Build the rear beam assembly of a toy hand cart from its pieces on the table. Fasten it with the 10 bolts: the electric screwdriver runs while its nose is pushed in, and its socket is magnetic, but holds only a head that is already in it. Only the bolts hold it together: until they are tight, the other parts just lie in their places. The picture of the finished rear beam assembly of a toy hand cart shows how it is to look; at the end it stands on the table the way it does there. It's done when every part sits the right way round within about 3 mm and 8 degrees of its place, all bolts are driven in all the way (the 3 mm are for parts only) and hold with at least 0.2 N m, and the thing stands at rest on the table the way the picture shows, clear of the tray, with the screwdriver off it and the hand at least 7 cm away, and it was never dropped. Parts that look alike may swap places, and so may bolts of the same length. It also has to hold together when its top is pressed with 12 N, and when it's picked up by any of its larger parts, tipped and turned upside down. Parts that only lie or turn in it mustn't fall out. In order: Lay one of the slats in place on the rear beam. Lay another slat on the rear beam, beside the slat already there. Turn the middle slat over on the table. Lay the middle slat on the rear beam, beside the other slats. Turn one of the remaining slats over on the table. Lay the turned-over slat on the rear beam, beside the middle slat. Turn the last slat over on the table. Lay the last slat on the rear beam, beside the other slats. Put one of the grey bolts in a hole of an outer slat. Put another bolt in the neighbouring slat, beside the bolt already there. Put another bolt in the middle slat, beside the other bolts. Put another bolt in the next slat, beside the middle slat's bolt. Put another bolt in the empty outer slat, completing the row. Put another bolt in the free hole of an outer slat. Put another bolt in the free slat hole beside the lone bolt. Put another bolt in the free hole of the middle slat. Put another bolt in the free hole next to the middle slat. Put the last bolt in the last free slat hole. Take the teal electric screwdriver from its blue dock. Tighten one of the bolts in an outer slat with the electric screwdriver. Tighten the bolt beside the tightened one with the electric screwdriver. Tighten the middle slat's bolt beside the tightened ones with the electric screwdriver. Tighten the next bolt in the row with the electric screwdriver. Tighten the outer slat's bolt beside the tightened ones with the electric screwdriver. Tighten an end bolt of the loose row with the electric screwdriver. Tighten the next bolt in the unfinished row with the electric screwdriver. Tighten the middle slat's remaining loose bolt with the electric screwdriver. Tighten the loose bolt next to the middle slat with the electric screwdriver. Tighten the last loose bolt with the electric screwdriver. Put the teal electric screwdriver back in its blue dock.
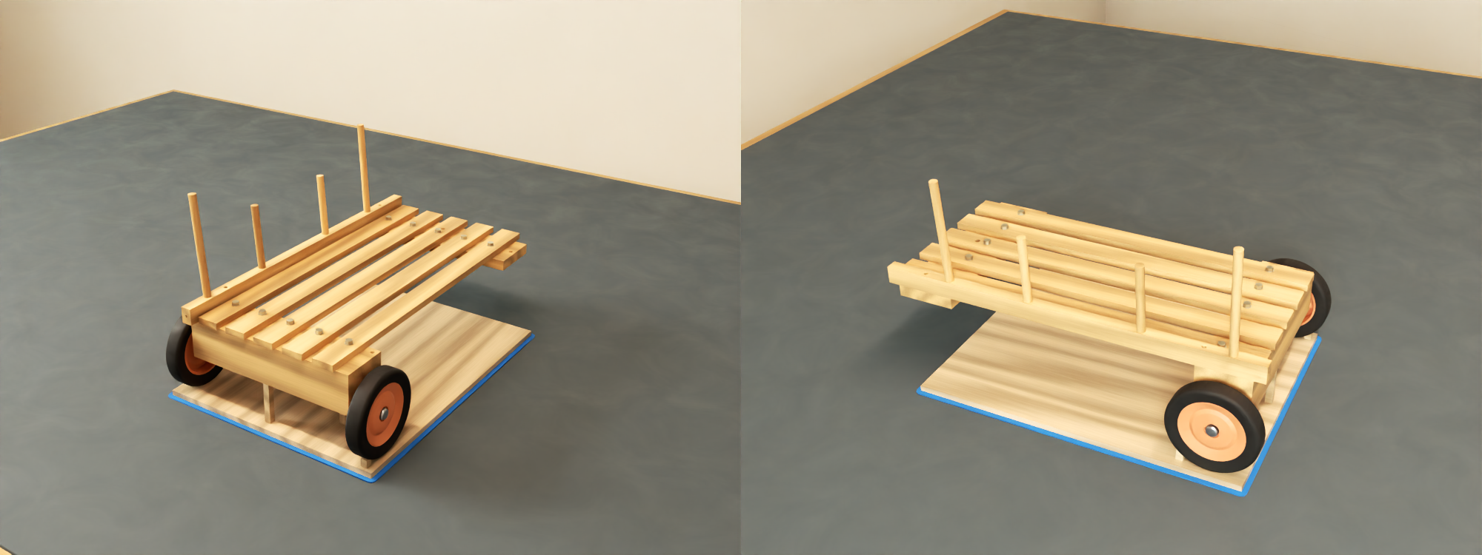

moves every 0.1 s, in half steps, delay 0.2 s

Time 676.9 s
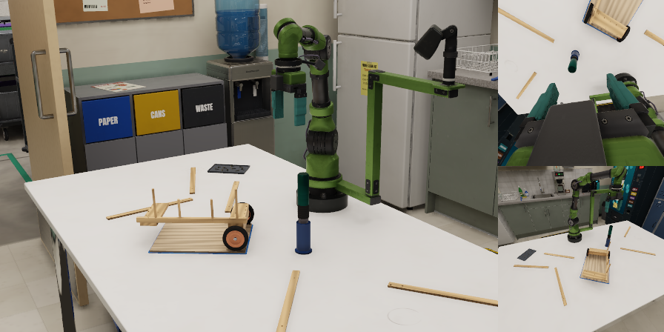C518 R522597658500600500452500588094e548558729

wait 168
R500496497500500500464
R500480492500498500500
R499470479500490500500
R501488449500472500500
R500516422500456500500
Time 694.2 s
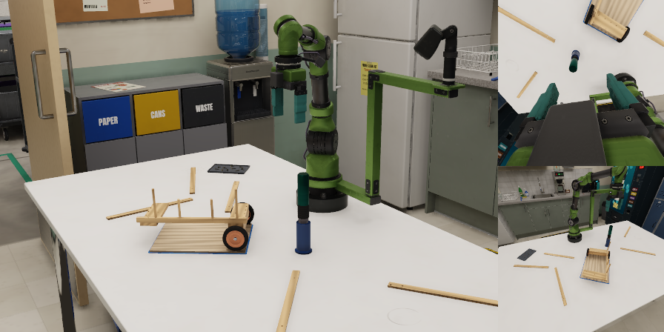C518 R522594656500600500451500587094e548558727

R498540415500450500500
R497556419500452500500
R498564424500454500500
R498568429497456500500
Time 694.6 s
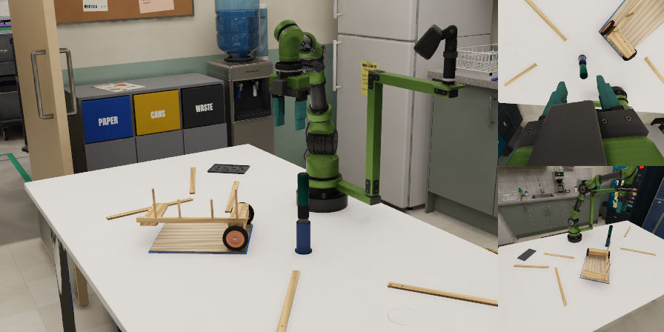C518 R521599641500600501426500567058e543563713

R497570433497460500500
R495574438499462501500
R499580439500466500500
R499584442499472499500
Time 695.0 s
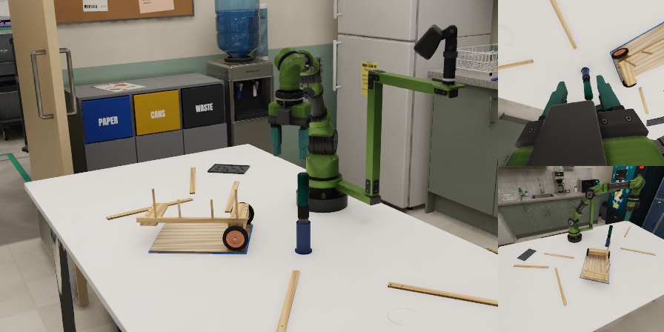C518 R520614625500600500408500540058e539570701

R498586449497480500500
R496582459499486501500
R498572469500492500500
R500558480
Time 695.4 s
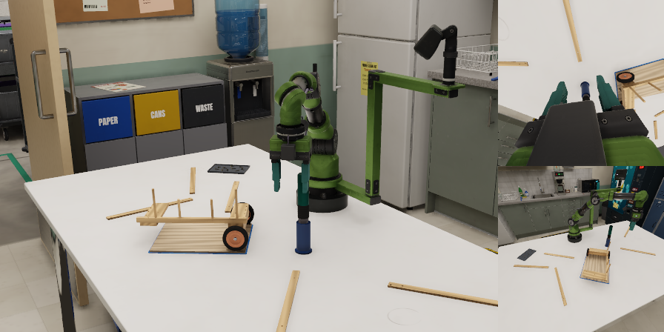C518 R520632614500600500402500522058e536580690

R500542492
R500526497
R500512500
R500504500
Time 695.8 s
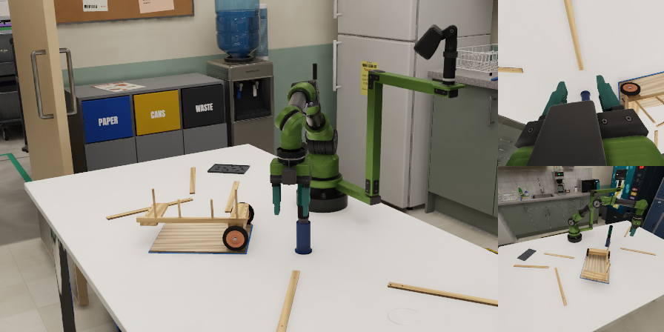C518 R520644610500600500402500520058e535585686

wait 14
R500502500500500500472
R500518497
R500540494
R499564484
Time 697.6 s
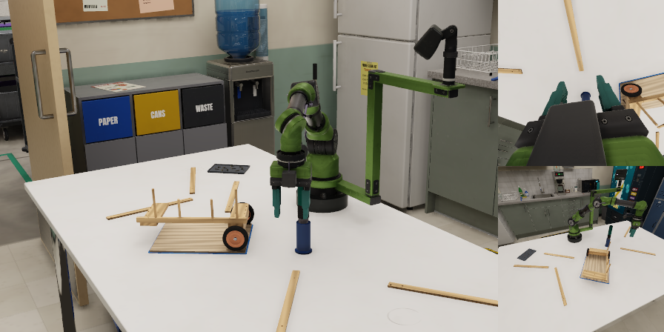C518 R520645610500600500402500520058e535585686

R499582470
R499592465
R498592466
R499588470
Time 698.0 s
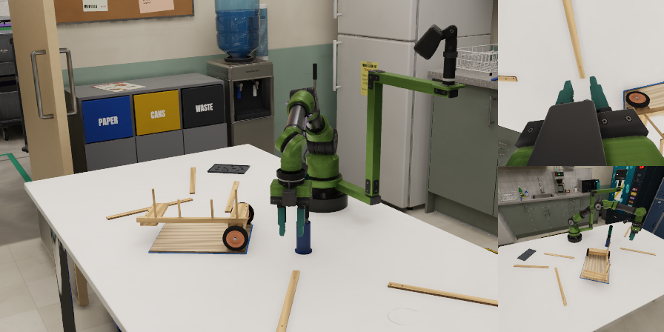C518 R520658606500600500402500520030e534591682

R500582477
R500560486
R499532493
R499516499
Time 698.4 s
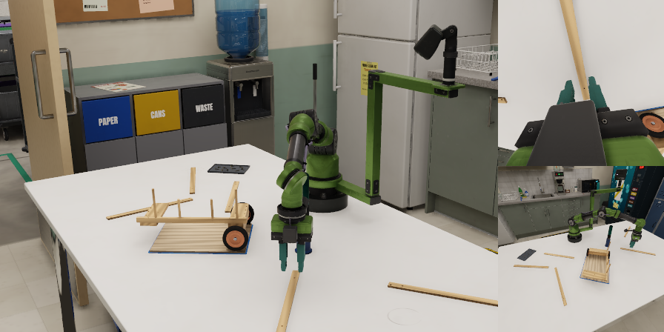C518 R519678600500600501402500520030e533604675

R500512500
R500512500
R500514500
R500512500
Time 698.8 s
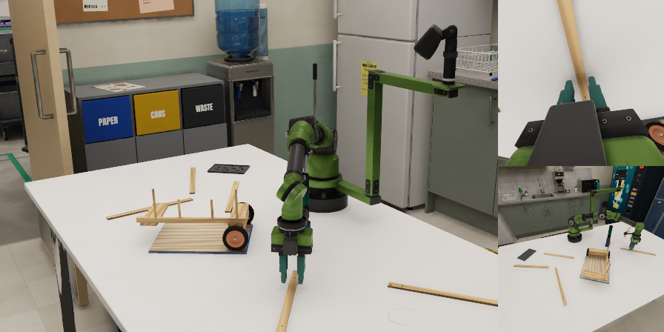C518 R519683599500600500402500520030e533607673

R497510500
R499510499
R500510500
R500506500
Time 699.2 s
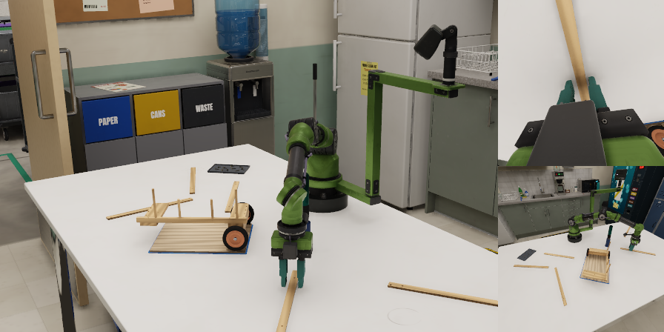C518 R519685599500600500402500520030e532608673

R500504500
R500504500
R500502500
hold
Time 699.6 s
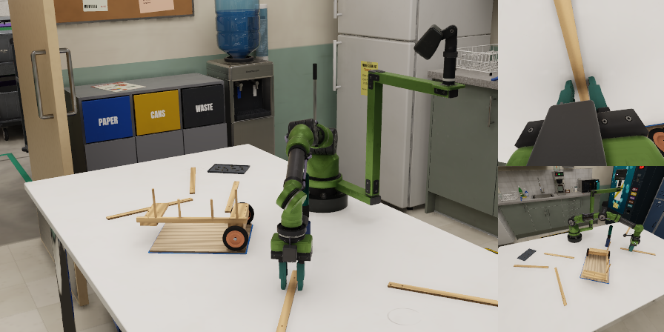C518 R519687599500600500402500520030e532609673

R500500500500500500470
hold
hold
hold
hold
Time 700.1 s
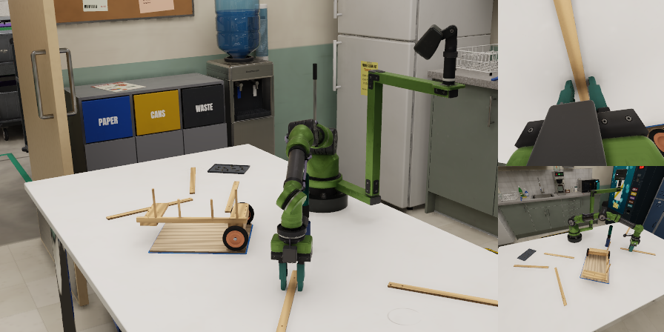C518 R519688599500600500402500520028e532609673

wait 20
R500496500
R499480501
R496458504
R486436511499498501500
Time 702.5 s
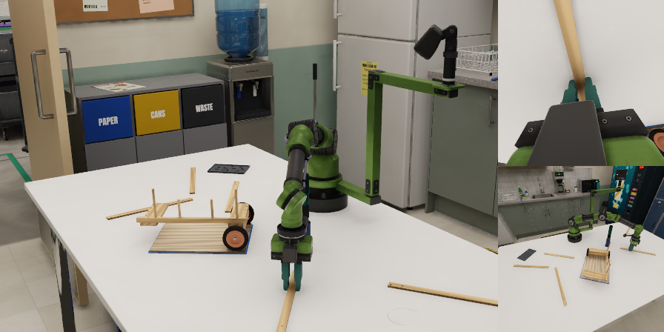C518 R519687599500600500402500520018e532609673

R477418519500494500500
R467412532500488500500
R458416543499482499500
R451422550497474500500
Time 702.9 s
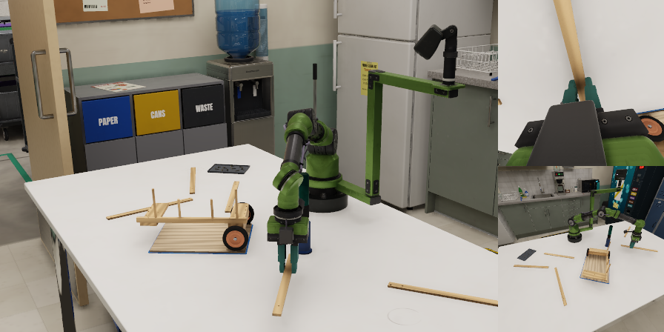C518 R516674601500600499402500518018e532601676

R445430556499470501500
R438442560499466501500
R433450563499464501500
R431456567499462501500
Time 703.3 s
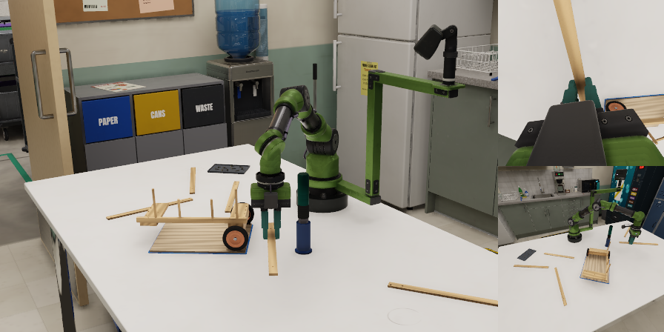C518 R506657612499600498400499499018e527587688

R431460570497460503500
R430464571497458503500
R427468571497456503500
R424472571497456503500
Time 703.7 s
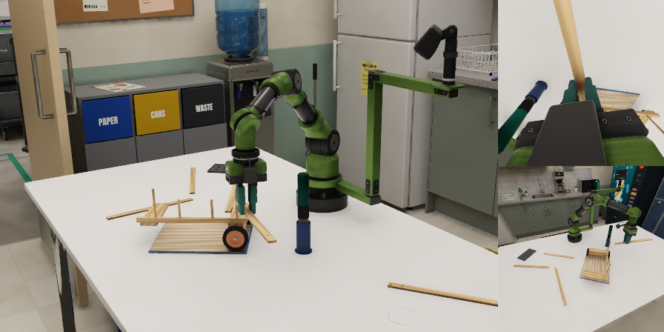C518 R493648625499600496403498474018e522577700

R424476571497454503500
R424480571496454504500
R424484571496454504500
R423488572497452506500
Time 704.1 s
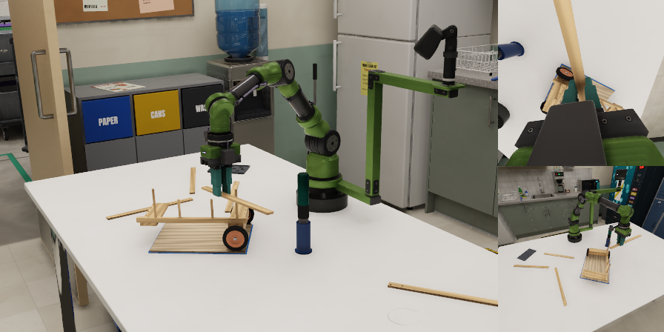C518 R474640643499600492420495440018e517573712

R421492574497452506500
R423500572497452506500
R424508571496452507500
R427520568496452507500
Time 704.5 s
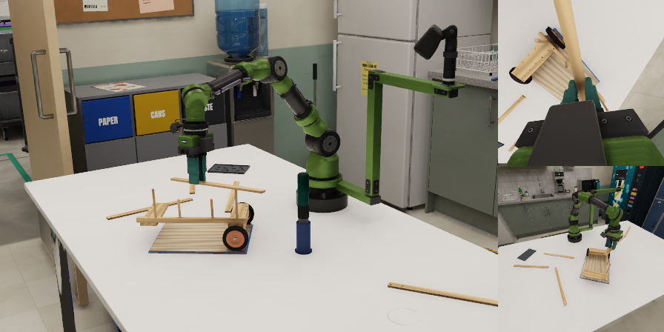C518 R459638657498599489443490419018e512572721

R431534561497456508500
R453562532500470506500
R479586501500486503500
R493586484
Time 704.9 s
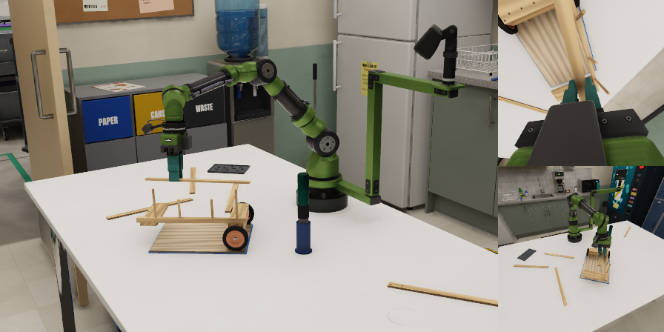C518 R443641673498599486475486404018e505575729

R497568483
R499546487
R499528493
R499514496
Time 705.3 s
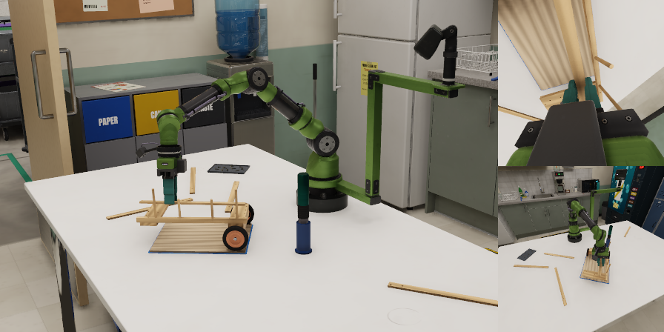C518 R438659673498599486486485402018e499581727

hold
hold
hold
hold
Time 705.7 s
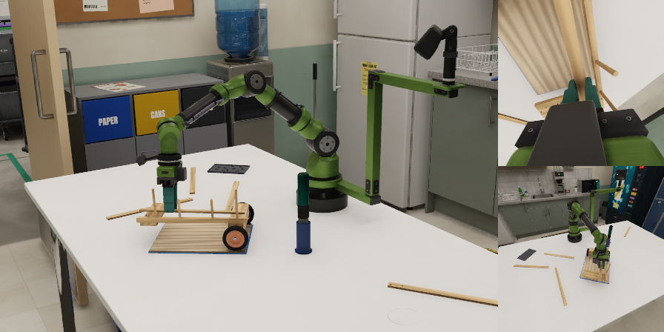C518 R438663672497599486485485402018e498583727

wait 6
R501500496499498499500
R500500489
hold
R500500497
hold
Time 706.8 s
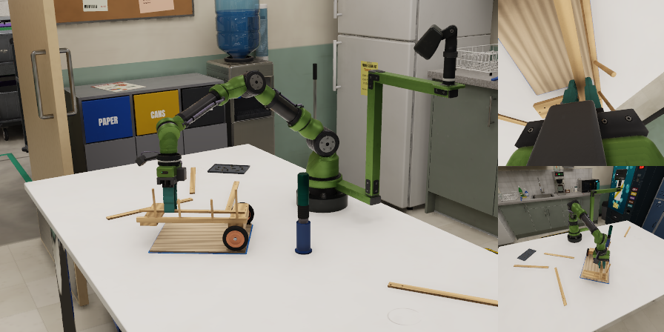C518 R438663672498599485486485402018e497584726

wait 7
R500506497
R499516496
R499518496
R500514497
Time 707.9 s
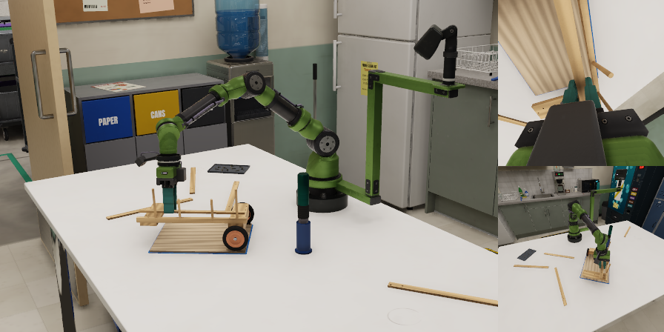C518 R438664671498599485486485402018e497584726

R500508500501500501514
R500504500501500501503
hold
hold
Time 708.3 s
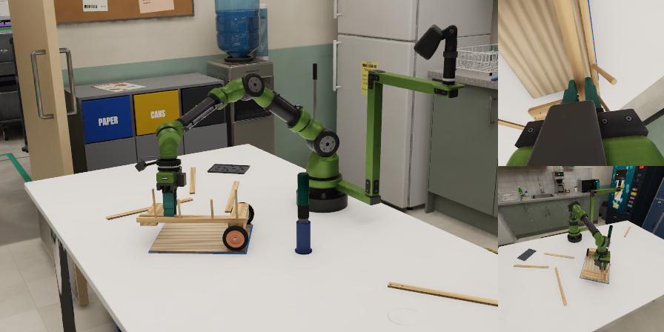C518 R438667670498599485486485402018e496585725

hold
hold
hold
hold
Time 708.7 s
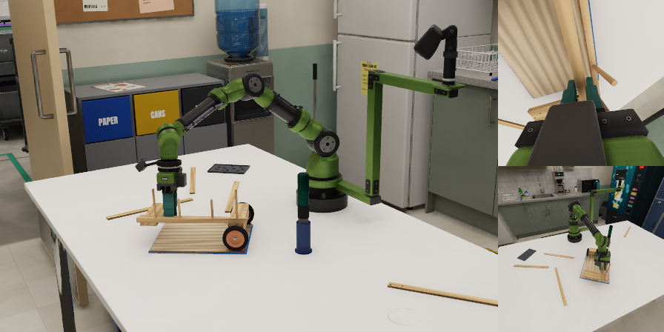C518 R438667670497599486486485402021e496585725

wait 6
R500498500
R499494499
R499492499
R501492501
R510494504490498501490
R528498509472496502500
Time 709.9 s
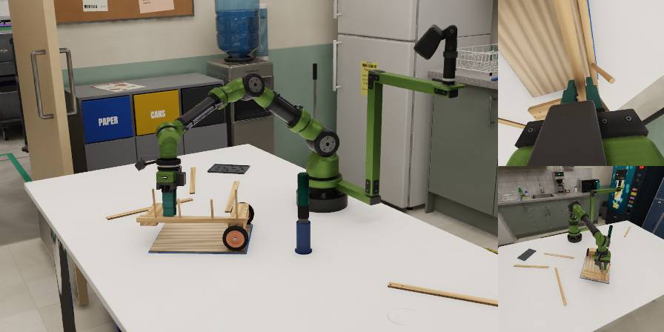C518 R438666670497599486486485402021e496585725

R548498509465496504500
R561500502469496502500
R559504495477496503500
R544508494487498501500
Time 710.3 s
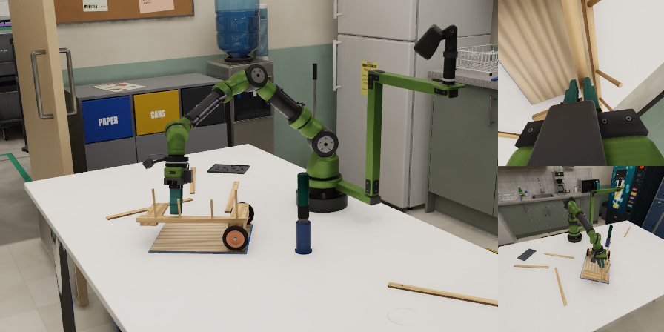C518 R442665671496596472488472405014e500579735

R526508492494500500500
R510504493
R500502494499500499500
R499502496
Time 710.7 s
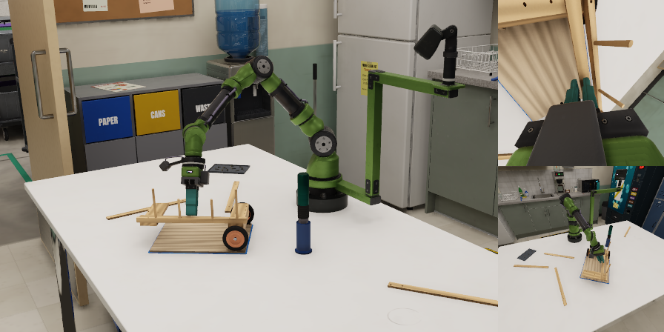C518 R453666670495591458491458410011e504575741

R499500496
R500500494
R500500494
R499500496
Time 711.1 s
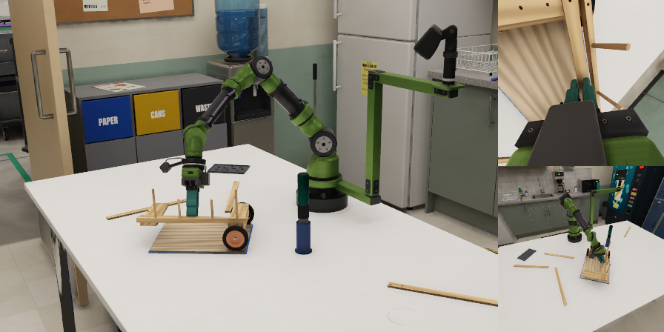C518 R453666669495591458491458410011e503575741

R500500497
R500500497
R500500497
R500502497
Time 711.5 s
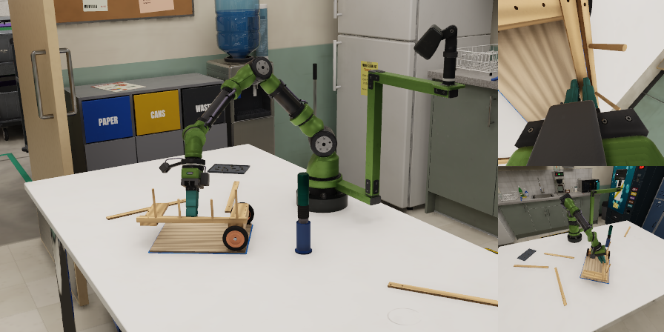C518 R453666668495591458491458410011e503575740

R500504497
R499504499
R499504499
hold
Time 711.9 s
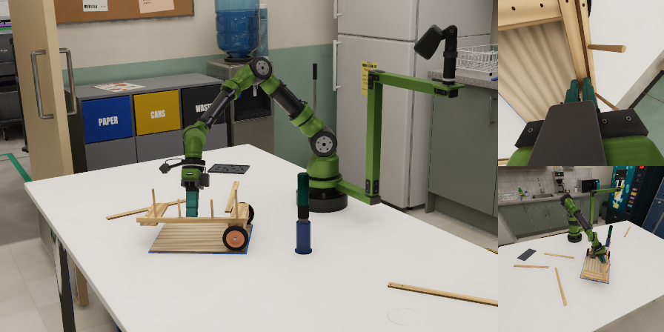C518 R453667667495591458491458410011e502576740

R500500500
R500494503
R500480506
R500466503
R496452501503500500500
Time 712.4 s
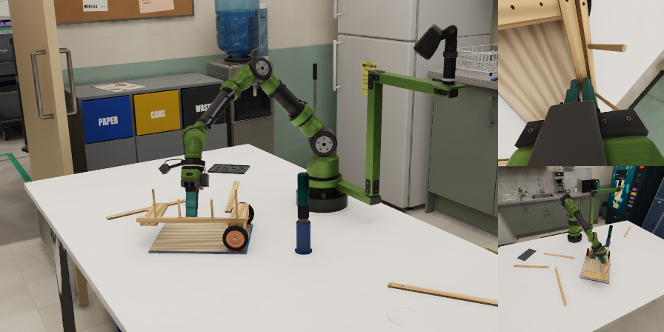C518 R453667667495591458491458410011e503576740

R492432500506500500500
R484422498513500499535
R473420495524500499500
R463430497534498498500
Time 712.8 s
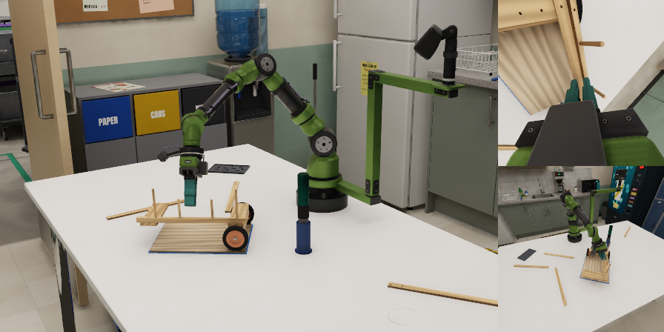C518 R452658668495591459491459409011e507572740

R456446498540498495500
R455462499540500495500
R459478501534502498500
R467490501524500499500
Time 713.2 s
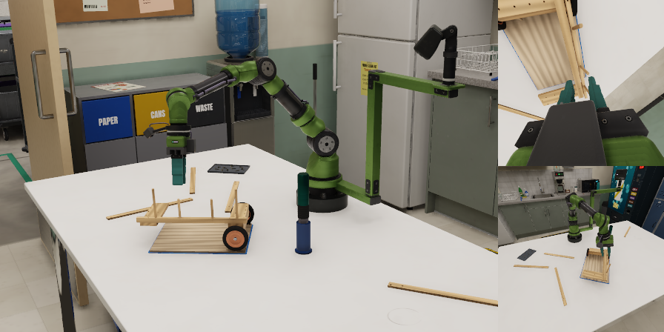C518 R444640667498598482491482402036e504576728

R483498500
R494500500503500500500
hold
R500502500
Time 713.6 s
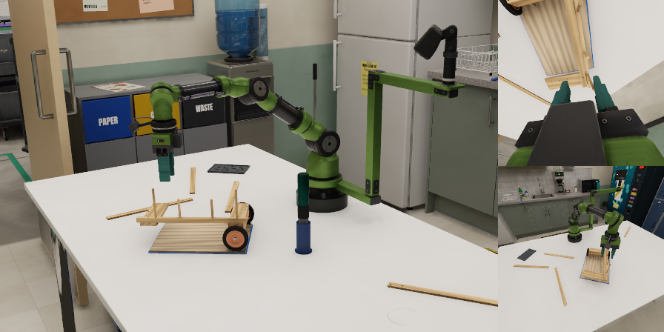C518 R438637667499600500490500400046e499587716

hold
hold
hold
hold
hold
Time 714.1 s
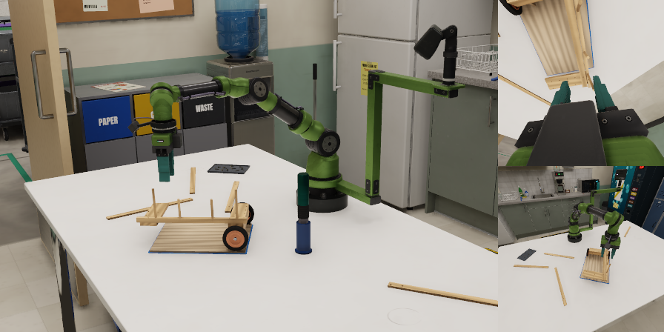C518 R438637667499600500490500400046e499587716

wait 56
R499500501500500500512
R501496518500502500500
R504492541500506500500
R502496568500514500500
R500506592500522500500
R500512603500526500500
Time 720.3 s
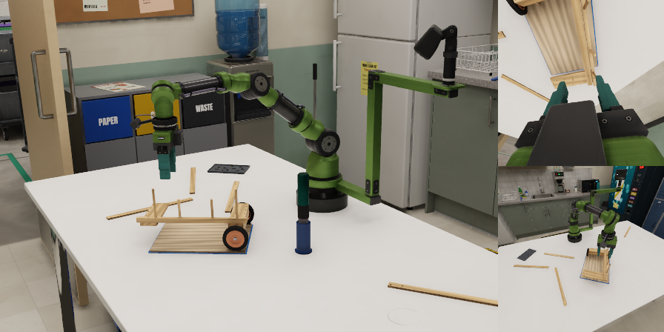C518 R438636672499600500488500401056e500583719

R501516605500528500500
R504516605501528499500
R504516605501528499500
R503516603500530500500
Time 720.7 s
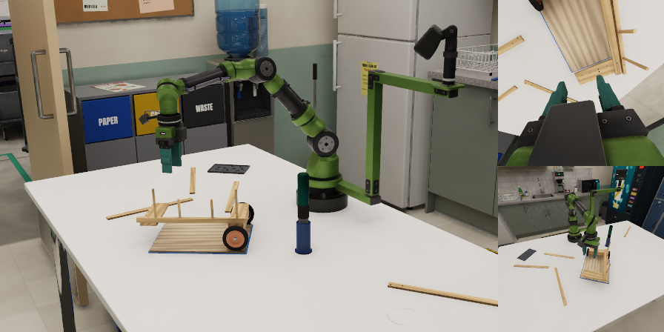C518 R438639696499600500467500406058e506574733

R501518605500530500500
R501518608500530500500
R501518608500530500500
R501516608501528499500
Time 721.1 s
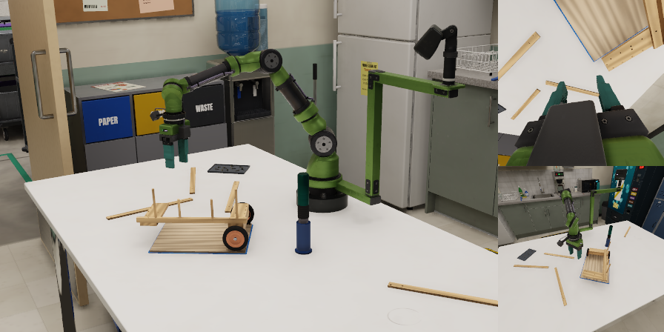C518 R439643719499600500447499415058e511569742

R500516606501528499500
R501518605500530500500
R503518609500530500500
R504518608500528500500
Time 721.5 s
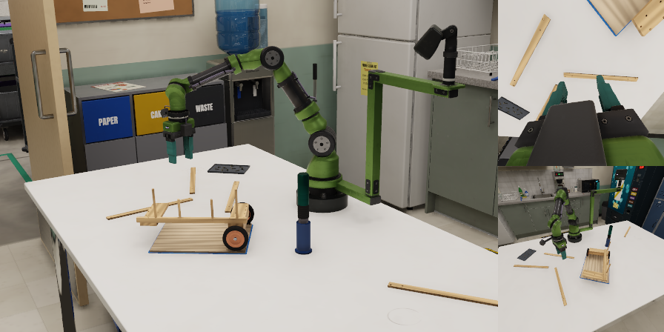C518 R440646740500600500431500427058e514567749

R506520606500528500500
R507522605500528500500
R506522606501528499500
R503522606501528499500
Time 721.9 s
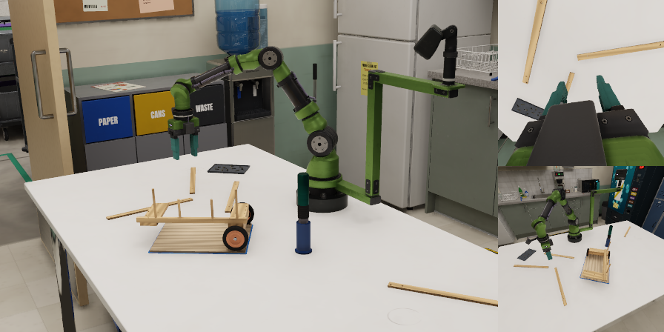C518 R441650764499600500417499445058e514568756

R501520605500528500500
R501520602501526501500e480524528
R499520602501524501500e471528522
R499518602500524500500e467534524
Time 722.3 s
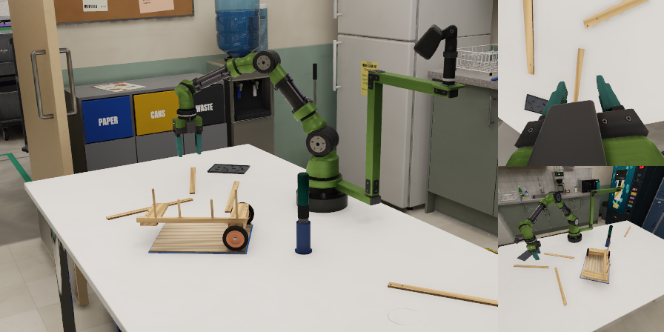C518 R442655788500600500407500464058e511572764

R503516606500524500500
R503516606501522501500e470546535
R503518606501520501500
R500516595500514500500e468558536
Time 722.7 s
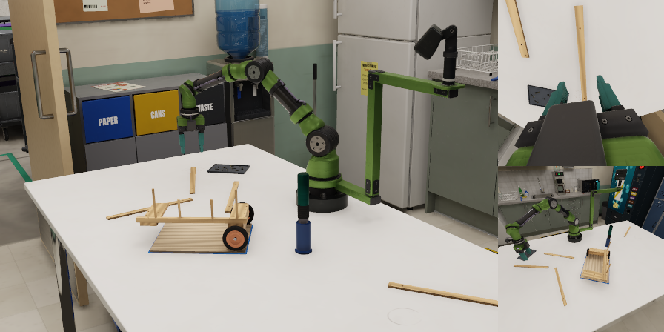C518 R443659811500600500402500482058e505580770

R503514583500508500500e470560532
R501508561
R502502545
R501500524
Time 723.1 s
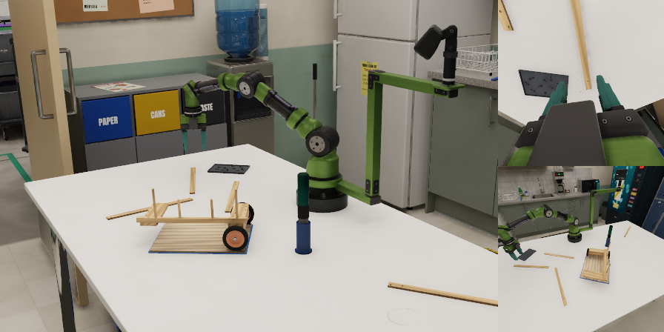C518 R443663832500600500400500493058e498592778

R500500508
hold
hold
hold
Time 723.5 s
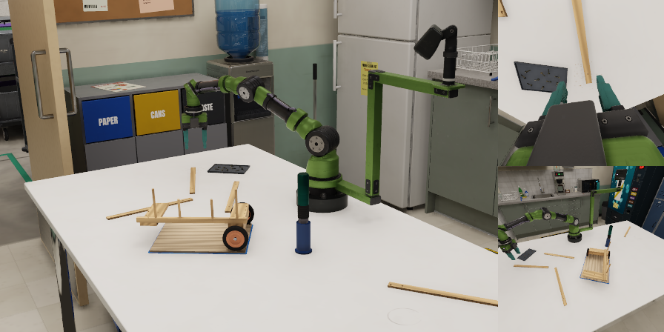C518 R444663838500600500400500493058e498597783

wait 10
R500502500500502500472
R494516494
R489540486
R485564479
R483578477
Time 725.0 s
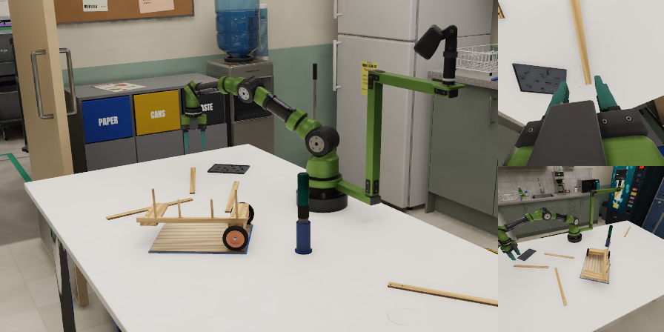C518 R443664837500600500400500494051e497597782

R489566486
R494540494
R499524499
R500518500
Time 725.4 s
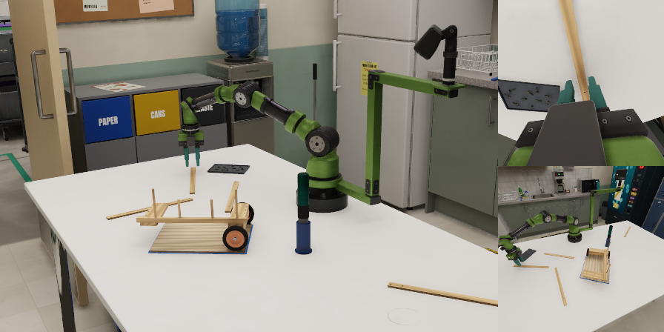C518 R440680833500600500400500494030e494601781

R500516500
R500516500
R500516500
R501514501
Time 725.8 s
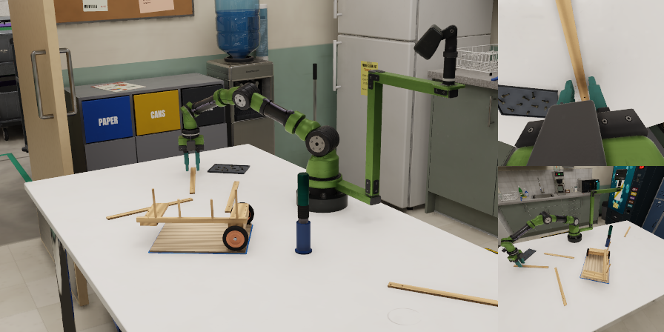C518 R440684833500600500400500494030e494603782

R501510501
R500508500
hold
hold
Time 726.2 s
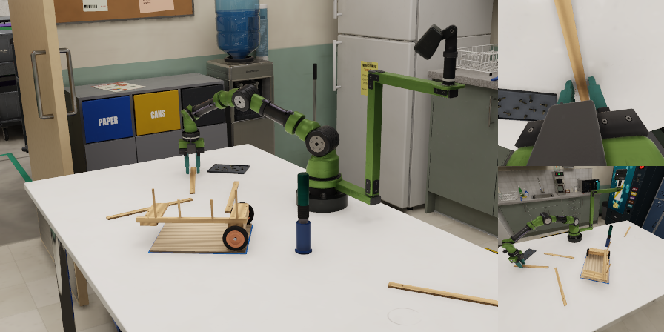C518 R440687833500600500400500494030e493604782

R500500500500500500470
hold
hold
hold
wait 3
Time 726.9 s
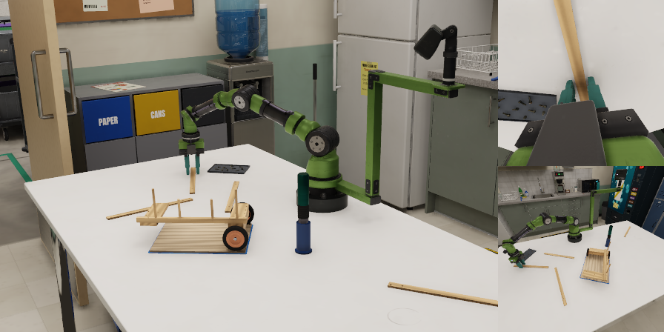C518 R440687833500600500400500494020e493605782

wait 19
R502486493
R503466483
R506454460500508500500
R509450432499518499500e508434442
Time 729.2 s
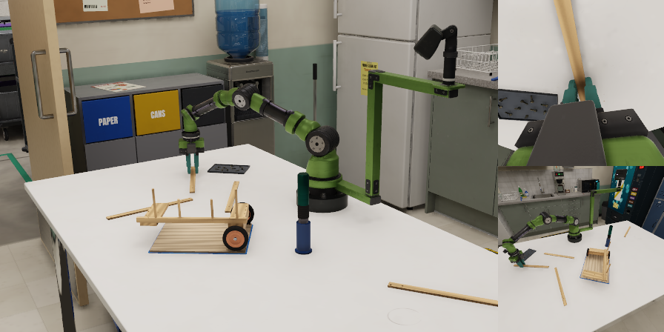C518 R440685832500600500400500494018e494603782

R513452412499526499500
R514460403497532500500
R514468400496534499500
R514472397496536499500
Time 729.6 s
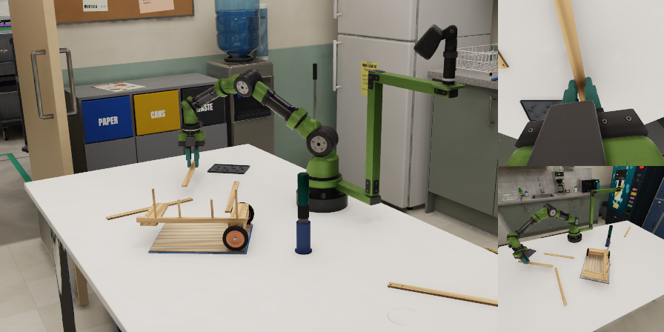C518 R442675817499600500400499509018e496590771

R516474393496538499500
R517476394494538497500
R518478396494536497500
R520482394496538499500
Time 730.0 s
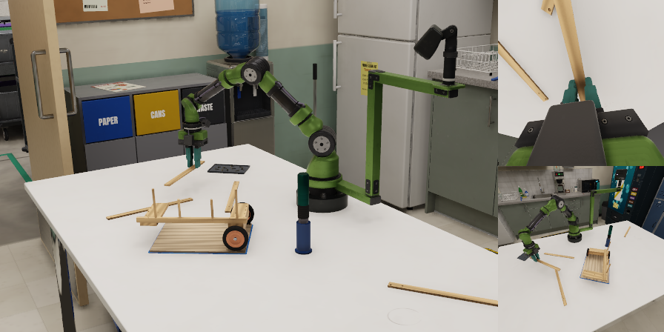C518 R445669797499600498406500533018e502578756

R521484393496538499500e536470443
R521482393494538497500
R520482394494538497500
R521484396496538496500
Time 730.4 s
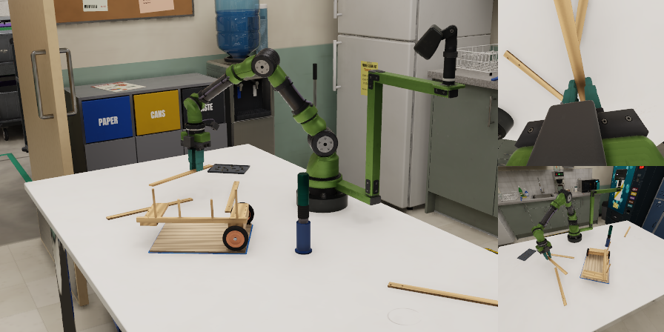C518 R450664770498600494421502561018e510570743

R521486396496536496500
R521488398494536497500
R521490398494538497500
R523490397496538496500
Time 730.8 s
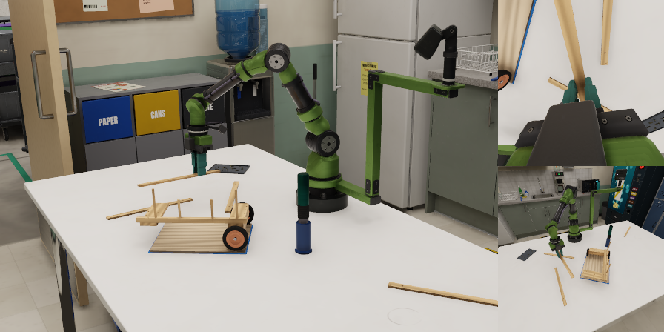C518 R454661747499600492441506581018e519565735

R524492393496536496500
R526494391496536496500
R527494393496536496500
R527494396496534496500
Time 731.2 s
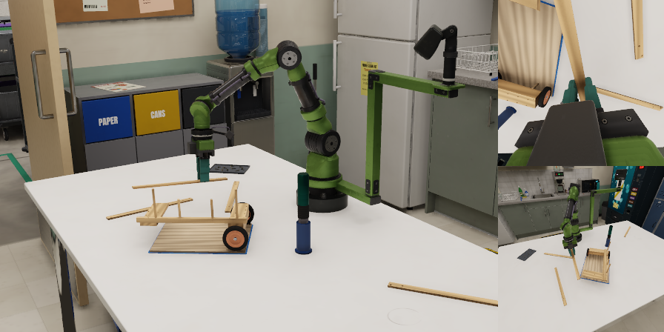C518 R459659723498599489466510594018e526563729

R525496397494532497500
R525496397494532497500e519504468
R528500397497530497500
R530504396497526497500
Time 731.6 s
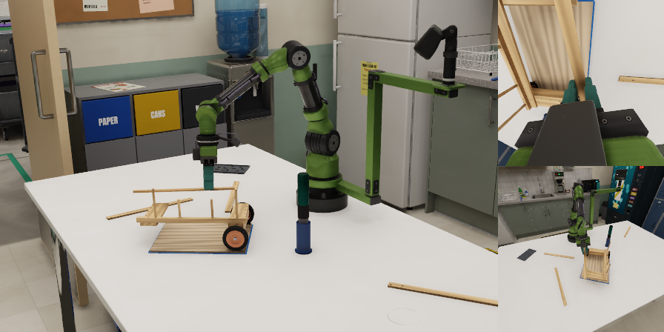C518 R464658703498599487489513599018e531562724

R527510404497520497500
R522514420497512497500
R516518442
R510520465
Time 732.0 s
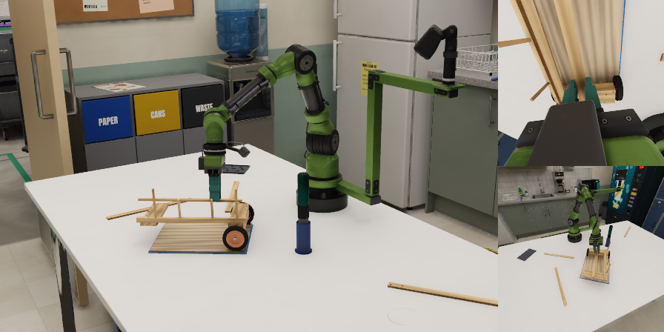C518 R470659678498599485509515598018e534564715

R505516482
hold
hold
hold
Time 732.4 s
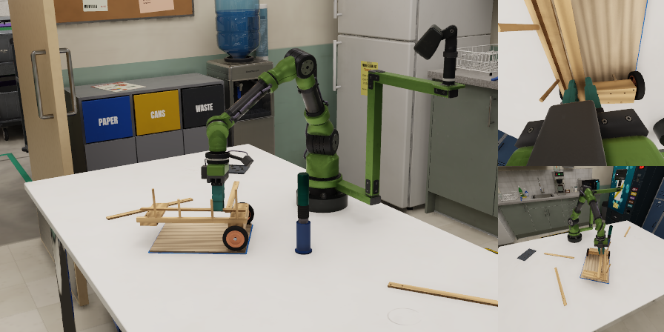C518 R472663671498599485510516598018e533566710

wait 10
R500504500
R501514501
R500522503
R499518501
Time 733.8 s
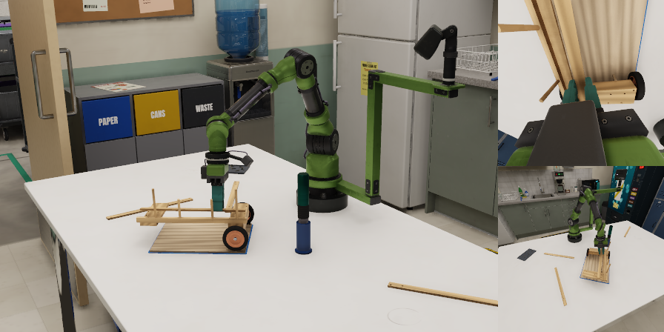C518 R472663671498599485510516598018e533567710

R500510500500500500514
R500504500500500500503
hold
hold
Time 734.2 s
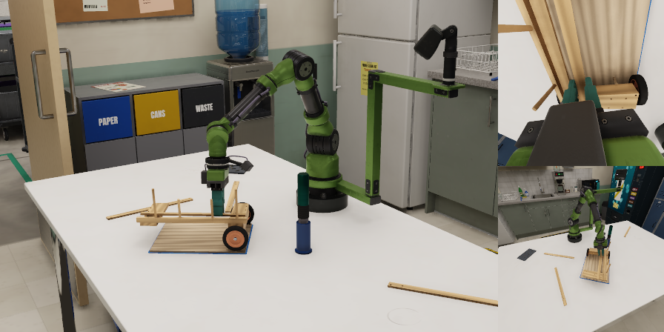C518 R472667672498599485510516598018e532568709

hold
hold
hold
hold
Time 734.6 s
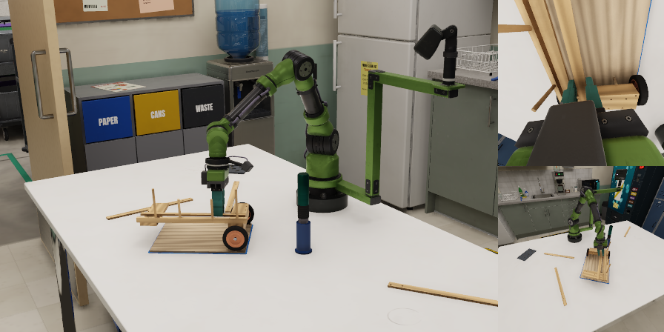C518 R472667672498599485510516598021e532568709

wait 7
R500494500
R501490499
R500490500
R499494504497500500490
R486496511484500501500
R469498517472500502500
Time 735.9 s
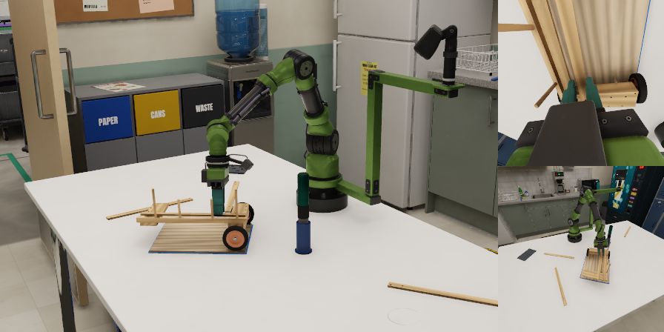C518 R472665672498599485510516598021e532567710

R452500516472500502500
R442500512475500502500
R442502506480500503500
R450506504487500501500
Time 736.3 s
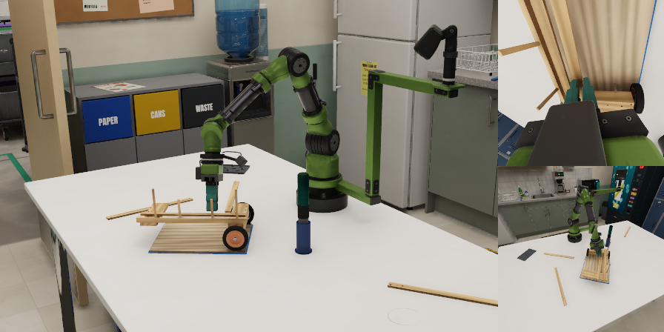C518 R466665675496595469510531594011e528566715

R466508500493500501500
R480508497496500501500
R492506497
R499502496
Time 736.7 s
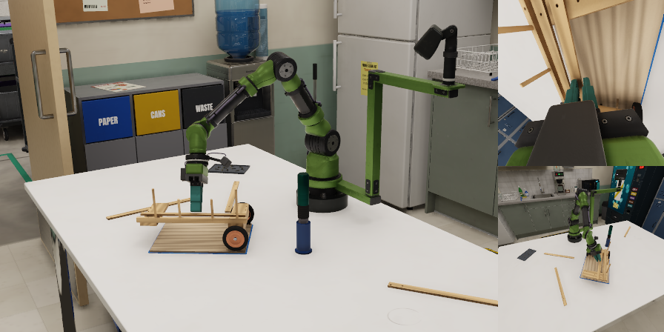C518 R455666676495591459509542590011e520570716

R500500494
hold
R500504497
R500504497
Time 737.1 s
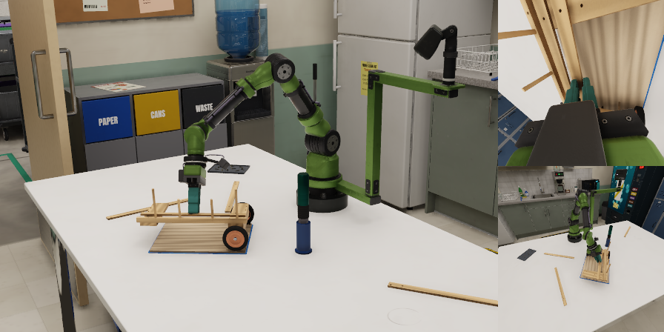C518 R454667675495591458509542590011e519570716

R500506497
R500508494
hold
R501506499
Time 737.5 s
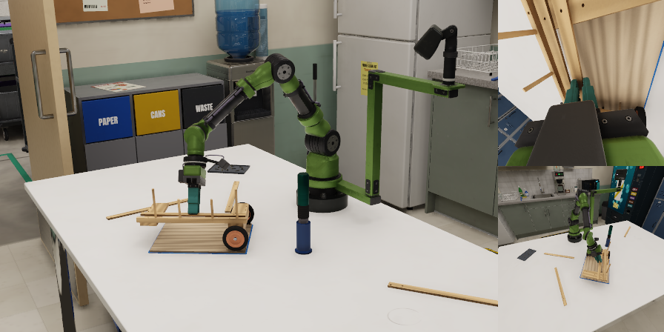C518 R454667674495591458509542590011e519570715

R500496503
R500486506
R501472504
R501458501501500499500
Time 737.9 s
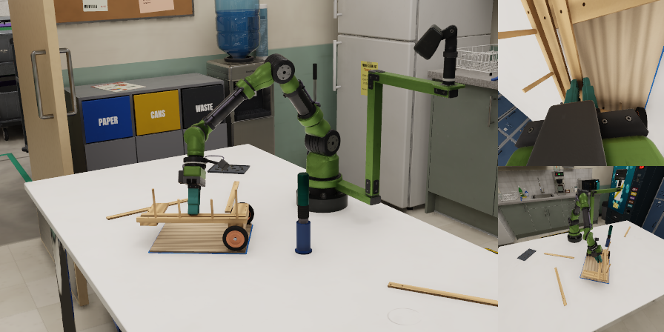C518 R454667674495591458509542590011e519570715

R507438502504500499500
R514422500510500499535
R528420495523500497500
R540426492533500496500
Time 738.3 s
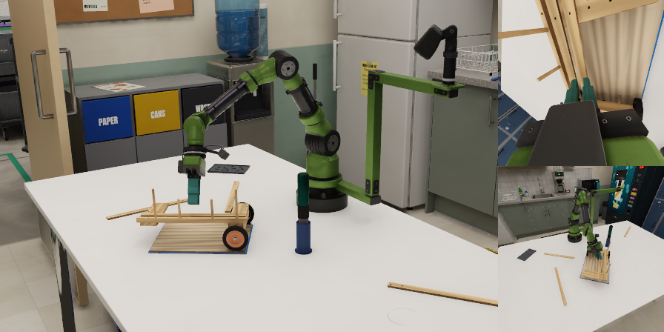C518 R455657675495591459509541591011e523567718

R551440492541500496500
R554456495544500496500
R548472495535500496500e524504473
R535486496524500496500
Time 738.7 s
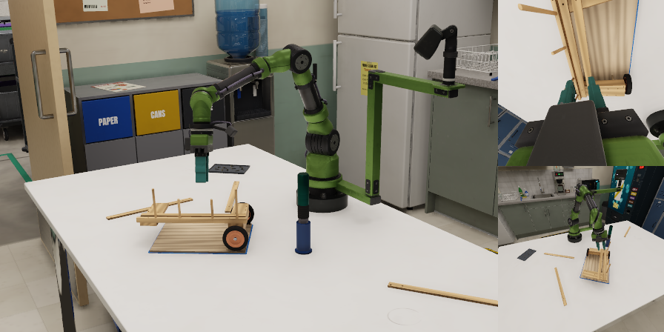C518 R463641674498598481510520598035e532564717

R520496497513500499500
hold
hold
hold
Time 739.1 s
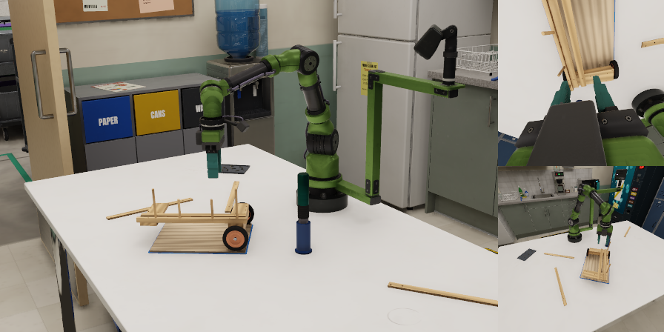C518 R471637673499600500511500599046e536564713

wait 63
R501500499500500500460
R510488493500498500460
R521474485500496500460
R543472467500488500460
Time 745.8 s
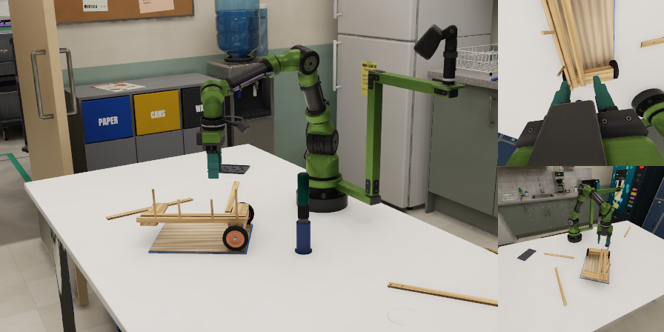C518 R471637673499600500511500599046e536564713

R567482449500478500500
R580496439500472500500
R582506435500470500500
R582514435501468499500
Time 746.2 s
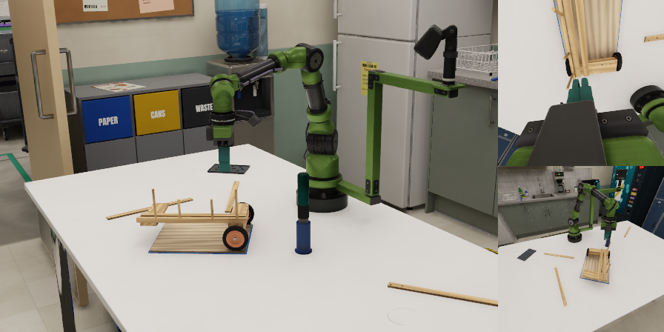C518 R480632665499600500501500600002e540563715

R584518435500468497500
R586522436499468499500
R584524438500468500500
R583526436500468500500
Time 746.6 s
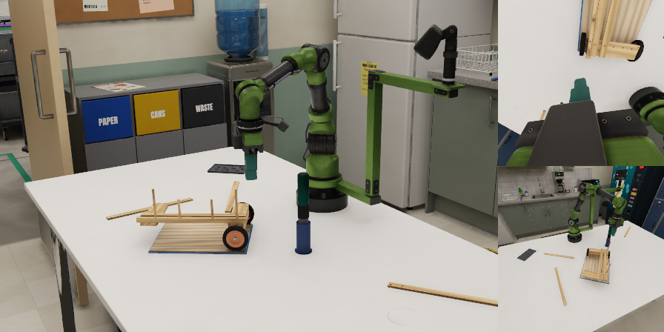C518 R498635651500600500477500597000e544563712

R583526433499468499500e506514472
R583530436497470500500e499516470
R579534437497470503500
R579536437496470501500e502522465
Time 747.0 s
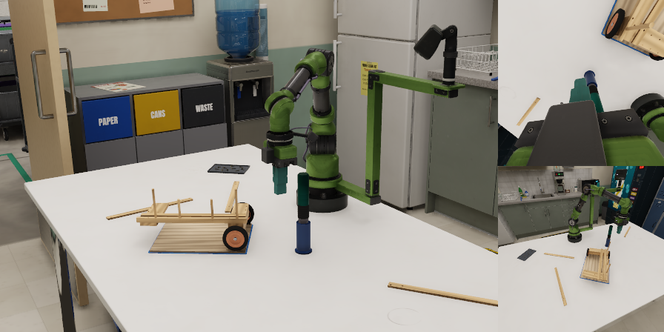C518 R517641636500600500454500589000e547566706

R583536439494470503500e498524466
R581536440493472504500
R580538439493472504500e506530460
R580538439491472506500
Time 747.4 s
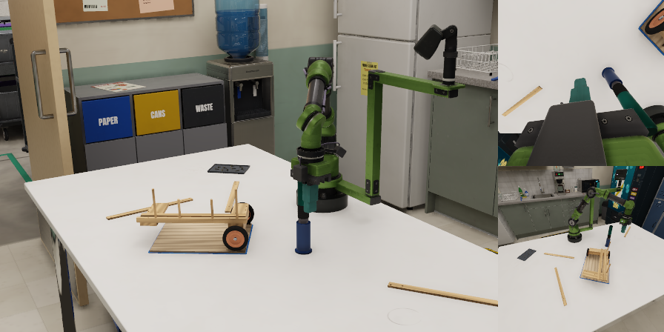C518 R535648622498600497435501576000e547571698

R579540440489474505500e505538459
R580544442489474505500e499544456
R574548442489476508500e502550453
R576550443489478508500e511558453
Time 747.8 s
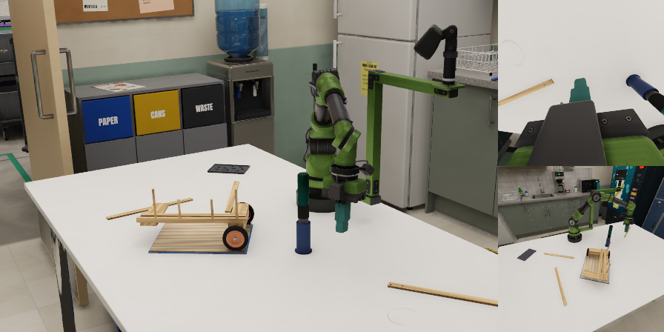C518 R550656610496600492422502562000e549579689

R574552442489480508500e518564452
R567556449489486508500e519568456
R557558456490492507500e518570461
R540554467491498503500e512560469
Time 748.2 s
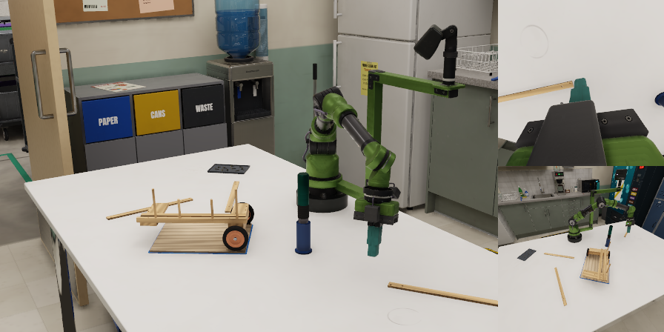C518 R567667598492598483412501547000e552592678

R523550481496500501500e503546480
R509538492
R501526499e493518493
R500520500
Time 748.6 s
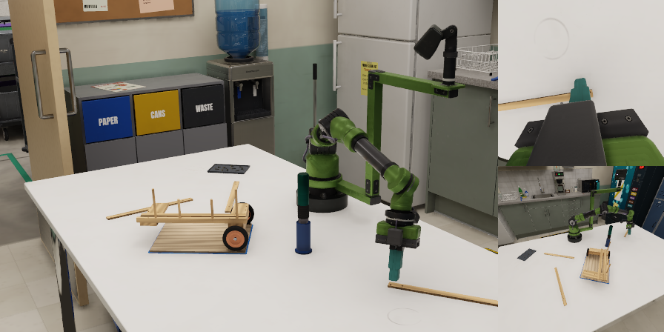C518 R578679589489597477410500543000e554605671

R497518500
R500512500
R501510501
R504508507
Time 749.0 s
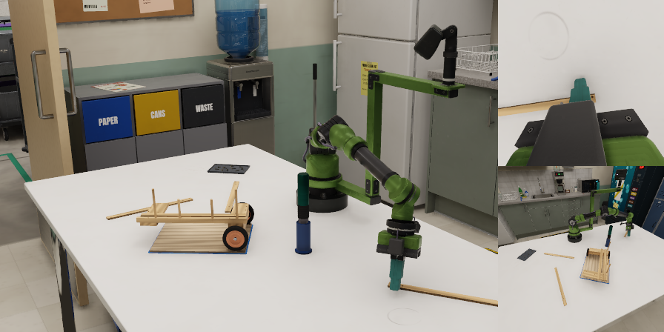C518 R579685588489597477410500543000e554608670

R508504517
R512498527
R515498533
R515500533
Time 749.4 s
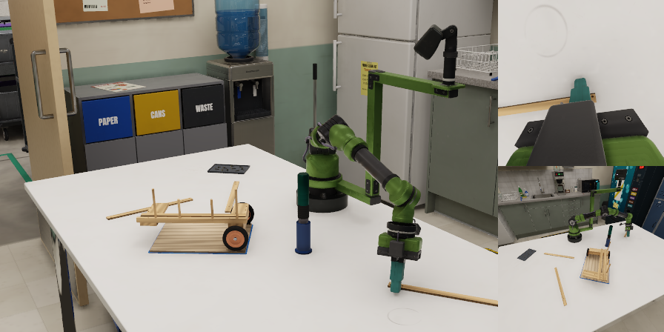C518 R580687590489597477410500543000e553608670

R516500534
R515500533
R512500527
R508500517
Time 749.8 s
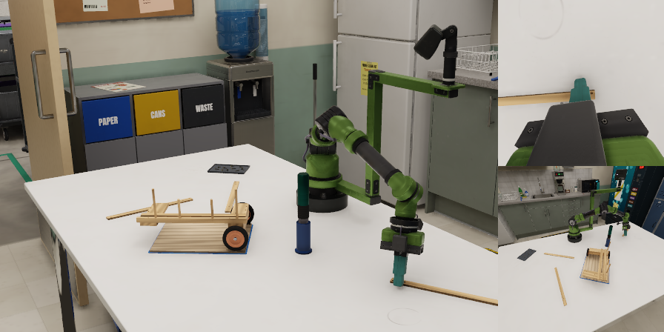C518 R583686596489597476410500543000e552601673

hold
hold
R500502500
hold
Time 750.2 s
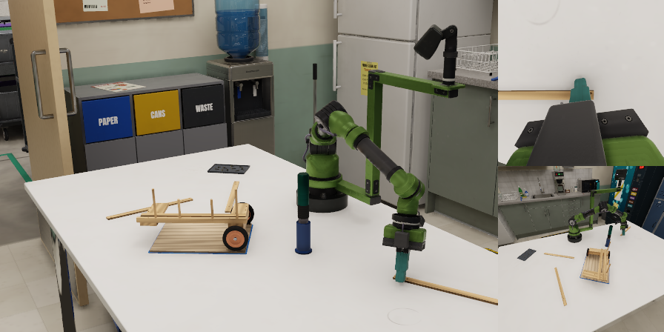C518 R585686601489597477410500543000e552599674

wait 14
R499494499
R496484493
R496470490500500500540
R499458496500498500540
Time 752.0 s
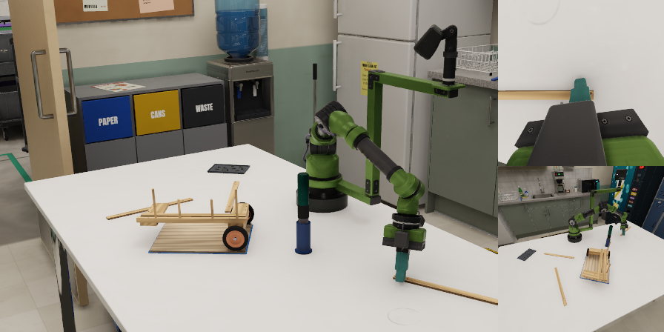C518 R585686601489597477410500543000e552599674

R501446501500488503540
R504432507503464509540
R508430511507444513540e494472517
R513444513508434517530
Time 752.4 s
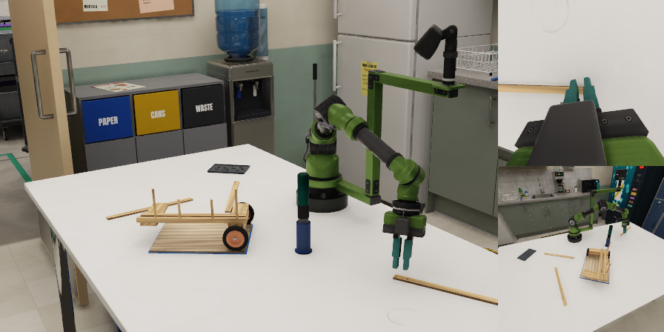C518 R585677600489597476408499539013e552595676

R511460511510428519500
R511472511511426517500
R510478510513428513500
R508484511518428510500
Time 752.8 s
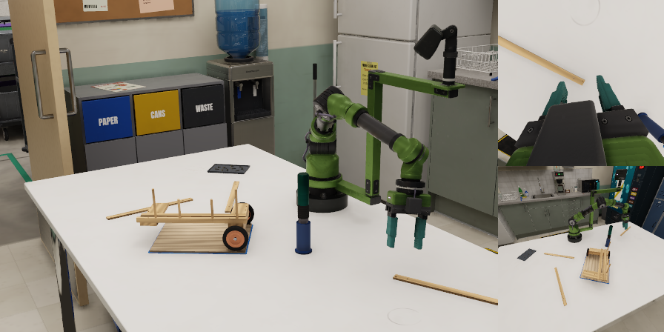C518 R587664603489597477402485485058e552590679

R508488511523430506500
R511492511524436499500e499524484
R508494511524448496500
R506498509521464493500
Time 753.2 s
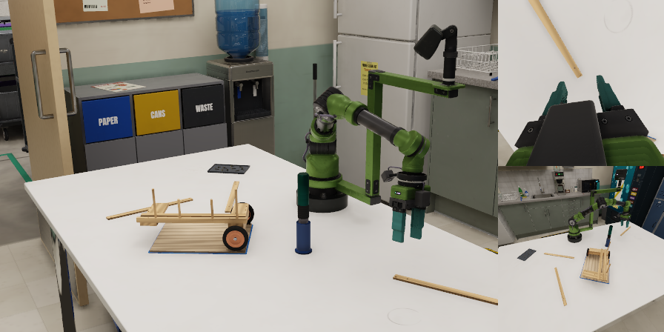C518 R589660605494599486425487435058e552591679

R506500506516480493500
R501500501509492497500
hold
R500500500
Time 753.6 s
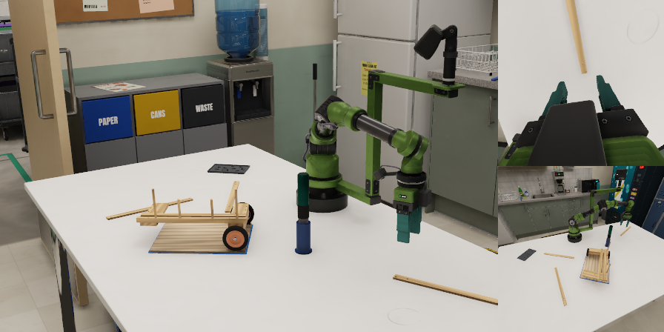C518 R591660607500600500442500418058e553596676

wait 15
R500502500500500500472
R496516501
R491534503
R483554505500498500500
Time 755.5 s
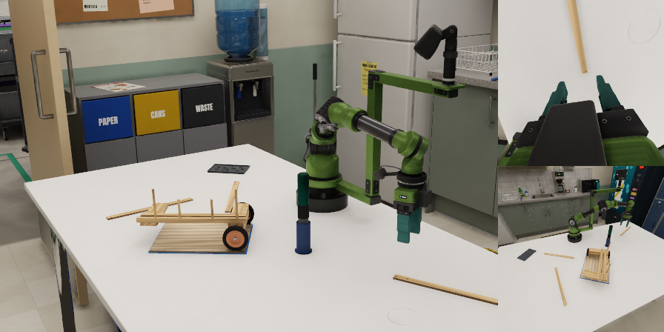C518 R591660607500600500442500418058e553596675

R472570508
R472574508
R482568507e475524491
R490552504
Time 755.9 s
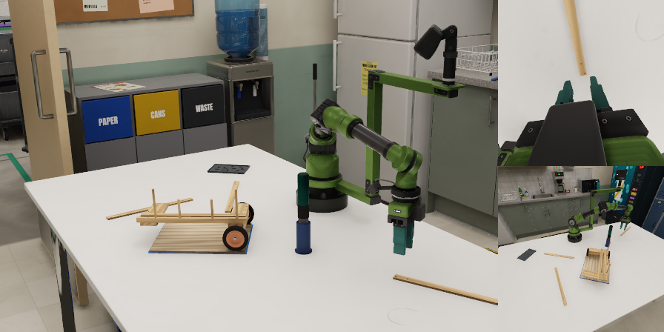C518 R587671608500600500443500418030e548598674

R496532501
R499520501
R499516501
R499514499
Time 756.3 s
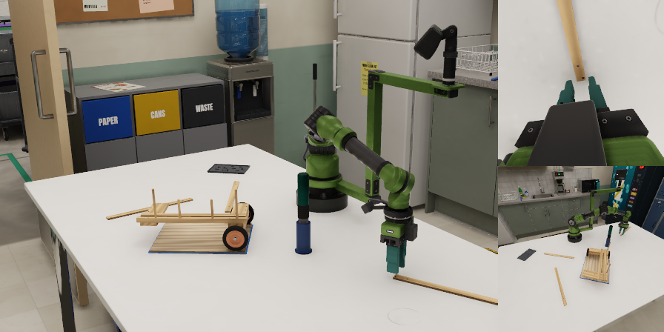C518 R584683609500600500443500418030e545602673

R500514500
R500512500
R500510500
hold
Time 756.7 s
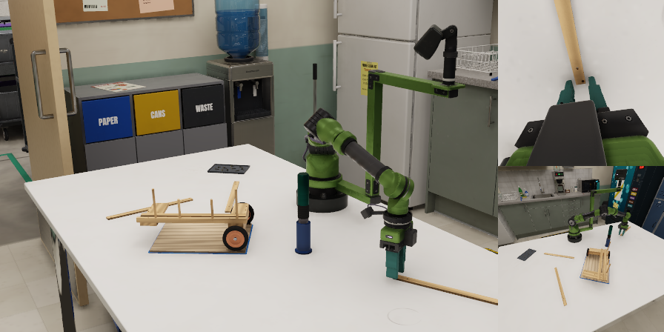C518 R584686609500600500443500418030e545604672

hold
R500500500500500500470
hold
hold
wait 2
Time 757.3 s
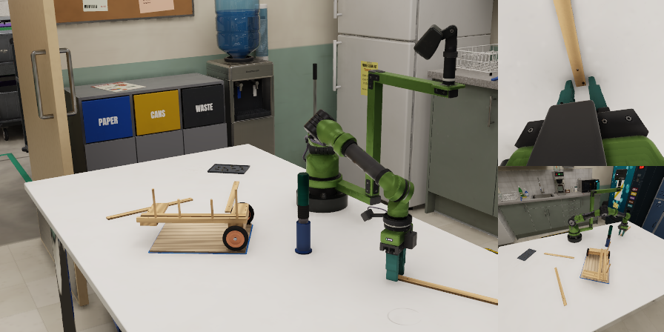C518 R584687609500600500443500418030e545605672

hold
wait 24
R500490500
R499472501
R497446500
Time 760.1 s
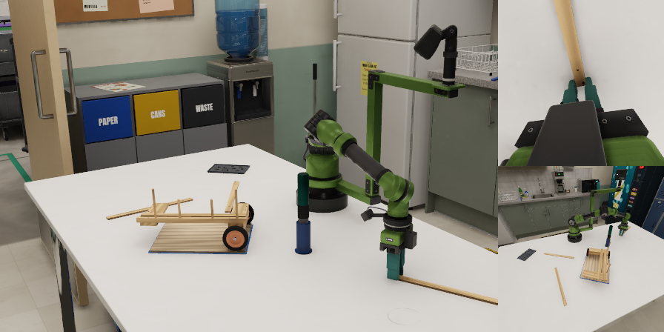C518 R584687609500600500443500418018e545605672

R496420499
R492404497500500500500
R486398494
R480400491499498504500e505470517
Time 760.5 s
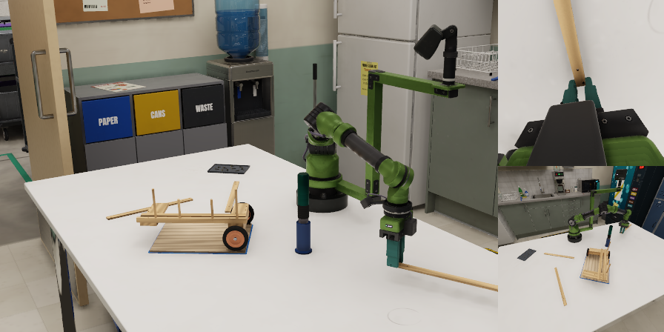C518 R583676609500600500443500418018e545599674

R477402491497494508500
R472404488494492514500
R466404483491488520500
R458406480488482528500
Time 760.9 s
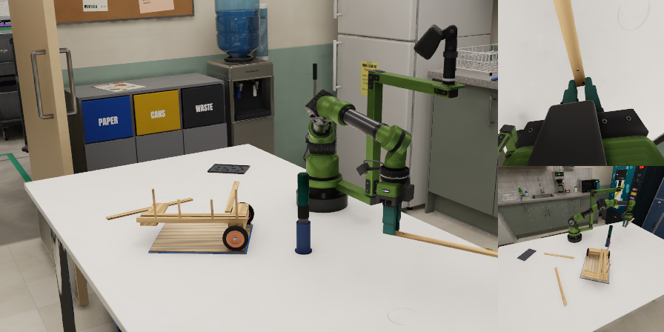C518 R580656608498600499444498417018e547591679

R452408480488478537500e534484512
R447414477487474546500e527492507
R440424472486470558500e520492506
R435434471489468563500e508494506
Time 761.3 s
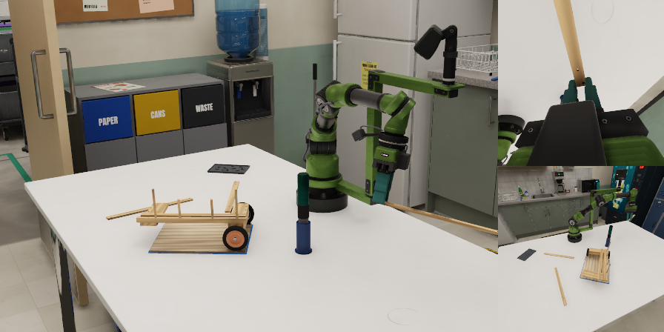C518 R572635604481598491456483412018e554586682

R434444469492468566500e497494506
R434452469493472568500
R438458471496476571500e490496504
R440466472500478572500
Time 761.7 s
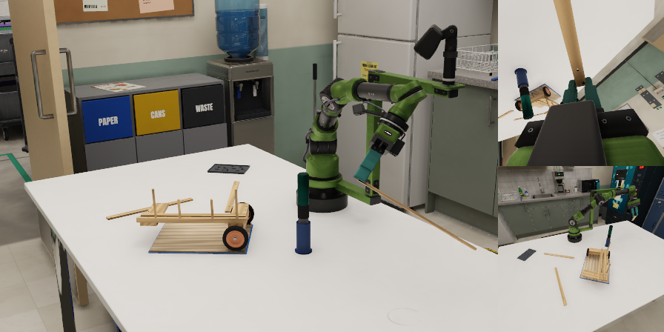C518 R558619599445580475489463408018e556585683

R440476472502482574500
R442482472502486574500
R444488474505492574500e499516487
R445498475506496569500
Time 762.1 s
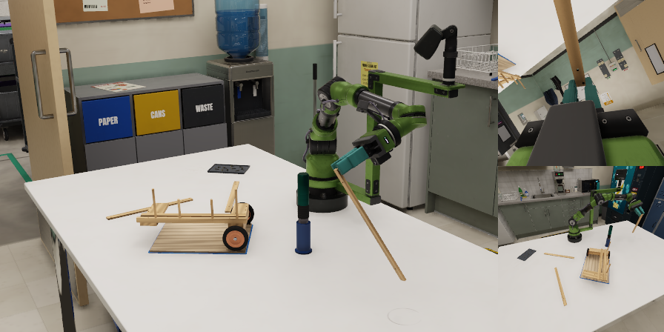C518 R544610592417542462526467409018e555584683

R449508477505500562500
R462514481504500547500
R476520490502500528500
R489518494501502513500
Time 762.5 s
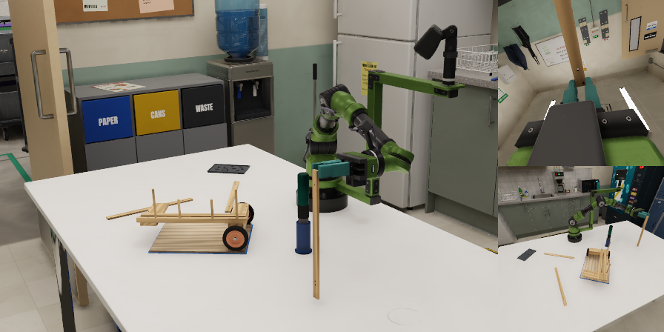C518 R532609587410495458543491410018e556589679

hold
hold
hold
hold
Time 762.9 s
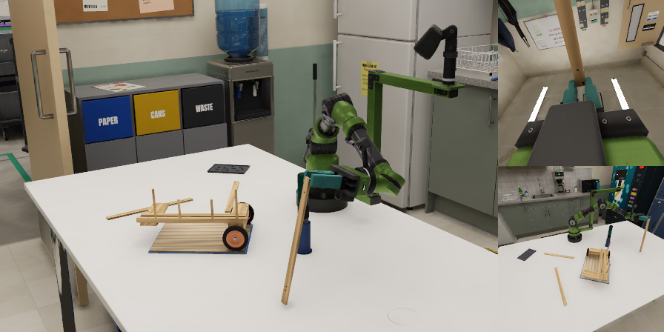C518 R527612585412479458543500409018e556594677

hold
R500500500500500500507
R503504503
R508512506500500497500
R525518512504500490500
R545520523509500480500
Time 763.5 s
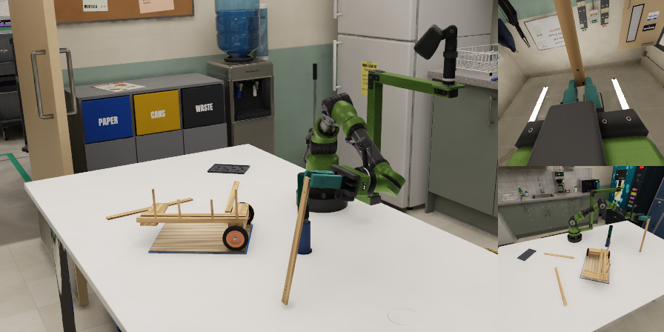C518 R527613585412479458543500409018e557593677

R560528531516500468500e503476517
R570536535520500458507e490480513
R570544535523500452500
R567548535526500447500
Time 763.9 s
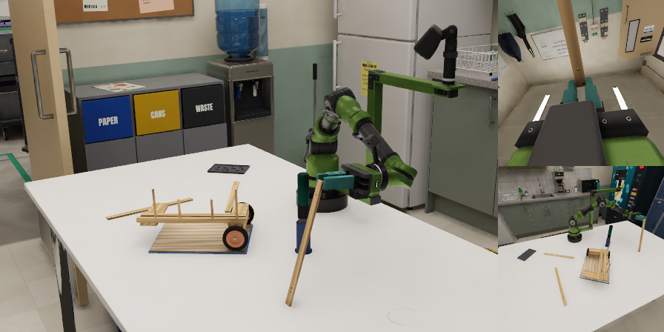C518 R537617589410494457543500410019e558590679

R566554533528500442500
R565558532529502441500e479502498
R562562529531500440500
R559568529531500437500
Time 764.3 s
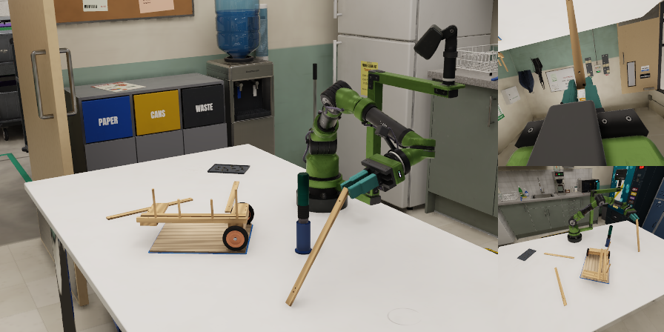C518 R552626597416537460543500410019e557586682

R555574528529500438500
R549578522529500441500
R545582520528500442500
R544582522528500445500
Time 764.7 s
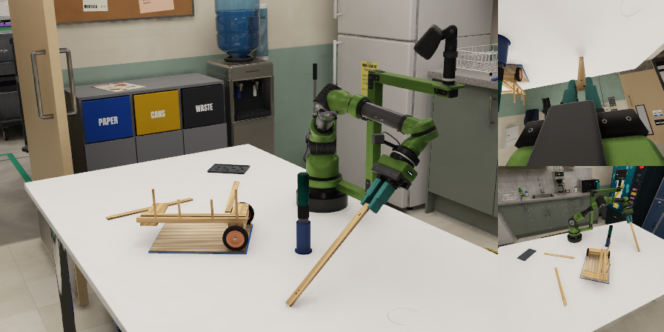C518 R566640603443577472543500410019e550589680

R539584520525500451500
R534586515520502458500e454564478
R528586512516502465500
R522586512513500473500
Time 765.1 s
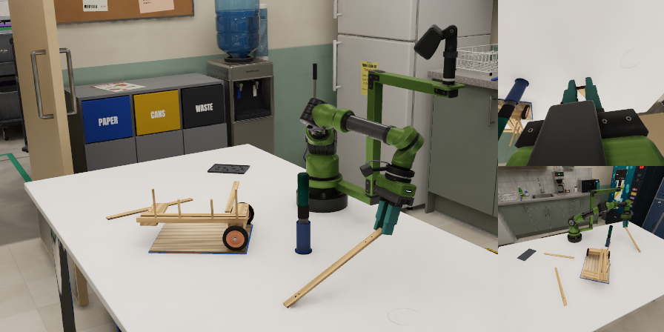C518 R576658608478597490543500410019e541598675

R515578510509500483500
R511566509503500492500e483544491
R507552504501500496500
R503540503
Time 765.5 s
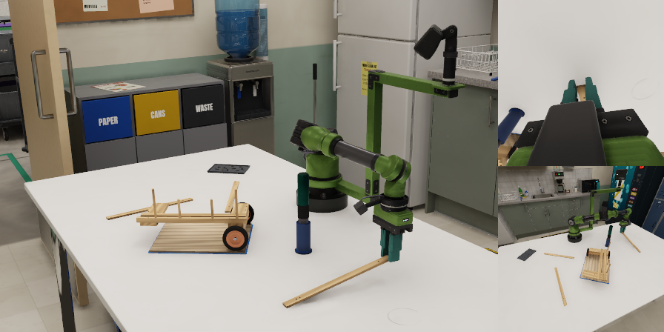C518 R581677610498600499543500410019e534611672

R501530501
R499524501
R499514501
hold
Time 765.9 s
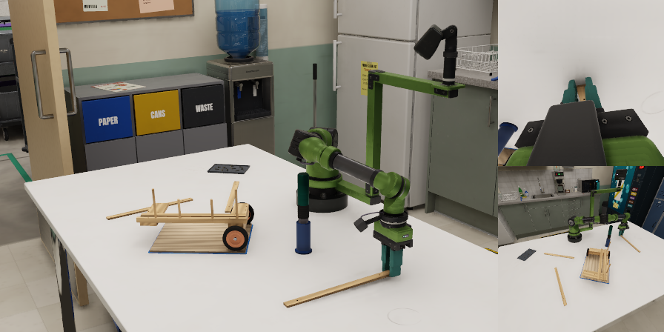C518 R582686611500600500543500410019e533617670

R500502500
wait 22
R500502500500500500515
R500502500500500500511
hold
hold
hold
hold
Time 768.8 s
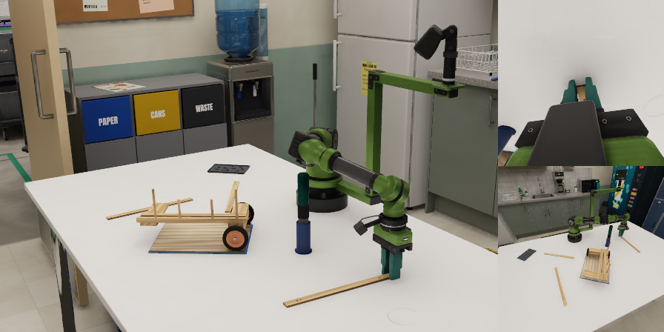C518 R582688611500600500543500410019e533618670

hold
R500492500
R501478499500500500528
R501464499
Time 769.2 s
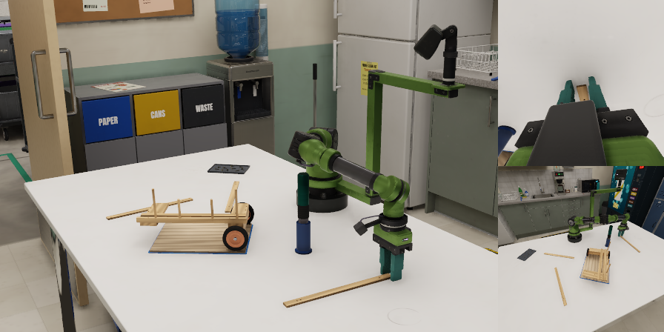C518 R582688611500600500543500410030e533618670

R501452499
R501436499500512500500e503472509
R499418499500532500500
R493420498500552500500
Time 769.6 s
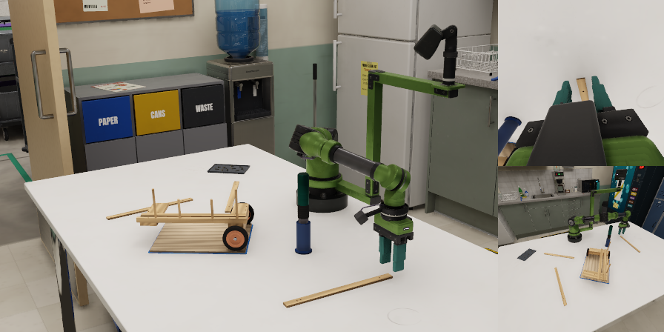C518 R582679611500600500542500409048e533613671

R490432498500566500500
R490448498500574500500e503478509
R492458497500576500500
R490464496500576500500
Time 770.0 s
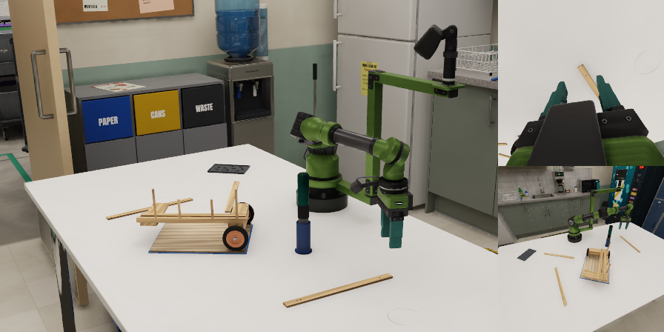C518 R580663611500600500501500400058e535605674

R492468497500576500500e506490503
R492474497500576500500
R492478497500576500500
R493480498500576500500
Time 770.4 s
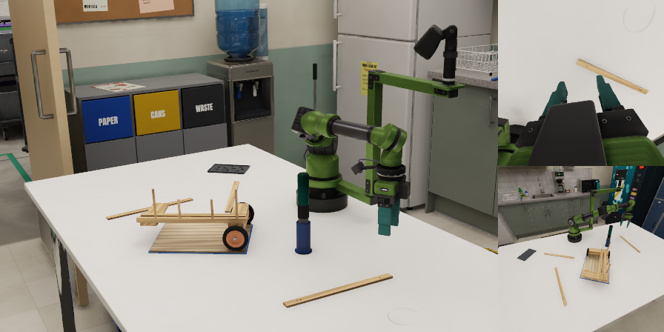C518 R579655610500600500445500416058e535602675

R493482498500576500500e503498500
R492484497500574500500
R492486497500574500500
R492486497500576500500
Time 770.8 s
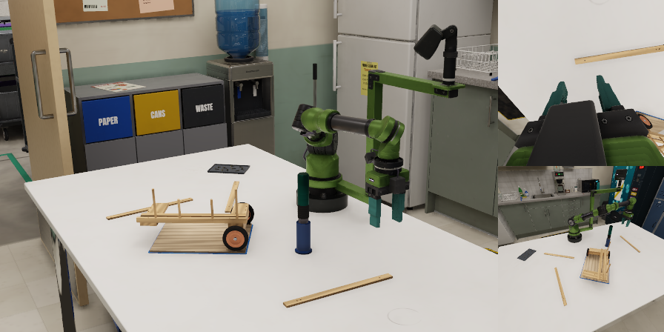C518 R577651609500600500408500460058e536600675

R492488497500576500500e500500500
R492490497500576500500
R492490497500576500500
R493490498500576500500
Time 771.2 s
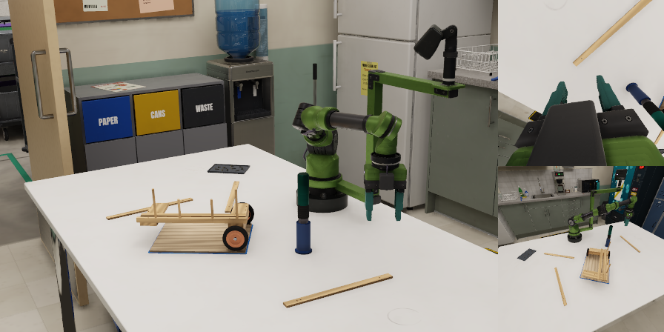C518 R575648609500600500401500517058e536600676

R493492498500576500500e499504499
R492494497500572500500
R490494496500568500500
R490494496500554500500
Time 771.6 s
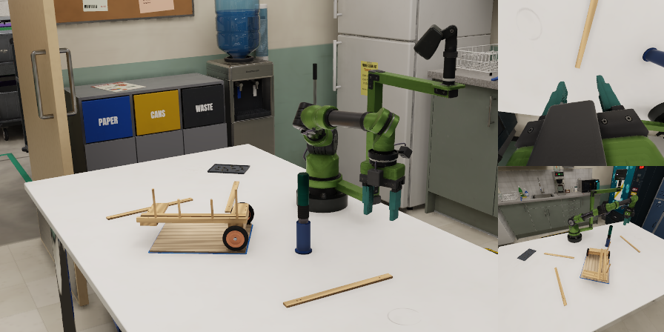C518 R573646608500600500427500568058e536599676

R492498497500536500500
R494500497500520500500
R497500497500508500500
R500500500
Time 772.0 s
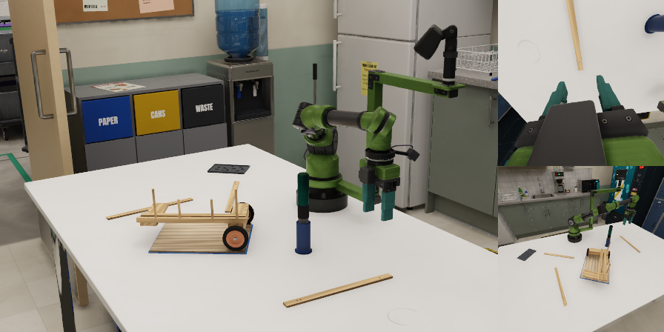C518 R571645608500600500456500590058e536599676

hold
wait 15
R500502500500500500472
R497518500
R494542497
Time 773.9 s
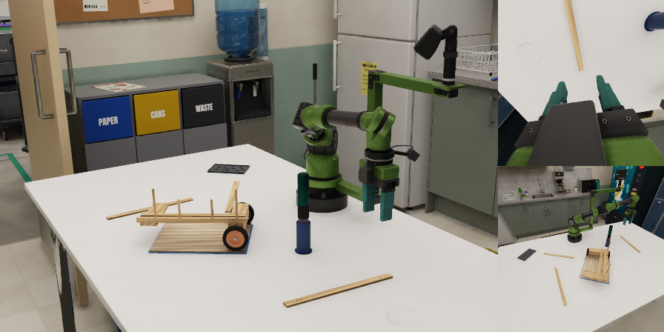C518 R571645607500600500457500590058e536599676

R486566491e473538490
R480584486
R479592484
R479594487
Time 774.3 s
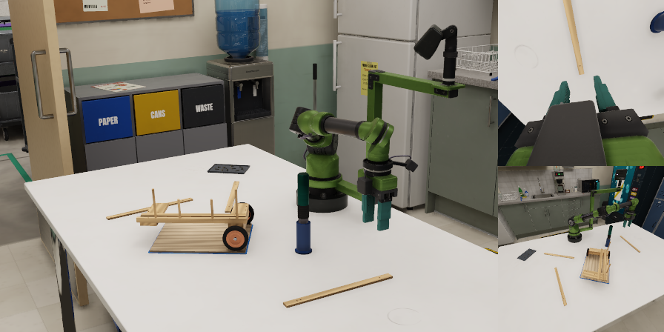C518 R569653607500600500457500590041e533604675

R482590487499500499500e480554491
R486582488
R490558493
R496530499
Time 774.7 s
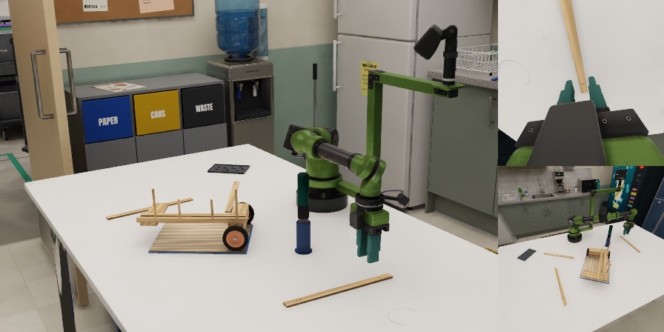C518 R565674603500600500457500590030e529615672

R499516501
R500516500
R500516500
R500514500
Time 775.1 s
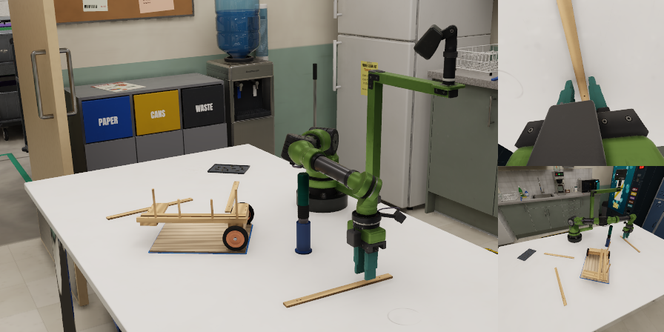C518 R564683603500600500457500590030e527620672

R500512500
R500510500
R501508501
R501506501
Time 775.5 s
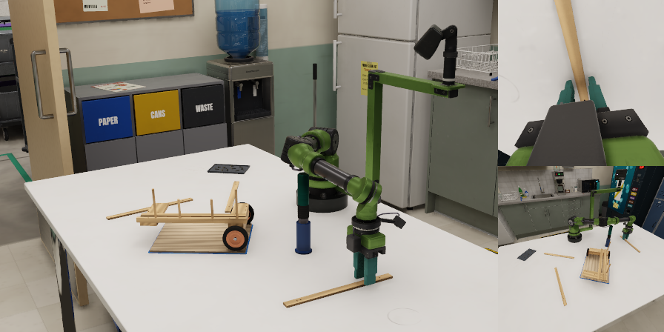C518 R564686603500600500457500590030e527621671

hold
hold
R500500500500500500470
hold
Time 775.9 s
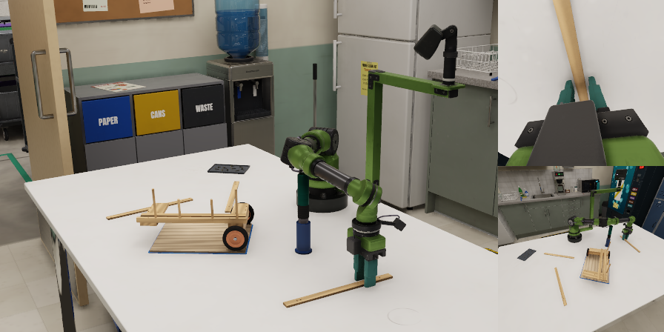C518 R564687603500600500457500590030e527622671

hold
hold
hold
hold
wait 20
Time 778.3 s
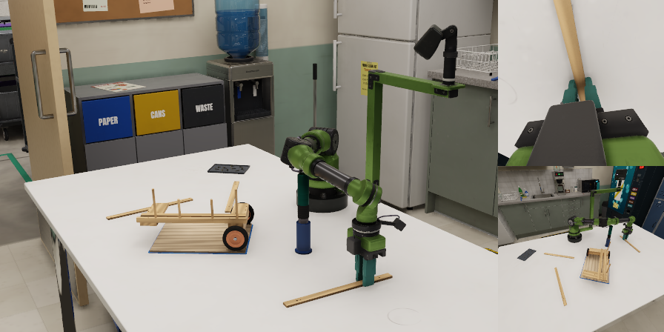C518 R564687603500600500457500590018e527622671

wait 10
Re503492500
Re510474502
Re516462502
Re520460503
Re523462503
Re525464503
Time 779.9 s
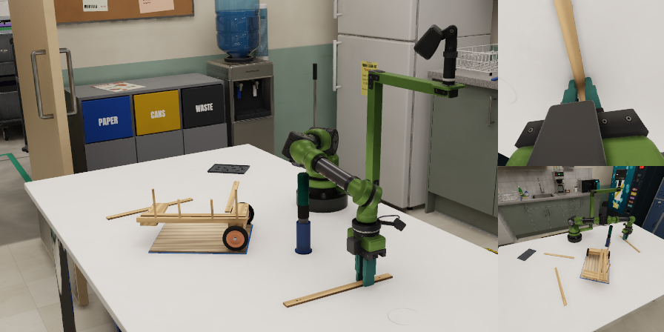C518 R564687603500600500457500590018e529617672

Re528466503
Re531468503
Re534470503
Re534474503
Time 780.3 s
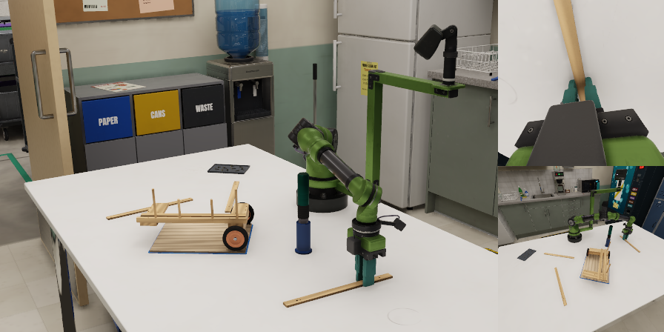C518 R564687603500600500457500590018e534609672

Re534476503
Re537478503
Re531484503
hold
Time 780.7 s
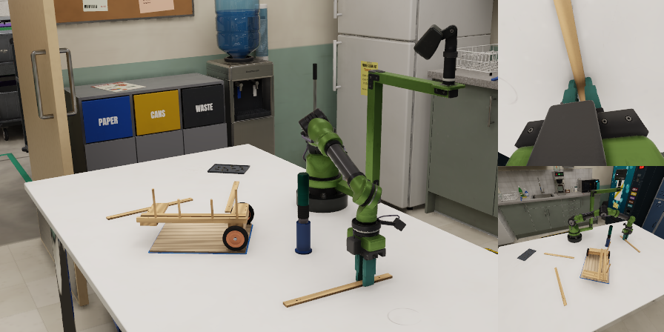C518 R564687603500600500457501590018e542603673

hold
hold
hold
hold
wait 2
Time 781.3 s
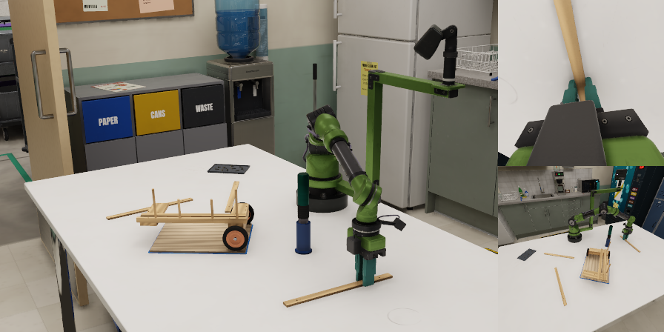C518 R564687603500600500457501590018e546601673

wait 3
R500490500
R499472501
R497448503
R494424506
R487408510
R479402515500502500500
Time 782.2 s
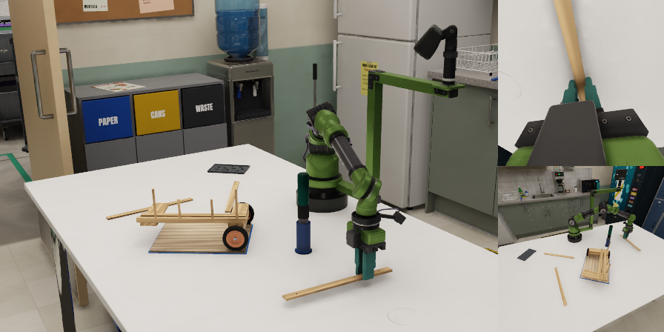C518 R564681603500600499457501590018e546598675

R470404521500506500500
R464406526500506500500
R459410532499508501500
R450418537499510501500
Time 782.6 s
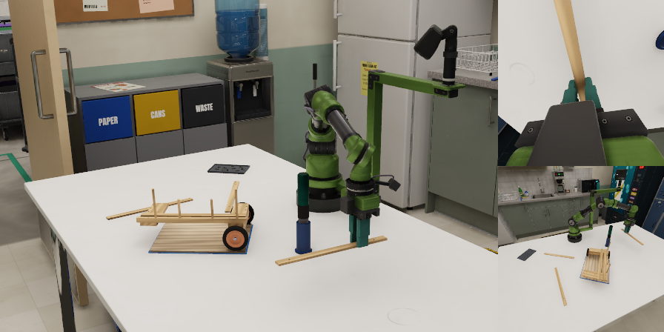C518 R559660606501600499459501591018e544587682

R444426546499510501500
R440432550497512500500
R436440554497514500500
R430450560497514500500
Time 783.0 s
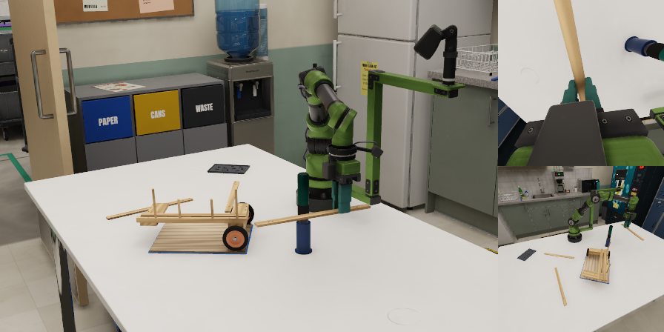C518 R549642615500600497465503594018e541575694

R426458561497514500500
R424464560497514500500
R424472563497516500500
R421478565497516500500
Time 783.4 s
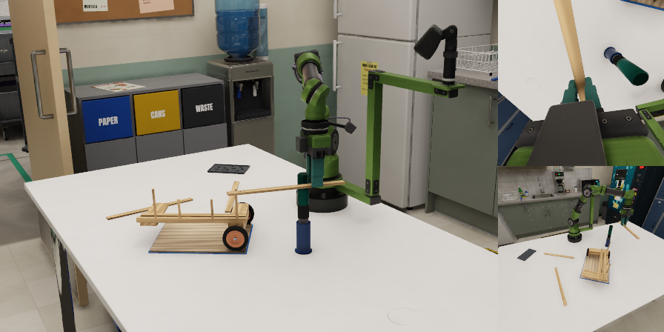C518 R536631626500600494474506596018e539566709

R418484568496516499500
R418490568496516499500
R418500568497516500500
R418510568497516500500
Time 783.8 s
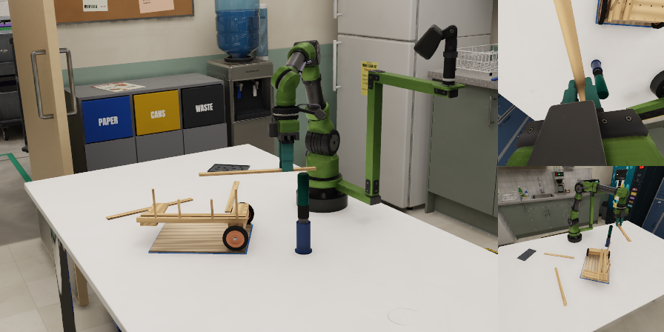C518 R516625642499600491487509599018e540560722

R420520567496514499500
R420528564496514499500
R423536561497514500500
R427544557497512500500
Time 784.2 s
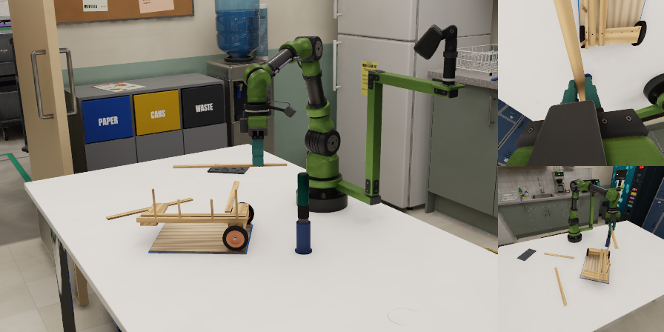C518 R499627658499599487499513599018e541558730

R434554553497510500500
R441564552497508500500
R450576546
R460584533500502500500
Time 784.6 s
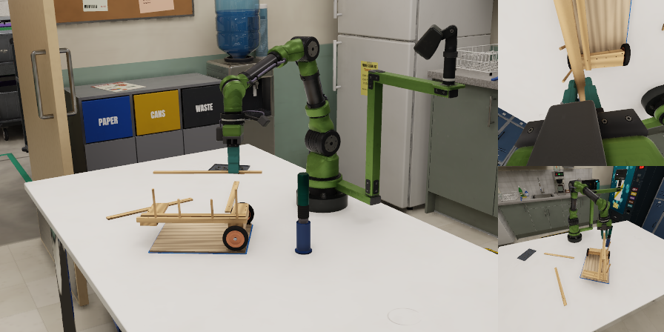C518 R484635669499599485507515599018e537559731

R471580522
R484568510
R493552504e473512495
R499534501
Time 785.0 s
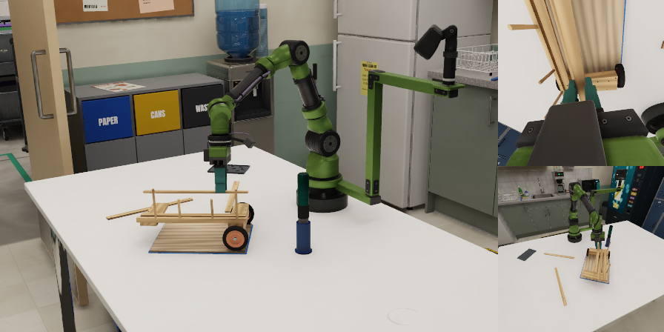C518 R474654678499599484510516598018e529561729

R500518500
hold
hold
hold
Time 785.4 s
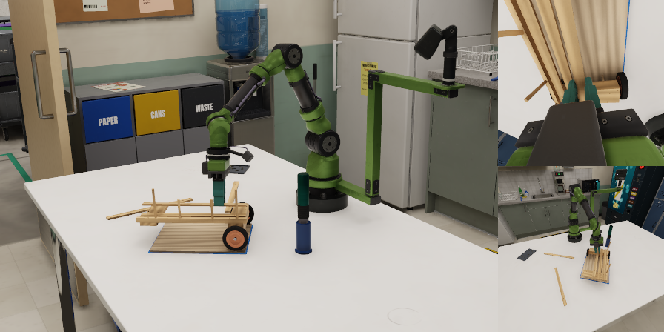C518 R473662679498599484510516598018e525563728

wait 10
R500502500
R500510500
R503518500
R503518500
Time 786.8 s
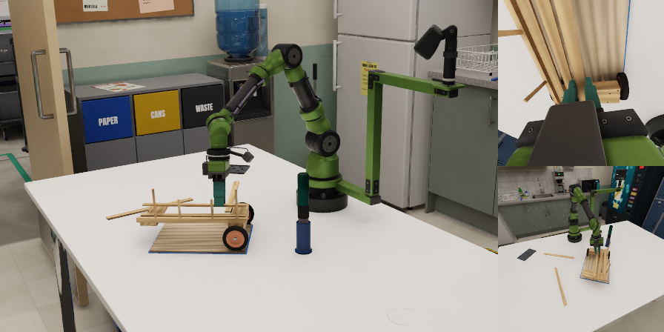C518 R473663679498599484510516598018e525563728

R500514500
R499510501
R497506500500500500514
R499504499500500500503
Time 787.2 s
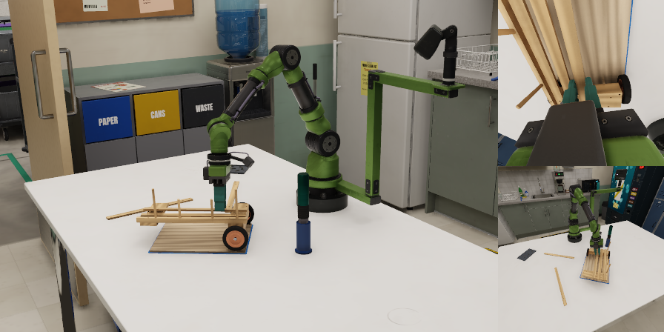C518 R473666679498599484510516598018e523564727

hold
hold
hold
hold
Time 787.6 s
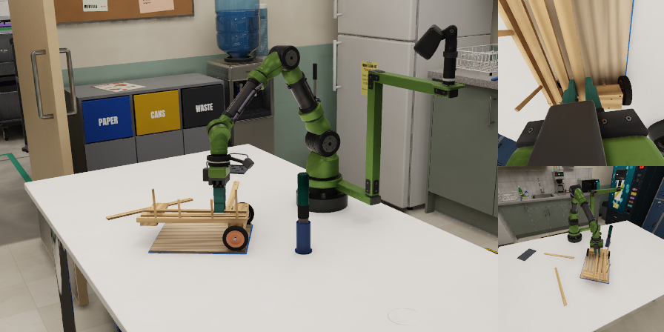C518 R473667679498599484510516598024e523564727

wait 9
R500496500
R501492501
R501490501
R500492503500500500490
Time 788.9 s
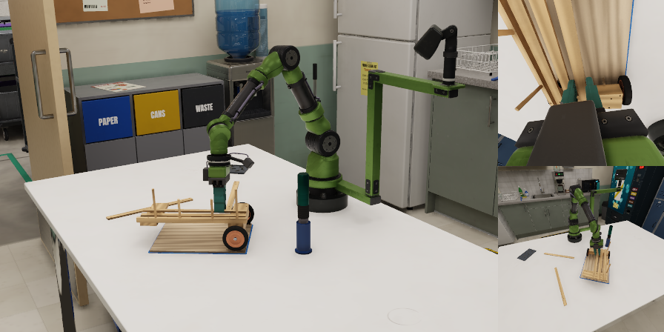C518 R473667679498599484510516598021e523564727

R490494507490500501500
R474496514475500502500
R457500516470500504500
R443502513473500504500
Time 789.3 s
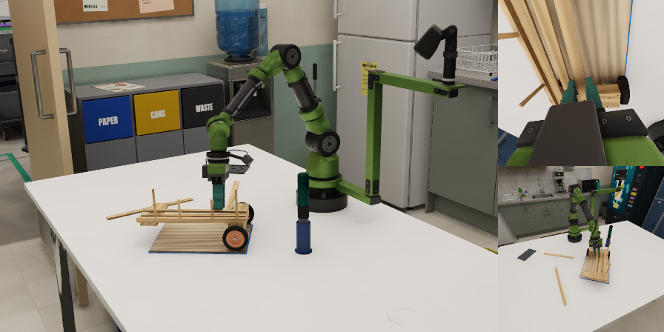C518 R472665680498598479510521597021e524564729

R440502508479500501500
R443502505484500501500
R459506501490500501500
R475508497494500500500
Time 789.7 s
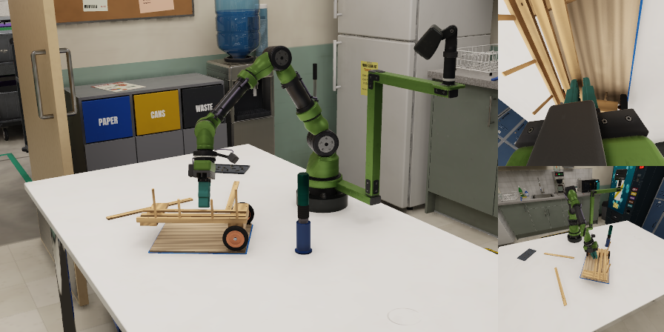C518 R459665683496592461510539592011e518565735

R487506496
R496502496
R501502496
R501500496
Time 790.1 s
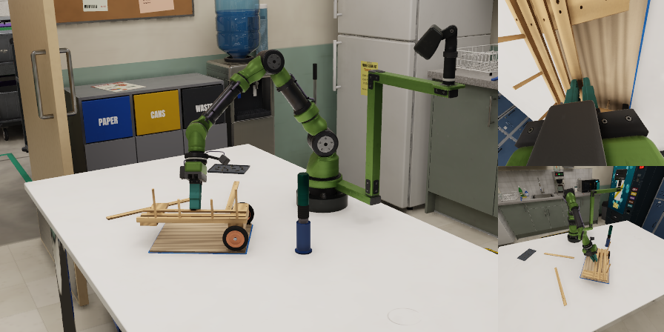C518 R454666682496591458509542590011e512568736

R501502496
R500504497
R501504499
R500504497
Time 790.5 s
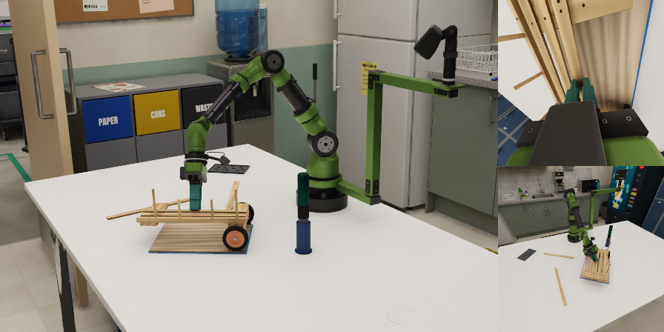C518 R455667681496591458509542590011e512569736

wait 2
R500498500
R500490503
R500476503
R500464503
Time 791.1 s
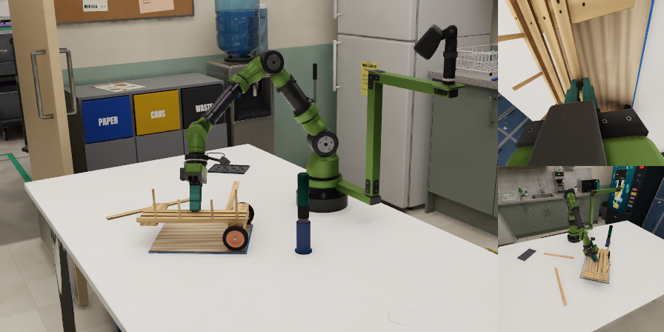C518 R455667681496591458509542590011e512569736

R504446501503500500500
R511426500508500500535
R523418500518500499500
R534420498528500498500
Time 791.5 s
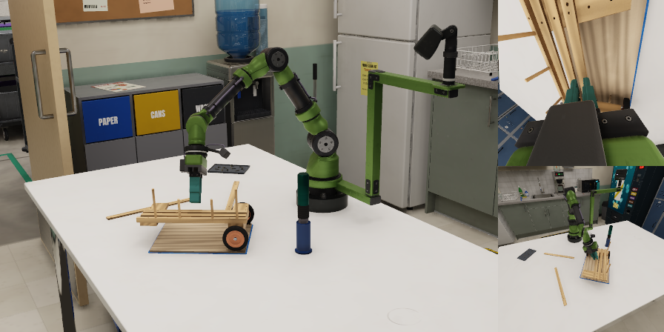C518 R455661682496591458510542590011e516566736

R545434495537500495500
R552452494545500495500
R551470495541500496500
R544482496528500498500
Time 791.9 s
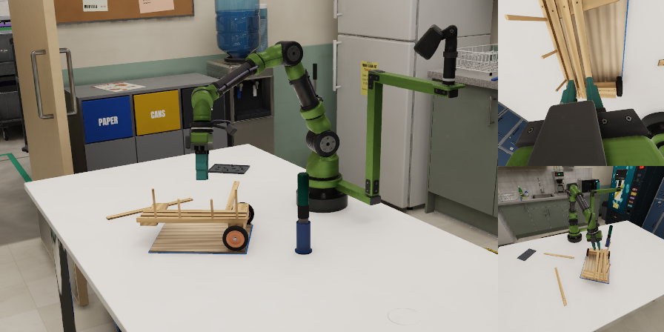C518 R461643681497596473510527596022e527562733

R527492499516500499500
R510498499
hold
hold
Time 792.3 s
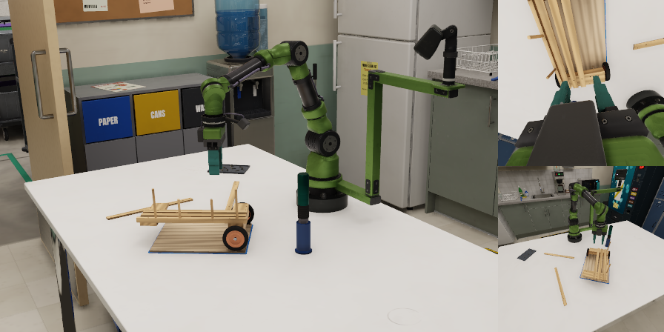C518 R471637680499600499511501599046e530561729

hold
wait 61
R501496501500500500512
R503480509500504500500
R503464520500510500500
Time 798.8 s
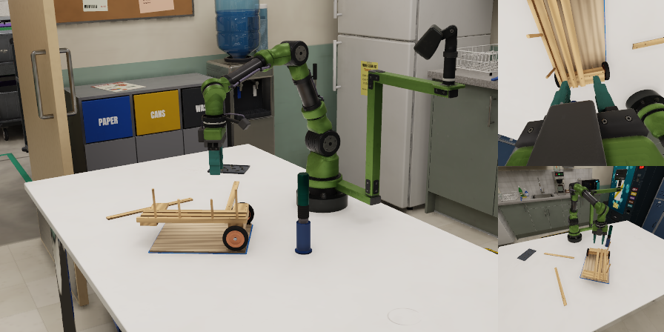C518 R472637680500600500510500599046e529561729

R504464547500534500500
R506474575500558500500
R507488585499570499500
R507502585499572499500
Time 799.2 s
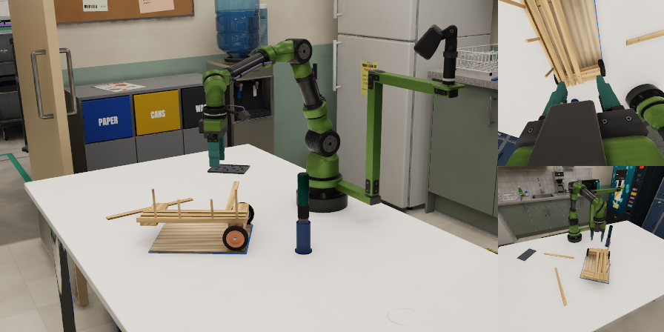C518 R472631686499600500523500597058e534560732

R509512584501574499500
R509516584501574499500
R509522586500574500500
R507526588500572500500
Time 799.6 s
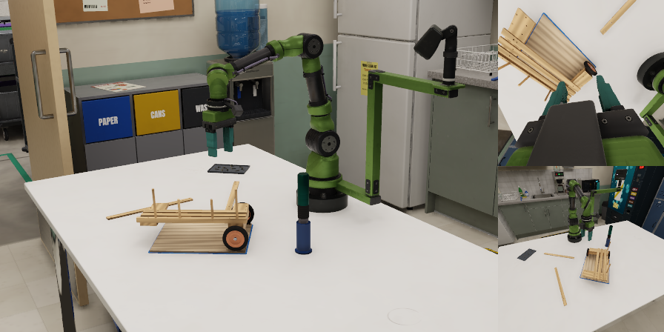C518 R474631704500600499570501571058e543557738

R509530589501572499500
R509534589501568499500
R507534582501556501500
R508532568501540501500
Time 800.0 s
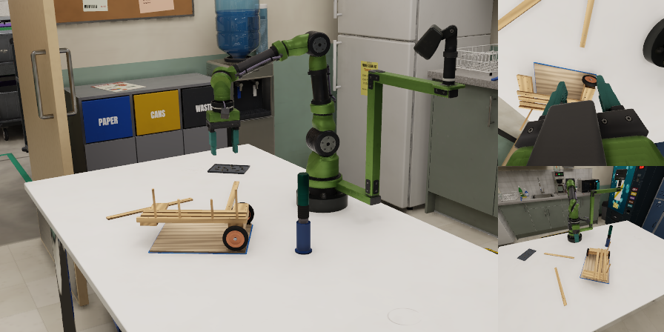C518 R476637724500600499597500523058e548556742

R505526548501520499500
R502520528
R501512513500500500500
hold
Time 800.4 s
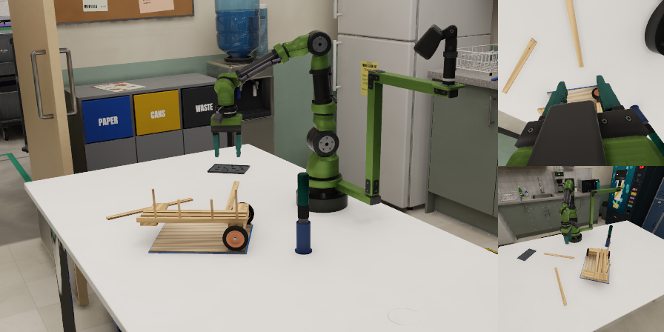C518 R478644739500600500600500491058e550556743

hold
hold
hold
hold
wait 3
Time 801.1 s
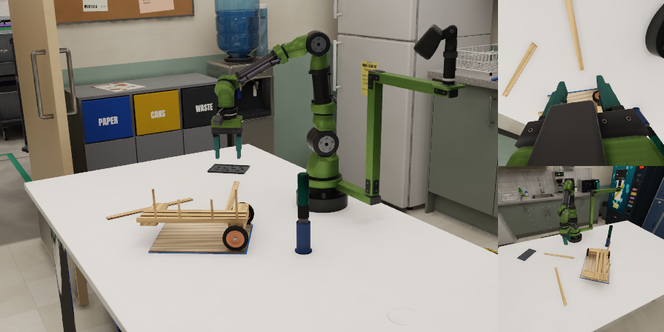C518 R478645740500600500600500491058e549556743

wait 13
R500502500500500500472
R500518497
R500540494
R497564483
R496584473
R496592467
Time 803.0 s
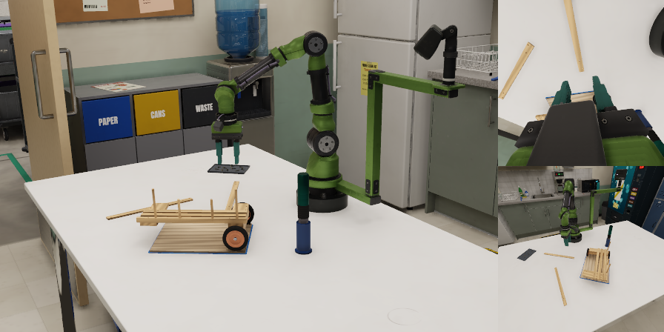C518 R478651739500600500600500491036e547556743

R496592467
R498588472
R496582479
R497558489
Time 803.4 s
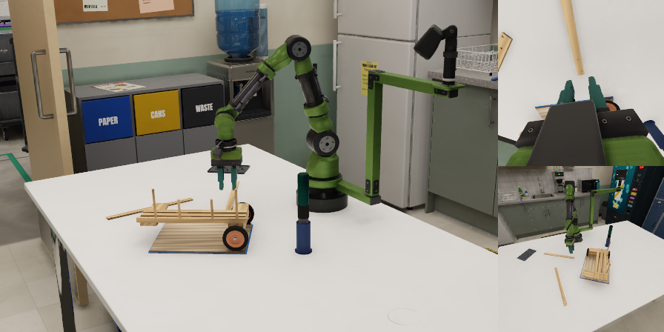C518 R477671732500600500600500491030e534559739

R499534496
R499522499e482508504
R499520499
R499516501
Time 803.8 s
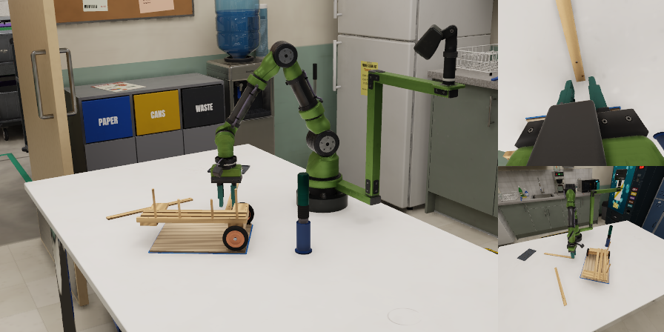C518 R476683730500600500600500491030e523563736

R500514500
R500512500
R500510500
hold
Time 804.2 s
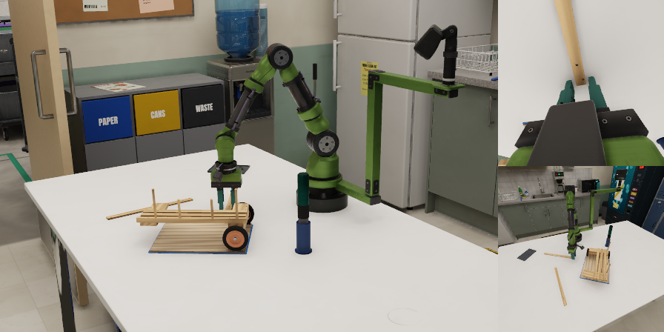C518 R476687730500600500600500491030e520564737

hold
R500500500500500500470
hold
hold
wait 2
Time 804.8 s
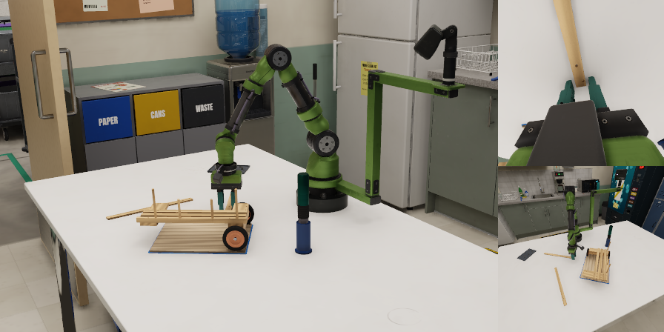C518 R476688730500600499600500491030e519565736

hold
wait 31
R500494500
R500476500
R499454501
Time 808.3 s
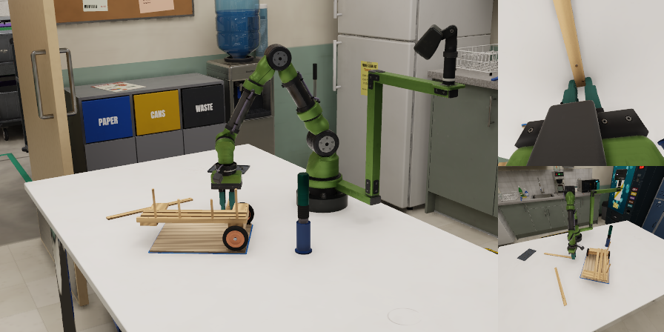C518 R476688730500600499600500491018e519565736

R496426501
R492404500
R486396505
R479396512501502499500
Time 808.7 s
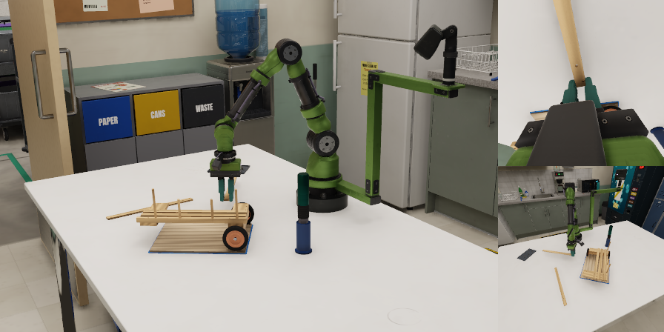C518 R476677730499600499600501491018e527561738

R471398517501506499500
R463402516500508500500
R455406516500512500500
R446410519501516499500
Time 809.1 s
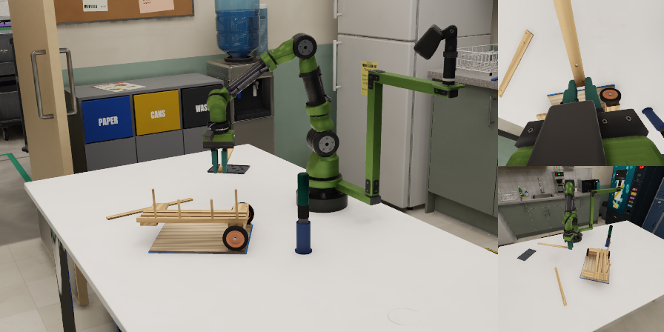C518 R470652733499600500599501488018e538558741

R439416526501522499500
R435420530500526500500
R425426531500530500500
R416432531499534501500
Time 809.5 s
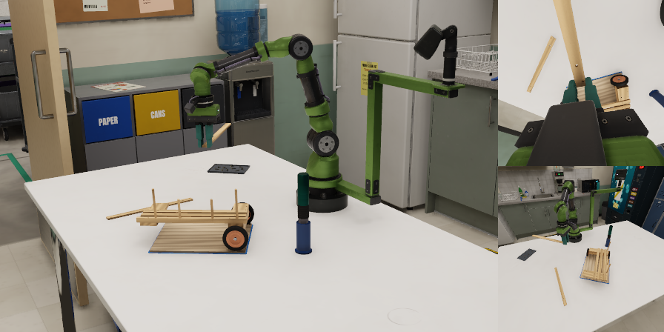C518 R459632738500600500597500475018e536558741

R413442537494538511500
R413450540488540522500
R413460540475538538500
R417468536465534553500
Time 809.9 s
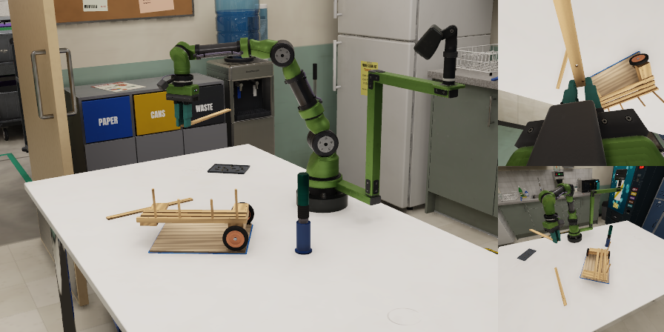C518 R443619744497600498589502454018e523563741

R427476532458530560500
R437484525457526562500
R447490523458522557500
R456492521460518553500e525492526
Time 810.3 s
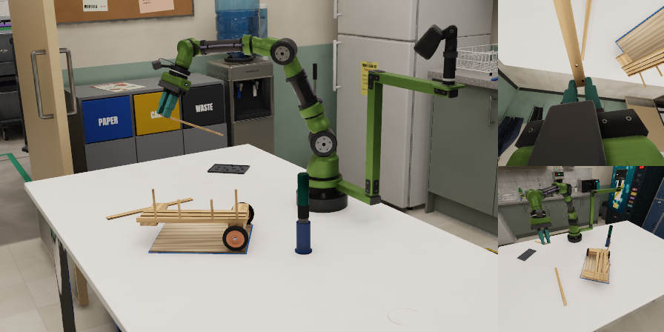C518 R424611753455586477568517429018e524562746

R460494519461514549500
R466498519461512546500
R469502519461510546500
R467502521460508548500
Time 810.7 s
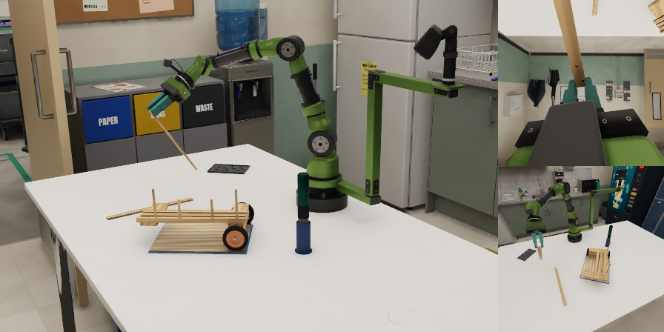C518 R415609756423553463552517416018e530560751

R464504521458504552500e444528535
R464506521458502552500e427540532
R469508519461502549500
R477512517471502536500
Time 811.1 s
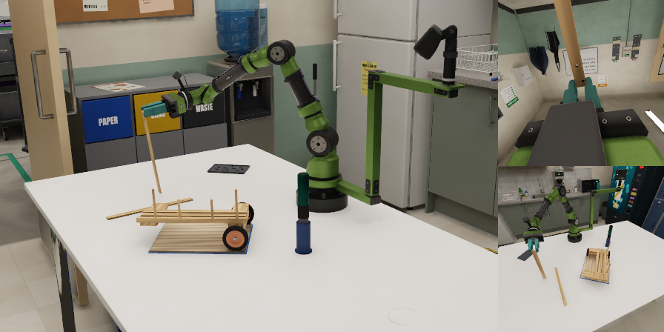C518 R408610761410509457544507410018e523564757

R484516513481502521500e455536516
R490512504491500508500
hold
hold
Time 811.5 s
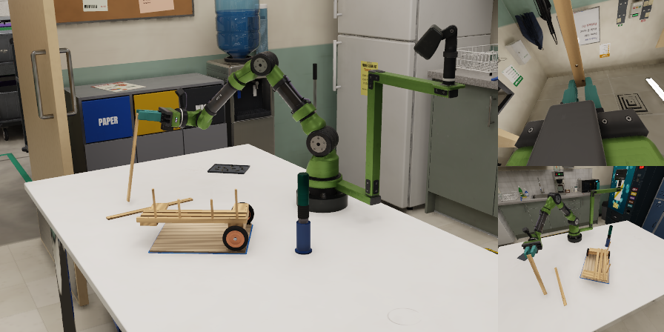C518 R403613764411480459542500409018e509573764

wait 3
R501500501500500500507
R507506502
R514512506503500497500
R531516515507500487500
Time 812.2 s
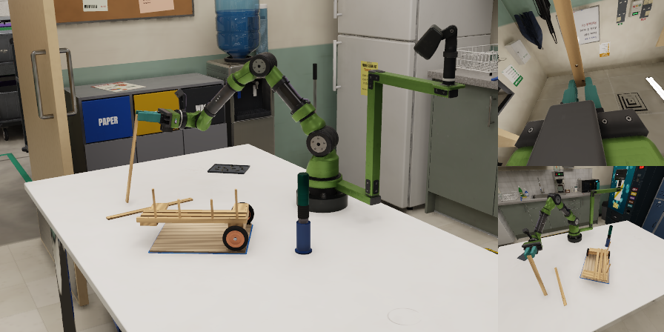C518 R403613764411479459542500409018e508574764

R552518525512500478500e536470479
R566528531516500465500
R570534529522498456507
R572542531525498451500
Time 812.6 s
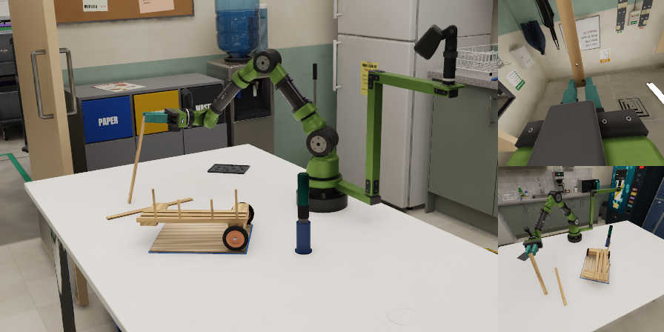C518 R410616767410489458542500409019e513571762

R570546529525500445500
R567552529528500442500
R563558531529500441500
R560564531528500440500
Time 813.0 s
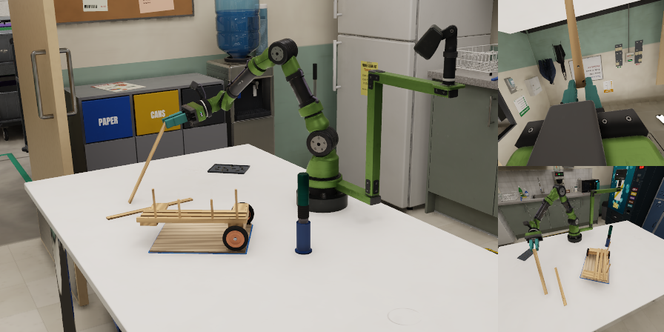C518 R424623773412523459542501409019e525563757

R558568528529500438500
R553572526529500438500
R552576525529500441500
R548578523526500444500
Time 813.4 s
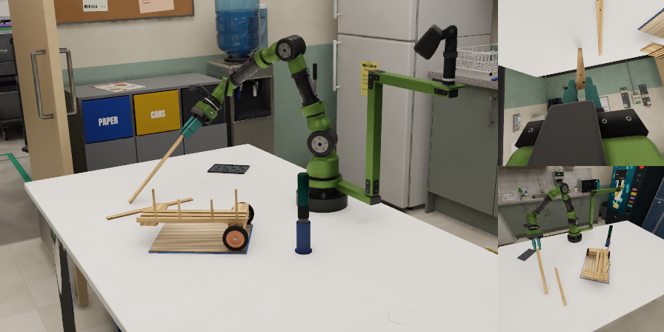C518 R440637780436571471542500409019e530561753

R541578522525500448500
R537584517522500454500
R532588513519500459500
R527590510515498469500
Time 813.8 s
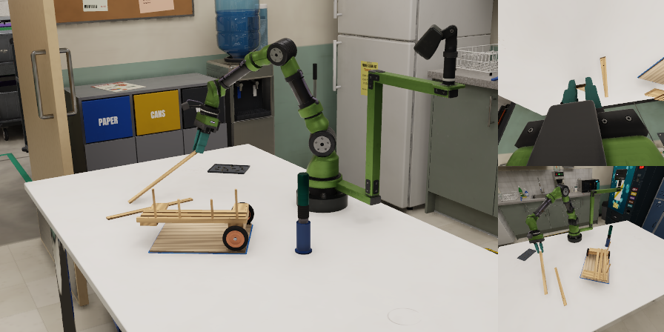C518 R451654786472595488542501409019e521564751

R523588509512498478500e448536501
R517578506506500486500
R511564503504500493500
R507546502
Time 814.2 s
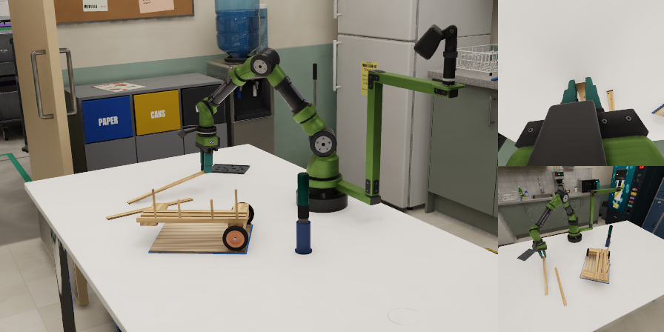C518 R457674788496600499543501410019e508571749

R504534501500500500500
R501526501
R500520500
R500510500
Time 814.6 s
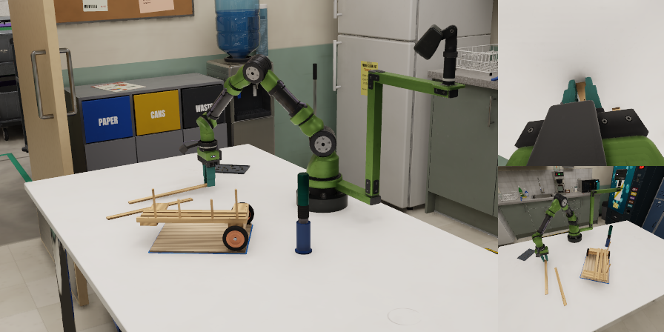C518 R459685789499600500543501410019e503576751

R500504500
hold
hold
hold
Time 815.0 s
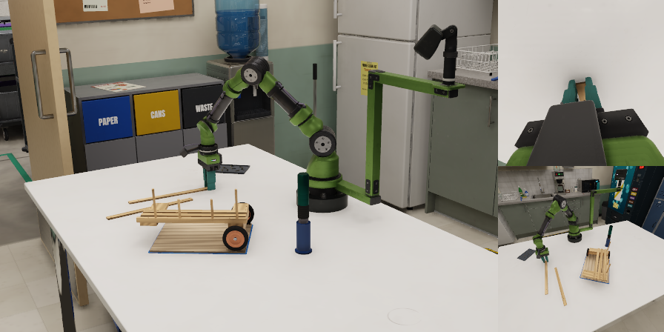C518 R459688789499600500543500409019e501577751

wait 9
R500500500500500500514
R500500500500500500511
hold
hold
hold
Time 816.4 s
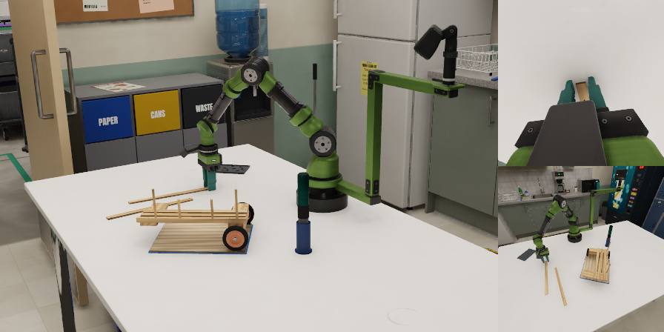C518 R459688789499600500542501409028e501577751

R499490499
R494476497
R482472493
R466478485
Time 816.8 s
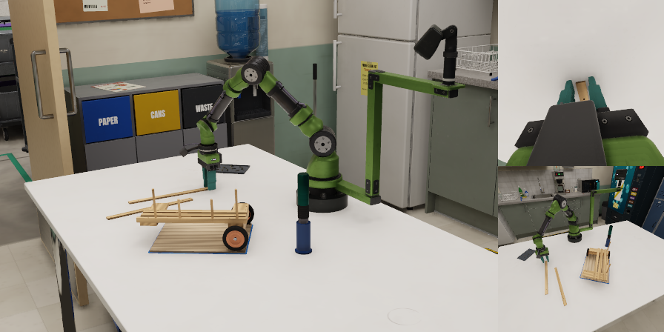C518 R458686789499600500543501409030e502577751

R447488477
R430496468
R420498461
R416498459
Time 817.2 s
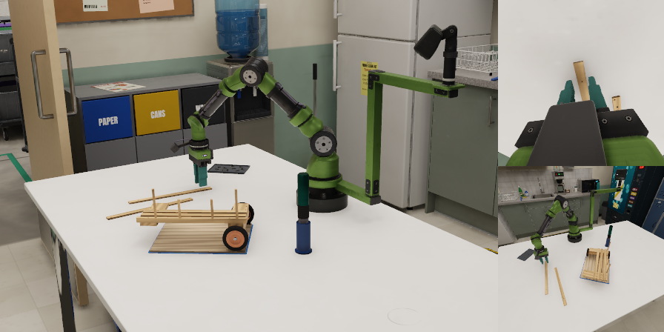C518 R449682785499600500542500409030e501577749

R416498459
R419498459
R420498458
R420498458
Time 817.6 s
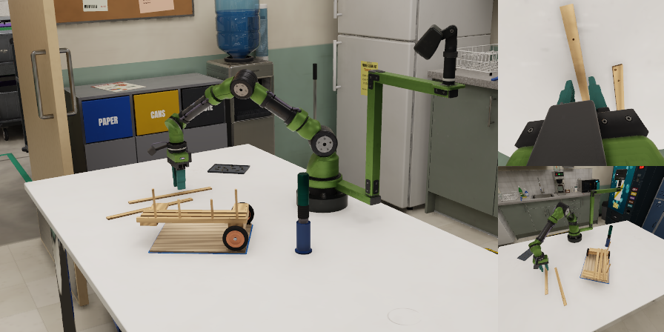C518 R431682776500600500542500409030e492586745

R426500464
R435504471
R456508481
R479512493
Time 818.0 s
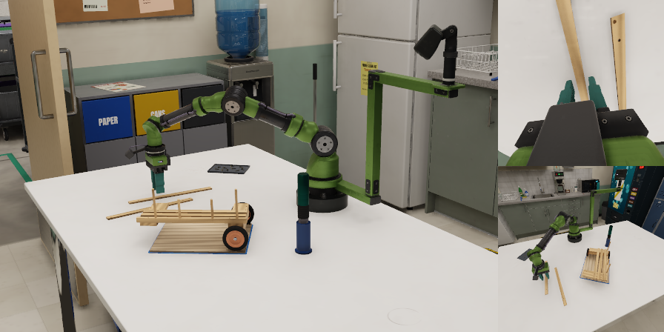C518 R414682768500600500543500409030e484599743

R492516500
R494516500
R496514499
R497512500
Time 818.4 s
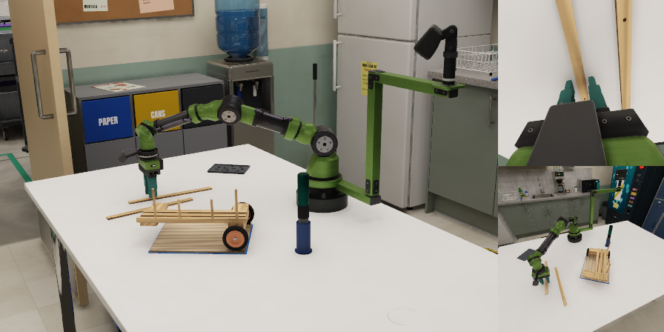C518 R409685766500600500542500409030e481606744

R500512500
R500508500
R500506500
R500502500
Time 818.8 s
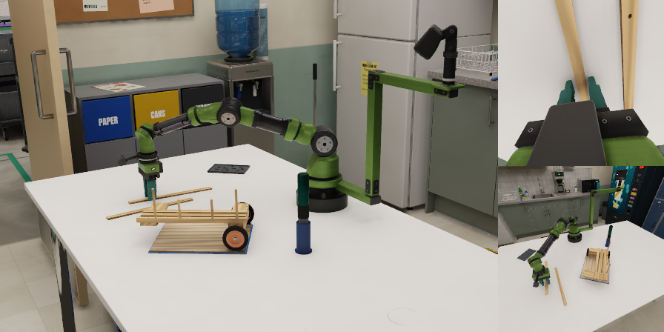C518 R409687766499600500542500409030e481608744

hold
R500498500500500500470
hold
hold
hold
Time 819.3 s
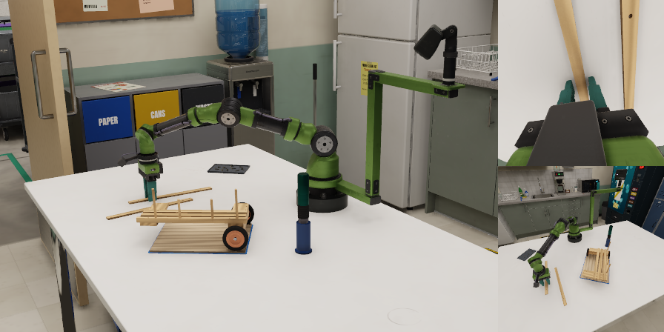C518 R409687766499600500542500409030e480608744

hold
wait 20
R500498500
R506480494
R512458486500496500500
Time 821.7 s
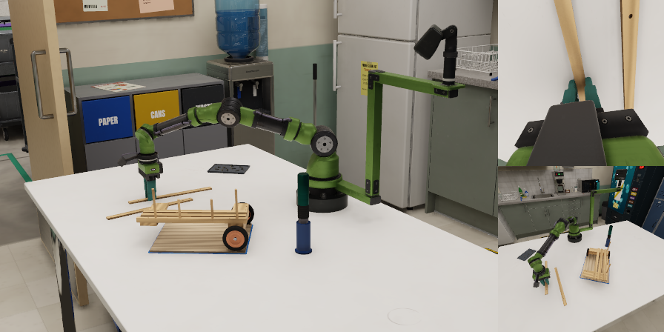C518 R409687766499600500543500409018e480608744

R522442468500476500500
R537438450497456500500
R550444437497438500500
R558452433497428500500e553422485
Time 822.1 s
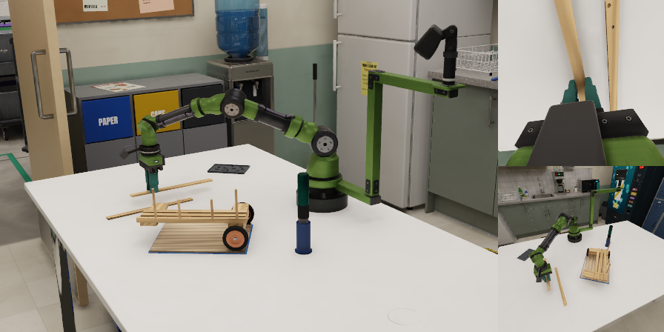C518 R411680762499600500549501413018e484601741

R559460429494424500500
R556466429496424501500
R555472430497424503500
R556476434496424501500
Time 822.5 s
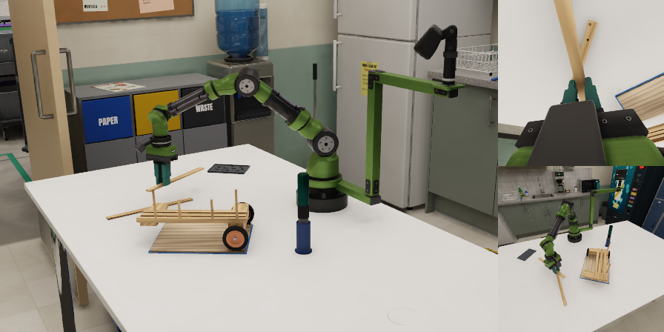C518 R425668746498600496589500455018e495583737

R556478434496424504500
R558480430496426504500
R559482429496426504500
R558484430497424506500
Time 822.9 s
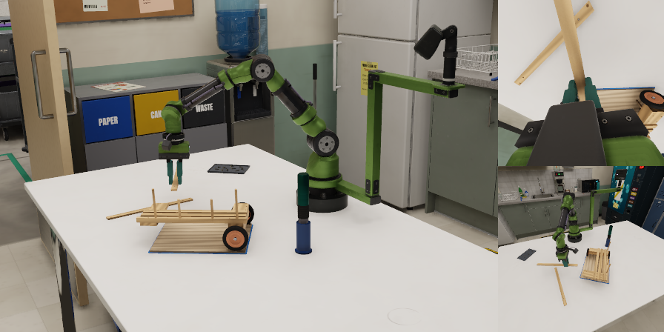C518 R437662731498600493599503512018e507573736

R558486427496424507500
R559488426496426507500
R560490424497426508500
R560494424497426508500
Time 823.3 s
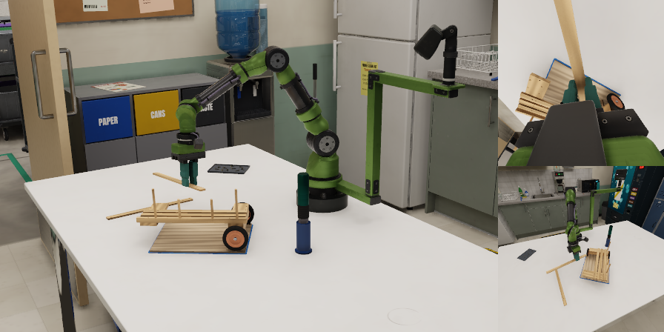C518 R448659717498599490581507558018e517566735

R565500423497428508500
R566504425497434508500
R560508430497452506500
R550514443497472503500
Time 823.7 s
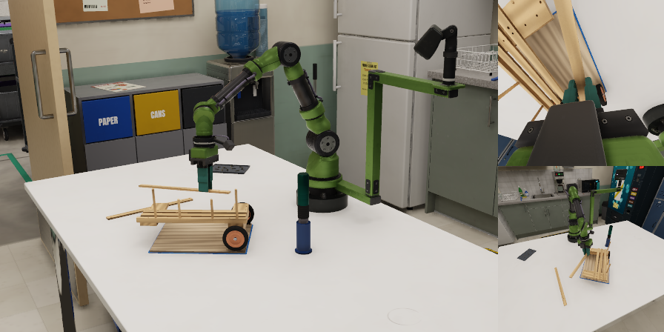C518 R463658697498599486530514594018e524562734

R533518462499486501500
R519520479
R509514492
R503504497
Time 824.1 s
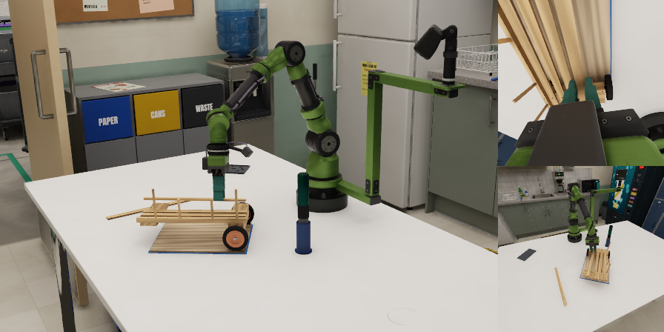C518 R473662687498599485510515598018e527562732

hold
hold
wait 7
R500506500
R500518500
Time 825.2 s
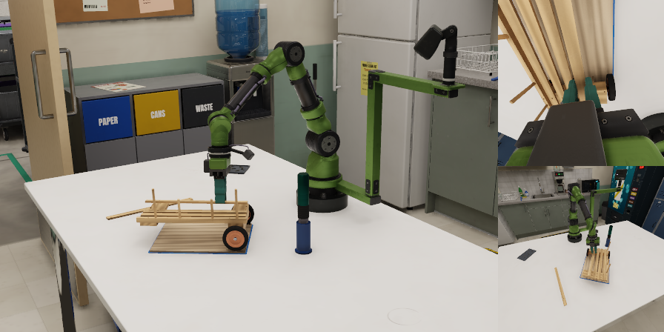C518 R473663686499599485511515598018e527562731

R501522501
R501516501
R500510500500500500514
R500504500500500500503
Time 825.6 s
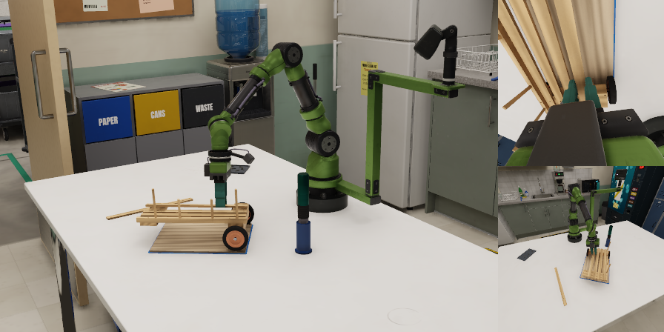C518 R473666686499599485511515598018e525563731

hold
hold
hold
hold
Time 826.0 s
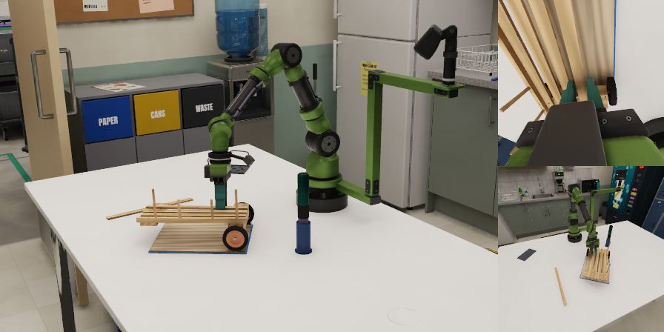C518 R473667686499599485511515598021e525563730

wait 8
R500498500
R500494500
R500492500
R501492501
R494494506493500501490
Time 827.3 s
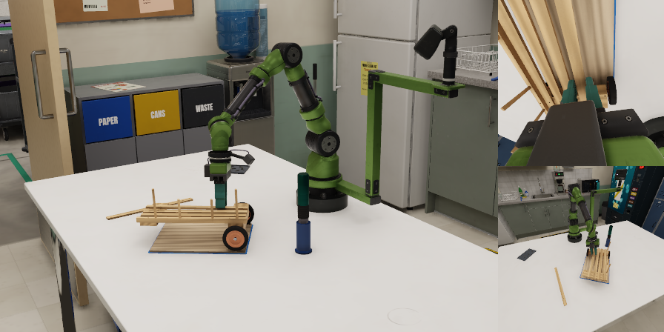C518 R473666686498599485511515598021e525563731

R480496514479500501500
R464498518472500502500
R449500513472500502500
R442502509477500503500
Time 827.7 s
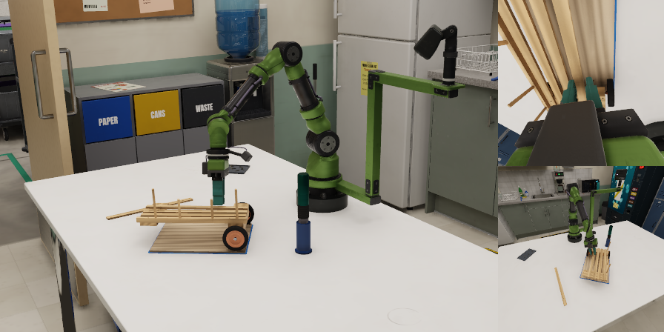C518 R470665688498597475511525596021e525562733

R443502508483500503500
R455504505489500503500
R472508500493500501500
R485508496
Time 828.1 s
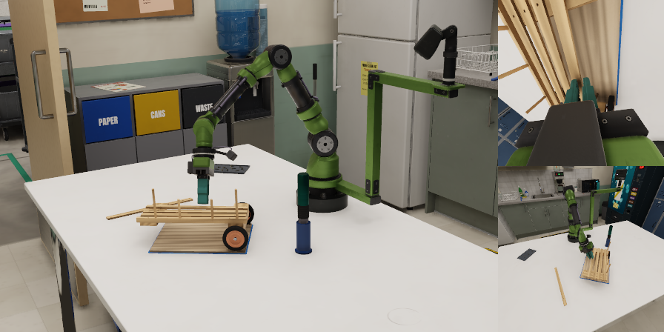C518 R459665690496592460510540591011e518565738

R493504496
R499502496
R499500496
R499500496
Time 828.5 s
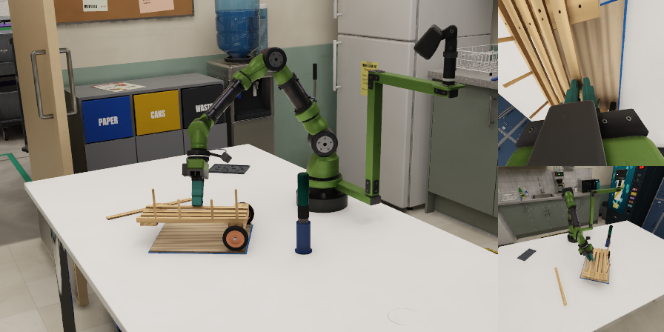C518 R456667690496591458509542590011e514567739

R500500497
R500500497
R500502497
R500504497
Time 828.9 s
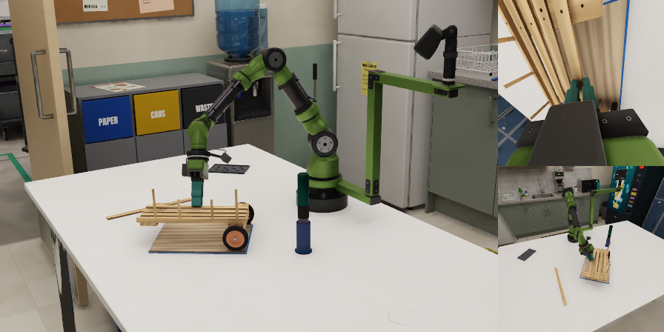C518 R455667689496591458509542590011e514567739

R500504497
hold
R500504500
R501500501
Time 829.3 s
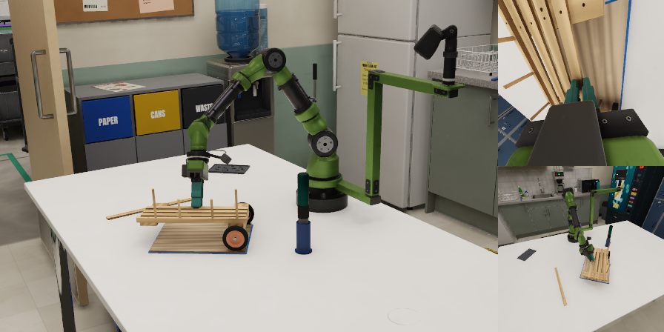C518 R455667688495591458509542590011e514567738

R501492504
R501480504
R500466503
R504450499
R509434497506500500500
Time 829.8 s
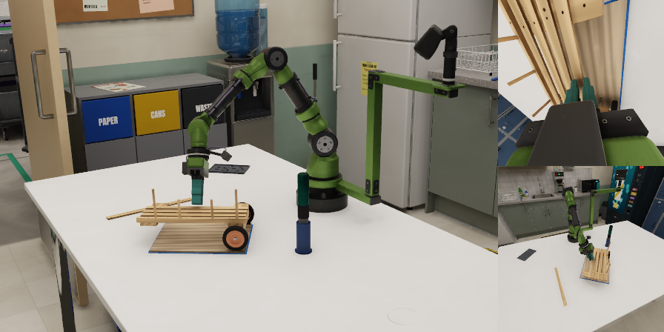C518 R456665689496591458509542590011e515567739

R518422496514500497535
R531420498525500498500
R544430499535500496500
R551446498543500495500
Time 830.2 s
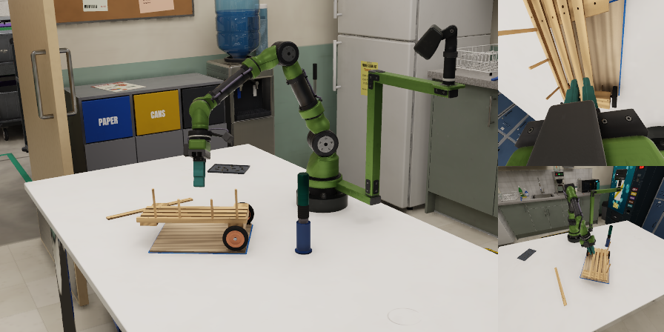C518 R459649689496594465510535593011e523562738

R550462496541500496500
R545478495533500496500
R534490495520500497500
R517496497
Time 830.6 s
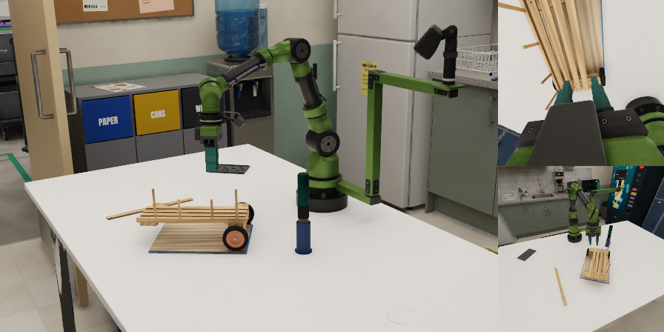C518 R468639688499600490510510599038e532560734

R504500501503500500500
hold
hold
hold
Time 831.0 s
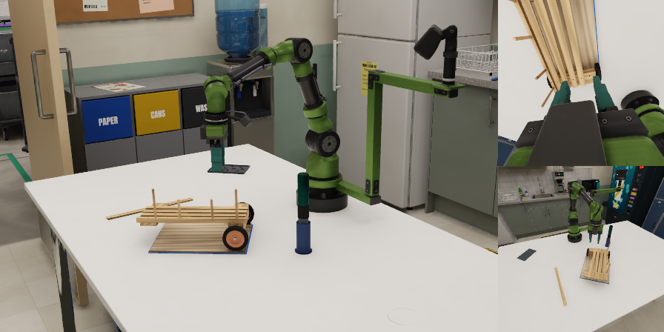C518 R473637687499600500511500599046e533560733

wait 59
R500498500500500500512
R496484507500498500500
R490466518500496500500
R474464545500490500500
R458474572500480500500
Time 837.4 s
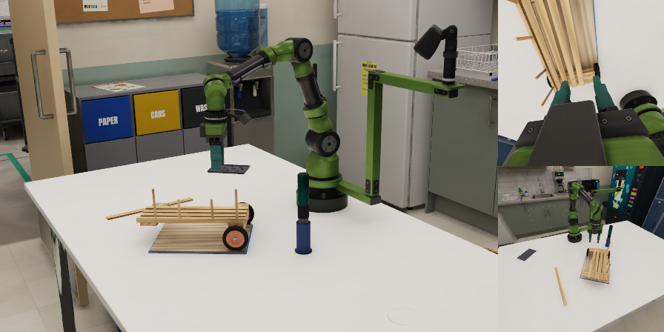C518 R472636688500600500510500600046e533560733

R452488586500474500500
R451496590500472500500
R451506590501472499500
R453512590501472499500
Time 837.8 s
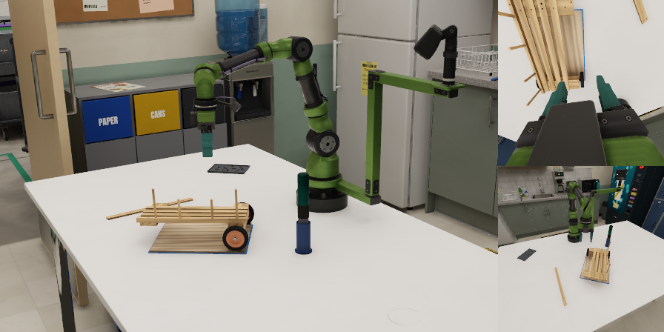C518 R463630704499600500494500600058e533559736

R453518590500472500500
R452520588500472500500e469510525
R451522590501474501500
R451522590501474501500
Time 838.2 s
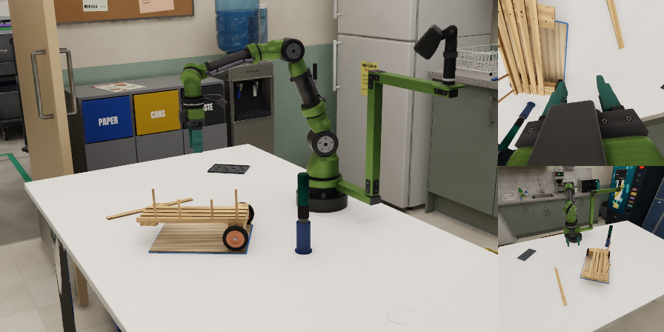C518 R454632722500600500475500597058e528560740

R451524587500476500500
R452526586500478500500
R458526577501482501500
R465524565501488501500
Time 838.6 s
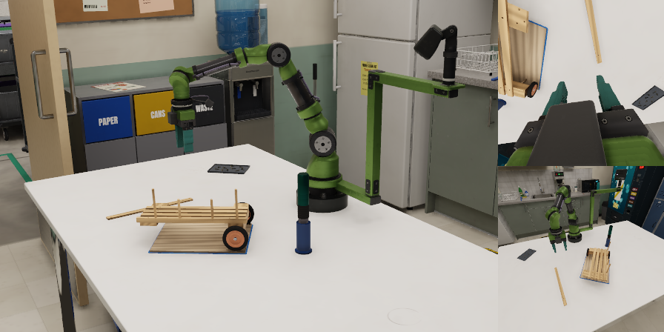C518 R443637742500600500457500590058e519564746

R474522548
R483520531500498500500
R491512514
R497504503
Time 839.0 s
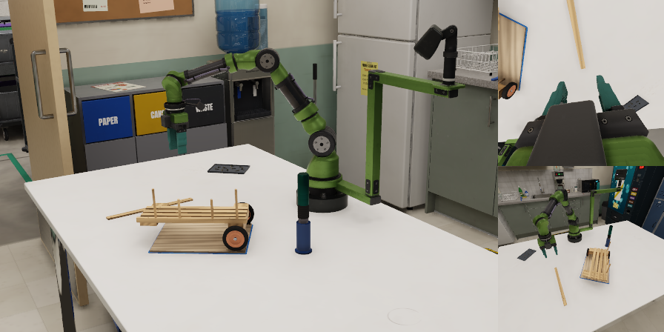C518 R436643756500600500448500586058e512569750

hold
hold
hold
hold
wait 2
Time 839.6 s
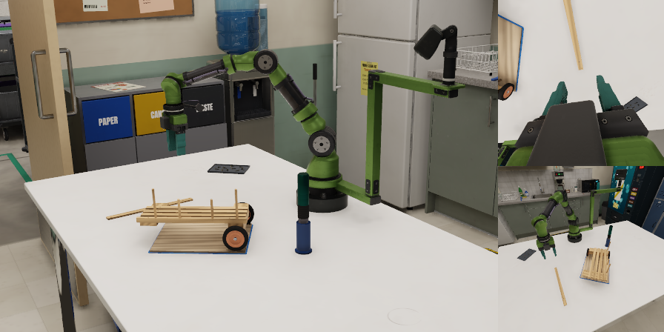C518 R435644758500600500448500586058e510570751

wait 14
R501506501500500500472
R503526503
R508550506
R518574507
R524588510
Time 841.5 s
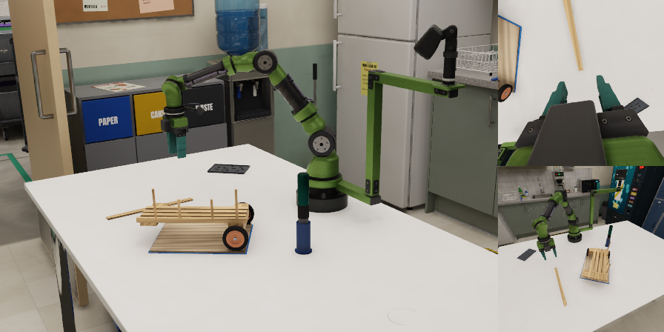C518 R435648759500600500448500585058e510570751

R525594512
R525594512
R523590509
R515578507
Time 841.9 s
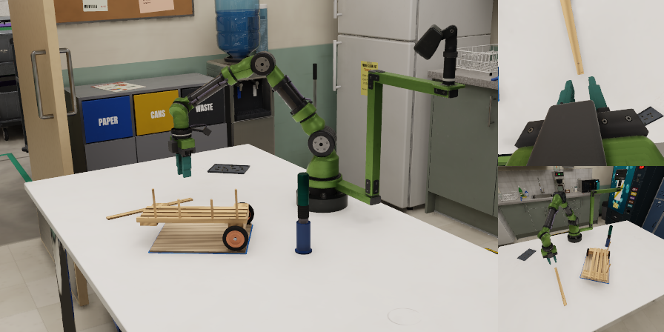C518 R440668761500600500448500586030e508572753

R510552504
R504530501
R501520501
R503518500
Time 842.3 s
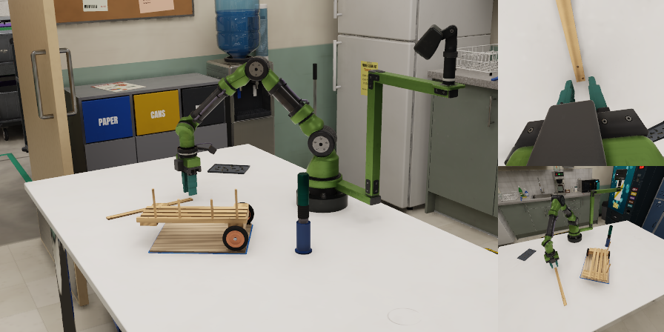C518 R443682762500600500448500586030e504576755

R503516500
R501514501
R500512500
R500508500
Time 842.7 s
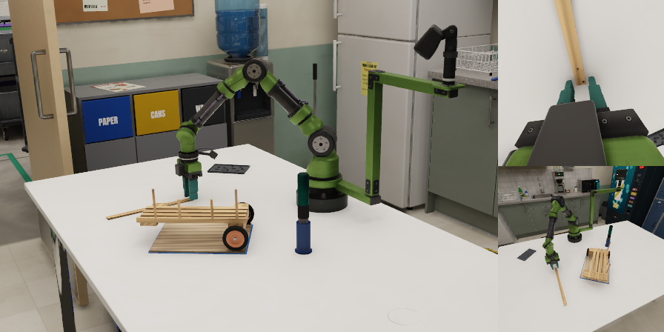C518 R444686762500600500448500586030e502577755

R500504500
hold
R500500500500500500470
hold
hold
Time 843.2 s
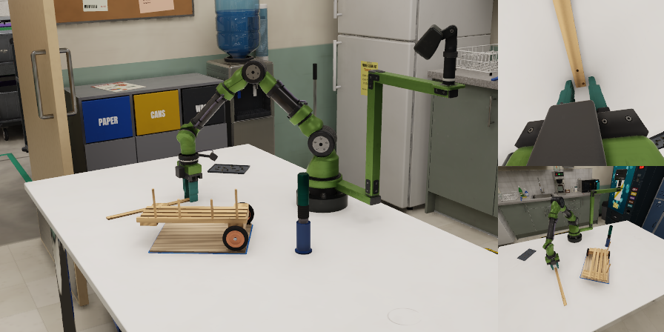C518 R444688762500600500448500586030e501578756

hold
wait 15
R500498500
R500484500
R500462500
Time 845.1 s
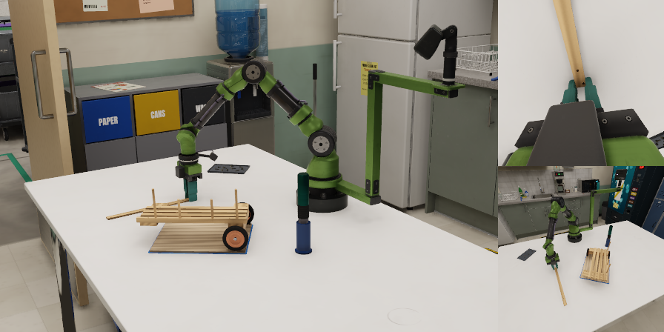C518 R444688762500600500448500586018e501578756

R499434501
R499410504
R501396507
R507394510500498500500
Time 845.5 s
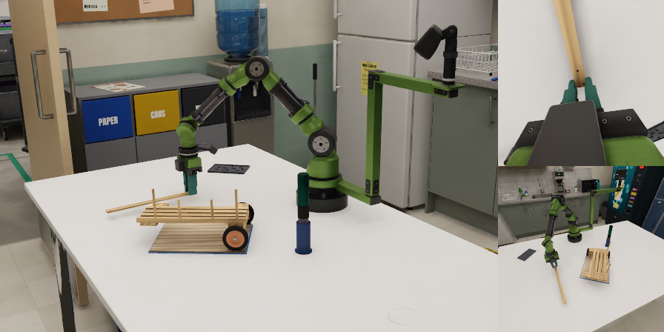C518 R444680762500600500448500586018e505574755

R508394517507496499500
R510394524513496496500
R514396528520492495500
R516398534528486492500
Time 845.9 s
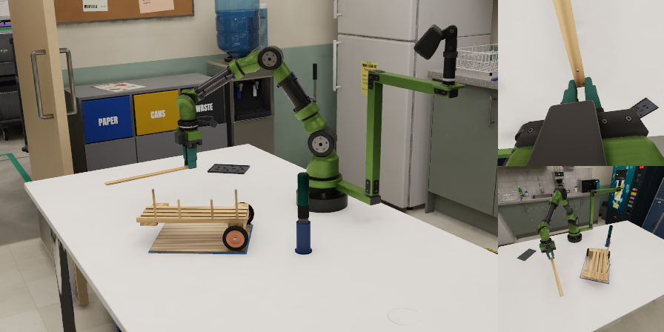C518 R445656765500600502447498585018e515567753

R519400540540482486500
R522404548550478479500
R523414553558474474500
R525424557564474471500
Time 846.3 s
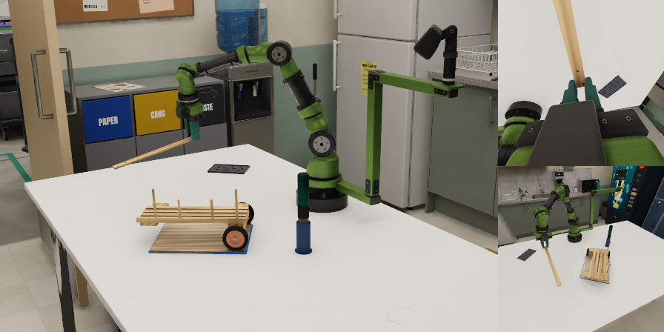C518 R448636771504598519440487579018e522563748

R522438557567476466500
R522452554566478461500
R520464553566480458500
R519472551566482456500e482510487
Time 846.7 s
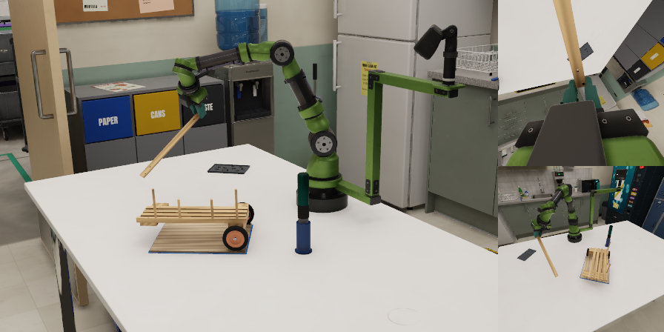C518 R454617783515578561423470556018e522563743

R519482548564488454500
R521490547561492454500
R521500544557496456500
R519508540553498460500
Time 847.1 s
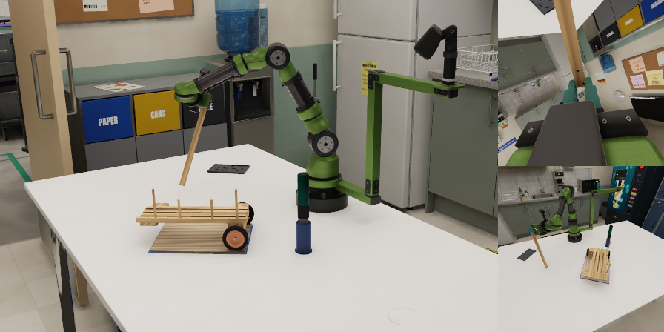C518 R459610796524527593407480529018e518565740

R514516528537500472500
R508520517520502486500
R504514510509500494500
R501506504
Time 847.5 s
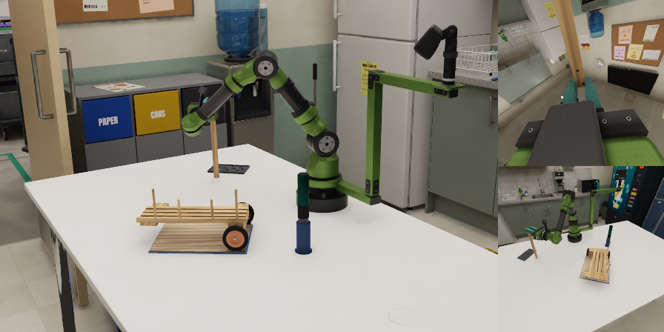C518 R463611804523483596403498523018e509571736

hold
hold
hold
hold
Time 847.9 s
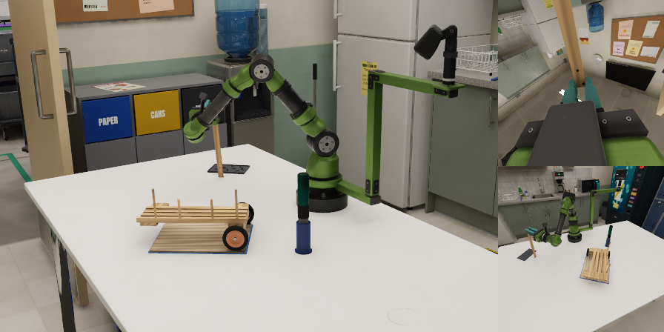C518 R464613805523479595403500523018e507573736

R499500499500500500507
R499506496
R497512489497500500500
R492516469489500503500
R485518447477502505500
R484524432463502508500
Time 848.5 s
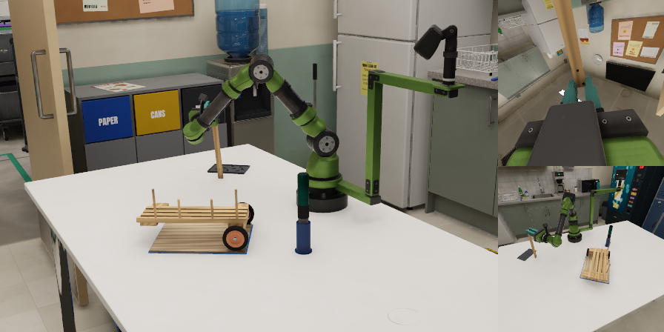C518 R463614804523480595403500523018e506573735

R484530423455500511507
R484536421449500513500
R483544422443500513500e520484517
R483550428439500515500
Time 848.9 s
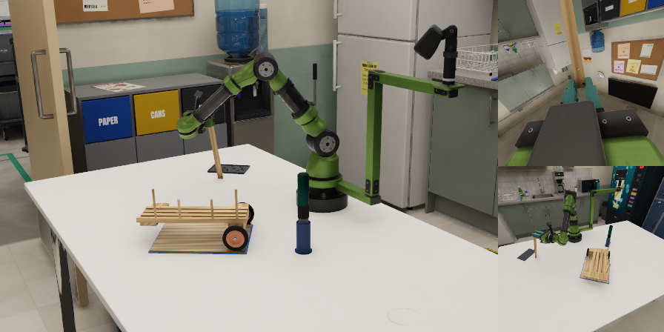C518 R460619790524505597403500524019e510571733

R485554430436500515500
R487560435435500516500
R485566439433500515500
R485572442433500515500
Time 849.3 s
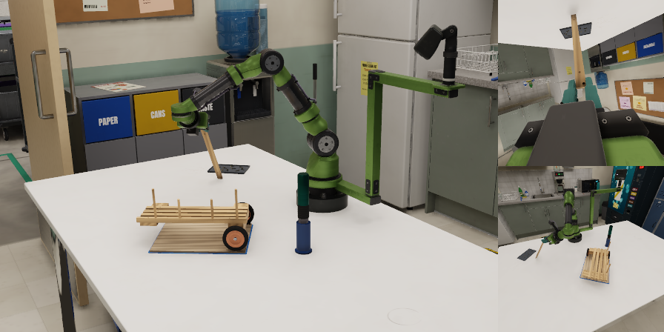C518 R456630773521549585403500524019e513568737

R485576445435500516500
R487580449439500515500
R489582455443500513500
R491586459449500513500
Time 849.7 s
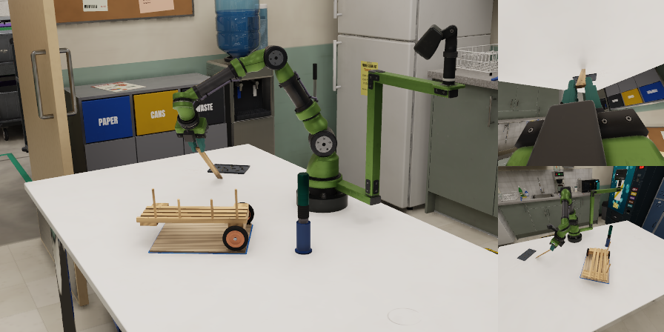C518 R453643761514582556403500523019e516566744

R492588463455502511500
R495590472463502508500
R496588479473500507500
R497580483483500505500
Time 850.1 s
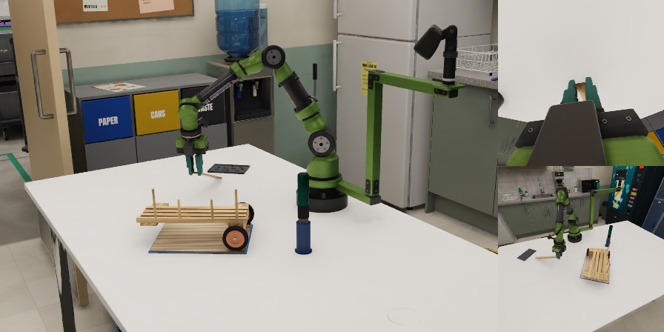C518 R450663750504599515403500524019e515567751

R499568490491500503500
R500552494
R500538500
R500528500
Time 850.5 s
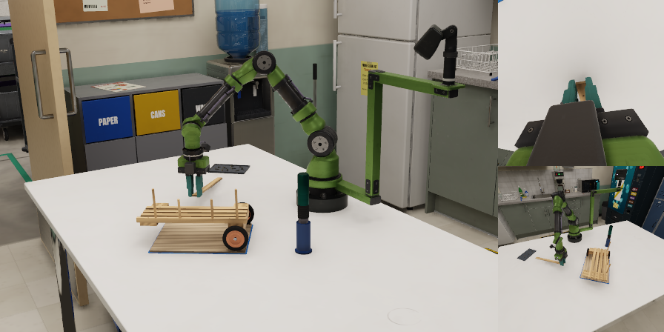C518 R449680746500600501403500524019e508572755

R500522500
R500514500
hold
hold
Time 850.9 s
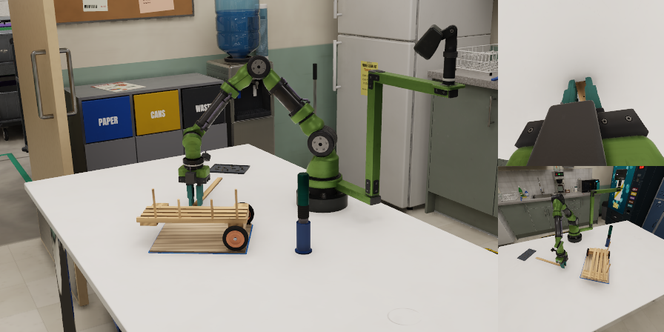C518 R449687746500600501403500524019e504575755

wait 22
R500502500500500500515
R500502500500500500511
hold
hold
hold
hold
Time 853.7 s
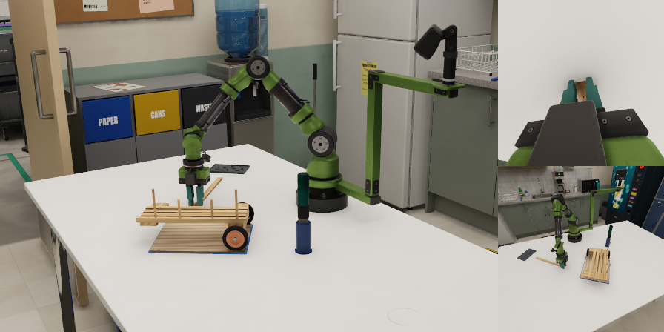C518 R449688746500600501403500524028e504576755

R499496501
R499484501
R500470500500500500528
R500456500
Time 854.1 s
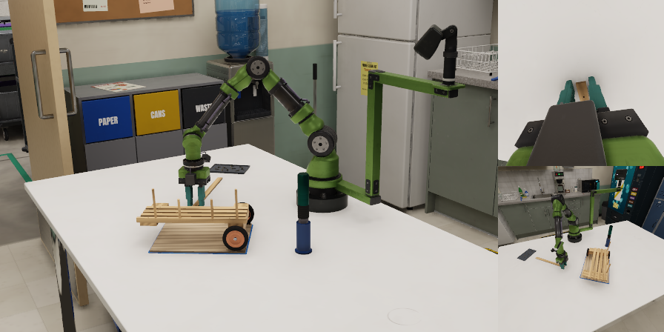C518 R449688746500600500403500524030e504576755

R499444501500506500500
R499426501500524500500
R501416501500544500500
R503424506500560500500
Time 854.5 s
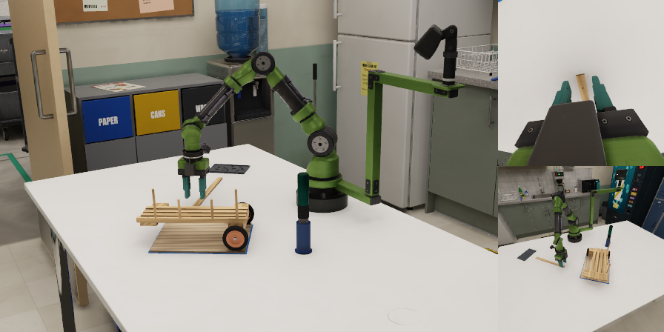C518 R449678746500600501403500526049e509572755

R503438506500570500500
R503452506500576500500e524486493
R503462506499576499500
R503470509499576499500
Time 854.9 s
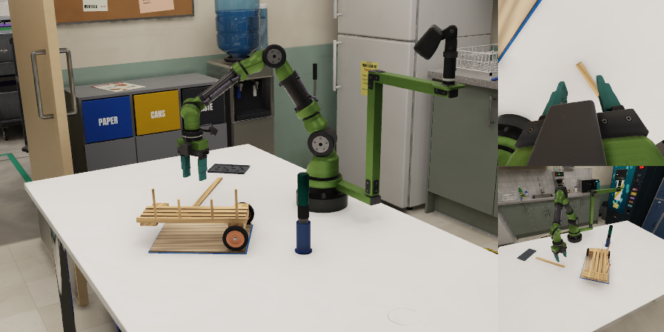C518 R449663747500600500418499558058e517566751

R503476506500576500500
R501478507500576500500
R503480509500576500500
R504482507500576500500
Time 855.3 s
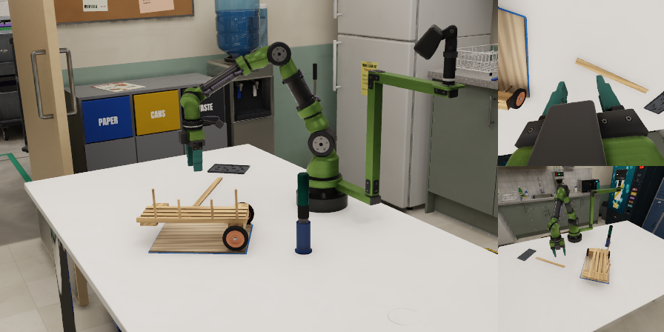C518 R450655748500600500471500596058e521564749

R503482506500576500500
R503484506500576500500
R503486506500574500500
R501488507500574500500
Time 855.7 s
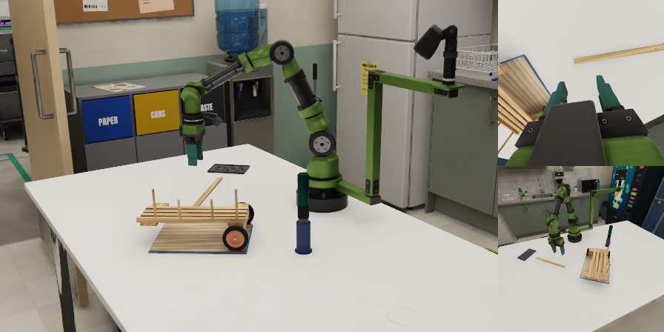C518 R451650750500600500528500596058e523563747

R501490507500576500500
R503490506500576500500
R503490509500576500500
R501492507500576500500
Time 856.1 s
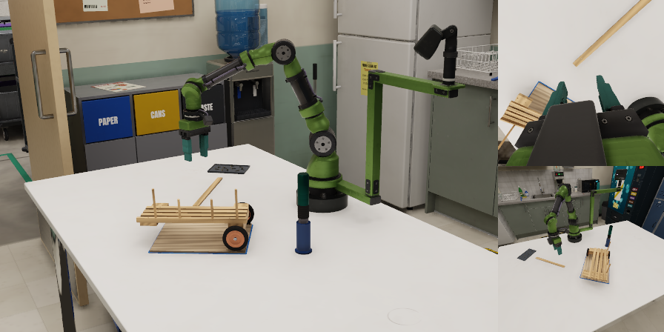C518 R451648751499600500576501565058e524562746

R501494507500574500500
R503494506500570500500
R504496507500560500500
R503498509500544500500
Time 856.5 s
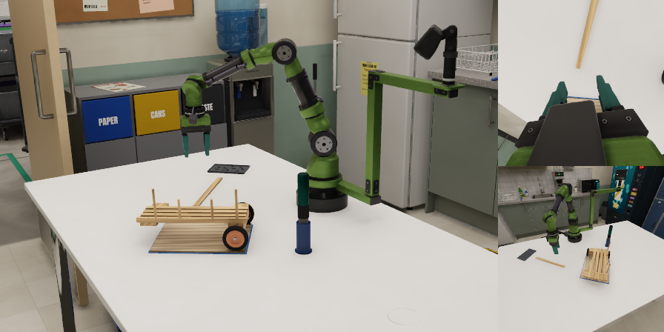C518 R452646753499600500599501513058e525562744

R501498507500528500500
R500498503500512500500
hold
R500500500500500500500
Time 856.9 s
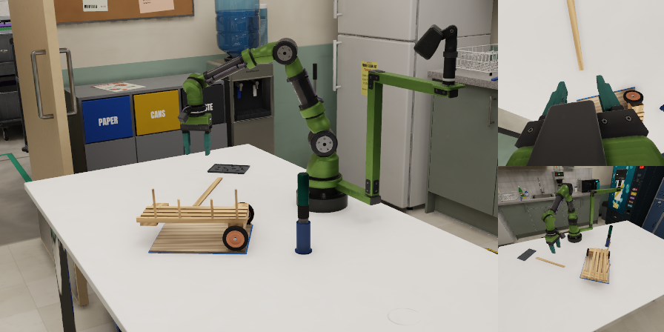C518 R452645754499600500597501477058e525562744

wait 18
R500500500500500500472
R503516503
R503536506
R501560513
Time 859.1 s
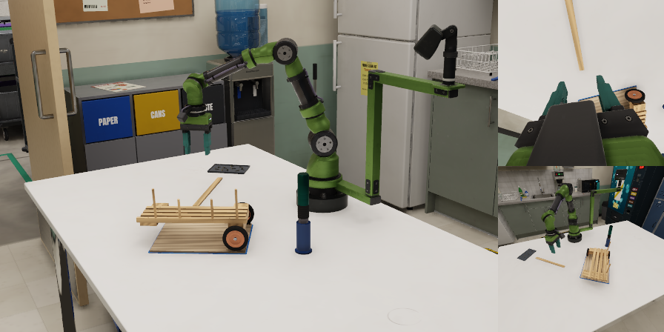C518 R452645754499600500597501476058e525562744

R501578518
R504588524e463518516
R504592530
R502590525
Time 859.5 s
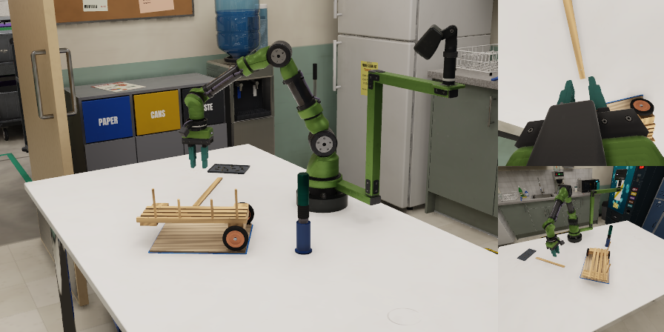C518 R453660758500600500597500476030e521564744

R501586518
R501566510
R501540504
R501524501
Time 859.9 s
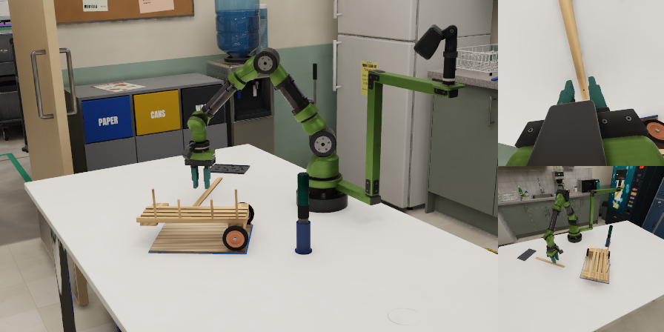C518 R454679763500600500597500476030e511569748

R501518501
R501516501
R501514501
R500512500
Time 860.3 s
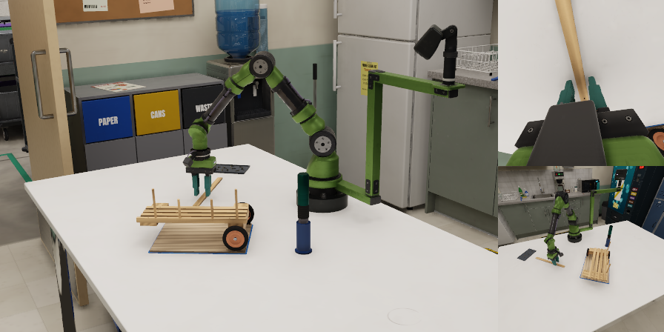C518 R454685763499600500597501476030e507572749

R500510500
R501506499
hold
hold
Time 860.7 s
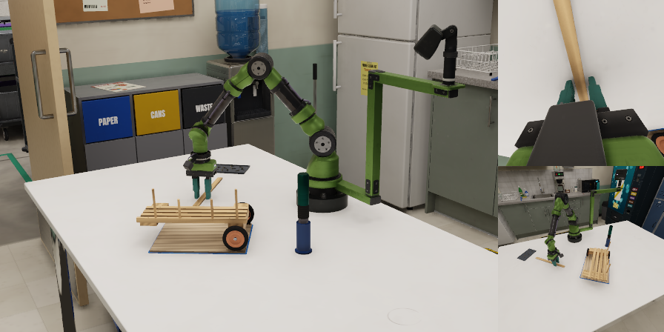C518 R454687763499600500597501476030e506573749

R500500500500500500470
hold
hold
hold
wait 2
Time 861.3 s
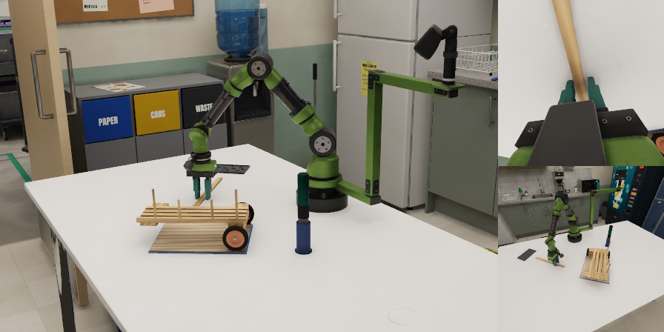C518 R454687763499600500597501476020e506573749

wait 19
R500498500
R501480496
R503458492500498500500
R510440473499482499500
R518430452497464500500
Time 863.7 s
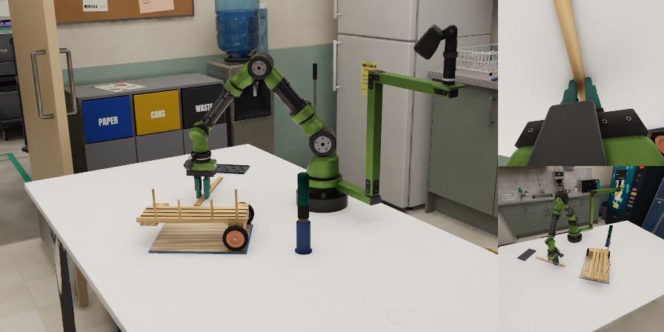C518 R454686763499600500597501476018e507572749

R521432430496448501500
R522442414494434503500
R525452408494428503500
R527462410494426503500
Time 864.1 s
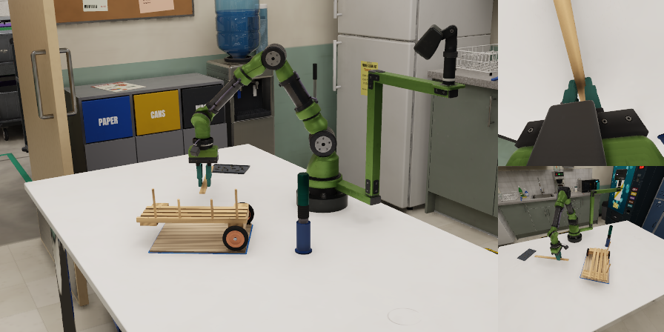C518 R457671753499600498600501501018e518565746

R527468410493424504500
R527472407493424504500
R528476403494424506500
R528482403494426508500
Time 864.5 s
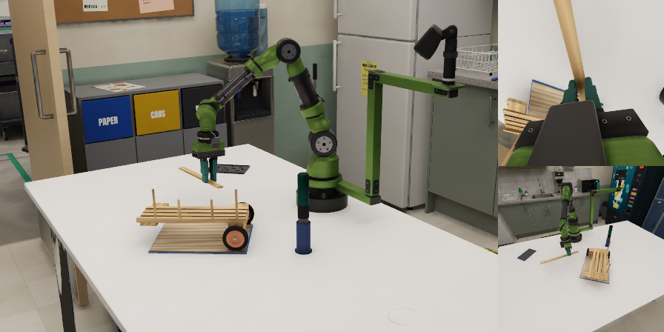C518 R462663735498600494587505548018e528561743

R531488403494428508500
R533492401494432508500
R528502411494446508500
R524512427497464506500
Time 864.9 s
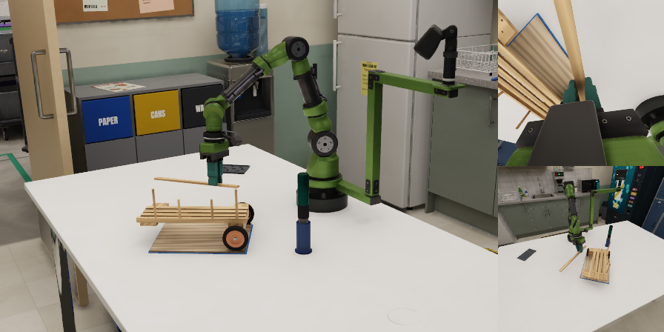C518 R469658711498599488540512591018e532559740

R515520449497482503500
R509522472
R503516489
R500506497
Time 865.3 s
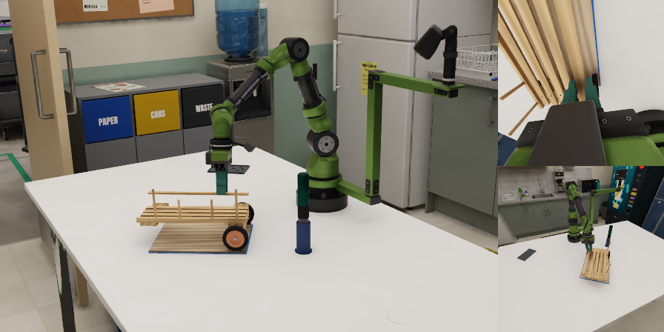C518 R474660695498599485511515598018e530560737

hold
hold
hold
hold
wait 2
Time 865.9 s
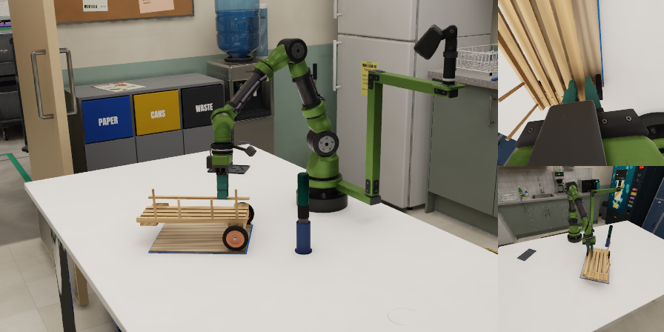C518 R475662693498599484511516598018e529560736

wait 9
R500502500
R500510500
R500518500
R500518500e484506504
R500514500
R499510501
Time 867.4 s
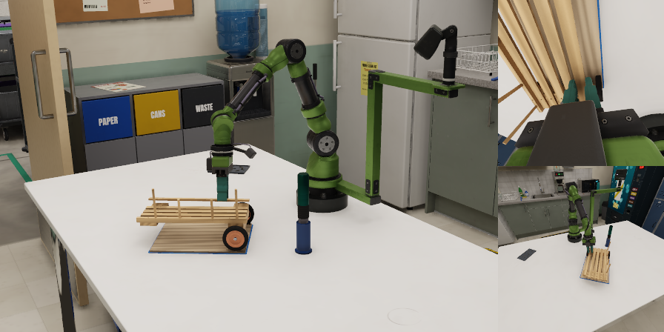C518 R474664693498599484511516598018e528561736

R500506500500500500514
R500502500500500500503
hold
hold
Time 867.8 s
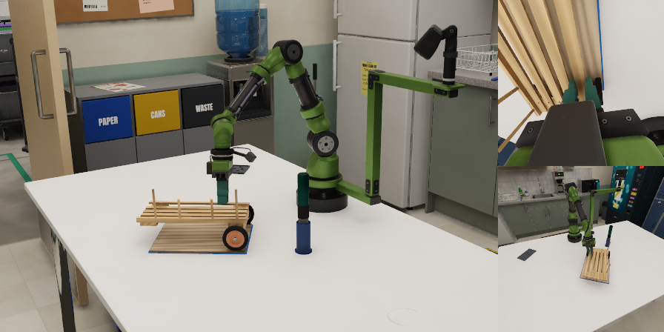C518 R474667693498599485511516598018e526562737

hold
hold
hold
hold
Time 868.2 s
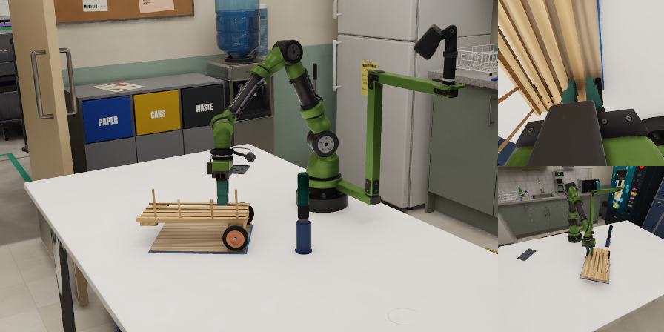C518 R474667693498599485511516598021e526562737

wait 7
R500496500
R500492500
R499490501
R496492504497500500490
R486496511484498501500
R471500517473498501500
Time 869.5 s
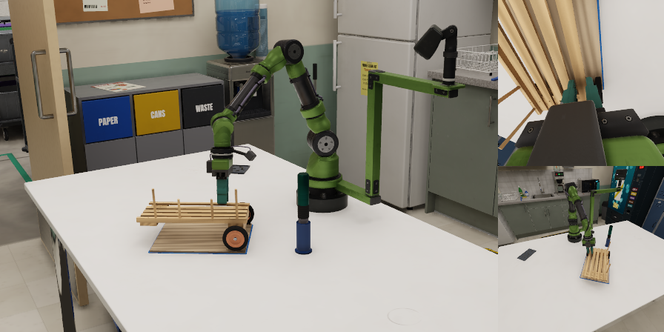C518 R474665693498599485511516598021e527561737

R454500519472500502500
R445500515475500502500
R445502509480500503500
R453504504487500501500
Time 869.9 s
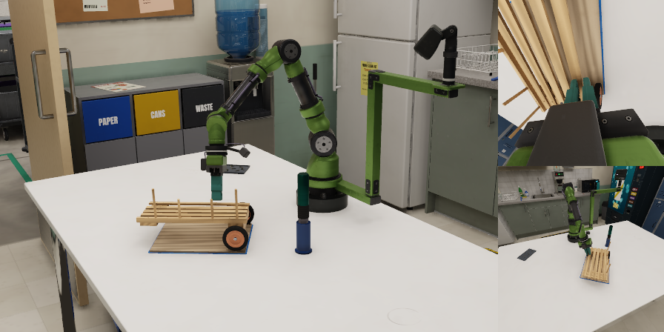C518 R468665697497595469510531595011e525562742

R466508500493500501500
R479510498496500501500
R490506496
R497502494
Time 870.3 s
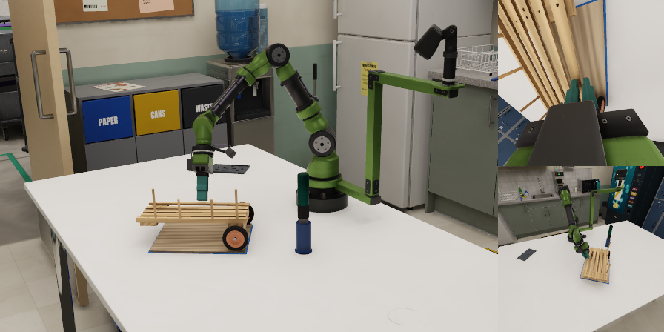C518 R458666698496591459509541591011e517566746

R499500496
R499498496
R499500496
R499500496
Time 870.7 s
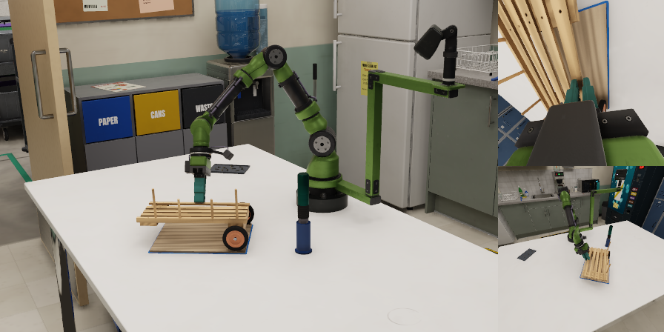C518 R457667697495591458509542590011e515566746

R499502496
R500504497
R500506497
R501506496
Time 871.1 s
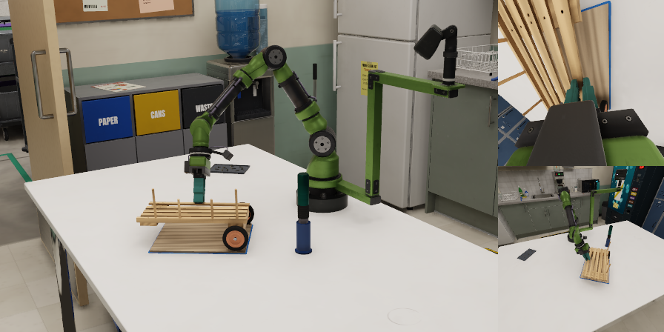C518 R456667696495591458509542590011e515567746

hold
hold
R503498500
R503488503
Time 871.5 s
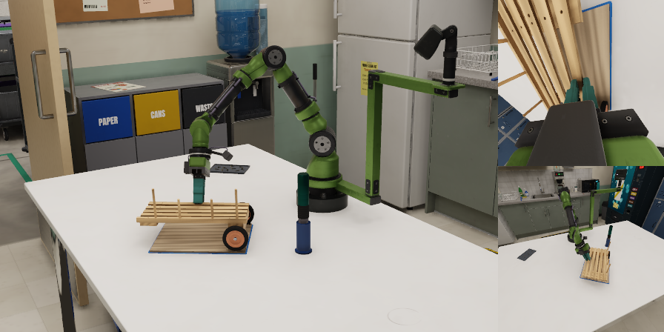C518 R456667696495591458509542590011e515567746

R501472504
R501456501
R508438500504500499500
R516424499511500497535
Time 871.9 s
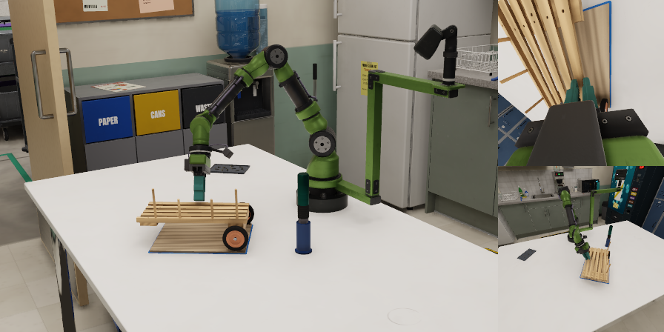C518 R457664696495591458509542590011e517566746

R527420499523500497500
R540424498533500496500
R548438495541500496500
R551456492544500496500
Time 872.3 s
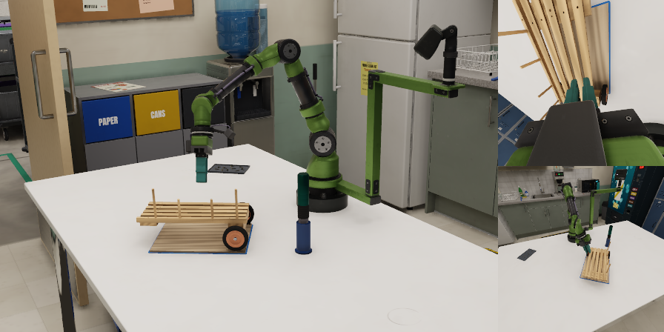C518 R460648696497594467509534594011e527561742

R545472495535500496500
R537486498523500497500
R521496499510500499500
hold
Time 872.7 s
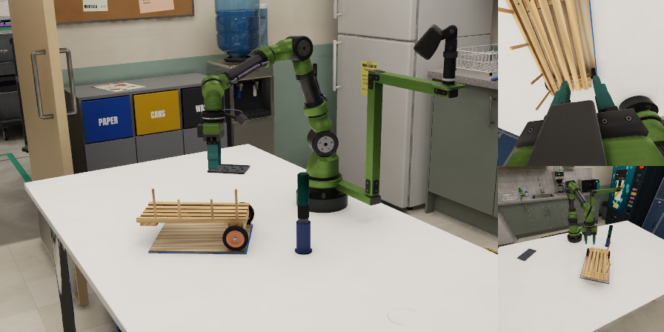C518 R471638695499600495510505599046e534559738

R500500500
hold
hold
hold
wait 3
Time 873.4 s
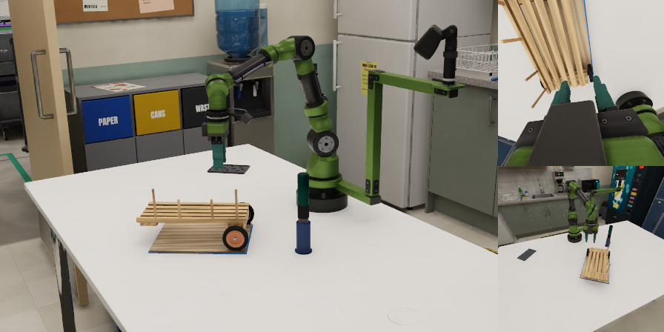C518 R473637695500600499510501599046e535559737

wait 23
R497498500500500500460
R492480500500500500460
R479464501497500500460
R445474503492500500500
R414496503487500501500
R404520501483500503467
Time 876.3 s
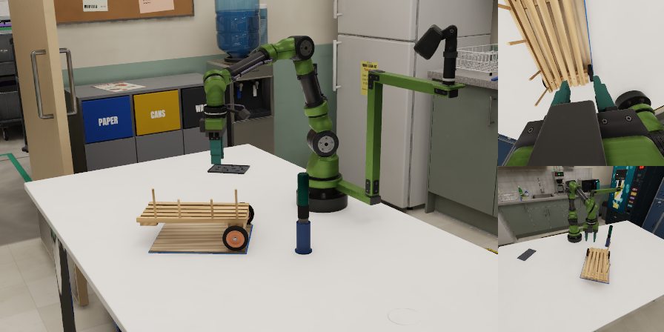C518 R471633695500600498510502599046e534559737

R405540500483500503500
R407552502483500503500
R408560503483500503500e421546513
R412566502486500503500
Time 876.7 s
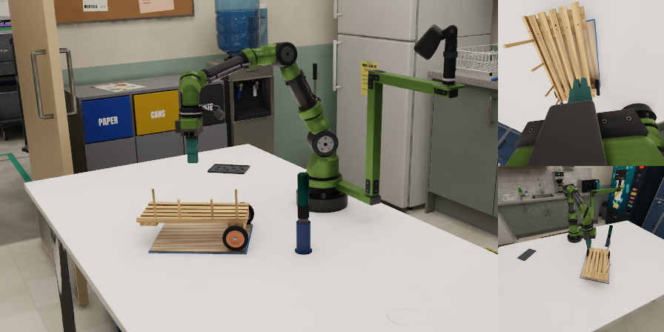C518 R454635695499599489510511599002e520564737

R419570500489500503500
R432570499490500501500
R448566498493500501500
R466554497
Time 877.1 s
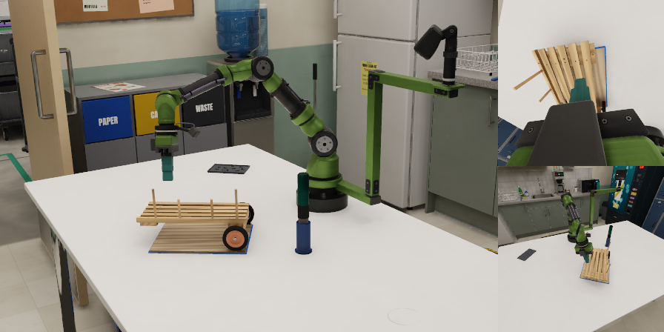C518 R432650696498597477510523597000e502576739

R483540497
R493528498
R500520500
R500514500
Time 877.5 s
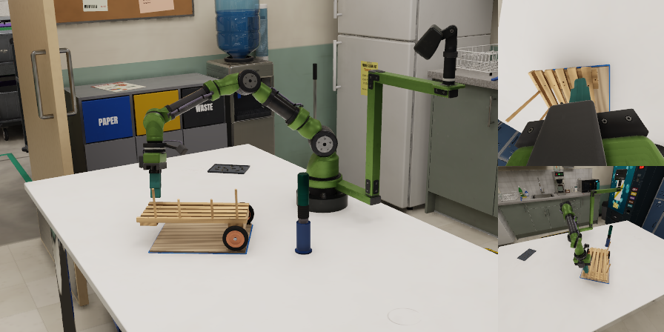C518 R424662696498597474510526596000e494584739

R499510501
hold
R500504500
hold
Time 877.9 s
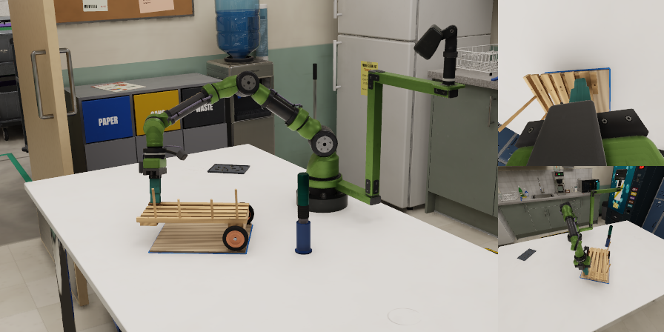C518 R424665696498597474510526596000e493585739

hold
R500504500
hold
hold
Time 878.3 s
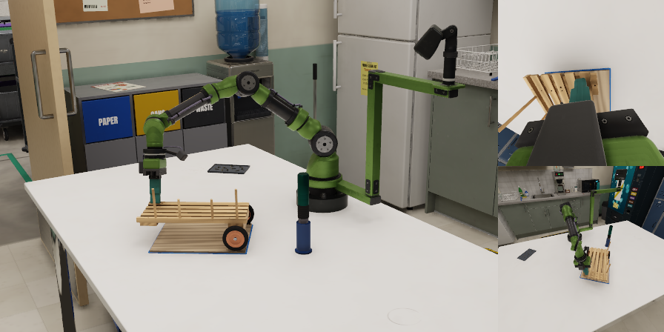C518 R424666696498597474510526596000e493585739

R500504497
hold
hold
R500502500
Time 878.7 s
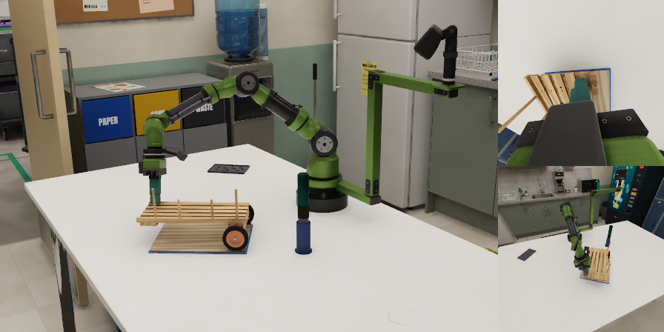C518 R424666696498597474510526596000e493585739

R497502500
R499502501
hold
R501494501
R501484501
R503470500
R507456499
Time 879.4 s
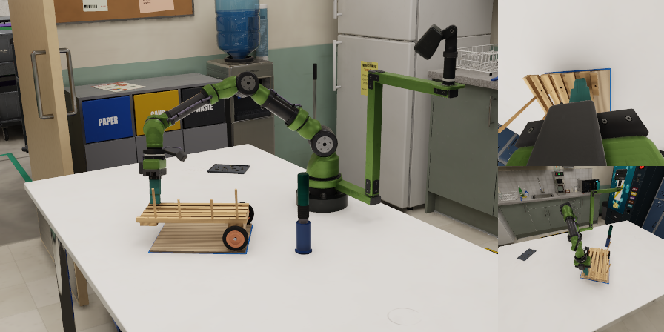C518 R424666696498597474510526596000e493585739

R524438499503500500500
R541426499506500500500
R562432501510500499500
R579444501514500497540
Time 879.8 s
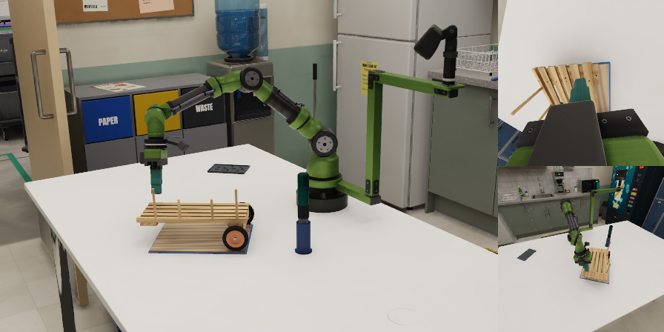C518 R426656695497597475510525596000e497581739

R588456501516500499540
R591466501517500497540
R593474501517500497540
R596480499517500497540
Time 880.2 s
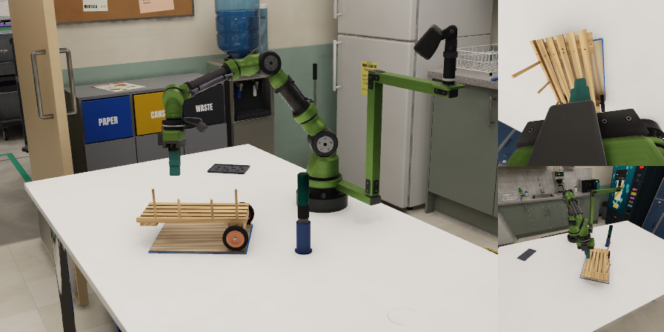C518 R440644695498598483510518598000e512569737

R592486497514500497534
R582492496511500497500
R565496498509500497500
R545498501
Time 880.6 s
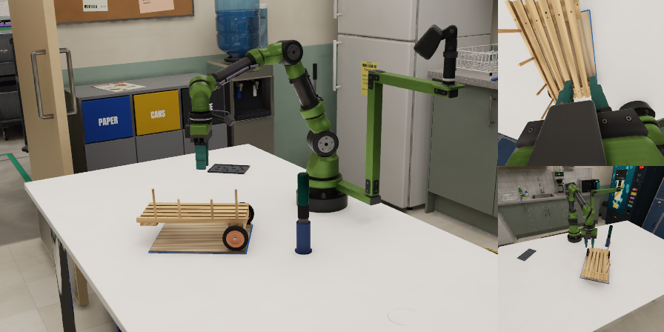C518 R463638695499600496510504599041e528561736

R523500500
R507500499
R501500499
hold
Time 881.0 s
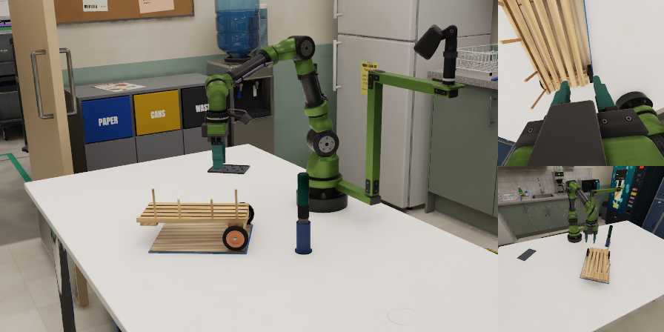C518 R473637695500600499510501599046e535559737

hold
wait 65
R500498503500500500540
R494486514501498499540
R487474532503494500540
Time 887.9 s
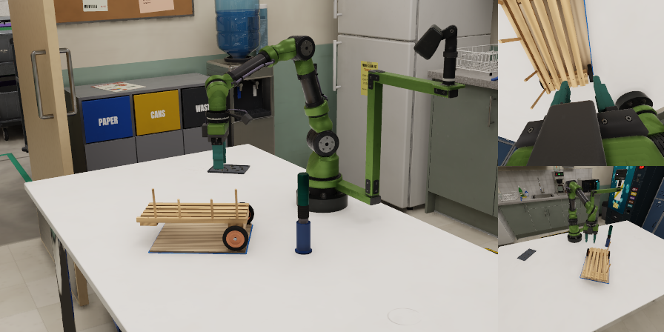C518 R473638695500600499510501599046e535559737

R478478561503482500540
R472490586504472499528
R469500597506468497500
R469506600507466496500
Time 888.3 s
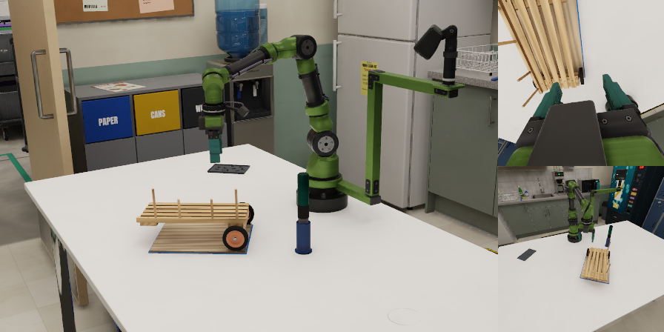C518 R470633705500600501501499600088e537558738

R470510601507464496500
R475512603506464497500
R479514602506464497500
R482516602507466496500
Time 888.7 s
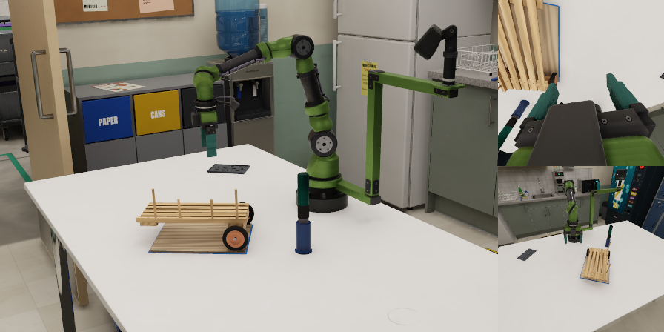C518 R463635727502600506474495597094e536558741

R483516603507466496500e484504524
R486518606506466494500
R490520605506468494500
R494522600506468494500
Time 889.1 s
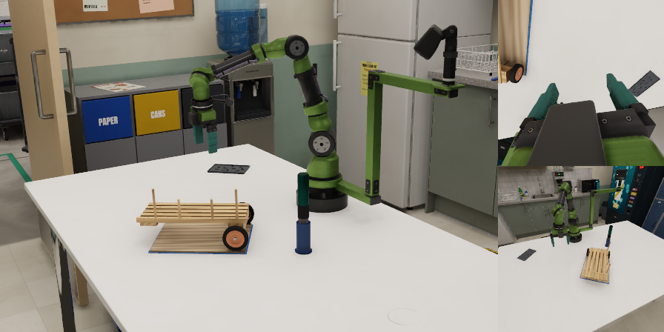C518 R460638750503599511450492586094e533559746

R497522600506468494500
R499520599506468494500
R501522599506468494500
R507524602504470493500
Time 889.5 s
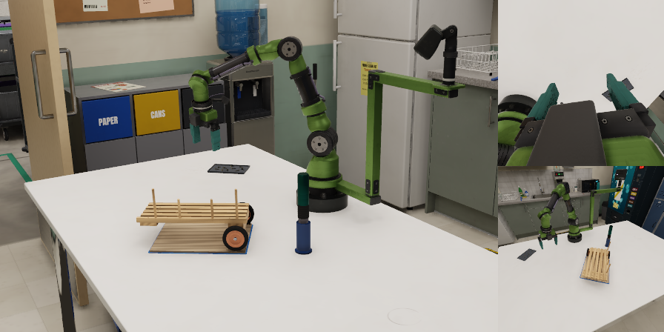C518 R459643773504599516430492571094e529560751

R510528602504472493500e479512518
R513530599506472494500
R516532596503472494500e476514515
R518532599503474494500e470516515
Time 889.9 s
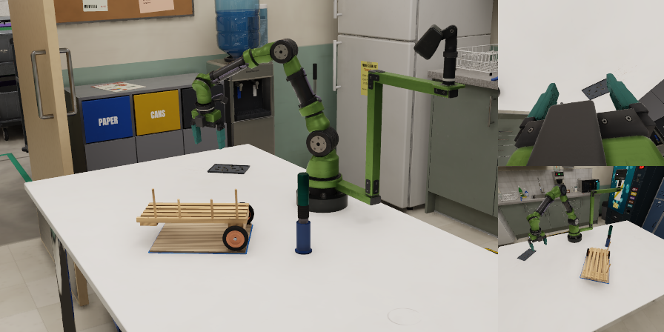C518 R461649795505598520415494553094e525563756

R520534595504474493500e469520517
R523538595504478493500e467522521
R523542592504480496500e467526526
R524542588503484497500e467528526
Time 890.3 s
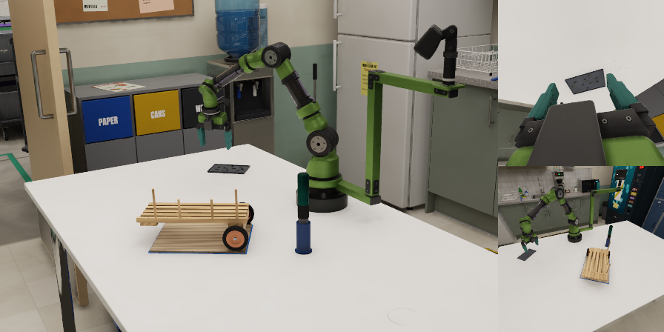C518 R465657817506597523406498535094e519567760

R526542575501490499500e467530524
R522540557501496499500e470528518
R514534534
R507526518e484514507
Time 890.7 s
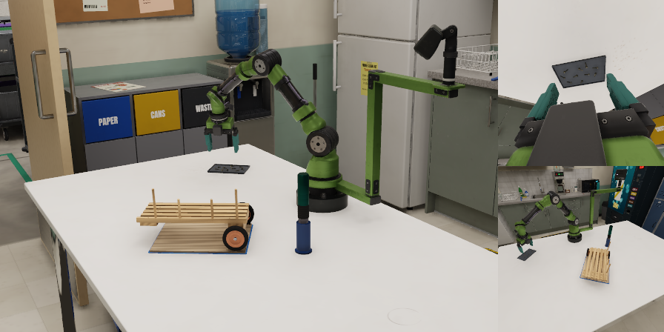C518 R471666835506597525403500525094e511573766

R504514507
hold
hold
hold
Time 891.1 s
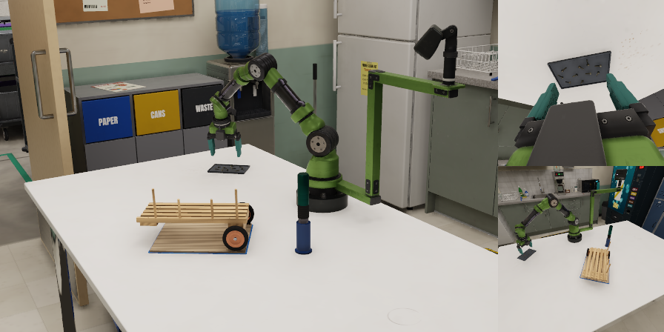C518 R473671838507596526403500525094e508576768

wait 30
R499494501500506503460
R497482503501518504460
R496476504503536509460
R496480504504558516500
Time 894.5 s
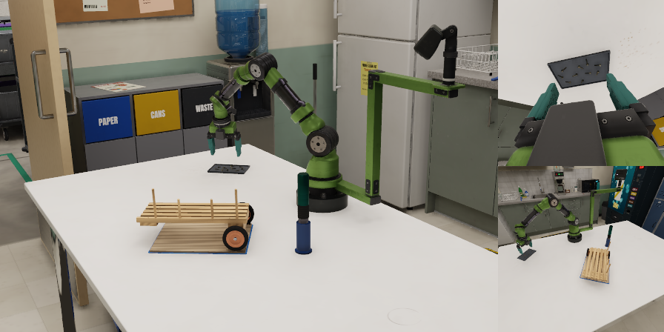C518 R472670838506597525404499527094e508576768

R497488506504570518460
R497494508504574518460
R497498508505574520460
R498500510505574520460
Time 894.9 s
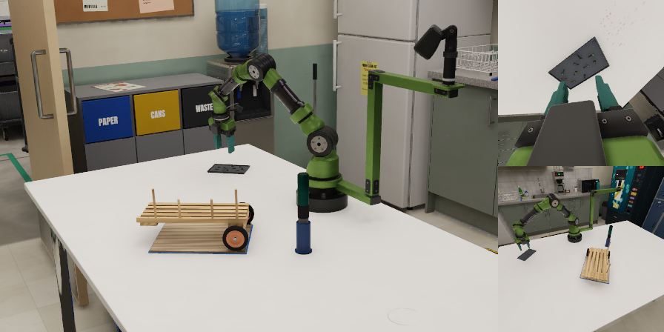C518 R472666839506596525422489562054e507576766

R498500510504574518464
R498500510504574518500e476518490
R500502508505574520500
R503502509505574520500
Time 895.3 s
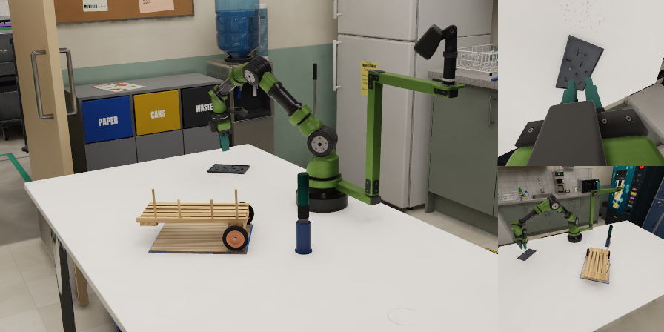C518 R471665842507597525478477595014e503579765

R505502511504574518500
R505504511504574518500
R506504509505574520500
R506504509505574520500
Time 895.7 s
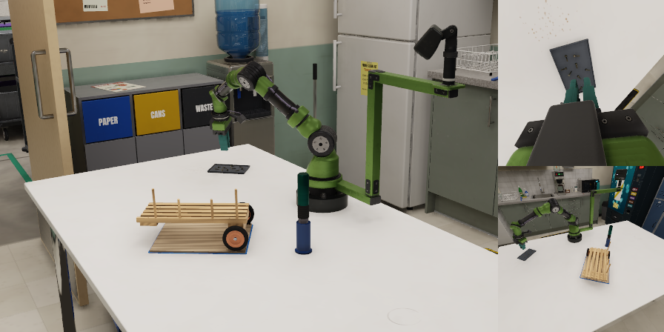C518 R472666844507597525528474592012e498583763

R508506509504574518500e479524490
R511506509504574518500
R511506506505574520500
R511508503505574520500
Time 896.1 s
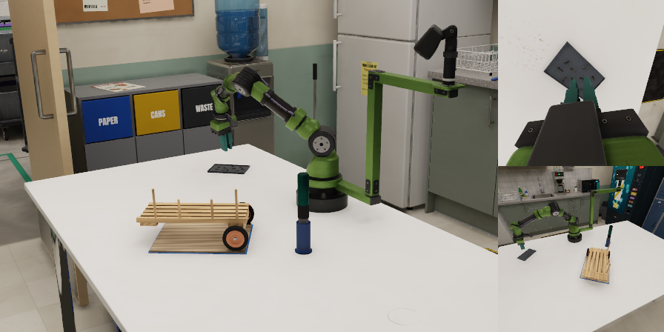C518 R473667845507597525577479560012e494587761

R511508503504574518500
R511508503504574518500
R511508500507574518500
R511510500505574520500e479530487
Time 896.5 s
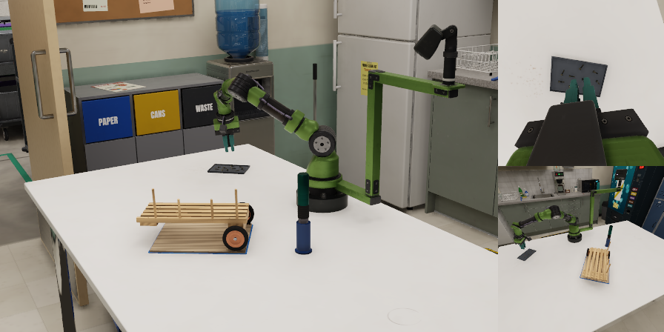C518 R476669847506597525600493501012e491591760

R510512499504574518500
R511514497504574518500
R510516496505574517500
R510518496505576511500
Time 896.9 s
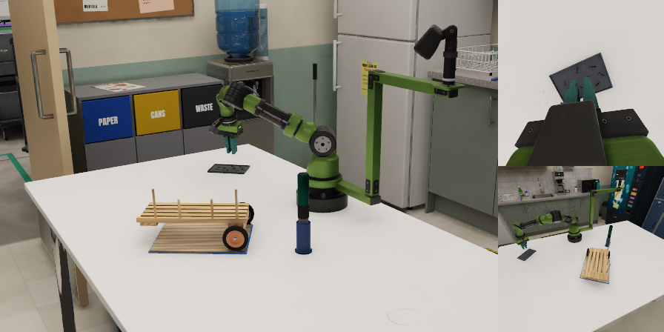C518 R478671846507597525584508447012e486598757

R509518494504574499500
R506518494503570483500
R504520496502560467500
R503520497498544455500
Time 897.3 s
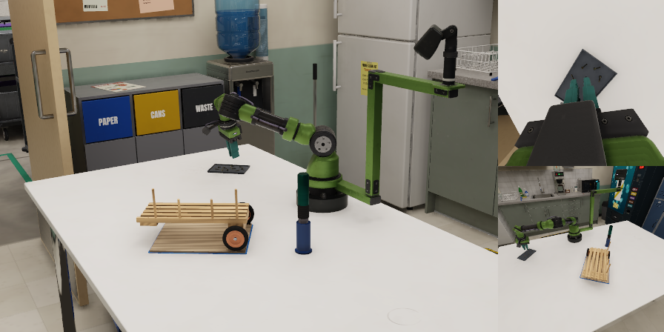C518 R480675845517596523543514411012e482607756

R500520497495526455500
R499518499495512466500
R500514500496504479500
R500508500
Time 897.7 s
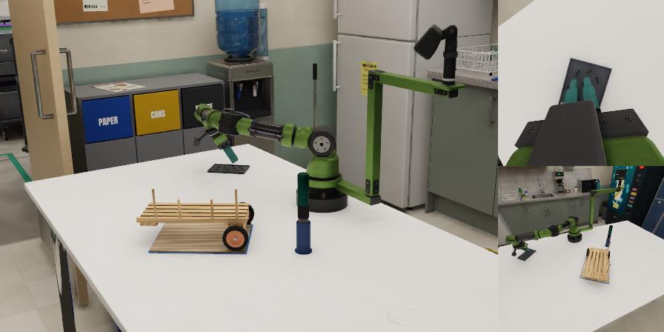C518 R481679844551585512518503402012e480622765

R499502499499500499500
R500500500
hold
hold
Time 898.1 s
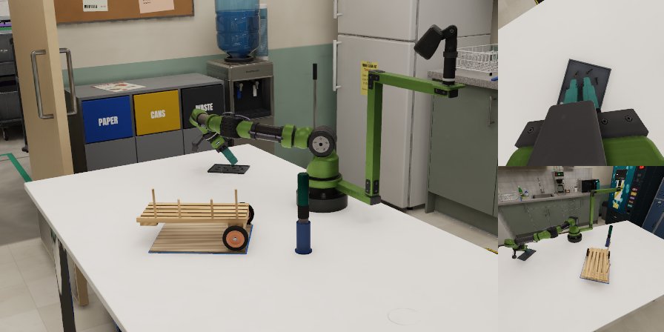C518 R481680844556582510517501401012e481626768

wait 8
R500500500500500497500
R499506501503500483500
R496512501505500468500
R496514499506500466500
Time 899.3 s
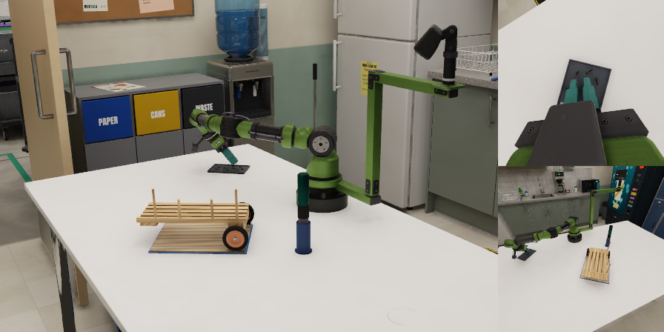C518 R481680845558581510517500401012e481626769

R497512500505500473500
R499512501502500484500
R501512501500500494488
hold
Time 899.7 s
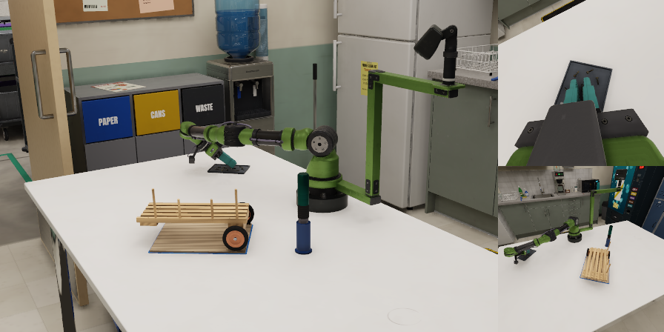C518 R480683845575565513517500401012e483636775

R500502500
hold
hold
hold
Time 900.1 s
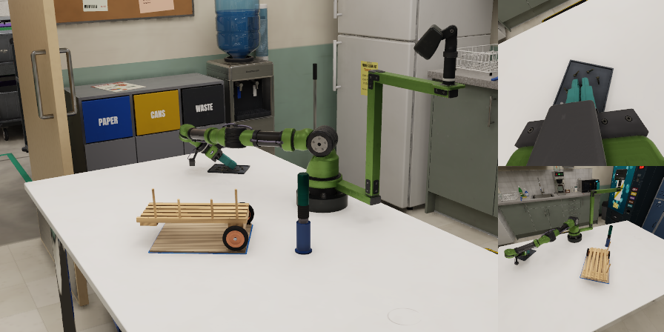C518 R480684845576564513517500401006e484637777

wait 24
R499496496
R493480487499500504500
R486462477494500511500
R474454453483496522500
R461452432473494532500e484430440
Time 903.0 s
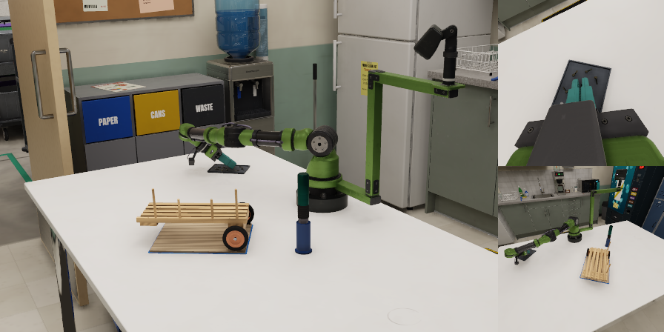C518 R479683843575565513517500401006e483636775

R459460417468492539500
R462468412467490541500
R465472406468486539500
R465474403471484539500
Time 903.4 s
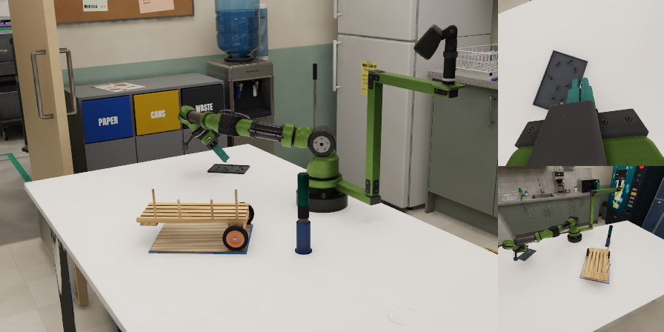C518 R472673830557582503523487404006e480621762

R467478401473484538500
R472480402475484535500e521442435
R476482401478482532500
R480484399480480531500
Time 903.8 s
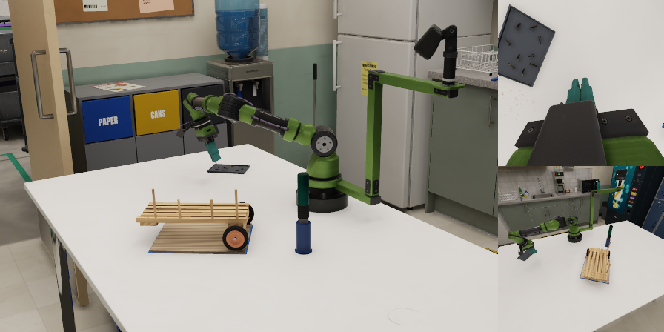C518 R464667809530595488540476411006e482604747

R484486398483480528500
R486486397487480527500
R487484398490480524500e543464433
R490486398491480520500
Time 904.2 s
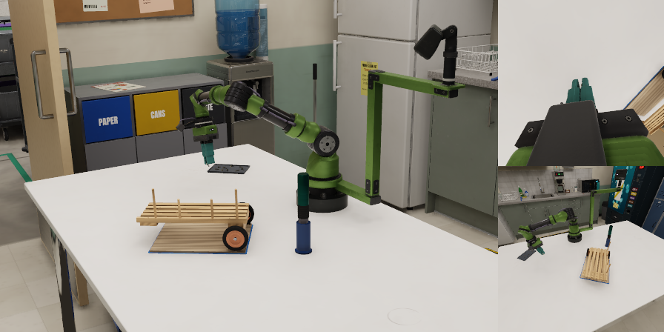C518 R459664786509597477558476422006e489593732

R496488395493478515500
R500488394496478513500
R503490397498478510500
R507492398498478507500e553490440
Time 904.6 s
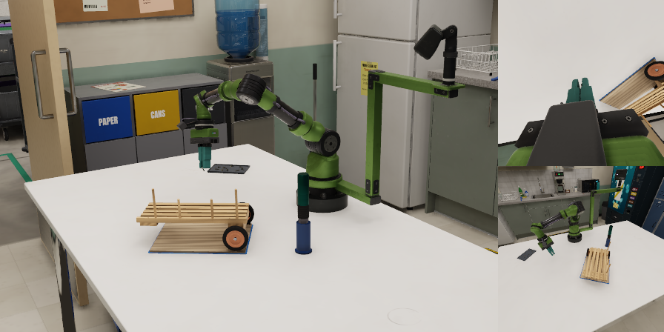C518 R457661766498596472572481433006e499585717

R510492395500478506500
R513492396500478506500
R516492396500478506500
R520494394500478506500
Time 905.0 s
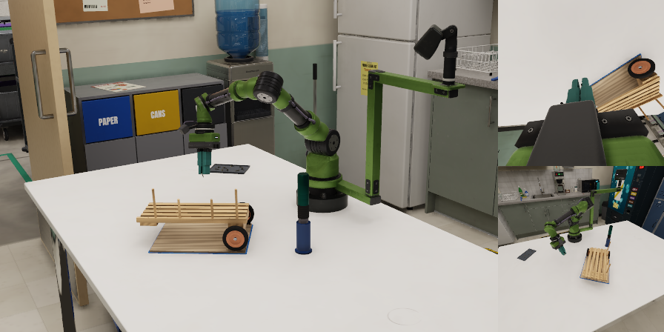C518 R458659740496596471584487448006e512582703

R526496394501478507500e570502454
R530496396500478506500
R534496397500478506500
R537498397498478507500e571510467
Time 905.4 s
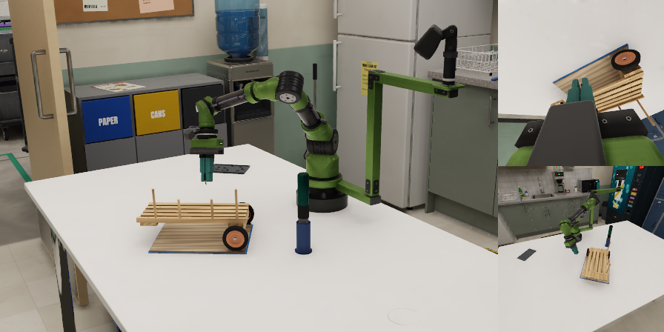C518 R462658717496596471593492463006e527581693

R540500397498480507500
R538502407500482506500
R531502434500488503500
R522506462501494499500e519472523
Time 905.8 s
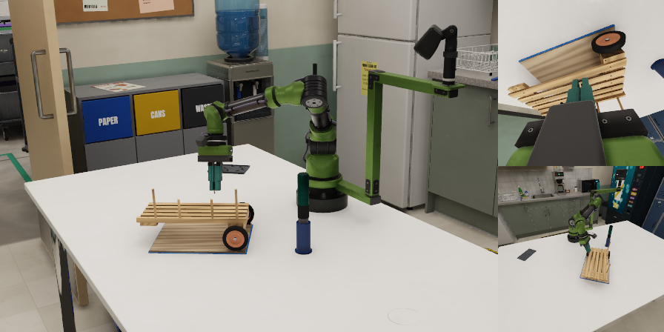C518 R470657694496595470598497478006e543583685

R516506471500496500500e502422576
R515502469499494501500e496420588
R515500469500494503500e498450564
R516504468500496503500e501472541
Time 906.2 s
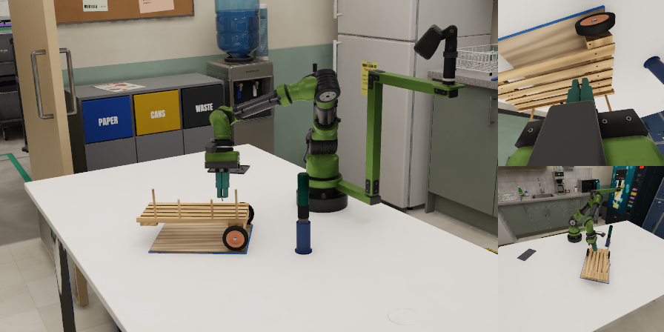C518 R475658682497596471599498485006e549576691

R525508457500496503500e502478534
R533512448499496501500e502480531
R527514457e497488520
R515516475500500500500e493496510
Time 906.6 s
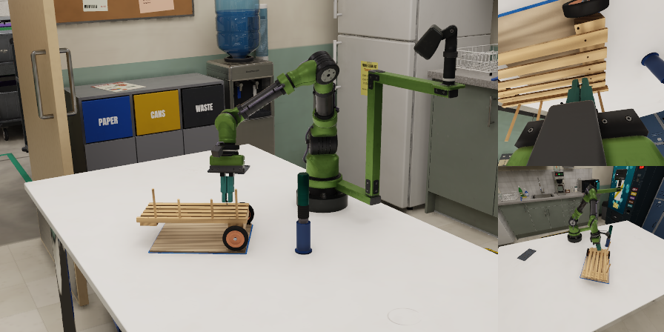C518 R479659674497595470599500489006e549568702

R506512489
hold
hold
hold
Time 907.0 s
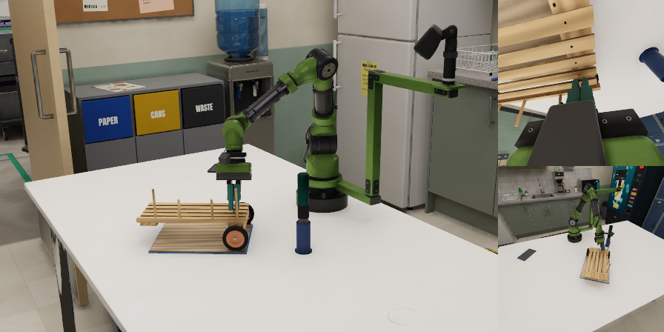C518 R483662668496595470599500490006e548567705

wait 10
R500502494
R499506487e493502498
R497508486
R496508490e490502498
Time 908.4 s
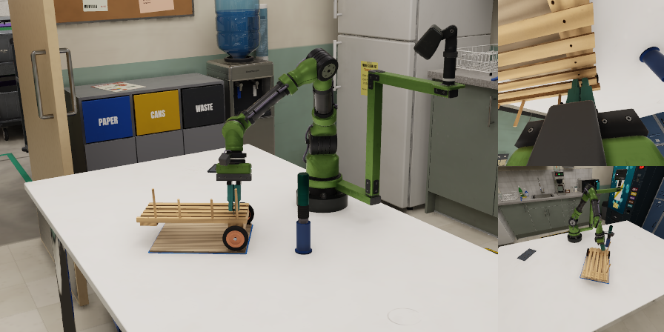C518 R483663667497595470599500490006e548567704

R499510496
R499508499e490498504
R499506499
R500504497e493498507
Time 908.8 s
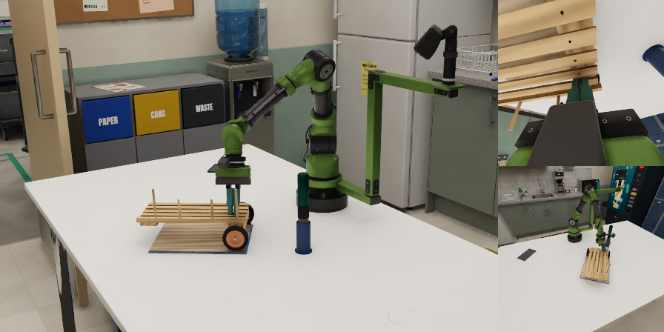C518 R483665665497595470599500490006e546567704

R501502499
R501498501e494494511
hold
R500500500e493496510
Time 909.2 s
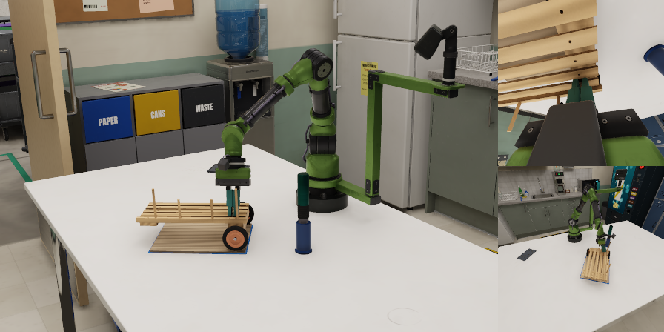C518 R483665665496595470599500490006e545567705

R500502500
R500504500
hold
hold
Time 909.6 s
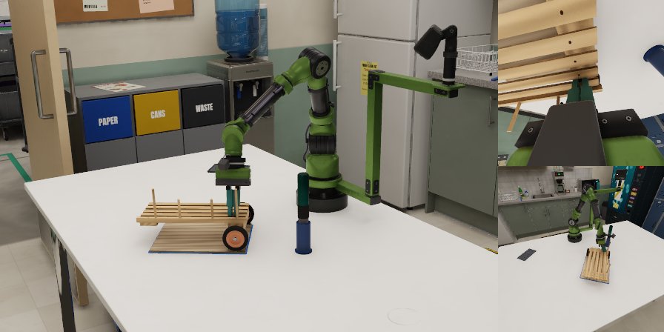C518 R483665665496595470599500490006e543566707

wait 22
R501502501500500500515
R501502501500500500506
hold
hold
hold
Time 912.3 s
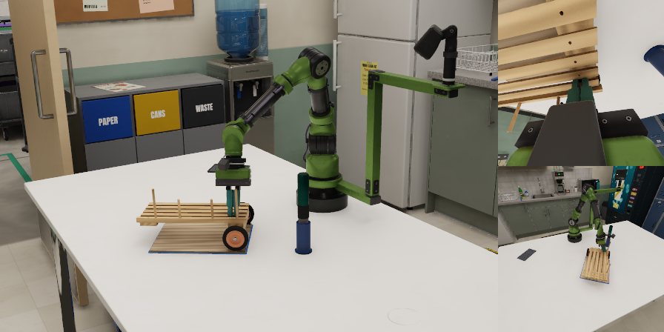C518 R483665665496595470599501489006e543566707

hold
R499500499
R499492499
R496480504501500499500
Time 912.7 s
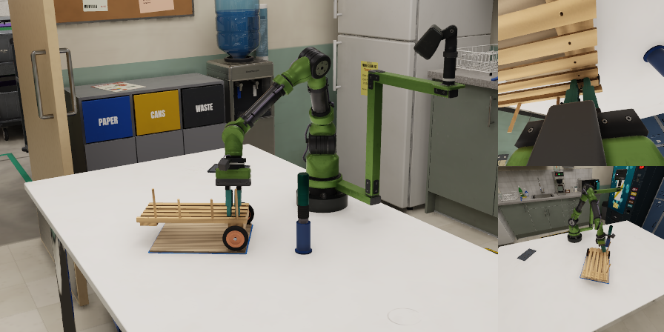C518 R483665665496595470599500489012e543566707

R488468517506500497500
R477466536516500493500
R464468560531502486500
R456474581541506482500
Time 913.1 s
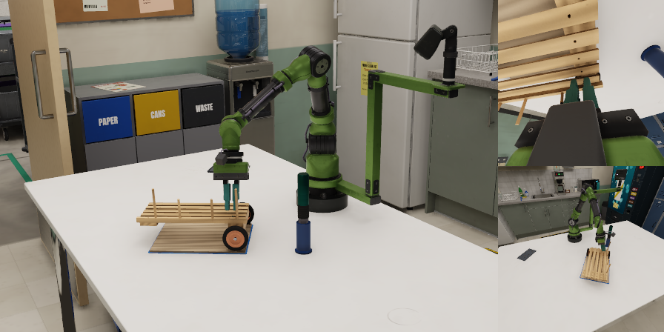C518 R481660668498596473599499490012e544565708

R456482590543508481500
R456490593541506482500
R458496597537506484500
R460498597536508485500
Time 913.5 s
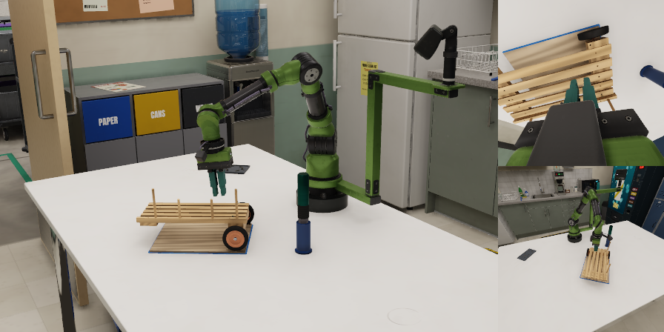C518 R472655686511599502598490484012e537569703

R462500596536508488500
R465502596531506489500
R469502597527506490500
R472504597524506493500
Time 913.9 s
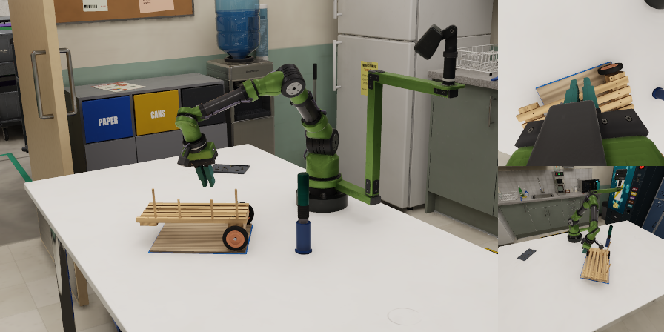C518 R464655704521595525596485476012e525577699

R473508596521506496500
R476510596520506497500
R477510597516506499500
R476510599511506500500
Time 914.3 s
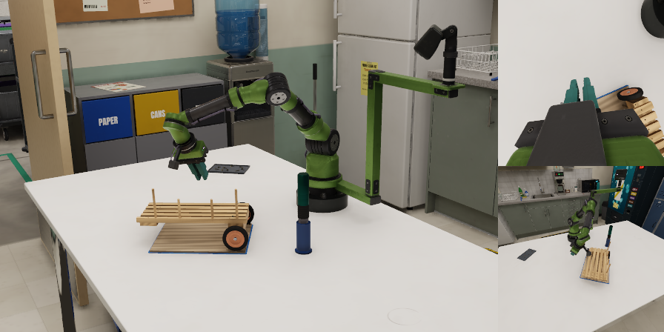C518 R457656729529586542593484467012e515583699

R477510600510506502500
R480510603507506504500
R486512603504506504500
R491512603504506504500
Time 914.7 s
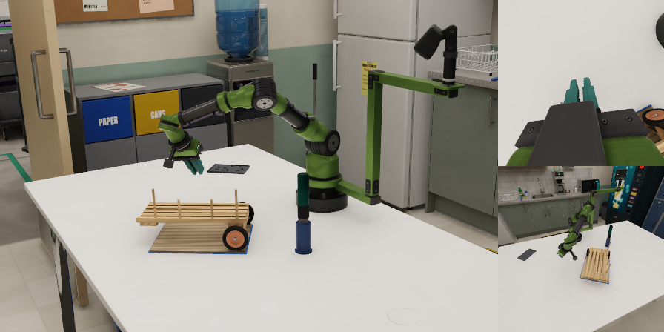C518 R453659751531582548591487462012e507587703

R494514603504506504500
R497514603501506504500
R500514603501506504500
R503514600503506506500
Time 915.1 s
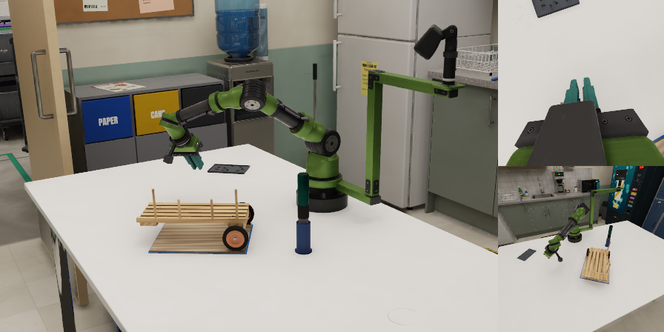C518 R451662774532582548590491456012e499589711

R504514599504506504500
R507516599503506503500
R510518602501504504500
R513518602503504506500
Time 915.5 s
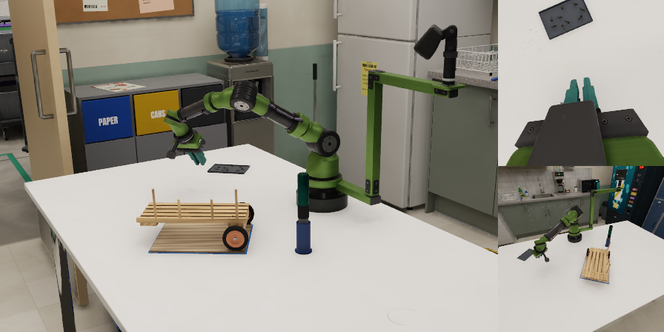C518 R452665797532582548587494452012e492592722

R516516602504506504500
R518518602503506503500
R523522601503504503500
R524526597501504504500
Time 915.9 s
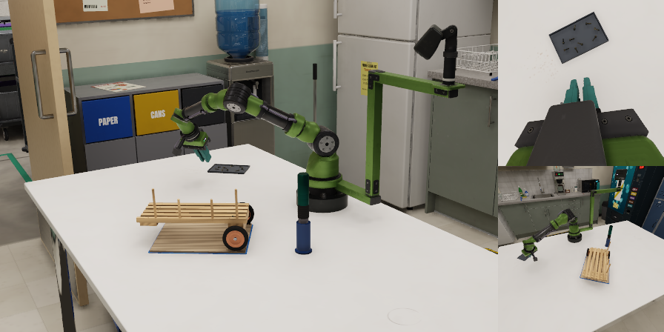C518 R456669819532582548585497448012e487595735

R524528594
R526528587501502501500
R524528574
R519528554501500501500
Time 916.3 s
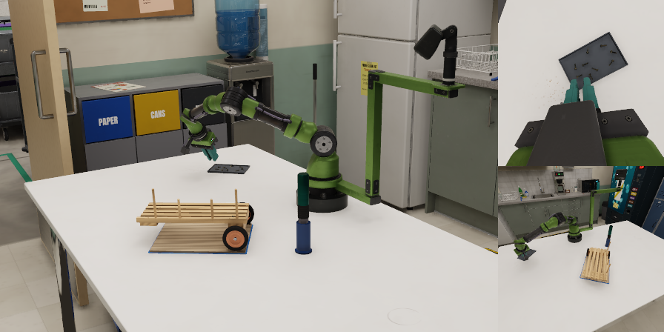C518 R461674841532582547584499445012e484601751

R512524536
R507516518
R503508506
hold
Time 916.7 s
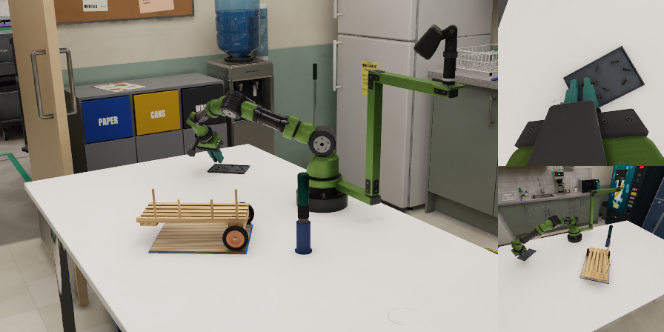C518 R465680851532582548584500445012e483606760

hold
hold
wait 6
R500502500507500496500
R500506497520500486500
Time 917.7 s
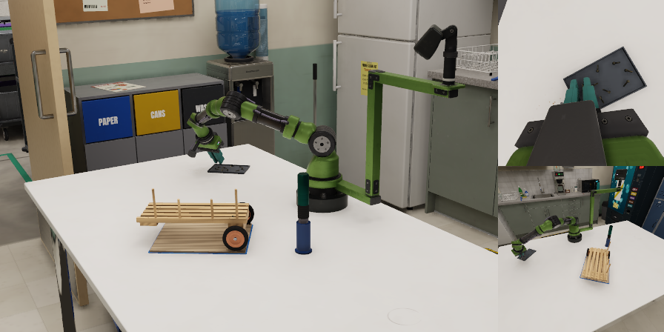C518 R465681851531582548584500445012e483606761

R499510496527498482500
R499512496529498483500
R500512497521500488500
R500512500
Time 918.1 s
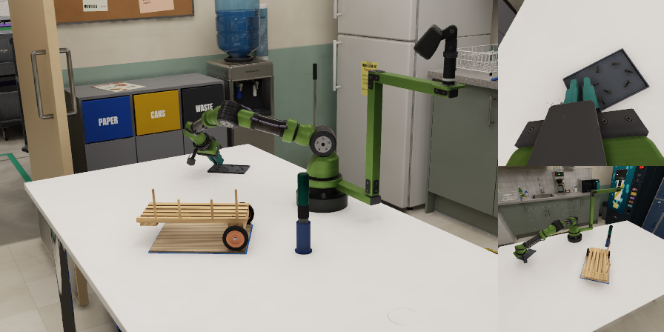C518 R465682851538570560584500446012e480612755

R500510500501500499488
hold
hold
hold
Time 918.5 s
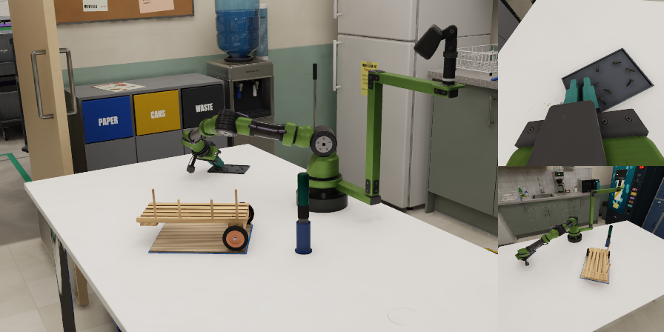C518 R465685851541564564584500446012e478619751

hold
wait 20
R500496497
R496480487
R491464470497498497500
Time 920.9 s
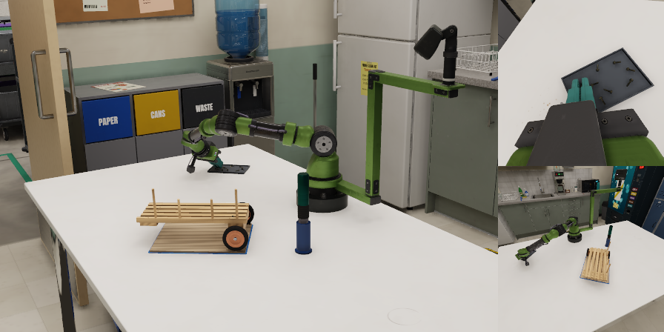C518 R465684851541565564584500446006e478619751

R482456442490494493500
R476454420483490491500
R472460410479486490500
R472466408475484488500
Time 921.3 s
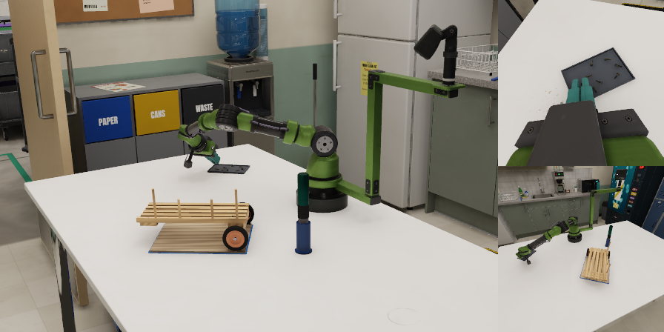C518 R462677841541567562586495449006e479613746

R474470405473484487500
R477474402473482487500
R479480398473482487500
R483482397472480488500
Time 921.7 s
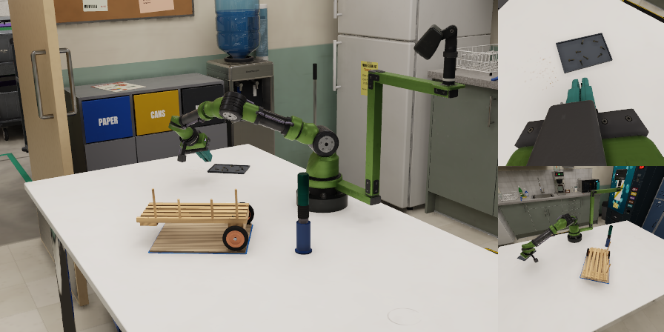C518 R456669821539574554590479463006e483602737

R486484397472480488500
R489484397473480490500
R492486399472478491500
R494488400472478491500
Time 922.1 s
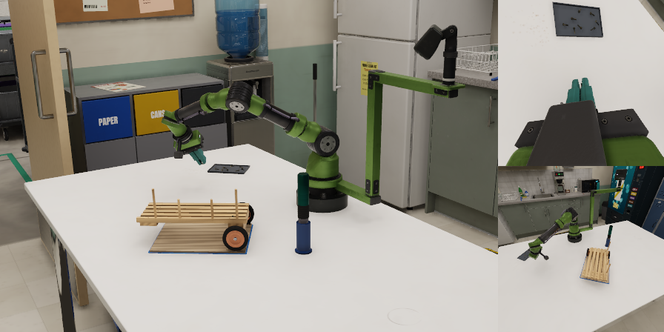C518 R452665798538581544592466483006e489594730

R499488398473478493500
R501486395473476493500
R504486395472476494500
R506490397472478494500
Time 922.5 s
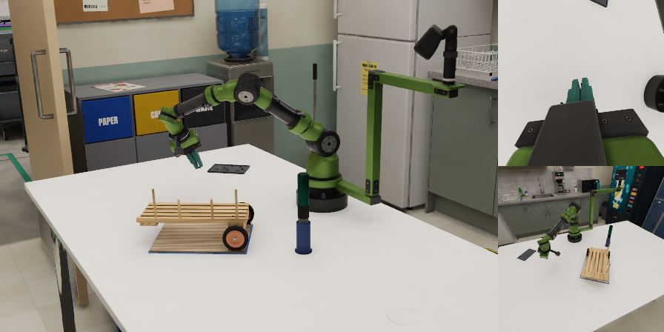C518 R451662775536587534591460507006e495586725

R511492397473476495500
R514492397475476497500
R516490396473476498500
R518492396473476498500
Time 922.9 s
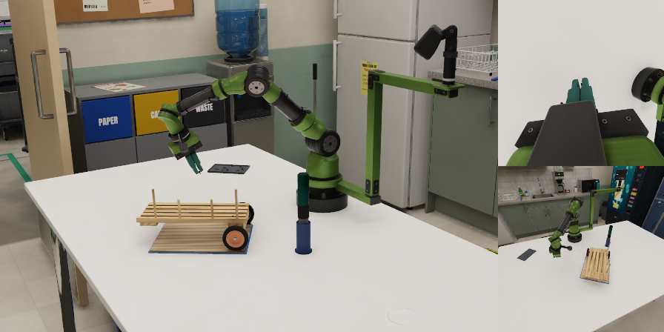C518 R453660752534591522586460532006e502580722

R520494394475474500500
R523494394475474500500
R525494397475476500500
R531494400476476501500
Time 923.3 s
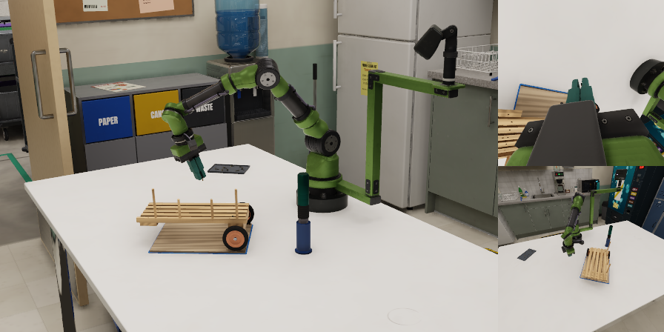C518 R457658729531594510577469555006e510575719

R535496401475474502500e533484488
R538498402475476502500
R540500403479478504500
R541500402479478504500
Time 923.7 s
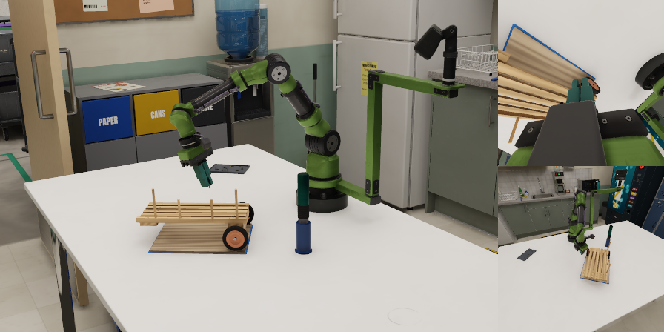C518 R464657706529596498565482574006e516571717

R544504404480478505500
R545508409483482505500
R541512421489490503500
R535514438493494501500
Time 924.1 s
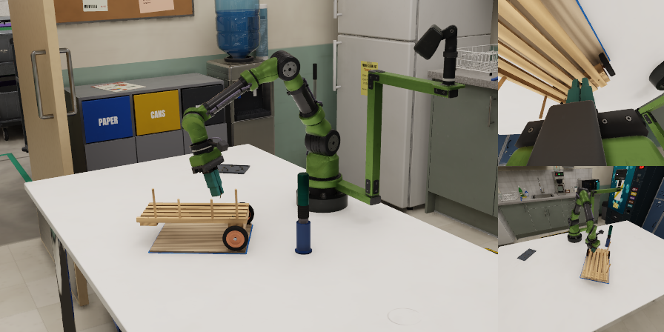C518 R473658685527596488552496585006e522568715

R523518458
R512518478
R504512490
hold
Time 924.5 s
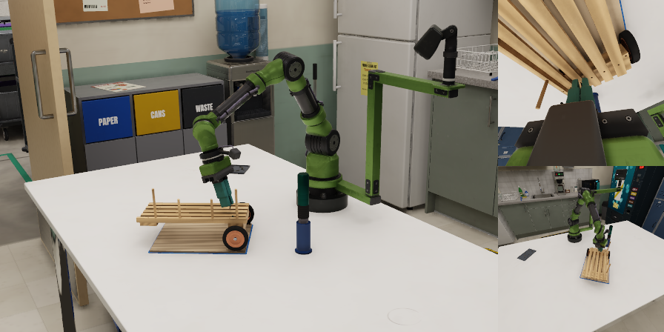C518 R479661673526595485548500588006e525569712

hold
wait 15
R503502500
R510504496
R514508492
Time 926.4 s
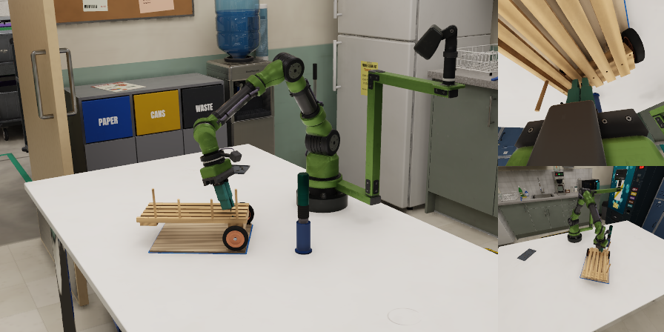C518 R479662672526595485548500588006e525569711

R509510494
R503508497
R501506499
R500506500
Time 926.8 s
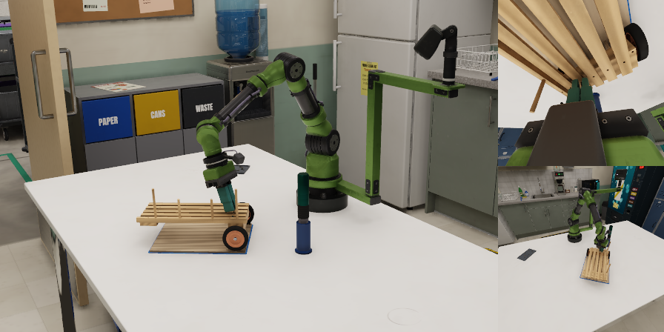C518 R481664671526595485548501588006e525569711

R503504500
hold
R499500501
hold
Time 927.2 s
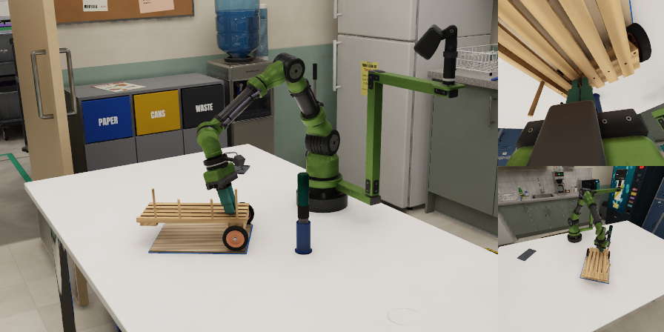C518 R482665671526595485548500588006e525569711

hold
R500502500
hold
R501502501
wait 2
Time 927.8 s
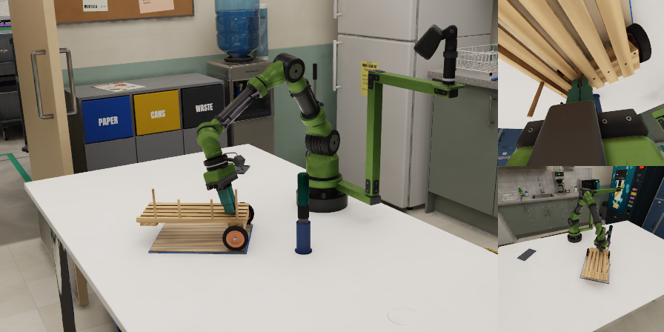C518 R482665671526595485548501588006e525569711

hold
hold
hold
hold
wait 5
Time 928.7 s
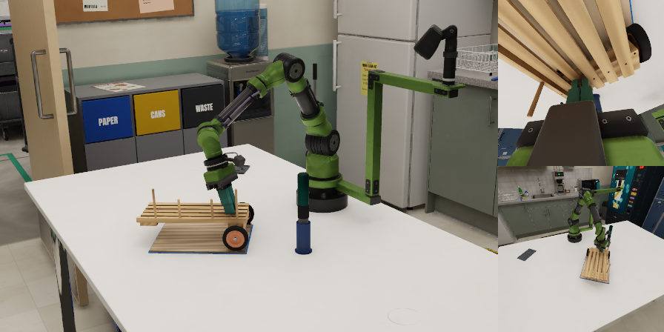C518 R482665671526595485548501587006e525569711

hold
hold
hold
hold
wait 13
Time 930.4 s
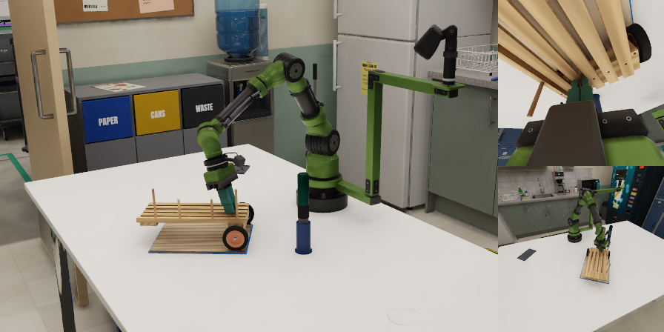C518 R482665671526595485548501587006e525569711

hold
hold
hold
hold
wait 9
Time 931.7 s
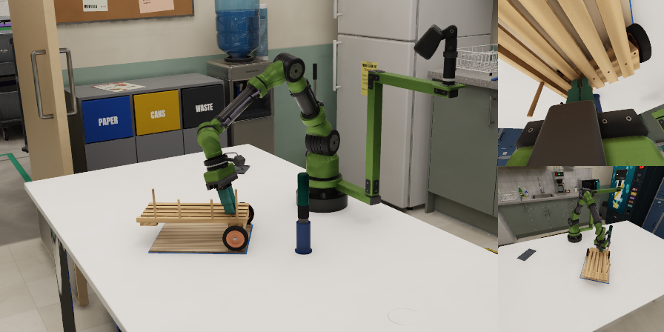C518 R482665671526595485548501587006e525569711

hold
hold
hold
hold
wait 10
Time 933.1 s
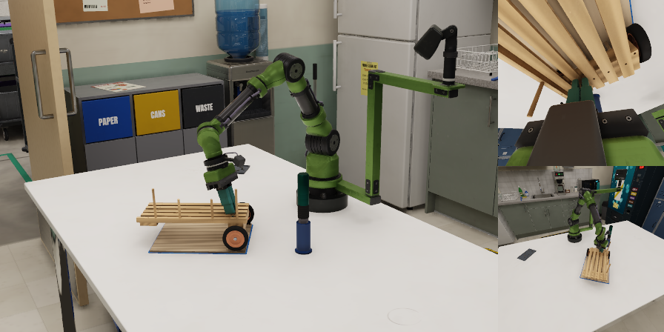C518 R482665671526595485548501587006e525569711

hold
hold
hold
hold
R500502500
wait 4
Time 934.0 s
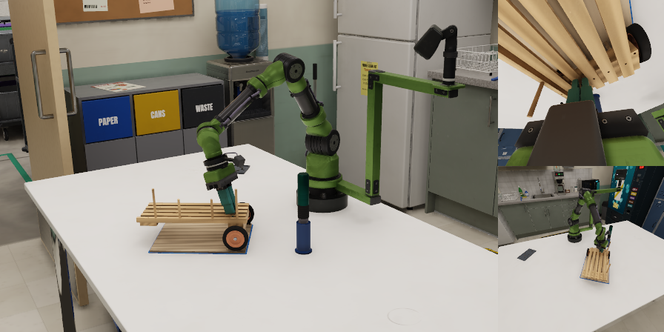C518 R482665671526595485548501588006e525569711

hold
hold
R500502500500500500514
R500502500500500500506
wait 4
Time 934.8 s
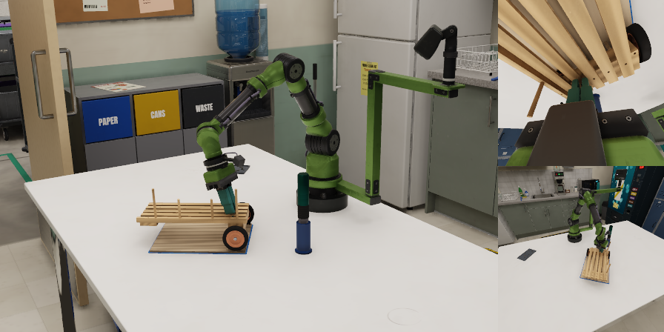C518 R482665671526595485548501588012e525569711

R500496500
R501488501
R496478507503502500500
R487468518507502499500
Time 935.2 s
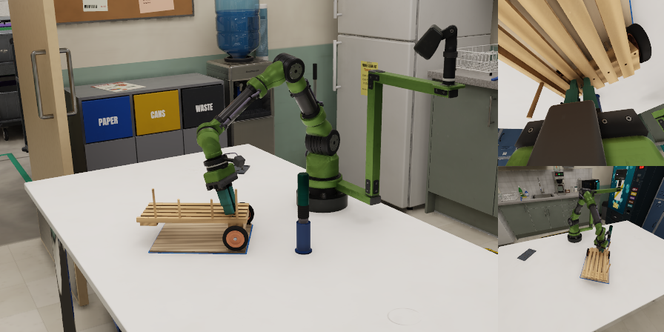C518 R482665671526595485548500588012e525569711

R475466538514508495500
R458474566528518492500
R448484587538524491500
R449490594541528491500
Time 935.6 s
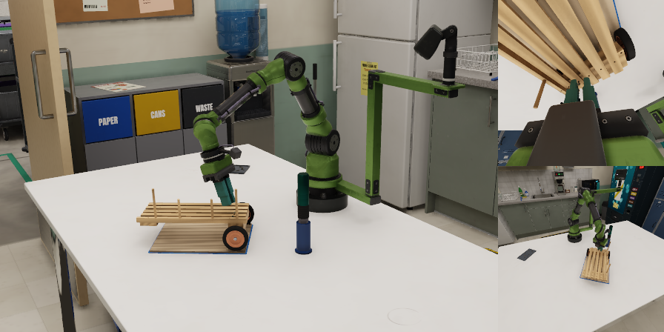C518 R479659676528596490551495586012e525569712

R453494598541532494500
R458498603541532496500
R460500603538530499500
R463500603537530501500
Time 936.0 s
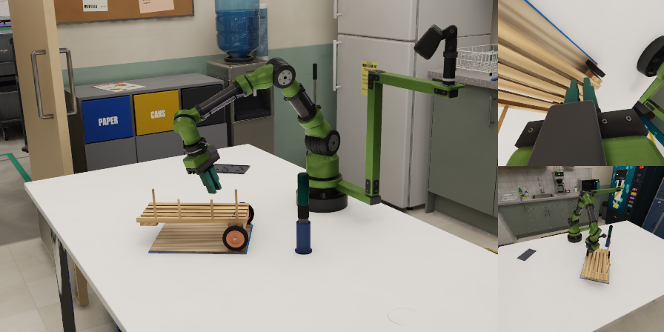C518 R468656696534593511566467567012e518574710

R466500600534530503500
R469502600531528506500
R472506603530528507500
R477510606527528507500
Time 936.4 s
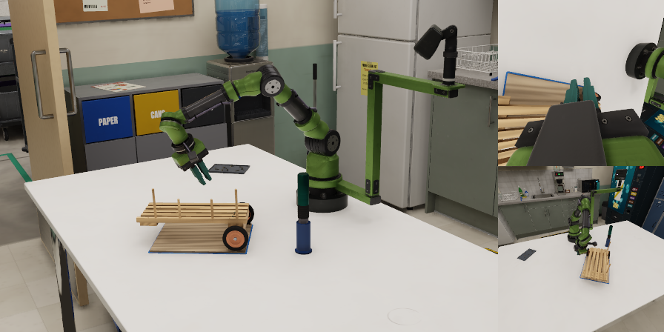C518 R460656719539588528579453539012e510579710

R480510606525528509500
R483510606522528512500
R489510606518528513500
R494510609515526513500e474516522
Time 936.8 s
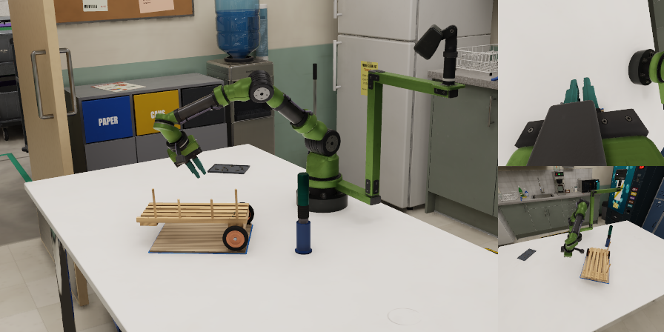C518 R455658742542583537587452510012e504583712

R496510610515526513500
R501512608515528513500
R506512606514526514500
R507512608514526514500
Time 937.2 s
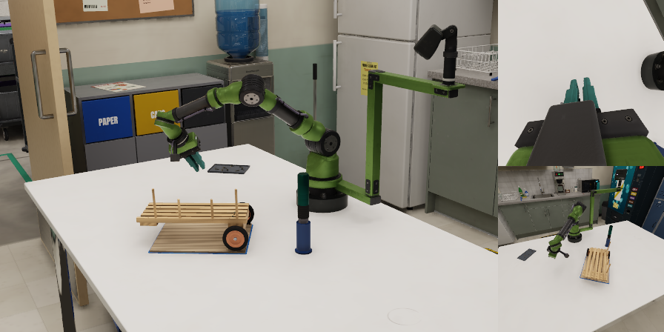C518 R454660766542582539591461485012e498587718

R508512606513526513500
R513514605513524513500
R517516603514524512500
R523520604514524512500
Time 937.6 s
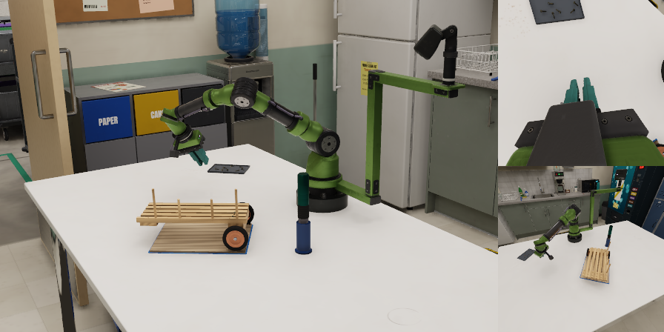C518 R455663790542582538588472463012e492590727

R525522604513522513500
R530520602513522513500
R534520598511522511500
R537522595511520511500
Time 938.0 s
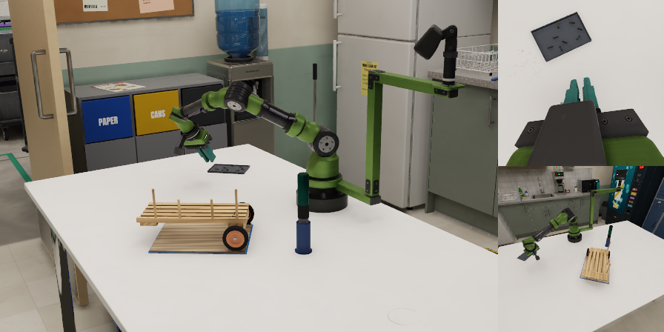C518 R460667813542582539582484445012e487595737

R540524595511518509500
R540524595510516507500
R540526590507512507500
R537528575
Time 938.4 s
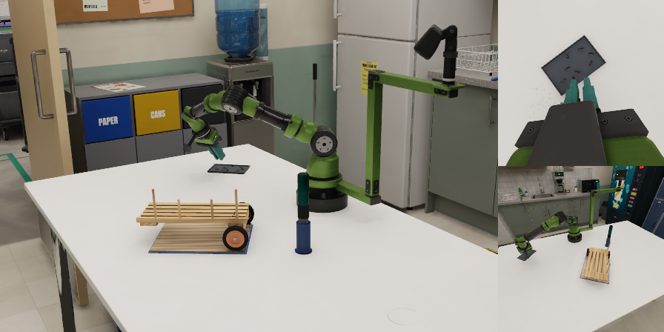C518 R469672835542582539572495431012e484600750

R530528557501502501500
R519526534
R510518516
R503508506
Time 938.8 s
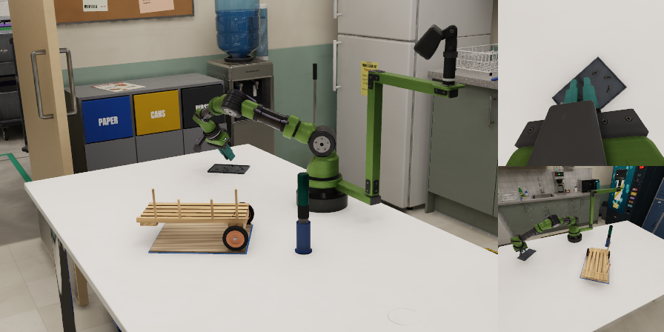C518 R477678851542582539568500427012e484605763

hold
R500500500
hold
hold
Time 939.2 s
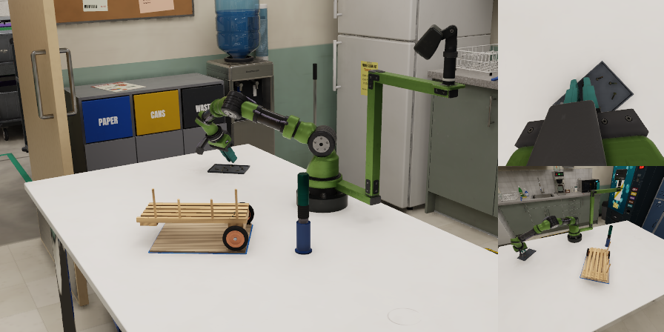C518 R479681854542582539568500427012e484607765

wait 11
R500502500504500496500
R499506499514500486500
R497510497523498478500
R497512497523498475500
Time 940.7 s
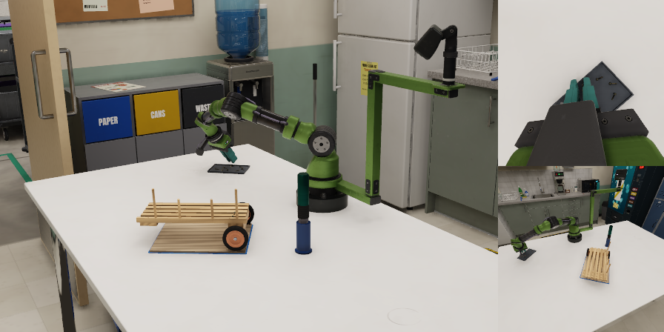C518 R479681854543581540568500427012e484607764

R499512499517500480500
R499512499510500490500
R500510500503500497488
hold
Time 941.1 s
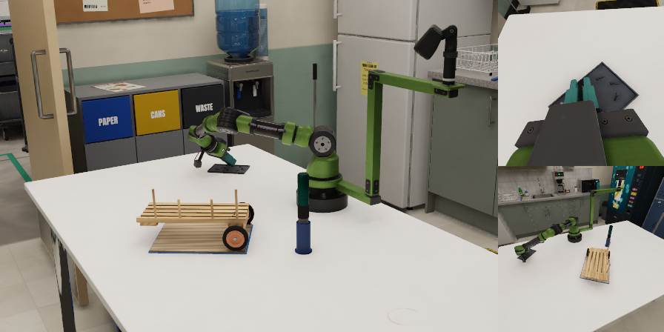C518 R478684853555565552569500427012e479619758

R500504500500500500500
R500502500
hold
hold
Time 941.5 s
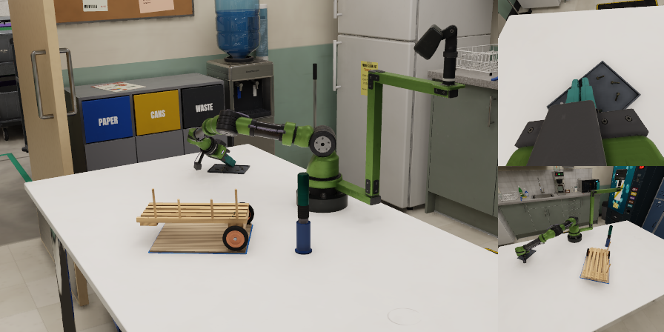C518 R478685853556564553569500427006e479620758

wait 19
R500498497
R496484490
R489464477497498500500
R475454454490494498500
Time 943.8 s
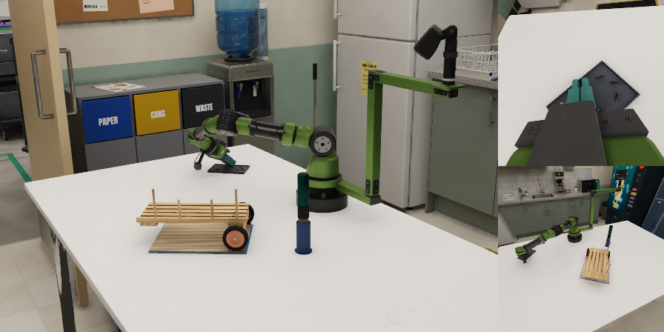C518 R478684852556564552569500427006e479620758

R464454432482492495500
R460458419477488494500
R462462415475486494500
R463470408473484495500
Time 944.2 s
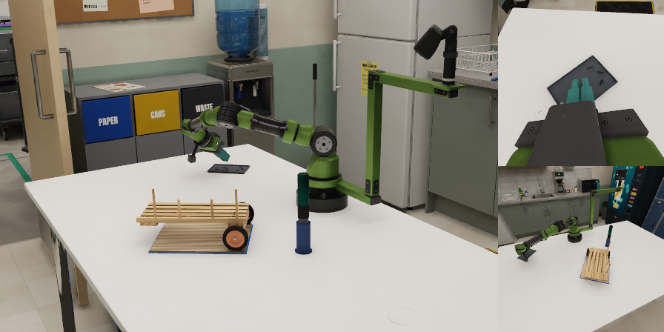C518 R472674841554568549572492431006e480612751

R466476402473484495500
R472476402472482494500
R475478402470482495500
R476482403472482497500
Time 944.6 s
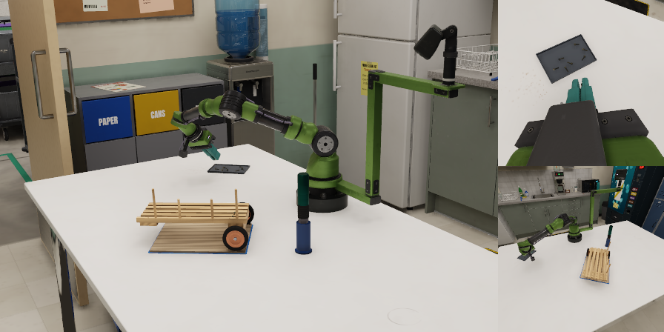C518 R464668820550576542580477444006e483602742

R476484403472480497500
R480484402470478498500
R486486402472480500500
R490486401472480500500
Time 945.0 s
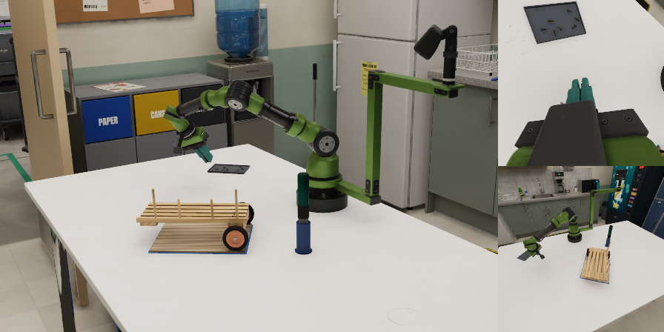C518 R458664799546583532587465464006e488593735

R492486399472478500500
R496488398473478501500
R499490398473478501500
R501492398475476502500
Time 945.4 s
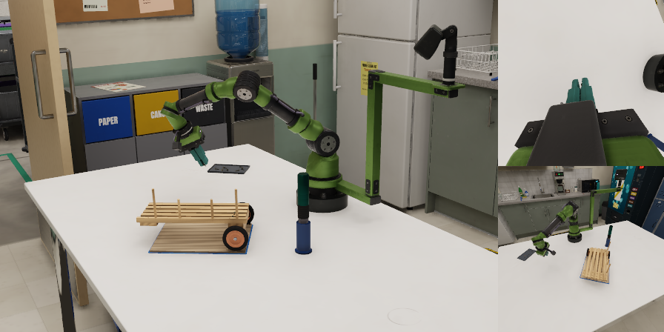C518 R456661777542588521591460487006e495585729

R506492397473476504500
R510492395473476504500
R513492396474476505500
R517492397474476505500
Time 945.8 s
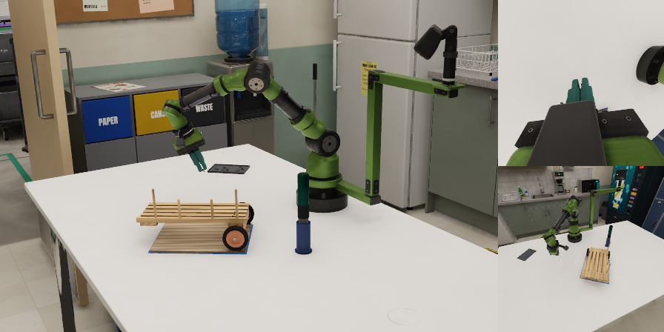C518 R456659754536593510592463512006e503578725

R523492400476476507500
R524494401476476507500
R527496401476476507500
R530498401477476508500
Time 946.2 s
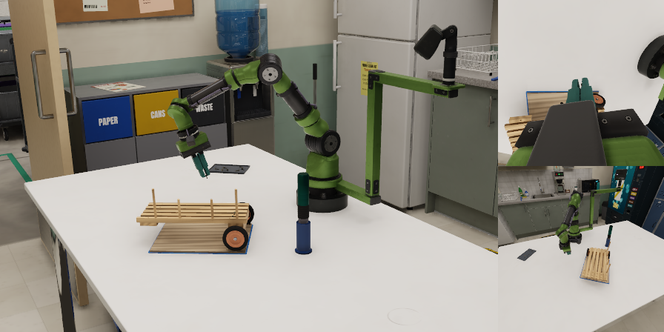C518 R460657734531595500590470532006e512572723

R531498400479476510500
R535498401479478510500
R538500404479478510500
R542506406481480510500
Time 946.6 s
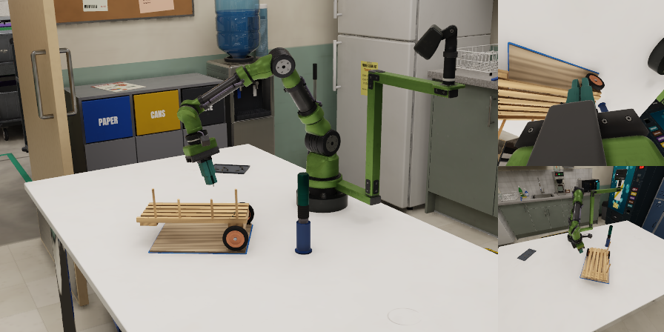C518 R467657709525596488582485555006e520567722

R547512410484482510500
R542514423490488507500
R538516438494494503500
R527516459
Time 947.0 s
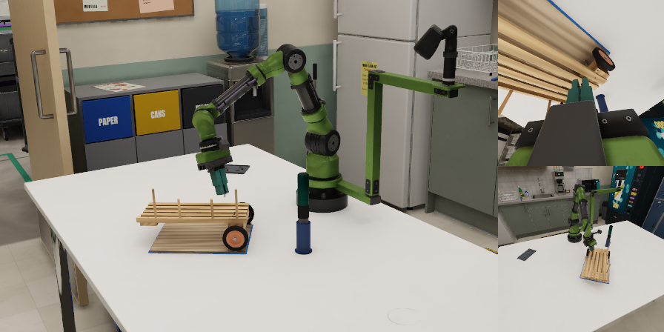C518 R475658691521596480575498567006e527564721

R514516478
R506510489
hold
hold
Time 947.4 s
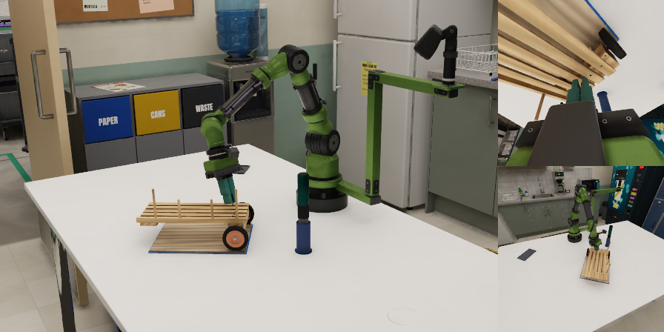C518 R481661681521595478573500569006e529564719

hold
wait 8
R503502497
R507506493
R510510490
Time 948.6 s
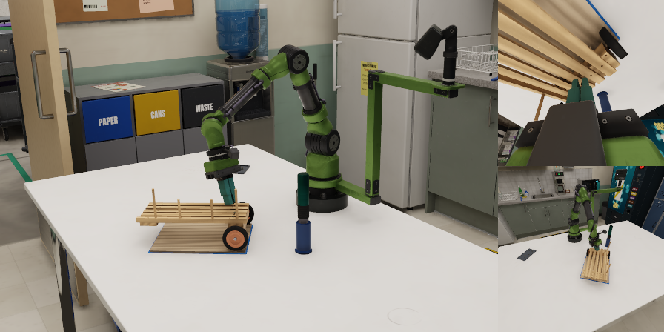C518 R481662680521595478573500569006e529565718

R507512493
R504510496
R501508499
R501506499
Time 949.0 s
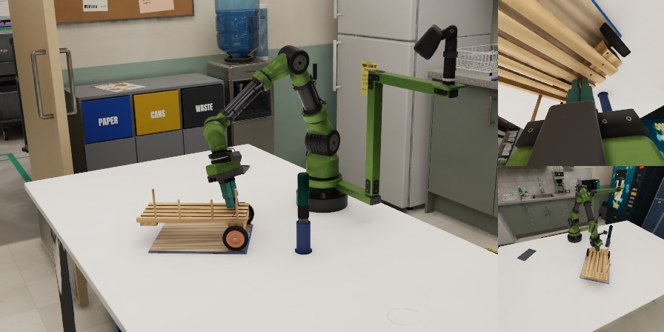C518 R483664679521595478573500569006e529565718

R501504499
R503500500
R501498501
hold
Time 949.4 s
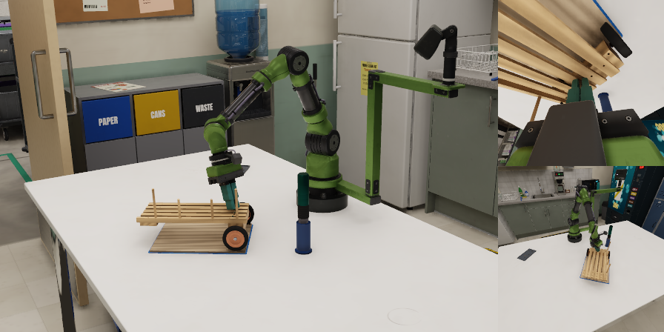C518 R483665678520595478573500568006e529565717

R501502501
hold
R500504500
hold
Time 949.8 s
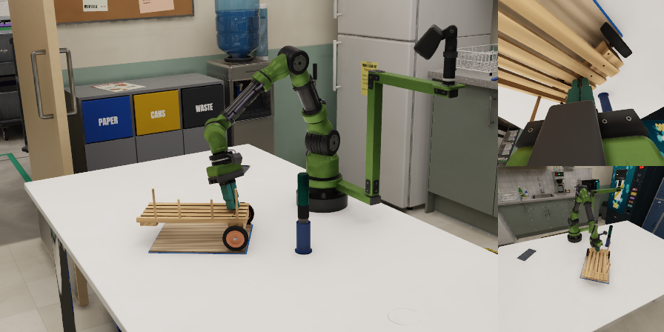C518 R483665678520595478573501568006e529565717

hold
hold
hold
hold
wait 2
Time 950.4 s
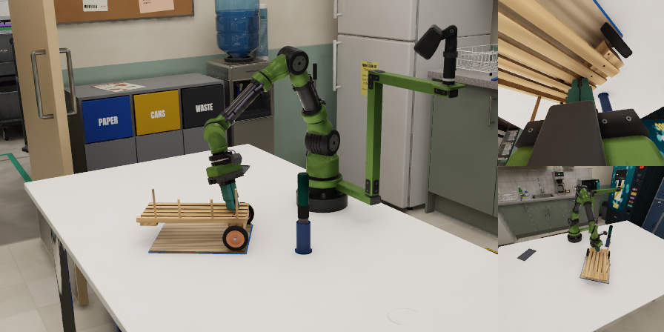C518 R483665678521595478573500569006e528565717

hold
hold
hold
hold
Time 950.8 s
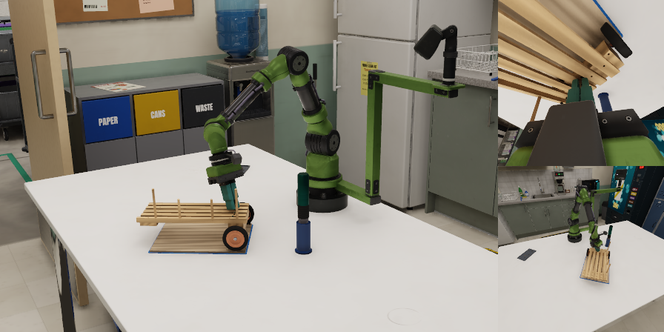C518 R483665678521595478573500569006e528565717

hold
hold
hold
hold
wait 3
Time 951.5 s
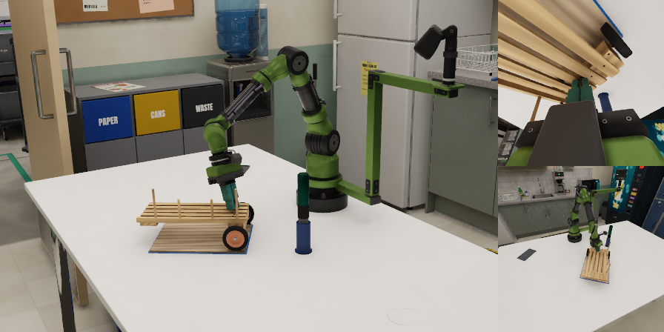C518 R483665678521595478573500569006e528565717

hold
hold
hold
hold
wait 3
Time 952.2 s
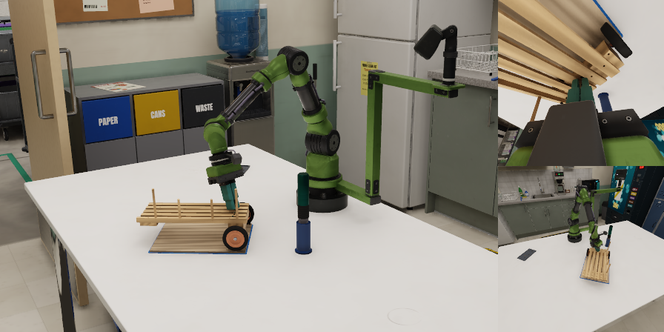C518 R483665678521595478573500569006e528565717

hold
hold
hold
hold
hold
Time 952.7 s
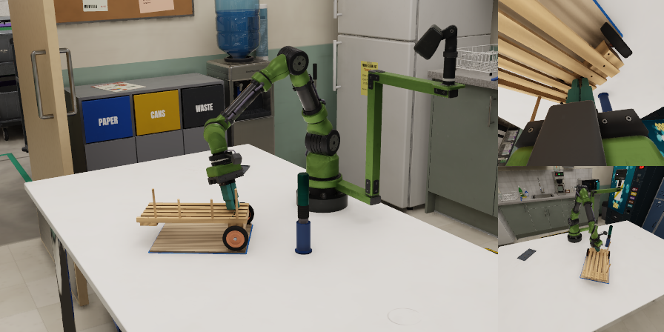C518 R483665678521595478573500569006e528565717

R501502501500500500514
R501502501500500500506
hold
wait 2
R499494499
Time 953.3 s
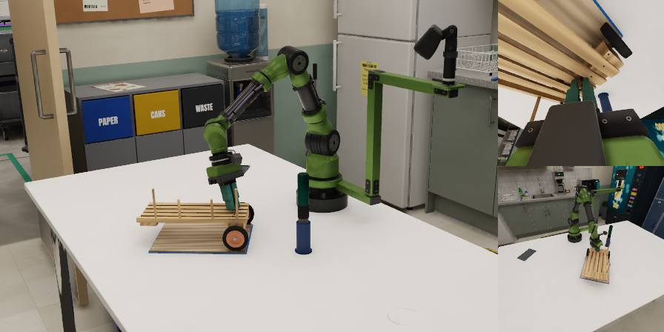C518 R483665679521595478573500569016e529565717

R497488500
R493476510500502500500
R487464524501506499500
R472464546506524494500
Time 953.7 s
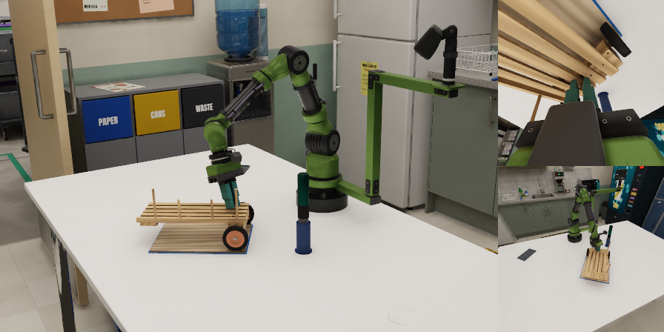C518 R483664679521595478573500568012e529565717

R457474570510544490500
R452484588513558487500e487502507
R452492597514564486500
R459498598516566485500
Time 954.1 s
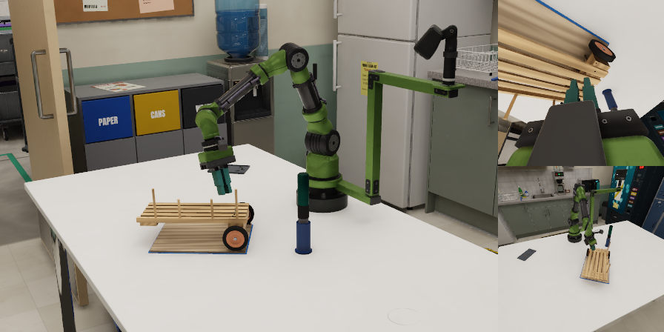C518 R475657691520595478587493549012e529563721

R465500599516568485500
R470504599516568485500
R475506600514566486500
R477508600514564486500
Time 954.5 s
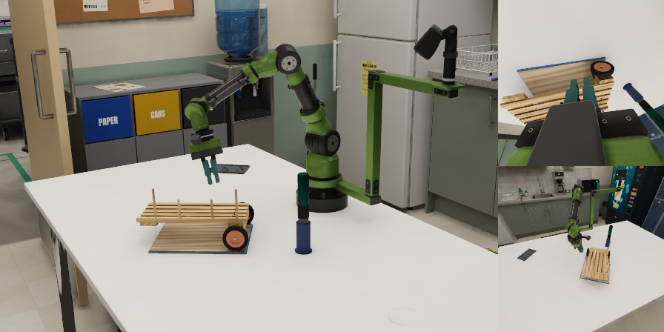C518 R467656713520595478598479498012e525565723

R482506599514564486500
R484508599514564486500
R487510599514564486500
R492512600514564486500
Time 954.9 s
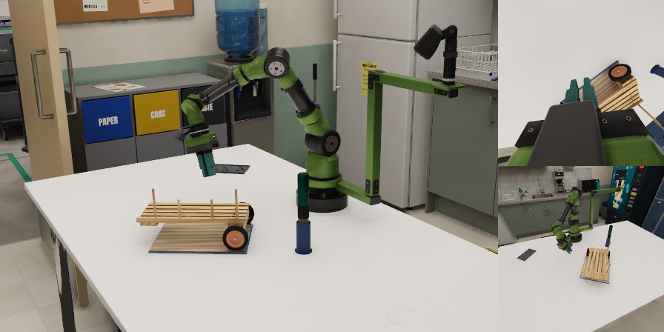C518 R463657733520596478585472455012e518568724

R496512599514562486500
R503514598514560486500
R506514598514560486500
R509514598513560487500
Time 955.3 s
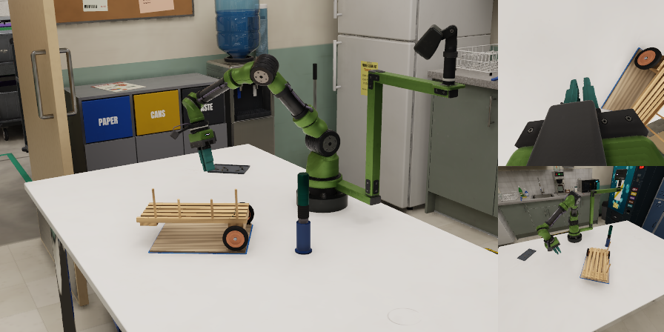C518 R461660757520596478545471415012e508573727

R510514596513558487500
R513514596513558487500
R518516596513556487500
R523516595513554487500
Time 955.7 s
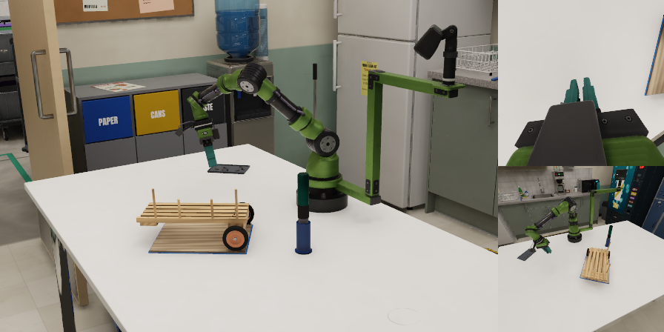C518 R464663779520596478499478402012e499580734

R524516594513554487500
R527518594513552487500
R531520595511550489500
R535522594510548490500
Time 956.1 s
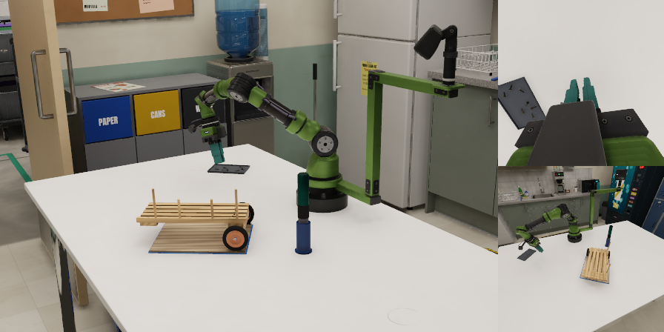C518 R468666798520595478462488409012e491589744

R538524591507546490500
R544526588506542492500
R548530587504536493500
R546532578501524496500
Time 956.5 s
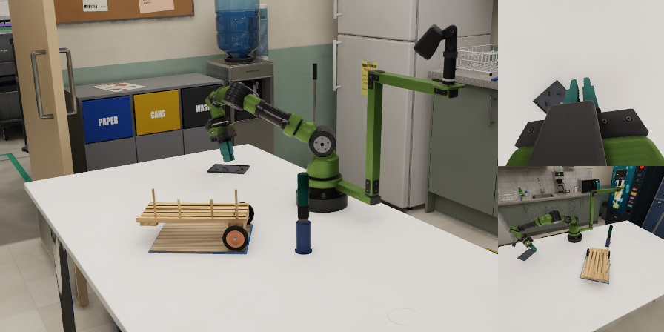C518 R476671818520595477430498429012e486598759

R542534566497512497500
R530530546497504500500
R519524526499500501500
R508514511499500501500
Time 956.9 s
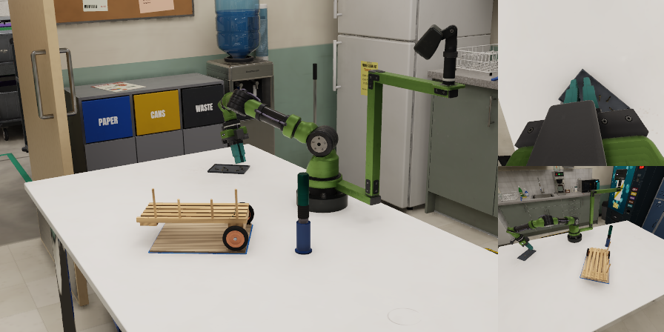C518 R487679837520594473417501444012e489607776

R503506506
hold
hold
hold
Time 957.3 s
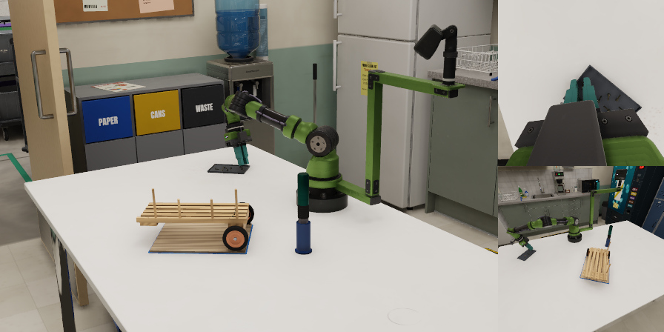C518 R489682839519594472417500444012e490610781

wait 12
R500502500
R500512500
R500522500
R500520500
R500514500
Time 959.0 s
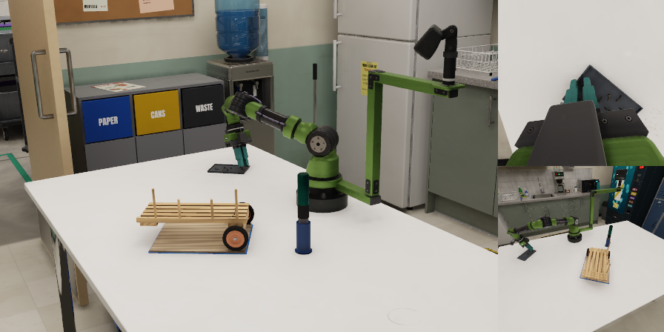C518 R489683839519594472417500444012e490610781

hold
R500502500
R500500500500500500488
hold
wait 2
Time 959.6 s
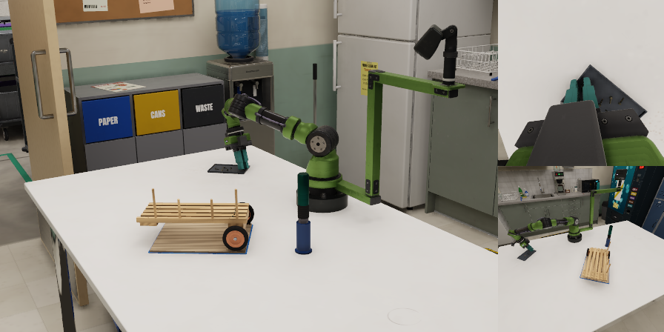C518 R489686839519594472417500444012e489612781

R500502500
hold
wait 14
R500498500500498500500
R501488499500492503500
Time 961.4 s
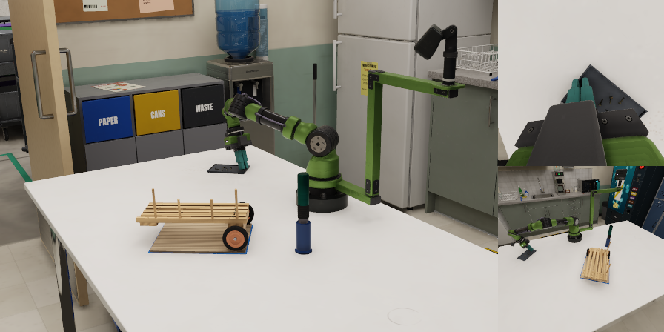C518 R489686839519594472417500444006e489612781

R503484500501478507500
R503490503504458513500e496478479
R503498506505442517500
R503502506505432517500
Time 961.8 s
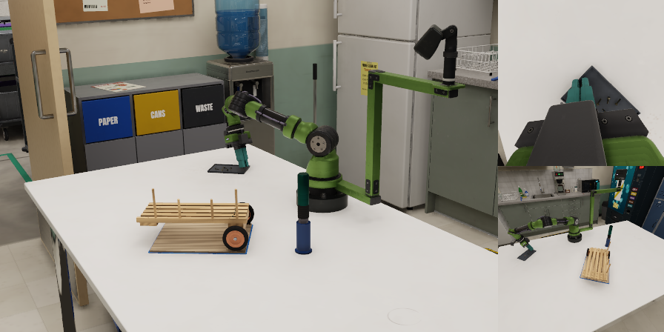C518 R489684839519595474422498438006e490610780

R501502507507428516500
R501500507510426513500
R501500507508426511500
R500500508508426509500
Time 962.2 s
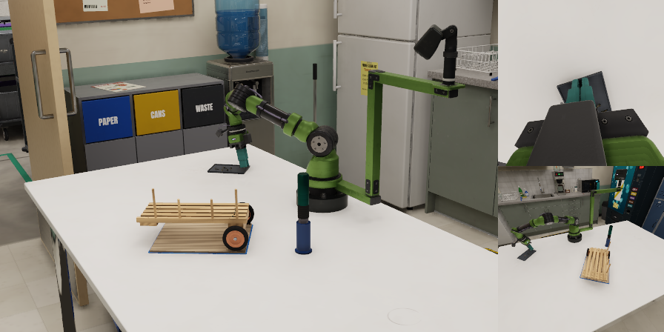C518 R490684841516598489468495405006e490603775

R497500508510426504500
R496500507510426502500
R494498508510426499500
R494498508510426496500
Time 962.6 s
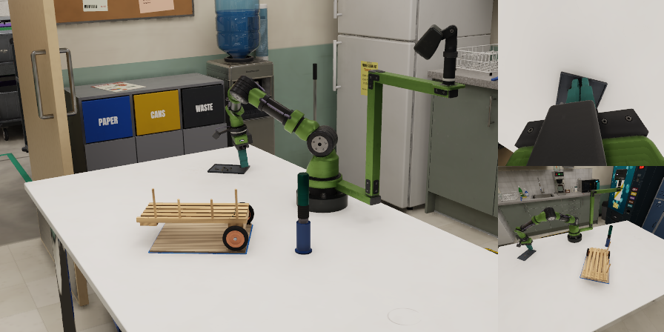C518 R490684842513599505525501403006e492595770

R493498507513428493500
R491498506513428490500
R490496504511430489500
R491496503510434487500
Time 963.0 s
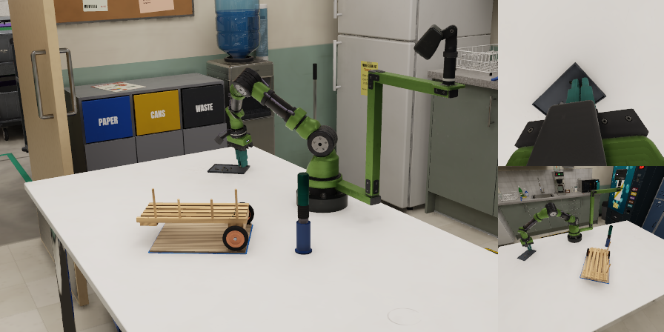C518 R489684844510598518568506427006e495589767

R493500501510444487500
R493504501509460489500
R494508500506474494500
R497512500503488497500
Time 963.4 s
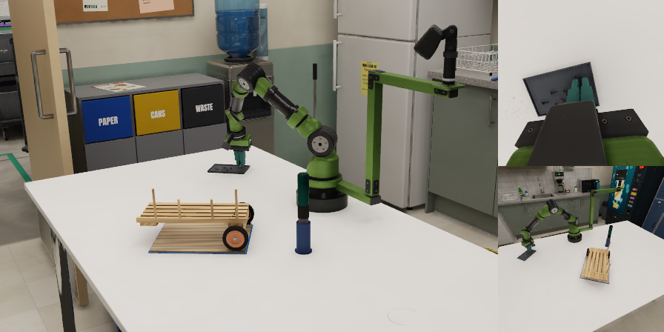C518 R487683845507595531596502472006e498584765

R501512501501498499514
R500508500500500500506
hold
hold
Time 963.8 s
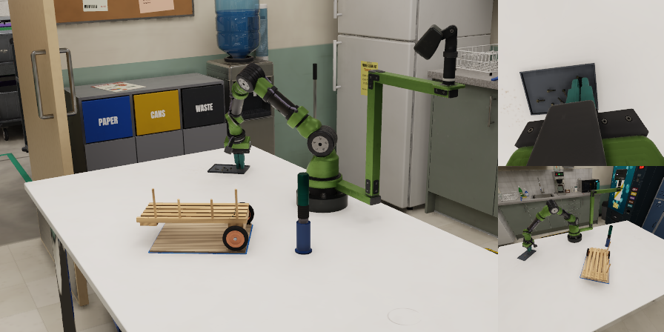C518 R486685845507594534598500480006e498585765

hold
hold
hold
hold
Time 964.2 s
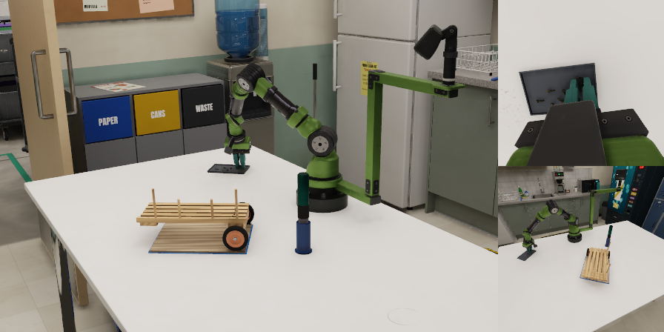C518 R486686845506594534598500480012e498585765

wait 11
R500498500504500499500
R500494500516500496500
R501492499531502492500
R500494497544502491500
R499496496551500489500
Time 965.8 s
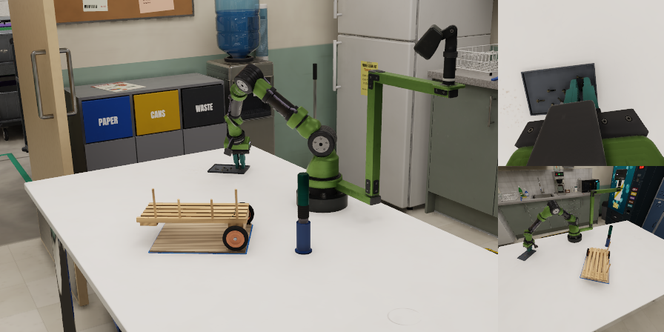C518 R486685845509591541598500480012e496585762

R500496497547500491500
R499496499537500495500
R497502500523500497500
R500506500511500497488
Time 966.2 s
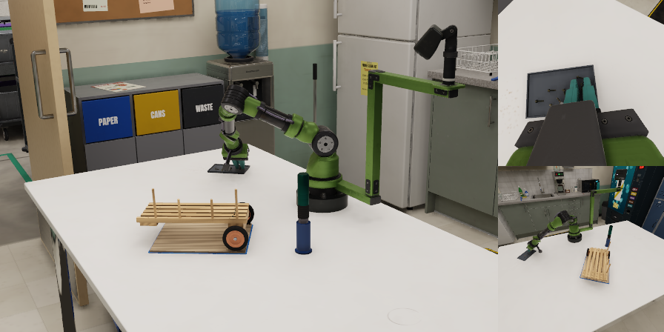C518 R486684844515570569598500480012e485598742

hold
hold
hold
hold
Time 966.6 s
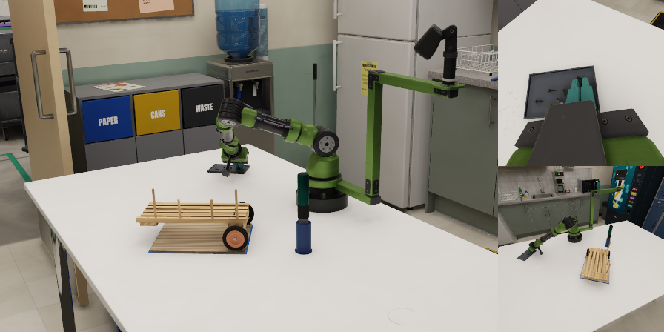C518 R486684844515564575598500480006e482606735

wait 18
R499498499
R493482490
R486464480499500499500
R474454459494494491500
R461452437487488484500
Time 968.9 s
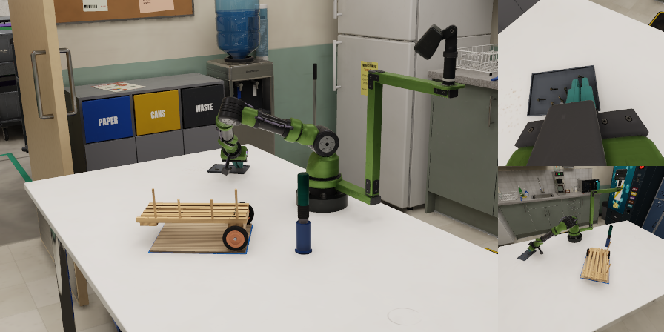C518 R485682842515565575598500480006e482605734

R457458422483486480500
R456466415481484477500
R457470410479480476500
R463474408478480477500
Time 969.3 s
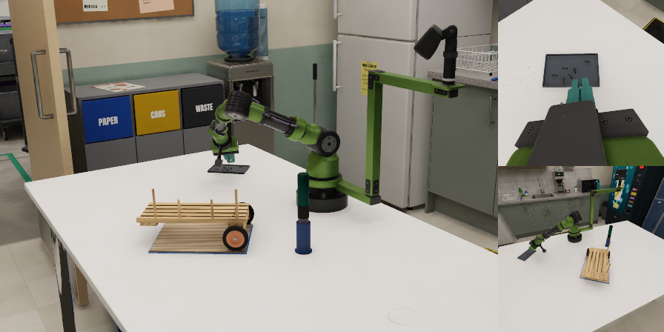C518 R476672828517570569599487489006e488599723

R467478406478478477500
R470480406478478477500
R472480405476476478500
R476482403476476478500
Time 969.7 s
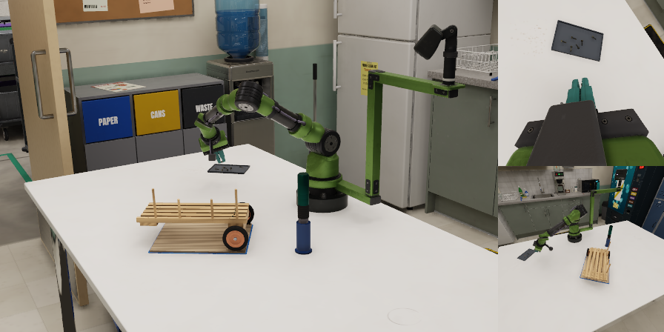C518 R469667810519577561596472506006e496591715

R477484399475476480500
R479486395475474480500
R485488395475474480500
R489488397475474483500
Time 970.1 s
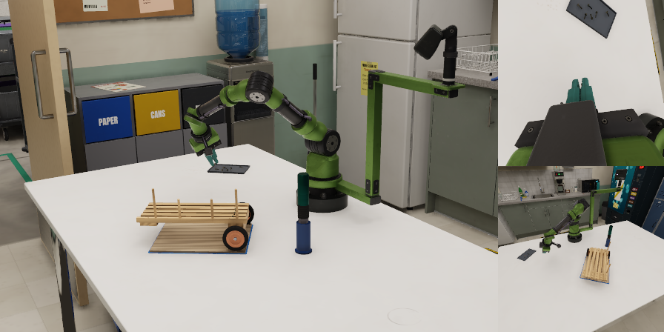C518 R463662786521585549586460532006e504583712

R493490398473474484500
R496490398473472484500e524484496
R501490398475472485500
R507492401475472485500
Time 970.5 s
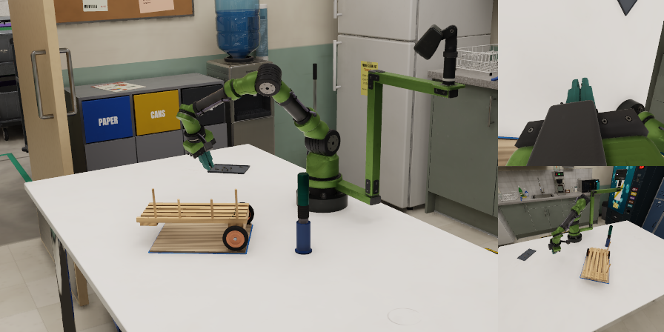C518 R460660763524590537571458556006e510578711

R510494401473472487500
R514494400473472490500
R520496400475472491500
R523498400475472491500
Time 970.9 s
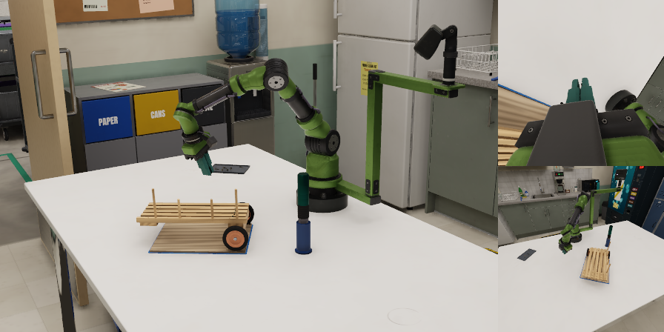C518 R462658741526593524552465578006e516574711

R525498400475472491500
R527496401473474493500
R528498403475474494500
R532502404476474495500
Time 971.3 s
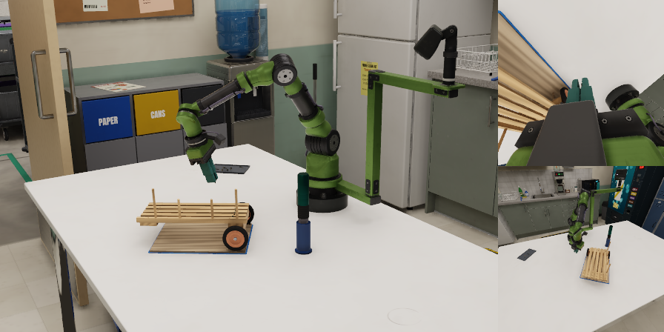C518 R467657718528595512532479592006e521571712

R535506407477476497500
R538508413480480497500e519498488
R538510424486486497500
R532514438493494498500
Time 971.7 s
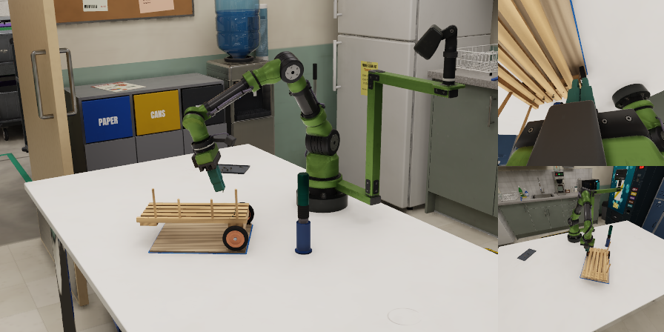C518 R474658697530596501513495599006e525569711

R522518459497498500500
R514518478
R507512490
hold
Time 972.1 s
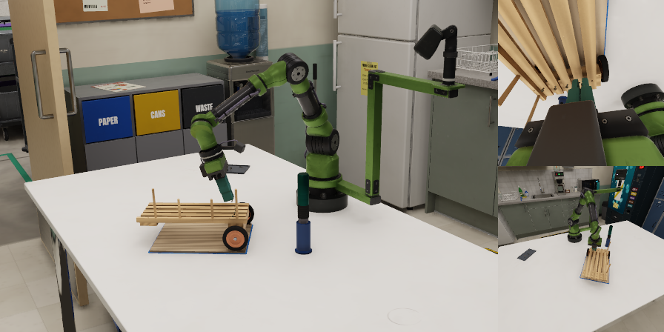C518 R480661686530595498508500600006e528570708

hold
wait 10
R507502499
R514504497
R511506497
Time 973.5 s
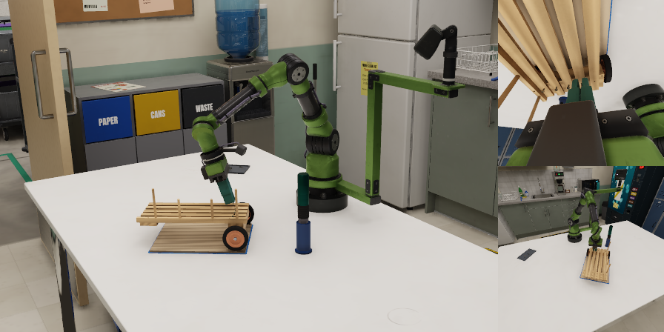C518 R480662685530595498508500600006e528570707

R507508499
R503510500
R500508500
R501504501
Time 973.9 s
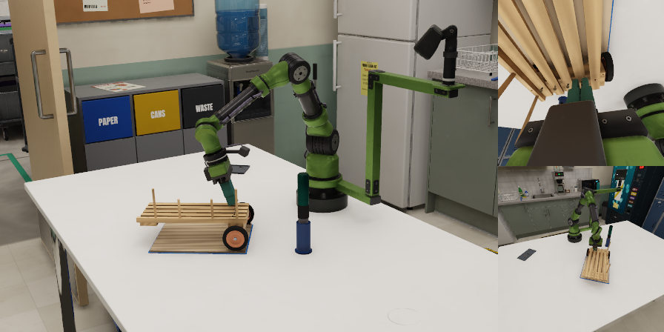C518 R483664684530595498508500600006e529570707

R504502501
R501500501
R500500503
hold
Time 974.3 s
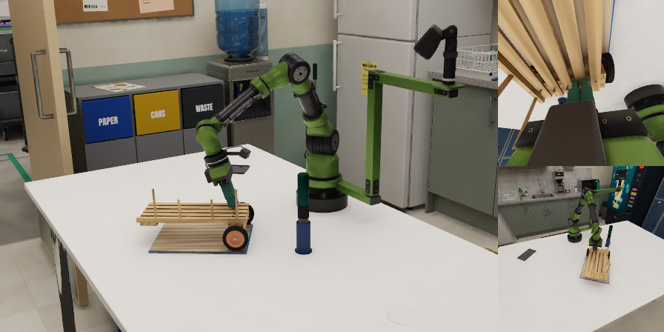C518 R483665685530595497508500600006e529570707

R501502501
hold
R500504500
hold
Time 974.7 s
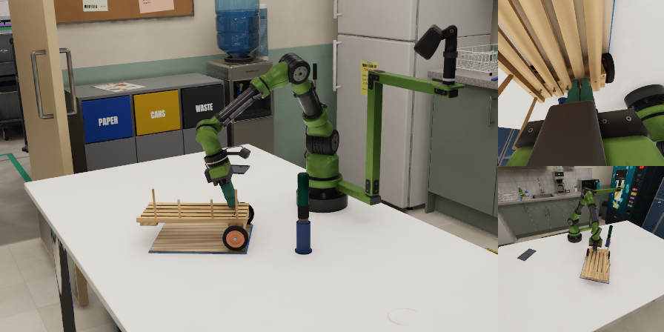C518 R483665685530595497508500600006e529570707

hold
hold
hold
hold
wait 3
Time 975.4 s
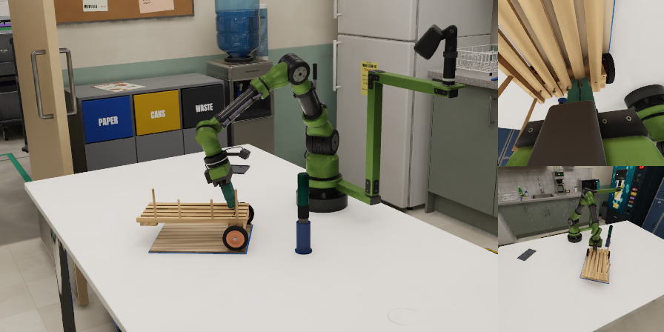C518 R483665684530595497508500600006e528570707

hold
hold
hold
hold
hold
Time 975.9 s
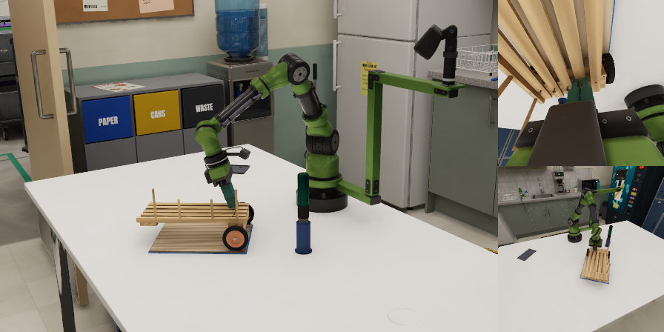C518 R483665684530595497508500600006e528570707

hold
hold
hold
hold
hold
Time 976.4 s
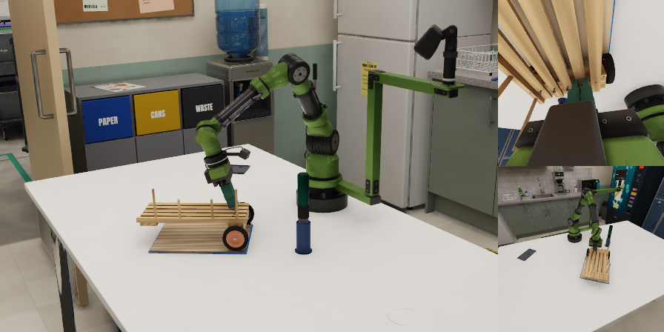C518 R483665684530595497508500600006e528570707

hold
hold
hold
hold
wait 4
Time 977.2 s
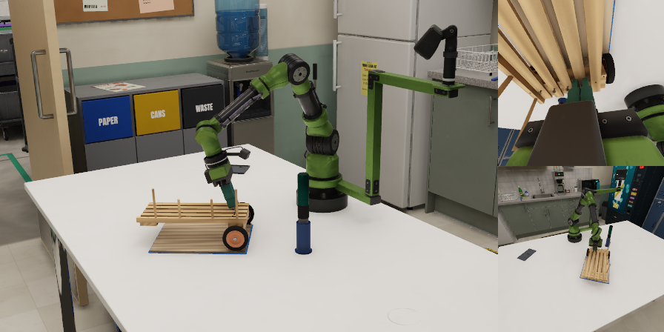C518 R483665684530595497508500600006e528570707

hold
R500502500500500500515
R500502500500500500506
hold
hold
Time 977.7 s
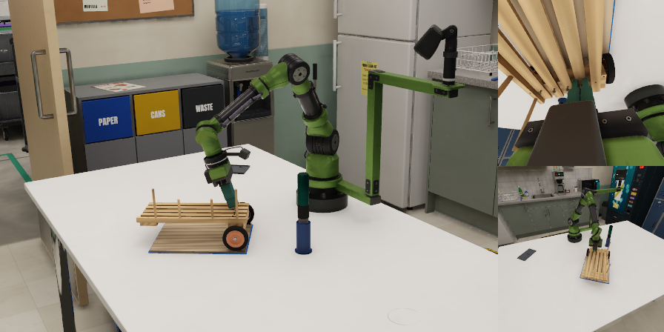C518 R483665684530595497508500600006e528570707

hold
hold
R500498500
R500492500
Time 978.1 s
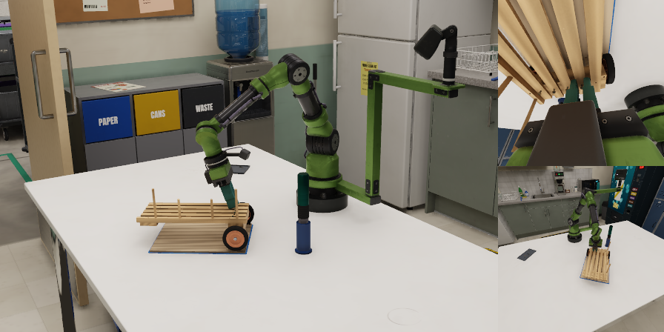C518 R483665685530595497508500600012e528570707

R500484500
R494474508
R487464521500500503500
R472464546498498507500
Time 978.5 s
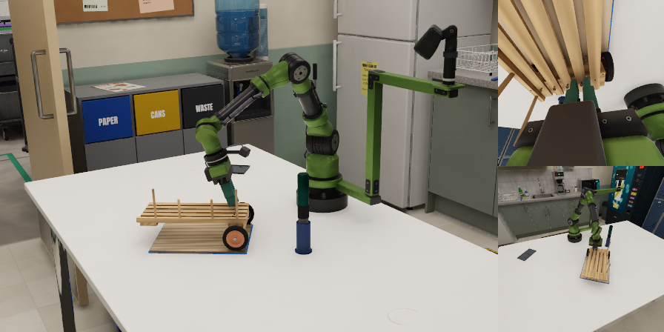C518 R483664685530595497508500600012e529569707

R459472573498496510500
R455484588498494513500
R456492593497494514500
R460500594498494516500
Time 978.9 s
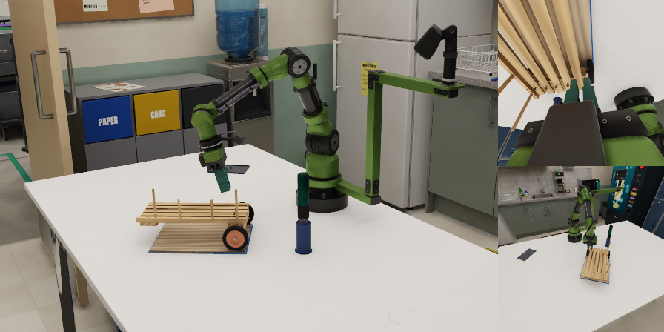C518 R476656697525597497506502600012e530566714

R463506594498494516500e498492524
R468508596498494516500
R472508597500494514500
R475508600500496514500
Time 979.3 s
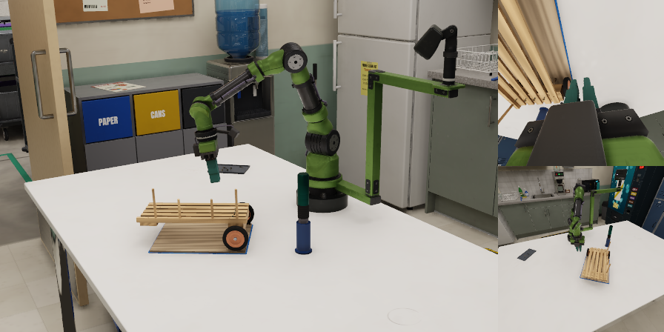C518 R468656718514599496501504600012e529564721

R477508600498496516500
R482508602498494516500
R484510602501494516500
R491514603501496516500
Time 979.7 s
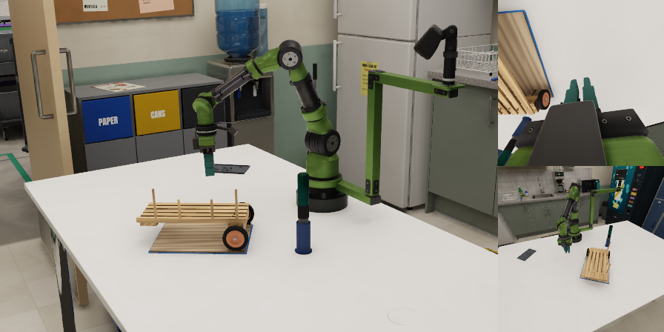C518 R463658740502600495497505600012e527562728

R496516602500496514500
R501516602501494513500
R506514603501494513500
R508514603500496514500
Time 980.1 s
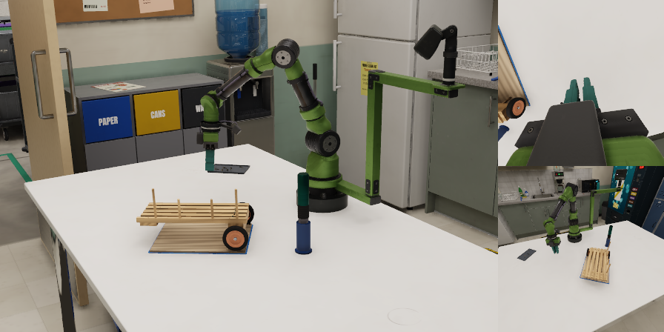C518 R461661760493600495493505600012e525562735

R513516602500496514500
R516518602501494513500
R516518602501494513500
R518518599501496513500e474518548
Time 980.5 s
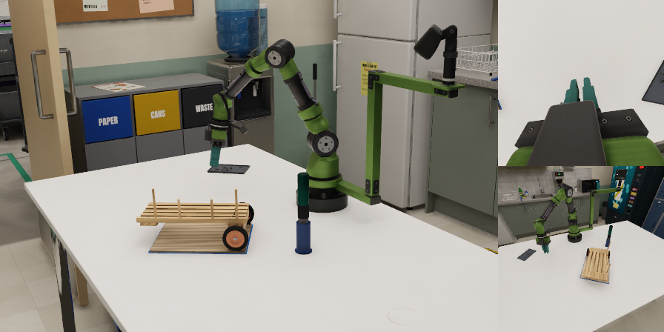C518 R463664783483598494489504599012e521563743

R524520597501496513500
R528524595501496510500
R533526597501496510500
R535528594501496510500e485530565
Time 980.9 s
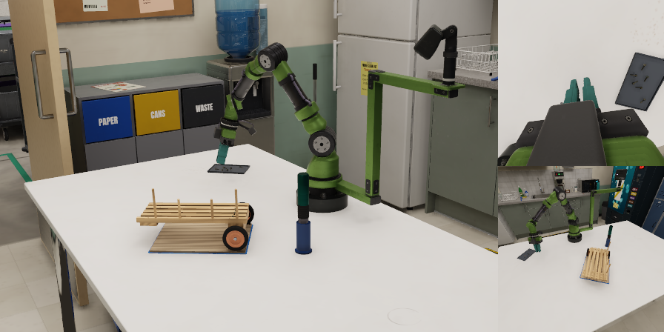C518 R469669808473596494485502599012e516567755

R538532588503498509500e474538556
R534532575e467544546
R529530564500500503500e467546538
R521528544e470540526
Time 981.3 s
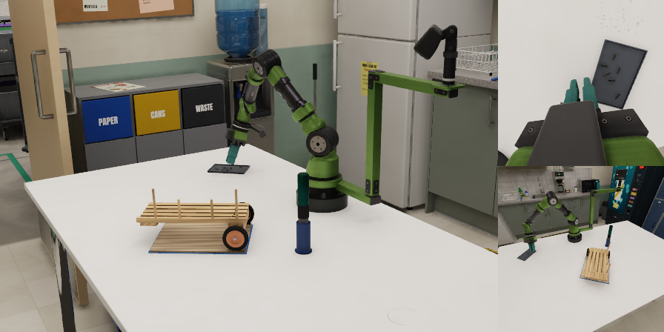C518 R477676828468594494482500598012e511574769

R512524524e473532512
R504514510
hold
hold
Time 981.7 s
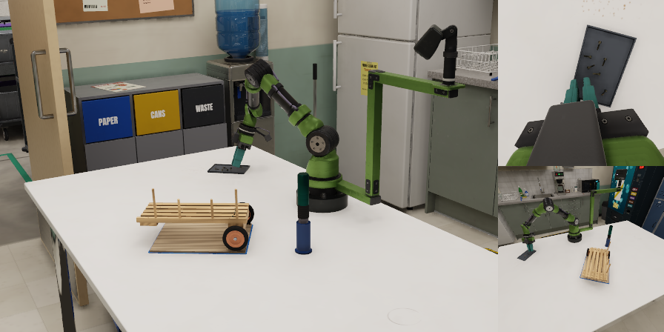C518 R481681836467594494482500598012e505583775

hold
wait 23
R500496500503498500540
R497480500506490497540
R496464501513480493540
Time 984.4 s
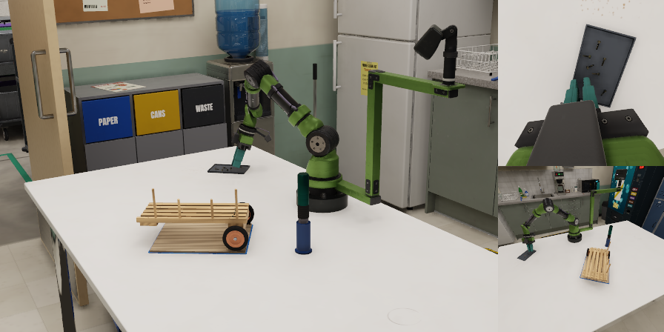C518 R481682836467594494482500598012e504583775

R490462501523462486540
R486470503530446479540
R483480503531440475540e485496462
R483486503530438474540
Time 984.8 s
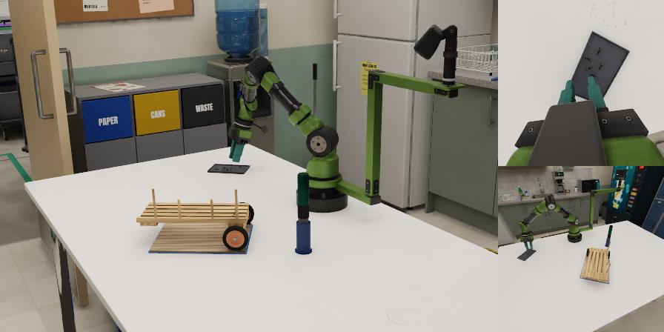C518 R479675836475597500461490591035e505580771

R483490503527438471538
R482492504526438469500
R484494504520442469500
R486496503516450471500e478516477
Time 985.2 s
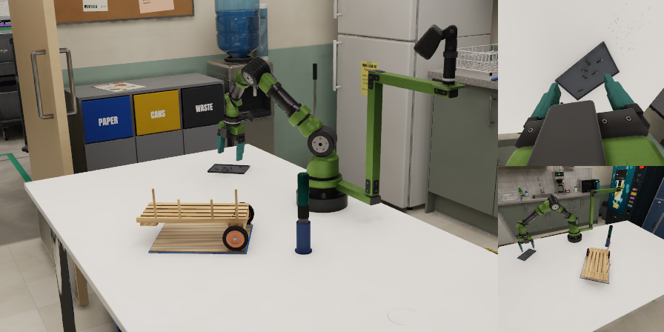C518 R475672837493599514421486559092e502580764

R486498503512464478500
R489498503507476485500
hold
R497500500
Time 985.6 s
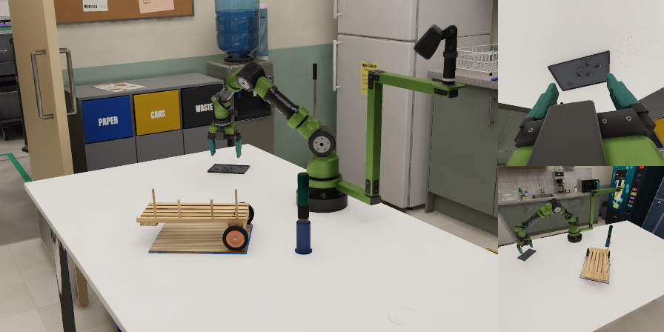C518 R473671838505597524405497530094e498582759

R500500500500500500500
R500500500
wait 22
R500498500501500501460
R500488500506508509460
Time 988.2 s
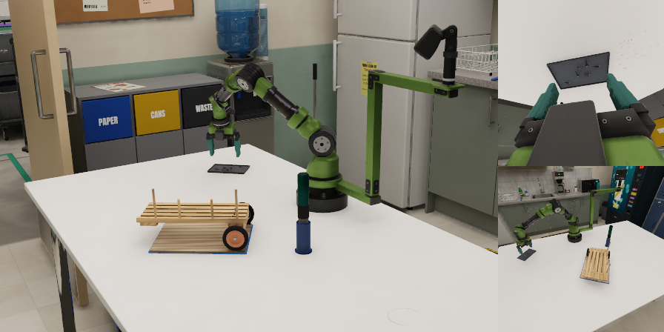C518 R472671838507596526403500526094e497583759

R497478500510518516460
R494482500515534527500
R494490503518548538500
R494494503515554544460e508488468
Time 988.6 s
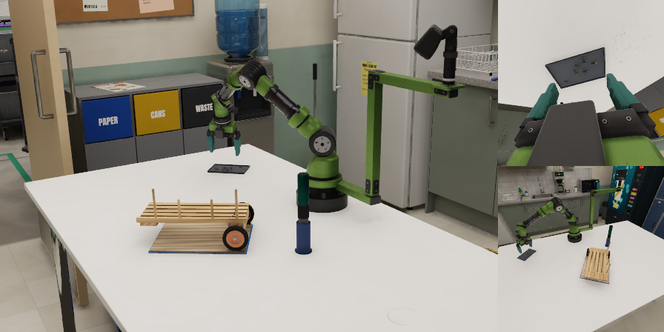C518 R472668838502596529405493532094e499581756

R494496503512556544460
R494500503508558545460
R496500504505558545473
R497502506501558544500
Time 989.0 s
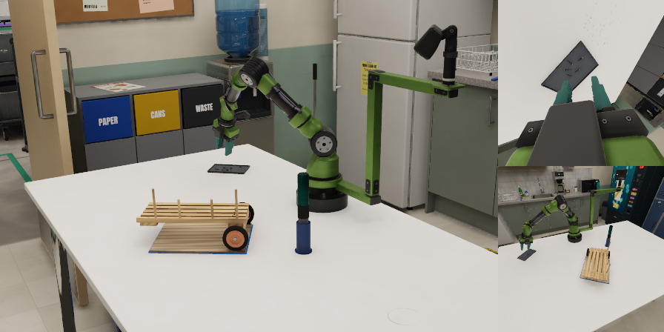C518 R470666839486589544437458565032e500578749

R499504504495556544500
R499504504491558542500
R500506506487558541500e487512493
R500508506484558541500
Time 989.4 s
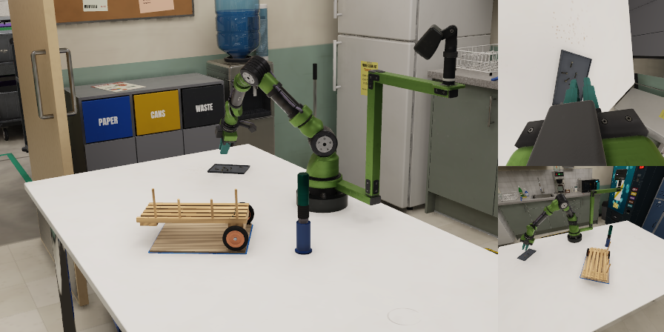C518 R470667840478583552489445583013e501577748

R504510507484560538500
R506512506483560537500
R504514504481560538500
R506518506482560539500
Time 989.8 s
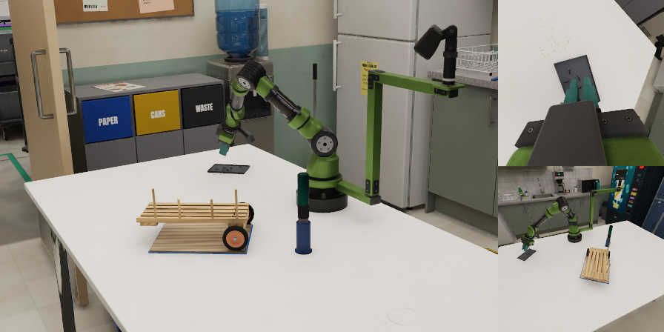C518 R470669841477582553536457583013e498580746

R507520504484558538500
R508528503484554532500e480524503
R507534502485546528500
R504534501493528518500
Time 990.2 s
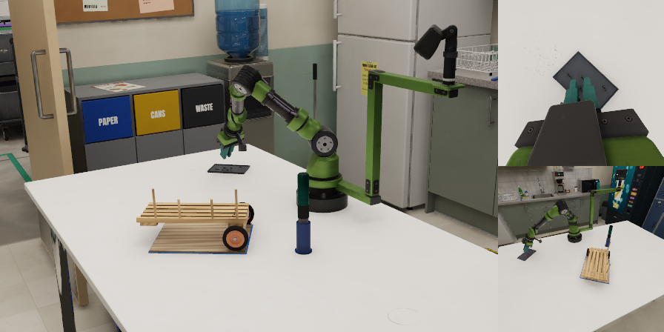C518 R471672842476582553578484560013e495584746

R501528501
R499516499499500501500
R499506499
hold
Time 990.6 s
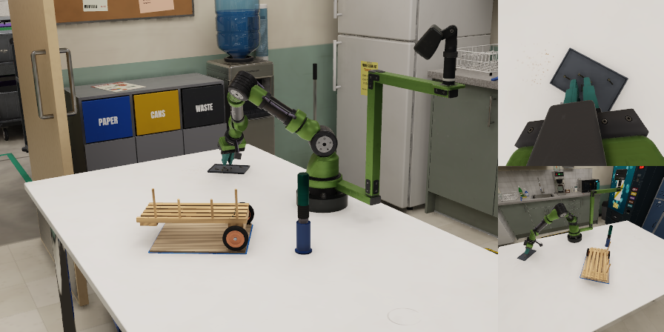C518 R472680842477582553591500541013e491588748

hold
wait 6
R500502500503500500500e493508490
R500506497513500504500e478530471
R500510497522500512500e464558449
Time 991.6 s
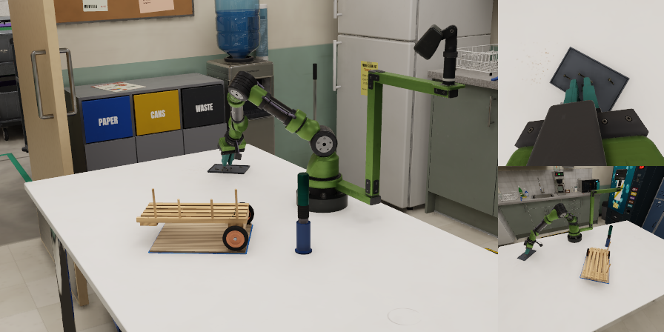C518 R472680842476582552591500542013e491588748

R501510499527500513500
R501510499527500513500
R501510499521500510500
R500510500511500506500
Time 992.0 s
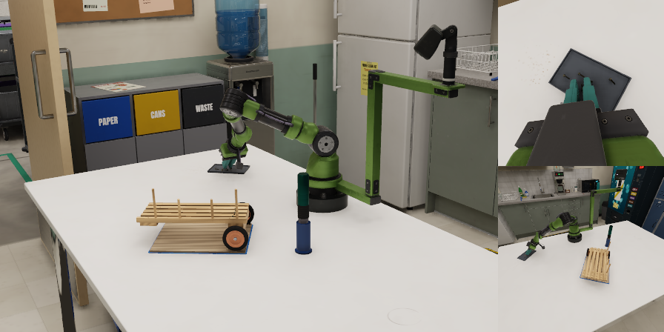C518 R472682841471570565591500541013e484600739

R497508500504500501487
R500504500
hold
hold
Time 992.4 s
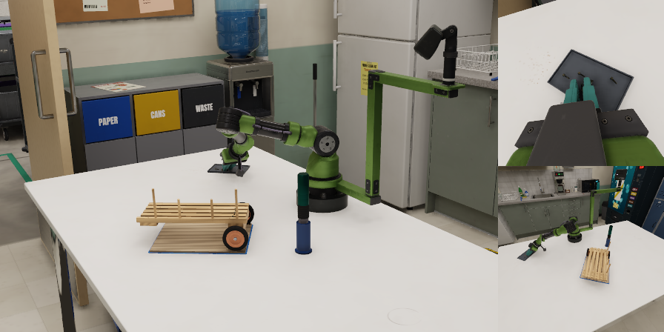C518 R472684841468564570591500542013e480612732

hold
hold
hold
hold
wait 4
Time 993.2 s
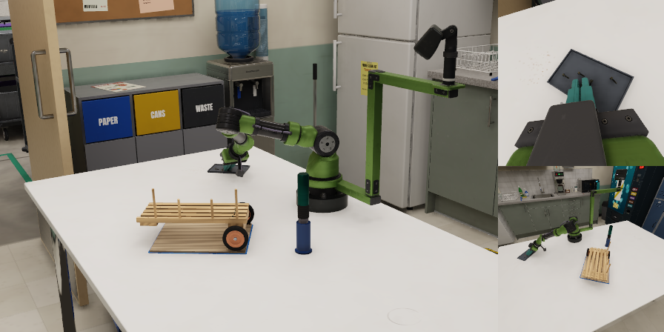C518 R472684841468564570591500542006e480613732

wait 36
R499494496497500500500
R499474487493500498500
R496464479487500496500
R493470473483500494500e539408512
R492478469479500493500e544416516
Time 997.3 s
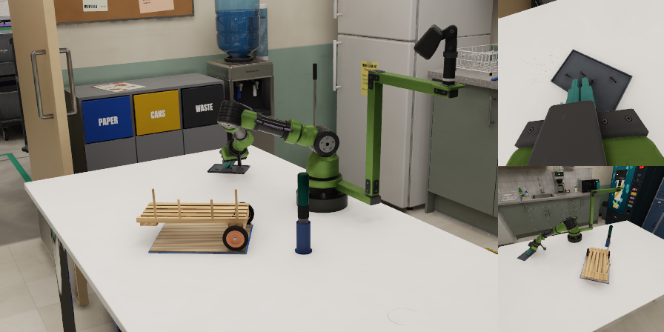C518 R472682840468566568591500542006e482607732

R493482467477502491500
R492482469477502491500
R489478469477500494500e551436529
R488478462473500493500
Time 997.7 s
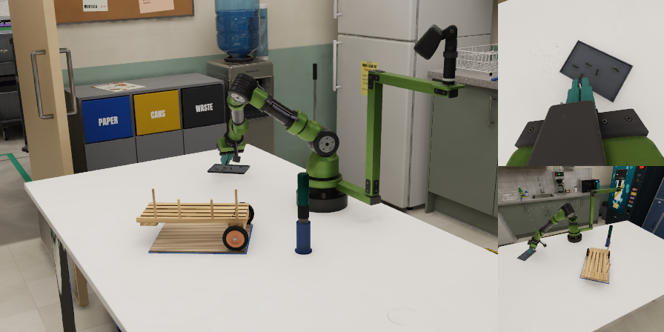C518 R471676833473577558591502541006e491588736

R489480449466500488500
R492482443463502485500
R492480432458504485500
R488478414451504484500
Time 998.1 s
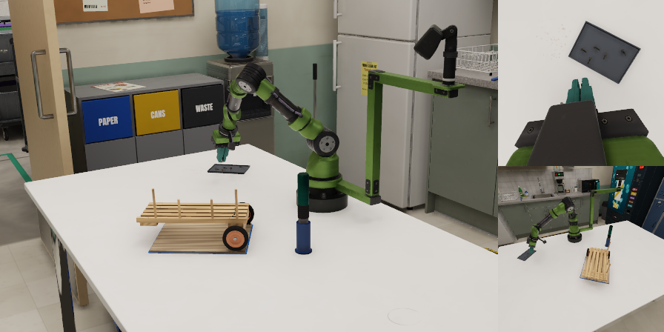C518 R468671823479590538591505540006e498580737

R490476401448504481500
R493478398451504481500
R494480397455506482500
R496484395461506485500
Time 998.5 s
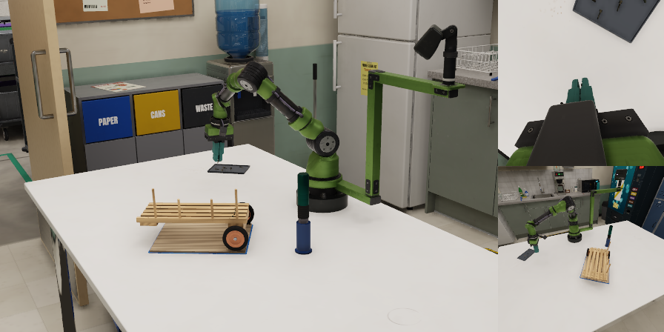C518 R465666804491600504594507535006e499579736

R501486395468504487500
R507488395473506490500e519488473
R509490391480506491500
R509490388489506494500
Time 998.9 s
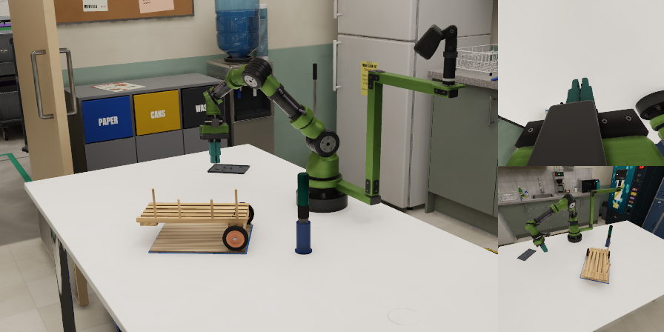C518 R465662782501598478596505529006e502576734

R511490391493506496500
R514490394497506497500e553482446
R517492397499506499500
R520492397500506497500
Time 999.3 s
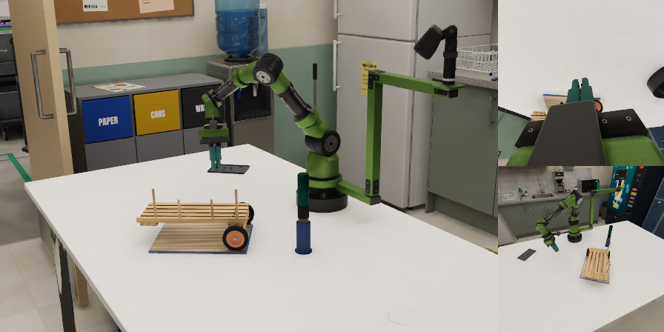C518 R467660758503596471597504524006e511572724

R524494399500506497500e563490453
R527496399499506499500
R528496397499506499500
R531494394500506497500e566504456
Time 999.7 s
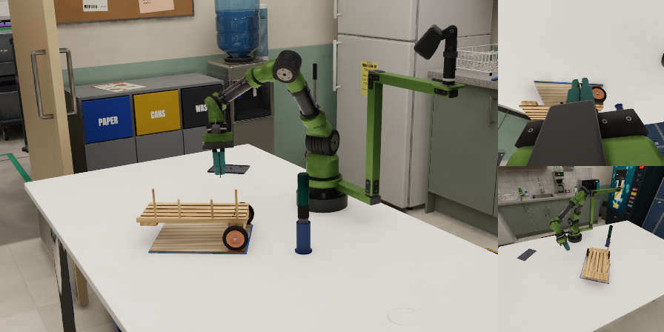C518 R472658735503596471598502519006e524569712

R534496394500506497500
R535500399499506499500
R532504418499504499500
R525508445
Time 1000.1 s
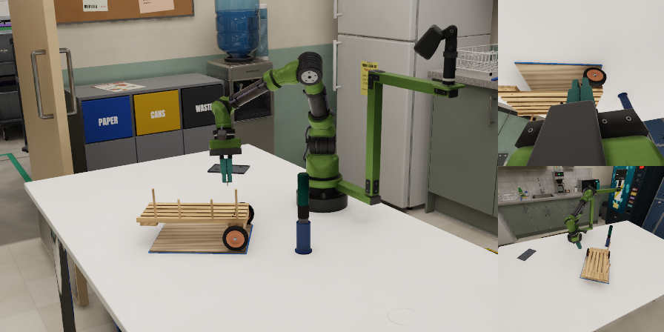C518 R478657712503596471599501514006e540569702

R519512462500500497500e518500499
R516512465e506462558
R512514469499500501500e499454576
R507514479e494474545
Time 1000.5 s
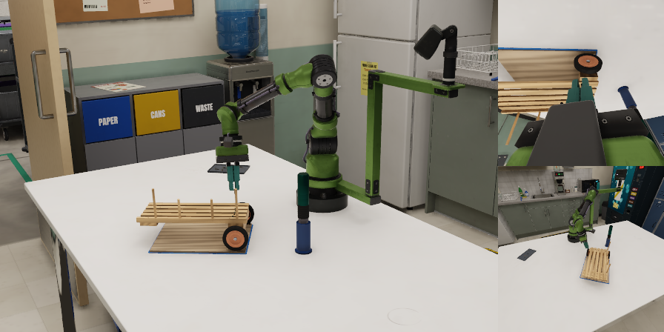C518 R484660700504596471599500512006e548571698

R504510490
hold
hold
hold
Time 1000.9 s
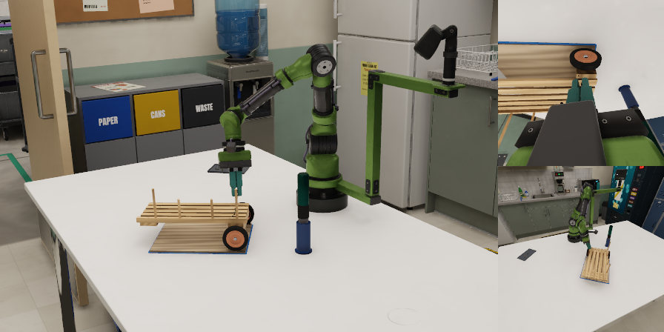C518 R485662696503595470599501512006e548565708

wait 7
R500502497
R500506492e493500501
R500510486
R500510489e491500503
R500510494e489496508
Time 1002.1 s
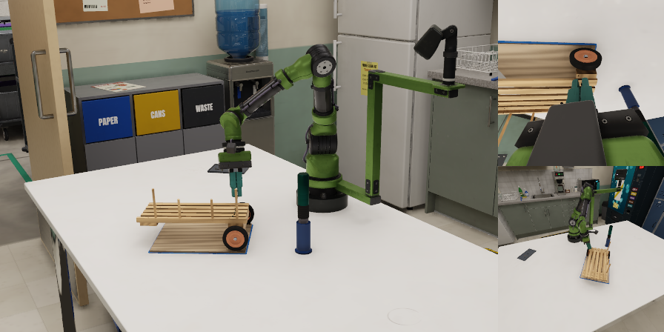C518 R485662695503595470599501513006e548565708

R499508499
R500506500e493496510
R501504499
R503504497e496494513
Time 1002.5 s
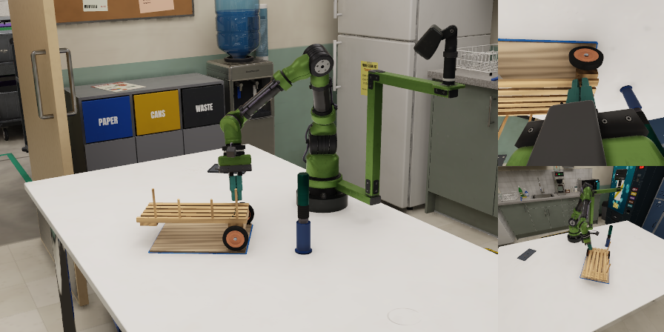C518 R485664693503595470599501512006e546564709

R504504499
R501502501e496494513
hold
R500502500e493498510
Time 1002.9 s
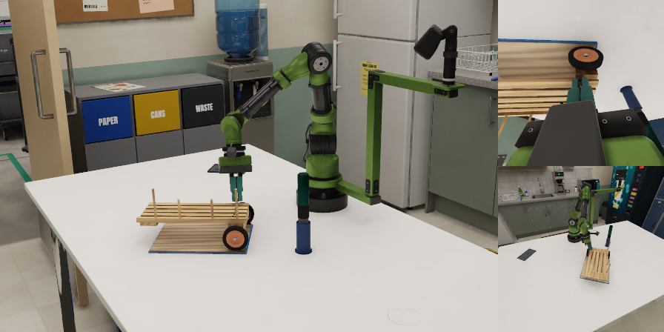C518 R485665693503595470599501512006e545563712

hold
R501502499e494498508
hold
hold
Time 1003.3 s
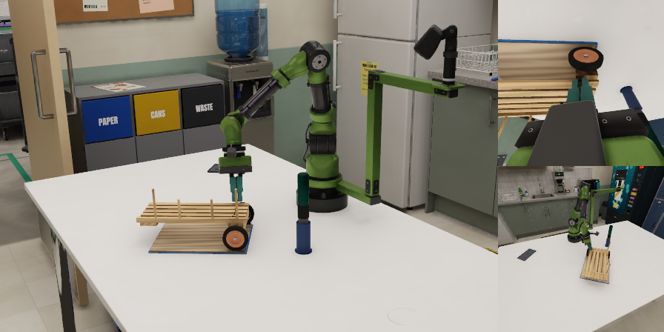C518 R485665693503595470599501512006e544562714

hold
hold
hold
hold
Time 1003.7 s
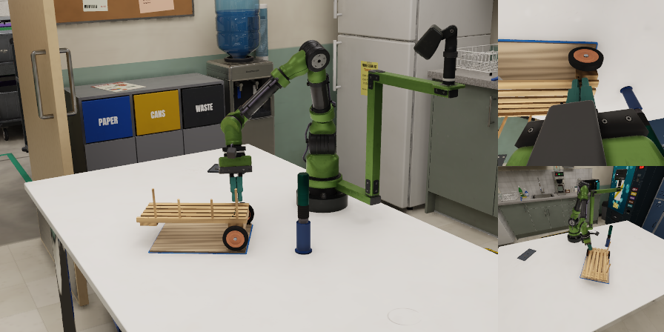C518 R485665693503595470599501512006e544562715

hold
hold
hold
hold
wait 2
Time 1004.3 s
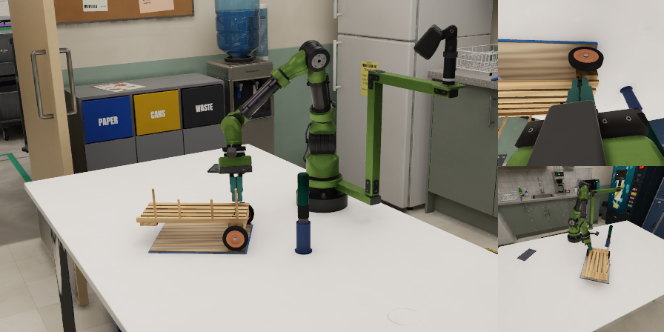C518 R485665693503595470599501512006e544562715

hold
hold
hold
hold
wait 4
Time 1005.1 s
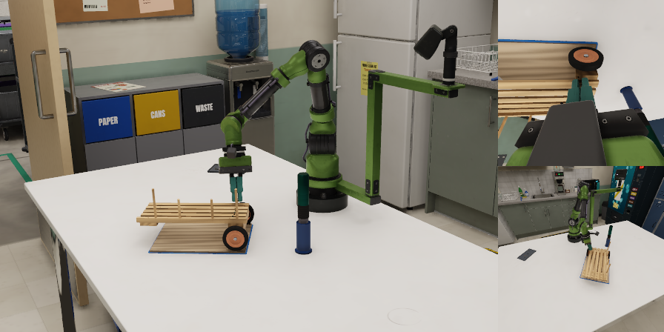C518 R485665693503595470599501512006e544562715

hold
hold
hold
hold
R501502499500500500514
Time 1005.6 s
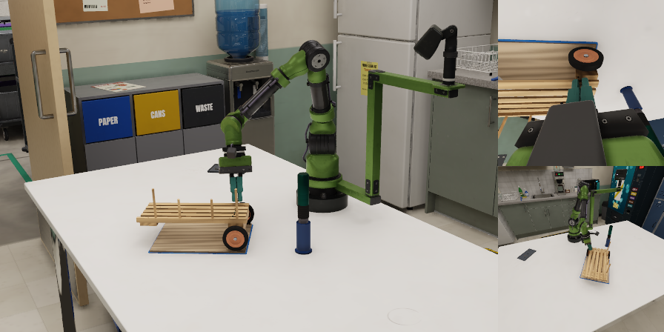C518 R485665693503595470599501512006e544562715

R501502499500500500506
hold
hold
hold
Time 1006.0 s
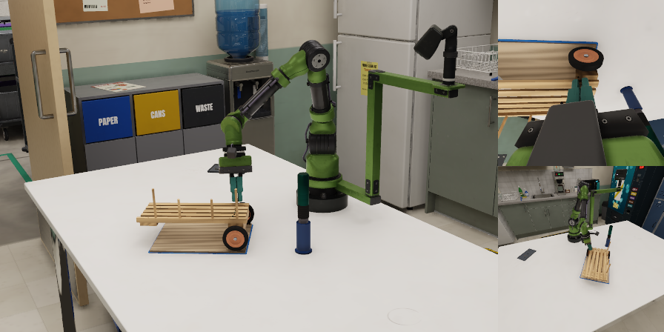C518 R485665693503595470599501512006e544562715

hold
hold
R499496501
R499488501e500494517
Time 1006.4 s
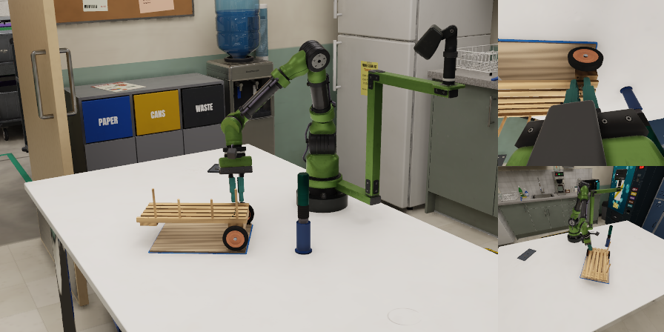C518 R485666693503595470599501512012e544562715

R497476508500502497500e500488534
R491466523500504497500
R480466545501516496500
R468472573502532490500
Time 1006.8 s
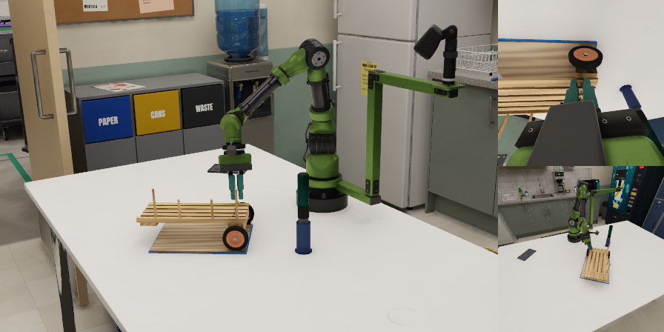C518 R485664693503595470599501512012e544561719

R463482591502542487500
R469492597502548484500
R475500597502550484500
R476504599503550483500
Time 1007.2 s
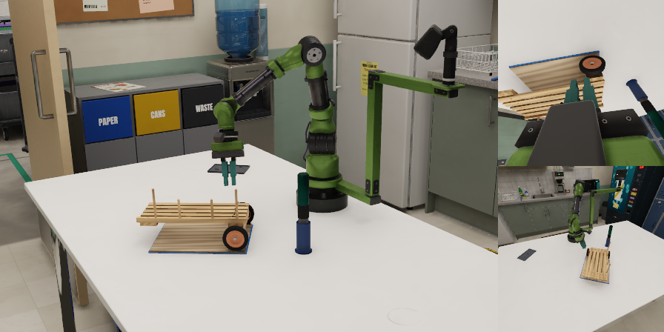C518 R479657709503595470599494490012e542560723

R477506597503550483500
R480508597503548486500
R484510599503548486500
R486510600503548486500
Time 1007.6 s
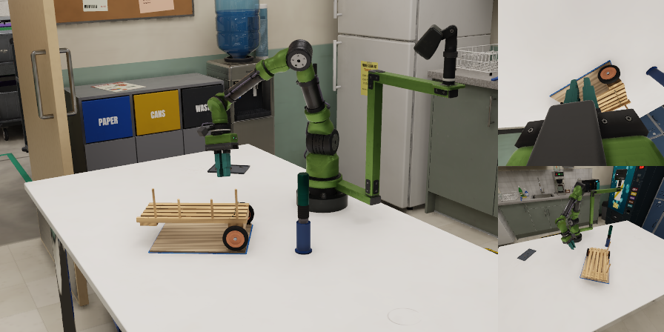C518 R474657731504595470587482454012e533563721

R489510600503546486500
R490512602503546486500
R493512602504546485500
R494512600504544485500
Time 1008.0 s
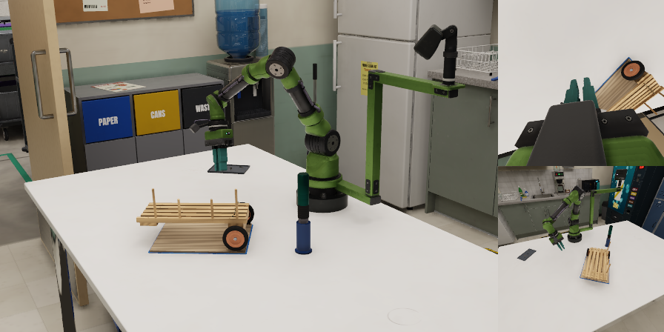C518 R471659753503595470562474426012e518568722

R500514600506542483500
R506516600507542482500
R507516599507542482500
R507516599507540482500
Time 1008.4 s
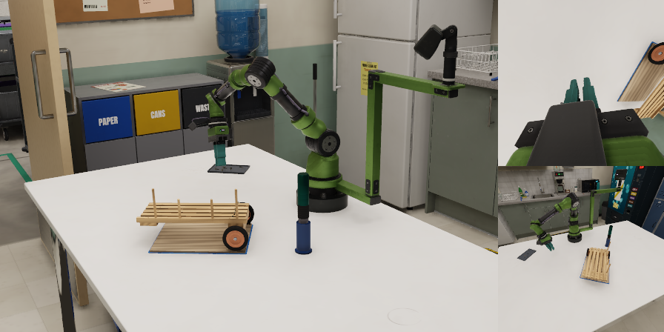C518 R470662775505596471530471409012e503576730

R511516598507540482500
R517518598510538482500
R521520596512536480500
R523524595512536480500
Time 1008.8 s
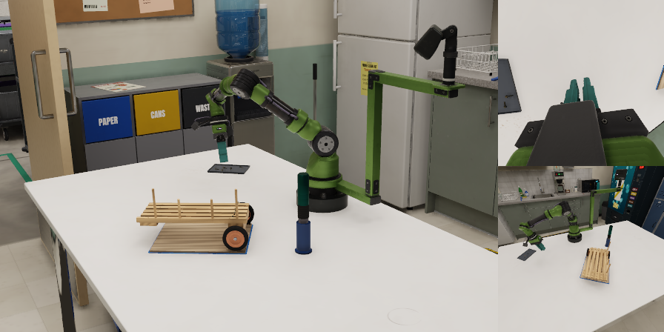C518 R472665795510596473500473404012e492587743

R523524595512534483500
R523524595513532482500
R526524592513528482500
R531526592513524485500
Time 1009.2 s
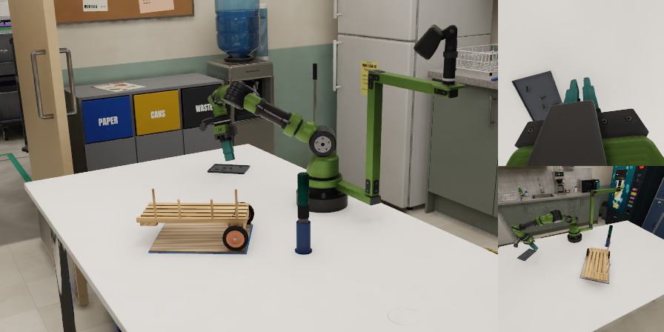C518 R478670819518596477466484407012e486598759

R531528584510518487500
R527528571507508490500e508554557
R520528553506502494500
R512526533
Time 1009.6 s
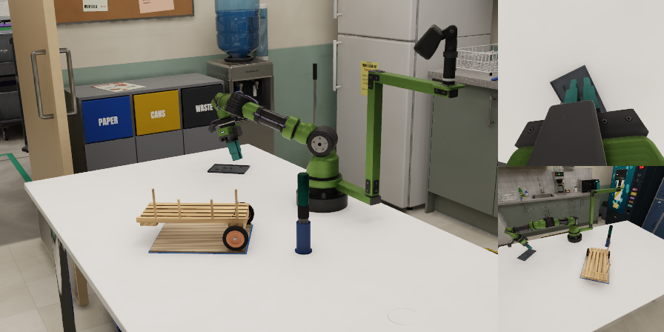C518 R484676838526594480448496415012e487610775

R507516516
R503506506
hold
R500500500501500499500
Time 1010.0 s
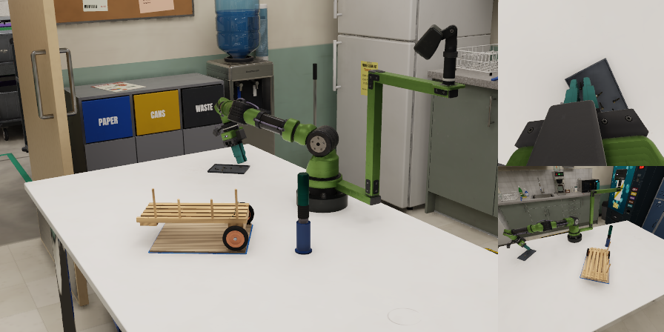C518 R488681846529594482447500415012e488617782

hold
hold
hold
hold
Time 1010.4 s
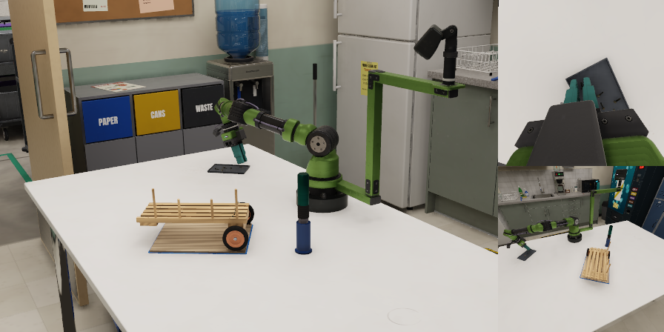C518 R488682847529594482447500415012e488617782

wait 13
R500506500
R499518501
R500522503
R500518503
R499510501
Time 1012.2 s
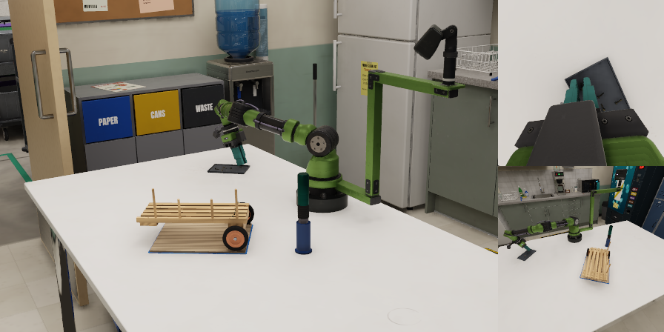C518 R488683847529594482447500415012e488618782

hold
hold
R500500500500500500488
hold
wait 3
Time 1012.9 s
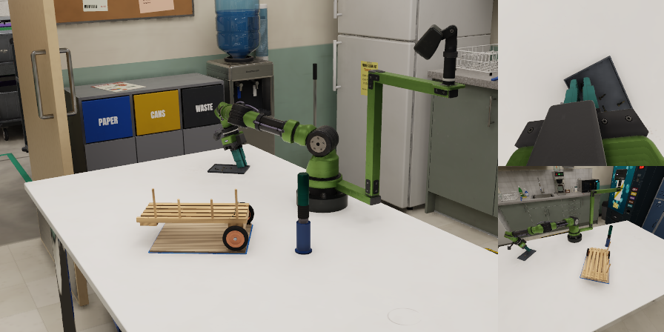C518 R488686847529594482447500415012e488620782

hold
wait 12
R500498500500498500500
R501488499500492503500
R503482500500482506500
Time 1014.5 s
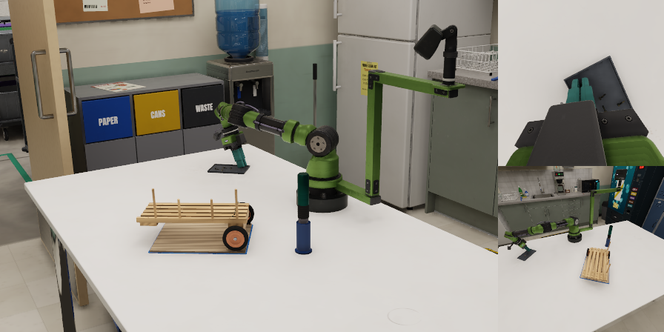C518 R488686847529594482447500415006e488620782

R504490504498460510500
R503500506500442514500
R501502507503430514500e492472466
R501500507503426511500
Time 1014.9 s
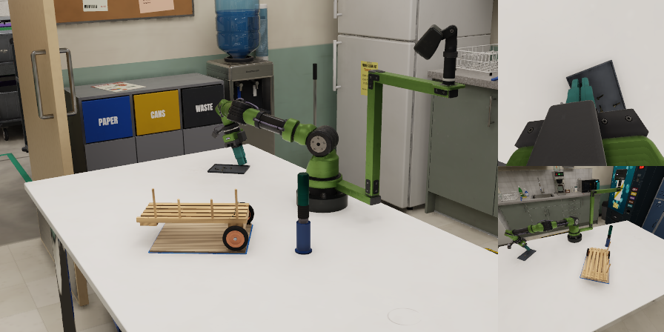C518 R489684847527595487462498408006e488616780

R500500506503426509500
R500500506506424506500
R500498506507424502500
R497498506507424499500
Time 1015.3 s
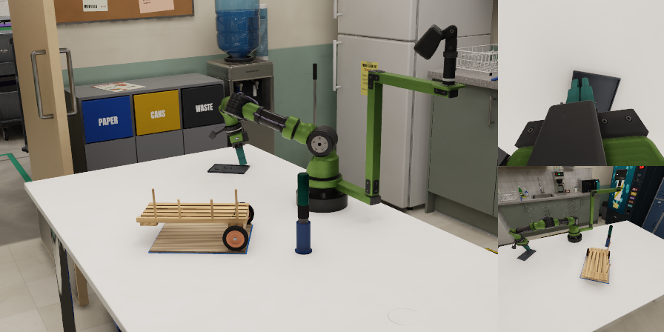C518 R489684849522598502516498401006e487609773

R494500506507424496500
R493498504509426494500
R494498503509432492500
R494498503510440490500
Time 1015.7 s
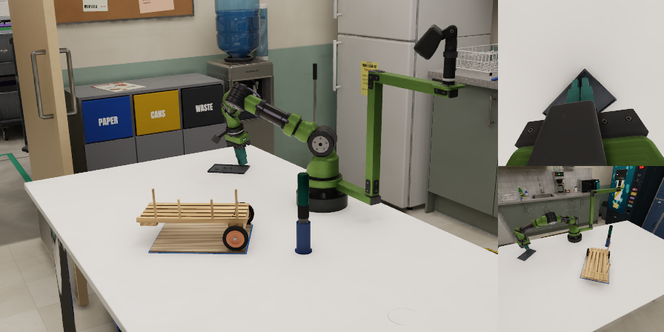C518 R488684850516597518568503427006e488600767

R496502501509454492500
R497506500506470494500
R499510499503484497500
R499512499500494500515
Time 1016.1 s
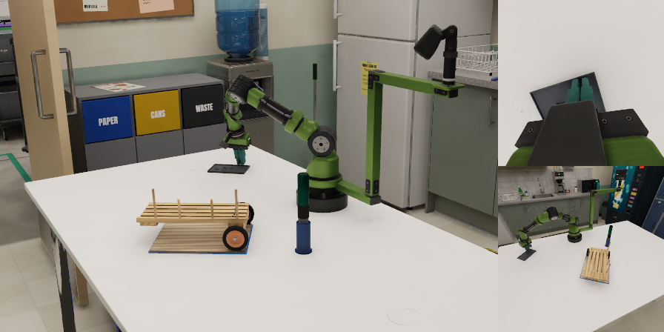C518 R487683851511595530592502461006e491594764

R500510500500500500506
R501504501
Re494506497
hold
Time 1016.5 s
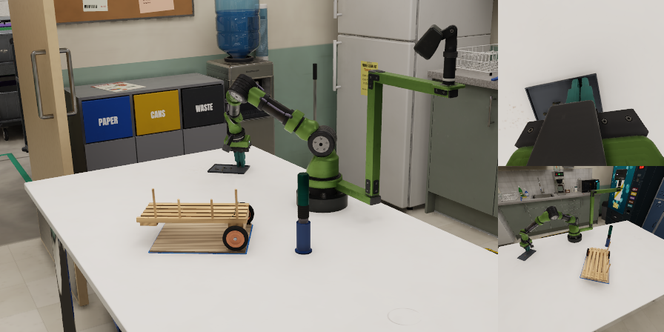C518 R487686850510594533596500471006e491593764

hold
hold
hold
hold
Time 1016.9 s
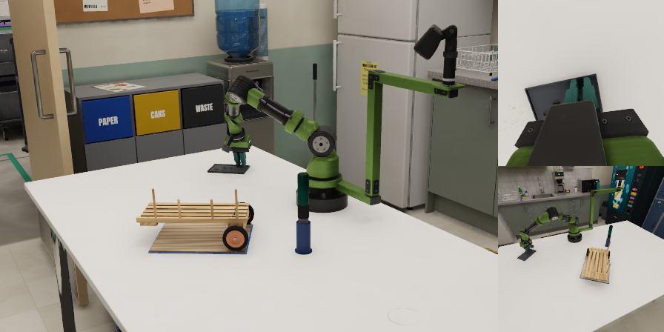C518 R487686851510594533596500471012e490594764

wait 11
R500498500504500499500
R500494497517502495500
R500492497531502489500
R499494499544502485500
R499496499548504484500
R499496499545502486500
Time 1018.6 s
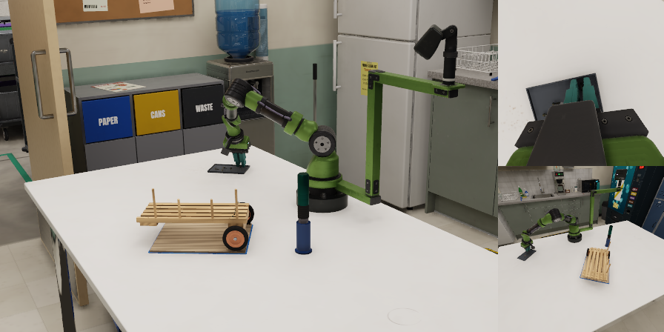C518 R487685850514588544595500470012e487597757

R499496499535500491500
R499502499521500493500
R500506500510502496488
hold
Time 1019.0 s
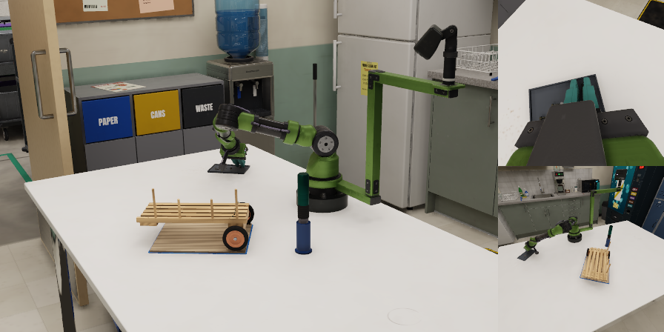C518 R486684850522570568595500469012e479613738

hold
hold
hold
hold
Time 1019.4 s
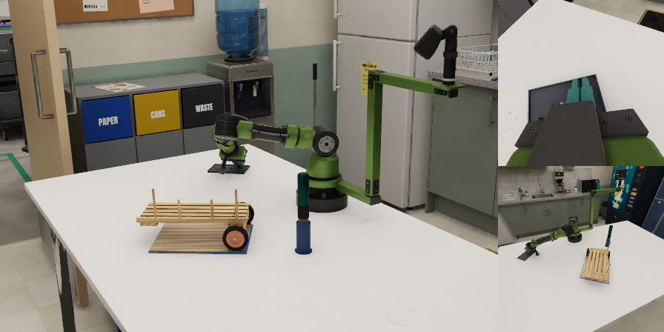C518 R486684850524564573595500468006e478618736

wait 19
R497494494499500501500
R495476486493500501500
R489458469482500504500
R481450443465500509500
R474454422452498511500
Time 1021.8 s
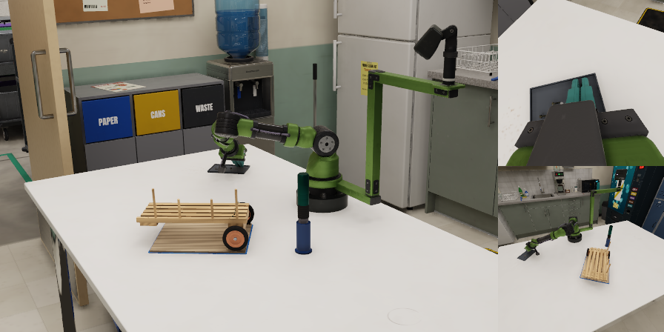C518 R486682848524566571595500468006e479615735

R473464412446498511500
R470470406445498512500
R466474405446498513500
R466478405449498511500
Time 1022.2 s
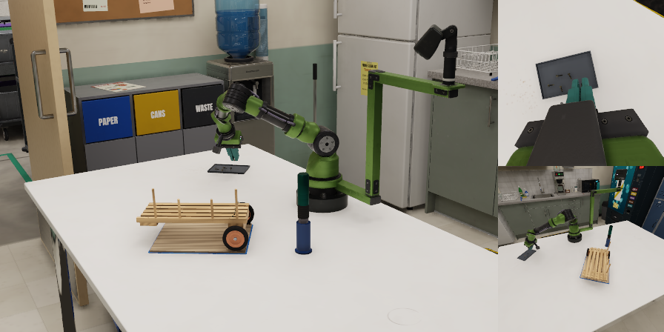C518 R481673833517587546595497470006e488593736

R470480403452498511500
R472482402455498511500
R469484399459496509500
R466486399465496509500
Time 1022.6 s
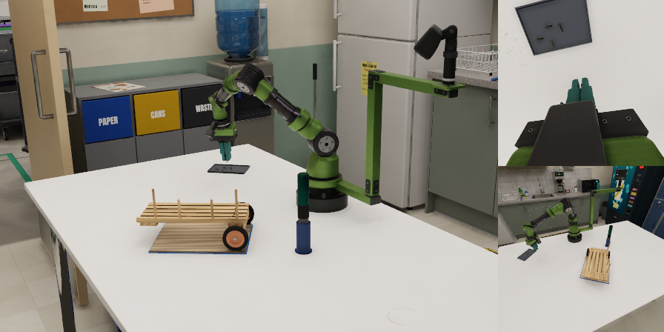C518 R474668814509598515596495473006e498580740

R465486400467496509500
R465486400472496508500e517488483
R465486398477498505500
R465486398484498504500
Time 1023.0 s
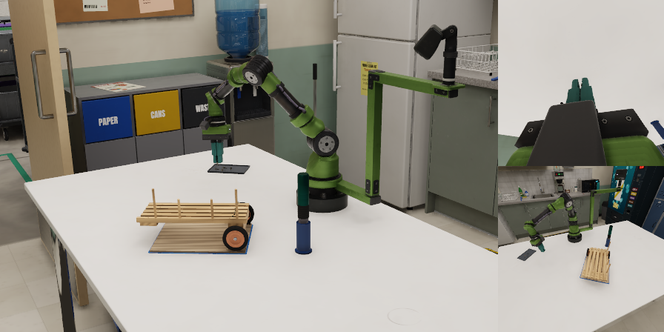C518 R466664790500599484597496477006e504575740

R465484400490496504500
R466486399493496504500
R468490398496496501500
R468492398499496501500
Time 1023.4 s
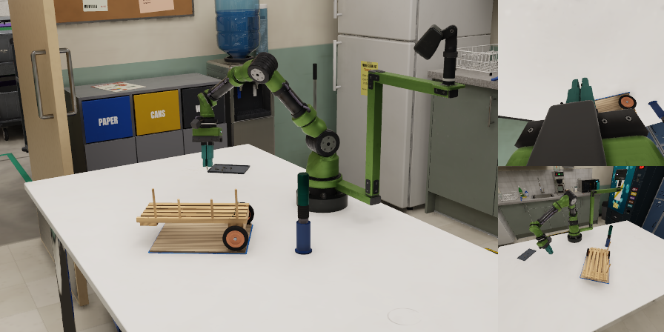C518 R458661768497596472598497480006e508572733

R468494395500496503500
R468494395501496501500
R466496399500496500500
R465496400499496501500
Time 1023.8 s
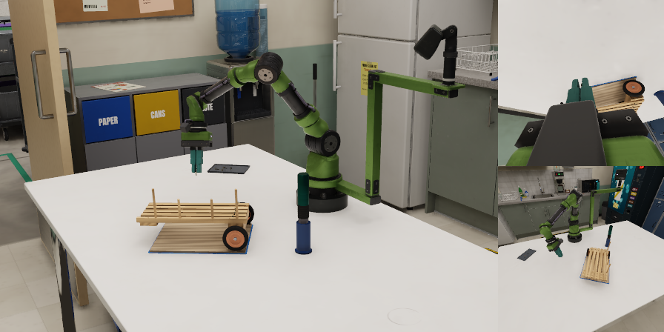C518 R450659745496595470599498483006e512571724

R463496396499496501500e499520456
R465496395500496503500
R468500398
R469502399499498501500
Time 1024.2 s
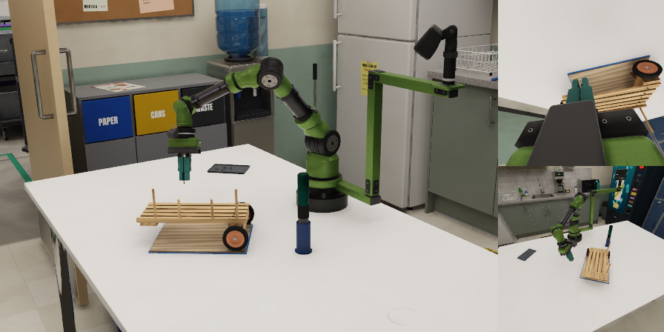C518 R442658722497595470599499486006e512575715

R469502399499496501500
R469500399
R470500401500498503500
R473504406
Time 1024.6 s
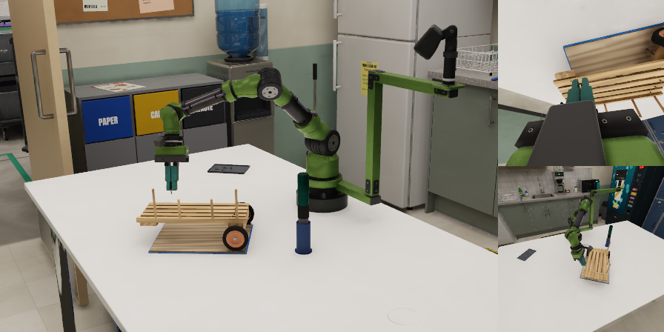C518 R435658699497595470599499489006e510581706

R476510418499498501500
R480516436
R486518460
R493514482
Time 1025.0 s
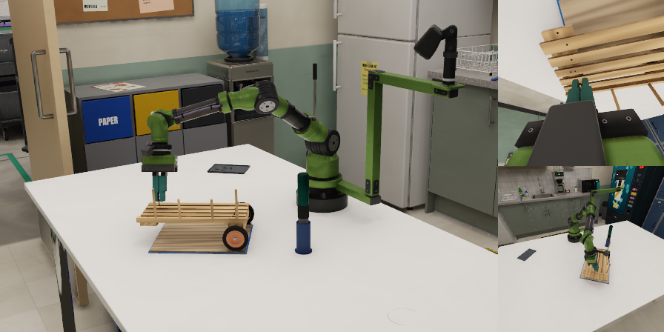C518 R429659679497595470600500490006e507590700

R497506494
hold
R499500501
hold
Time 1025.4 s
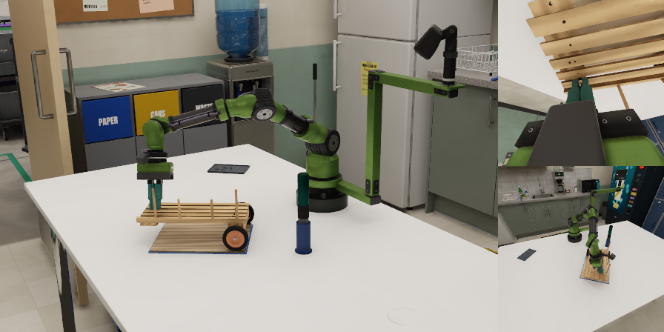C518 R427662673497595470600500490006e505594698

hold
hold
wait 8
R500502494
R496506487
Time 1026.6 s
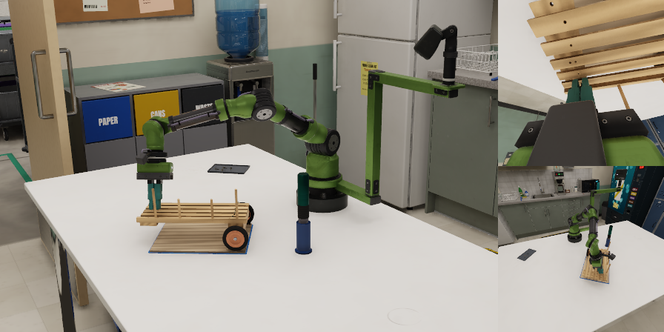C518 R427662673497595469600500490006e505594698

R496508487
R499510493
R499508496
R499508499
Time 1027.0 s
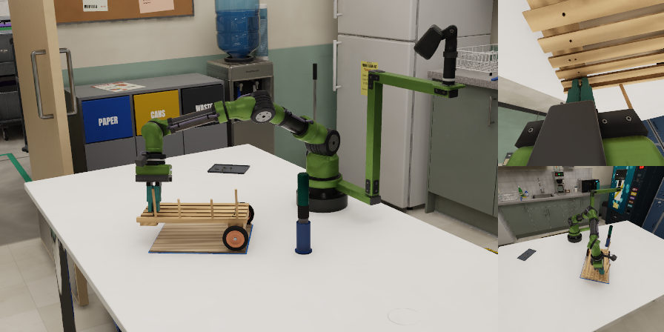C518 R426663671497595470600500490006e504595698

R499506499
R500502497
hold
R503500500
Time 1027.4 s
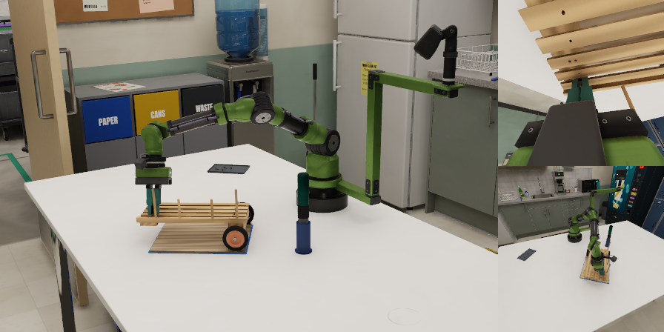C518 R426665671497595469600500490006e504596698

hold
R500502500
R499504499
R500504500
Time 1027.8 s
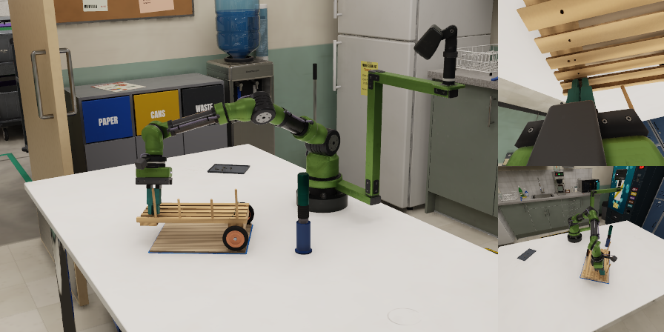C518 R426665670496595469600501490006e504596697

R500502500
hold
hold
hold
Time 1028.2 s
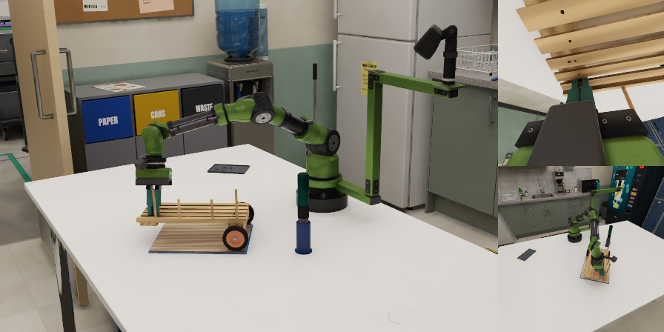C518 R426665670496595470600501490006e504596697

hold
hold
hold
hold
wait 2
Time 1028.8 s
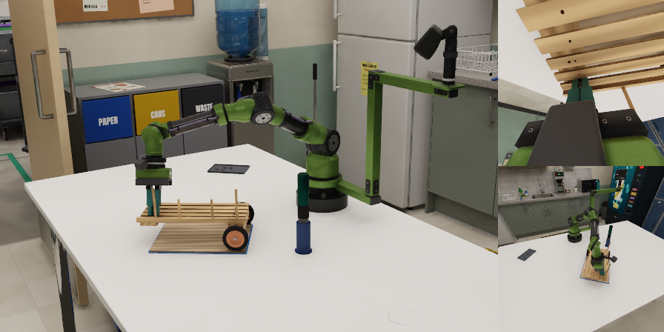C518 R426665670497595470600500490006e504596697

hold
hold
hold
hold
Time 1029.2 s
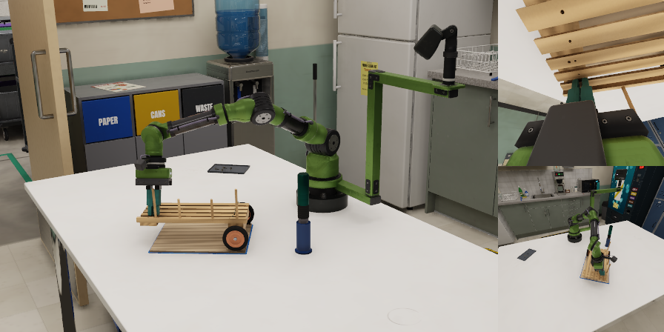C518 R426665670497595470600500490006e504596697

hold
hold
hold
hold
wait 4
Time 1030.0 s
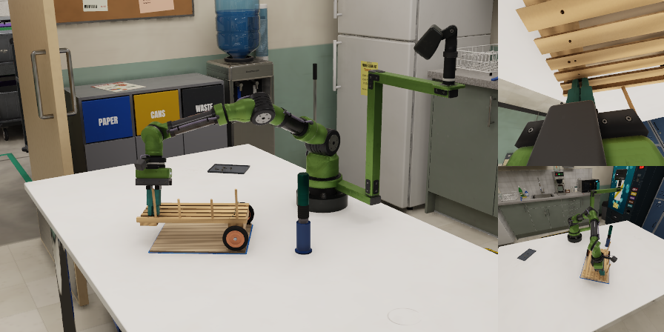C518 R426665670496595470600501490006e504596697

hold
hold
hold
hold
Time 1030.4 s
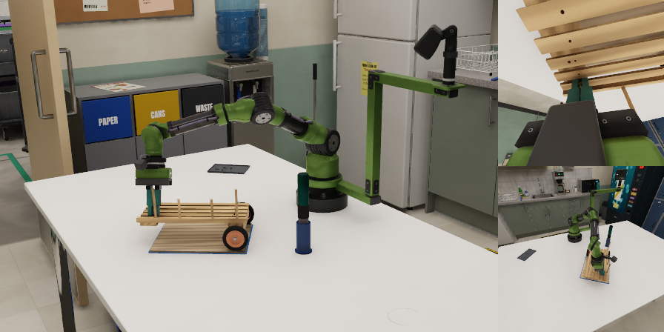C518 R426665670496595470600501490006e504596697

hold
hold
hold
hold
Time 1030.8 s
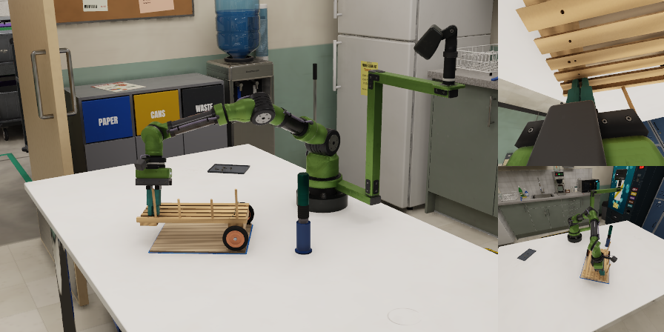C518 R426665670496595470600501490006e504596697

hold
hold
hold
hold
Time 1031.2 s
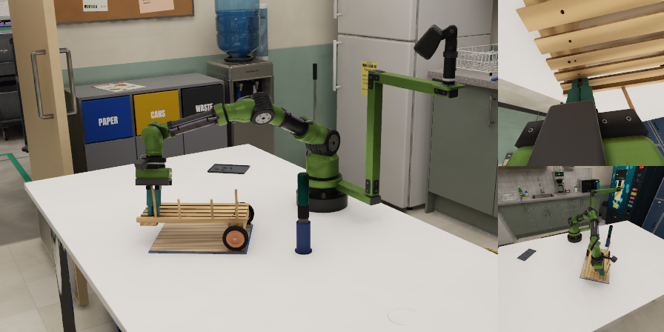C518 R426665670496595470600501490006e504596697

hold
hold
hold
hold
hold
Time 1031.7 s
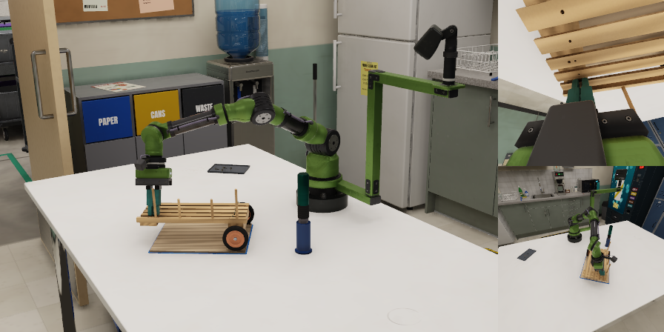C518 R426665670496595470600501490006e504596697

hold
hold
hold
hold
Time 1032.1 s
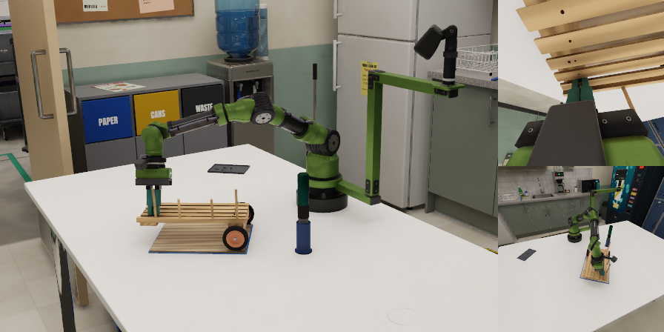C518 R426665670496595470600501490006e504596697

hold
hold
hold
hold
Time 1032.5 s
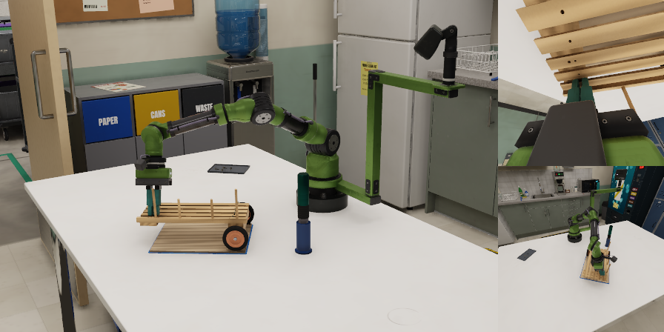C518 R426665670496595470600501490006e504596697

hold
hold
hold
hold
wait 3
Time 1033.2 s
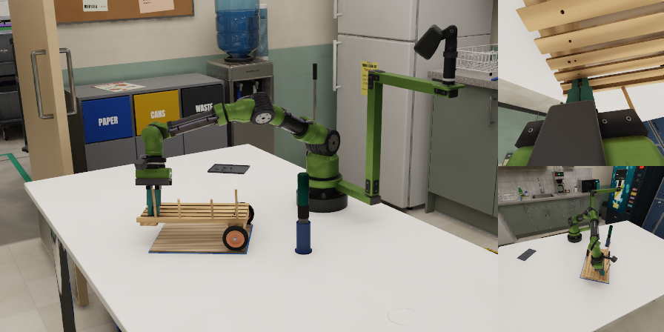C518 R426665670496595470600501490006e504596697

hold
hold
hold
hold
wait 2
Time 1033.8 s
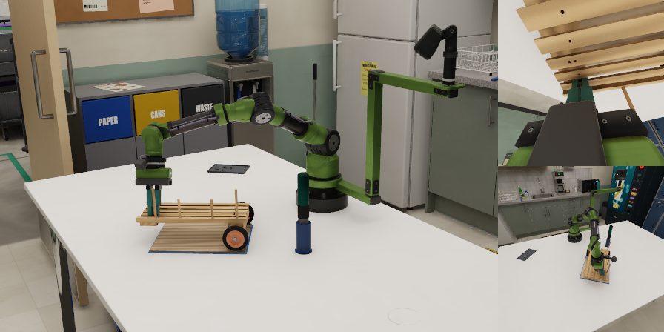C518 R426665670496595470600501490006e504596697

hold
hold
hold
hold
hold
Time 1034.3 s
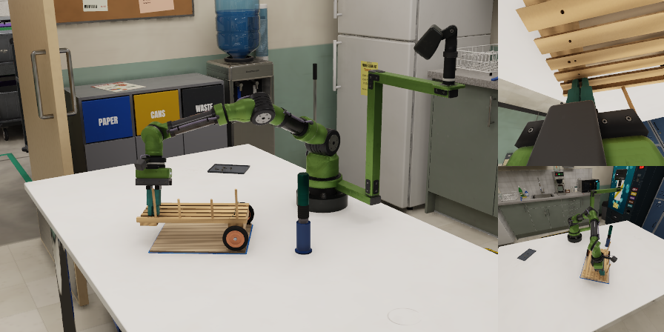C518 R426665670496595470600501490006e504596697

hold
R500500500500500500514
R500500500500500500506
hold
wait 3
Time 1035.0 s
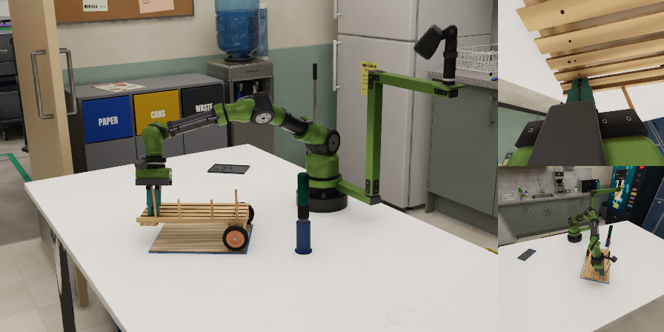C518 R426665670496595470600501490006e504596697

R500498500
R500490500
R501480507
R505470520499504499500e511482503
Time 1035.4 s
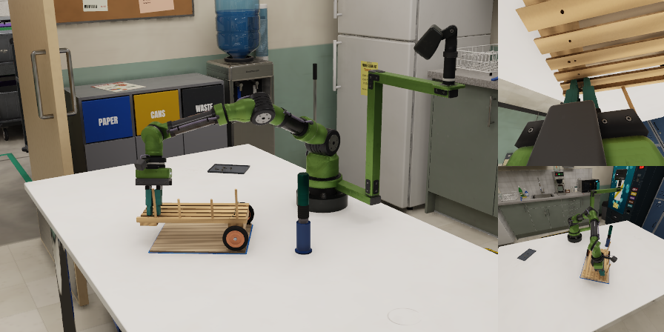C518 R426665670497595470600500490012e504596697

R512468541497514497500
R519474568496530493500
R524482588495546489500
R527488597493554484500
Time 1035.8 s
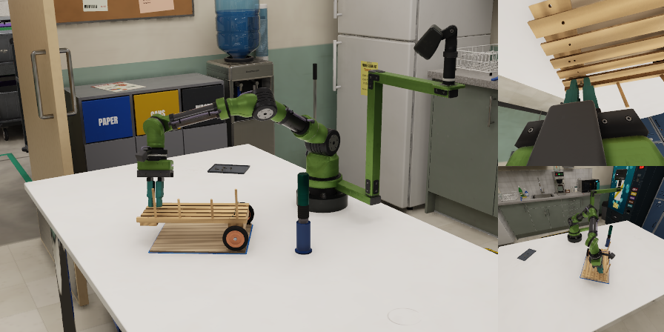C518 R428659675496595469599500485012e506592698

R530494599495558480500
R533498599496560479500
R534502598496562479500
R533504599497562477500e501492510
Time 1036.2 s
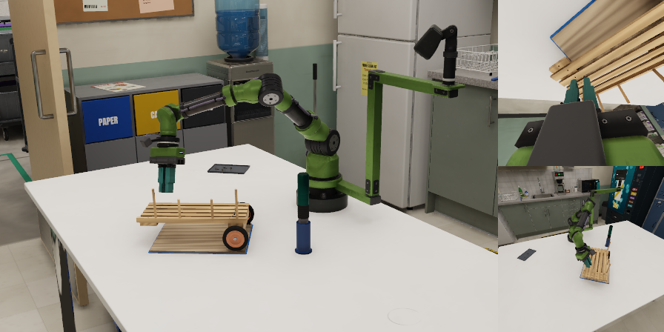C518 R433656693493594466588490454012e511583703

R531506601496562476500
R530508599496562476500
R528508598497562477500
R525508598497562477500
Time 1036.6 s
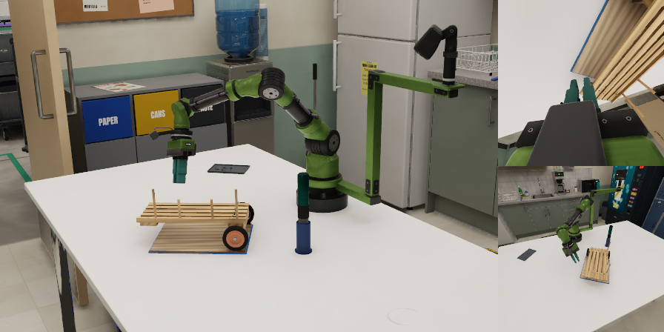C518 R441657718493594466549474417012e512580706

R523508598497562477500
R523506595497560477500
R524506594496560479500
R526510595496560479500
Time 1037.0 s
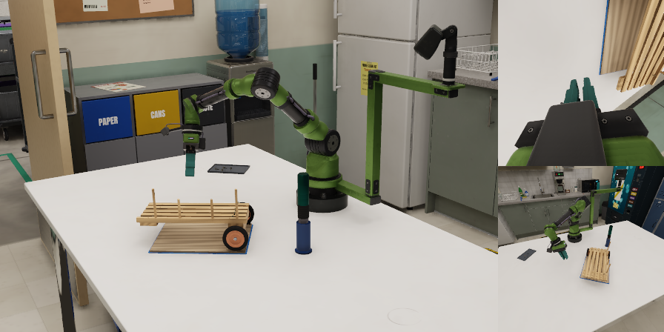C518 R447659739492594467500467406012e507581711

R524512597496560476500
R521514599497560477500
R518518599497558480500
R517520601497556480500
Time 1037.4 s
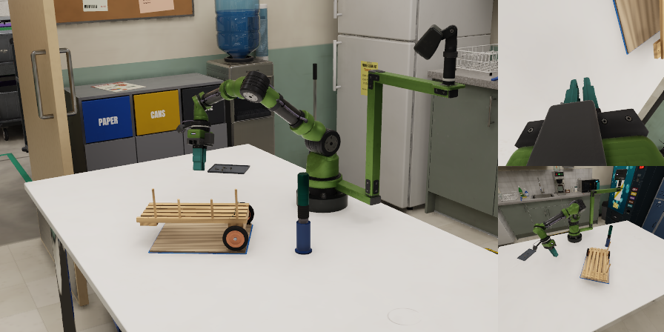C518 R453661760493594467452467418012e499584719

R516520602496556479500
R516520602497556480500
R517520601496554482500
R516520599496552482500
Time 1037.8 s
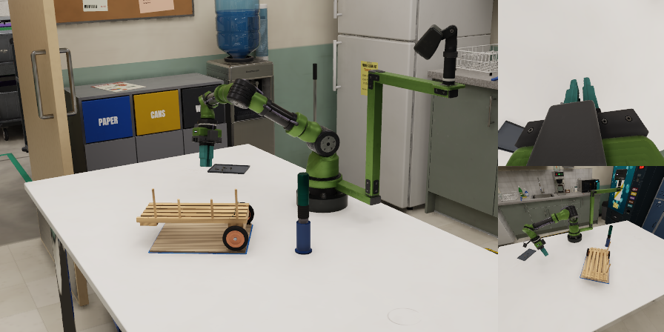C518 R456664780493594467421475444012e489592732

R516520599497550483500
R516524599499548484500
R517526601499544484500
R517530601499538487500
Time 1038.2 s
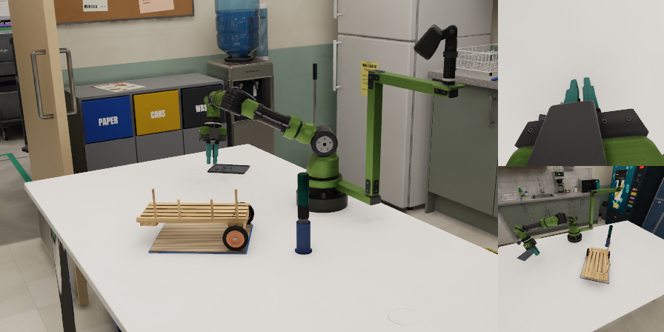C518 R460669802494594466403487482012e483602750

R517532595499528490500
R516532582500516494500
R512532564501508499500
R507528538
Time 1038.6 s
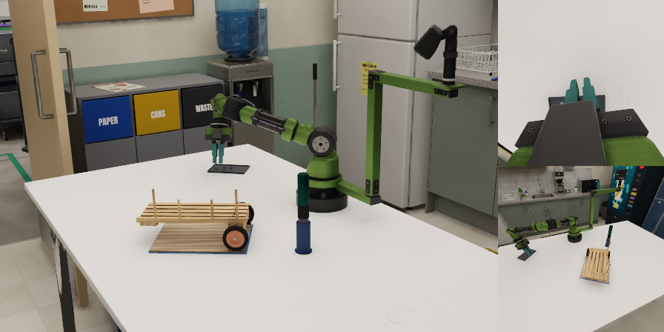C518 R465675824494594466401498513012e484613771

R503520520
R500510508
R499502501
hold
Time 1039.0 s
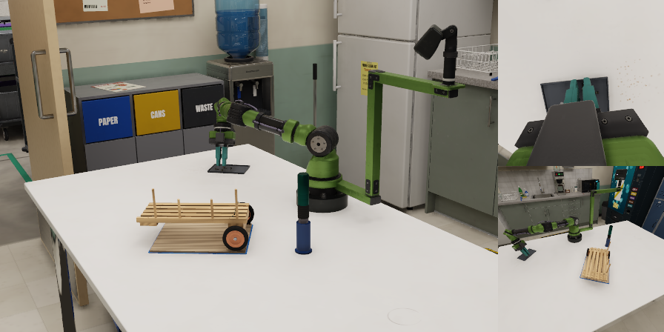C518 R467682837494594466402500519012e487619780

hold
hold
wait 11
R500506500
R501516501
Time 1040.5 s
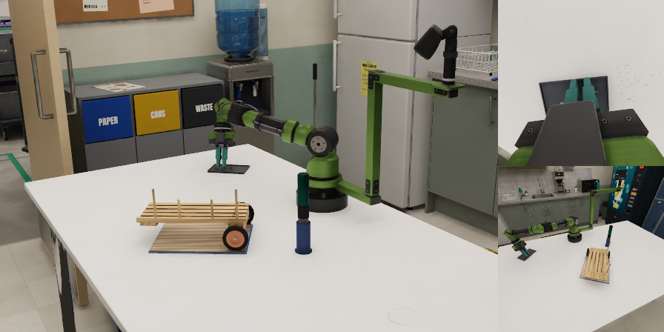C518 R467682837493594467402500519012e487619780

R501520501
R500516500
R500510500e497514497
hold
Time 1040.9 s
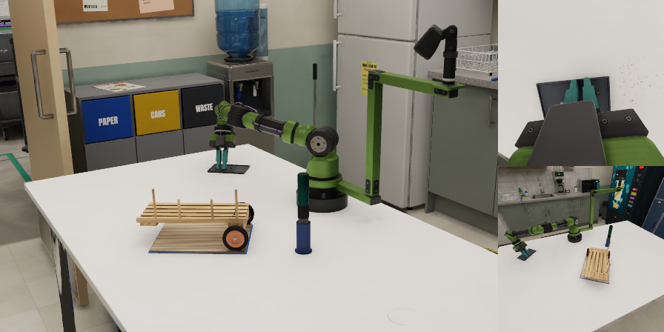C518 R467685837493594467402500519012e487620781

hold
hold
R500500500500500500488
hold
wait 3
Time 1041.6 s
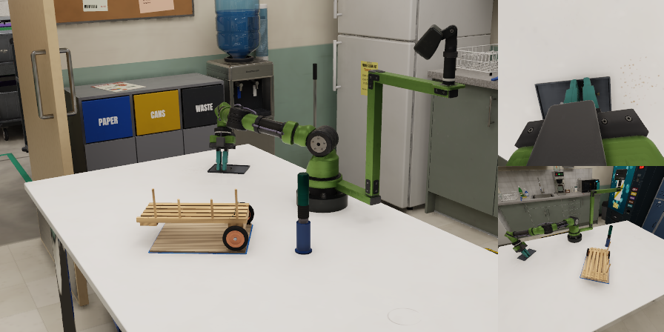C518 R467686837493594467402500519012e486622780

hold
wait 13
R501494499500496500500
R504484499503490500500
R510484499508472503500
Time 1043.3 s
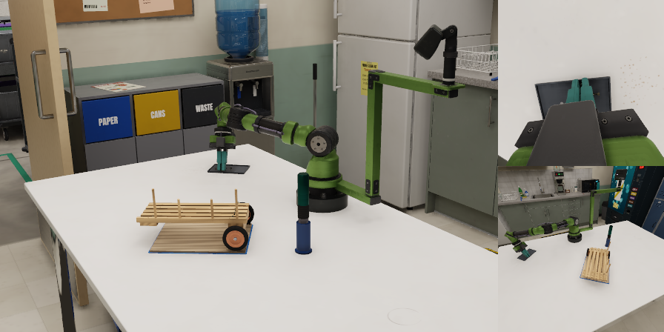C518 R467686837494594467402500518006e487622780

R521492499513450504500
R528500498513436504500
R530502499513428502500
R531502500511424500500
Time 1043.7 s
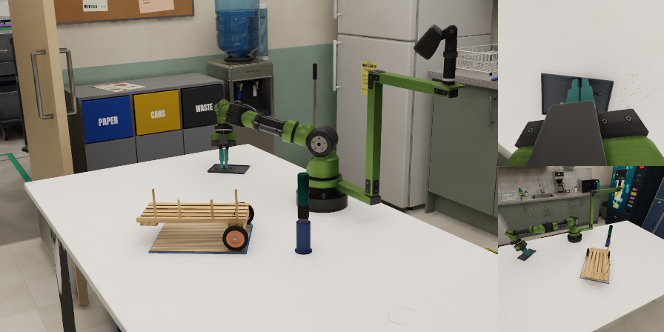C518 R471683837500596473400497491006e486618777

R530500502507424499500
R530500502504424496500
R528500503504424493500
R527500505502424493500
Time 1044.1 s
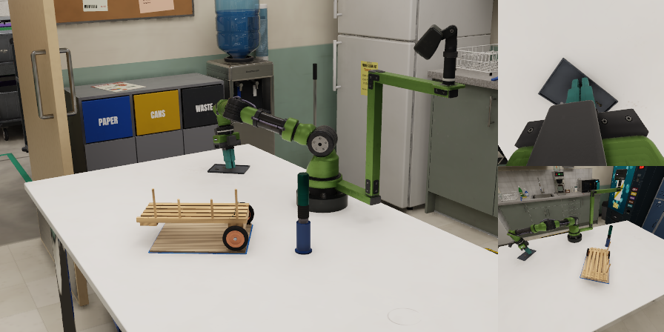C518 R477684837513598483422499438006e485613772

R527498505499426490500
R523496503497428489500e497490480
R518498505496432487500
R515500504495446489500
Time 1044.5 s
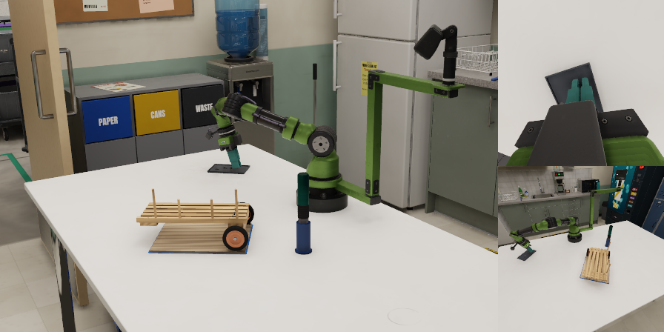C518 R483683837524597493462503408006e484609768

R510504502494462491500
R507508502497480494500
R503514500499492499514
R501514499500498500506
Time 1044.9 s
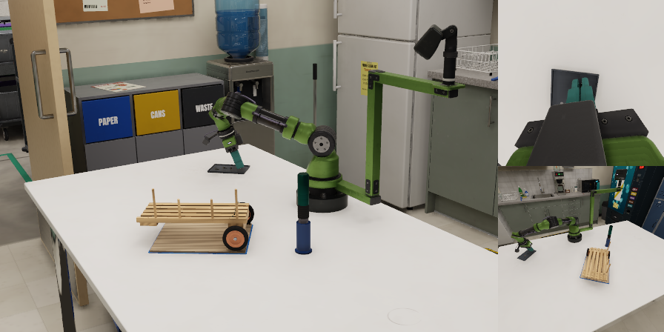C518 R486684838533594502505501400006e484607764

hold
hold
hold
hold
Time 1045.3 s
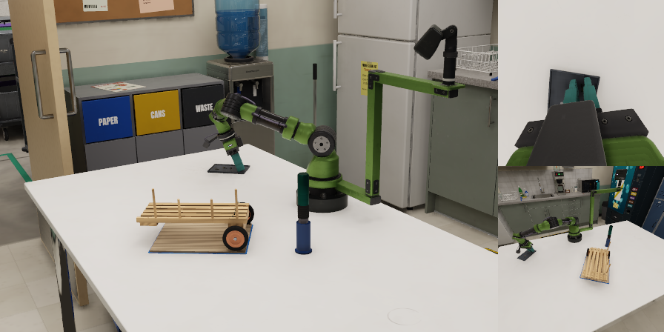C518 R486686838534594503507500400020e484608764

hold
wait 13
R500500500500500497500
R499494501500500486500
R497490500502502473500
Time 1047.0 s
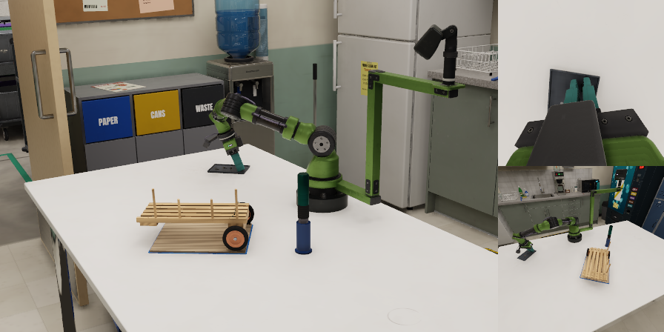C518 R486686838534594503507501400012e484608764

R497492500502504459500
R497496500502504448500
R499498499502504451500
R499500499503502460500
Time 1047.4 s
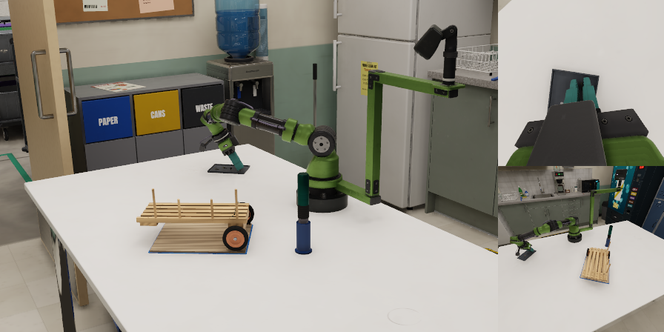C518 R486684838551586503506500400012e482615766

R497504500503500475500
R497508500500500486488
hold
hold
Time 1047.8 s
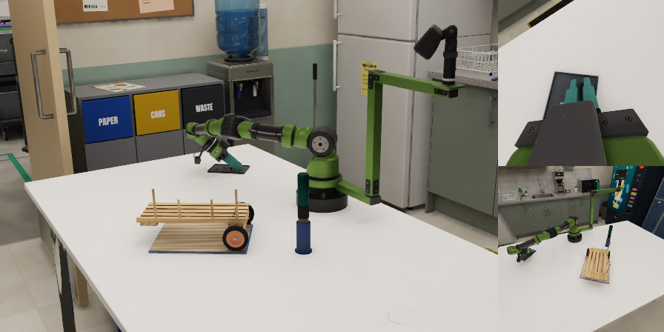C518 R485684838575567503504500400012e482628771

hold
hold
hold
hold
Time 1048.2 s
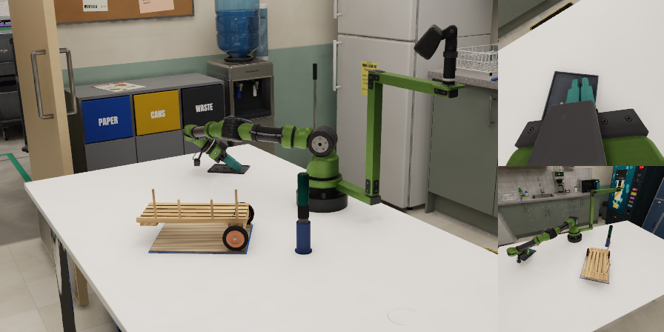C518 R485685838576564503504500400006e482630772

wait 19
R500498497
R497482489499500504500
R493462476494500511500
R484452452484496524500
R478452429475492535500
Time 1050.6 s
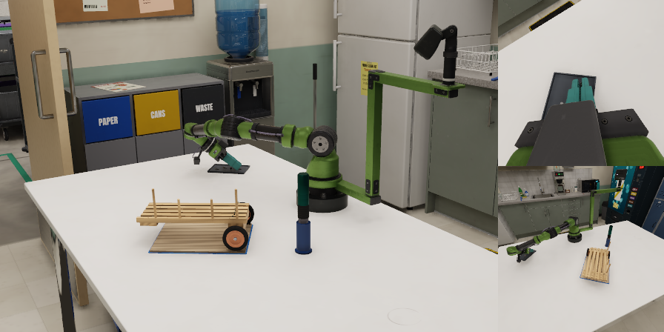C518 R485683837576565503504500400006e481628771

R473458415470488541500
R470464409468486545500
R467468406470482546500
R466472405471480545500e536418445
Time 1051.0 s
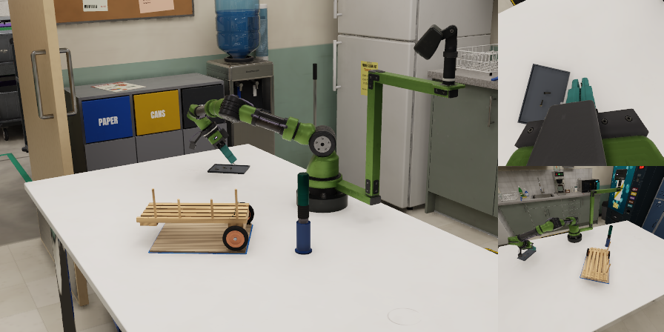C518 R479672820554584493514483402006e482609759

R466476408473478541500
R467480409477476539500
R466480408481476538500
R465480406483476534500
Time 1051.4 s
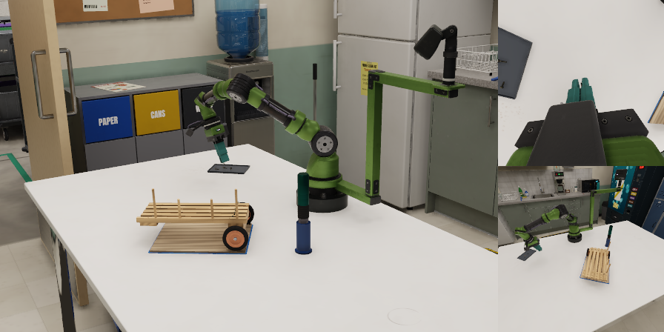C518 R472666800526595481537472411006e490590746

R466484405485474531500
R467486403490474527500
R466486405493474524500
R463488408494472520500
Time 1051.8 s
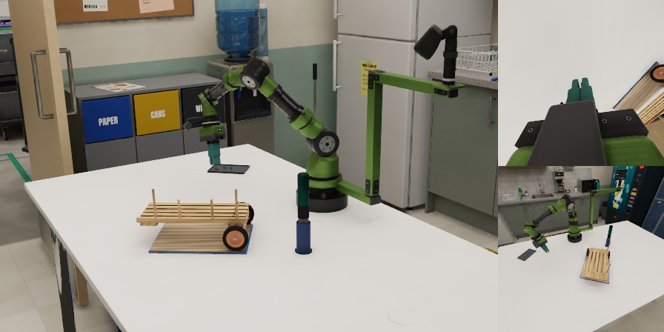C518 R464662779506596473560475424006e501577737

R465492406497472514500
R466492402498472510500
R467492401498472510500
R465490400498472510500
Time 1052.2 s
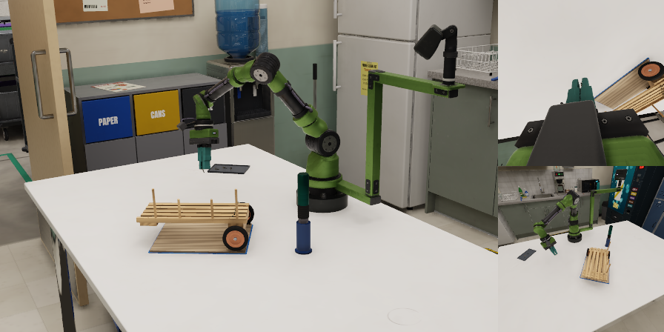C518 R457660760499596471575482437006e509572729

R463490402500472508500
R463492402500472508500
R460494402500472508500
R460496402500474508500
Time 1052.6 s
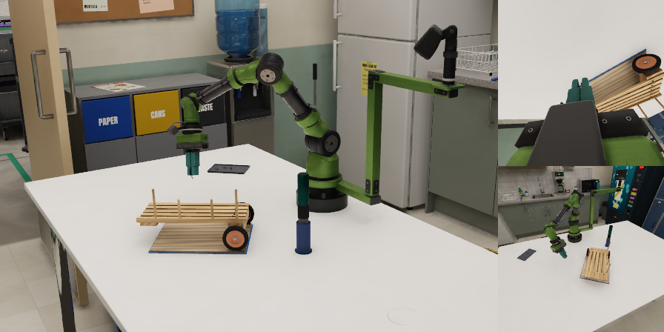C518 R449658738499595470588487455006e512572722

R466498402500474508500
R469496402498474510500
R466498405498476510500e491526465
R465502406500478508500
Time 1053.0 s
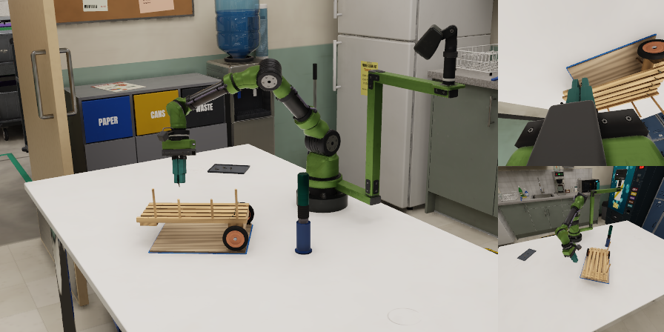C518 R440657714499596470597494477006e511575716

R465504406500482506500
R466506408500484506500
R470512420499490504500
R475516437499496501500
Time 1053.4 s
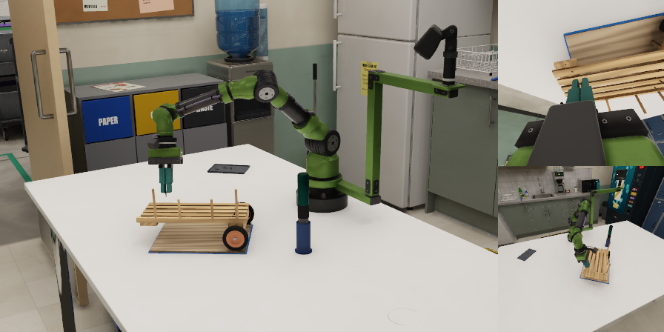C518 R432658693499596470600499493006e508582709

R485518459
R492518477499500501500
R496510490
hold
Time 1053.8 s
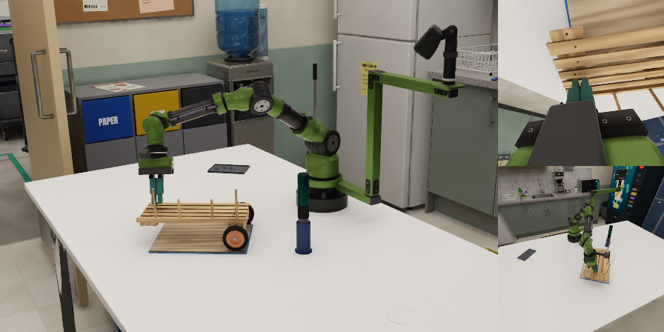C518 R427661681499595470600500496006e503589704

R500500500
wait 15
R500500497
R499504487
R497506483
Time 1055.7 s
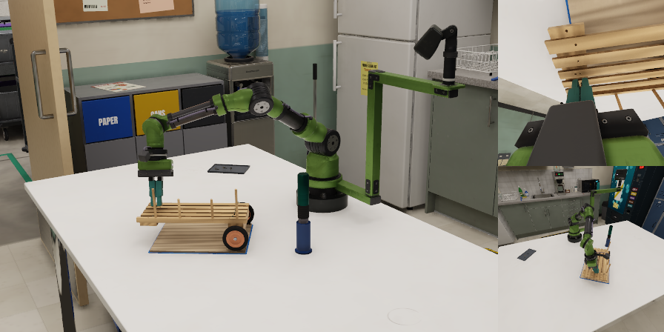C518 R427662680499595470600500496006e503590704

R497508489
R499510496
R501510499
hold
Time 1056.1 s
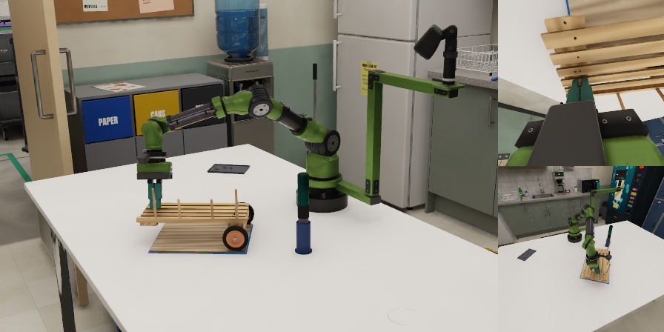C518 R426663677499595470600500497006e503592703

R501504499
hold
R503504500
hold
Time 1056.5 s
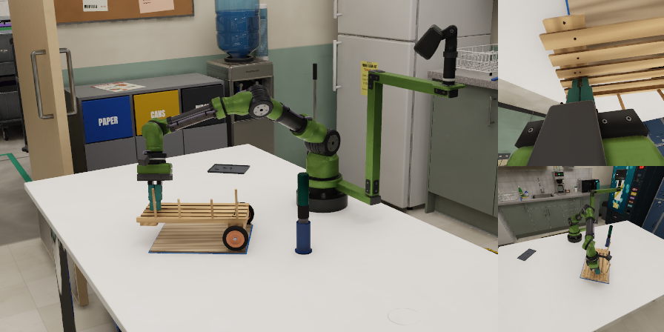C518 R427664677499595470600500496006e503592703

R500502500
hold
R500502500
R499504501
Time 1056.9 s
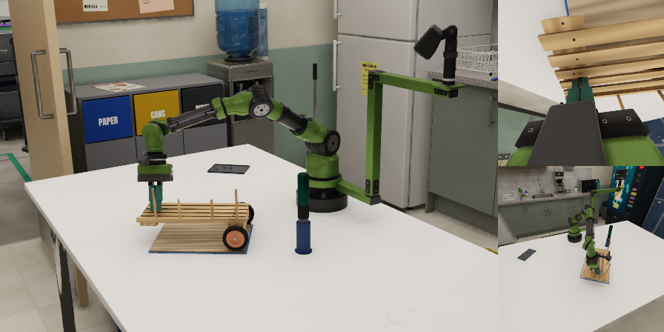C518 R427665677499595470600500496006e503592702

hold
hold
hold
R500502500
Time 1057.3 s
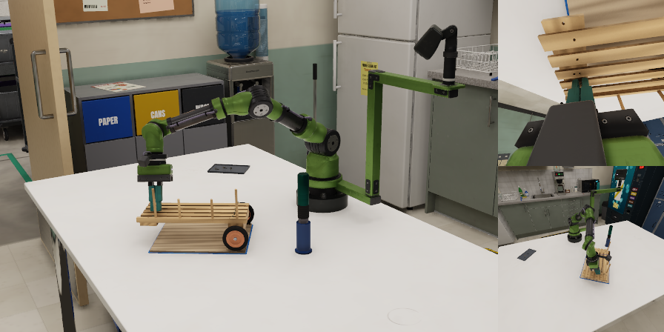C518 R427665677499595469600500497006e502592703

hold
hold
hold
hold
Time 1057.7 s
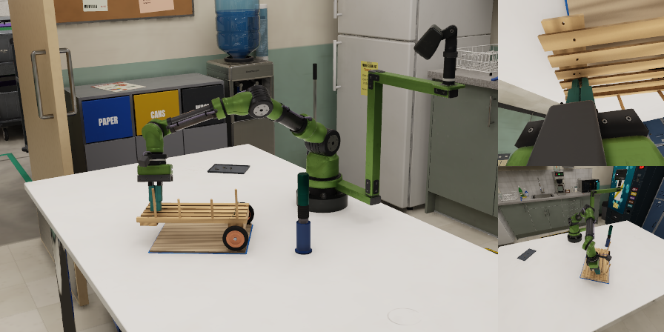C518 R427665677499595470600500496006e503592702

hold
hold
hold
hold
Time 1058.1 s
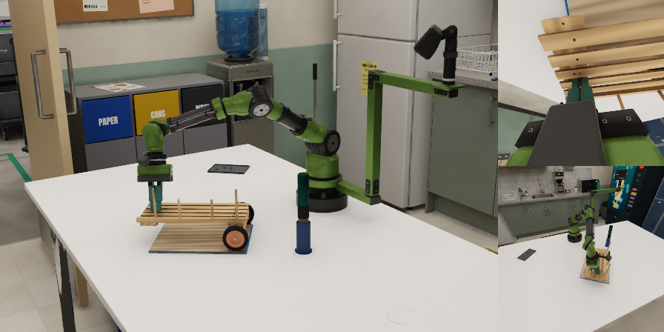C518 R427665677499595469600500496006e503592702

hold
hold
hold
hold
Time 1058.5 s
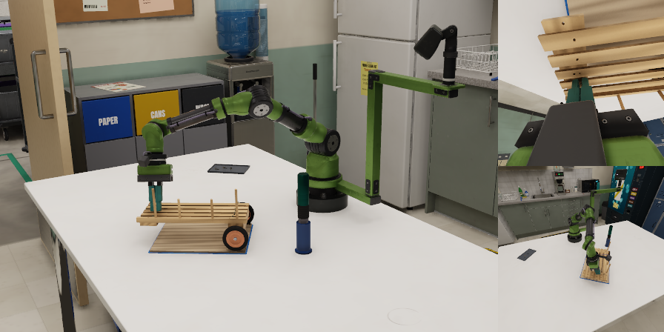C518 R427665677499595469600500496006e503592702

hold
hold
hold
hold
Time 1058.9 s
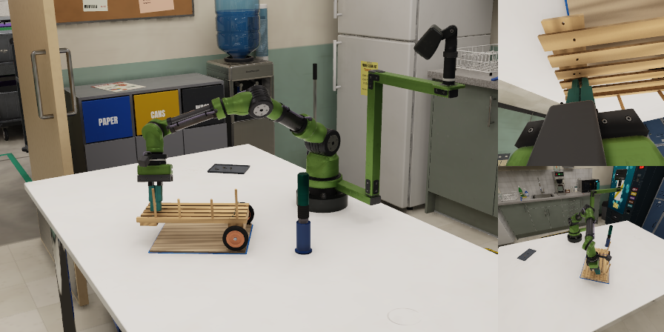C518 R427665677499595469600500496006e503592702

R500502500500500500514
R500502500500500500506
hold
hold
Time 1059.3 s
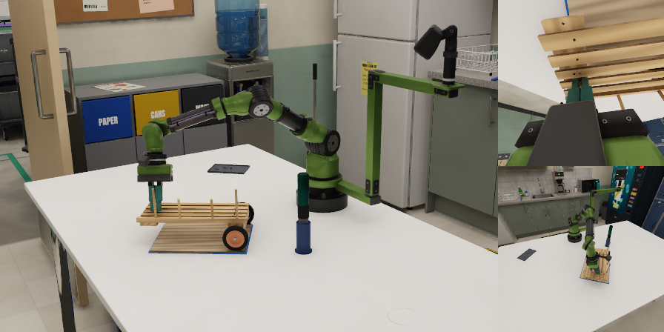C518 R427665677499595469600500496006e503592703

R500498500
R500490500
R501480504
R505472517501504499500
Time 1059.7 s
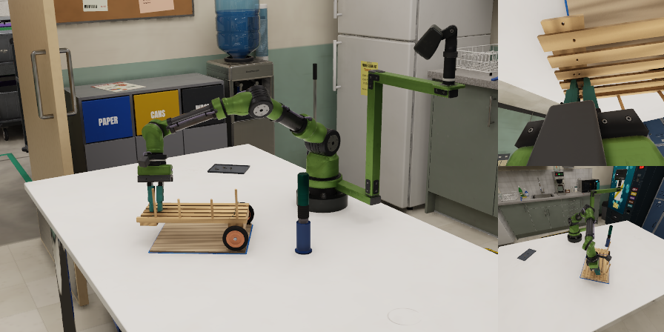C518 R427665677499595469600500496012e503592702

R512468538501512496500
R522470565500528492500
R530476588500542486500
R534486598500552483500
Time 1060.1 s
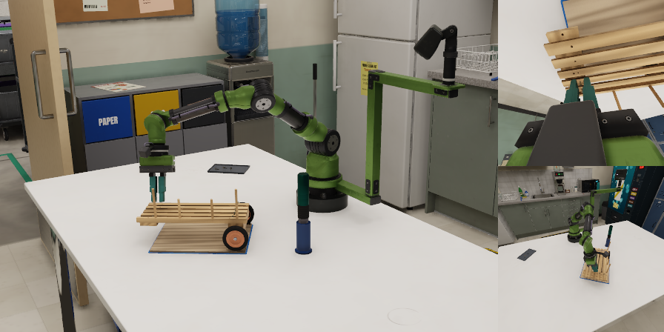C518 R428659682499595470600499492012e505588704

R535492602499558482500
R535496602500560480500
R535500600500560480500e510484513
R535504600500562480500
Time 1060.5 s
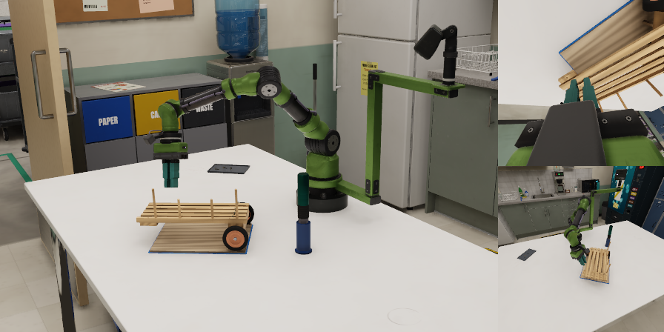C518 R437656705498595470586486451012e510579709

R534506598500562480500
R533508599500562480500
R531508598500560480500
R531512595499560479500
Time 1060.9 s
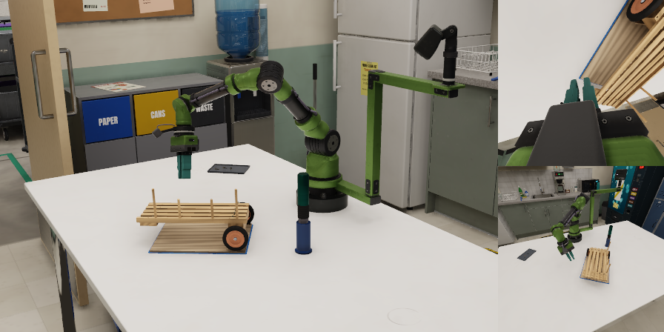C518 R444656727498595470552475418012e512576712

R531514595500562480500
R528512595500560480500
R527512597500560480500
R528512598500560480500
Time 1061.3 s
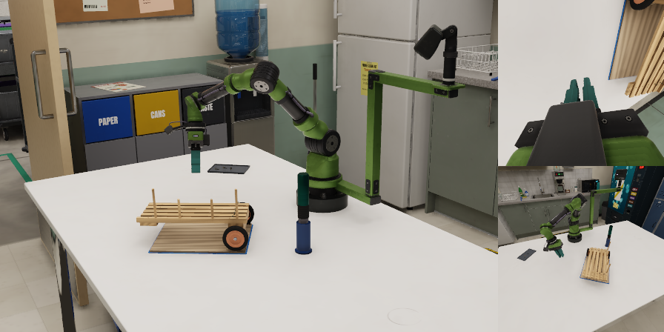C518 R452659748498595470504470405012e508577717

R528514598500558480500
R527516597500558480500
R525518598502558482500
R524518597500556483500
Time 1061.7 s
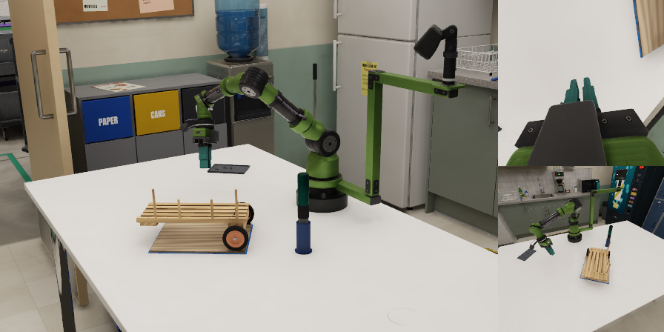C518 R458662770499595470457472414012e500581724

R524516594500556483500
R524516597500556483500
R521516599500554483500
R521518599500552483500
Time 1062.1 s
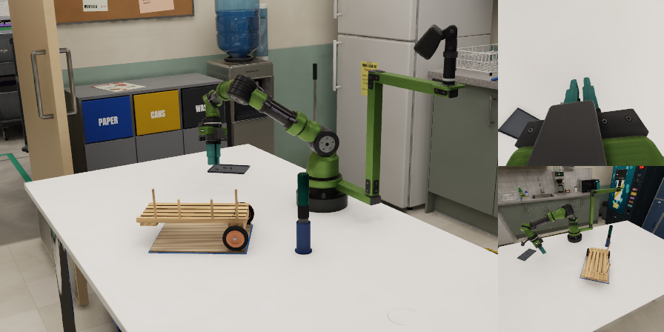C518 R464666791499595470422481441012e491589736

R523522598502550484500
R524526597500546486500
R526528595499542487500
R524528594497538489500
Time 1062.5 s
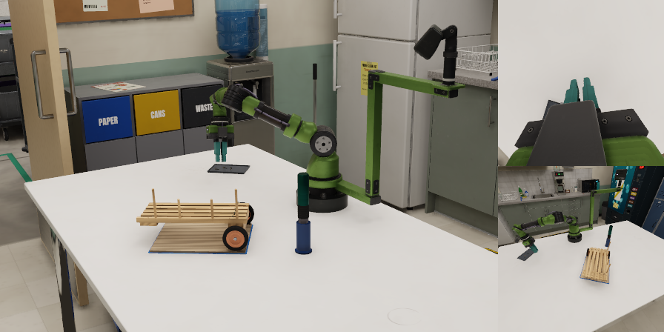C518 R469670813499595470403492477012e485599753

R521528591497530491500
R519530582497518494500
R515530567497508500500
R509526544499502501500
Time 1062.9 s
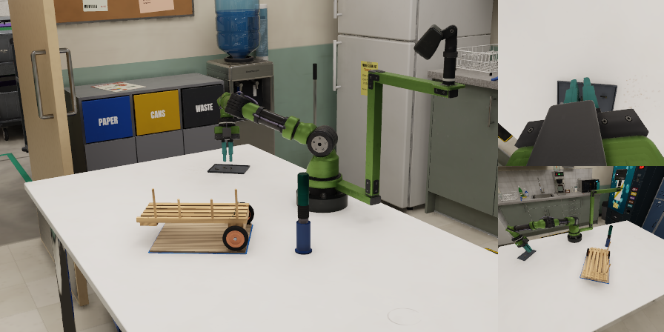C518 R475676833499595468400500502012e486610773

R503520523
R500512508
hold
hold
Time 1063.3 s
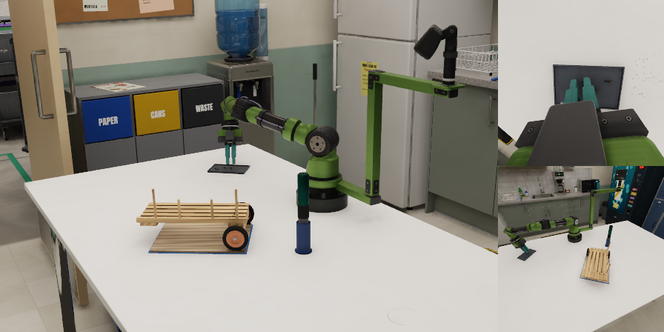C518 R477681842499594466400500505012e491616785

hold
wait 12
R499506501
R497516500
R497522500
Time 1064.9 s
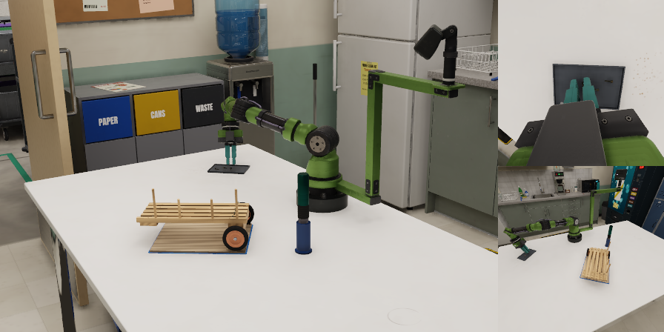C518 R477682842499594467400500504012e491616785

R499518501
R501510501
hold
hold
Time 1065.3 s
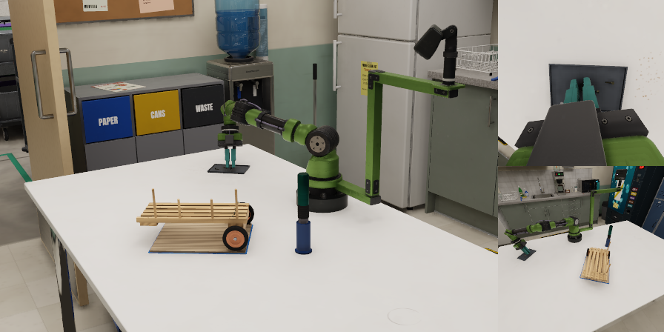C518 R476685842499594466400500504012e490619786

R499500499500500500488
hold
R500500500
hold
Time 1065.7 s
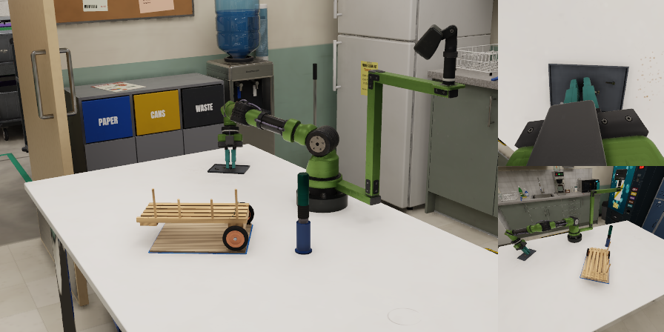C518 R476686842499594466400500504012e490619785

hold
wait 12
R500496500500498500500
R501486499501492501500
R507482496506478503500
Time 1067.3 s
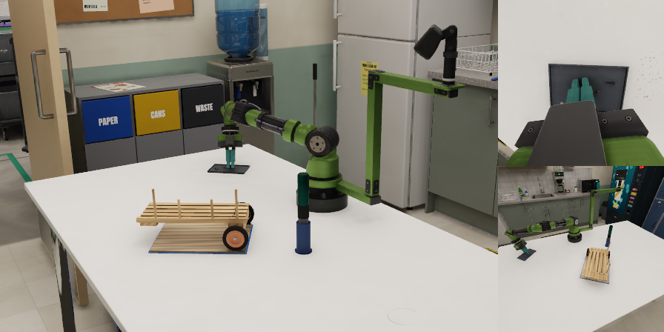C518 R476686842499594466400500504006e490619785

R514490492508454503500
R520498492510436504500e486482469
R523502492510428502500
R523502492508424500500
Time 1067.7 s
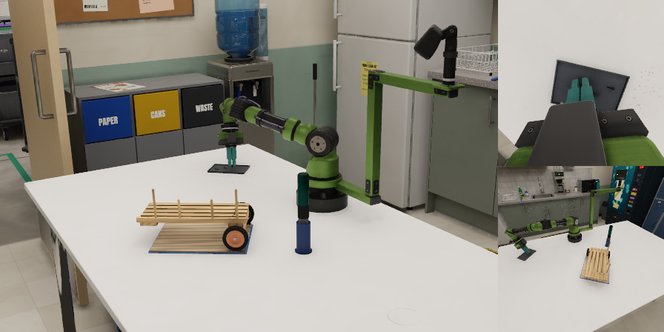C518 R478683841504596471402498479006e489615782

R521502490506424497500
R523500492503424497500
R523500495500424494500
R518500496497426491500
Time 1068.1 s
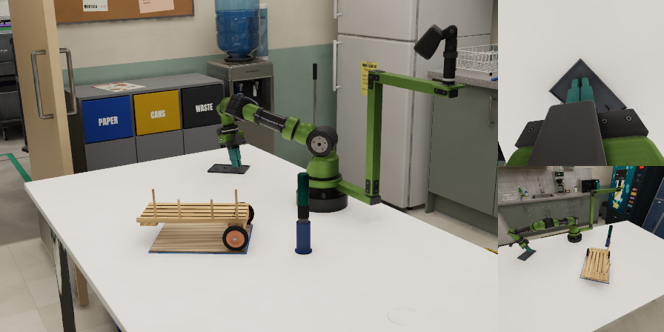C518 R483684839518597483430501429006e487611775

R514498497496430490500
R513498496496440490500
R510502496496456493500
R506508497497472494500
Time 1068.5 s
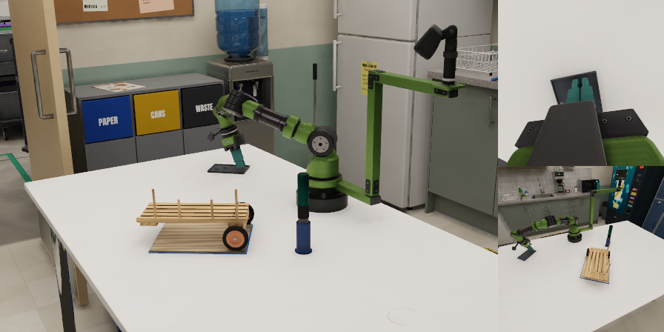C518 R487683838530595495477502403006e486606769

R503512500499486496500
R501514501499496499514
R500508500500500500506
hold
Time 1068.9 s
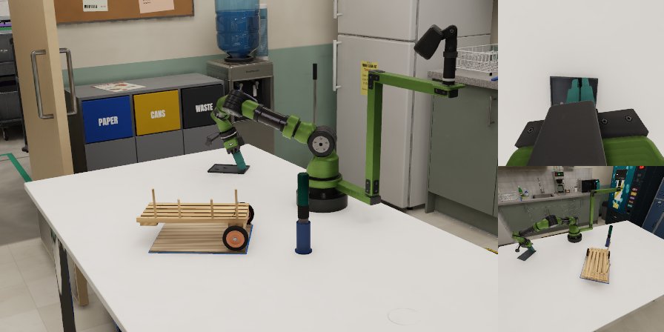C518 R488685837534594499496500400006e485606766

hold
hold
hold
hold
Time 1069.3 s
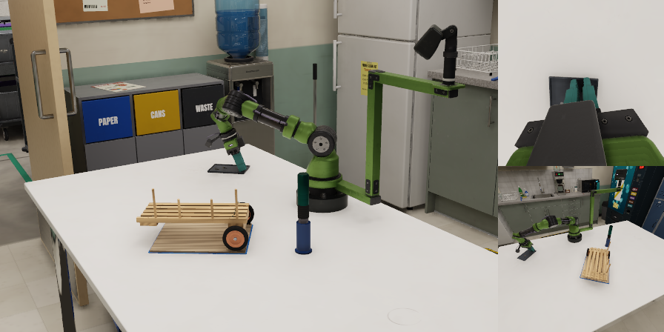C518 R488686837534594499496500400012e485606766

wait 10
R500498500500500494500
R500492500500500480500
R500490500499500465500
R497494500498498452500
R496496501498498449500
R496498499499498456500
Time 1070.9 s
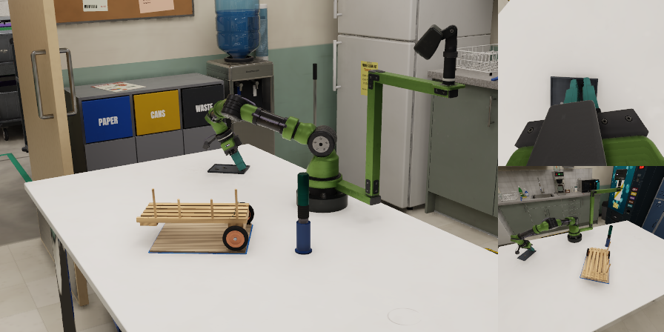C518 R488684837548588499496501400012e483611767

R497502500499500467500
R497506500499500479500
R500506500499500490488
hold
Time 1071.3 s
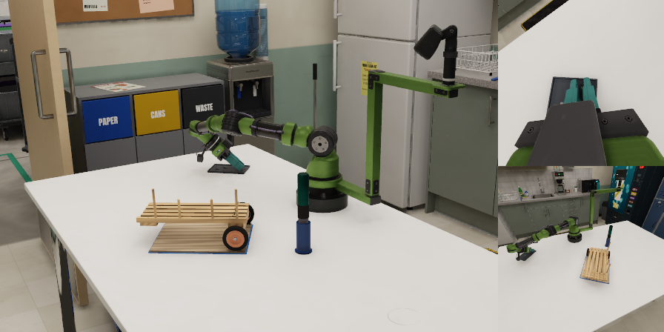C518 R487684837573568498497500400012e483626773

R500502500
hold
hold
hold
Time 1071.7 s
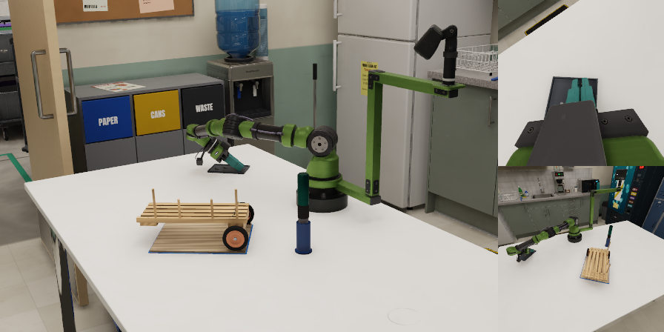C518 R487685837577564498497500400006e483628775

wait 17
R497492494
R493472484
R484452466496496504500
R473446440489492511500
R466452422481488515500
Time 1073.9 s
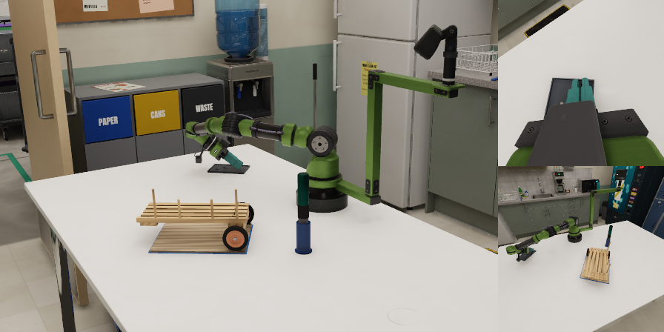C518 R486680835576565498498499400006e482626773

R462460412479486518500
R460466408477484519500
R459470406476484521500
R460476405476484521500e515448438
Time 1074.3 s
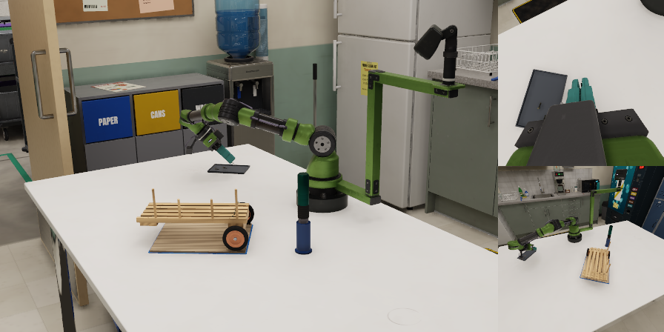C518 R478670818567574496509487401006e481612759

R463478405477482522500
R463480405478480524500
R460482405478480524500
R460482405480480522500
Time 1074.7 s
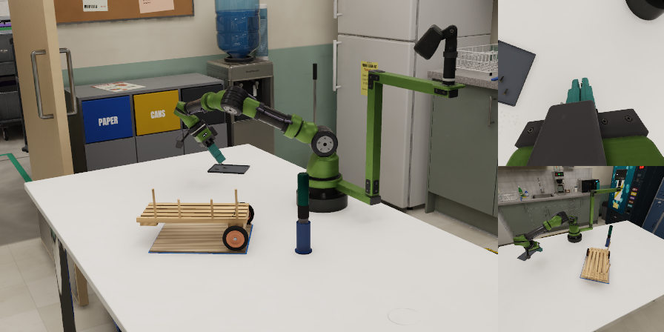C518 R469665797555583491526473407006e484599745

R460482402481480524500
R460484402483478525500
R462486403484478524500
R462486403484478524500
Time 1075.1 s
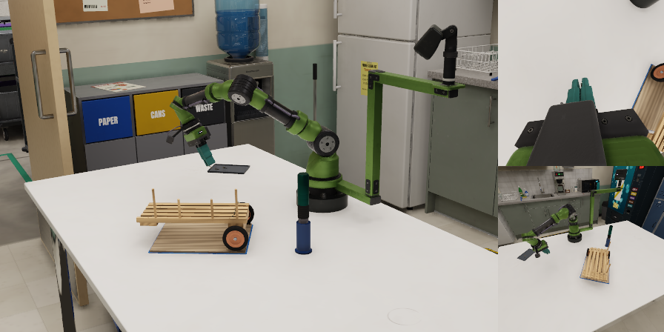C518 R460661775540590486546467417006e491589734

R463486402485478525500
R463488402487478527500
R463492402488478525500
R463494402490478524500
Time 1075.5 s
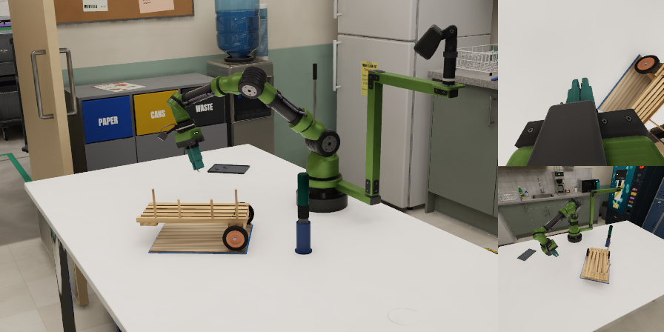C518 R452658754525595482565469431006e499582726

R465496400490478524500
R466496399491478525500
R468494398491480525500
R468496398493480524500
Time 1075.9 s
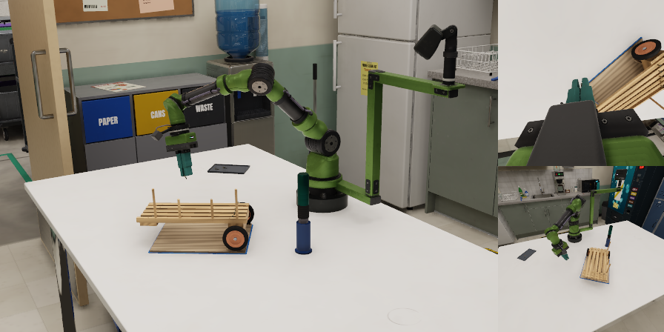C518 R444657732511597478581478445006e505578718

R467500401495480524500
R469504402494482523500
R467506403495484518500e508516465
R470510409498488516500
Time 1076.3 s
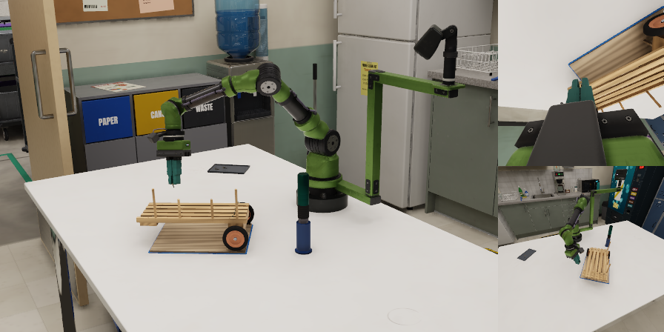C518 R436656709497597474591492460006e510578712

R476514420498494510500
R481516440499498504500
R488518464
R495516483
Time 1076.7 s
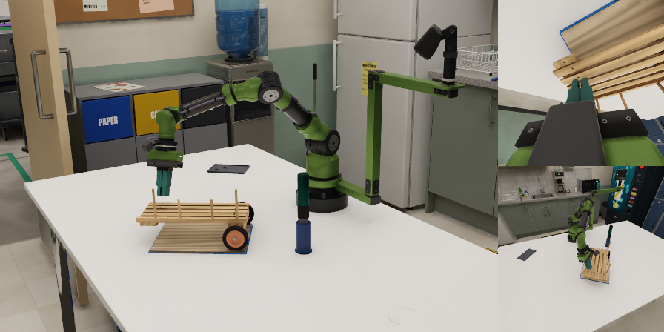C518 R430659690490595472594500467006e511582705

R499508493
hold
hold
hold
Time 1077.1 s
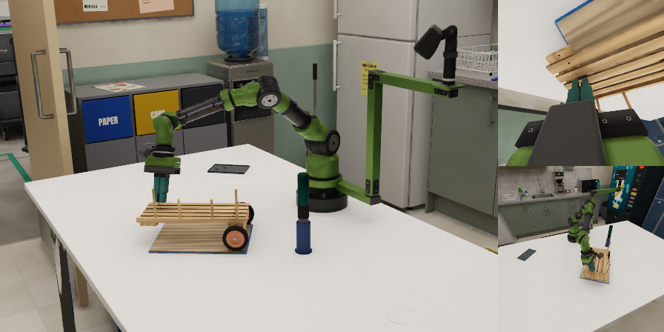C518 R429662687490595472594500467006e509585702

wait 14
R497502494
R495506489
R495510489
R497510491
R500510497
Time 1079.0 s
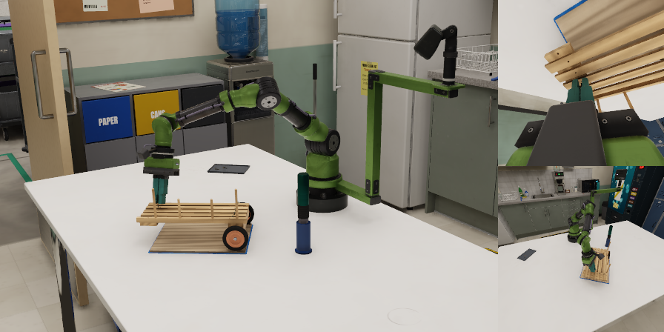C518 R428663685490595472594500467006e509586702

R500510500
R499506499
R500502497
hold
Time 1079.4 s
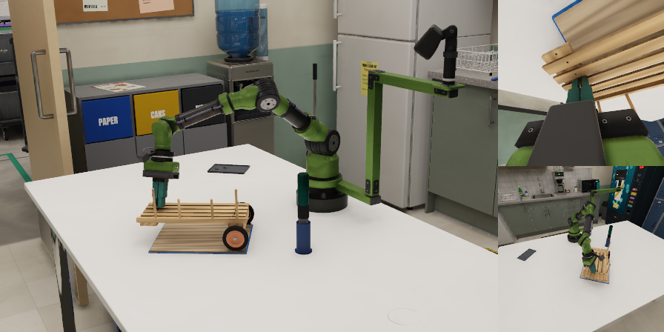C518 R428664685490595472594500467006e508587701

R503502500
R501502501
hold
R497502500
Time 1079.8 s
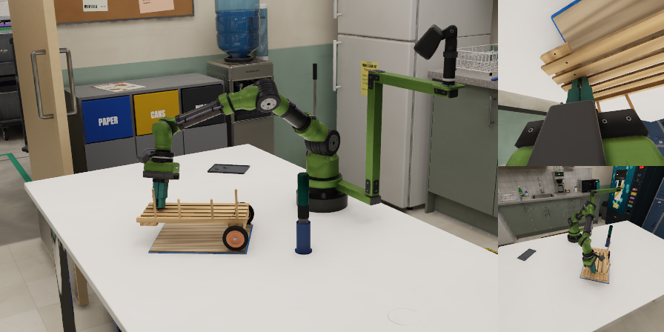C518 R428665684490595472594500467006e508587701

R497502500
R500502500
hold
hold
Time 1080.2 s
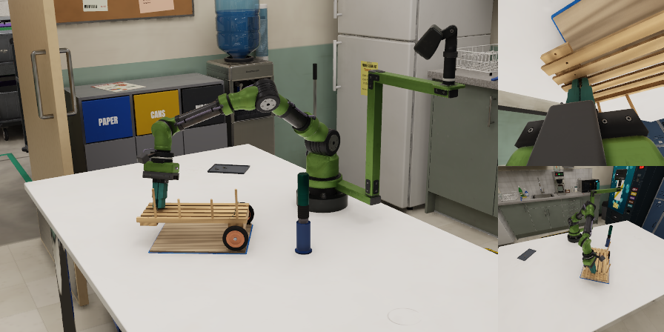C518 R428665684490595472594500467006e508588701

hold
hold
hold
hold
hold
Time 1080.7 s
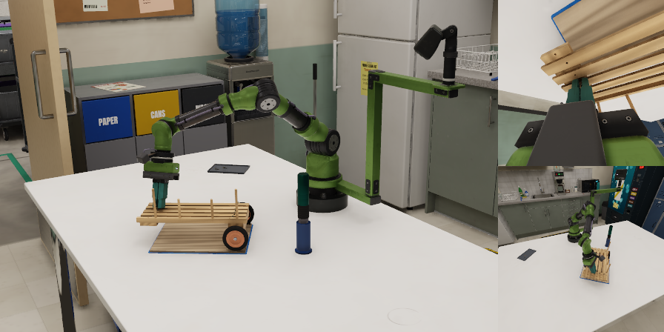C518 R428665684490595472594500467006e508587701

hold
hold
hold
hold
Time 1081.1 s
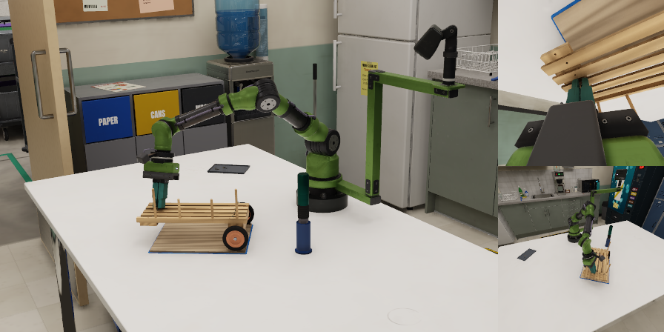C518 R428665684490595472594500467006e508587701

hold
hold
hold
hold
hold
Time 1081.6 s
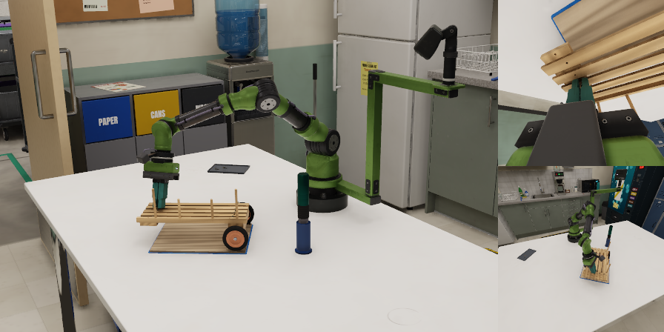C518 R428665684490595472594500467006e508587701

hold
R500502500500500500514
R500502500500500500506
hold
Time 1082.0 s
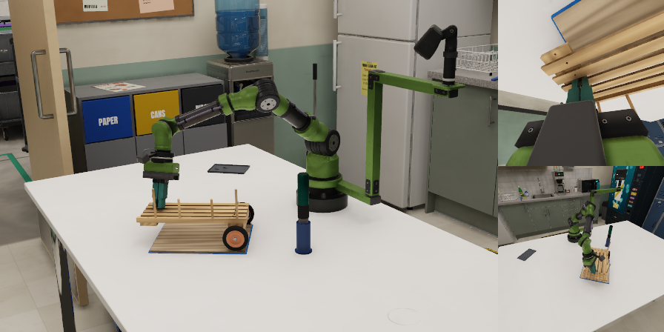C518 R428665684490595472594500467006e508587701

hold
hold
hold
hold
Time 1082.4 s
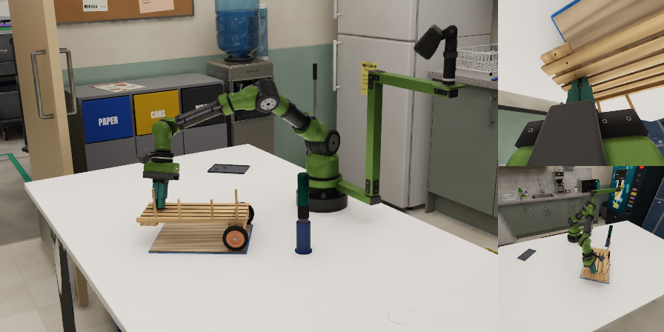C518 R428665684490595471594500467006e508587701

hold
R500498500
R500492500
R499484501
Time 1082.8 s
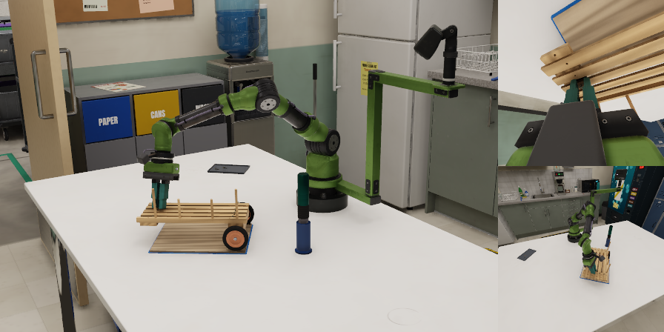C518 R428665684490595472594500467012e508588701

R503472511501498501500
R507464530501496501500
R512468558503488506500
R513478588508478509500
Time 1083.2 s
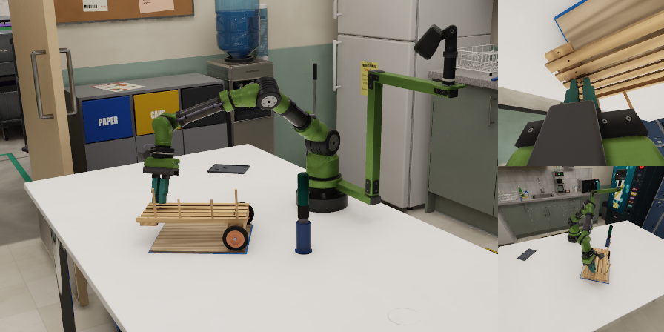C518 R428661686489595472595501468012e509586702

R514486601511472511500
R514492606513470513500
R517496609513468513500
R517500609514468512500e508476537
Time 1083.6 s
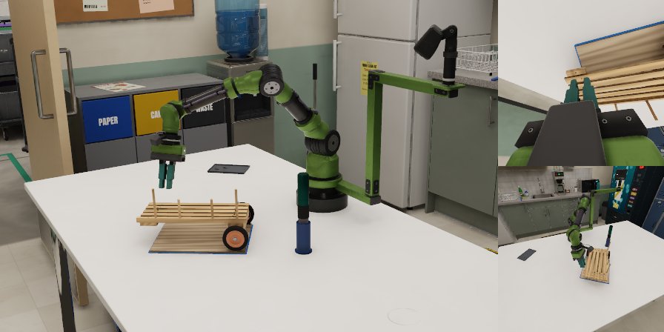C518 R431656703487596475598508481012e512578709

R517504606514468512500
R517504606515466510500
R517506606515466510500
R517508606515466510500
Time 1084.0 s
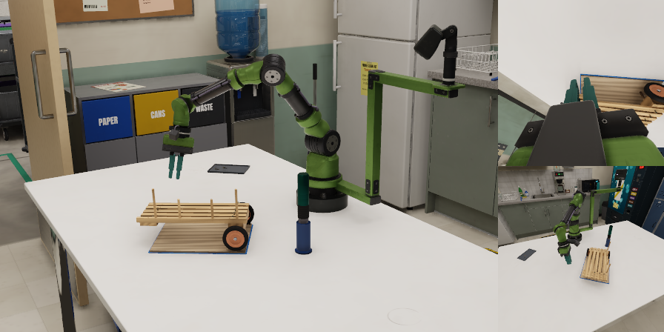C518 R435656730483597482598519510012e514572718

R518512605515468510500
R518512602517468509500
R518512602517468509500
R518510605515468507500
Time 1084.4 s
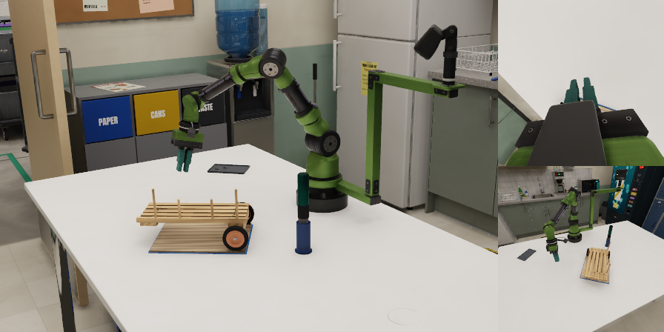C518 R440659753479597489590524537012e515569728

R518512605517468506500
R517516603517468506500
R514518601517468506500
R514516601517470506500
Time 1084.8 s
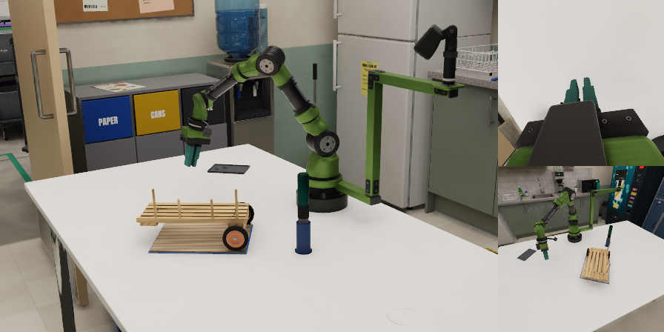C518 R443661773476597495578522558012e513568737

R518514602517470506500
R520516604517470506500
R521520602517472503500
R521524599517472503500
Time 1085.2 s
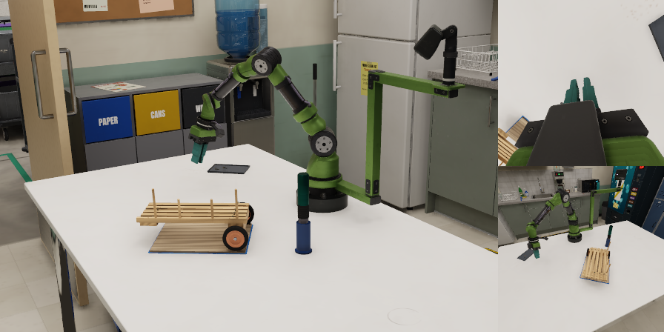C518 R448665799472596502559516579012e511569748

R523526598517474503500
R523524598516476502500e489524555
R523526598513478502500
R520530598511482503500e482538556
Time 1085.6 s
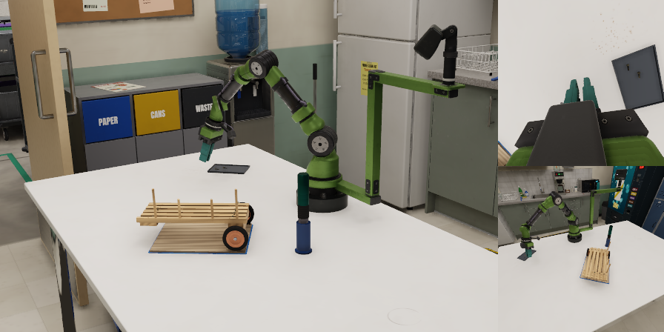C518 R452670818470595507543507590012e508573761

R517532587508488503500e473546543
R515534570506494500500e470548532
R511530548503498500500e474540522
R504524527e479532512
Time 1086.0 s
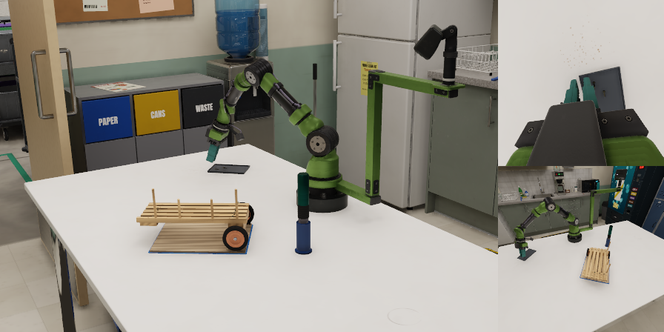C518 R458677841468594510530500595012e504582773

R501514513
hold
R500500500
hold
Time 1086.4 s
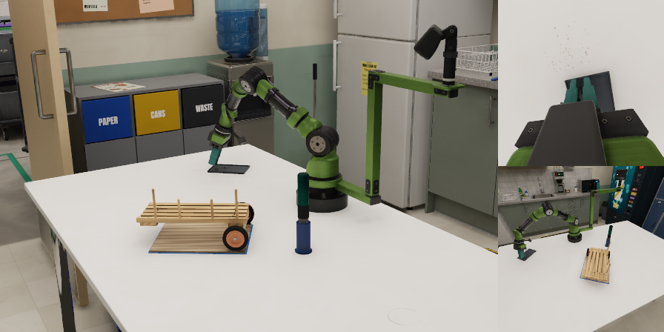C518 R459681846467594510530500596012e500589776

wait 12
R500502500
R500512497e489510494
R499522496
R499522496e486516497
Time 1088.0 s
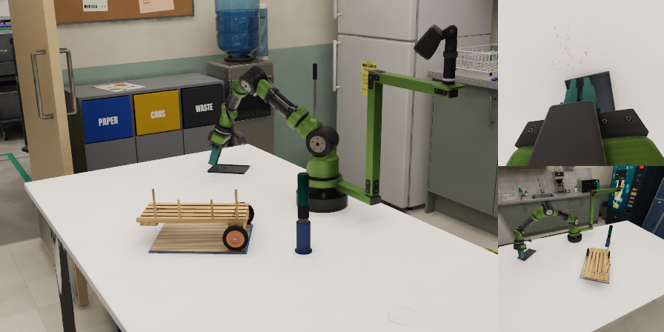C518 R458682846467594511530499595012e500589776

R501516499
R499508499
hold
hold
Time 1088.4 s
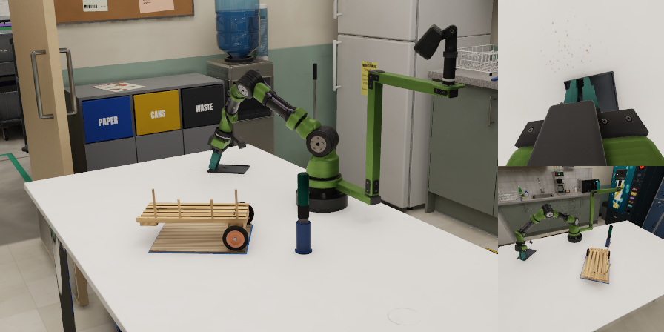C518 R458686845467594511530499595012e497591775

R500500500500500500488
hold
hold
hold
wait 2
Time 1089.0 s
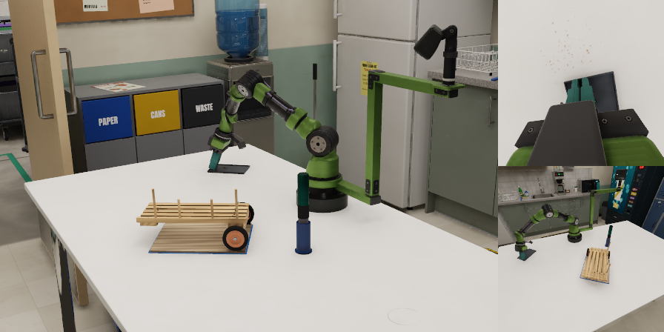C518 R458686845467594511530499595006e497592775

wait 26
R500498500499502499500
R500488500497508497500
R500482503494518497500
R500488506489538494500
R503498506483556491500
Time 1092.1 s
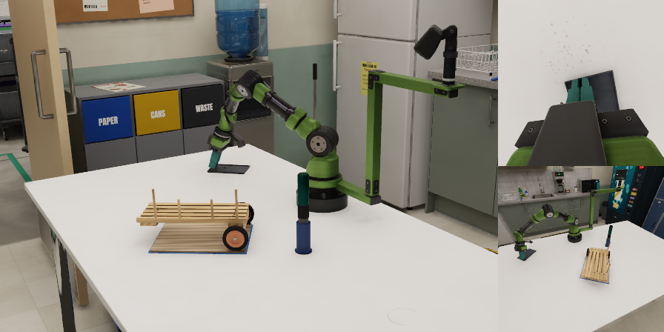C518 R458684845469594511534501594006e497592775

R504502507482566490500
R506502509483572488500
R506502506486574488500
R506502503489572489500e473542487
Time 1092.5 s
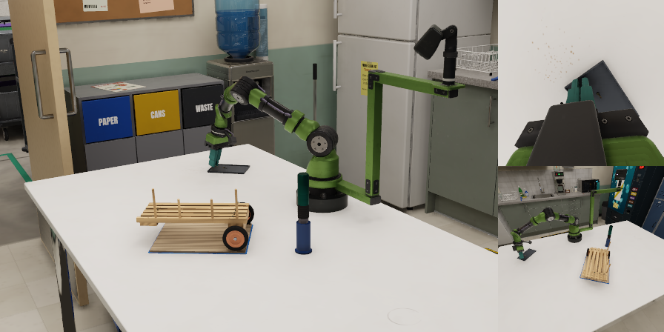C518 R459684847480597510571508570006e492596773

R508502503492572489500
R507502502495574489500
R507500502497574489500
R508500500500574489500
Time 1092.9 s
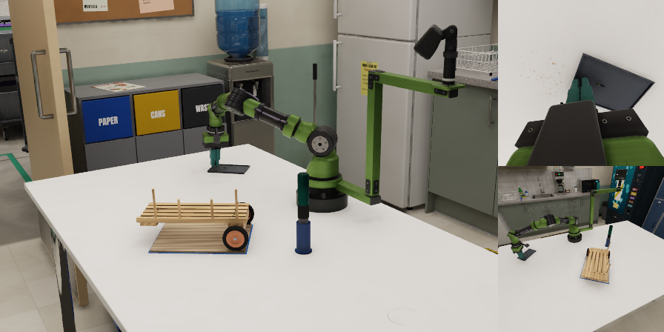C518 R461684848494599509598504521006e487605770

R508500500503574489500
R507500499504574487500
R507498496507574487500e490542501
R507498496510574487500
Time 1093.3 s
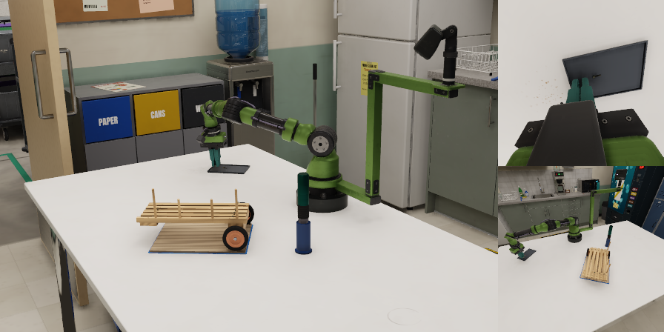C518 R462684847506599509596496472006e484613770

R506498494513572487500
R506498494514570489500
R504500493516566490500
R503502494516558490500
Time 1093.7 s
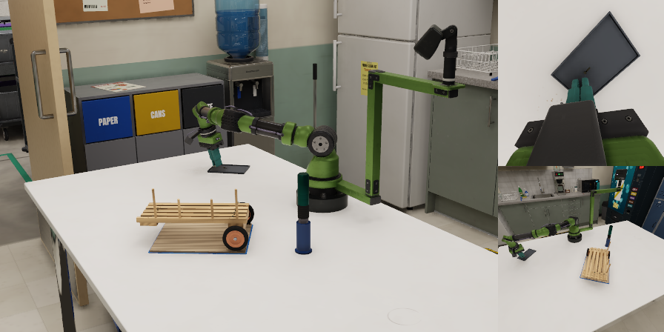C518 R464683846523597509561493421006e482621770

R500504494513542493500
R500506497509526494500
R499510499504512499500
R500512500500504500514
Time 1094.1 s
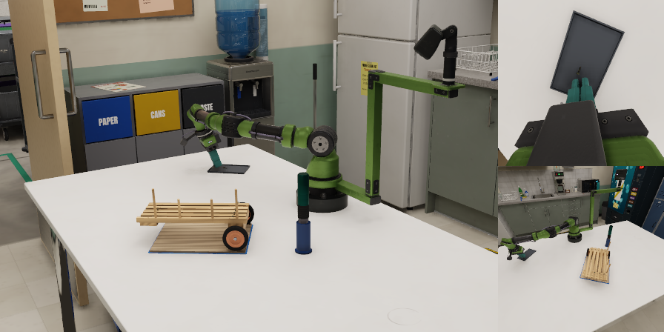C518 R464684845532594508526499403006e482627772

R499508499500502500506
hold
R500500500
hold
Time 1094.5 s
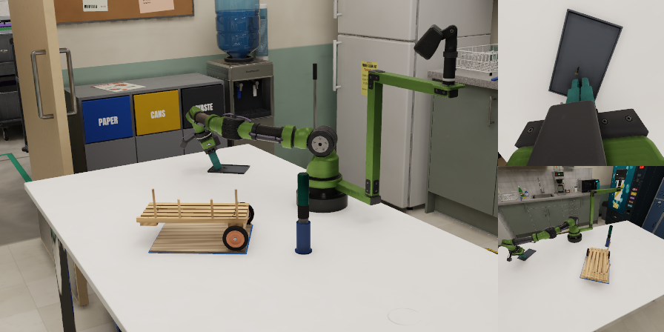C518 R464686845533594508522500402006e482628772

hold
R500498500499496504500
R500492503493486515500e499486490
R500488503485474528500
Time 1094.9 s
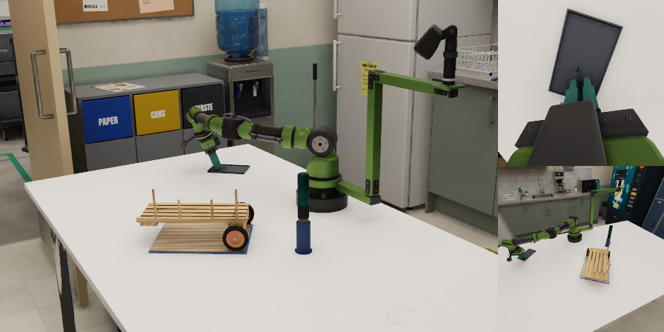C518 R464686845533594508522500403012e482628772

R500490506482460539500
R497494506484448546500
R497498506489442547500
R496500507494440545500
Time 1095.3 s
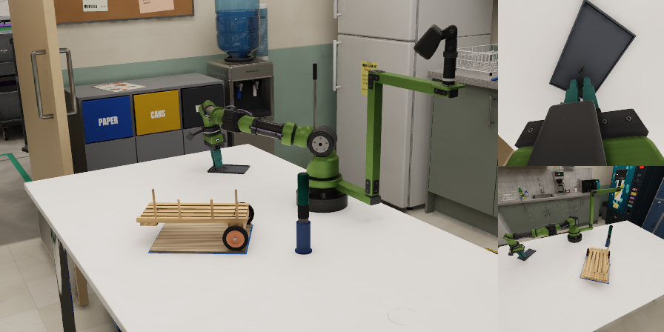C518 R464684846508600502546498411012e482621770

R494498506498438544500e525458529
R494496506505436543500
R493498504512436541500
R493496504518436538500
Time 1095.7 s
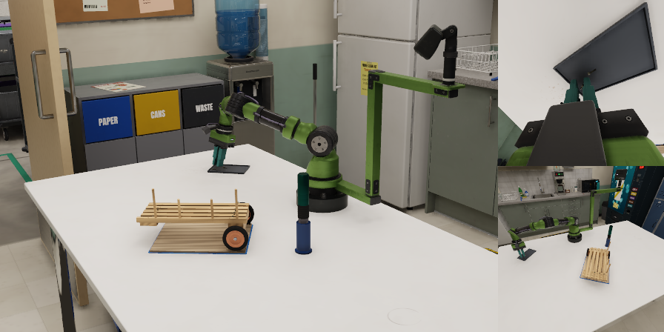C518 R463684847474596495578518440012e487610774

R493494501522436534500e528478529
R493494501526436533500e511500517
R493496498531436529500e500512508
R494494500536436523500e494514503
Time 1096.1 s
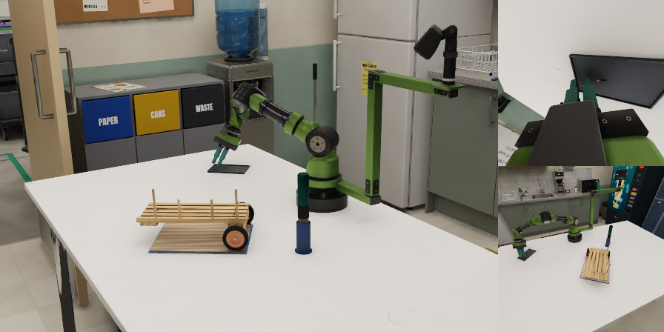C518 R461683848454588490588544480012e494603781

R493492498541436516500
R494492497542436512500e503492500
R494494497544436511500e499498496
R496496496542438509500e494502491
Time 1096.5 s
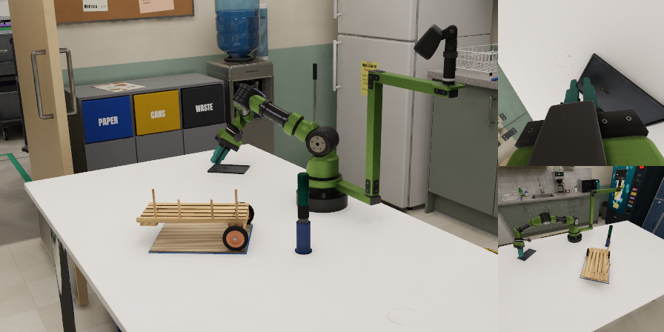C518 R460681847444582488572555542012e493604782

R496496493542438509500
R494496491544436511500
R497498491544436511500
R497498491542438509500e506488497
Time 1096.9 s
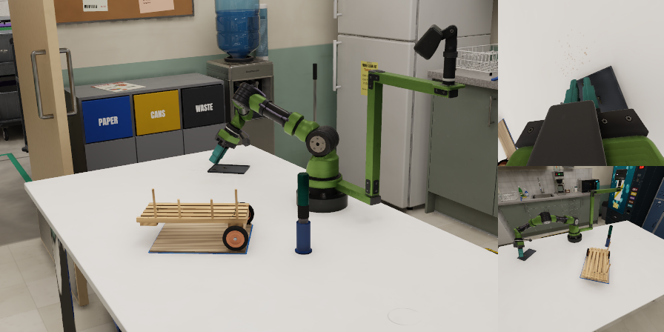C518 R459680846444582488537538585012e493603781

R499500493538444508500e494500491
R499500493534450506500e492504491
R499504493525464506500
R501504496515478504500
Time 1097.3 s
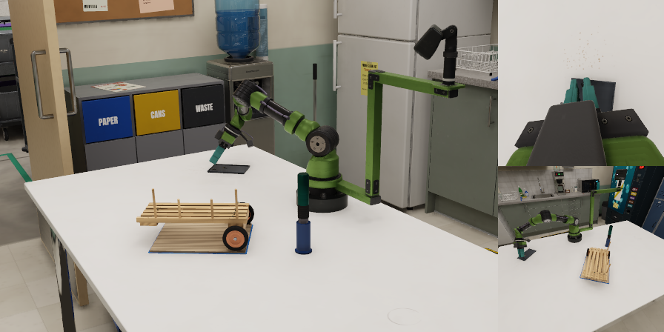C518 R458680845444582488493510599012e494601781

R501502499507490502500
hold
hold
hold
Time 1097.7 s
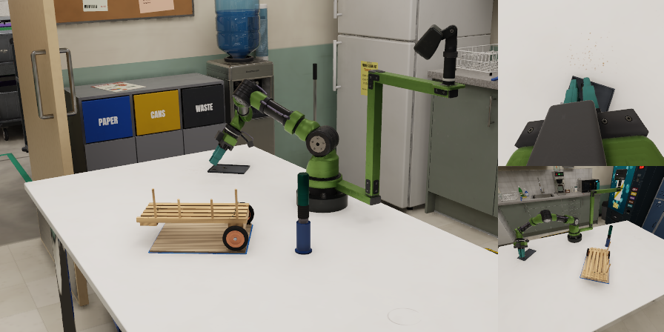C518 R458681844444582488479499598012e494600780

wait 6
R500502500498500507500
R500508500494502523500e504510516
R500510500492504532500e501524521
R503514500494504531500e498530521
R503514500495502524500e497528517
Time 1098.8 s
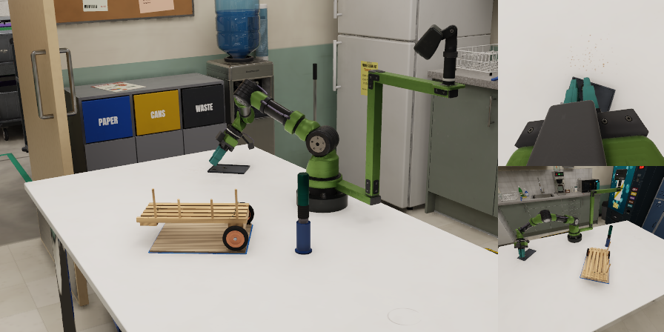C518 R458681844441580488479499598012e495601782

R501514501497502514500
R501510501499500504488e494518503
hold
hold
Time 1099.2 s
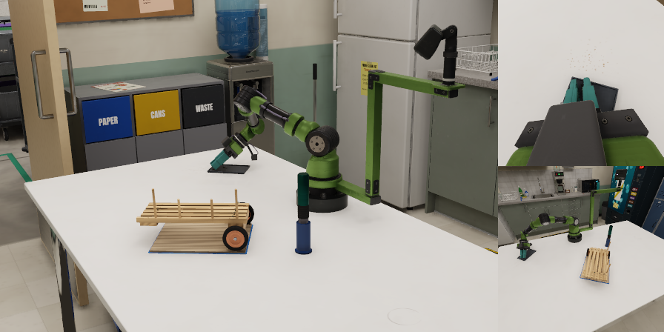C518 R459684844426565486481499598012e494607785

hold
hold
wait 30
R500492494500502500500
R497474486499502499500
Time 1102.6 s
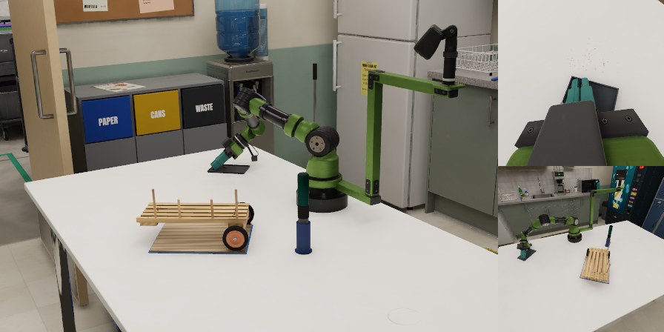C518 R459685844425565486481500598006e494608785

R492456466493506498500
R487450438483514497500
R483452419473522495500
R481458412466528494500e488456416
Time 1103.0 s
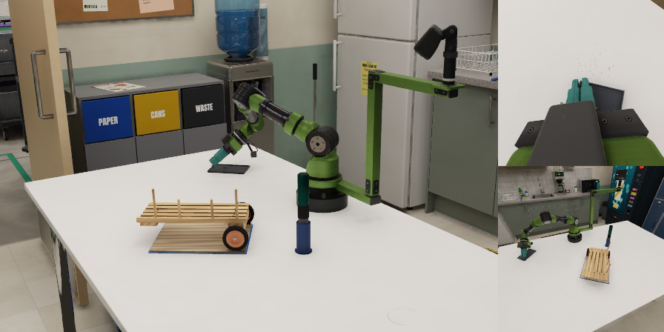C518 R458678838425565487485504599006e493603781

R483466408462530492500
R484472404460532494500
R484474404459534492500
R483476402459534492500e508472405
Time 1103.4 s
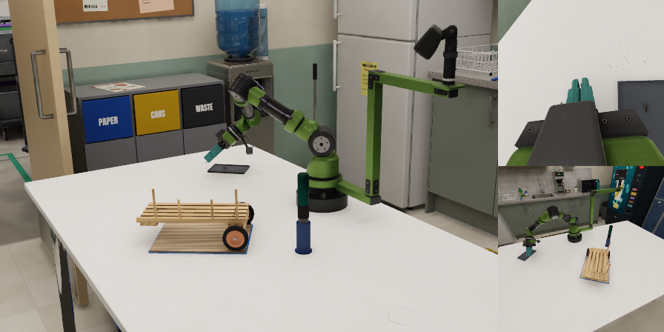C518 R454669819425565487508529595006e491592763

R480478402459532492500
R480482402459532492500
R483484402459534492500
R484486401459536492500e532488404
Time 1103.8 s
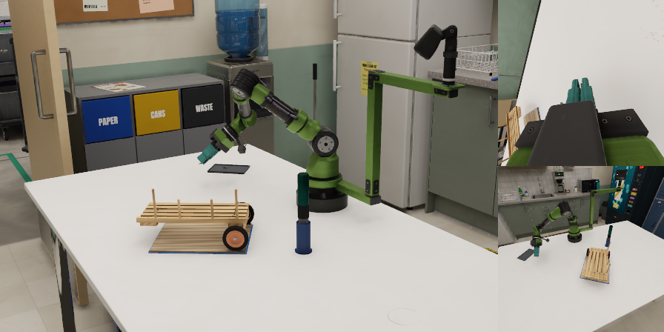C518 R450665800425565486530552580006e493585742

R483488402458534491500
R483488402458534491500
R483488399459534492500
R483490397459534492500e555508410
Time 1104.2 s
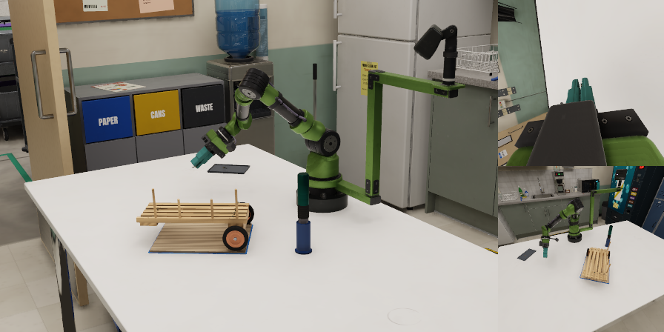C518 R446661775425565486553572545006e500582721

R485492395459534492500
R483494394460534494500
R482494395460532494500
R483494399462532492500
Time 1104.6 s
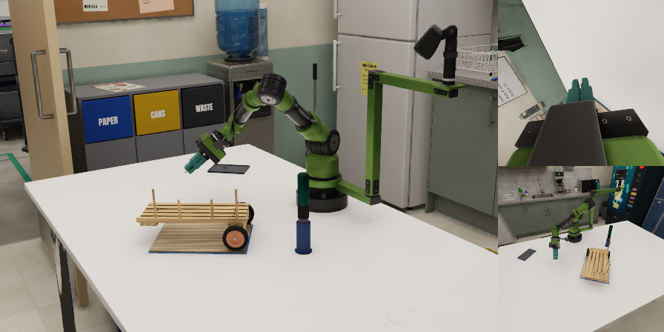C518 R442659752425564486564576507006e512583701

R483496399462532492500
R484498398462530492500
R484500398465528484500
R482502401468526473500e531482503
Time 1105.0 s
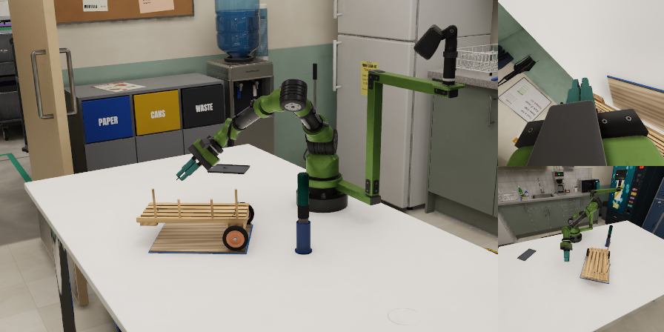C518 R438658730425564486565570469006e527586688

R480502408471522461500e507480516
R486502419477516453500e482498507
R488502431484512449500
R490506440488506445500
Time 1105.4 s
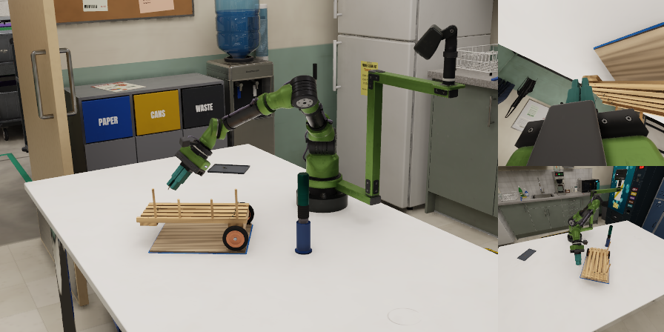C518 R434658708438577482570544444006e534583688

R491510448491500445500
R493514462496498456500
R497516477498498472500
R499512490497500486500
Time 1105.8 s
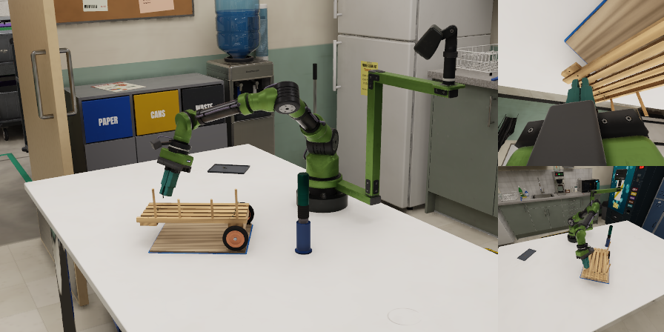C518 R431660696472593477579509440006e522587690

R499504496
hold
hold
hold
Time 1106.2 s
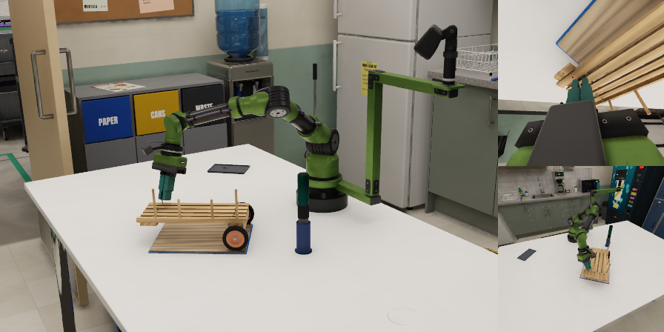C518 R431662694481595476580500440006e516590691

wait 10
R499502499
R494504491
R490508487
R493508490
R497508497
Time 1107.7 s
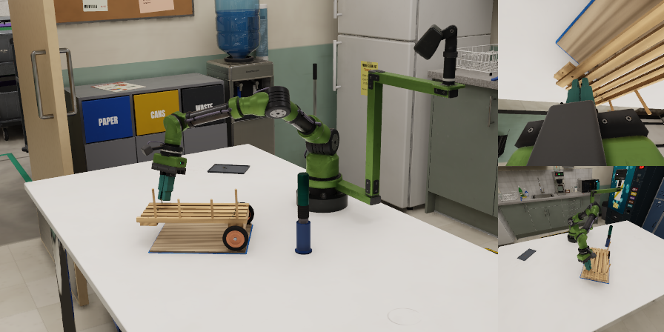C518 R430662693481595476580501440006e515591691

R499508499
R500508500
R499504499
hold
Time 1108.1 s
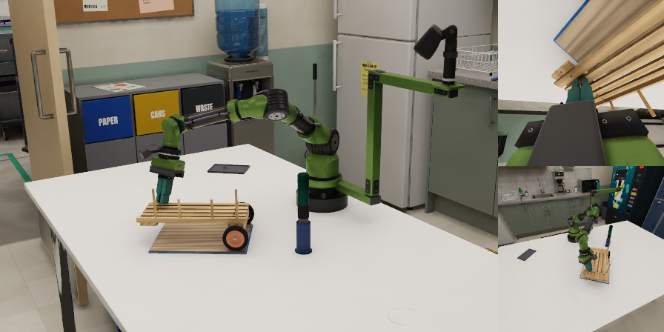C518 R429664692481595476580501440006e514592691

R500500500
R501500501
hold
R497502500
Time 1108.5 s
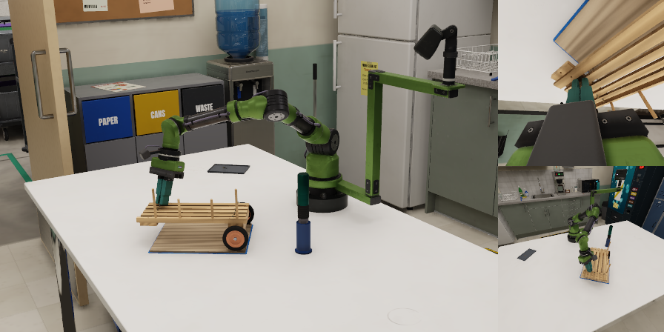C518 R429665691481595476580501440006e514593691

R497504500
hold
hold
hold
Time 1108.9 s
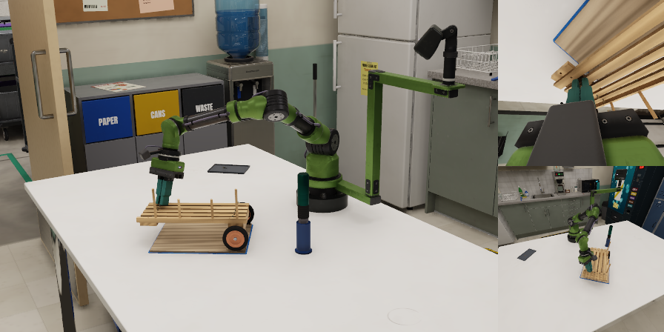C518 R429665691481595476580500440006e514593691

hold
hold
hold
hold
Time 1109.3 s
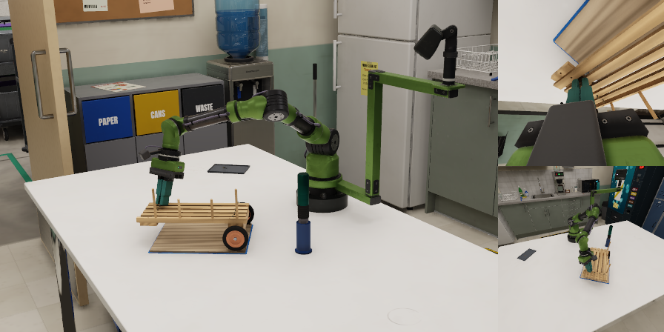C518 R429665691481595476580500440006e514593691

hold
hold
hold
hold
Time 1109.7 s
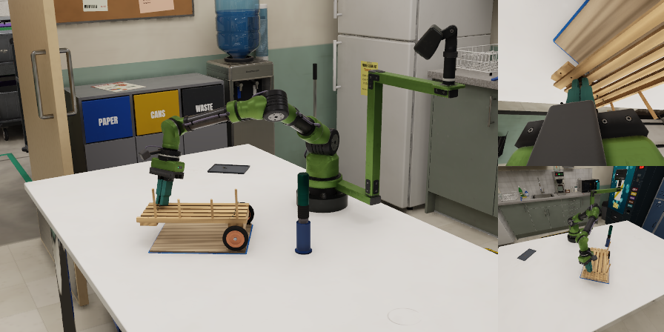C518 R429665691481595476580500440006e514593691

hold
hold
hold
hold
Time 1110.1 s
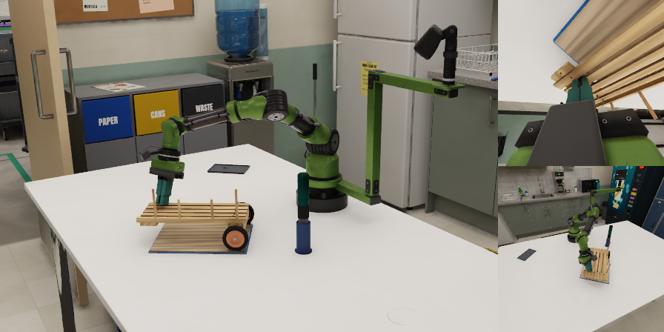C518 R429665691481595476580500440006e514593691

hold
hold
hold
hold
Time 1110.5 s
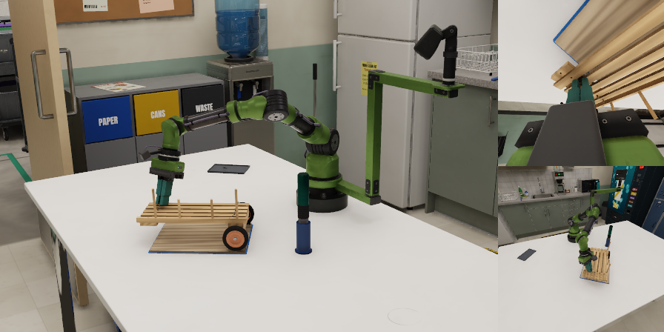C518 R429665691481595476580500440006e514593691

R500502500500500500514
R500502500500500500506
hold
hold
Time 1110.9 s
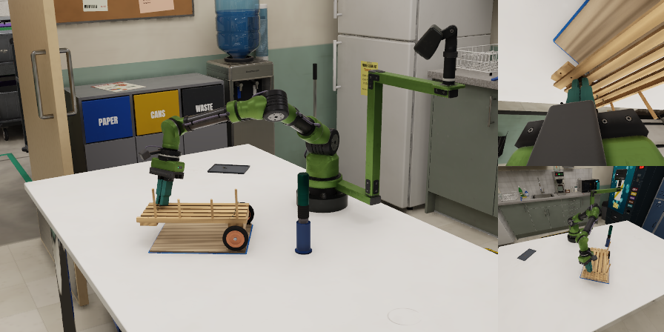C518 R429665691481595476580500440006e514593691

R500500500
R500492500
R500482503
R503472514501498501500
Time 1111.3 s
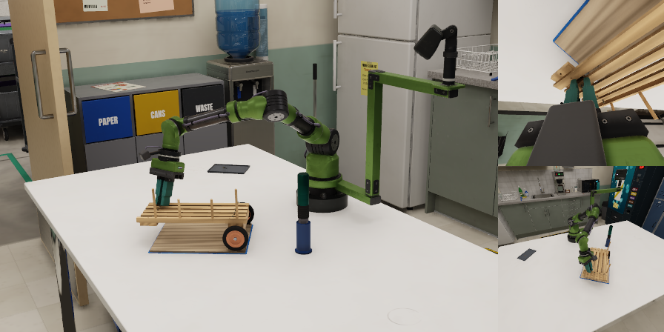C518 R429665691481595476580500440012e514593691

R507466533503494503500
R513468562507482504500e508468523
R517474589511472509500
R523484601513466510500
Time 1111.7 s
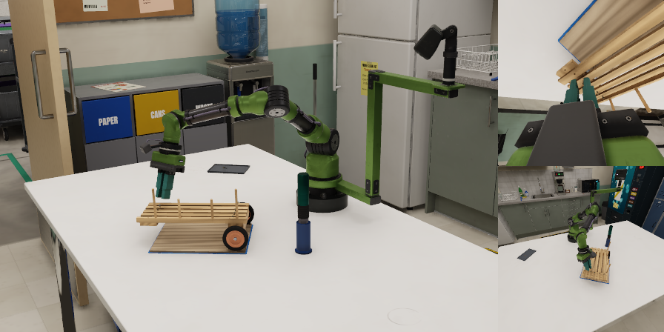C518 R430660695481595476581502442012e515589693

R525492604515464510500
R524498605515462510500
R521504605515460510500
R521506602518460510500e497476542
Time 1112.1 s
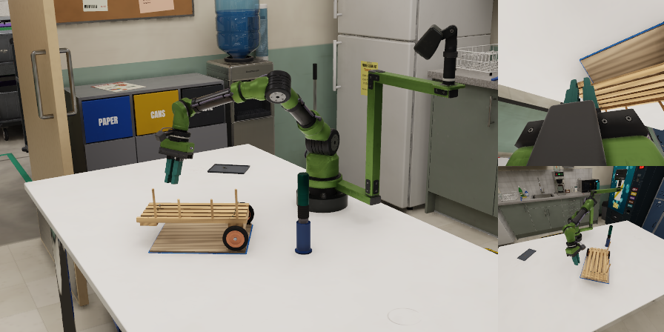C518 R435656716479596481592513463012e517580701

R523504601518460510500
R521504602517460509500
R520508604518460507500
R518510602518460507500
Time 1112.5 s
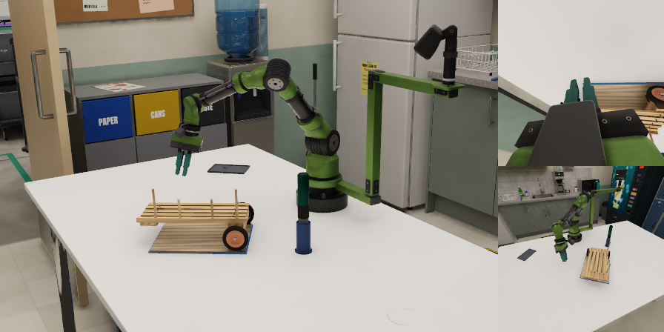C518 R440657739476596486597523495012e517574711

R518510602518460507500
R520510604518460507500
R521510602520462506500
R521514602518462505500e481502546
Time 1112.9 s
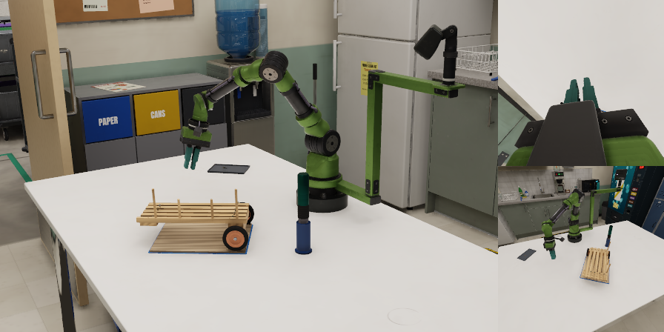C518 R444659759475596491593527524012e515570723

R521516602518462505500
R521516599518462505500
R523516598520462503500
R524518599520464503500
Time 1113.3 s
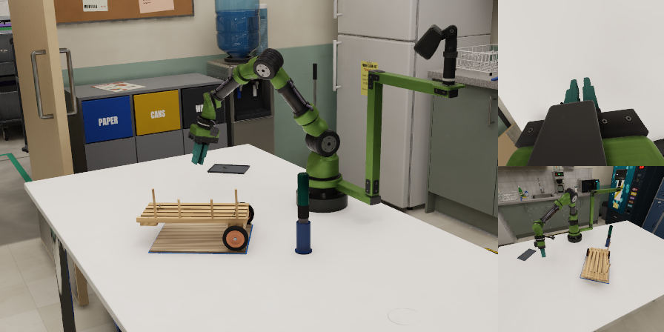C518 R449661782473596497581525553012e511570735

R524520599520466503500
R524520599518466502500
R523520598517466500500
R523522595516468502500
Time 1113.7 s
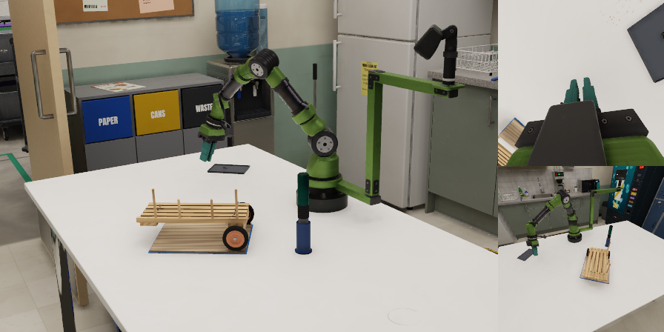C518 R455666806470595503559516579012e508571748

R521526594516472502500
R523528595516476502500
R524528591513480502500e491534562
R522530580508486500500
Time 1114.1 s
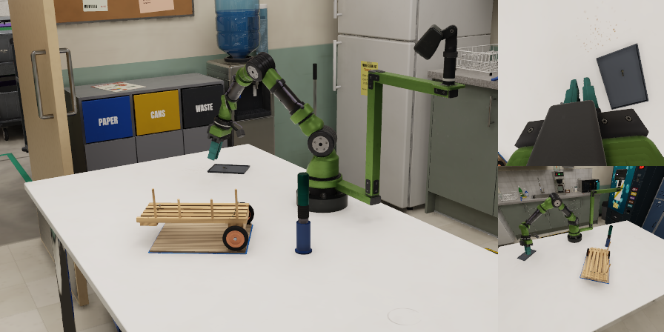C518 R460670825469595507541507591012e505576763

R516532565e478546541
R511530543e473542521
R505524523e479530510
R501512510
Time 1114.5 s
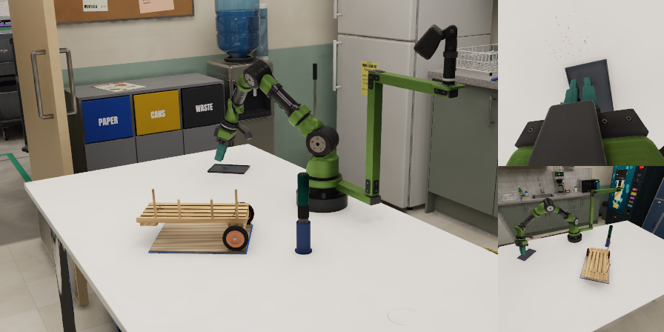C518 R465678845468594509528500596012e502585775

R500504503
hold
hold
hold
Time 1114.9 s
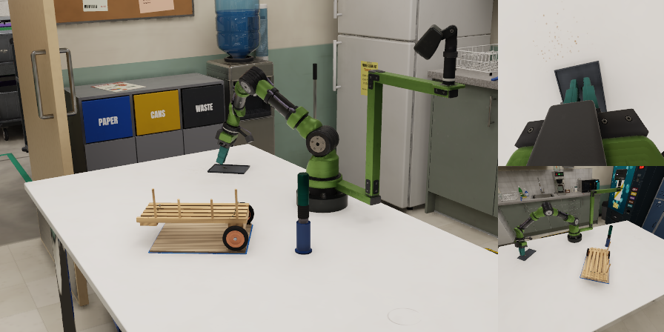C518 R466681849467594510528500596012e500589777

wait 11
R500504500
R500516497e486514494
R501522496
R501520499e487516498
R501514501
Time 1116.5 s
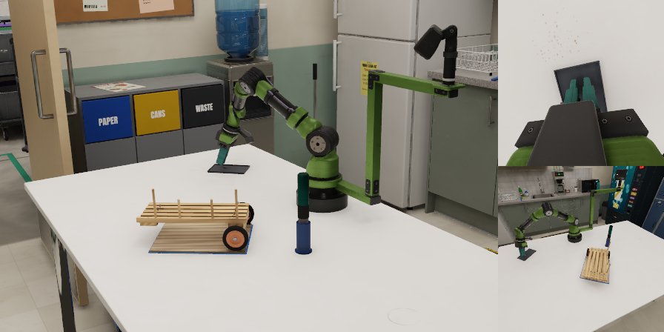C518 R466683848467594510529500596012e499590776

hold
hold
R500500500500500500488
hold
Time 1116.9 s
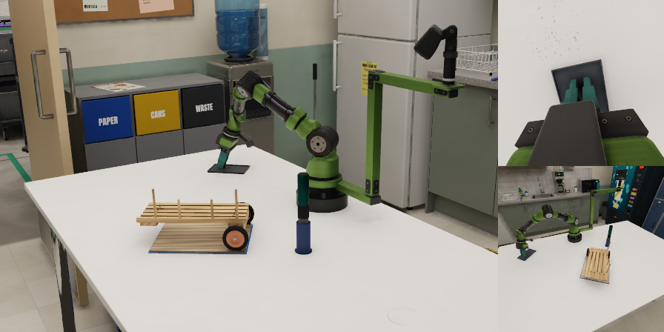C518 R466686848467594510528500596012e497592776

hold
hold
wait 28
R500494500500504500500
R501484501499510499500
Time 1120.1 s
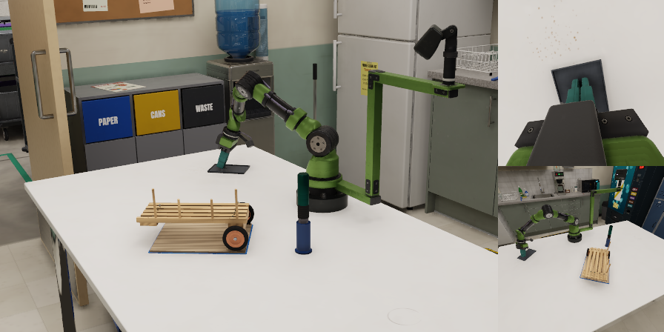C518 R466686848467594510528500596006e497592776

R501482504493522496500
R503492506486542491500
R504502507482558490500
R506504506482568490500
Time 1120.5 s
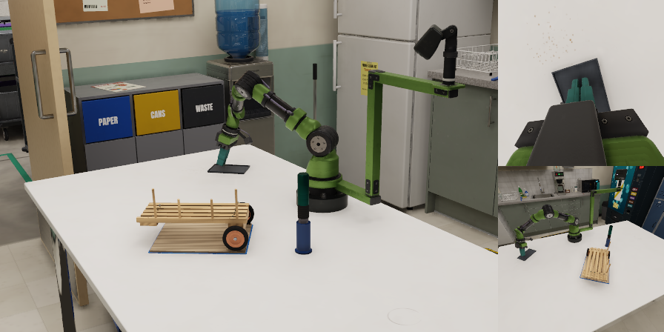C518 R466683849470595511537502593006e496592775

R507504507485572490500
R507504504487572487500e470544487
R508502503490574487500
R510502504492574489500
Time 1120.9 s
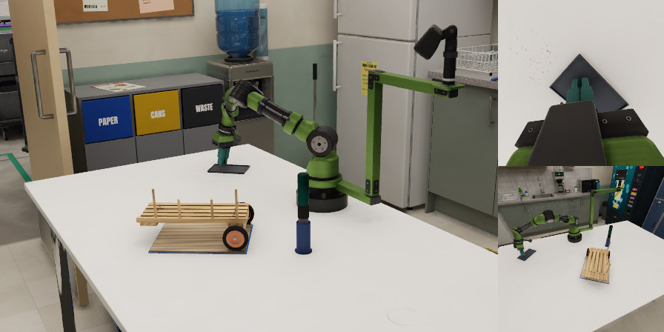C518 R468684850484598510581508558006e491599773

R511502503495574489500
R510502502497574489500
R510500499500574489500e483542491
R511500497503574489500
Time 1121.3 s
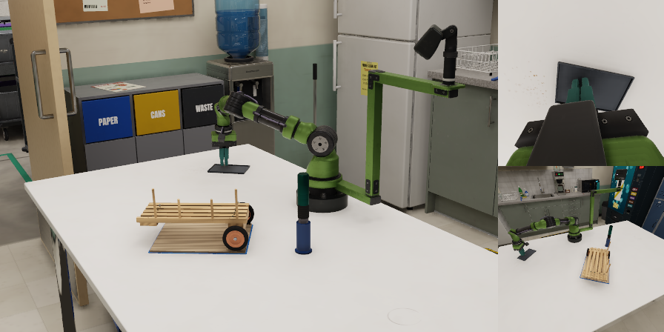C518 R470684850499600509600501505006e486608771

R509500497506574489500
R510498499509574489500
R510498496510574487500
R507498493513572487500e493542498
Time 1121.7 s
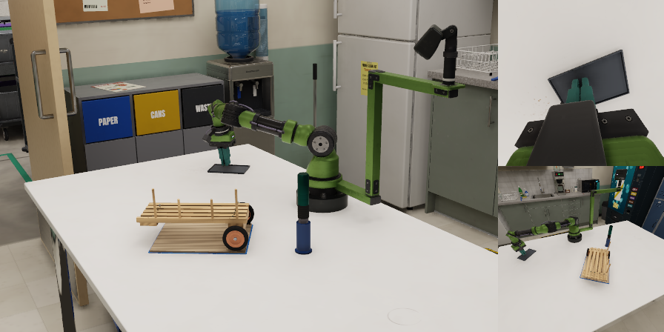C518 R472684850512599509587494451006e483617770

R507498493516570487500
R504500493517564489500
R504500493516554490500
R503504494510538493500
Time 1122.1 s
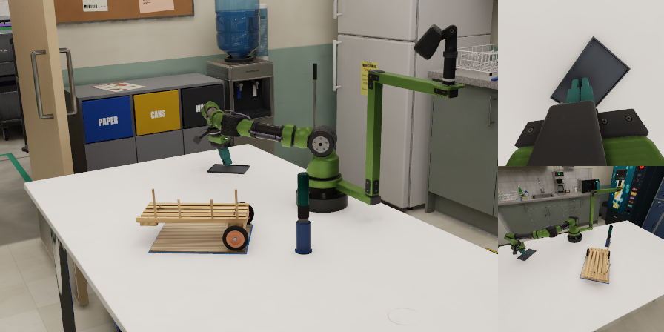C518 R473683849525596509553494416006e481625769

R503508497507524496500
R501512499
R500510500500502500514
R500506500500500500506
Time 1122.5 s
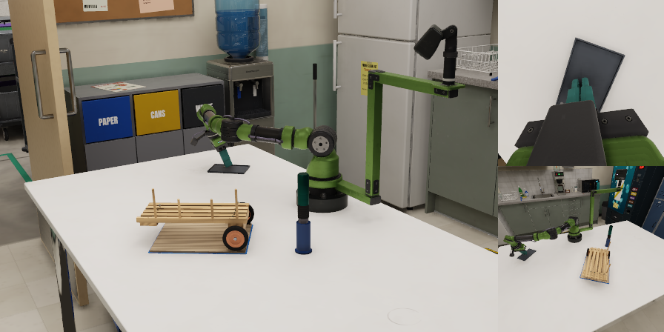C518 R474685848533594508524500403006e481629770

hold
hold
hold
hold
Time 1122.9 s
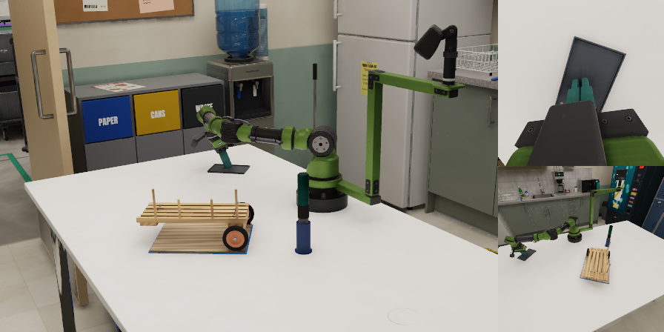C518 R474686848533594508524500403009e481630770

R500496503497494503500
R500488503491480506500
R499484504486464508500
R497486506481446512500e507468507
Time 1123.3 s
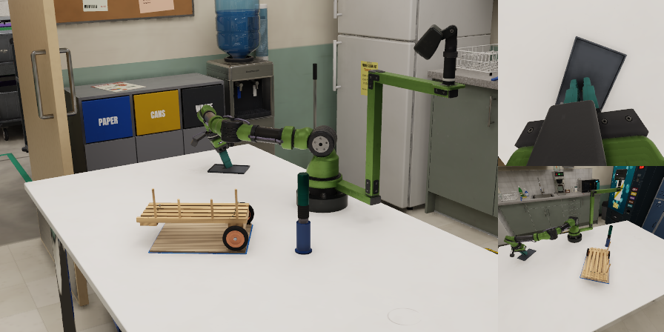C518 R474685848532594508525500403012e481630770

R496492507479436515500
R496496507480432517500
R494496506483430517500
R493498504487430518500
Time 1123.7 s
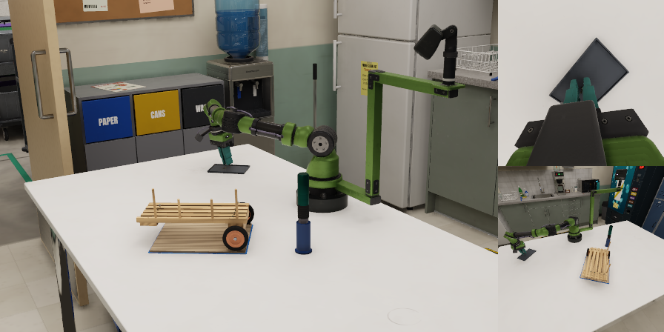C518 R474683849521598505559491420012e482623771

R493498504488430520500e515464513
R493498504491430520500
R491498503494428520500
R492498500495428521500
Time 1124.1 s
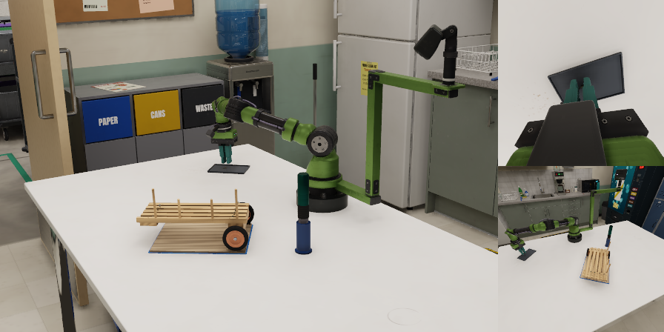C518 R472682850505600502593496463012e485613774

R492498500500430523500
R492498500503430523500e521470516
R493496498505430523500
R493496496508430523500
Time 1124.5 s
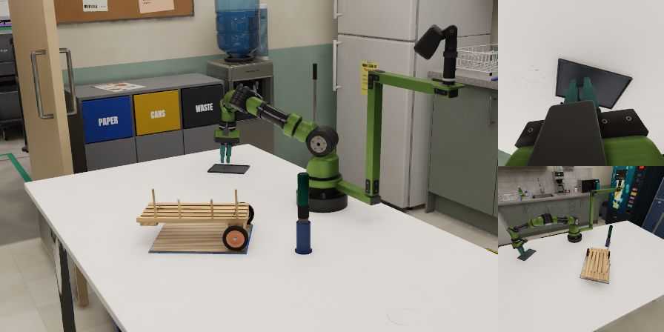C518 R470682850489599498598511516012e490605778

R493496496511432526500e517482512
R494496494514432526500e504498504
R497498494517432526500e499504501
R496496493519432526500e500504503
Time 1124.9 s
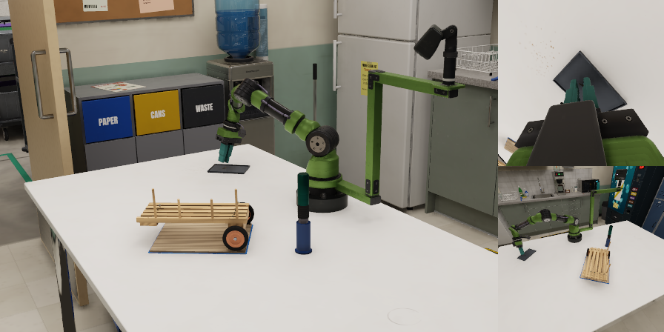C518 R469681850472596493568525569012e495599781

R497496494521434527500e500504503
R499498493525436529500e501504504
R500498492526440527500e497510503
R502498493525446526500e499510504
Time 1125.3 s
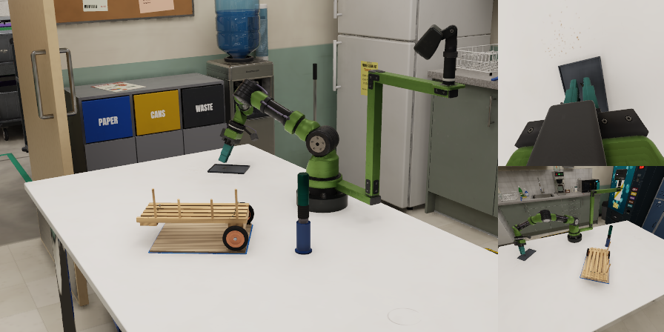C518 R468680848457590490521521596012e495600781

R500502494522454523500
R501504496517468517500
R501504496511482509500
hold
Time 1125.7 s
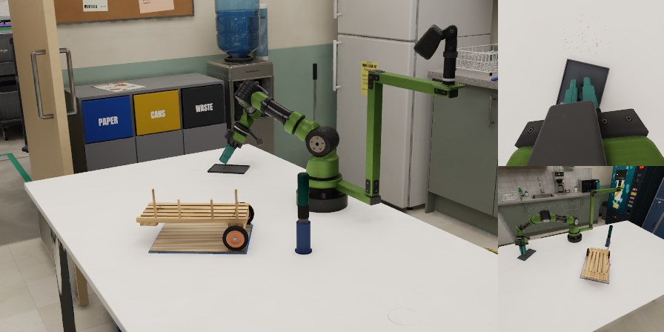C518 R468680847446583487481503598012e496601783

R500498500500498500500
hold
hold
hold
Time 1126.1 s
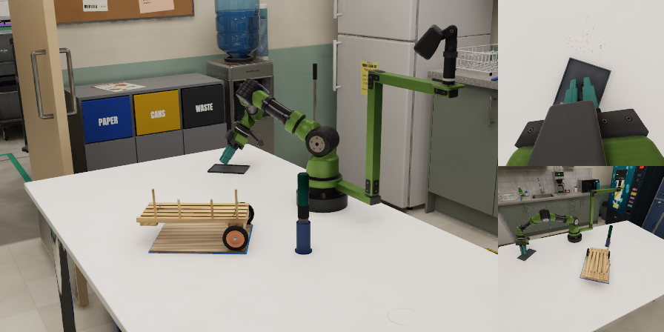C518 R468681847445582487476500597012e497600784

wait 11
R500504500498500513500e498514507
R503510500494502528500e500528523
R504514501491502534500e504534530
R503512500493502530500e504534527
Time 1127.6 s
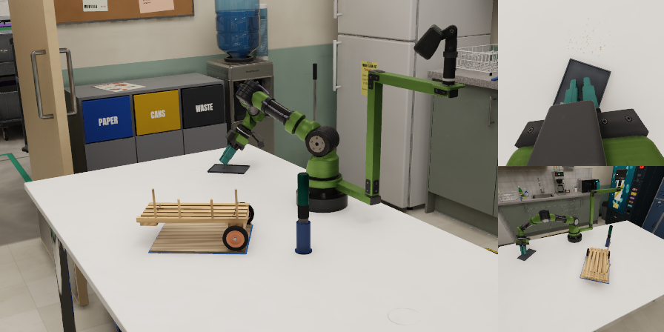C518 R468681846439578486476499597012e496601784

R503512500495502518500e500528517
R503512500497500508488e496522507
R500508500
R499504499500500500500
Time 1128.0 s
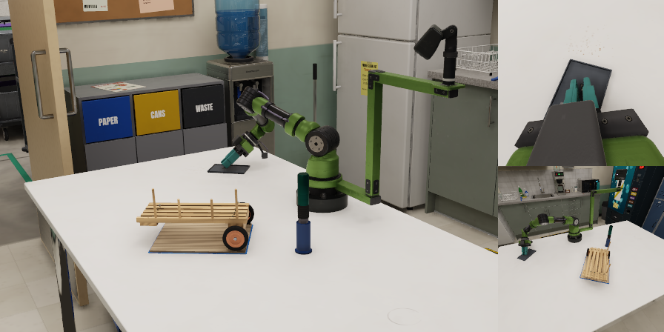C518 R469684847426565483478500597012e497608790

R499502499
hold
hold
hold
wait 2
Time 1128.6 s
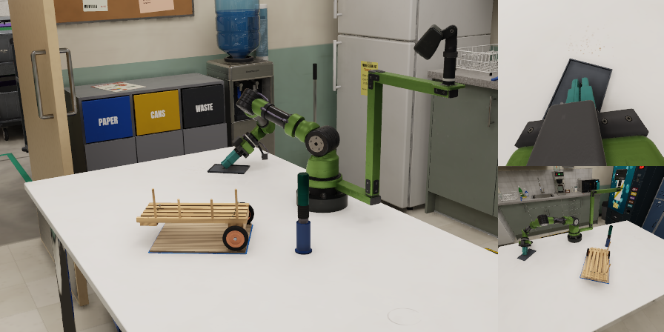C518 R469685847426565483477500597006e496610790

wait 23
R499490493e492498489
R496470482
R491454462493506498500
R483446436486512497500e481450435
R477450419482514495500
R473458409479516495500
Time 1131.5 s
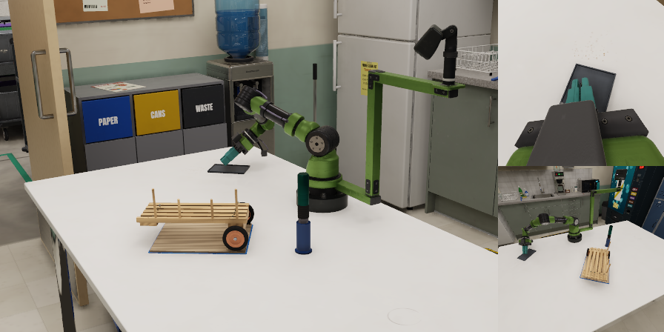C518 R468679842426565483479502598006e495605785

R470466403476518495500e483462405
R469470399475520494500
R472474399475520494500
R473476401475520494500e500478397
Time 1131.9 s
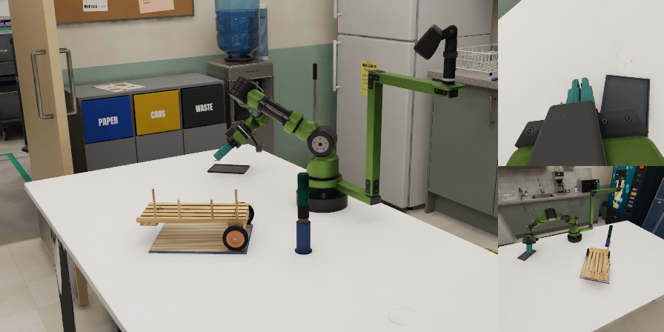C518 R462669823425565484493517598006e490595765

R475480399475522494500
R475484399473522493500
R475486399473520495500e517498394
R475484396473520495500
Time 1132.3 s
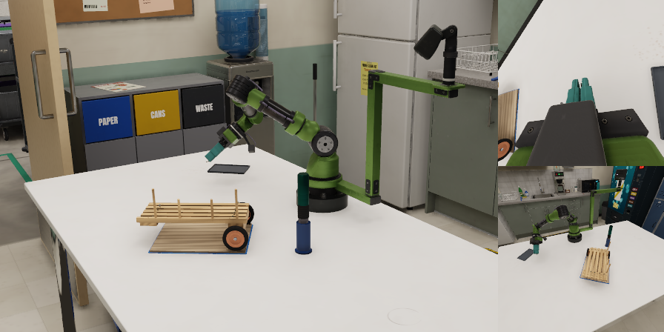C518 R457664803426565484508533594006e490590742

R475484396475522494500
R476488398475522494500e540518389
R476490398475520494500
R473490398475520494500
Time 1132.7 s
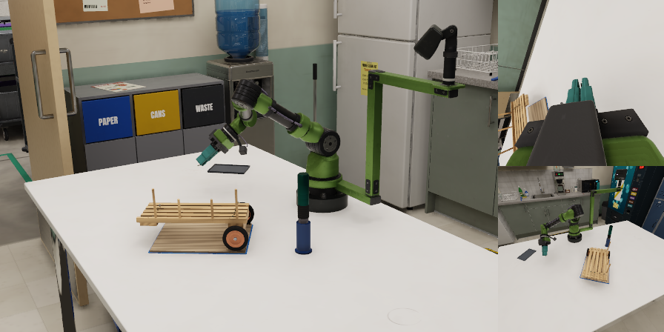C518 R450660778425565484527552581006e495590717

R472492396475520494500e559538403
R473496395475520494500
R475496396476520495500
R473494398476520495500
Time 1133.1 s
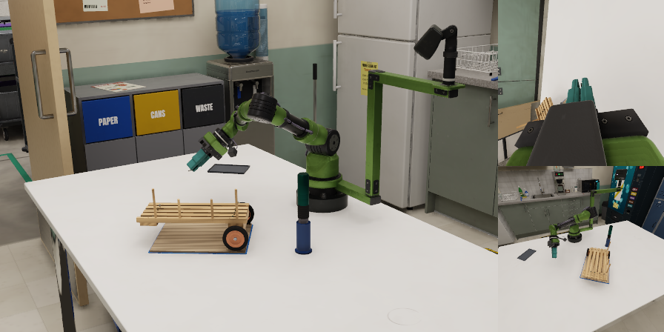C518 R444658755426565483541564565006e507597694

R472496399476520490500
R472496399478518480500e553522465
R470500401479514462500
R472502405482510442500e486476517
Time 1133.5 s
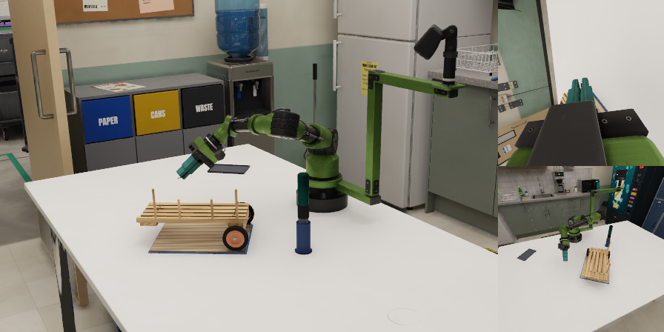C518 R438657733427566483553571546006e522605678

R476502420485506430500
R480506436488502428500e423476553
R481508449491496431500
R485512459495494435500
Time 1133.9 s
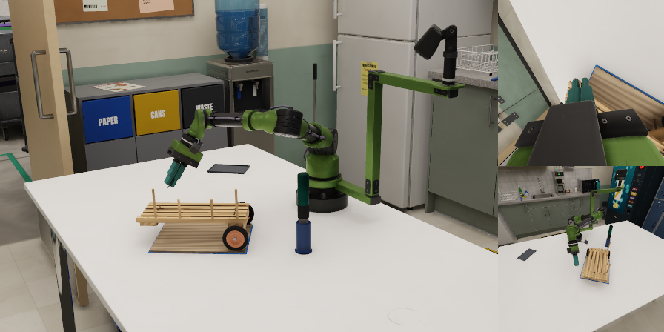C518 R432658712456587478581549532006e521602681

R488512470495494449500
R490516481496494467500
R495512489497496480500
R499506496
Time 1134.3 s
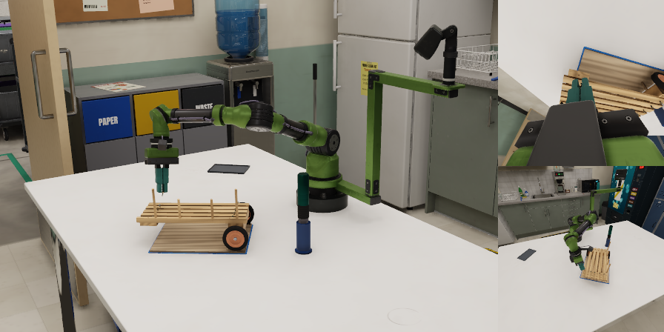C518 R428660703502596473594508533006e501602696

hold
hold
hold
hold
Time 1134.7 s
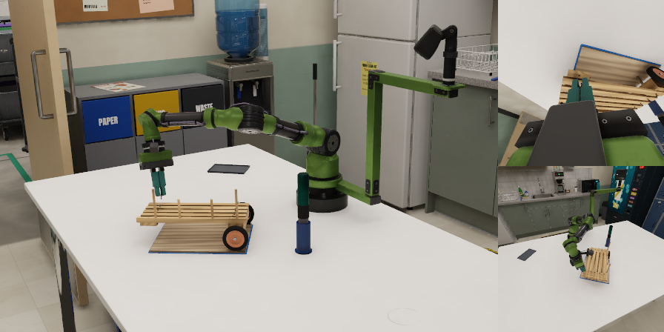C518 R427662702511595472594500535006e497604700

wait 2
Re501482510
Re503466523
R500500500e501462527
Re501464530
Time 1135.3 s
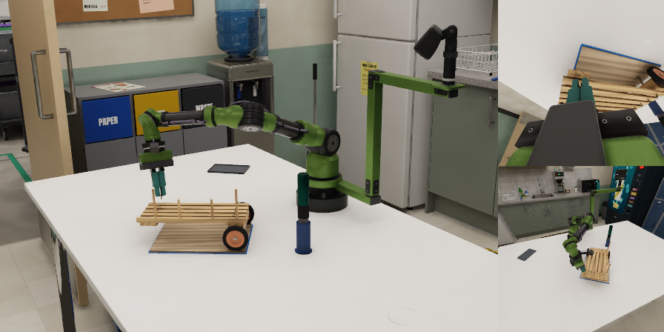C518 R427662701511595472594500535006e497603700

Re500466531
Re500470531
Re500472534
Re498474535
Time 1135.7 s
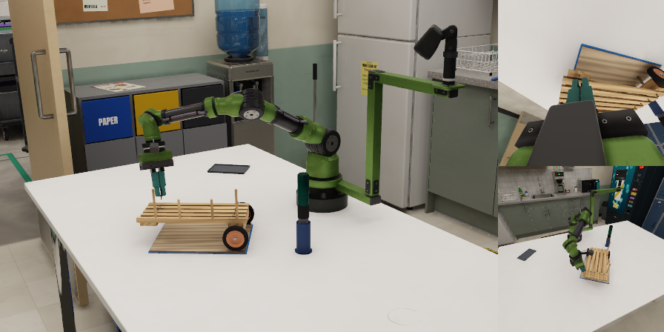C518 R427662701510595472594500535006e497595707

Re497478537
Re497482537
Re495484535
hold
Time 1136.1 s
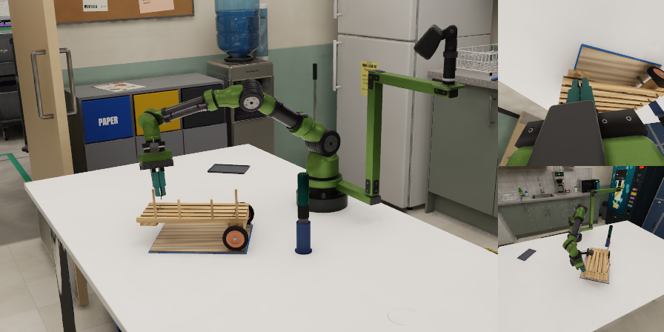C518 R427662701510595472594500535006e497589715

Re498496513
hold
hold
hold
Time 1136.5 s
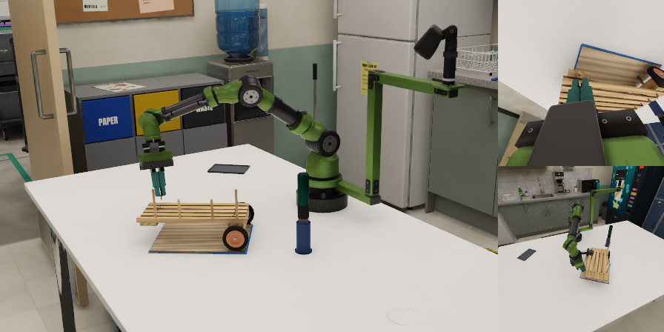C518 R427662701510595472594500535006e496587720

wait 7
R500500497
R502506490
R504512485
R506514489
R503510494
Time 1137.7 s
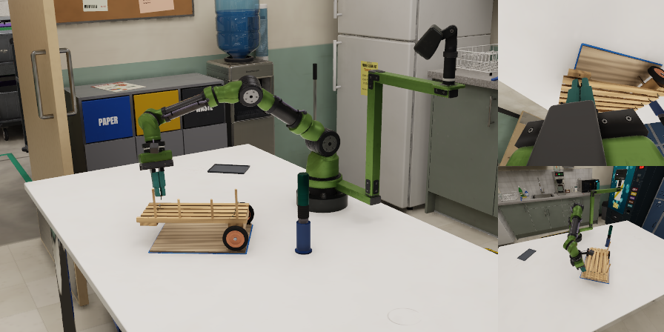C518 R427662701510595472594500535006e496587720

R500508497
R500506497
hold
R503508497
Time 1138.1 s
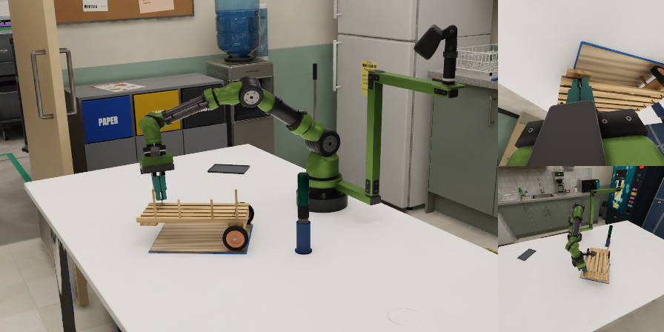C518 R428664699510595472594500535006e497587719

hold
R503508500
hold
R501510499
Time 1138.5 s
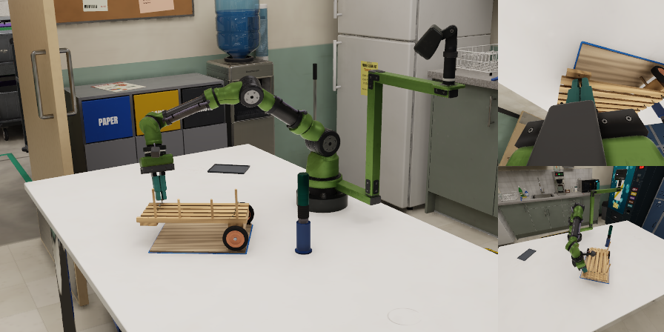C518 R428664699510595472594501535006e497587719

hold
R503512497
hold
hold
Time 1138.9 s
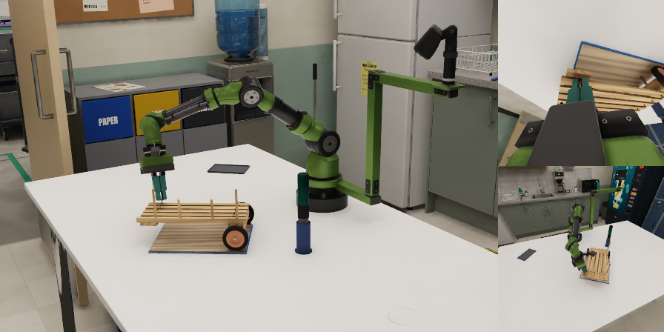C518 R428664699510595471594501535006e497587719

hold
hold
hold
hold
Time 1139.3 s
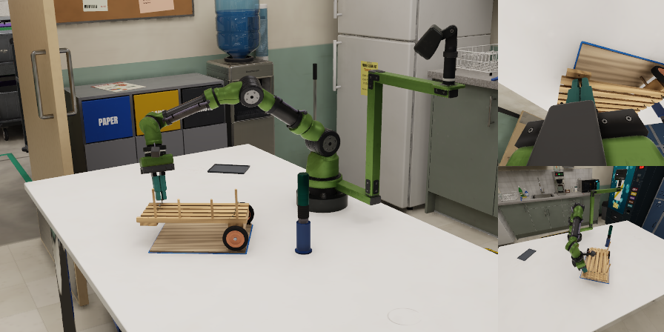C518 R428664699510595471594501535006e497587719

R501512499
R500508500
R500504500
R500502497
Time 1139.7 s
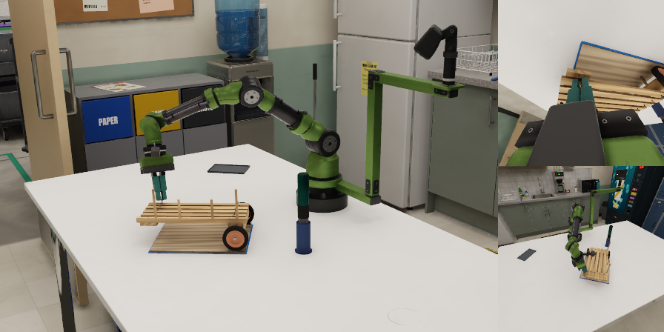C518 R428664699510595471594501535006e497587719

R501504496
R503504497
R504504499
R503502503
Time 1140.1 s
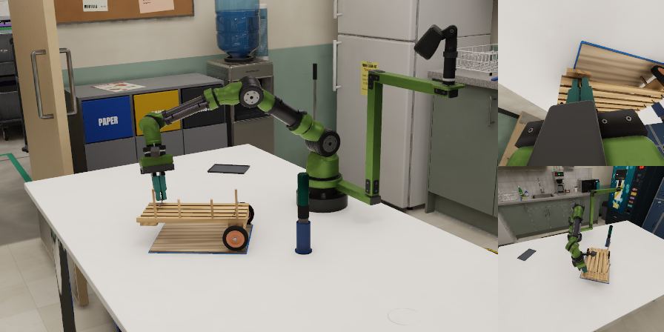C518 R428664699510595472594500535006e497587719

R500500503
R499500501
hold
R500502500
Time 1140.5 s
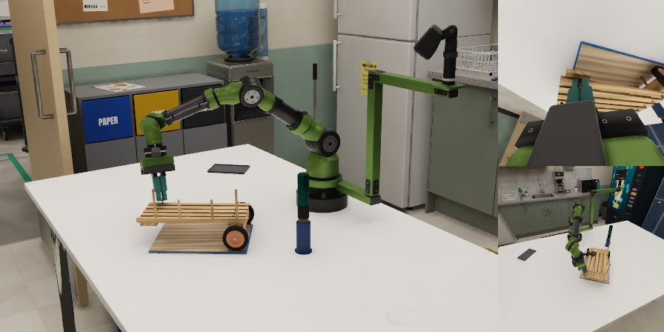C518 R428665699510595472594501535006e497587719

hold
R500502500
hold
hold
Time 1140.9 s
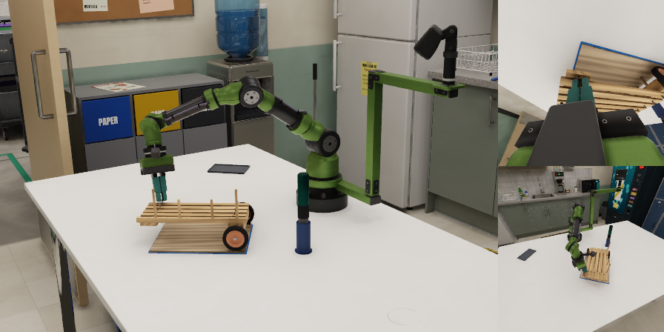C518 R428665699510595472594500535006e497587719

hold
hold
hold
hold
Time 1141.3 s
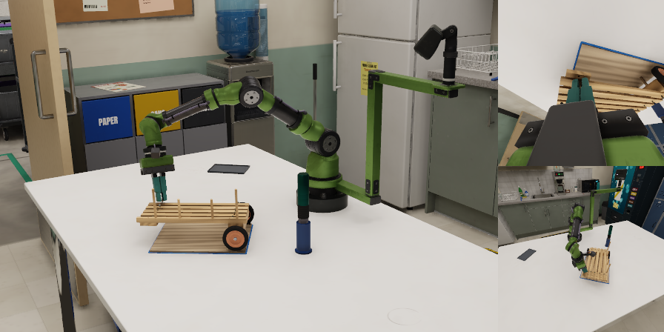C518 R428665699510595472594500535006e497588719

hold
hold
hold
hold
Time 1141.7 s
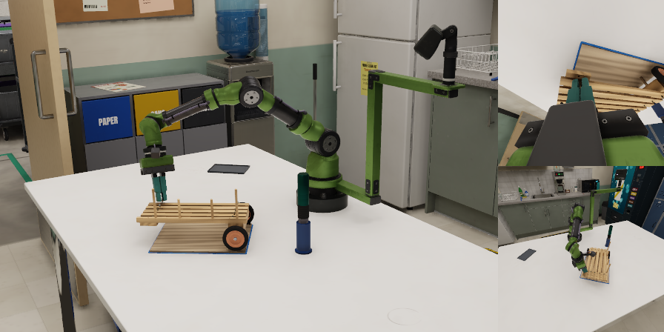C518 R428665699510595472594500535006e497588719

hold
hold
hold
hold
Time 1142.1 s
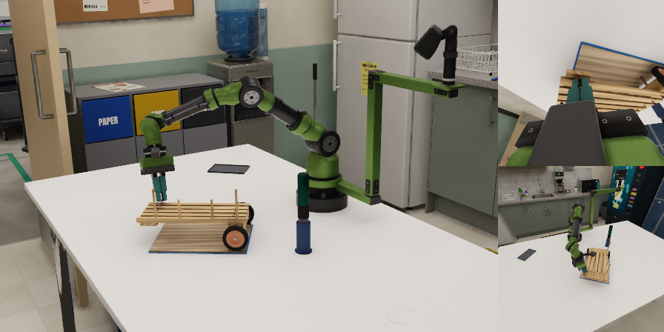C518 R428665699510595472594500535006e497588719

hold
hold
hold
hold
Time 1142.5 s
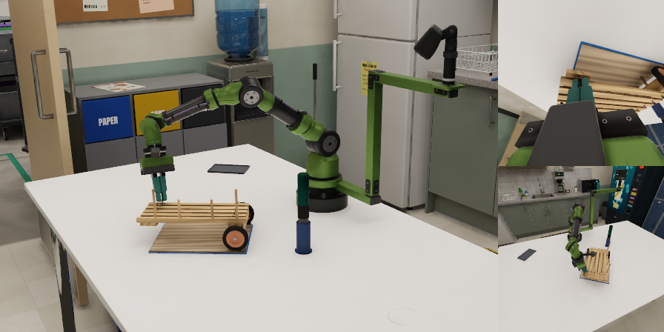C518 R428665699510595471594500535006e497588719

hold
hold
hold
hold
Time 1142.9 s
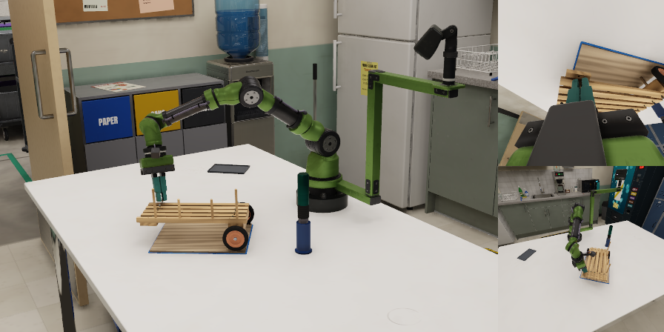C518 R428665699510595471594500535006e497588719

hold
hold
hold
hold
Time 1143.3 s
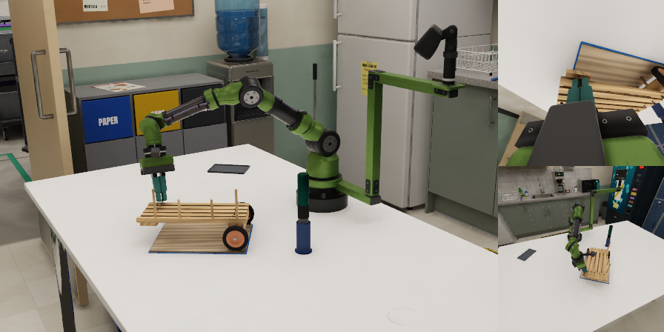C518 R428665699510595471594500535006e497588719

hold
hold
hold
hold
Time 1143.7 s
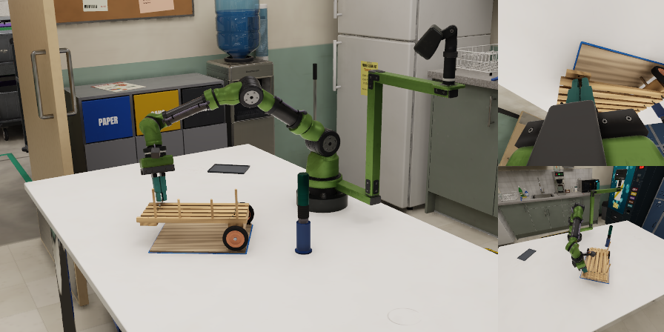C518 R428665699510595471594500535006e497588719

hold
hold
hold
hold
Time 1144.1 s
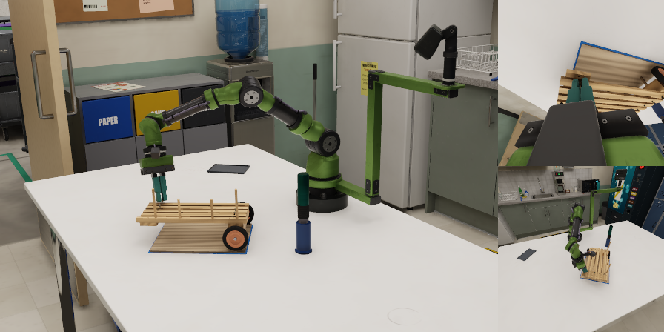C518 R428665699510595471594500535006e497588719

hold
hold
hold
hold
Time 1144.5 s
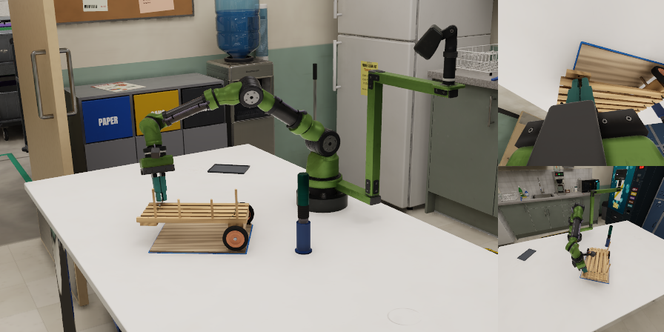C518 R428665699510595471594500535006e497588719

hold
hold
hold
hold
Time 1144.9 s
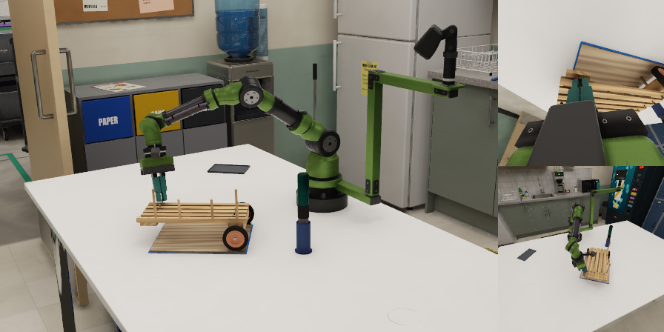C518 R428665699510595471594500535006e497588719

hold
hold
hold
hold
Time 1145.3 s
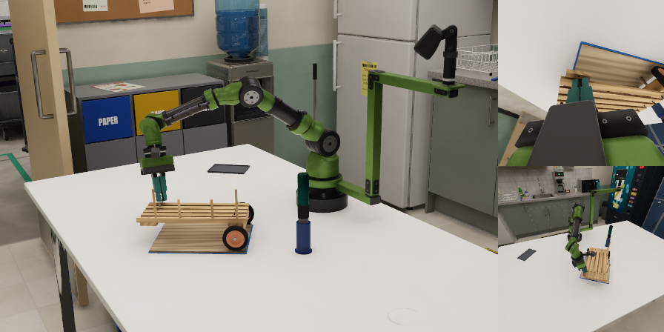C518 R428665699510595471594500535006e497588719

hold
hold
hold
hold
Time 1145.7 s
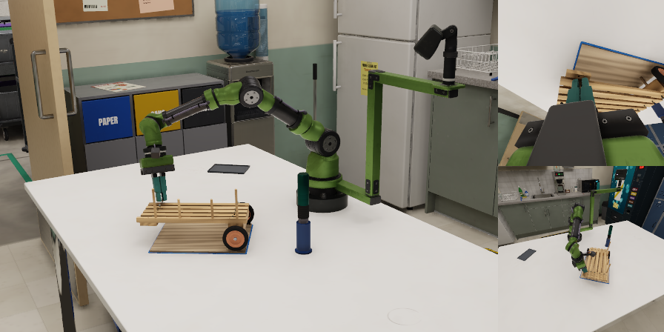C518 R428665699510595471594500535006e497588719

hold
hold
hold
hold
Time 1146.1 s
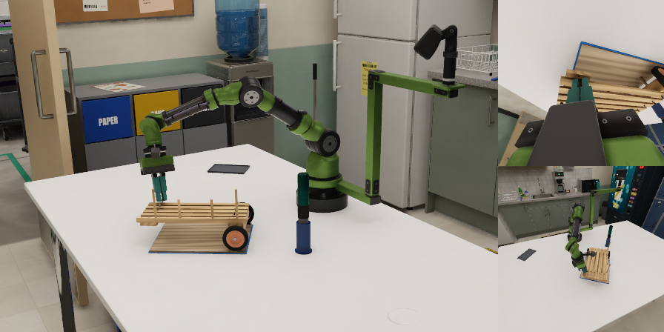C518 R428665699510595471594500535006e497588719

hold
hold
hold
hold
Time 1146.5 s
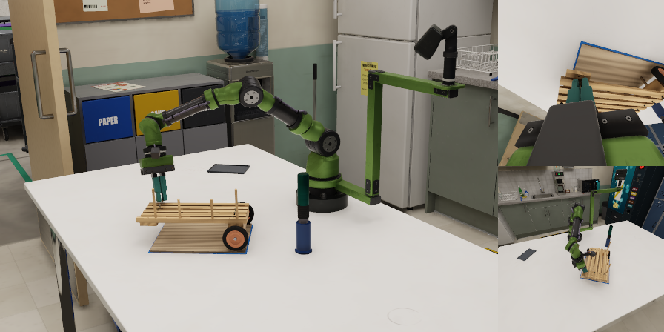C518 R428665699510595471594500535006e497588719

hold
hold
hold
hold
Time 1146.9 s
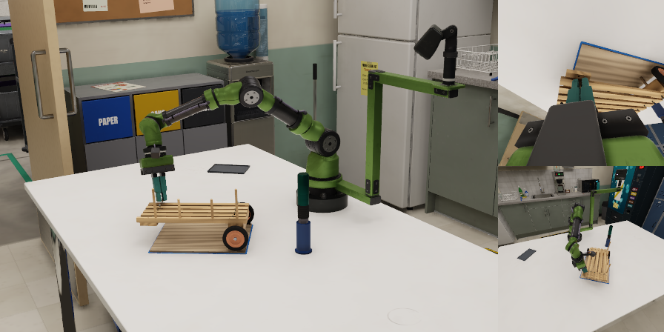C518 R428665699510595471594500535006e497588719

hold
hold
hold
hold
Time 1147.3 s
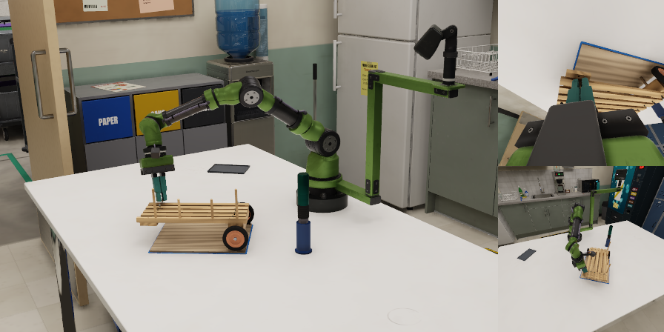C518 R428665699510595471594500535006e497588719

hold
hold
hold
hold
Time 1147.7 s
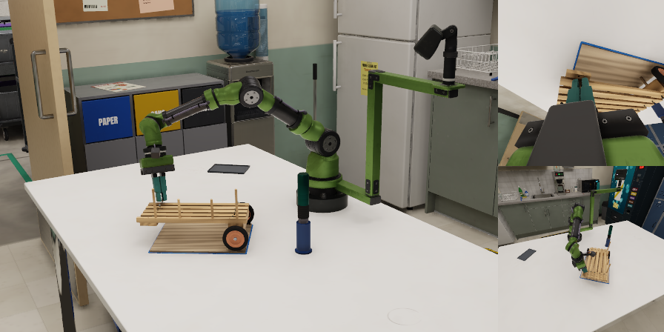C518 R428665699510595471594500535006e497588719

hold
hold
hold
hold
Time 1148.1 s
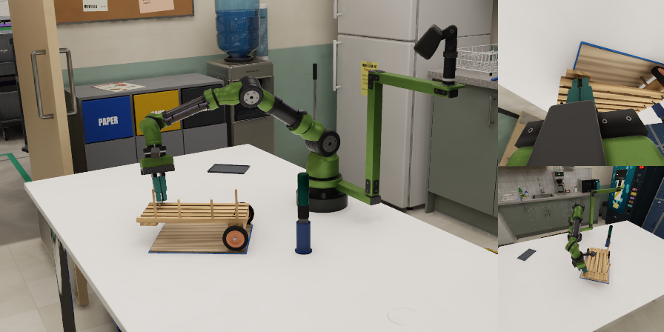C518 R428665699510595471594500535006e497588719

hold
hold
hold
hold
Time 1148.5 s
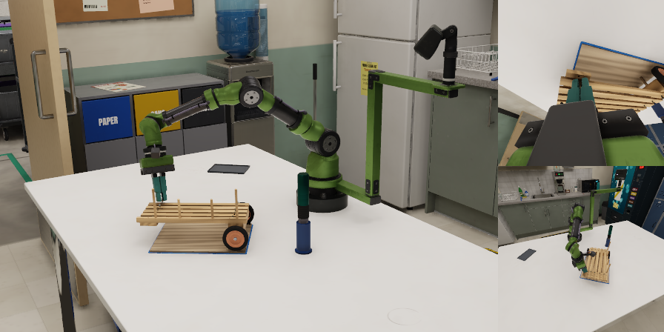C518 R428665699510595471594500535006e497588719

hold
hold
hold
hold
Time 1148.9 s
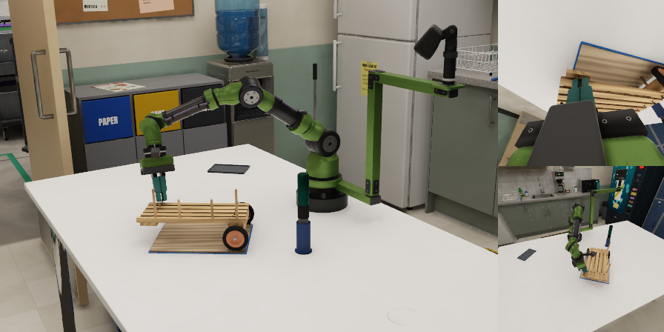C518 R428665699510595471594500535006e497588719

hold
hold
hold
hold
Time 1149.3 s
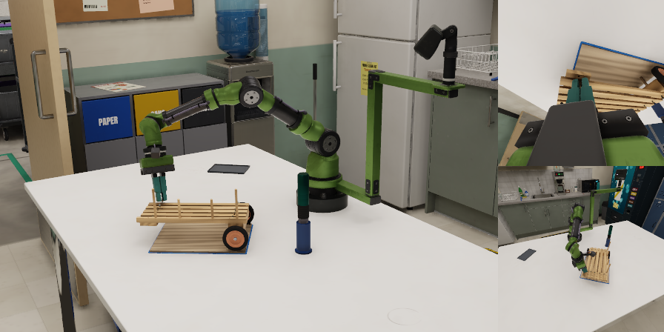C518 R428665699510595471594500535006e497588719

hold
hold
hold
hold
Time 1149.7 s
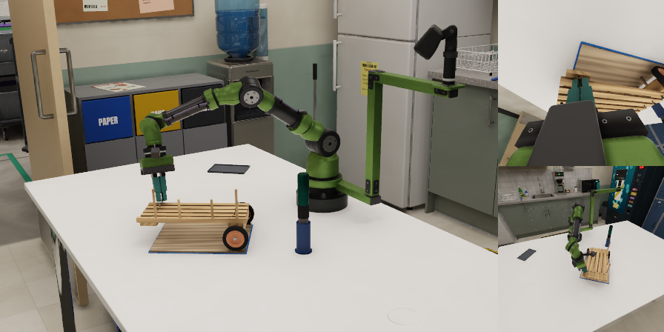C518 R428665699510595471594500535006e497588719

hold
hold
hold
hold
hold
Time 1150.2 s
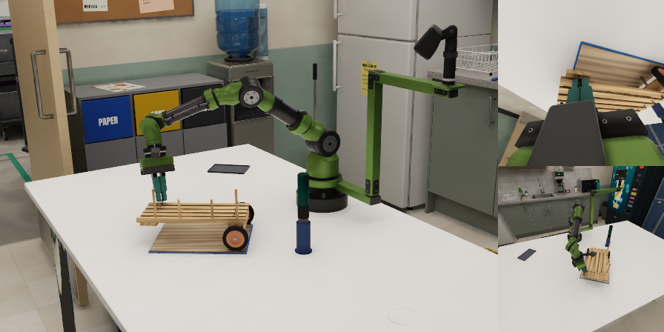C518 R428665699510595471594500535006e497588719

hold
hold
hold
hold
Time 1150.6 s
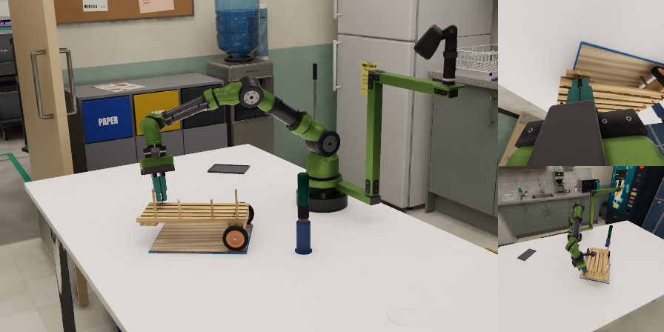C518 R428665699510595471594500535006e497588719

hold
hold
hold
hold
hold
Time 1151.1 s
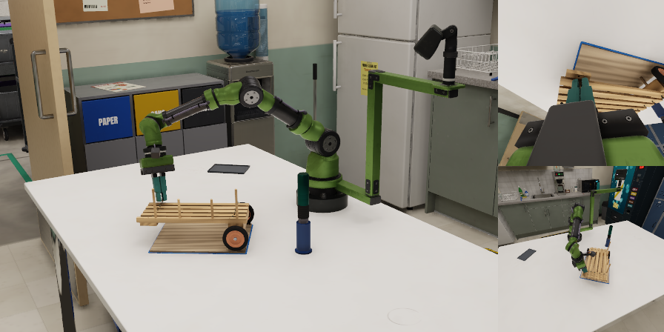C518 R428665699510595471594500535006e497588719

hold
hold
hold
hold
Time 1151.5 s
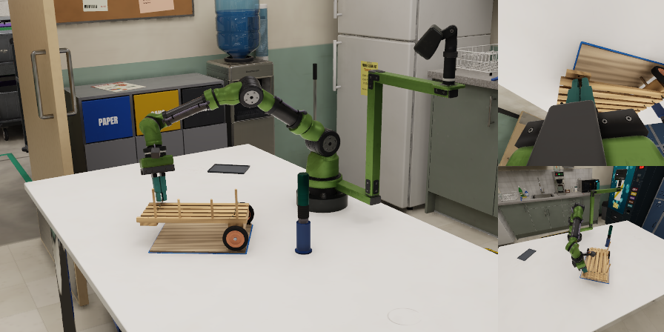C518 R428665699510595471594500535006e497588719

hold
hold
hold
hold
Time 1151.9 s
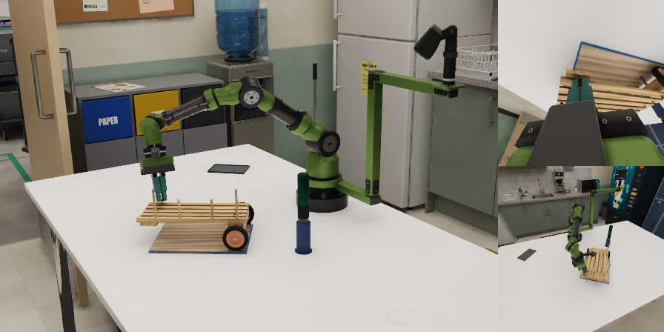C518 R428665699510595471594500535006e497588719

hold
hold
hold
hold
hold
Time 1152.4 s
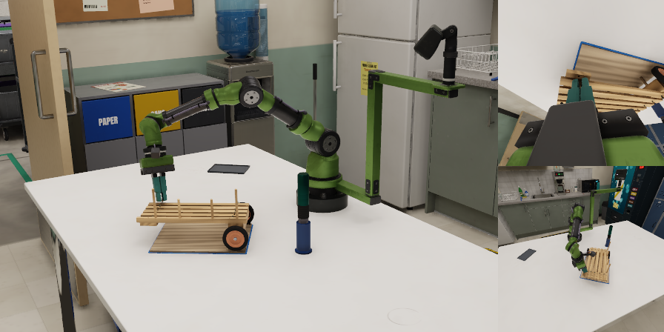C518 R428665699510595471594500535006e497588719

hold
hold
hold
hold
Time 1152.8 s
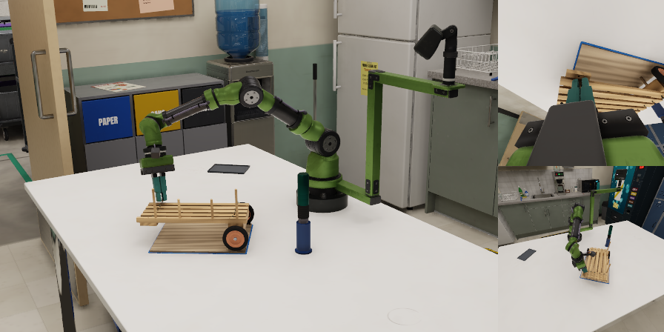C518 R428665699510595471594500535006e497588719

hold
hold
hold
hold
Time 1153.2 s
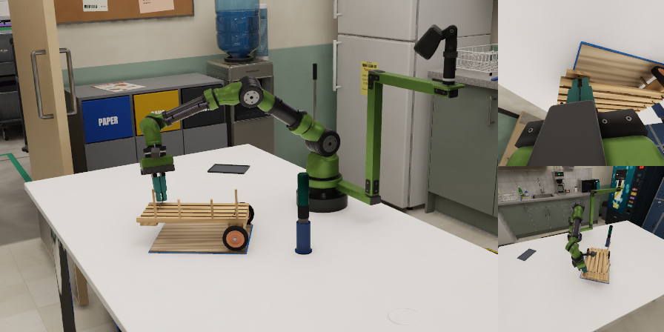C518 R428665699510595471594500535006e497588719

hold
hold
hold
hold
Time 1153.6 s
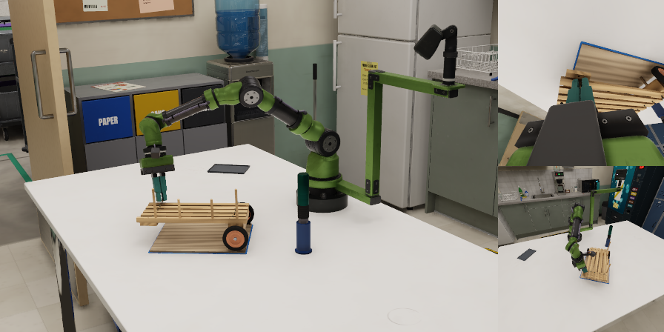C518 R428665699510595471594500535006e497588719

hold
hold
hold
hold
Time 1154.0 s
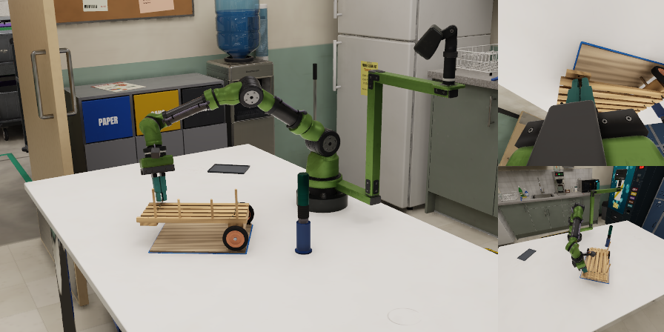C518 R428665699510595471594500535006e497588719

hold
hold
hold
hold
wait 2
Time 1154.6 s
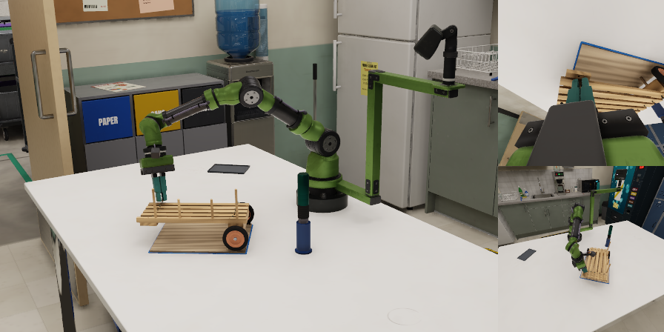C518 R428665699510595471594500535006e497588719

hold
hold
hold
hold
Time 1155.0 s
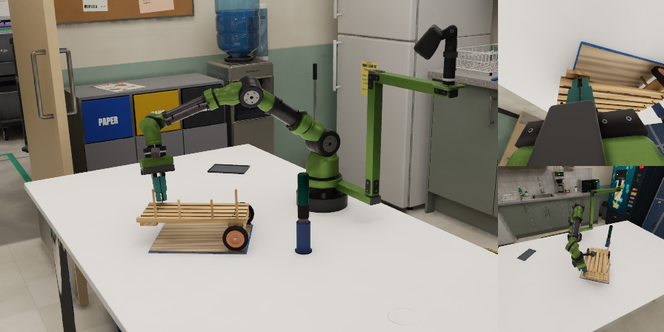C518 R428665699510595471594500535006e497588719

R500502500500500500515
R500502500500500500506
hold
hold
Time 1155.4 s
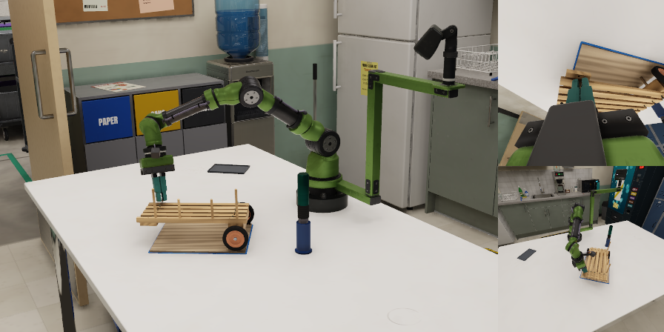C518 R428665699510595471594500535006e496588719

hold
hold
hold
R500494500
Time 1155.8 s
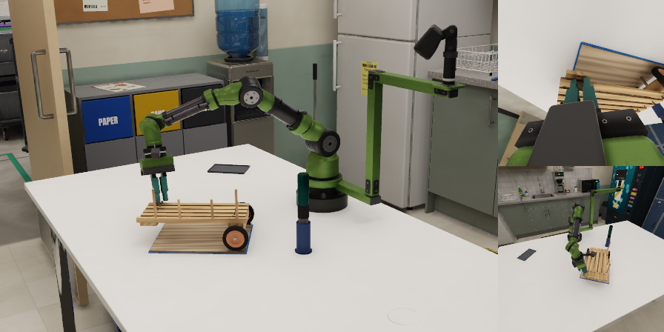C518 R428665699510595472594500535012e496588719

R501484499500500500540
R501470499503500503540
R504456499507500504540
R517440495517498512540
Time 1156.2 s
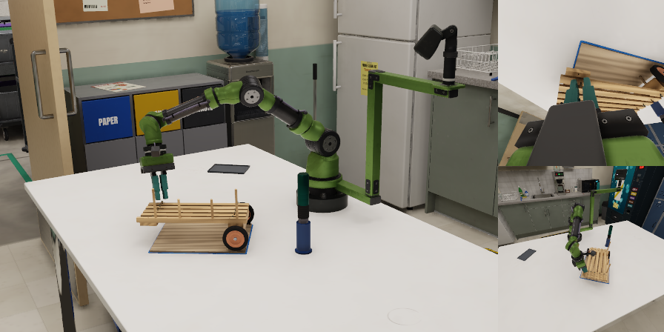C518 R429663699510595472594500535012e497587719

R534424489528492520539
R553422482535486525500
R567428477534482523500
R578438469524480516500
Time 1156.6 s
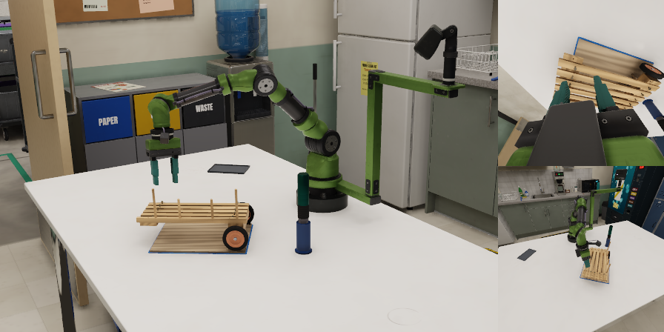C518 R434649697500599487592505539055e507579715

R584446463514476509500
R588456462508474503500
R592462460506472500500
R595466460504472499500
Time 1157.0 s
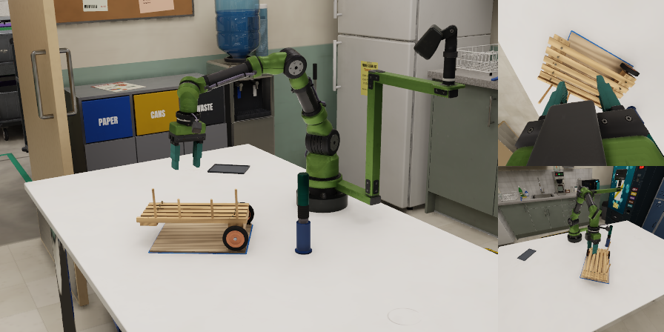C518 R449637691490599501585508552058e527567714

R597470459503472497500
R597474456503472497500
R594474456504472499500
R595476455503472497500
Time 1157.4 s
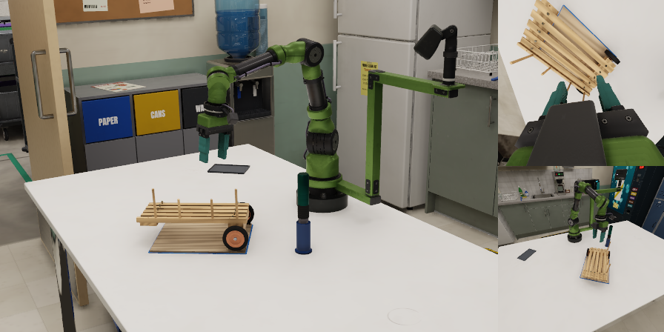C518 R469629682489599502572507569058e540560722

R595480455503472497500
R597486456504472499500
R597490459504472499500
R597490459503474497500
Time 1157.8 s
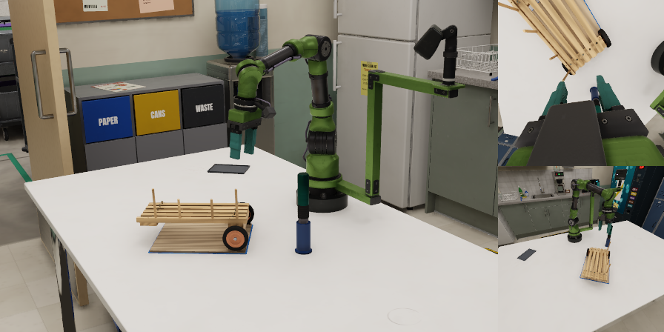C518 R493623670489599502553504585058e547558729

R597490459503476497500
R598494458501476499500
R597500456501478499500
R588506462501484499500e500502486
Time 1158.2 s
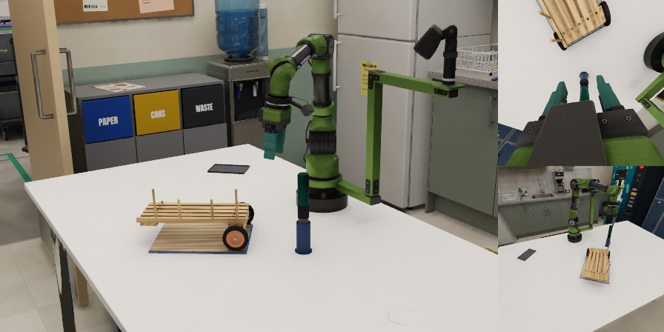C518 R514621661490599502536501593058e550557731

R577512467501490499500
R553516477
R534518484
R516512493
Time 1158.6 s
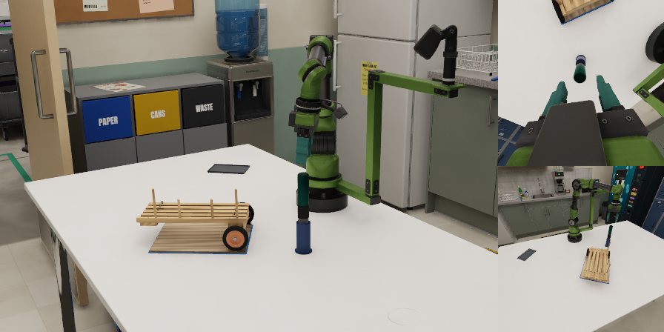C518 R532623653490599503525500597058e551558728

hold
hold
hold
hold
hold
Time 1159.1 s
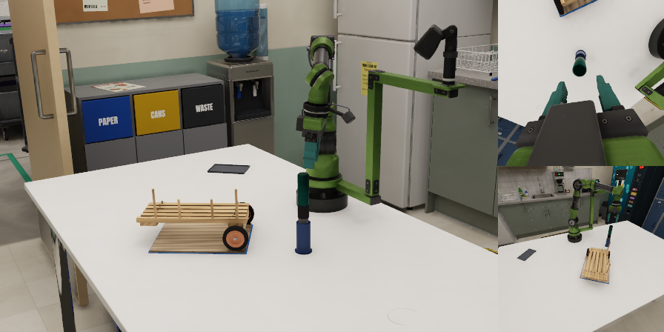C518 R535625651490599502525500597058e552558726

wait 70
R497504500
R489518503501498507500
R483534505503498511500
R483544505504500510500
R483546505503500509500
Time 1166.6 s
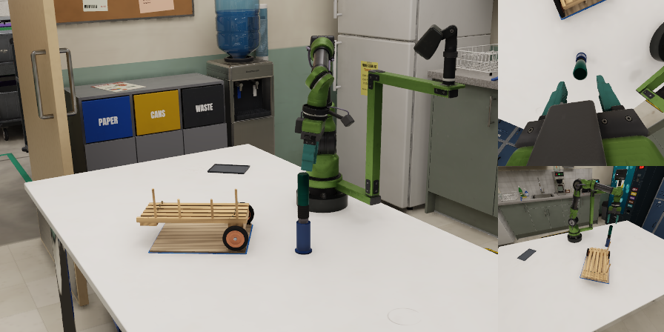C518 R534628652487599503525500597058e552558726

R487544504
R490542501
R493536501
R494530500
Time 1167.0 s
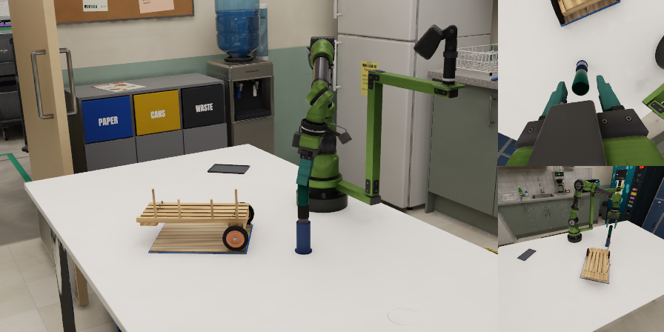C518 R531638653482598505524500597058e551558724

R497516500
hold
hold
R500500500500500500460
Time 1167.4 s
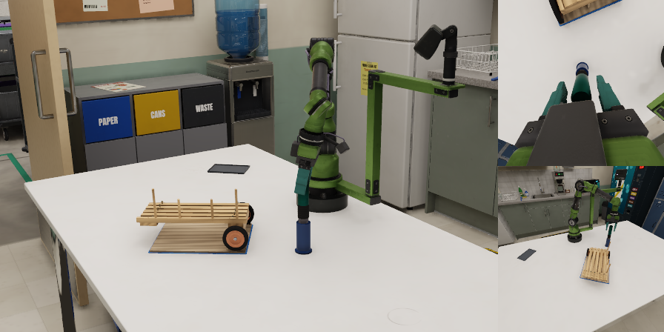C518 R529643653482598505525500597058e551559722

R500500500500500500460
R500500500500500500460
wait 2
R500500500500500500460
R500500500500500500468
hold
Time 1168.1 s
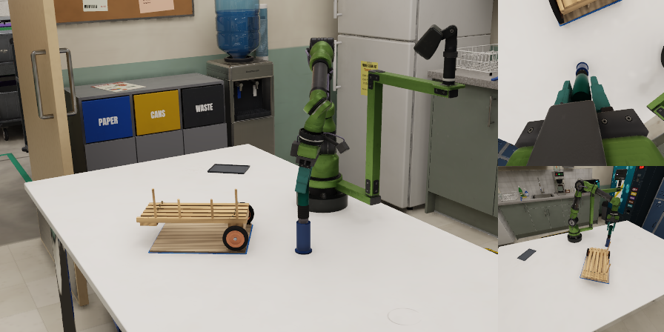C518 R529643653482598505525500597032e551559722

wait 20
R500498500
R500482500
R500462500
R499444499
R499438499
R497438500
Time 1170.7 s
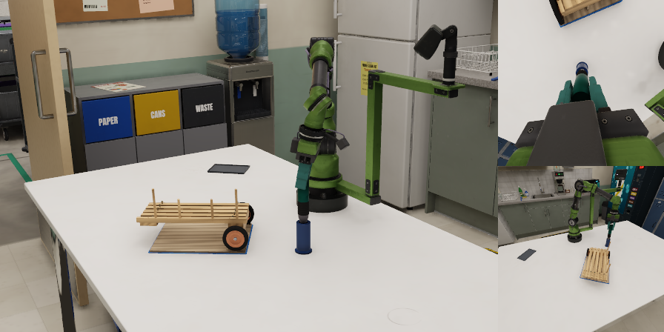C518 R529640653482598505525500597032e551559723

R499438499
R499440499
R496440501
R480440511
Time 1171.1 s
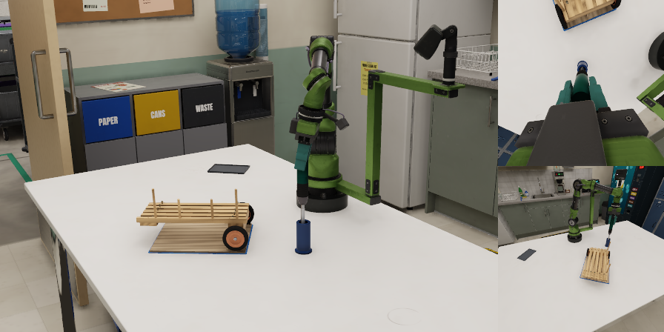C518 R529626653482598505525500597032e551558726

R456442521501496501500
R432458530501492501500
R415476536501490499500
R406488535501490499500
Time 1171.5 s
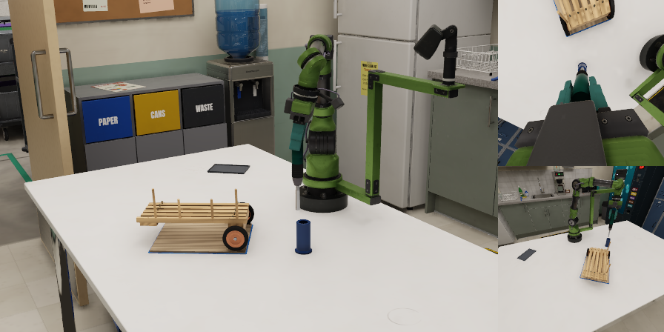C518 R524613655482598505523500597032e551558728

R403494533503490500500
R401504530501490501500
R401514524501492501500
R415524516499494501500
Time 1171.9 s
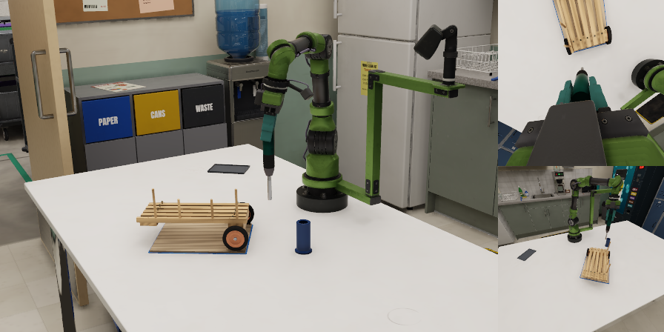C518 R504609663482598505516498599032e548557730

R438530508496494501500
R463528497
R483522491497500500500
R496512493
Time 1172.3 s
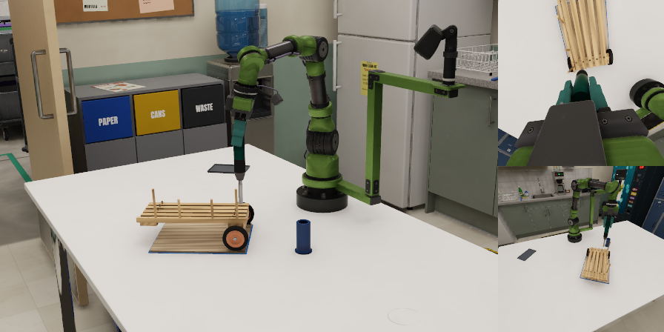C518 R486615667481598503510499599032e544558727

R500502497
hold
hold
hold
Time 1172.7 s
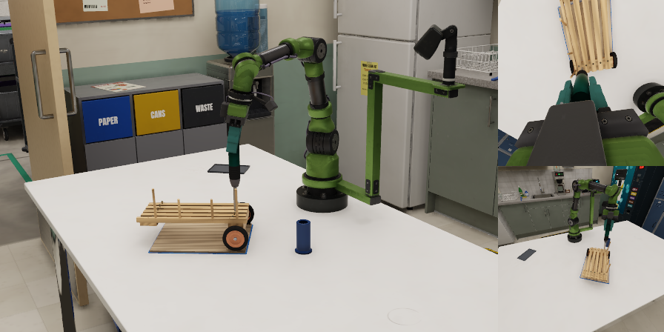C518 R484618666482598501510501599032e543559726

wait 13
R496500496
R487506490
R486508488
R490504490
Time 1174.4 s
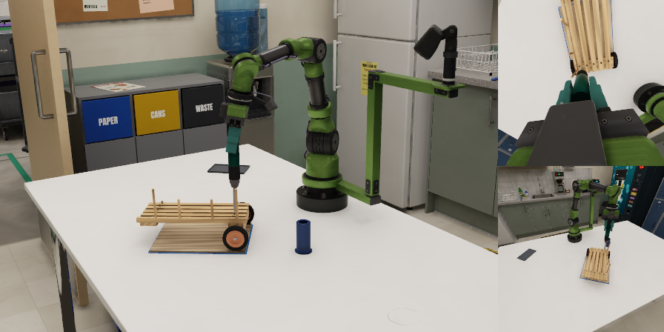C518 R483618666482598501510500599032e543559725

R496502496
R499504499
R500506500
R501506501
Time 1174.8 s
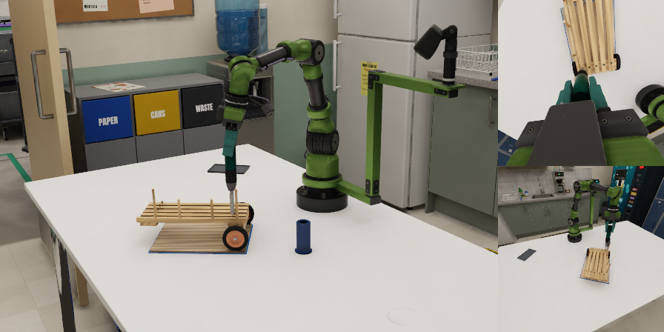C518 R481620664481598501510501599032e541560723

R501506499
R501506499
R500508500
R500512500
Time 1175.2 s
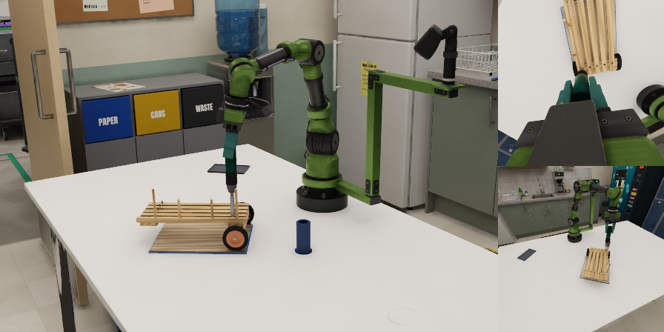C518 R481621663482598501510501599032e541560723

R500514500
R500514500
hold
hold
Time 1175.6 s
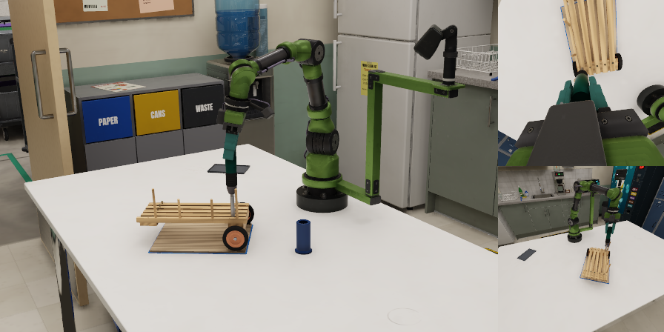C518 R481622663482598501510501599032e541560722

R499512501
hold
hold
hold
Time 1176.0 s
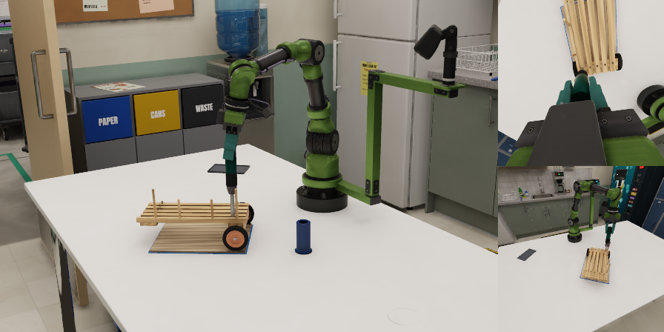C518 R481622663482598501510501599032e541560722

hold
hold
hold
hold
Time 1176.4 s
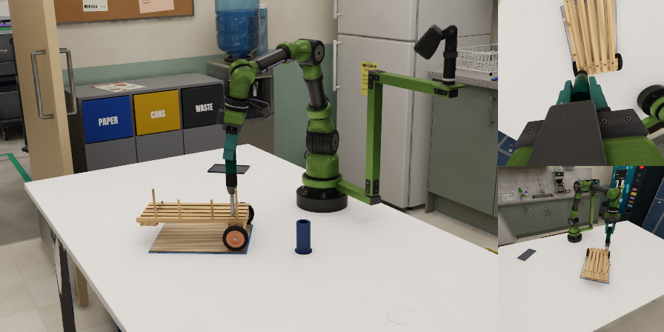C518 R481622663482598501510501599032e541560722

hold
hold
hold
hold
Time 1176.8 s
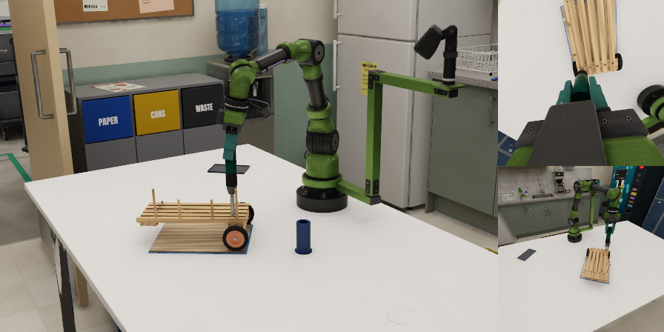C518 R481622663482598501510501599032e541560722

hold
R501510501
R500506500
R500502500
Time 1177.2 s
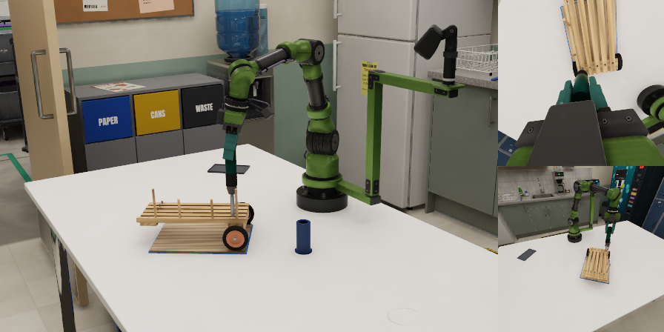C518 R481622663482598501510501599032e541560722

R500500503
R500500503
R500502503
R500504503
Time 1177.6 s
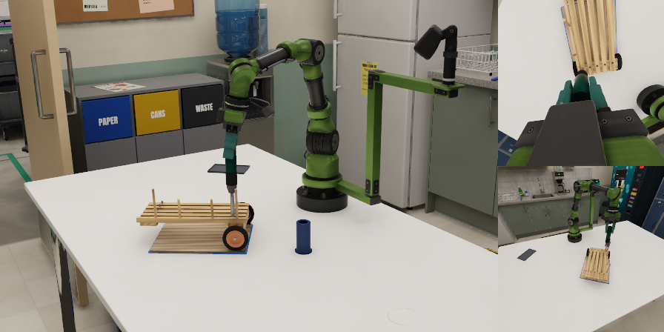C518 R481621663482598501510501599032e541560723

R501508501
R500510500
R500510500503500500500
R501510501
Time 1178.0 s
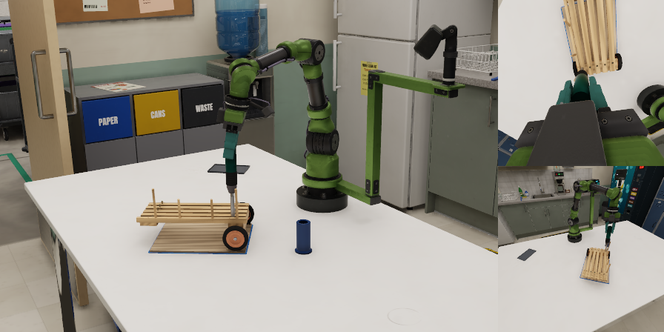C518 R481621663481598501510501599032e541560723

R501514501
hold
hold
hold
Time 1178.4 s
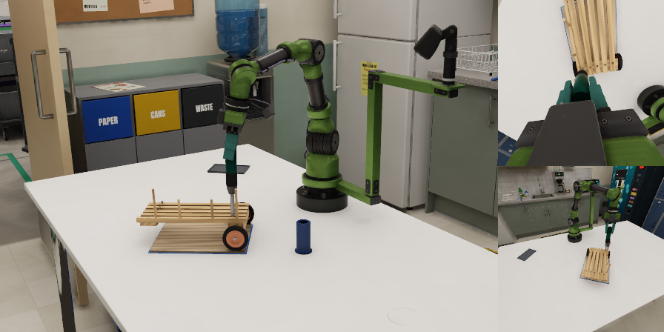C518 R481622663481598501510501599032e541560723

R500512503
hold
hold
hold
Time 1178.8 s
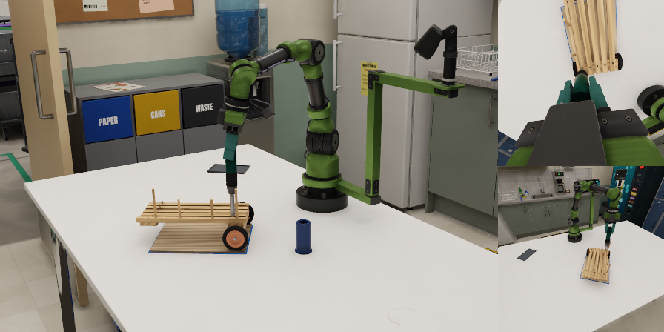C518 R481622663481598501510501599032e541560723

hold
R500514500
R500516500
hold
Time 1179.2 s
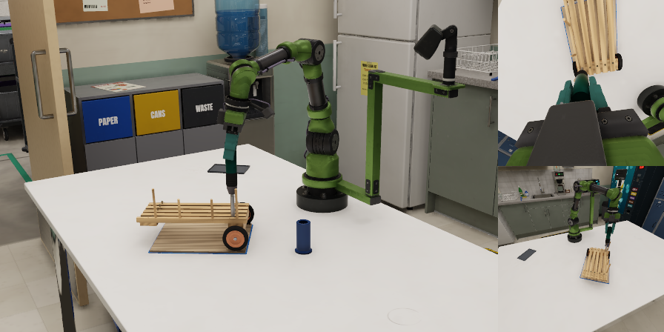C518 R481622663481598501510501599032e541560723

R500518503
hold
hold
hold
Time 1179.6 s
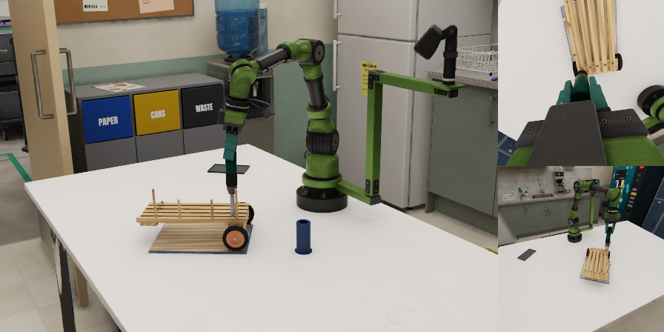C518 R481622663481598501510501599032e541560723

hold
hold
R500520503
hold
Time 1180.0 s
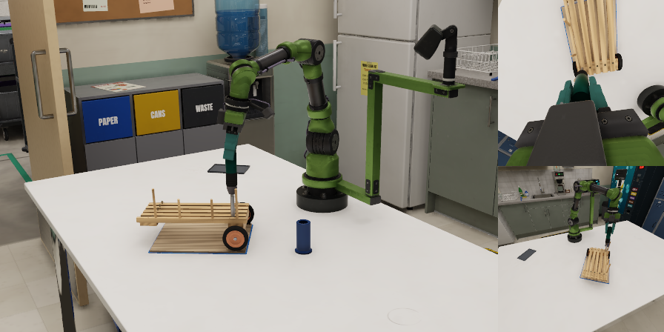C518 R481622663481598501510501599032e541560723

hold
hold
R500522503
hold
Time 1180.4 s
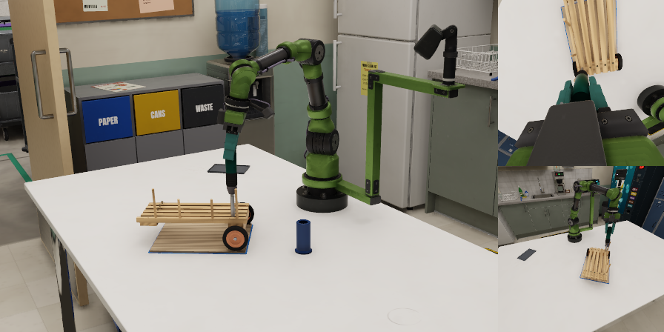C518 R481622663481598500510501599032e541560723

hold
R499524501
hold
R500524503
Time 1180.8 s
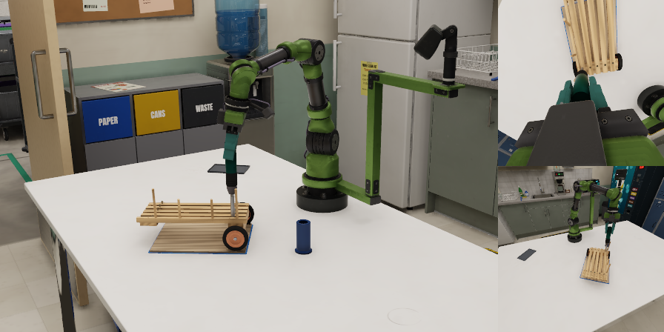C518 R481622663481598500510502599032e541560723

hold
hold
hold
hold
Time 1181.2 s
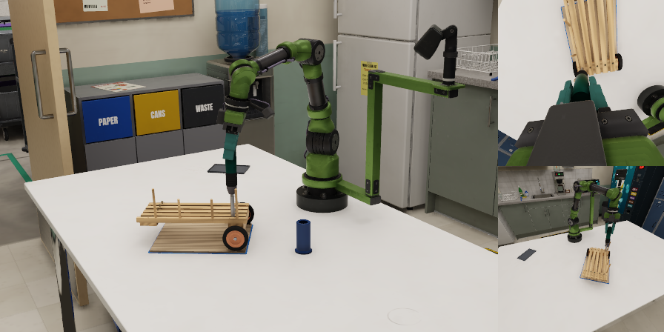C518 R481622663481598500510502599032e541560723

hold
hold
hold
hold
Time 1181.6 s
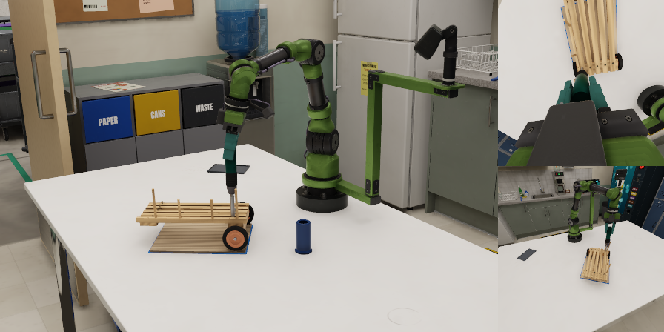C518 R481622663481598500510502599032e541560723

hold
hold
hold
hold
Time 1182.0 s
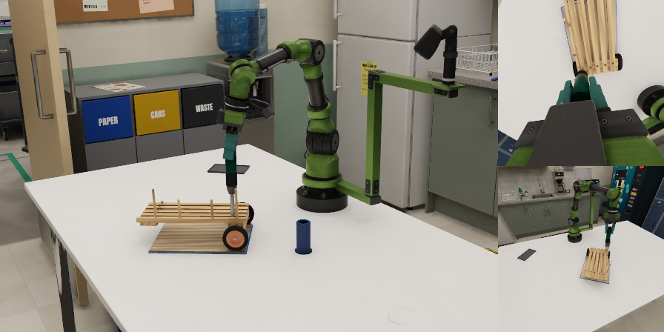C518 R481622663481598500510502599032e541560723

hold
R499522501
R499516501
R500510503
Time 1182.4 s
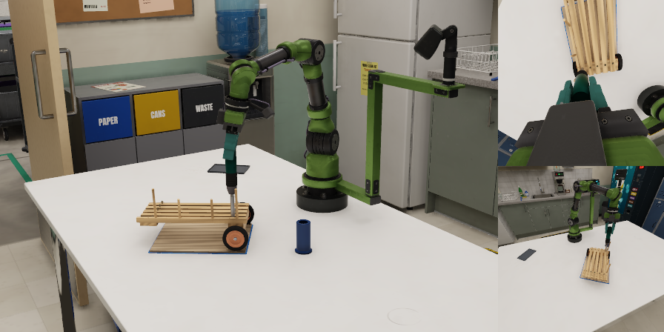C518 R481622663481598500510502599032e541560723

R500504503
R500502503
R501502501
hold
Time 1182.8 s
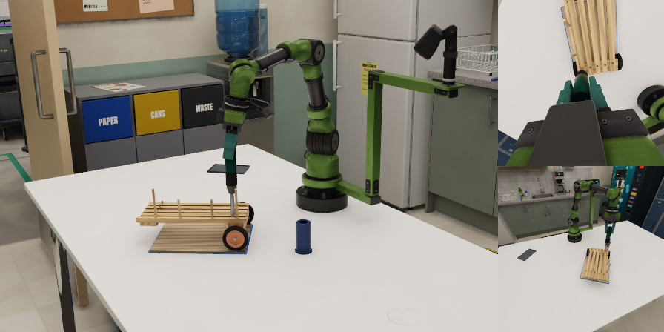C518 R481621663481598500510501599032e541560723

R499510501
R497512500
R499510499
R501510499
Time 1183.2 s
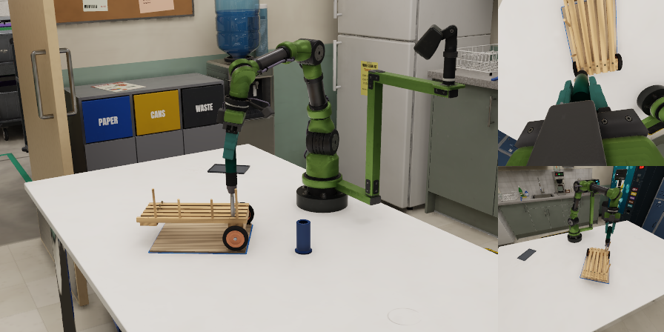C518 R481622663482598501510501599032e541560723

R503510500
R504508501
R504508501
hold
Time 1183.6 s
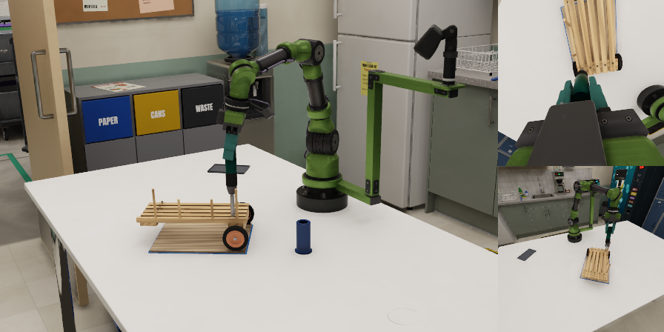C518 R481622663481598501510501599032e541560722

R503510503
R503510506
R501508504
R499508504
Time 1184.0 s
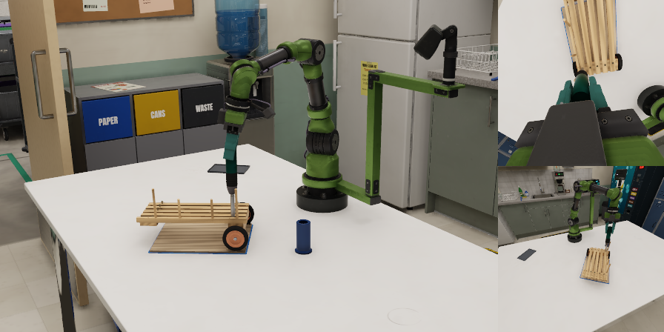C518 R482622663481598501510501599032e541560723

hold
R499510504
R497508503
R497508500
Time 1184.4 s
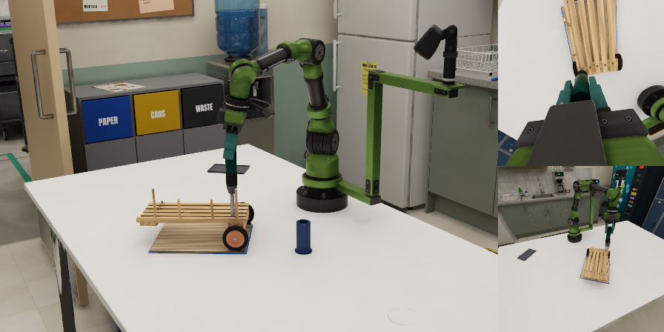C518 R481622664481598500510502599032e541560723

R500510500
R503512500
hold
hold
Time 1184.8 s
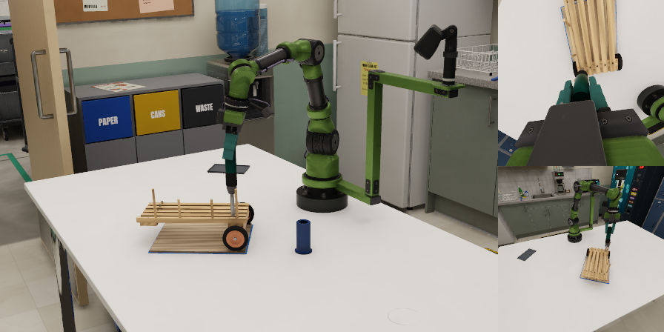C518 R481622663482598501510501599032e541560723

R501512501
hold
hold
hold
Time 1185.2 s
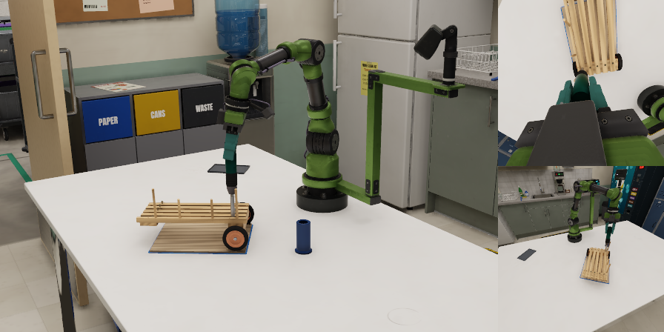C518 R481622663481598501510501599032e541560723

hold
hold
hold
R501514501
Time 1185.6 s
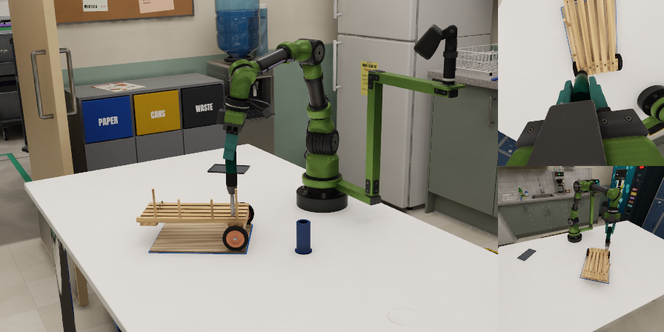C518 R481622663481598501510501599032e541560723

R501516501
hold
hold
hold
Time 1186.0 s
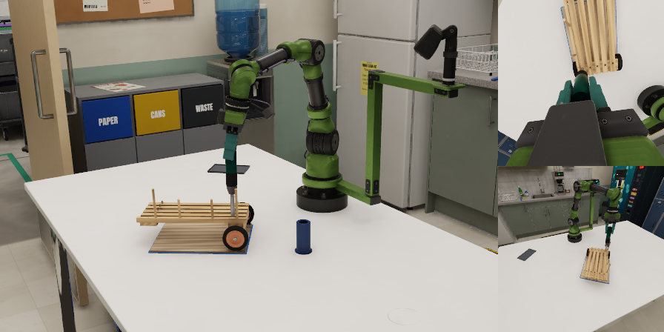C518 R481622663481598501510501599032e541560723

R500518500
hold
hold
R500520503
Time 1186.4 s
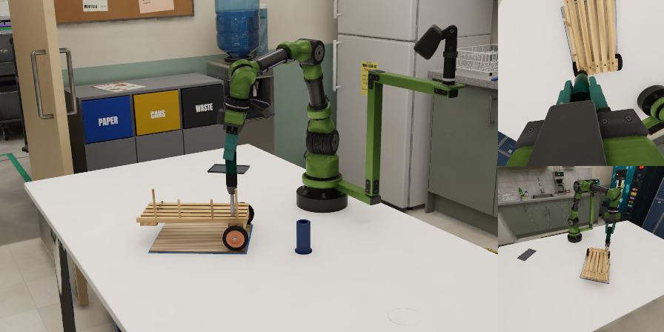C518 R481622663481598501510501599032e541560723

hold
hold
hold
hold
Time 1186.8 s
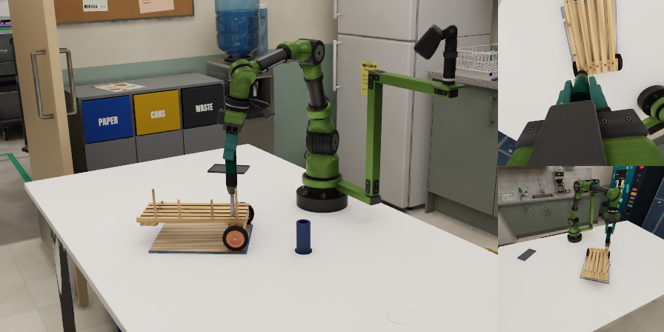C518 R481622663481598501510501599032e541560723

R501522501
hold
hold
hold
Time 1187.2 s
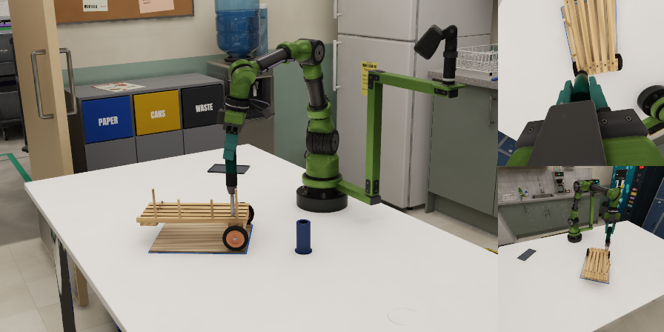C518 R481622663481598501510501599032e541560723

R501524501
hold
R500524503
hold
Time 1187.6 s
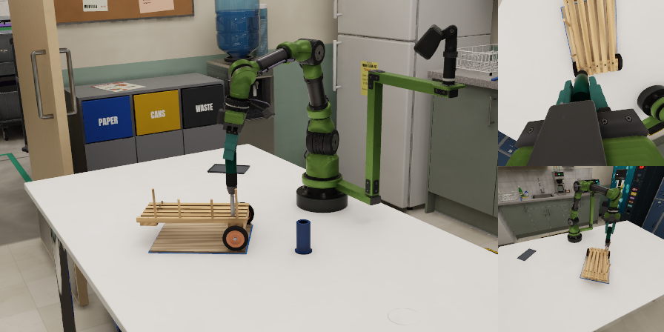C518 R481622663481598501510501599032e541560723

hold
hold
hold
hold
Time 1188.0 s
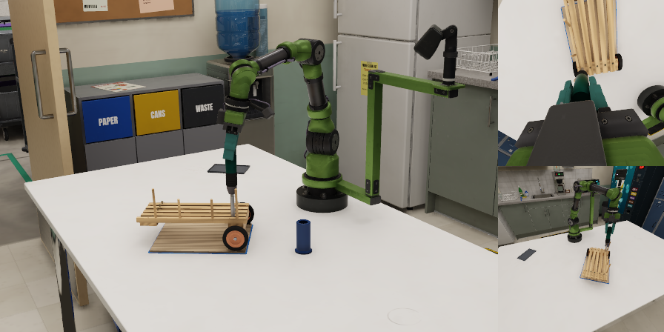C518 R481622663481598500510501599032e541560723

hold
hold
hold
hold
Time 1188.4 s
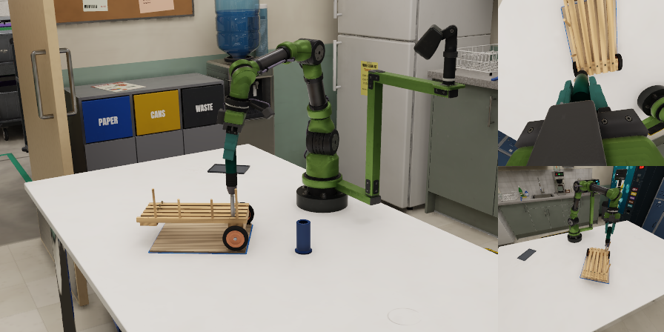C518 R481622663481598500510501599032e541560723

hold
hold
hold
hold
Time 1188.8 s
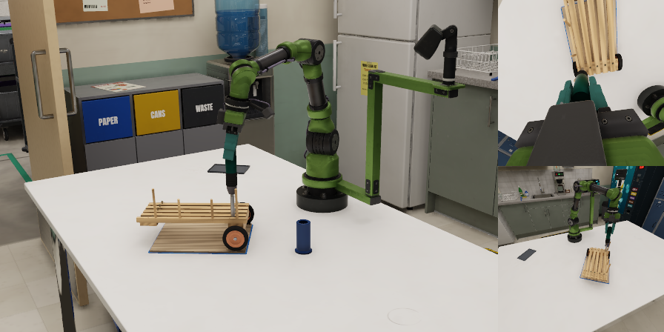C518 R481622663481598500510501599032e541560723

hold
hold
R501520501
R501514501
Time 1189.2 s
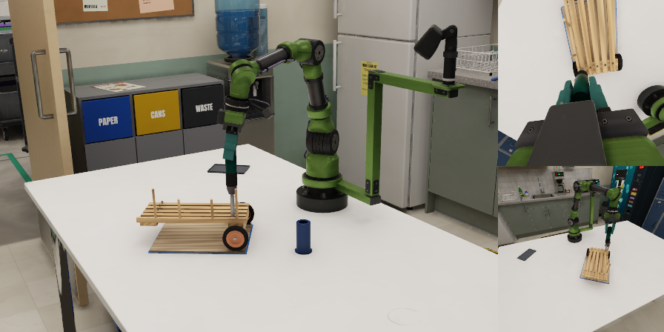C518 R481622663481598500510501599032e541560723

R500510503
R500504503
R500500503
R501498501
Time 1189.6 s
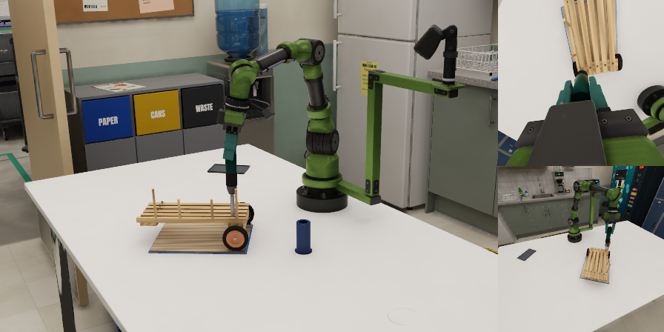C518 R481622663481598500510501599032e541560723

R501494501
R501490501
R504476516
R509464533
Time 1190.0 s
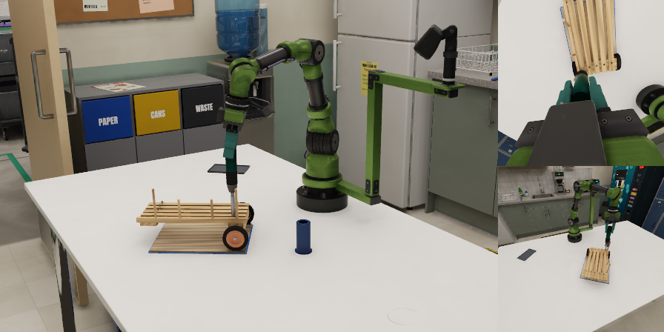C518 R481621664482598502510500599032e541560723

R514474531
R514496514
R511508497501500501500
R506510489
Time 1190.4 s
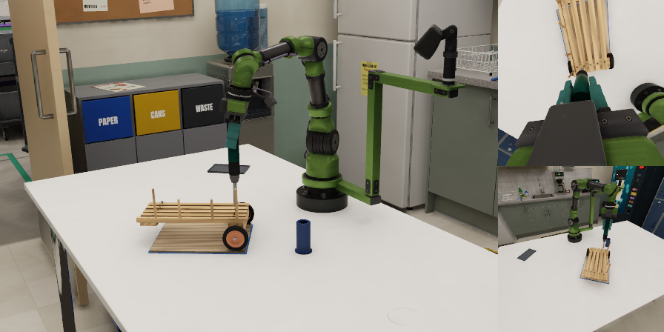C518 R483616669481598501510500599032e544558727

R502506490
R500500494
R500498497
hold
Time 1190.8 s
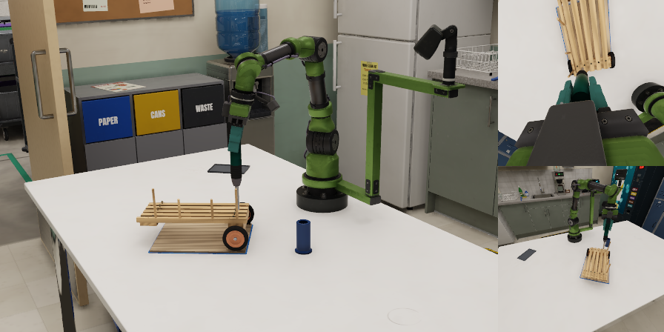C518 R485618667481598502510500599032e544558727

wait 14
R499498499
R493502490
R489504483
R489504483
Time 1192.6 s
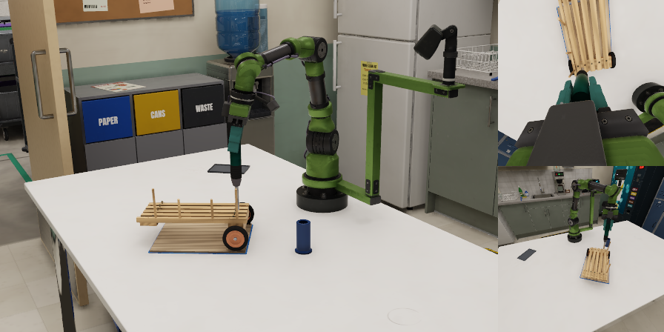C518 R484618667481598502510500599032e544559727

R490502487
R493500493
R496500496
R500504497
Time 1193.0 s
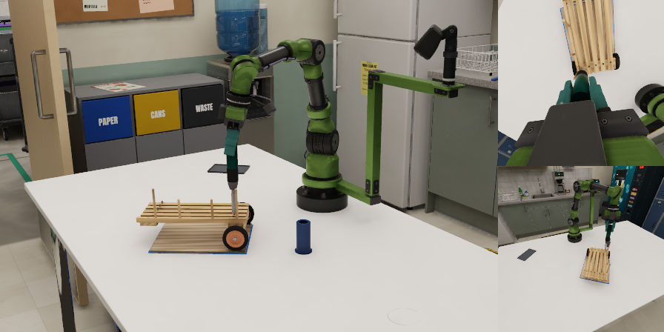C518 R482619663481598502510500599032e542560723

R500506500
R500506500
R500504500
R501504501
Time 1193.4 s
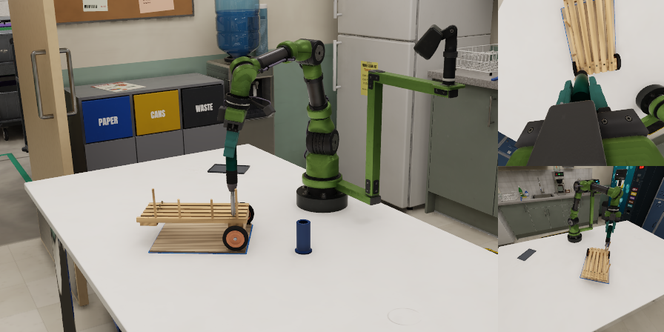C518 R482620663481598502510500599032e541560722

R499504501
hold
R497502500
R499502501
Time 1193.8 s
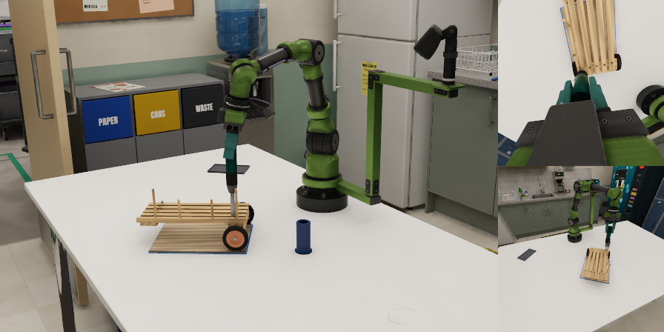C518 R482621663481598502510500599032e541560722

R499504501
R500508500
R500510500
R500510500
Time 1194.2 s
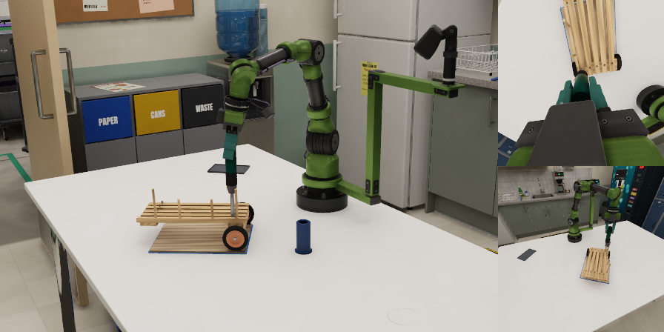C518 R481621663481598502510500599032e541560722

R499512501
hold
hold
hold
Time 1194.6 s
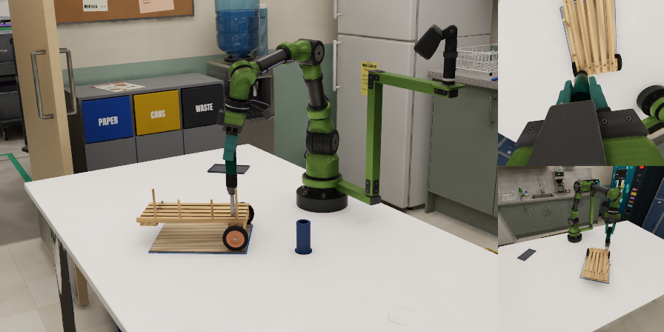C518 R481622663481598502510500599032e541560722

hold
hold
hold
hold
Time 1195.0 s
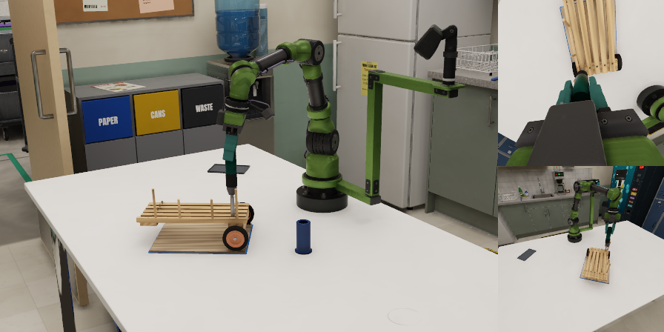C518 R481622663481598502510500599032e541560722

hold
hold
hold
hold
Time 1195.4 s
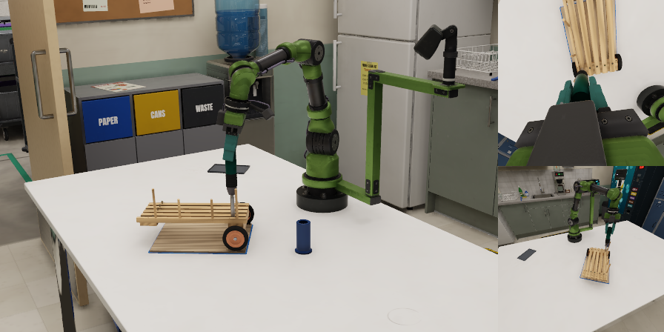C518 R481623663481598502510500599032e541560722

hold
R500508500
R500510500
hold
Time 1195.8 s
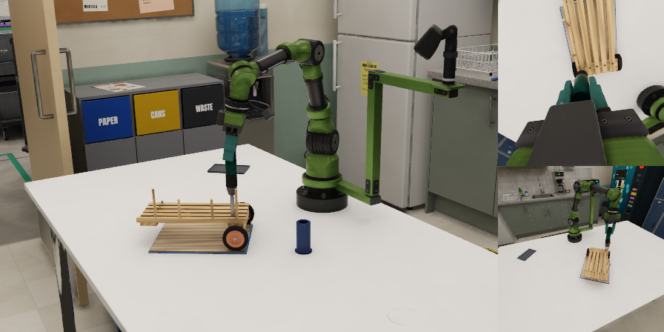C518 R481623663481598502510500599032e541560722

hold
R500510500
hold
hold
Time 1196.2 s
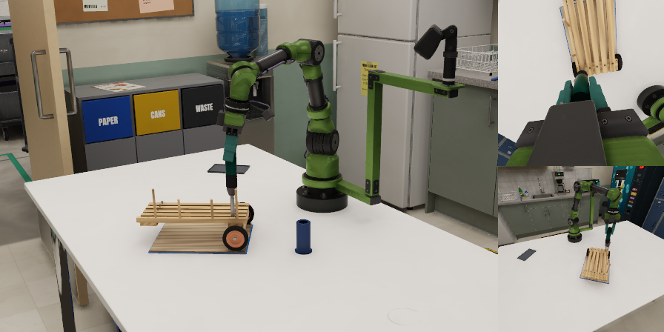C518 R481623663481598502510500599032e541560722

hold
hold
R499508499
hold
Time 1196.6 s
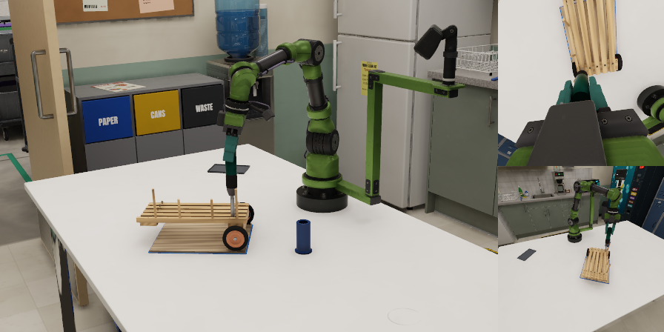C518 R481623663481598502510500599032e541560722

hold
R500510500
hold
hold
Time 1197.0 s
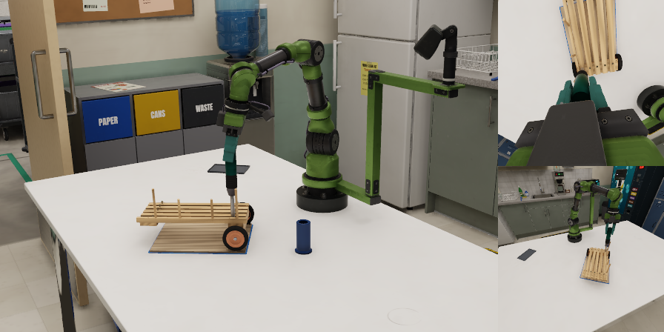C518 R481623663481598502510500599032e541560722

hold
hold
R500510500
hold
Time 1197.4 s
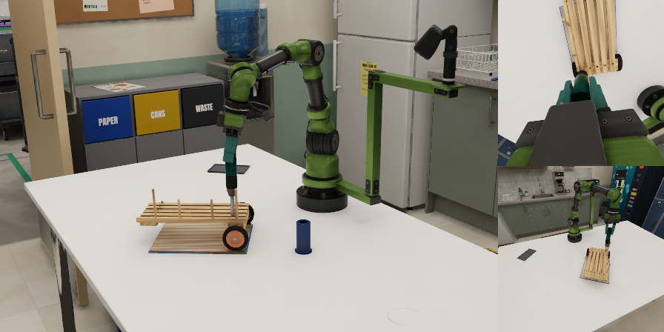C518 R481623663481598502510500599032e541560722

hold
hold
hold
hold
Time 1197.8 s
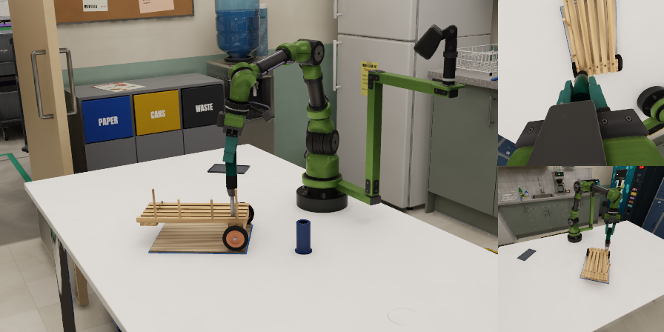C518 R481624663481598502510500600031e541560722

hold
hold
hold
hold
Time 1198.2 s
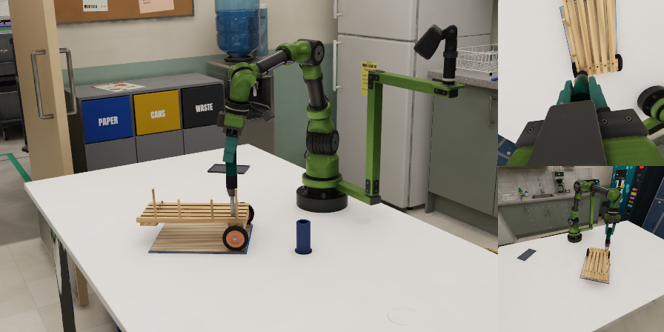C518 R481624663481598502510500599031e541560722

hold
hold
hold
hold
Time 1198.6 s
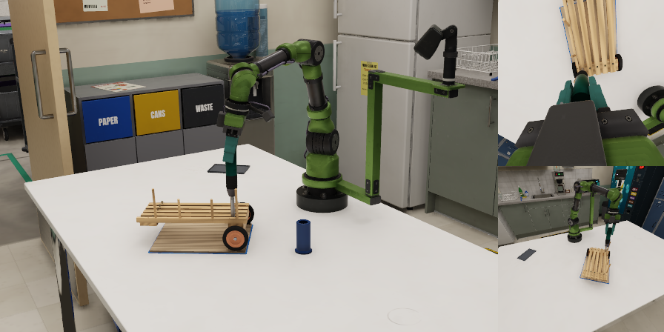C518 R481624663481598502510500599031e541560722

hold
hold
hold
hold
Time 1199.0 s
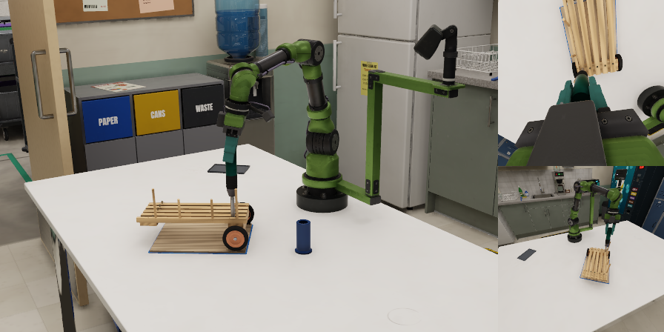C518 R481624663481598502510500599031e541560722

hold
hold
hold
hold
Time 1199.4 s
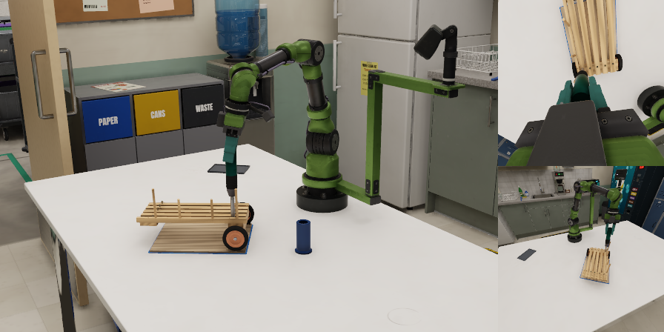C518 R481624663481598502510500599031e541560722

hold
R500504500
R499500501
R499496501
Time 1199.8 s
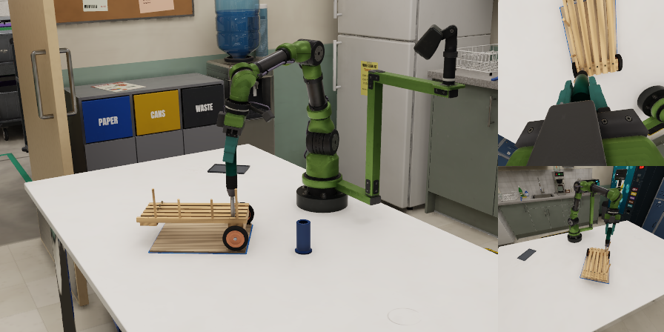C518 R481624663481598502510500599031e541560722

R500494500
R500492500
R501486501
R500482503
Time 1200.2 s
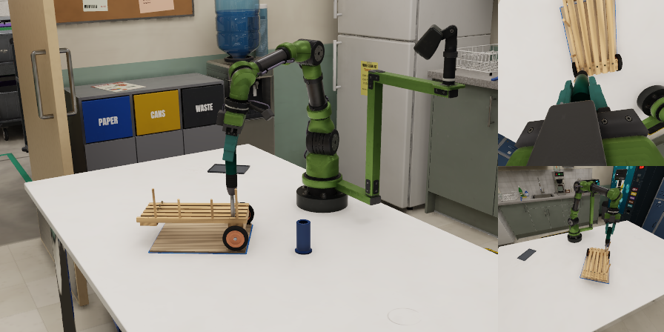C518 R481623663481598502510500599031e541560722

R500484500
R503488511
R505494526
R504496530
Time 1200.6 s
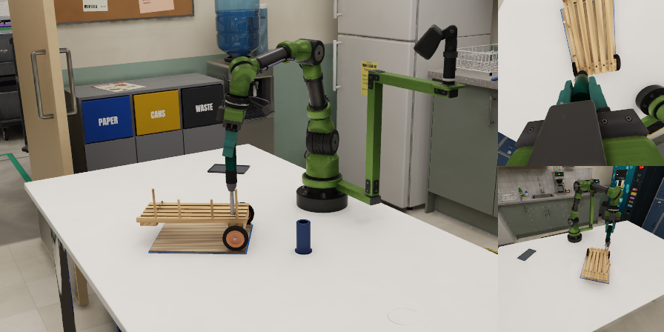C518 R481620663481598502510500599031e541560722

R504496524
R503496517
R501498510
R501500504
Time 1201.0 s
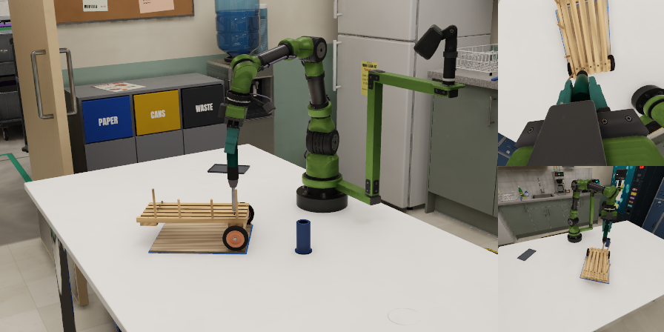C518 R482619669481598502510500599031e543559727

R500504500
R500506500
R501506501
R500504500
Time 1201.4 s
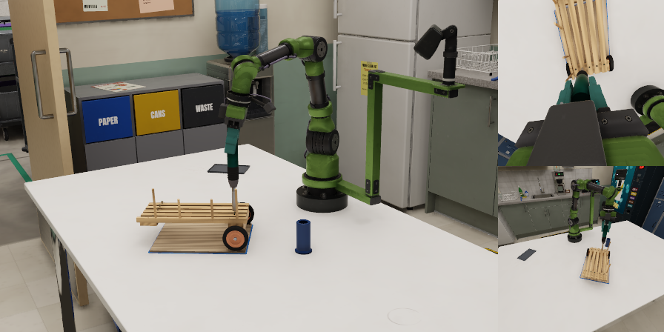C518 R482620670481598502510500599031e544558728

R500504500
hold
R497500500
R499500499
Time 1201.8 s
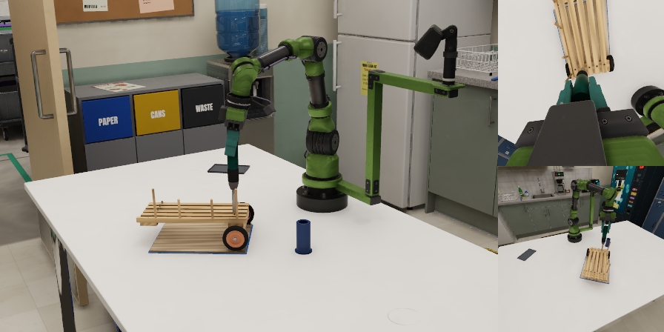C518 R482621670481598502510500599031e544558728

R500504500
R500506500
R500508500
R500510500
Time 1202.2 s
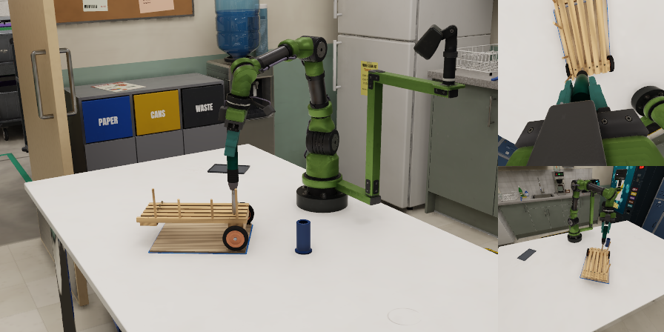C518 R482622670481598502510500599031e543558728

R500512500
hold
R500510500
hold
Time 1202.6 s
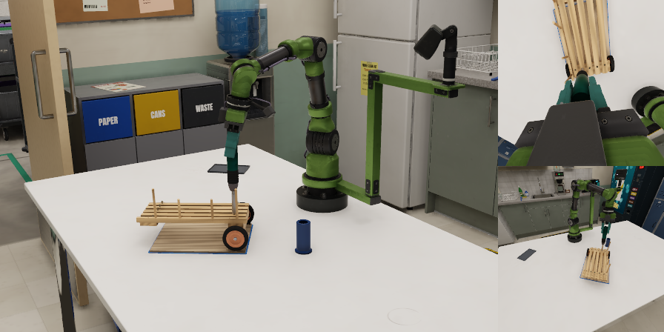C518 R482622670481598502510500599031e543558728

hold
hold
hold
hold
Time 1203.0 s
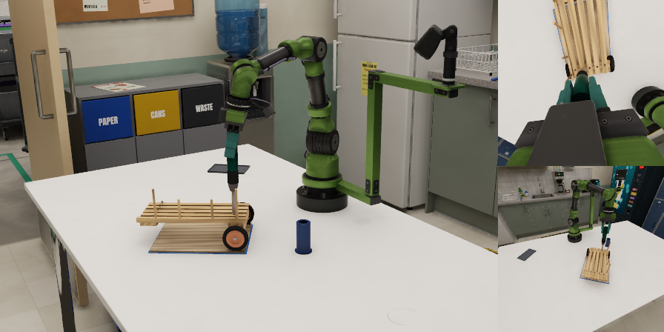C518 R482622670481598502510500599031e543558727

hold
R500510500
R500512500
hold
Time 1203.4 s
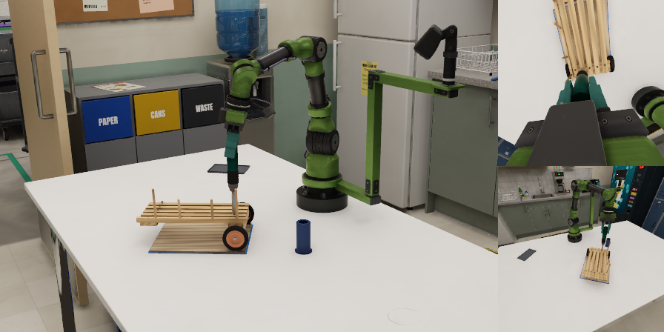C518 R482623670481598502510500599031e543558727

hold
R500510500
R500512500
hold
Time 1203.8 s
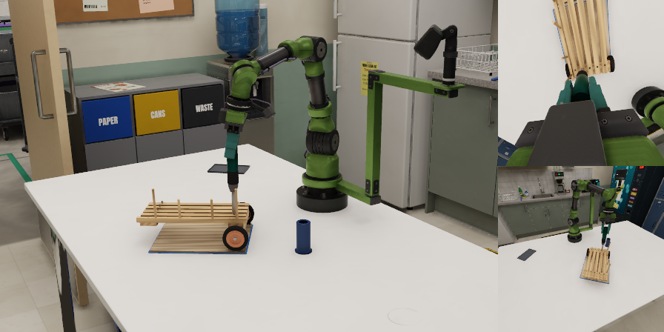C518 R482623670481598502510500599031e543558727

hold
hold
R500512500
hold
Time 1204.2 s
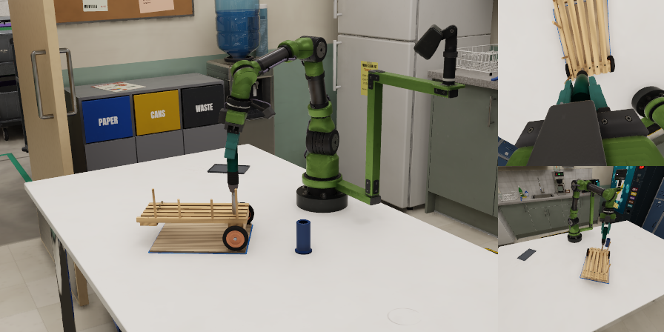C518 R482623670481598502510500599031e543558727

hold
R501512501
hold
hold
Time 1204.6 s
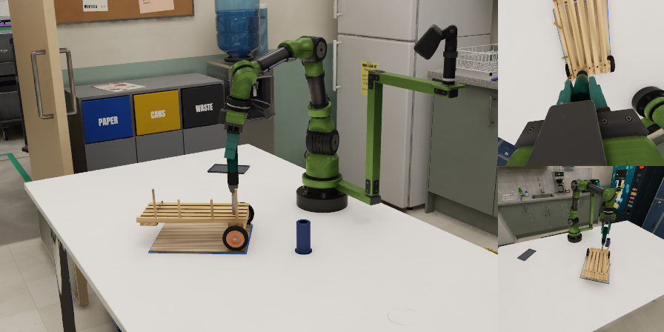C518 R482623670481598502510500599031e543558727

R500512500
hold
hold
R500512500
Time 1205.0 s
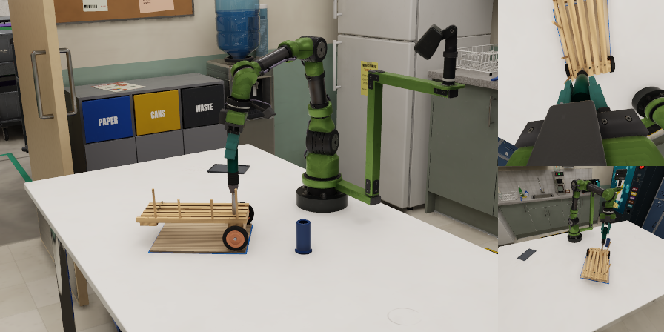C518 R482623670481598502510500599031e543558728

hold
hold
hold
hold
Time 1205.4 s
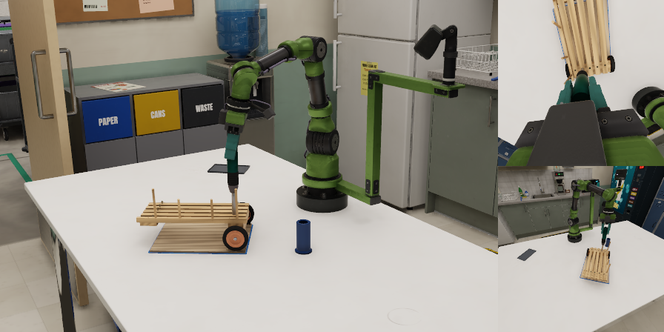C518 R482624670481598502510500599031e543558727

hold
hold
hold
R500510500
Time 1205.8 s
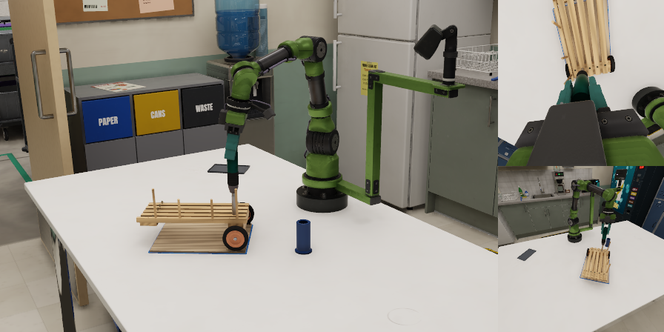C518 R482624670481598502510500600031e543558727

hold
hold
hold
hold
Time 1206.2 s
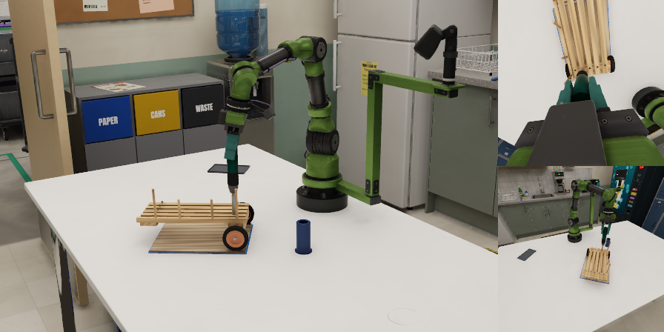C518 R482624670481598502510500599031e543558727

hold
hold
hold
hold
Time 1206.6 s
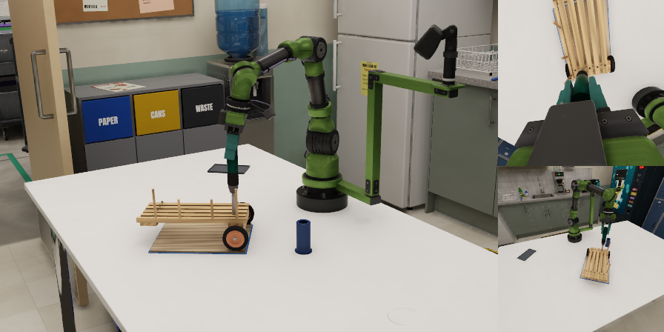C518 R482624670481598502510500599031e543558727

hold
hold
hold
hold
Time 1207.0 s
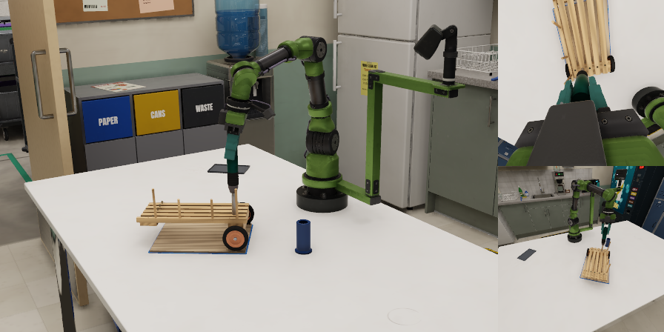C518 R482624670481598502510500599031e543558727

R500508500
R500502500
R500496500
R501496501
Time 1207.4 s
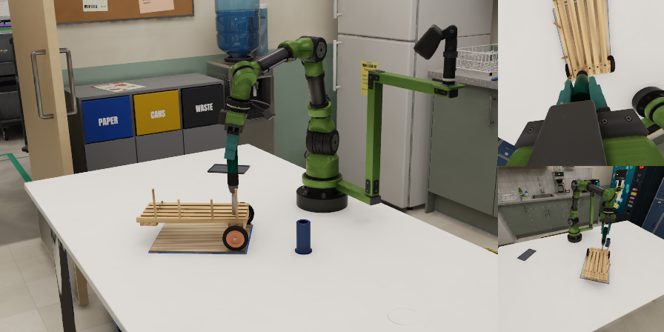C518 R482624670481598502510500599031e543558727

R501494501
R500490500
R500486500
R500482500
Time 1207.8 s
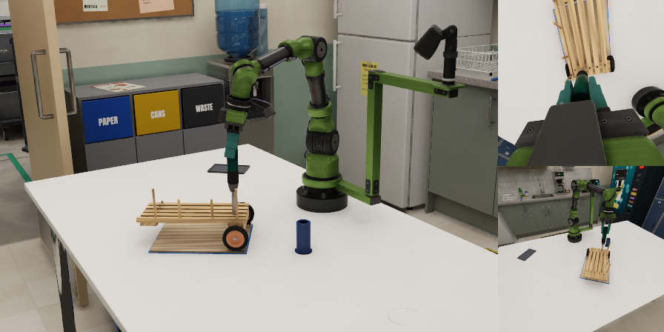C518 R482623670481598502510500599031e543558728

R499486504
R500490517
R504494527
R504498527
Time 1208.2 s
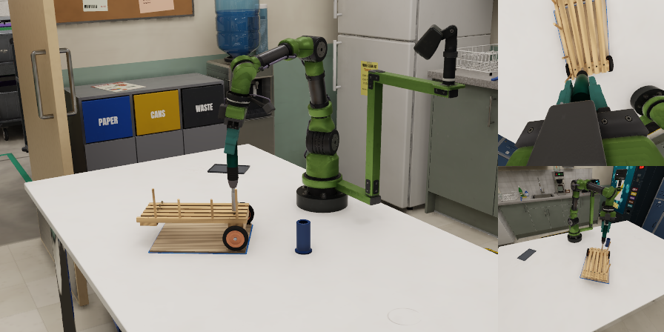C518 R482620671481598502510500599031e544558728

R501498521
R500498514
R501498507
R501500504
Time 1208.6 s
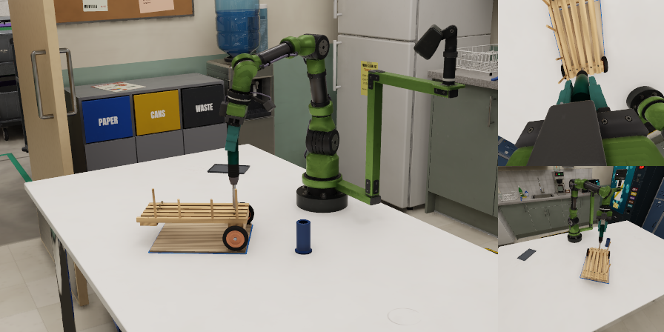C518 R482619676481598502510500599031e546557732

R501504501
R500506500
R501506499
R501504499
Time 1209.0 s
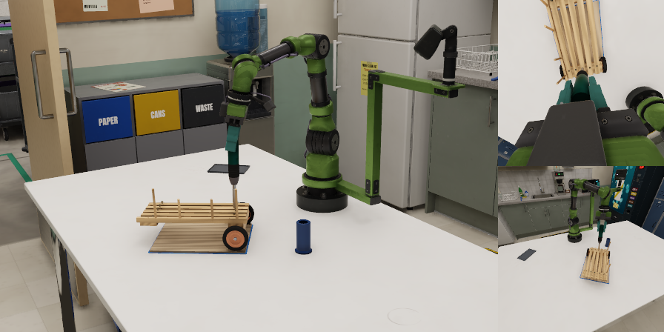C518 R483620677481598502510500599031e546557733

R501504499
R500504500
R500500500
R500504500
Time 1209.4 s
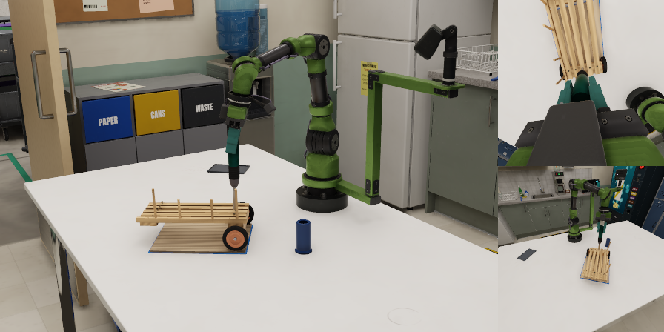C518 R483621677481598503510499599031e546557733

R500506500
R500508500
R501510501
R501512501
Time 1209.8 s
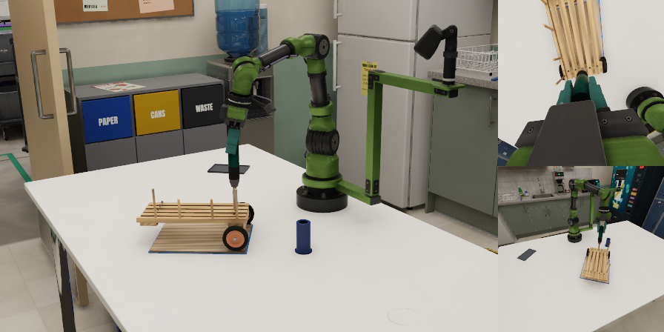C518 R483622677481598502510500599031e546557733

R500512500
hold
hold
hold
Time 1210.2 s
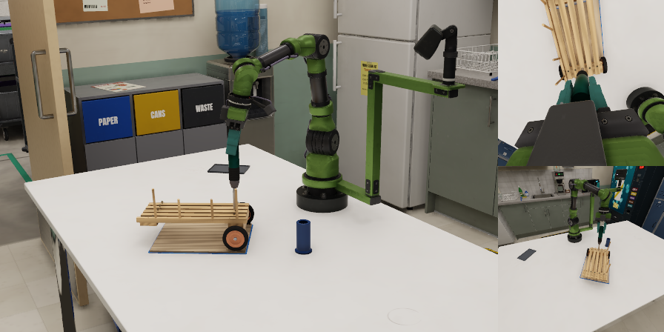C518 R483622677481598502510500599031e546557733

hold
hold
hold
hold
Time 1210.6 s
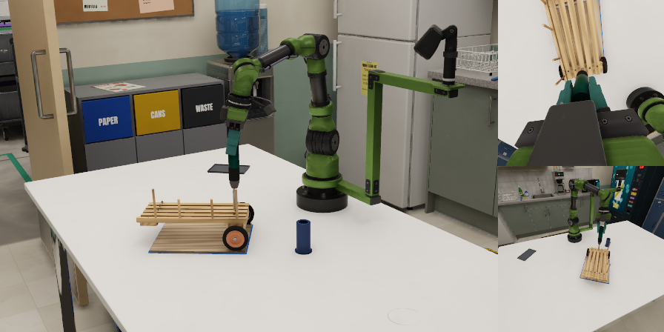C518 R483623677481598502510500599031e546557733

R500510500
R500512500
hold
R500512500
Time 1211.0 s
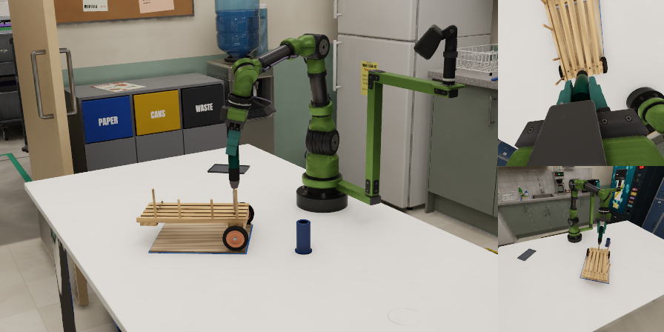C518 R483623677481598502510500599031e546557733

hold
hold
R500512500
hold
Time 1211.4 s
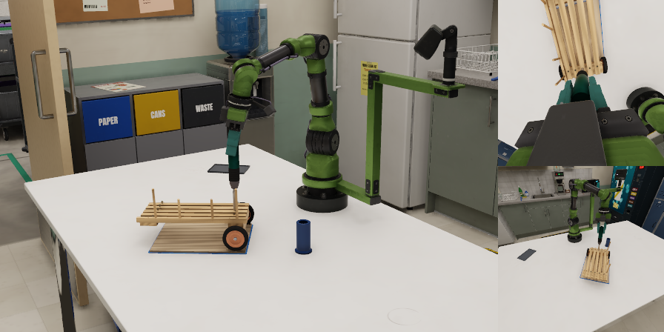C518 R483623677481598502510500599031e546557733

R500512500
hold
R500512500
hold
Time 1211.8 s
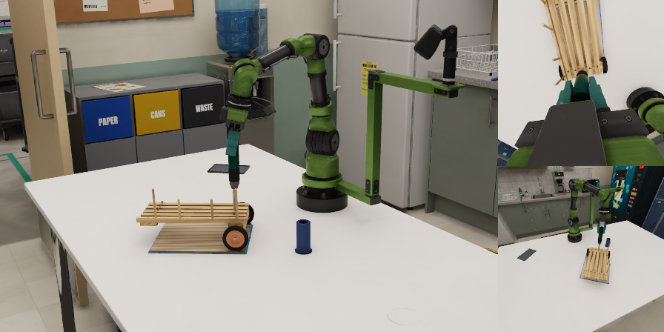C518 R483623677481598502510500599031e546557733

hold
R500512500
hold
hold
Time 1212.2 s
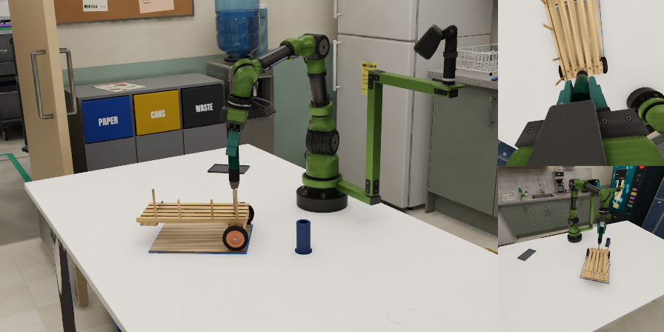C518 R483623677481598502510500599031e546557732

R500512500
hold
R500512500
hold
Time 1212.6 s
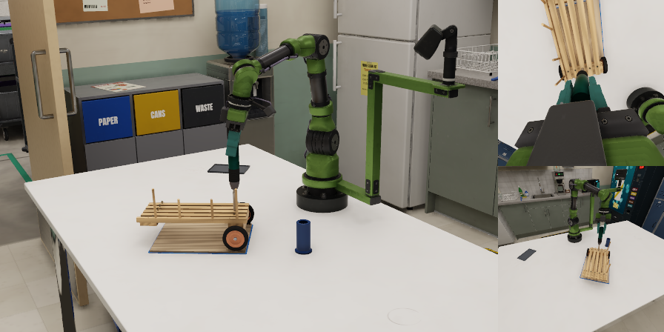C518 R483623677481598502510500599031e546557732

hold
hold
R500512500
hold
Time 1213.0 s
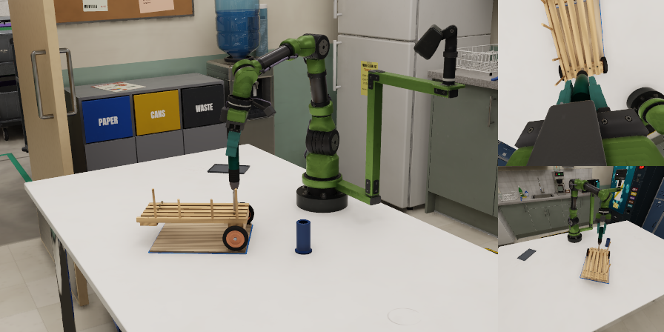C518 R483624677481598502510499599031e546557732

hold
hold
hold
hold
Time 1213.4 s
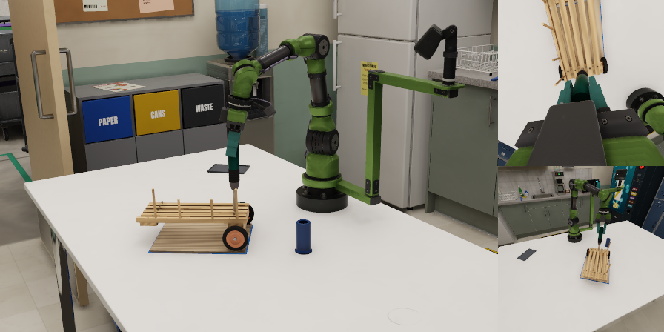C518 R483624677481598502509499600031e546557732

hold
hold
hold
hold
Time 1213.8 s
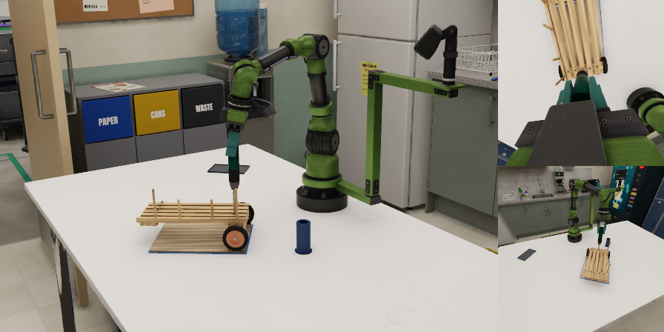C518 R483624677481598502510499599031e546557732

hold
hold
hold
hold
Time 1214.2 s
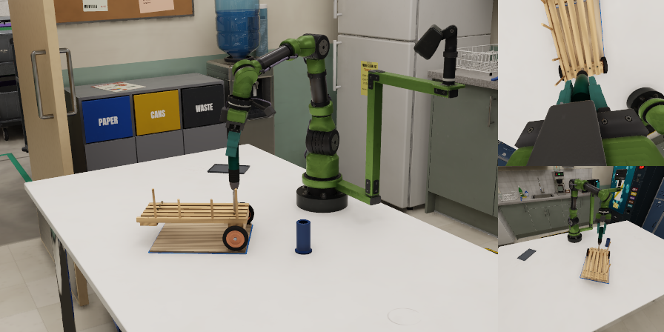C518 R483624677481598502510499599031e546557732

hold
hold
hold
hold
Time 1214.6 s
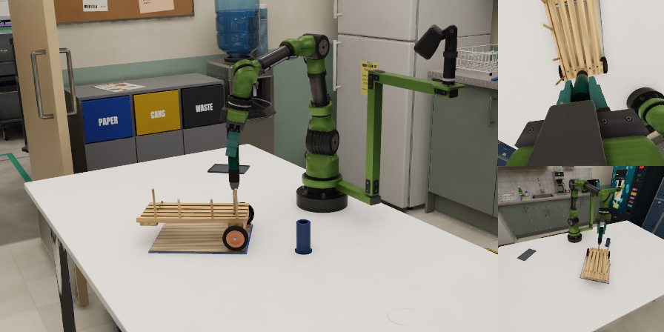C518 R483624677481598502510499599031e546557732

R499508501
R499502501
R499496501
R501496501
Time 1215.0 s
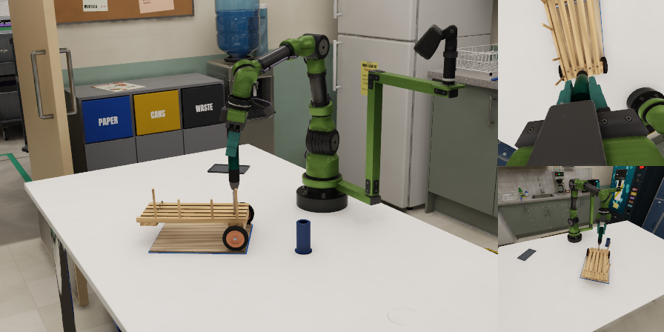C518 R483624677481598502510500599031e546557732

R501494501
R500490500
R500486500
R500482500
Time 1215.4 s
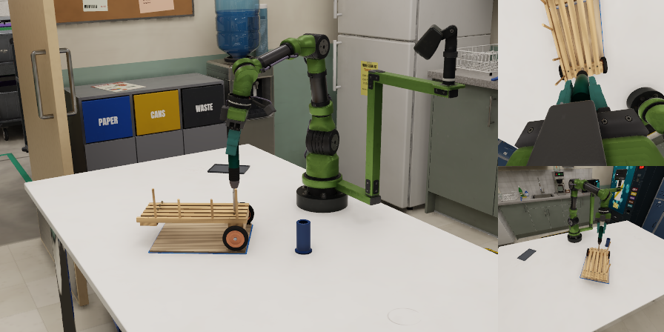C518 R483623677481598502510500599031e546557733

R503486509
R503492523
R501496530
R501494527
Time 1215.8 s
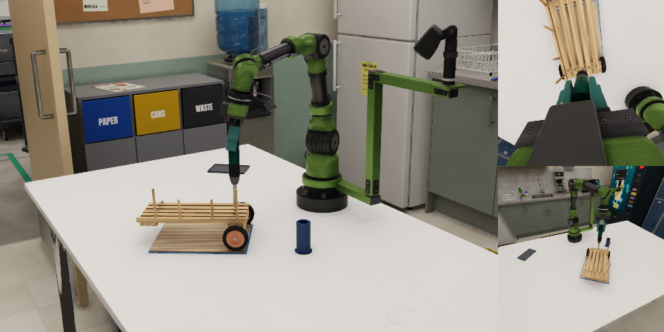C518 R483620678481598502510500599031e546557734

R503496520
R503496511
R501500504
R501502501
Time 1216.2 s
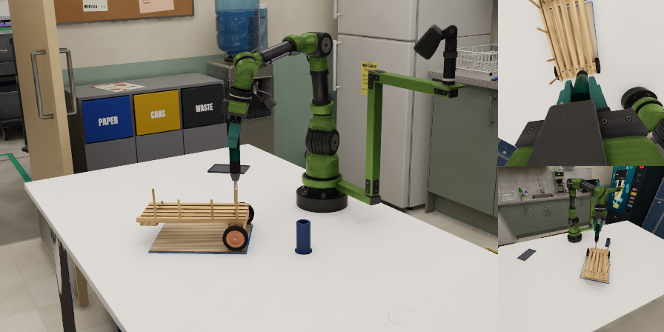C518 R483619684481598502510500599031e549556738

R503504500
R501506499
R500506500
R500504500
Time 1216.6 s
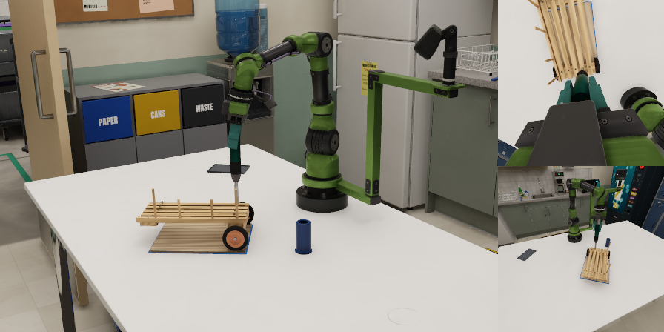C518 R484620684481598502510500599031e549556738

R499504501
R497504503
R497506503
R499508501
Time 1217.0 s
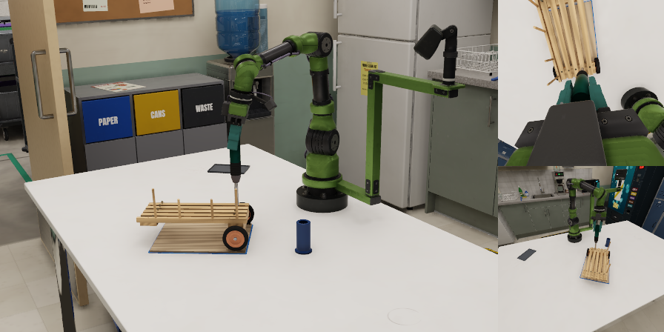C518 R484621684481598502510500599031e549556738

R500510500
R500510500
R499512501
R499514501
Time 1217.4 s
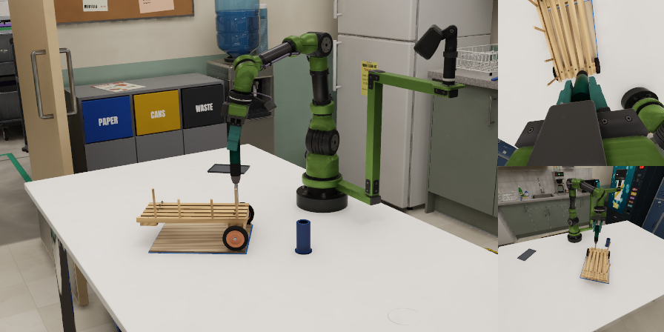C518 R483622684481598502510500599031e549556738

hold
hold
hold
hold
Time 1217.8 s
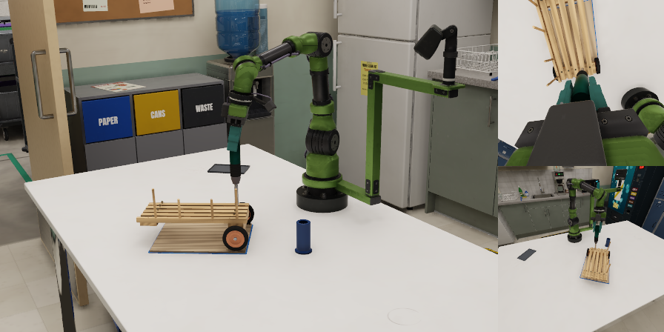C518 R483622684481598502510500599031e549556738

hold
hold
hold
hold
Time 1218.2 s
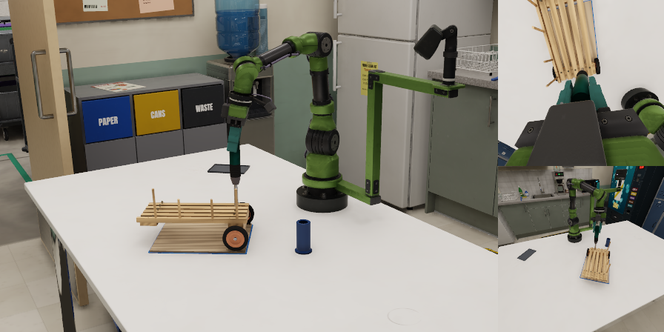C518 R483622685481598502510500599031e549556738

hold
hold
hold
hold
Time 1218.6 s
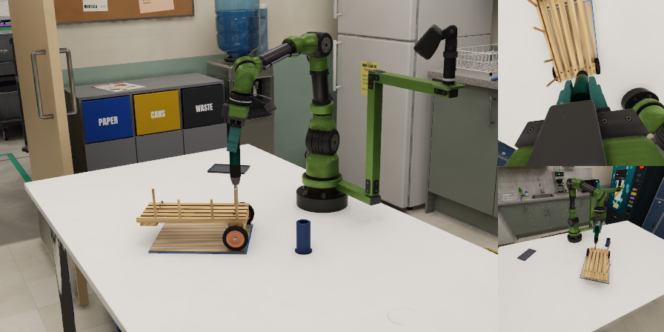C518 R483622684481598502510500599031e549556738

hold
hold
hold
hold
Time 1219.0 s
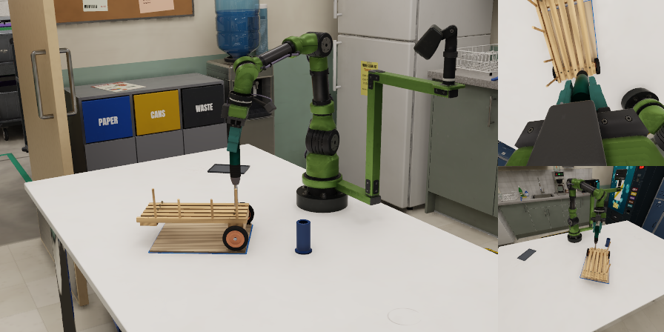C518 R483623684481598502510500599031e549556738

R501502501
R501496501
R500496500
R497496500
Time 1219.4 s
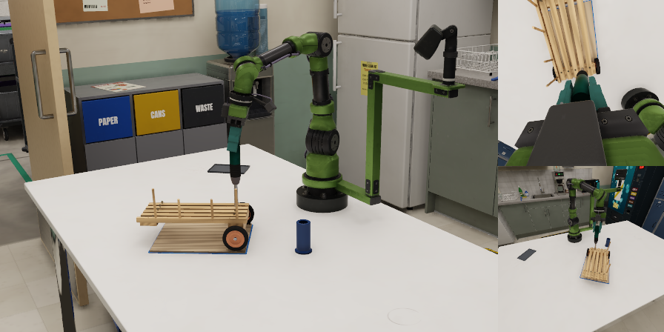C518 R483622685481598502510500599031e549556738

hold
hold
R500498500
R500500500
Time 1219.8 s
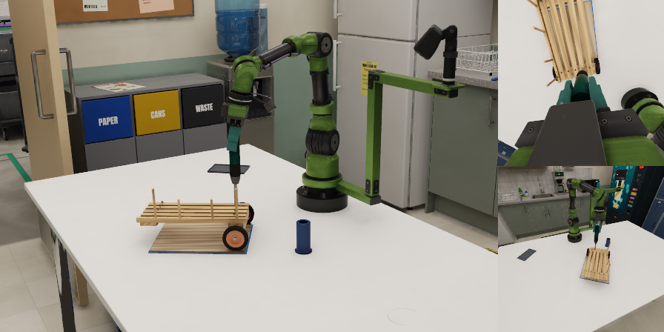C518 R483622685481598502510500599031e549556738

R501504499
R500506500
R500510500
R500510500
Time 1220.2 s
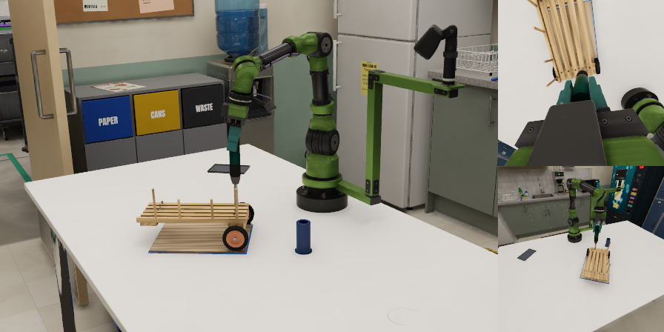C518 R483622684481598502510500599031e549556738

hold
R500508500
hold
hold
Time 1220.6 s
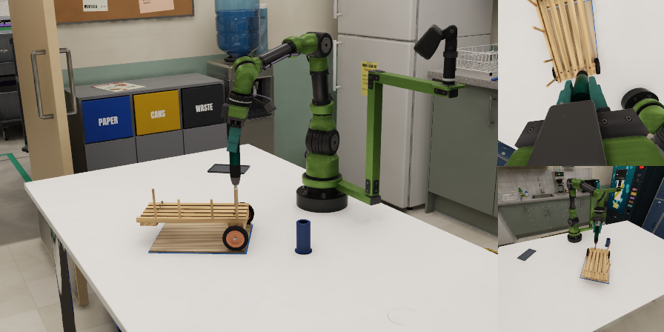C518 R483623684481598502510500599031e549556738

hold
hold
hold
R500508500
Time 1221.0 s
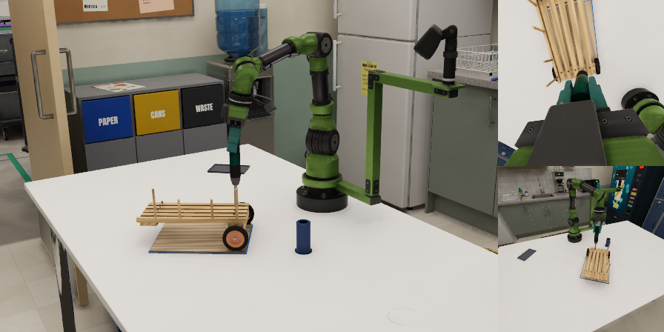C518 R483623684481598502510500599031e549556738

R500510500
hold
hold
hold
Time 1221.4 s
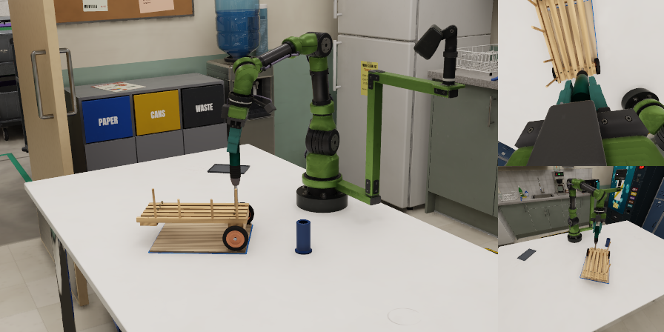C518 R483623684481598502510500599031e549556738

R500508500
hold
hold
R500508500
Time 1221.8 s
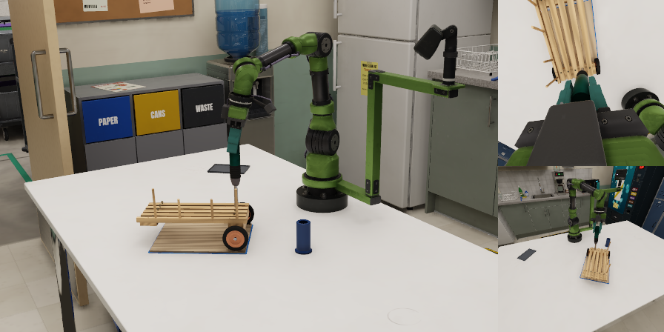C518 R483623684481598502510500599031e549556738

hold
R500510500
hold
hold
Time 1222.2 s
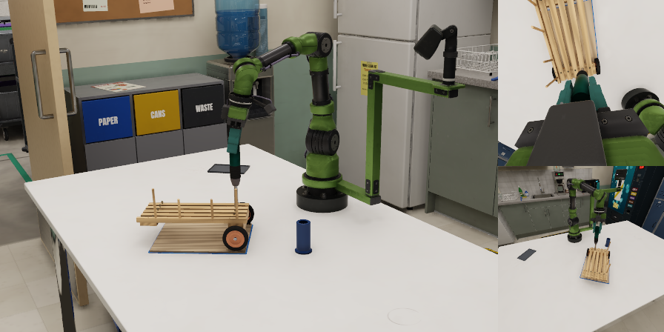C518 R483623684481598502510500599031e549556738

hold
hold
R500510500
hold
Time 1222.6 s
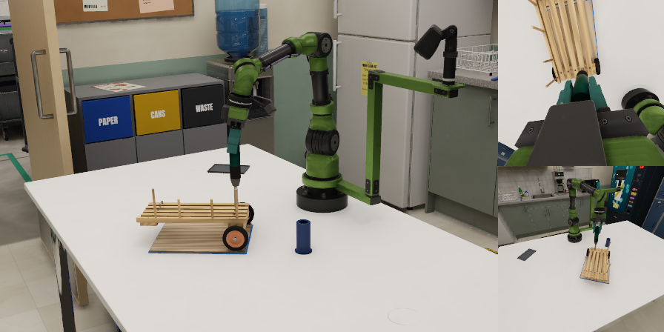C518 R483624684481598502510500600031e549556738

R500510500
hold
hold
hold
hold
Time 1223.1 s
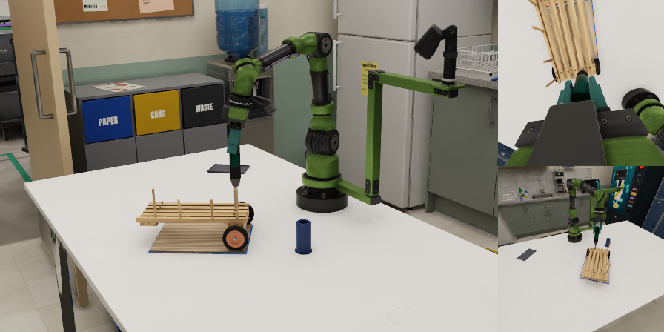C518 R483624684481598502510500599031e548556738

hold
hold
hold
hold
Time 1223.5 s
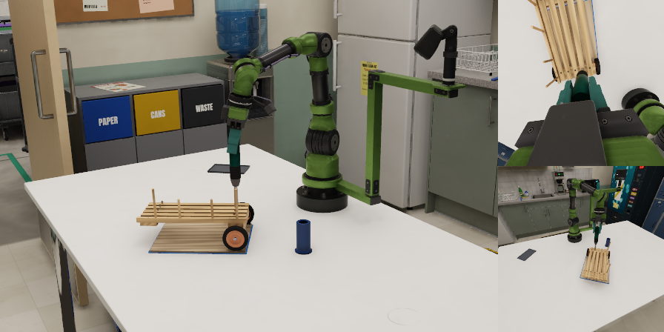C518 R483624684481598502510500599031e548556738

hold
hold
hold
hold
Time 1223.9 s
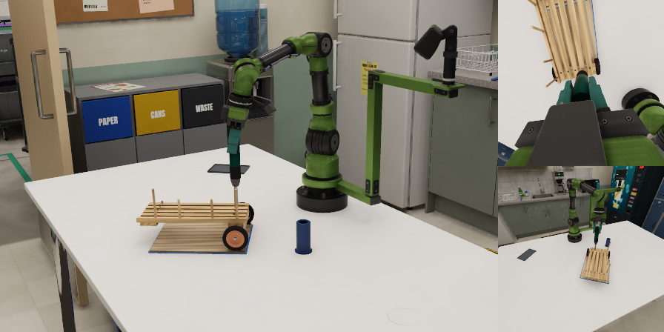C518 R483624684481598502510500599031e548556738

hold
hold
hold
hold
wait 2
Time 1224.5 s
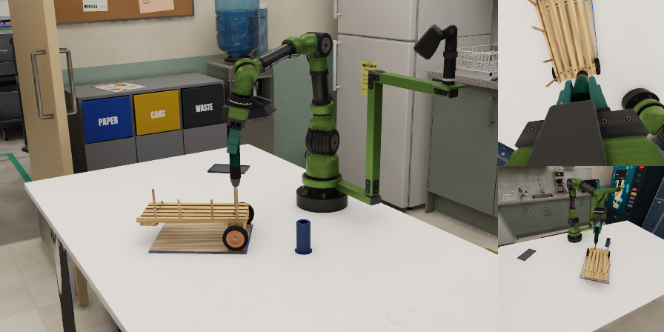C518 R483624684481598502510500599031e548556738

hold
hold
hold
hold
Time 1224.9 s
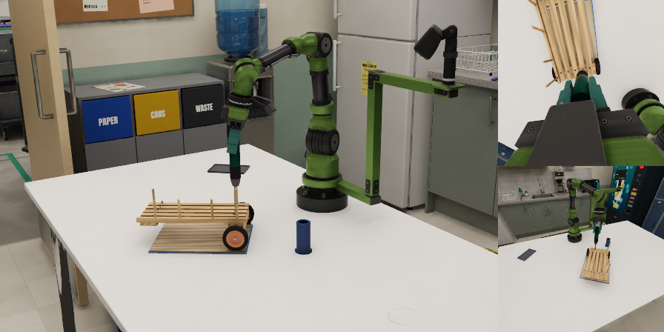C518 R483624684481598502510500599031e548556738

R500508500
R500504500
R500498500
R500496500
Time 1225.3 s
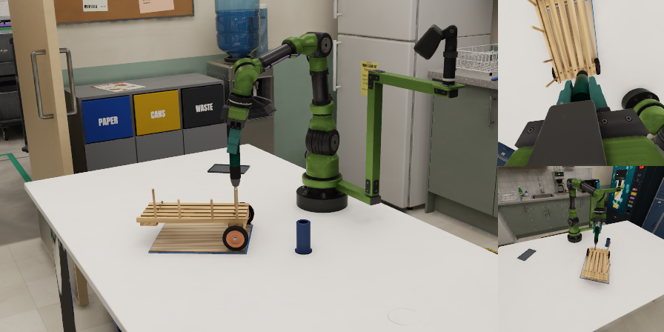C518 R483624684481598502510500599031e548556738

R500494500
R500492500
R500486500
R500482500
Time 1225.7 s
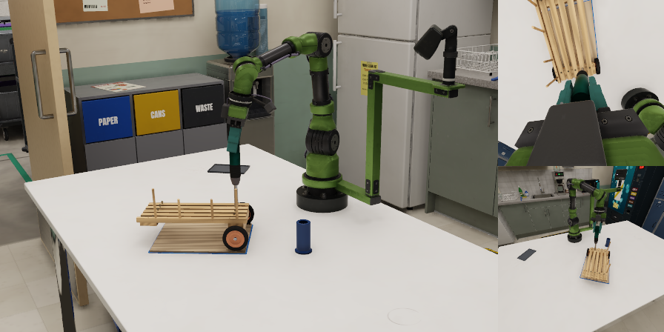C518 R483623684481598502510500599031e549556738

R500486506
R503490520
R504494530
R502498528
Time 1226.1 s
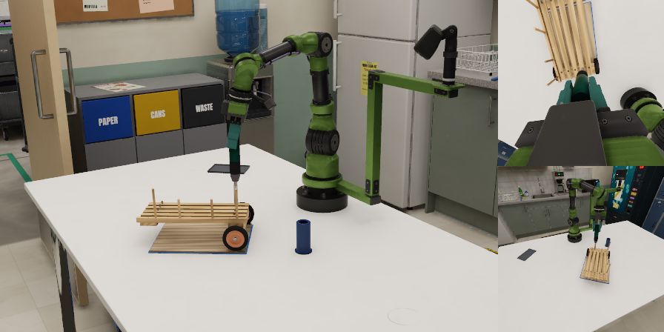C518 R483620685481598502510500599031e549556738

R501498521
R500498514
R500498508
R501500504
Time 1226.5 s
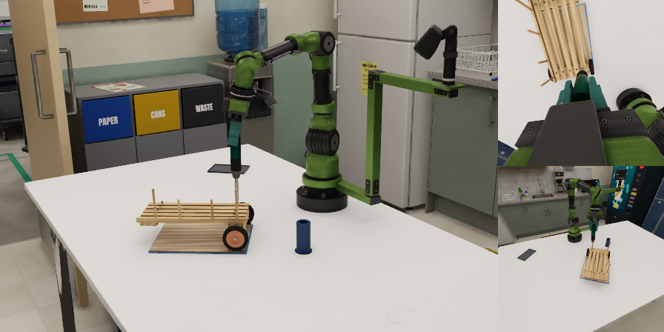C518 R484620691481598502510500599031e551556742

R501504499
R500506497
R500506500
R500506500
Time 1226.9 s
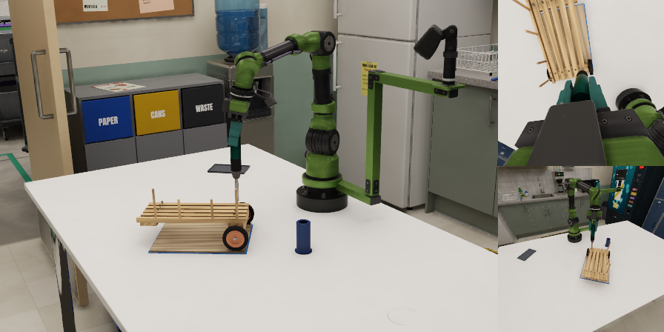C518 R484620691481598502510500599031e552556743

R500508500
R500512500
R500514500
R500514500
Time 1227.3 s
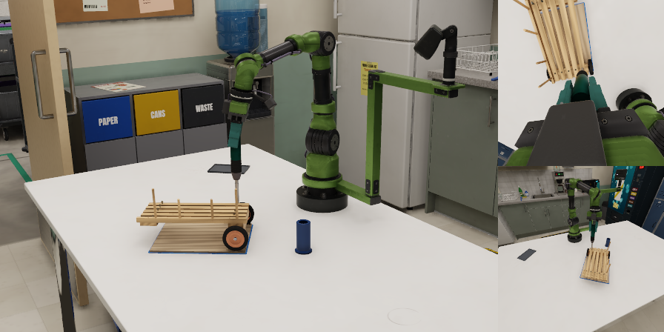C518 R484621691481598502510500599031e552556743

R500514500
hold
hold
hold
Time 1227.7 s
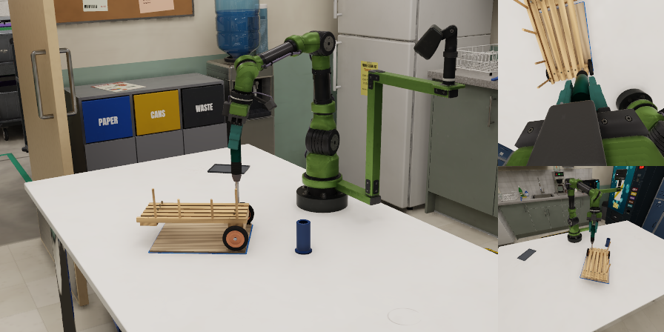C518 R484623691481598502510500599031e551556742

hold
hold
hold
R500510500
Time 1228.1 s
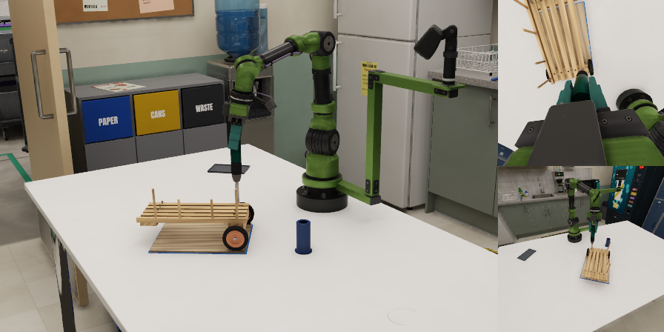C518 R484623691481598502510500599031e551556742

hold
R501512501
hold
R500512500
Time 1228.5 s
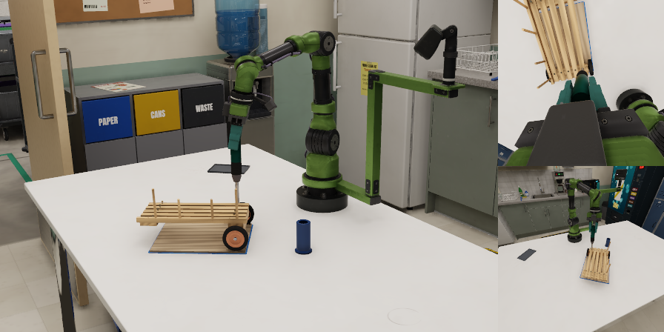C518 R484623692481598502510500599031e551556742

hold
hold
R500512500
hold
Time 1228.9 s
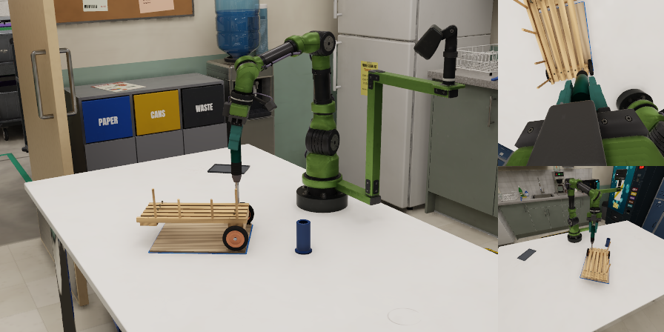C518 R484623692481598502510500599031e551556743

hold
hold
R500512500
hold
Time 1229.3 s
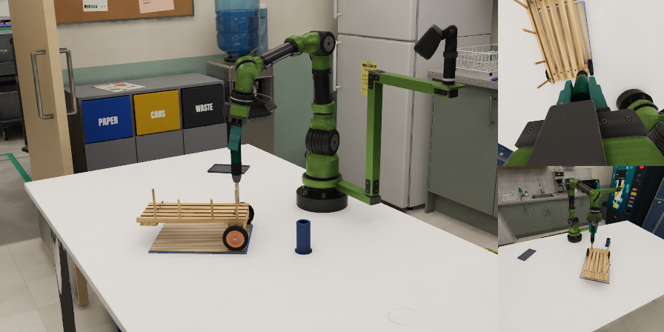C518 R484623691481598502510500599031e551556742

hold
R501512501
hold
R500512500
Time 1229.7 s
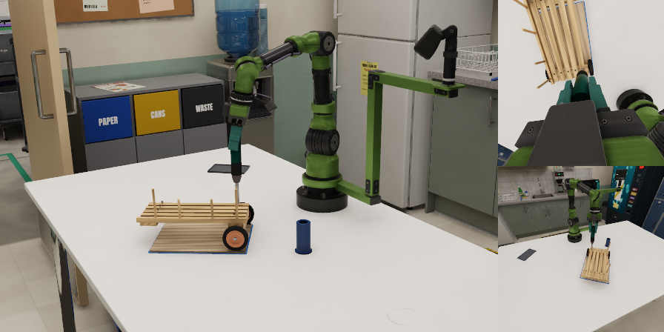C518 R484623691481598502510500599031e551556742

R500514500
hold
hold
hold
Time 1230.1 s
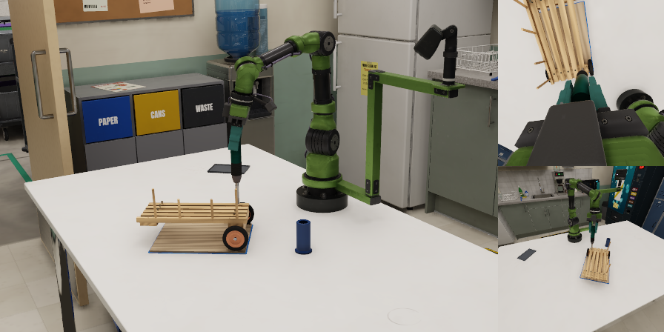C518 R484623691481598502510500599031e551556742

hold
hold
hold
hold
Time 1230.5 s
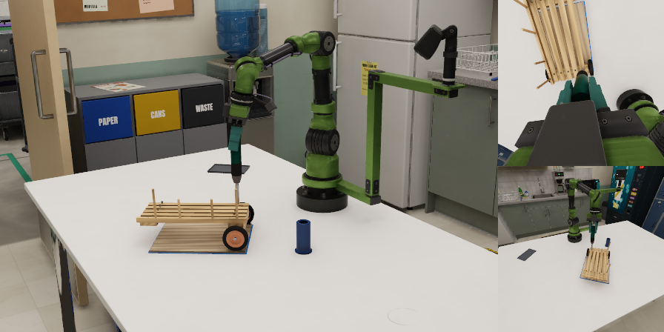C518 R484624692481598502510500599031e551556742

R500512500
hold
hold
hold
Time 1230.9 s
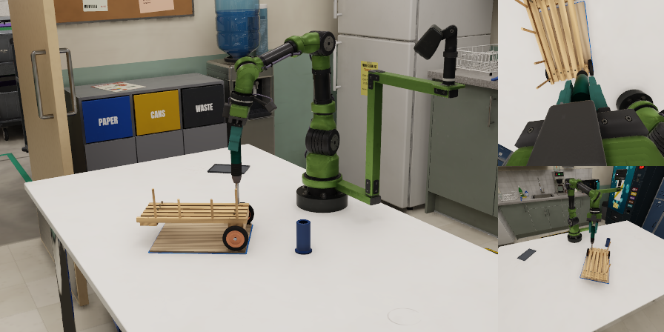C518 R484624692481598502510500600031e551556742

hold
hold
hold
hold
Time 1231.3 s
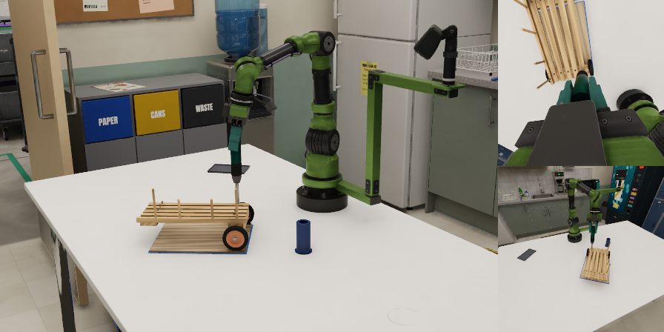C518 R484624692481598502510500599031e551556742

hold
hold
hold
hold
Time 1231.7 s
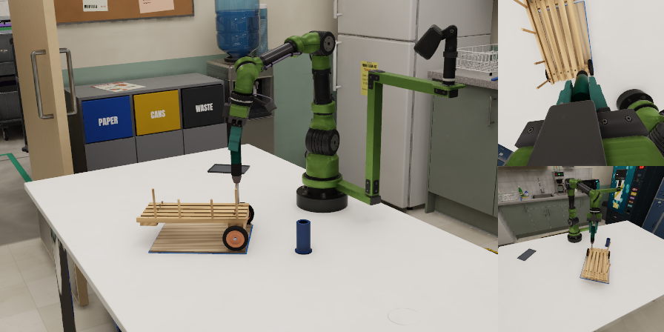C518 R484624692481598502510500599031e551556742

hold
hold
hold
hold
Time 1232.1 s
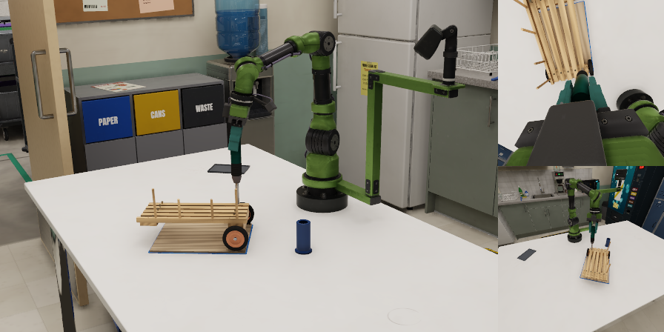C518 R484624692481598502510500599031e551556742

hold
hold
R500508500
R501502501
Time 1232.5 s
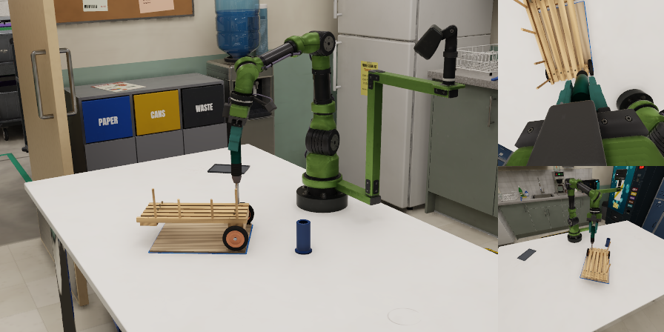C518 R484624692481598502510500599031e551556742

R501498501
R501494501
R500492500
R500490500
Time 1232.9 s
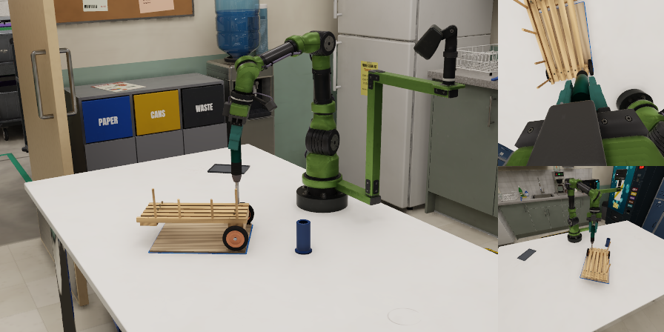C518 R484623692481598502510500599031e552556743

R499486499
R501484499
R490474501500498500500
R466458505500494500500
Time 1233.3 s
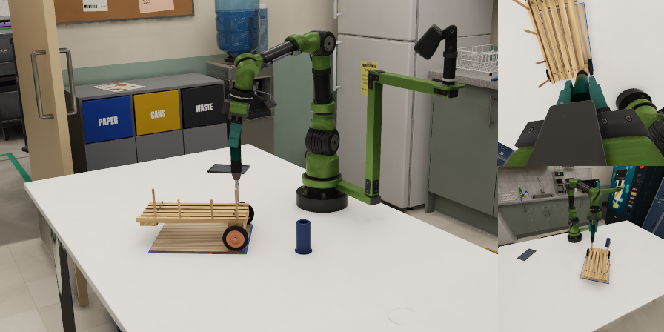C518 R484621692481598502510500599031e552556743

R440456508503488500500
R422466509504480501500
R409476507504476501500
R404484507506474500500
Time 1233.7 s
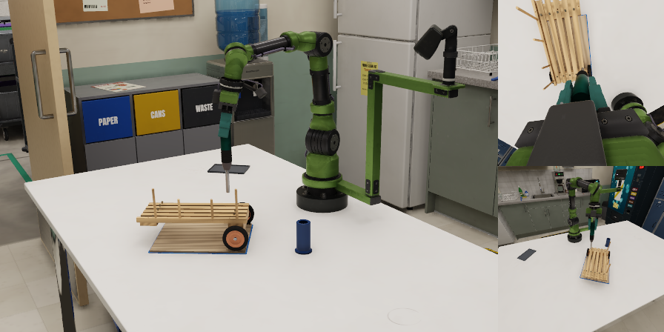C518 R475613693481598502503498600031e549556739

R405492509506474500500
R407500510504474501500
R409506510503476500500
R411512511501478501500
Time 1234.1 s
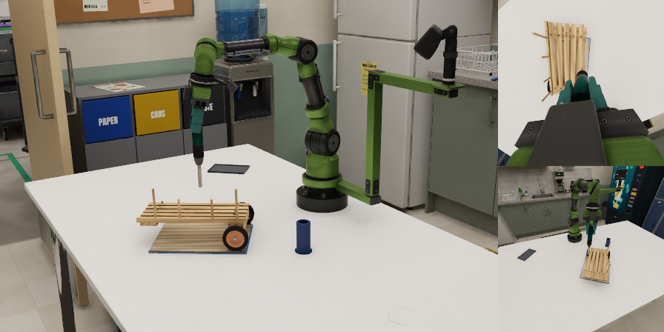C518 R454610695481598502484495599031e536559729

R419516517497482503500
R435518525493488501500
R456520523490492501500
R477522514492496500500
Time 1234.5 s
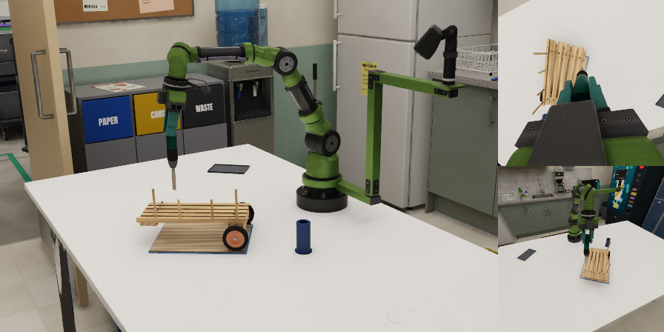C518 R436614699481598499469495595031e521566723

R491516506494500500500
hold
hold
hold
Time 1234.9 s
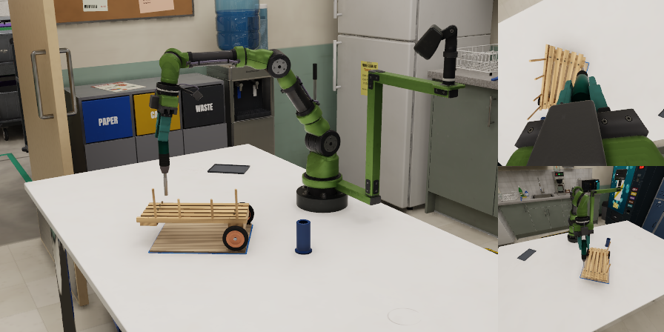C518 R431618701481598493467500594031e517568725

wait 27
R499500499
R493502490
R488504481
R488504481
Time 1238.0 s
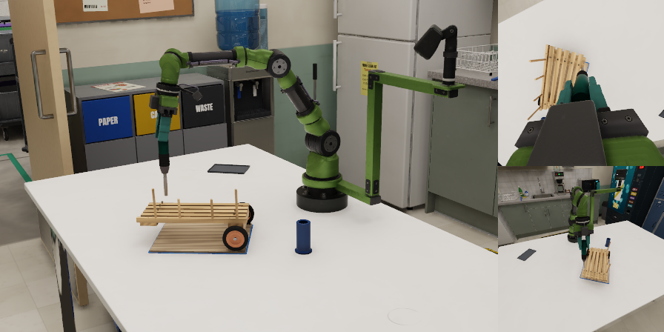C518 R430618701481598493467500594031e517568725

R492502486
R496502490
R497500494
R497502497
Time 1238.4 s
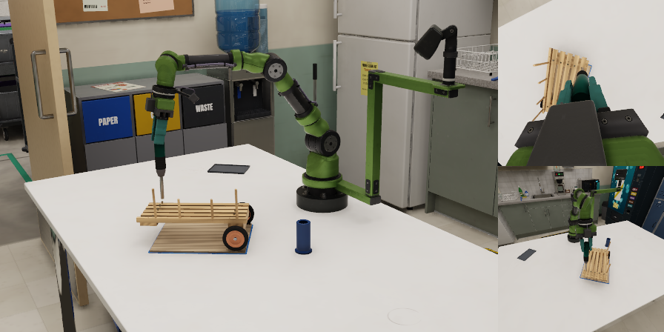C518 R428619697481598493467500594031e514570723

R499506499
R500506500
R500506500
R500506500
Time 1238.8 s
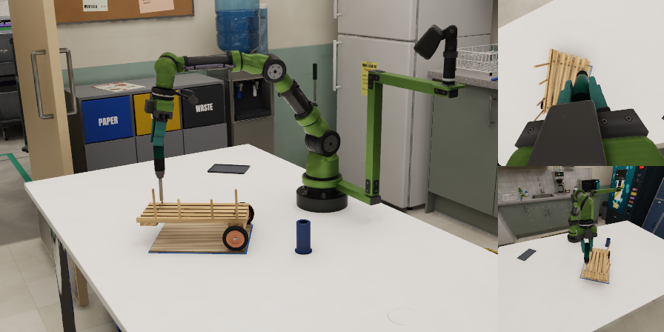C518 R428620697481598493467500594031e513571722

R501508501
R500512500e503500492
R499514499500500500500
R499516499
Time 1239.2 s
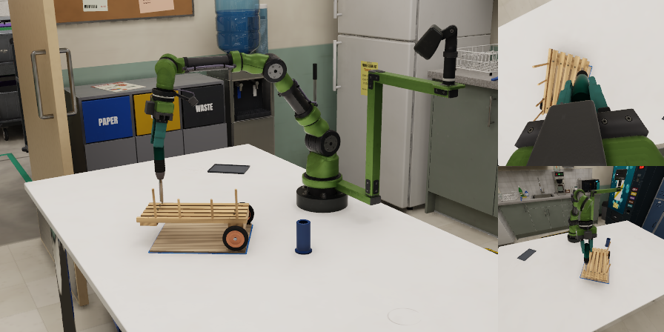C518 R428621697481598493467500594031e513571722

R500516500
hold
hold
hold
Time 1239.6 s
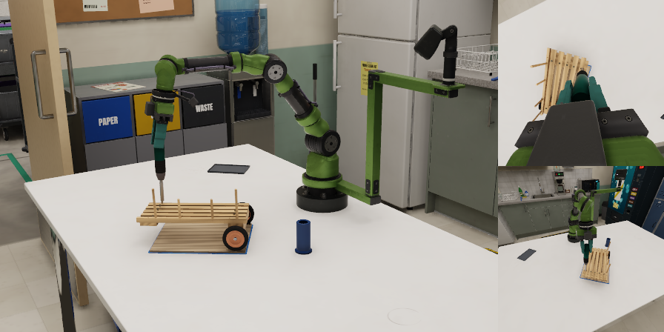C518 R428622697481598494467499594031e514571721

hold
hold
hold
hold
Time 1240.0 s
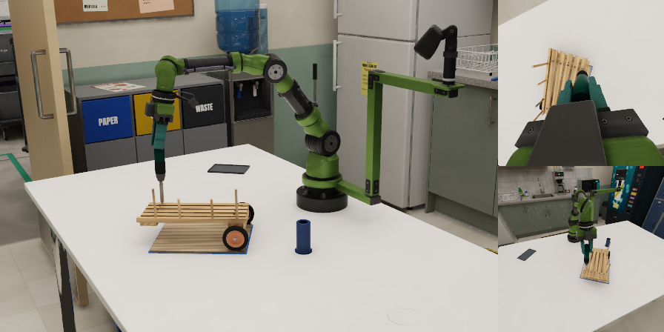C518 R428622697481598493467500594031e514571721

hold
hold
hold
hold
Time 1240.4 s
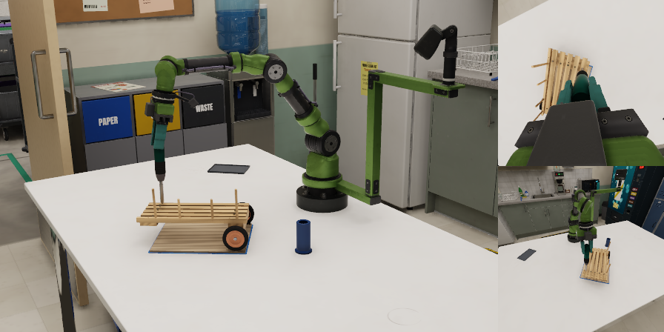C518 R428622697481598493467500594031e514571721

hold
hold
hold
hold
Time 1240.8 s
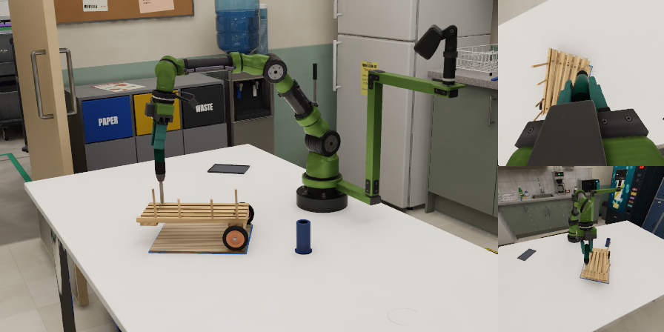C518 R428623697481598493467500594031e514571721

R497510500
R497512500
hold
hold
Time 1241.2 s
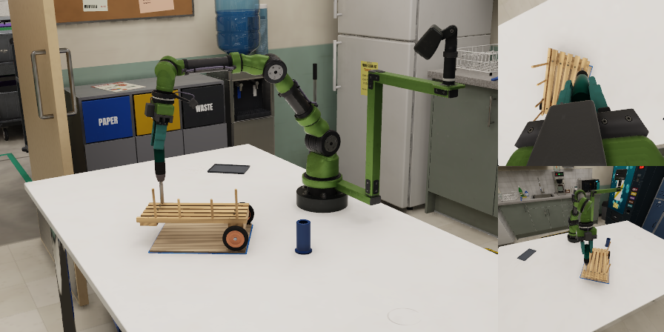C518 R428623697481598493467500594031e514571721

R499510501
R499512501
R500512500
hold
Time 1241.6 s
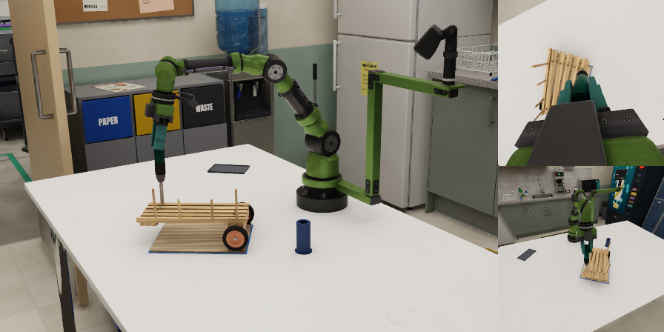C518 R428623697481598493467500594031e514571721

hold
hold
hold
hold
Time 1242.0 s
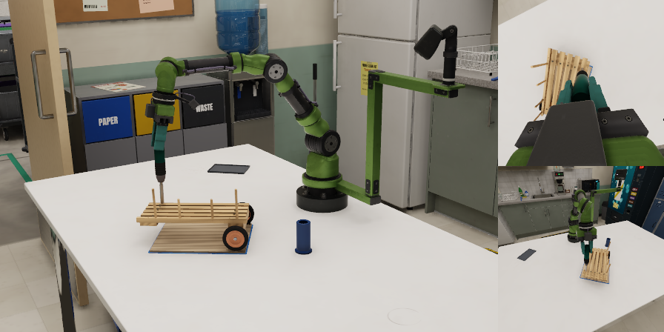C518 R428623697481598493467500594031e514571721

R497512500
hold
hold
hold
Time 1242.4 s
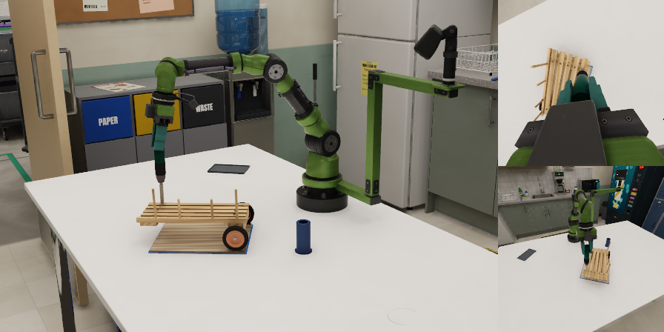C518 R428623697481598493467500594031e514571721

R497512500
hold
hold
hold
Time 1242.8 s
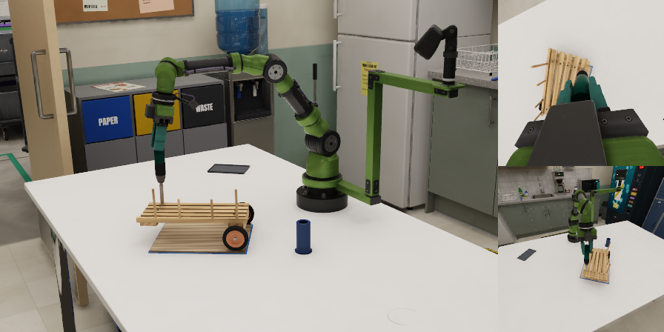C518 R428624697481598493467500594031e514571721

hold
hold
hold
hold
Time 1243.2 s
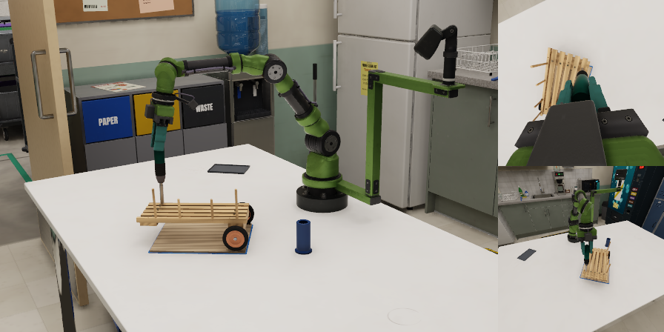C518 R428624697481598493466500594031e514571721

hold
hold
hold
hold
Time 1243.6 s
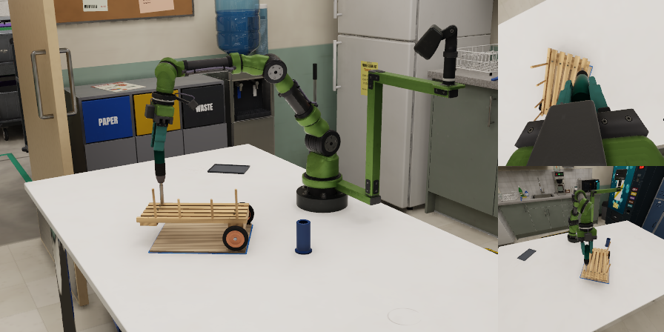C518 R428624697481598493467500594031e514571721

hold
hold
hold
hold
hold
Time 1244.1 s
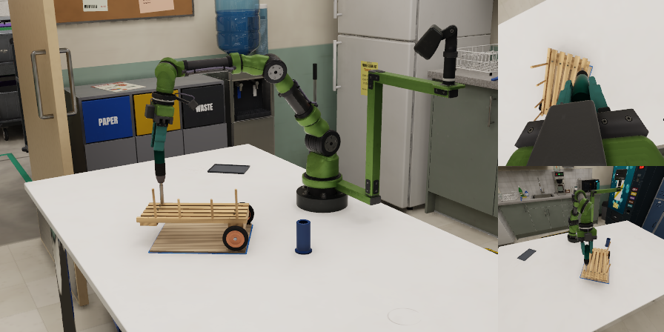C518 R428624697481598493467500594031e514571721

hold
hold
hold
hold
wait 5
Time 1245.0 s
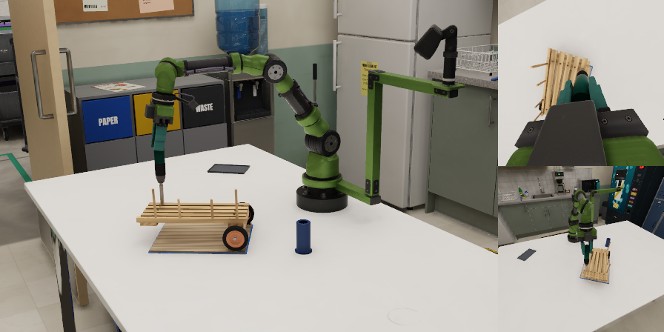C518 R428624697481598493467500594031e514571721

hold
hold
R499504501
R499498501
R499496501
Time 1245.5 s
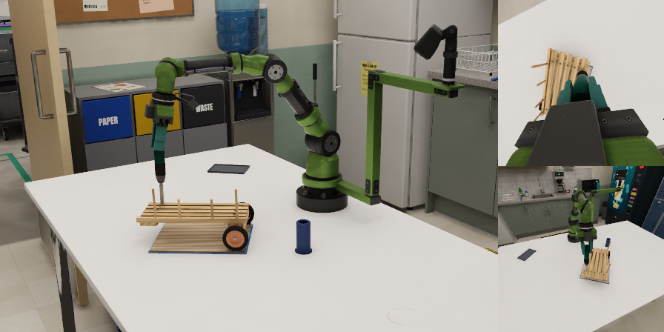C518 R428624697481598493467500594031e514571721

R499496501
R499492501
R499488501
R499482501
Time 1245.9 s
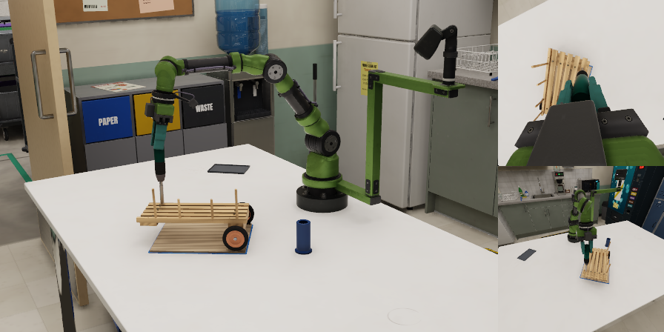C518 R428623697481598493467500594031e514571721

R499484496
R499490482
R498496469
R498496469
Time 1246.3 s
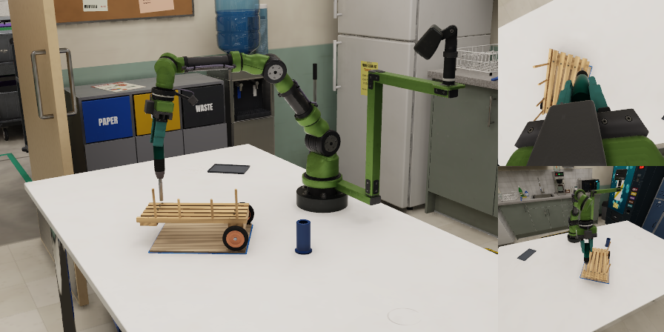C518 R428620697481598493467500594031e513571721

R500494477
R500496486
R500498492
R500502494
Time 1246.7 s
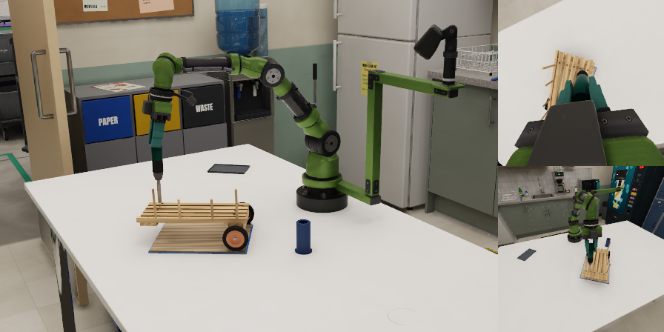C518 R427620691481598493467500594031e512574718

R500504497
R501506501
R501506501
R500504500
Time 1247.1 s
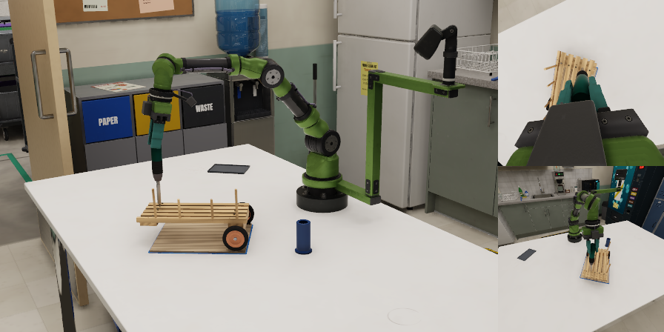C518 R427620689481598493467500594031e511574718

R500504500
R500502503
hold
R501502501
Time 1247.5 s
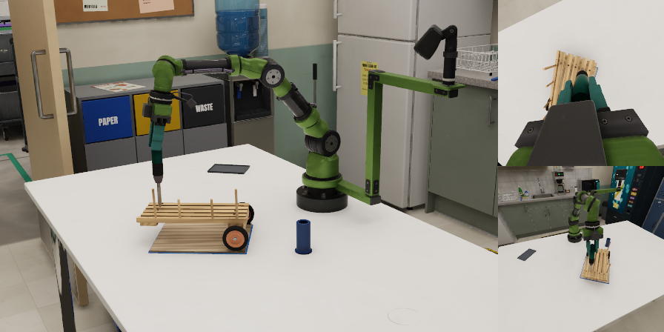C518 R427621690481598493467500594031e512574718

R500504500
R500508500
R500510500
R500512500
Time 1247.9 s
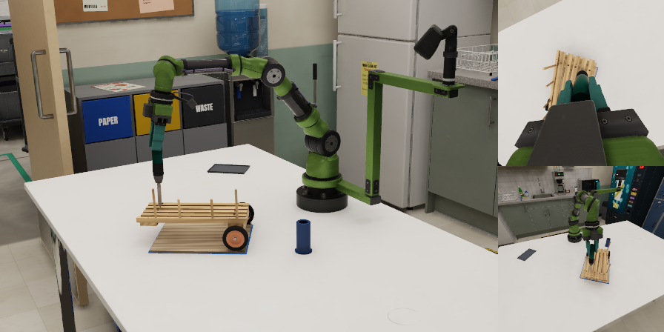C518 R427622690481598493467500594031e512573718

R500514500
hold
hold
hold
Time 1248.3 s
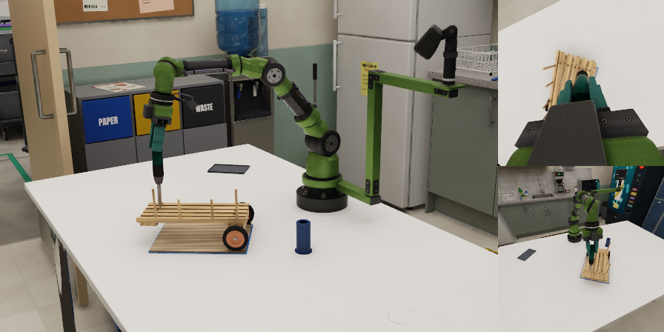C518 R427622690480598493467500594031e512573718

hold
hold
hold
hold
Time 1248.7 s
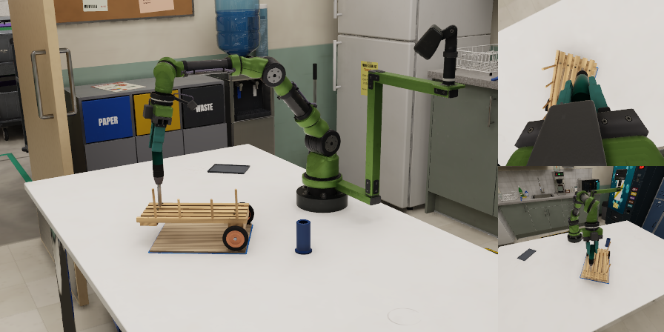C518 R428622690480598493467500594031e512573718

R500512500
hold
R499512499
hold
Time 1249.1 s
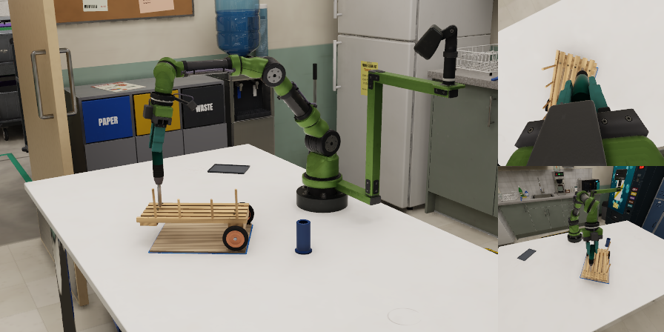C518 R428623690480598493467500594031e512573718

hold
R500512500
hold
R500514500
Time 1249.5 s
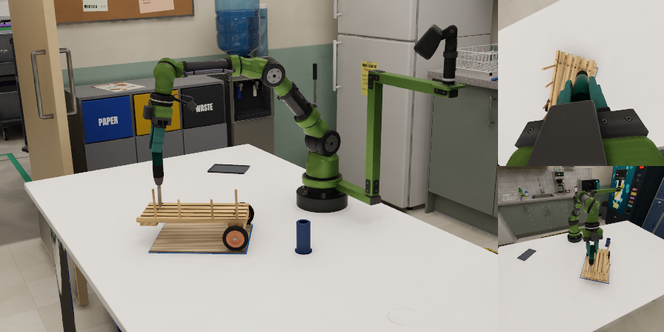C518 R427623690481598493467500594031e512573718

hold
R499514499
hold
hold
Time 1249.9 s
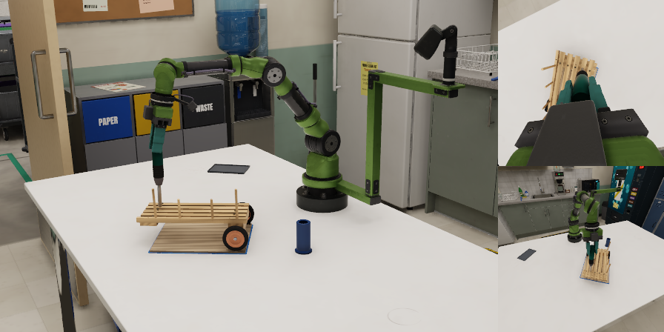C518 R428623690480598493467500594031e512573718

hold
hold
R500514500
hold
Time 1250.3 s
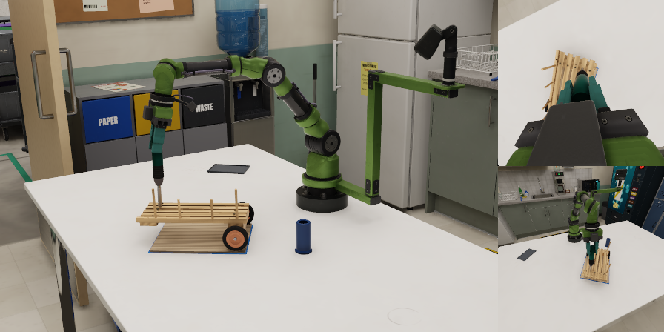C518 R427623690480598493467500594031e512573718

R499514499
hold
hold
hold
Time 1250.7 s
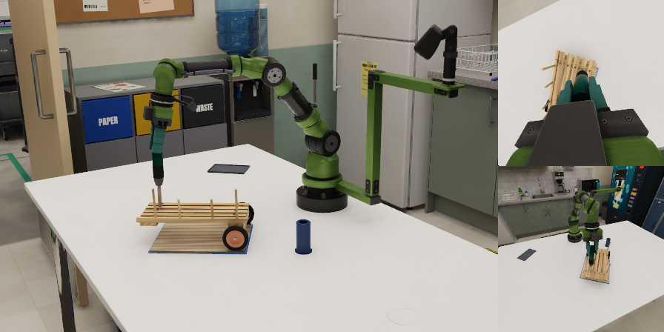C518 R428623690480598493467500594031e512573718

hold
hold
hold
R499512501
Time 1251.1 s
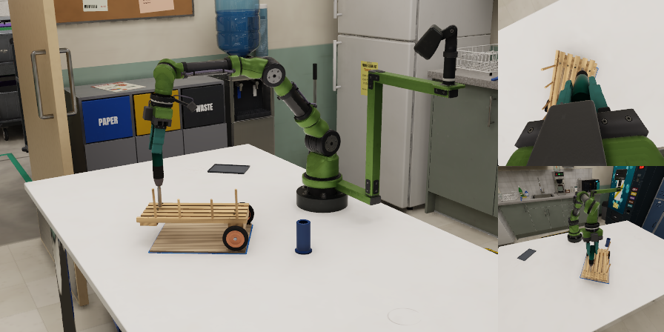C518 R427624690481598493467500594031e512573718

hold
hold
hold
hold
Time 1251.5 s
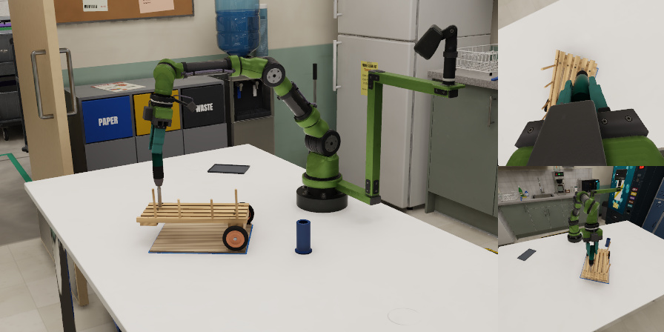C518 R427624690481598493466500594031e512573718

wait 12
R499508499
R500502500
R499498501
R499496501
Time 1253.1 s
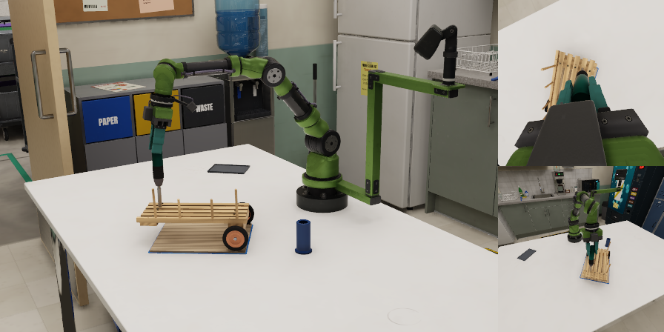C518 R427624690481598493467500594031e512573718

R499494501
R500490500
R500486500
R500482500
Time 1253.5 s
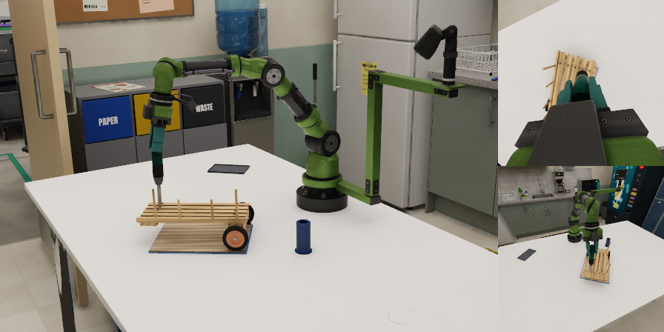C518 R427623690481598493467500594031e512573718

R500488492
R497492477
R498494469
R499496473
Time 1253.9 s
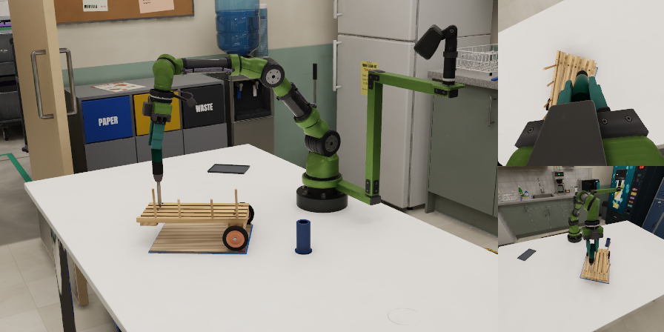C518 R427620689481598493467500594031e511574718

R500496480
R499498487
R499500493
R499502499
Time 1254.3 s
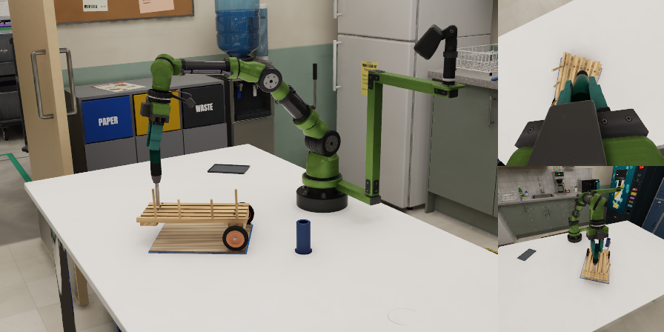C518 R427620684481598493467500594031e509577715

R500504500
R500506500
R500506500
R500506500
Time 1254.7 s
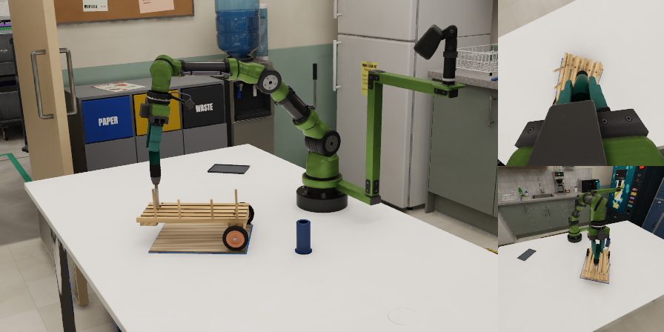C518 R426620683481598493467500594031e509577715

R501508501
R500514500
R500516500
R500516500
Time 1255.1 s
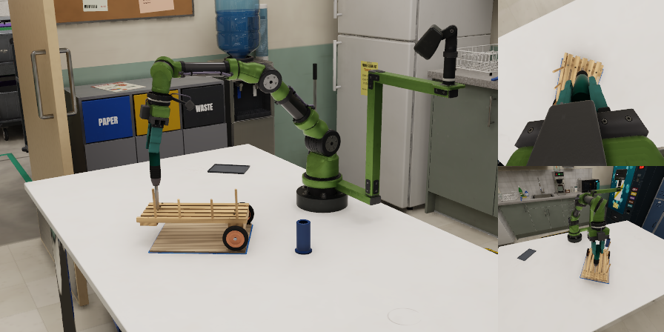C518 R427621683480598493467500594031e509577715

R499514499
R499514496
hold
hold
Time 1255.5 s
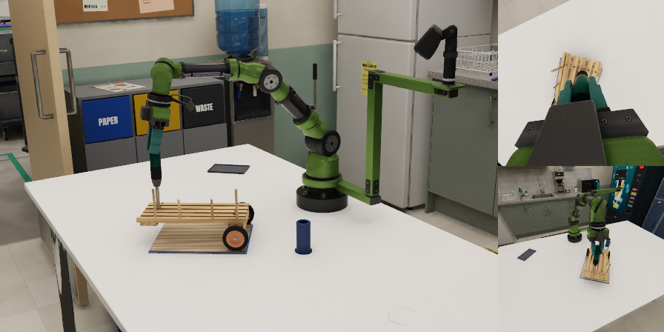C518 R427622683481598494467499594031e509577715

hold
hold
hold
hold
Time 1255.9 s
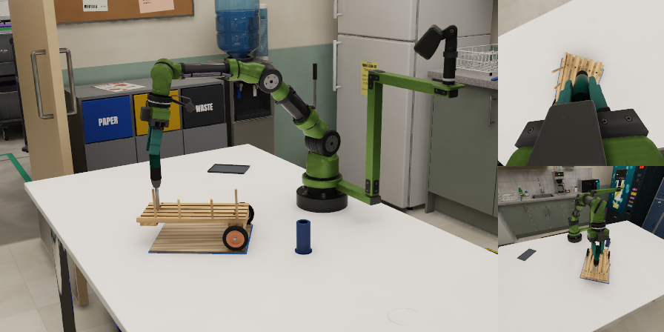C518 R427623683481598493467500594031e509577715

R497512500
R497514500
hold
hold
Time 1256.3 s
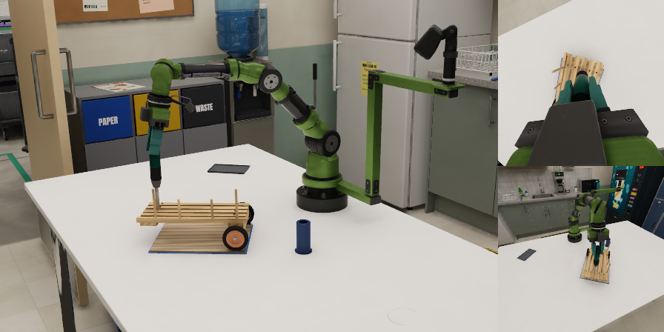C518 R427623683481598493467500594031e509577715

R500512500
hold
R499512499
hold
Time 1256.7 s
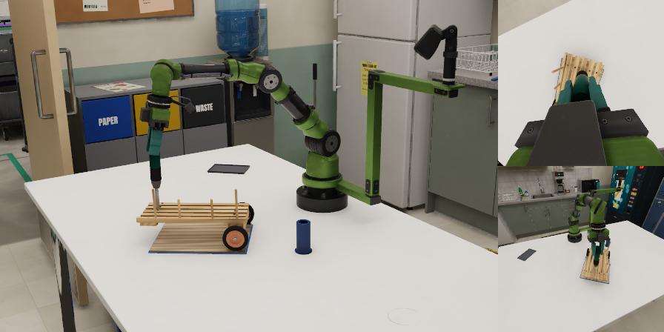C518 R427623683481598493467500594031e509577715

R499514499
hold
hold
hold
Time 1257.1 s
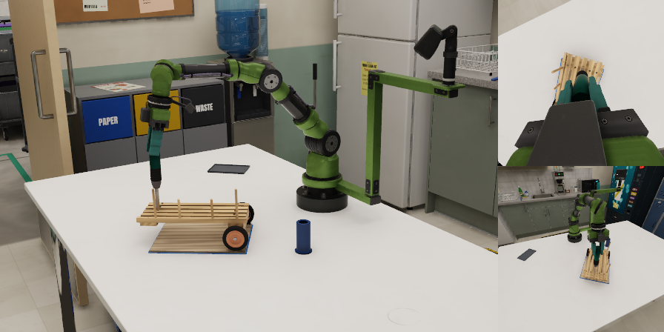C518 R427623683481598493467500594031e510577715

hold
hold
R499514501
hold
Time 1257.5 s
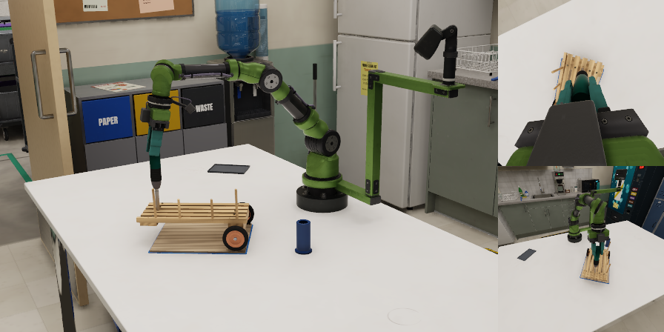C518 R427623683481598493467500594031e510577715

hold
hold
hold
hold
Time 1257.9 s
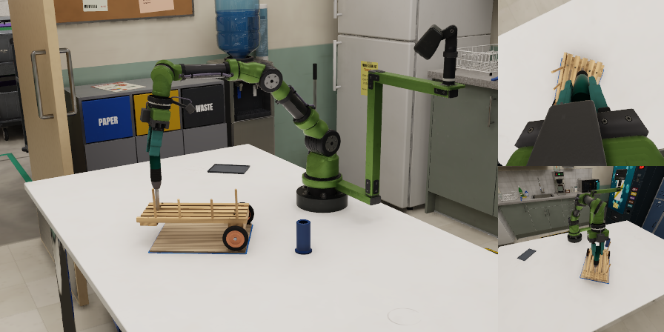C518 R427623683481598493467500594031e510576715

hold
R500514500
hold
hold
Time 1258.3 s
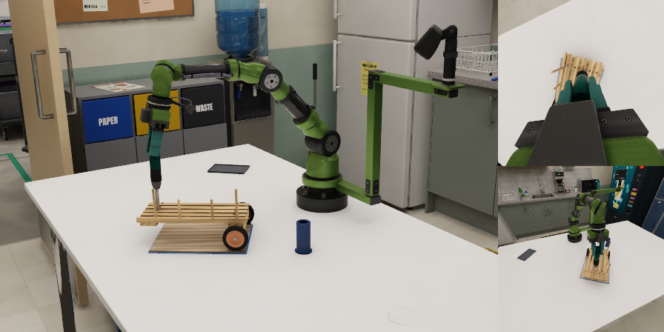C518 R427624683481598493467500594031e510576715

hold
hold
hold
hold
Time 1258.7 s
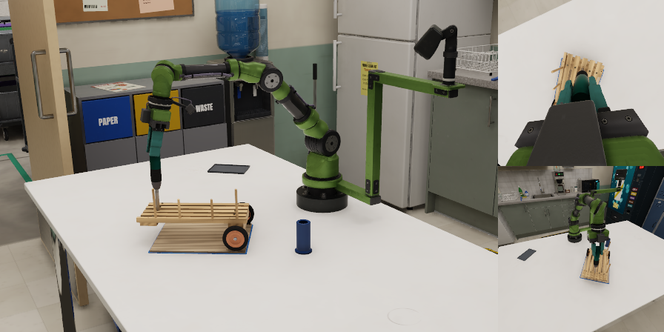C518 R427624683480598493466500594031e510576715

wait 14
R499512499
R500506500
R500500500
R499498501
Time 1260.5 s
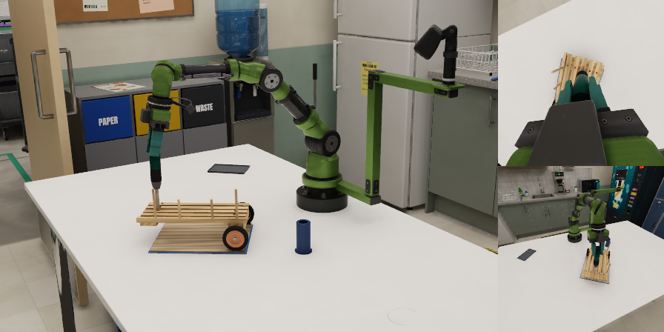C518 R427624683480598493467500594031e510576715

R499496501
R500494500
R500488500
R500482500
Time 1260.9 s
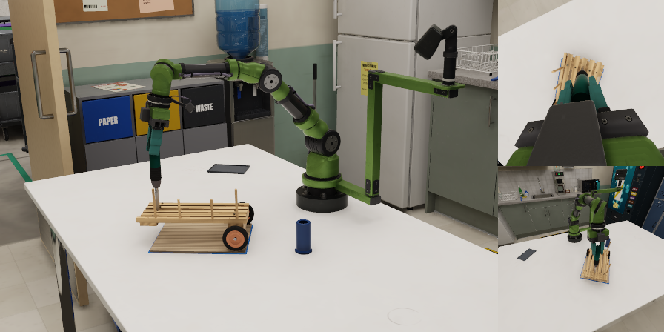C518 R427623683481598493467500594031e509577715

R499482496
R499490482
R496494470
R496494470
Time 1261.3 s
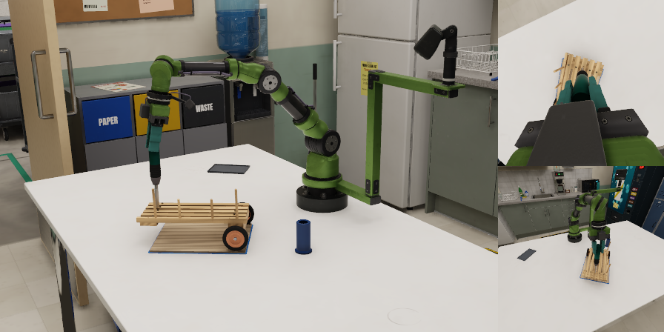C518 R426620682481598493467500594031e509577715

R497496477
R500496486
R500498492
R500502497
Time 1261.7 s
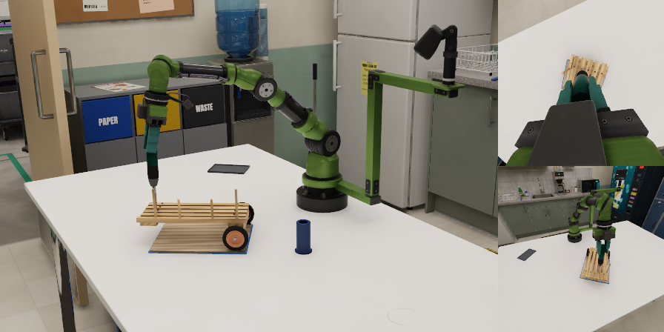C518 R426619677481598493467500594031e505582712

R500506500
R500506500
R500506500
R500506500
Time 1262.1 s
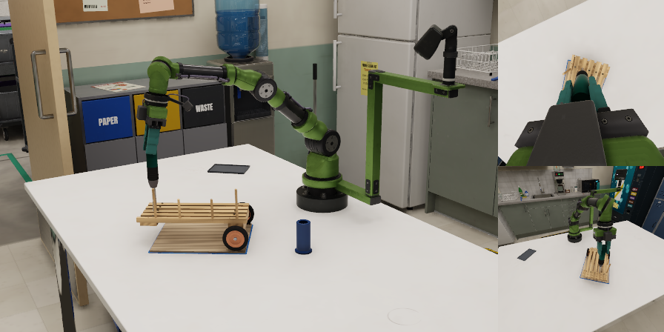C518 R426620676481598493467500594031e505582711

R503508500
R501512499
R500514500
R500516500
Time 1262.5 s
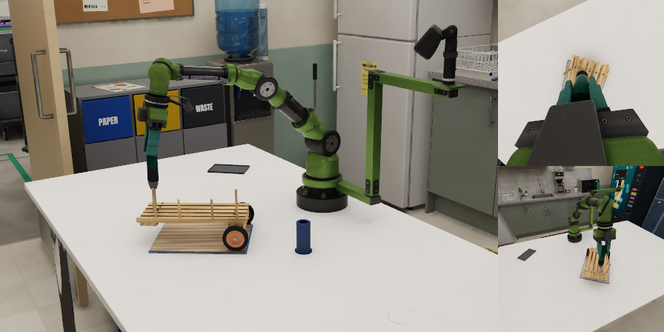C518 R426621676480598493467500594031e506581711

R500514500
R500514497
hold
hold
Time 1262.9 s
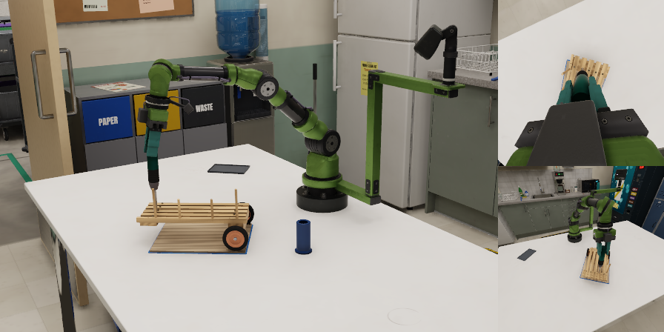C518 R426622676481598494467499594031e506581711

hold
hold
hold
hold
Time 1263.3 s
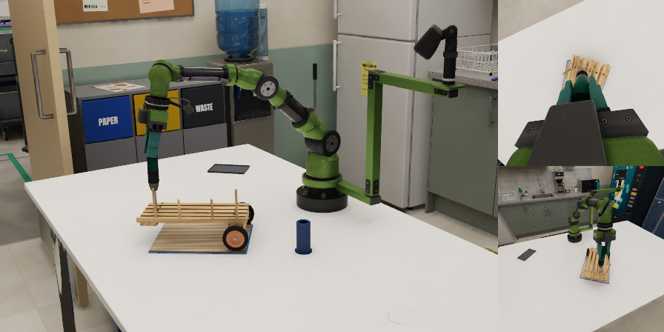C518 R426622676480598493467500594031e507581711

hold
hold
hold
hold
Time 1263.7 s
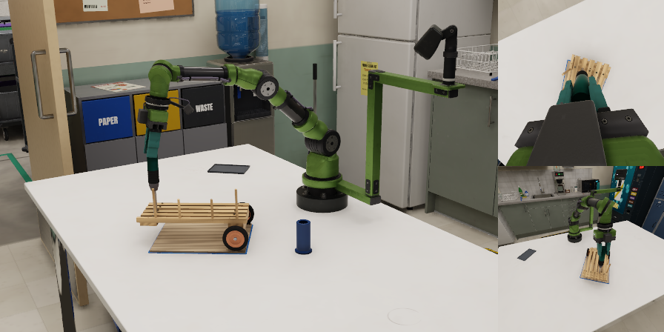C518 R426622676480598493467500594031e507581711

hold
hold
hold
hold
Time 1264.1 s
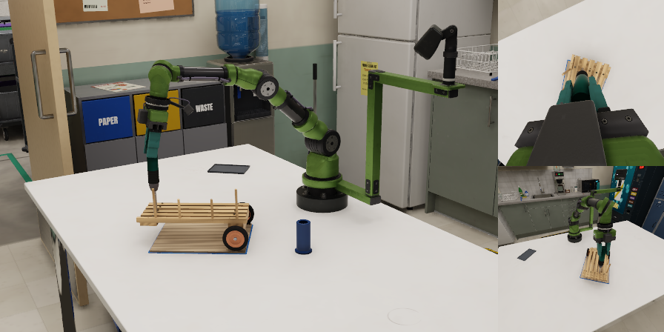C518 R426623676480598493467500594031e506581711

hold
hold
hold
hold
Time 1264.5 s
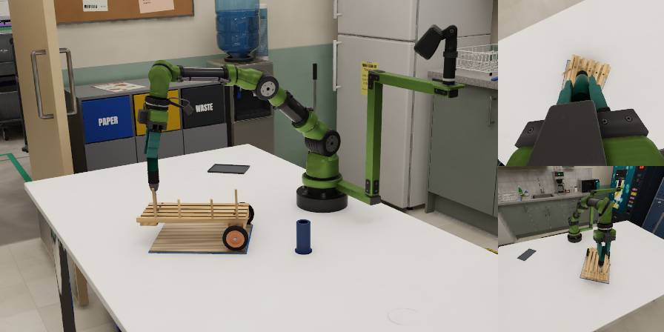C518 R426623676480598493467500594031e506581711

hold
hold
hold
R500510500
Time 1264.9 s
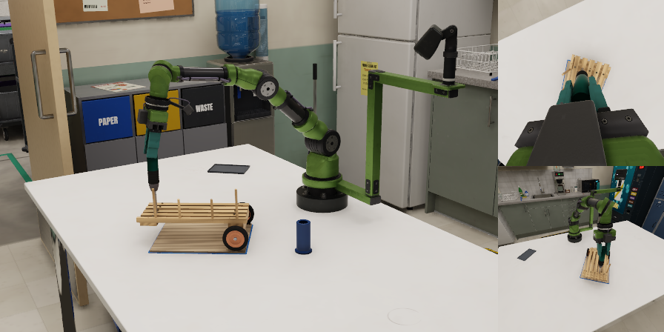C518 R426623675480598493467500594031e506581711

hold
hold
R499510501
hold
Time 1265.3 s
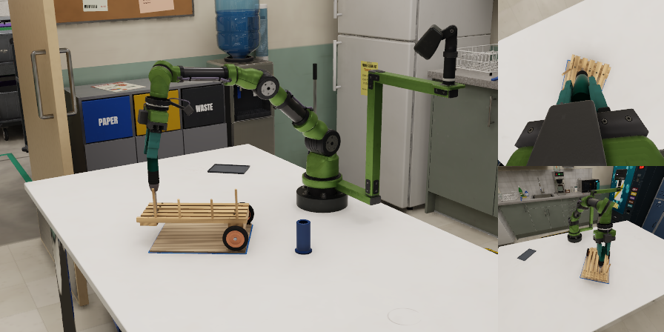C518 R426623676480598493467500594031e507581711

hold
hold
hold
hold
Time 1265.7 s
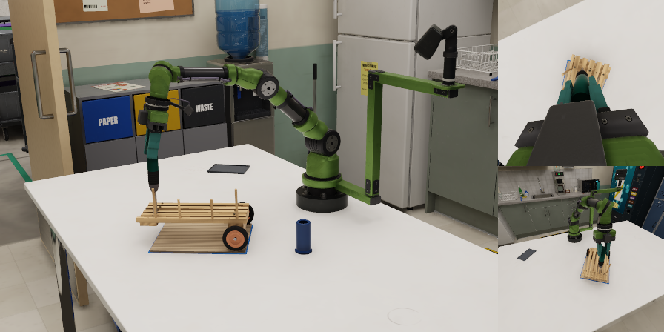C518 R426623676480598493467500594031e507581711

hold
hold
hold
hold
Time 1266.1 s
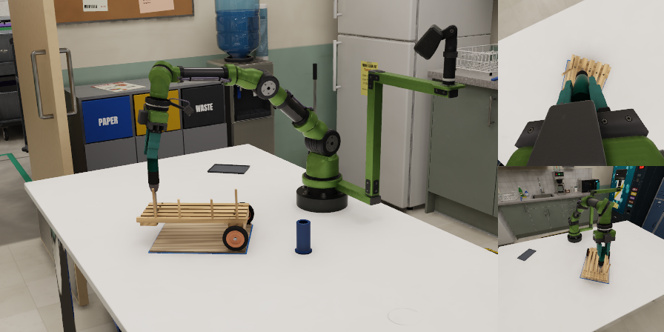C518 R426623676480598493467500594031e507581711

hold
hold
hold
R500510500
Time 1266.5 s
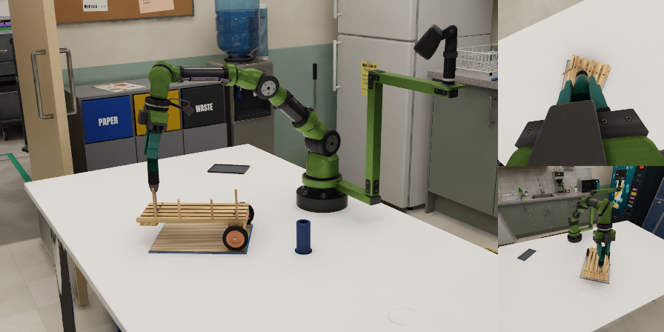C518 R426623676480598493467500594031e507581711

hold
R499510501
hold
hold
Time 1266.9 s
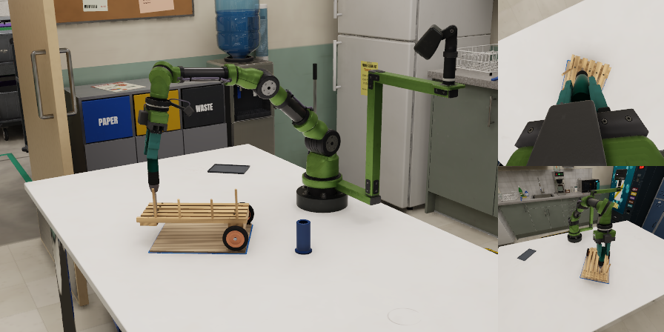C518 R426623676480598493467500594031e507581711

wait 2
R497512500
hold
R499512501
hold
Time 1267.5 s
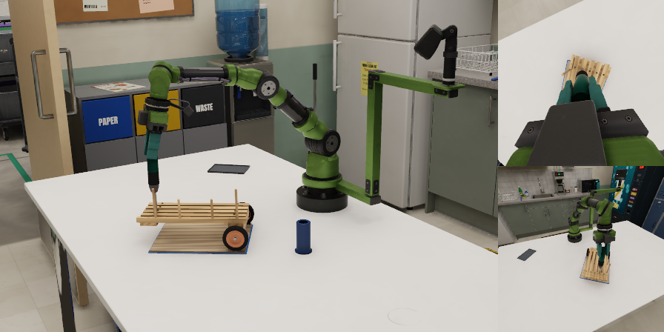C518 R426624676480598493467500594031e507581711

R497512500
hold
R499512499
hold
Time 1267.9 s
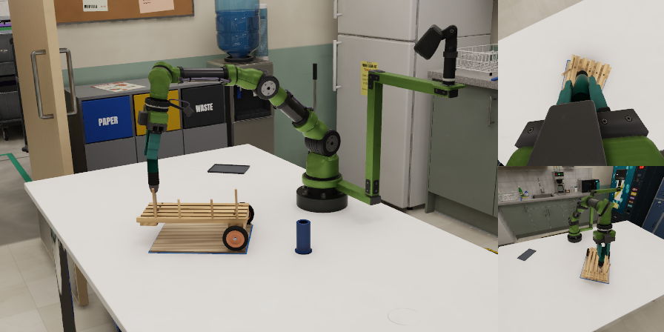C518 R426624676480598493467500594031e507581711

R500514500
R499514501
hold
hold
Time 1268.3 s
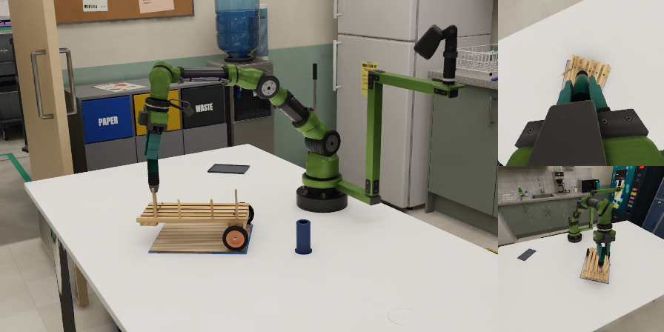C518 R426624676480598493467500594031e507581711

hold
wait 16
R497510500
R497504500
R497500500
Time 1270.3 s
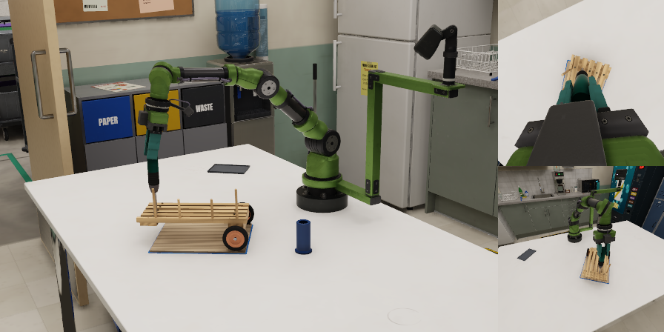C518 R426624676480598493467500594031e507581711

R499498501
R499494501
R499492501
R500486500
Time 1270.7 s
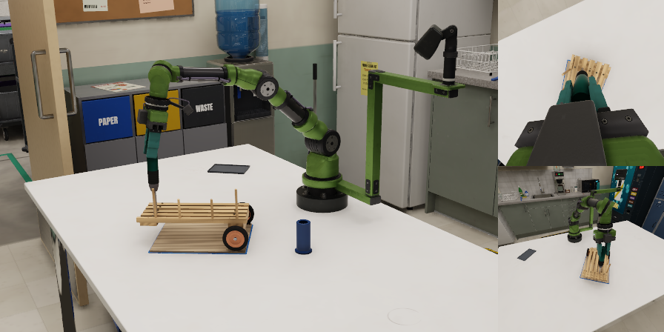C518 R426623676481598493467500594031e506581711

R501482501
R500488492
R498492475
R496496467
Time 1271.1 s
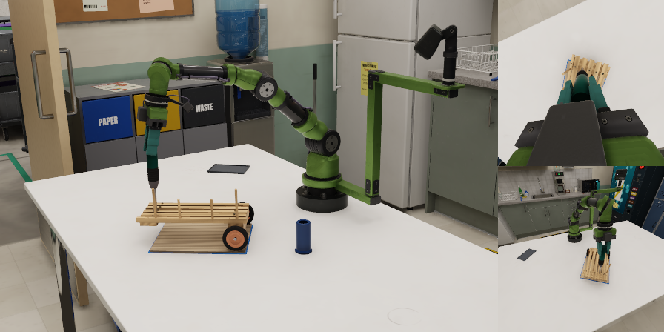C518 R426621676481598493467500594031e506582711

R496496470
R497496480
R500498489
R500500494
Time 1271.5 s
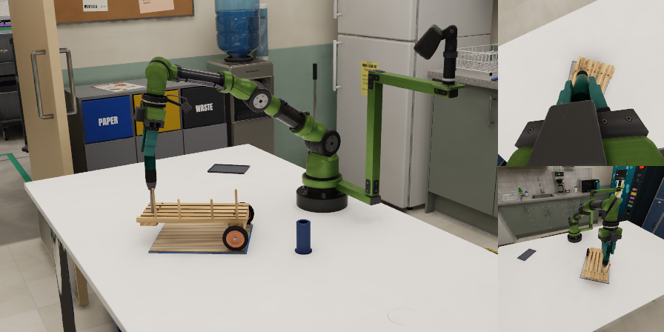C518 R425620670481598493467500594031e501589708

R499502499
R500504500
R500506500
R501504499
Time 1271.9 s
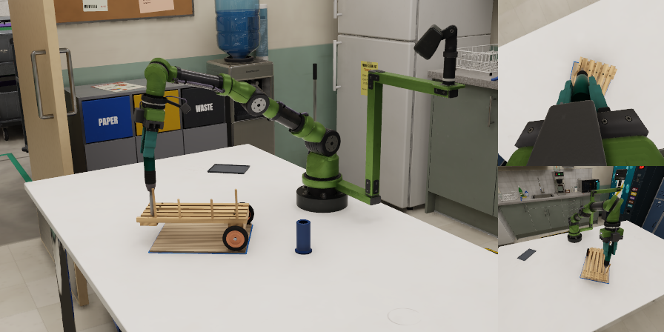C518 R425620668481598493467500594031e499592707

R500504500
R501504501
R503502503
R500502503
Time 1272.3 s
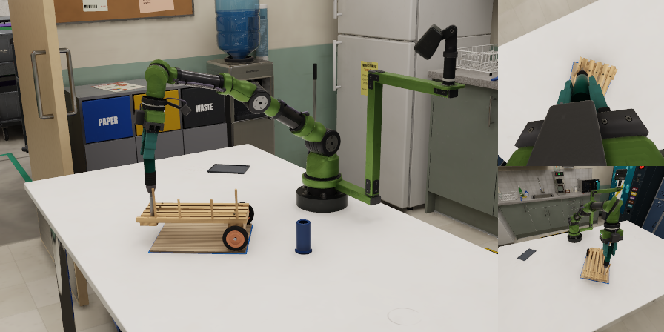C518 R425622668481598494467500594031e500590707

R499504501
R497508500
R499510499
R500512500
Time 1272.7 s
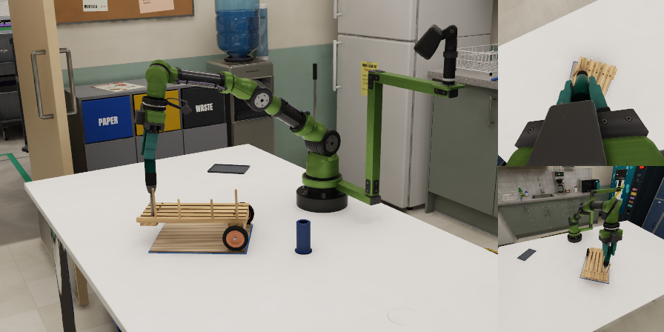C518 R425622669481598493467500594031e502589708

R500512500
R497512500
hold
hold
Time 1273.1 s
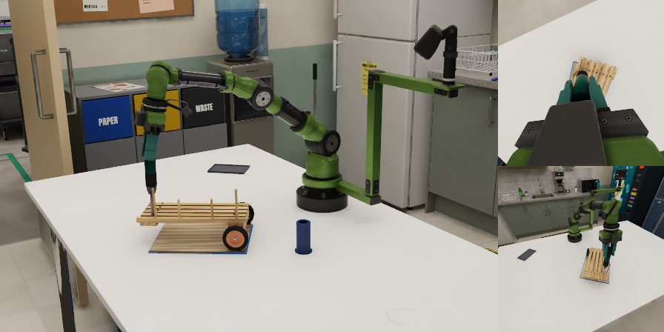C518 R425622669480598493467500594031e503587708

hold
hold
hold
hold
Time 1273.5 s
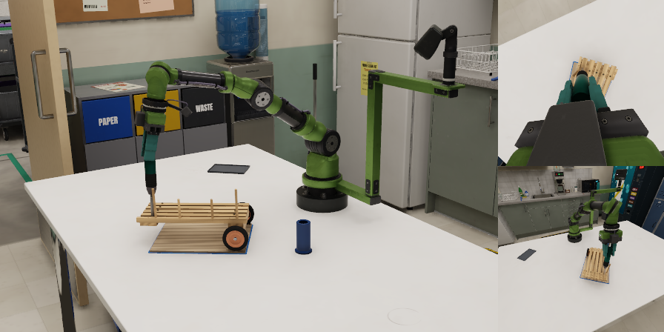C518 R425623669481598493467500594031e502588708

hold
R499510501
R497512500
hold
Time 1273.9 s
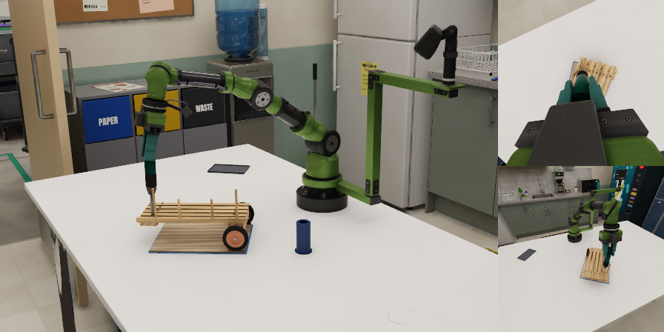C518 R425623669481598493467500594031e502588708

hold
R497510500
R497512500
hold
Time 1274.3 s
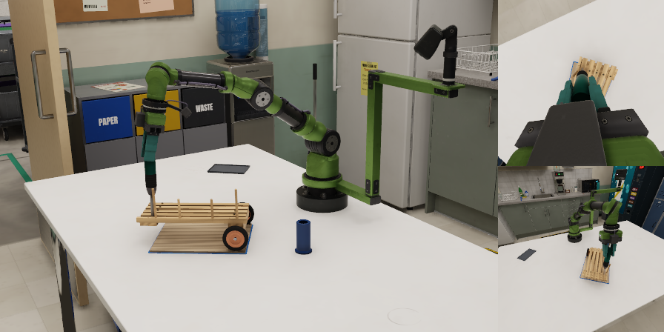C518 R425623669481598493467500594031e502588708

hold
R497512500
hold
R497512500
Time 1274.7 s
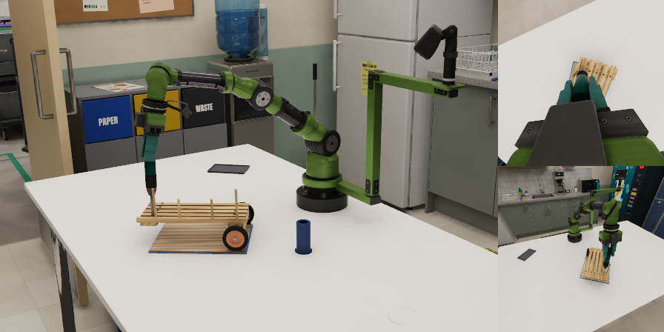C518 R425623669481598493467500594031e502588708

hold
R497514500
hold
hold
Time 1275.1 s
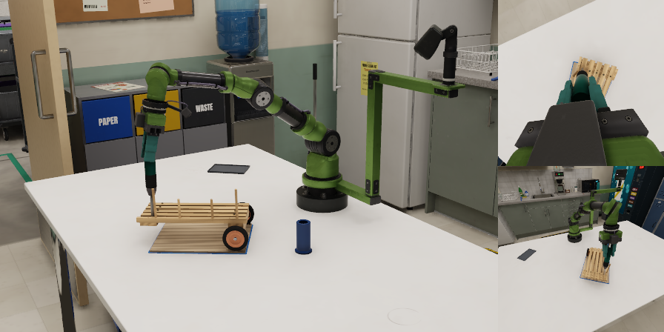C518 R425623669481598493467500594031e503587708

hold
hold
hold
R497514500
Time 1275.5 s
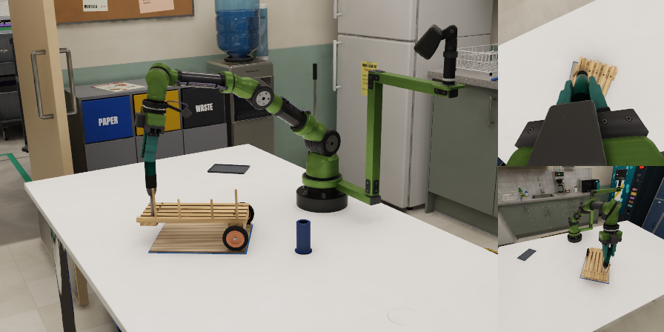C518 R425624669481598493467500594031e503587708

hold
hold
hold
R499512501
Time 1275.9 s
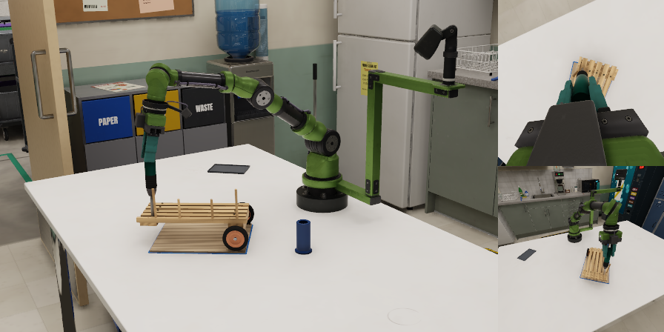C518 R425624669481598493467500594031e503587708

hold
hold
hold
hold
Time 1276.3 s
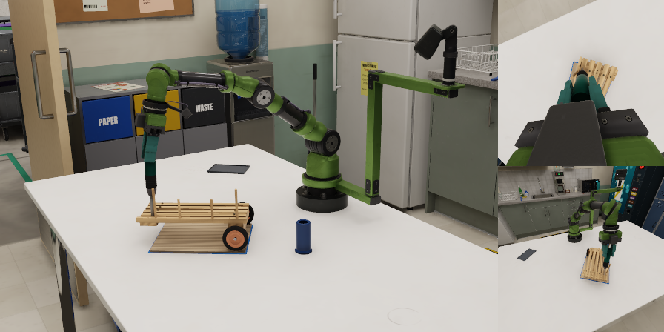C518 R425624669480598493466500594031e503587708

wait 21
R499508501
R499502501
R499500501
R499498501
R499494501
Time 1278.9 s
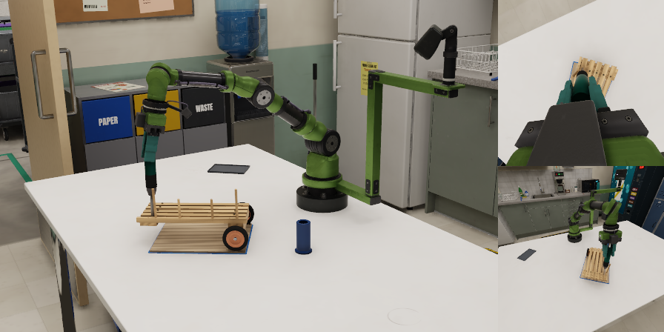C518 R425623669480598493467500594031e503587708

R499492501
R501486501
R501480501
R507470504499500504500
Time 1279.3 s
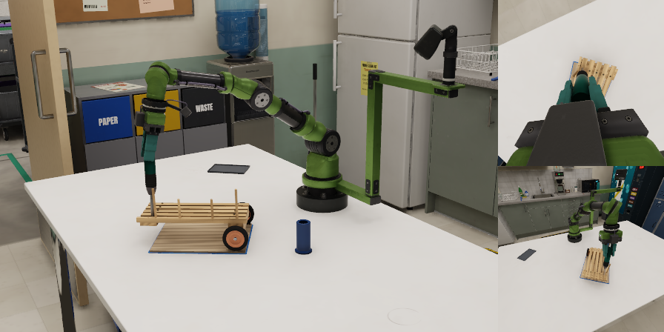C518 R425623669481598493467500594031e502589708

R517454512494500511500
R528436515488500517500
R532428519488500520500
R532428519488500520500
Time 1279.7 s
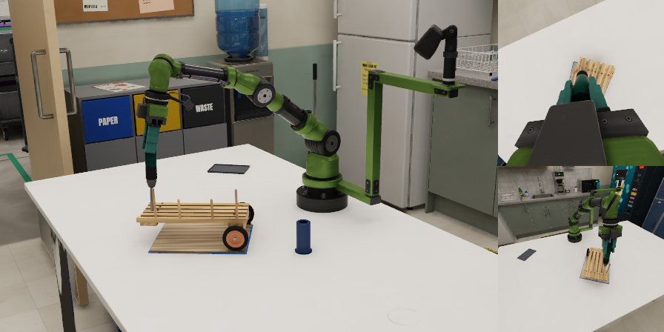C518 R427616670477597491467501594031e506583709

R529434516490500518500
R531440509493500513500
R537444498497502503500
R558452488500508494500
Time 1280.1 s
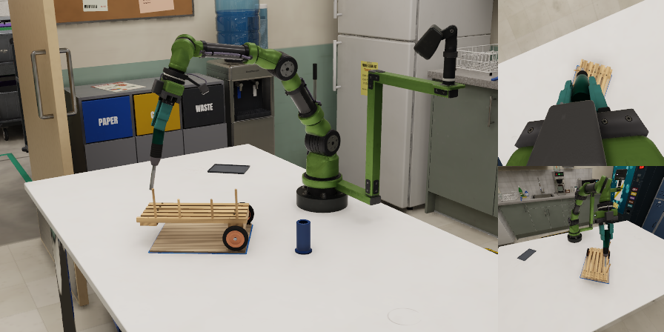C518 R433601674462591483467504594031e522568718

R584466480500514492500
R601480477500518492500
R605490479500520489500
R605494479502522487500
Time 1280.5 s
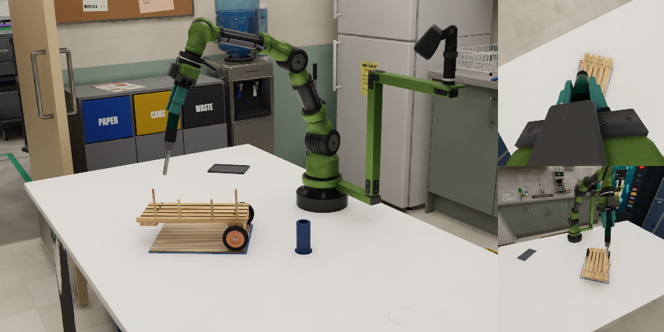C518 R446591671463592484472505596031e530564720

R605496479502522487500
R606502477503522489500
R606508477503522489500
R606514477502522490500
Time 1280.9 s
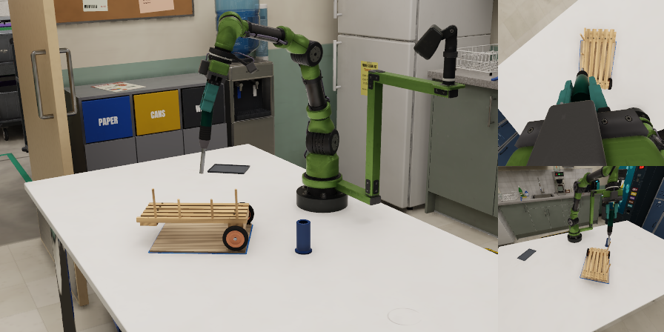C518 R469590666469594490488506599031e540560723

R605518479503522492500
R605522479504520490500
R602528479504520490500
R599536479503518492500
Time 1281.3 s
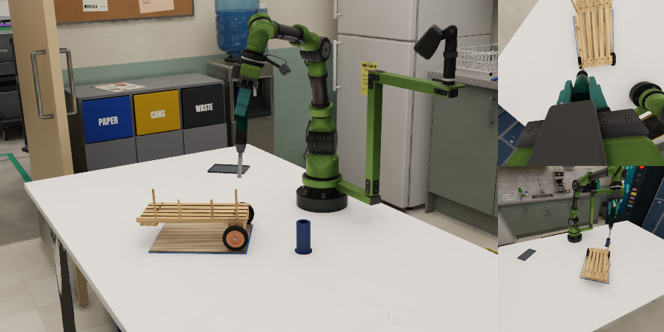C518 R493593661474597497506504600031e547558726

R598540480503516494500
R591548481503514494500
R582558484501510496500
R562564487
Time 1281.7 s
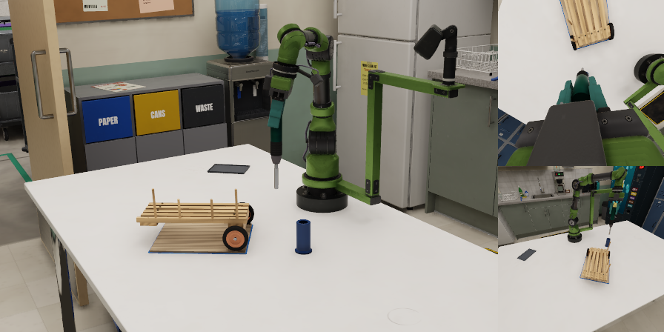C518 R512599657480598502518502598031e550558727

R538564491501502499500
R518560496
R507554499
R501554499
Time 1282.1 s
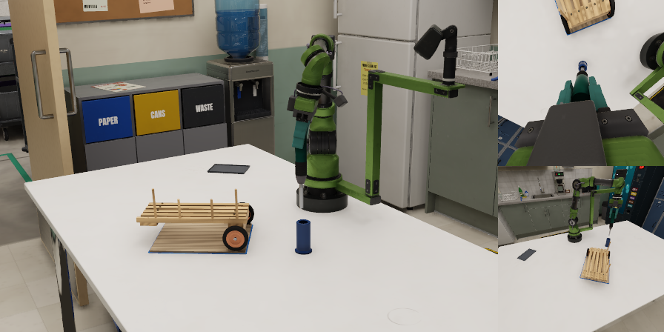C518 R528614653482598505524500597031e552558727

R500558500
R500562500
R500562500
R500554500
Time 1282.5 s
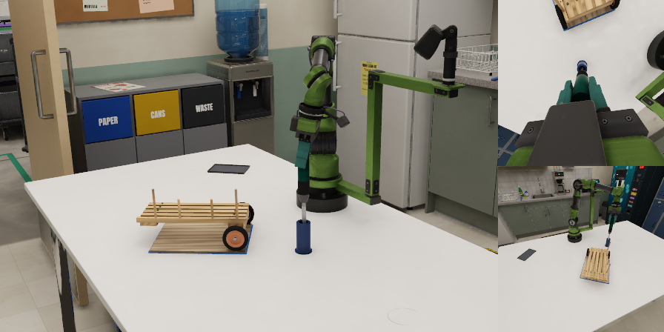C518 R529627653482598505525500597031e552558726

R500542500
R500528500
R500514500e492500497
R500504500
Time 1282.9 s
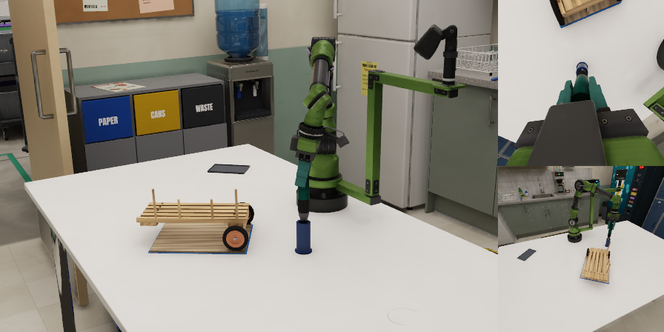C518 R529640653482598505525500597031e552559723

hold
hold
hold
hold
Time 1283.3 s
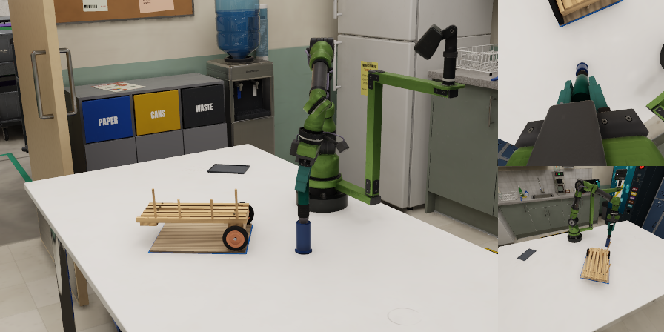C518 R529642653482598505525500597031e551559722

hold
hold
R500500500
R501504499500500500527
R500506500
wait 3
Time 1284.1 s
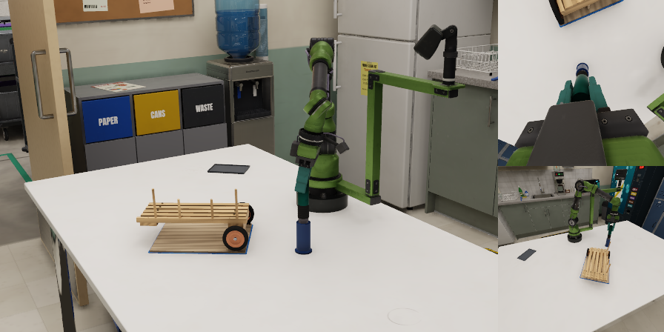C518 R529643653482598505525500597031e551559722

hold
R500500500
R503486500
R506464497
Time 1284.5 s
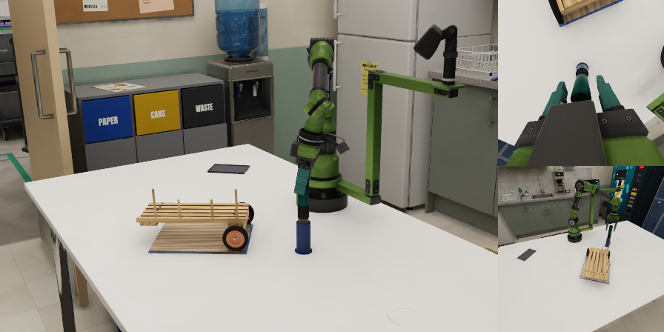C518 R529643653482598505525500597058e551559722

R508450500
R511446506
R514450520
R515458538
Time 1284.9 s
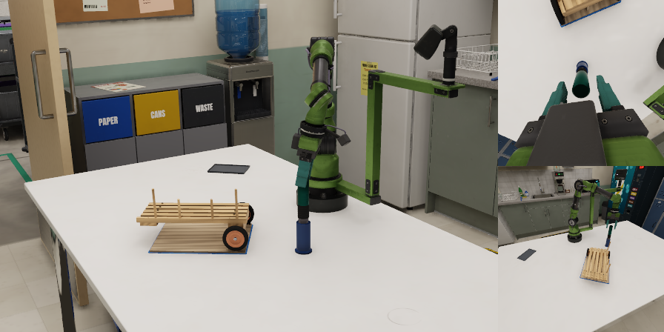C518 R530636653482598505525500597058e551558724

R514468543
R509478535
R505486523
hold
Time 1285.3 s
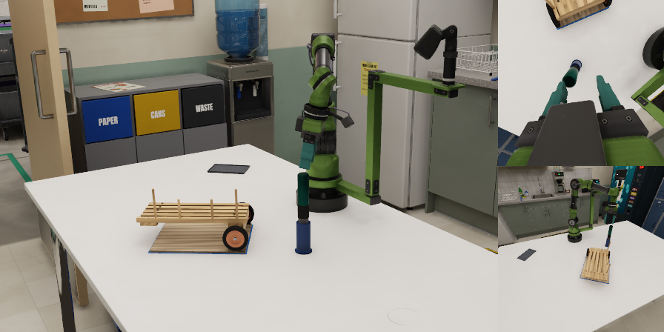C518 R533627660482598504524500597058e553557733

hold
hold
hold
hold
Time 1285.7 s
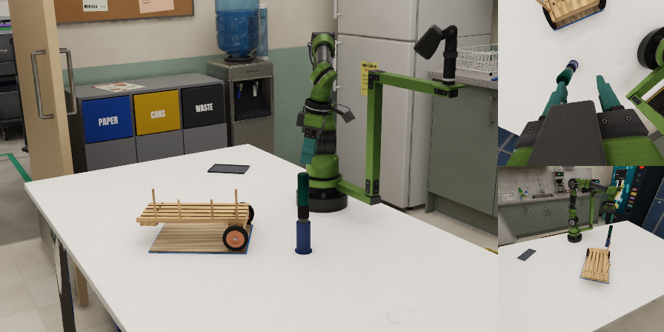C518 R534625663482598505525500597058e553556736

hold
hold
hold
hold
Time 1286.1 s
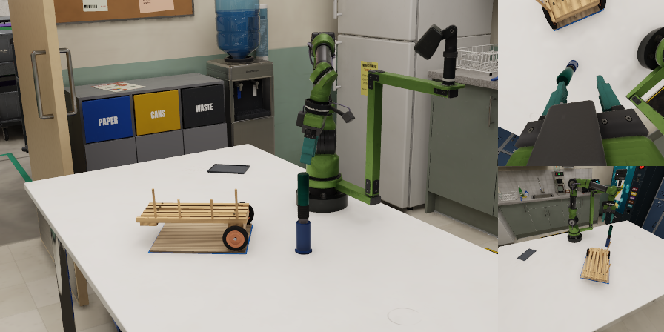C518 R534625663482598505525500597058e553556736

hold
hold
hold
hold
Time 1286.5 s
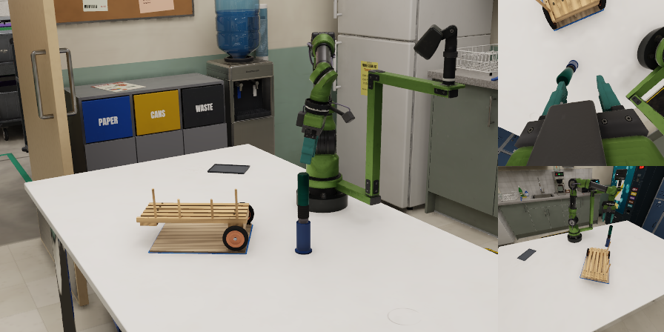C518 R534625663482598505525500597058e553556736

done
